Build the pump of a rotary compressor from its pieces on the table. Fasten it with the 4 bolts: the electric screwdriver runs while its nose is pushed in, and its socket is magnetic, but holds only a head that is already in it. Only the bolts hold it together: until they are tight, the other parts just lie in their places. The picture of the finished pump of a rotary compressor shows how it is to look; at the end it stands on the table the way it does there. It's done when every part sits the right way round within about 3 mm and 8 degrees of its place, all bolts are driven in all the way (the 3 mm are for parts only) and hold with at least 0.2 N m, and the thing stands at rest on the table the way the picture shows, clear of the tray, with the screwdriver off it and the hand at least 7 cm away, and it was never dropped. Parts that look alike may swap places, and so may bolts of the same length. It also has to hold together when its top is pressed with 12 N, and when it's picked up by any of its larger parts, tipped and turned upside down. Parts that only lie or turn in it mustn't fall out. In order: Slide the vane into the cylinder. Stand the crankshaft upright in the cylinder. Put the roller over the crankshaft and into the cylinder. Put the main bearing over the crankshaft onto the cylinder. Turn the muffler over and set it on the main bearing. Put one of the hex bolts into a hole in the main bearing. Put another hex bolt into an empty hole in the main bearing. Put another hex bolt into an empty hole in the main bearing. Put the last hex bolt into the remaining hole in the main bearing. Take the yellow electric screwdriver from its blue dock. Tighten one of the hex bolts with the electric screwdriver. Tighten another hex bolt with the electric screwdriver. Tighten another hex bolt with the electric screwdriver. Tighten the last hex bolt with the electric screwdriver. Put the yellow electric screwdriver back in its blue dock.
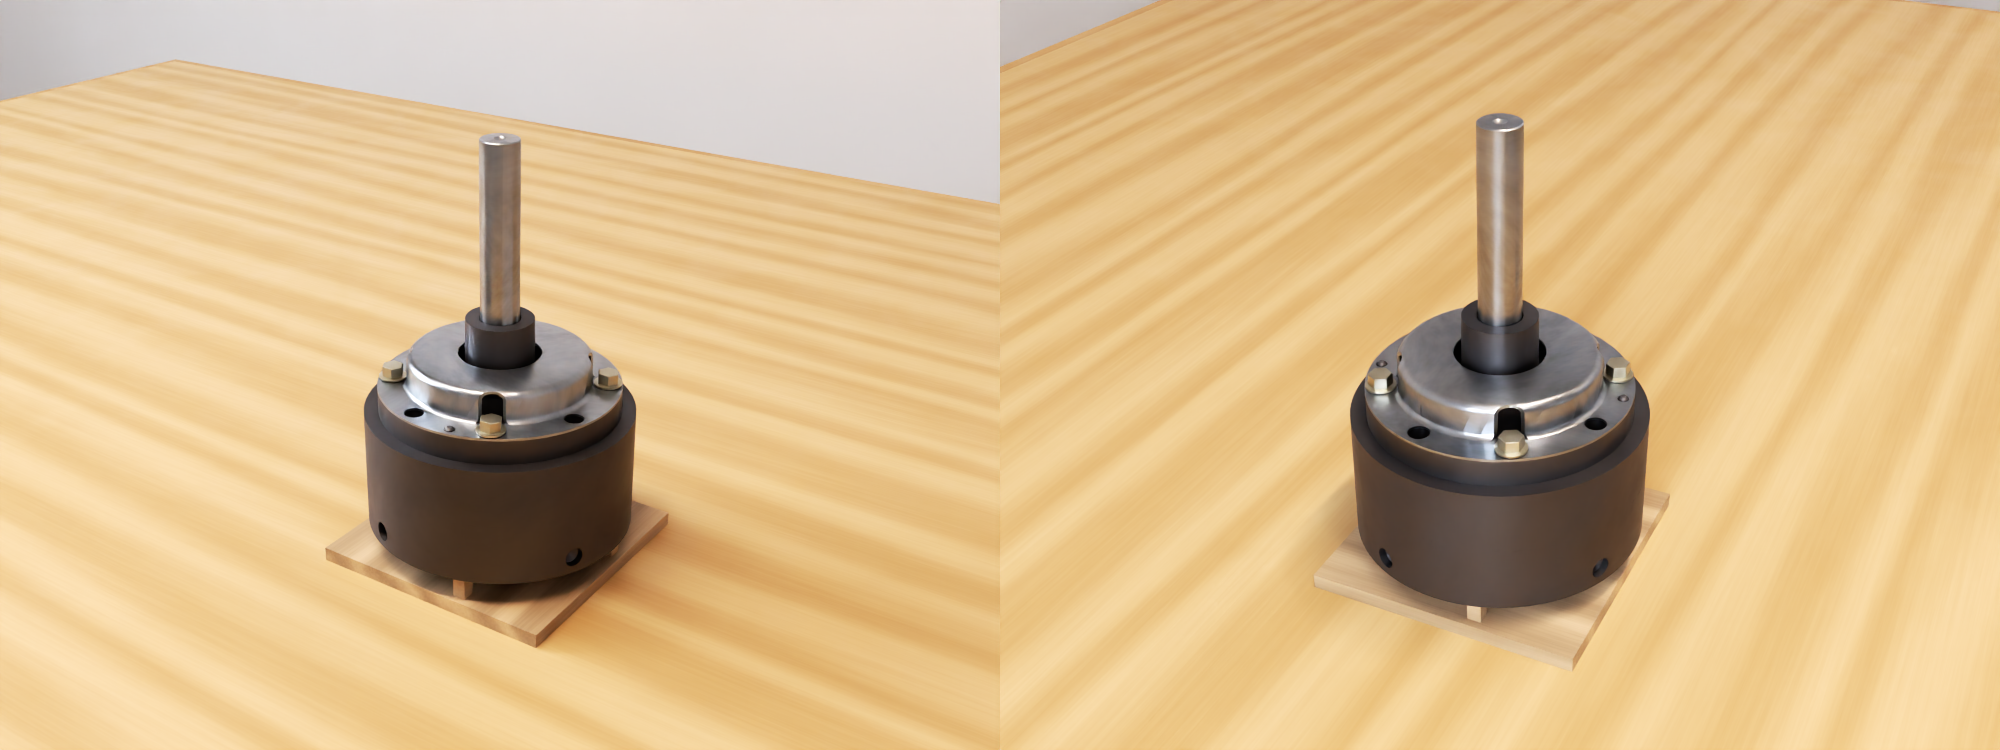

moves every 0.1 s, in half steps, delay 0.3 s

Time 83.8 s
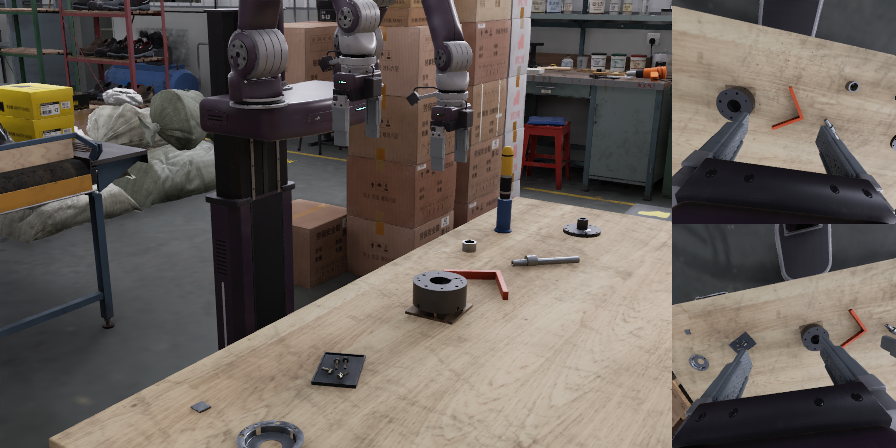C517 R511575620500600501560500580094e479464650 L563598662500600500560500580094e543483697

R499498502 L499498502
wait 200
B501497500
B504486500
B508471500
B512459501
B514452501
B514451500
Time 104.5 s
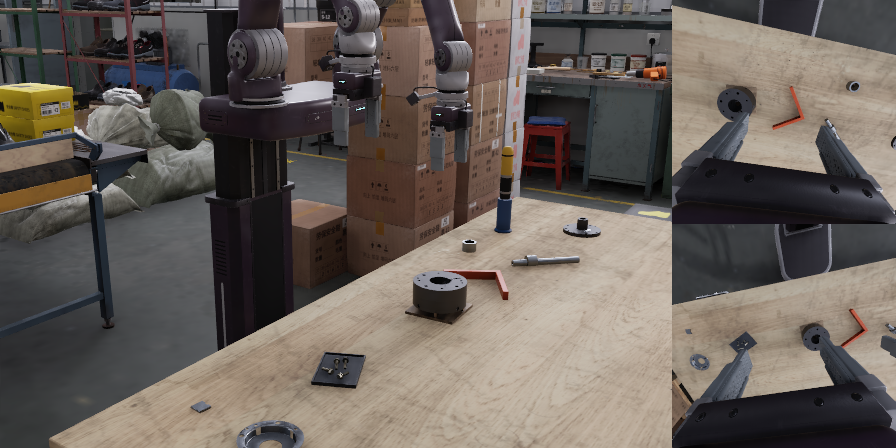C517 R511575619499600500560500580094e478464648 L563598661500600499560501580094e542483695

B512457500
B509469500
B504484500
hold
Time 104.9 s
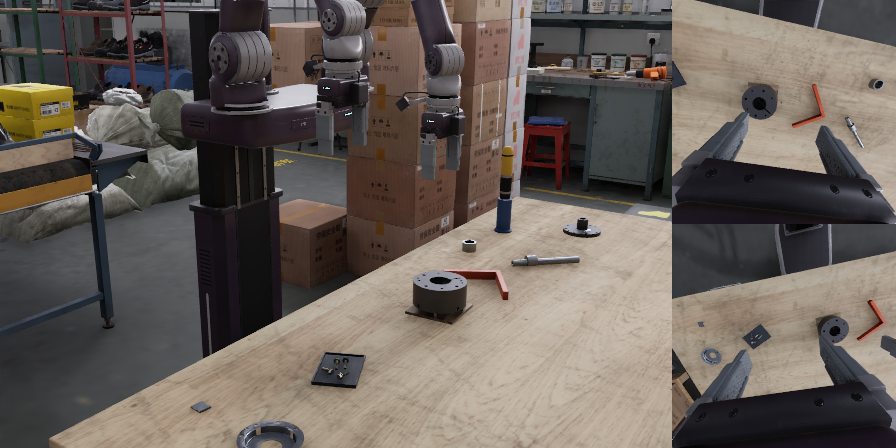C517 R503576597500600501560499580094e471464628 L555598640500600500560500580094e535484676

hold
hold
hold
hold
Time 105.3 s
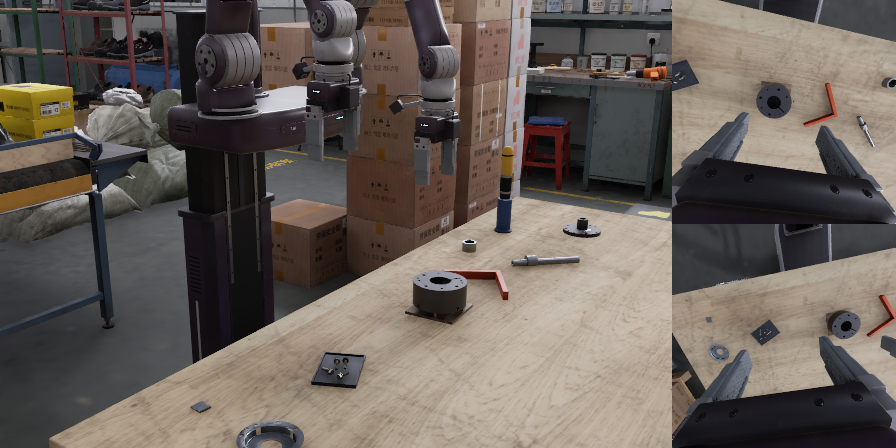C517 R500575589500600501560499580094e468464621 L551598632500600500560500580094e532483668

hold
hold
hold
hold
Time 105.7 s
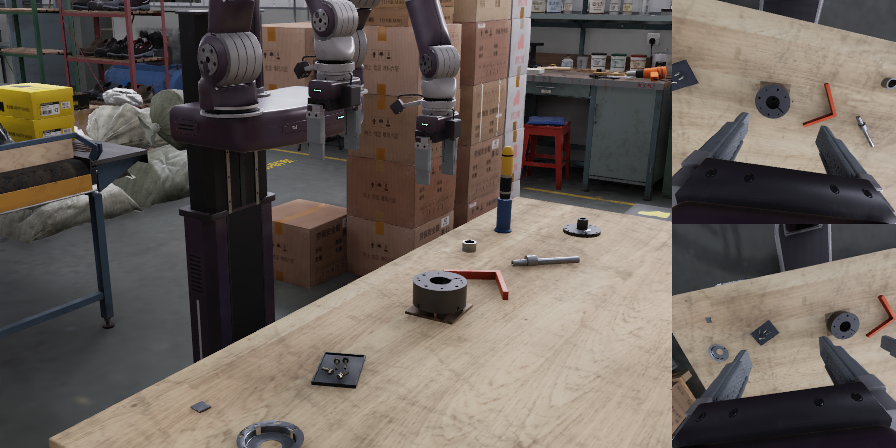C517 R500575590500600501560500580094e468464620 L552598633500600500560500580094e532483667

hold
R500502500 L500502500
R498512501e500514500 L499512502e500514500
R498526501e499528502 L499526502e499528502
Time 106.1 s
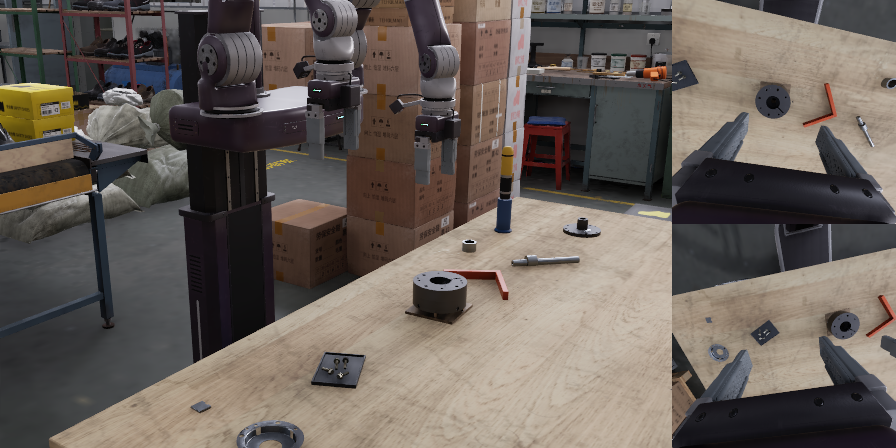C517 R500575590500600501560500580094e468464621 L552598633500600500560500580094e532483668

R499538504e499542502 L498538501e499542502
R499548504e499552502 L498548501e500552500
R499556502e499560502 L499558504e500560500
R499560502e500564500 L499560502e500562500
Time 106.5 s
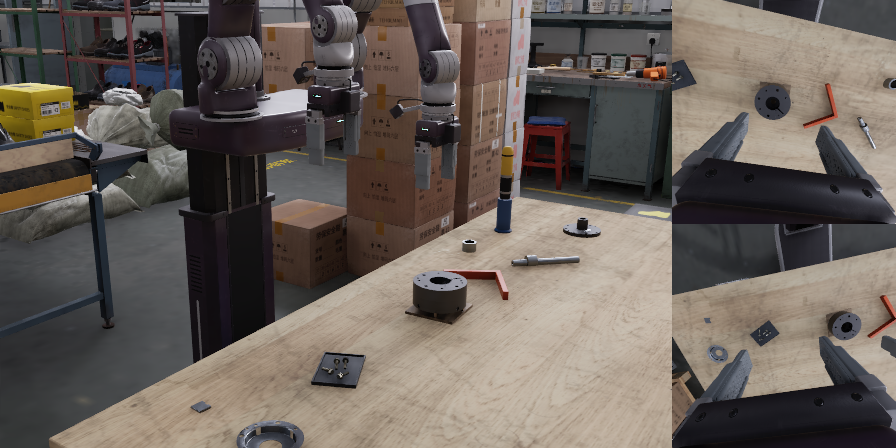C517 R500579590500600501560500580094e468467620 L552601633500600500560500580094e532487667

R499560502e500562500 L499558502e499562502
R499554502e500558500 L499554502e499556502
R499544502e499548502 L499544502e500546500
R499532502e499534502 L499534502
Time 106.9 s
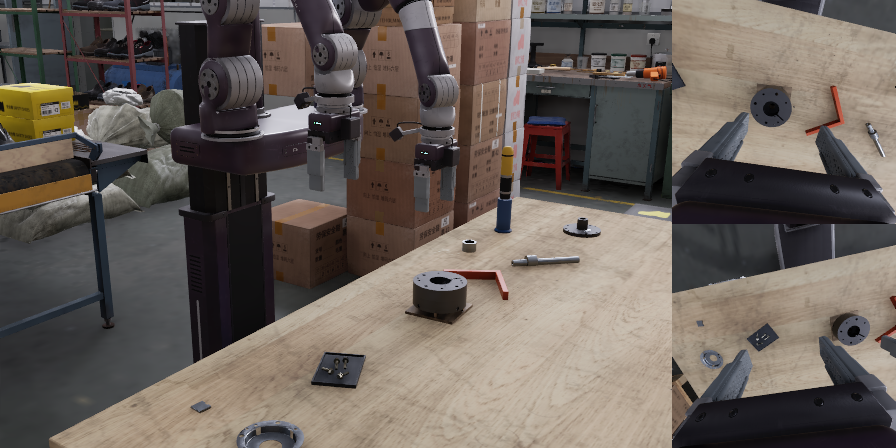C517 R500591590499600501560500580094e468480620 L552614633500600500560500580094e532499667

R499518502 L499518502
hold
hold
hold
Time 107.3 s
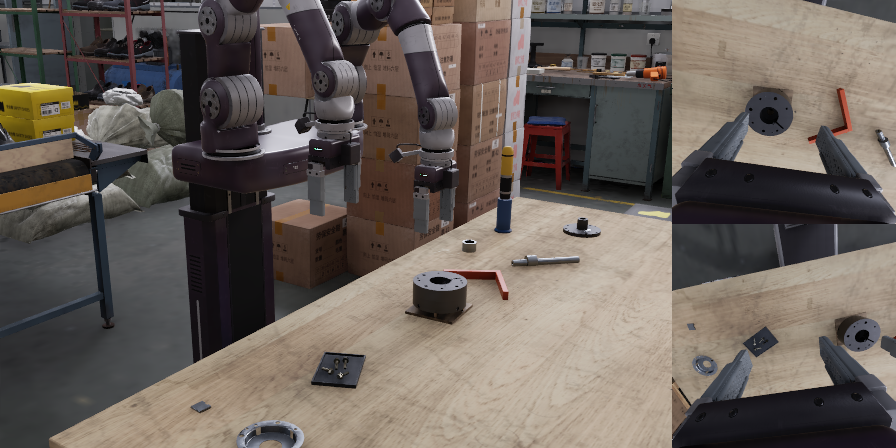C517 R500601590500600501560500580094e468490621 L552624633500600500560500580094e532510667

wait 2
R498498501500500500460
R494504494500500500460
R485512481500502500460
R476524463500502500485
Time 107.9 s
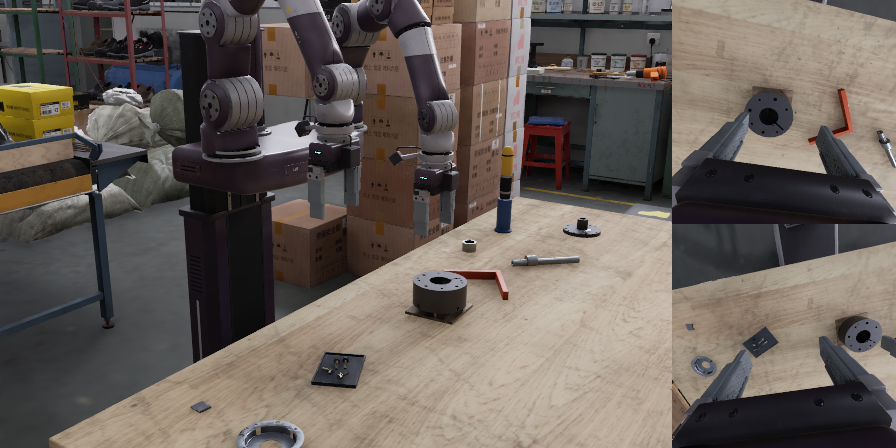C517 R500602590500600501560500580094e468491620 L552625633500600500560500580094e532510667

R463536449500502500500
R453542440498504499500
R449544434
R449546432498504501500
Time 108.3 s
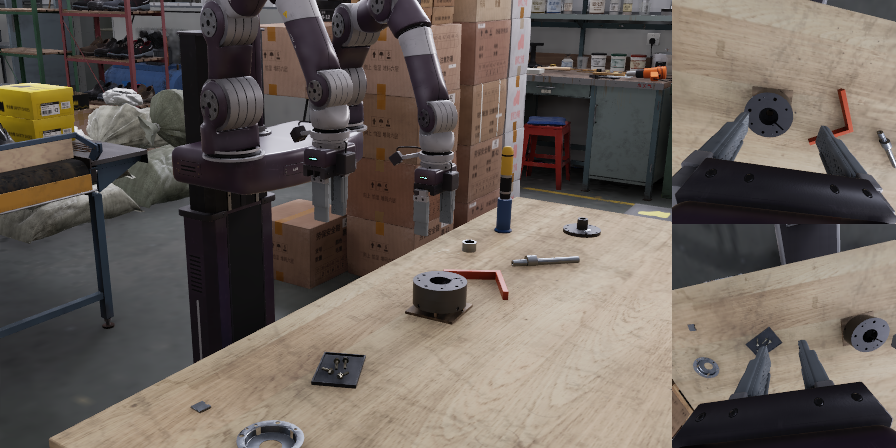C517 R497605585500600501560499580040e469493616 L552625633500600500560500580094e532510667

R451548433
R451548433498502501500
R449548432498504501500
R449548432
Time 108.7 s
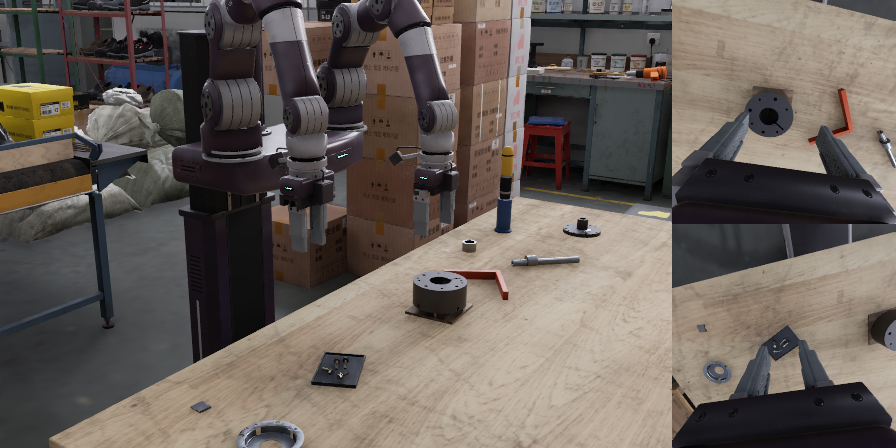C517 R488614573500600502562498578040e468499603 L552625633500600500560500580094e532510667

R448548432498502501500
R449548432498504501500
R451550435
R453552435496502501500
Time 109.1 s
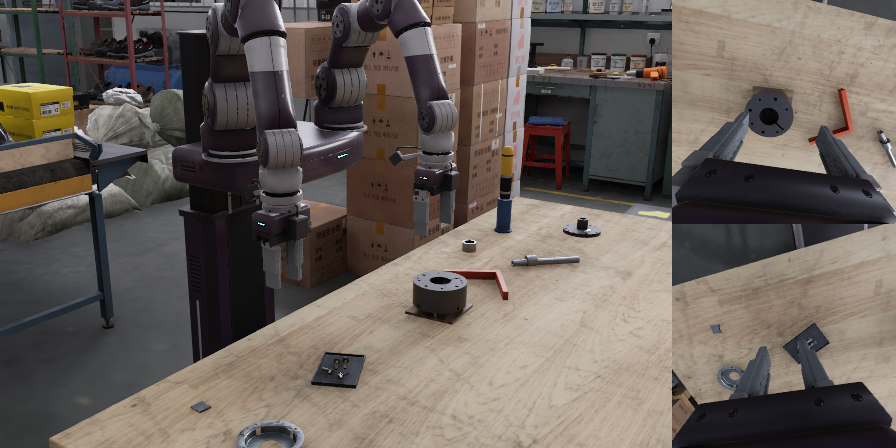C517 R478625558500600502564498577040e465509589 L552625633500600500560500580094e532510667

R453554435496504501500
R452554437
R454554438498504501500
R459558444
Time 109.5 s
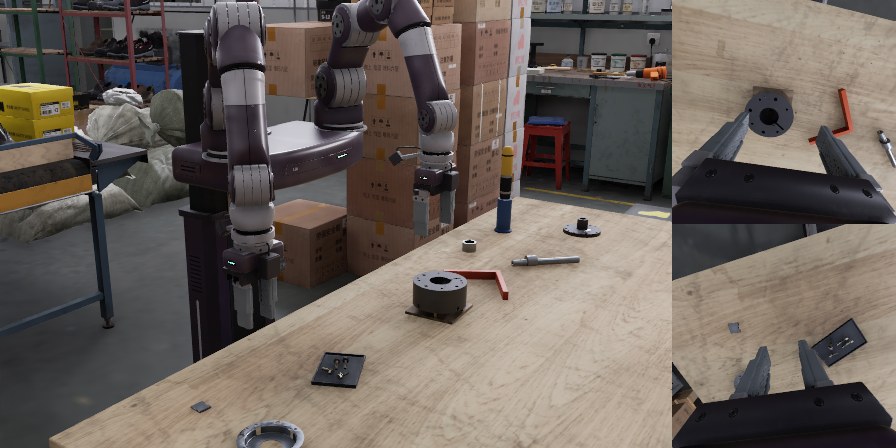C517 R466638541500600502566499575040e459521578 L552625633500600500560500580094e532510667

R465562452498502499500
R474556467
R486544483496502501500
R495524494
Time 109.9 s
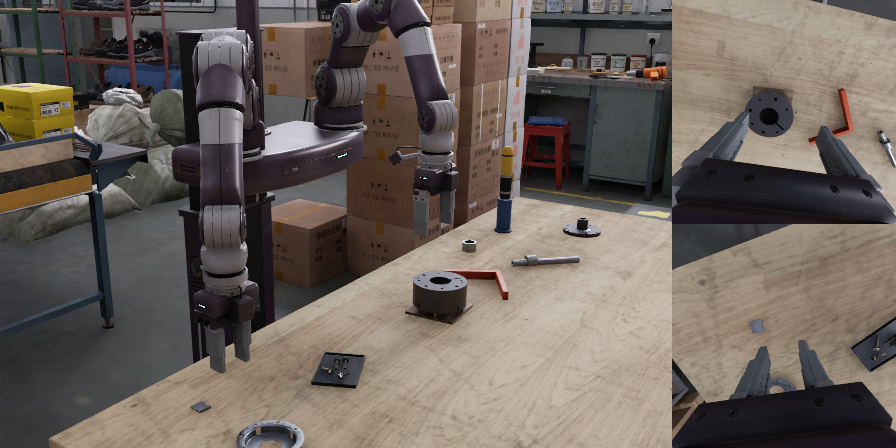C517 R456650528500600502568499573040e453537569 L552625633500600500560500580094e532510667

R500506500
hold
hold
R499498502500500500500
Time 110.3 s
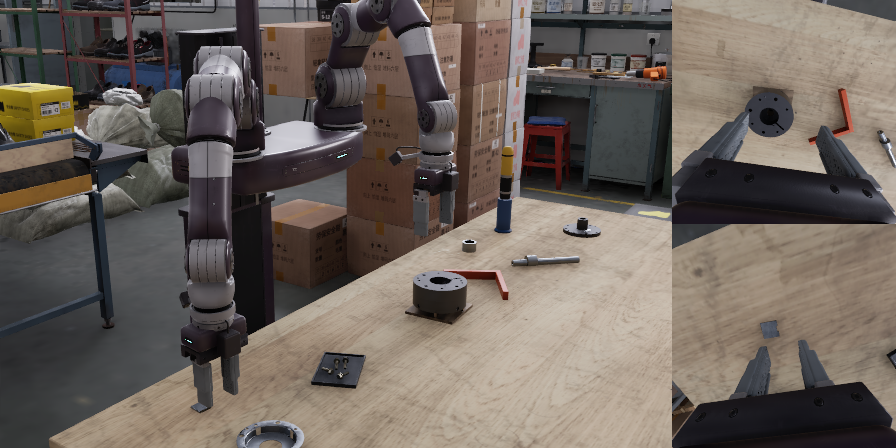C517 R453660523500600501569499573040e451548565 L552625633500600500560500580094e532510667

hold
hold
hold
hold
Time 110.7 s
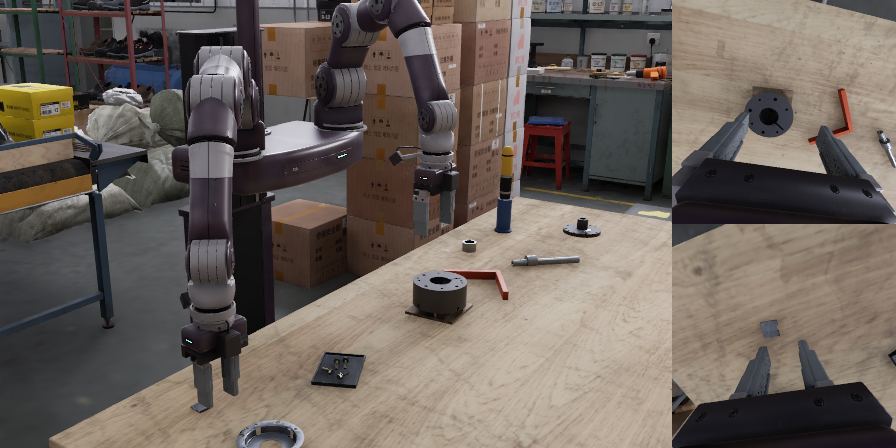C517 R453661523500600500569499573040e451548565 L552625633500600500560500580094e532510667

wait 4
R499498502
R496498501
R492498500
R487496500
R487496500
R487496500
R489498501
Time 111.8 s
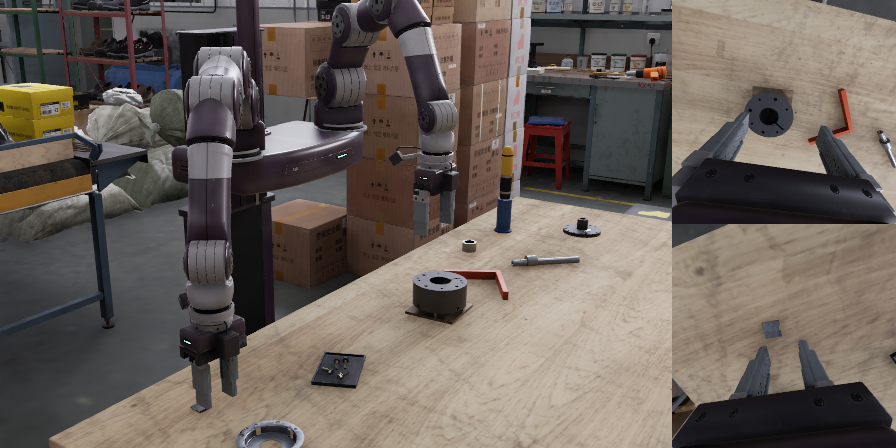C517 R452661522500600501569499573040e450548565 L552625633500600500560500580094e532510667

R489498501
R491500502
R495504503
R499508502
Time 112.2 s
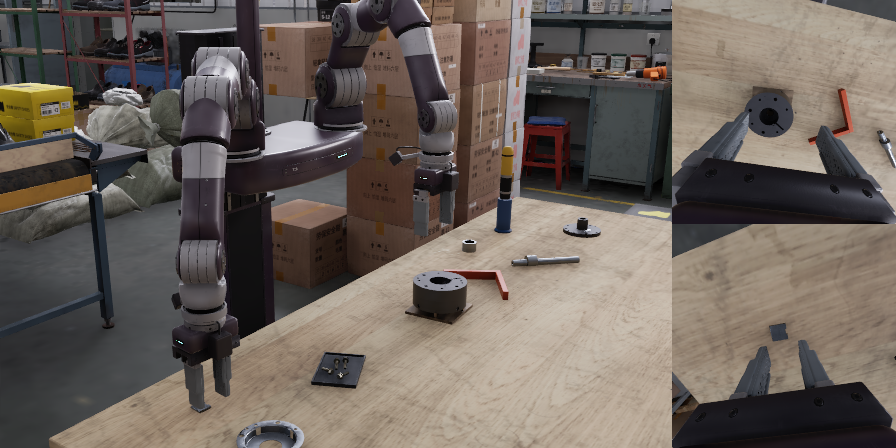C517 R449661522500600501569499573040e448548565 L552625633500600500560500580094e532510667

R499508502
R499510502
R499510504
R499510504
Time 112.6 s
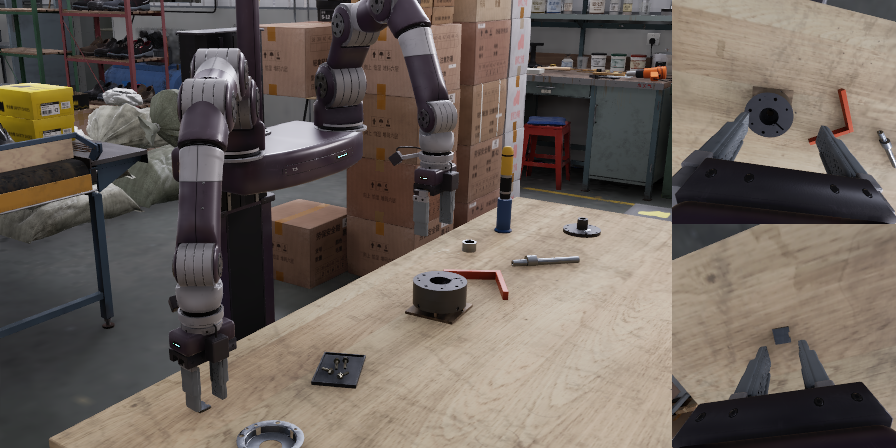C517 R448662522500600501569499573040e448550565 L552625633500600500560500580094e532510667

R499510502
R499508502
R499504502
R499502502
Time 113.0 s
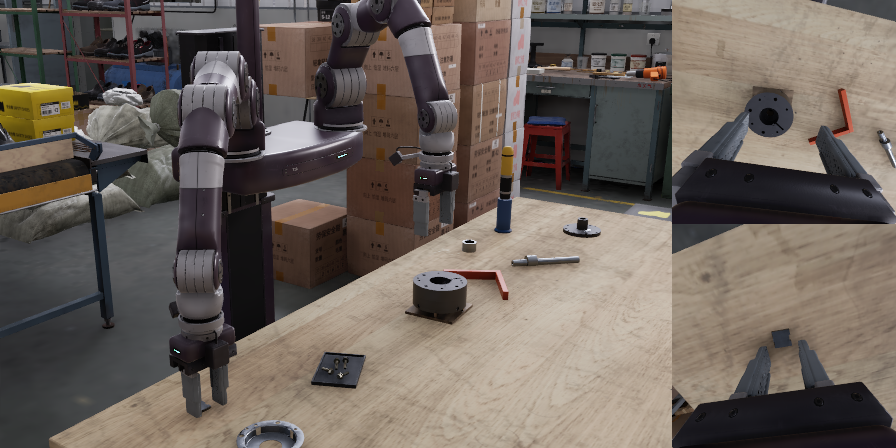C517 R448665522500600501569499573040e448552565 L552625633500600500560500580094e532510667

R499502502
R499504502
R499498502
hold
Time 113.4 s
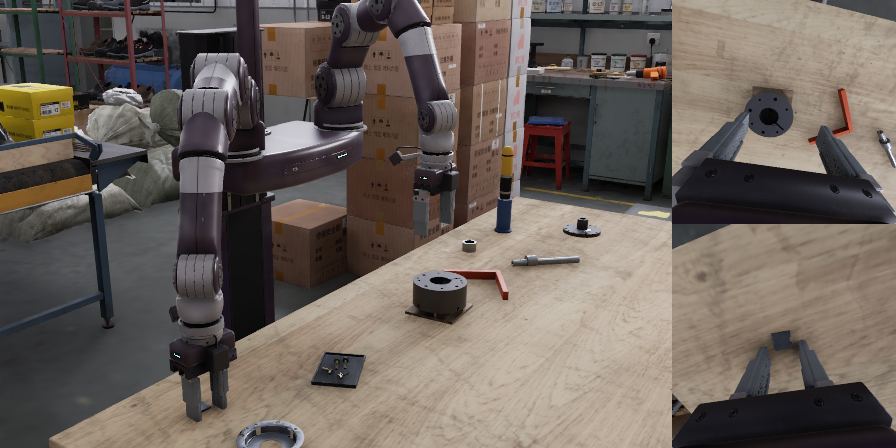C517 R448666522500600500569500573040e448553564 L552625633500600500560500580094e532510667

hold
hold
hold
hold
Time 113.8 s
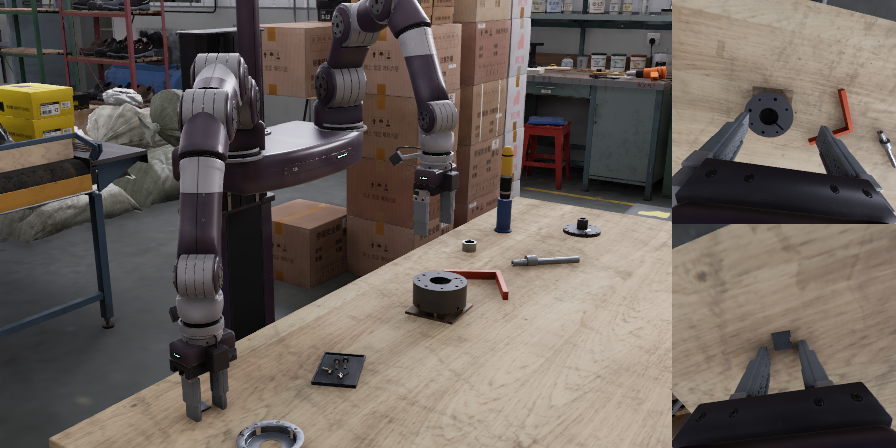C517 R448666522500600500569500573040e448553564 L552625633500600500560500580094e532510667

R499498502500500500460
hold
hold
hold
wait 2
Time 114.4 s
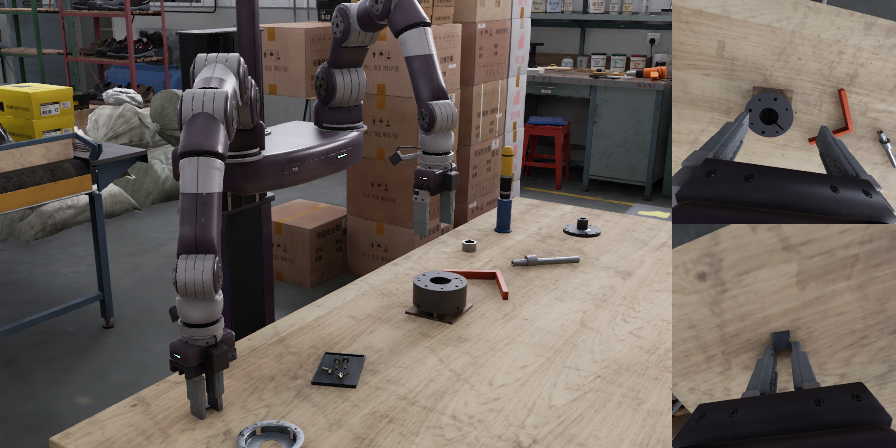C517 R448666522500600501569499573023e448553564 L552625633500600500560500580094e532510667

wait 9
R499496502 L499498502499500502460
R501480504 L493492502492500506460
R502460507 L484486504484500512460
R514446523505508497500 L475478505473500521460
R529440542510518495500 L468468503462500528500
R541446558512524493500 L463462504455500532500
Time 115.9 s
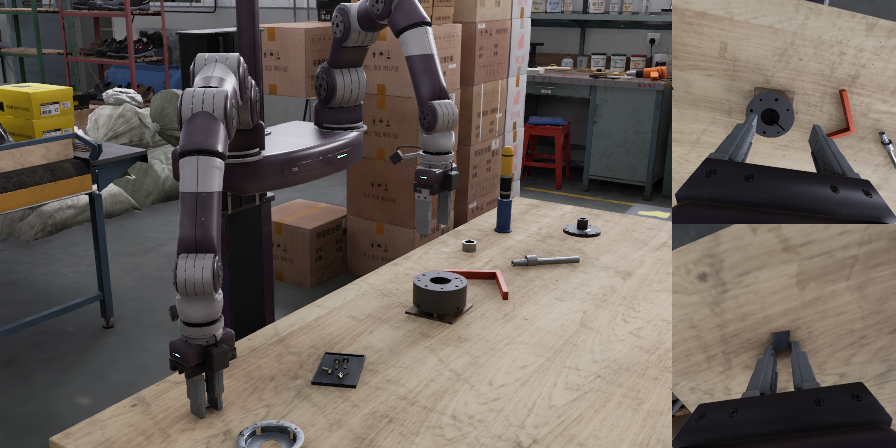C517 R448665522500600500569500573023e448552565 L551624632498600498560503580058e532509668

R550454570513528491500 L460460502452500535500
R555462573515530492500 L458460500454500534500
R557464574517528493500 L461462499455500532500
R557466574519528493500 L466476494463500526500
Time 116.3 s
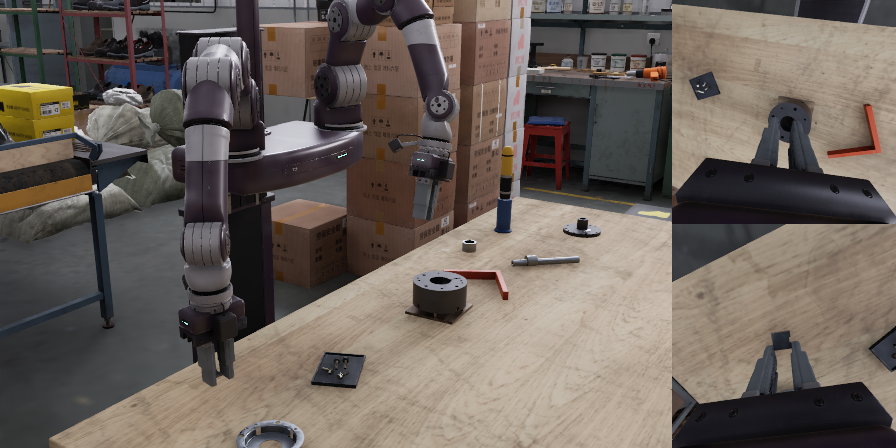C517 R454653529503600505576494564023e450539568 L544618633480594473556534575018e533506679

R559468574519528493500 L474490490476500518500
R561472575519528493500 L485498493489500509500
R560472572518528495500
R559472574518528495500 L497498503498500501500
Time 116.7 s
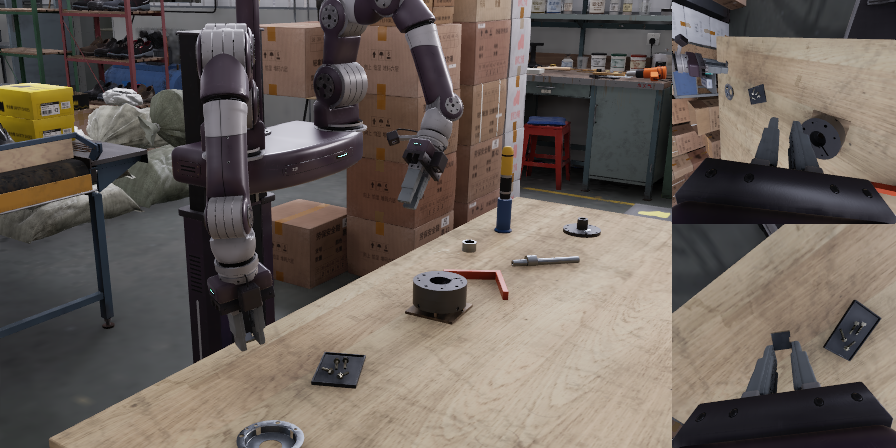C517 R466646545510598514588484545023e455529573 L536611632461574446545567560018e534508687

R560472577518528495500
R560474577520528498500
R561476575520526498500
R561478575520526498500
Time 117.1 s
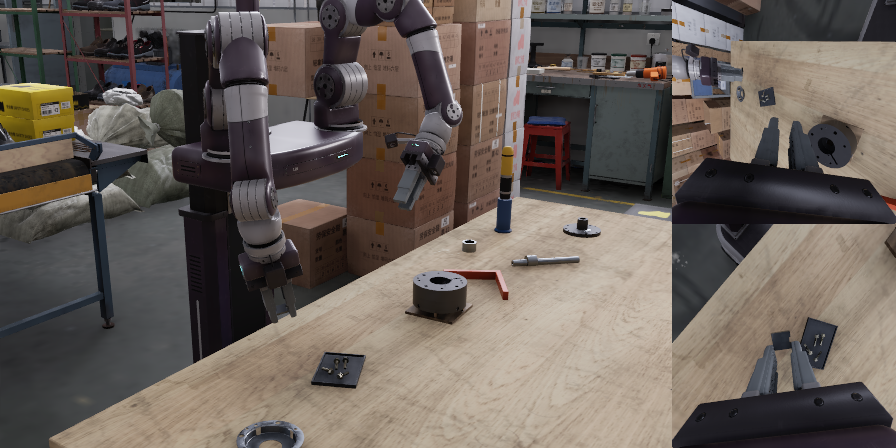C517 R479640560517596524595477523023e461523578 L534611631458570442542571556018e535510687

R561478575521526498500
R558478576521526498500
R556476576521526498500
R557474574523526501500
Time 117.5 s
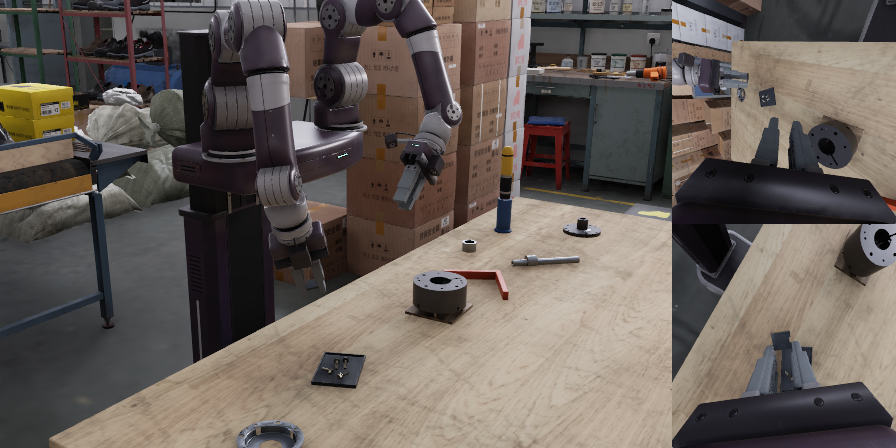C517 R492635576523592532597475501023e468518584 L534611631458570442542572556018e535510687

R557474574523526501500
R558474576523526501500
R558474578525524501500
R558476576524524503500
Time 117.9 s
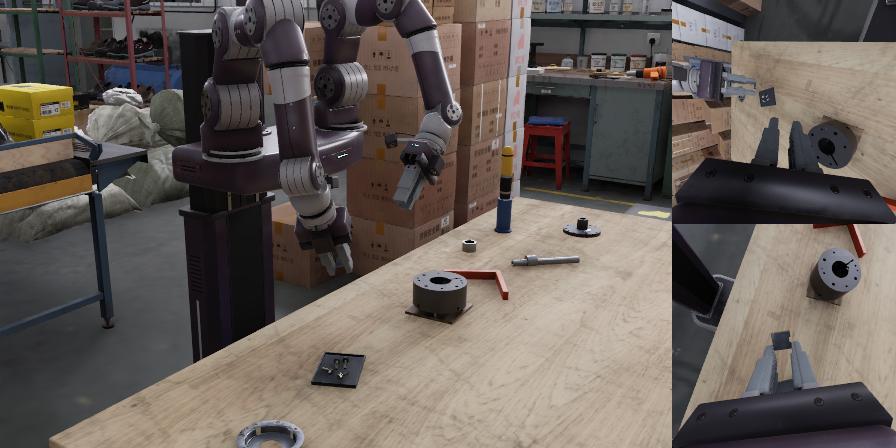C517 R504630592530586541595478478023e475515590 L534611631458570442542572556018e535510687

R556476576526524504500
R555476573526524504500 L499498502
R550476570524522503500
R542480555520518502500
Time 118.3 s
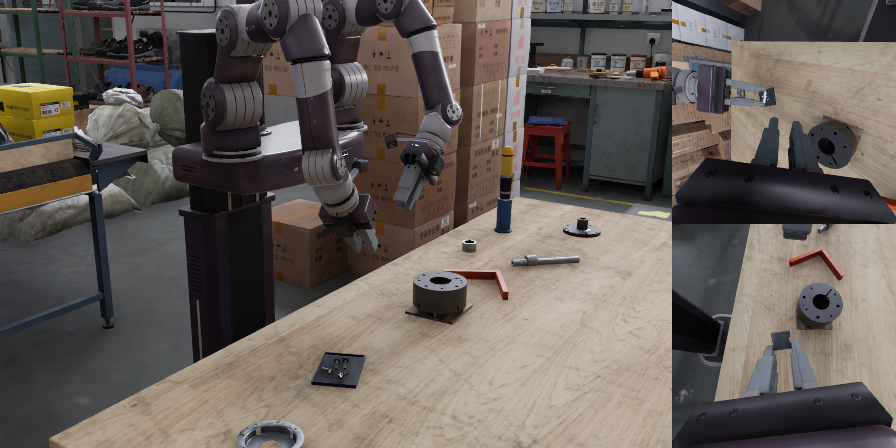C517 R517625608535580548590486458023e482513597 L534611631458570442542572556018e535510687

R531486536516512503500
R517492520510506501500
hold
hold
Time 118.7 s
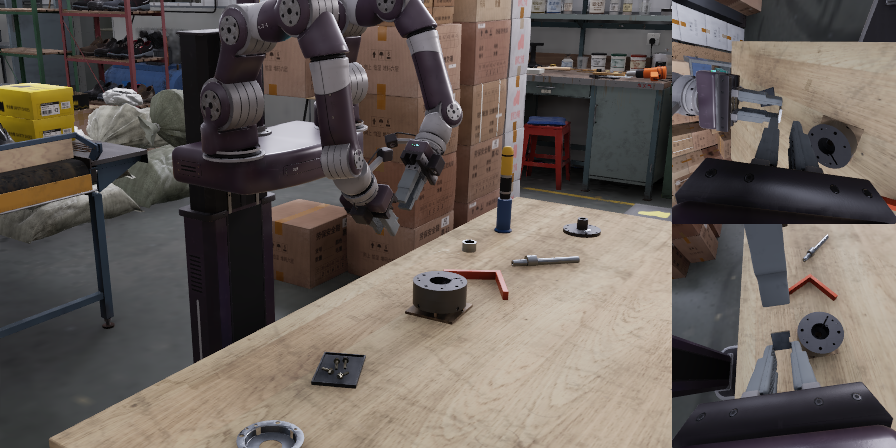C517 R528621622541573555582497443023e488513604 L534611631458570442542572556018e535510687

hold
hold
hold
hold
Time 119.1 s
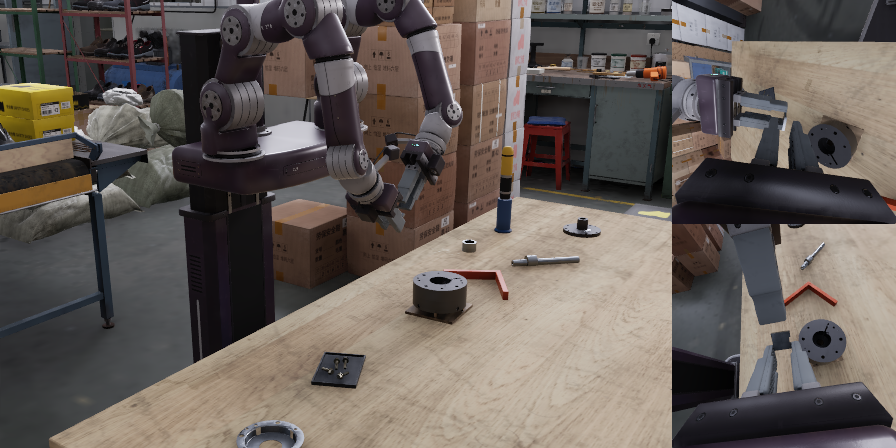C517 R530620624542570557580500441023e489513604 L534611631458570442542572556018e535510687

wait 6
L497504497501502502500
L495512488501504502500
L494516486501504502500
L491516487
L492510491
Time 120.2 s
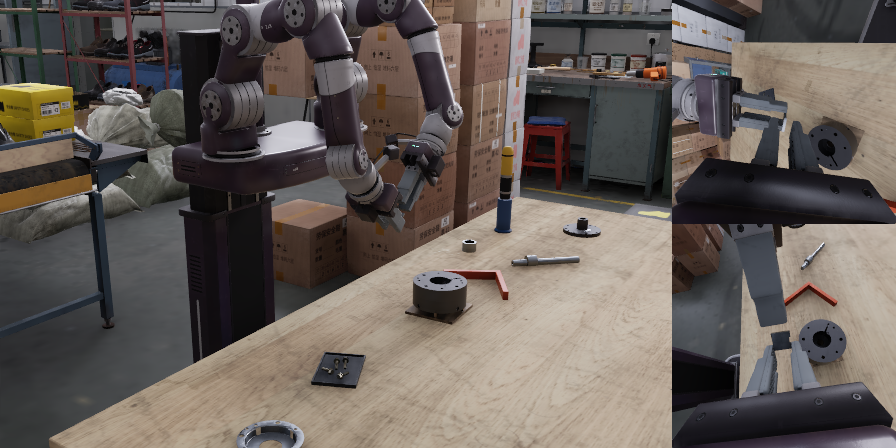C517 R530620625542570557580500441023e489513604 L534612630456570443541572556018e536511686

hold
hold
L497498503500500500482
R499498502
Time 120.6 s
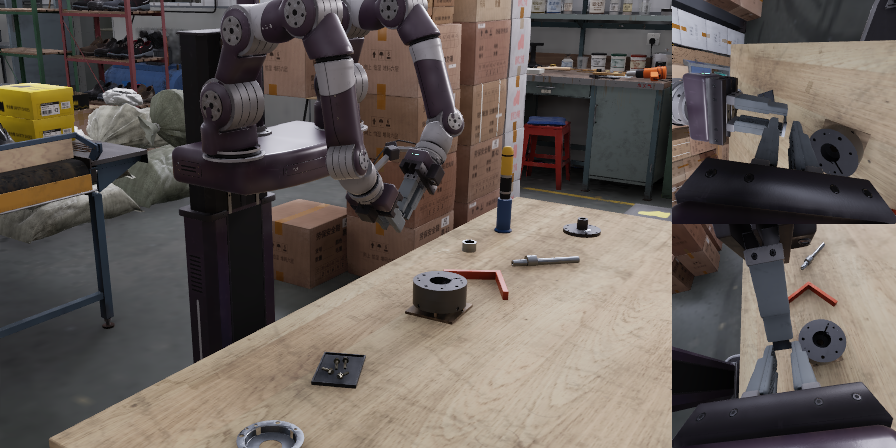C517 R530620624542570557580500441023e490513604 L533615628455569444542572556018e537514683

hold
hold
hold
hold
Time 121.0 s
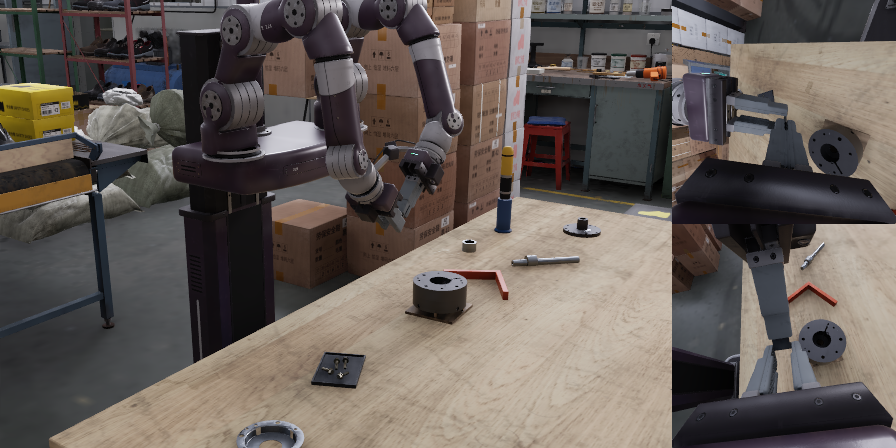C517 R530620624542570557580500441023e489513604 L533615628455570444541572556003e537514683

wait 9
R499498502500500500517
hold
hold
hold
R496498501 L501498502
R490486491 L508488509
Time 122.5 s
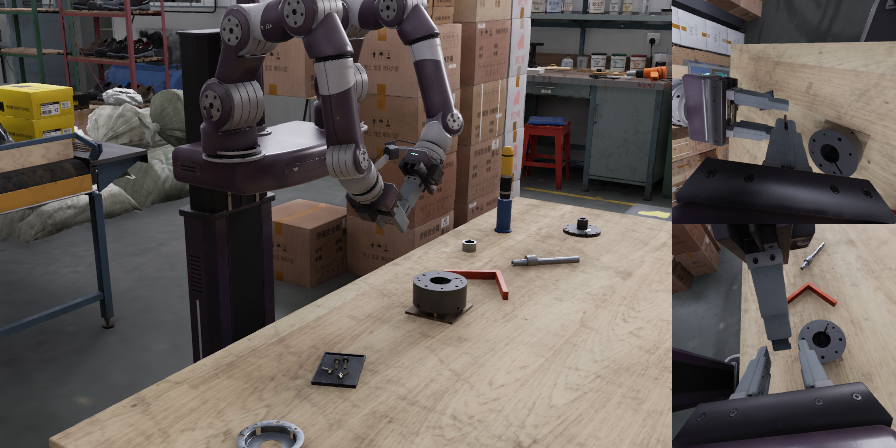C517 R530620625542571557580500440040e489513605 L533615628455570444542572556003e537514683

R483474480498500499500 L516478517502498499500
R476470468487488496500 L532484518517488499500
R470474460471474491500 L544498513532478499500
R471484458464462489500 L549516504540470498500
R472492460459456490500 L549530496545466497500
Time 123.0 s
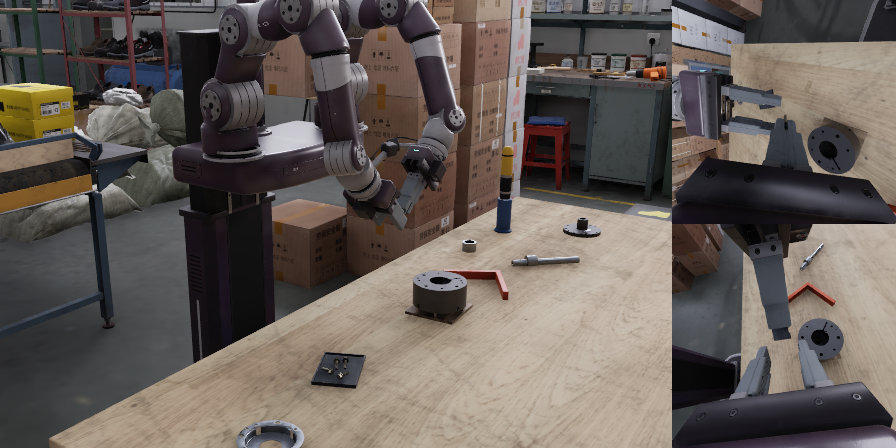C517 R529617622542571557580500440040e487511604 L535613629455570444541571556003e537512685

R474496463457452491500 L547536489544462494500
R475496465458452494500 L544538486540460491500
R475498465459450496500 L542538486539460489500
R476500463461446499500 L541540487537460488500
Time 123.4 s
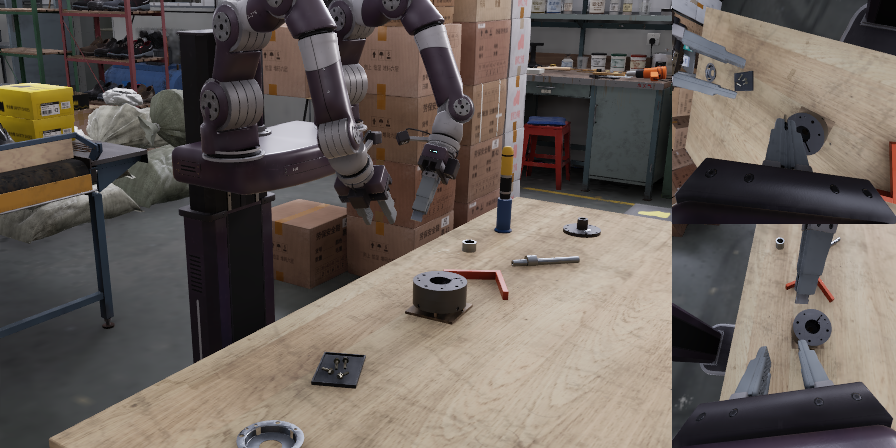C517 R522613613535581548592481465040e481504606 L545616631466584458528552581003e538509681

R476500463462444501500 L540544487534460485500
R475500465464444502500 L538546484532460485500
R477500466465444504500 L536548484529460482500
R477500466467444507500 L533552489525464480500
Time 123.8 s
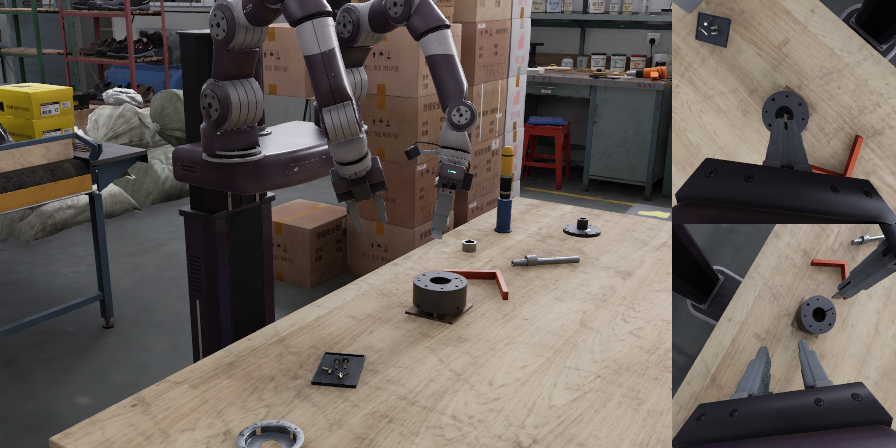C517 R518613606525590535596472502040e479500610 L553623628479594475507527596003e541512671

R478500468470444510500 L521550494517474486500
R480498471473446513500 L511542499509486492500
R484498476478456512500 L504524501504494495500
R488498484485468508500
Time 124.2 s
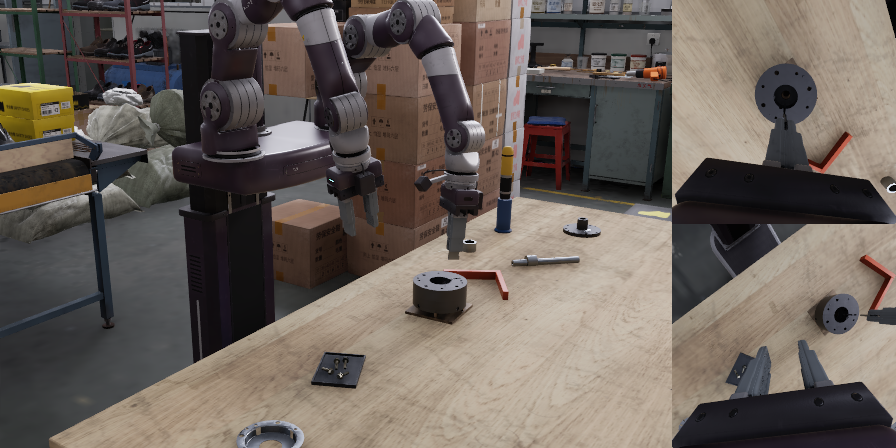C517 R512614597511598516583482552040e478498613 L562635625496600496476503597003e542522661

R492498493492482506500
R496498499
hold
hold
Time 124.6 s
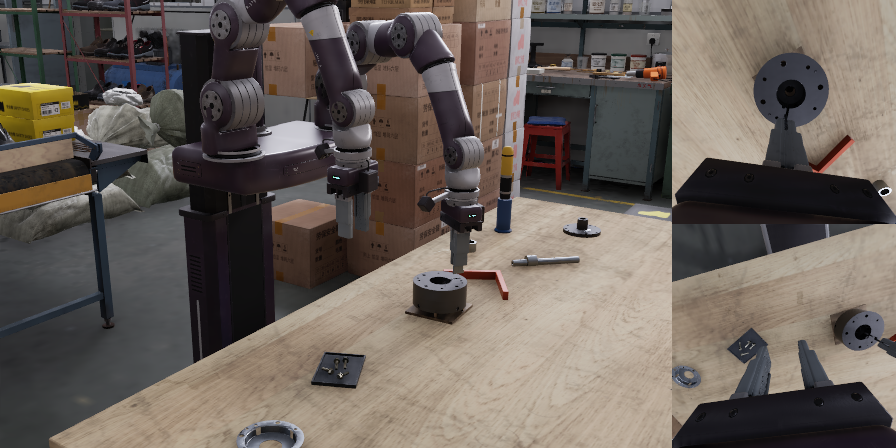C517 R508614592501600502562498578040e479497614 L564641624500600500470500595003e542527657

hold
hold
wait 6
L493502502
L485504500499500502500
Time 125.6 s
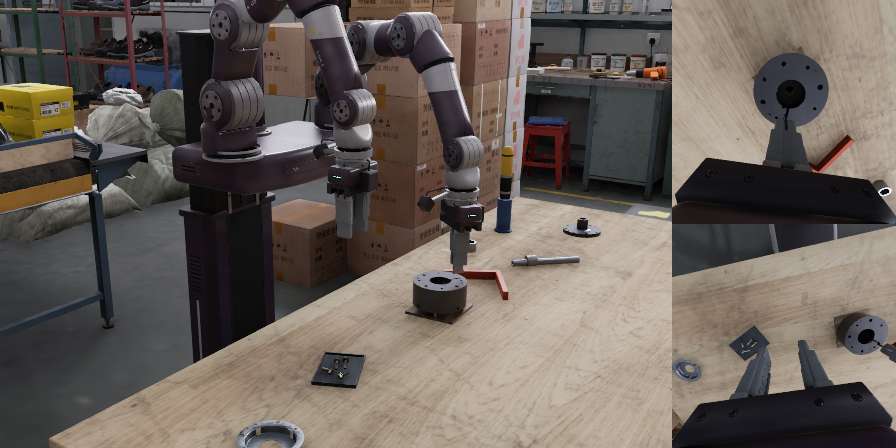C517 R508614591499600501560500580040e479497614 L564641624500600500470500595003e542527657

R499498502 L484508499
L487512500
L493510502
hold
hold
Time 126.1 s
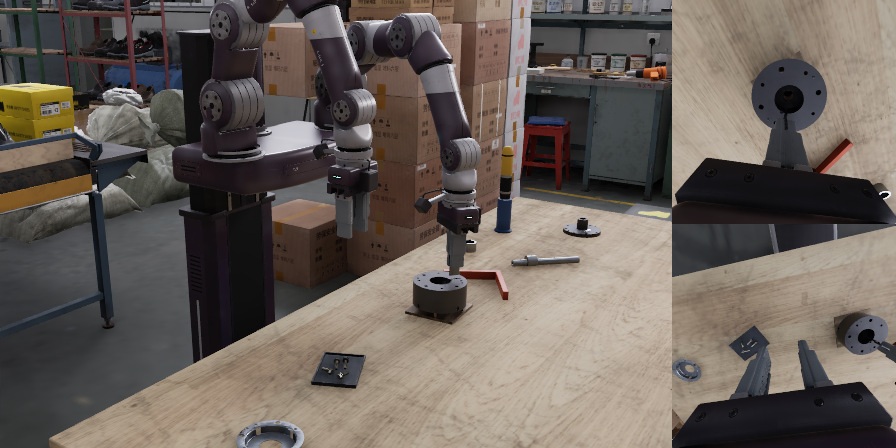C517 R508614591499600501560500580040e479497614 L562643624499600500470500595003e541527657

hold
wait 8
L498500501499500502500
L498504499
L500504500
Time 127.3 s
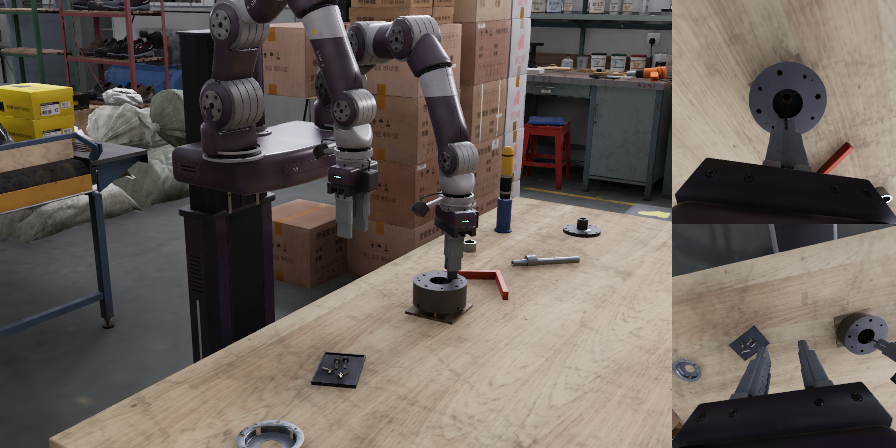C517 R508614591499600501560500580040e479497614 L561644624499600500470500595003e541528656

L499502502
hold
L499502504
hold
L498502506
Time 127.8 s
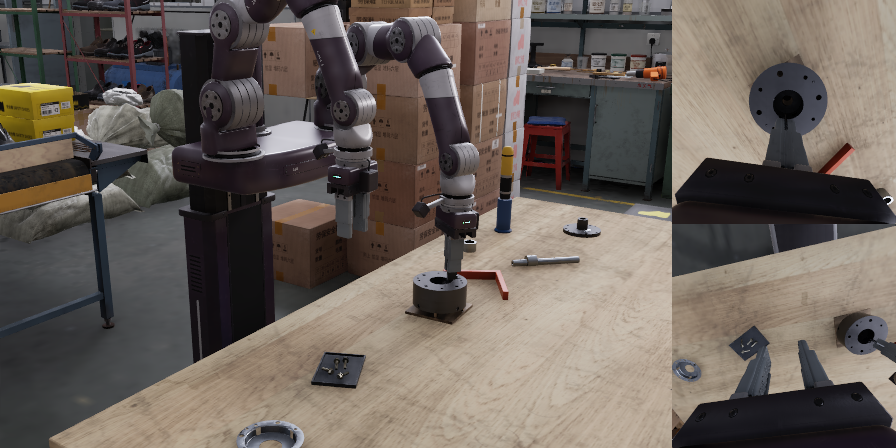C517 R508614591499600501560500580040e479497614 L561645624499600500470500595003e541529656

hold
hold
L498502506
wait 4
L498502501
hold
hold
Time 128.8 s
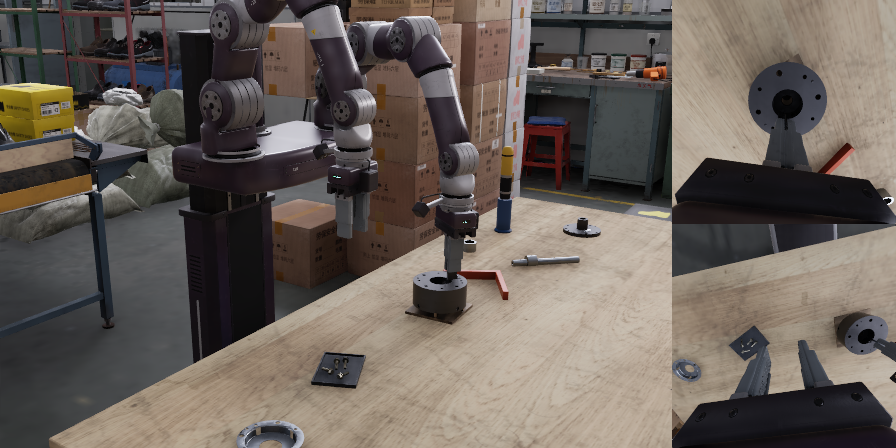C517 R508614591499600501560500580040e479497614 L561645624499600499470500595003e541529656

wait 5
L499504504
L499506504
L501510502
L501514502
L499498502
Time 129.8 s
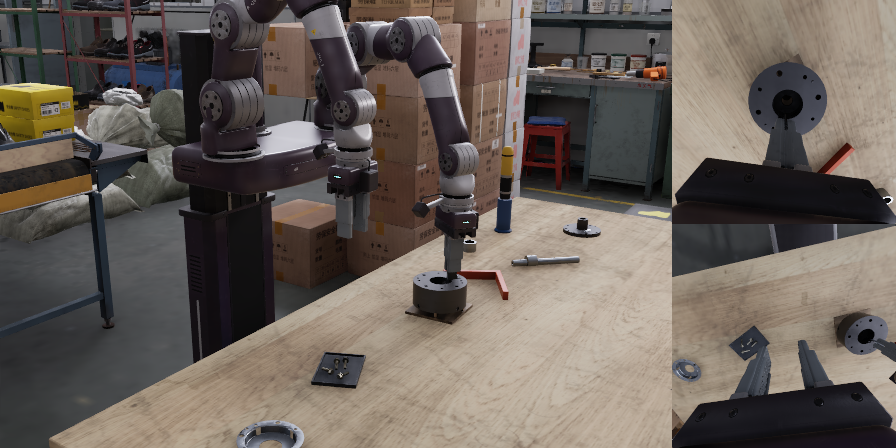C517 R508614591499600501560500580040e479497614 L561645624499600500470500595003e541529656

hold
hold
hold
hold
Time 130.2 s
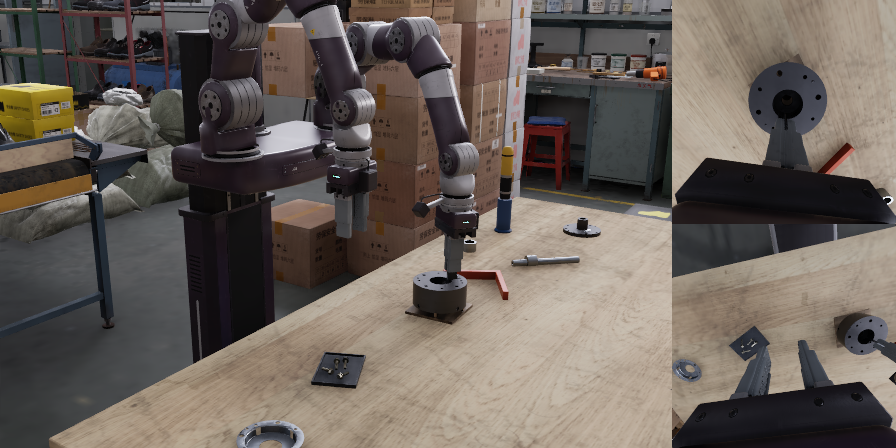C517 R508614591499600501560500580040e480497614 L561645624499600500470500595003e541529656

hold
hold
L499496502
L499494502
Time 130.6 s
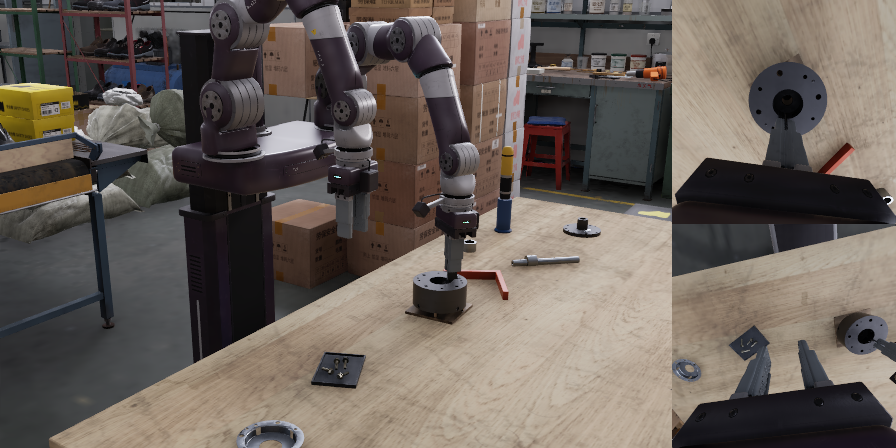C517 R508614591499600501560500580040e479497614 L561645624499600500470500595003e541529656

hold
hold
hold
hold
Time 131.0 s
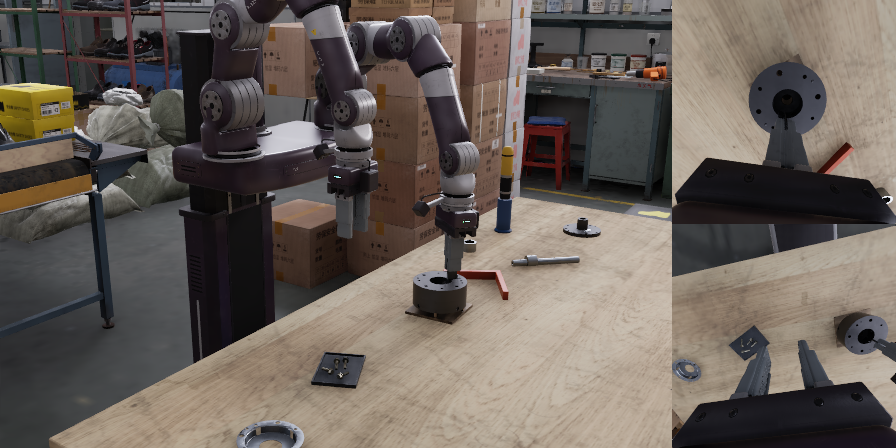C517 R508614591499600501560500580040e479497614 L561644624498600500470500595003e541529656

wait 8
L498500501
L498502499
L498502499
L498502501
hold
L499502504
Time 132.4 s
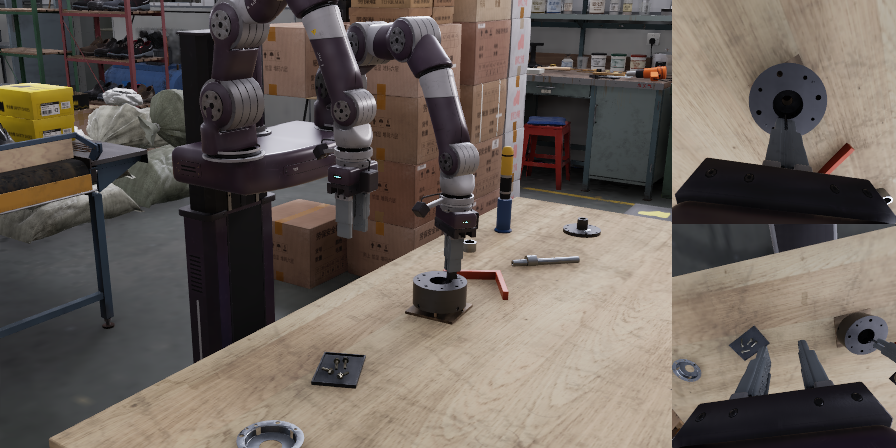C517 R508614591499600501560500580040e479497614 L561645624498600500470500595003e541529656

L498502506
hold
hold
L498502506
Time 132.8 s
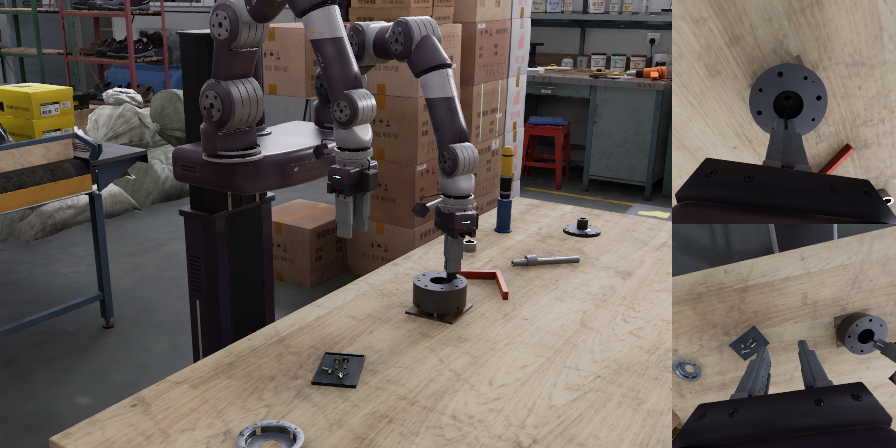C517 R508614591499600501560500580040e479497614 L561645624499600499470500595003e541529656

L498502508
hold
hold
L497500503500500500500
L498500501
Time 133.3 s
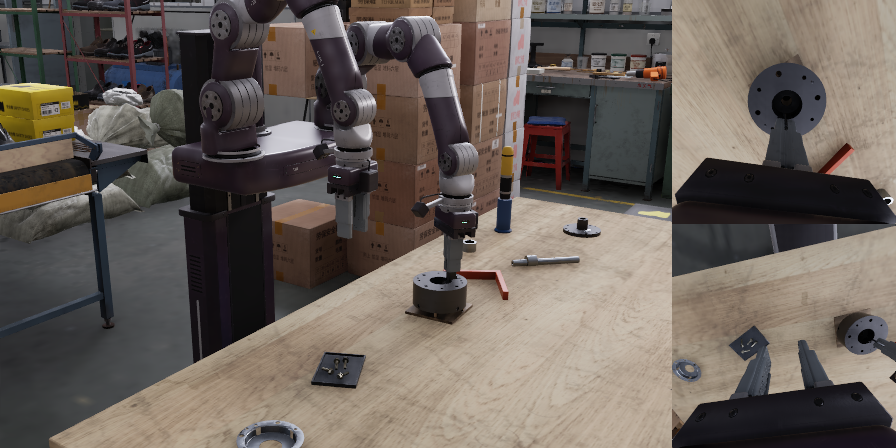C517 R508614591499600501560500580040e479497614 L561645624499600499470500595003e541529656

L499500502
L499502502
hold
L499500502
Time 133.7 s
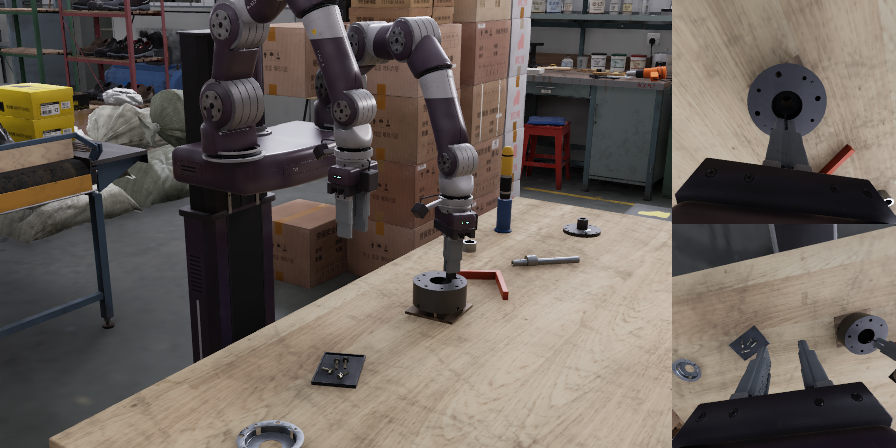C517 R508614591499600501560500580040e479497614 L561645624499600499470500595003e541529656

hold
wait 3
L499502502
L499506502
L499508502
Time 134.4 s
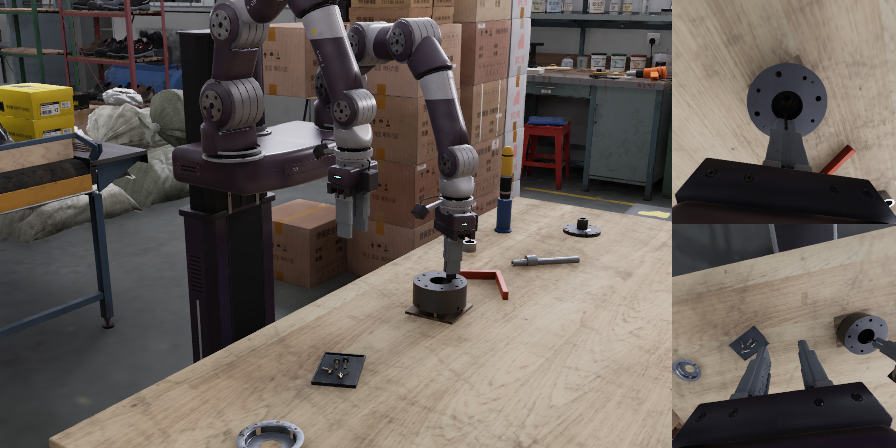C517 R508614591499600501560500580040e479497614 L561646624499600499470500595003e541530656

L499510502
L499510502
L499508502
L499506502
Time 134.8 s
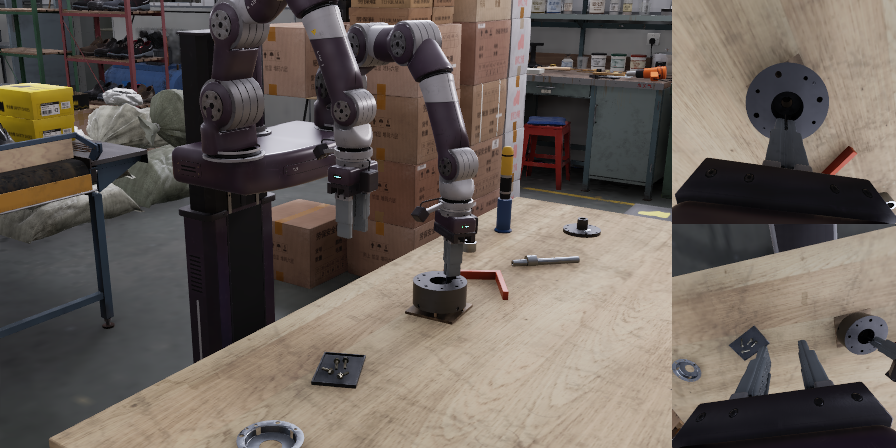C517 R508614591499600501560500580040e479497614 L561647624499600499470500595003e542531656

hold
hold
hold
hold
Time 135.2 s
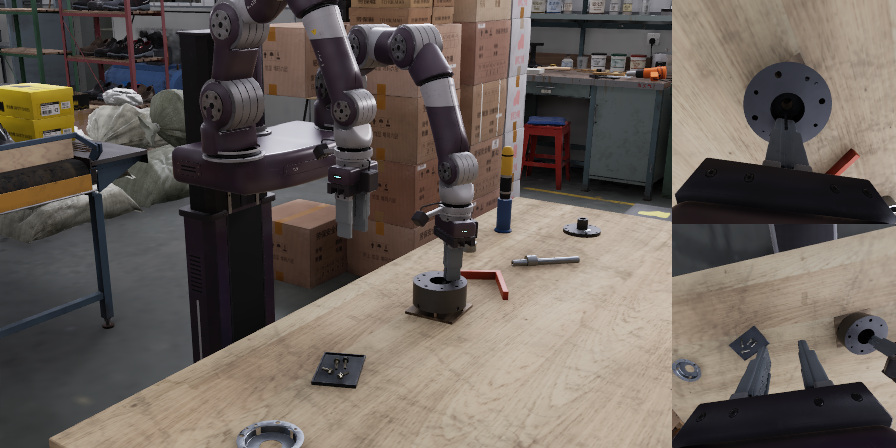C517 R508614591499600501560500580040e479497614 L561649624499600499470500595003e542533655

L499498502500500500514
L499498502500500500511
hold
hold
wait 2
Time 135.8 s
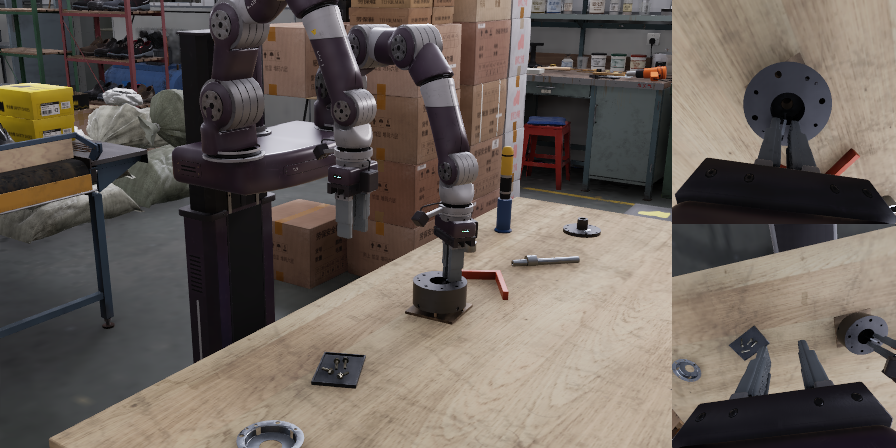C517 R508614591499600501560500580040e479497614 L561649624499600500470500595014e542533655

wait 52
L499486502
L499468502500500500531
L503456505500514500500
L508456509500536500500
L514464510498552499500
L519478514500560500500
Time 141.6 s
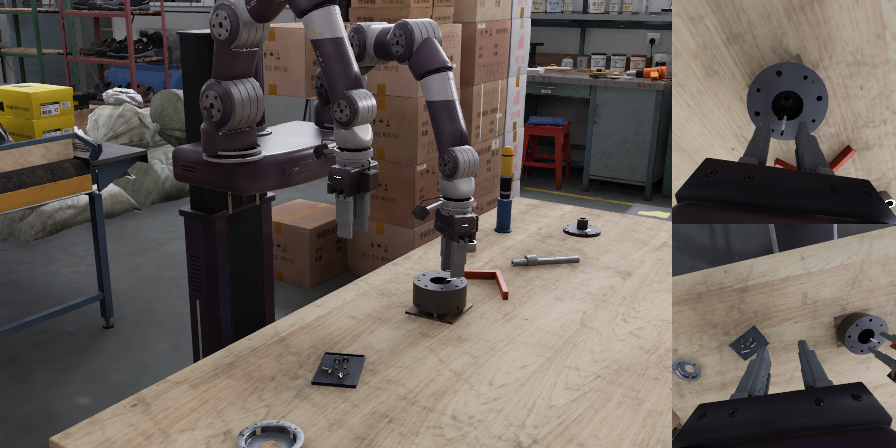C517 R508614591499600501560500580040e479497614 L561645624499600499471500596045e542530656

L521486513500564500500
L519490512500566500500
L521492515500566500500
L521492513498566499500
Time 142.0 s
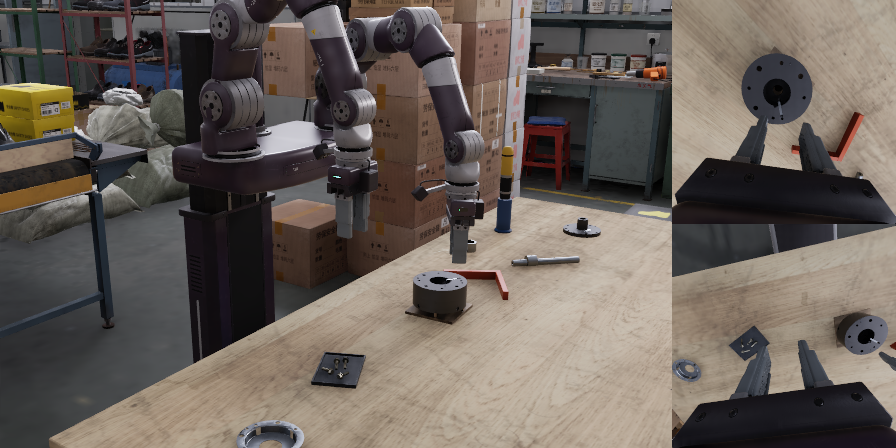C517 R508614591499600501560500580040e479497614 L564639626499600499511501599045e542524659

L521492513499566498500
L521492513501566498500
L519494512500566500500
L519496514500566500500
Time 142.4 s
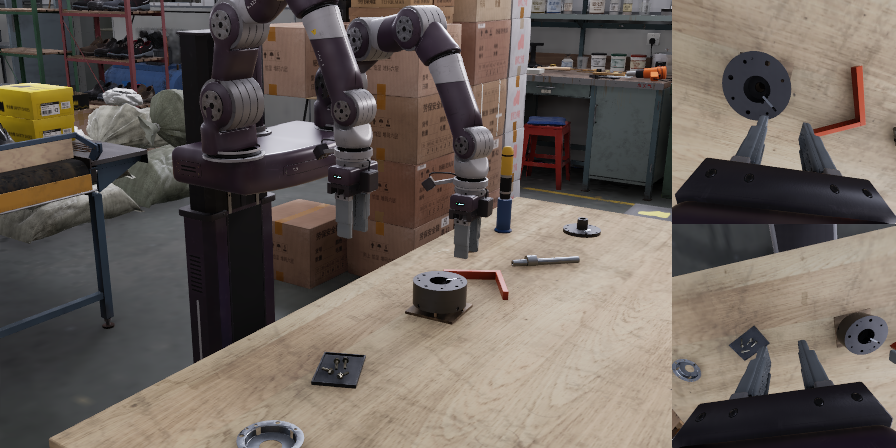C517 R508614591499600501560500580040e479497614 L569637629499600499558502581045e545524662

L519494514498566499500
L519494514498564499500
L521496515501564498500
L521498513501566498500
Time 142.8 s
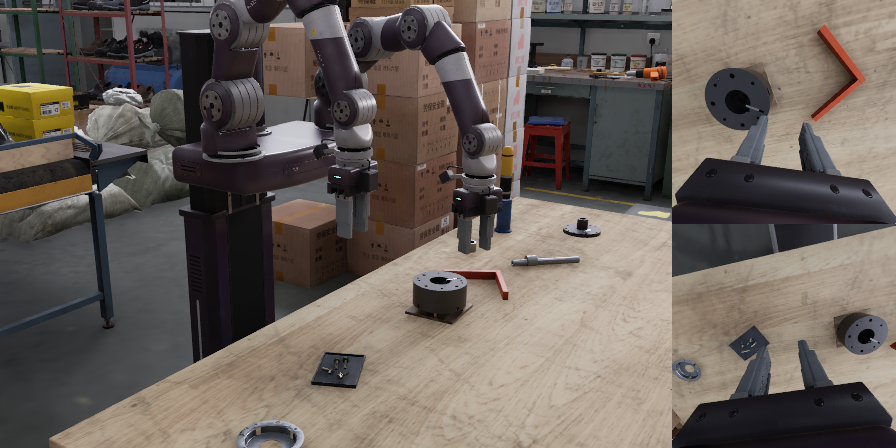C517 R508614591499600501560500580040e479497614 L574636631499600500590501543045e547523663

L519498512500566500500
L519500512500566500500
L519500514499566498500
L521498515499566498500
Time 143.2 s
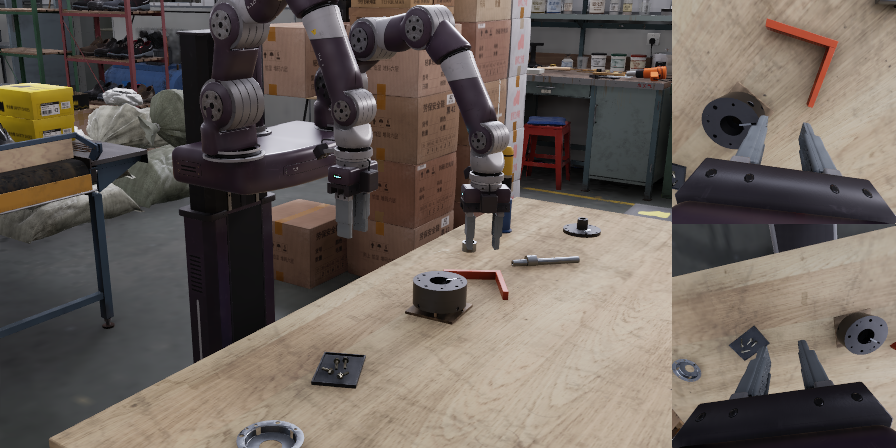C517 R508614591499600501560500580040e479497614 L578636634499600500600501495045e549523665

L521498515500566500500
L521500513500566500500
L519504512500564500500
L519504512501564498500
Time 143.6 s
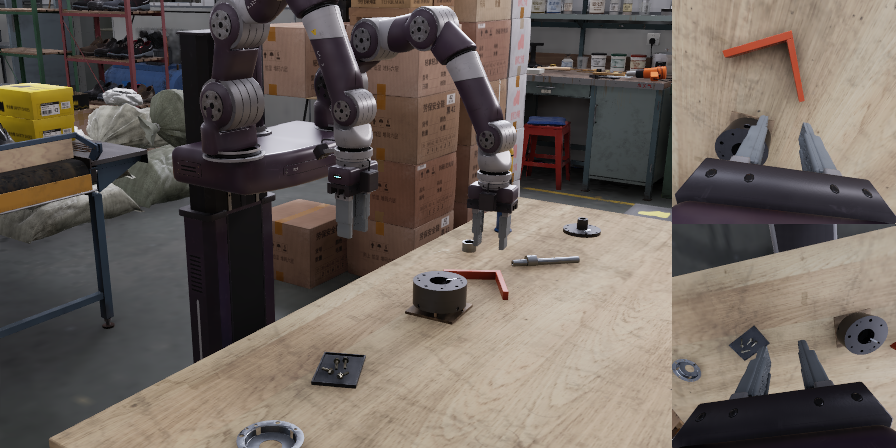C517 R508614591499600501560500580040e479497614 L583636637500600500585500447045e552524667

L519506512499564498500
L517510513498562499500
L513516512500550500500
L508522507501534498500
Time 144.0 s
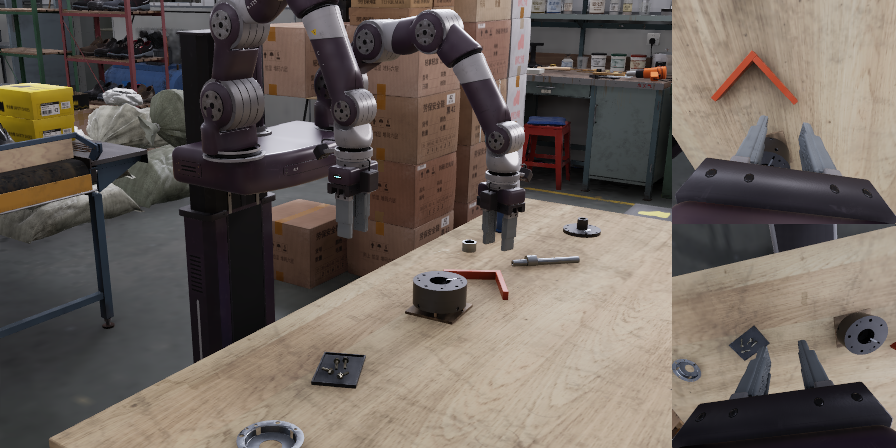C517 R508614591499600501560500580040e479497614 L588637639500600500549500413045e554526669

L503518503501518498500
L499506502500508500500
L499498502
hold
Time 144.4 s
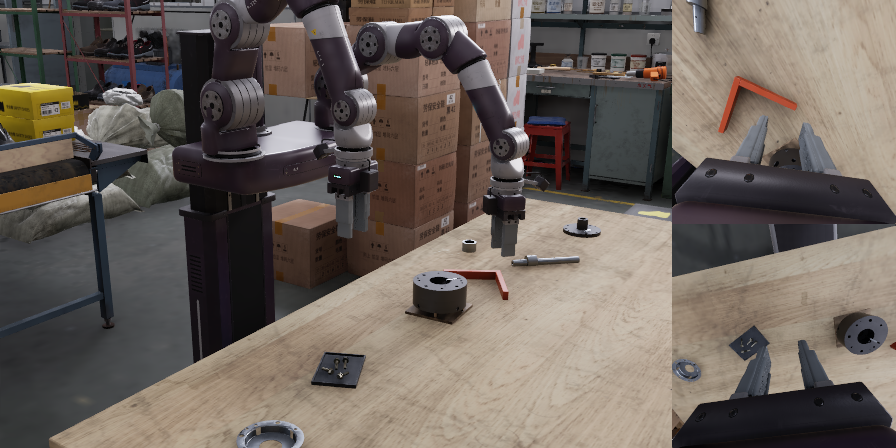C517 R508614591499600501560500580040e479497614 L590641641500600501518501402045e557529669

hold
B500502500
B500510500
B500523500
B500536500
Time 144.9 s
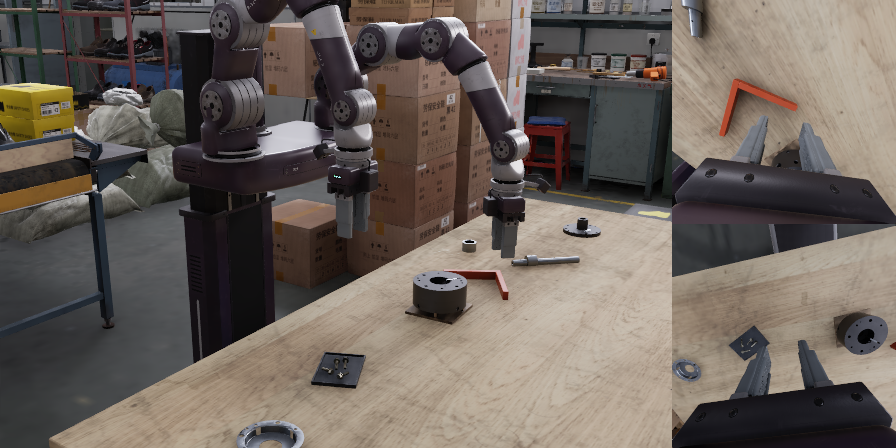C517 R508614591499600501560500580040e479497614 L591641641500600500516501401045e557530669

B500546500
B500554500
B500560499
B500562499
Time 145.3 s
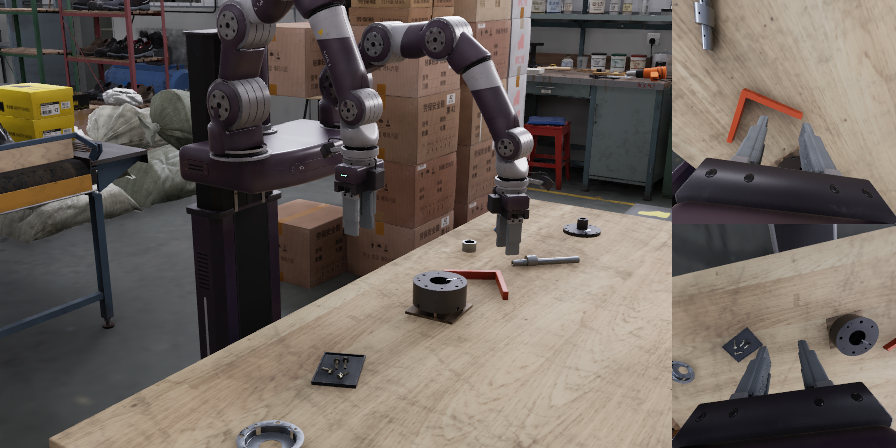C517 R513614598500600501560499580040e485497622 L596641647500600501516501401045e563530677

B500561500
B500557500
B500550500
B500540500
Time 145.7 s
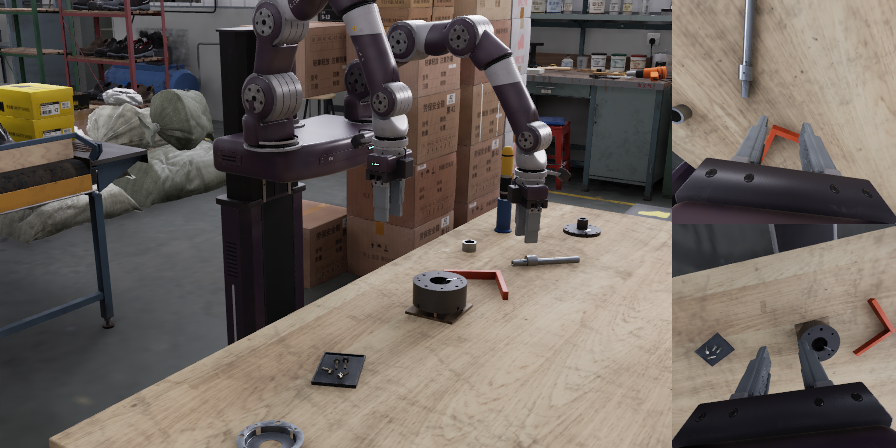C517 R529614619499600501560500580040e500497642 L611641668500600501516501401045e578530697

B500527500
B500514500
hold
hold
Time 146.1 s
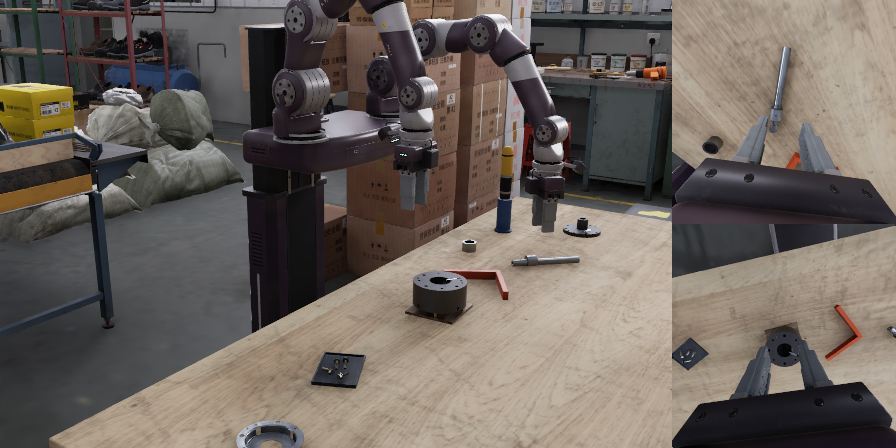C517 R542613637499600501560500580040e513497660 L625642687500600500516500401045e591530714

hold
hold
hold
hold
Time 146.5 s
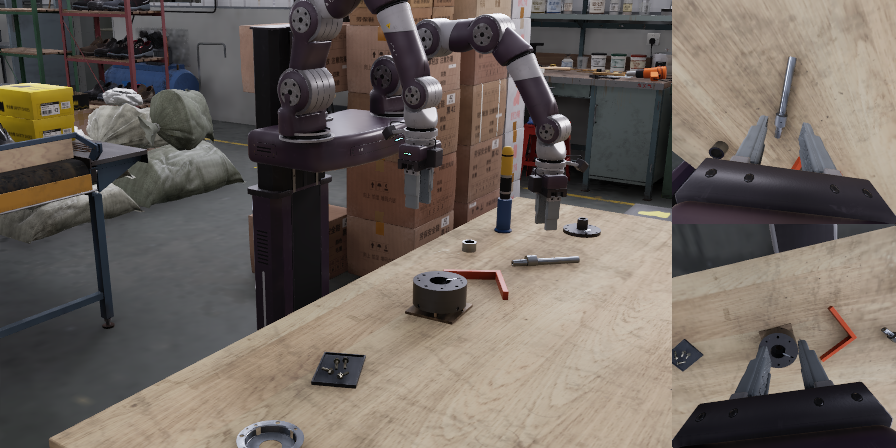C517 R544614639499600501560500580040e515497662 L626641689500600501516501401045e593530717

hold
hold
hold
hold
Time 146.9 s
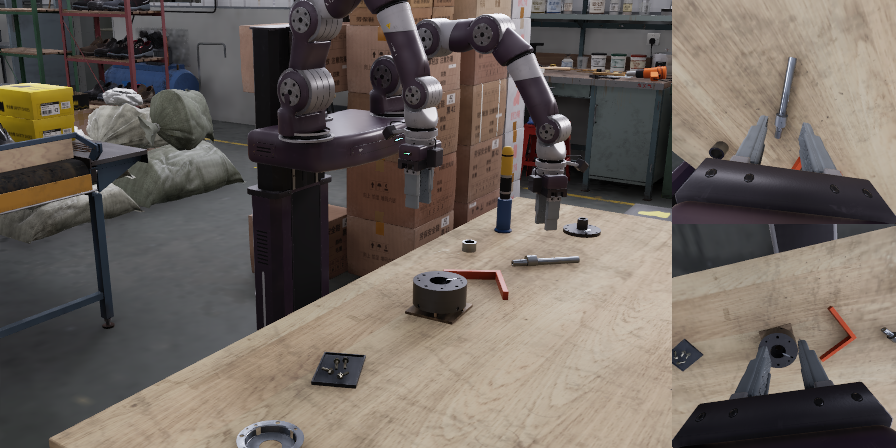C517 R544613640499600501560500580040e515497662 L626641689500600500516500401045e593530717

hold
L499506502
L499518502
L499534502
L501548502498500499500
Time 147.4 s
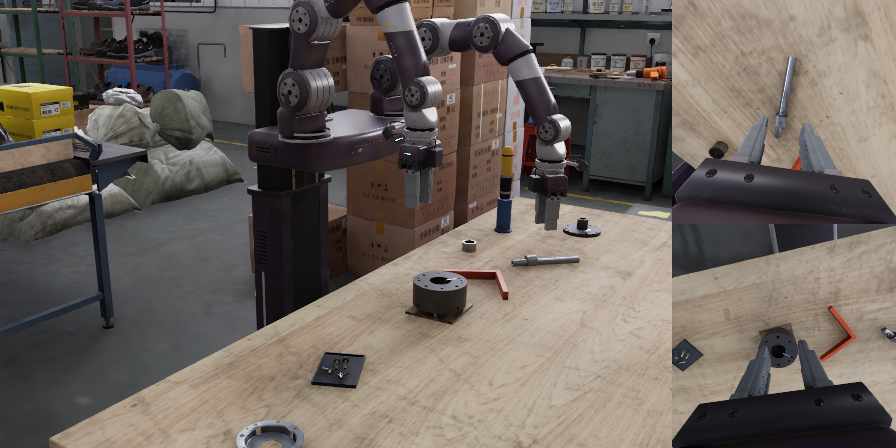C517 R544614639499600501560500580040e515497662 L626641689500600501516501401045e593530717

L501548502
L499536502
L498520501
hold
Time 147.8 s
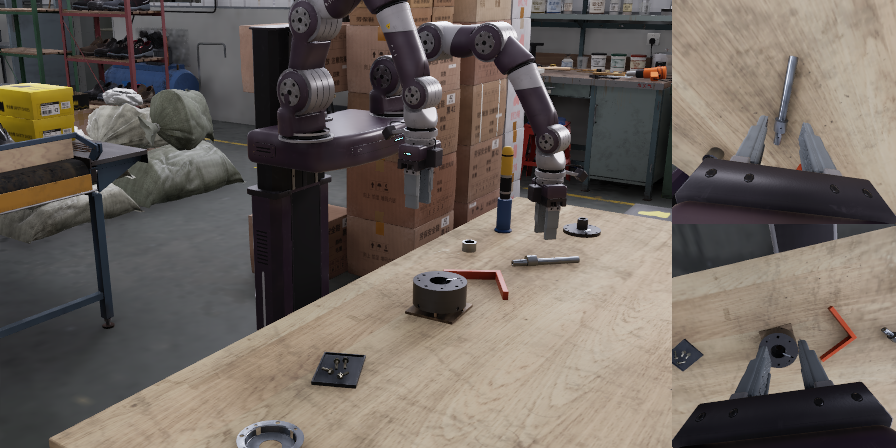C517 R544614639499600501560500580040e515497662 L626647689500600501516501401045e595536716

hold
hold
hold
hold
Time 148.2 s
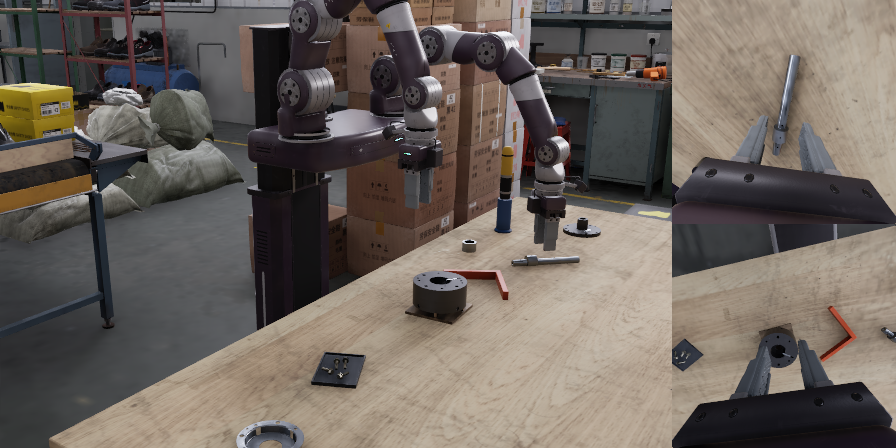C517 R544614639499600501560500580040e515497662 L627654689500600500516500401045e596540715

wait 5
L499504502
L499518502
L499532504
L497538503
L498536501
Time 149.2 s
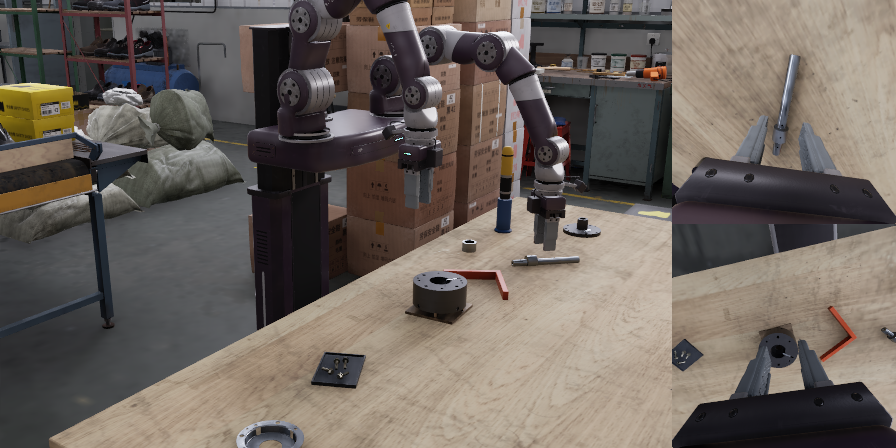C517 R544614639499600501560500580040e515497662 L627654689500600500516500401045e596540715

L498528501
L498518501
hold
L500500500
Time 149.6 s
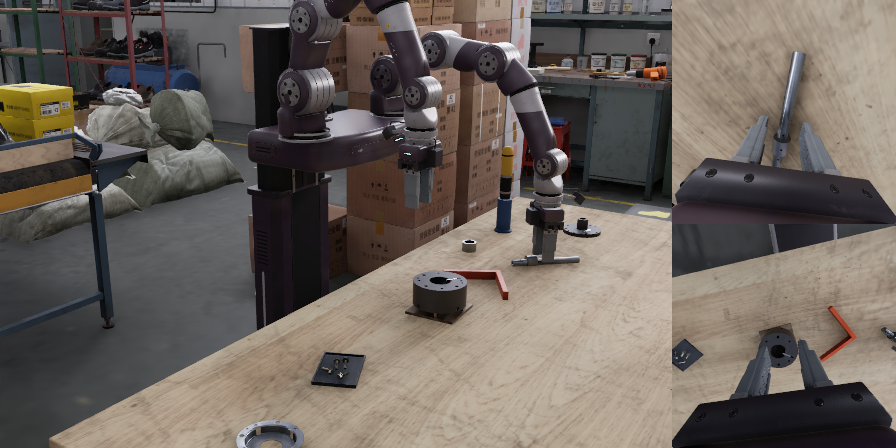C517 R544614639499600501560500580040e515497662 L626663689500600500516500401045e597547715

L499498502501500498460
L499498502500500500460
L499498502500500500460
hold
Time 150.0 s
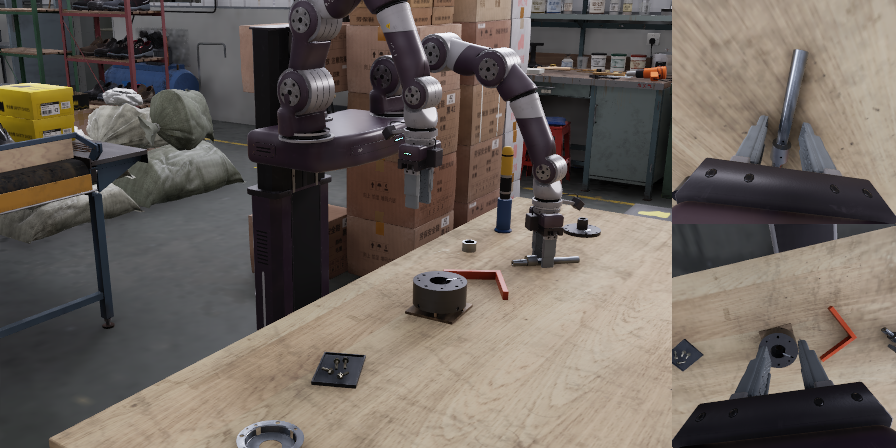C517 R544614639499600501560500580040e515497662 L626665689500600500516500401045e597550714

hold
hold
hold
hold
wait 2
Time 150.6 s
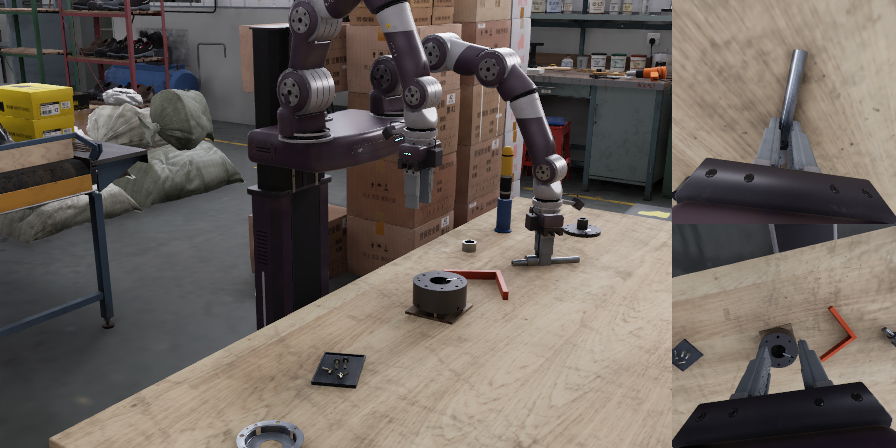C517 R544614639499600501560500580040e515497662 L626665689500600500516500401016e597550714

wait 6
R501498504501504498500 L499492502
R508494509506512495500 L499474502
R516490515511524491500 L500454500498494499500
R525484520514538488500 L494440498495480503500
R532480524519546485500 L489440497494464505500
R537478528526550485500 L486450498492450506500
R539480529527552485500 L482462497491442510500
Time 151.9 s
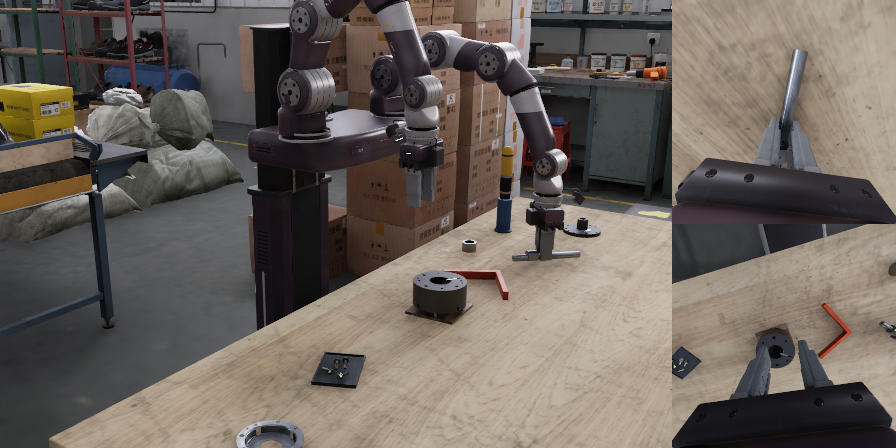C517 R546613641503600505568494574040e515497662 L627661690500600500518499402016e597545715

R541480529531552488500 L483468495490440512500
R541478531533552489500 L483472495492438512500
R541476531535550490500 L481476494492438514500
R541476531536548492500 L480478496493438515500
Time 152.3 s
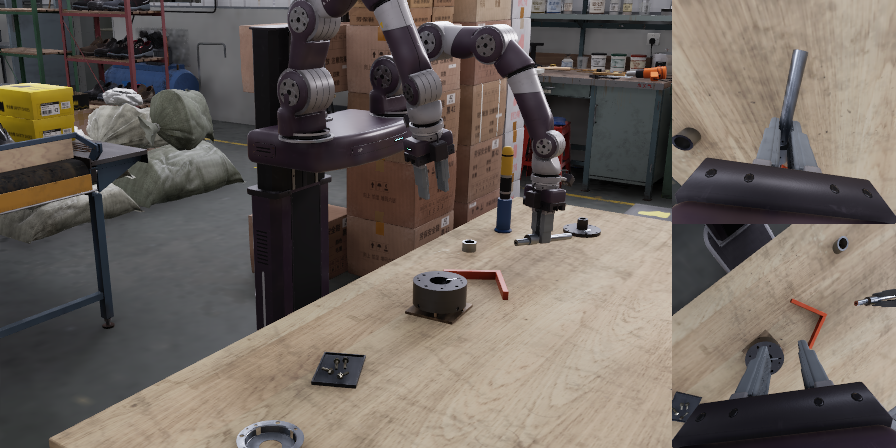C517 R554609647517597518588477542040e513496663 L624650689497600493551496414016e595535718

R543478532537546495500 L480478496493438515500
R545480532539546497500 L480478496495440517500
R545480532540544498500 L482480497494440519500
R545484532542542498500 L482480497494440521500
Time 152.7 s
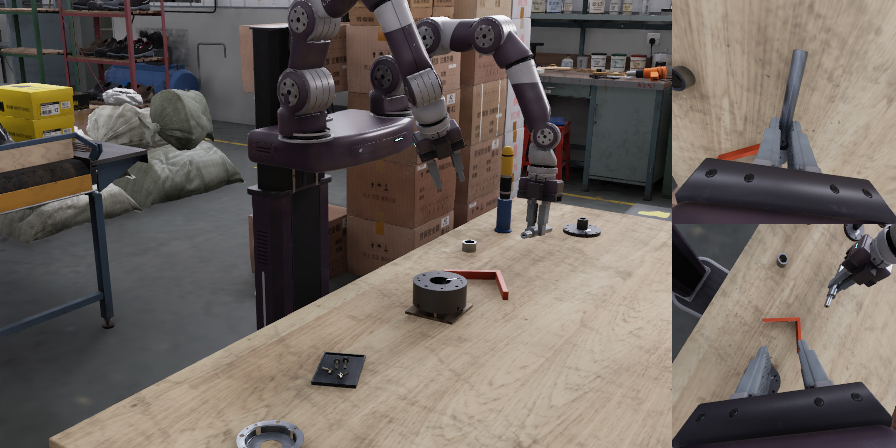C517 R563604653532589532594466500040e513496662 L620645687493599485585498447016e594530720

R543490536542538500500 L481480494496440522500
R540498535535532500500 L481478494497442522500
R531508530525520501500 L480478496497442524500
R520512523513510500500 L480478498498442527500
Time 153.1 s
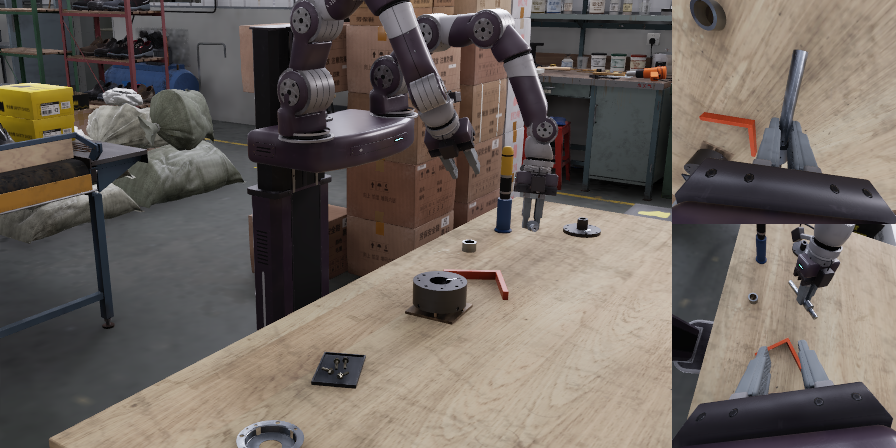C517 R572601659543580542589471464040e516499660 L616642686489597477599508485016e594527722

R509506513504504499500 L480480496498442527500
L478480496498444529500
L478480496500444529500
L480480496501444530500
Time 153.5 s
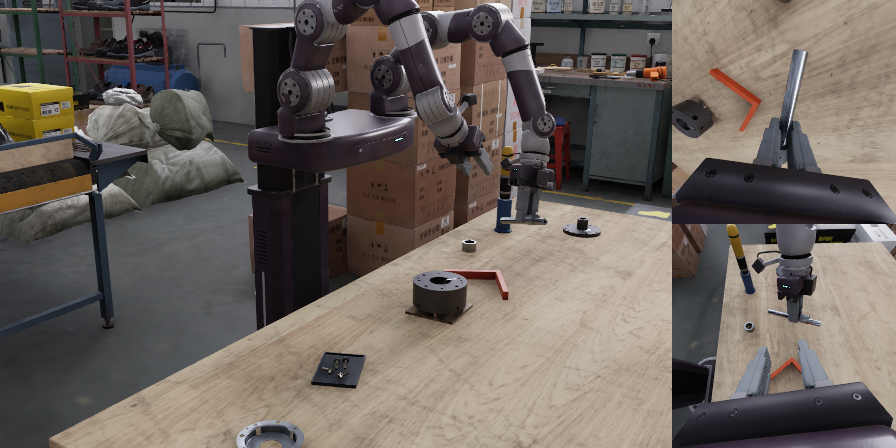C517 R581602666552570550579483442040e521503659 L612638685484593468590528535016e593524725

L480480496501446532500
L478480496500446534500
L476480495502446536500
L476480495504448537500
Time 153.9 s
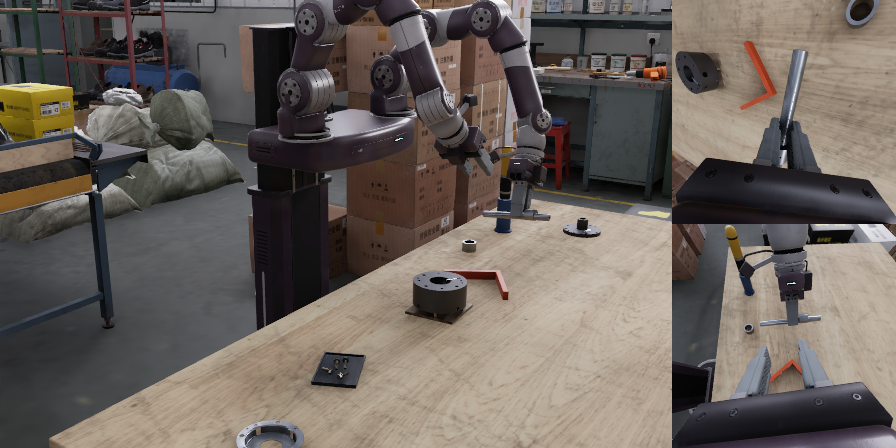C517 R581602666552569550579483441040e521503659 L608634684480589459558544568016e593521726

L478480496504450537500
L482480497504450537500
L482480497505450539500
L480482496504450541500
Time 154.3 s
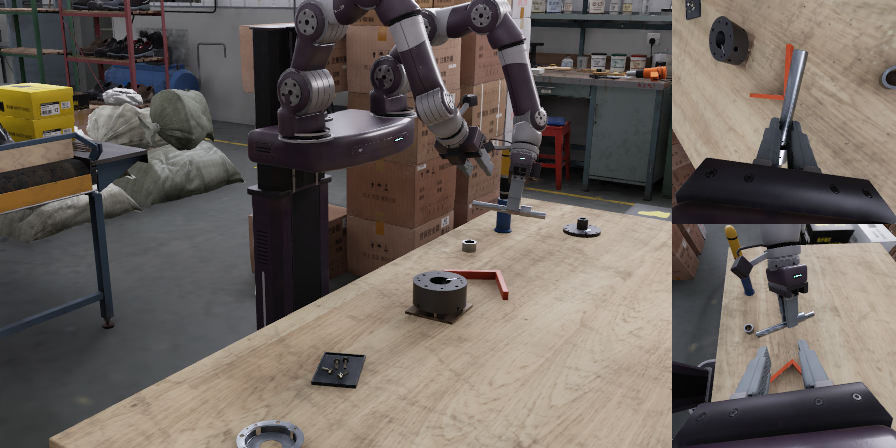C517 R581602666552569550579483441040e521503659 L603630682475584452513552584016e593519728

L480482496504452541500
L480482496506454542500
L482482497506456542500
L484484497507460538500
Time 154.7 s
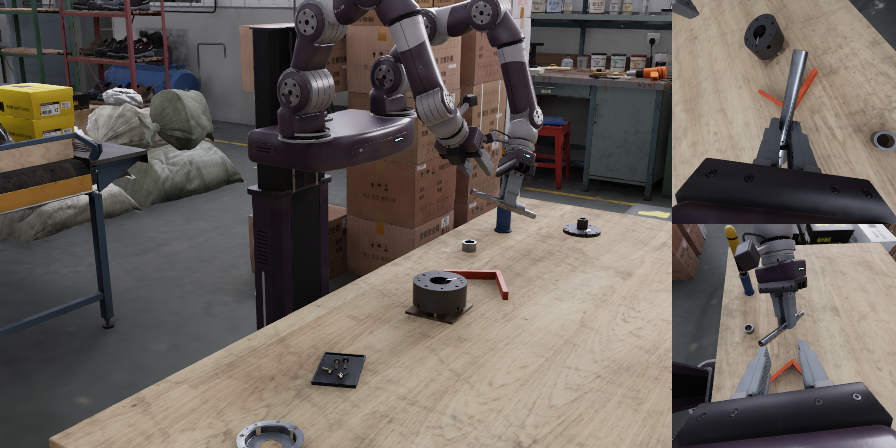C517 R581602666552569550579483441040e521503659 L599627681471578444465546582016e593518729

L488486498506470529500
L492490500502482520500
hold
L498498501499498502500
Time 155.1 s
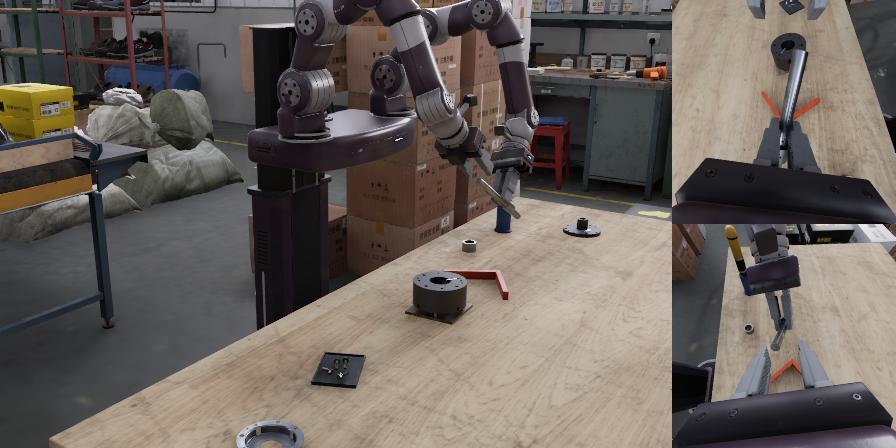C517 R581602666552569550579483441040e521503659 L596624680469572438431528567016e593517730

hold
hold
hold
hold
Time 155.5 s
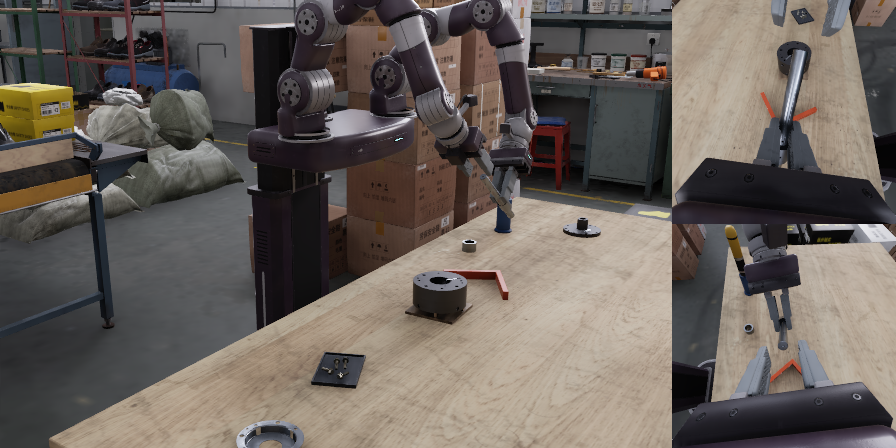C517 R581602666552569550579483441040e521503659 L595622680467570436421517559016e594517730

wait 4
R499502502
R505514510
R515526519502500499500
R525538528
R530542532
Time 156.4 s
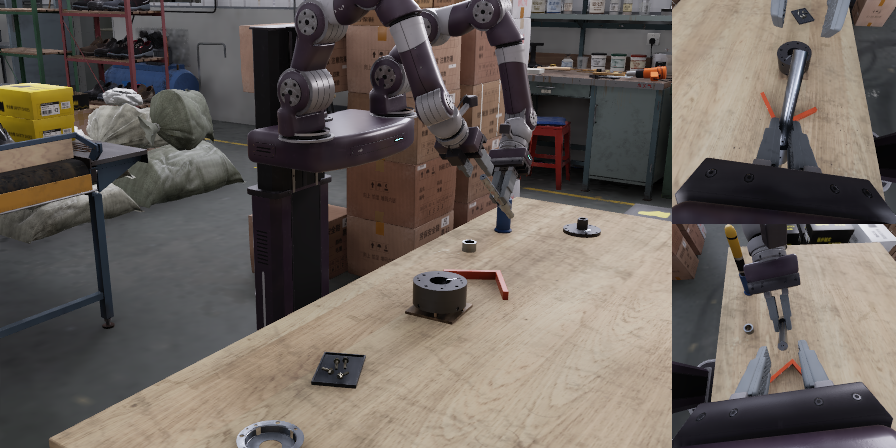C517 R581603667552569550579483441040e521503659 L595623680468570436421517559016e594517730

R523534526
R514520517498502499500
R503508509
hold
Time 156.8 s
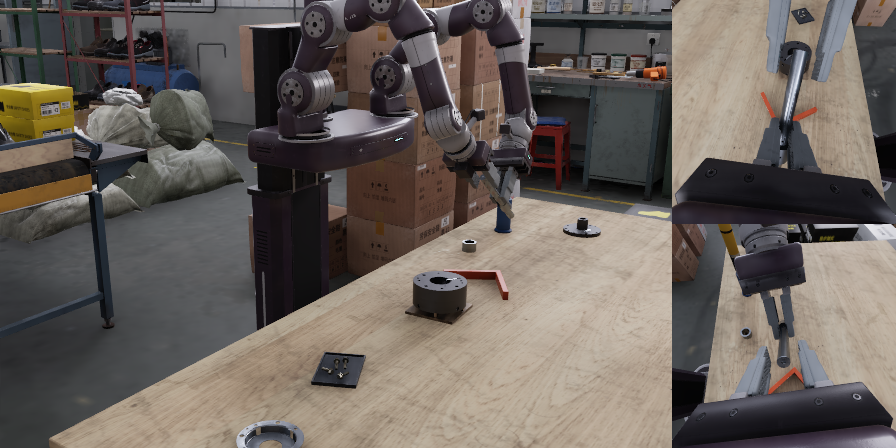C517 R587611673552569551579484441040e528509660 L595623680468570436421517559016e594517730

hold
R498498499500500500460
hold
hold
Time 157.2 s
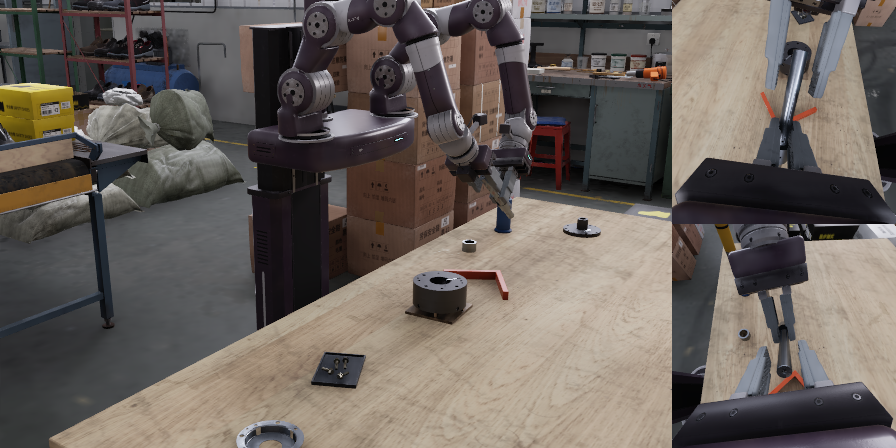C517 R588613674552569550579483441040e530511661 L595623680468570436421517559016e594517730

hold
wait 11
L498498501500500500529
hold
hold
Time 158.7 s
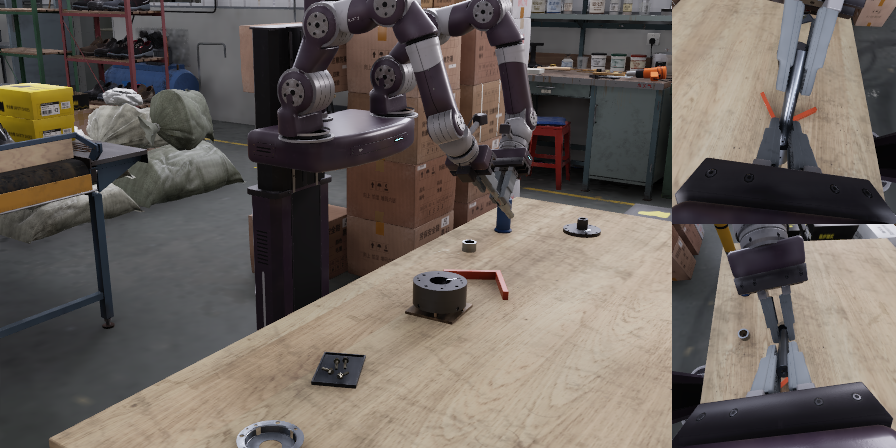C517 R588613674552569550579483441016e530511661 L595623680467570436421517559016e594517730

hold
hold
L503488509
L508476523500500500511
R495496496495496496500 L512464537501504496500
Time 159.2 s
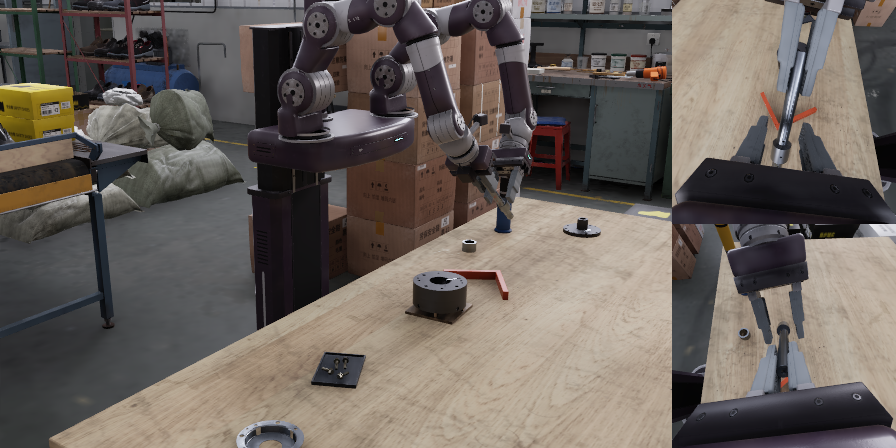C517 R588613674552570550579483441016e530511661 L595623680467570436421517559045e594517730

R490494491487488494500 L513456546503510490500
R485490481480478492500 L505468545506524481500
R480490471470468489500 L493490536512538468500
R476490463464462487500 L486506527514548462500
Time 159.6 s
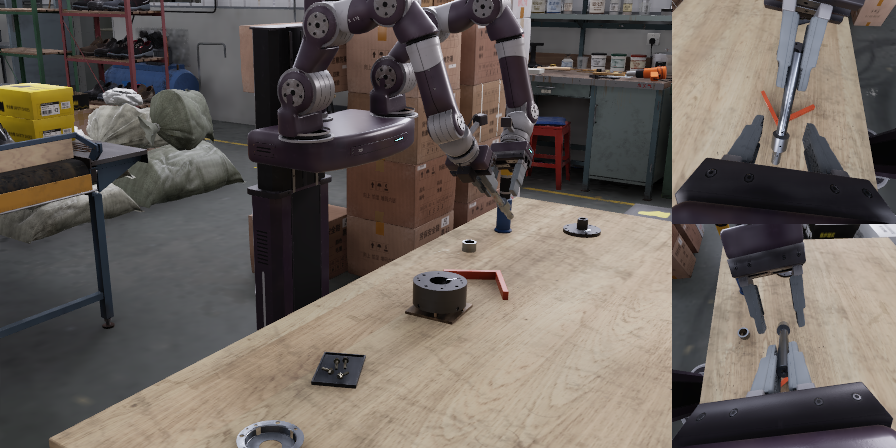C517 R588613674552570549579482442016e530511661 L597618684468570436422518560056e593513734

R472490460464458489500 L480514523515554463500
R472490460466456490500 L479518521517556465500
R475490459466456490500 L481518521516558467500
R473490458465454491500 L481518521515560471500
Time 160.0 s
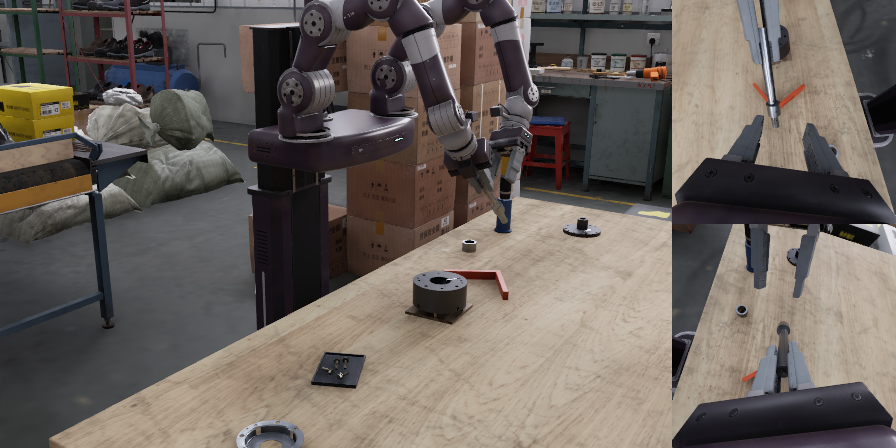C517 R584612668547577544588466467016e527508661 L597615693469581449444528578056e588506737

R470490460467452492500 L480518523516560474500
R471490458468452495500 L482520524518560476500
R474490456468452495500 L483520522517560478500
R473488458470452495500 L485520521516560482500
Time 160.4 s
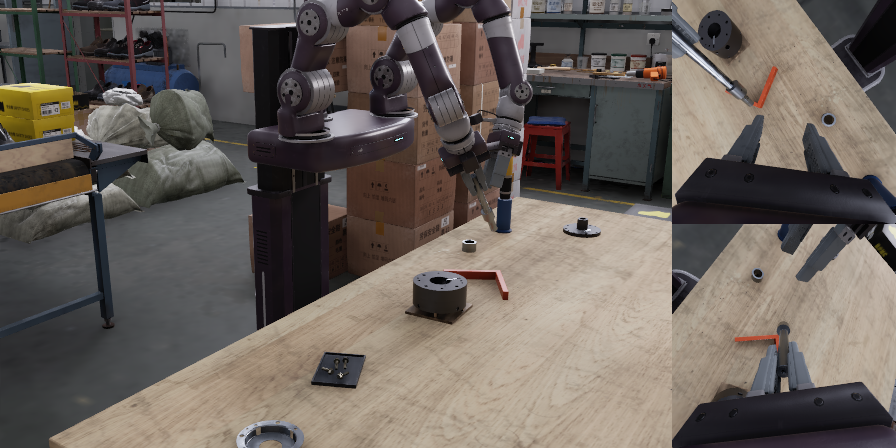C517 R578611659538585537590456508016e523505660 L593619697473592472490526596056e583504732

R472488460471450498500 L485522521517560484500
R472490460473450498500 L487522521519560485500
R473492458475448501500 L489522522521562487500
R471492458477448501500 L489522522520562489500
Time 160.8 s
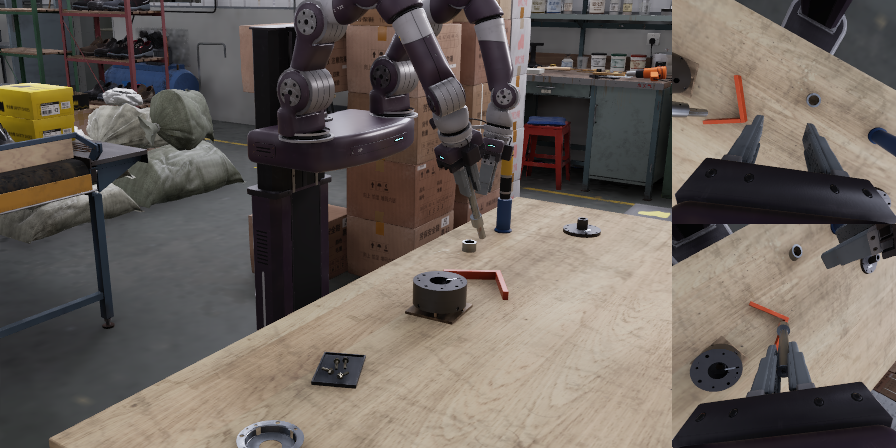C517 R573609649529591529577460549016e520502659 L590624702481598495537512592056e579505726

R471492458477448501500 L491522522521562492500
R470492460478446504500 L494522521523560492500
R472494460479446506500 L494522521525560493500
R472498460479446506500 L496522522526560495500
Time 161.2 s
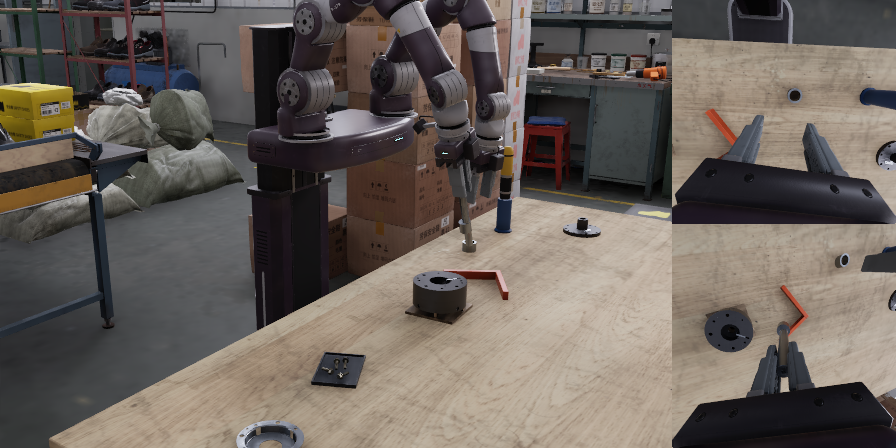C517 R567608640519596520552473581016e519501659 L587629706493599515575495565056e575508718

R472502460481446507500 L498522520526560497500e480532456
R474508463483446509500 L500522521528558498500
R477516466484448510500 L500524521532556499500
R482522476489460507500 L499528523533556502500
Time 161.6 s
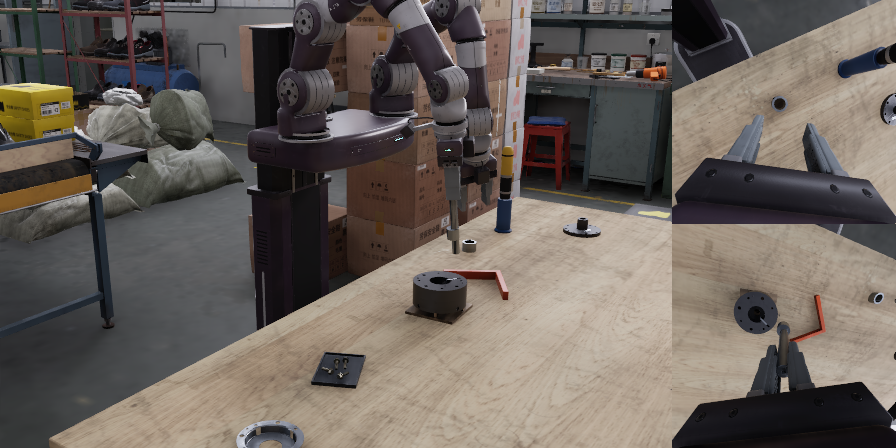C517 R561607631510599510515488598016e518501657 L586635710508594533596483523056e570514710

R489526488494478505500 L502528521535554502500
R494520498497490503500 L502530521535550502500
L504534522536546505500
L504534520528534504500
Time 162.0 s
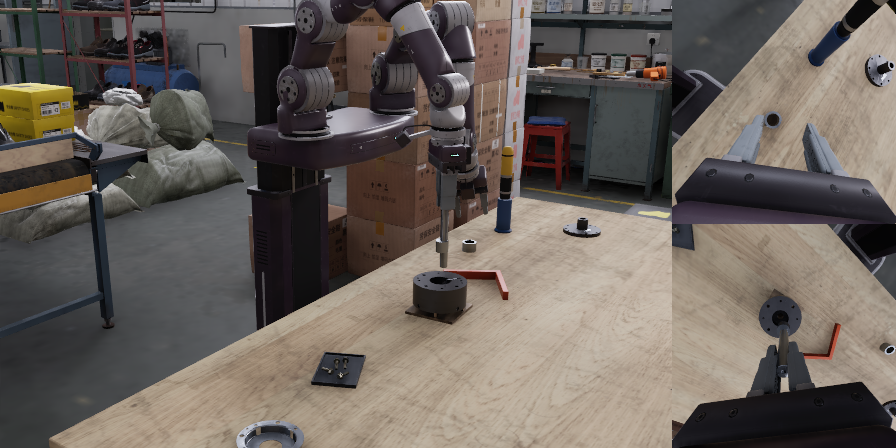C517 R556611623501600502479498598016e520503654 L586640714526585547596484476056e566524701

L502532513518520503500
L500522508508510500500
hold
R499496502
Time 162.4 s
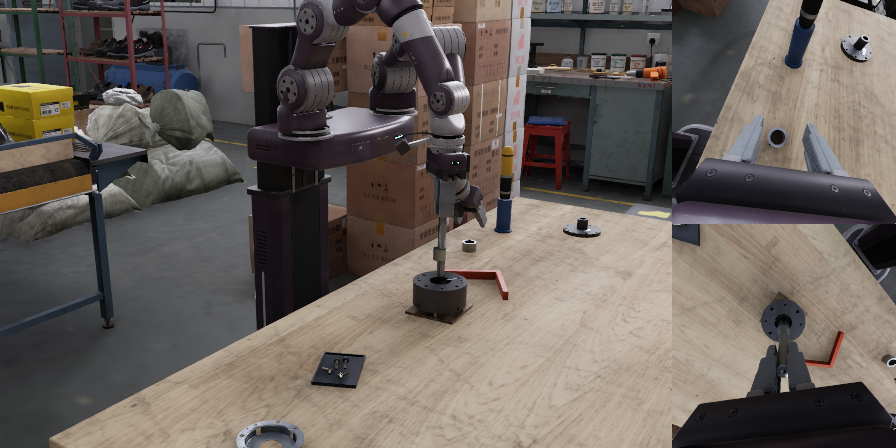C517 R555614622500600501475499597016e521504654 L587648718540573556582498444056e561537694

hold
hold
hold
hold
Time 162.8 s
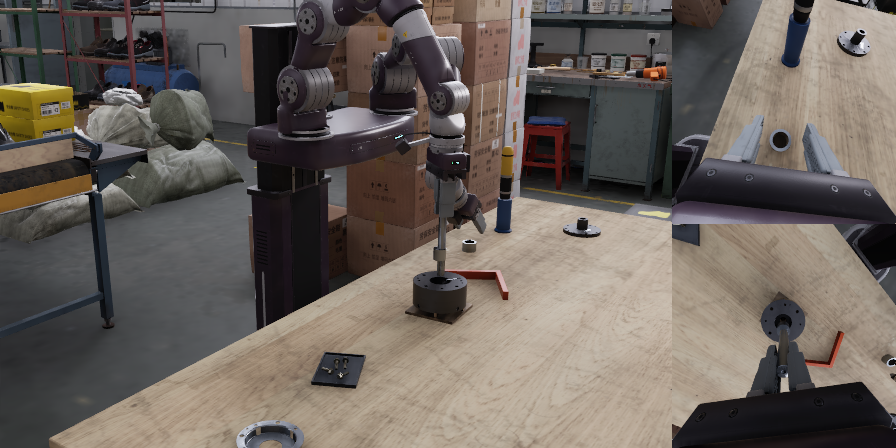C517 R555614622500600501475499597016e521504653 L587651719543571557580500440056e560541693

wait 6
R499502502
R498512501498498499500
R498518501
R495520503
R497518503
R497514503
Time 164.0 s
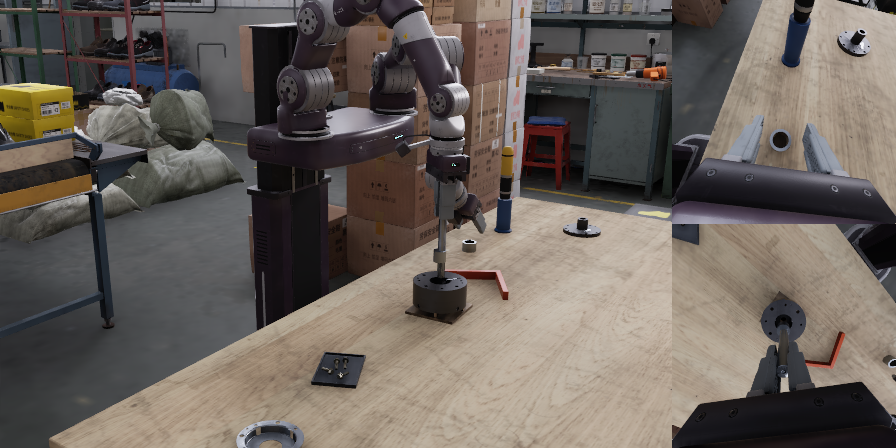C517 R555616622500600500475500597016e522505653 L587651719543571557580500440056e560541693

R499508502
hold
hold
hold
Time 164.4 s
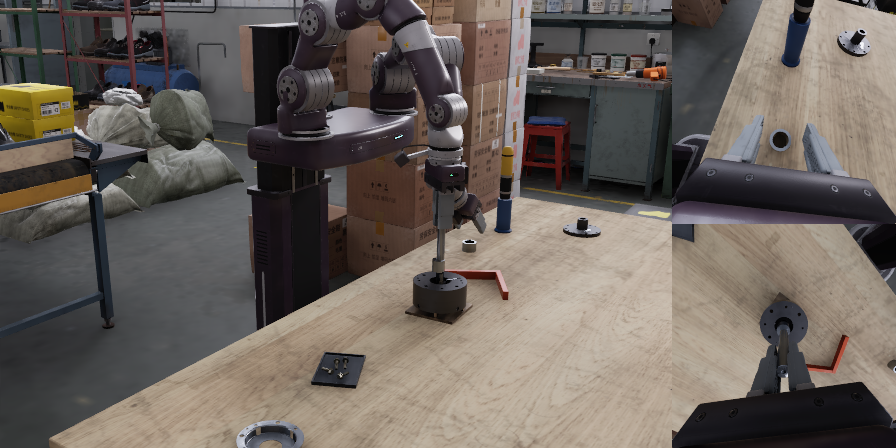C517 R555620622500600500474500597016e523508651 L587651719543571557580500440056e560541693

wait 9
R499500504
R499506504500498500500
R501506502
R501502502
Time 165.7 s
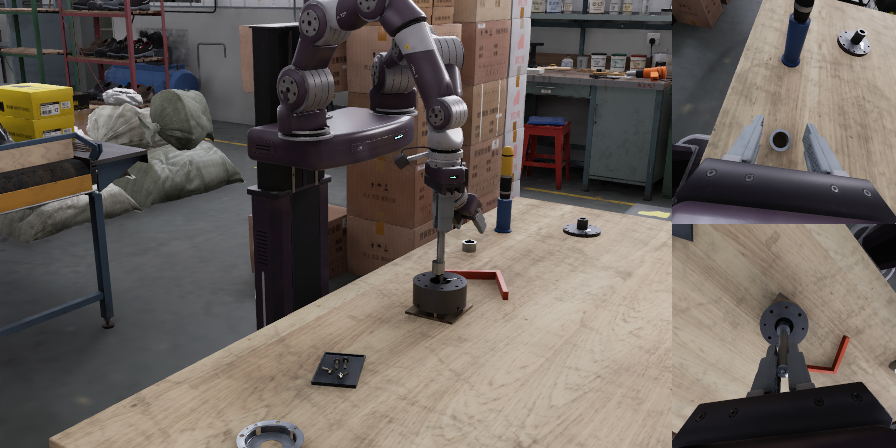C517 R555621622500600500474500597016e523508651 L587651719543571557580500440056e560541693

R499500502
R499500502
R499502502
R499504502
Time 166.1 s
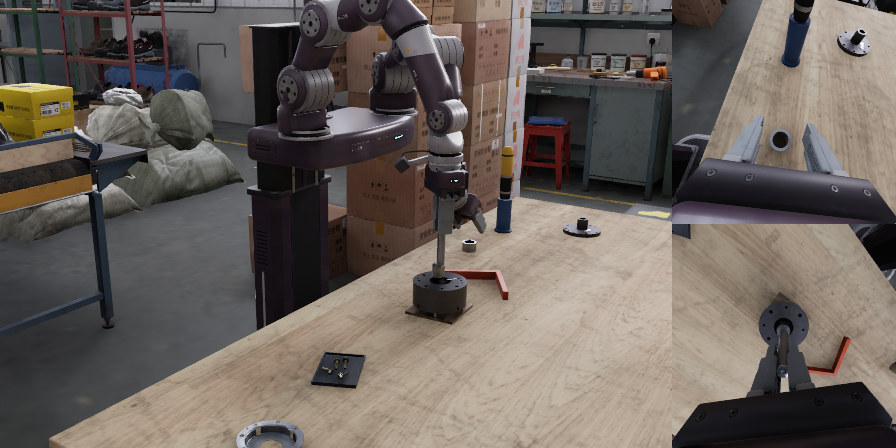C517 R555623622500600500474500596016e524510651 L587651719543571557580500440056e560541693

R499506504
R499508504
R499508502
R499508502
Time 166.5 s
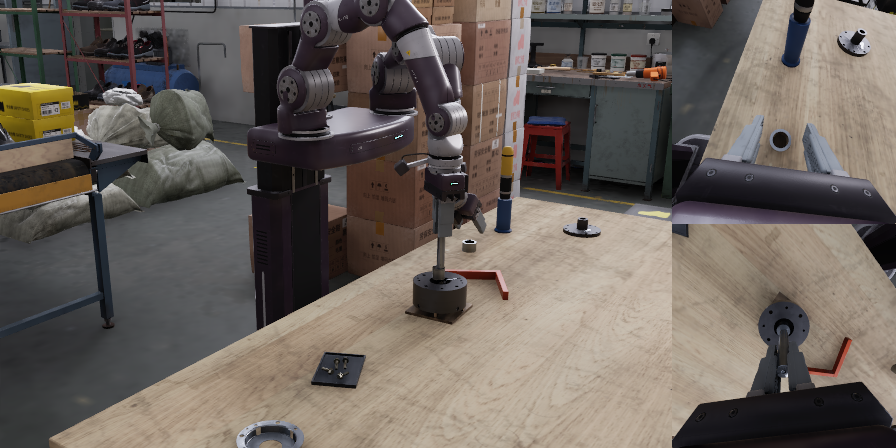C517 R555625622500600500474500596016e524510650 L587651719543571557580500440056e560541693

R499508502
R499508504
R499508504
R499508504
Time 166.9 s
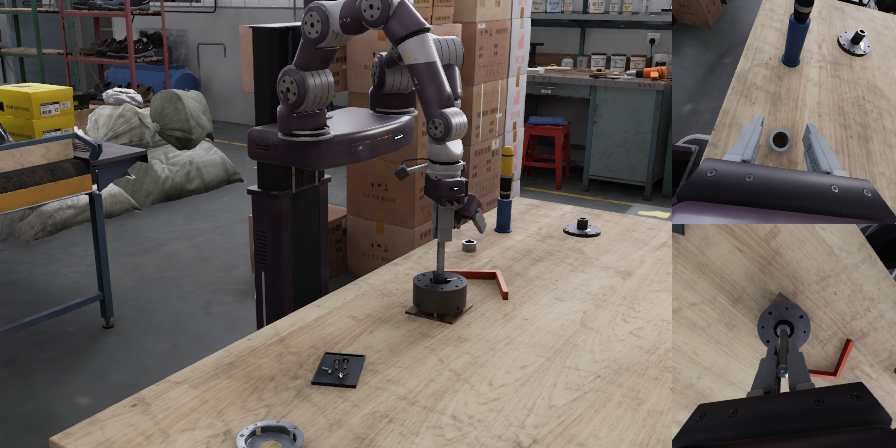C517 R555627622500600500474500596016e525512649 L587651719543571557580500440056e560541693

R499506504
R499506502
R499504502
R501502502
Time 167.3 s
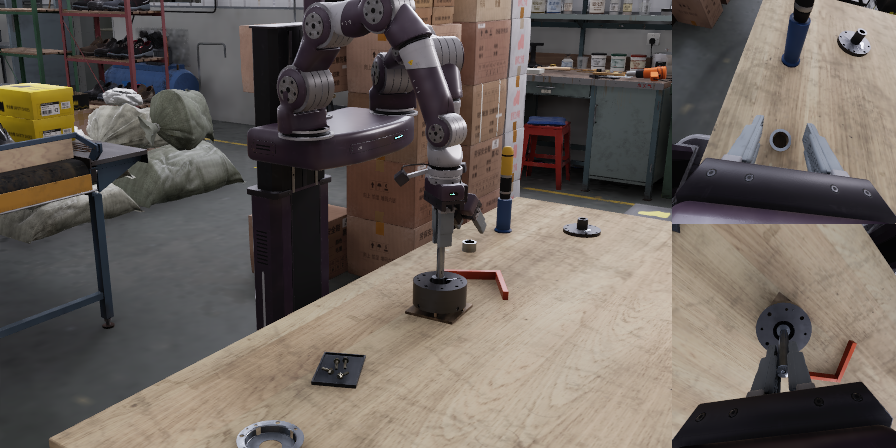C517 R555630622500600500474500596016e526514649 L587651719543571557580500440056e560541693

R499500502
R499500504
R499502504
R499502502
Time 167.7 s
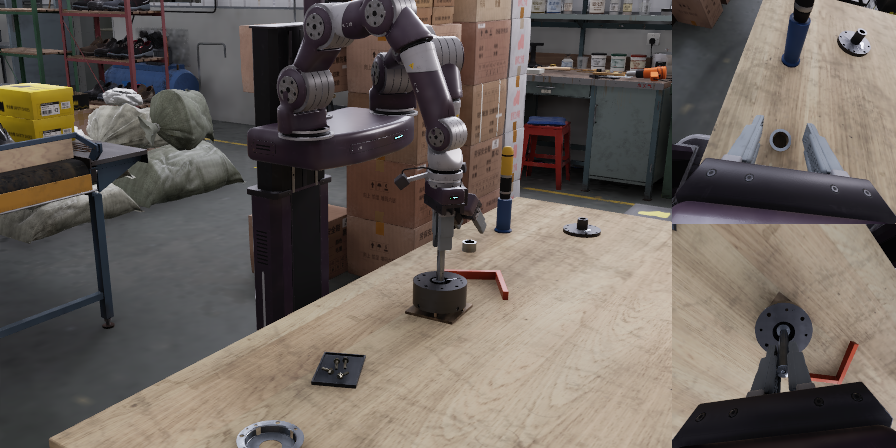C517 R555632622500600500474500596016e527515648 L587651719543571557580500440056e560541693

hold
R499496502
hold
hold
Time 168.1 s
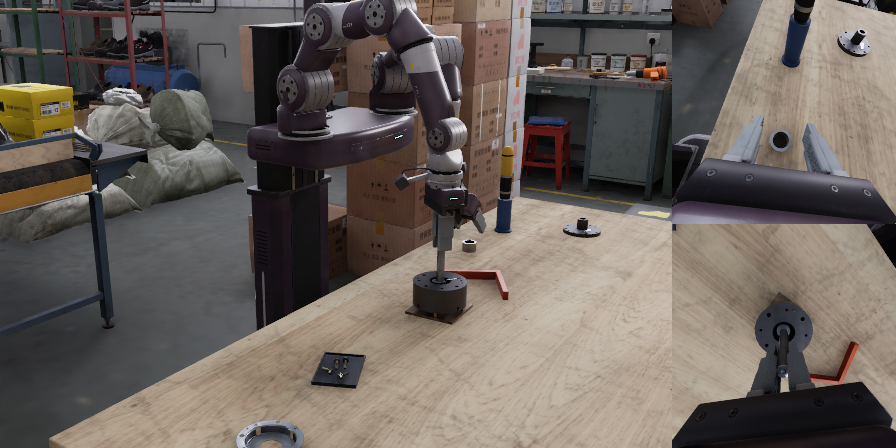C517 R555632622500600500474500596016e527516648 L587651719543571556580500440056e560541693

hold
hold
hold
hold
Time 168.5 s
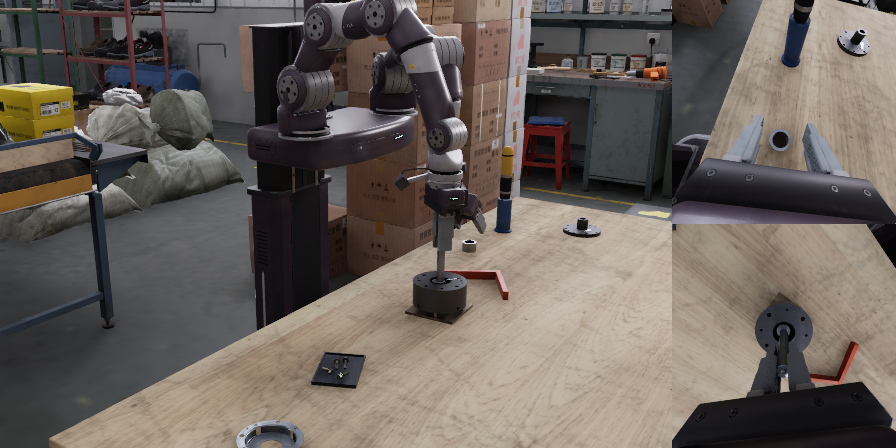C517 R555632622500600500474500596016e527516648 L587651719543571557580500440056e560541693

R499498502500500500525
hold
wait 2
R499492502
R499480504
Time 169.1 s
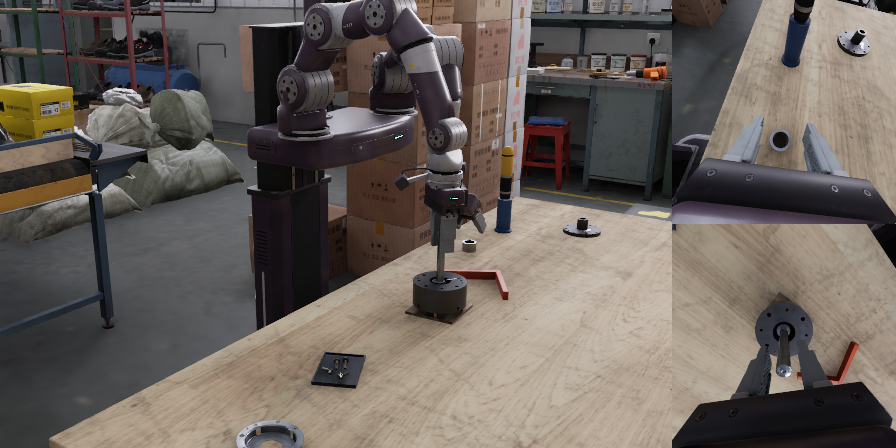C517 R555632622500600500474500596041e527516648 L587651719543571557580500440056e560541693

R499466504
R499452504
R498448506
R501458504
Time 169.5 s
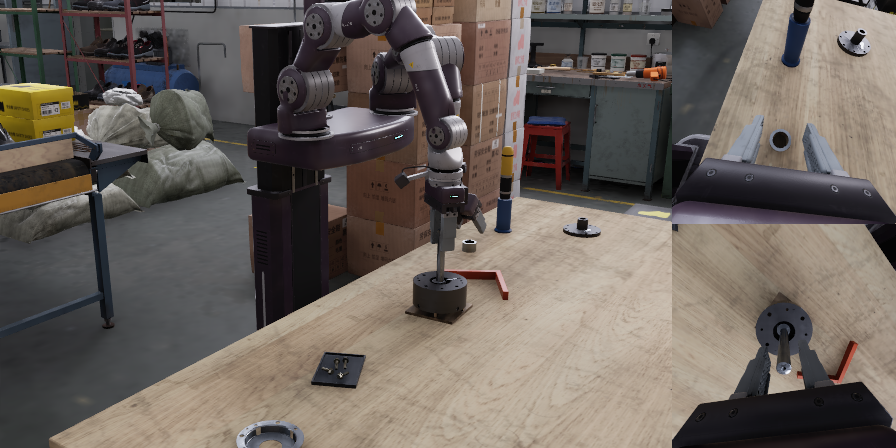C517 R555630622500600500474500596041e526514648 L587651719543571557580500440056e560541693

R501472502
R499486502
hold
hold
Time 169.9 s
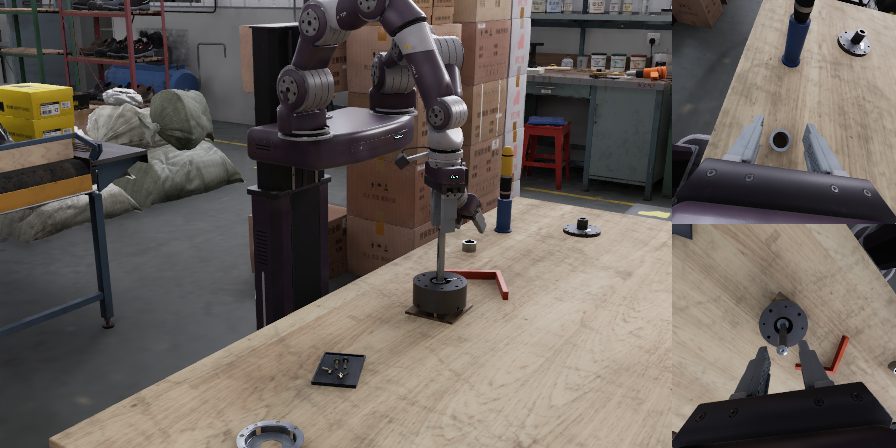C517 R555620622500600500474500596041e523508652 L587651719543571557580500440056e560541693

hold
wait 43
L499504502
L499514502
L501524502
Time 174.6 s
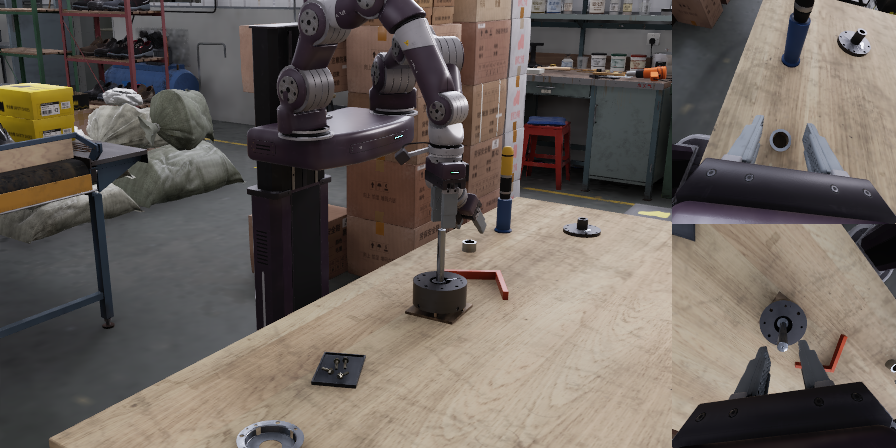C517 R555619622500600500474500596041e523507652 L587651719543571557580500440056e560541693

L501530502
L499528502
L500522500
L499516502
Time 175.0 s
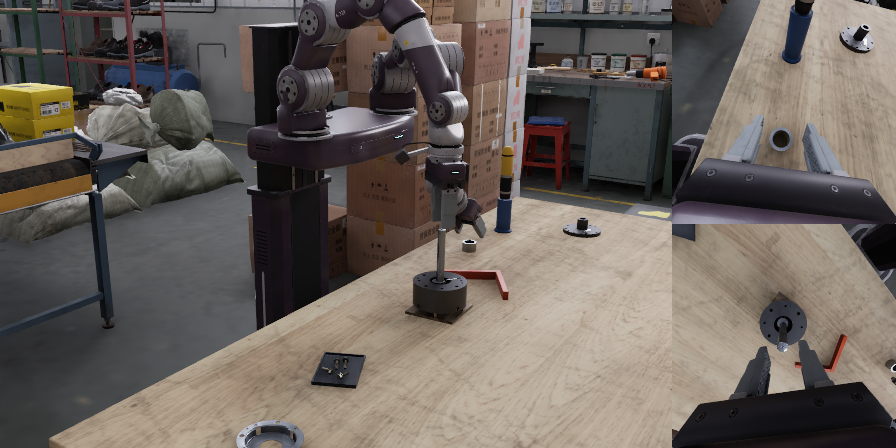C517 R555619622500600500474500596041e523507652 L588655719543570557580500440056e561544692

L499508502
hold
hold
L499498502498500499460
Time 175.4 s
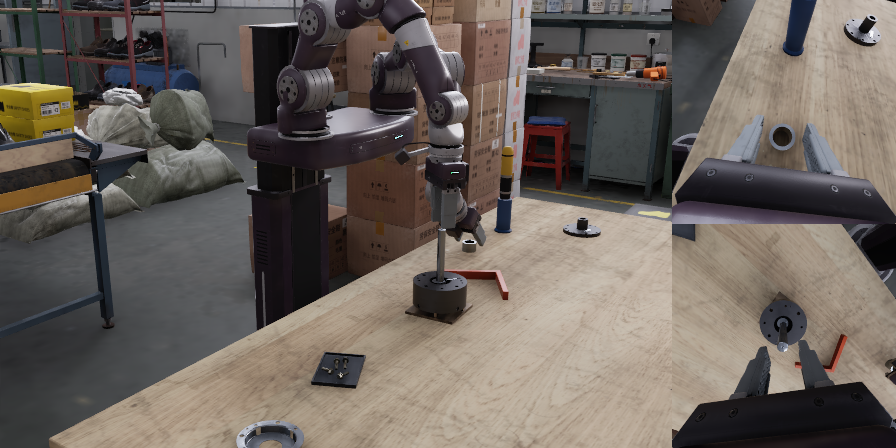C517 R555619622500600500474500596041e523507652 L588659719543570557580500440056e561550691

L499498502498500499460
L499498502500500500460
L499498502500500500490
L499500502500500500490
L499500502500500500490
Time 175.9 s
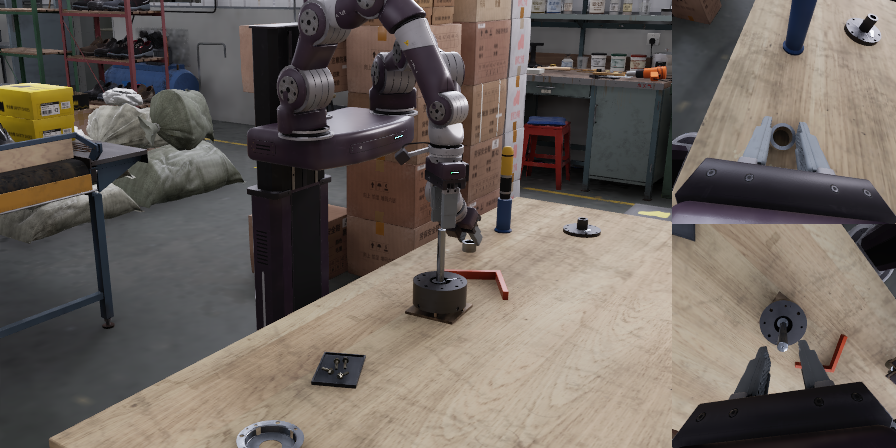C517 R555619622500600500474500596041e523507652 L588660719543571556580499440035e561550691

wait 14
R491496502500504500500 L499488502
R479496500500512500500 L501470504
R460494500500524500500 L495452494492492498500
R442490499500534500500 L490444478481480494500
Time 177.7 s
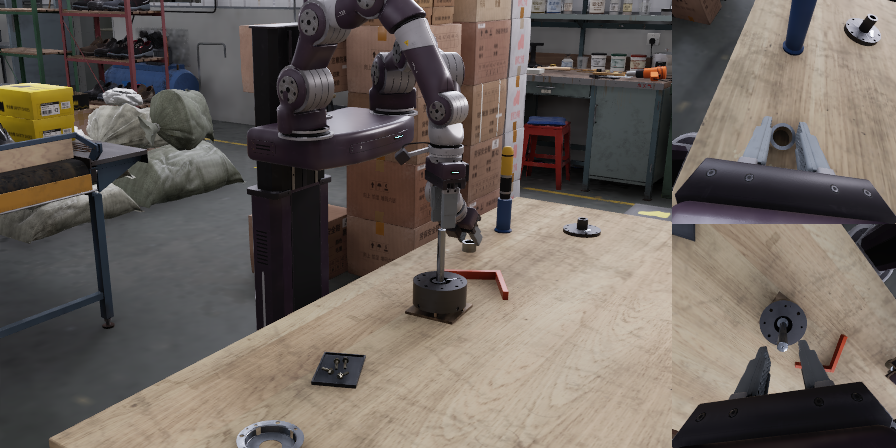C517 R555619622500600500474500597041e523507652 L588659719543571556580499440035e561550691

R430488497500538500500 L484446464473472494500
R423490498500540500500 L480454454468466495500
R423490500499540502500 L480462448466460494500
R425488498499540502500 L483466447466458494500
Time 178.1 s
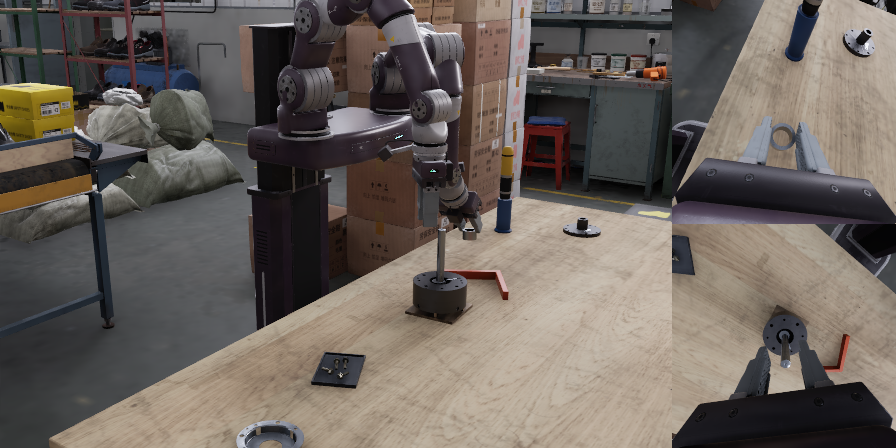C517 R545618622500600500494500600041e518504652 L586649715539575553585492448035e560539693

R423490500499540502500 L483468447466458496500
R421492499499542502500 L481470446467458498500
R423492498501542502500 L479470446468456501500
R427490499501540502500 L479472446470454501500
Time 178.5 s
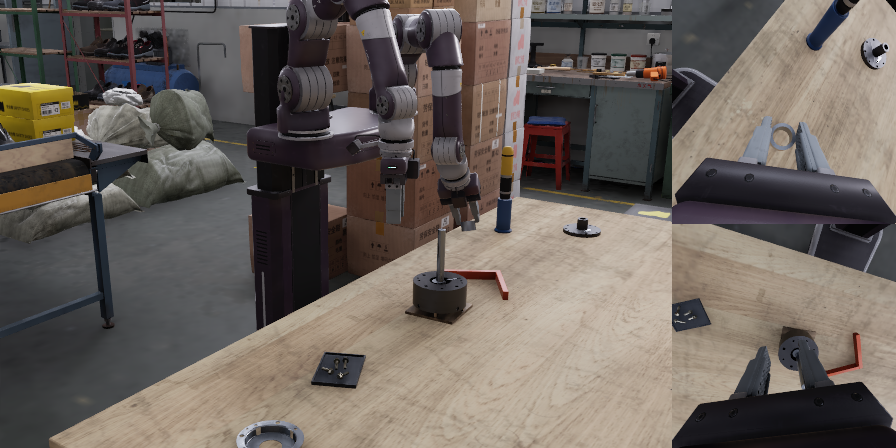C517 R530616621501600500520500598041e508500652 L583642705531585544594479474035e559526697

R439490500499532502500 L481474446472452502500
R456492499499524502500 L479474446474452505500
R477496501499514502500 L479474444473452506500
R491496502499506502500 L481474440474452509500
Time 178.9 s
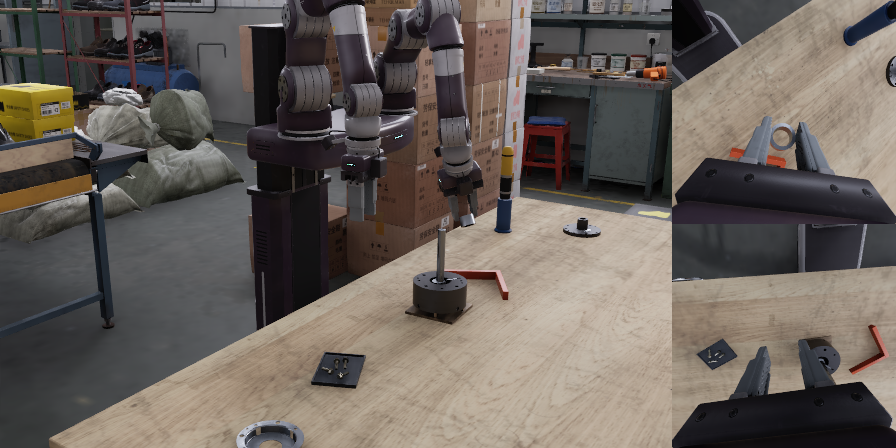C517 R514614620500600501550499587041e499497652 L578636693519593531597476511035e559518701

L480474442476452509500
L478474443478450512500
L476472442479450514500
L478470441483450516500
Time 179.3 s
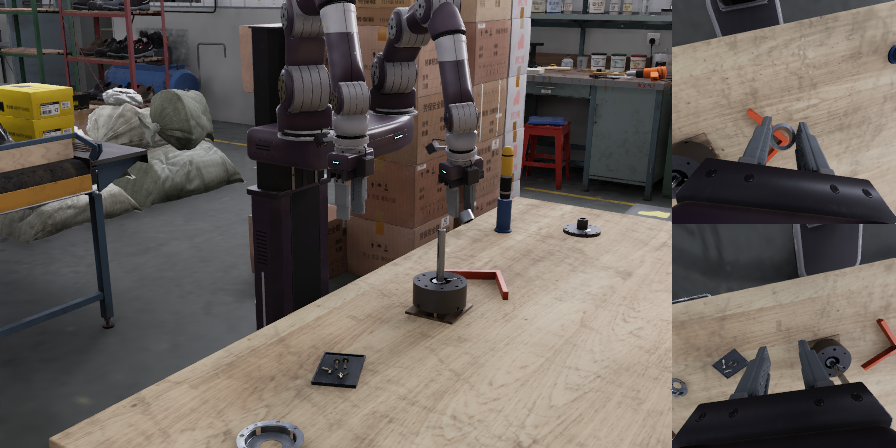C517 R508613620500600501560500580041e496496653 L573630679505599516584487553035e559513703

L478470441485450516500
L476472442484452518500
L476472442485452521500
L478472443487450523500
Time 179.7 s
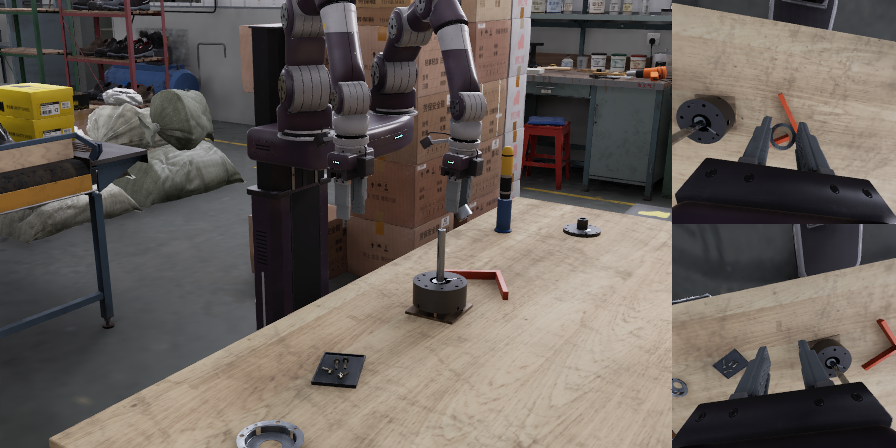C517 R508613620500600501560500580041e496496653 L568624666492600502559503581035e560511705

L478472443489450524500
L478472443490452526500
L480472442491454529500
L481474440493452529500
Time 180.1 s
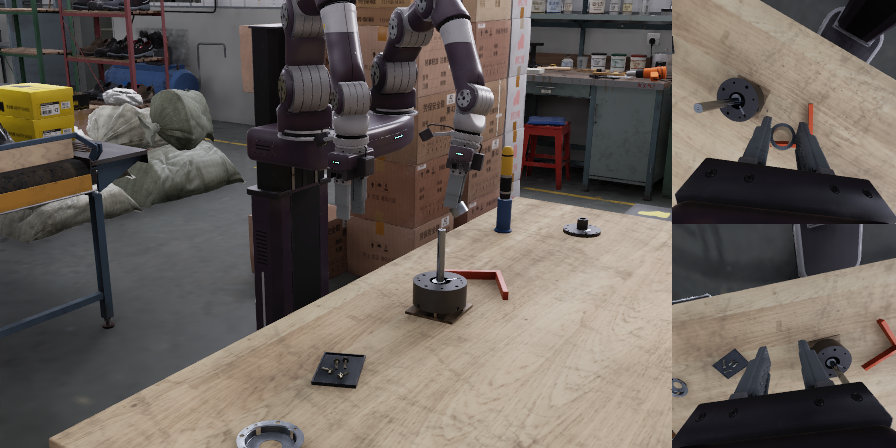C517 R508613620500600501560500580041e496496653 L563618654479597487524518595035e560510705

L478474441495452530500
L476476442496454532500
L478478443498456535500
L478482443499458537500
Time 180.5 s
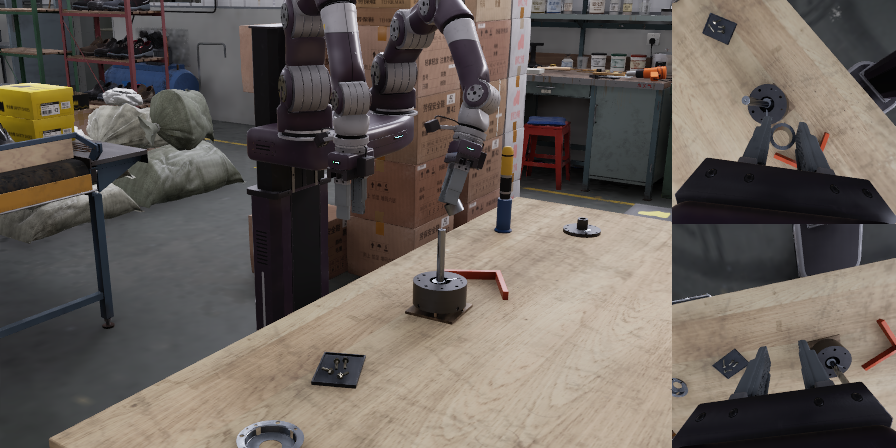C517 R508613620500600501560500580041e496496653 L559613641467591473485523596035e561512704

L479486444500458540500
L481492446500460540500
L486502458501468532500
L489516474500480521500
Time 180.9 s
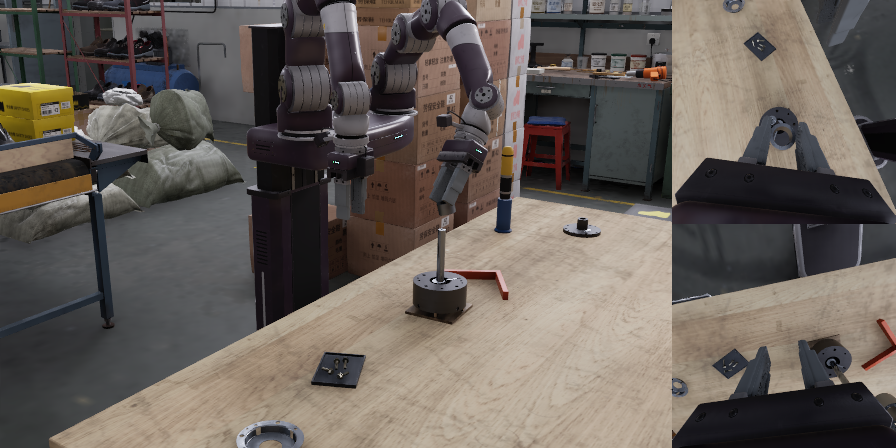C517 R508613620500600501560500580041e496496653 L554609628455580461450514585035e562516701

L493518489500488513500
hold
L499500502
hold
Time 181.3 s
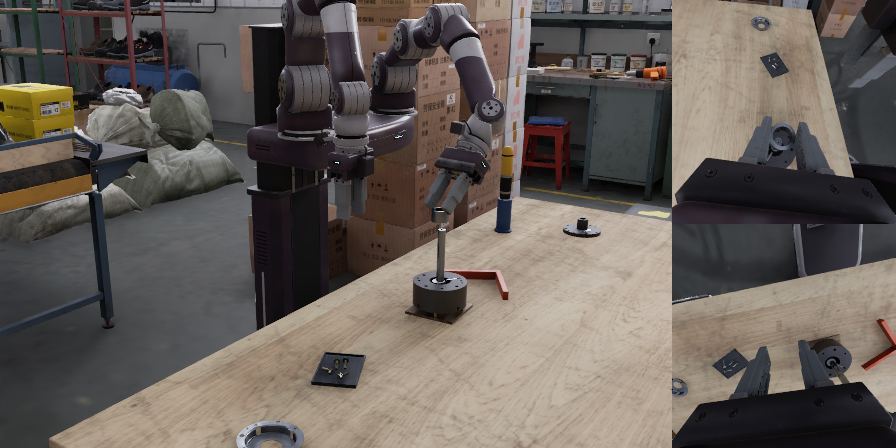C517 R508613620500600501560500580041e496496653 L551610620449572453433502574035e564524697

hold
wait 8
L503506505
L507520504502500501500
L507540504
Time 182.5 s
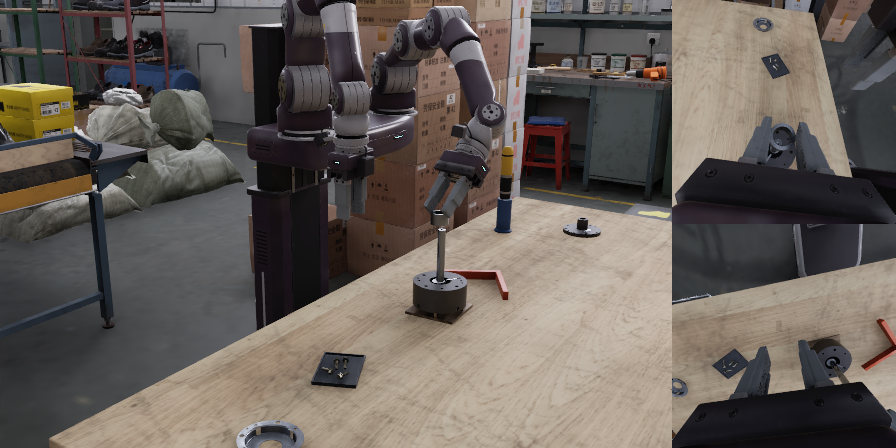C517 R508613620500600501560500580041e496496653 L551612619449571452431500573035e564525697

L505564506501500498500
L500580506
L498582506
L498574506
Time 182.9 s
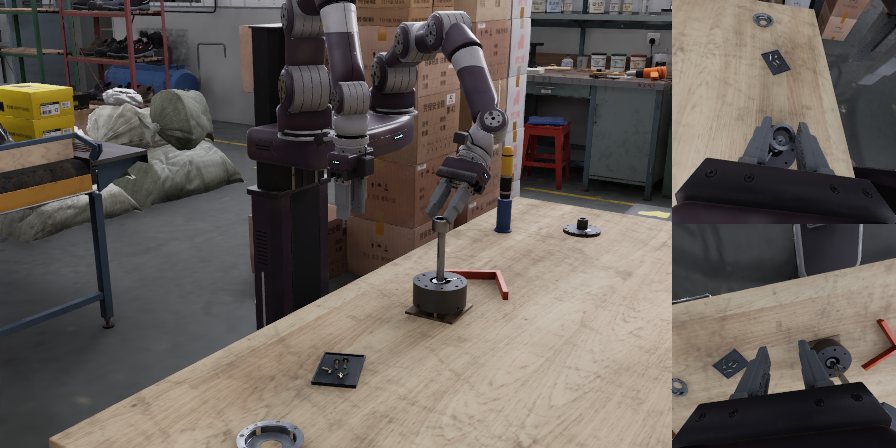C517 R508613620500600501560500580041e496496653 L552616620448571453432499573035e565529695

L501556504
L501538502
L499526502
L499514502
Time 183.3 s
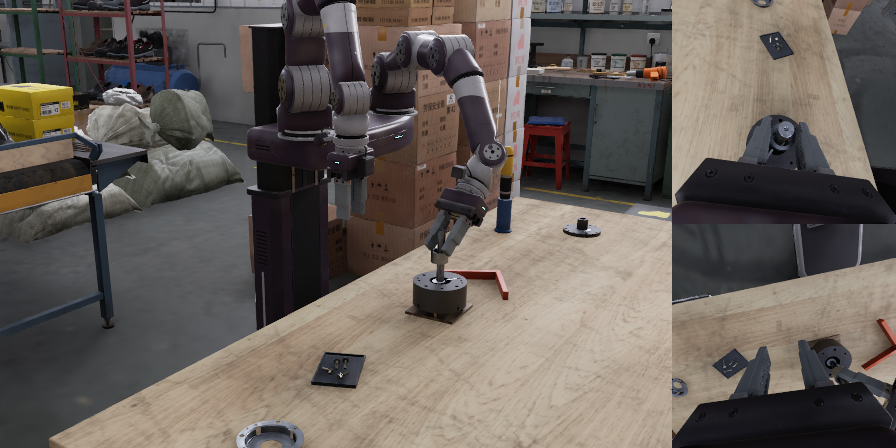C517 R508613620500600501560500580041e496496653 L552634620448572453432499573035e566542692

hold
hold
hold
hold
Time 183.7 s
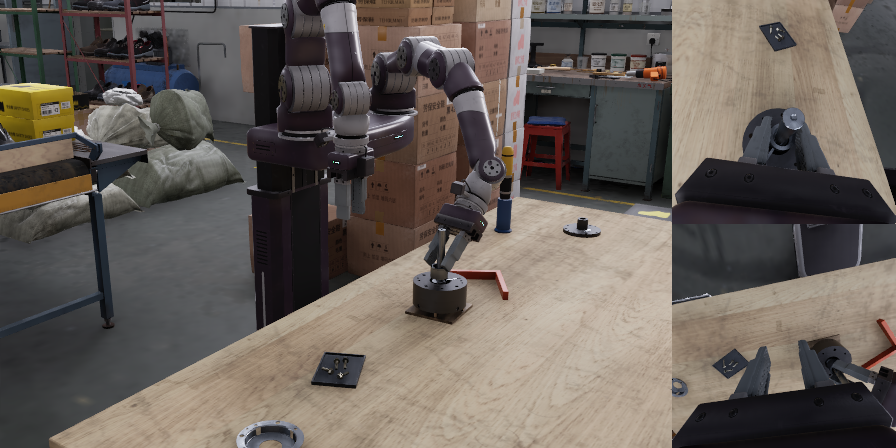C517 R508613620500600501560500580041e496496653 L552641620449572453432499573035e566548691

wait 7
L499500502
L499506502
L499508502499500502500
L499506502
hold
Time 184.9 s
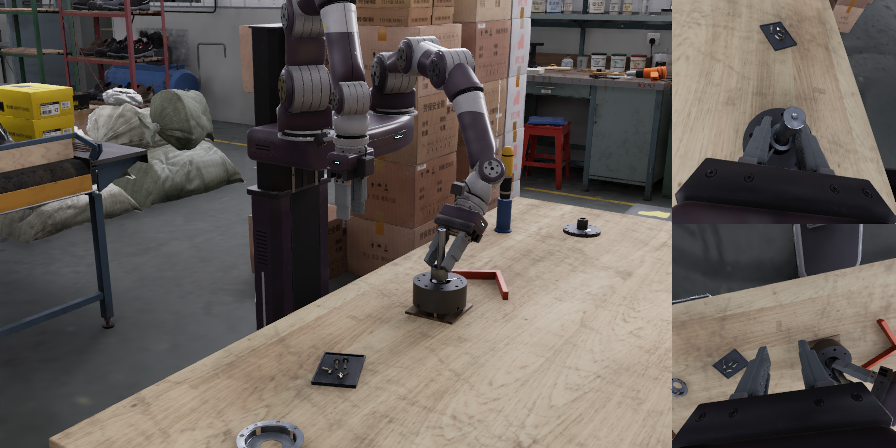C517 R508613620500600501560500580041e496496653 L552641620449572452431499573035e566548691

L499500504
hold
L497502503
hold
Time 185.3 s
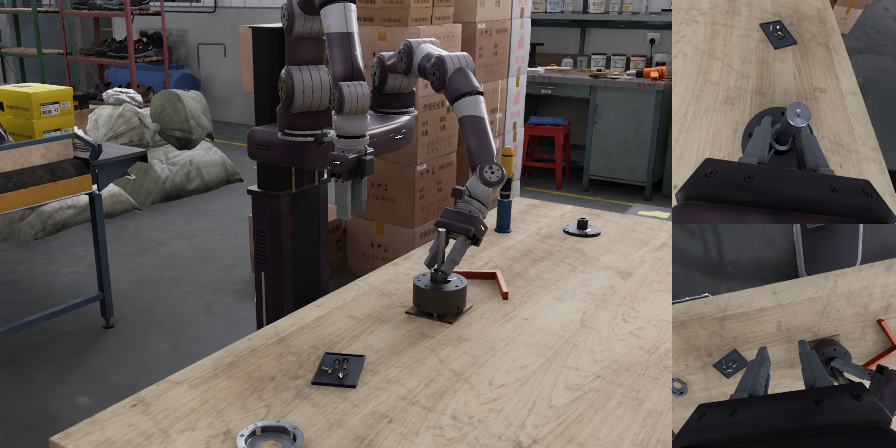C517 R508613620500600501560500580041e496496653 L552643620448571452431499573035e567550691

hold
L496502501
L498500501
hold
L499500504
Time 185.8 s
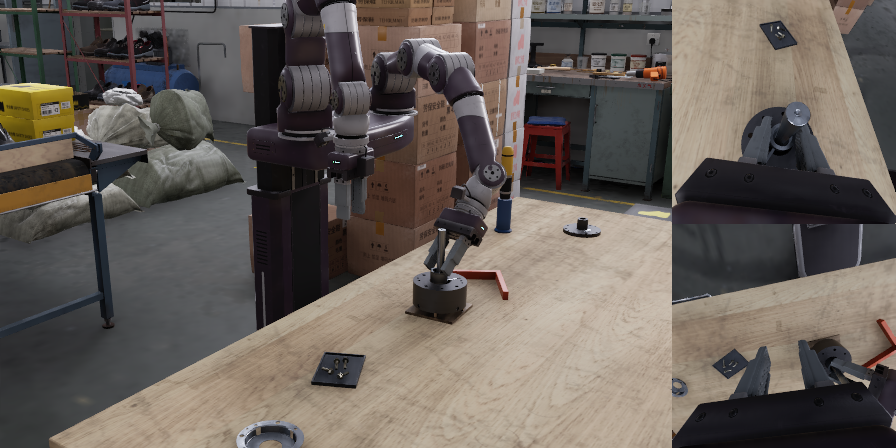C517 R508613620500600501560500580041e496496653 L552643620448571452431499573035e566550691

L500500506
L501500504
hold
hold
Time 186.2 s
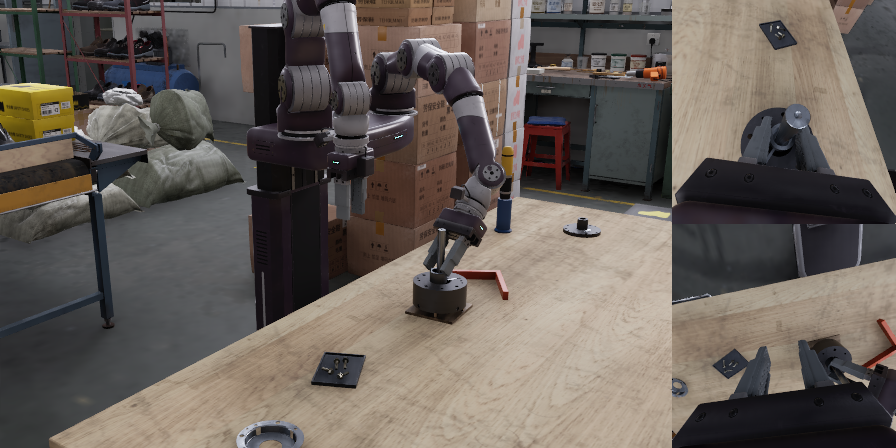C517 R508613620500600501560500580041e496496653 L551643620448571452431499573035e566550691

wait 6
L501504504
L501510504
L501514504
L501496504
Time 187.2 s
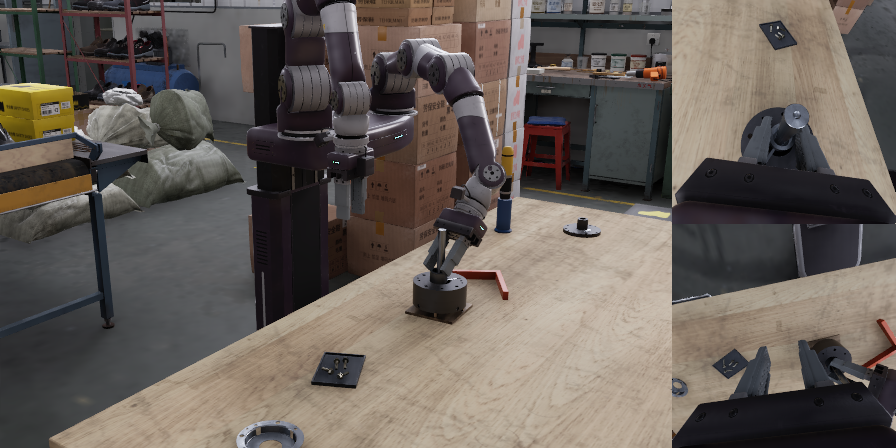C517 R508613620500600501560500580041e496496653 L552643620448571452431499573035e566550691

hold
hold
hold
hold
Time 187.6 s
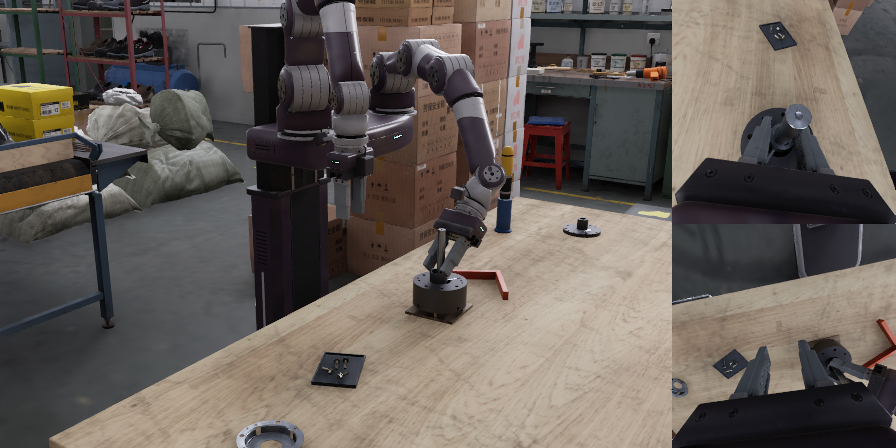C517 R508613620500600500560500580041e496496653 L551643620448570452431499573035e567551691

hold
L501496504
L503492505
L503488505
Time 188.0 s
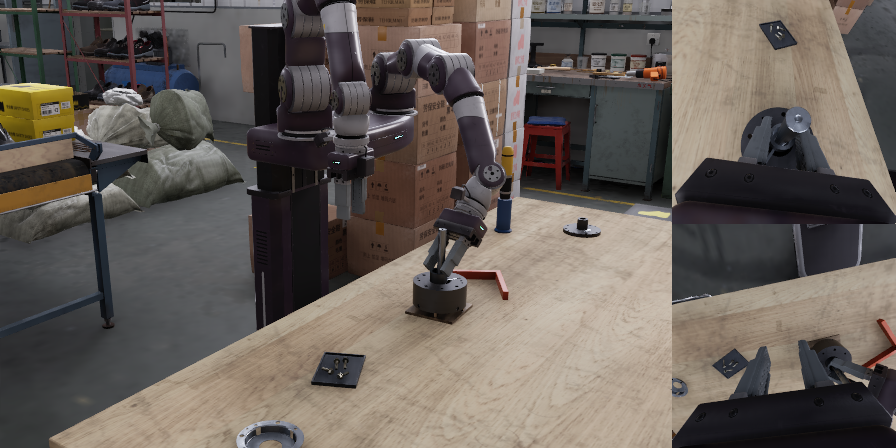C517 R508613620500600501560500580041e496496653 L552643620448571452431499573035e566550691

L503490505
hold
hold
hold
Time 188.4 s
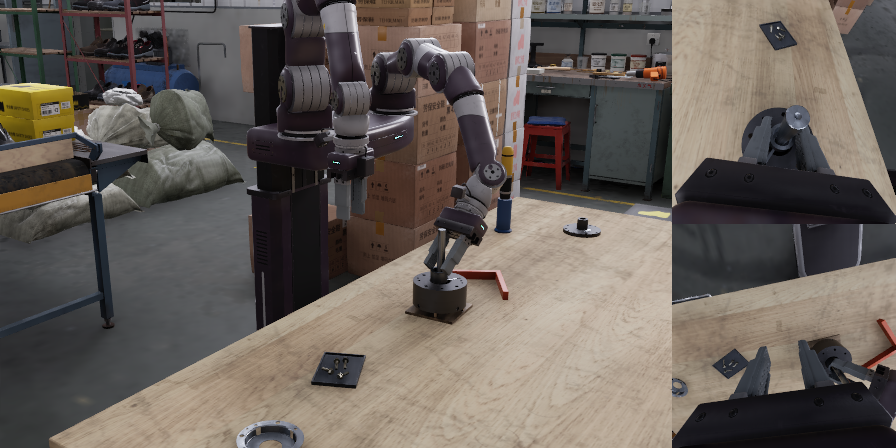C517 R508613620500600501560500580041e496496653 L552642620448571452431499573035e567549691

hold
hold
hold
hold
hold
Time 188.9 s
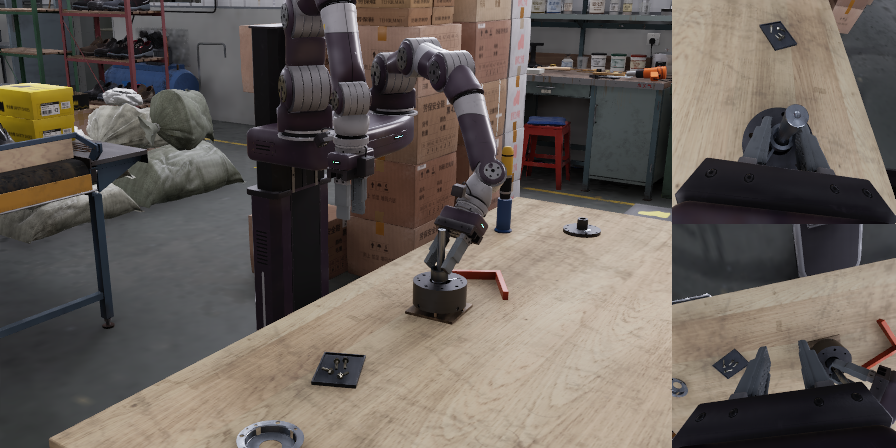C517 R508613620500600501560500580041e496496653 L552642620448571452431499573035e567549691

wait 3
L499498502498500501500
L501500502494500505500
L501502504494500506500
L499502504
L499502502
hold
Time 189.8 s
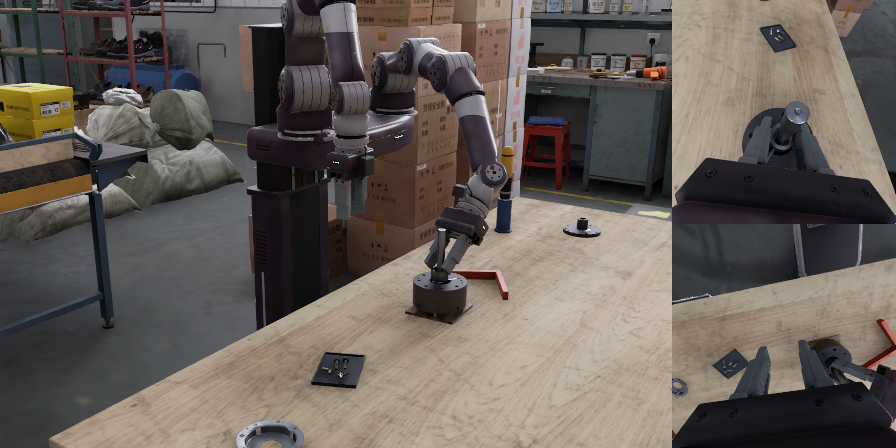C517 R508613620500600501560500580041e496496653 L552642620447569451431499573035e567550691

L498502501
hold
L497500503
hold
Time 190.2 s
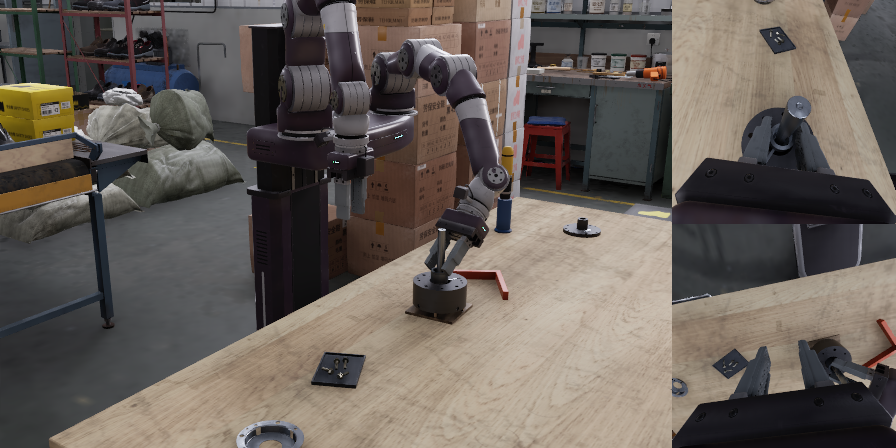C517 R508613620500600501560500580041e496496653 L552643620446568450431499573035e568551691

L498500501
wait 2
L499502504
L498500506
L499500504
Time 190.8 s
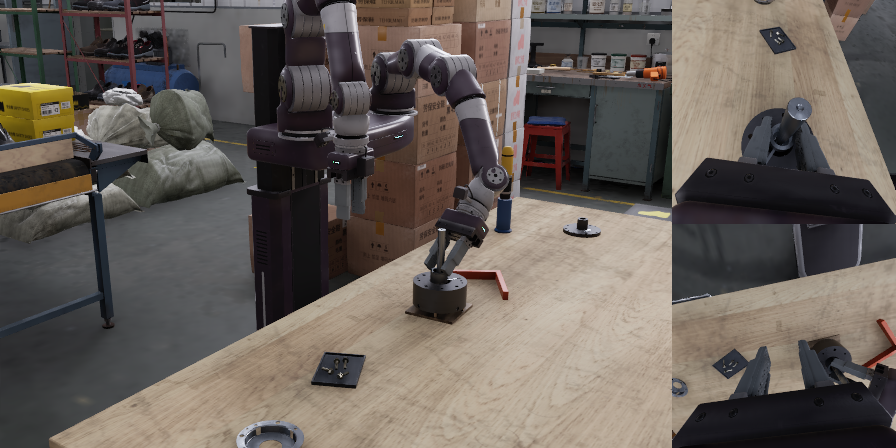C517 R508613620500600501560500580041e496496653 L552643620446568450431499573035e567551691

hold
hold
hold
hold
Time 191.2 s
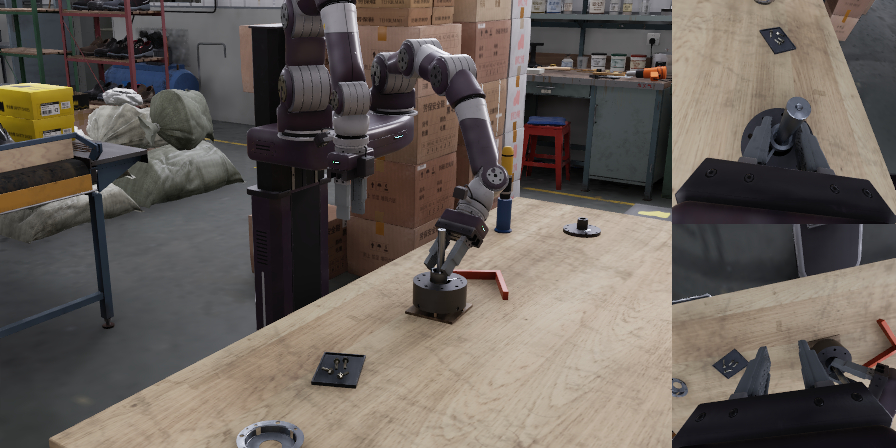C517 R508613620500600501560500580041e496496653 L552643620446568450431499573035e568551691

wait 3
L499502502
L499508502
L499512504
L499498502
hold
L499498502
hold
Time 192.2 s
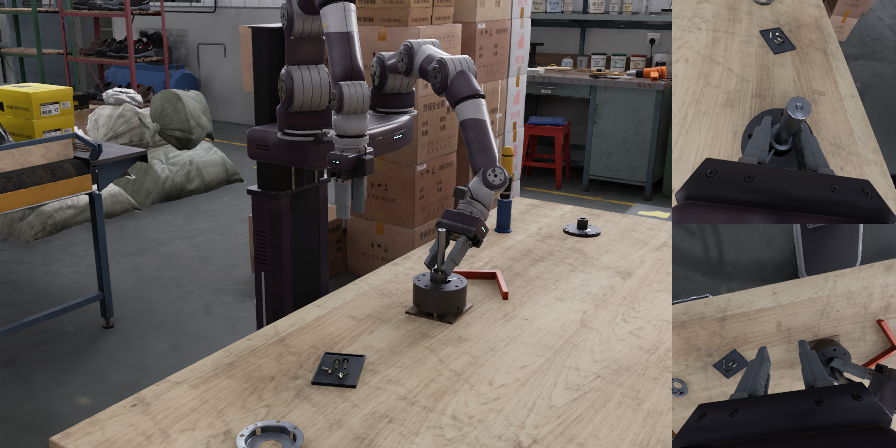C517 R508613620500600500560500580041e496496653 L552643620446567450432499573035e568552691

hold
hold
hold
L501494504
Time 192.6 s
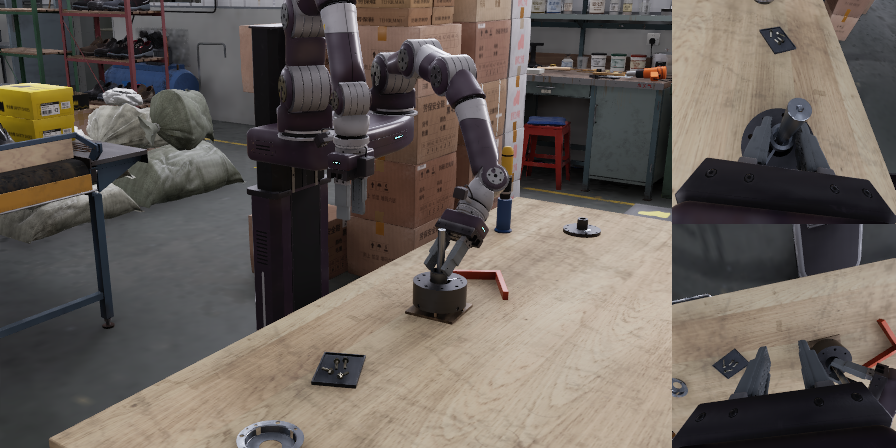C517 R508613620500600501560500580041e496496653 L552643620446568450431499573035e567551691

L501490504
L501488504
hold
hold
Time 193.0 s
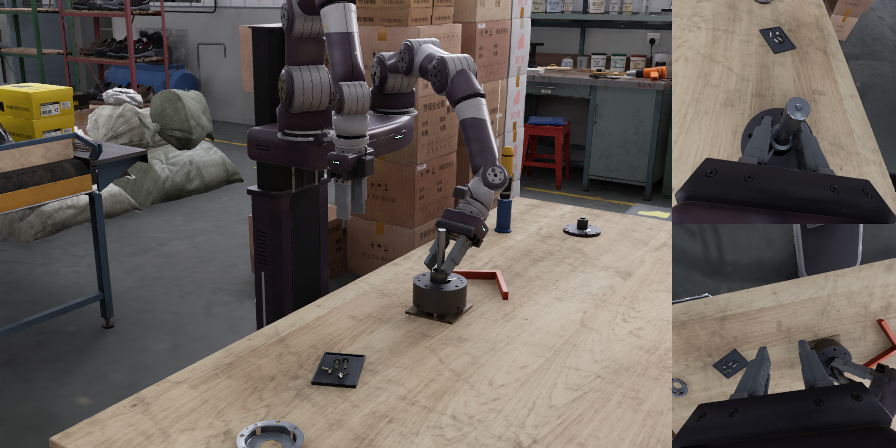C517 R508613620500600501560500580041e496496653 L552643620446568450431499573035e568551691

hold
L499498502
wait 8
L499502502498500501500
L499504502
L499504502
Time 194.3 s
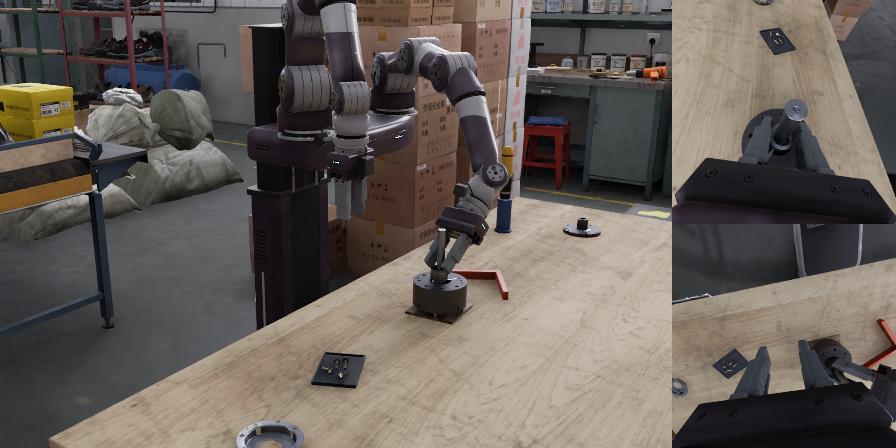C517 R508613620500600501560500580041e496496653 L552642620446568450431499573035e568550691

L499502502
L499500504
L497502503
hold
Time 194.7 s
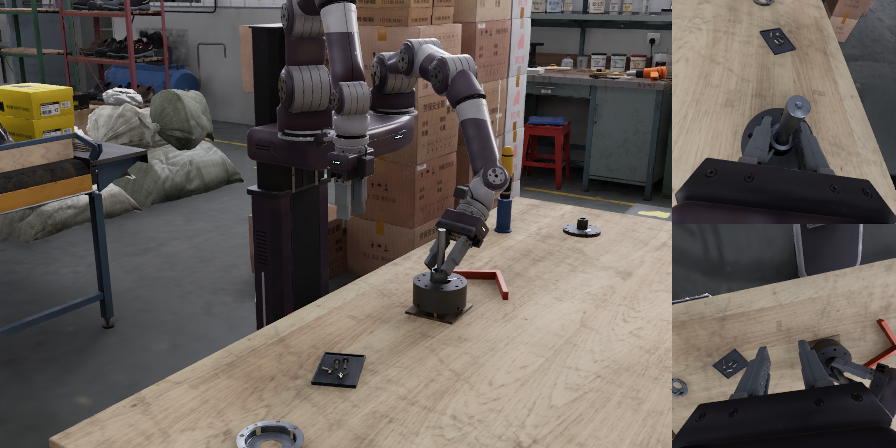C517 R508613620500600501560500580041e496496653 L552643620446567450431499573035e568551691

L497500503
hold
L498500501
hold
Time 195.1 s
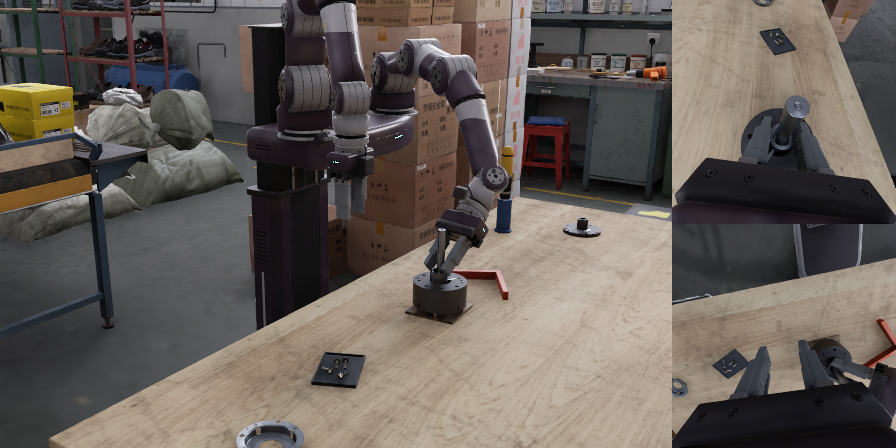C517 R508613620500600501560500580041e496496653 L552643620446567449431500573035e568551691

hold
L499500504
hold
hold
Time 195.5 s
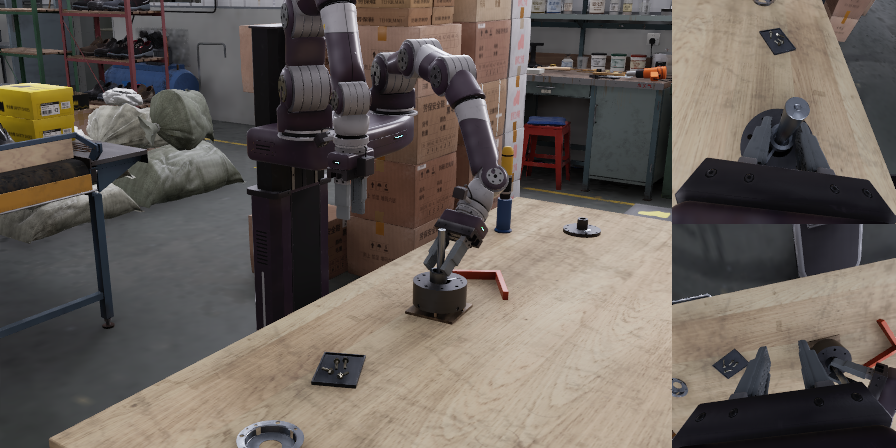C517 R508613620500600501560500580041e496496653 L552643620446567449431499573035e567551691

L501500504
hold
hold
hold
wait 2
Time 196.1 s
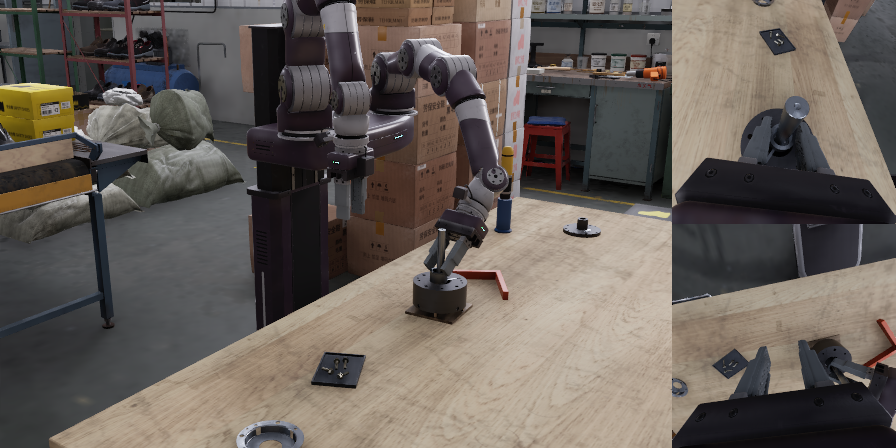C517 R508613620500600501560500580041e496496653 L552643620446567449431499573035e568552691

hold
hold
L499504504
L499510504
L499514504
L501498504
L501496504
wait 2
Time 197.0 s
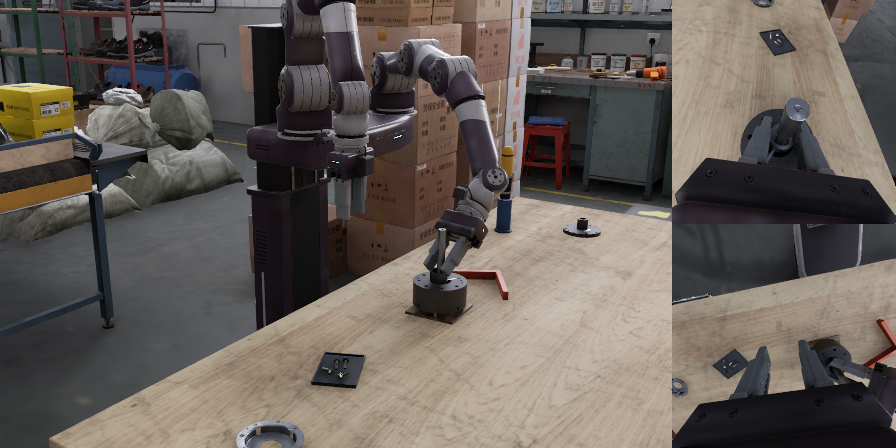C517 R508613620500600500560500580041e496496653 L551643620445566449432500573035e568552691

hold
hold
L501496504
L501492504
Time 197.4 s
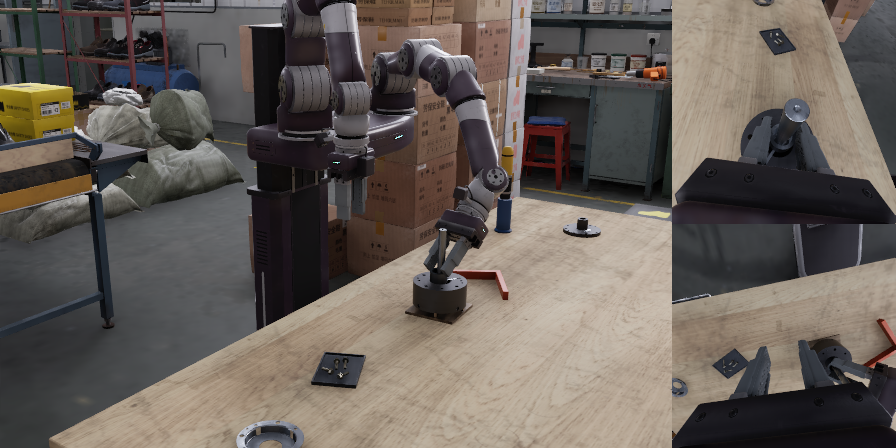C517 R508613620500600501560500580041e496496653 L552643620446567449431499573035e568552691

L503488505
hold
hold
hold
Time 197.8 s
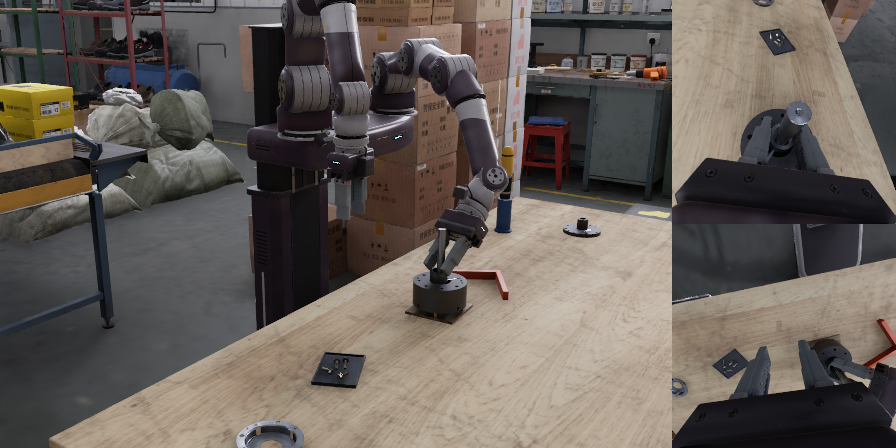C517 R508613620500600501560500580041e496496653 L552642620446567449431499573035e568551691

hold
L499496502
hold
hold
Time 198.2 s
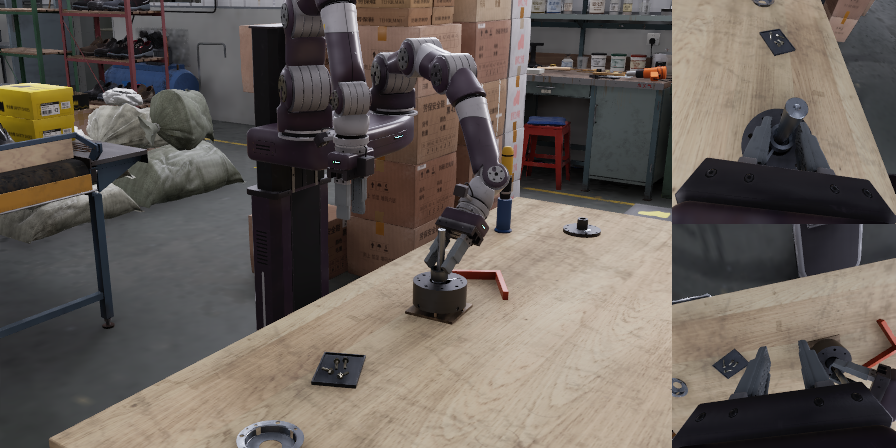C517 R508613620500600501560500580041e496496653 L552642620446567450431499573035e568550692

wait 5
L499498502499500502500
L501502502494500505500
L501504504491500508500
L501504504
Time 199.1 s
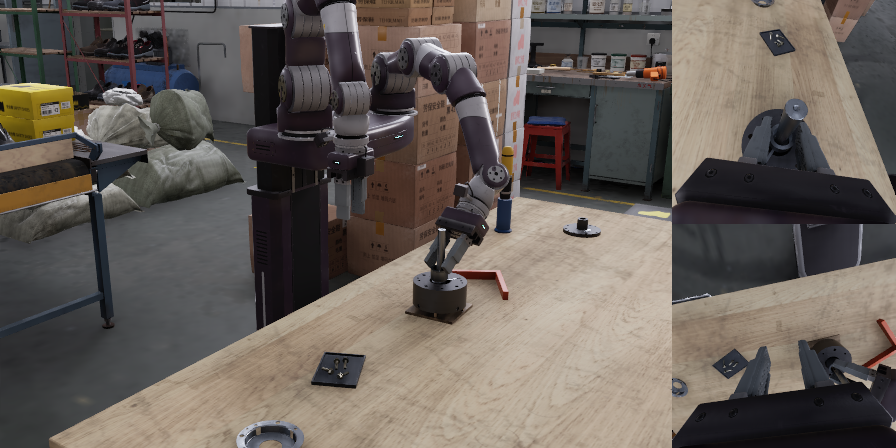C517 R508613620500600501560500580041e496496653 L552642620446567450431499573035e568550692

hold
L499500502
L498502501
hold
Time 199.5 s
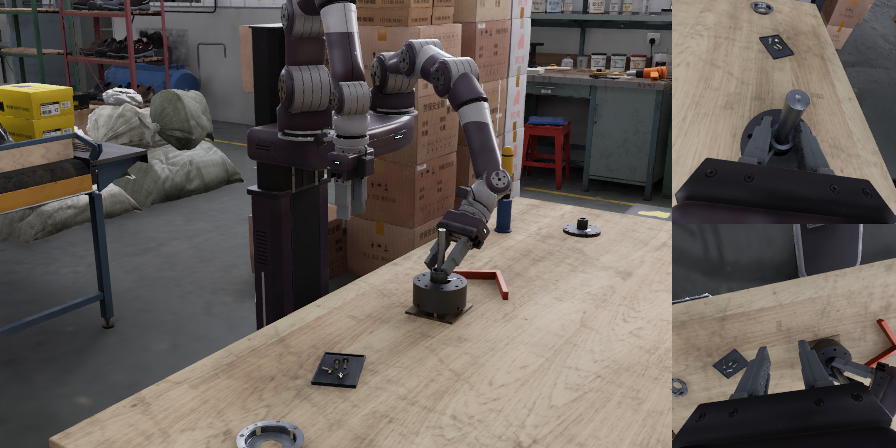C517 R508613620500600501560500580041e496496653 L552643620443563447432499573035e569553692

hold
L497502503
L497502503500500500500
L498502501
hold
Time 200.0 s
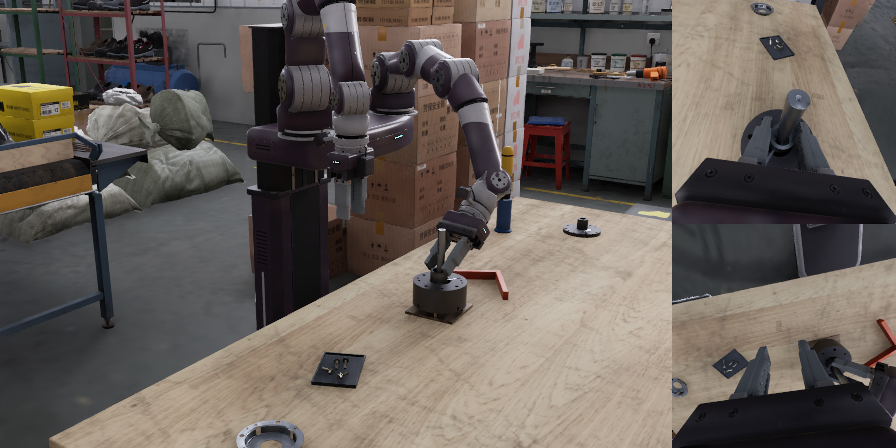C517 R508613620500600501560500580041e496496653 L552643620443563447432499573035e569553692

L497500503
L498500506
L501500504
hold
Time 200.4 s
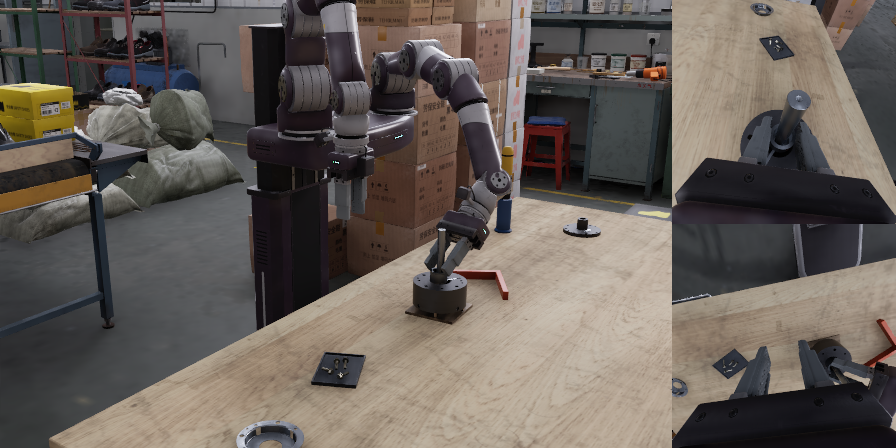C517 R508613620500600501560500580041e496496653 L552643620443563447432499573035e569553692

hold
hold
hold
hold
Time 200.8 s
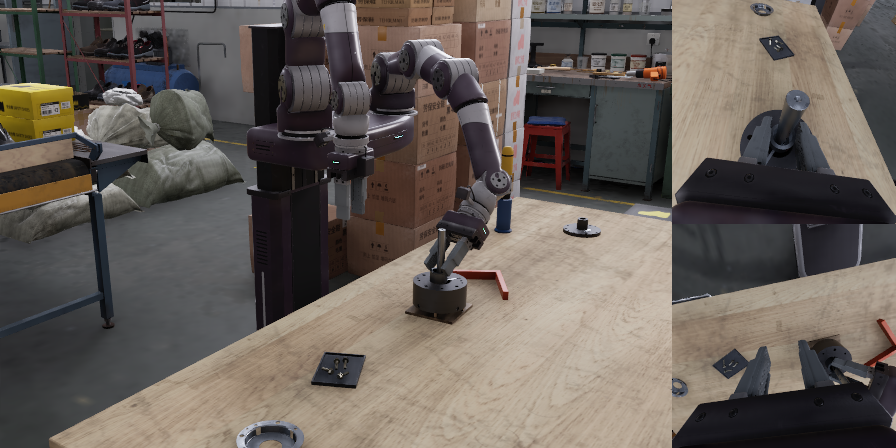C517 R508613620500600501560500580041e496496653 L552643620443563447432499573035e569553692

hold
hold
hold
L499504504
L499510502
L499514504
L501496504500500500500
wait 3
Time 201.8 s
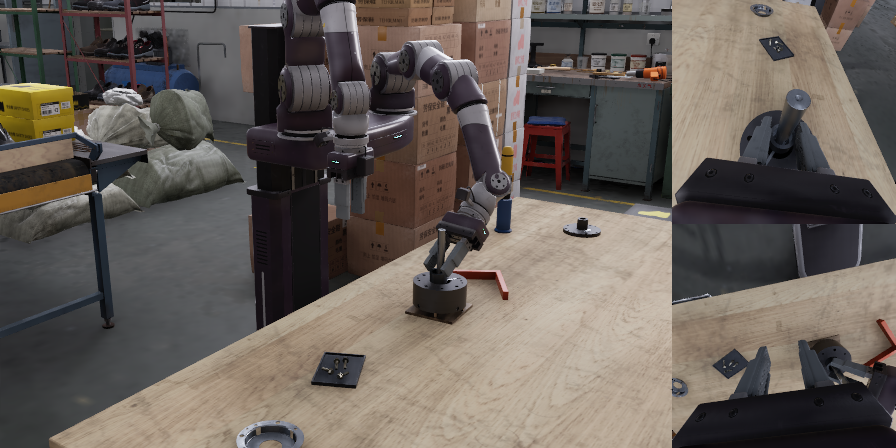C517 R508613620500600500560500580041e496496653 L552643620443562446432500573035e569554692

hold
hold
hold
L501494504
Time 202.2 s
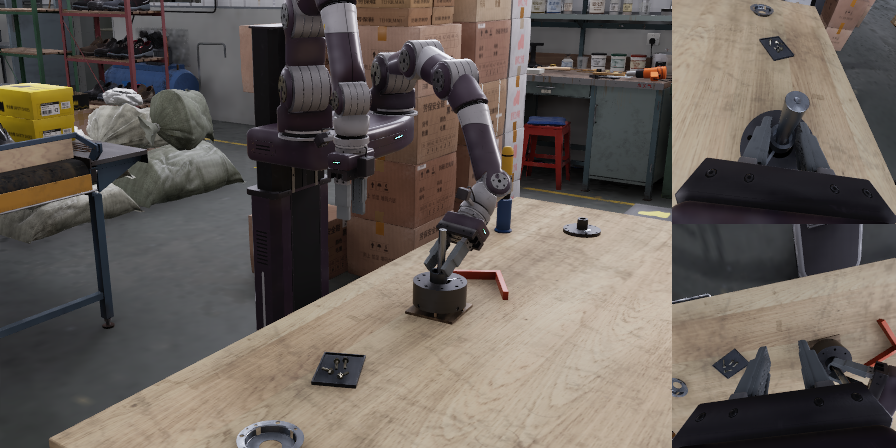C517 R508613620500600501560500580041e496496653 L552643620443562447432499573035e569554692

L503490505
L503490505
hold
hold
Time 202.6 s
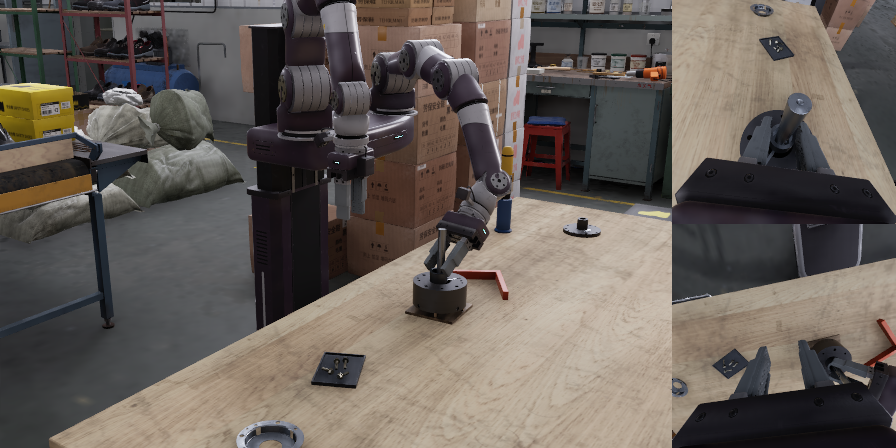C517 R508613620500600501560500580041e496496653 L552643620443562447432499573035e569553692

hold
hold
hold
hold
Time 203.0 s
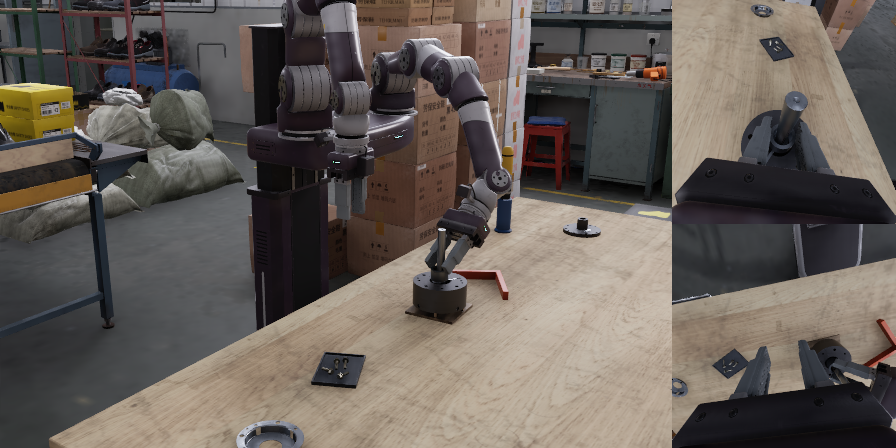C517 R508613620500600501560500580041e496496653 L552642620443562447432499573035e569552692

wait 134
L499496502497500503500
L499496502495500509500
L499496502493500510500
L498496501493500508500
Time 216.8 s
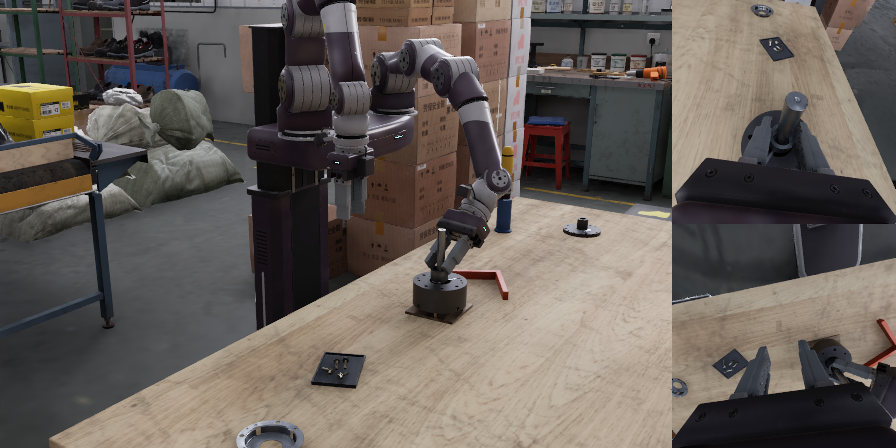C517 R508613620500600501560500580041e496496653 L552642620443562447432500573035e569552692

L497496503496500505500
L499496502
hold
hold
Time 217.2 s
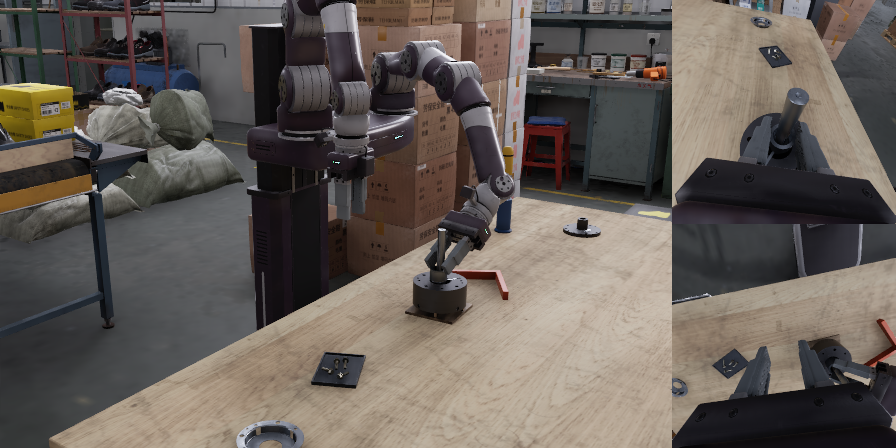C517 R508613620500600501560500580041e496496653 L552642620439556444432498573035e570555693

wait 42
L499502502499500502500
L499504502
L501502502498500501500
hold
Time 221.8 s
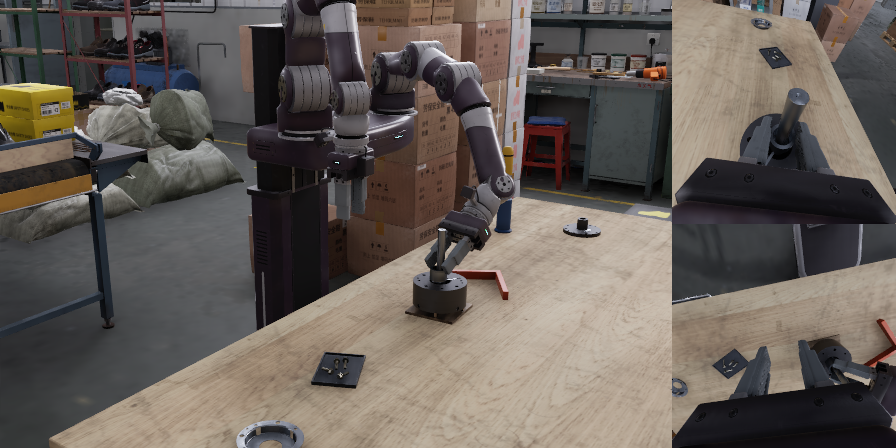C517 R508613620500600501560500580041e496496653 L552641620439556444432498573035e571556693

L499500504
hold
L499500504
hold
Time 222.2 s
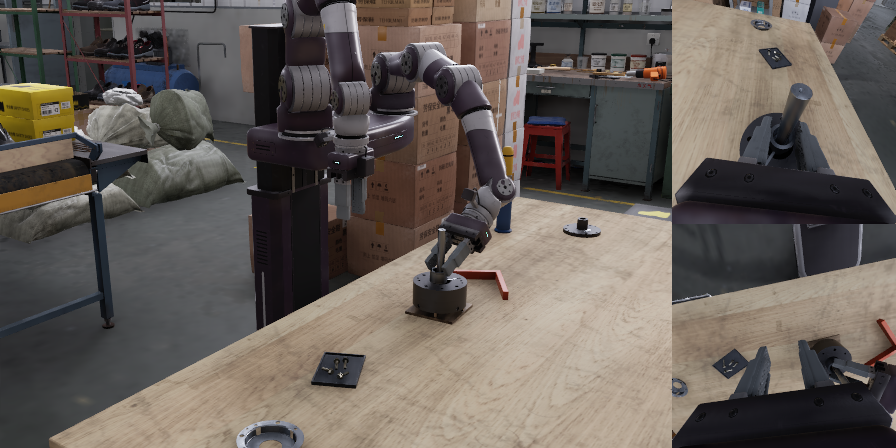C517 R508613620500600501560500580041e496496653 L552642620438555444432498573035e571557693

hold
hold
L501500504
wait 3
L501498502
hold
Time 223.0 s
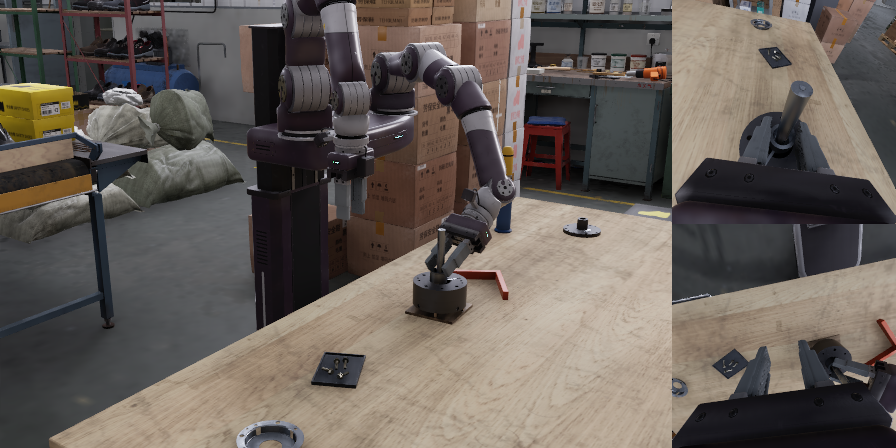C517 R508613620500600501560500580041e496496653 L552643620438555444432498573035e571557693

hold
L501498502
hold
L501500502
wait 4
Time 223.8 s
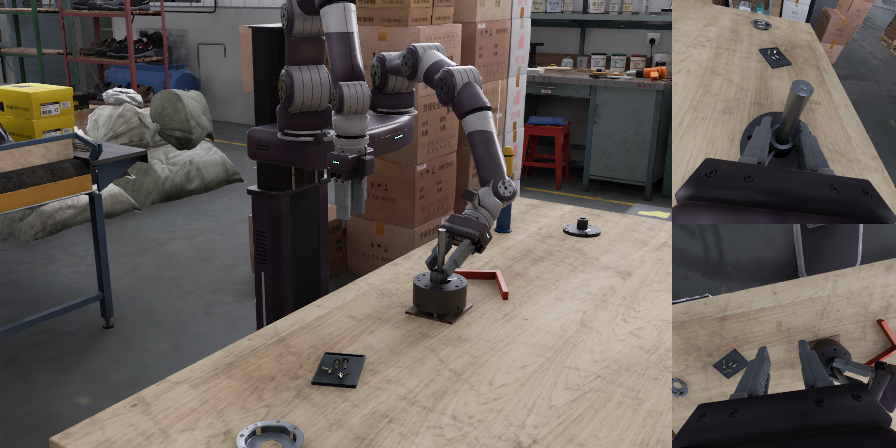C517 R508613620500600501560500580041e496496653 L552643620438554444432498573035e571558693

hold
hold
hold
hold
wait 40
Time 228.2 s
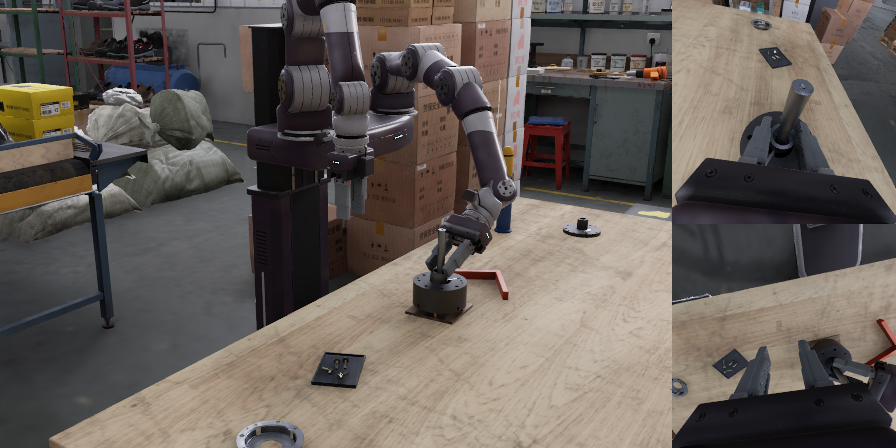C517 R508613620500600501560500580041e496496653 L552643620438554444432498573035e571558693

hold
L498496501501500498500
L495496503500500494500
L495498503500500494500
L498502501
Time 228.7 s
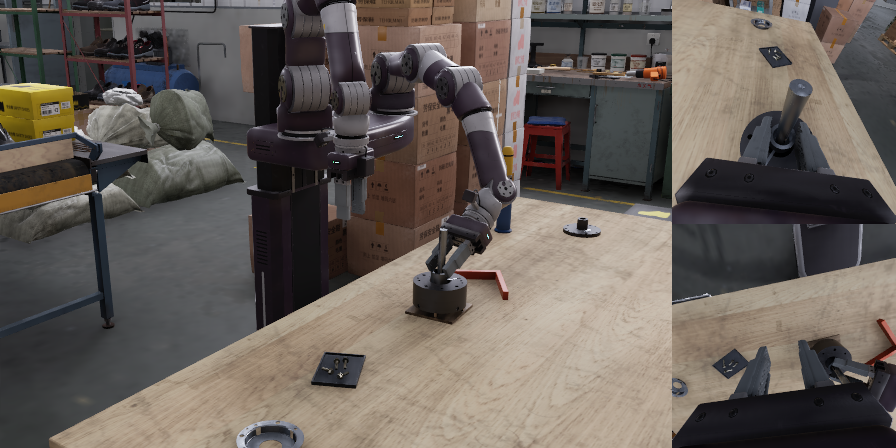C517 R508613620500600501560500580041e496496653 L552643620438555444432498573035e571558693

L499506502
L498508501
L498510501
L498508501
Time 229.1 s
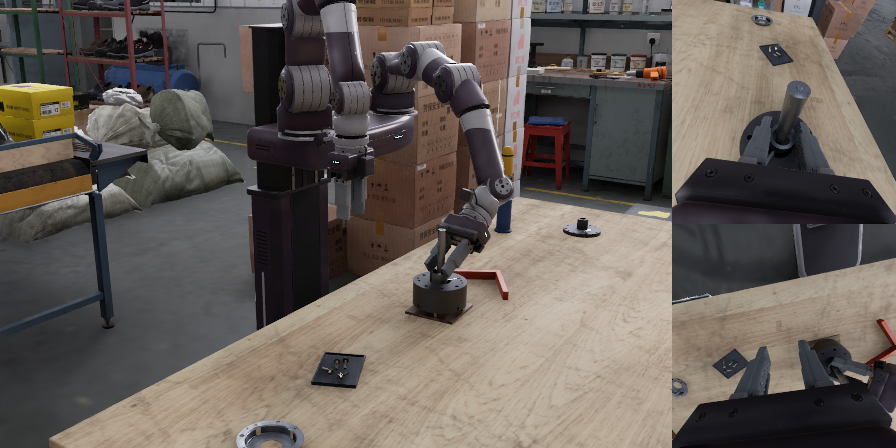C517 R508613620500600501560500580041e496496653 L552643620440557444432500573035e570557693

L498506501
hold
hold
hold
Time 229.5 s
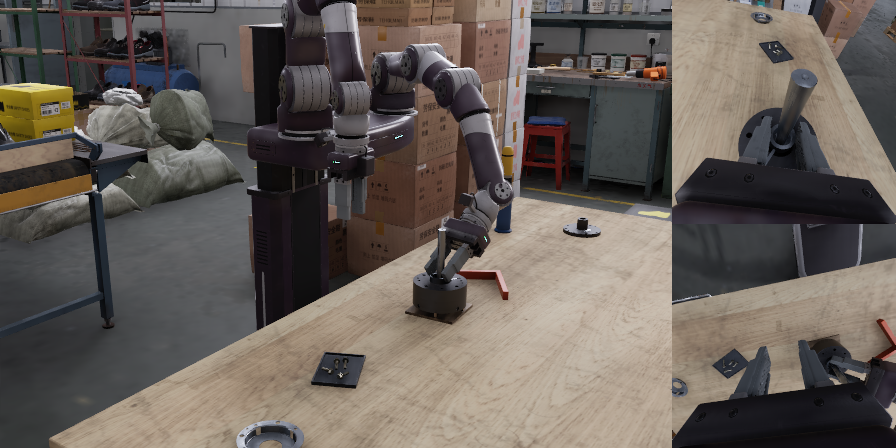C517 R508613620500600501560500580041e496496653 L552646620440557444432500573035e570559693

hold
hold
hold
L498498501500500500517
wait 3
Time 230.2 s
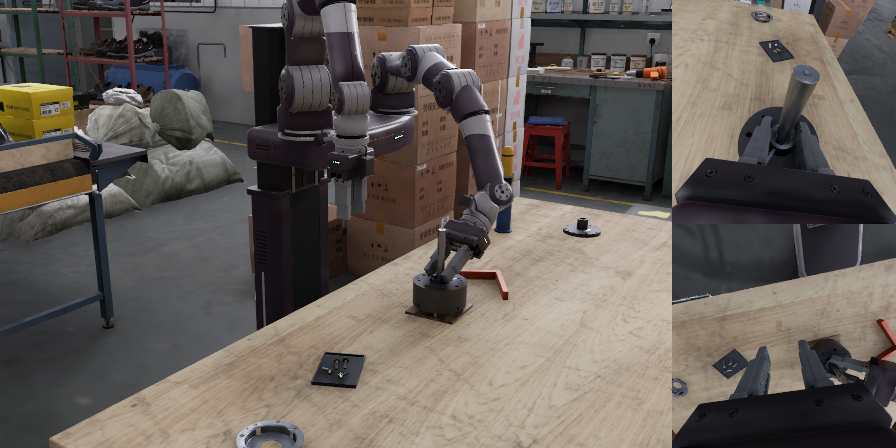C517 R508613620500600501560500580041e496496653 L552646620440557444432500573040e570560693

L501496504
hold
hold
hold
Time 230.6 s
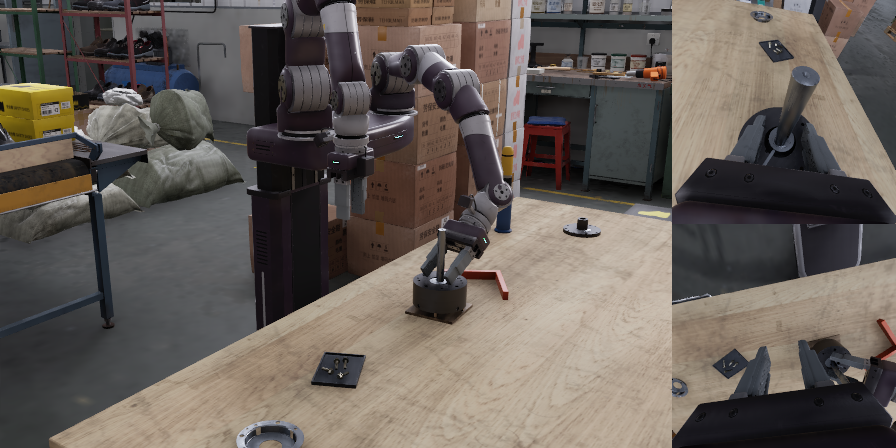C517 R508613620500600501560500580041e496496653 L552646620440557444432500573052e570560692

L499498502
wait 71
L501496504
L511488512
L522476523
L533466535
L539460545500500500494
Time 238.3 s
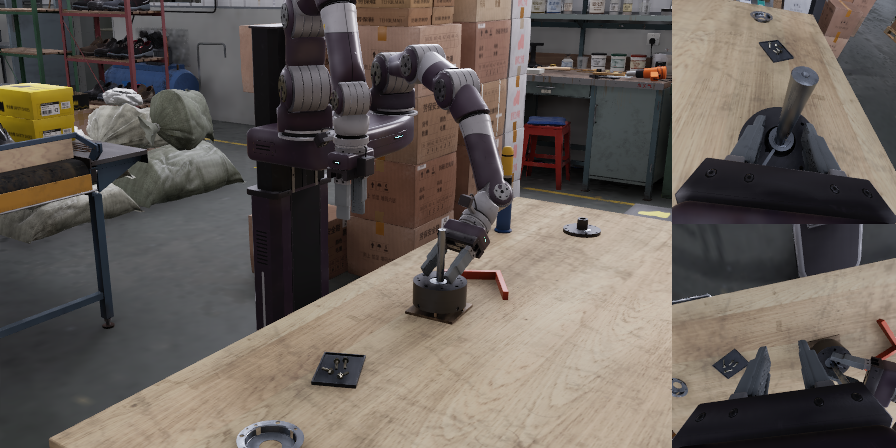C517 R508613620500600501560500580041e496496653 L552646620440557444432500573052e570559693

L533458562497504495500
L520462577496506486500e516434538
L511468587495508482500
L506474592494512477500
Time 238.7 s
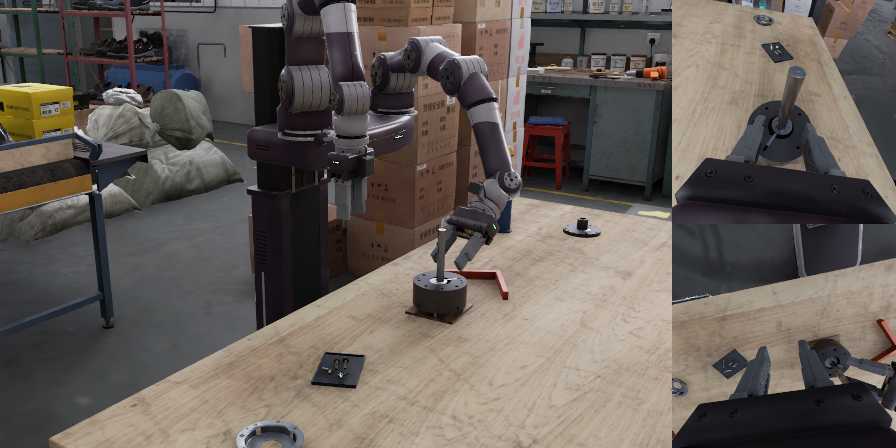C517 R508613620500600501560500580041e496496653 L559640627440557444431500573048e575551696

L506480592493514475500
L506484590494514473500
L510482591495516474500
L512480591495516474500
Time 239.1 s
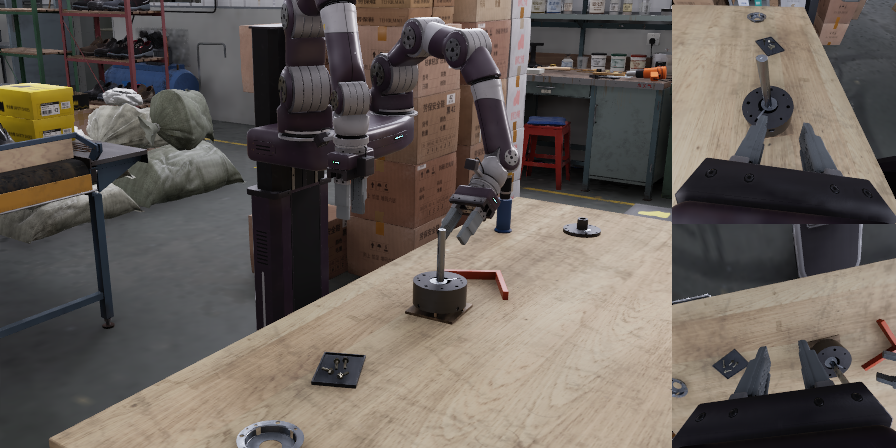C517 R508613620500600501560500580041e496496653 L562633644446562444436512576046e577536705

L516480591496516472500
L519480589496518472500
L524480587496518472500
L527482583498520472500
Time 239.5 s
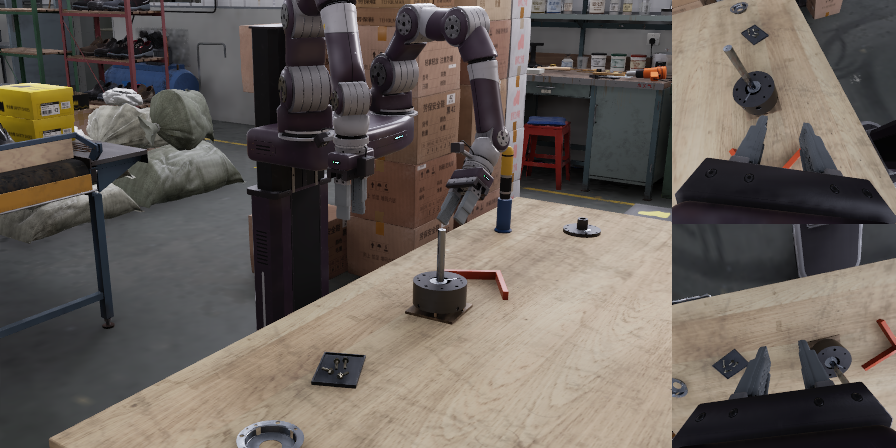C517 R508613620500600501560500580041e496496653 L565629663453570445448528581046e577524715

L529482584498520472500
L533482585500520473500
L536482586500522473500
L542482582502522473500
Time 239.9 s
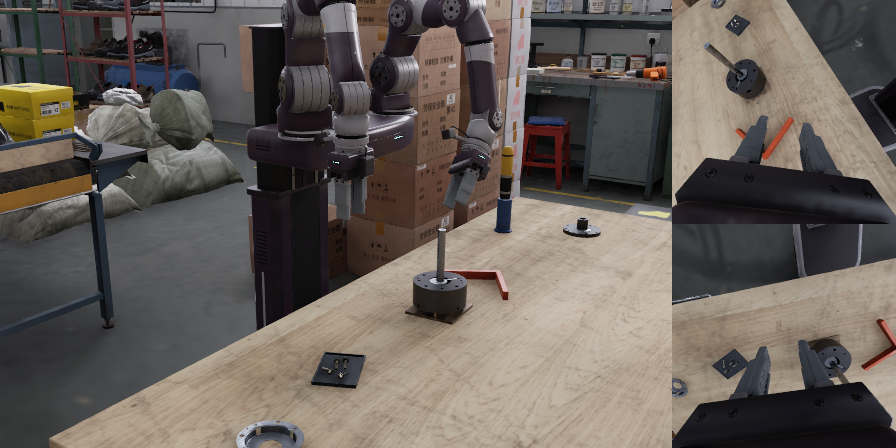C517 R508613620500600501560500580041e496496653 L570625682463577448466541585046e577515727

L547482579504522474500
L552484576504524474500
L555484575504524474500
L555486573506526475500
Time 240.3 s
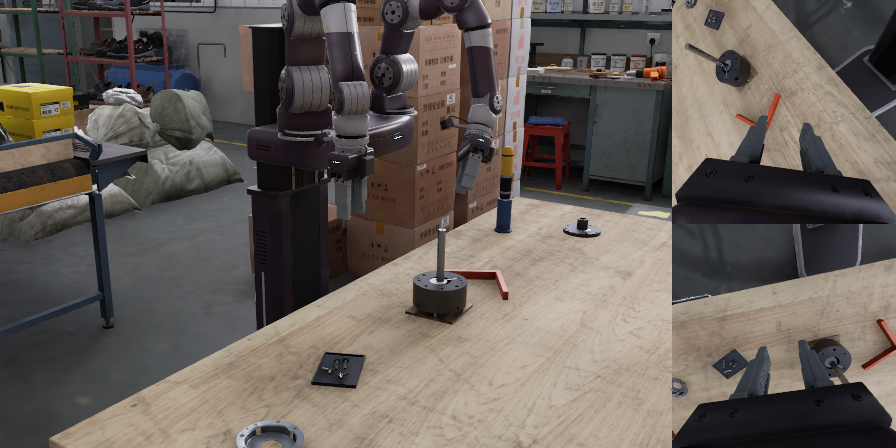C517 R508613620500600501560500580041e496496653 L578621700471583452488547588046e577507740

L560486571508526475500
L563488567509526478500
L568490565510526480500
L571490563510526480500
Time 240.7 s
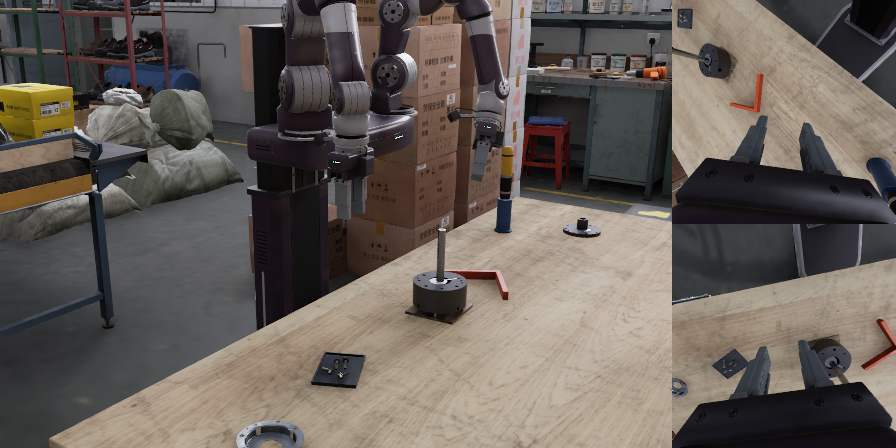C517 R508613620500600501560500580041e496496653 L590617716480588458513545588046e577502750

L574494560510526482500
L577496555512526483500
L580498552513528483500
L583498550513528485500
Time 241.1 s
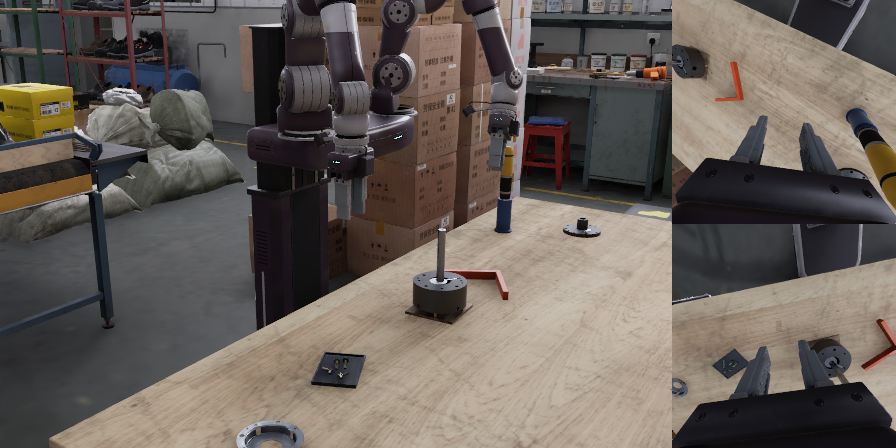C517 R508613620500600501560500580041e496496653 L604615730487593466537537586046e579500756

L587500545513526485500
L588504541512526487500
L588510539514526490500
L590516536514526490500
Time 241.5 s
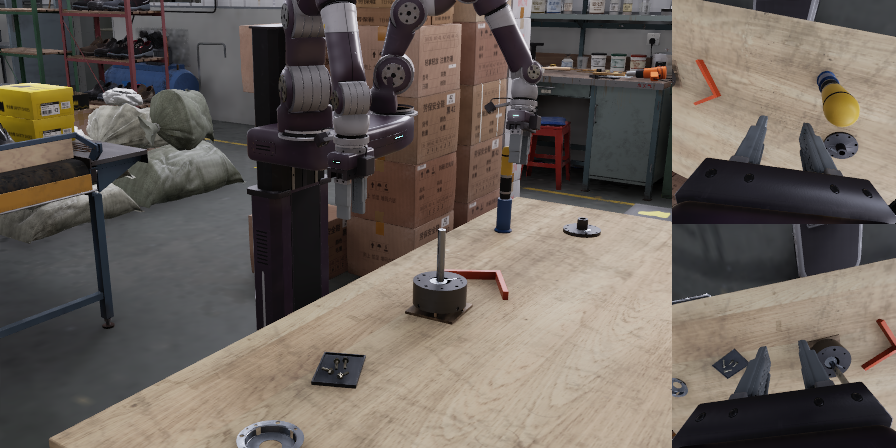C517 R508613620500600501560500580041e496496653 L622614741491597476557525578046e586503759

L589526529514524490500
L587534522514524490500
L585544517513522491500
L581552514511520493500
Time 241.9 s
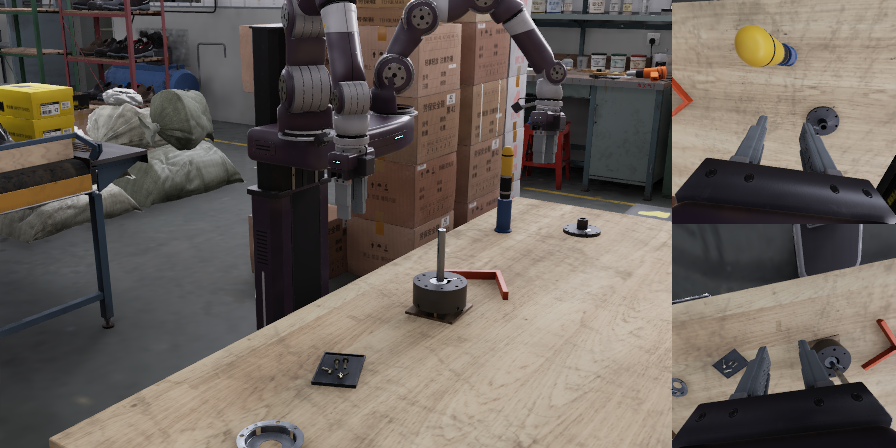C517 R508613620500600500560500580041e496496653 L639616749494599485571515569046e596510761

L572566509508518494500
L559578505508514494500
L543586503508510494500
L529586500506508495500
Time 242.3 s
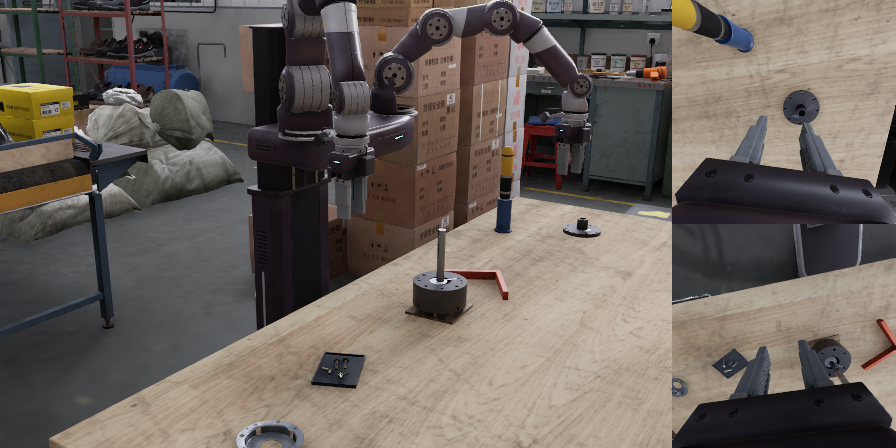C517 R508613620500600500560500580041e496496653 L660626754497600495584505555046e607525760

L515574500
L504554499
L500528500
hold
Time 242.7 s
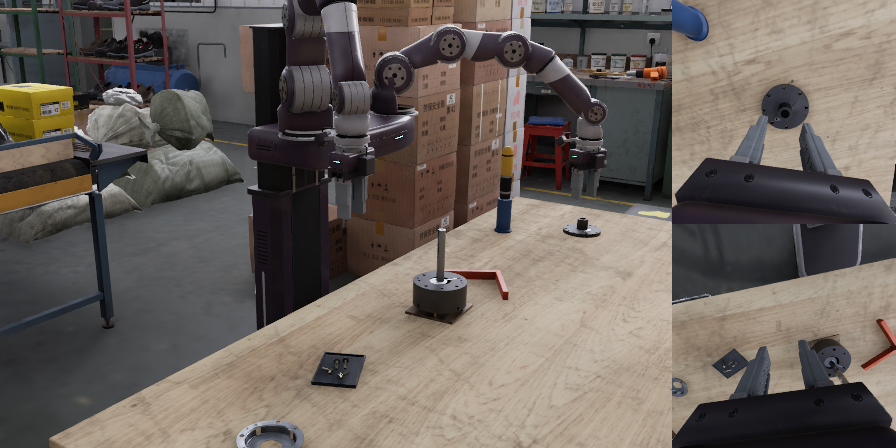C517 R508613620500600500560500580041e496496653 L670644754498600500588501547046e615545758

hold
hold
hold
hold
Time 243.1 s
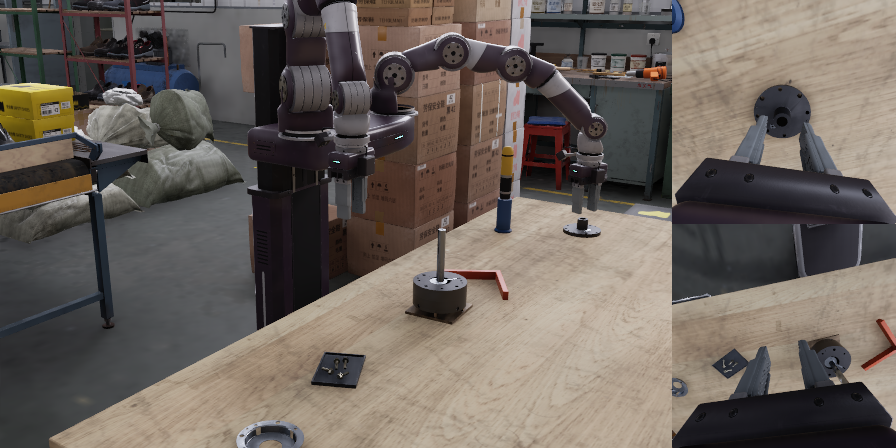C517 R508613620500600500560500580041e496496653 L671652754499600500588500547046e616552758

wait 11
L498504499
L496512501
L494520500
L496522499
L498520499
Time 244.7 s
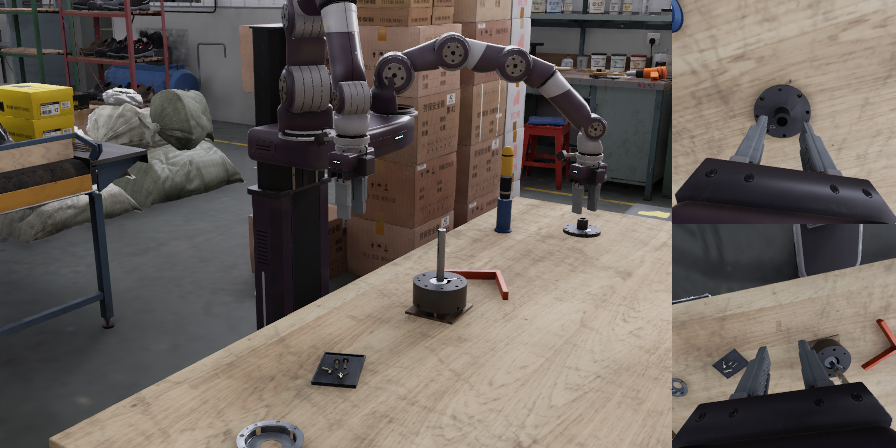C517 R508613620500600500560500580041e496496653 L671652754500600500588500547046e616552758

L498518501
L498512501
hold
hold
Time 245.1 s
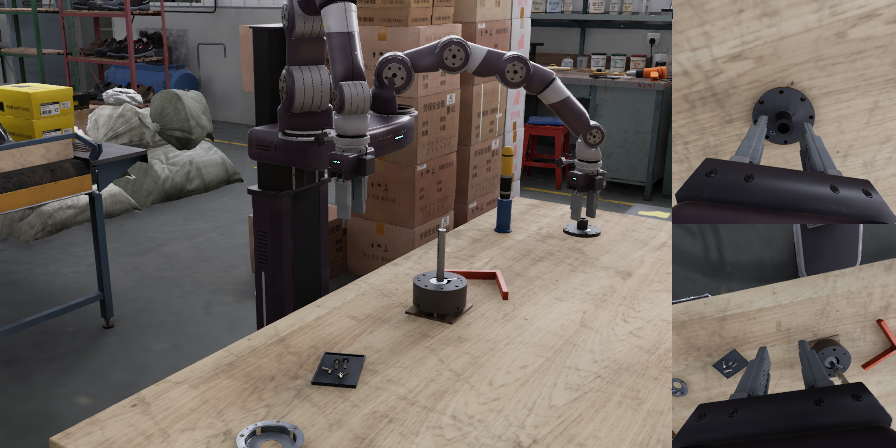C517 R508613620500600500560500580041e496496653 L670657754500600500588500547046e616556758

L498496499499502498460
L498498499499502498460
L499498502500500500460
hold
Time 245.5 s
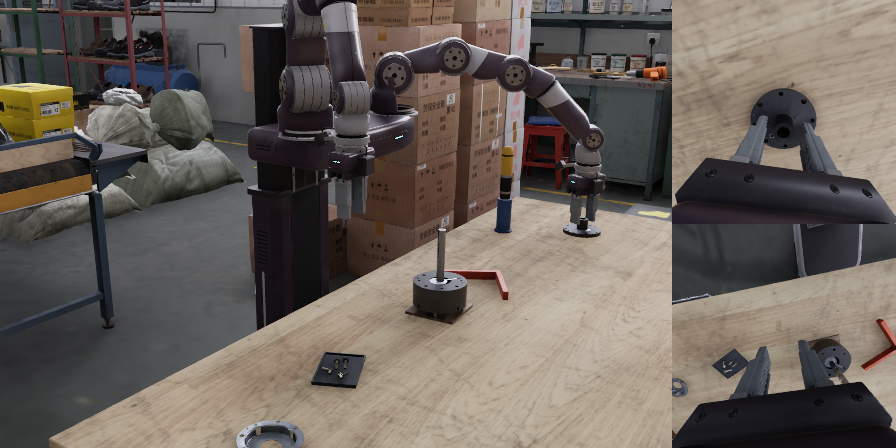C517 R508613620500600500560500580041e496496653 L670659754500600500588500547046e616558758

hold
L500498500501500498472
hold
hold
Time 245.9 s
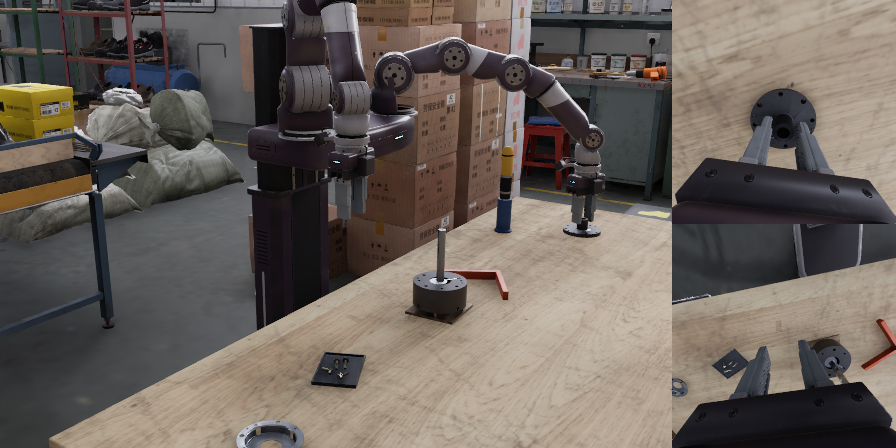C517 R508613620500600500560500580041e496496653 L670659754500600500589500546028e616557758

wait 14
L500486500
L500470500
L493444496500496500500
L482420490500490500500
L472410481500486500500
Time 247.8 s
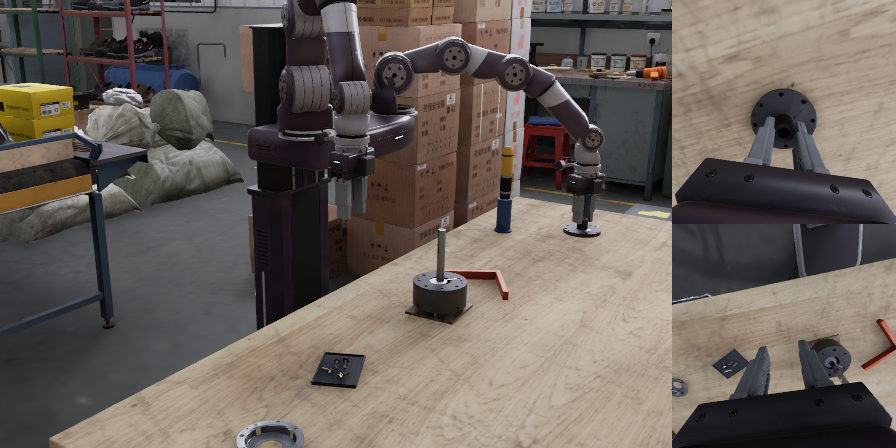C517 R508613620500600500560500580041e496496653 L670658754500600500589500546028e616557758

L462410474499482502500
L457414470499478502500
L454416467499476502500
L450420466499474502500
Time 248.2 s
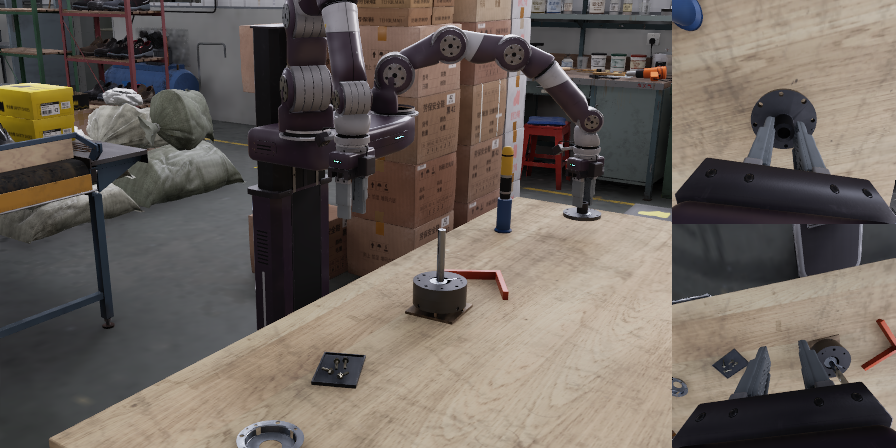C517 R508613620499600500560500580041e496496653 L667644752501600500585499552028e614542757

L450424466500474500500
L450426464500474500500
L448428463499474502500
L446430463499474502500
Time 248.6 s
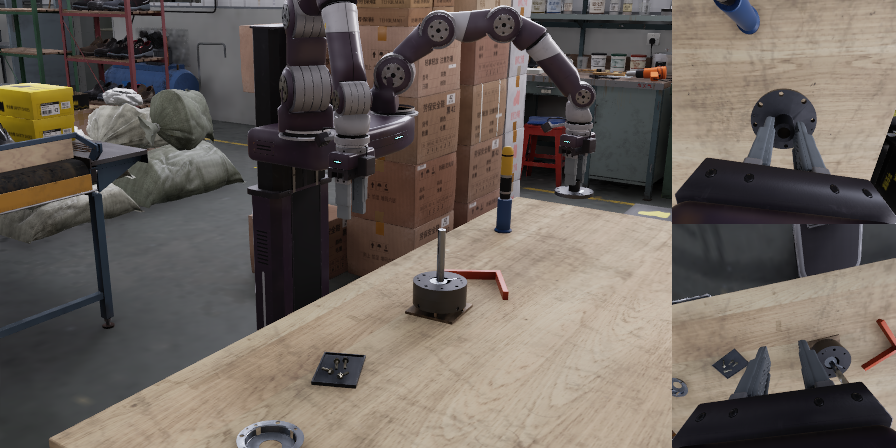C517 R508613620499600500560500580041e496496653 L659629746501600500576499564028e606524753

L446430463499474502500
L446428463499474502500
L446430463499472502500
L446438463500470500500
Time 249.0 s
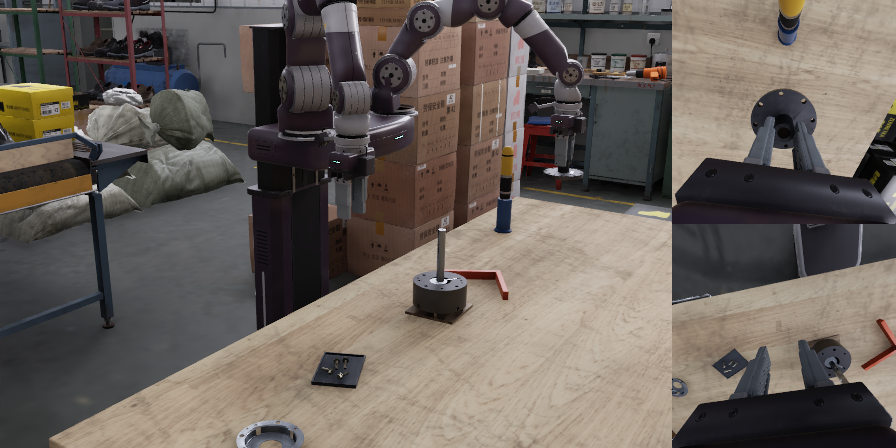C517 R508613620499600500560500580041e496496653 L647613737501600500560499580028e595510750

L446448463500470500500
L459470469499476502500
L475500480499486502500
L488512490500492500500
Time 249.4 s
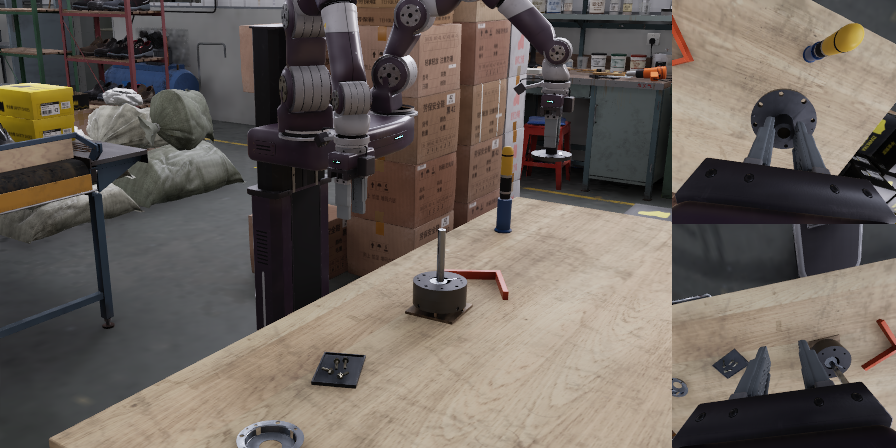C517 R508613620499600500560500580041e496496653 L636599729501600500542499591028e584500748

L494506498
hold
hold
hold
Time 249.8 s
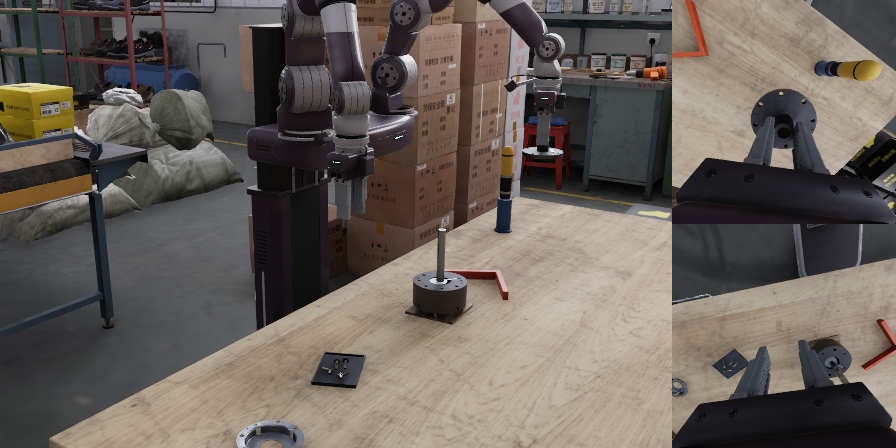C517 R508613620500600501560500580041e496496653 L630598724500600500530499595028e580498746

B500498500
B500493500
B500486500
B500477500
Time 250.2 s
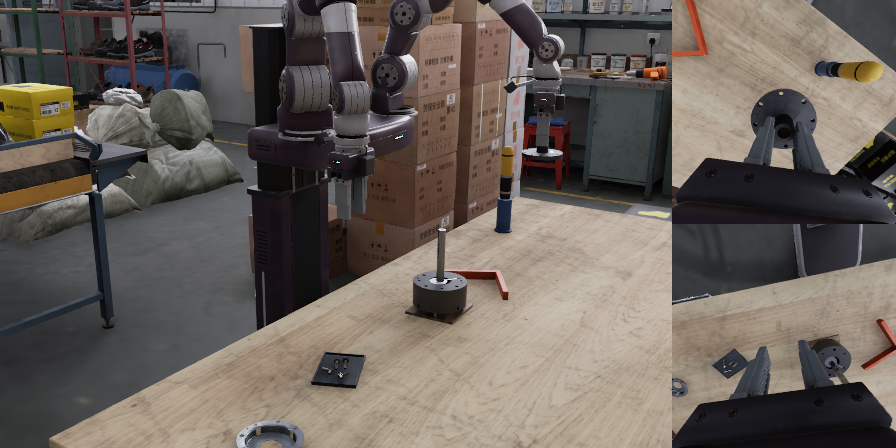C517 R508613620500600500560500580041e496496653 L630599724500600500529499596028e580498746

B500469500
B500461500
B500455499
B500449499
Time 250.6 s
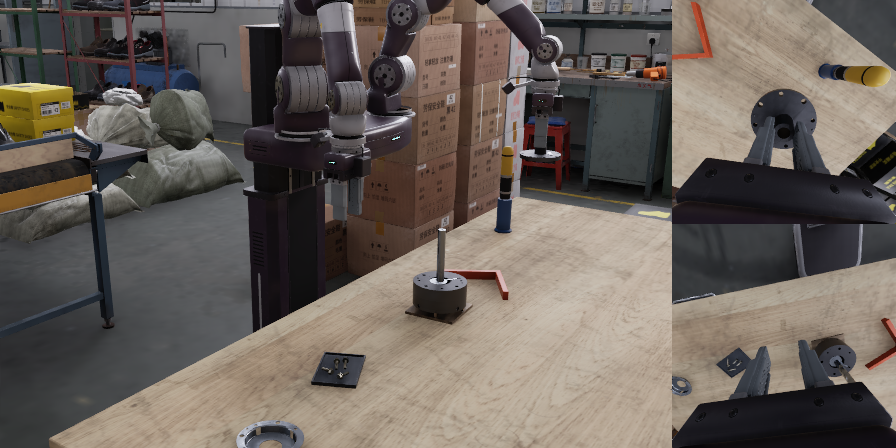C517 R505613616499600500560500580041e492496648 L627599720500600500529500596028e577498741

B500443500
B500439500
B500436500
B500432500
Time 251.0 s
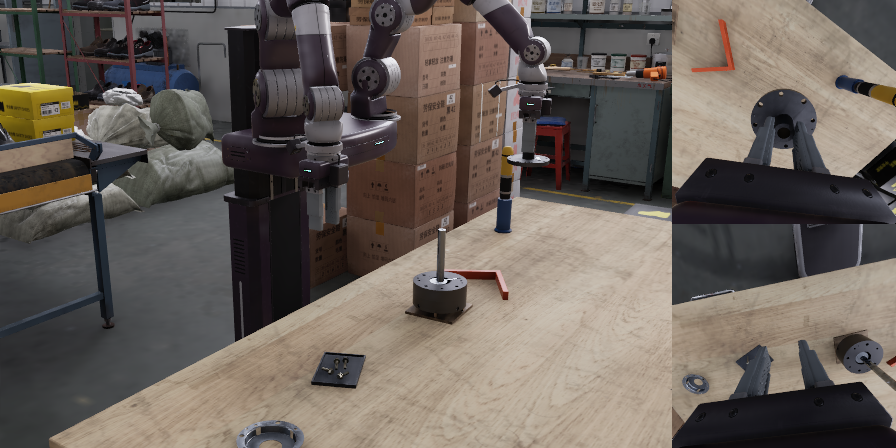C517 R493613600499600500560500580041e480496633 L615599704500600500530500595028e565498725

B499430499
B499430499
B500430500
B500432500
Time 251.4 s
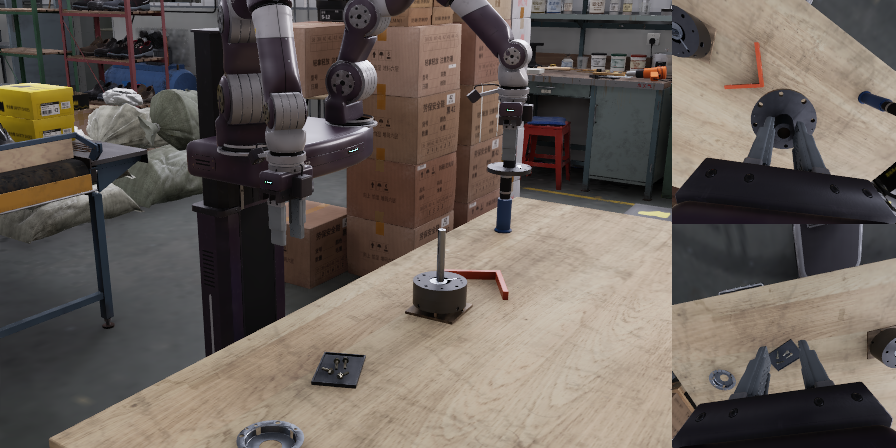C517 R476613577499600500560500580041e464496611 L598599681500600500530500596028e548498703

B500434499
B500437499
B500440500
B500446500
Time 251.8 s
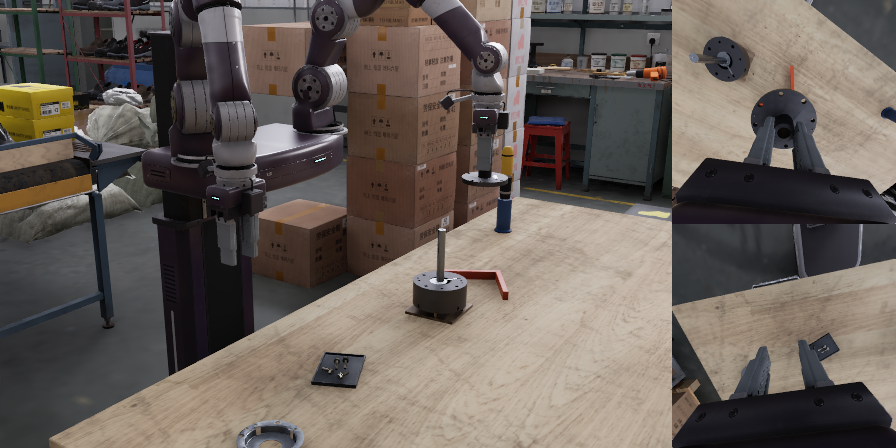C517 R459613556500600501560500580041e445496586 L582598659500600500530499595028e530498678

B500452500
B500458500
B500465500
B500473500
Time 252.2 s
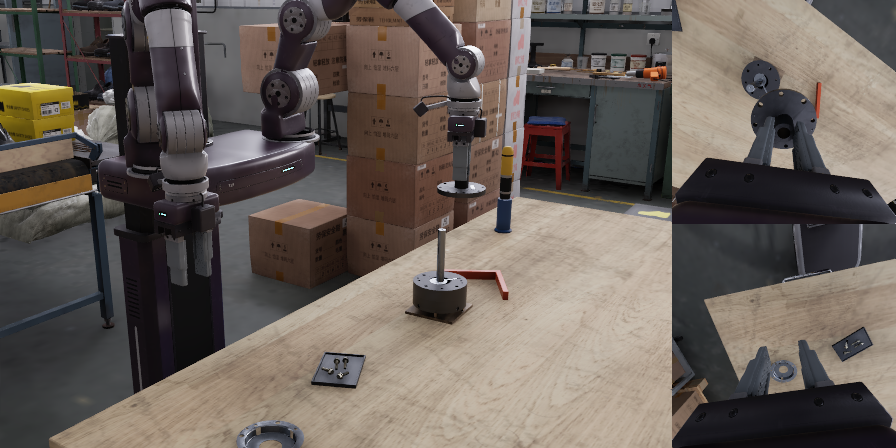C517 R441613531500600501560500580041e429496565 L564598635500600501530499595028e514498657

B500481500
B500489500
hold
hold
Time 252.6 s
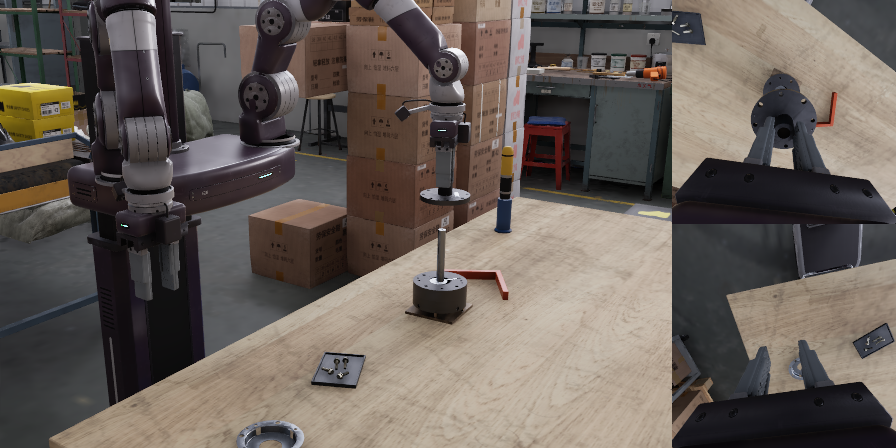C517 R432613519500600501560500580041e420496553 L554598622500600501530499595028e505498645

hold
hold
hold
hold
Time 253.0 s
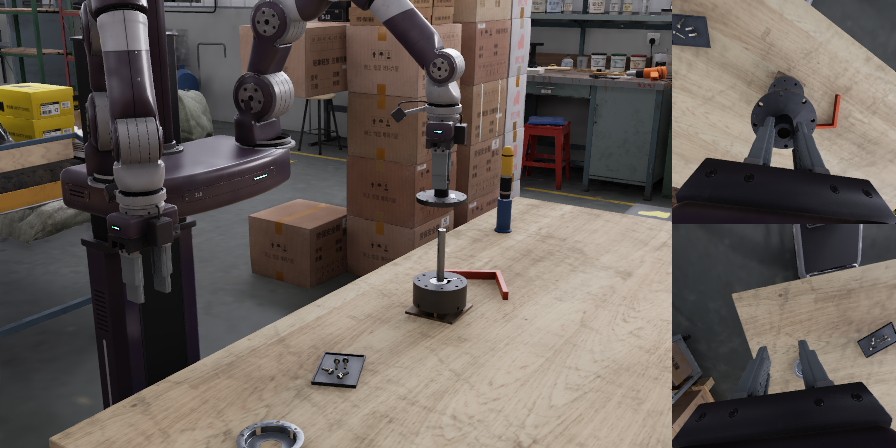C517 R430613517500600501560500580041e418496551 L553599621500600500530499595028e503498643

hold
hold
hold
hold
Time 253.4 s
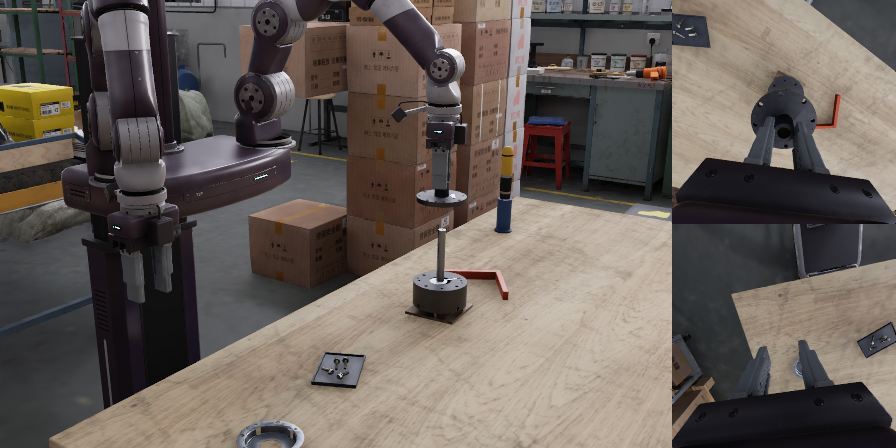C517 R430613517500600501560500580041e418496551 L553599620500600501530499595028e503498643

hold
L498500501
L499512504
L500528506
L504542507
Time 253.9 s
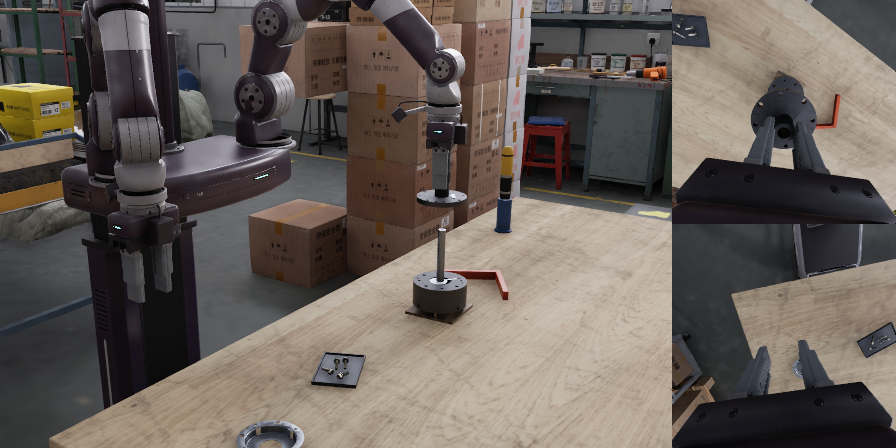C517 R431613517500600501560500580041e418496551 L553599621500600500530499595028e503498643

L504542507
L501532504
L499516502
L498504501
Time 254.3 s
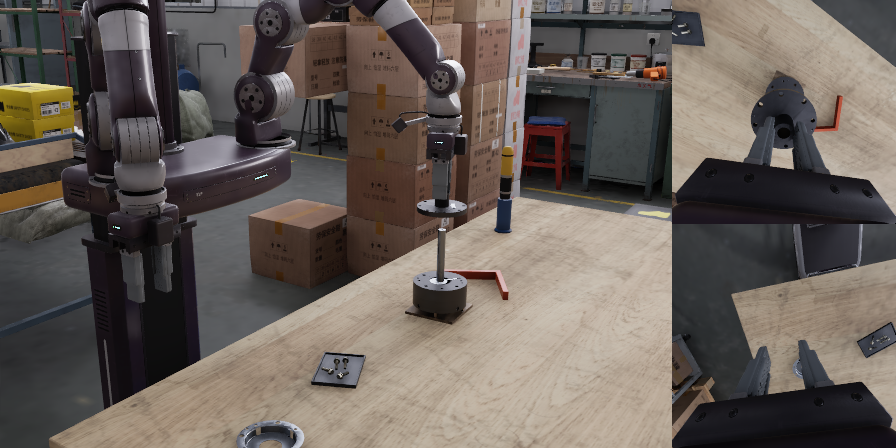C517 R430613517500600501560500580041e418496551 L554605621500600500530500595028e506501642

hold
hold
hold
hold
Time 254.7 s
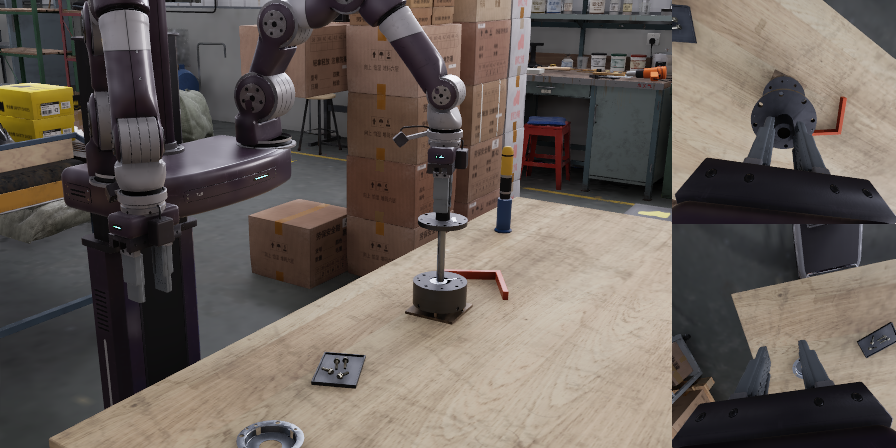C517 R431613517500600500560500580041e418496551 L554611622500600500530499595028e509504641

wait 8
L498498501
L498500501498500499500
L498500501
L498500501
L498500501
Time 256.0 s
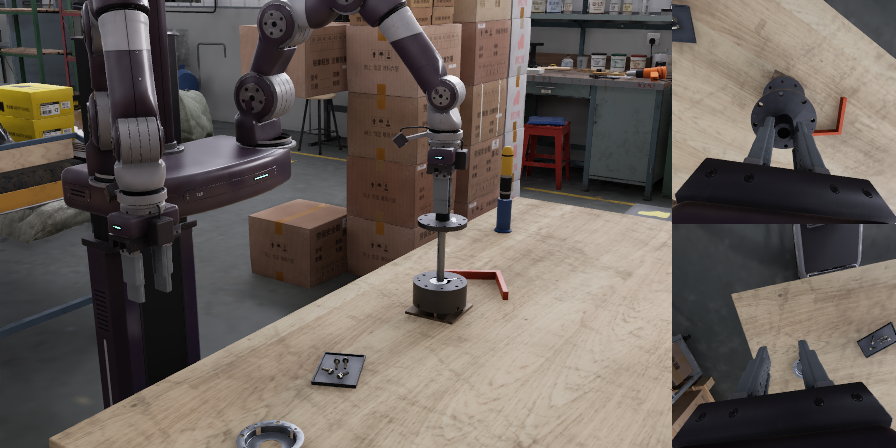C517 R430613517500600501560500580041e418496551 L554612622500600500530500595028e509504641

L499500502
L499500502
L498500499
L498500499
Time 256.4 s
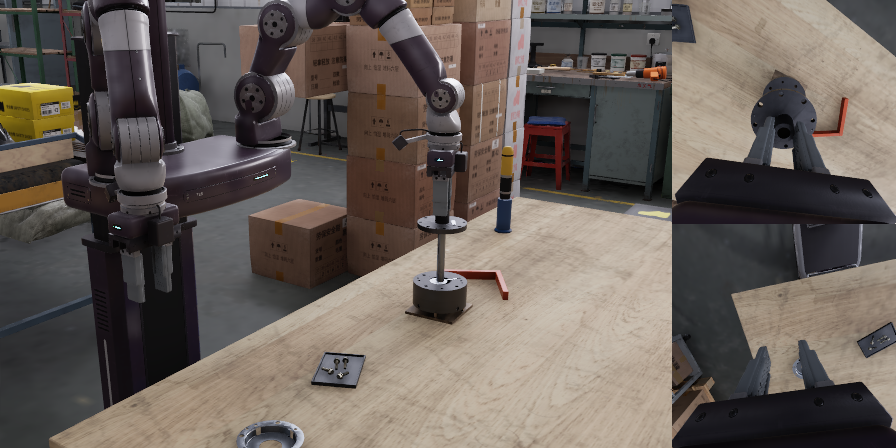C517 R431613517500600501560500580041e418496551 L554613622500600500530500595028e509505641

L498500501
L498500501
L498500501
L498500501
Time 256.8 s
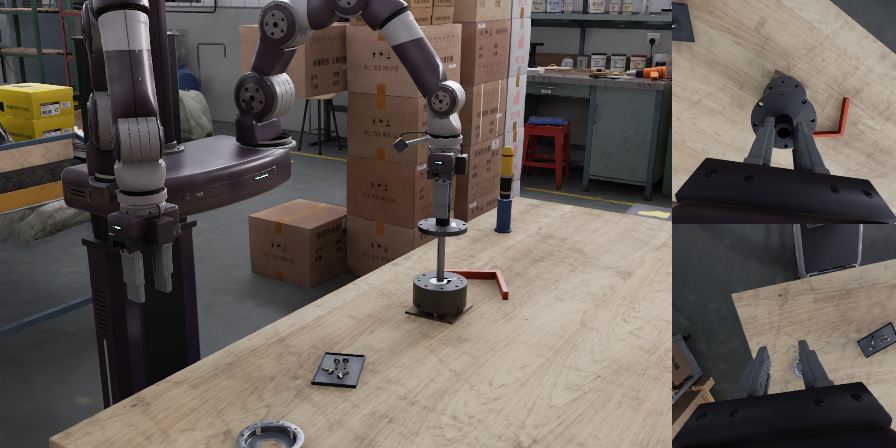C517 R431613517500600501560500580041e418496551 L554614622500600500530500595028e510506641

L498500501
L498500501
L499500502
hold
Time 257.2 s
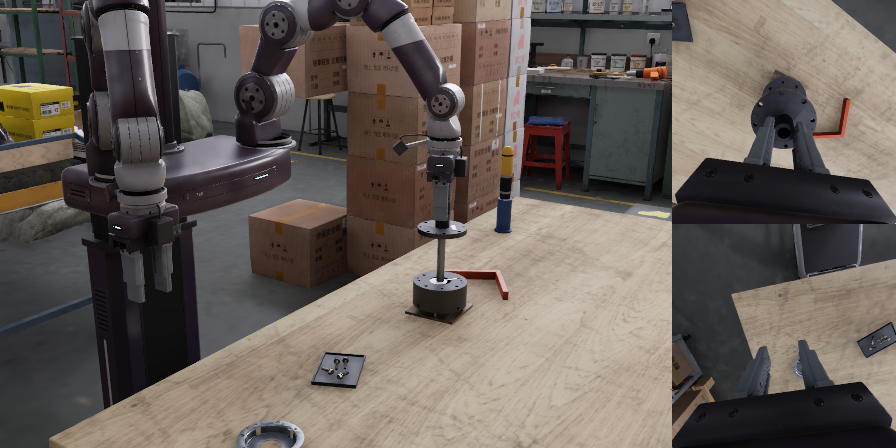C517 R431613517500600500560500580041e418496551 L554615622500600500530500595028e511506640

hold
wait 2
L498498501
L496516501
L495538503
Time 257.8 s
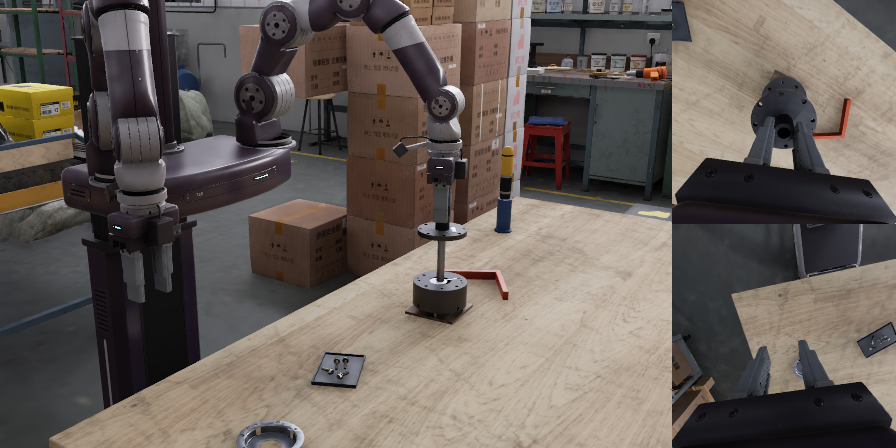C517 R431613517500600501560500580041e418496551 L554616622500600500530500595028e511507640

L494562505
L495574503
L497570503
L497556503
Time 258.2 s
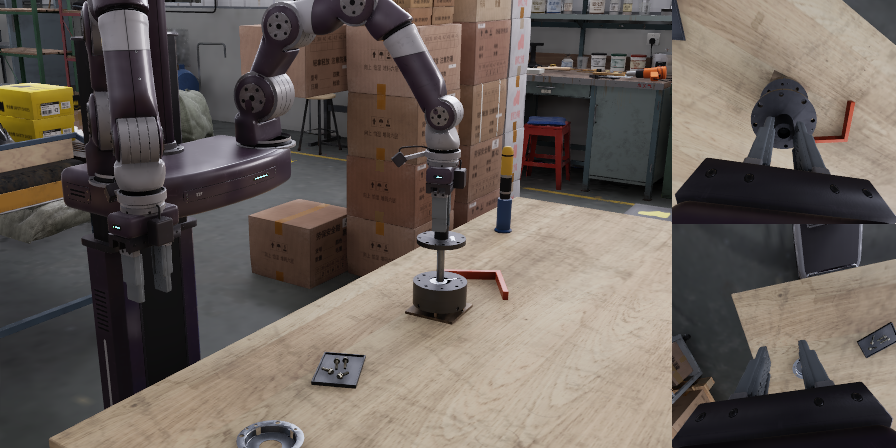C517 R430613517500600500560500580041e418496551 L554623622501600500530500595028e513510639

L498536501
L498520501
L498506501
hold
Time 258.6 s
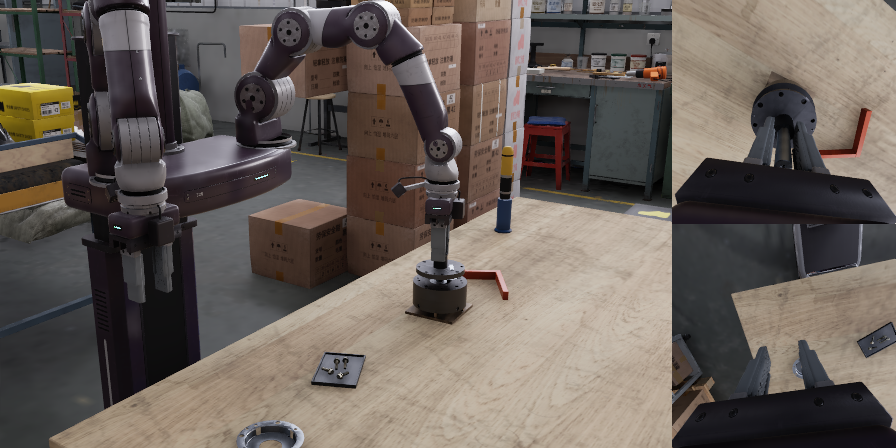C517 R431613517500600500560500580041e418496551 L554638622500600499530500595028e519520637

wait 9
L498496501
L499500502501500502500
L499504502
L499502502502500501500
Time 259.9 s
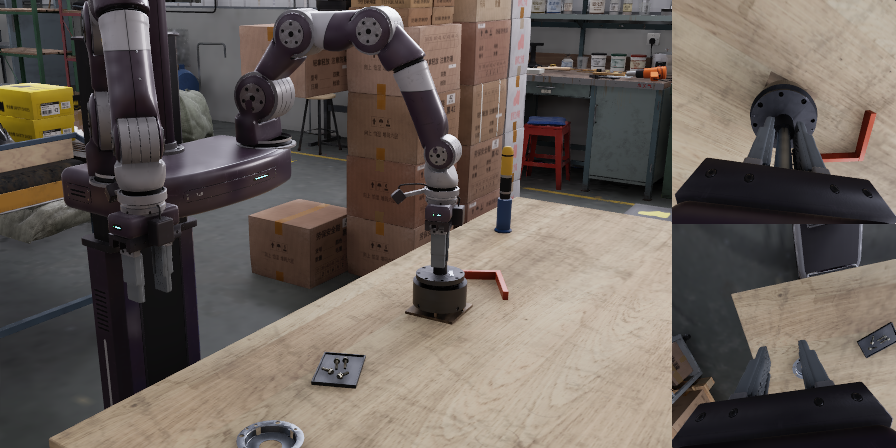C517 R431613517500600501560500580041e418496551 L554640622500600500530500595028e520523636

L499498502
L498498501
L498500501
hold
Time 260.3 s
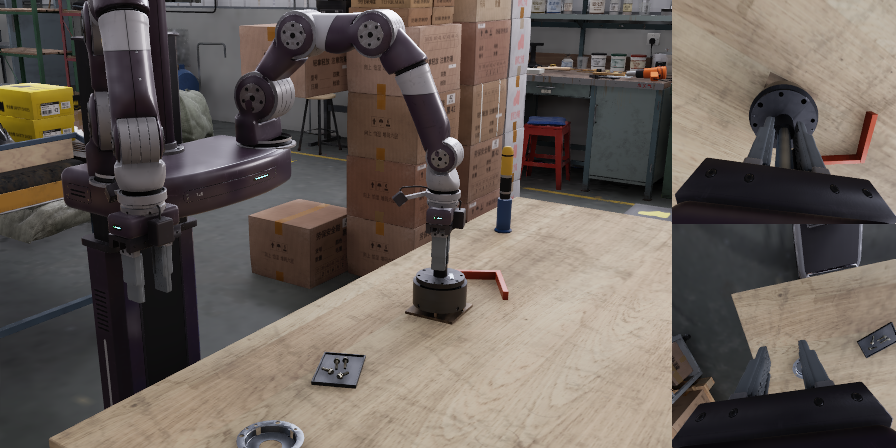C517 R431613517500600501560500580041e418496551 L554642622499600501530500595028e521525636

L498500501
hold
hold
hold
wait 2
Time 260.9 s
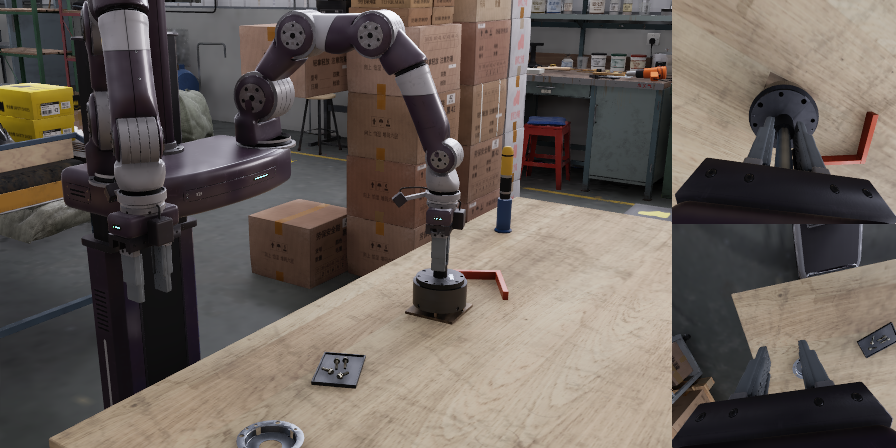C517 R430613517500600500560500580041e418496550 L554642622499600500530500595028e521525636

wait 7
L498504501500500500522
L498500501
L498496501
hold
hold
hold
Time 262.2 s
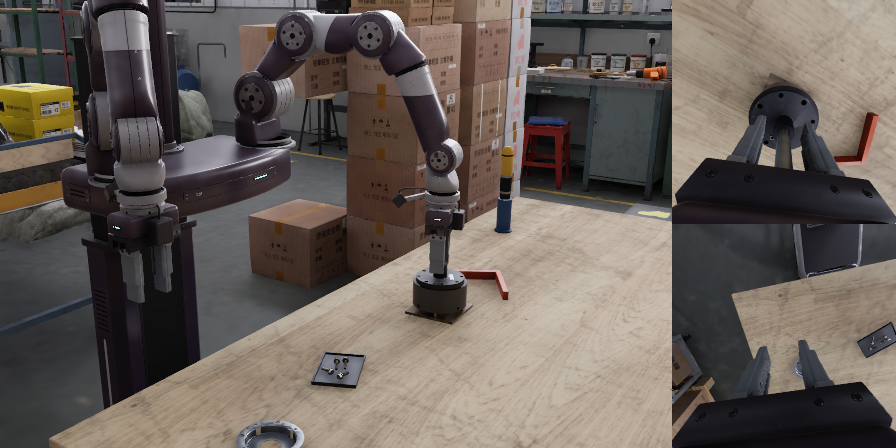C517 R430613517500600501560500580041e418496550 L554642622499600500530500595050e521525636

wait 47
R499500502500500500479
R505506497500506494500 L500484500
R514512490502512488500 L500464500
R528526483504522480500 L498444499
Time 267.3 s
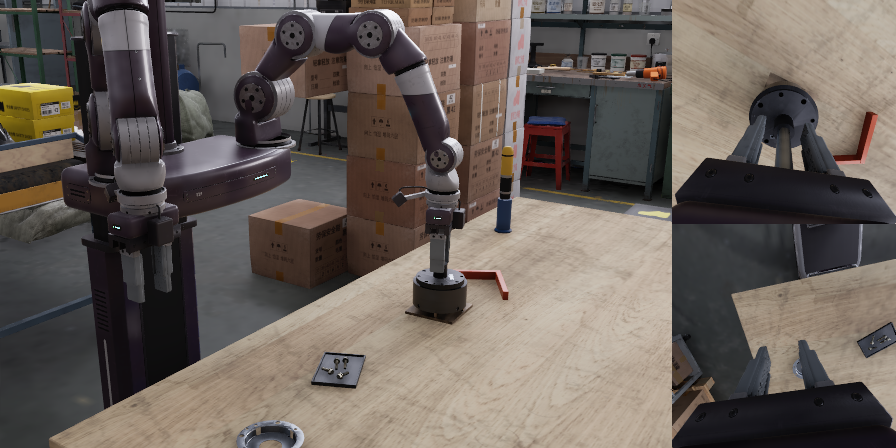C517 R430613517500600501560500580041e418496551 L554642622499600500530500595050e521525636

R540540479504530472500 L498430499
R546546472506534466500 L498424501
R549544469509534465500 L497424503
R551544470512534466500 L497422516502504501500
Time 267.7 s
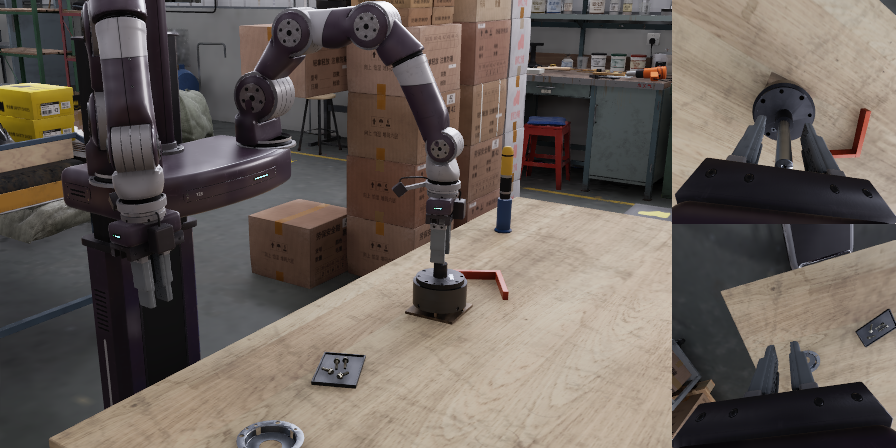C517 R434617515508600502567493574020e418499547 L554635622500600500530500595050e519519637

R553544470514534467500 L495422532502506501500
R551546470514534467500 L492444560499510502500
R549548471514532467500 L491470585499516502500
R546550472518530468500 L489488599500518500500
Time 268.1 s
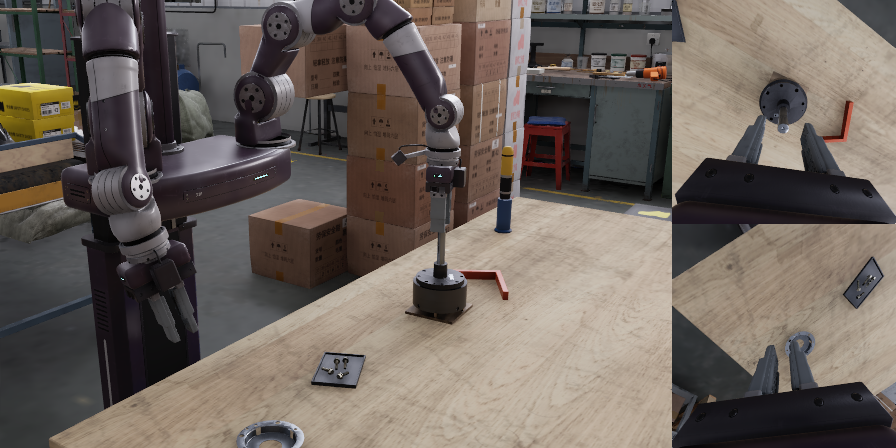C517 R445627509532595504579471553020e418511537 L554618623500600501531499595050e512508640

R544552474520530468500 L488500601502518501500
R539558474519526470500 L486506602502518501500
R534560477516522474500 L484510602502518501500
R524554484512516481500 L486510602502518501500
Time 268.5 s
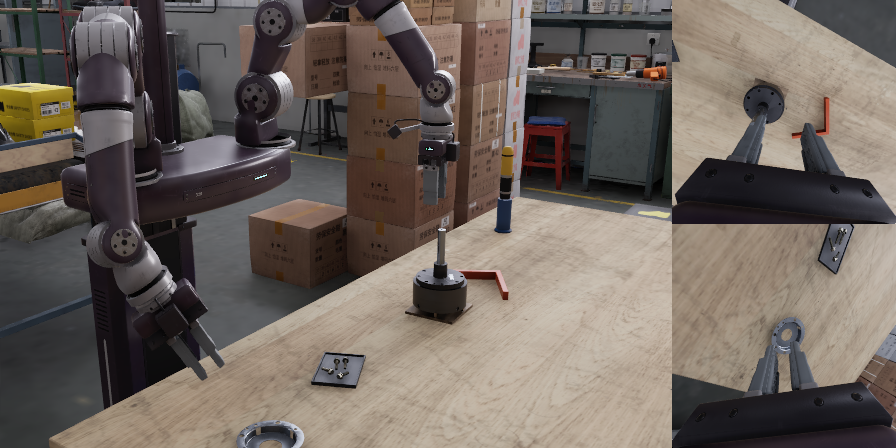C517 R456638502554584506580447528020e418528528 L552610639500600500541500591050e507501650

R512542493505510489500 L487510598502518501500
R504524499 L490508581500516500500
R501508502 L491506558502512501500
L492504533
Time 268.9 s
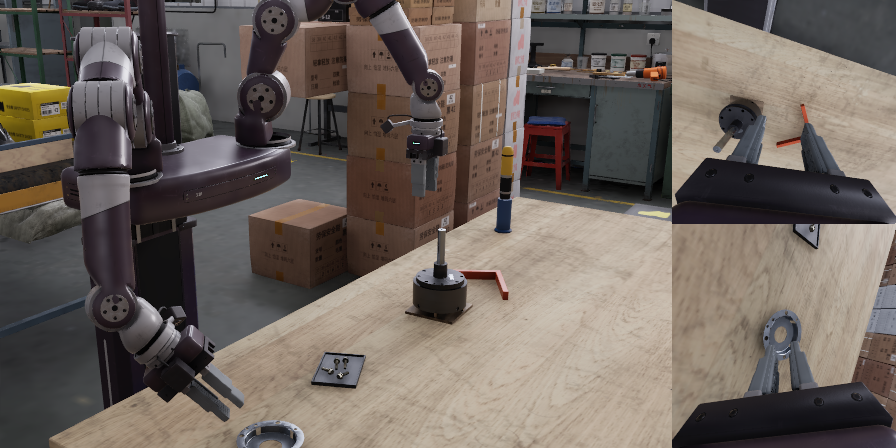C517 R464651497569572507571431508020e417547521 L549612661500600500553500585050e506500661

hold
hold
hold
hold
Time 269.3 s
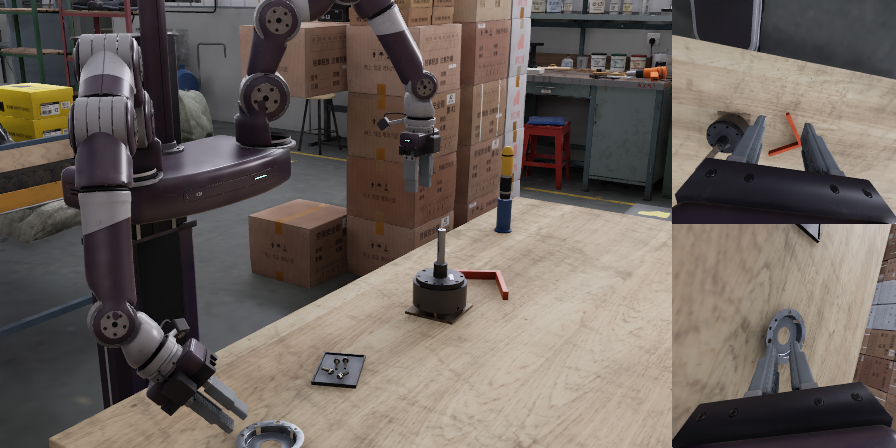C517 R464655497571571506570429506020e418551521 L547614673500600500560500580050e506500667

hold
hold
hold
hold
hold
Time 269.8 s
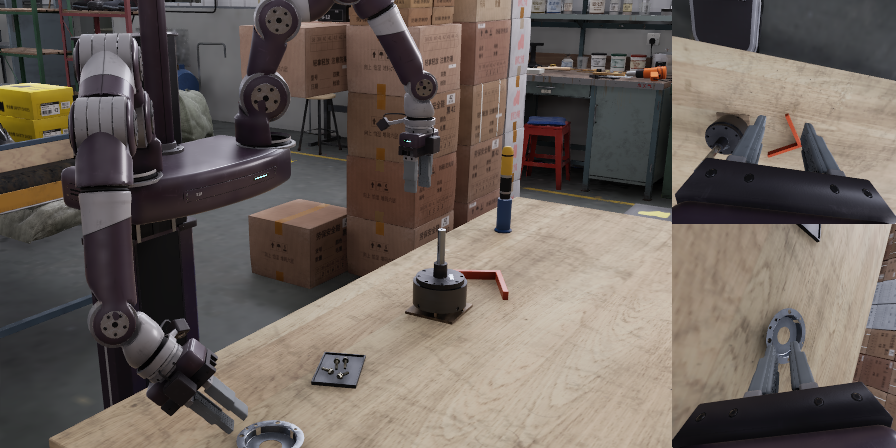C517 R464655497571571506570429506020e418551521 L547614673500600501560500580050e506501667

hold
R498502499
R500506500
R500510500501502498500
R500510500
R498508501500500500500
R498508501
R498510499
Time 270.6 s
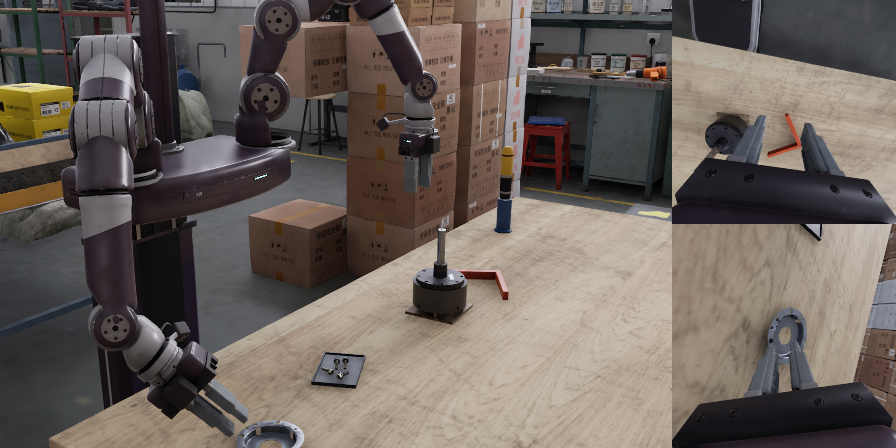C517 R465656497571570506570429506020e418553521 L547614673500600501560500580050e506501667

R498510499
R498510499
R498510499500502500500
R498508501
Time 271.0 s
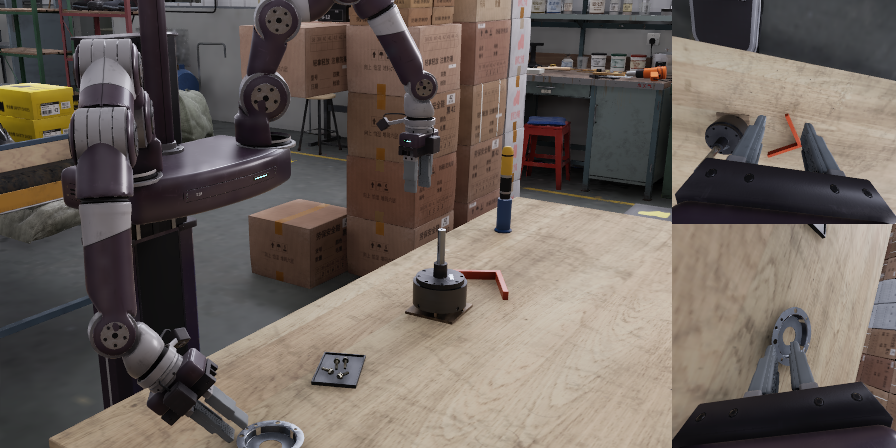C517 R464659496571570506570429506020e418555520 L547614674500600501560500580050e506501667

R499504502
R499502502
R499502502
R499502502
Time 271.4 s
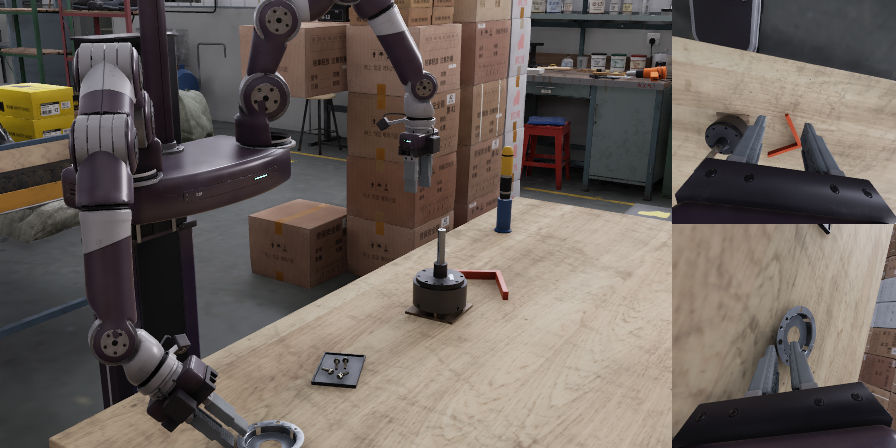C517 R464661496571570505570429505020e417557520 L547614673500600501560500580050e506501667

R499502502
R498502501
R498502501
R499502502
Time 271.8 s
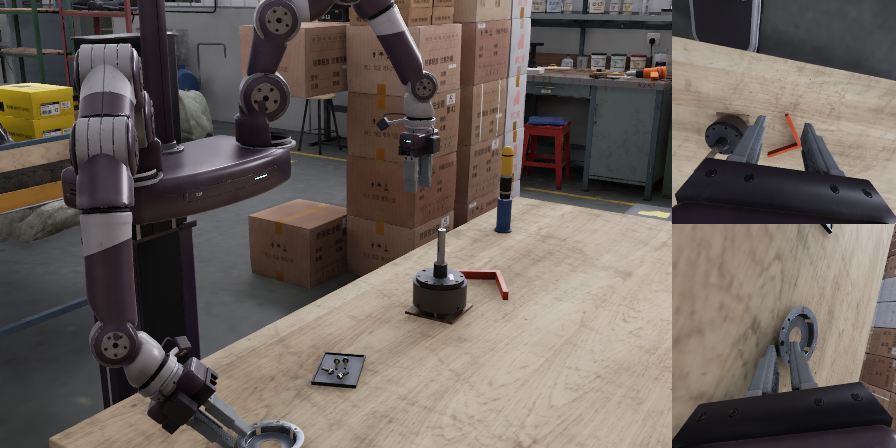C517 R464662496571570505570429505020e418558520 L547614673500600501560500580050e506501667

R499504502
R499498502
hold
hold
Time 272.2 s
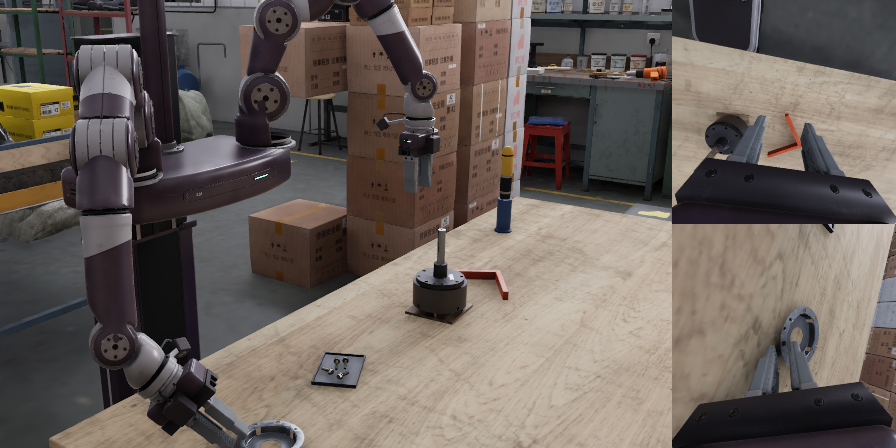C517 R464663496571570505570429505019e417559520 L547614674500600501560500580050e506501667

hold
hold
hold
hold
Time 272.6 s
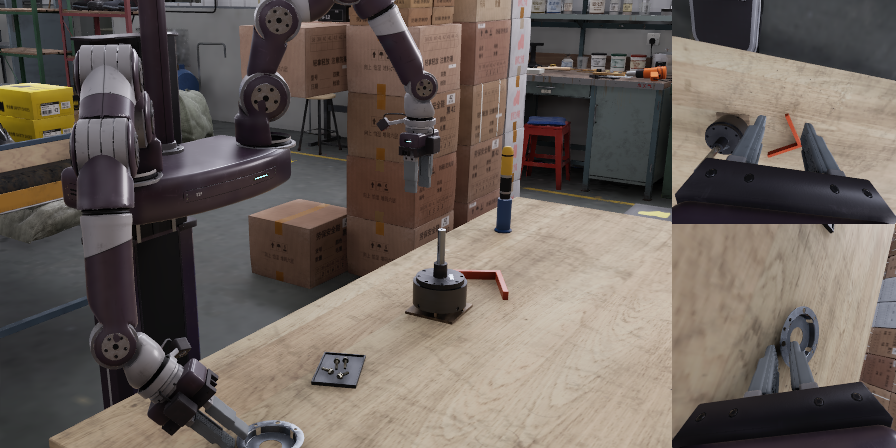C517 R464663497571570505570429505020e418558520 L547614673500600501560500580050e506501667

R504498501
R508498500
R508498500
R506496502
R503492503
R503484503
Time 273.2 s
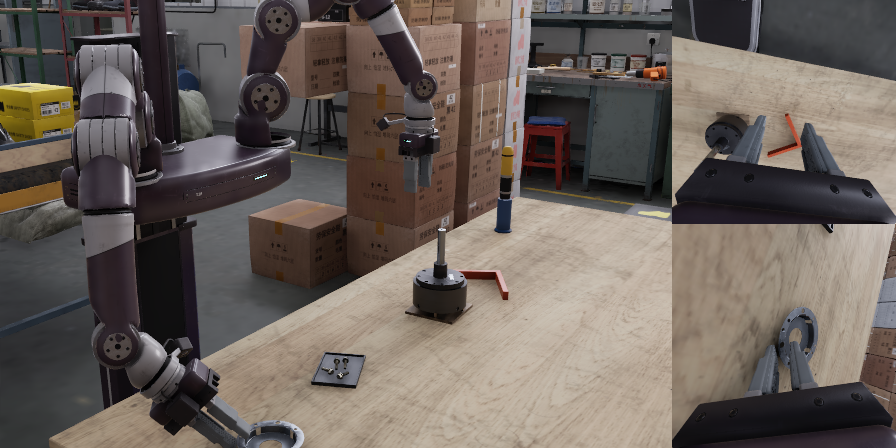C517 R465663496571570505570429505020e418558520 L547614673500600501560500580050e506501667

R506476502
R510470503
R514466502
R516466503
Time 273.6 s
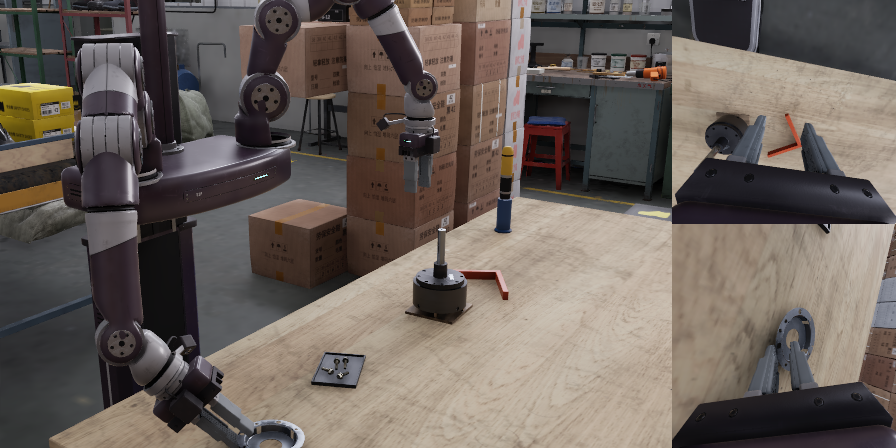C517 R466661497571570505570429505020e419557520 L547614673500600501560500580050e506501667

R518470503
R516474503501500498492
R514480502
R510484501500498500488
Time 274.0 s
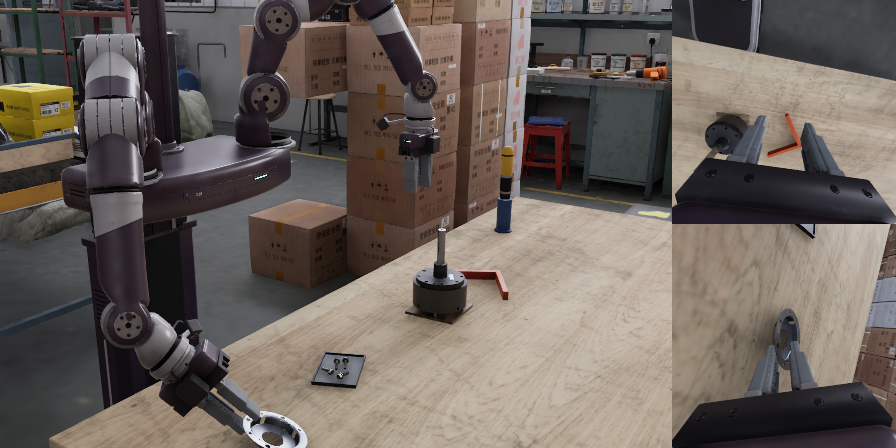C517 R469654497571570505570429505020e421551522 L547614673500600501560500580050e506501667

R506490502
hold
hold
hold
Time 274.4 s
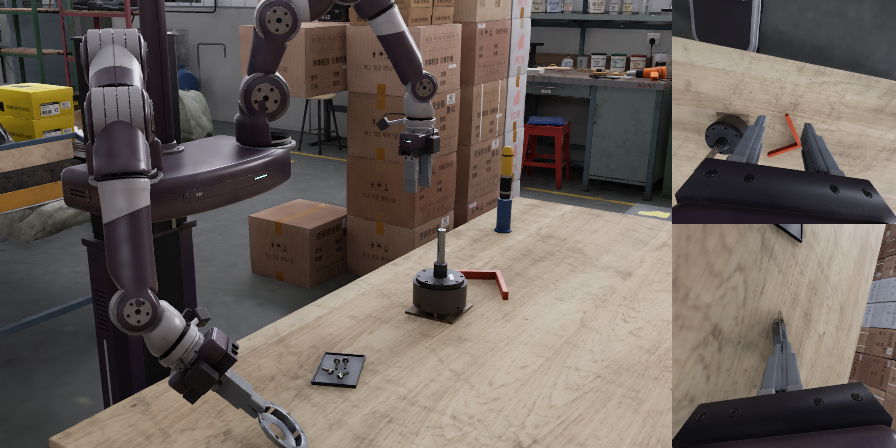C517 R473650497571570505570429505000e423547523 L547614674500600501560500580050e506501667

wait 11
R498492499 L499498498500502500540
R500476500 L497496489500510500540
R502460507504504501500 L495492475498520499523
R508450523514510502500 L492486458498530501500
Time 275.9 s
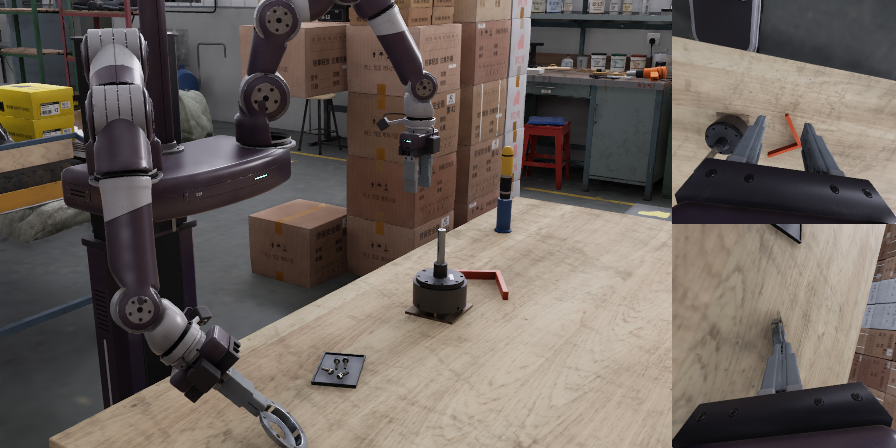C517 R473650497571570506570429505000e423547523 L547614673500600501560500580050e506501667

R516446536526516504500 L490484445498540501500
R524452545533522508500 L488484438498544501500
R528460552537526509500 L487486433496544501500
R529466555539526510500 L487486431496544501500
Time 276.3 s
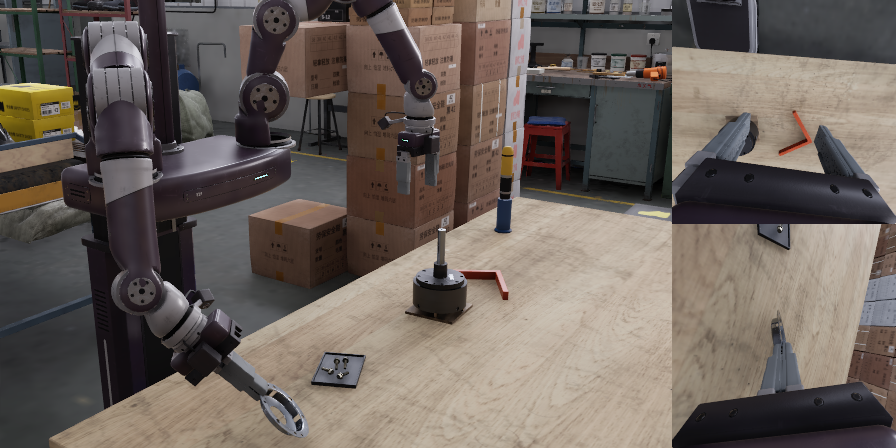C517 R474644498570571506571429502000e424540525 L546613669500600500568500573090e505499664

R529468555539526510500 L489486432496544501500
R531472557539526510500 L490486430496544501500
R533472558538526512500 L490486430496544501500
R534474560538526514500 L490488430496544501500
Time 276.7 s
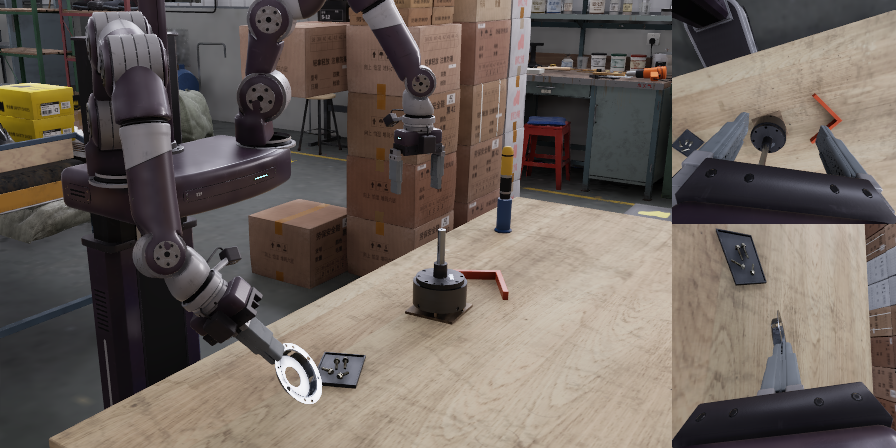C517 R480634510567573512573439468000e429529530 L544609653499600499590502543094e502497657

R536476561538528514500 L487488431496544501500
R534476559536528513500 L487486431494544500500
R533476558536526513500 L487488431494544500500
R530476559535526515500 L485492431494544500500
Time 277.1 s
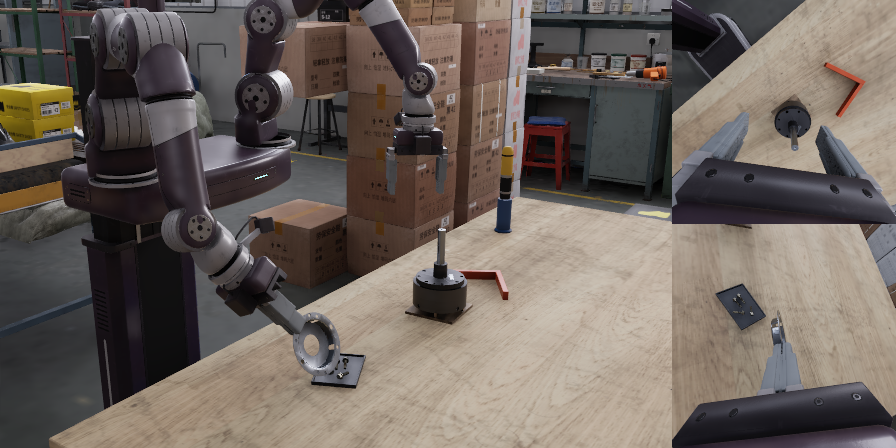C517 R487628522563575520568459439000e435522535 L542607638498600498599503511094e500496651

R530476559535528517500 L485494431494544500500
R528476559535528517500 L485496431494544500500
R528478561535526517500 L484500430494542498500
R529478561534526519500 L479506431496538499500
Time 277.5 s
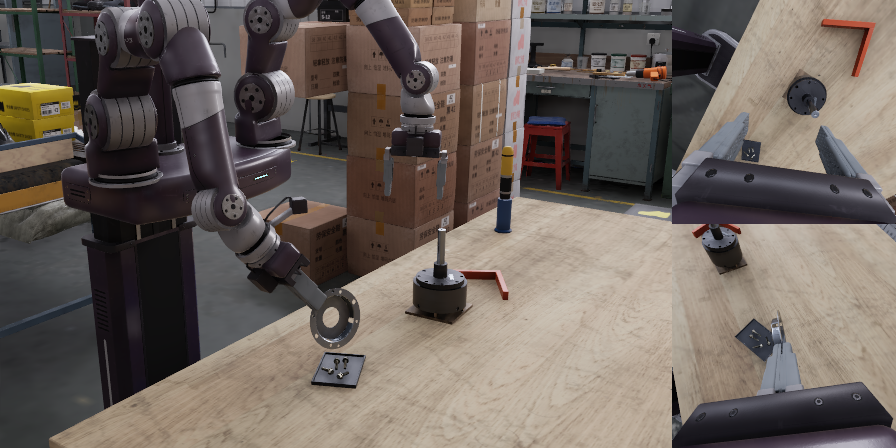C517 R494623535560575528556486418000e442516540 L539605623497600496597502477094e498496644

R531480562534528519500 L475512438496532499500
R532480560534528519500 L477516453496520501500
R533478558533528521500 L482516469496510501500
R532478560533528523500
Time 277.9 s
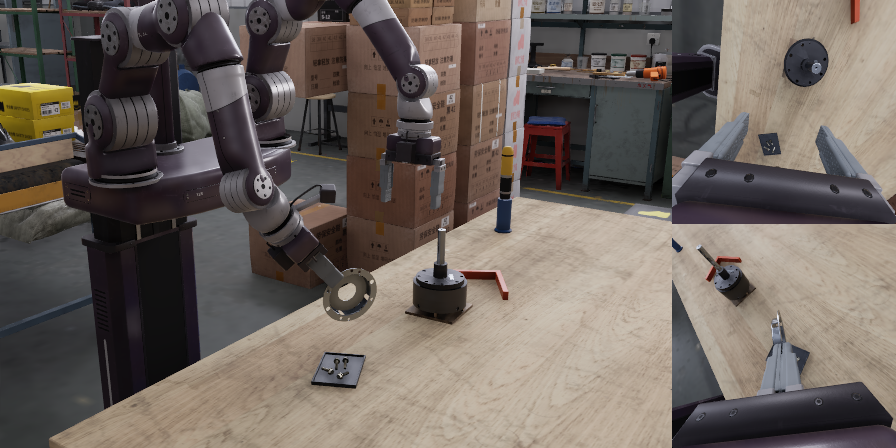C517 R501619548555576535537515408000e447512547 L536605607496600495586501448094e498498637

R530478559531528522500 L496502499
R530478559531526522500
R531478557530526524500
R531478555532528526500 L498498499
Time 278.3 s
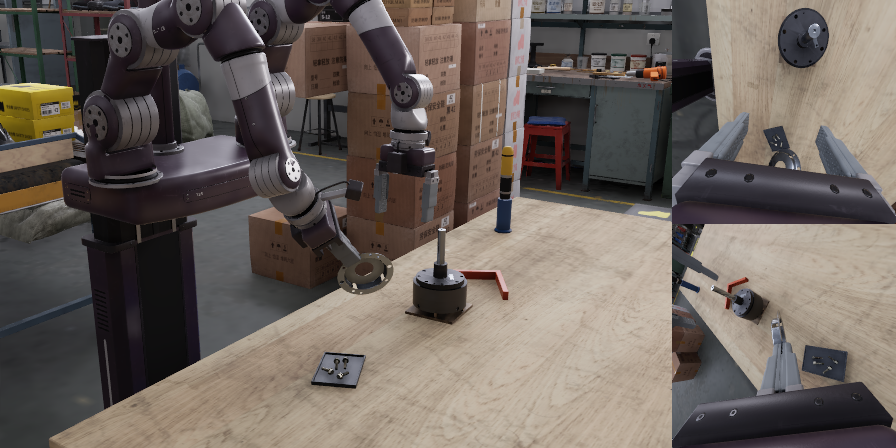C517 R509615561551575543512543410000e453509553 L533608600495600494580500440094e498500633

R532476554530528526500
R530478551530526526500
R527480548527524523500
R520486537520520517500
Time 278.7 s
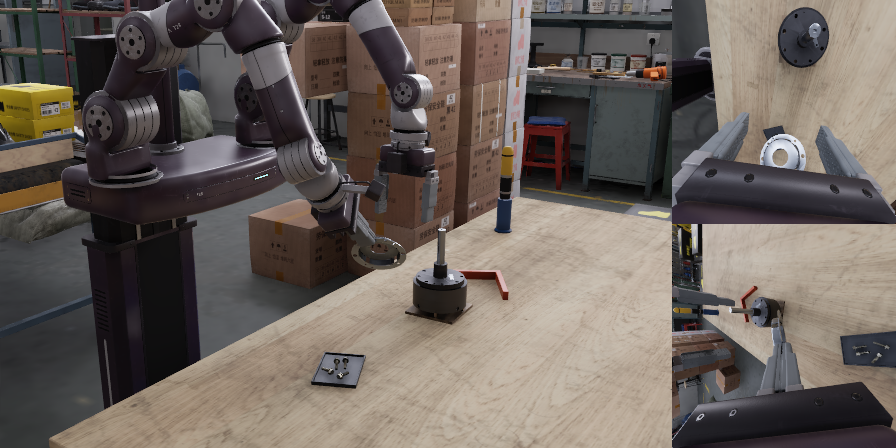C517 R516610573546574550485562423000e458508560 L533608600495600493580500440094e498500633

R511490524513514512500
R503494511508506507500
hold
R498498499
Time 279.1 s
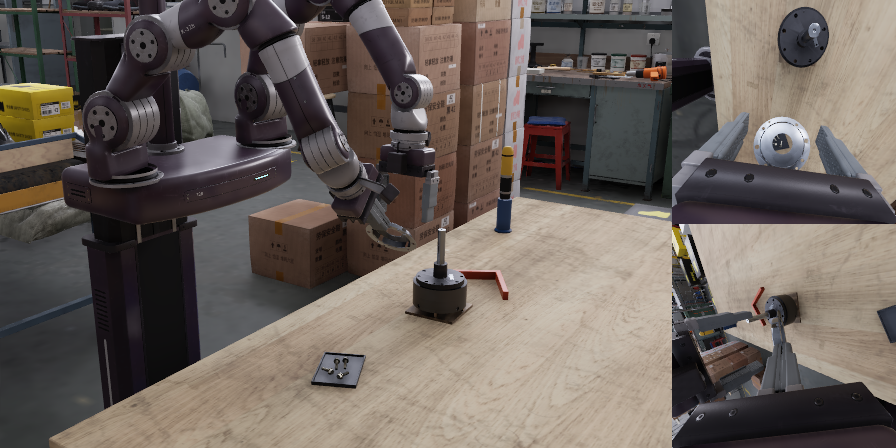C517 R521607583543572555463570439000e461507565 L533608600495600493580500440094e498500633

hold
hold
hold
hold
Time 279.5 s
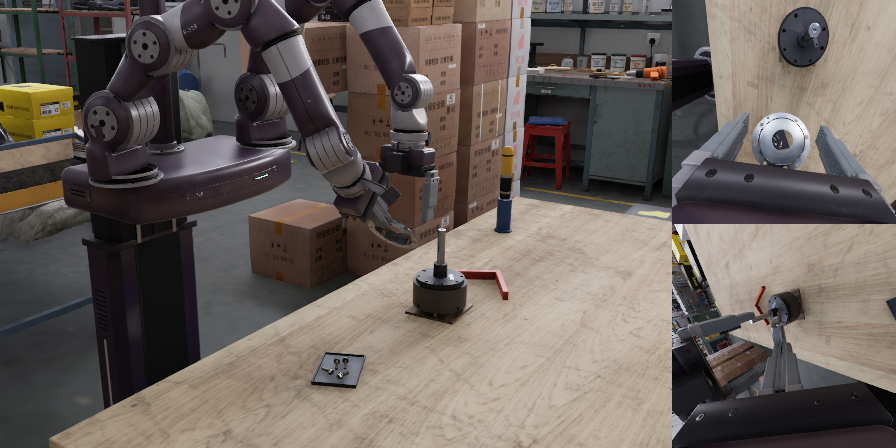C517 R523606585542571557457571444000e462508565 L533608600495600493580500440094e498500633

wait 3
L495504494
L494510486501498502500
L489516480
L487518479
L486516483
L489512488
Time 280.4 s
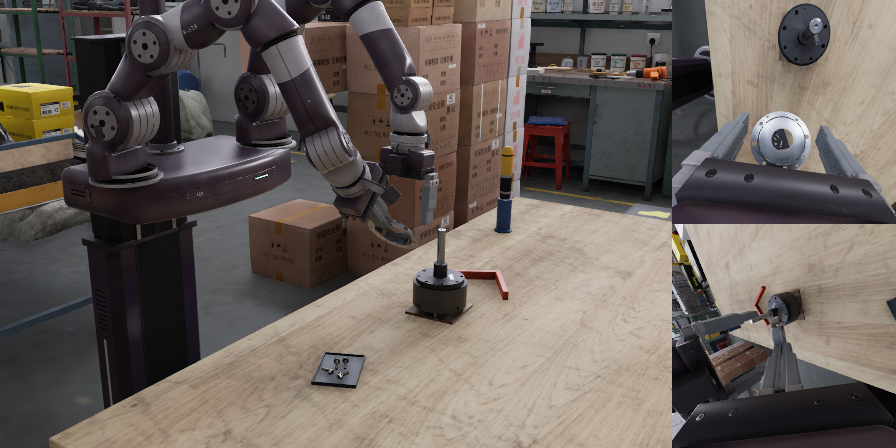C517 R523606585542571557457571444000e462508565 L532609599495600493580500440094e499501632

L492508493
hold
hold
L498498501500500500460
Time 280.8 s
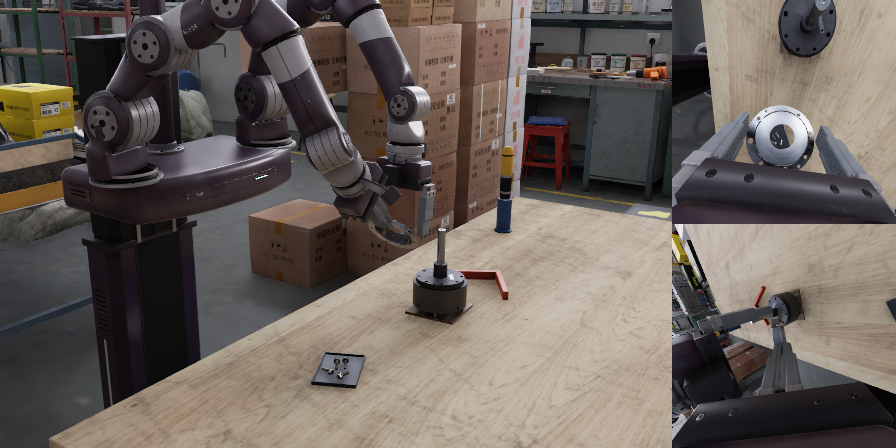C517 R523606585542571557457571444000e462508565 L530613595494600494580501441094e499504628

L498498501500500500460
L498498501500500500460
L498498499500500500490
L498498499500500500490
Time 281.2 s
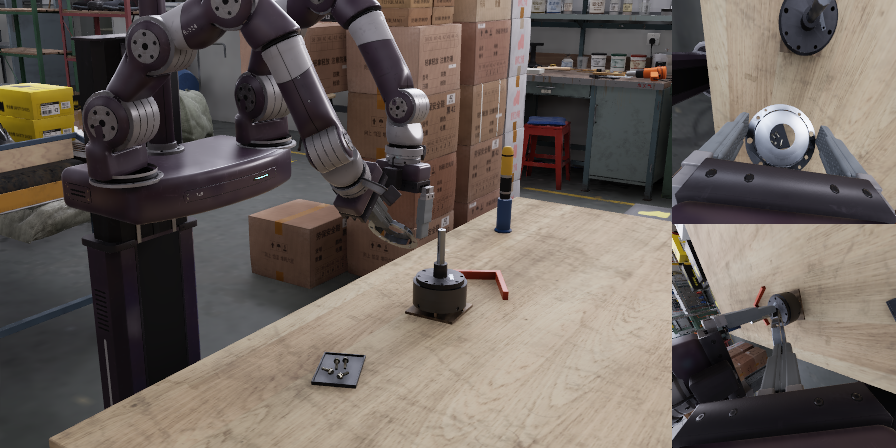C517 R523606585542571557457571444000e462508565 L530614594494600494580501441085e499504628

L500498500498500499490
hold
L498498501
hold
hold
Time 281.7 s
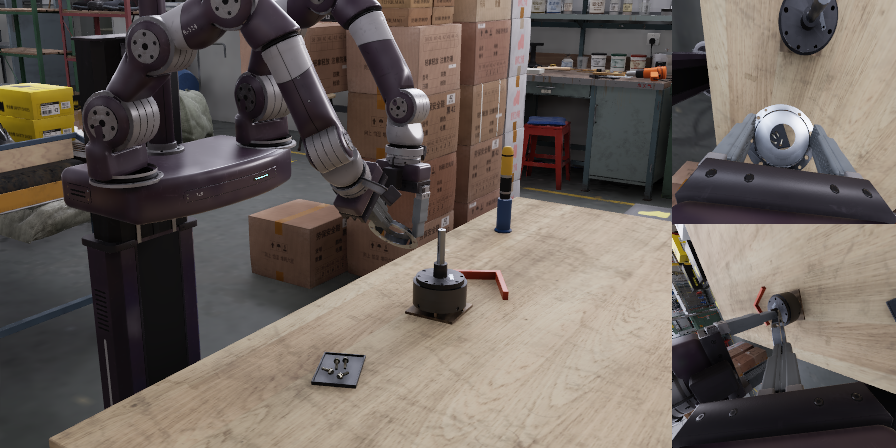C517 R523606585542571557457571444000e462508565 L530614594494600493580501441076e499504628

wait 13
R498498501500500500514
R498498501500500500513
hold
hold
R498498499500500500496
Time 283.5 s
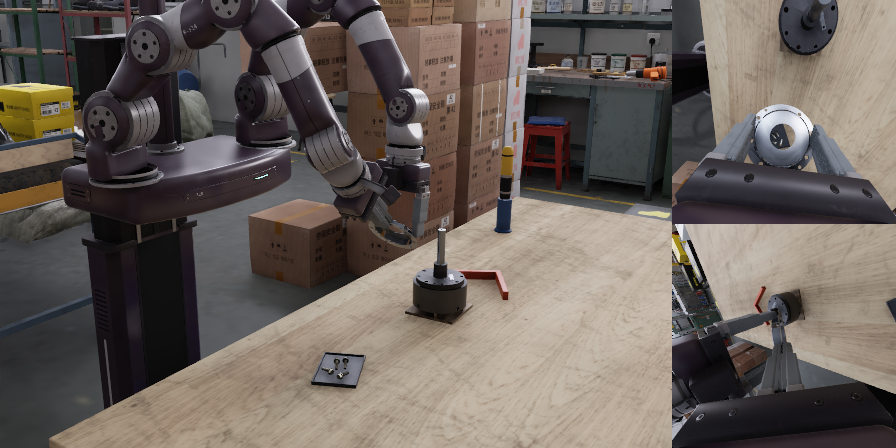C517 R523606585542571557457571444014e462508565 L530614594494600493580501441076e499504628

R490486491
R483474480499498498500
R478474475489484488500
R477480474479468479500
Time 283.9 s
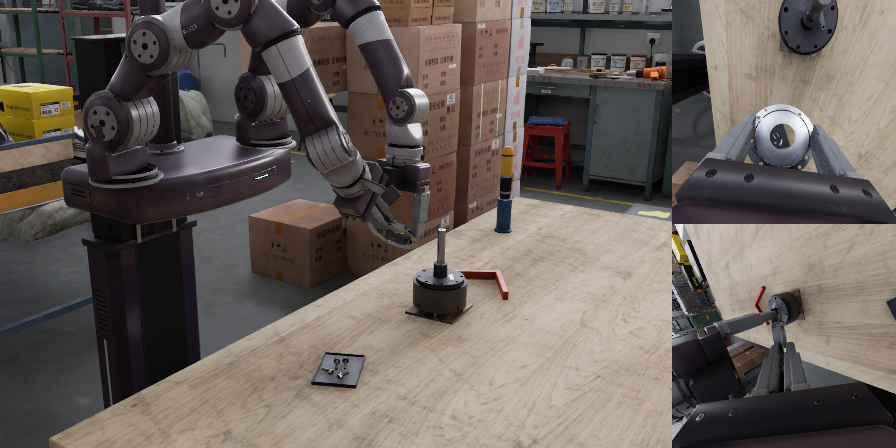C517 R523606585542571557457571444009e462508565 L530614594494600493580501441076e499504628

R477492478472456475500
R482502484469452472500
R485510487467450471500
R485512489469448472500
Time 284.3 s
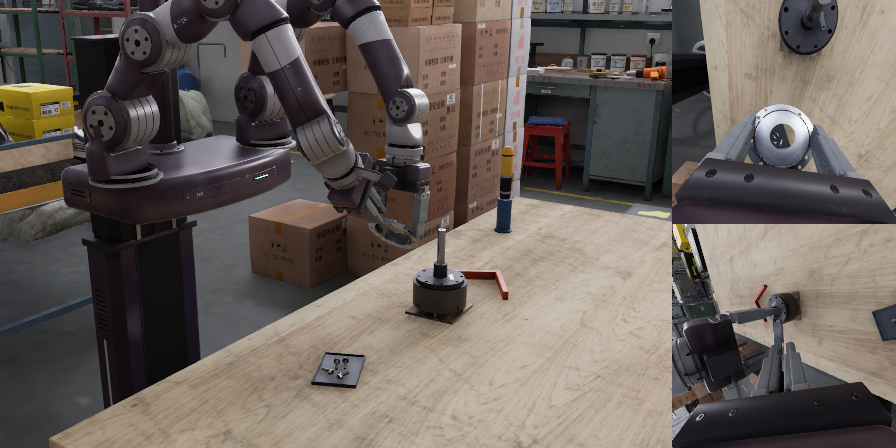C517 R519602580542571556466570437009e457504563 L529614594494600493580501441076e499504628

R485512489469448472500
R486514490471448470500
R486514490471446472500
R488516490471446472500
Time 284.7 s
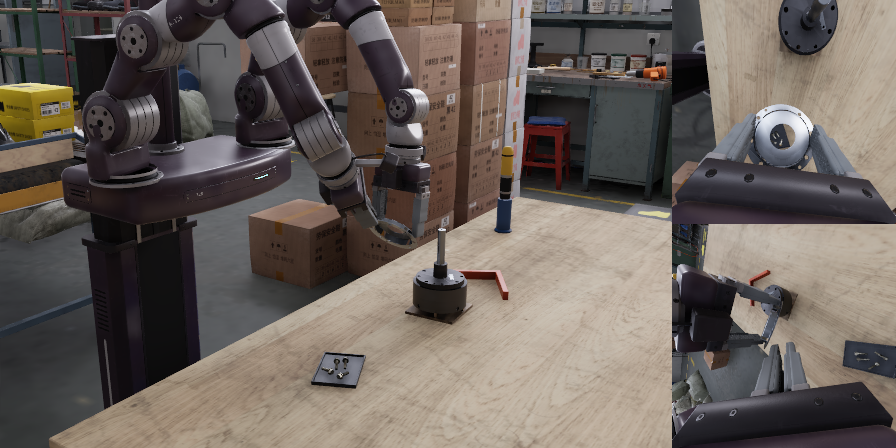C517 R515603576537576553513552416009e456503562 L530614594494600493580501441076e499504628

R488516492473446473500
R488516490472446475500 L499498502
R488516490474446475500 L504504507501502498500
R490514493476444476500 L510510516504504495500
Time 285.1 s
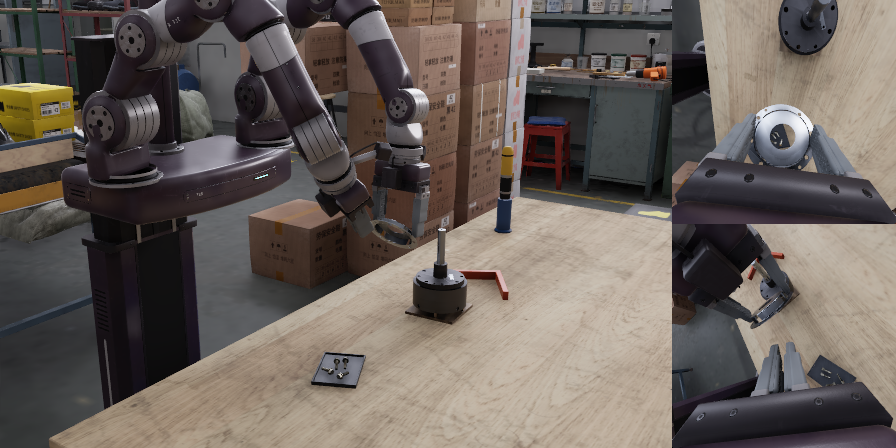C517 R513606574533580551551530419009e456505562 L529614594494600493580501441076e499504628

R488516490476444476500 L513498519511510485500
R488516490476444476500 L516482515518518470500
R488516490476442476500 L517476512524524461500
R486518492476442476500 L518480510527528458500
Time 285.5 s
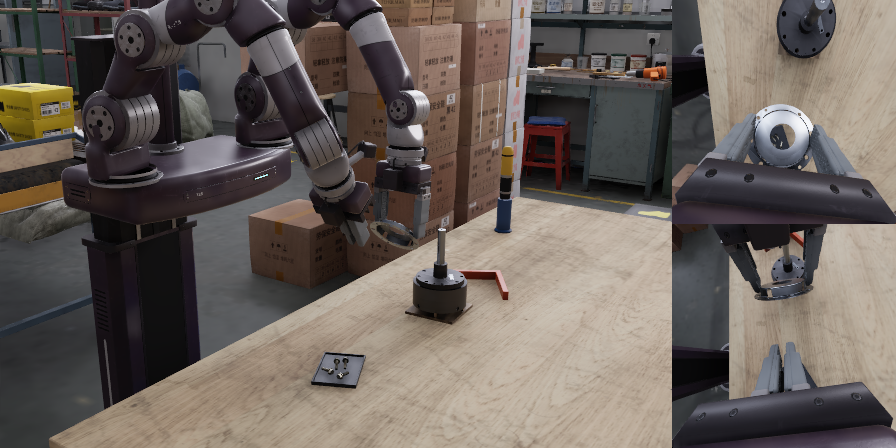C517 R511611572529583547586499450009e457506562 L531615596495600494580501439076e500504628

R488520492477442478500 L520490510531528459500
R490518491479442479500 L520498510534526458500
R488518490481440480500 L520506508535524460500
R488518490481440480500 L517512507531522466500
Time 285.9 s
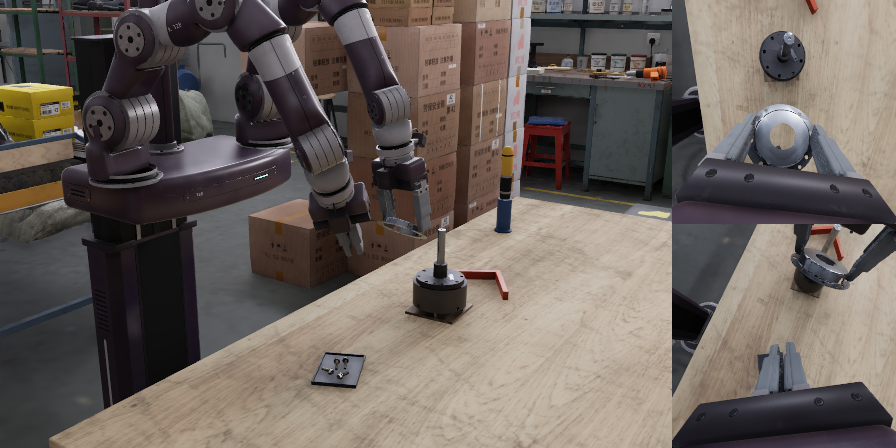C517 R508615570524587544597476493009e457508561 L535612599521597509567493426076e493502626

R488520492481440480500 L511514505525516474500
R489518495481440480500 L508510502518512481500
R487520494481440482500 L504506501
R490520491482440482500
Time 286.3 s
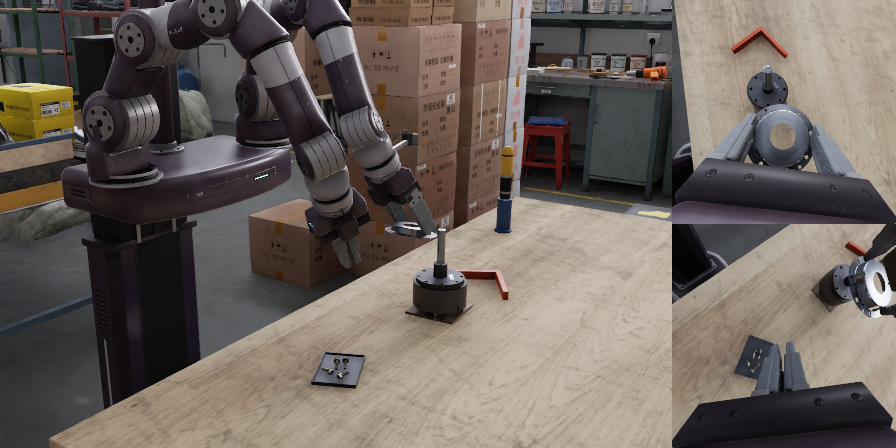C517 R506619567520589540584464540009e458511561 L539613601549583526551497414076e489509619

R490520493484438485500
R490520493484438485500
R490520493486438483500
R490520493486438483500
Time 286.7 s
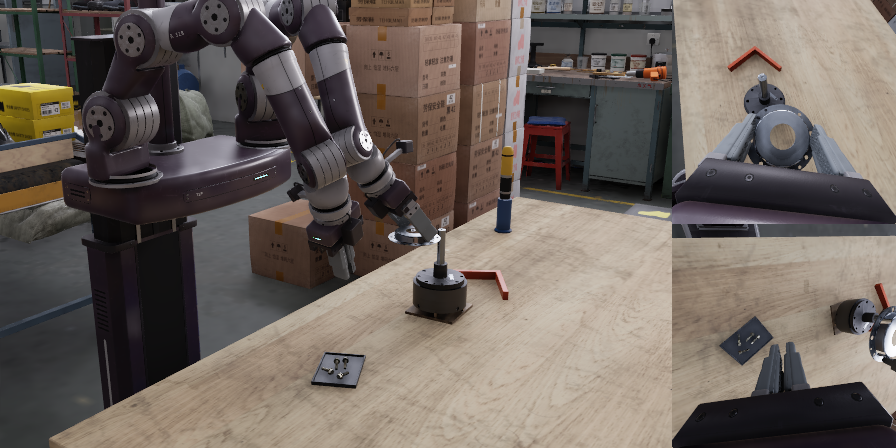C517 R504624565515592536551461577009e459514561 L541615601557577530546500411076e488513616

R487522494486438485500
R490520493488436486500
R492520493489436488500
R492520491489436488500
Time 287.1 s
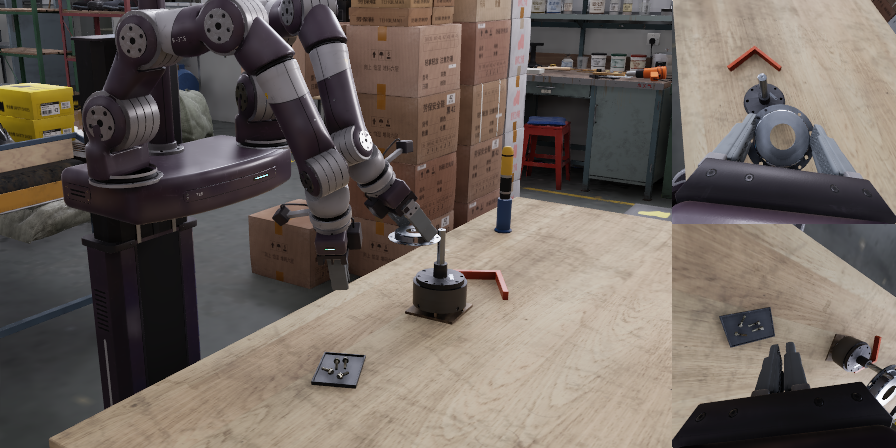C517 R502629563511594533504467594009e460517561 L541615601557577530546500411076e488513616

R490520493490436486500
R490520493491436487500
R490522493491436489500 L498498501501500498500
R490522493492436491500
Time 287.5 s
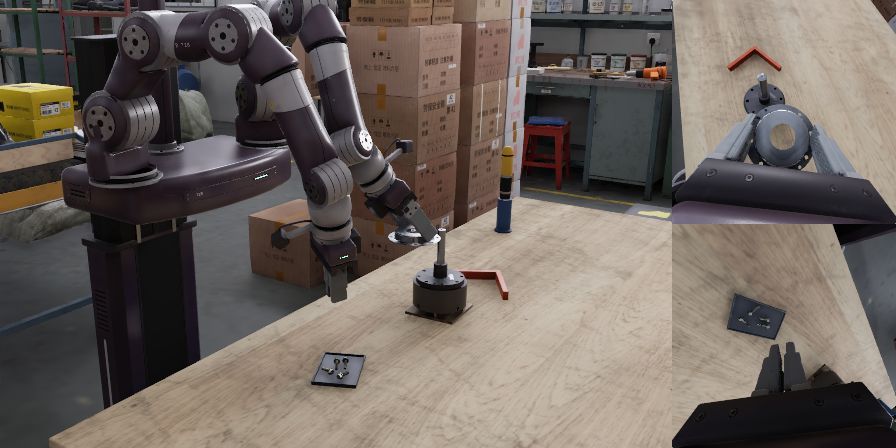C517 R501634562505596529456477587009e462521561 L541615601557577530546500411076e488513616

R490522493492436491500e513514498
R490522493495436490500 Le499502502
R492522493495436490500
R490524493496436493500
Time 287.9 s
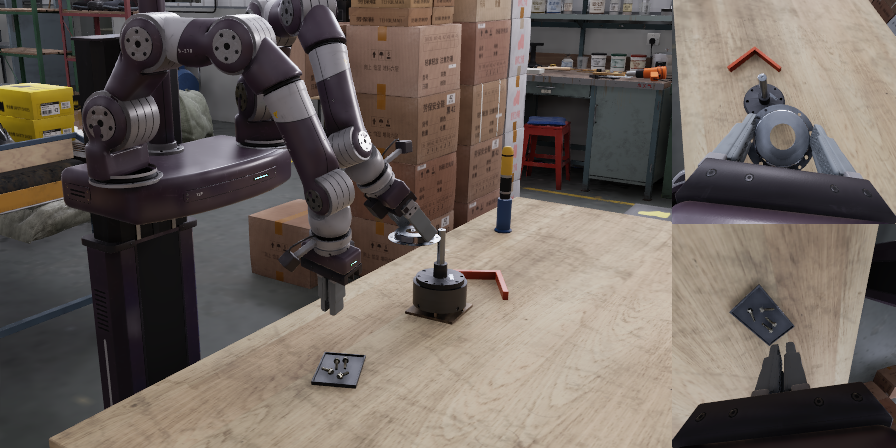C517 R499639560500597525418486556009e463525561 L540615601558576530546500411076e488513616

R492522493496434493500
R490524493498436493500
R490526493497436495500
R490528493497436495500
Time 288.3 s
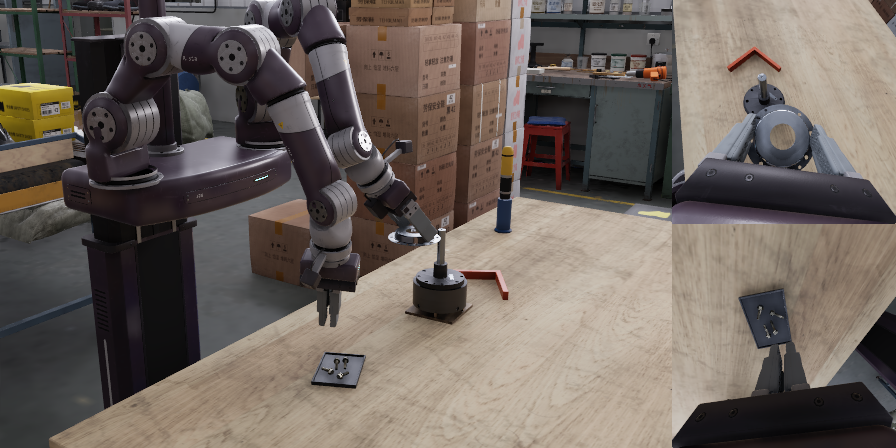C517 R497644558496598521401494511009e465529561 L540615601558576530546500411076e488513616

R491530495499438496500
R492532493501444496500
R493534496501458498500
R495532496501474498500
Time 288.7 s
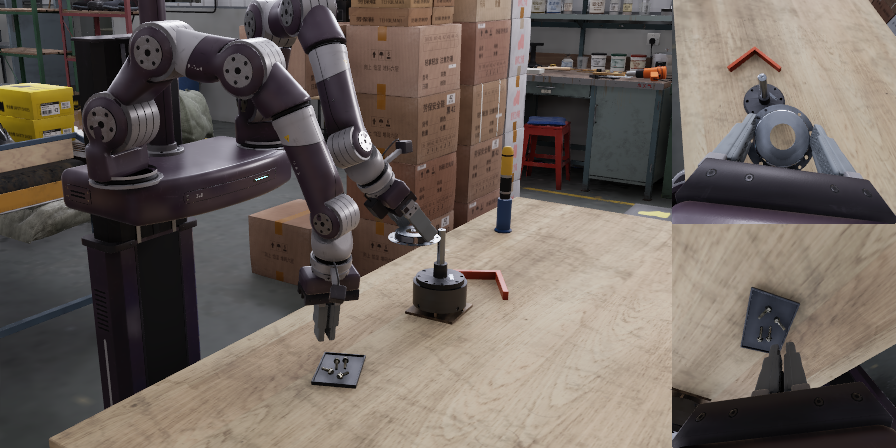C517 R495650556491598516408498462009e467534561 L540615601557576530546500411076e488513616

R498518499499488498500
hold
R498498501
hold
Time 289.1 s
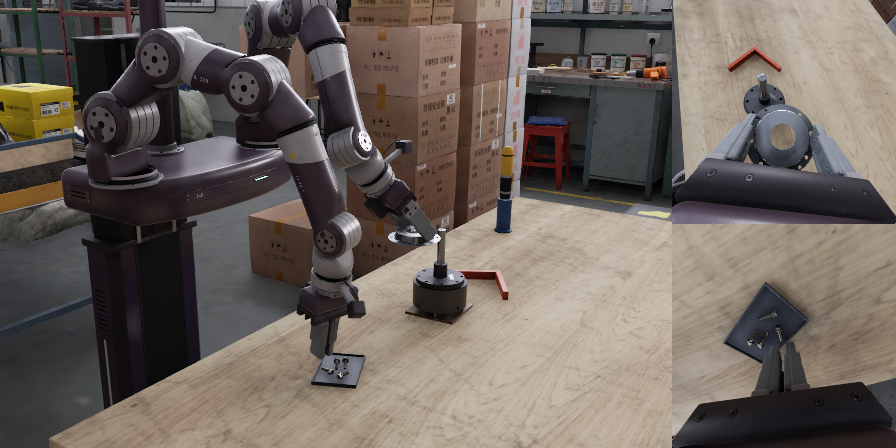C517 R494658555488598514425500434009e469541560 L540615601557576530546500411076e488513616

hold
hold
hold
hold
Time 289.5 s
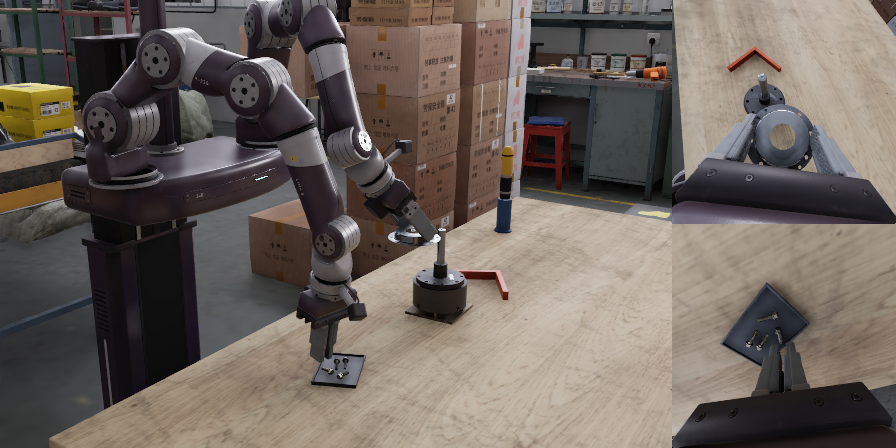C517 R493659555488598513426500433009e469541560 L540615601557576530546500411076e488513616

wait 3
L501496504
L511494518
L523490534
R499498502 L537486557
L548484575
L555490581500498500500
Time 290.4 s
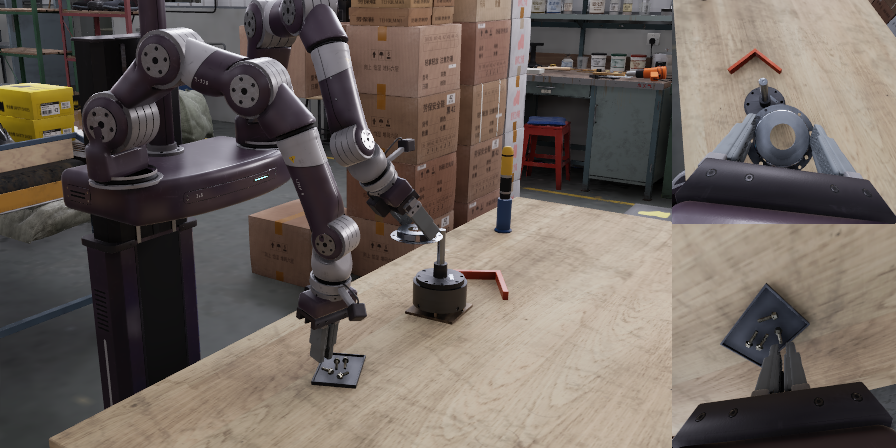C517 R493659555488598513426500433009e469541560 L542615603557576530546500411076e489513617

L551500572
L534522548
L514544521
L502568507
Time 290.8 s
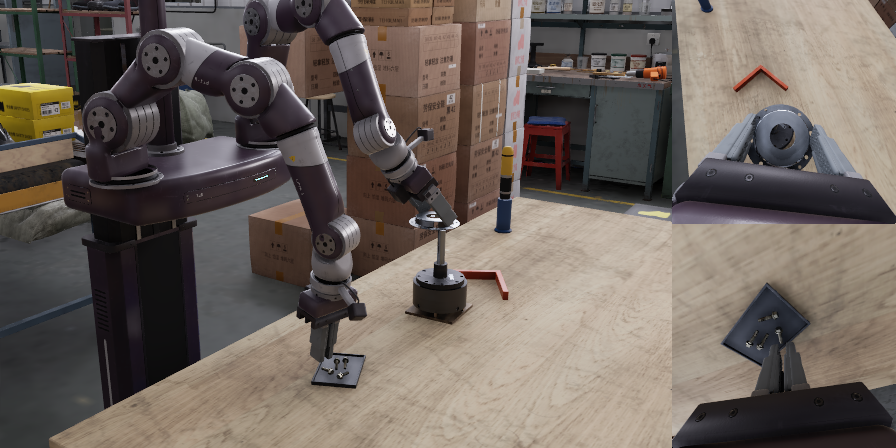C517 R493659555488598513426500433009e469541560 L554613619557577530547500412076e494510626

L498582501
L496578499
L499564498
L498544499
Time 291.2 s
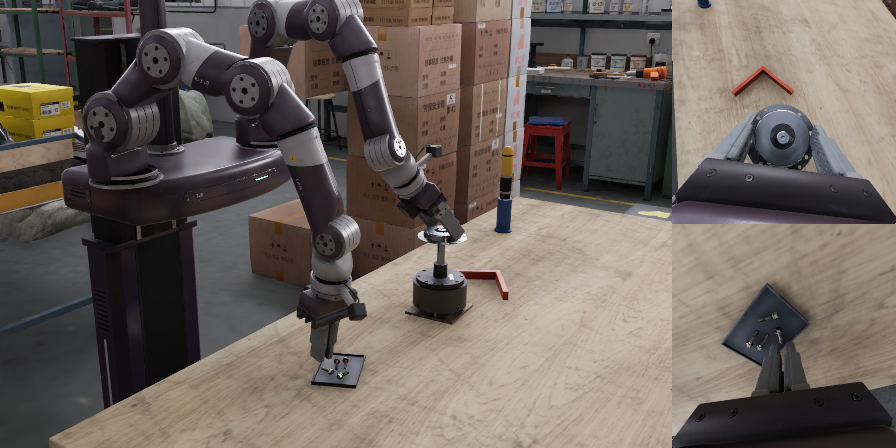C517 R494659555488598513426500433009e469541560 L557625623557576531547500412076e500517627

L496526499
L496510501
L496502501
hold
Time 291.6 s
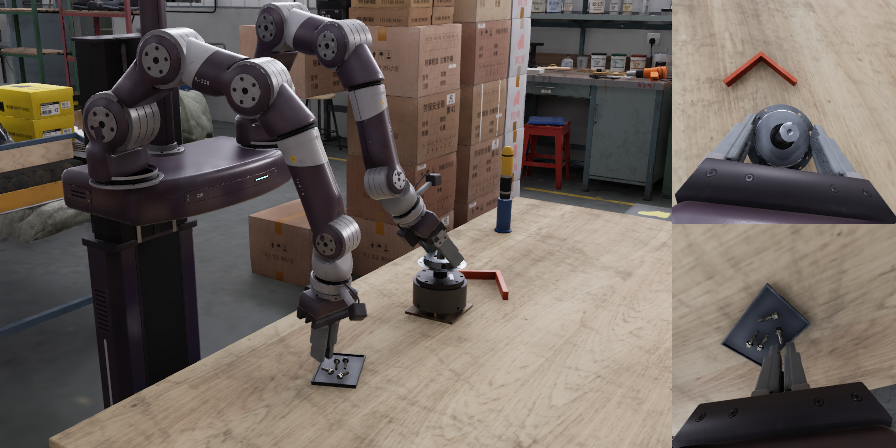C517 R494659555488598513426500433009e469541560 L557637623557576531547500412076e504529623

L498498499
hold
hold
hold
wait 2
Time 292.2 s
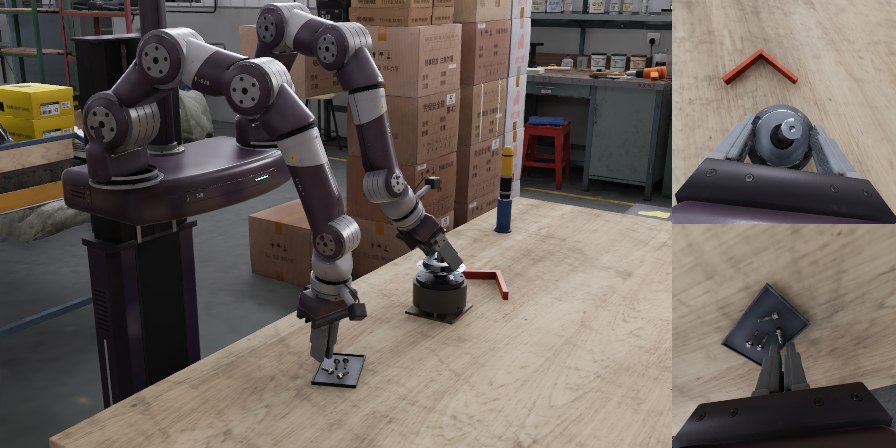C517 R494659555488598513426500433009e469541560 L557638623557576530547500412076e504530623

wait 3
L498502501
L496504501
L496504501
L498502501
L498502501
L498502501
L498502501
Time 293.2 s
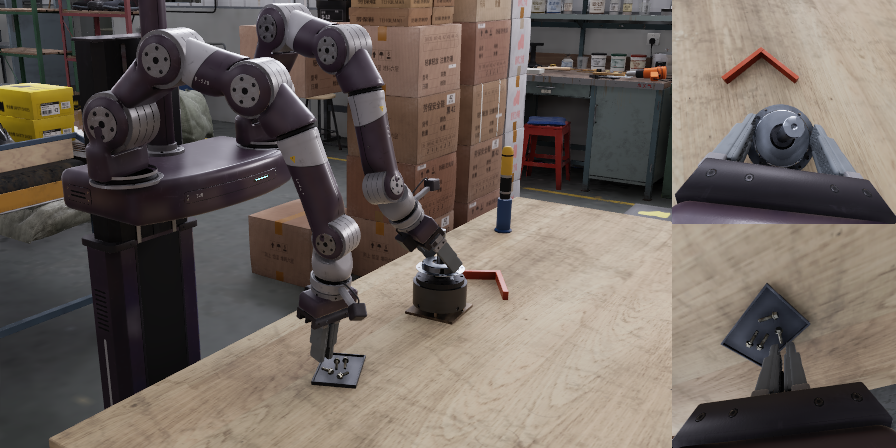C517 R494659555488598513426500433009e469541560 L557640623557576530547500412076e504531623

L498504501
L498506499
L498508499
L498510501
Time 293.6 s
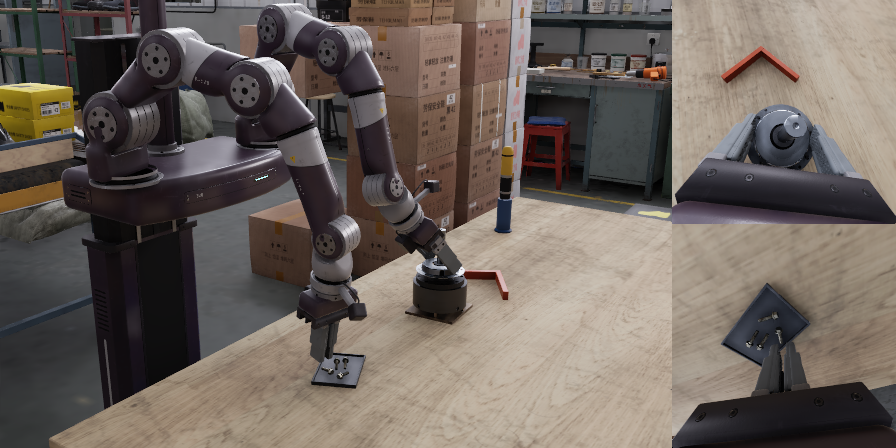C517 R494659555488598513426500433009e469541560 L557640623557576530547500412076e504532623

L498508501
L498504501
L498502501
L498504501
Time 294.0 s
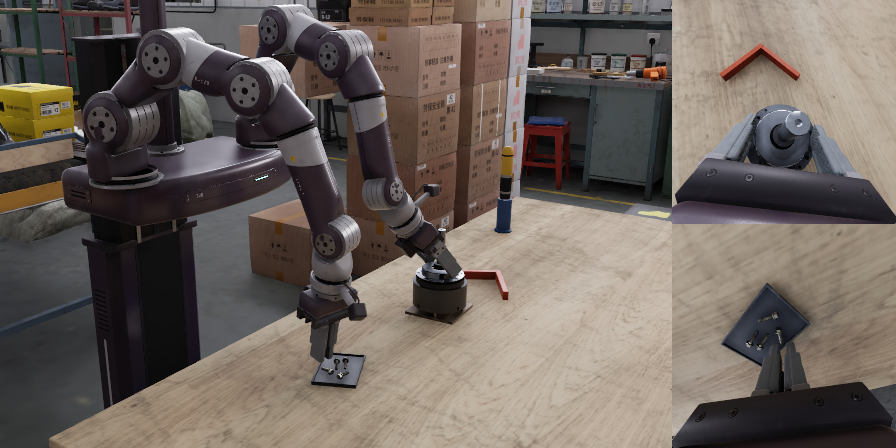C517 R494659555488598513426500433009e469541560 L557643623557576530547500412076e505534622

L498504501
L496504501
L496504501502500501500
L498498501500500500500
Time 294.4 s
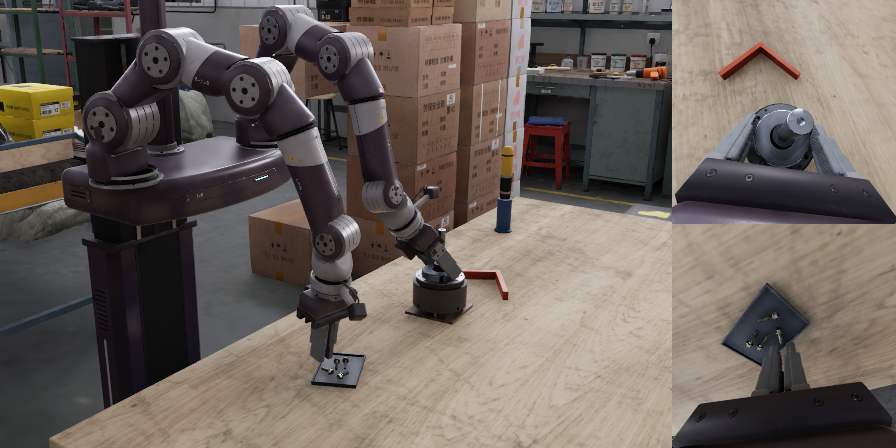C517 R493659555488598513426500433009e469541560 L557644623557576530547500412076e505535622

hold
hold
hold
hold
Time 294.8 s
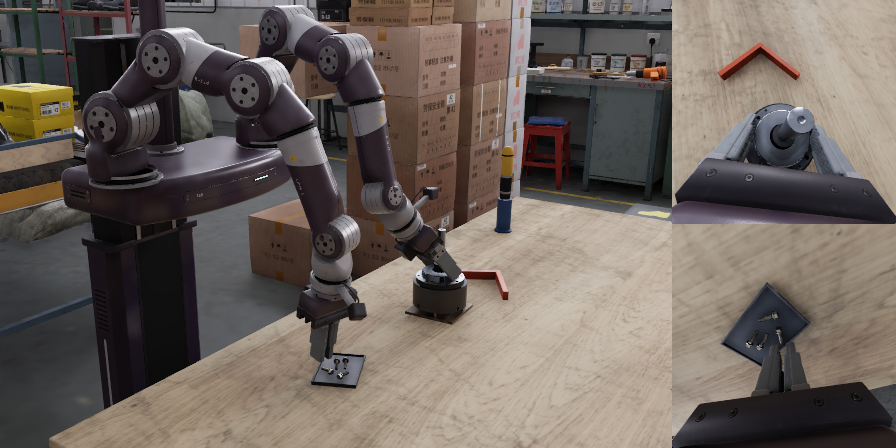C517 R494659555488598513426500433009e469541560 L557644623558576530547499412076e505535622

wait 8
L496498501502500501518
hold
hold
hold
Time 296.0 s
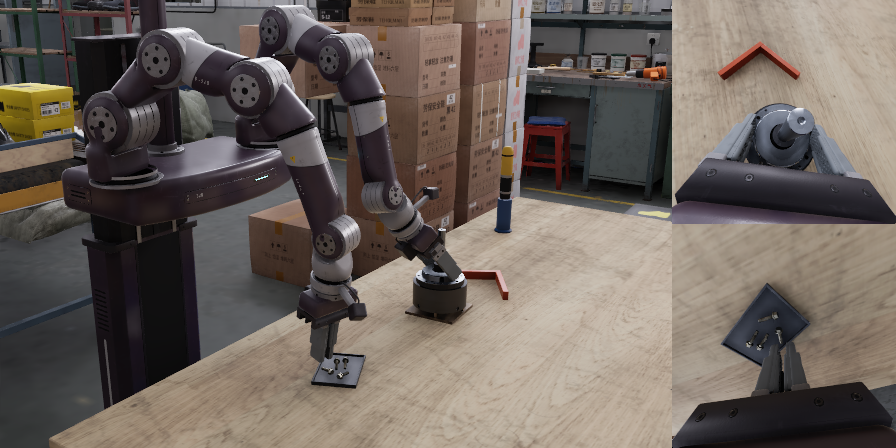C517 R494659555488598513426500433009e469541560 L557644623558576530547500412077e505535622

L496492499
L489482495
L476470489
L465458483
L465456483
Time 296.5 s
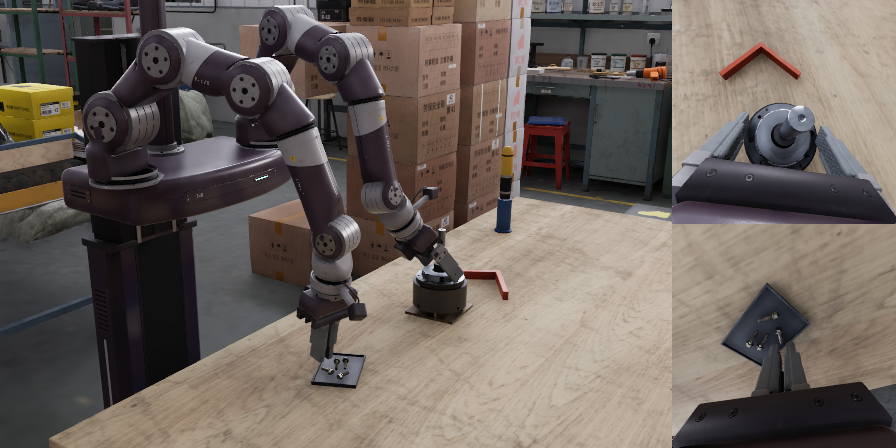C517 R494659555488598513426500433009e469541560 L556643623557576531547500412094e504535622

L471462487
L481476492
L492488498
hold
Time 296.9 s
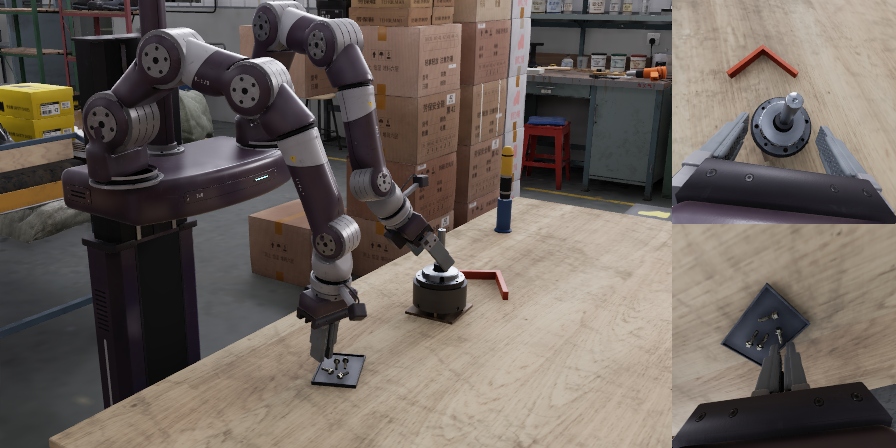C517 R493659555488598513426500433009e469541560 L551637620558576530547500411094e499527621

hold
hold
hold
hold
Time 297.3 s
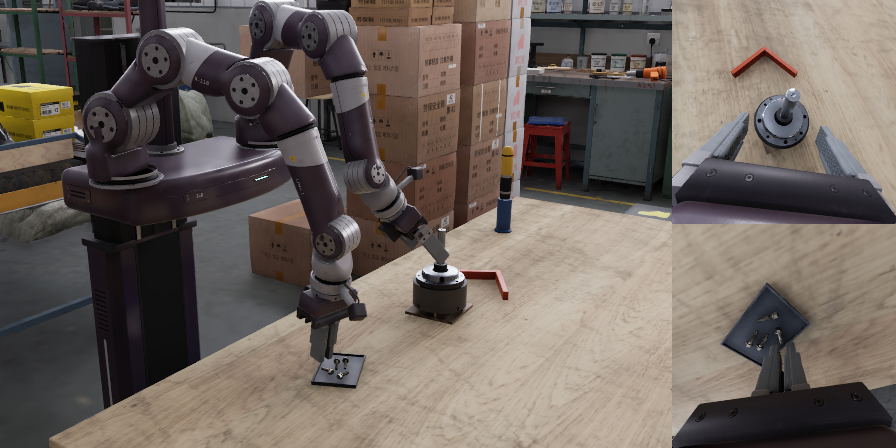C517 R494659555488598513426500433009e469541560 L548632619557576531547500412094e497524621

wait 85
R498500501
R498506499500502500500
R500510500
R502510501500502500500
R502508501500502500500
R499508502500504500500
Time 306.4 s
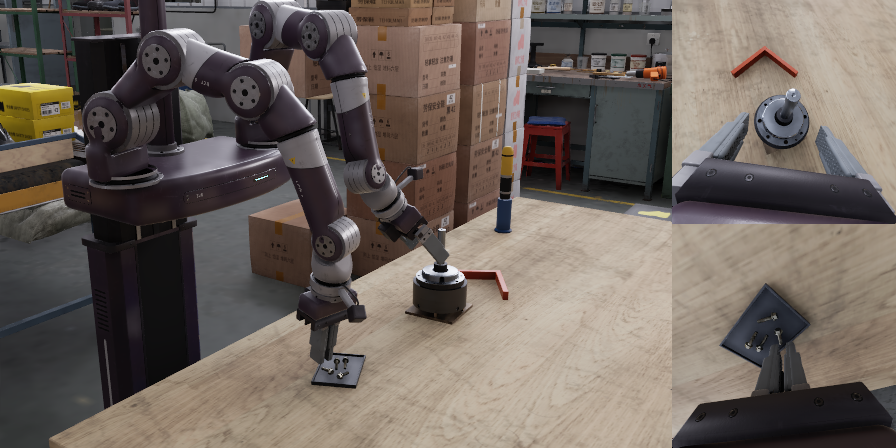C517 R493660555488598513425500434009e469542560 L548632619557576531547500412094e497525620

R499508502
R499510502
R499510502
R500506500
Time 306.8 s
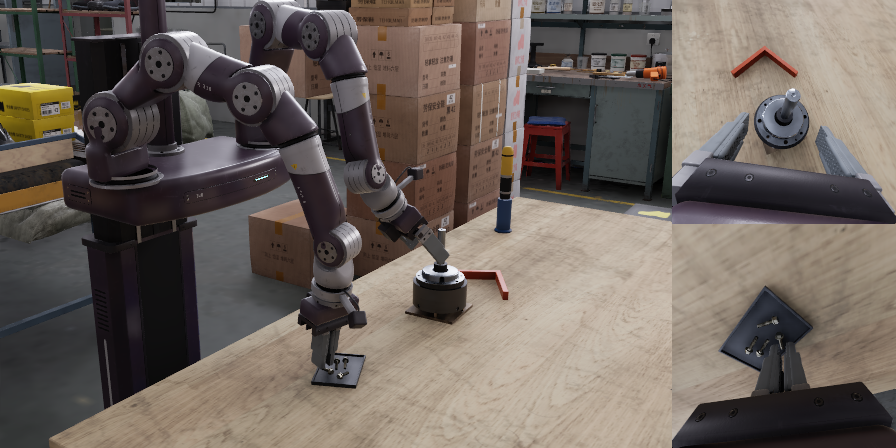C517 R494662555488598513424500435009e469544560 L548632619557576531547500412094e497524621

R500502500
R498504499
R498504501
R498498501
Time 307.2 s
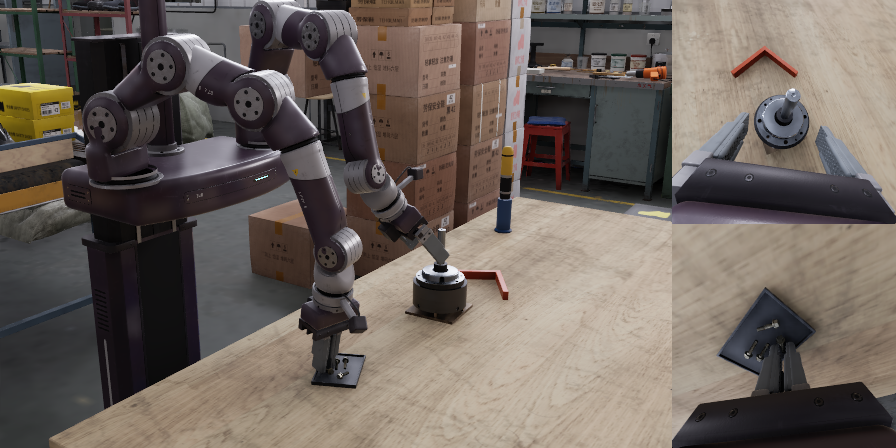C517 R494664555488598513424500435009e470546560 L548632619557576531547500412094e497524621

hold
hold
hold
hold
hold
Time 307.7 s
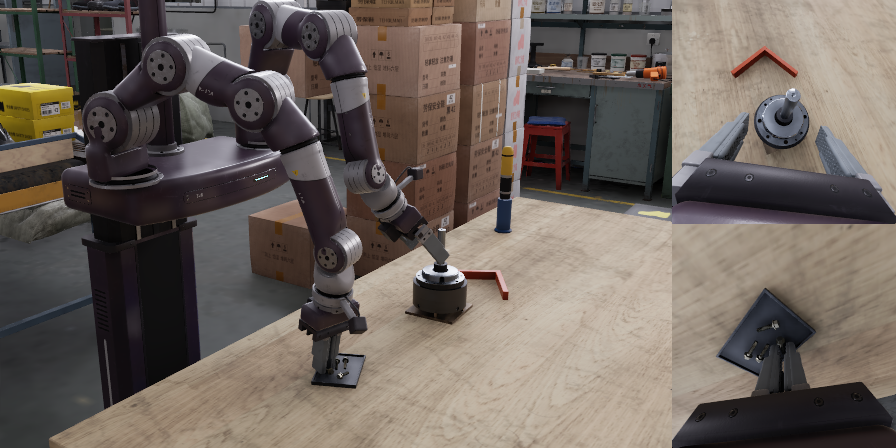C517 R494664555488598513424500435009e470547560 L548633619557576531547500412094e497525620

R498498499500500500491
R498498499500502500500
hold
hold
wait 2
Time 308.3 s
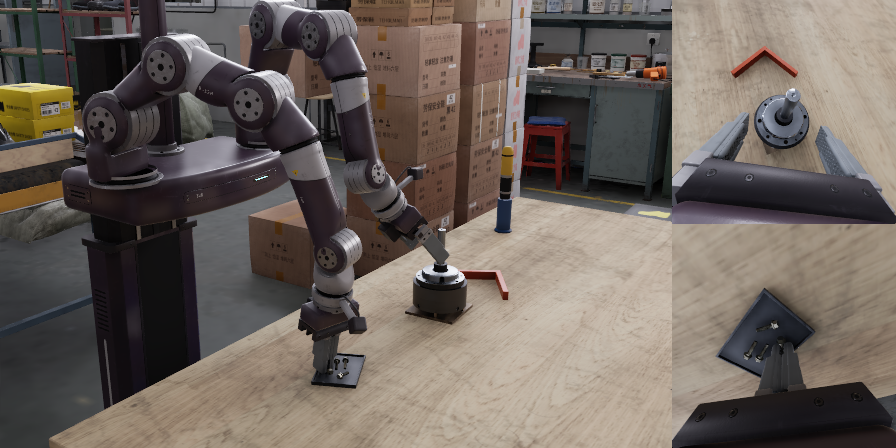C517 R494664555488598513424500436004e470547560 L548632619557576531547500412094e497525620

hold
hold
R498500501
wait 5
R498488501 L496498499496494501460
R498472501 L490498497487486502460
R503460503500512500500 L485498495478474504460
R505458506499534502500 L480498492469460505466
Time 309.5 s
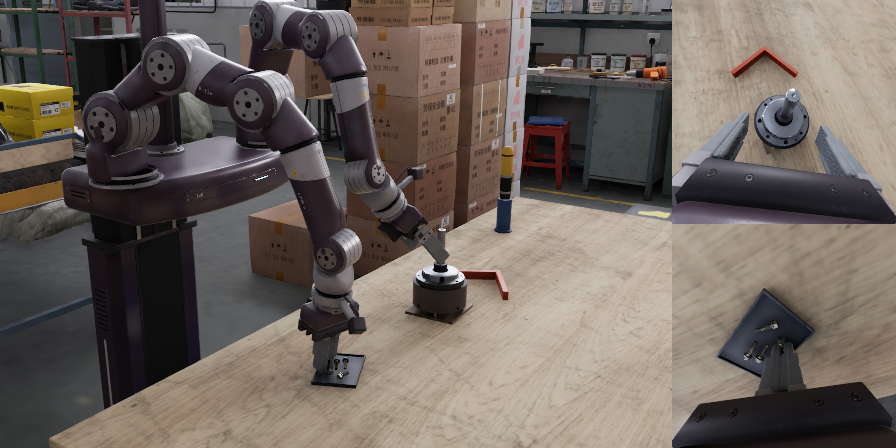C517 R494664555488598513423500436004e470547560 L548633619557576531547500412094e497525620

R510464507499552502500 L479496487466450509500
R512474508499560502500 L479496485465446510500
R514480508501562504500 L477498485466442509500
R514482510503562505500 L477498485468440509500
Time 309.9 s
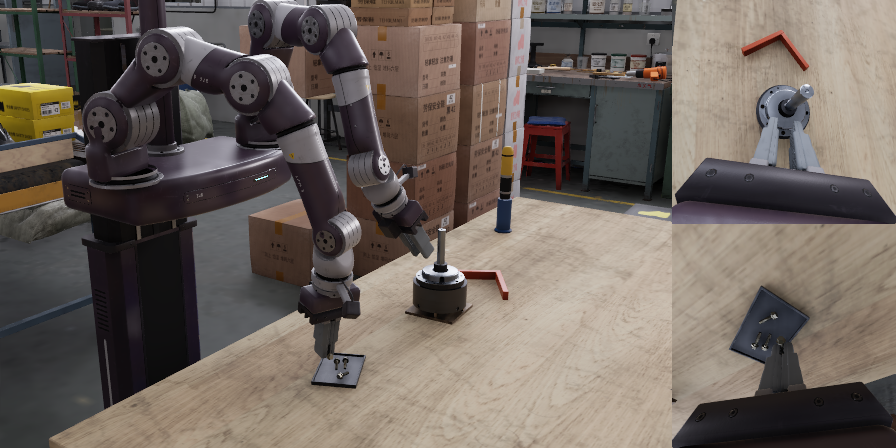C517 R495656556490598515413499450004e469540560 L545632617547583528567487427020e497522622

R515484511503562503500 L480496483469440512500
R515488511503564503500 L480496483473440513500
R514488510505564506500 L481498482476438511500
R514488510506562508500 L481498480478436512500
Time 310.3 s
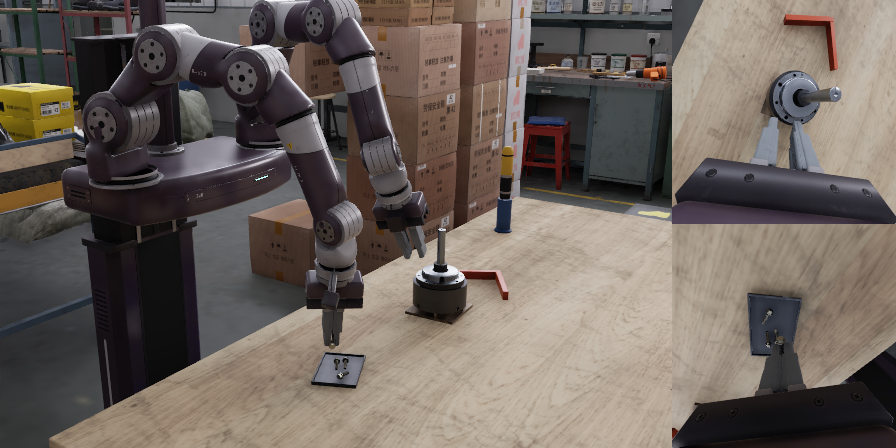C517 R498653557494598518401496489004e468536560 L541632614532592524590478461020e499518623

R514488510506562508500 L481496480479436513500
R514488510506564508500 L483494480481436513500
R514488510508564507500 L486494479483436514500
R513488512510562507500 L486494477483436514500
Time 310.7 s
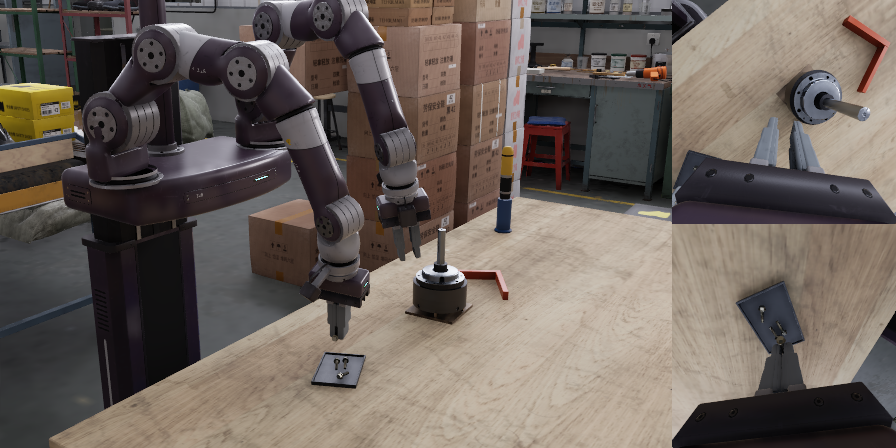C517 R502650560500597523410490542004e468534560 L536632609513598516597485517020e502516624

R513490512510562509500 L486496477485434516500
R511490512509562511500 L488494478487434517500
R512490510511562512500 L488494478488436517500
R514490510514562510500 L487494475490436518500
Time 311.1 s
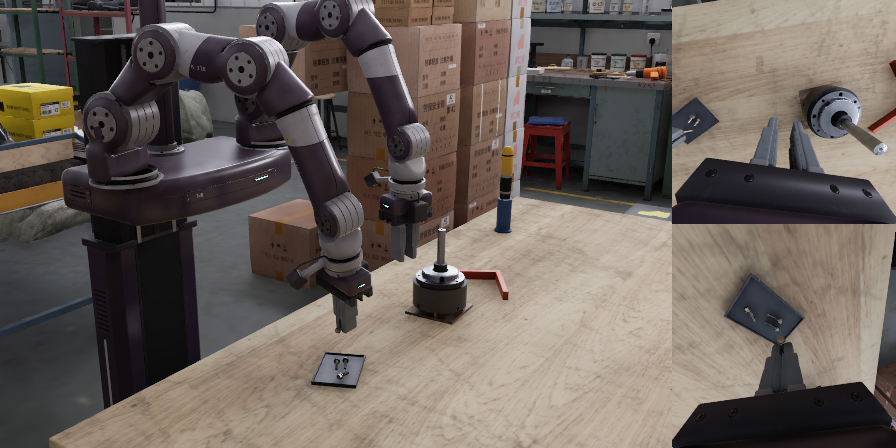C517 R505648562506596526436483575004e468533560 L534631605499600507582496557020e505515625

R514490510514560510500 L487494473492436519500
R514490510513560512500 L491494474492436520500
R515490511515562513500 L493496475493436523500
R515490511517560513500 L494496473493436523500
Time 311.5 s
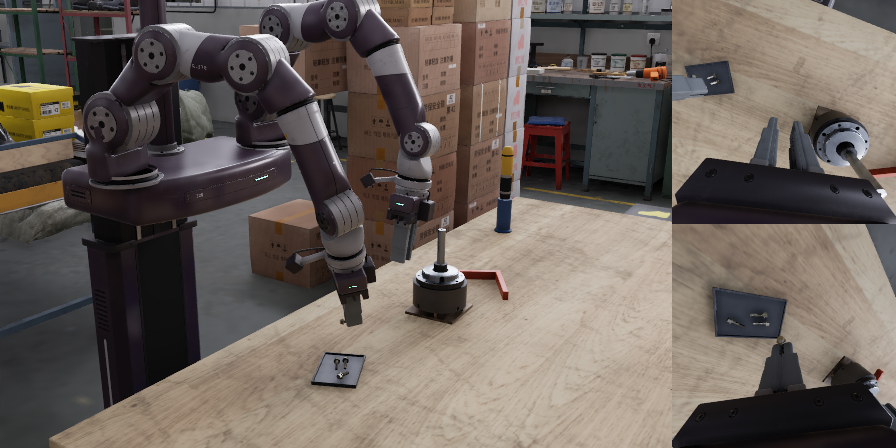C517 R509646564511595531485471595004e468532560 L531630599485599494539512591020e508516626

R515490511517560513500 L494494473495436524500
R514490510516560515500 L494494473496438526500
R514490510518558516500 L494494473496440528500
R514490510518558516500 L496496472495440530500
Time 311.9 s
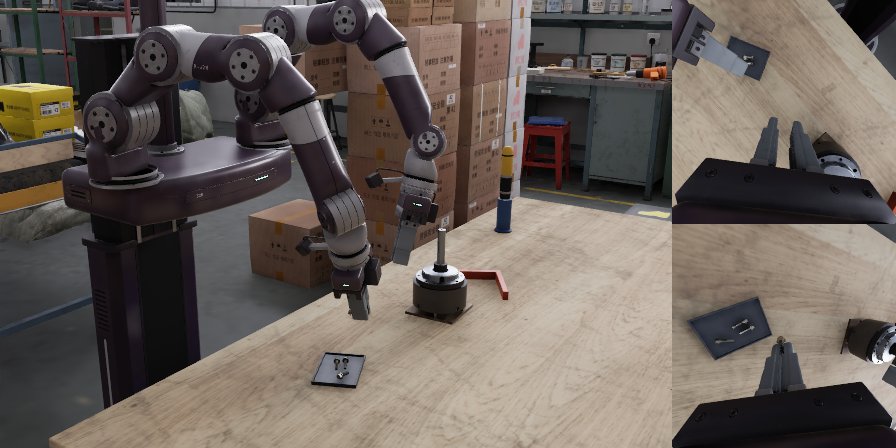C517 R512644566516593534526463589004e469531560 L530629594476595481496519598020e511518627

R513490512520558517500 L497500470497442530500
R513490512520558517500 L497504470498446533500
R513490512520558517500 L496508472498454529500
R514490510522558517500 L495512475498468520500
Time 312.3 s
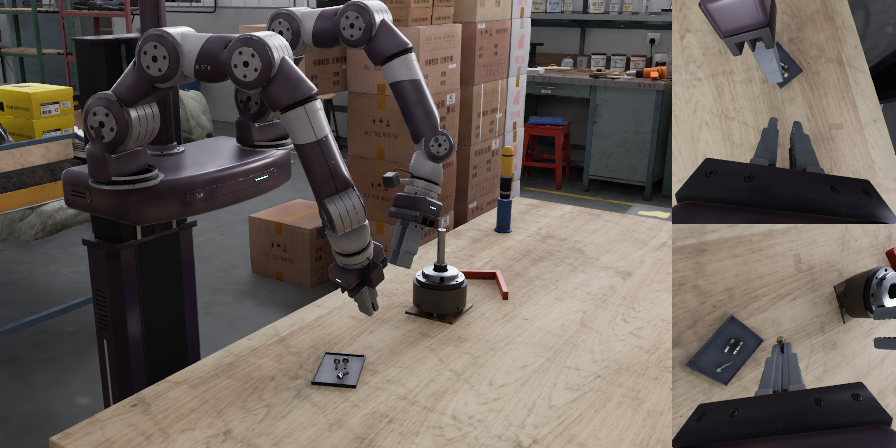C517 R516642569521590538571459557004e469531560 L530628586469588464444513582020e514520628

R514490508524556518500 L493512483499484510500
R514492508523556520500 L494506492499494504500
R514492510523556520500
R511490512525556520500
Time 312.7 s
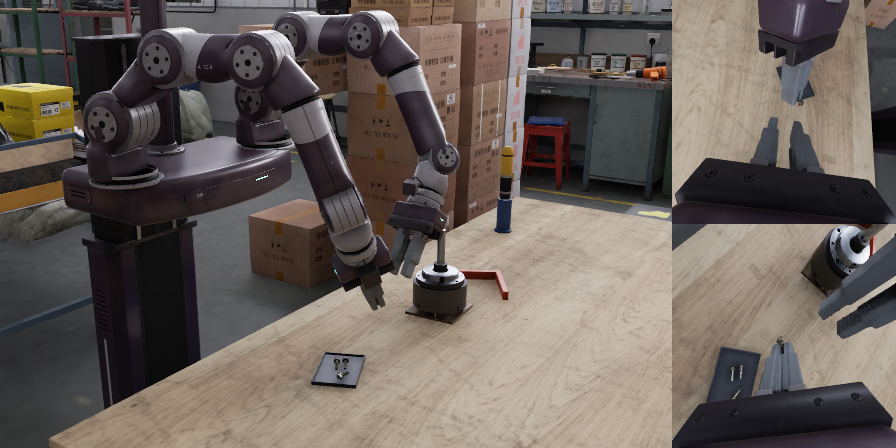C517 R519640571526587541591463520004e470530560 L529630581465582454422502562020e517525627

R512490510525554520500
R512490510525552520500
R510492509522544517500
R506494506517532513500
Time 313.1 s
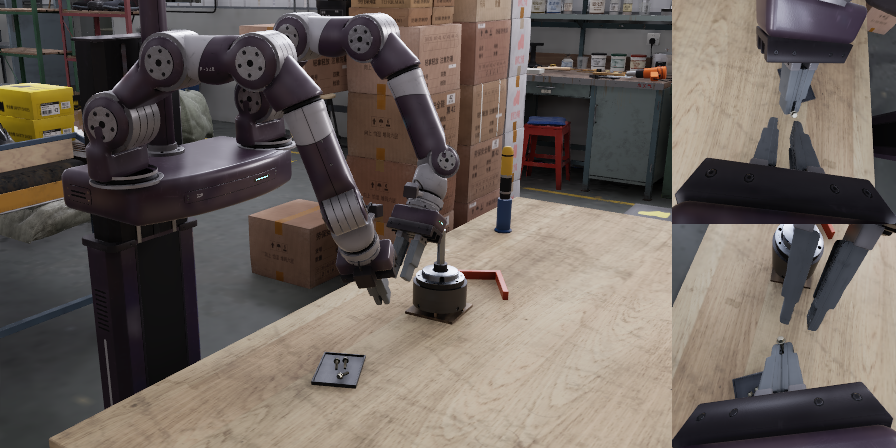C517 R523639574532583545593482468004e471531560 L529631580465581453420500560020e517526627

R503496503510518507500
hold
R498498499500502500500
hold
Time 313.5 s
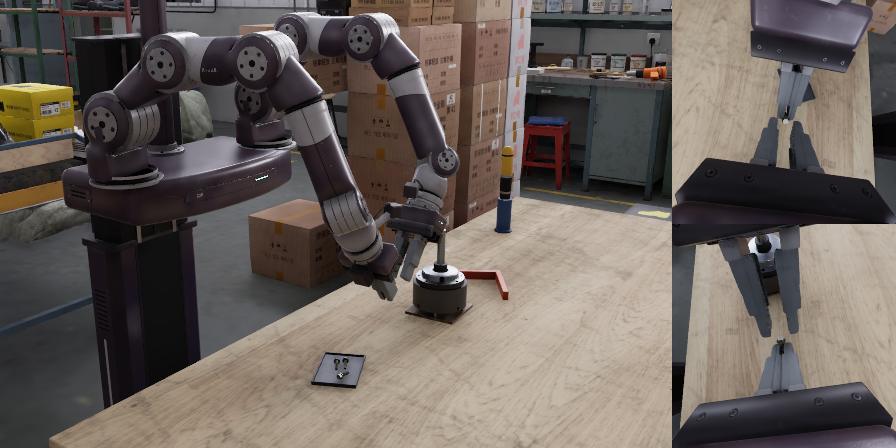C517 R525638575535581548581500441004e472531560 L529631580465581453420500560020e517526627

hold
hold
hold
hold
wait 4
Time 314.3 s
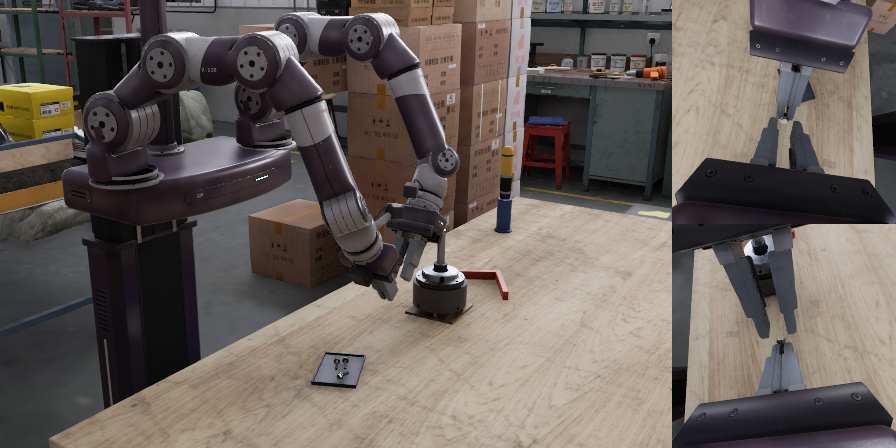C517 R525637575536581547580500440004e472531560 L529631580465581453420500560020e517526627

hold
L496502499
L495508496499500502500
L494512494
L494510494
hold
L496500499
hold
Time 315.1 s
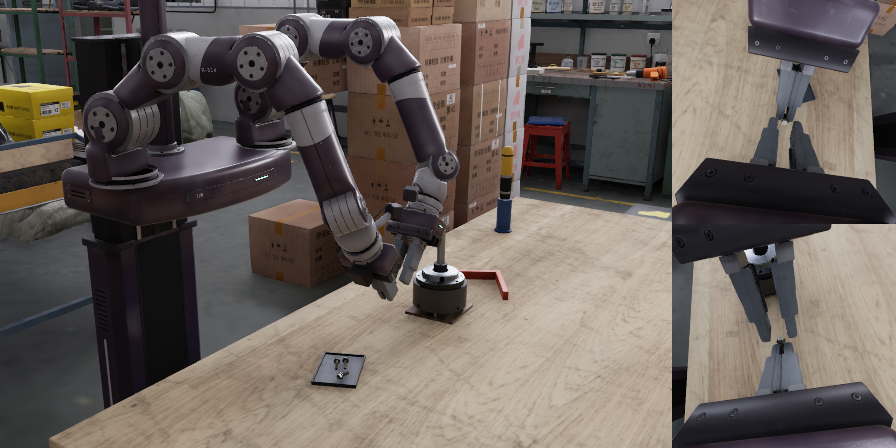C517 R525637575536581547580500440004e472531560 L528633579464581453420500560020e518528626

L498498501500500500480
hold
hold
hold
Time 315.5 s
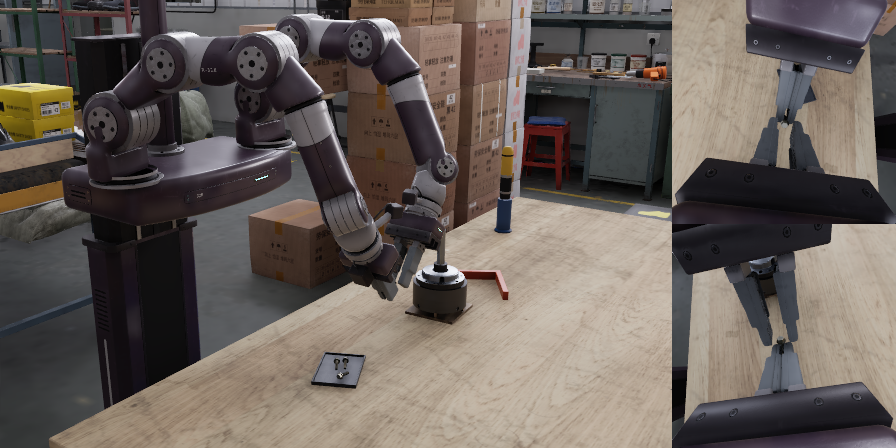C517 R525637575536581547580500440004e472531560 L528634579464581453420500560020e518528626

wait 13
R498498501500500500514
R498498501500500500508
R498498499 L499496502
R492486491 L503484509
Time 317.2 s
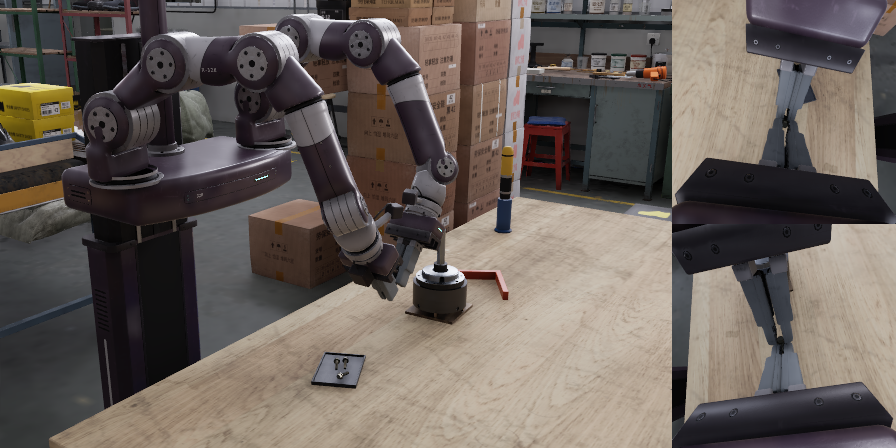C517 R525637575535581547580500440004e472531560 L528634579464581453420500560008e518528626

R484474483498498499500 L508470521501502498500
R480472477492484493500 L513462546502506492500
R478478477482466484500 L518460570506508487500
R479488479475454480500 L521468588509512484500
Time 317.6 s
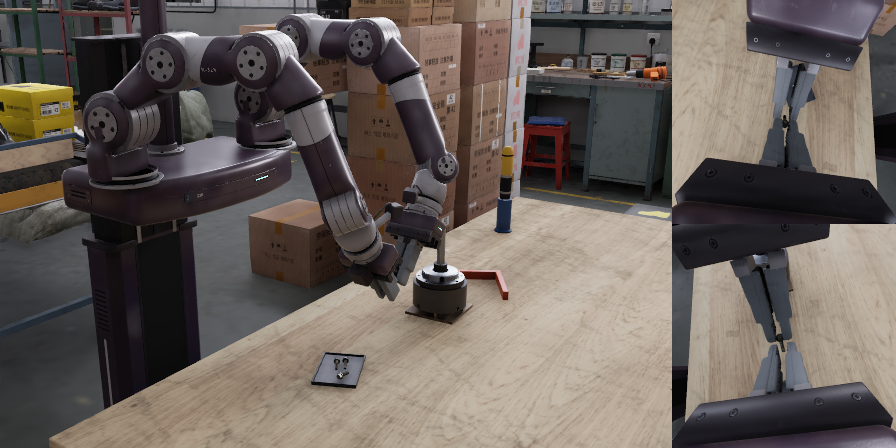C517 R525637575535581548580500440012e471530559 L528634579464581453420500560008e518527627

R481500482471448479500 L523482597514516481500
R484506483471446479500 L525492597517516480500
R484508483473446479500 L525496595517518480500
R486510485473444479500 L529500597517518480500
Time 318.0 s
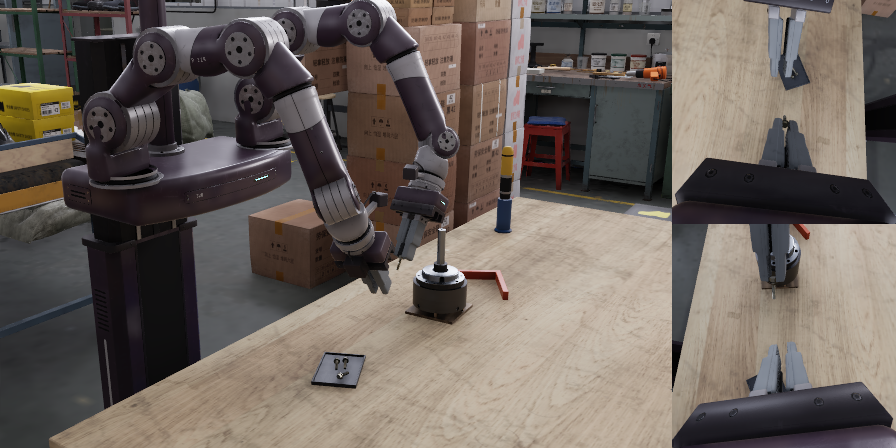C517 R520632569534583545590485459012e468525558 L532625593469585457424505565008e516518635

R485514487474444482500 L534504596517518478500
R485514487474444482500 L536506595519520479500
R486514485474444482500 L539506591519522479500
R486514485476444482500 L543508586521522479500
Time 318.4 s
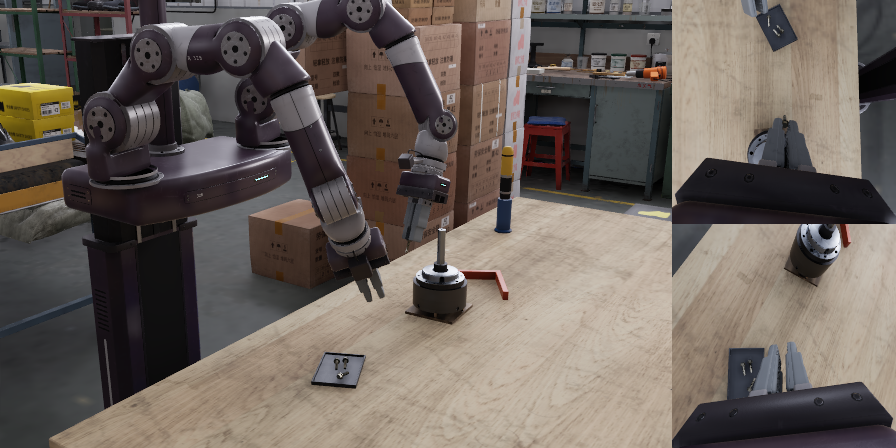C517 R517634565530586540594466504012e466525557 L539624614478593470434508574008e515513644

R486514485476444484500 L546516575523522478500
R486516485476442484500 L547532539523522480500
R488514486477442485500 L542544498520520483500
R486516485479442487500 L525542474514514488500
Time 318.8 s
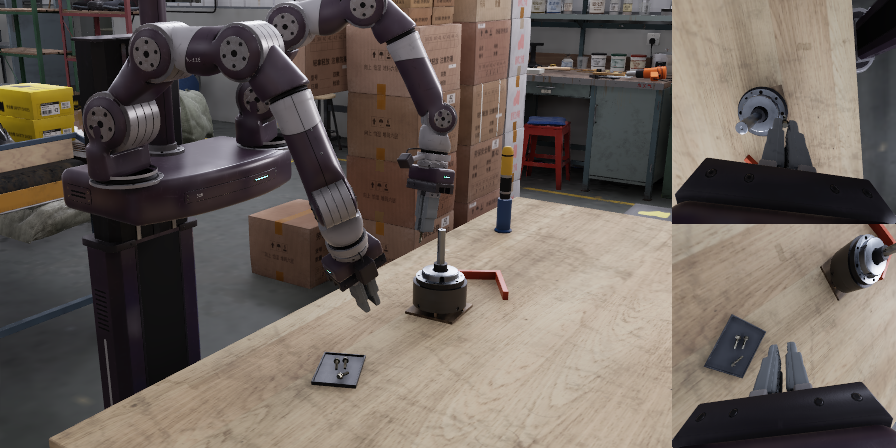C517 R515638562526590536577458549012e466527557 L548626634489598485447507585008e516511650

R486516485479442487500 L505528468
R483516488479442487500 L496514478
R485514489479440487500
R486516490480440490500 L498498499
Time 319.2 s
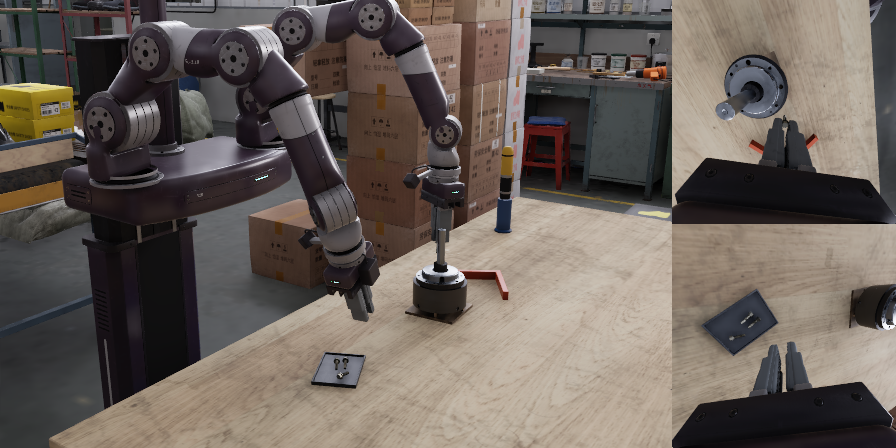C517 R513641560522592531547462579012e466529557 L556633638498600498459501591008e520518646

R487518488480440490500
R488518486482440490500
R486518485483440493500e507512496
R485520487483440493500 Le496504499
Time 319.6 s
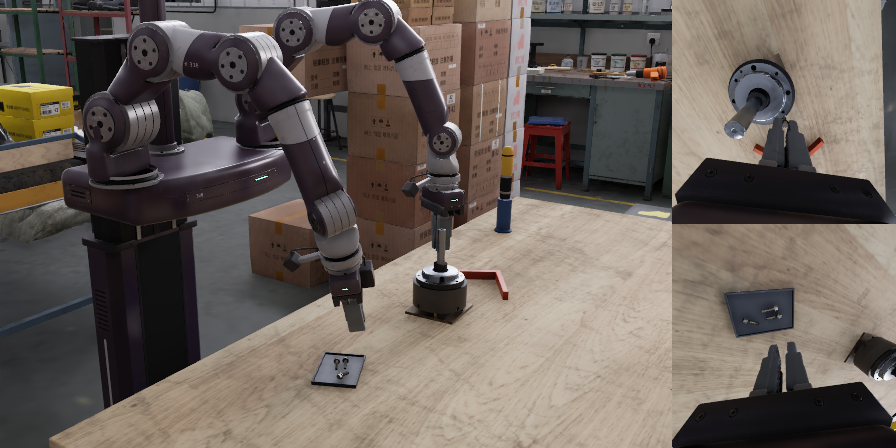C517 R510645557518595526503473596012e465531557 L556636634500600500461500592008e521519644

R487524488483440493500
R486526490485442495500
R488526490485446495500
R489530495489460497500
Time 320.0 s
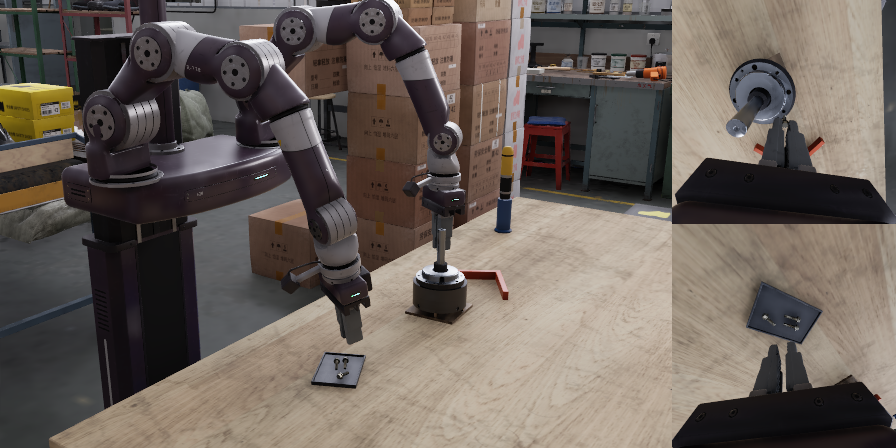C517 R507650553514597520452489587012e466535557 L556636634500600500461500592008e521519644

R495526496494476498500
R496516499498488499500
hold
hold
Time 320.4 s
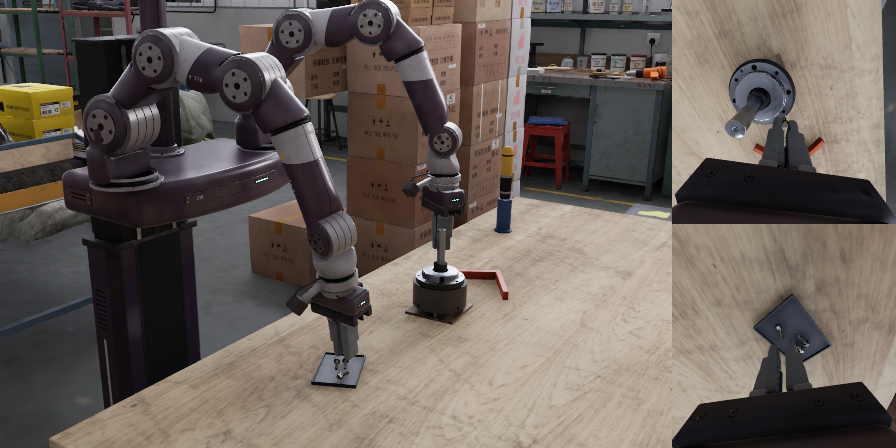C517 R505656551510598515422498562012e467540557 L556636634500600500461500592008e520520644

hold
hold
hold
hold
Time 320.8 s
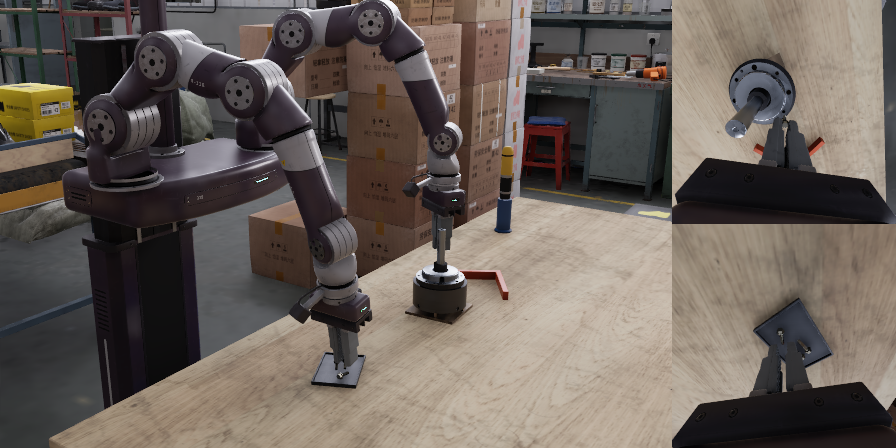C517 R505659551509598515419499558012e467542557 L556636634500600500461500592008e520520644

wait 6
L496500499501500498500
L497508497
L497516497501500496500
L499518498
L498514499
hold
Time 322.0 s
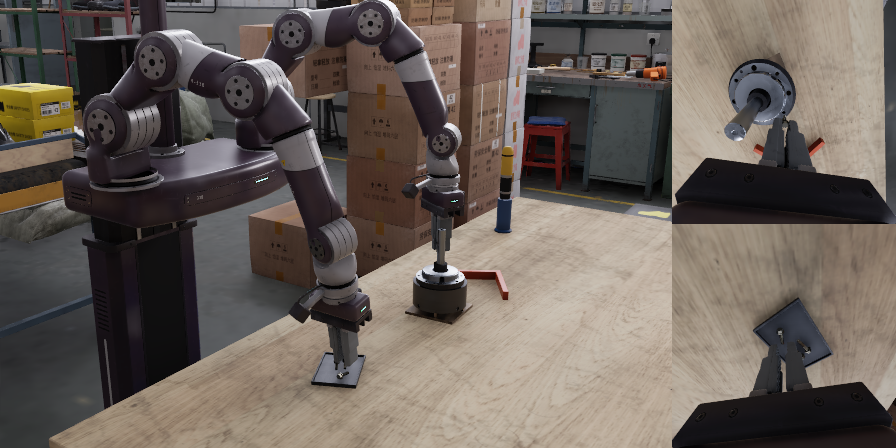C517 R504659551509598515419499558012e467542557 L556637634501600500460500592008e521520644

L498502499
L498502499
L500502500
L499502502
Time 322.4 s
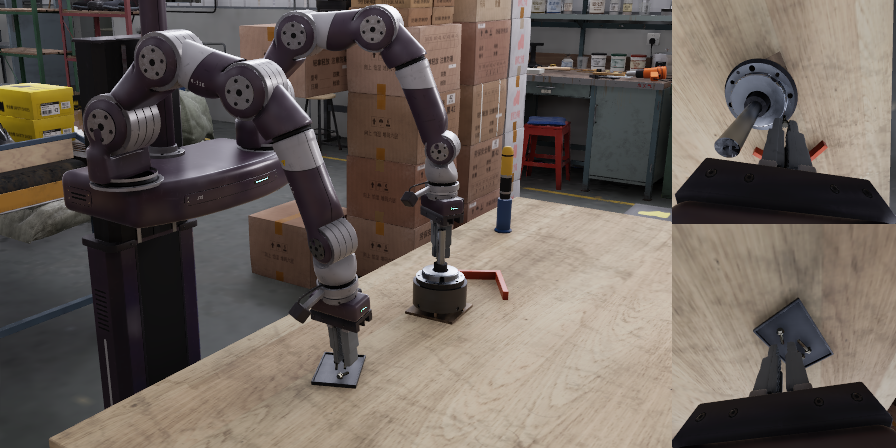C517 R505659551509598515419499558012e467542557 L556641633502600500461500592008e521522643

L497502503
L495502503
L494502500
L494502498
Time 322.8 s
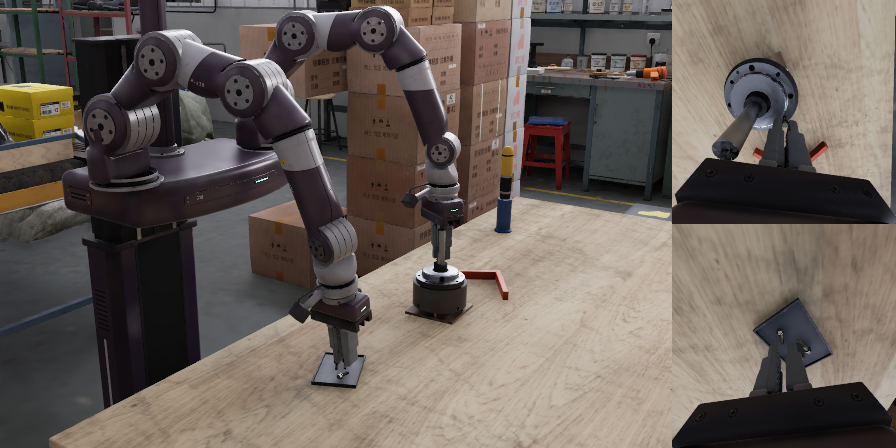C517 R505659551509598515419499558012e467542557 L556641633502600500461501592008e522523643

L496502499
L499502498
L500502500
hold
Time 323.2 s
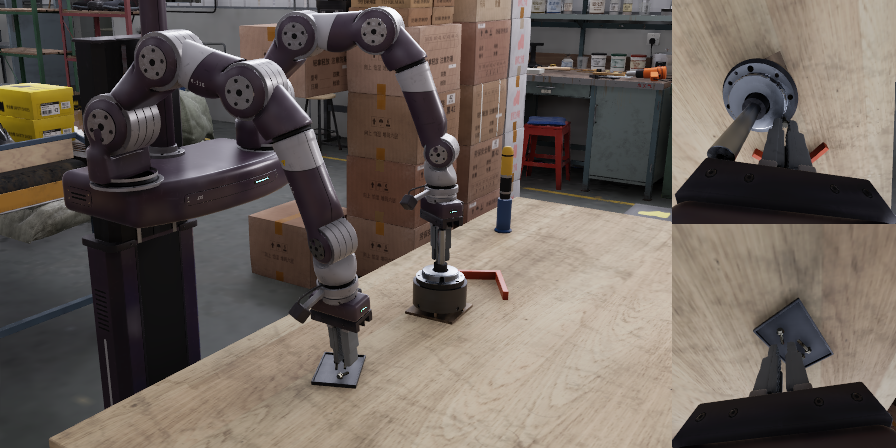C517 R505659551509598515419499558012e467542557 L556642633503600500461501592008e522524643

L498502501
L497504503
hold
L496502501
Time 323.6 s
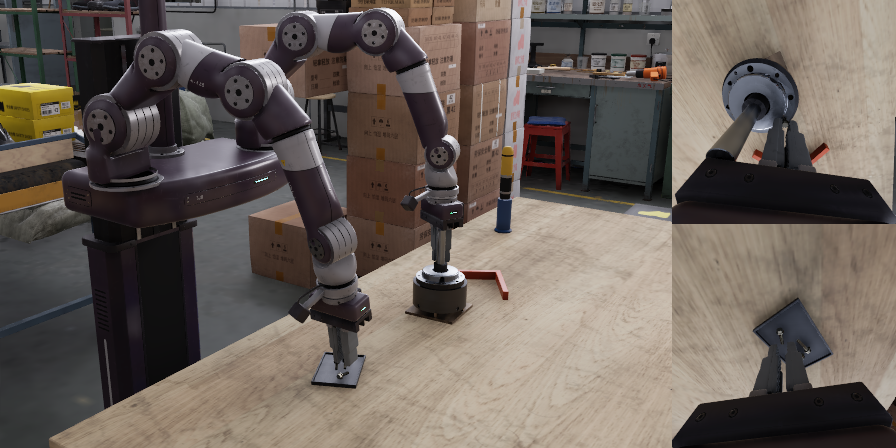C517 R504659551509598515419499558012e467542557 L556643633502600500461501592008e522524643

hold
hold
L498502501
hold
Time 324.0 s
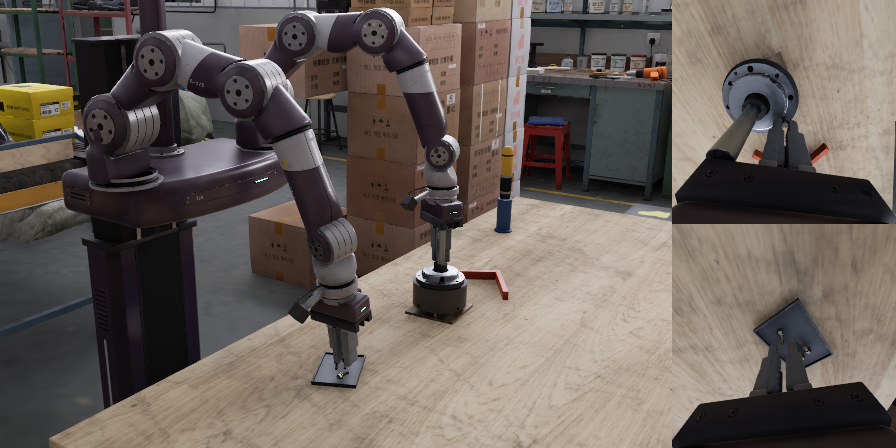C517 R504659551509598515419499558012e467542557 L556643633502600500461501592008e522524643

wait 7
L498502501502500501514
L498500501502500501512
L498496501
L498486501
L498476499
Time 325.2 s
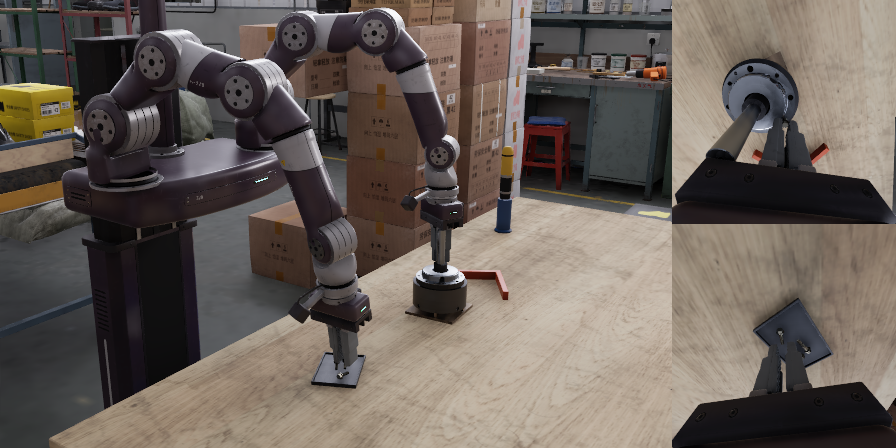C517 R504659551509598515419499558012e467542557 L556643633502600500461501592013e522524643

L496472499
L498472499
L498484501
hold
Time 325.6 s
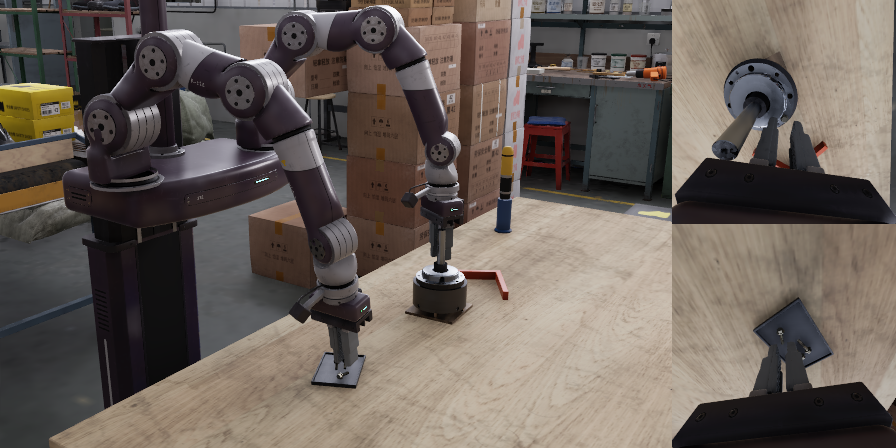C517 R505659551509598515419499558012e467542557 L556640633502600501461500592020e521522643

hold
L498498499
hold
hold
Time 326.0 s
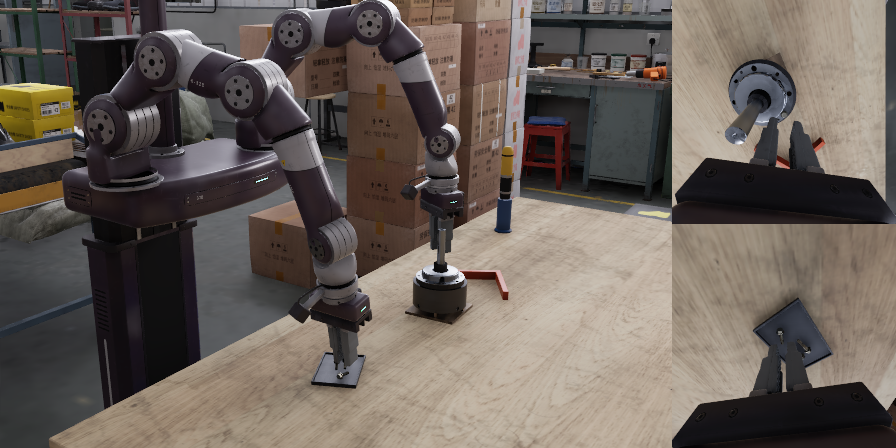C517 R504659551509598515419499558012e467542557 L556637634502600501461500592020e520520643

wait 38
R498504499
R498508499500502500500
R498510499500504500500
R498510499499504498500
R501508498
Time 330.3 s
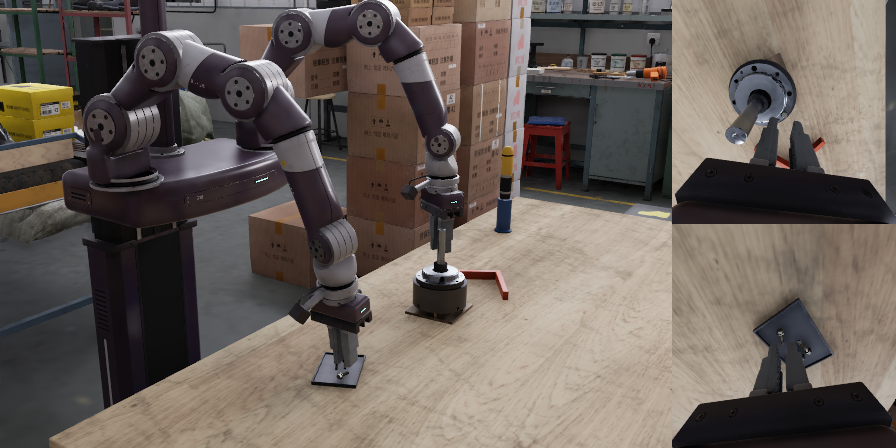C517 R505659551509598515419499558012e467542557 L556637633502600501461500592020e520520643

R501508498500502500500
R498510499500504500500
R498510499
R498508499500502500500
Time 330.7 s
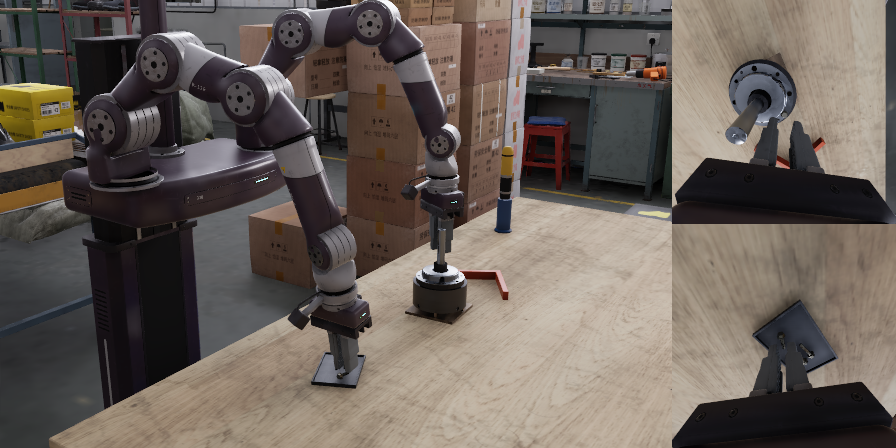C517 R505662551510598514420500560012e468544557 L556637633502600501461500592020e520520643

R498504499
R498502499
R498502501
R498504501
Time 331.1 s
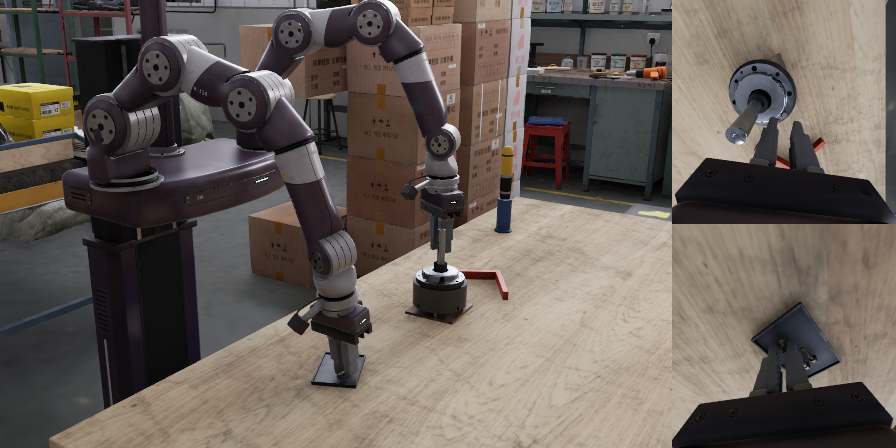C517 R505664551510599514421499562012e468546557 L556637633502600501461500592020e520520643

R498504499
R498504499
R498498499
hold
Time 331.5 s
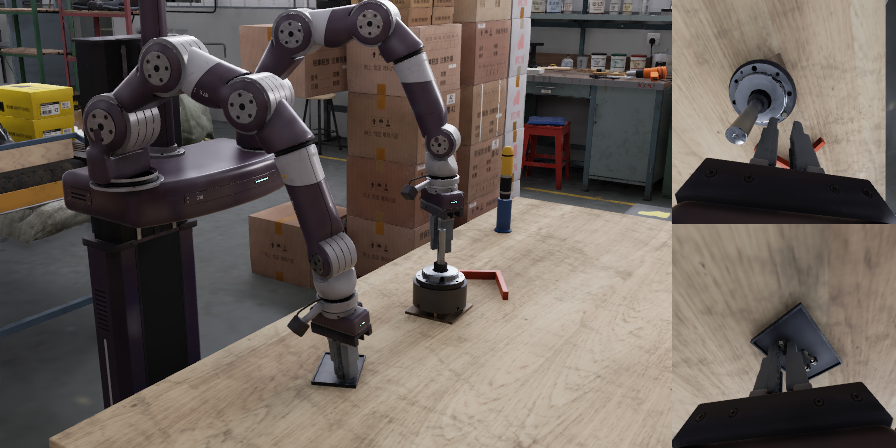C517 R505665551510599514422499562011e468547557 L556637633502600501461500592020e520520643

hold
hold
hold
hold
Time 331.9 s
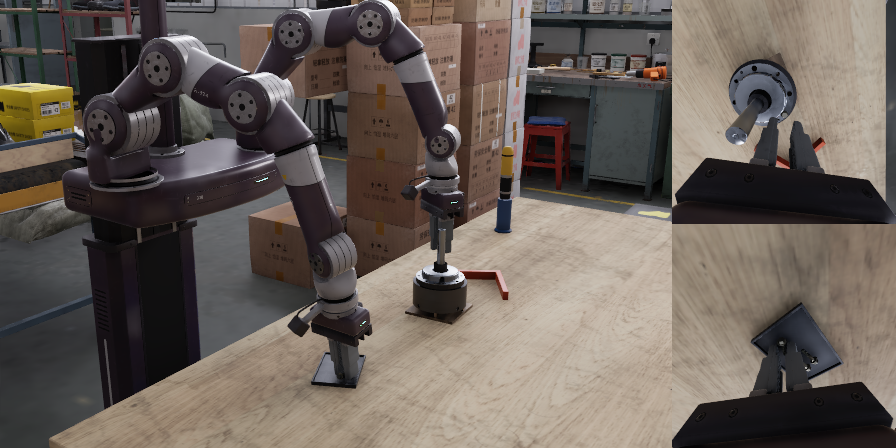C517 R505665551510599514422499562012e468547557 L556637633502600501461500592020e520520643

hold
hold
R498496501500500500488
hold
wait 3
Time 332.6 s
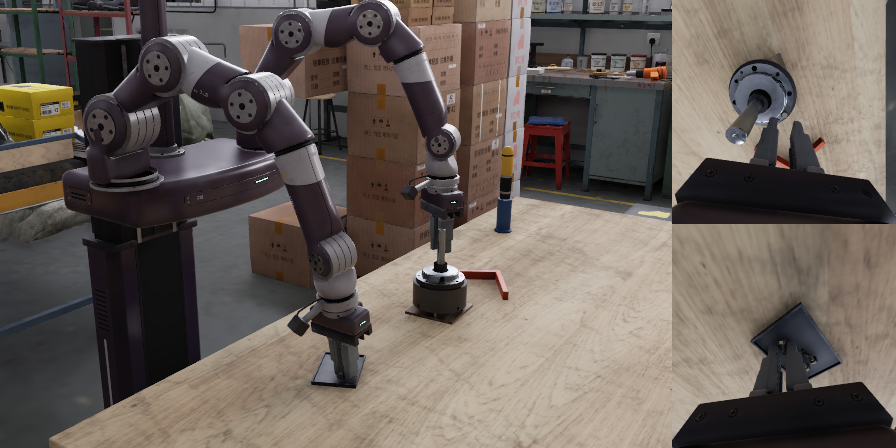C517 R505664551510599514422499562004e468547557 L556637633502600501461500592020e520520643

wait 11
R498488499 L499498510
R499472502 L500496527
R499456502502512499500 L485486529494494505500
R498448501508530502500 L460474513489488509500
R498448499511544503500 L444466485486484512500
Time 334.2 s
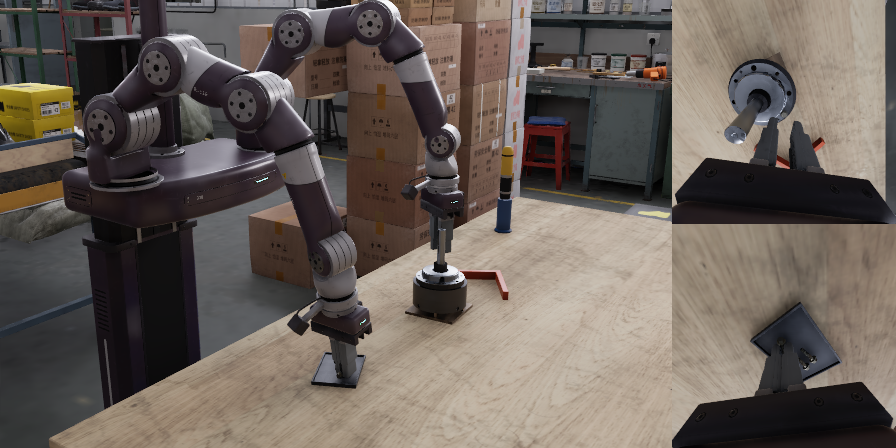C517 R505664551510599514422499562004e468546557 L556637634502600501461500592020e520520644

R499454498513554504500 L439464452483482514500
R499460498517558505500 L441462432485482516500
R498464499517558507500 L444464422485484516500
R500464500517558507500 L448466417485486514500
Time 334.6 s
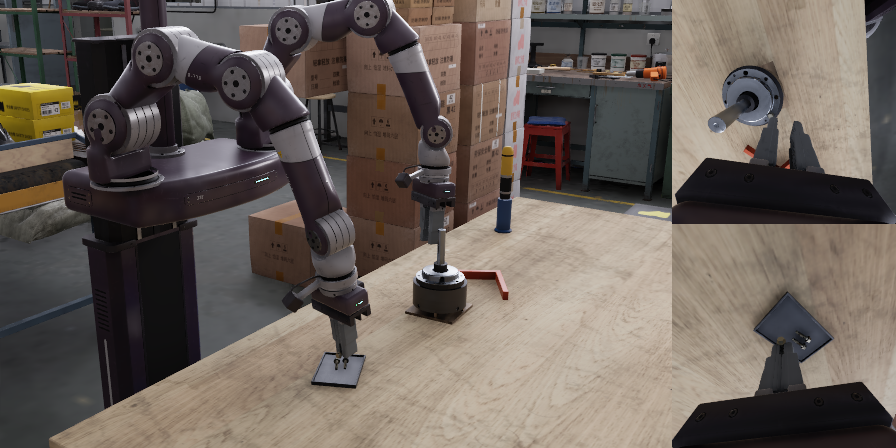C517 R505653551512598516436496576004e466537557 L549633637496600493454504588020e517515648

R501466498519560508500 L450466416487486515500
R499468498519560508500 L453466413487486515500
R498468499518558510500 L458468410487486515500
R498468501520558510500 L460470411487488517500
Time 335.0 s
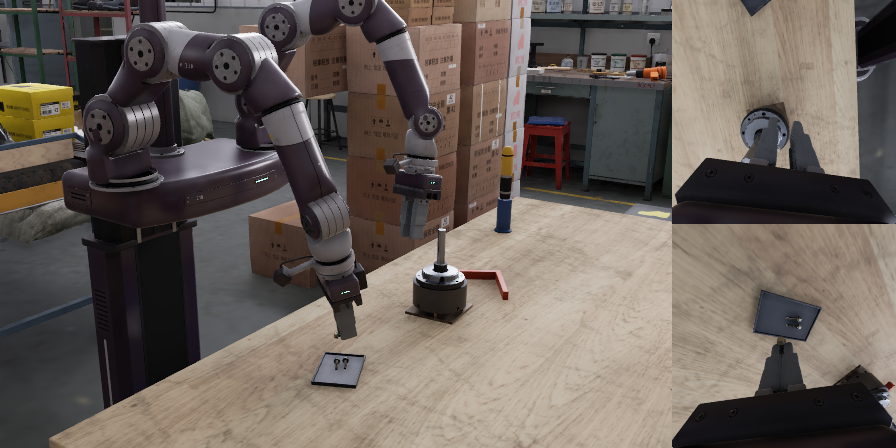C517 R505645551516596521476483595004e463531556 L537625620487598482442508581020e511510643

R500470500522558511500 L462470411487488517500
R500474500521556513500 L465472410487486515500
R499474502521556513500 L465474408487486515500
R500472500521558513500 L463476407488488517500
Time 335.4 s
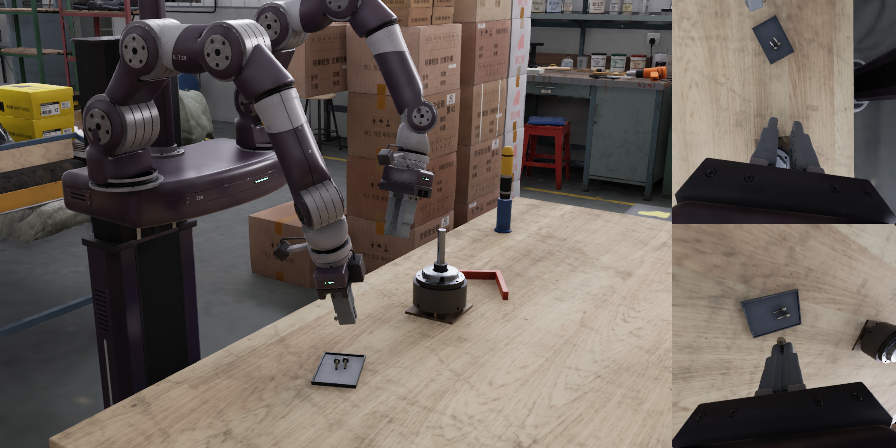C517 R505639551520595526516471594004e461525554 L529619604481594474434507575020e506507637

R499470502523556513500 L463478407488488517500
R500470500524556516500 L465484408489488515500
R500470500524556516500 L467492409489490515500
R500472500524556518500 L473502423490492512500
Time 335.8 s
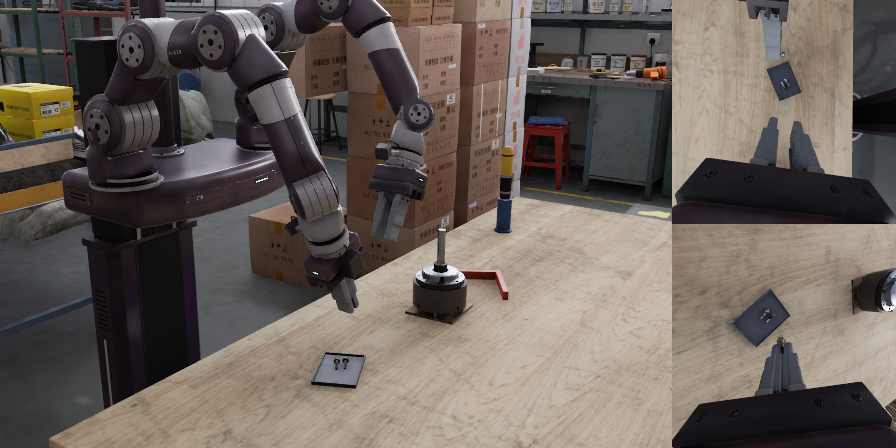C517 R506633550524592532561461568004e459522552 L521613582472589463426505567020e503508629

R501472502526556518500 L476512447494494506500
R501472502526554518500 L484514470
R499474502526554518500 L493506489498498501500
R501476502527554521500
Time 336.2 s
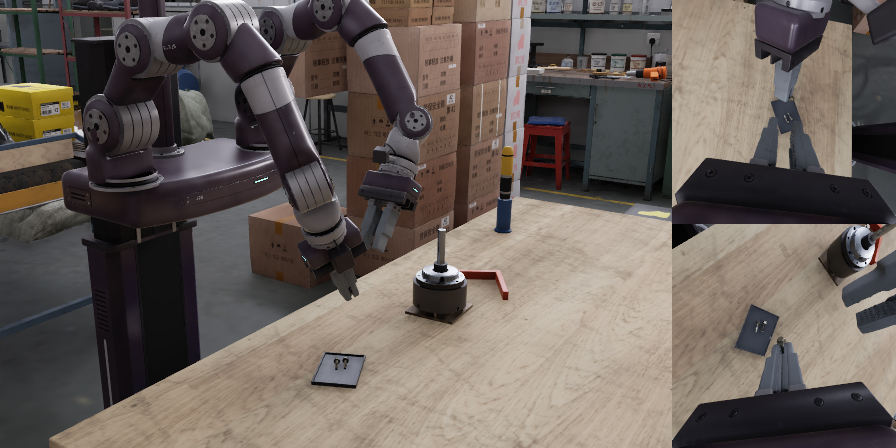C517 R506626550527589537588461528004e457518551 L515612563466583455421501561020e502512621

R503478505527554521500
R504482507527554521500
R506488508527550521500
R507496511524542518500
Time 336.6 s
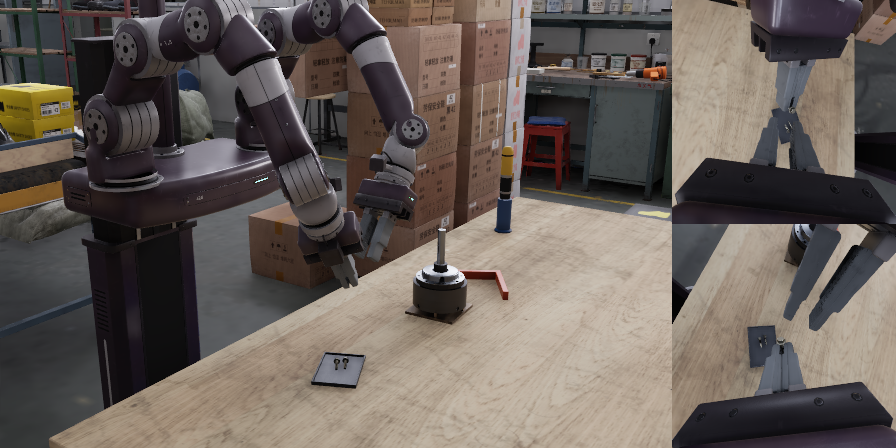C517 R507621550531585542595474483004e455516550 L513614559465582453420500560020e502514619

R509506513517528513500
R506510514508516507500
hold
hold
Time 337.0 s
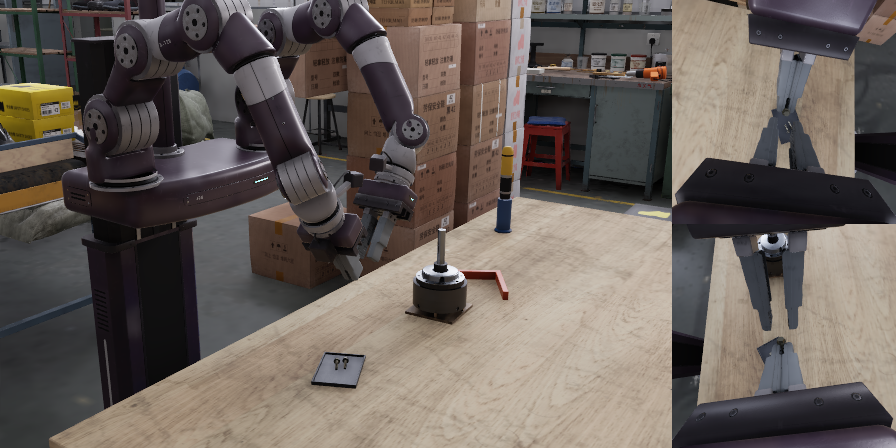C517 R508618552534582547584496446004e455515549 L513614559465581453420500560020e502514619

hold
hold
B500501499
B499506496
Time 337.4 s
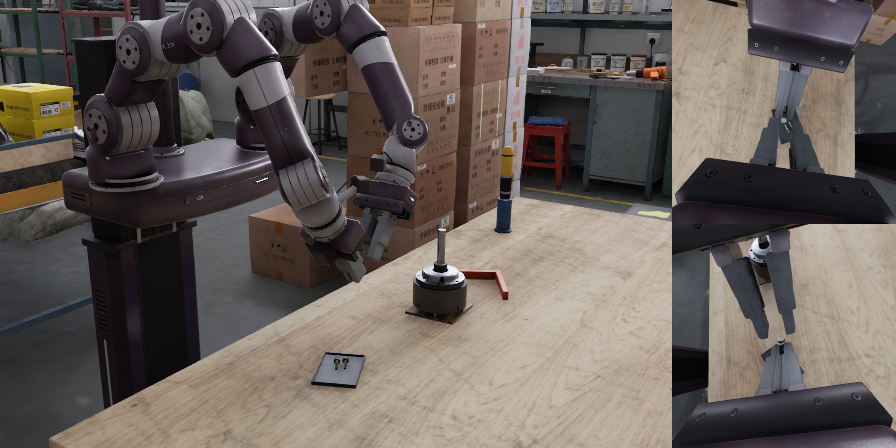C517 R509620553535581547580501440004e456516549 L513614559465581453420500560020e502514619

R499498502 B497515491
R501498504500500500500 B495525485
L502498509 B493534479
B492542474
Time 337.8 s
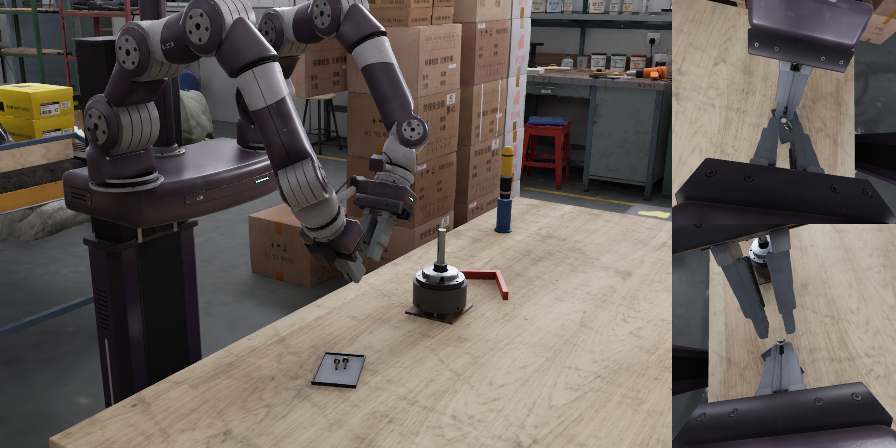C517 R509620554536581547579501439004e456516550 L513614559465582454420500561020e503514619

R501498504 B491550469
B490556466
B489561463
B488564460
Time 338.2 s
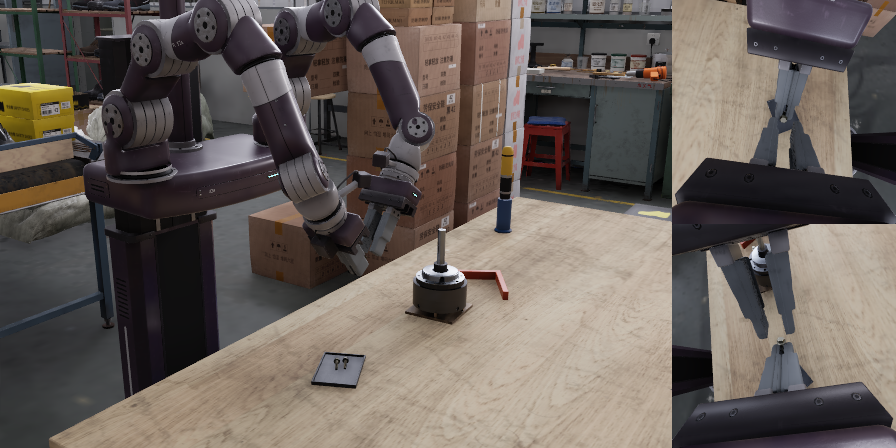C517 R511620563539581545575501434004e458516561 L515614568462581456425500566020e508514627

B488566459
B488567459
B488566459
B489564460
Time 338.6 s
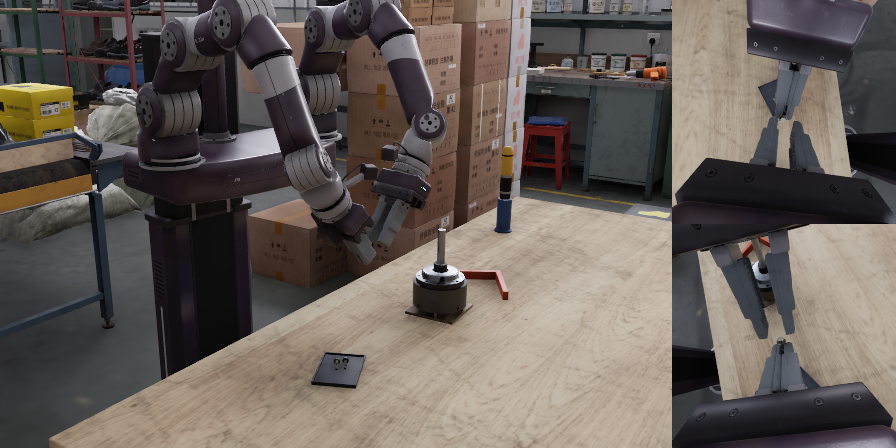C517 R515620577544581540567501426004e462516580 L520614582457581461433500574020e519514641

B489561463
B490556466
B491549469
B492542474
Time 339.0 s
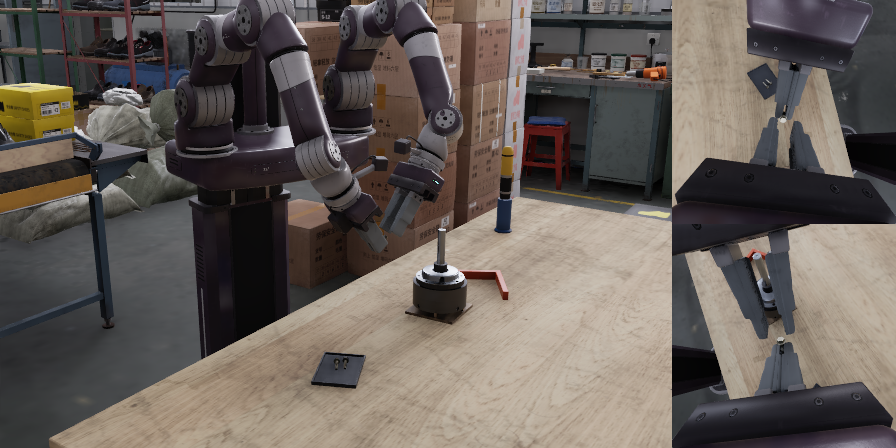C517 R522620592548581534557501418004e469516602 L527614596453581466442500582020e534514655

B493534479
B495525484
B497516490
hold
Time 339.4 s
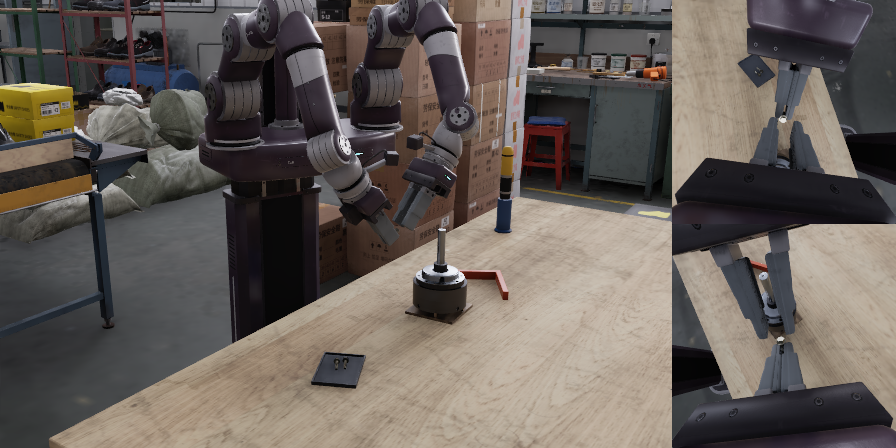C517 R527620601551581530550501414004e476516617 L533614605450581470449500586020e546514664

hold
hold
hold
hold
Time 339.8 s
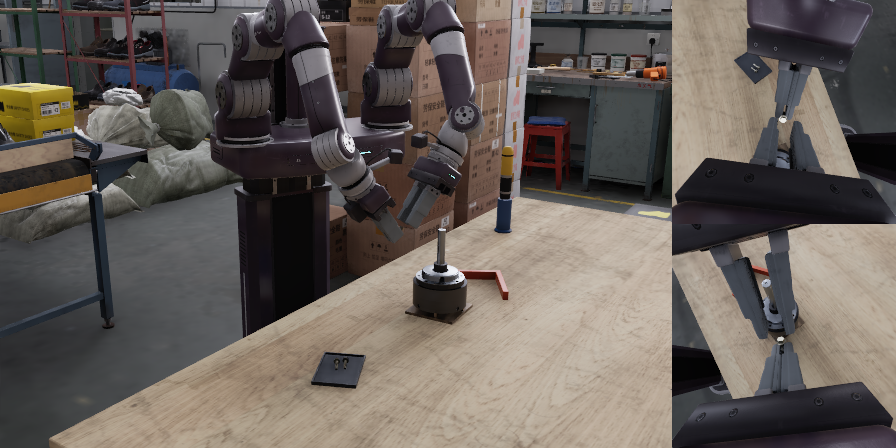C517 R530620605552581529548501412004e479516622 L535614608449581472452500588020e550514667

hold
hold
hold
hold
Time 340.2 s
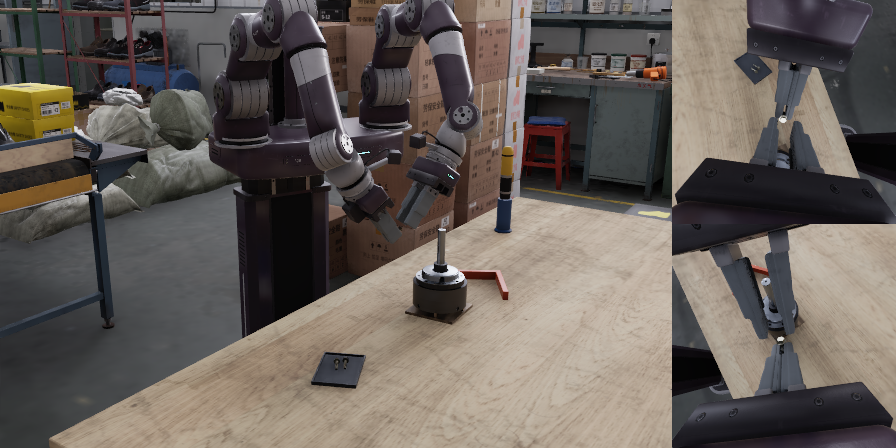C517 R529620604552581529548501412004e479516622 L534614608449581472452500588020e550514667

hold
hold
hold
hold
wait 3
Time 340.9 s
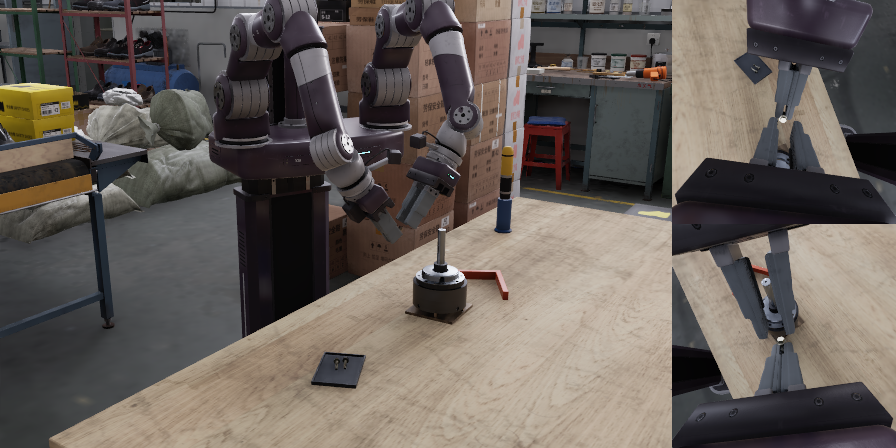C517 R529620604552581529548501412004e479516622 L534614608449581472452500588020e550514667

hold
hold
L498500499
L495506496499502502500
L491510495
L491510495
L494506498
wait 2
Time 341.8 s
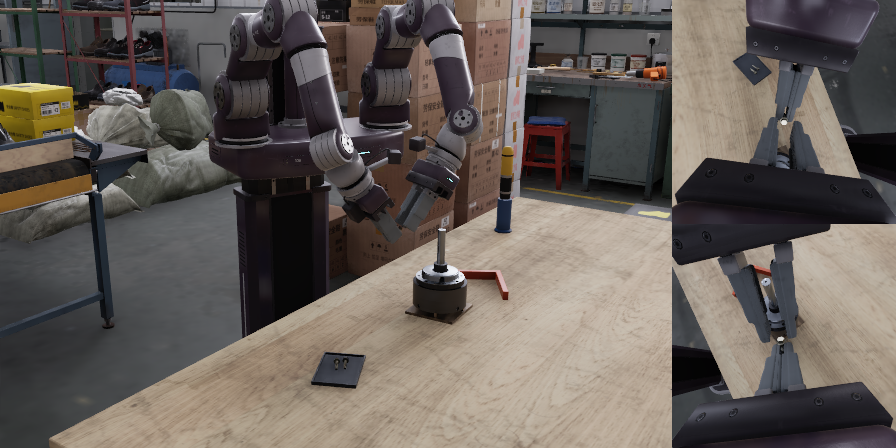C517 R529620604552581529548501412004e479516622 L533616607448581472453500588020e550516666

L499498502500500500480
hold
hold
hold
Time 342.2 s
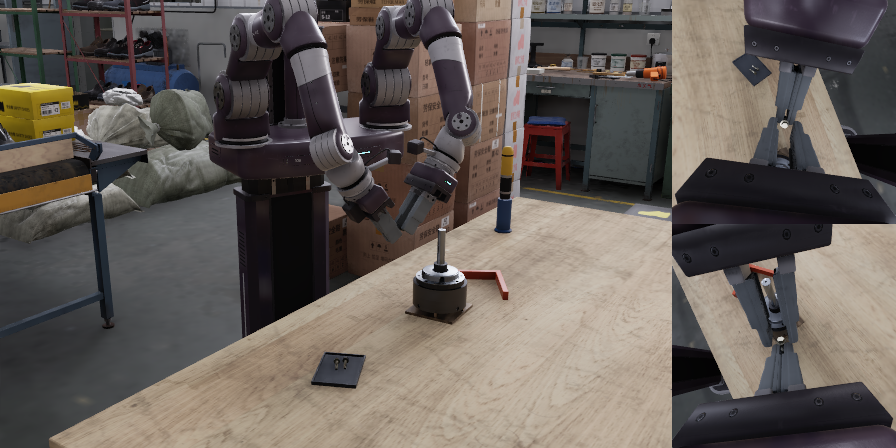C517 R529620604552581529548501412004e479516622 L533617606448581472453500588020e550517665

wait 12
R499498502500500500514
R499498502500500500508
hold
R490486497 L508486507
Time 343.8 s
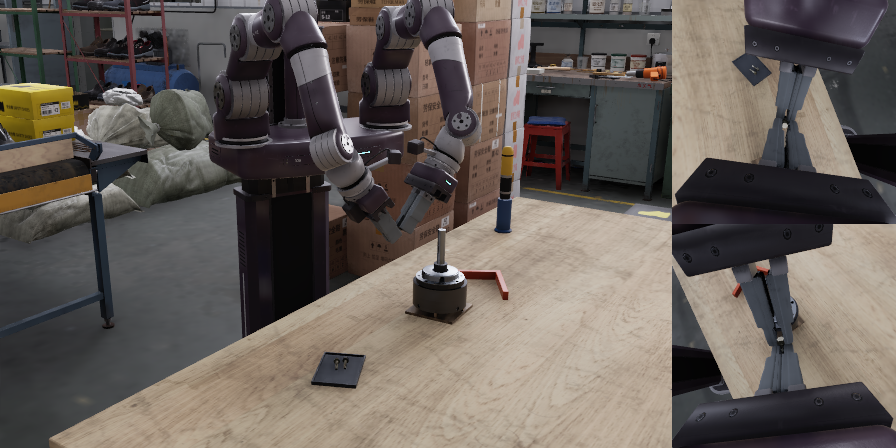C517 R529620604552581529548501412004e479516622 L533617606448581472453500588008e550517665

R480472490 L521472513501498498500
R468470474491492503500 L542476521508492494500
R458478458481484507500 L563488525518486489500
R457500447474478509500 L575506527524482484500
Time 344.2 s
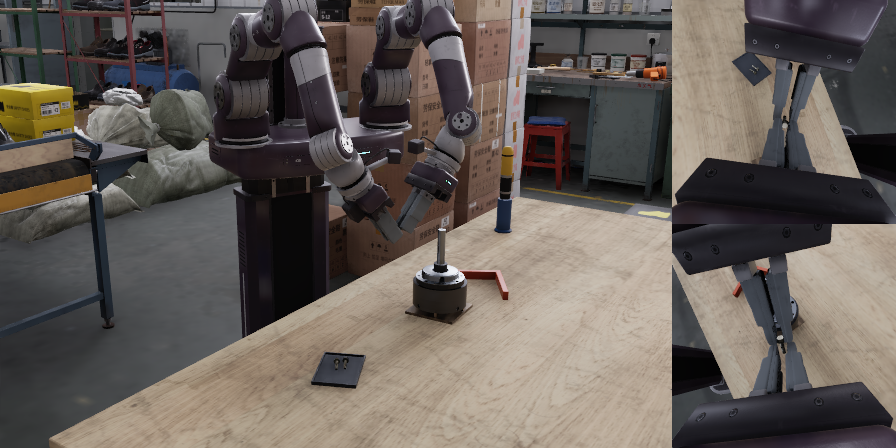C517 R528619604552581529548501412012e478516622 L534616607448581472453500588008e550516665

R461524444469472512500 L580520526525478480500
R464538441468470515500 L580528526525474478500
R467544442468470515500 L580532526523474478500
R469546443470470516500 L578532526522472477500
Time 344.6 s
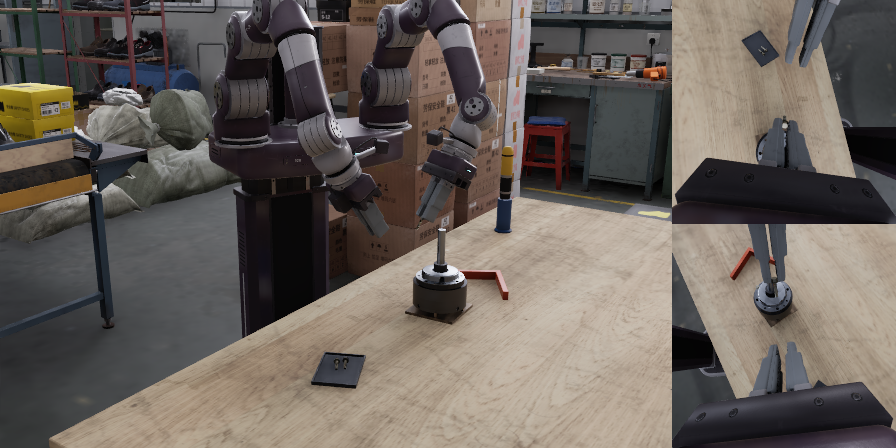C517 R520615596546586524556493418012e474513622 L546613612457587477445494583008e553512668

R471548445471470518500 L573534526522472475500
R471548445471468518500 L565540526521470473500
R471550443471468518500 L553548525519468470500
R471552443473468519500 L515552519516472474500
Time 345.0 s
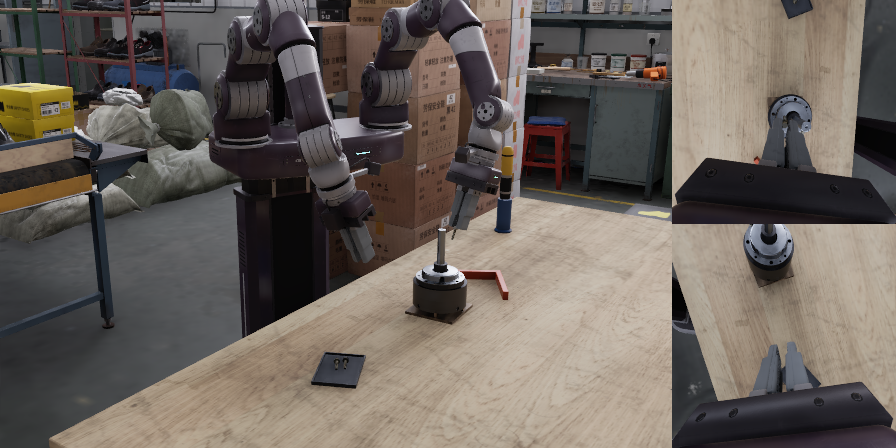C517 R513625583532594513575483436012e475518618 L563620617474595486428490569008e558514667

R470552447477468520500 L475552513513478479500
R471554450478470523500 L458540508507488485500
R475558451478470523500 L460524502502496494500
R480562456481472521500 L476512503
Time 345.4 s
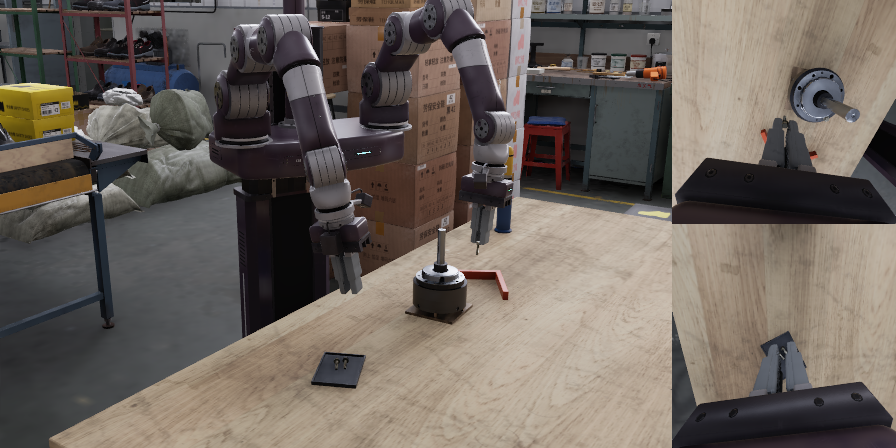C517 R507636570518598500590484459012e477527613 L573630622494600497414496550008e558519663

R482566463484476518500
R487558475488482513500
R493544489491490508500 L499498502
R498524499
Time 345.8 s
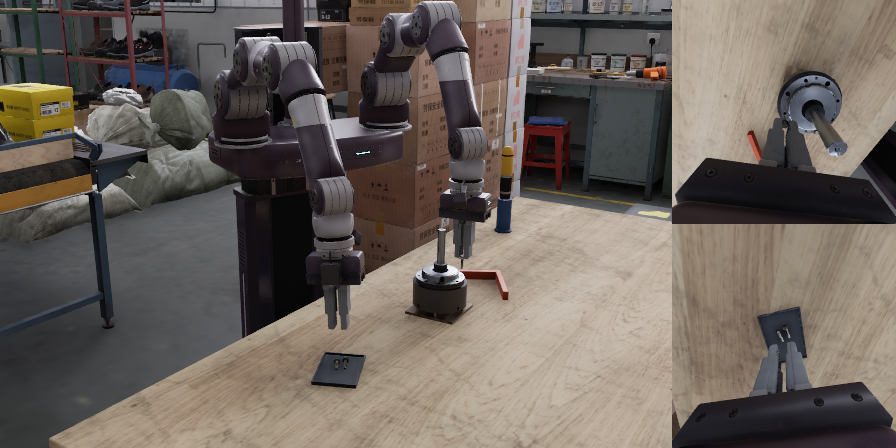C517 R501649559503599489598495482012e480540609 L566637622500600500411500546008e553522660

R499508502
hold
hold
hold
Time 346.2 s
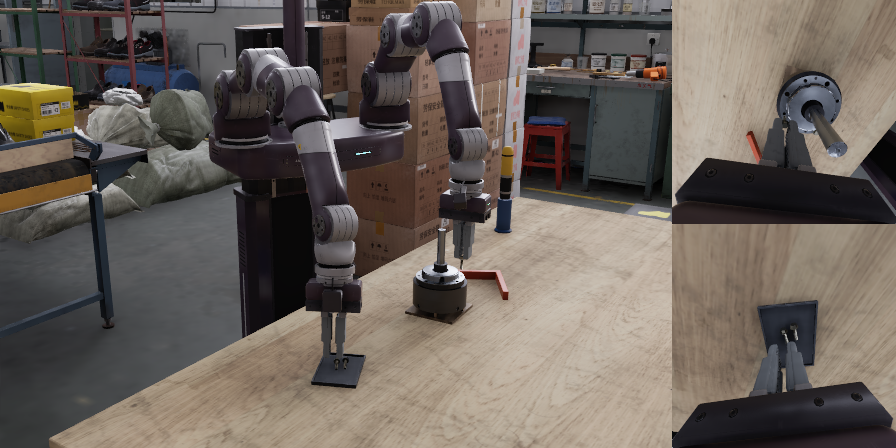C517 R499659556498599484600500490012e481549607 L566637622500600500411500546008e553522660

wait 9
L501506502501500498500
L501514502501500496500
L501516504
L499514502
L499508502
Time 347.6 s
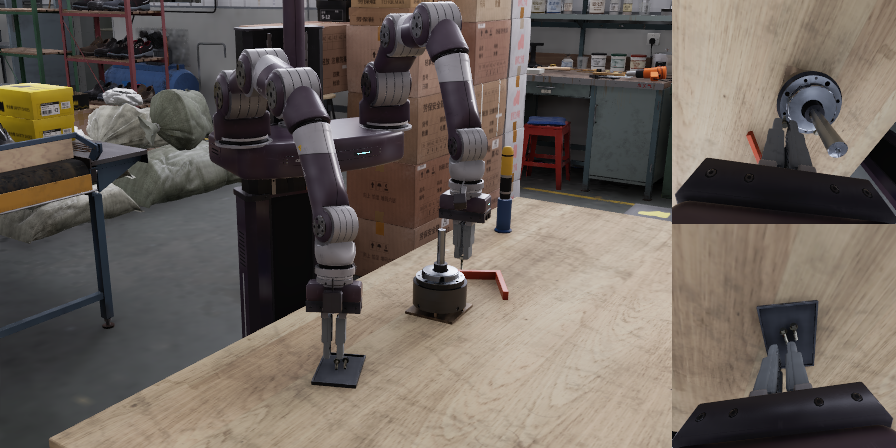C517 R499659556498599483600500490012e481550607 L566637622500600500411500546008e553522660

L499504502
L502502501
L502502501
L501502502
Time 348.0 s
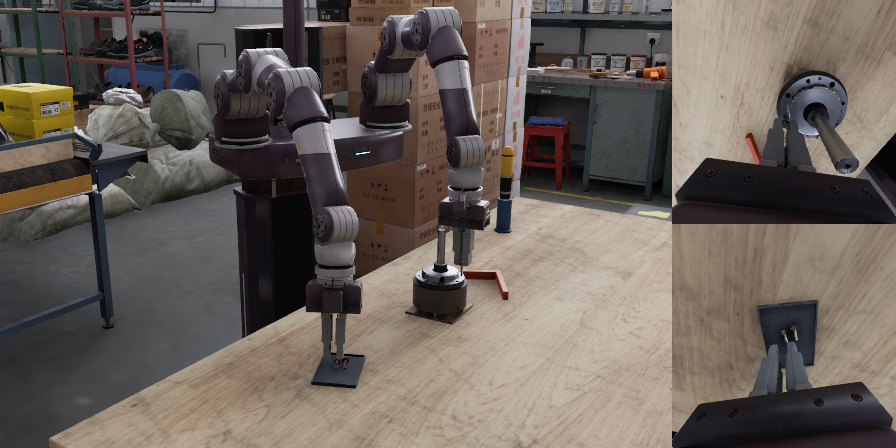C517 R499659556498599483600500490012e481550607 L566641623502600501411501546008e553524658

L501504504
L499504504
L497502503
L498502501
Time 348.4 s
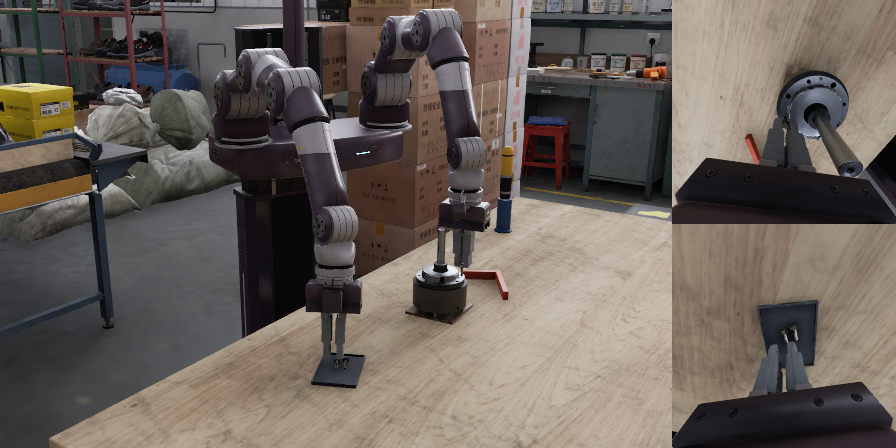C517 R499659556498599483600500490012e481550607 L566641623501600501411501546008e553525658

L498502499
L500502500
L502502501
L501504502
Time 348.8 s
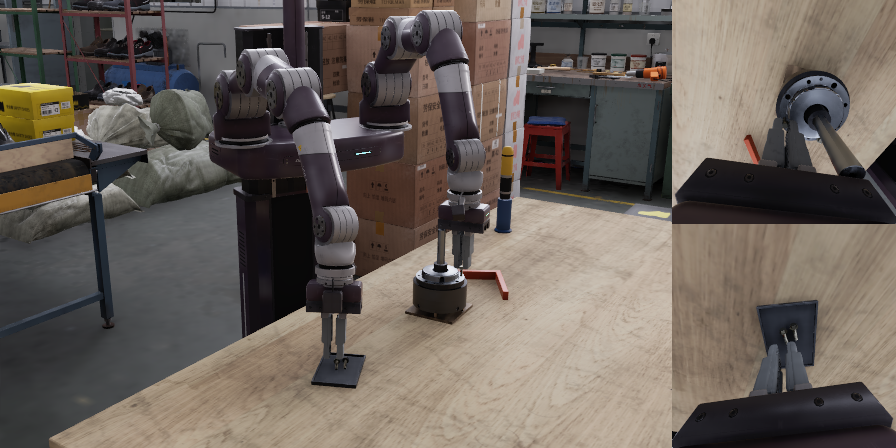C517 R499659556498599483600500490012e481550607 L566642623502600500411501546008e553526658

hold
L501504504
hold
L499504504
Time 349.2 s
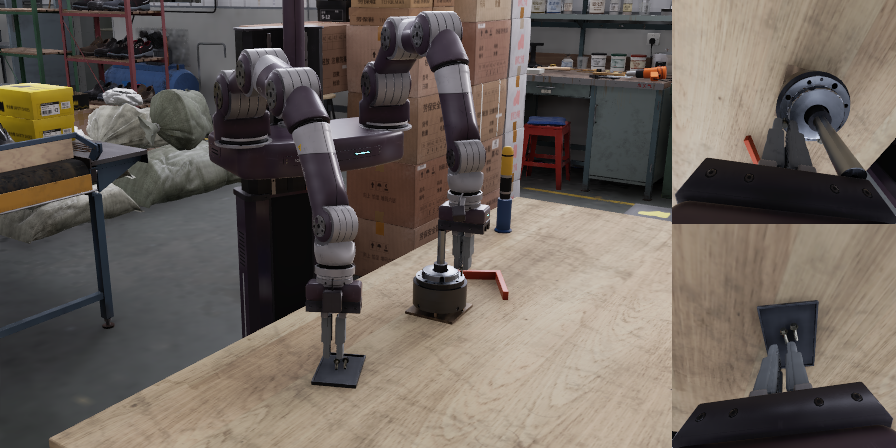C517 R499659556498599483600500490012e481550607 L566643623501600501411501546008e553526658

L499502502
hold
hold
L501504502
hold
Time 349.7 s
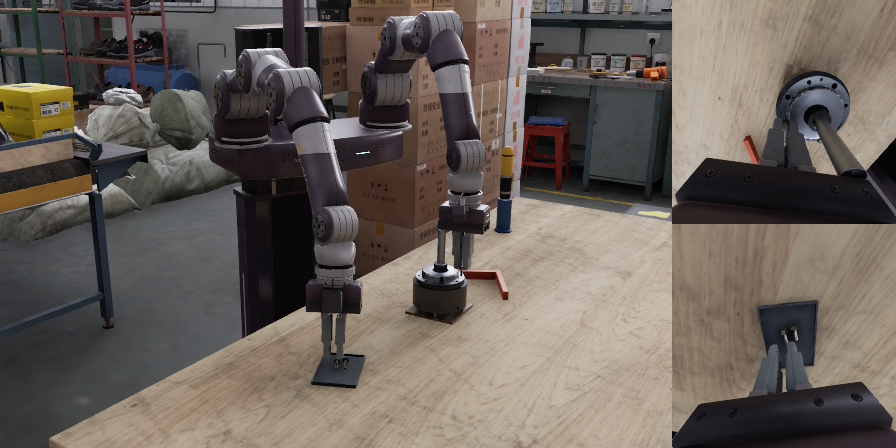C517 R499659556498599483600500490012e481550607 L566643623501600500411501546008e553526658

L501502502
hold
hold
hold
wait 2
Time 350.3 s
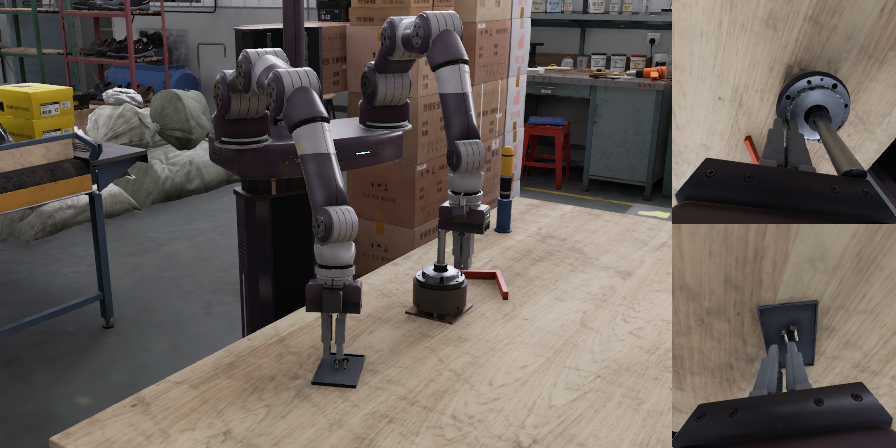C517 R499659556498599483600500490012e481550607 L566643623501600500411501546008e553526658

L499502502500498500515
L499500504500498500512
L501498504501500498500
L501488502
L501478502
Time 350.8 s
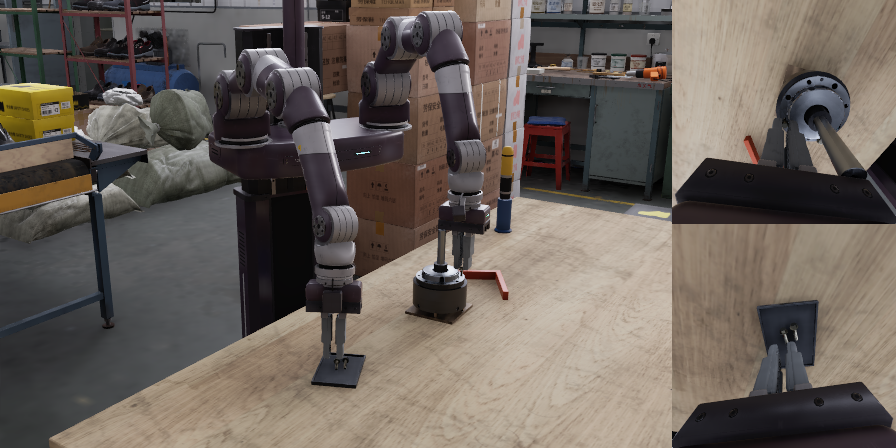C517 R499659556498599483600500490012e481550607 L566643623501600500411501546009e553526658

L501472502
L499472502
L499480502
hold
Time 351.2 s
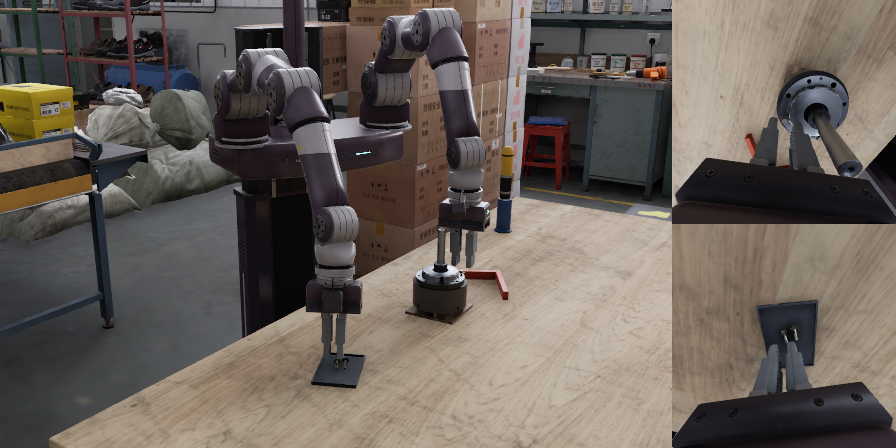C517 R499659556498599483600500490012e481549607 L566640623502600501411501545020e553524658

hold
hold
hold
hold
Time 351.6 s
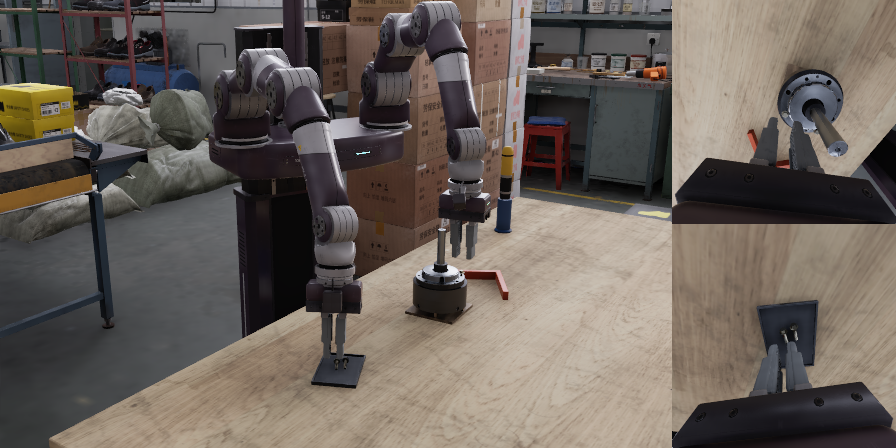C517 R499659556498599483600500490012e481550607 L566637623502600501411501545020e552522660

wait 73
R500498500
R501500496500498500500
R502502494500496500500
R502502492500494500500
R502502494500494500500
R502504494500496500500
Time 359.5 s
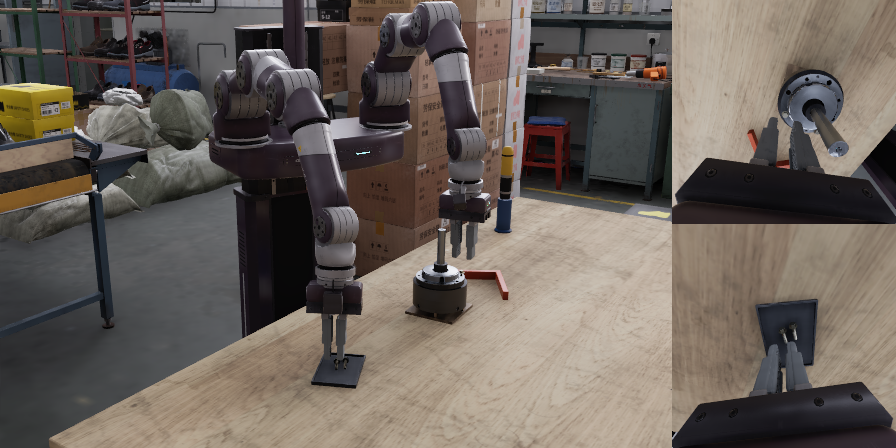C517 R499660555498599483600500491012e481550607 L566637623502600501411501545020e552522660

R502504492500496500500
R502506494
R501506496498498499500
R501506496498498499500
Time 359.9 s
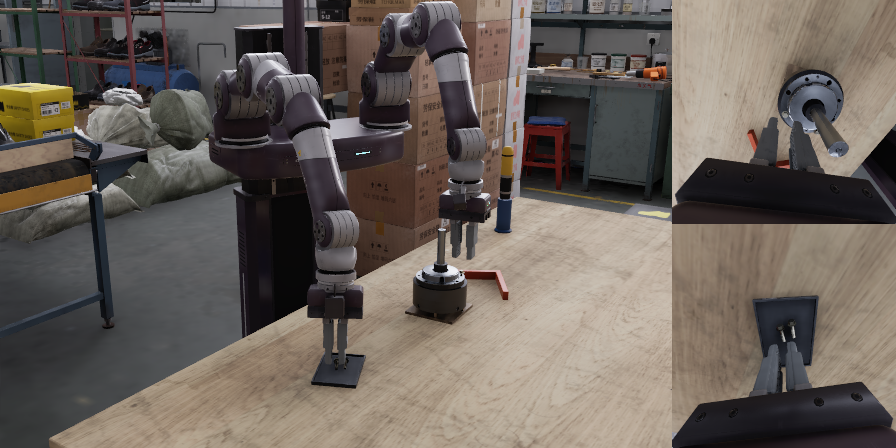C517 R500661553499599484600501495012e481553606 L566637623502600501411501545020e552522660

R501506498500498500500
R500506500
R499504502
R499502502
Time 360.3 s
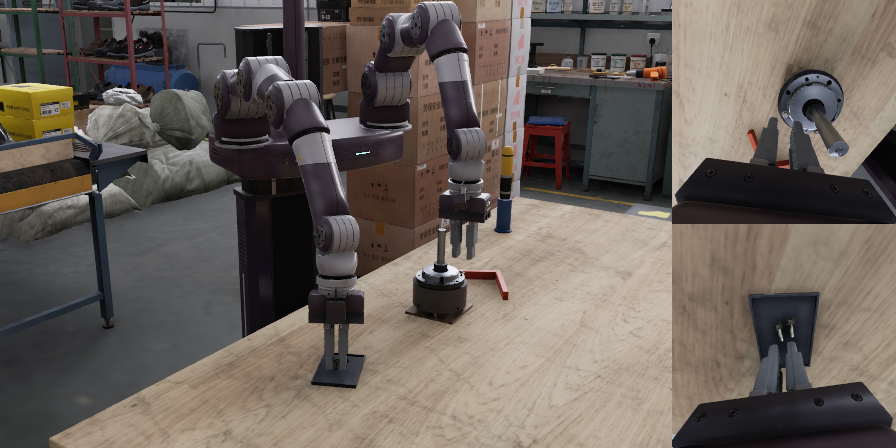C517 R500663552499599483600500497012e481555606 L566637623502600501411501545020e552522660

R499502502
R499502502
R499502502
R499502502
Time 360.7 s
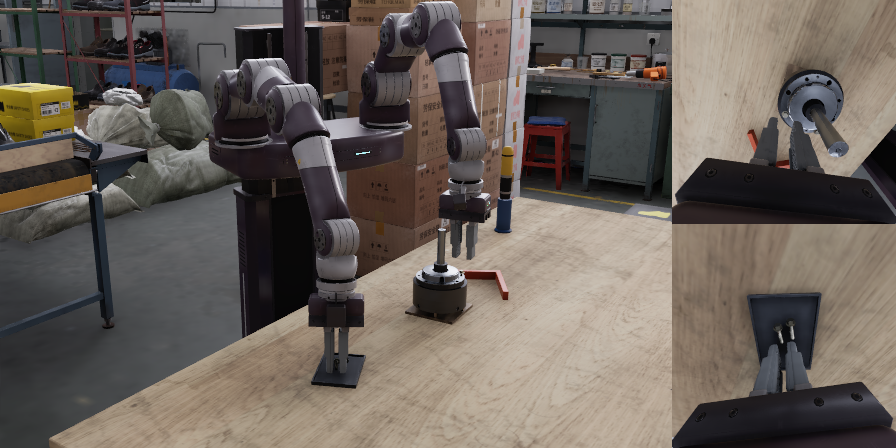C517 R500664551499599483600500497012e481557606 L566637623502600501411501545020e552522660

R499502502
R499502502
R499504502
R499498502
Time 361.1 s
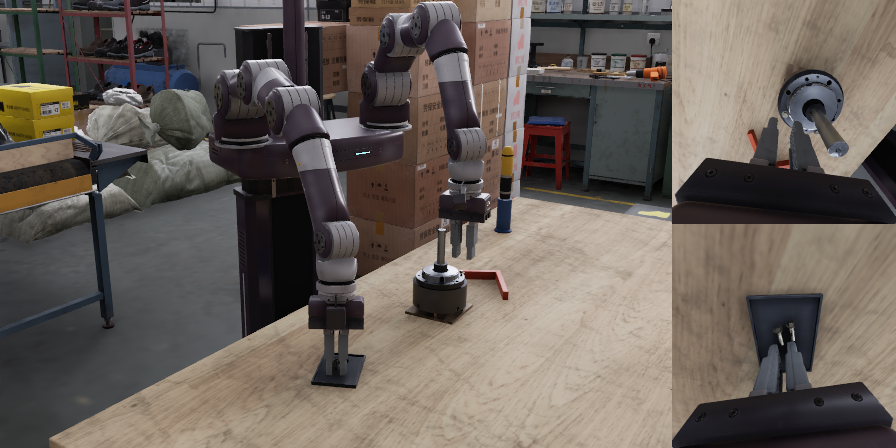C517 R500665551499599483600500497012e481558606 L566637623502600501411501545020e552522660

hold
hold
hold
hold
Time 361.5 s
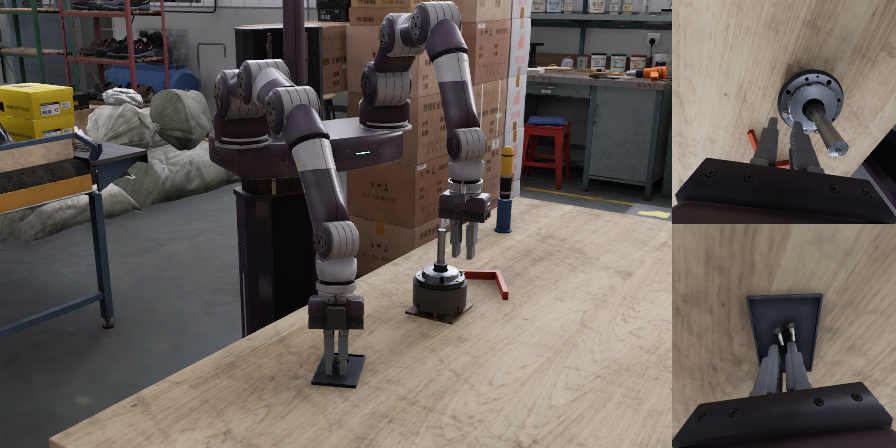C517 R500665552499599483600500497012e481558606 L566637623502600501411501545020e552522660

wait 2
R499496502
R499496504
R498496506
R500496508
R500498513
R500498515
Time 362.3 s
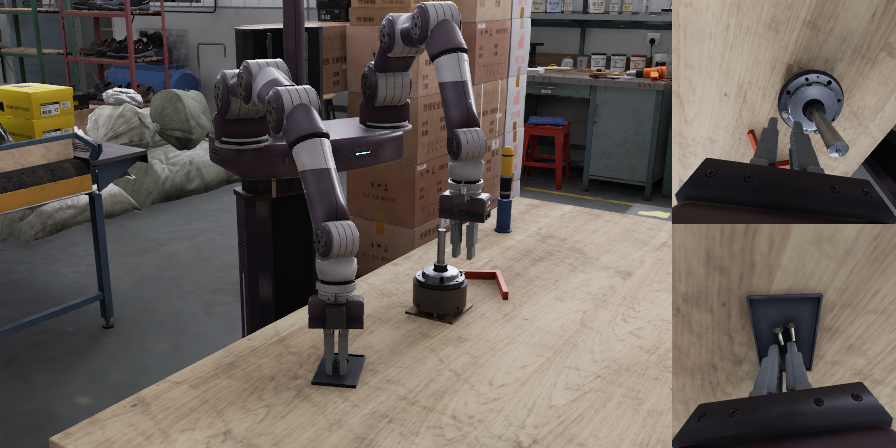C517 R500665552499599483600500497012e481557606 L566637623502600501411501545020e552522660

R500498513
R501498511
R499498510
R500496508
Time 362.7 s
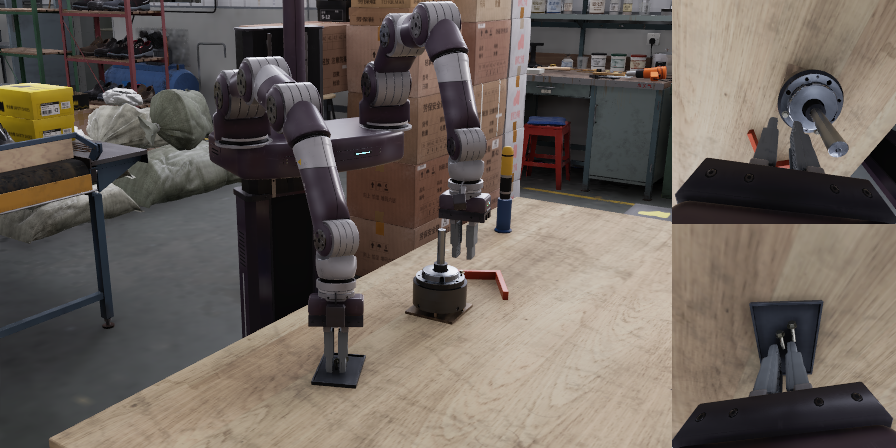C517 R500665554499599483600500497012e481556606 L566637623502600501411501545020e552522660

R500496506
R498498506500500500488
hold
hold
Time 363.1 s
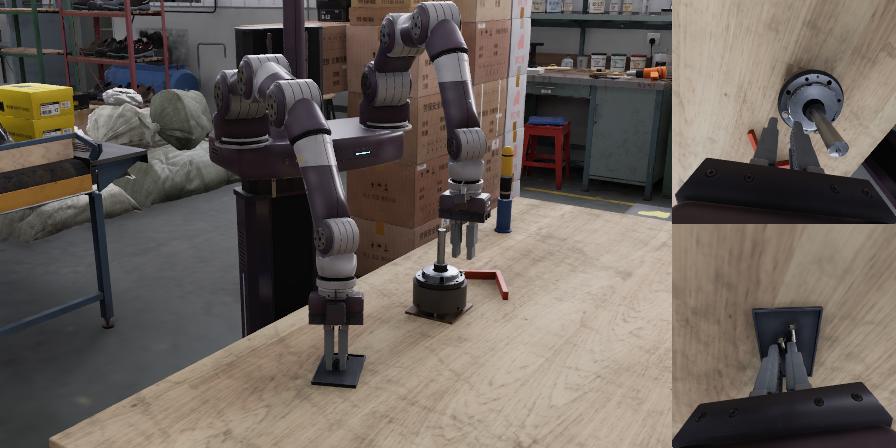C517 R500664555499599483600500497012e481555607 L566637623502600501411501545020e552522660

hold
hold
hold
hold
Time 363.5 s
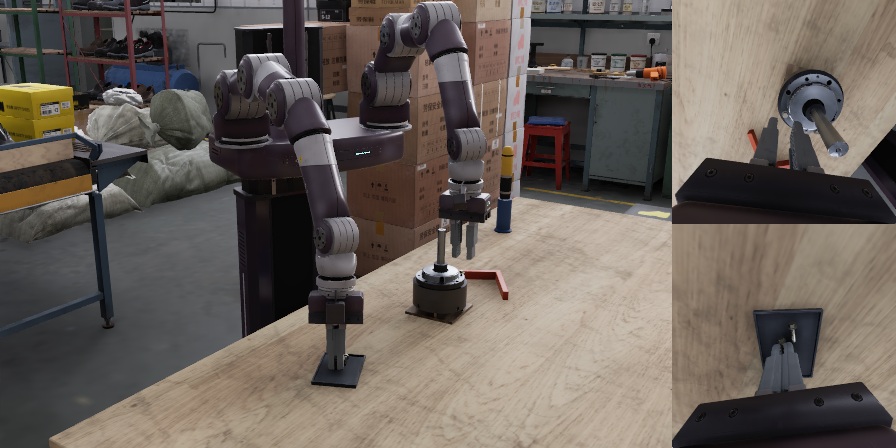C517 R500664556499599483600500497004e481554607 L566637623502600501411501545020e552522660

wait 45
R501496502 L501498502
R501480502 L516498503
R501462504501502498500 L530496499499502502500
R504444514504510493500 L534488483495510509500
R506436527510518488500 L526476468489518515500
R511442539516526482500 L492468458485524521500
R515452546520532477500 L455466455483526522500
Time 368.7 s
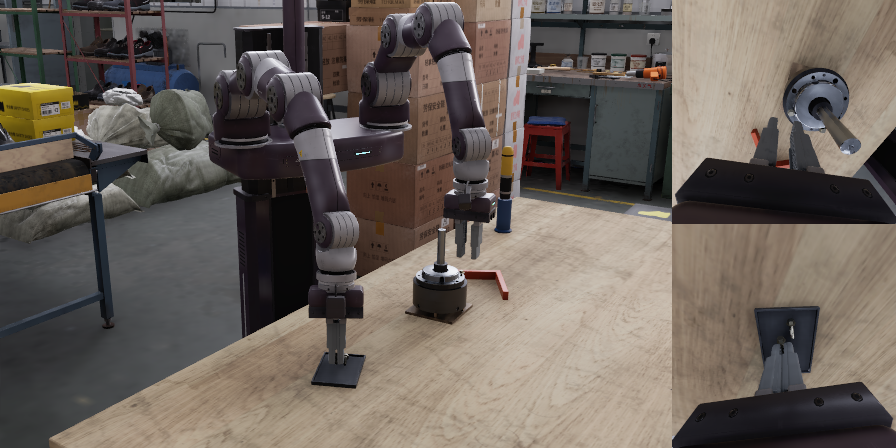C517 R500660556500599483600500496004e481551607 L569637622501600501411501546020e555522660

R516460551522536475500 L433464459483526522500
R517464553526536477500 L423464464483524522500
R519464556528538477500 L420466467481522521500
R521462556527538479500 L419468471482522519500
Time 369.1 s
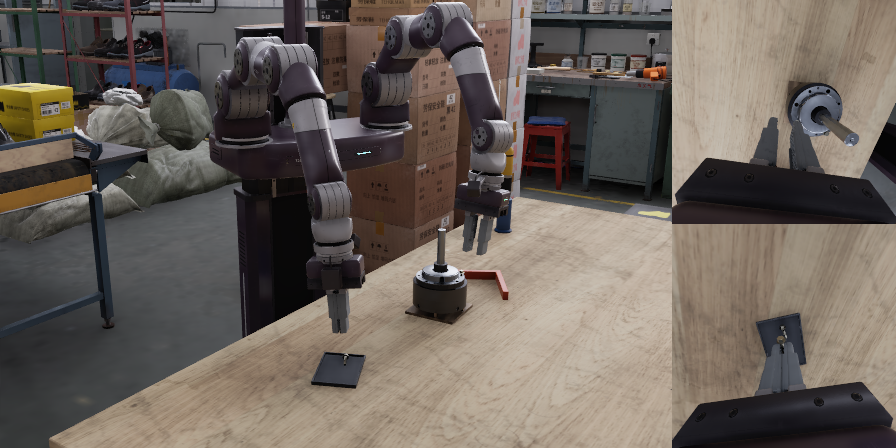C517 R503648563510599492597489478004e479538609 L568631614487599492420494560020e558522661

R520464558529536480500 L419474478482520518500
R518466558531536480500 L416478481480520517500
R516468557535536481500 L413480484480520519500
R516468557536534484500 L412482486480518517500
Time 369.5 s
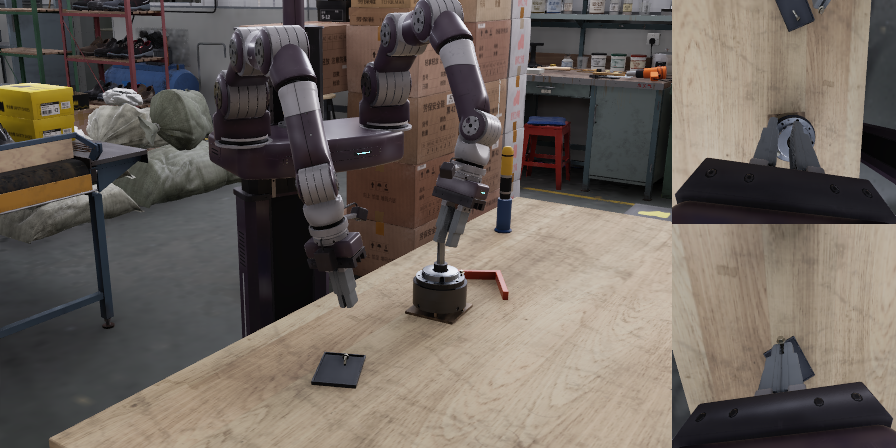C517 R507641575525597505584481449004e475530612 L552624606470594483433492574020e553519661

R517468555536532486500 L414492488481516515500
R516472551533530487500 L419502492483514514500
R513478540528524490500 L439514494489510509500
R508484528521516494500 L461520497494504505500
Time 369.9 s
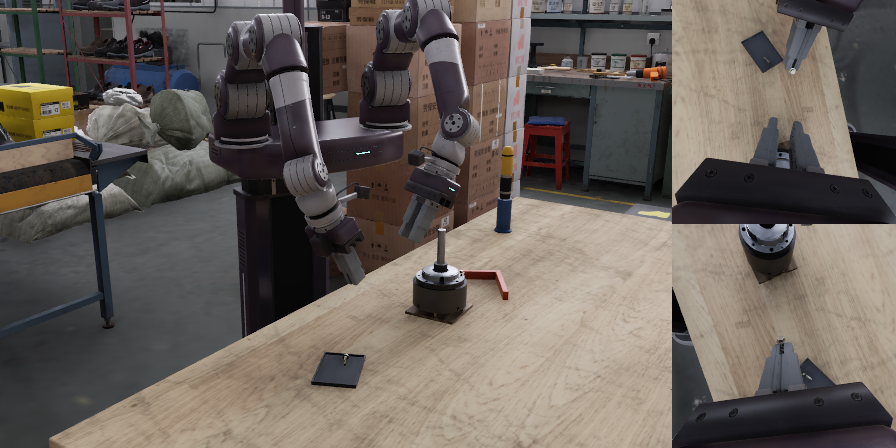C517 R511634587541589519564487425004e472525613 L533620602457587476446496584020e547518661

R506490516511510497500 L479514500
R502496507
R501498502501500498500
hold
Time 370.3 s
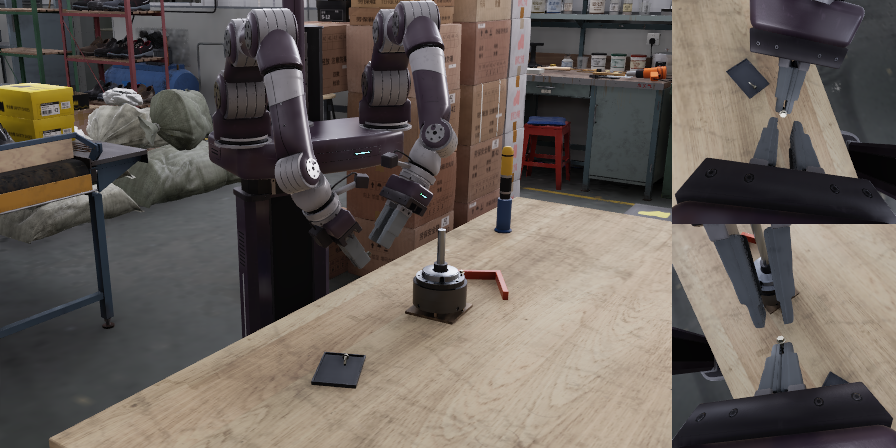C517 R513629595551581528549499413004e471523614 L520622600449582472452500588020e542522659

hold
hold
hold
hold
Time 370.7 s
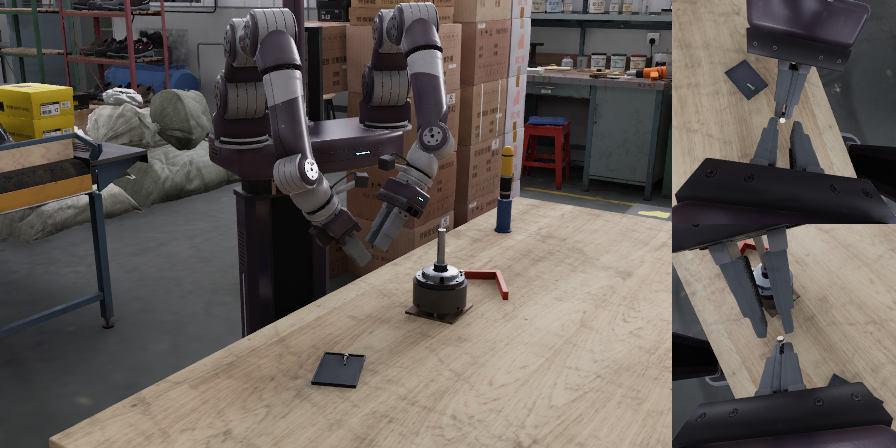C517 R514629596552580529548500412004e471524614 L519623600449581472452500588020e542522659

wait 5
L500502500
L497506497
L495508494
L494510494498500501500
L495508496
hold
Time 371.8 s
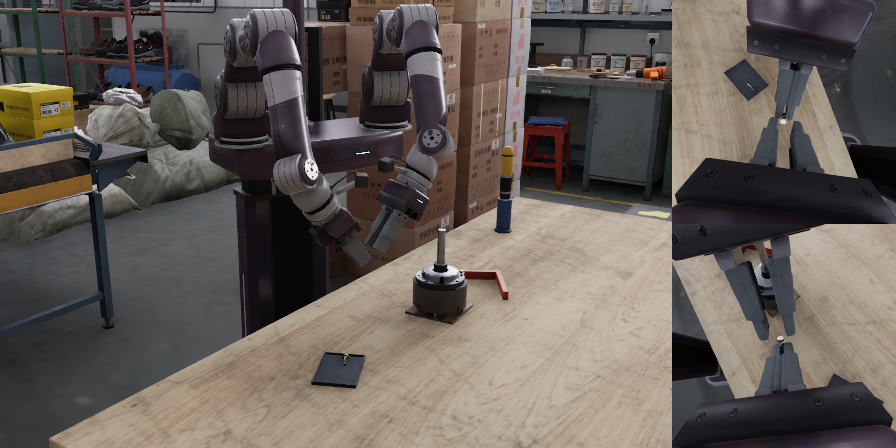C517 R514629596552580529548500412004e471524614 L519624599449581472452500588020e542523659

L499498502500500500500
L499498502500500500480
hold
hold
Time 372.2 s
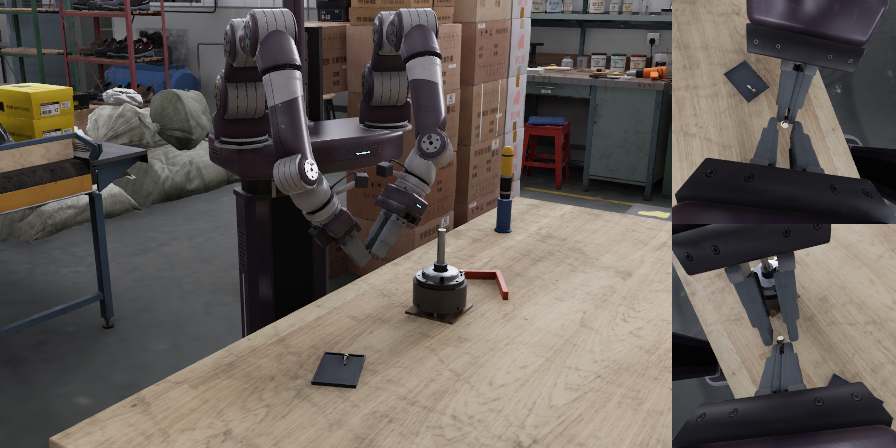C517 R514629596552580529548500412004e471524614 L518625598448581471452501588020e541525658

R499498504
hold
hold
L501498502
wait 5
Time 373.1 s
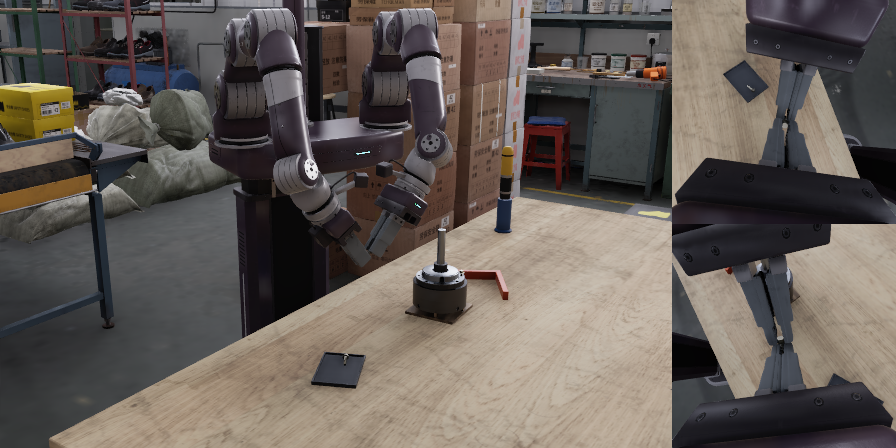C517 R514629596552580529548500412004e471523614 L518625598448581472452500588008e541525658

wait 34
R499498502500500500515
R499498502500500500508
hold
hold
R499496502 L501494504
R490484499 L510482509
R482472490498498501500 L522474517501502496500
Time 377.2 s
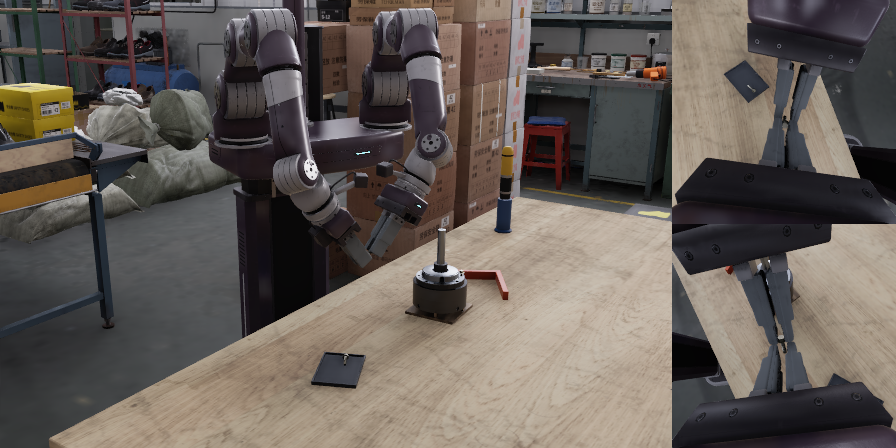C517 R514629596552580529548500412012e470524614 L518625598449581471452501588008e541525658

R476470476486488504500 L538476533507502485500
R474482463474480509500 L551486547512504474500
R479504454469472513500 L557506555517506465500
R486524450464466514500 L558522557520506460500
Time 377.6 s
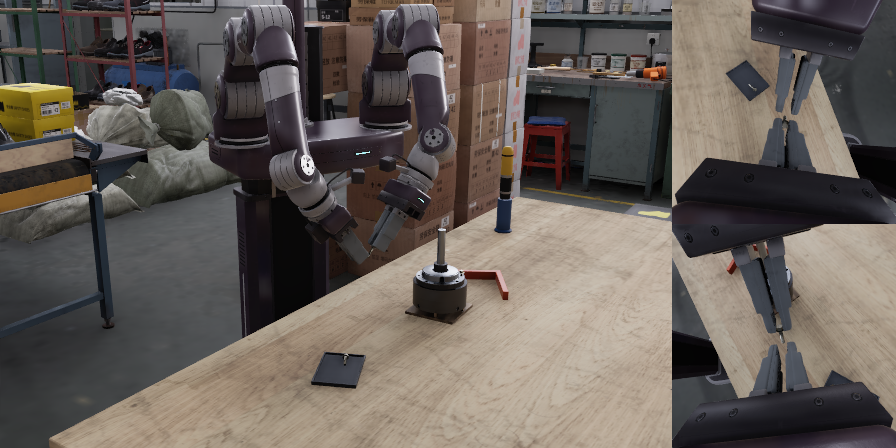C517 R512626594552581528548500412012e469521615 L520622599449581472452501588008e542522659

R492536450464464516500 L556530557521506458500
R494540452465464519500 L554536556520506460500
R493542454467464519500 L551540553520506462500
R494544456469464520500 L545544545517504465500
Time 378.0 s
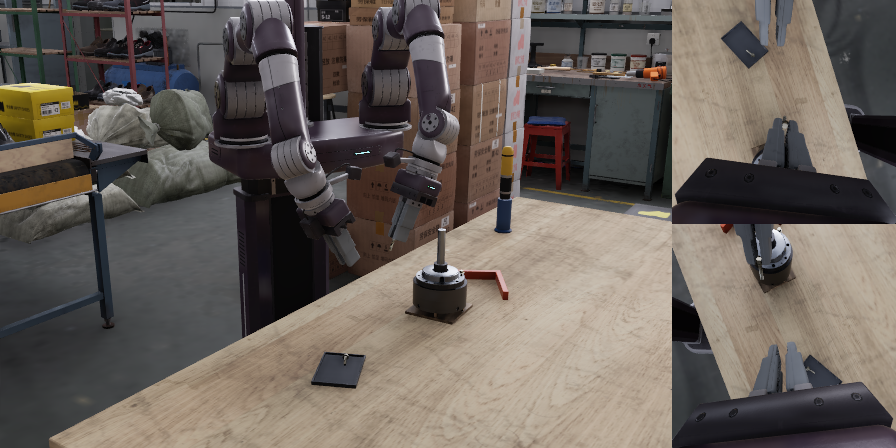C517 R507626585540589519565486425012e469520615 L532623610468593483456502590008e542515663

R496546457470462522500 L529542530511504476500
R496548457470464522500 L514534517506502487500
R498548458472464523500 L506518508
R500550460476464524500
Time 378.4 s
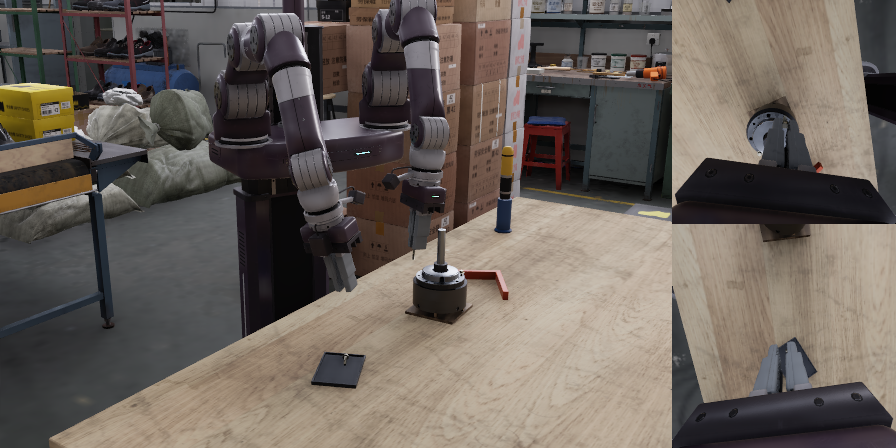C517 R505635575526596507582482446012e474527613 L542631620491600496459500591008e540516660

R500554465478468523500
R498556472483472520500
R499548483488482513500
R498538491493490508500
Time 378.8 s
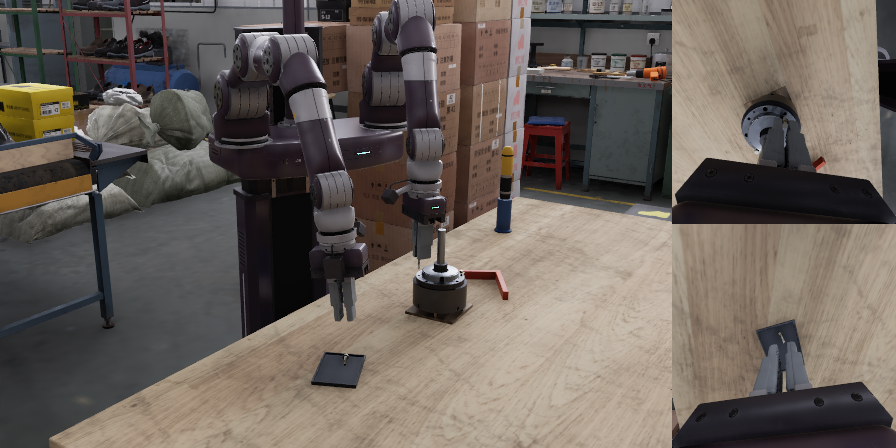C517 R504647565508599492597490478012e480536610 L544637623500600500460500592008e540519658

R498520499
R499506502
R501500502498500499500
R501498502
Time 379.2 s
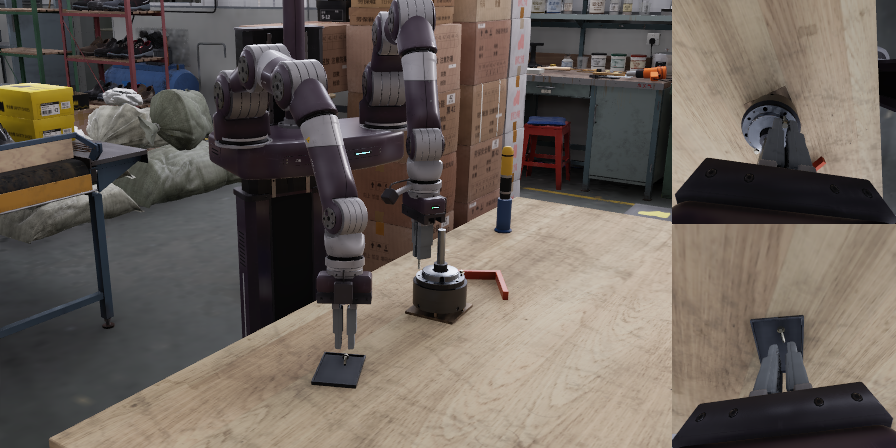C517 R504658560499599484600500493012e484547609 L544637623500600500460500592008e540519658

hold
hold
hold
hold
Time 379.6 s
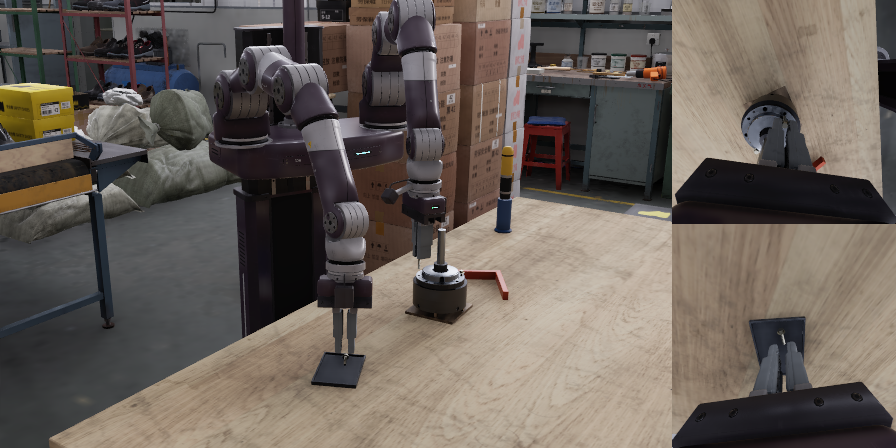C517 R504659560499599483600500494012e484548609 L544637623500600500460500592008e540519658

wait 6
L501504502
L501512504501500498500
L501516504
L499516504
L499512502
L499506502
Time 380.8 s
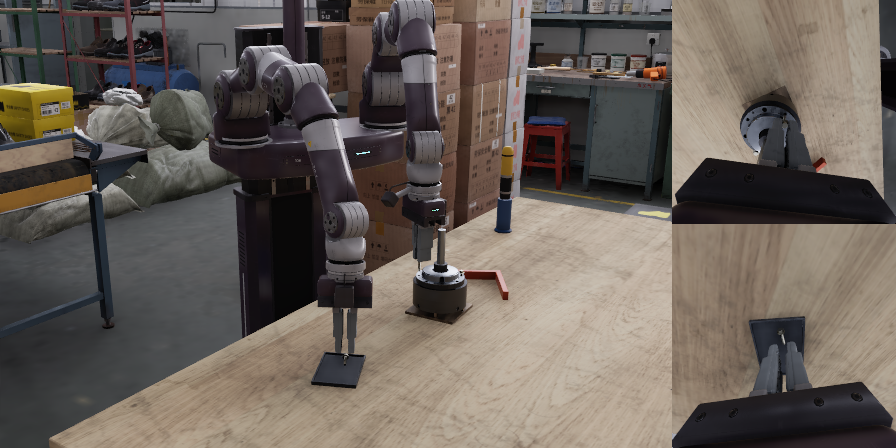C517 R504659560499599483600500493012e484548609 L545639623500600500460500592008e540520658

L501504502
L502502501
L502502501
L501502504
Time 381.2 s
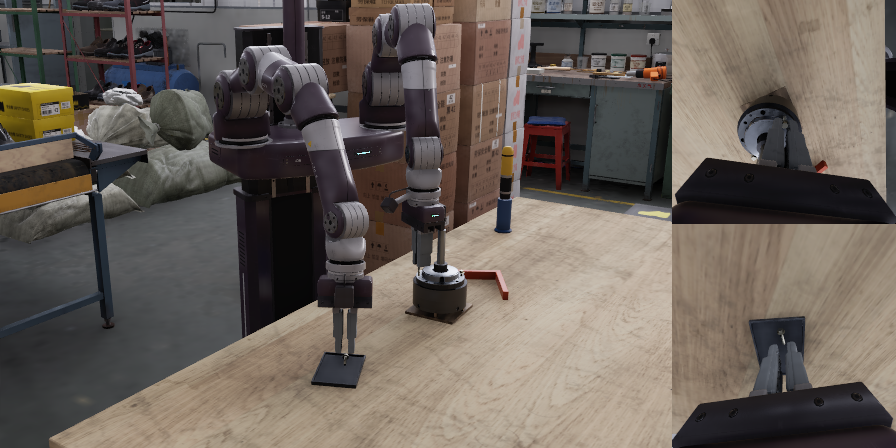C517 R504659560499599483600500493012e484548609 L545641623500600500460500592008e540522656

L499502504
L497502503
L498502501
L498502501
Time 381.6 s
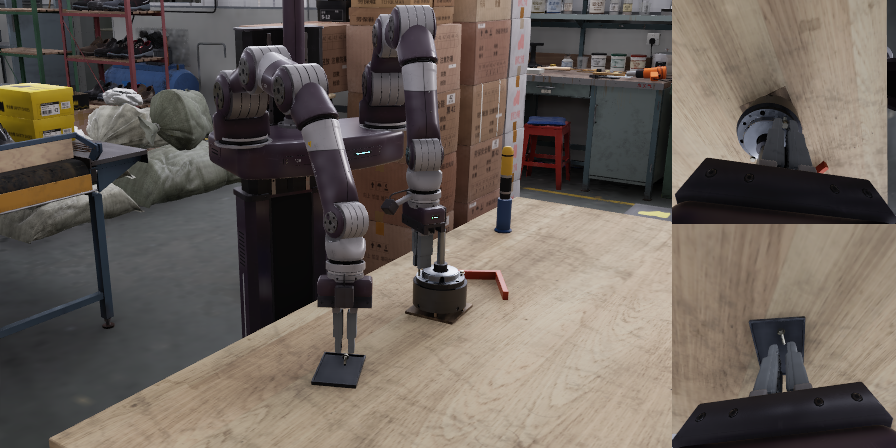C517 R504659560499599483600500493012e484548609 L545642623500600500460500592008e540523656

L500502500
L500504500
L501502502
L501502502
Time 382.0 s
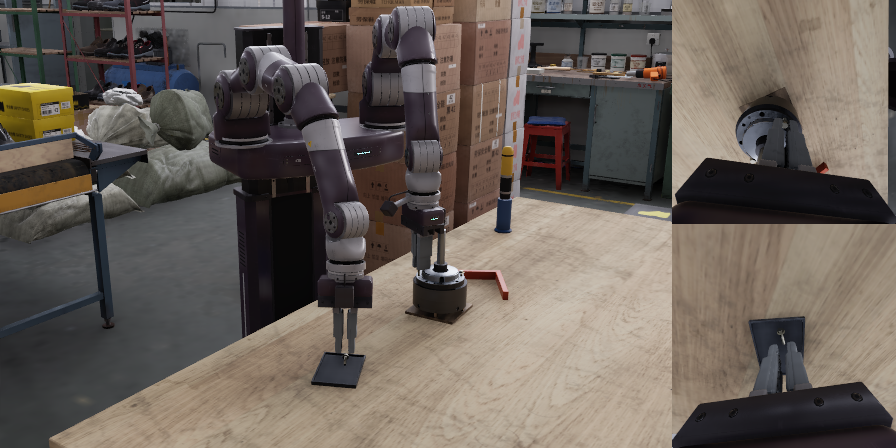C517 R504659560499599483600500493012e484548609 L545643623501600500460500592008e540524656

L501502504
L499502504
L499504504
L497506503
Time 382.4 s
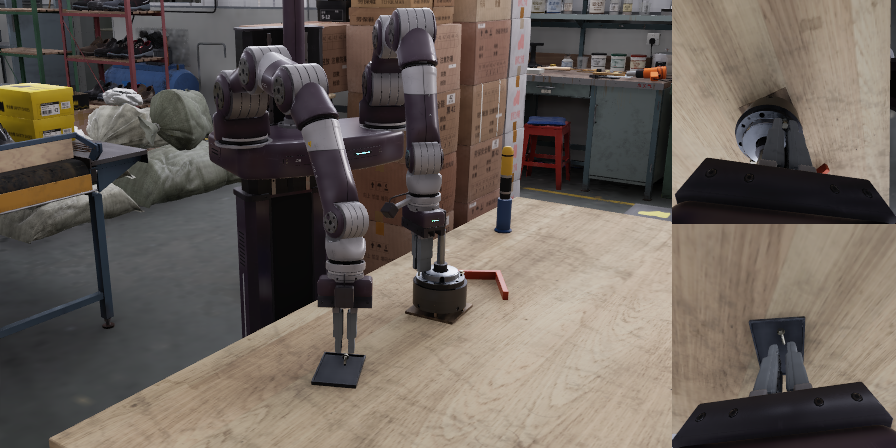C517 R504659560499599483600500493012e484548609 L545644623500600500460500592008e540525655

R499498502 L498504501
L499504502
hold
L499502502
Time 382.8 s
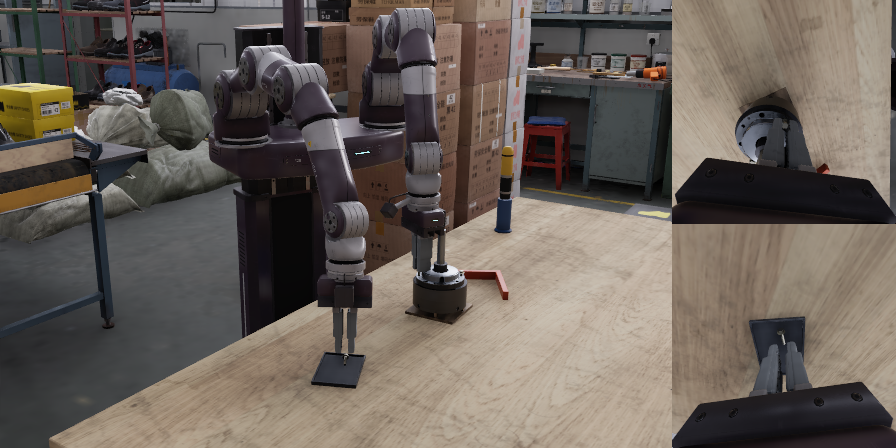C517 R504659560499599483600500493012e484548609 L545644623501600500460501592008e540525655

hold
hold
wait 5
L499502502500500500515
L499500504500500500512
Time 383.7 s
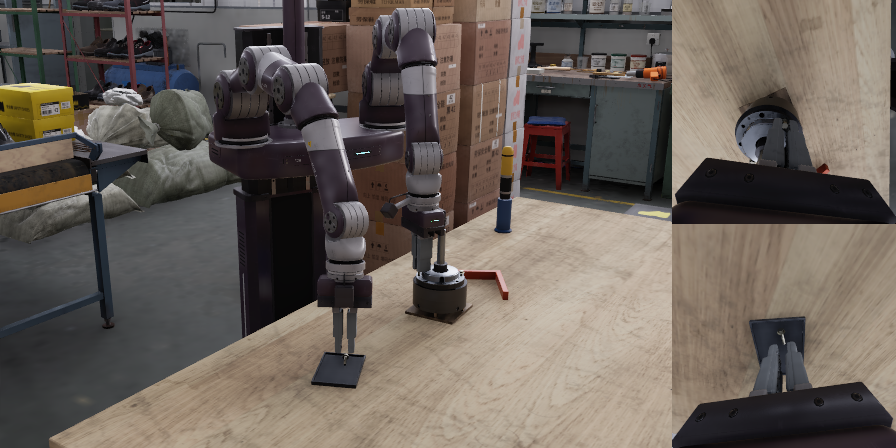C517 R504659560499599483600500493012e484548609 L545644623501600500460500592008e540525655

L499496504
L499484504
L499474504
L499470502
L499476502
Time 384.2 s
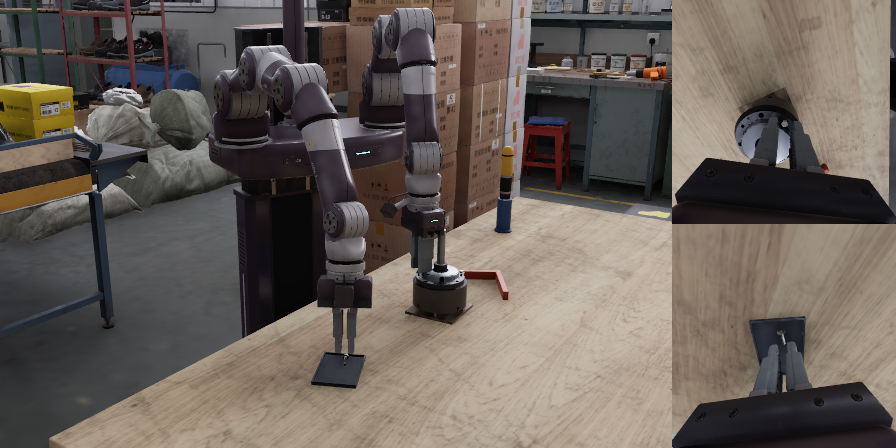C517 R504659560499599483600500493012e484548609 L544643623501600500460500592020e540524656

L500486500
hold
hold
hold
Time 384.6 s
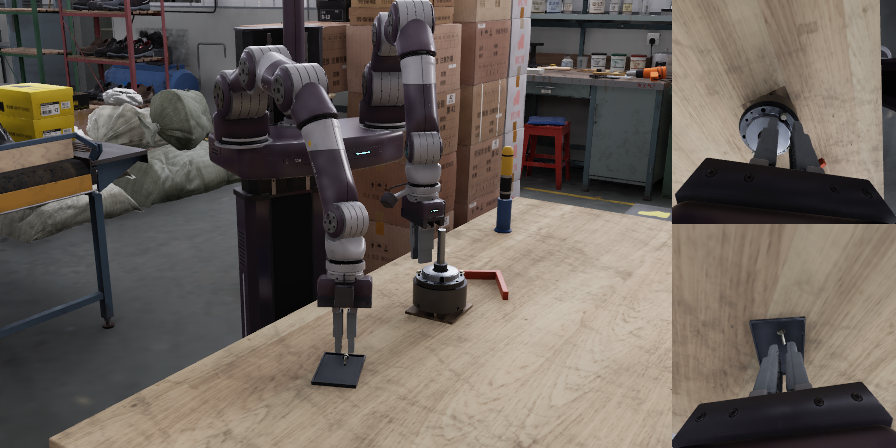C517 R504659560499599483600500493012e484548609 L544638623501600500460500592020e539520658

hold
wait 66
R495496496500498500500 L488498505500502500500
R488494486500494500500 L470496508500504500500
R475492473500488500500 L467490519500516500500
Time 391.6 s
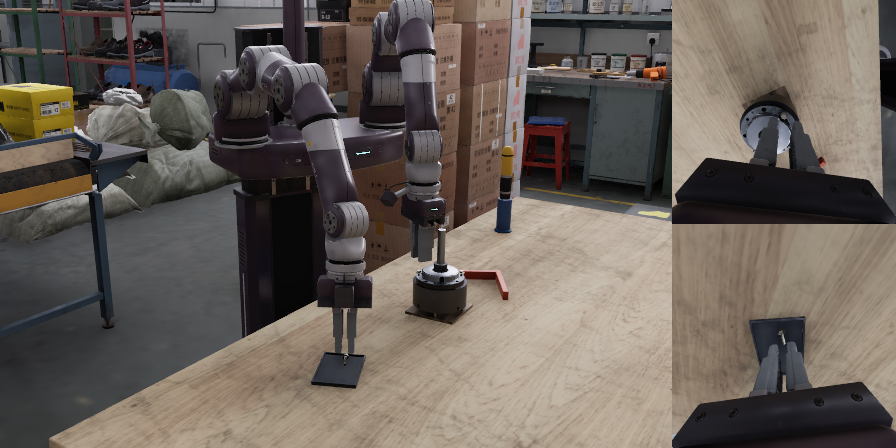C517 R504659560499599483600500493012e484548609 L544638623501600500460500592020e539520658

R462490461500484500500 L474482536500532500500e486480525
R458488454498482499500 L498474548500544500500
R458490452498480499500 L527470550500548500500
R466500460499484502500 L548470548501548502500
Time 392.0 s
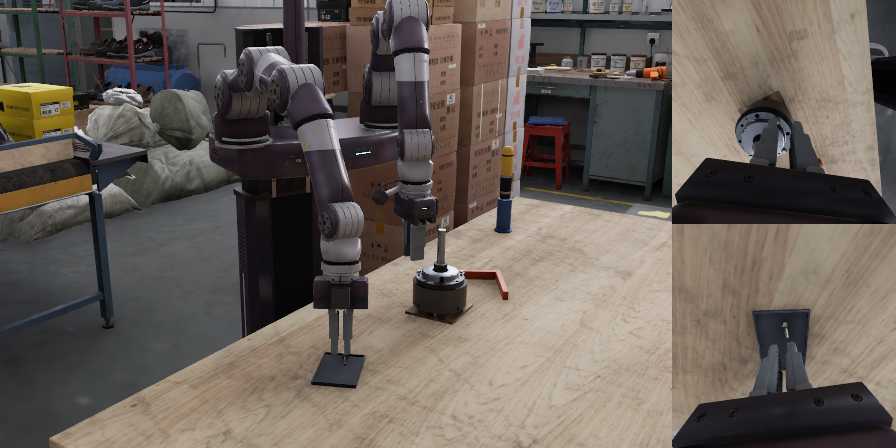C517 R501658557500599484600500498012e482548608 L540637625501600500466500594020e536518659

R478514477499490502500 L554474548502548501500
R491514489498494499500 L559474547500546500500
L561472548500546500500
L563470546502546499500
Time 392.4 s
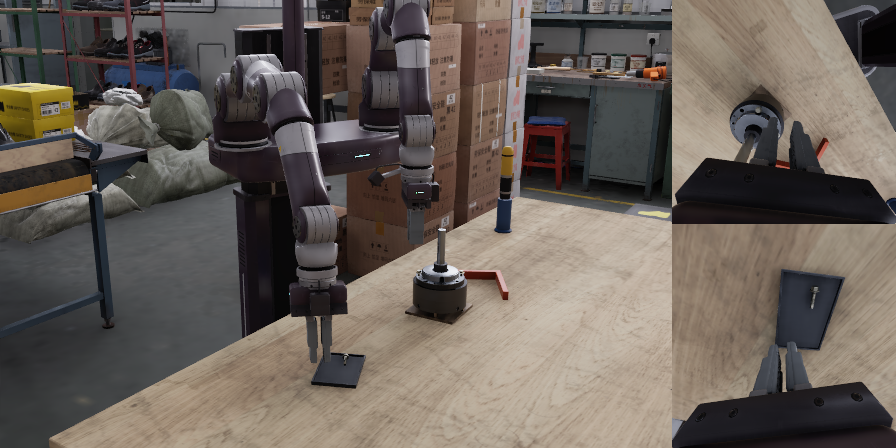C517 R493657547502599484599500512012e474552604 L544631635500600499500501600020e539512666

L564470544502544499500
R499498502 L564472543500544500500
L565472541500544500500
L565472541502544499500
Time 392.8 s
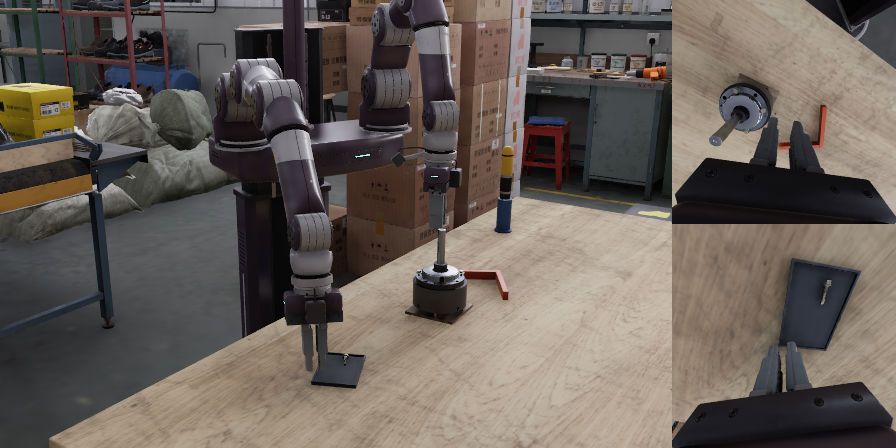C517 R491659545503599483599500514012e473554603 L557625644500600499535501594020e547506674

L564472543502544499500
L564472543501544498500
L563474540501542498500
L553480533501536498500
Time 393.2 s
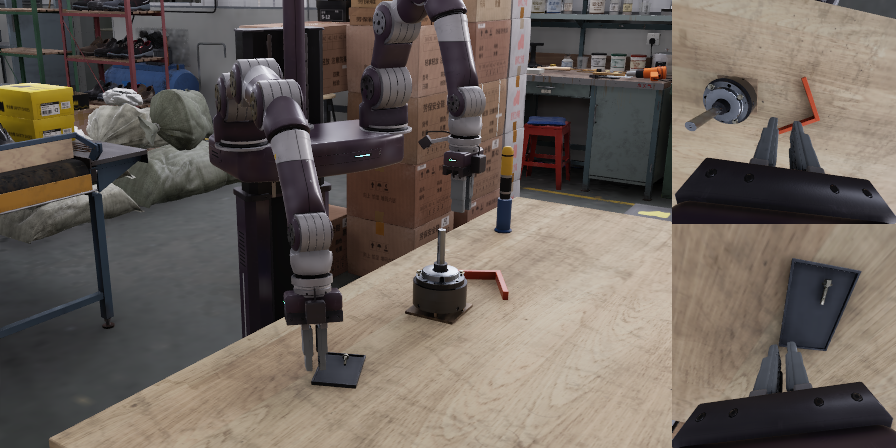C517 R491659545503599483599500514012e473554603 L571619653499600499564501577020e554501683

L539486524501528498500
L522490517502518499500
L508494509
hold
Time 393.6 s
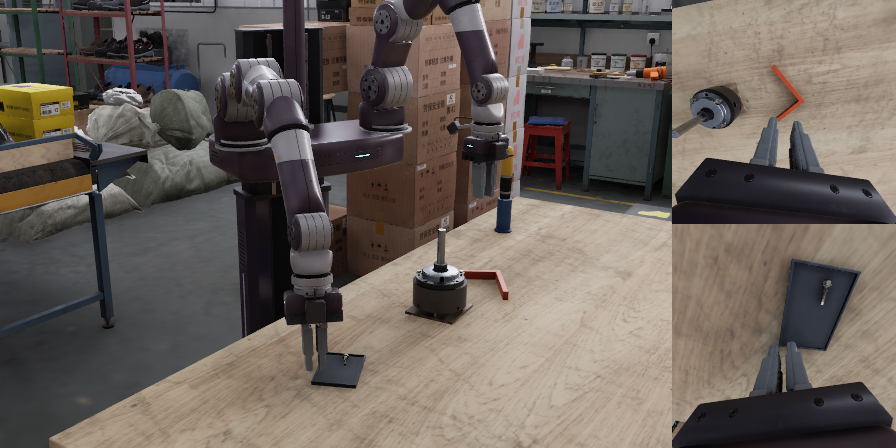C517 R491659545503599483599500514012e473554603 L582615660499600499582501557020e559498690

hold
hold
hold
hold
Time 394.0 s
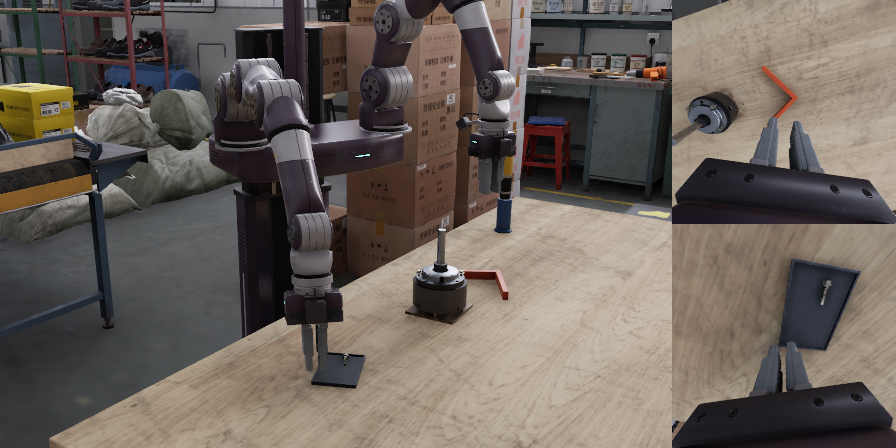C517 R491659545503599483599500514012e473554603 L586613663500600500588500547020e560498691

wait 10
R498486501500506500500
R497472503500514500500
R497474503500528500500
R494490505502542501500
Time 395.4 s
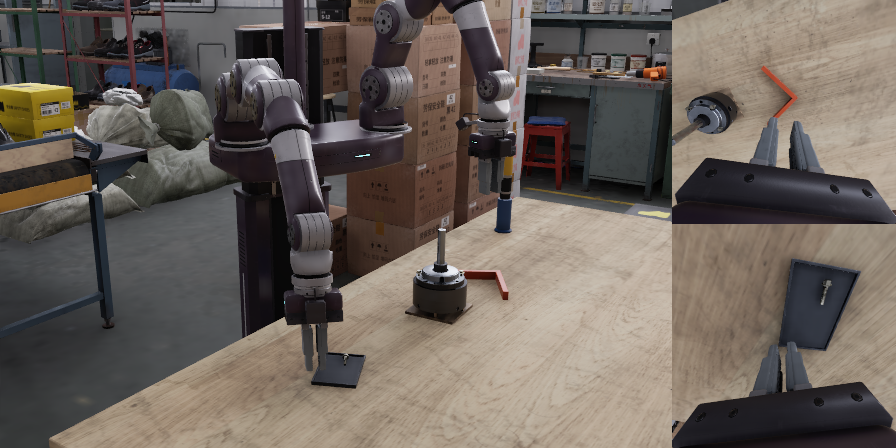C517 R491659545503599483599500514012e473554603 L586613663500600500588500547020e560498691

R495508503502540501500
R495524503499526502500
R498520501499512502500
hold
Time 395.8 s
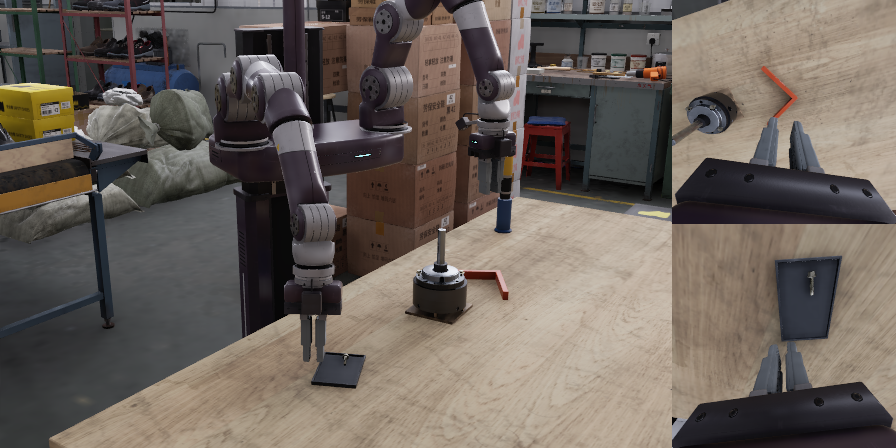C517 R490655545498599484599500490012e474551603 L586613663500600500588500547020e560498691

R499498502
hold
hold
hold
hold
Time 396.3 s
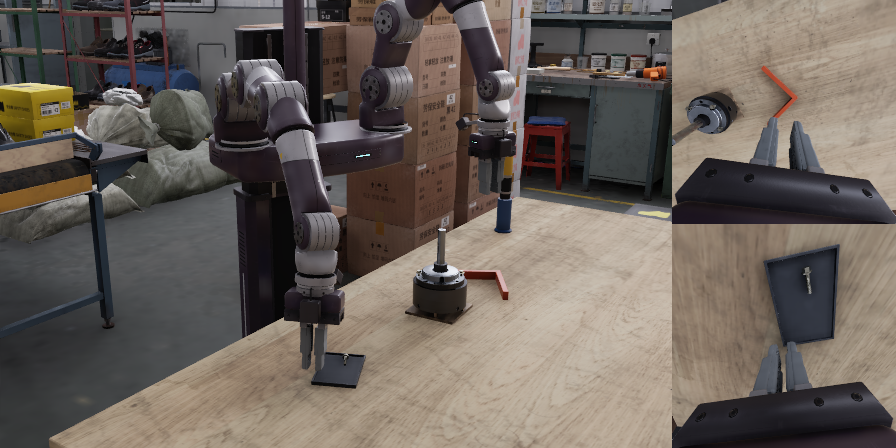C517 R490659545496599484598501481012e475555603 L586613663500600500588500547020e560498691

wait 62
R501498504
R509496511498498499500
R518492522499496498500
R533488535501492498500
R544486547500490500500
R547488552500490500500
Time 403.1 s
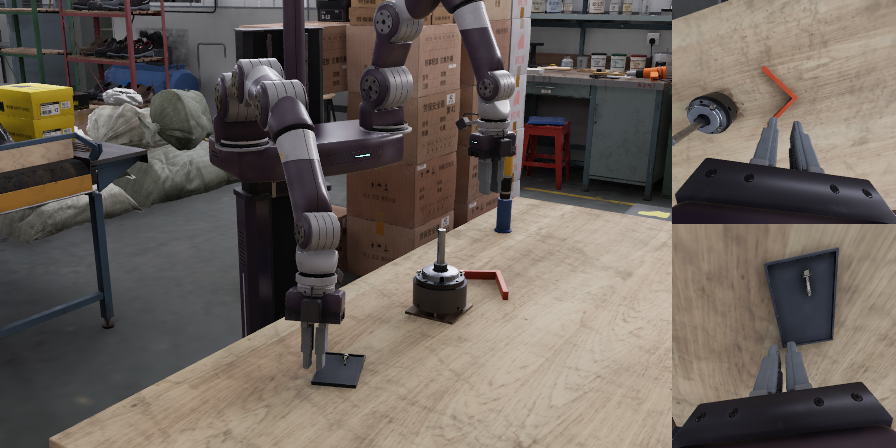C517 R491659546496599483598501482012e475554604 L586613663500600500588500547020e560498691

R542494548500490500500
R527508535502492501500
R514516521
R506512508
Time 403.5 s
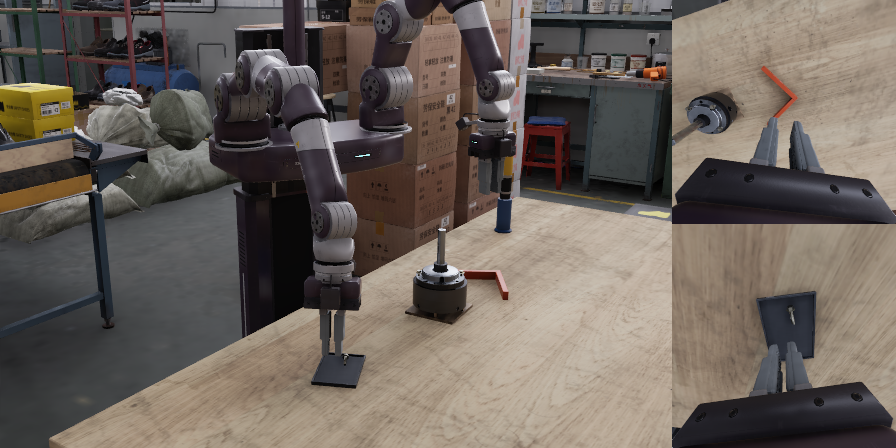C517 R500657555498598483599500489012e481548608 L586613663500600500588500547020e560498691

R501502502
hold
hold
hold
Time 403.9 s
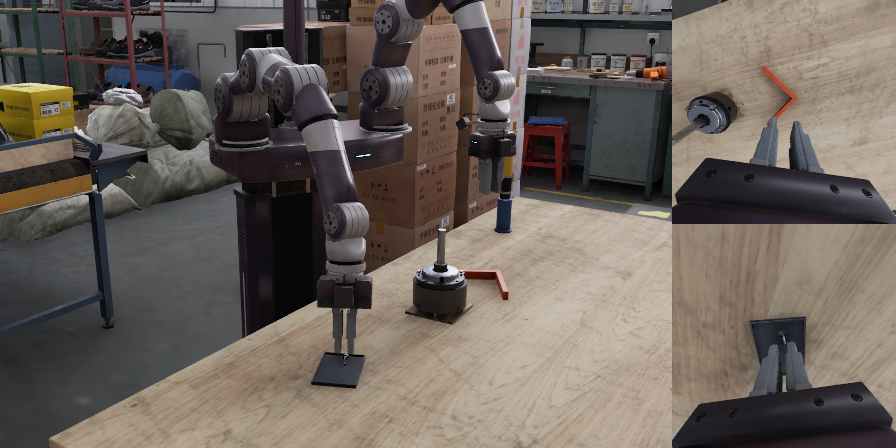C517 R504659560498599483600501492012e484549609 L586613663500600500588500547020e560498691

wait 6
R498500501
R498504499
R500508500498498499500
R500510500
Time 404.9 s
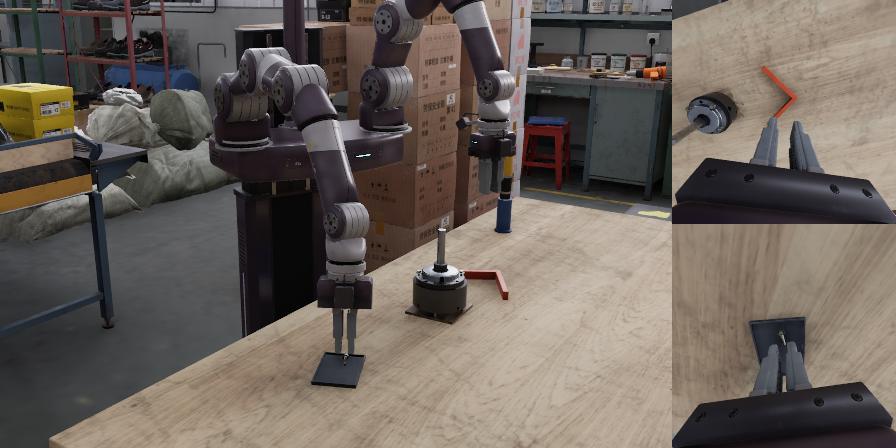C517 R504659560498599484600500492012e484549609 L586613663500600500588500547020e560498691

R499510502
R499508502
R499508502
R500508500
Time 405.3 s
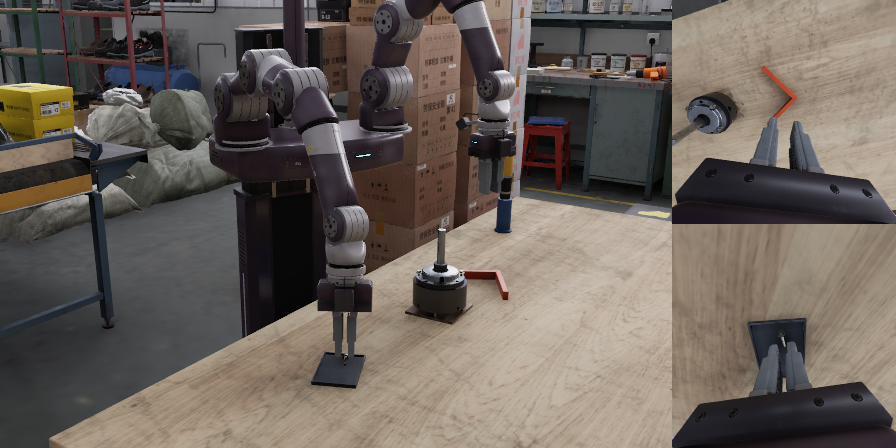C517 R504661560499599483600500493012e484550609 L586613663500600500588500547020e560498691

R500508500
R499506502
R499504502
R499504502
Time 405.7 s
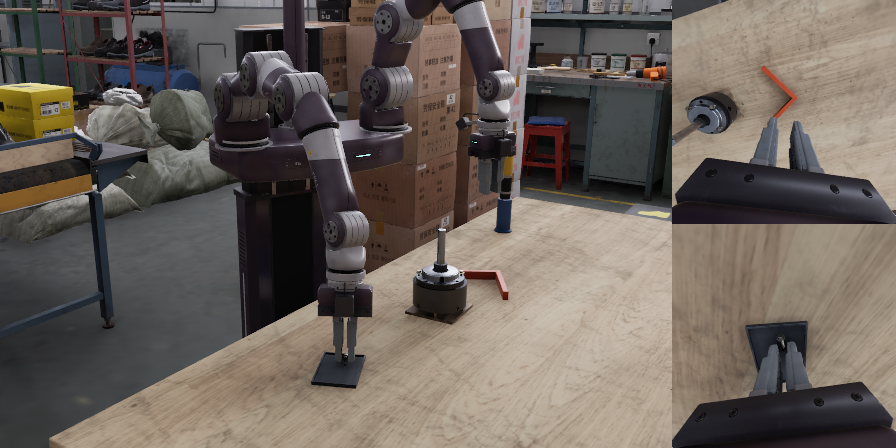C517 R504663560499599483600500493012e484552609 L586613663500600500588500547020e560498691

R499502502
R499502502
R499504502
R498506501
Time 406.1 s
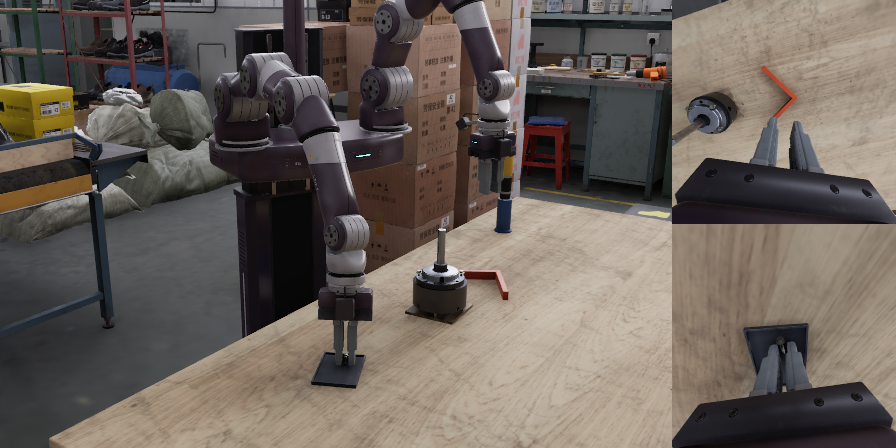C517 R504665560499598483600500493012e484554609 L586613663500600500588500547020e560498691

R499498502
hold
hold
hold
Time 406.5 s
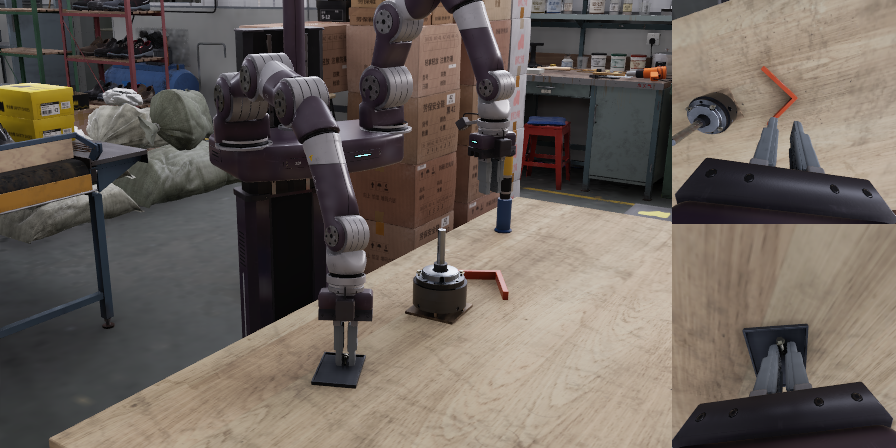C517 R504665560499598483600500493012e484554609 L586613663500600500588500547020e560498691

R498498501
hold
hold
hold
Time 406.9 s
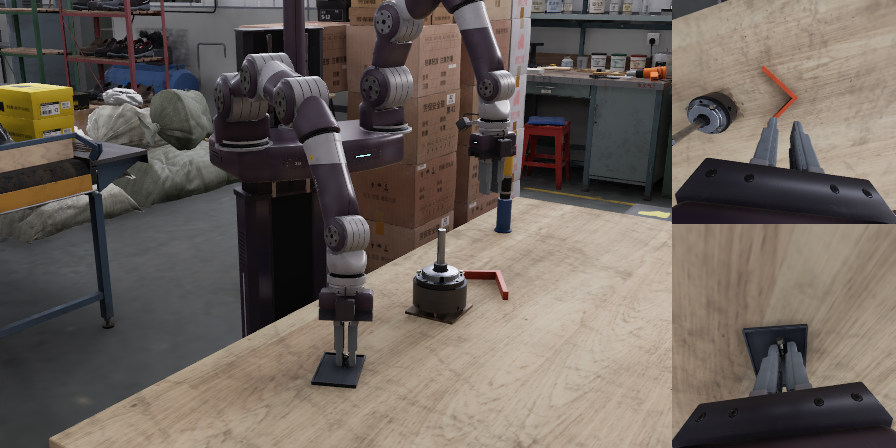C517 R504665560499599483600500493012e484554609 L586613663500600500588500547020e560498691

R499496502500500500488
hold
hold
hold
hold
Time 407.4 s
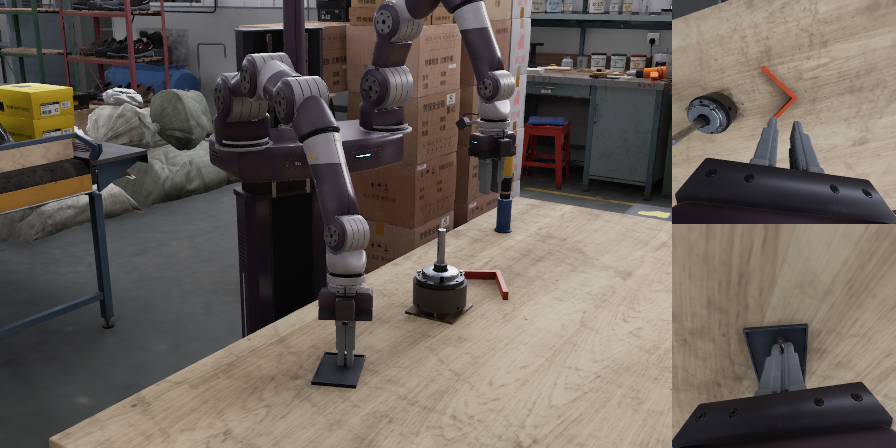C517 R504665560499599483600500493004e484554609 L586613663500600500588500547020e560498691

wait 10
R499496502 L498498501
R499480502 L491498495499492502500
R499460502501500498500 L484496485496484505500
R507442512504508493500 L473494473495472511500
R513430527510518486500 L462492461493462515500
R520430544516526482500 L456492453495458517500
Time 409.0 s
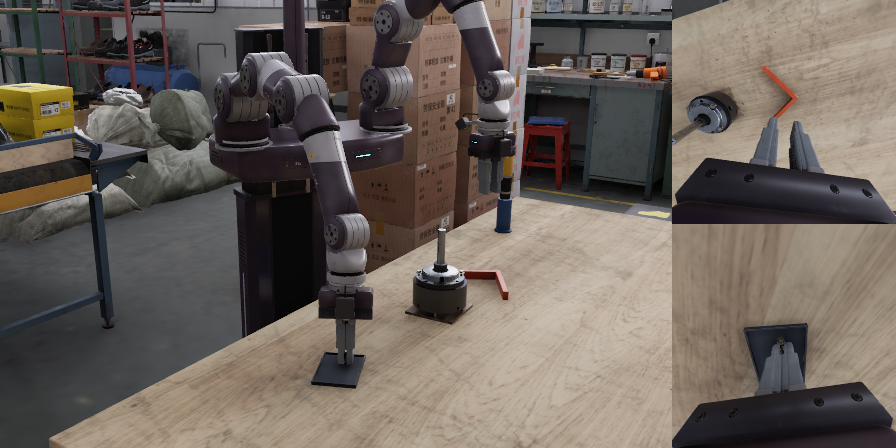C517 R504663560499598483600500493004e484552609 L586613662499600500587501550020e559498691

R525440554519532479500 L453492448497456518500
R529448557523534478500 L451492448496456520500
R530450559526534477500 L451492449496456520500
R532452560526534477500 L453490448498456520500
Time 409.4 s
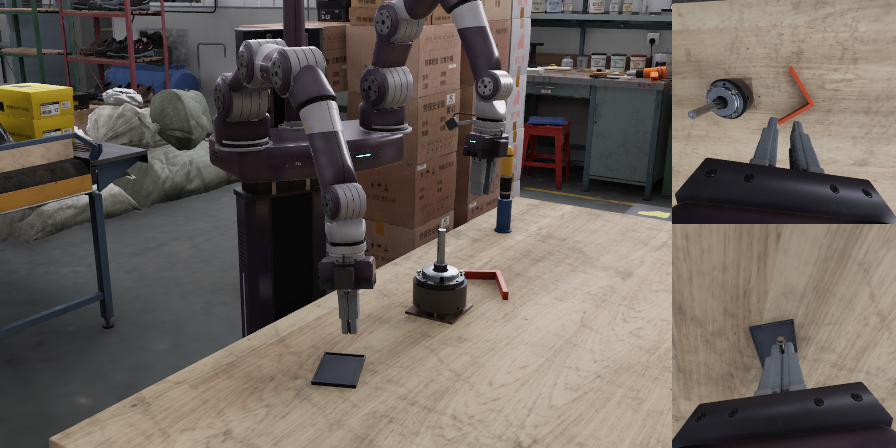C517 R507649565506599488598492481005e483539612 L578612654490599495571510570020e558498689

R533456562527534479500 L454488446499456523500
R535456565529534480500 L453490448501458523500
R535456565531536480500 L452492450501458523500
R533456564533534481500 L451494449503458524500
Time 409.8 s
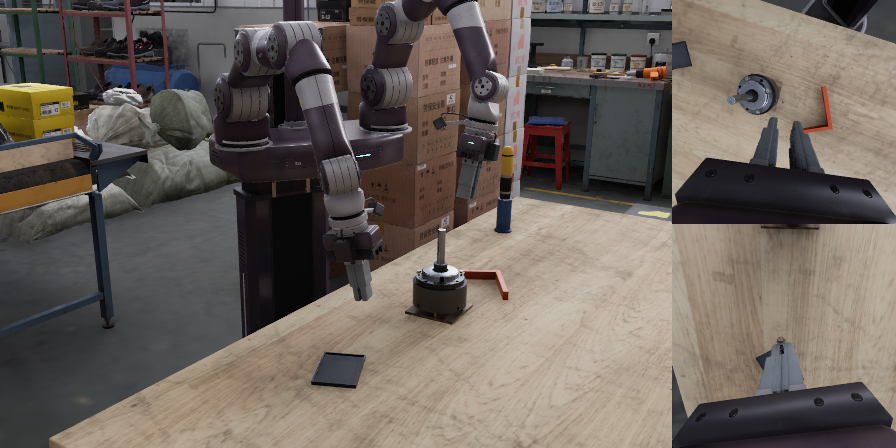C517 R514638577521598501587482455004e481528616 L568611643479597489542519589020e556500684

R533456562534532483500 L451492448505460525500
R531460562534532483500 L451494448505460525500
R530464559534532485500 L449494447507460525500
R525470547531524488500 L449496447507460525500
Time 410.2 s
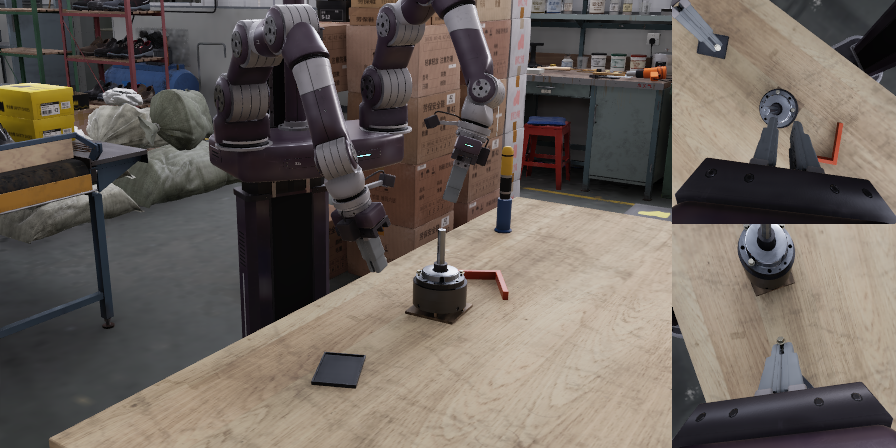C517 R521630589534593512572483433004e480521620 L559609633469594484512521597020e555502679

R517478534523516492500 L447498448509462526500
R507488519512510495500 L447504448509466524500
R502494507505504497500 L447512453508470521500
L456520466506478516500
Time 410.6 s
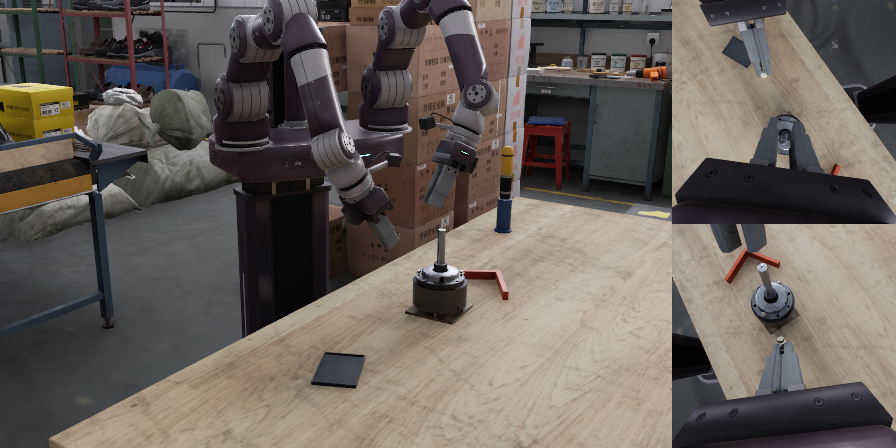C517 R528621602549583525551496414004e479517623 L547609619457587477476513596020e553505674

L471522479502488509500
L484514491
hold
hold
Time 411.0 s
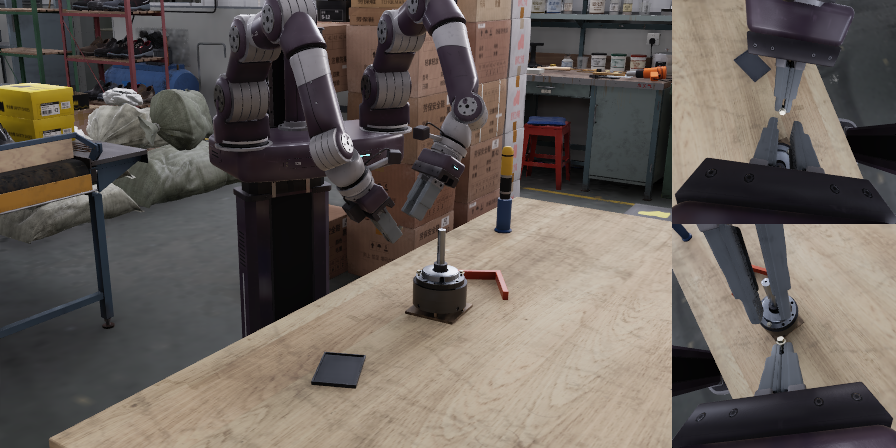C517 R529620604552581528547500412004e479517623 L536611609450582473454501589020e551511667

L499498502499500502500
hold
hold
hold
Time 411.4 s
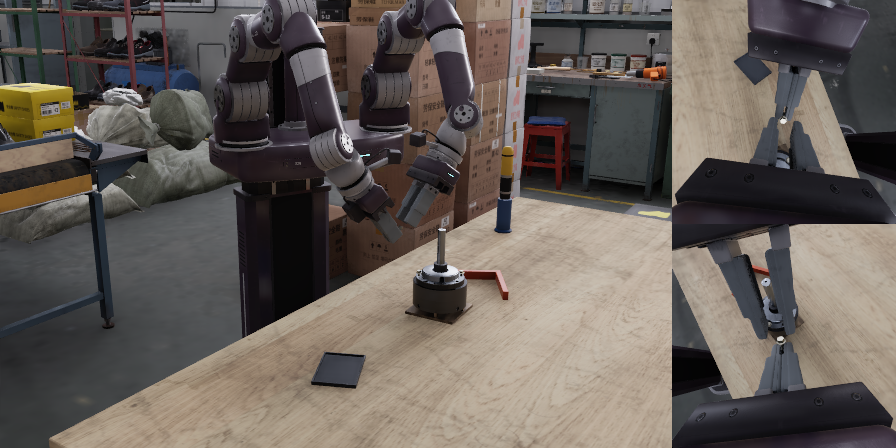C517 R529620605552581528547500412004e479517623 L534613608449581472453500588020e550512665

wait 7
L499500502
L498504499
L497510497498500501500
L493512496
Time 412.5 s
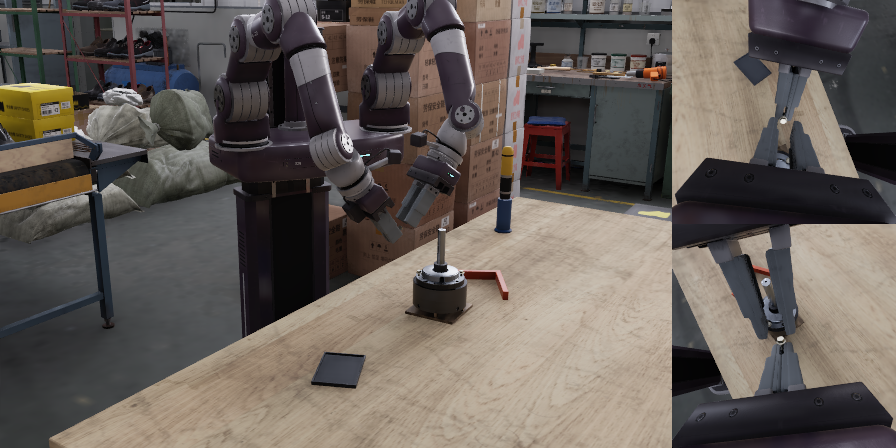C517 R529620605552581528547500412004e479517623 L534613608448581472453500588020e551513665

L493510496
hold
L498500501
L499498504500500500480
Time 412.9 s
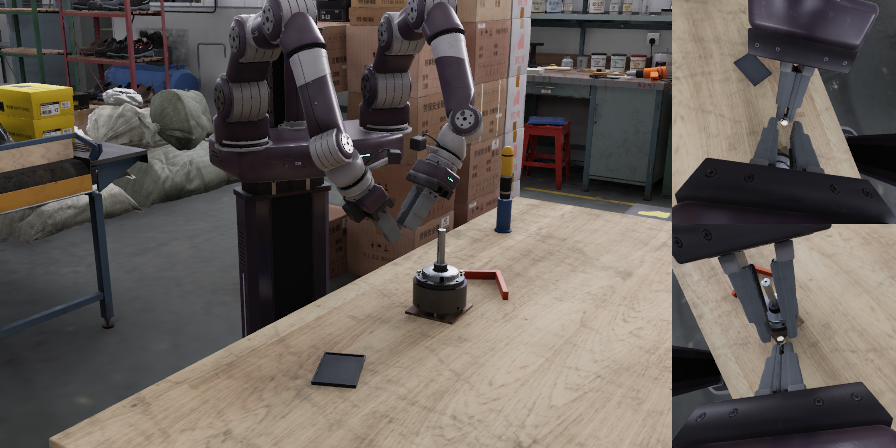C517 R529620604552581528547500412004e479517623 L534615607448580472453500588020e551514664

hold
L499498502
hold
hold
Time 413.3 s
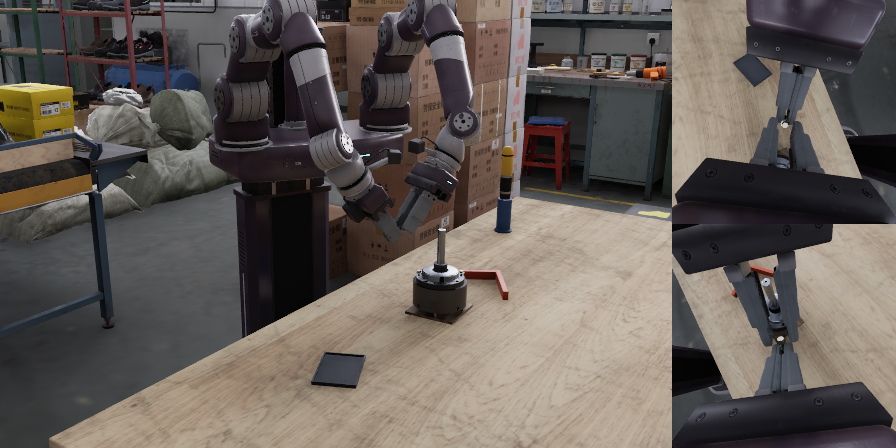C517 R529620605552581528547500412004e479517623 L533616607448580472453500588009e550515664

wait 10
R499498502500500500515
R499498502500500500508
hold
hold
hold
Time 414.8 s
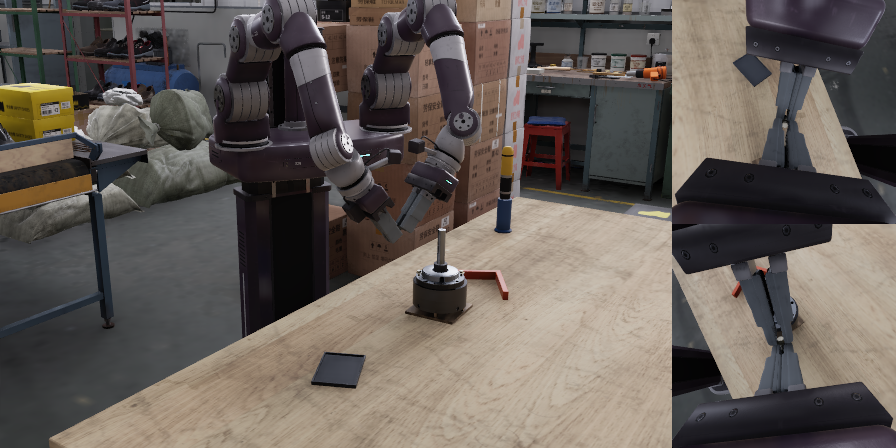C517 R529620605552581528547500412004e479517623 L533616607448580472453500588008e550515664

R492488500 L507488504
R483474495 L516478509501500498500
R469466493491490502500 L530486503506502487500
R456464493482478503500 L545504489512504474500
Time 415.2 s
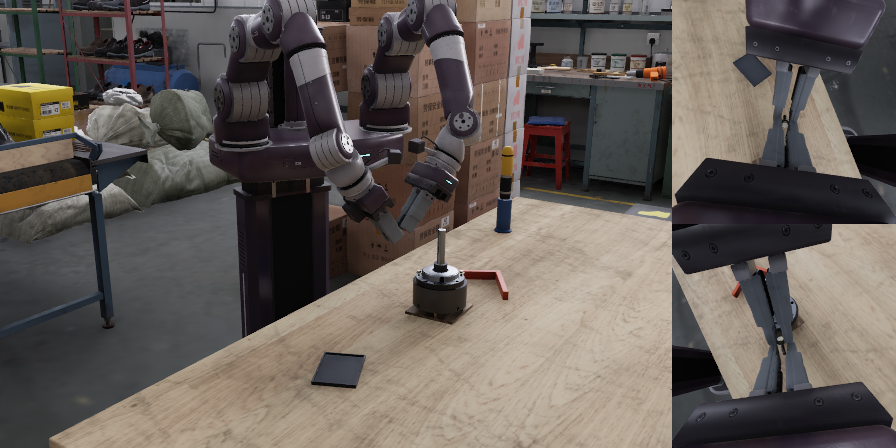C517 R529620604552581528547500412012e479517623 L533616607448580472453500588008e550515664

R449472495476468503500 L550526486517504465500
R450484499471460506500 L550542492519504460500
R450492506469456507500 L548548502519506458500
R450496506469454507500 L544552513519506458500
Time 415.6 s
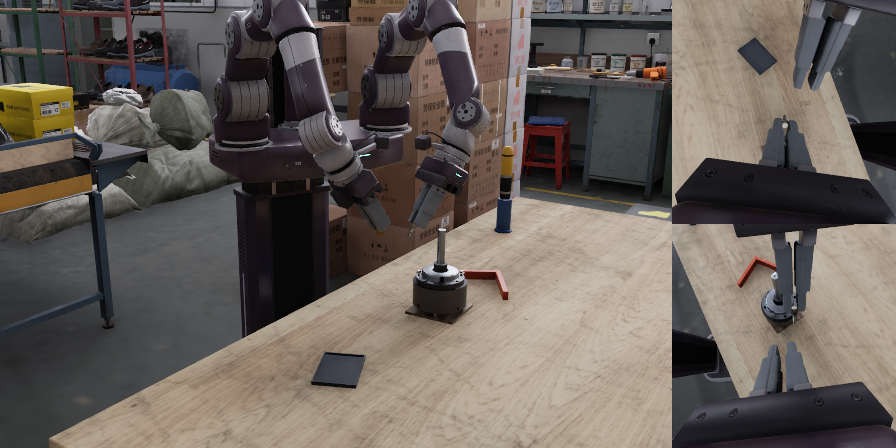C517 R521613603548584526556493418012e474511626 L541615606458588478455501589008e551513664

R450500508470452510500 L537554522516506461500
R452502508472450510500 L531554528514504467500
R452502506474450511500 L521546527511504476500
R452502508476450511500 L511538520507502485500
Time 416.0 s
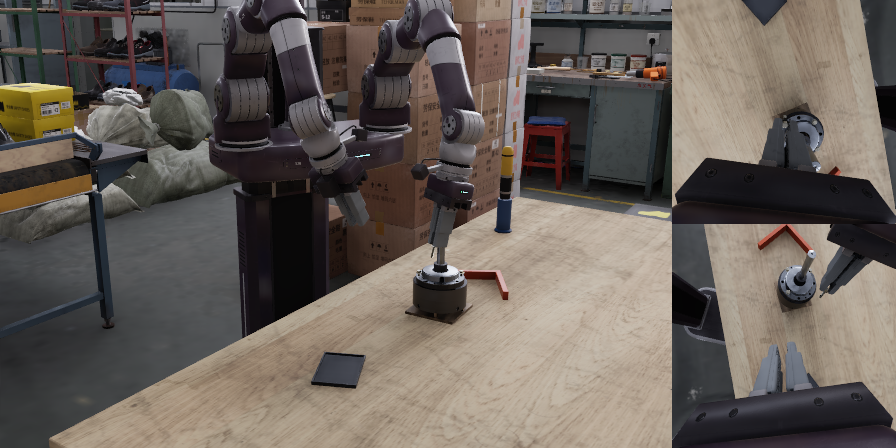C517 R511612603537591520580479444012e470506631 L551626607485599493459500591008e548519658

R453502509477450514500 L503524511502500492500
R453502511479448514500 L501508504
R453502511481448515500
R453504509483448516500
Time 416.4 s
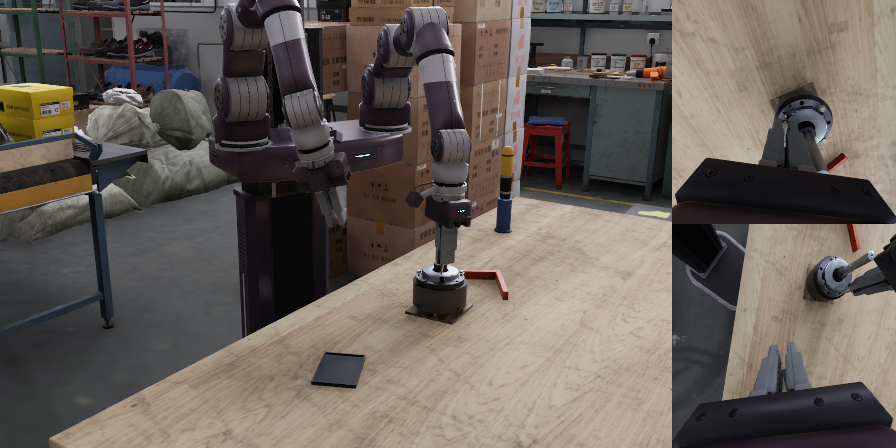C517 R500612604524596513596478481012e468502635 L555636611499600500460500592008e546524655

R454504507485448516500
R456504508487450517500
R465502506489460515500
R477500506492472512500
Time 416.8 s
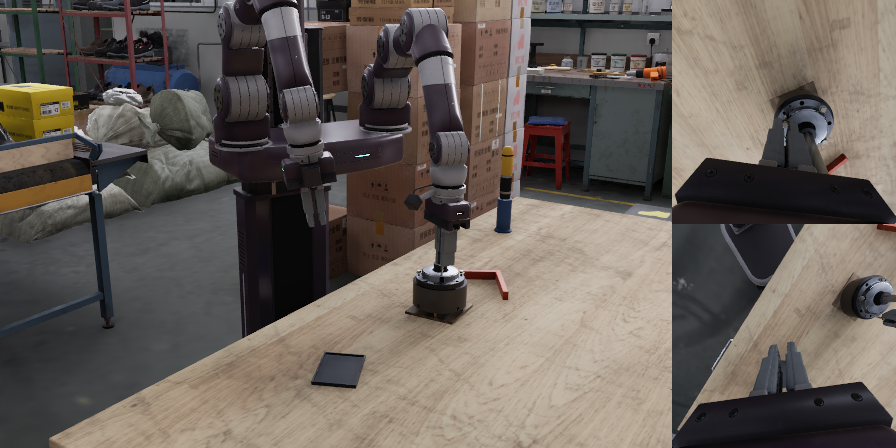C517 R491613606512599507598487516012e466500639 L555636611500600500460500592008e546525654

R488498505496484507500
hold
R499498502
hold
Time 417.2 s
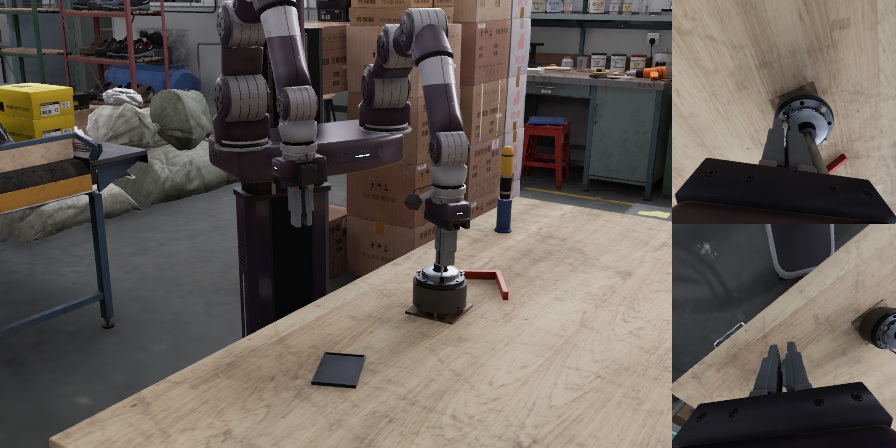C517 R483614607501600500589499546012e466498641 L555636611500600500460500592008e546525654

hold
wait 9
L499504502501500498500
L501512502503500497500
L502516501503500497500
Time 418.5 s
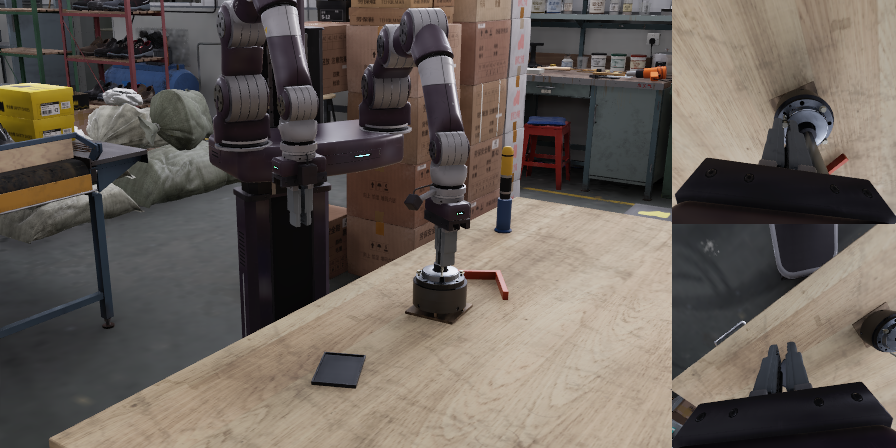C517 R483614607500600500588500548012e466498642 L555636611500600500460500592008e546525654

L502516501
L499512502
L499508504
L499504502
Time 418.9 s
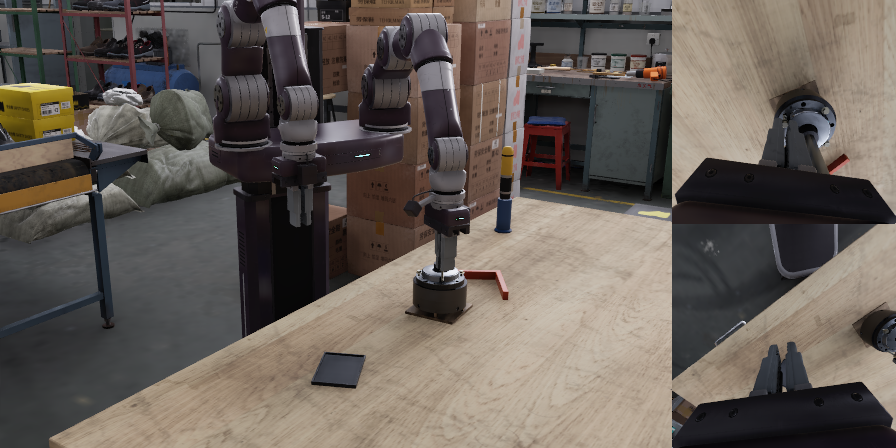C517 R483614607500600500588500548012e466498642 L555639611502600502460499592008e545527653

L502502501
L502502501
L501502504
L499502504
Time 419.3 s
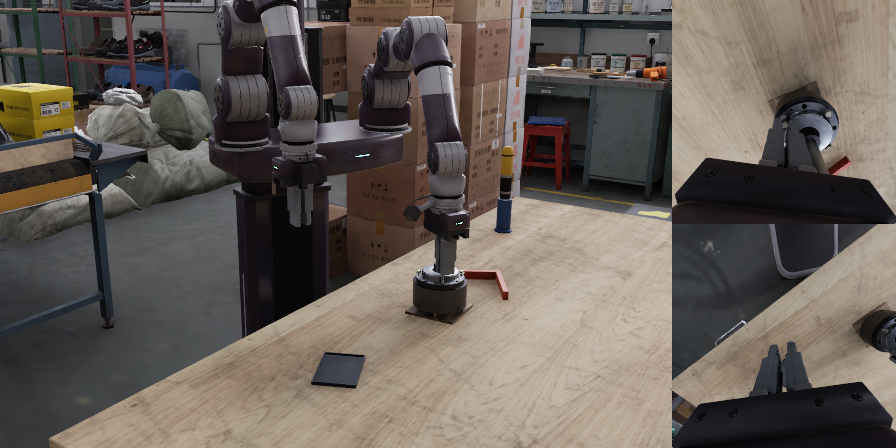C517 R483614607500600500588500548012e466498642 L555641611502600502460499592008e545529652

L497502503
L498502501
L498502499
L498502499
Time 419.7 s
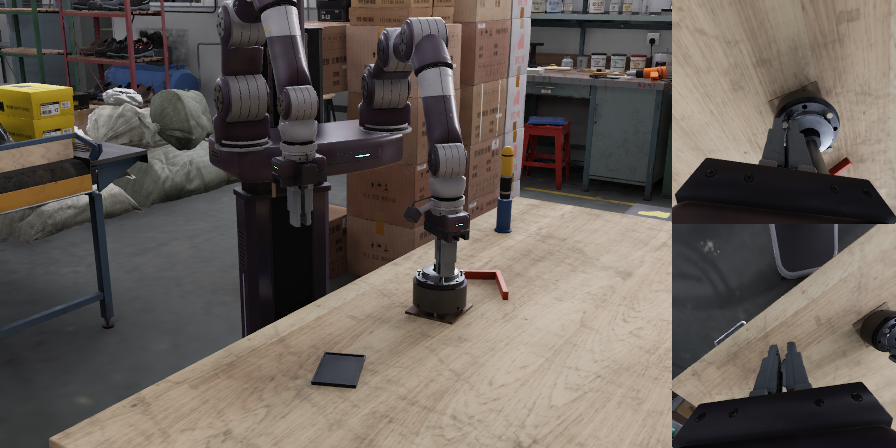C517 R483614607500600500588500548012e466498642 L555642611502600501460499592008e546529652

L500504500
L502504501
L501504502
hold
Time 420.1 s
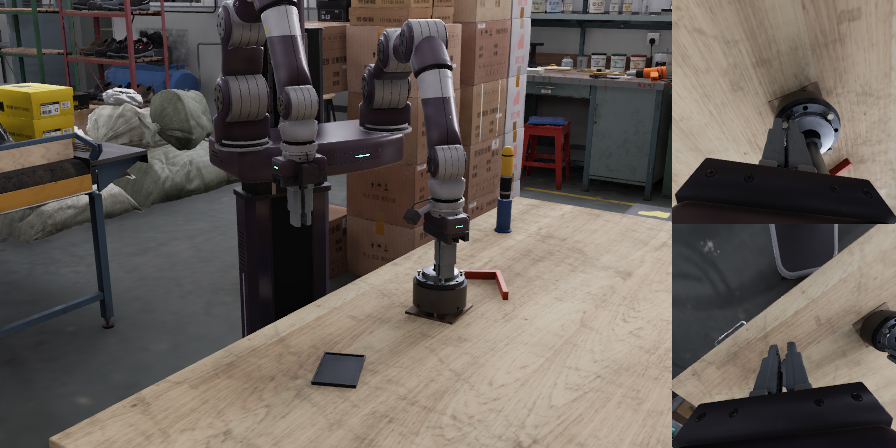C517 R483614607500600500588500548012e466498642 L555643611502600502460499592008e545530652

L499504504
hold
L498502501
hold
L499502502
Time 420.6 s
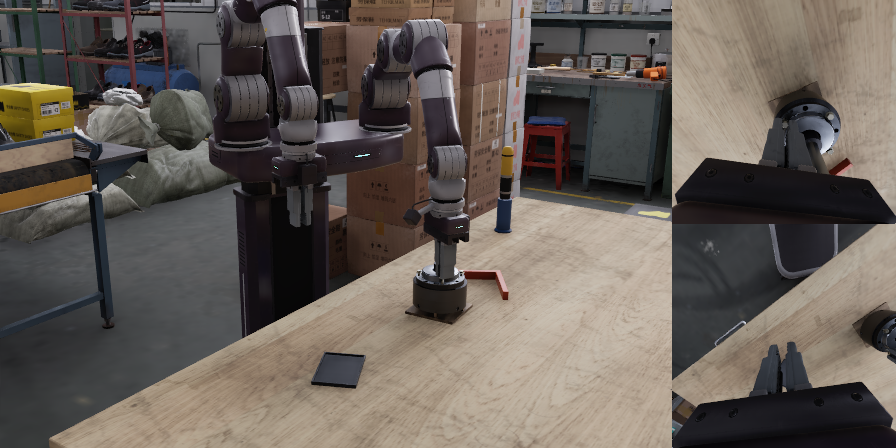C517 R483614607500600500588500548012e466498641 L555643611502600502460499592008e546530651

hold
L499504502
hold
L499502502
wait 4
Le500510506
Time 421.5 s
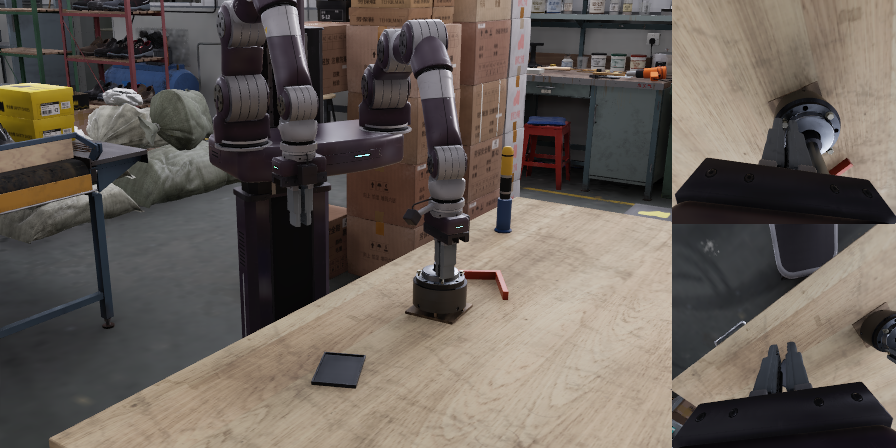C517 R483614607500600500588500548012e466498641 L555643611502600502460499592008e546530651

L499502502500500500515
L499500502498500499512
hold
hold
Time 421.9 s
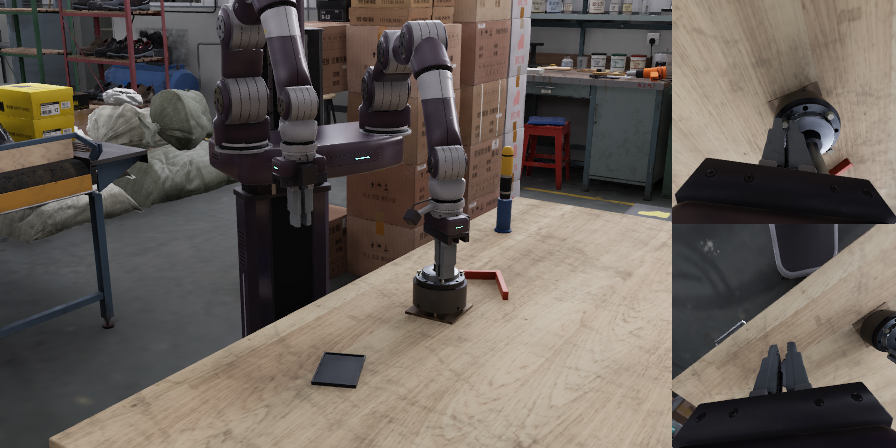C517 R483614607500600500588500548012e465499642 L555643611502600503460498592008e545531652

hold
hold
hold
hold
hold
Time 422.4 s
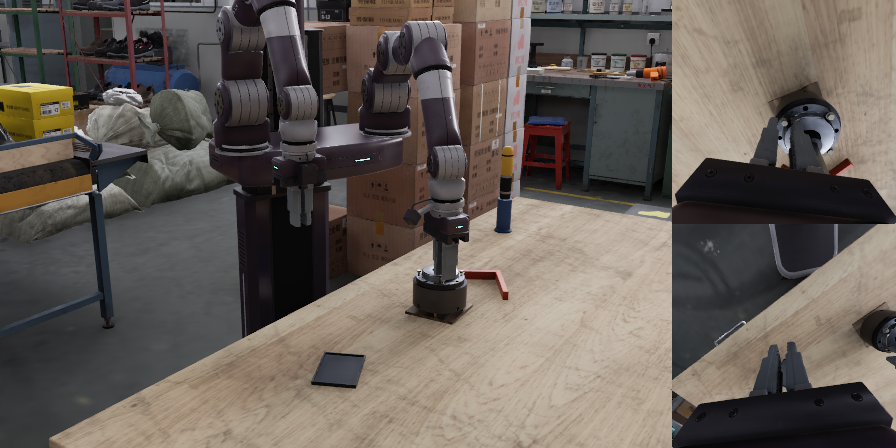C517 R483614607500600500588500548012e465499643 L555643611502600502460499592020e545531653

L501500502500500500500
hold
L499500502
hold
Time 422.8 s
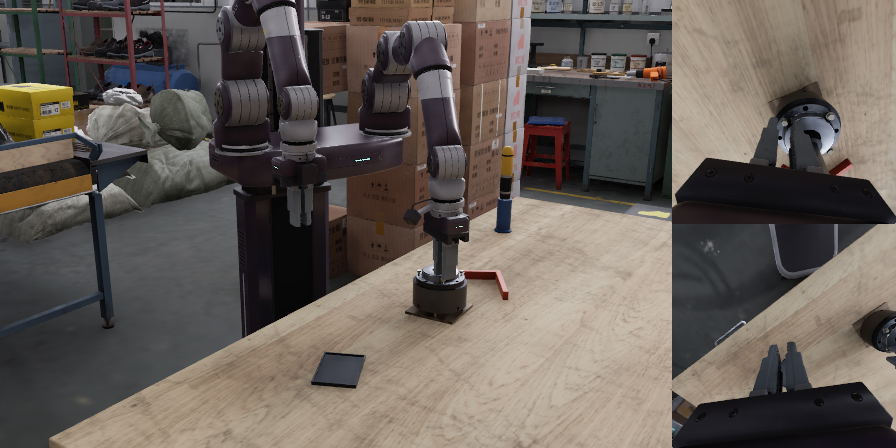C517 R483614607500600500588500548012e465499643 L555643611502600502460499592020e545531653

hold
hold
hold
hold
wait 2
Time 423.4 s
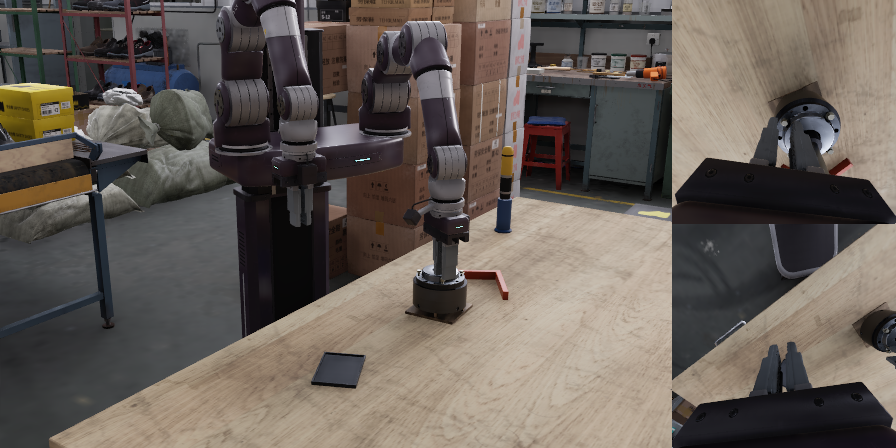C517 R483614607500600500588500548012e465499643 L555643611502600502460499592020e545531652

hold
hold
hold
hold
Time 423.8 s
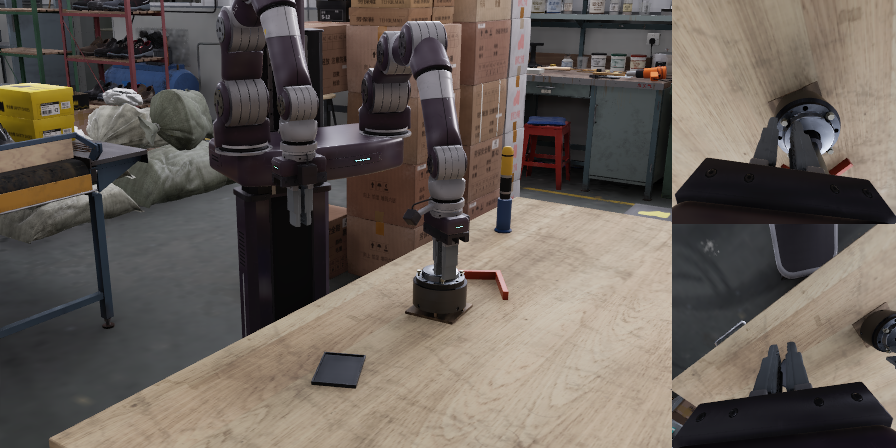C517 R483614607500600500588500548012e465499643 L555643611502600502460499592020e545531652

hold
hold
hold
hold
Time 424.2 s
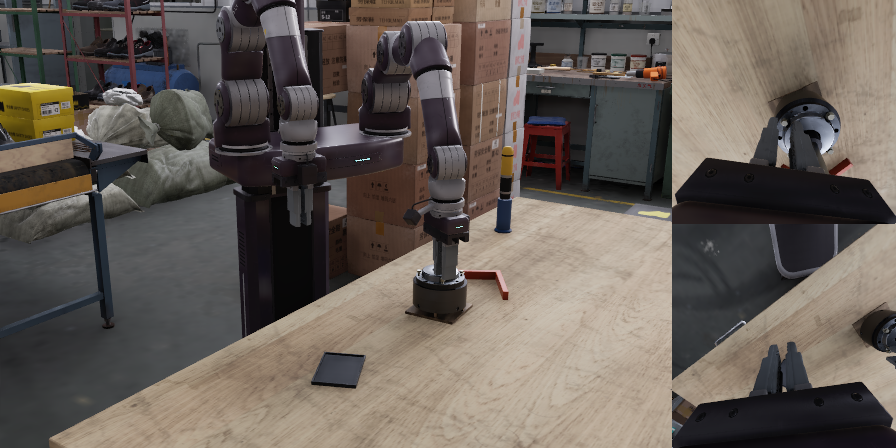C517 R483614607500600500588500548012e465499643 L555643611502600502460499592020e545531652

hold
hold
hold
hold
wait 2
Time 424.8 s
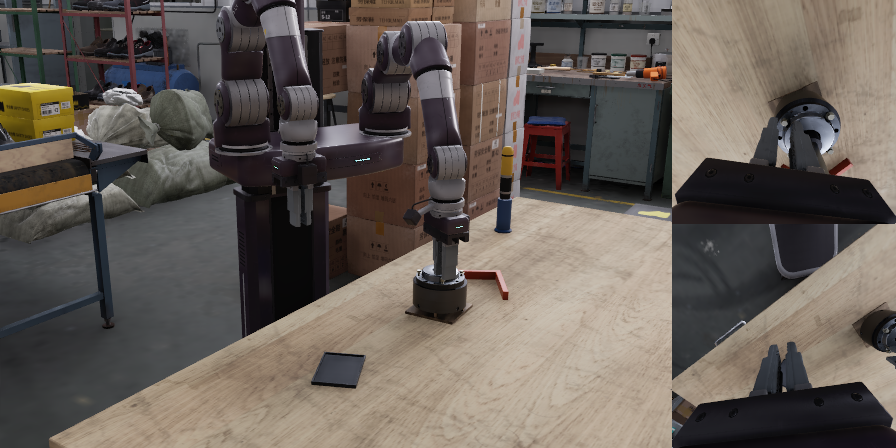C517 R483614607500600500588500548012e465499643 L555643611502600502460499592020e545531652

hold
hold
hold
hold
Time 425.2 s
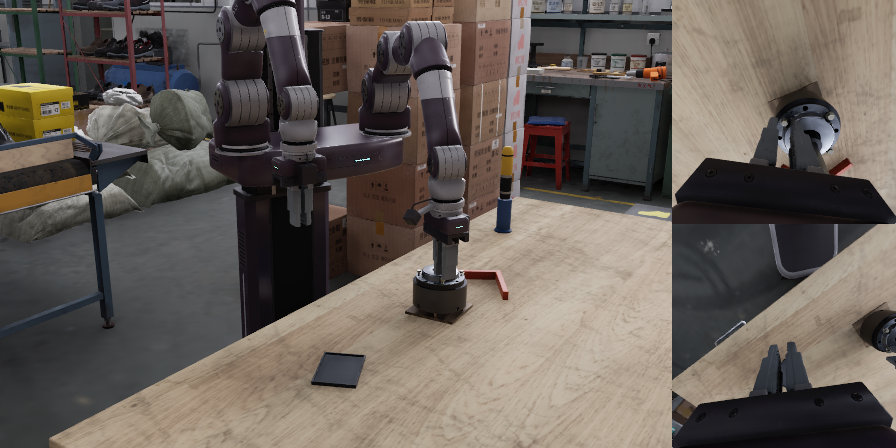C517 R483614607500600500588500548012e465499643 L555643611502600502460499592020e545531652

hold
hold
hold
hold
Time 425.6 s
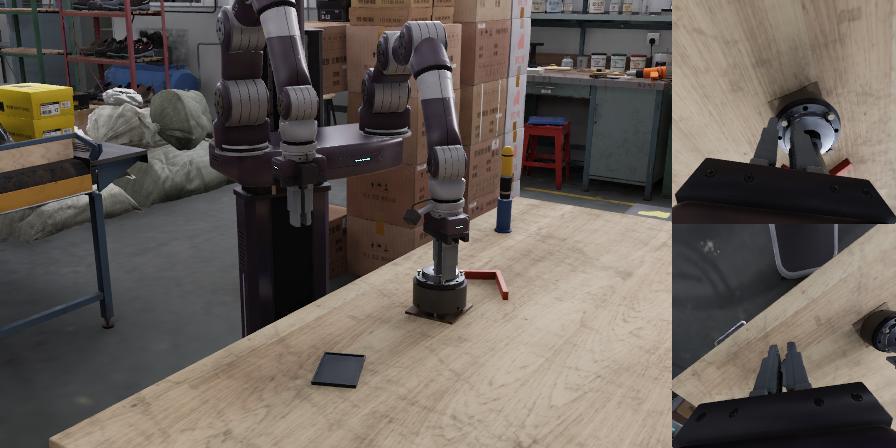C517 R483614607500600500588500548012e465499643 L555643611502600502460499592020e545531652

hold
hold
hold
hold
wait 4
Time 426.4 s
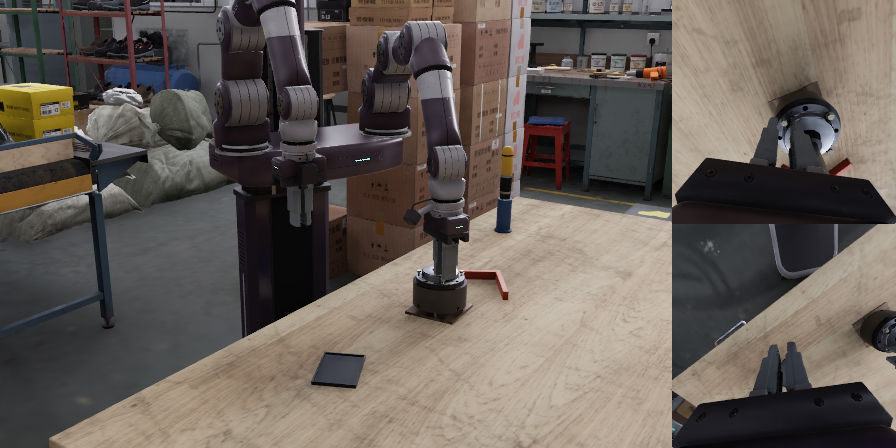C517 R483614607500600500588500548012e465499643 L555643611502600502460499592020e545531652

hold
hold
hold
hold
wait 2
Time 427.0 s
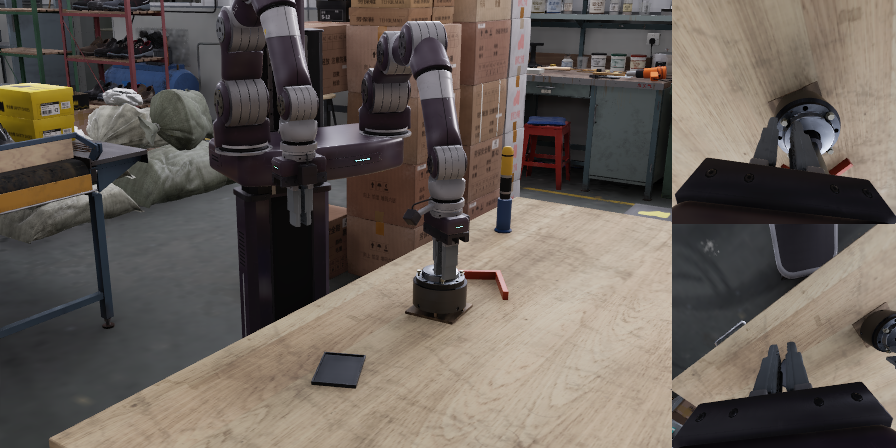C517 R483614607500600500588500548012e465499643 L555643611502600502460499592020e545531652

hold
hold
hold
hold
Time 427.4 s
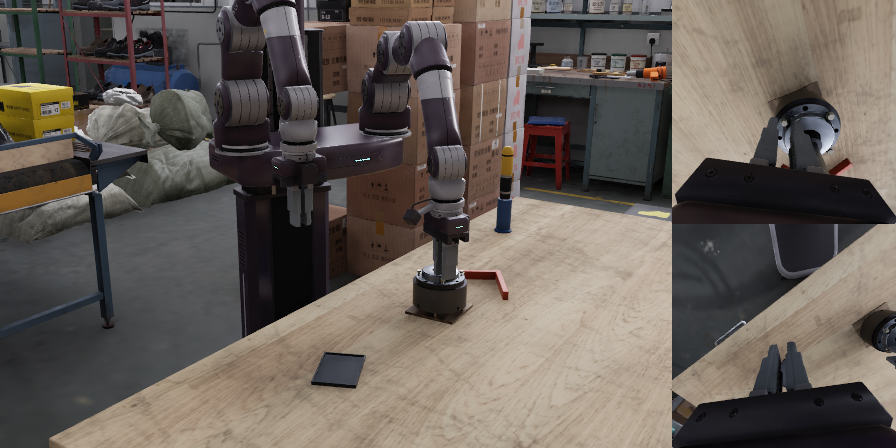C517 R483614607500600500588500548012e465499643 L555643611502600502460499592020e545531652

hold
hold
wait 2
L499496502
L499480502
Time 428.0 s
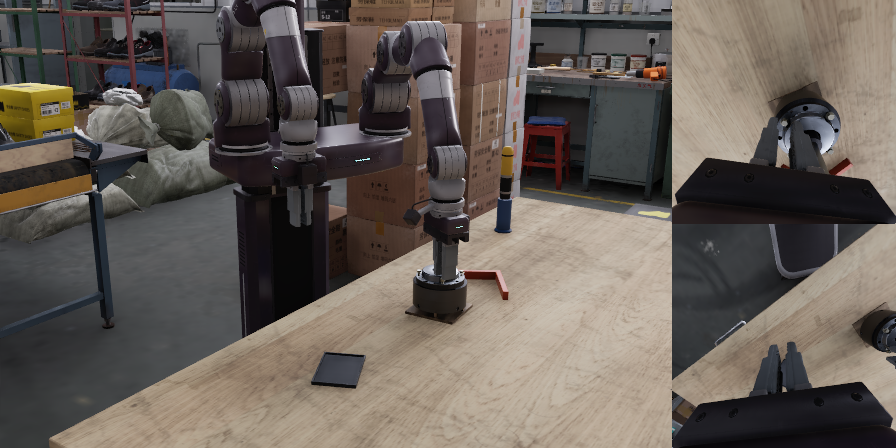C517 R483614607500600500588500548012e465499643 L555643611502600502460499592020e545531652

L502460499500500500540
L515444484
L532438476
L550440507500500500500
L564446538
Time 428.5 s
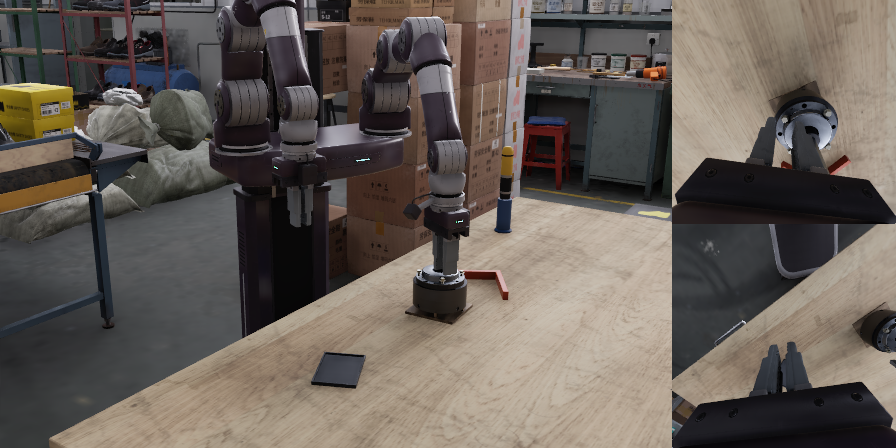C517 R483614607500600500588500548012e465499643 L555639611502600502460499592040e545528654

L567454562
L561462575500500500500
L557466582
L553468587
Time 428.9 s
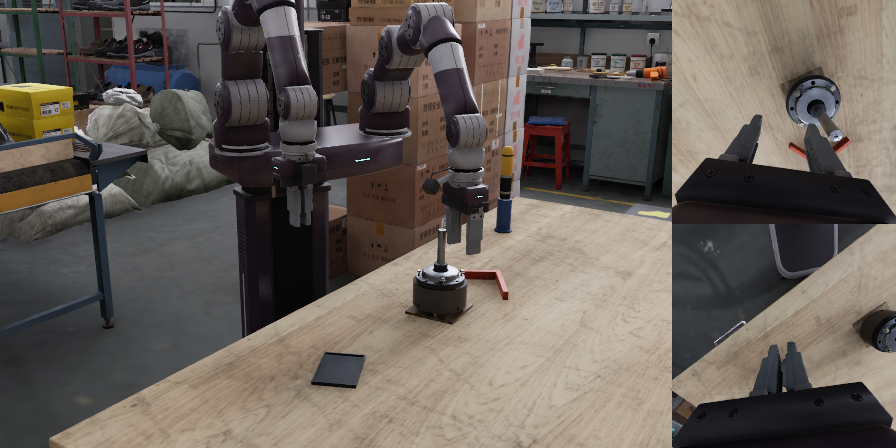C517 R483614607500600500588500548012e465499643 L566626612502600501460499592060e550521659

L549470588502500501500
L545470587
L544472591
L543476592
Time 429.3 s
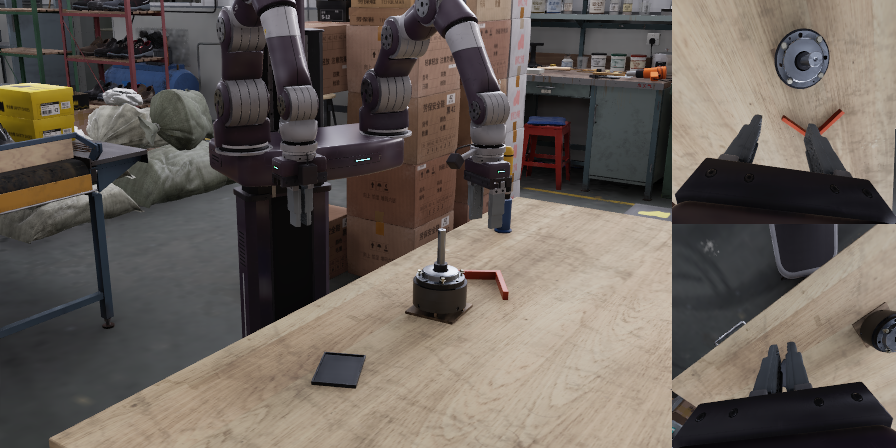C517 R483614607500600500588500548012e465499643 L577620626502600501461500592060e556510671

L539478593
L536478595500500500500
L536478595
L534480596
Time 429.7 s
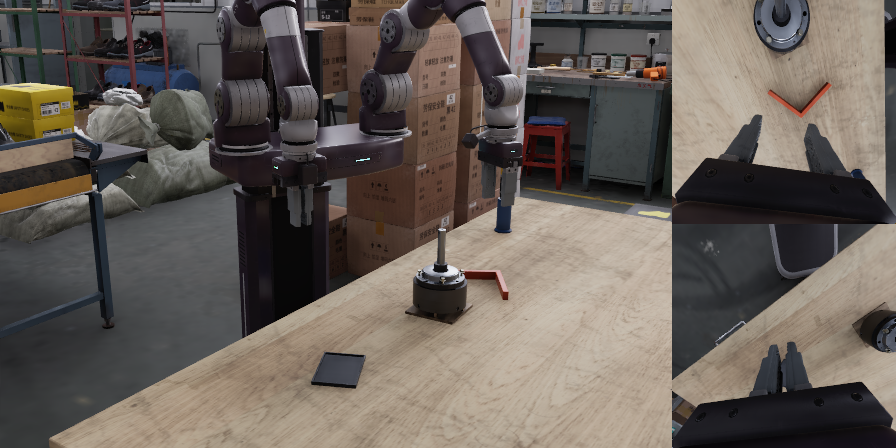C517 R483614607500600500588500548012e465499643 L587614645501600500461500592060e560503683

L534482596
L536482596
L533480598
L534480596
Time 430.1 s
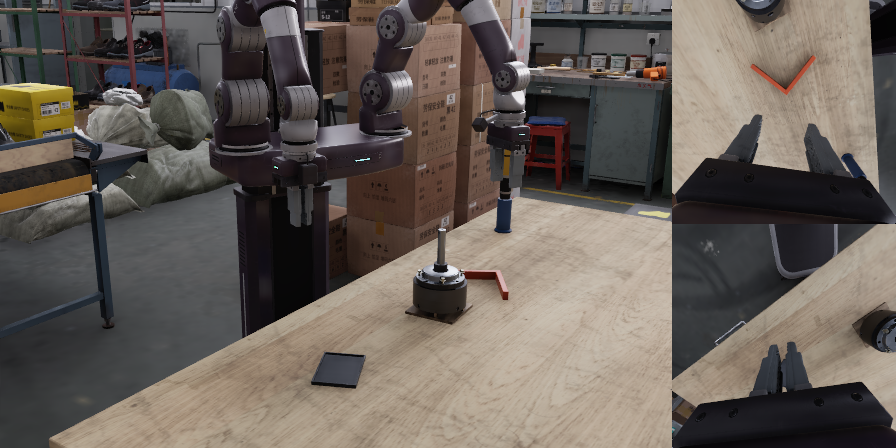C517 R483614607500600500588500548012e465499643 L596608668501600499461501592060e562497696

L529480597
L527480598
L526482600502500501500
L524482601
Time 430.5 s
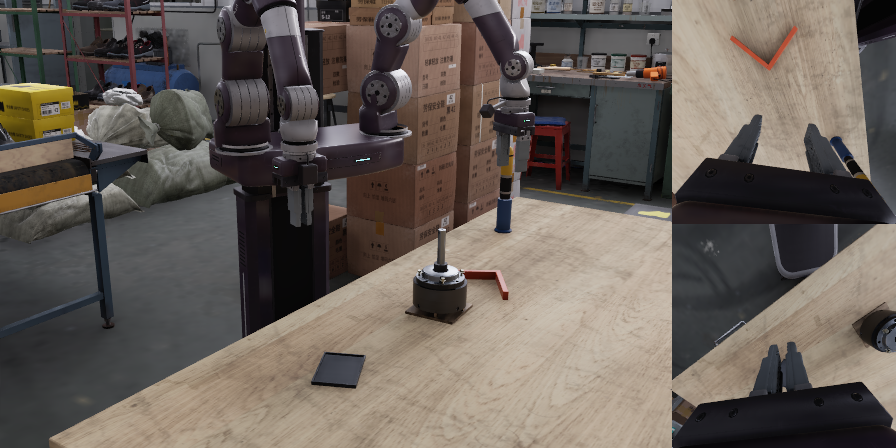C517 R483614607500600500588500548012e465499643 L604605689501600499461501592060e562494708

L523484603
L522484601
L520486600
L520486600
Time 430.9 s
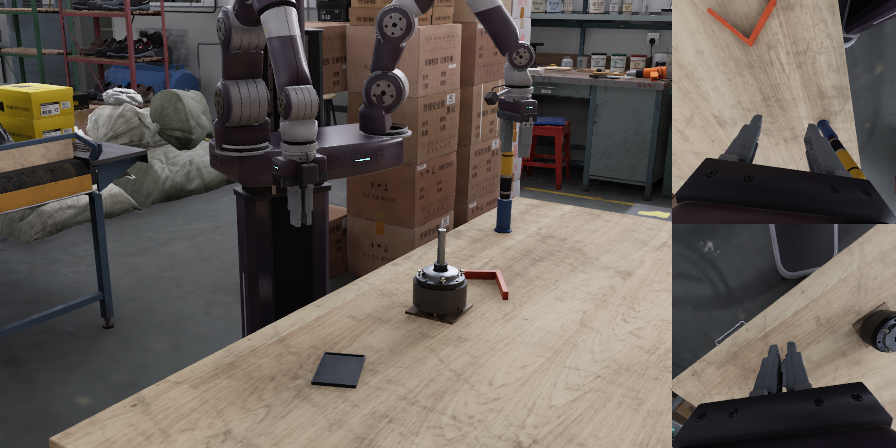C517 R483614607500600500588500548012e465499643 L610601710500600499461501592060e562493717

L515490601
L512494600
L510500599502500501500
L508508592
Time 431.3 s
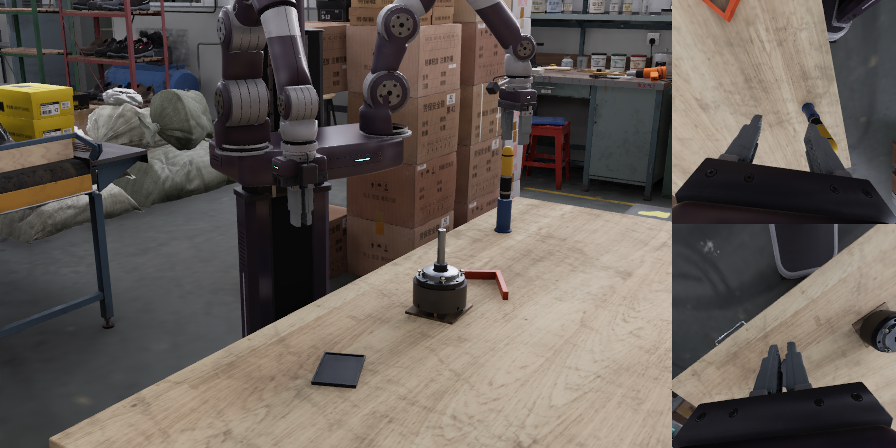C517 R483614607500600500588500548012e465499643 L614598732500600499461501592060e564493726

L502518568
L500522542
L499516518
L498506506
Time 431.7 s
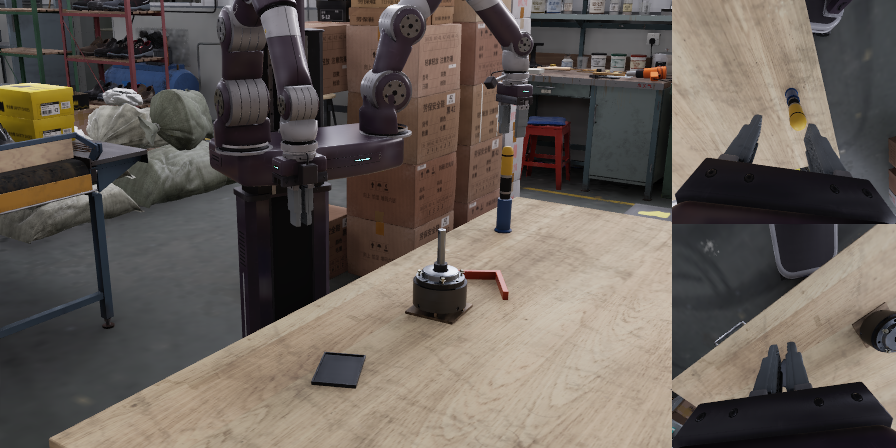C517 R483614607500600500588500548012e465499643 L617598752500600499461501592060e567495735

hold
hold
hold
hold
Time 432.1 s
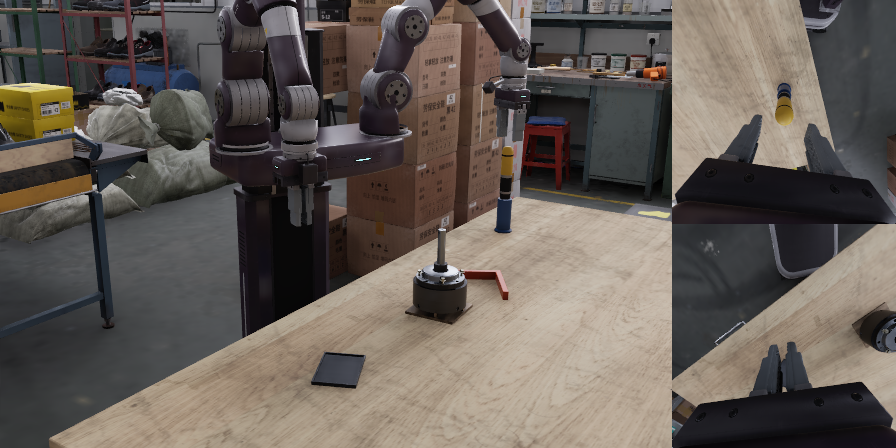C517 R483613607500600500588500547012e465499643 L617601758500600500461500592060e569498738

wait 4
L496508499
L492526498
L490552497
L492574498
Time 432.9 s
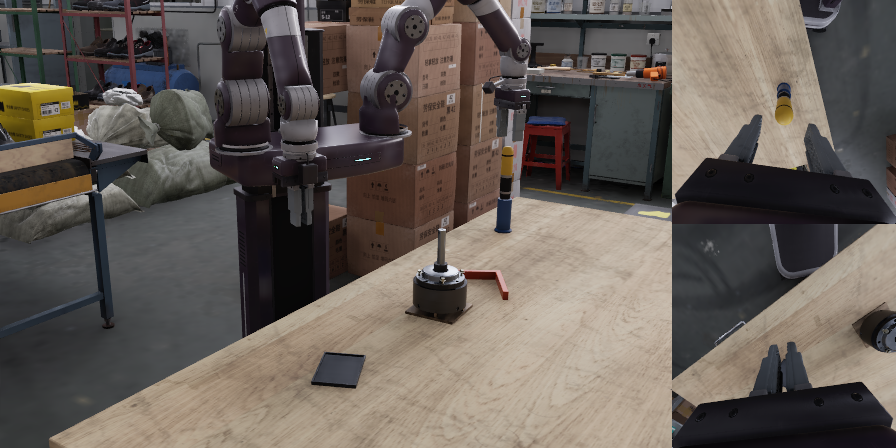C517 R483614607500600500588500548012e465499643 L617601758500600500461500592060e569497738

L496578501
L498568501
L498548499
L498530499
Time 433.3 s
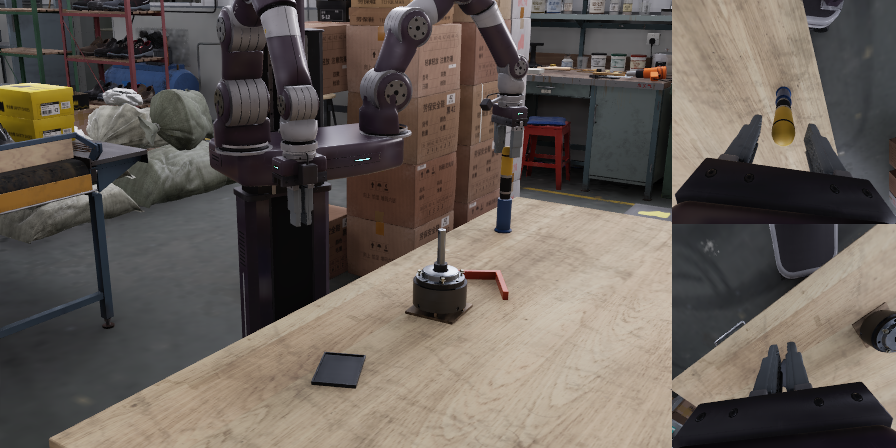C517 R483614607500600500588500548012e465499643 L616615758500600500461500592060e574502740

L498514499
hold
hold
L498498499501500498460
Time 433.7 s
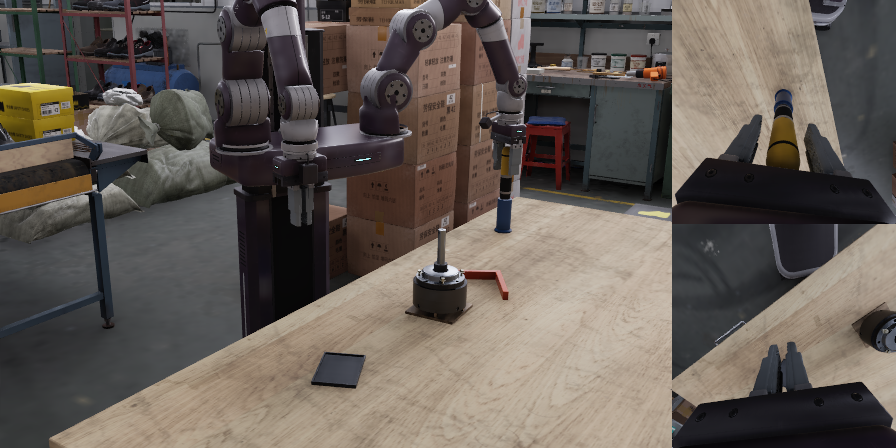C517 R483614607500600500588500548012e465499643 L616625758500600500461500592060e580509742

L498498499501500498460
L498498499500500500460
L498498501500500500490
L498498501500500500490
L498498501500500500490
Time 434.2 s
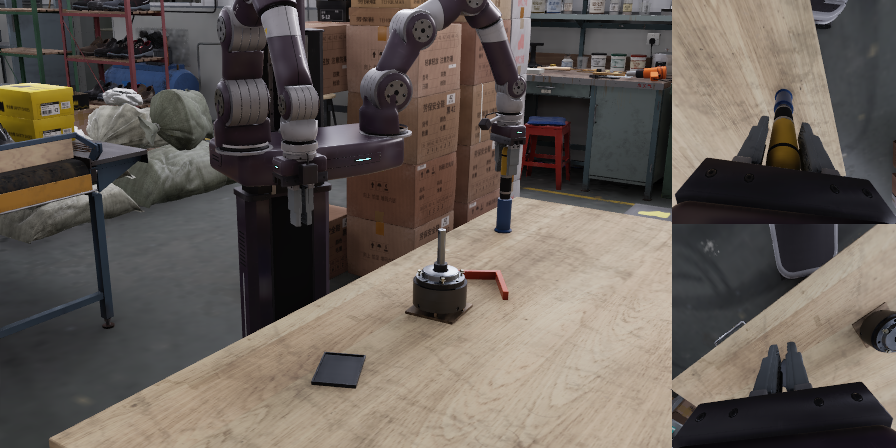C517 R483614607500600500588500548012e465499643 L616625758501600500461500592032e581509742

hold
hold
hold
hold
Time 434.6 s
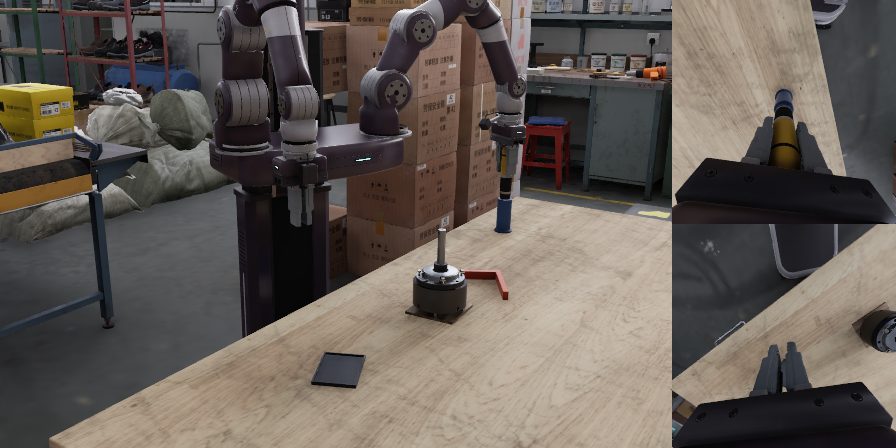C517 R483614607500600500588500548012e465499643 L616625758500600500461500592032e581509743

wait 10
L498492499
L498476499
L498454499
L496432499
L496420499
L498418499
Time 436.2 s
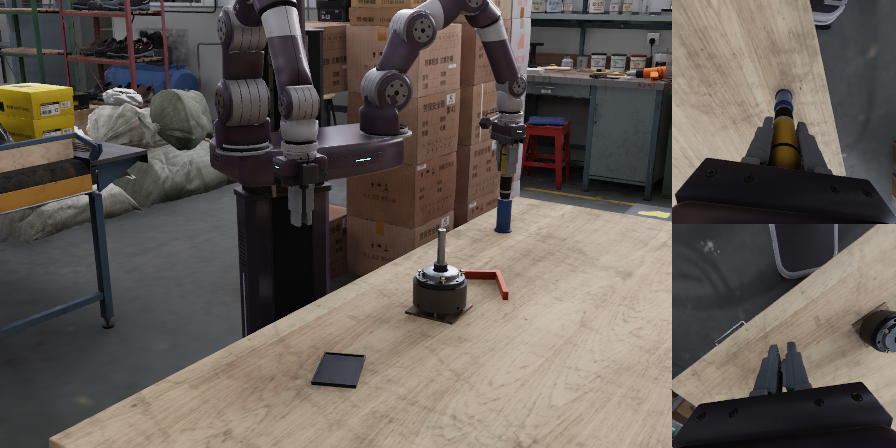C517 R484613607500600500588500548012e465499643 L616623758500600500461500592032e580508742

L497422497
L490422486498500499500
L481426467495500496500
L469440438493500496500
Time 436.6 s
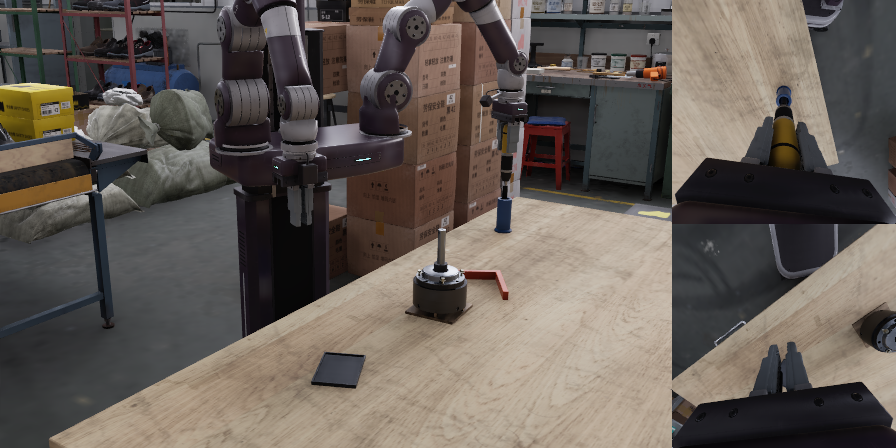C517 R483614607500600500588500547012e465499643 L616608757500600500461500592032e571500739

L460454417491500495500
L456466409489500497500
L455472407489500497500
L455476407490500497500
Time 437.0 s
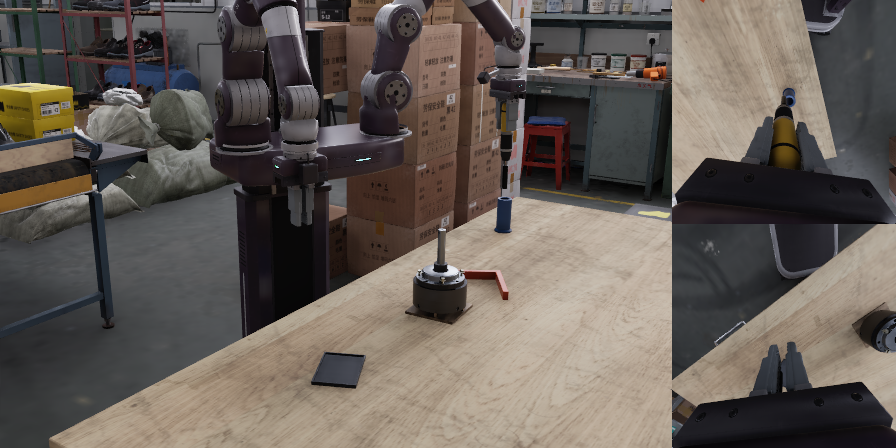C517 R483613607500600500588500547012e465499643 L612593750503600498461503592032e560492732

L453478406490500497500
L452480404490500497500e443482481
L450480403492500498500
L451482408494502498500
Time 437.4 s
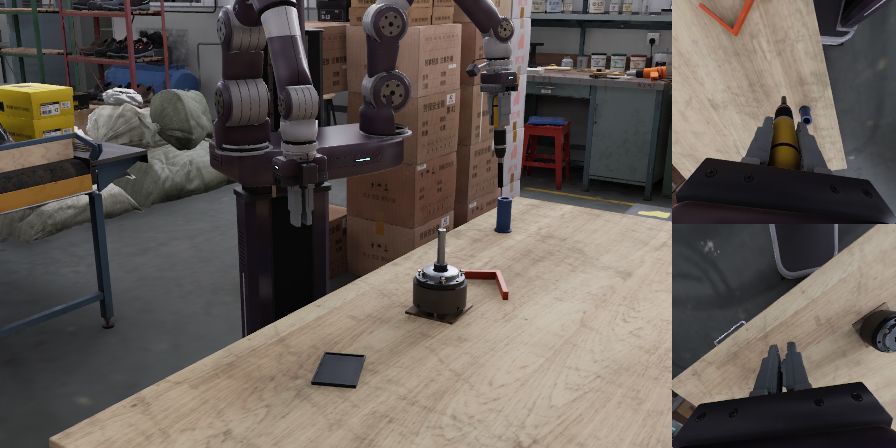C517 R483614607500600500588500547012e465499643 L603587730506599491461510591032e546487725

L450484410494502498500
L452484410
L453486408496500501500
L453488406
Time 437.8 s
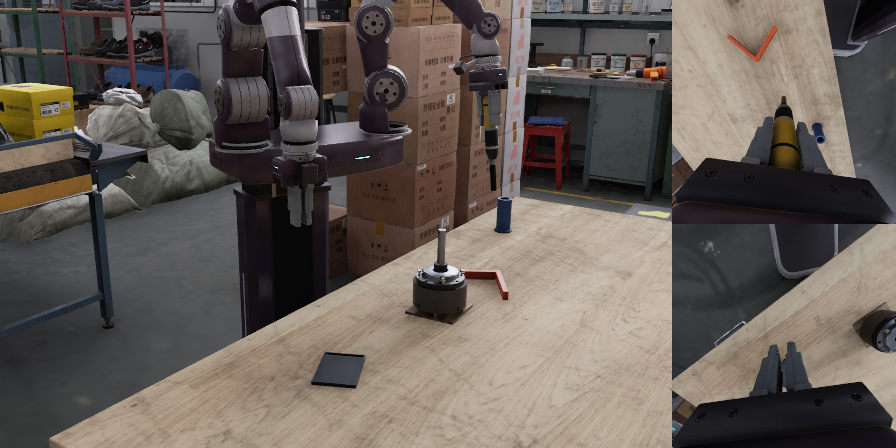C517 R483614607500600500588500547012e466499642 L593584709508599488461515591032e534484722

L453490408498500501500
L451490406499500502500
L451490406501500504500
L451488408501500504500
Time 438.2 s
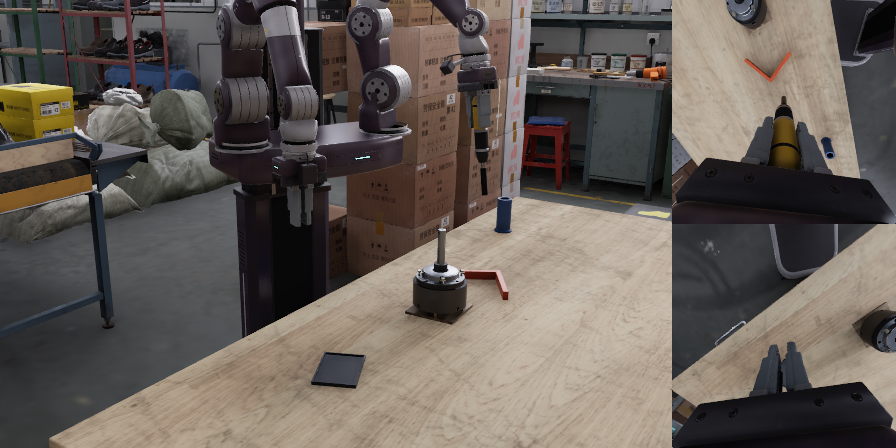C517 R483614607500600500588500548012e465499642 L583581689509599486461516591032e528484723

L452488410501500504500
L450492410505502506500
L451498408506502506500
L453500408505500506500
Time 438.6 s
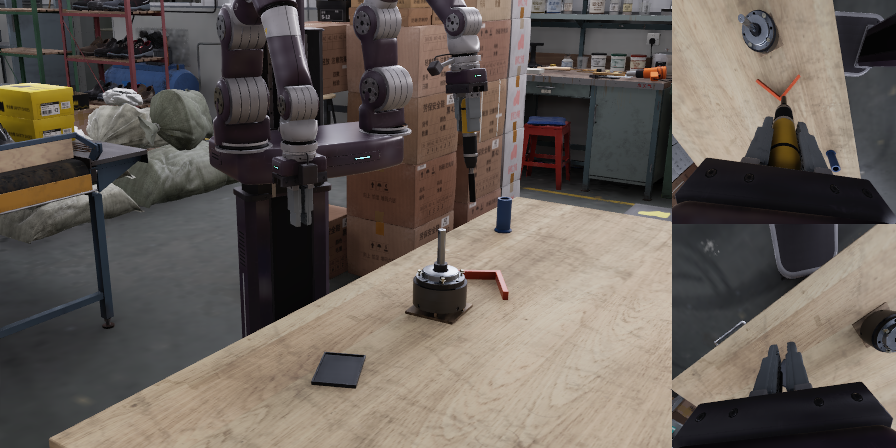C517 R483614607500600500588500548012e465499642 L573580669508599489461513591032e533484720

L454502411505500506500
L453508415506500506500
L458516425507500504500
L471524450503500503500
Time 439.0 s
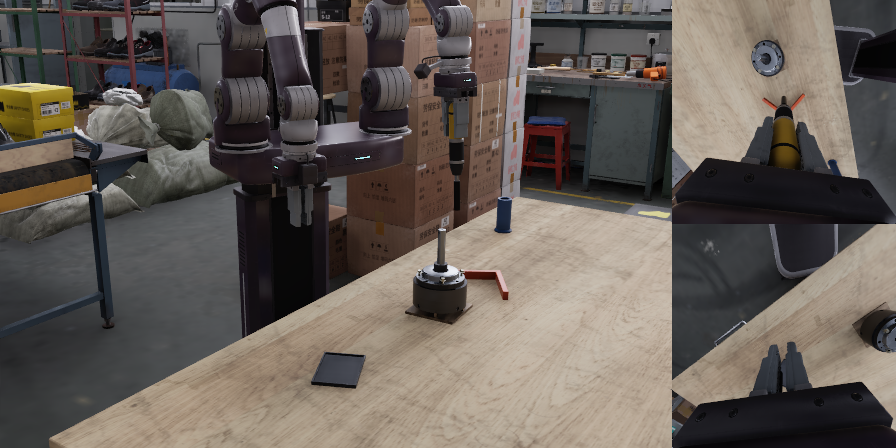C517 R483614607500600500588500548012e465499642 L563579649504600494461507592032e538486707

L485526474501500502500
L492514491
hold
hold
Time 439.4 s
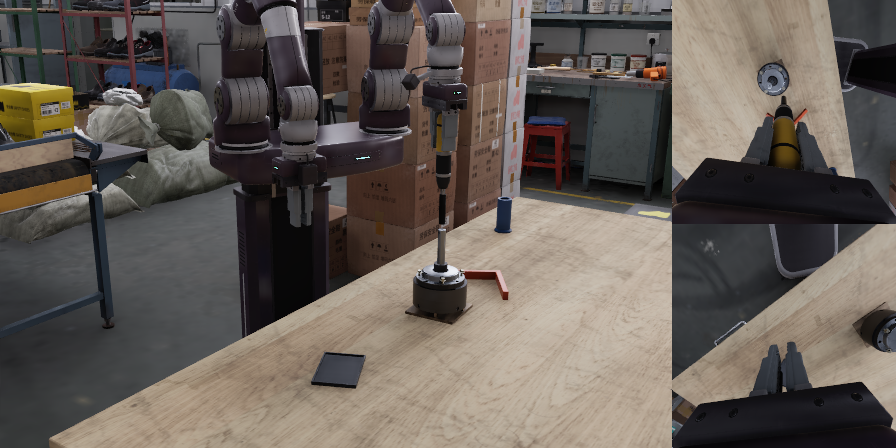C517 R483614606500600500588500548012e465499642 L555583633501600500460501592032e539490691

hold
hold
R499490502 L499488502e501492498
R499474502e501476498 L499472502e501476498
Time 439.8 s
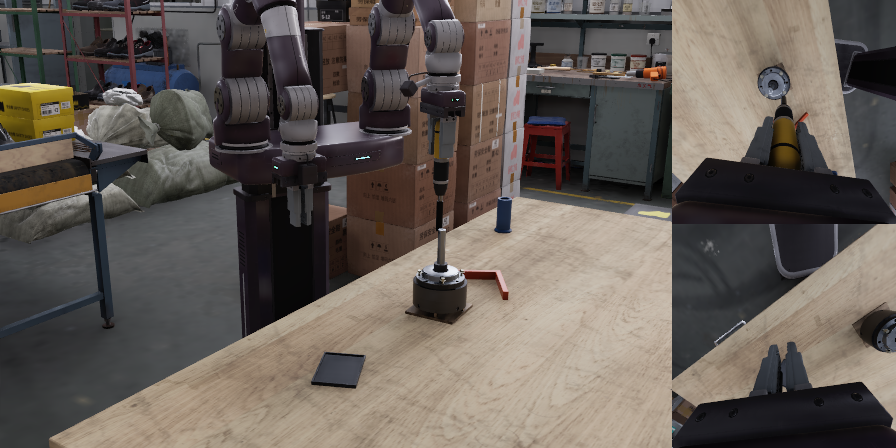C517 R483614607500600500588500548012e465499642 L554585632501600500460500592032e539491689

R499462502e501464496 L499460502e501462498
R499460504e501462496 L499458504e501460498
R499468502 L499468504
L499484502e501486498
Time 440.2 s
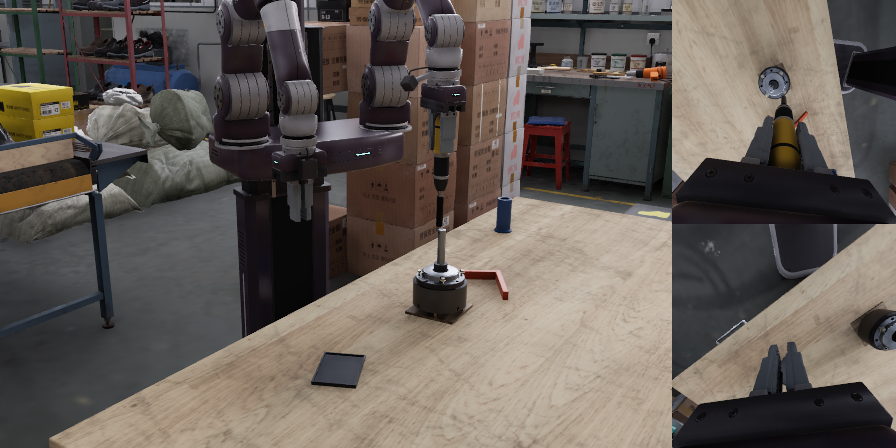C517 R483610607500600500588500548012e465496642 L554582632501600500460500592032e539489689

R499496502
hold
hold
hold
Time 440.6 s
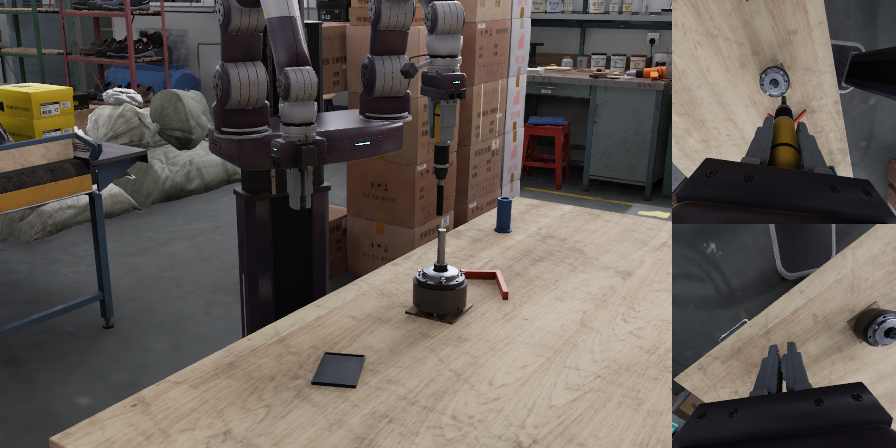C517 R483605607500600500588500548012e465490642 L554577632501600500460500592032e539483689

hold
L499500502
L499514502
L499532504
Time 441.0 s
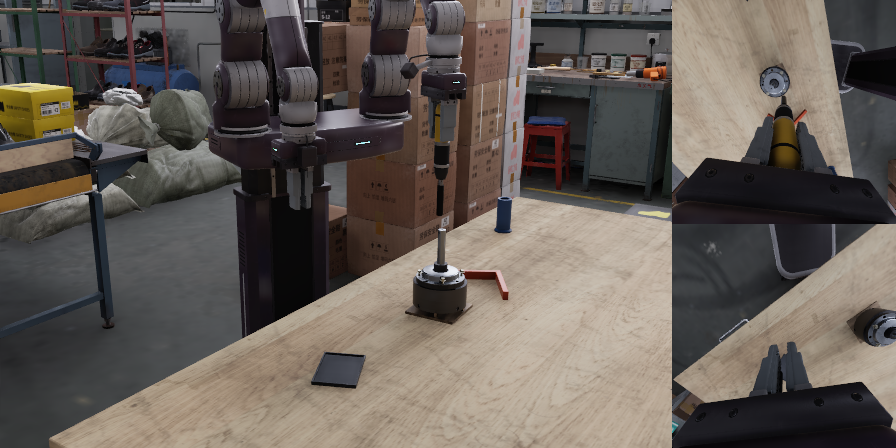C517 R483605607500600500588500548012e465490642 L554577632501600500460500592032e539483689

L500552506
L500564506
L500572506
L501566504
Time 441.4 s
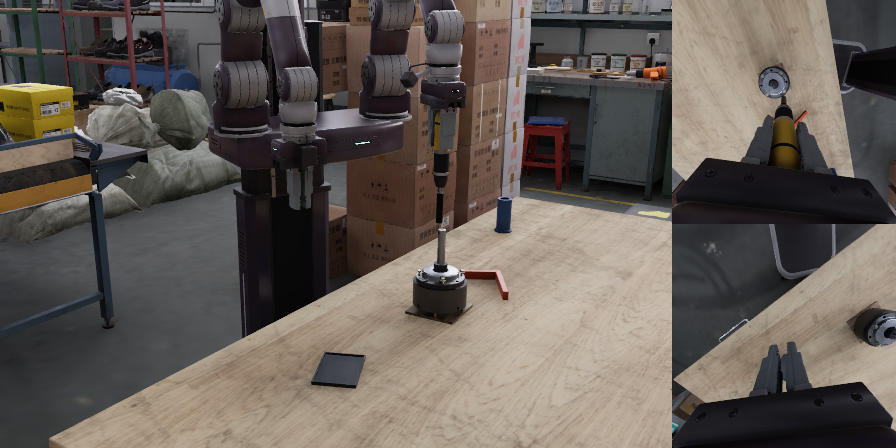C517 R483605607500600500588500548012e465490642 L554583632501600500460500592032e540484687

L501548502
L499528502
L499510504
L499500504
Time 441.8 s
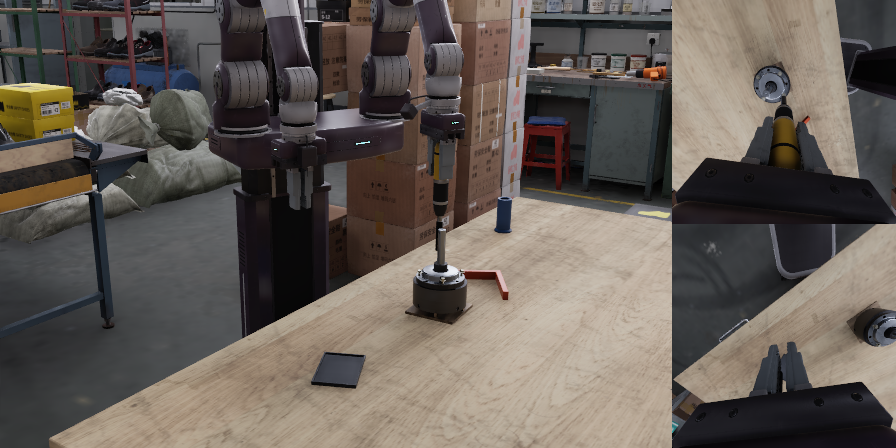C517 R483605607500600500588500548012e465490642 L554598633500600500460500592032e542489679

hold
hold
hold
hold
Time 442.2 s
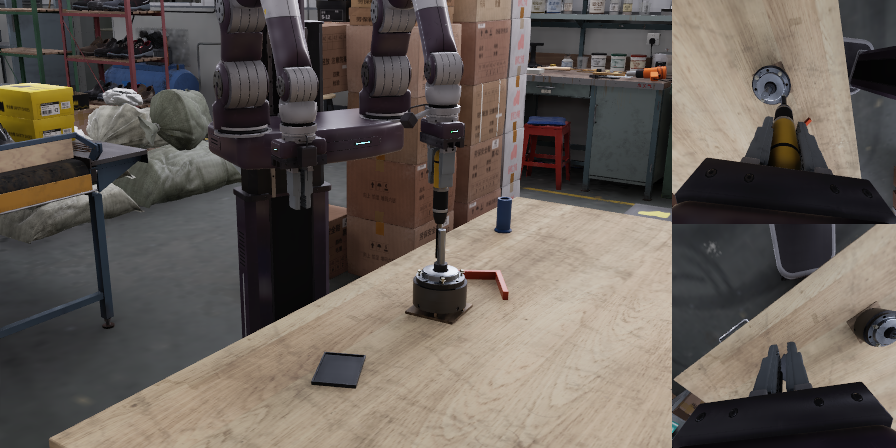C517 R483605607500600500588500548012e465490642 L554601633501600500460500592032e542491677

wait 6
L499500502
L501506502
L501510504
L499510504
L499508502
L499508502
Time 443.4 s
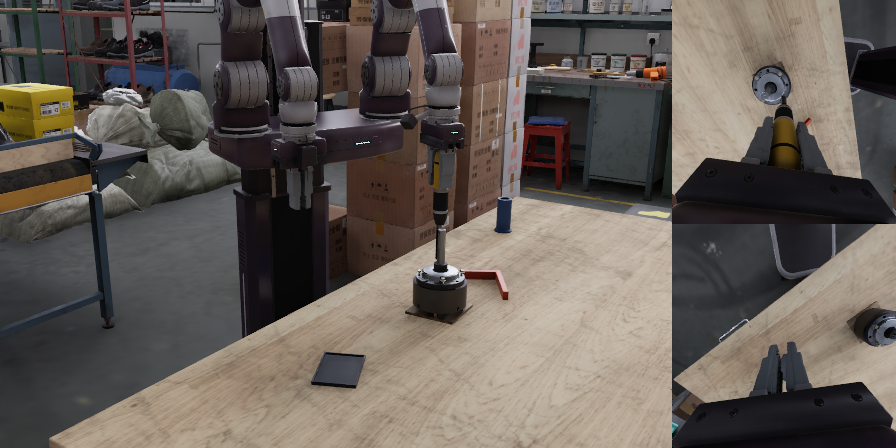C517 R483605607500600500588500548012e465490642 L554602633501600500460500592032e543492677

L499512504
L499512502
L501510502500500500500
hold
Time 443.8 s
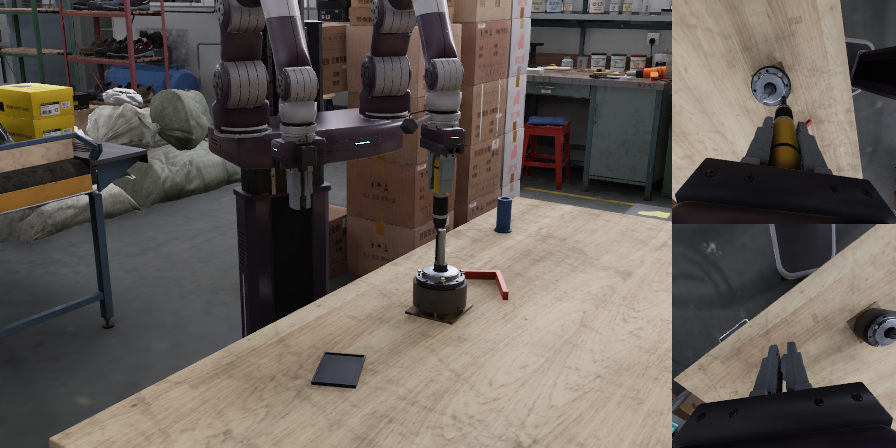C517 R483605607500600500588500548012e465490642 L554604633500600500461500592032e543493675

L499506504
L499508504
L499510502
hold
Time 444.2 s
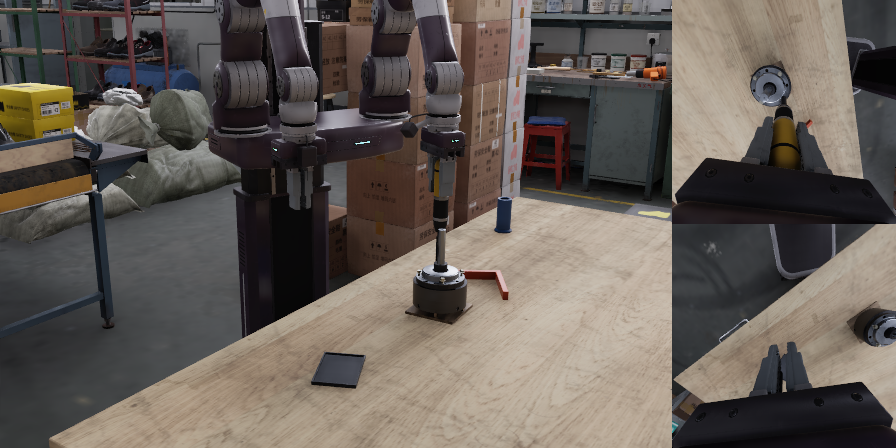C517 R483605607500600500588500548012e466490642 L554606633500600500461500592032e543494674

L499510502
hold
hold
L499510502
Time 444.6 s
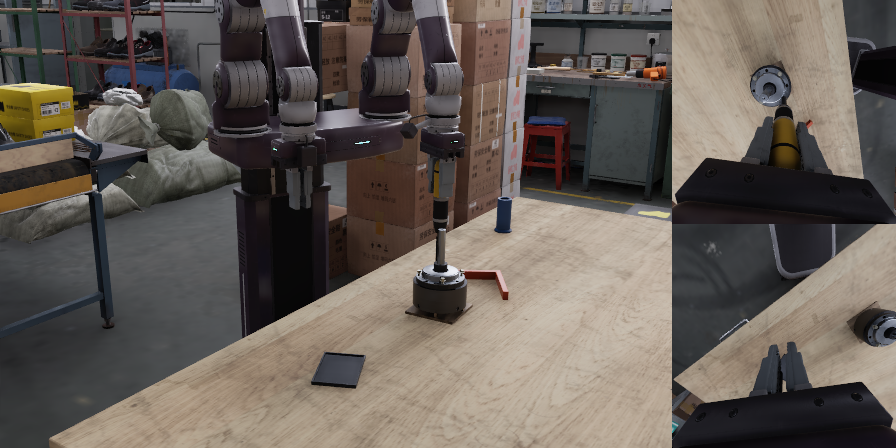C517 R483605607500600500588500548012e466490642 L554606633500600500461500592032e544494674

L499510502
L499512502
hold
hold
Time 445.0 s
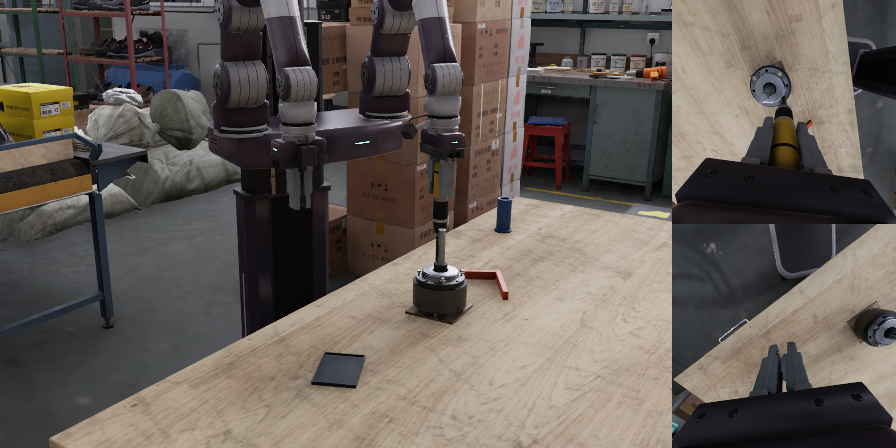C517 R483605607500600500588500548012e466490642 L554606633500600500460500592032e544494674

hold
hold
hold
L499510504
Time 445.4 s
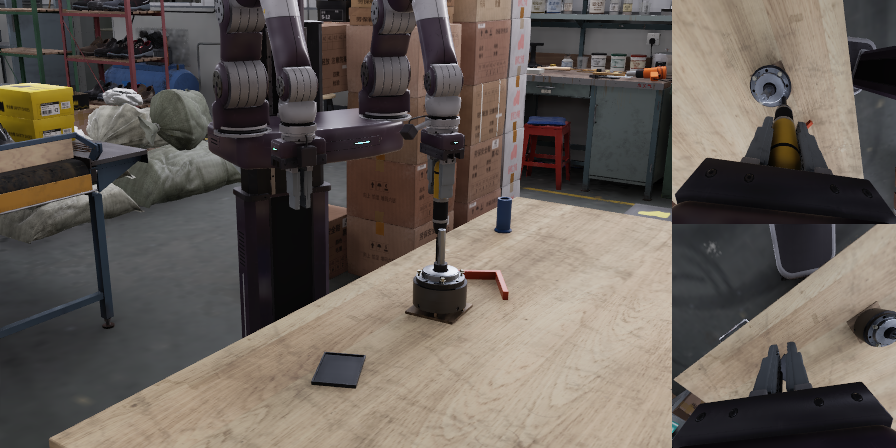C517 R483605607500600500588500548012e466490642 L554607633501600500460500592032e544495674

hold
L499512502
hold
hold
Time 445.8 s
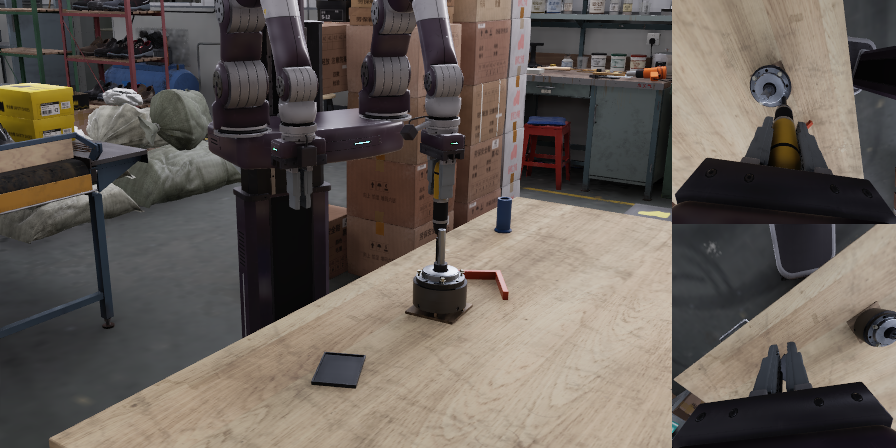C517 R483605607500600500588500548012e466490642 L554607633501600500460500592032e544495674

hold
hold
hold
L499510502
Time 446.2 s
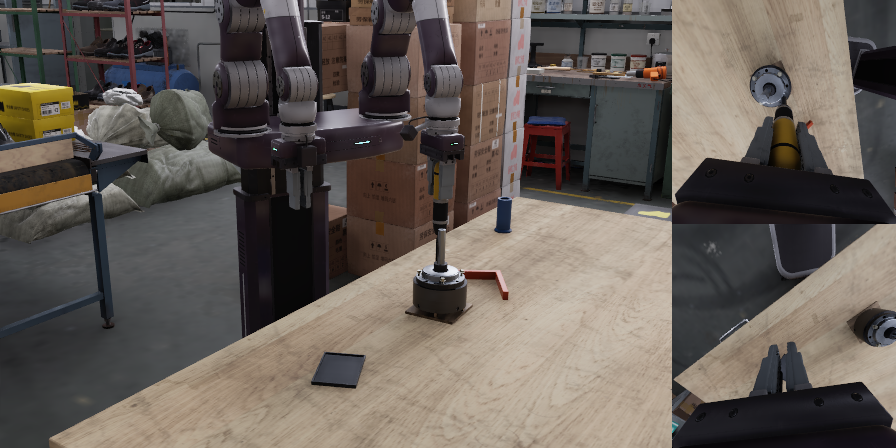C517 R483605607500600500588500548012e466490642 L554607633501600500460500592032e544495674

L499512502
hold
hold
hold
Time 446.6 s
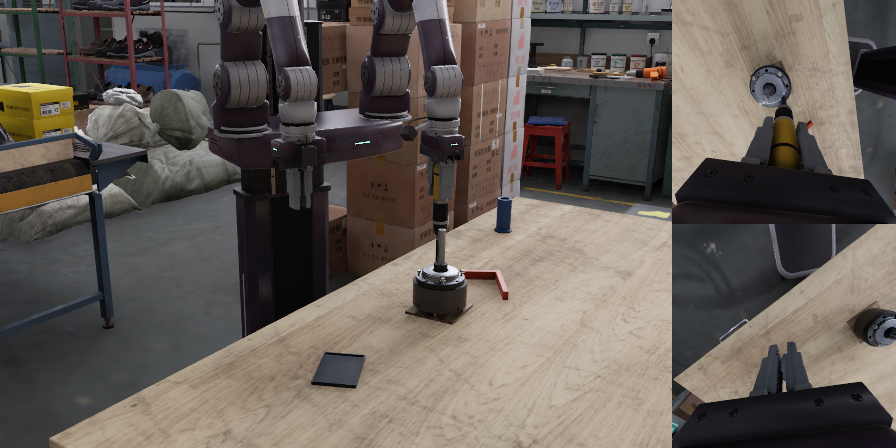C517 R483605607500600500588500548012e466490642 L554607633501600500460500592032e544495673

hold
hold
hold
Le499512504
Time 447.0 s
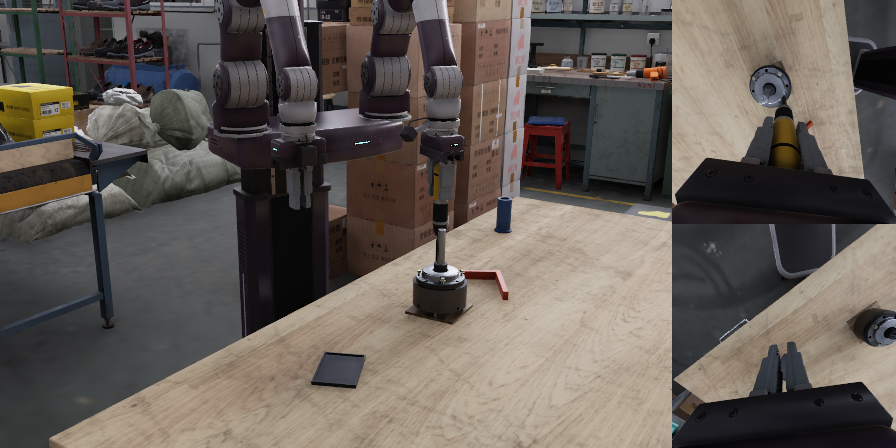C517 R483605607500600500588500548012e466490642 L554608633500600500460500592031e544495673

L499502502
L499484502
L489466497
L463454485
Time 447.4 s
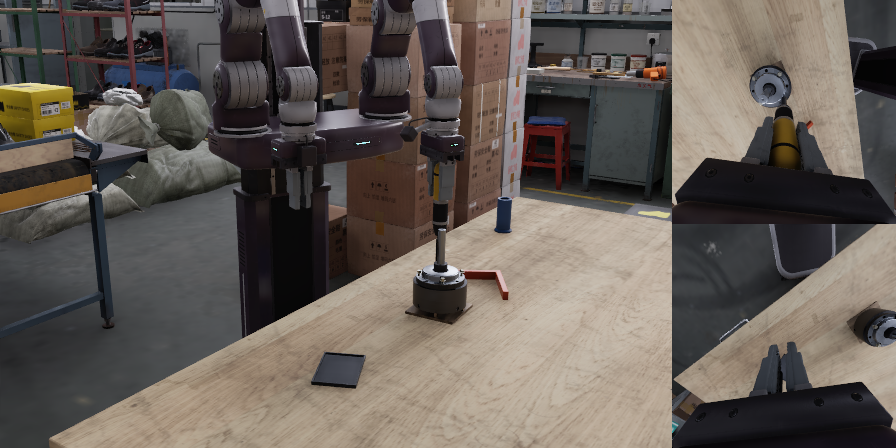C517 R483605607500600500588500548012e465491643 L554608633500600500460500592032e544496674

L443452466
L444466443
L470482426
L519496422
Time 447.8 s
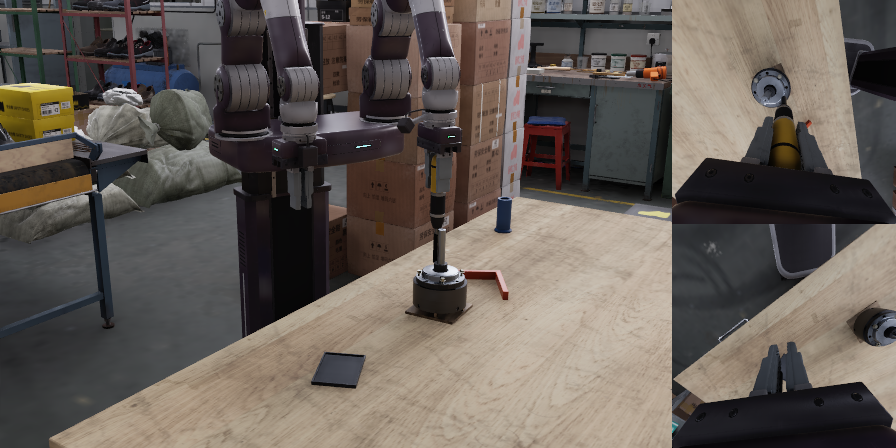C517 R483605606500600500588500547012e465491643 L551602631501600500461500592032e541493677

L551508436
L549518463
L532516485
L516506496
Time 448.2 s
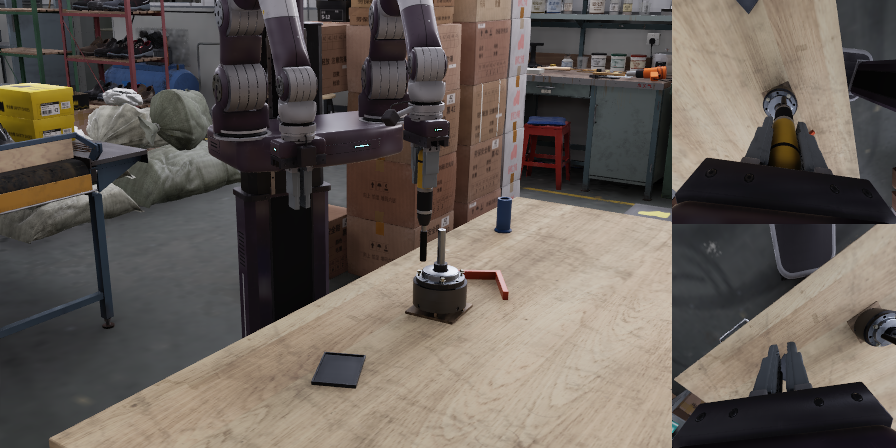C517 R483605606500600500588500548012e465491643 L546598616500600501461500592032e538497670

hold
hold
hold
hold
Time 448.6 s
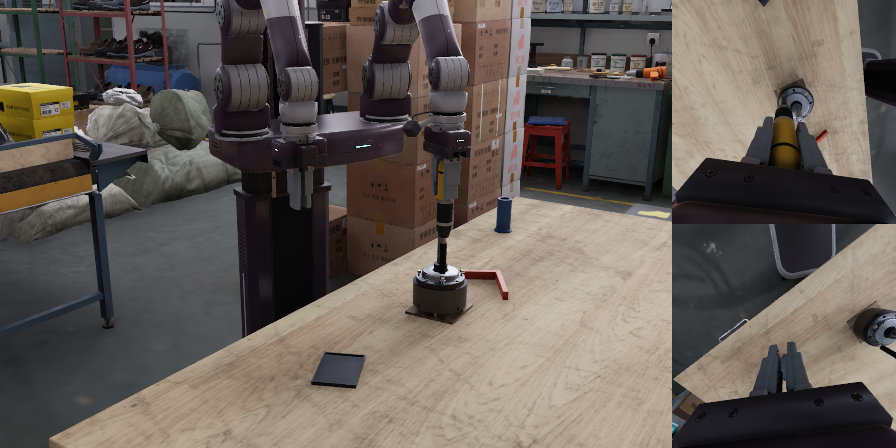C517 R483605607500600500588500548012e465491643 L553601611500600500461500592032e542502665

hold
hold
hold
hold
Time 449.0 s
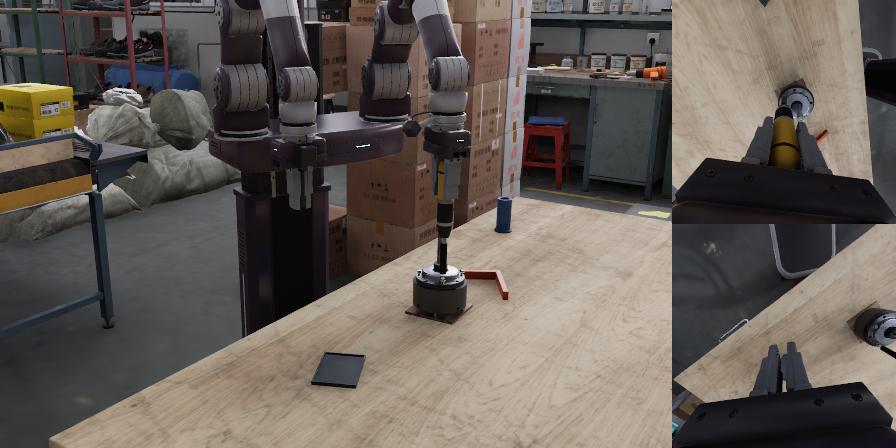C517 R483605607500600500588500548012e465491643 L554601611500600500461500592032e542502665

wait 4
L499500504
L499506502
L499510502
L499510502
L499510502
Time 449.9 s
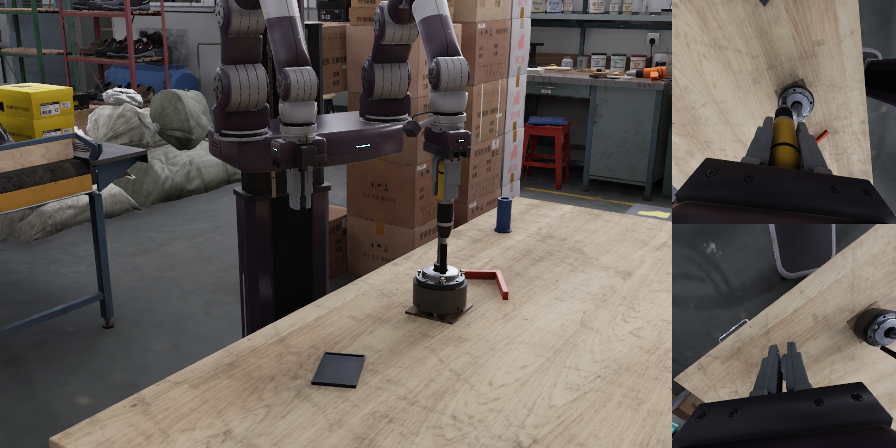C517 R483605607500600500588500548012e465491643 L554601611500600500461500592032e542502665

L499510502
L499510502
L499510502
L499512502
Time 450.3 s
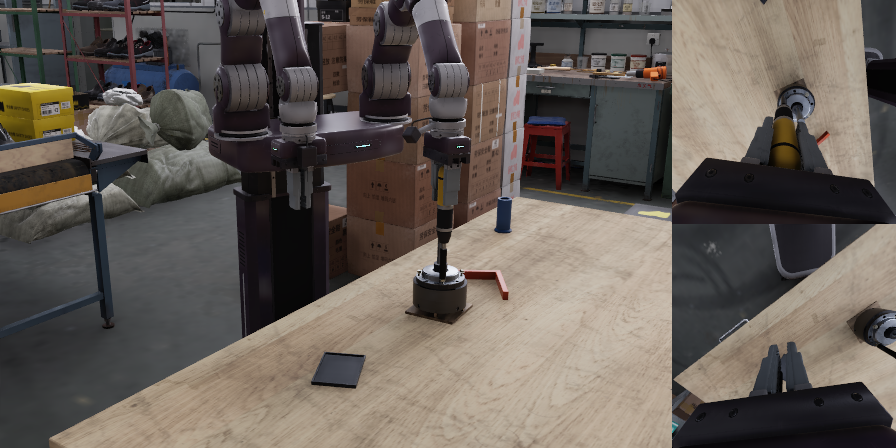C517 R483605607500600500588500548012e465491643 L554604611500600500461500592032e543504664

L499510502
L499510502
hold
L499512502
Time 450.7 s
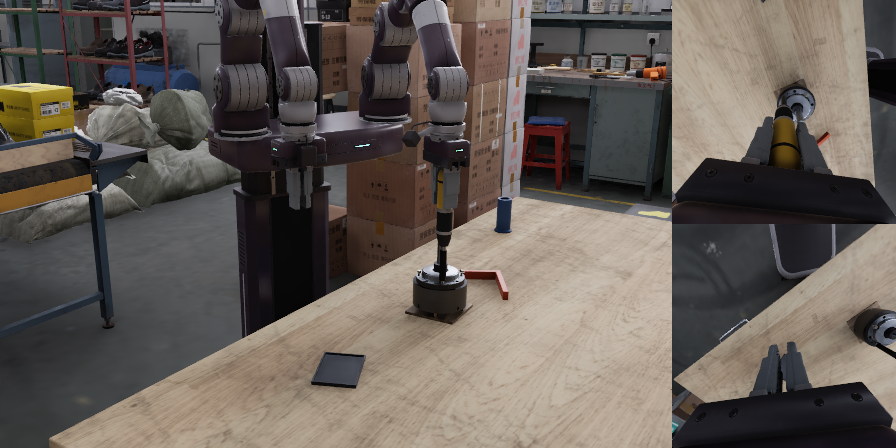C517 R483605607500600500588500548012e465491643 L553606611500600500460500592032e543505663

hold
hold
L499512502
hold
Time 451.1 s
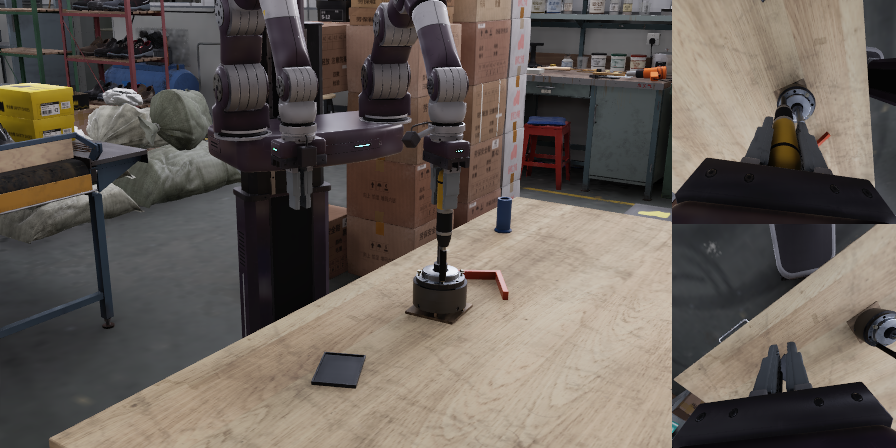C517 R483605607500600500588500548012e465491643 L553606611501600500460500592032e543505663

L499512502
hold
L499512502
hold
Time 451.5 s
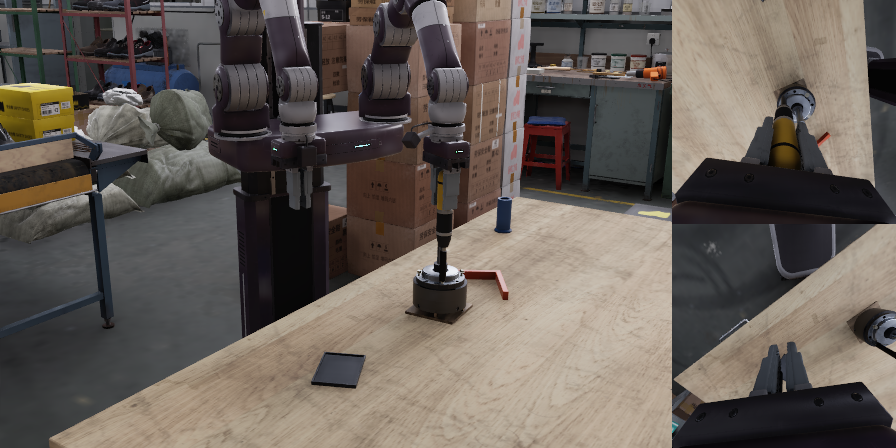C517 R483605607500600500588500548012e465491643 L553606611501600500460500592032e543505663

L499512502
hold
L499512502
hold
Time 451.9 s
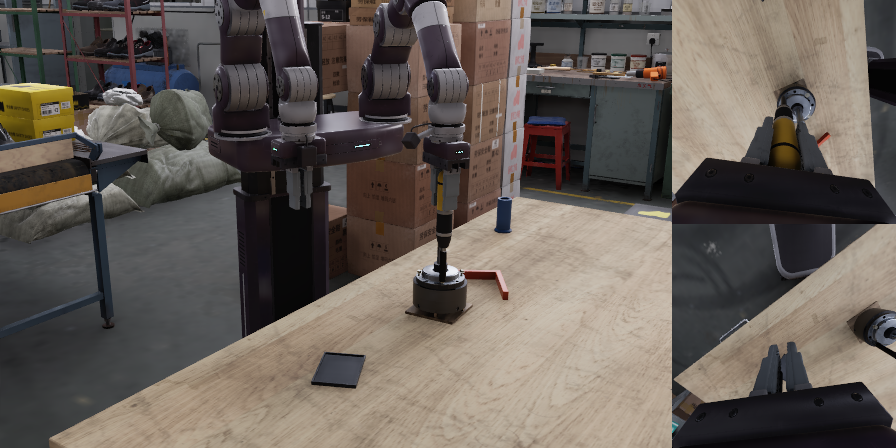C517 R483605607500600500588500548012e465491643 L553607611501600500460500592032e543505663

L499514502
hold
hold
hold
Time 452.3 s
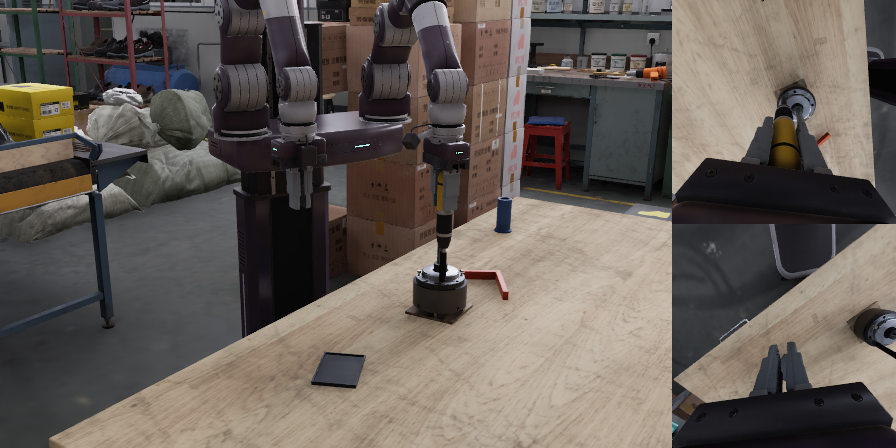C517 R483605607500600500588500548012e465491643 L553607611501600500460500592032e543506663

hold
hold
L499512502
hold
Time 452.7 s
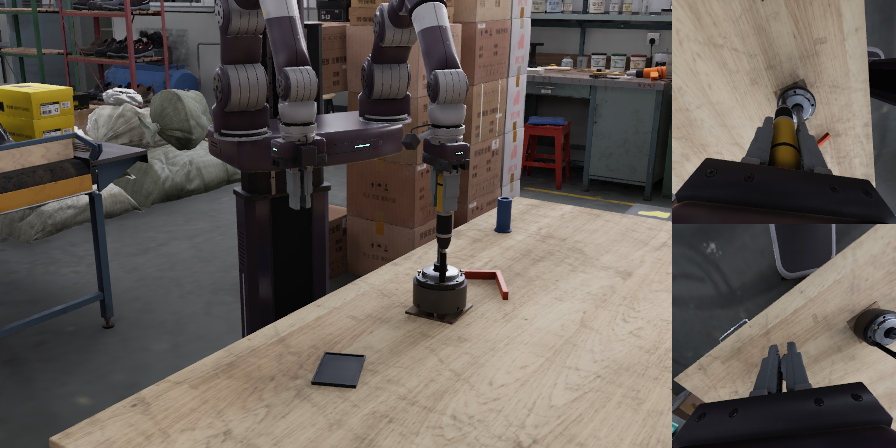C517 R483605607500600500588500548012e465491643 L553607611501600500460500592032e543506663

L499512502
L499514502
hold
hold
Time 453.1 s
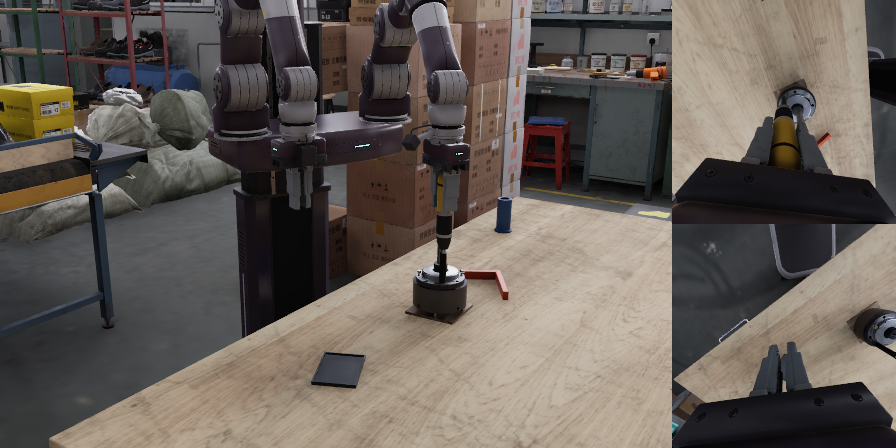C517 R483605607500600500588500548012e465491643 L553607611501600500460500592032e543506662

hold
hold
L499512502
hold
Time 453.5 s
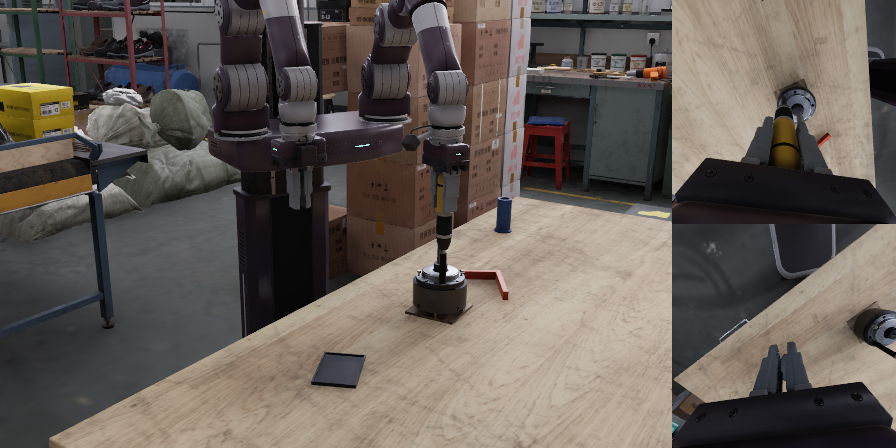C517 R483605607500600500588500548012e465491643 L553608611501600500460500592032e543506662

Le499512502
L499504502
L501488502
L512470502
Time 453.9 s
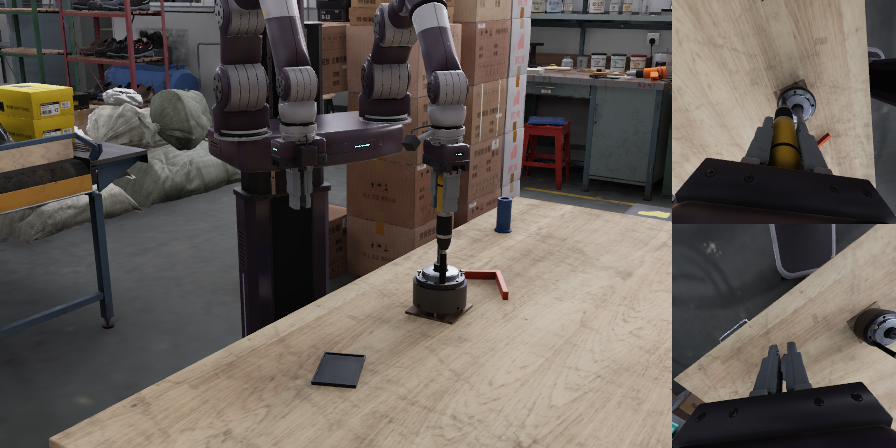C517 R483605607500600500588500548012e465491643 L553608611501600500460500592032e543506662

L535458500
L552456514
L552474543
L537492557
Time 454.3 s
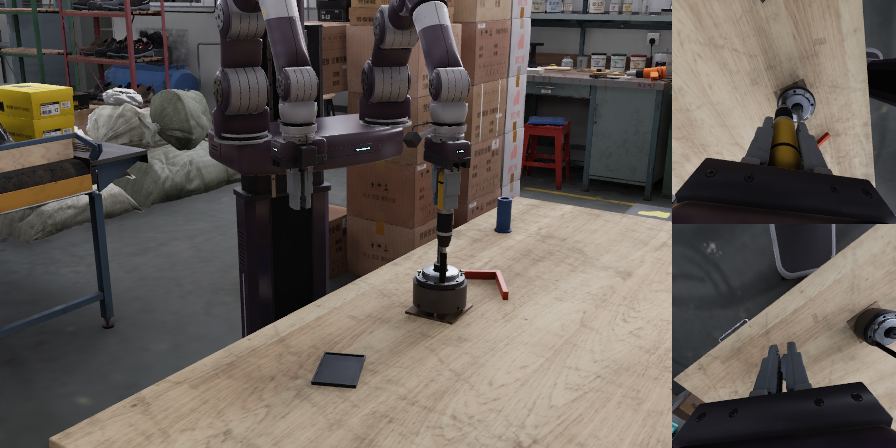C517 R483605606500600500588500548012e464492644 L554605611499600500461499592031e543506664

L517506549
L501510532
L496506513
hold
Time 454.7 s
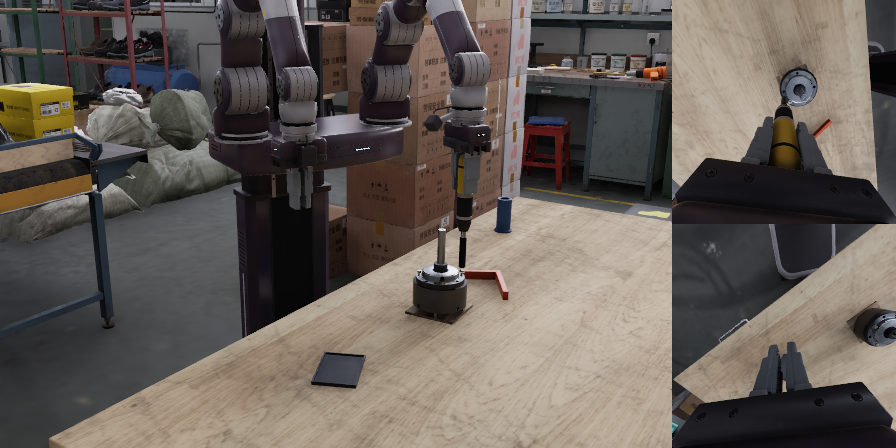C517 R483605607500600500588500548012e464492644 L564600617500600499461501592032e548500671

hold
hold
hold
hold
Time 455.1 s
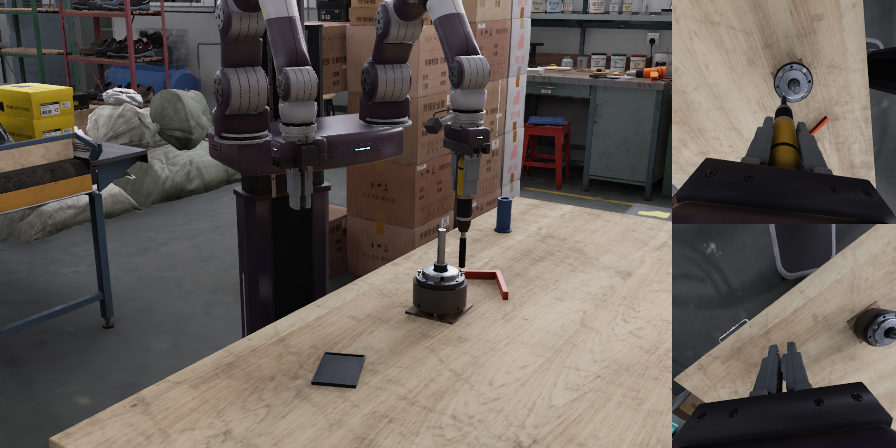C517 R483605607500600500588500548012e464492644 L565602621500600500461500592032e548500672

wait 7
L499500502
L500506500
L500510500502500501500
L499510502
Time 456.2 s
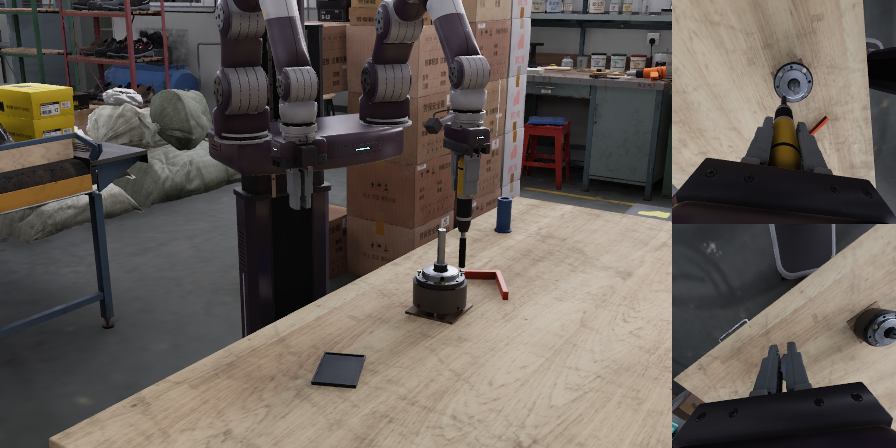C517 R483605607500600500588500548012e464492644 L565602621500600500461500592032e548500672

L499510502
L499514502
L499512502
hold
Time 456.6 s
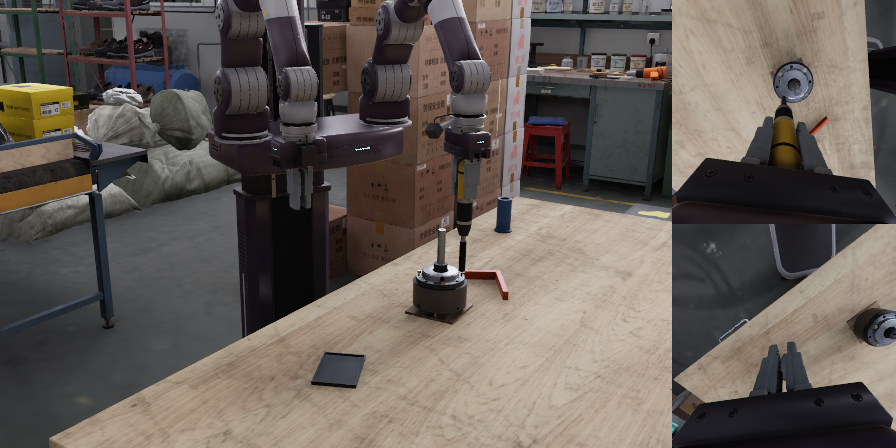C517 R483605607500600500588500548012e464492644 L565604621500600501460499592032e548501670

L499506502
L499508502498500499500
L499510504
L499510502
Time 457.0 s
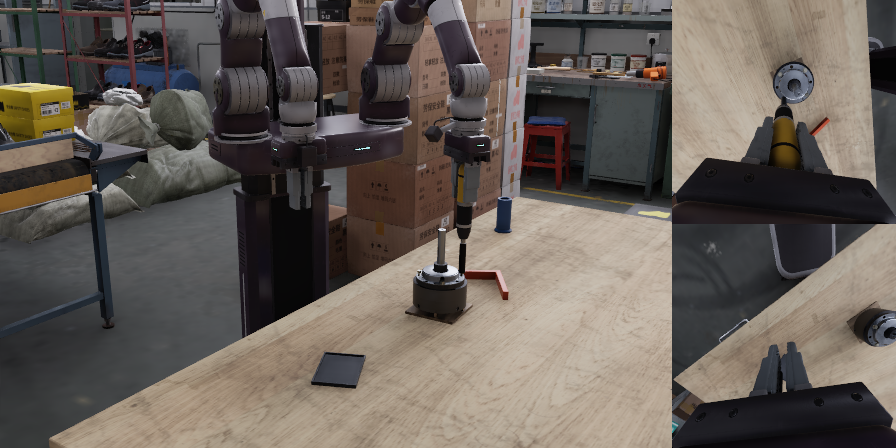C517 R483605607500600500588500548012e464492644 L565605621500600501460499592032e549502670

hold
L501510502
L501512502
L499512502
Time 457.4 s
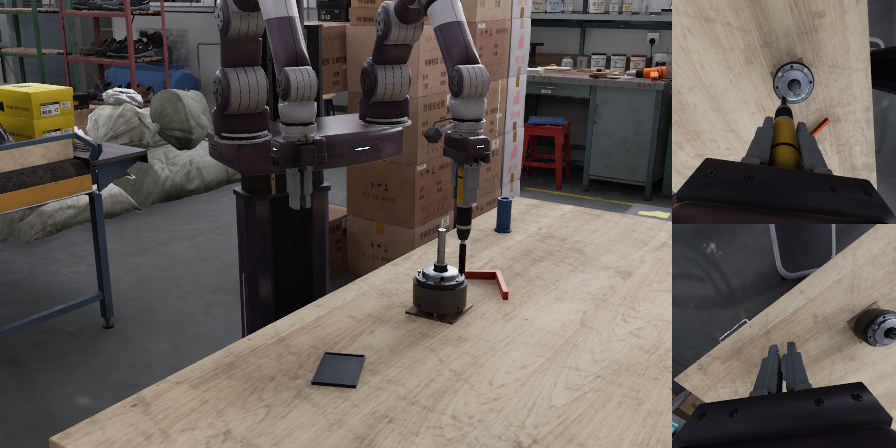C517 R483605607500600500588500548012e464492644 L565606621500600501460499592032e549502669

L499512502
hold
hold
L499512502
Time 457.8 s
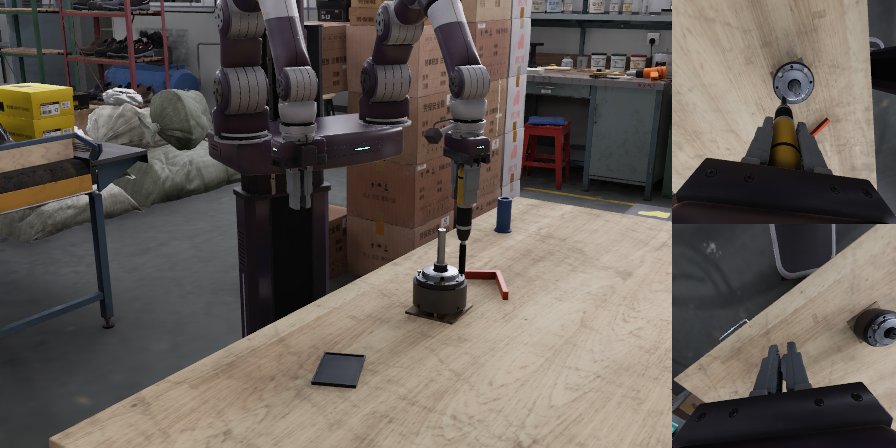C517 R483605607500600500588500548012e465492644 L565606621500600501460499592032e549503669

hold
L499512502
L501512502
hold
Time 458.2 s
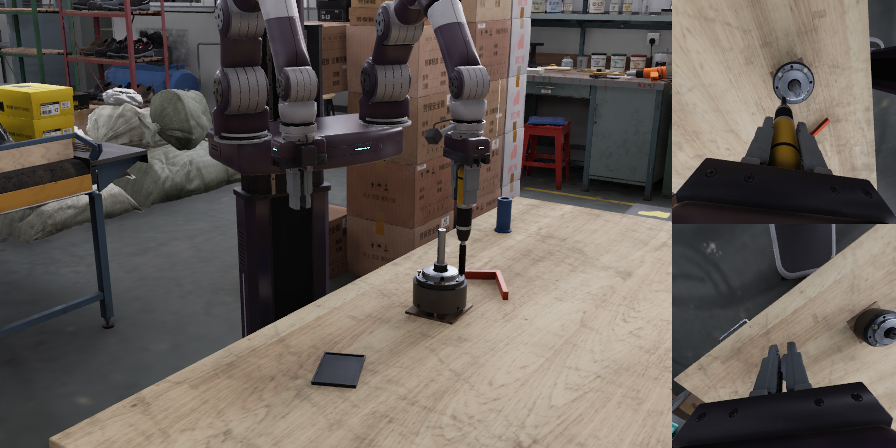C517 R483605607500600500588500548012e464492644 L565606621500600501460499592032e549503669

hold
L499512502
L499512502
hold
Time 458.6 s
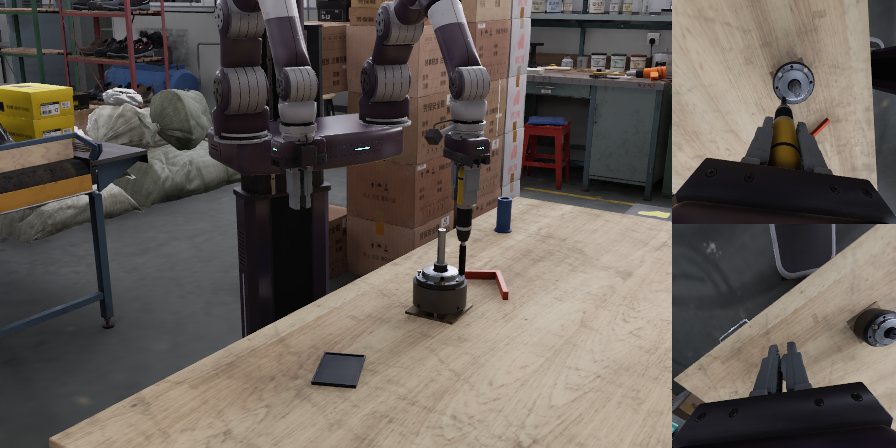C517 R483605607500600500588500548012e464492644 L565607621500600501460499592032e549503669

L499512502
hold
L501512502
L501512502
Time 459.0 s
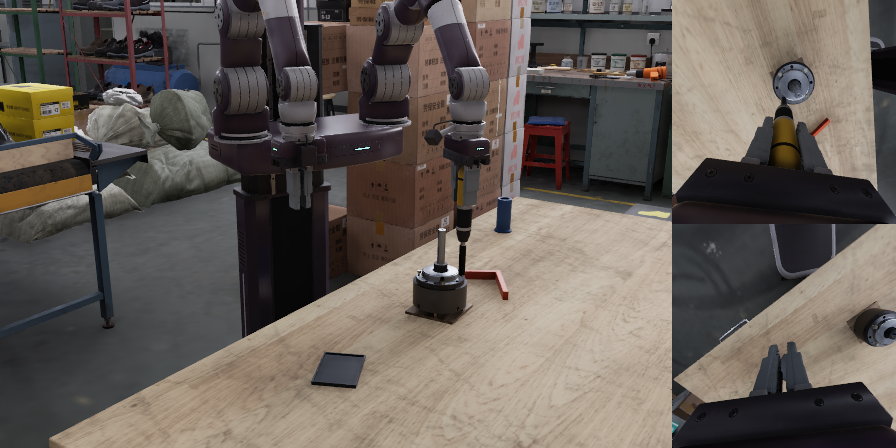C517 R483605607500600500588500548012e464492644 L565607621500600501460499592032e549503669

L499512502
L499512502
hold
L501512502
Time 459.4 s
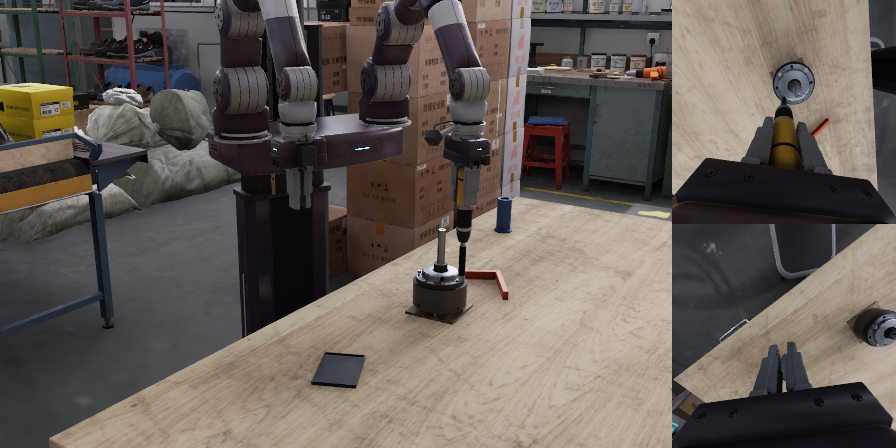C517 R483605607500600500588500548012e464492644 L565607621500600501460499592032e549503669

hold
L499512502
hold
hold
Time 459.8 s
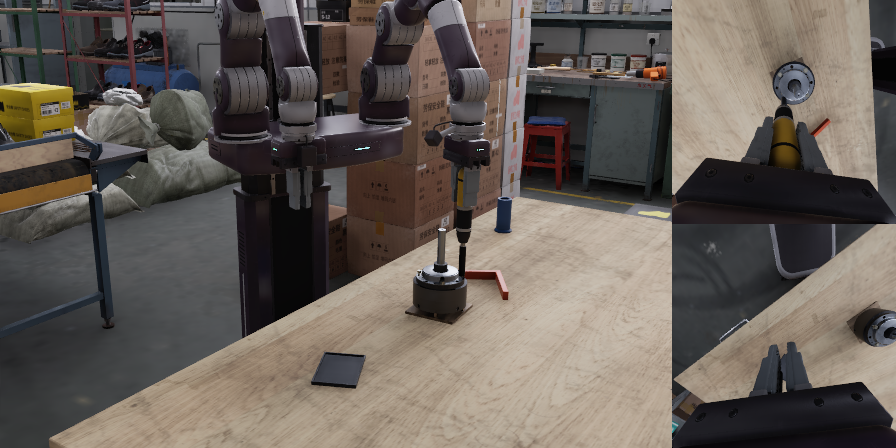C517 R483605607500600500588500548012e464492644 L565607621500600501460499592032e549503669

Le499512502
hold
L501502502
L501484502
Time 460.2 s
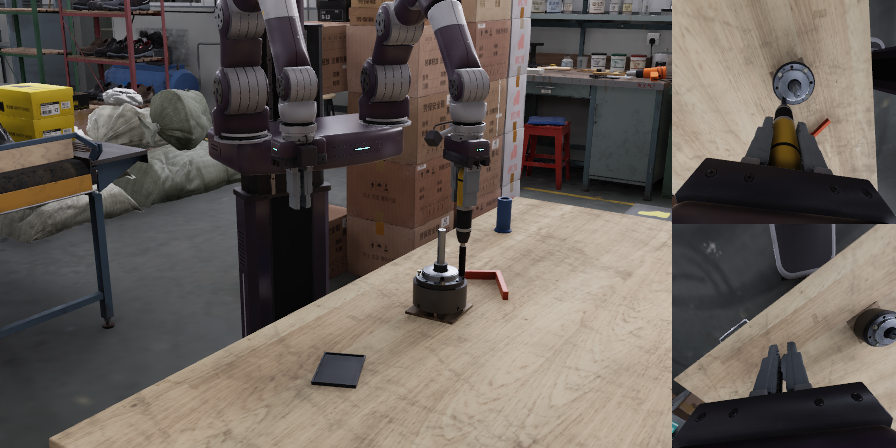C517 R483605607500600500588500548012e464492644 L565608621500600501460499592031e549503669

L495466515
L483454541
L460454557
L433468555
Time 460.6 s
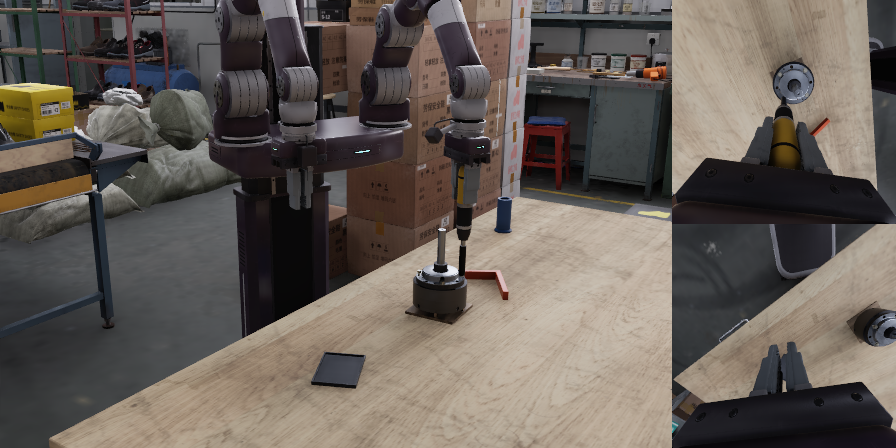C517 R483605607500600500588500548012e464493645 L565606621500600501461499592031e548503670

L423484527500500500500
L425498477
L438508448
L463516451
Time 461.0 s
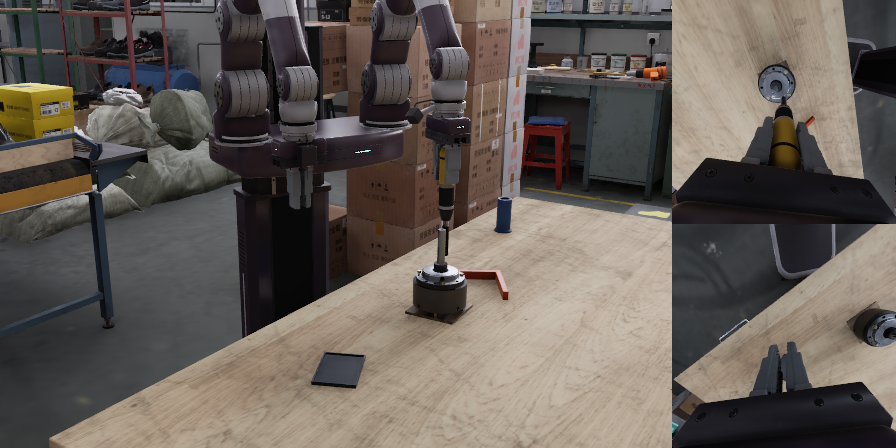C517 R483605607500600500588500547012e464492645 L555598631501600499460501592031e543494680

L482516471
L492506491
hold
hold
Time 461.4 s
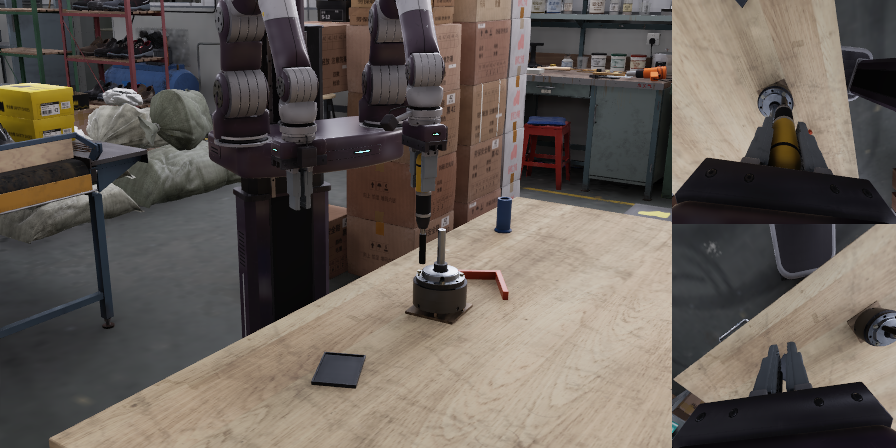C517 R483605606500600500588500548012e464493645 L544601622501600500460500592031e537497675

hold
hold
hold
hold
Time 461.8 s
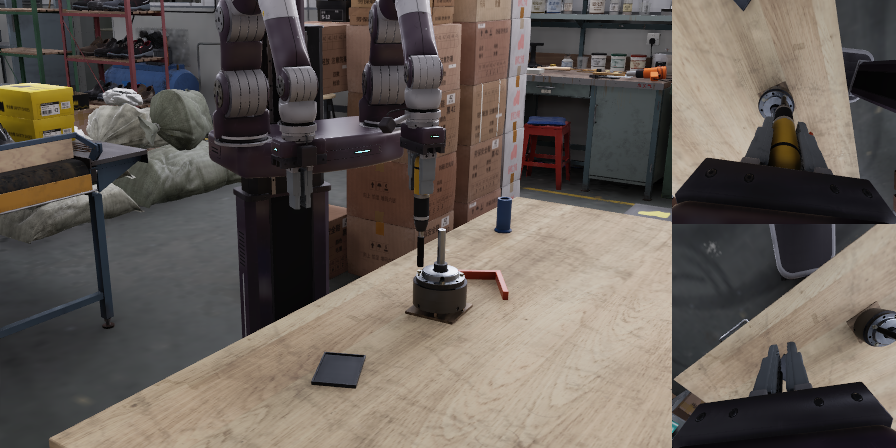C517 R483605607500600500588500548012e464493645 L543601622500600499460501592031e537498674

hold
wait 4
L499498502
L499502504
L498508506
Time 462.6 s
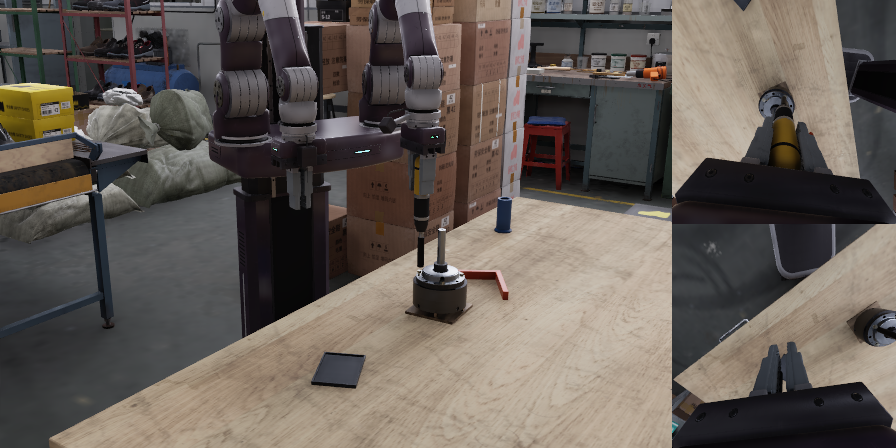C517 R483605607500600500588500548012e464493645 L543602621500600500460501592031e537498674

L498510506
L499510504
L501510502
L501512502500500500500
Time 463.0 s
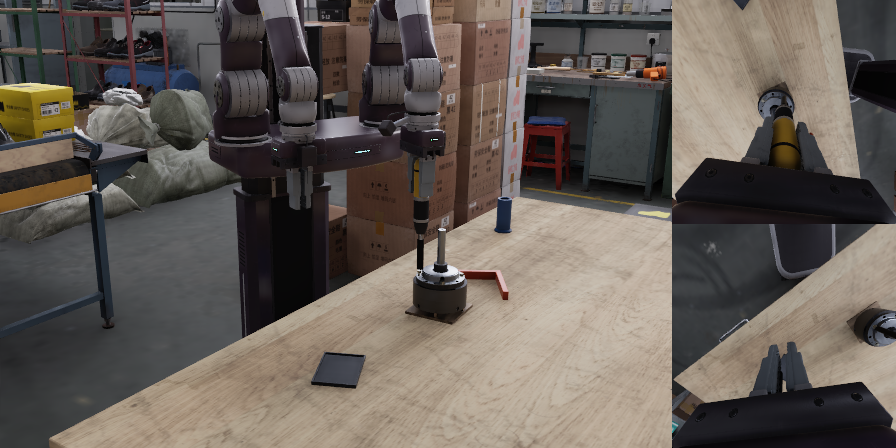C517 R483605607500600500588500548012e464493645 L543603622500600500460501592031e537499673

L501512502
L501510502
L501510502
L503512503
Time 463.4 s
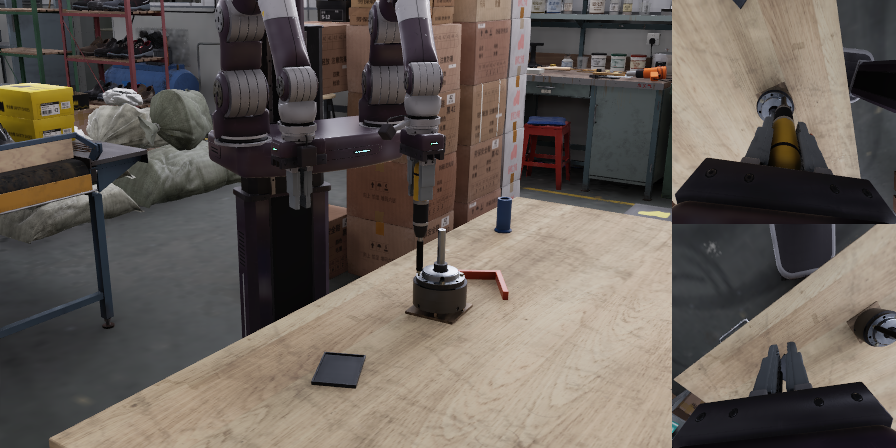C517 R483605607500600500588500548012e464493645 L543605622500600500460500592031e537500672

hold
hold
hold
L501512502
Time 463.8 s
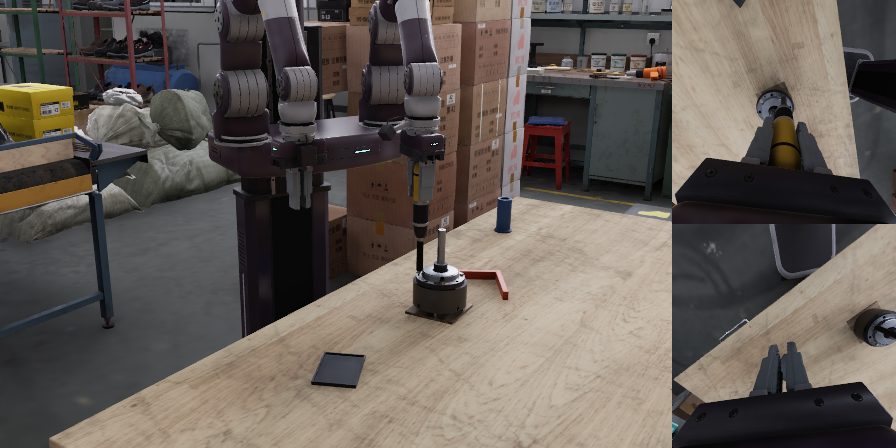C517 R483605607500600500588500548012e464493645 L543605622500600501460500592031e537500671

hold
L501508502
hold
L501510502
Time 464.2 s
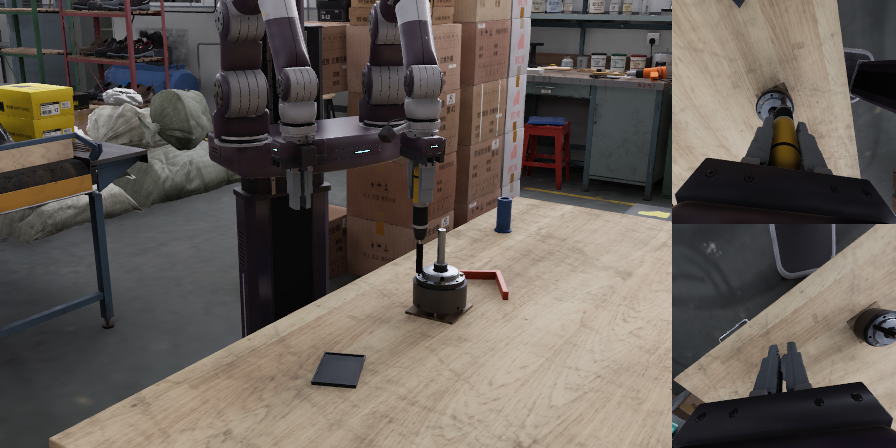C517 R483605607500600500588500548012e464493645 L543606622500600500460500592031e537501671

L501510502
L501510502
L501512502
hold
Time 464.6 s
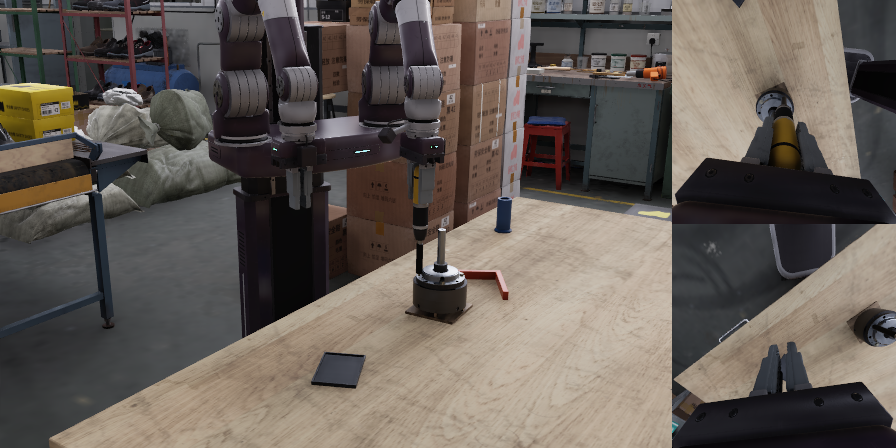C517 R483605607500600500588500548012e464493645 L543606622500600500460500592031e537501671

hold
hold
L501512502
hold
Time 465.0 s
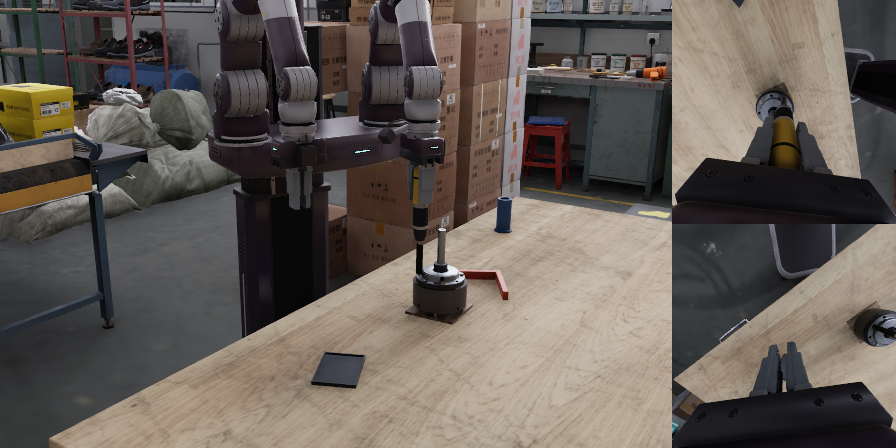C517 R483605607500600500588500548012e464493645 L543607622500600500460500592031e537501671

hold
L501512502
hold
hold
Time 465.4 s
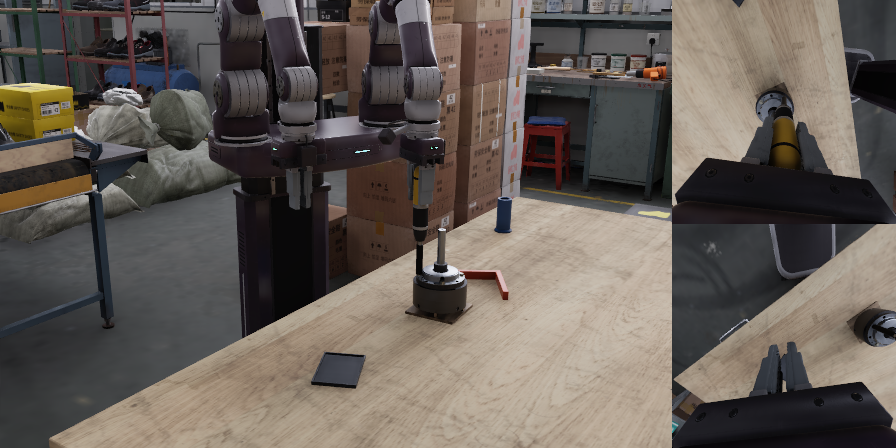C517 R483605607500600500588500548012e464493645 L543607622500600500460500592031e537501671

hold
L501512502
hold
L501512502
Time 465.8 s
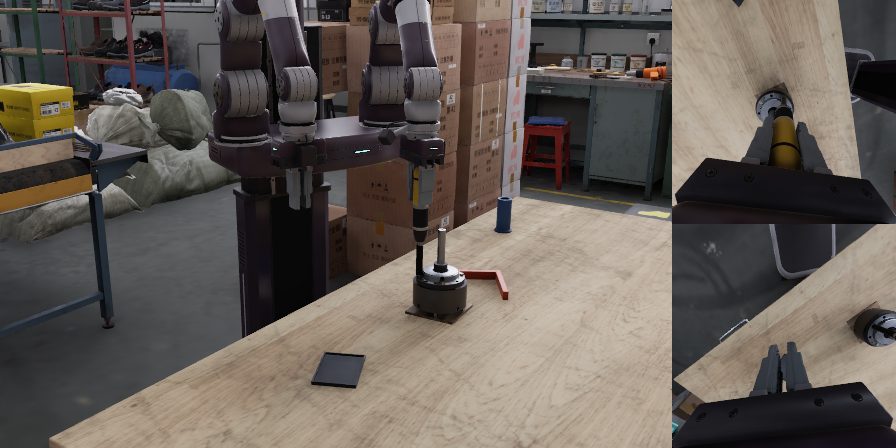C517 R483605607500600500588500548012e464493645 L543607622500600500460500592031e537501671

hold
hold
hold
hold
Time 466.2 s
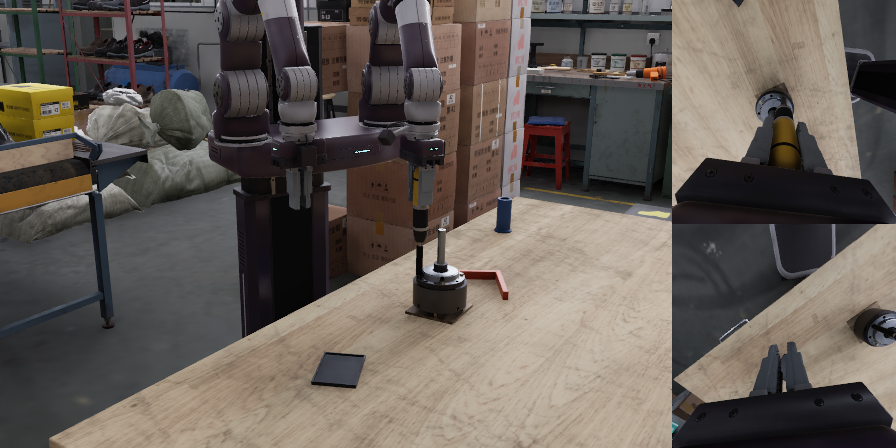C517 R483605607500600500588500548012e464493645 L543607622500600500460500592031e537501671

hold
hold
hold
L501510502
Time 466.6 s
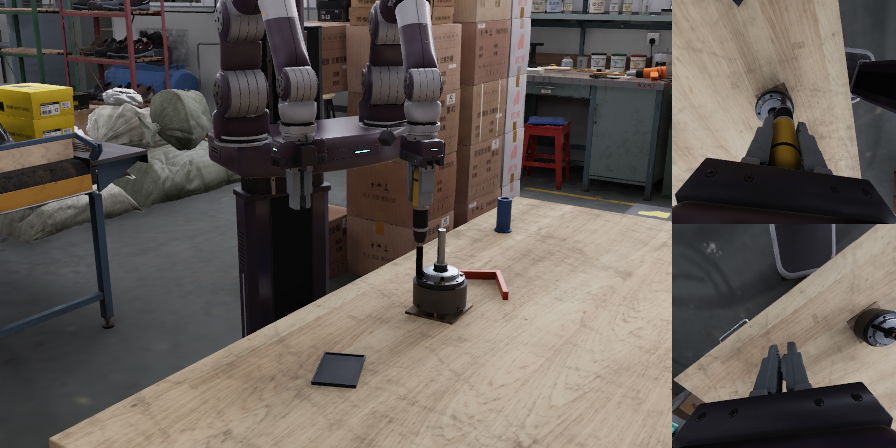C517 R483605607500600500588500548012e464493645 L543608622500600500460500592031e537501670

L501512502
hold
hold
L501514502
hold
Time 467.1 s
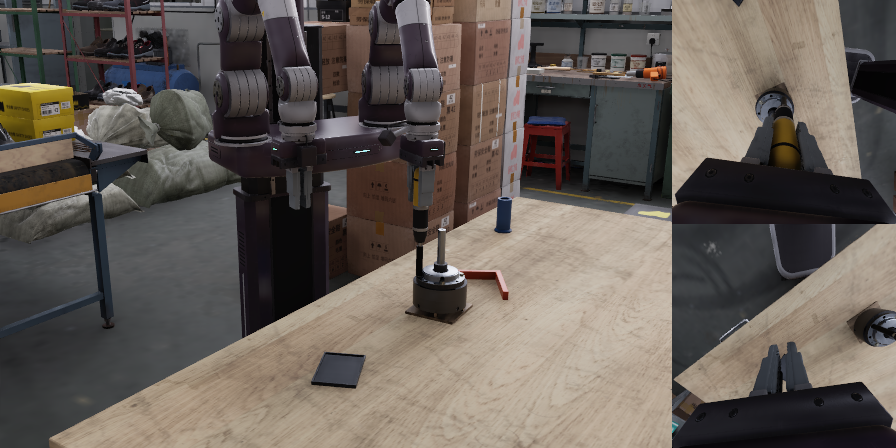C517 R483605607500600500588500548012e464493645 L543608622500600500460500592031e537501670

hold
L501512502
hold
hold
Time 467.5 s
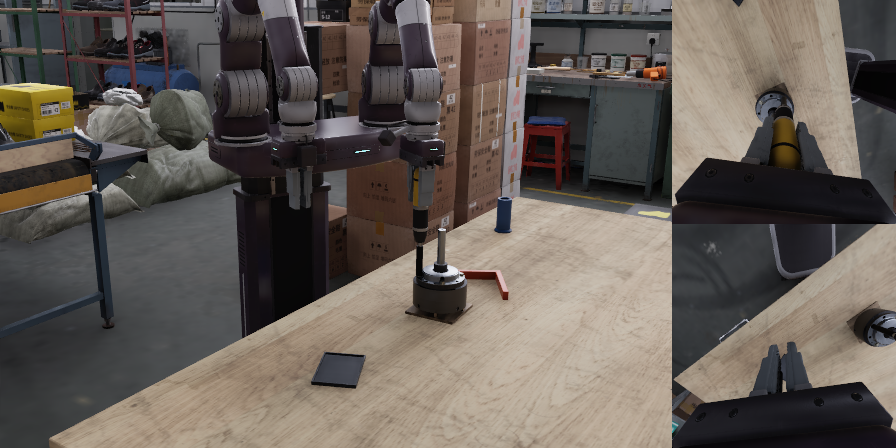C517 R483605607500600500588500548012e464493645 L543608622500600500460500592031e537501670

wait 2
Le500512500
hold
L501500502
L499482502
L508460515
L518442537
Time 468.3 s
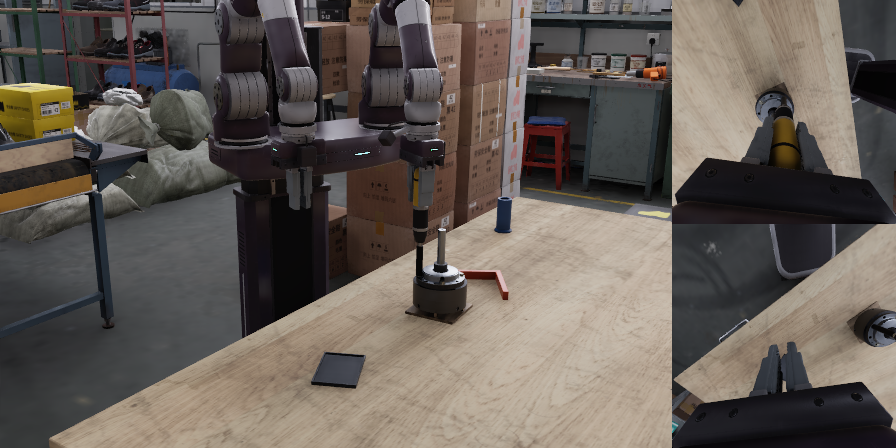C517 R483605607500600500588500548012e464493646 L543608622500600500460500592031e537502671

L531442564
R498496506500500500500 L538460581
L544474589
R502500501 L548480590
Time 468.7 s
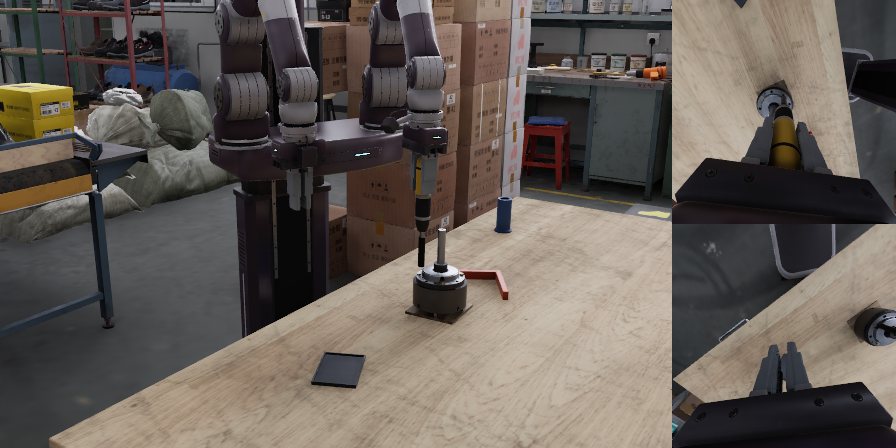C517 R483605606500600500588500548012e464493646 L544602624500600499460501592031e537497678

L550484590
L550486590
L548488590
L547488592
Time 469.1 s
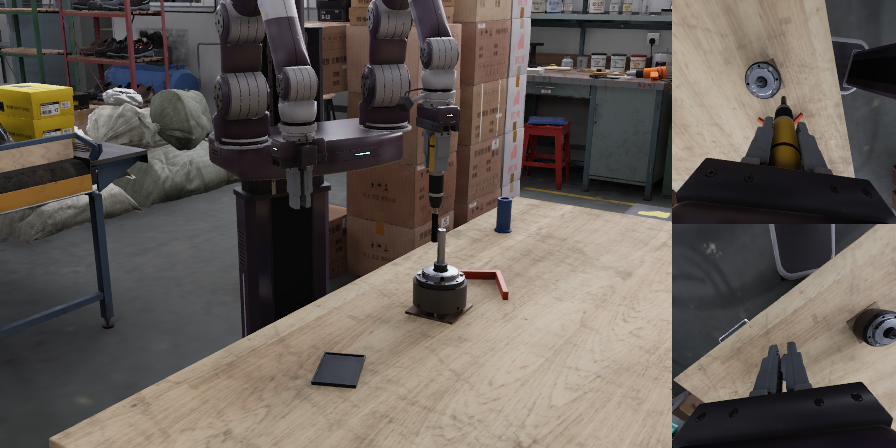C517 R483605607500600500588500548012e464493646 L554594643500600499461501592031e540489692

L549490592
L547490592
L546490596e497486539
L546490597
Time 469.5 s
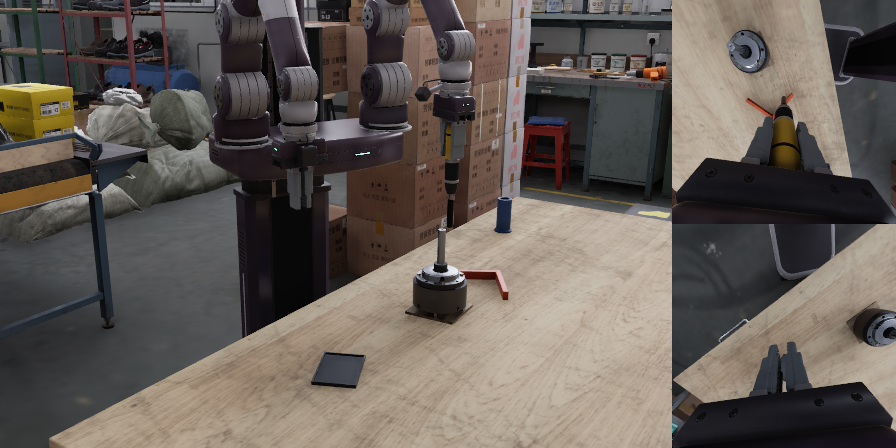C517 R483605607500600501588500548012e464493646 L564592660500600499461501592031e541486706

L548492598
L548494596
L549494594
L549496592
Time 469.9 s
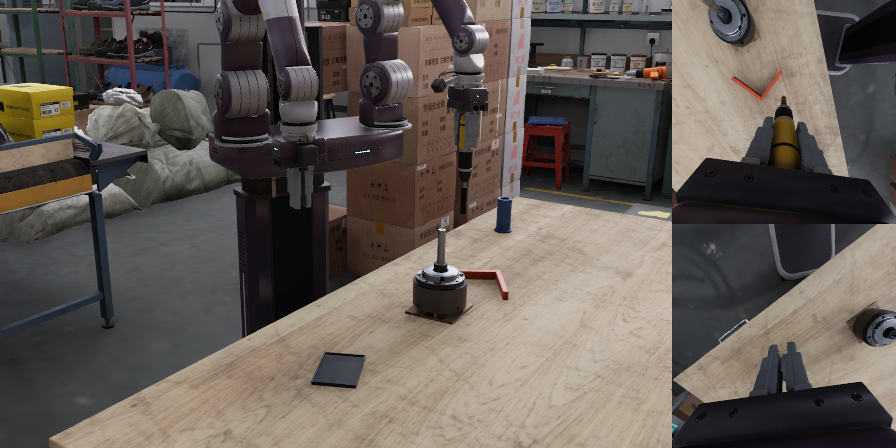C517 R483605607500600501588500548012e464493645 L576590682500600499460501592031e539483715

L549496592
L549494594
L549494594
L549496592
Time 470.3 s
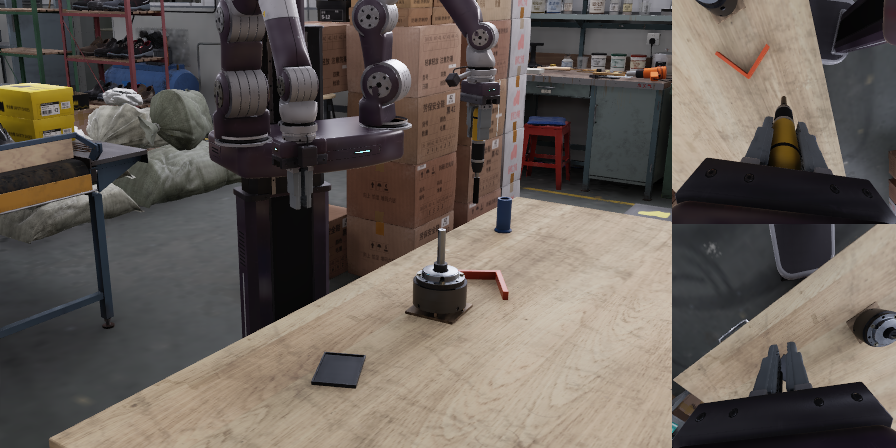C517 R483605607500600501588500548012e464493645 L585590700500600499460501592032e540483719

L549498592502500501500
L547500592
L549500594
L549502594
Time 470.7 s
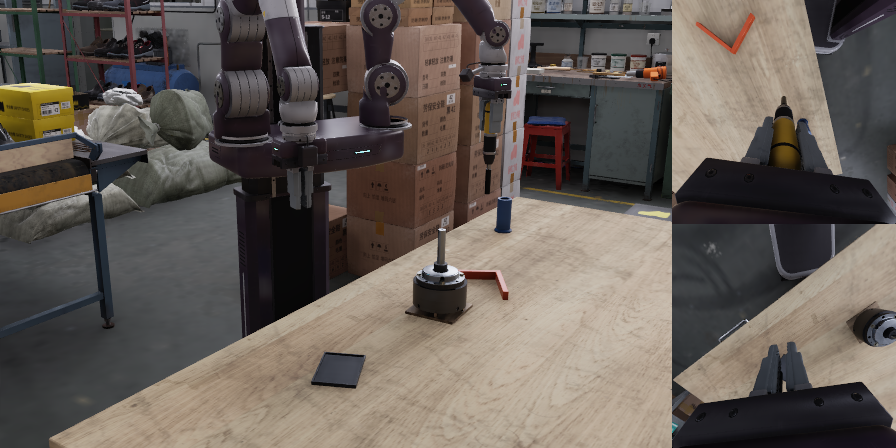C517 R483605607500600500588500548012e464493645 L597589723500600499460501592032e547484722

L548510590
L547518585
L536524567
L521528542
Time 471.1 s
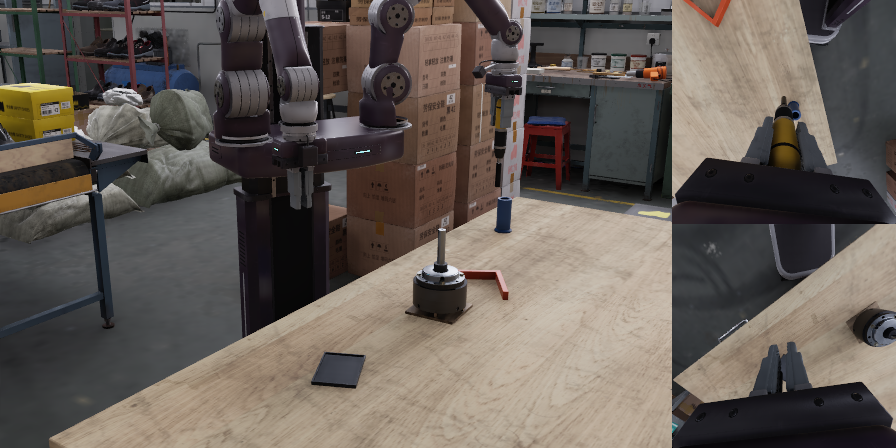C517 R483605607500600500588500548012e464493645 L608590743499600499460501592032e558487729

L509522519
L500508506
hold
hold
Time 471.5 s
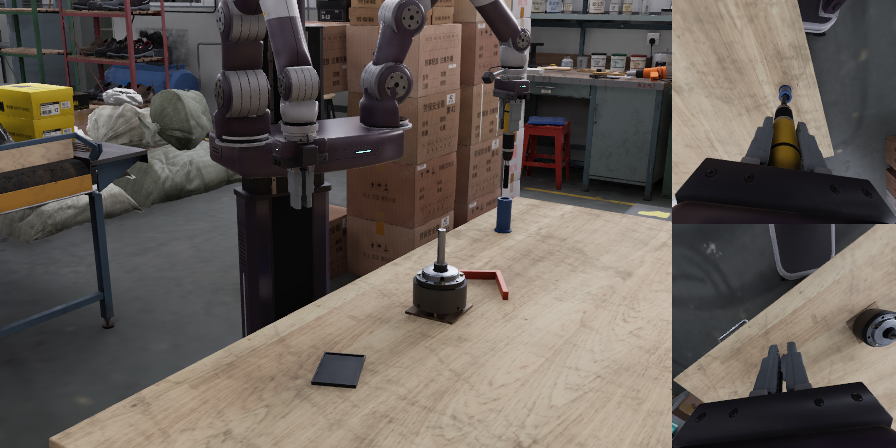C517 R484605607500600500588500548012e464493645 L616596757499600499460500592031e568493737

hold
hold
hold
hold
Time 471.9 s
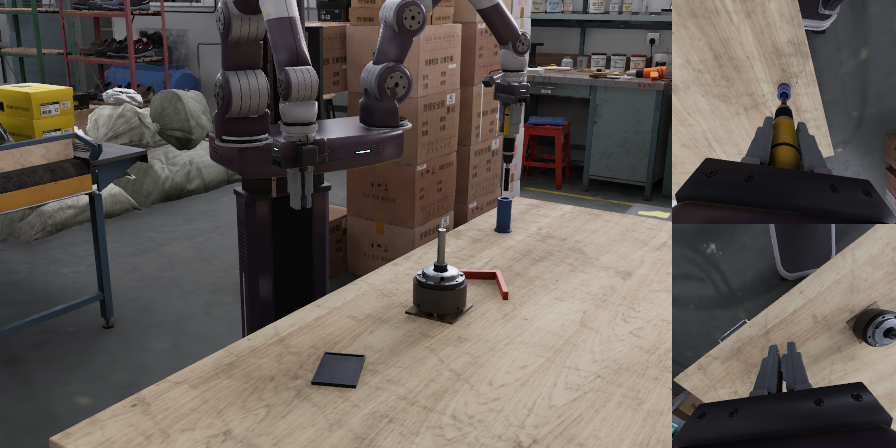C517 R483605607500600500588500548012e464493645 L617597758500600500460500592031e569493738

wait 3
L496498499
L494508498501500498500
L491524495
L492546498
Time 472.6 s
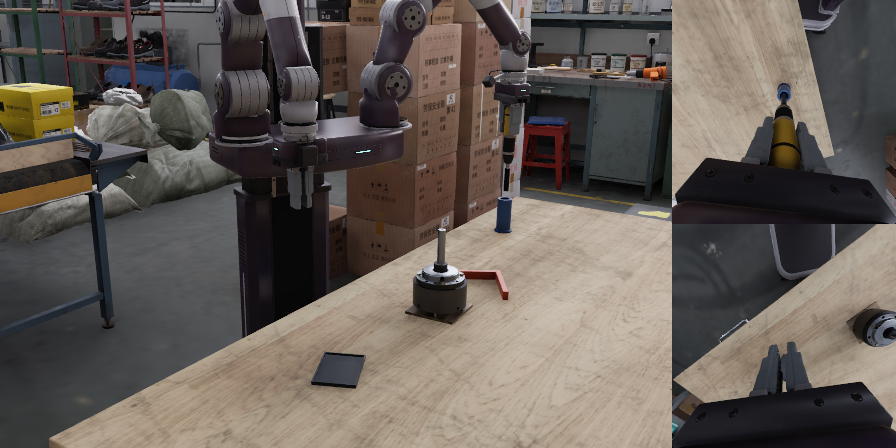C517 R483605607500600500588500548012e464493645 L617597758500600500460500592031e569494738

L496562499
L498574501
L496576501
L496560501
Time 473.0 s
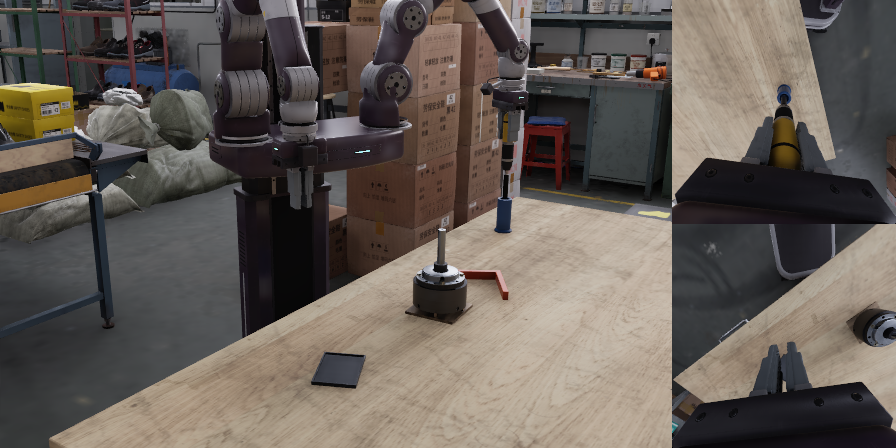C517 R483605607500600500588500548012e464493645 L616604757500600500460500592031e572496739

L498540499
L498524499
L498516499
L498506499
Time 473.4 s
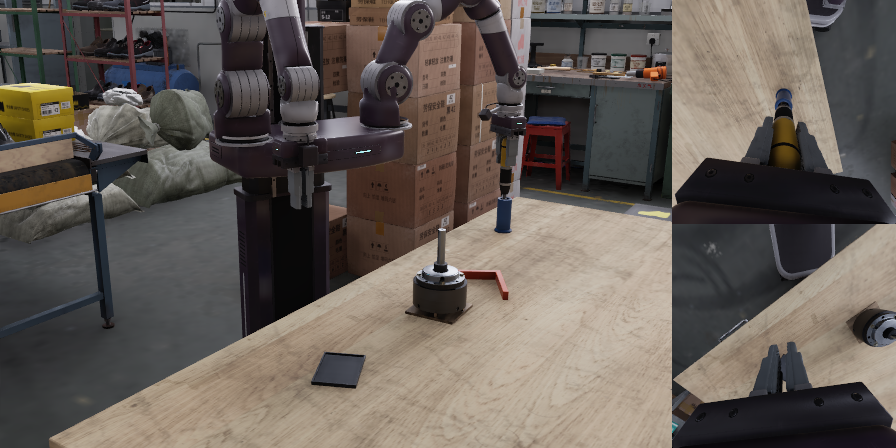C517 R484605607500600500588500548012e464493645 L616619757500600500461500592031e580505742

hold
hold
hold
L496498499500500500529
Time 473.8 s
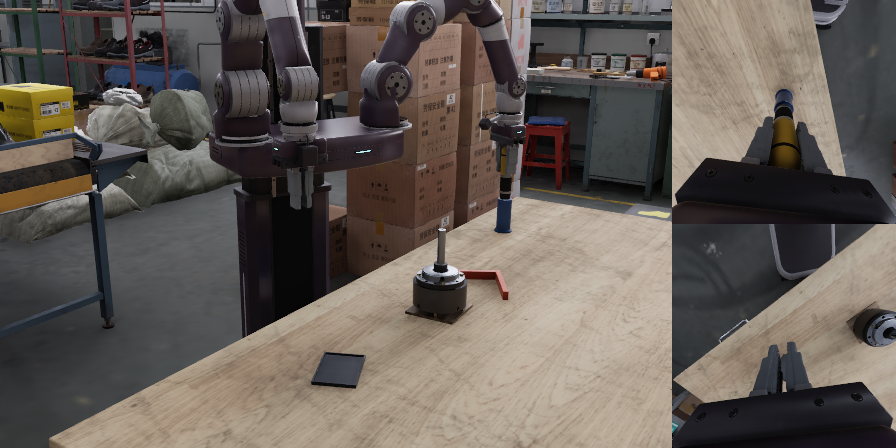C517 R483605607500600500588500548012e464493645 L616625757501600500460500592031e582508743

hold
hold
hold
hold
L500486500
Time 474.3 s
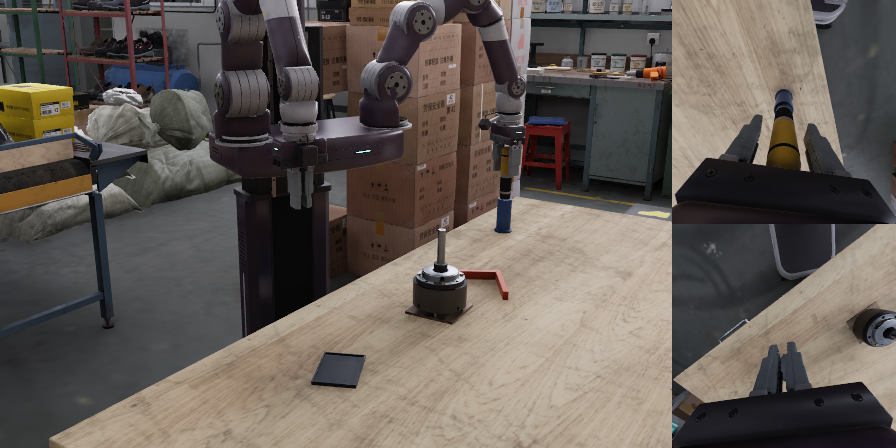C517 R483605607500600500588500548012e464493645 L616625757501600500461500592060e582507743

L498470499
L496446499
L496424501
L498414501
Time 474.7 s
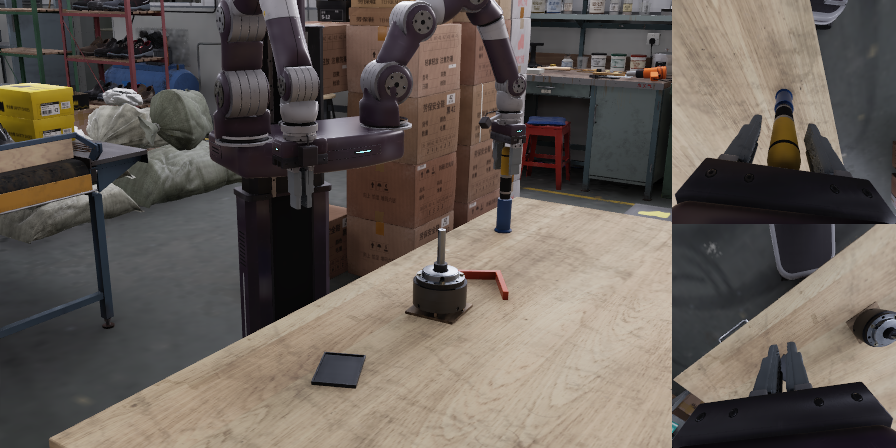C517 R484605607500600500588500548012e464493645 L616623757501600500460500592060e582507743

L498414501
L498428499
L499448498
L499470498
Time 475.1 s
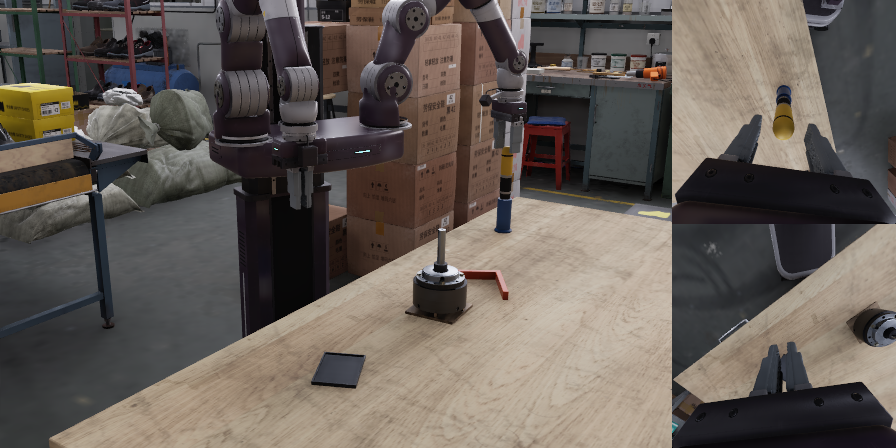C517 R483605607500600500588500548012e464493645 L616609757501600500460500592060e574498740

hold
hold
hold
hold
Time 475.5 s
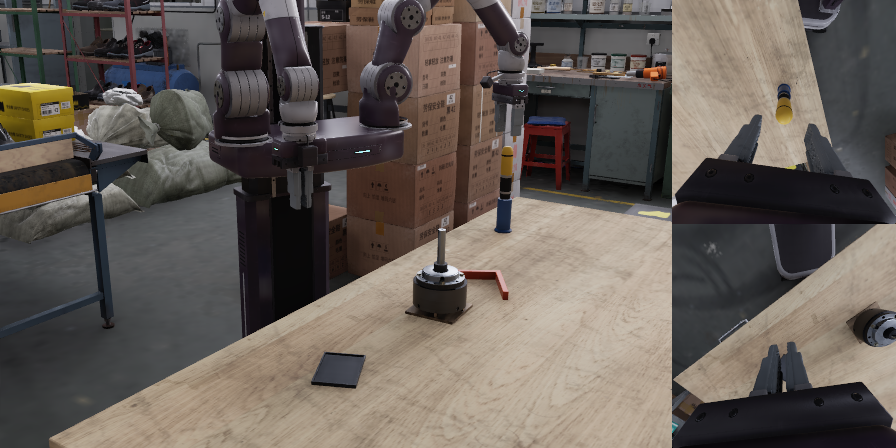C517 R483605607500600500588500548012e464493645 L616598757501600500460500592060e568493737

hold
L498496499
hold
hold
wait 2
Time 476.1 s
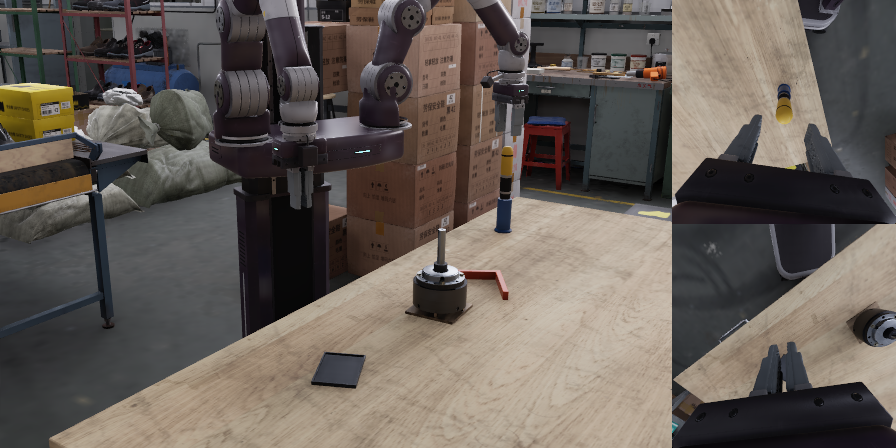C517 R483605607500600500588500548012e464493645 L616597757500600500460500592060e568493737

hold
hold
hold
hold
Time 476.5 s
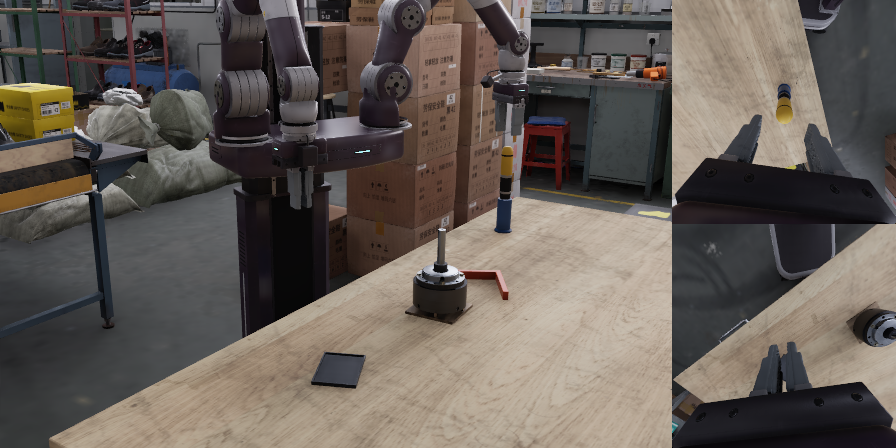C517 R483605607500600500588500548012e464493645 L616597757501600500460500592060e568493737

hold
hold
hold
hold
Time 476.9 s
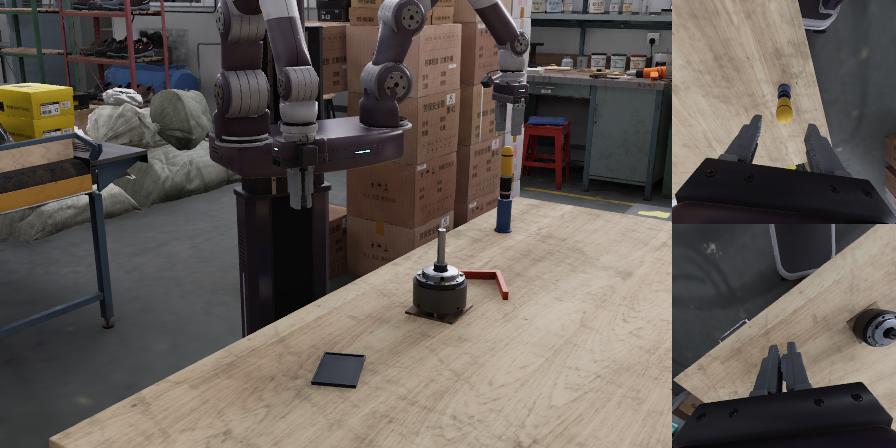C517 R483605607500600500588500548012e464493645 L616597757500600500460500592060e568493737

done
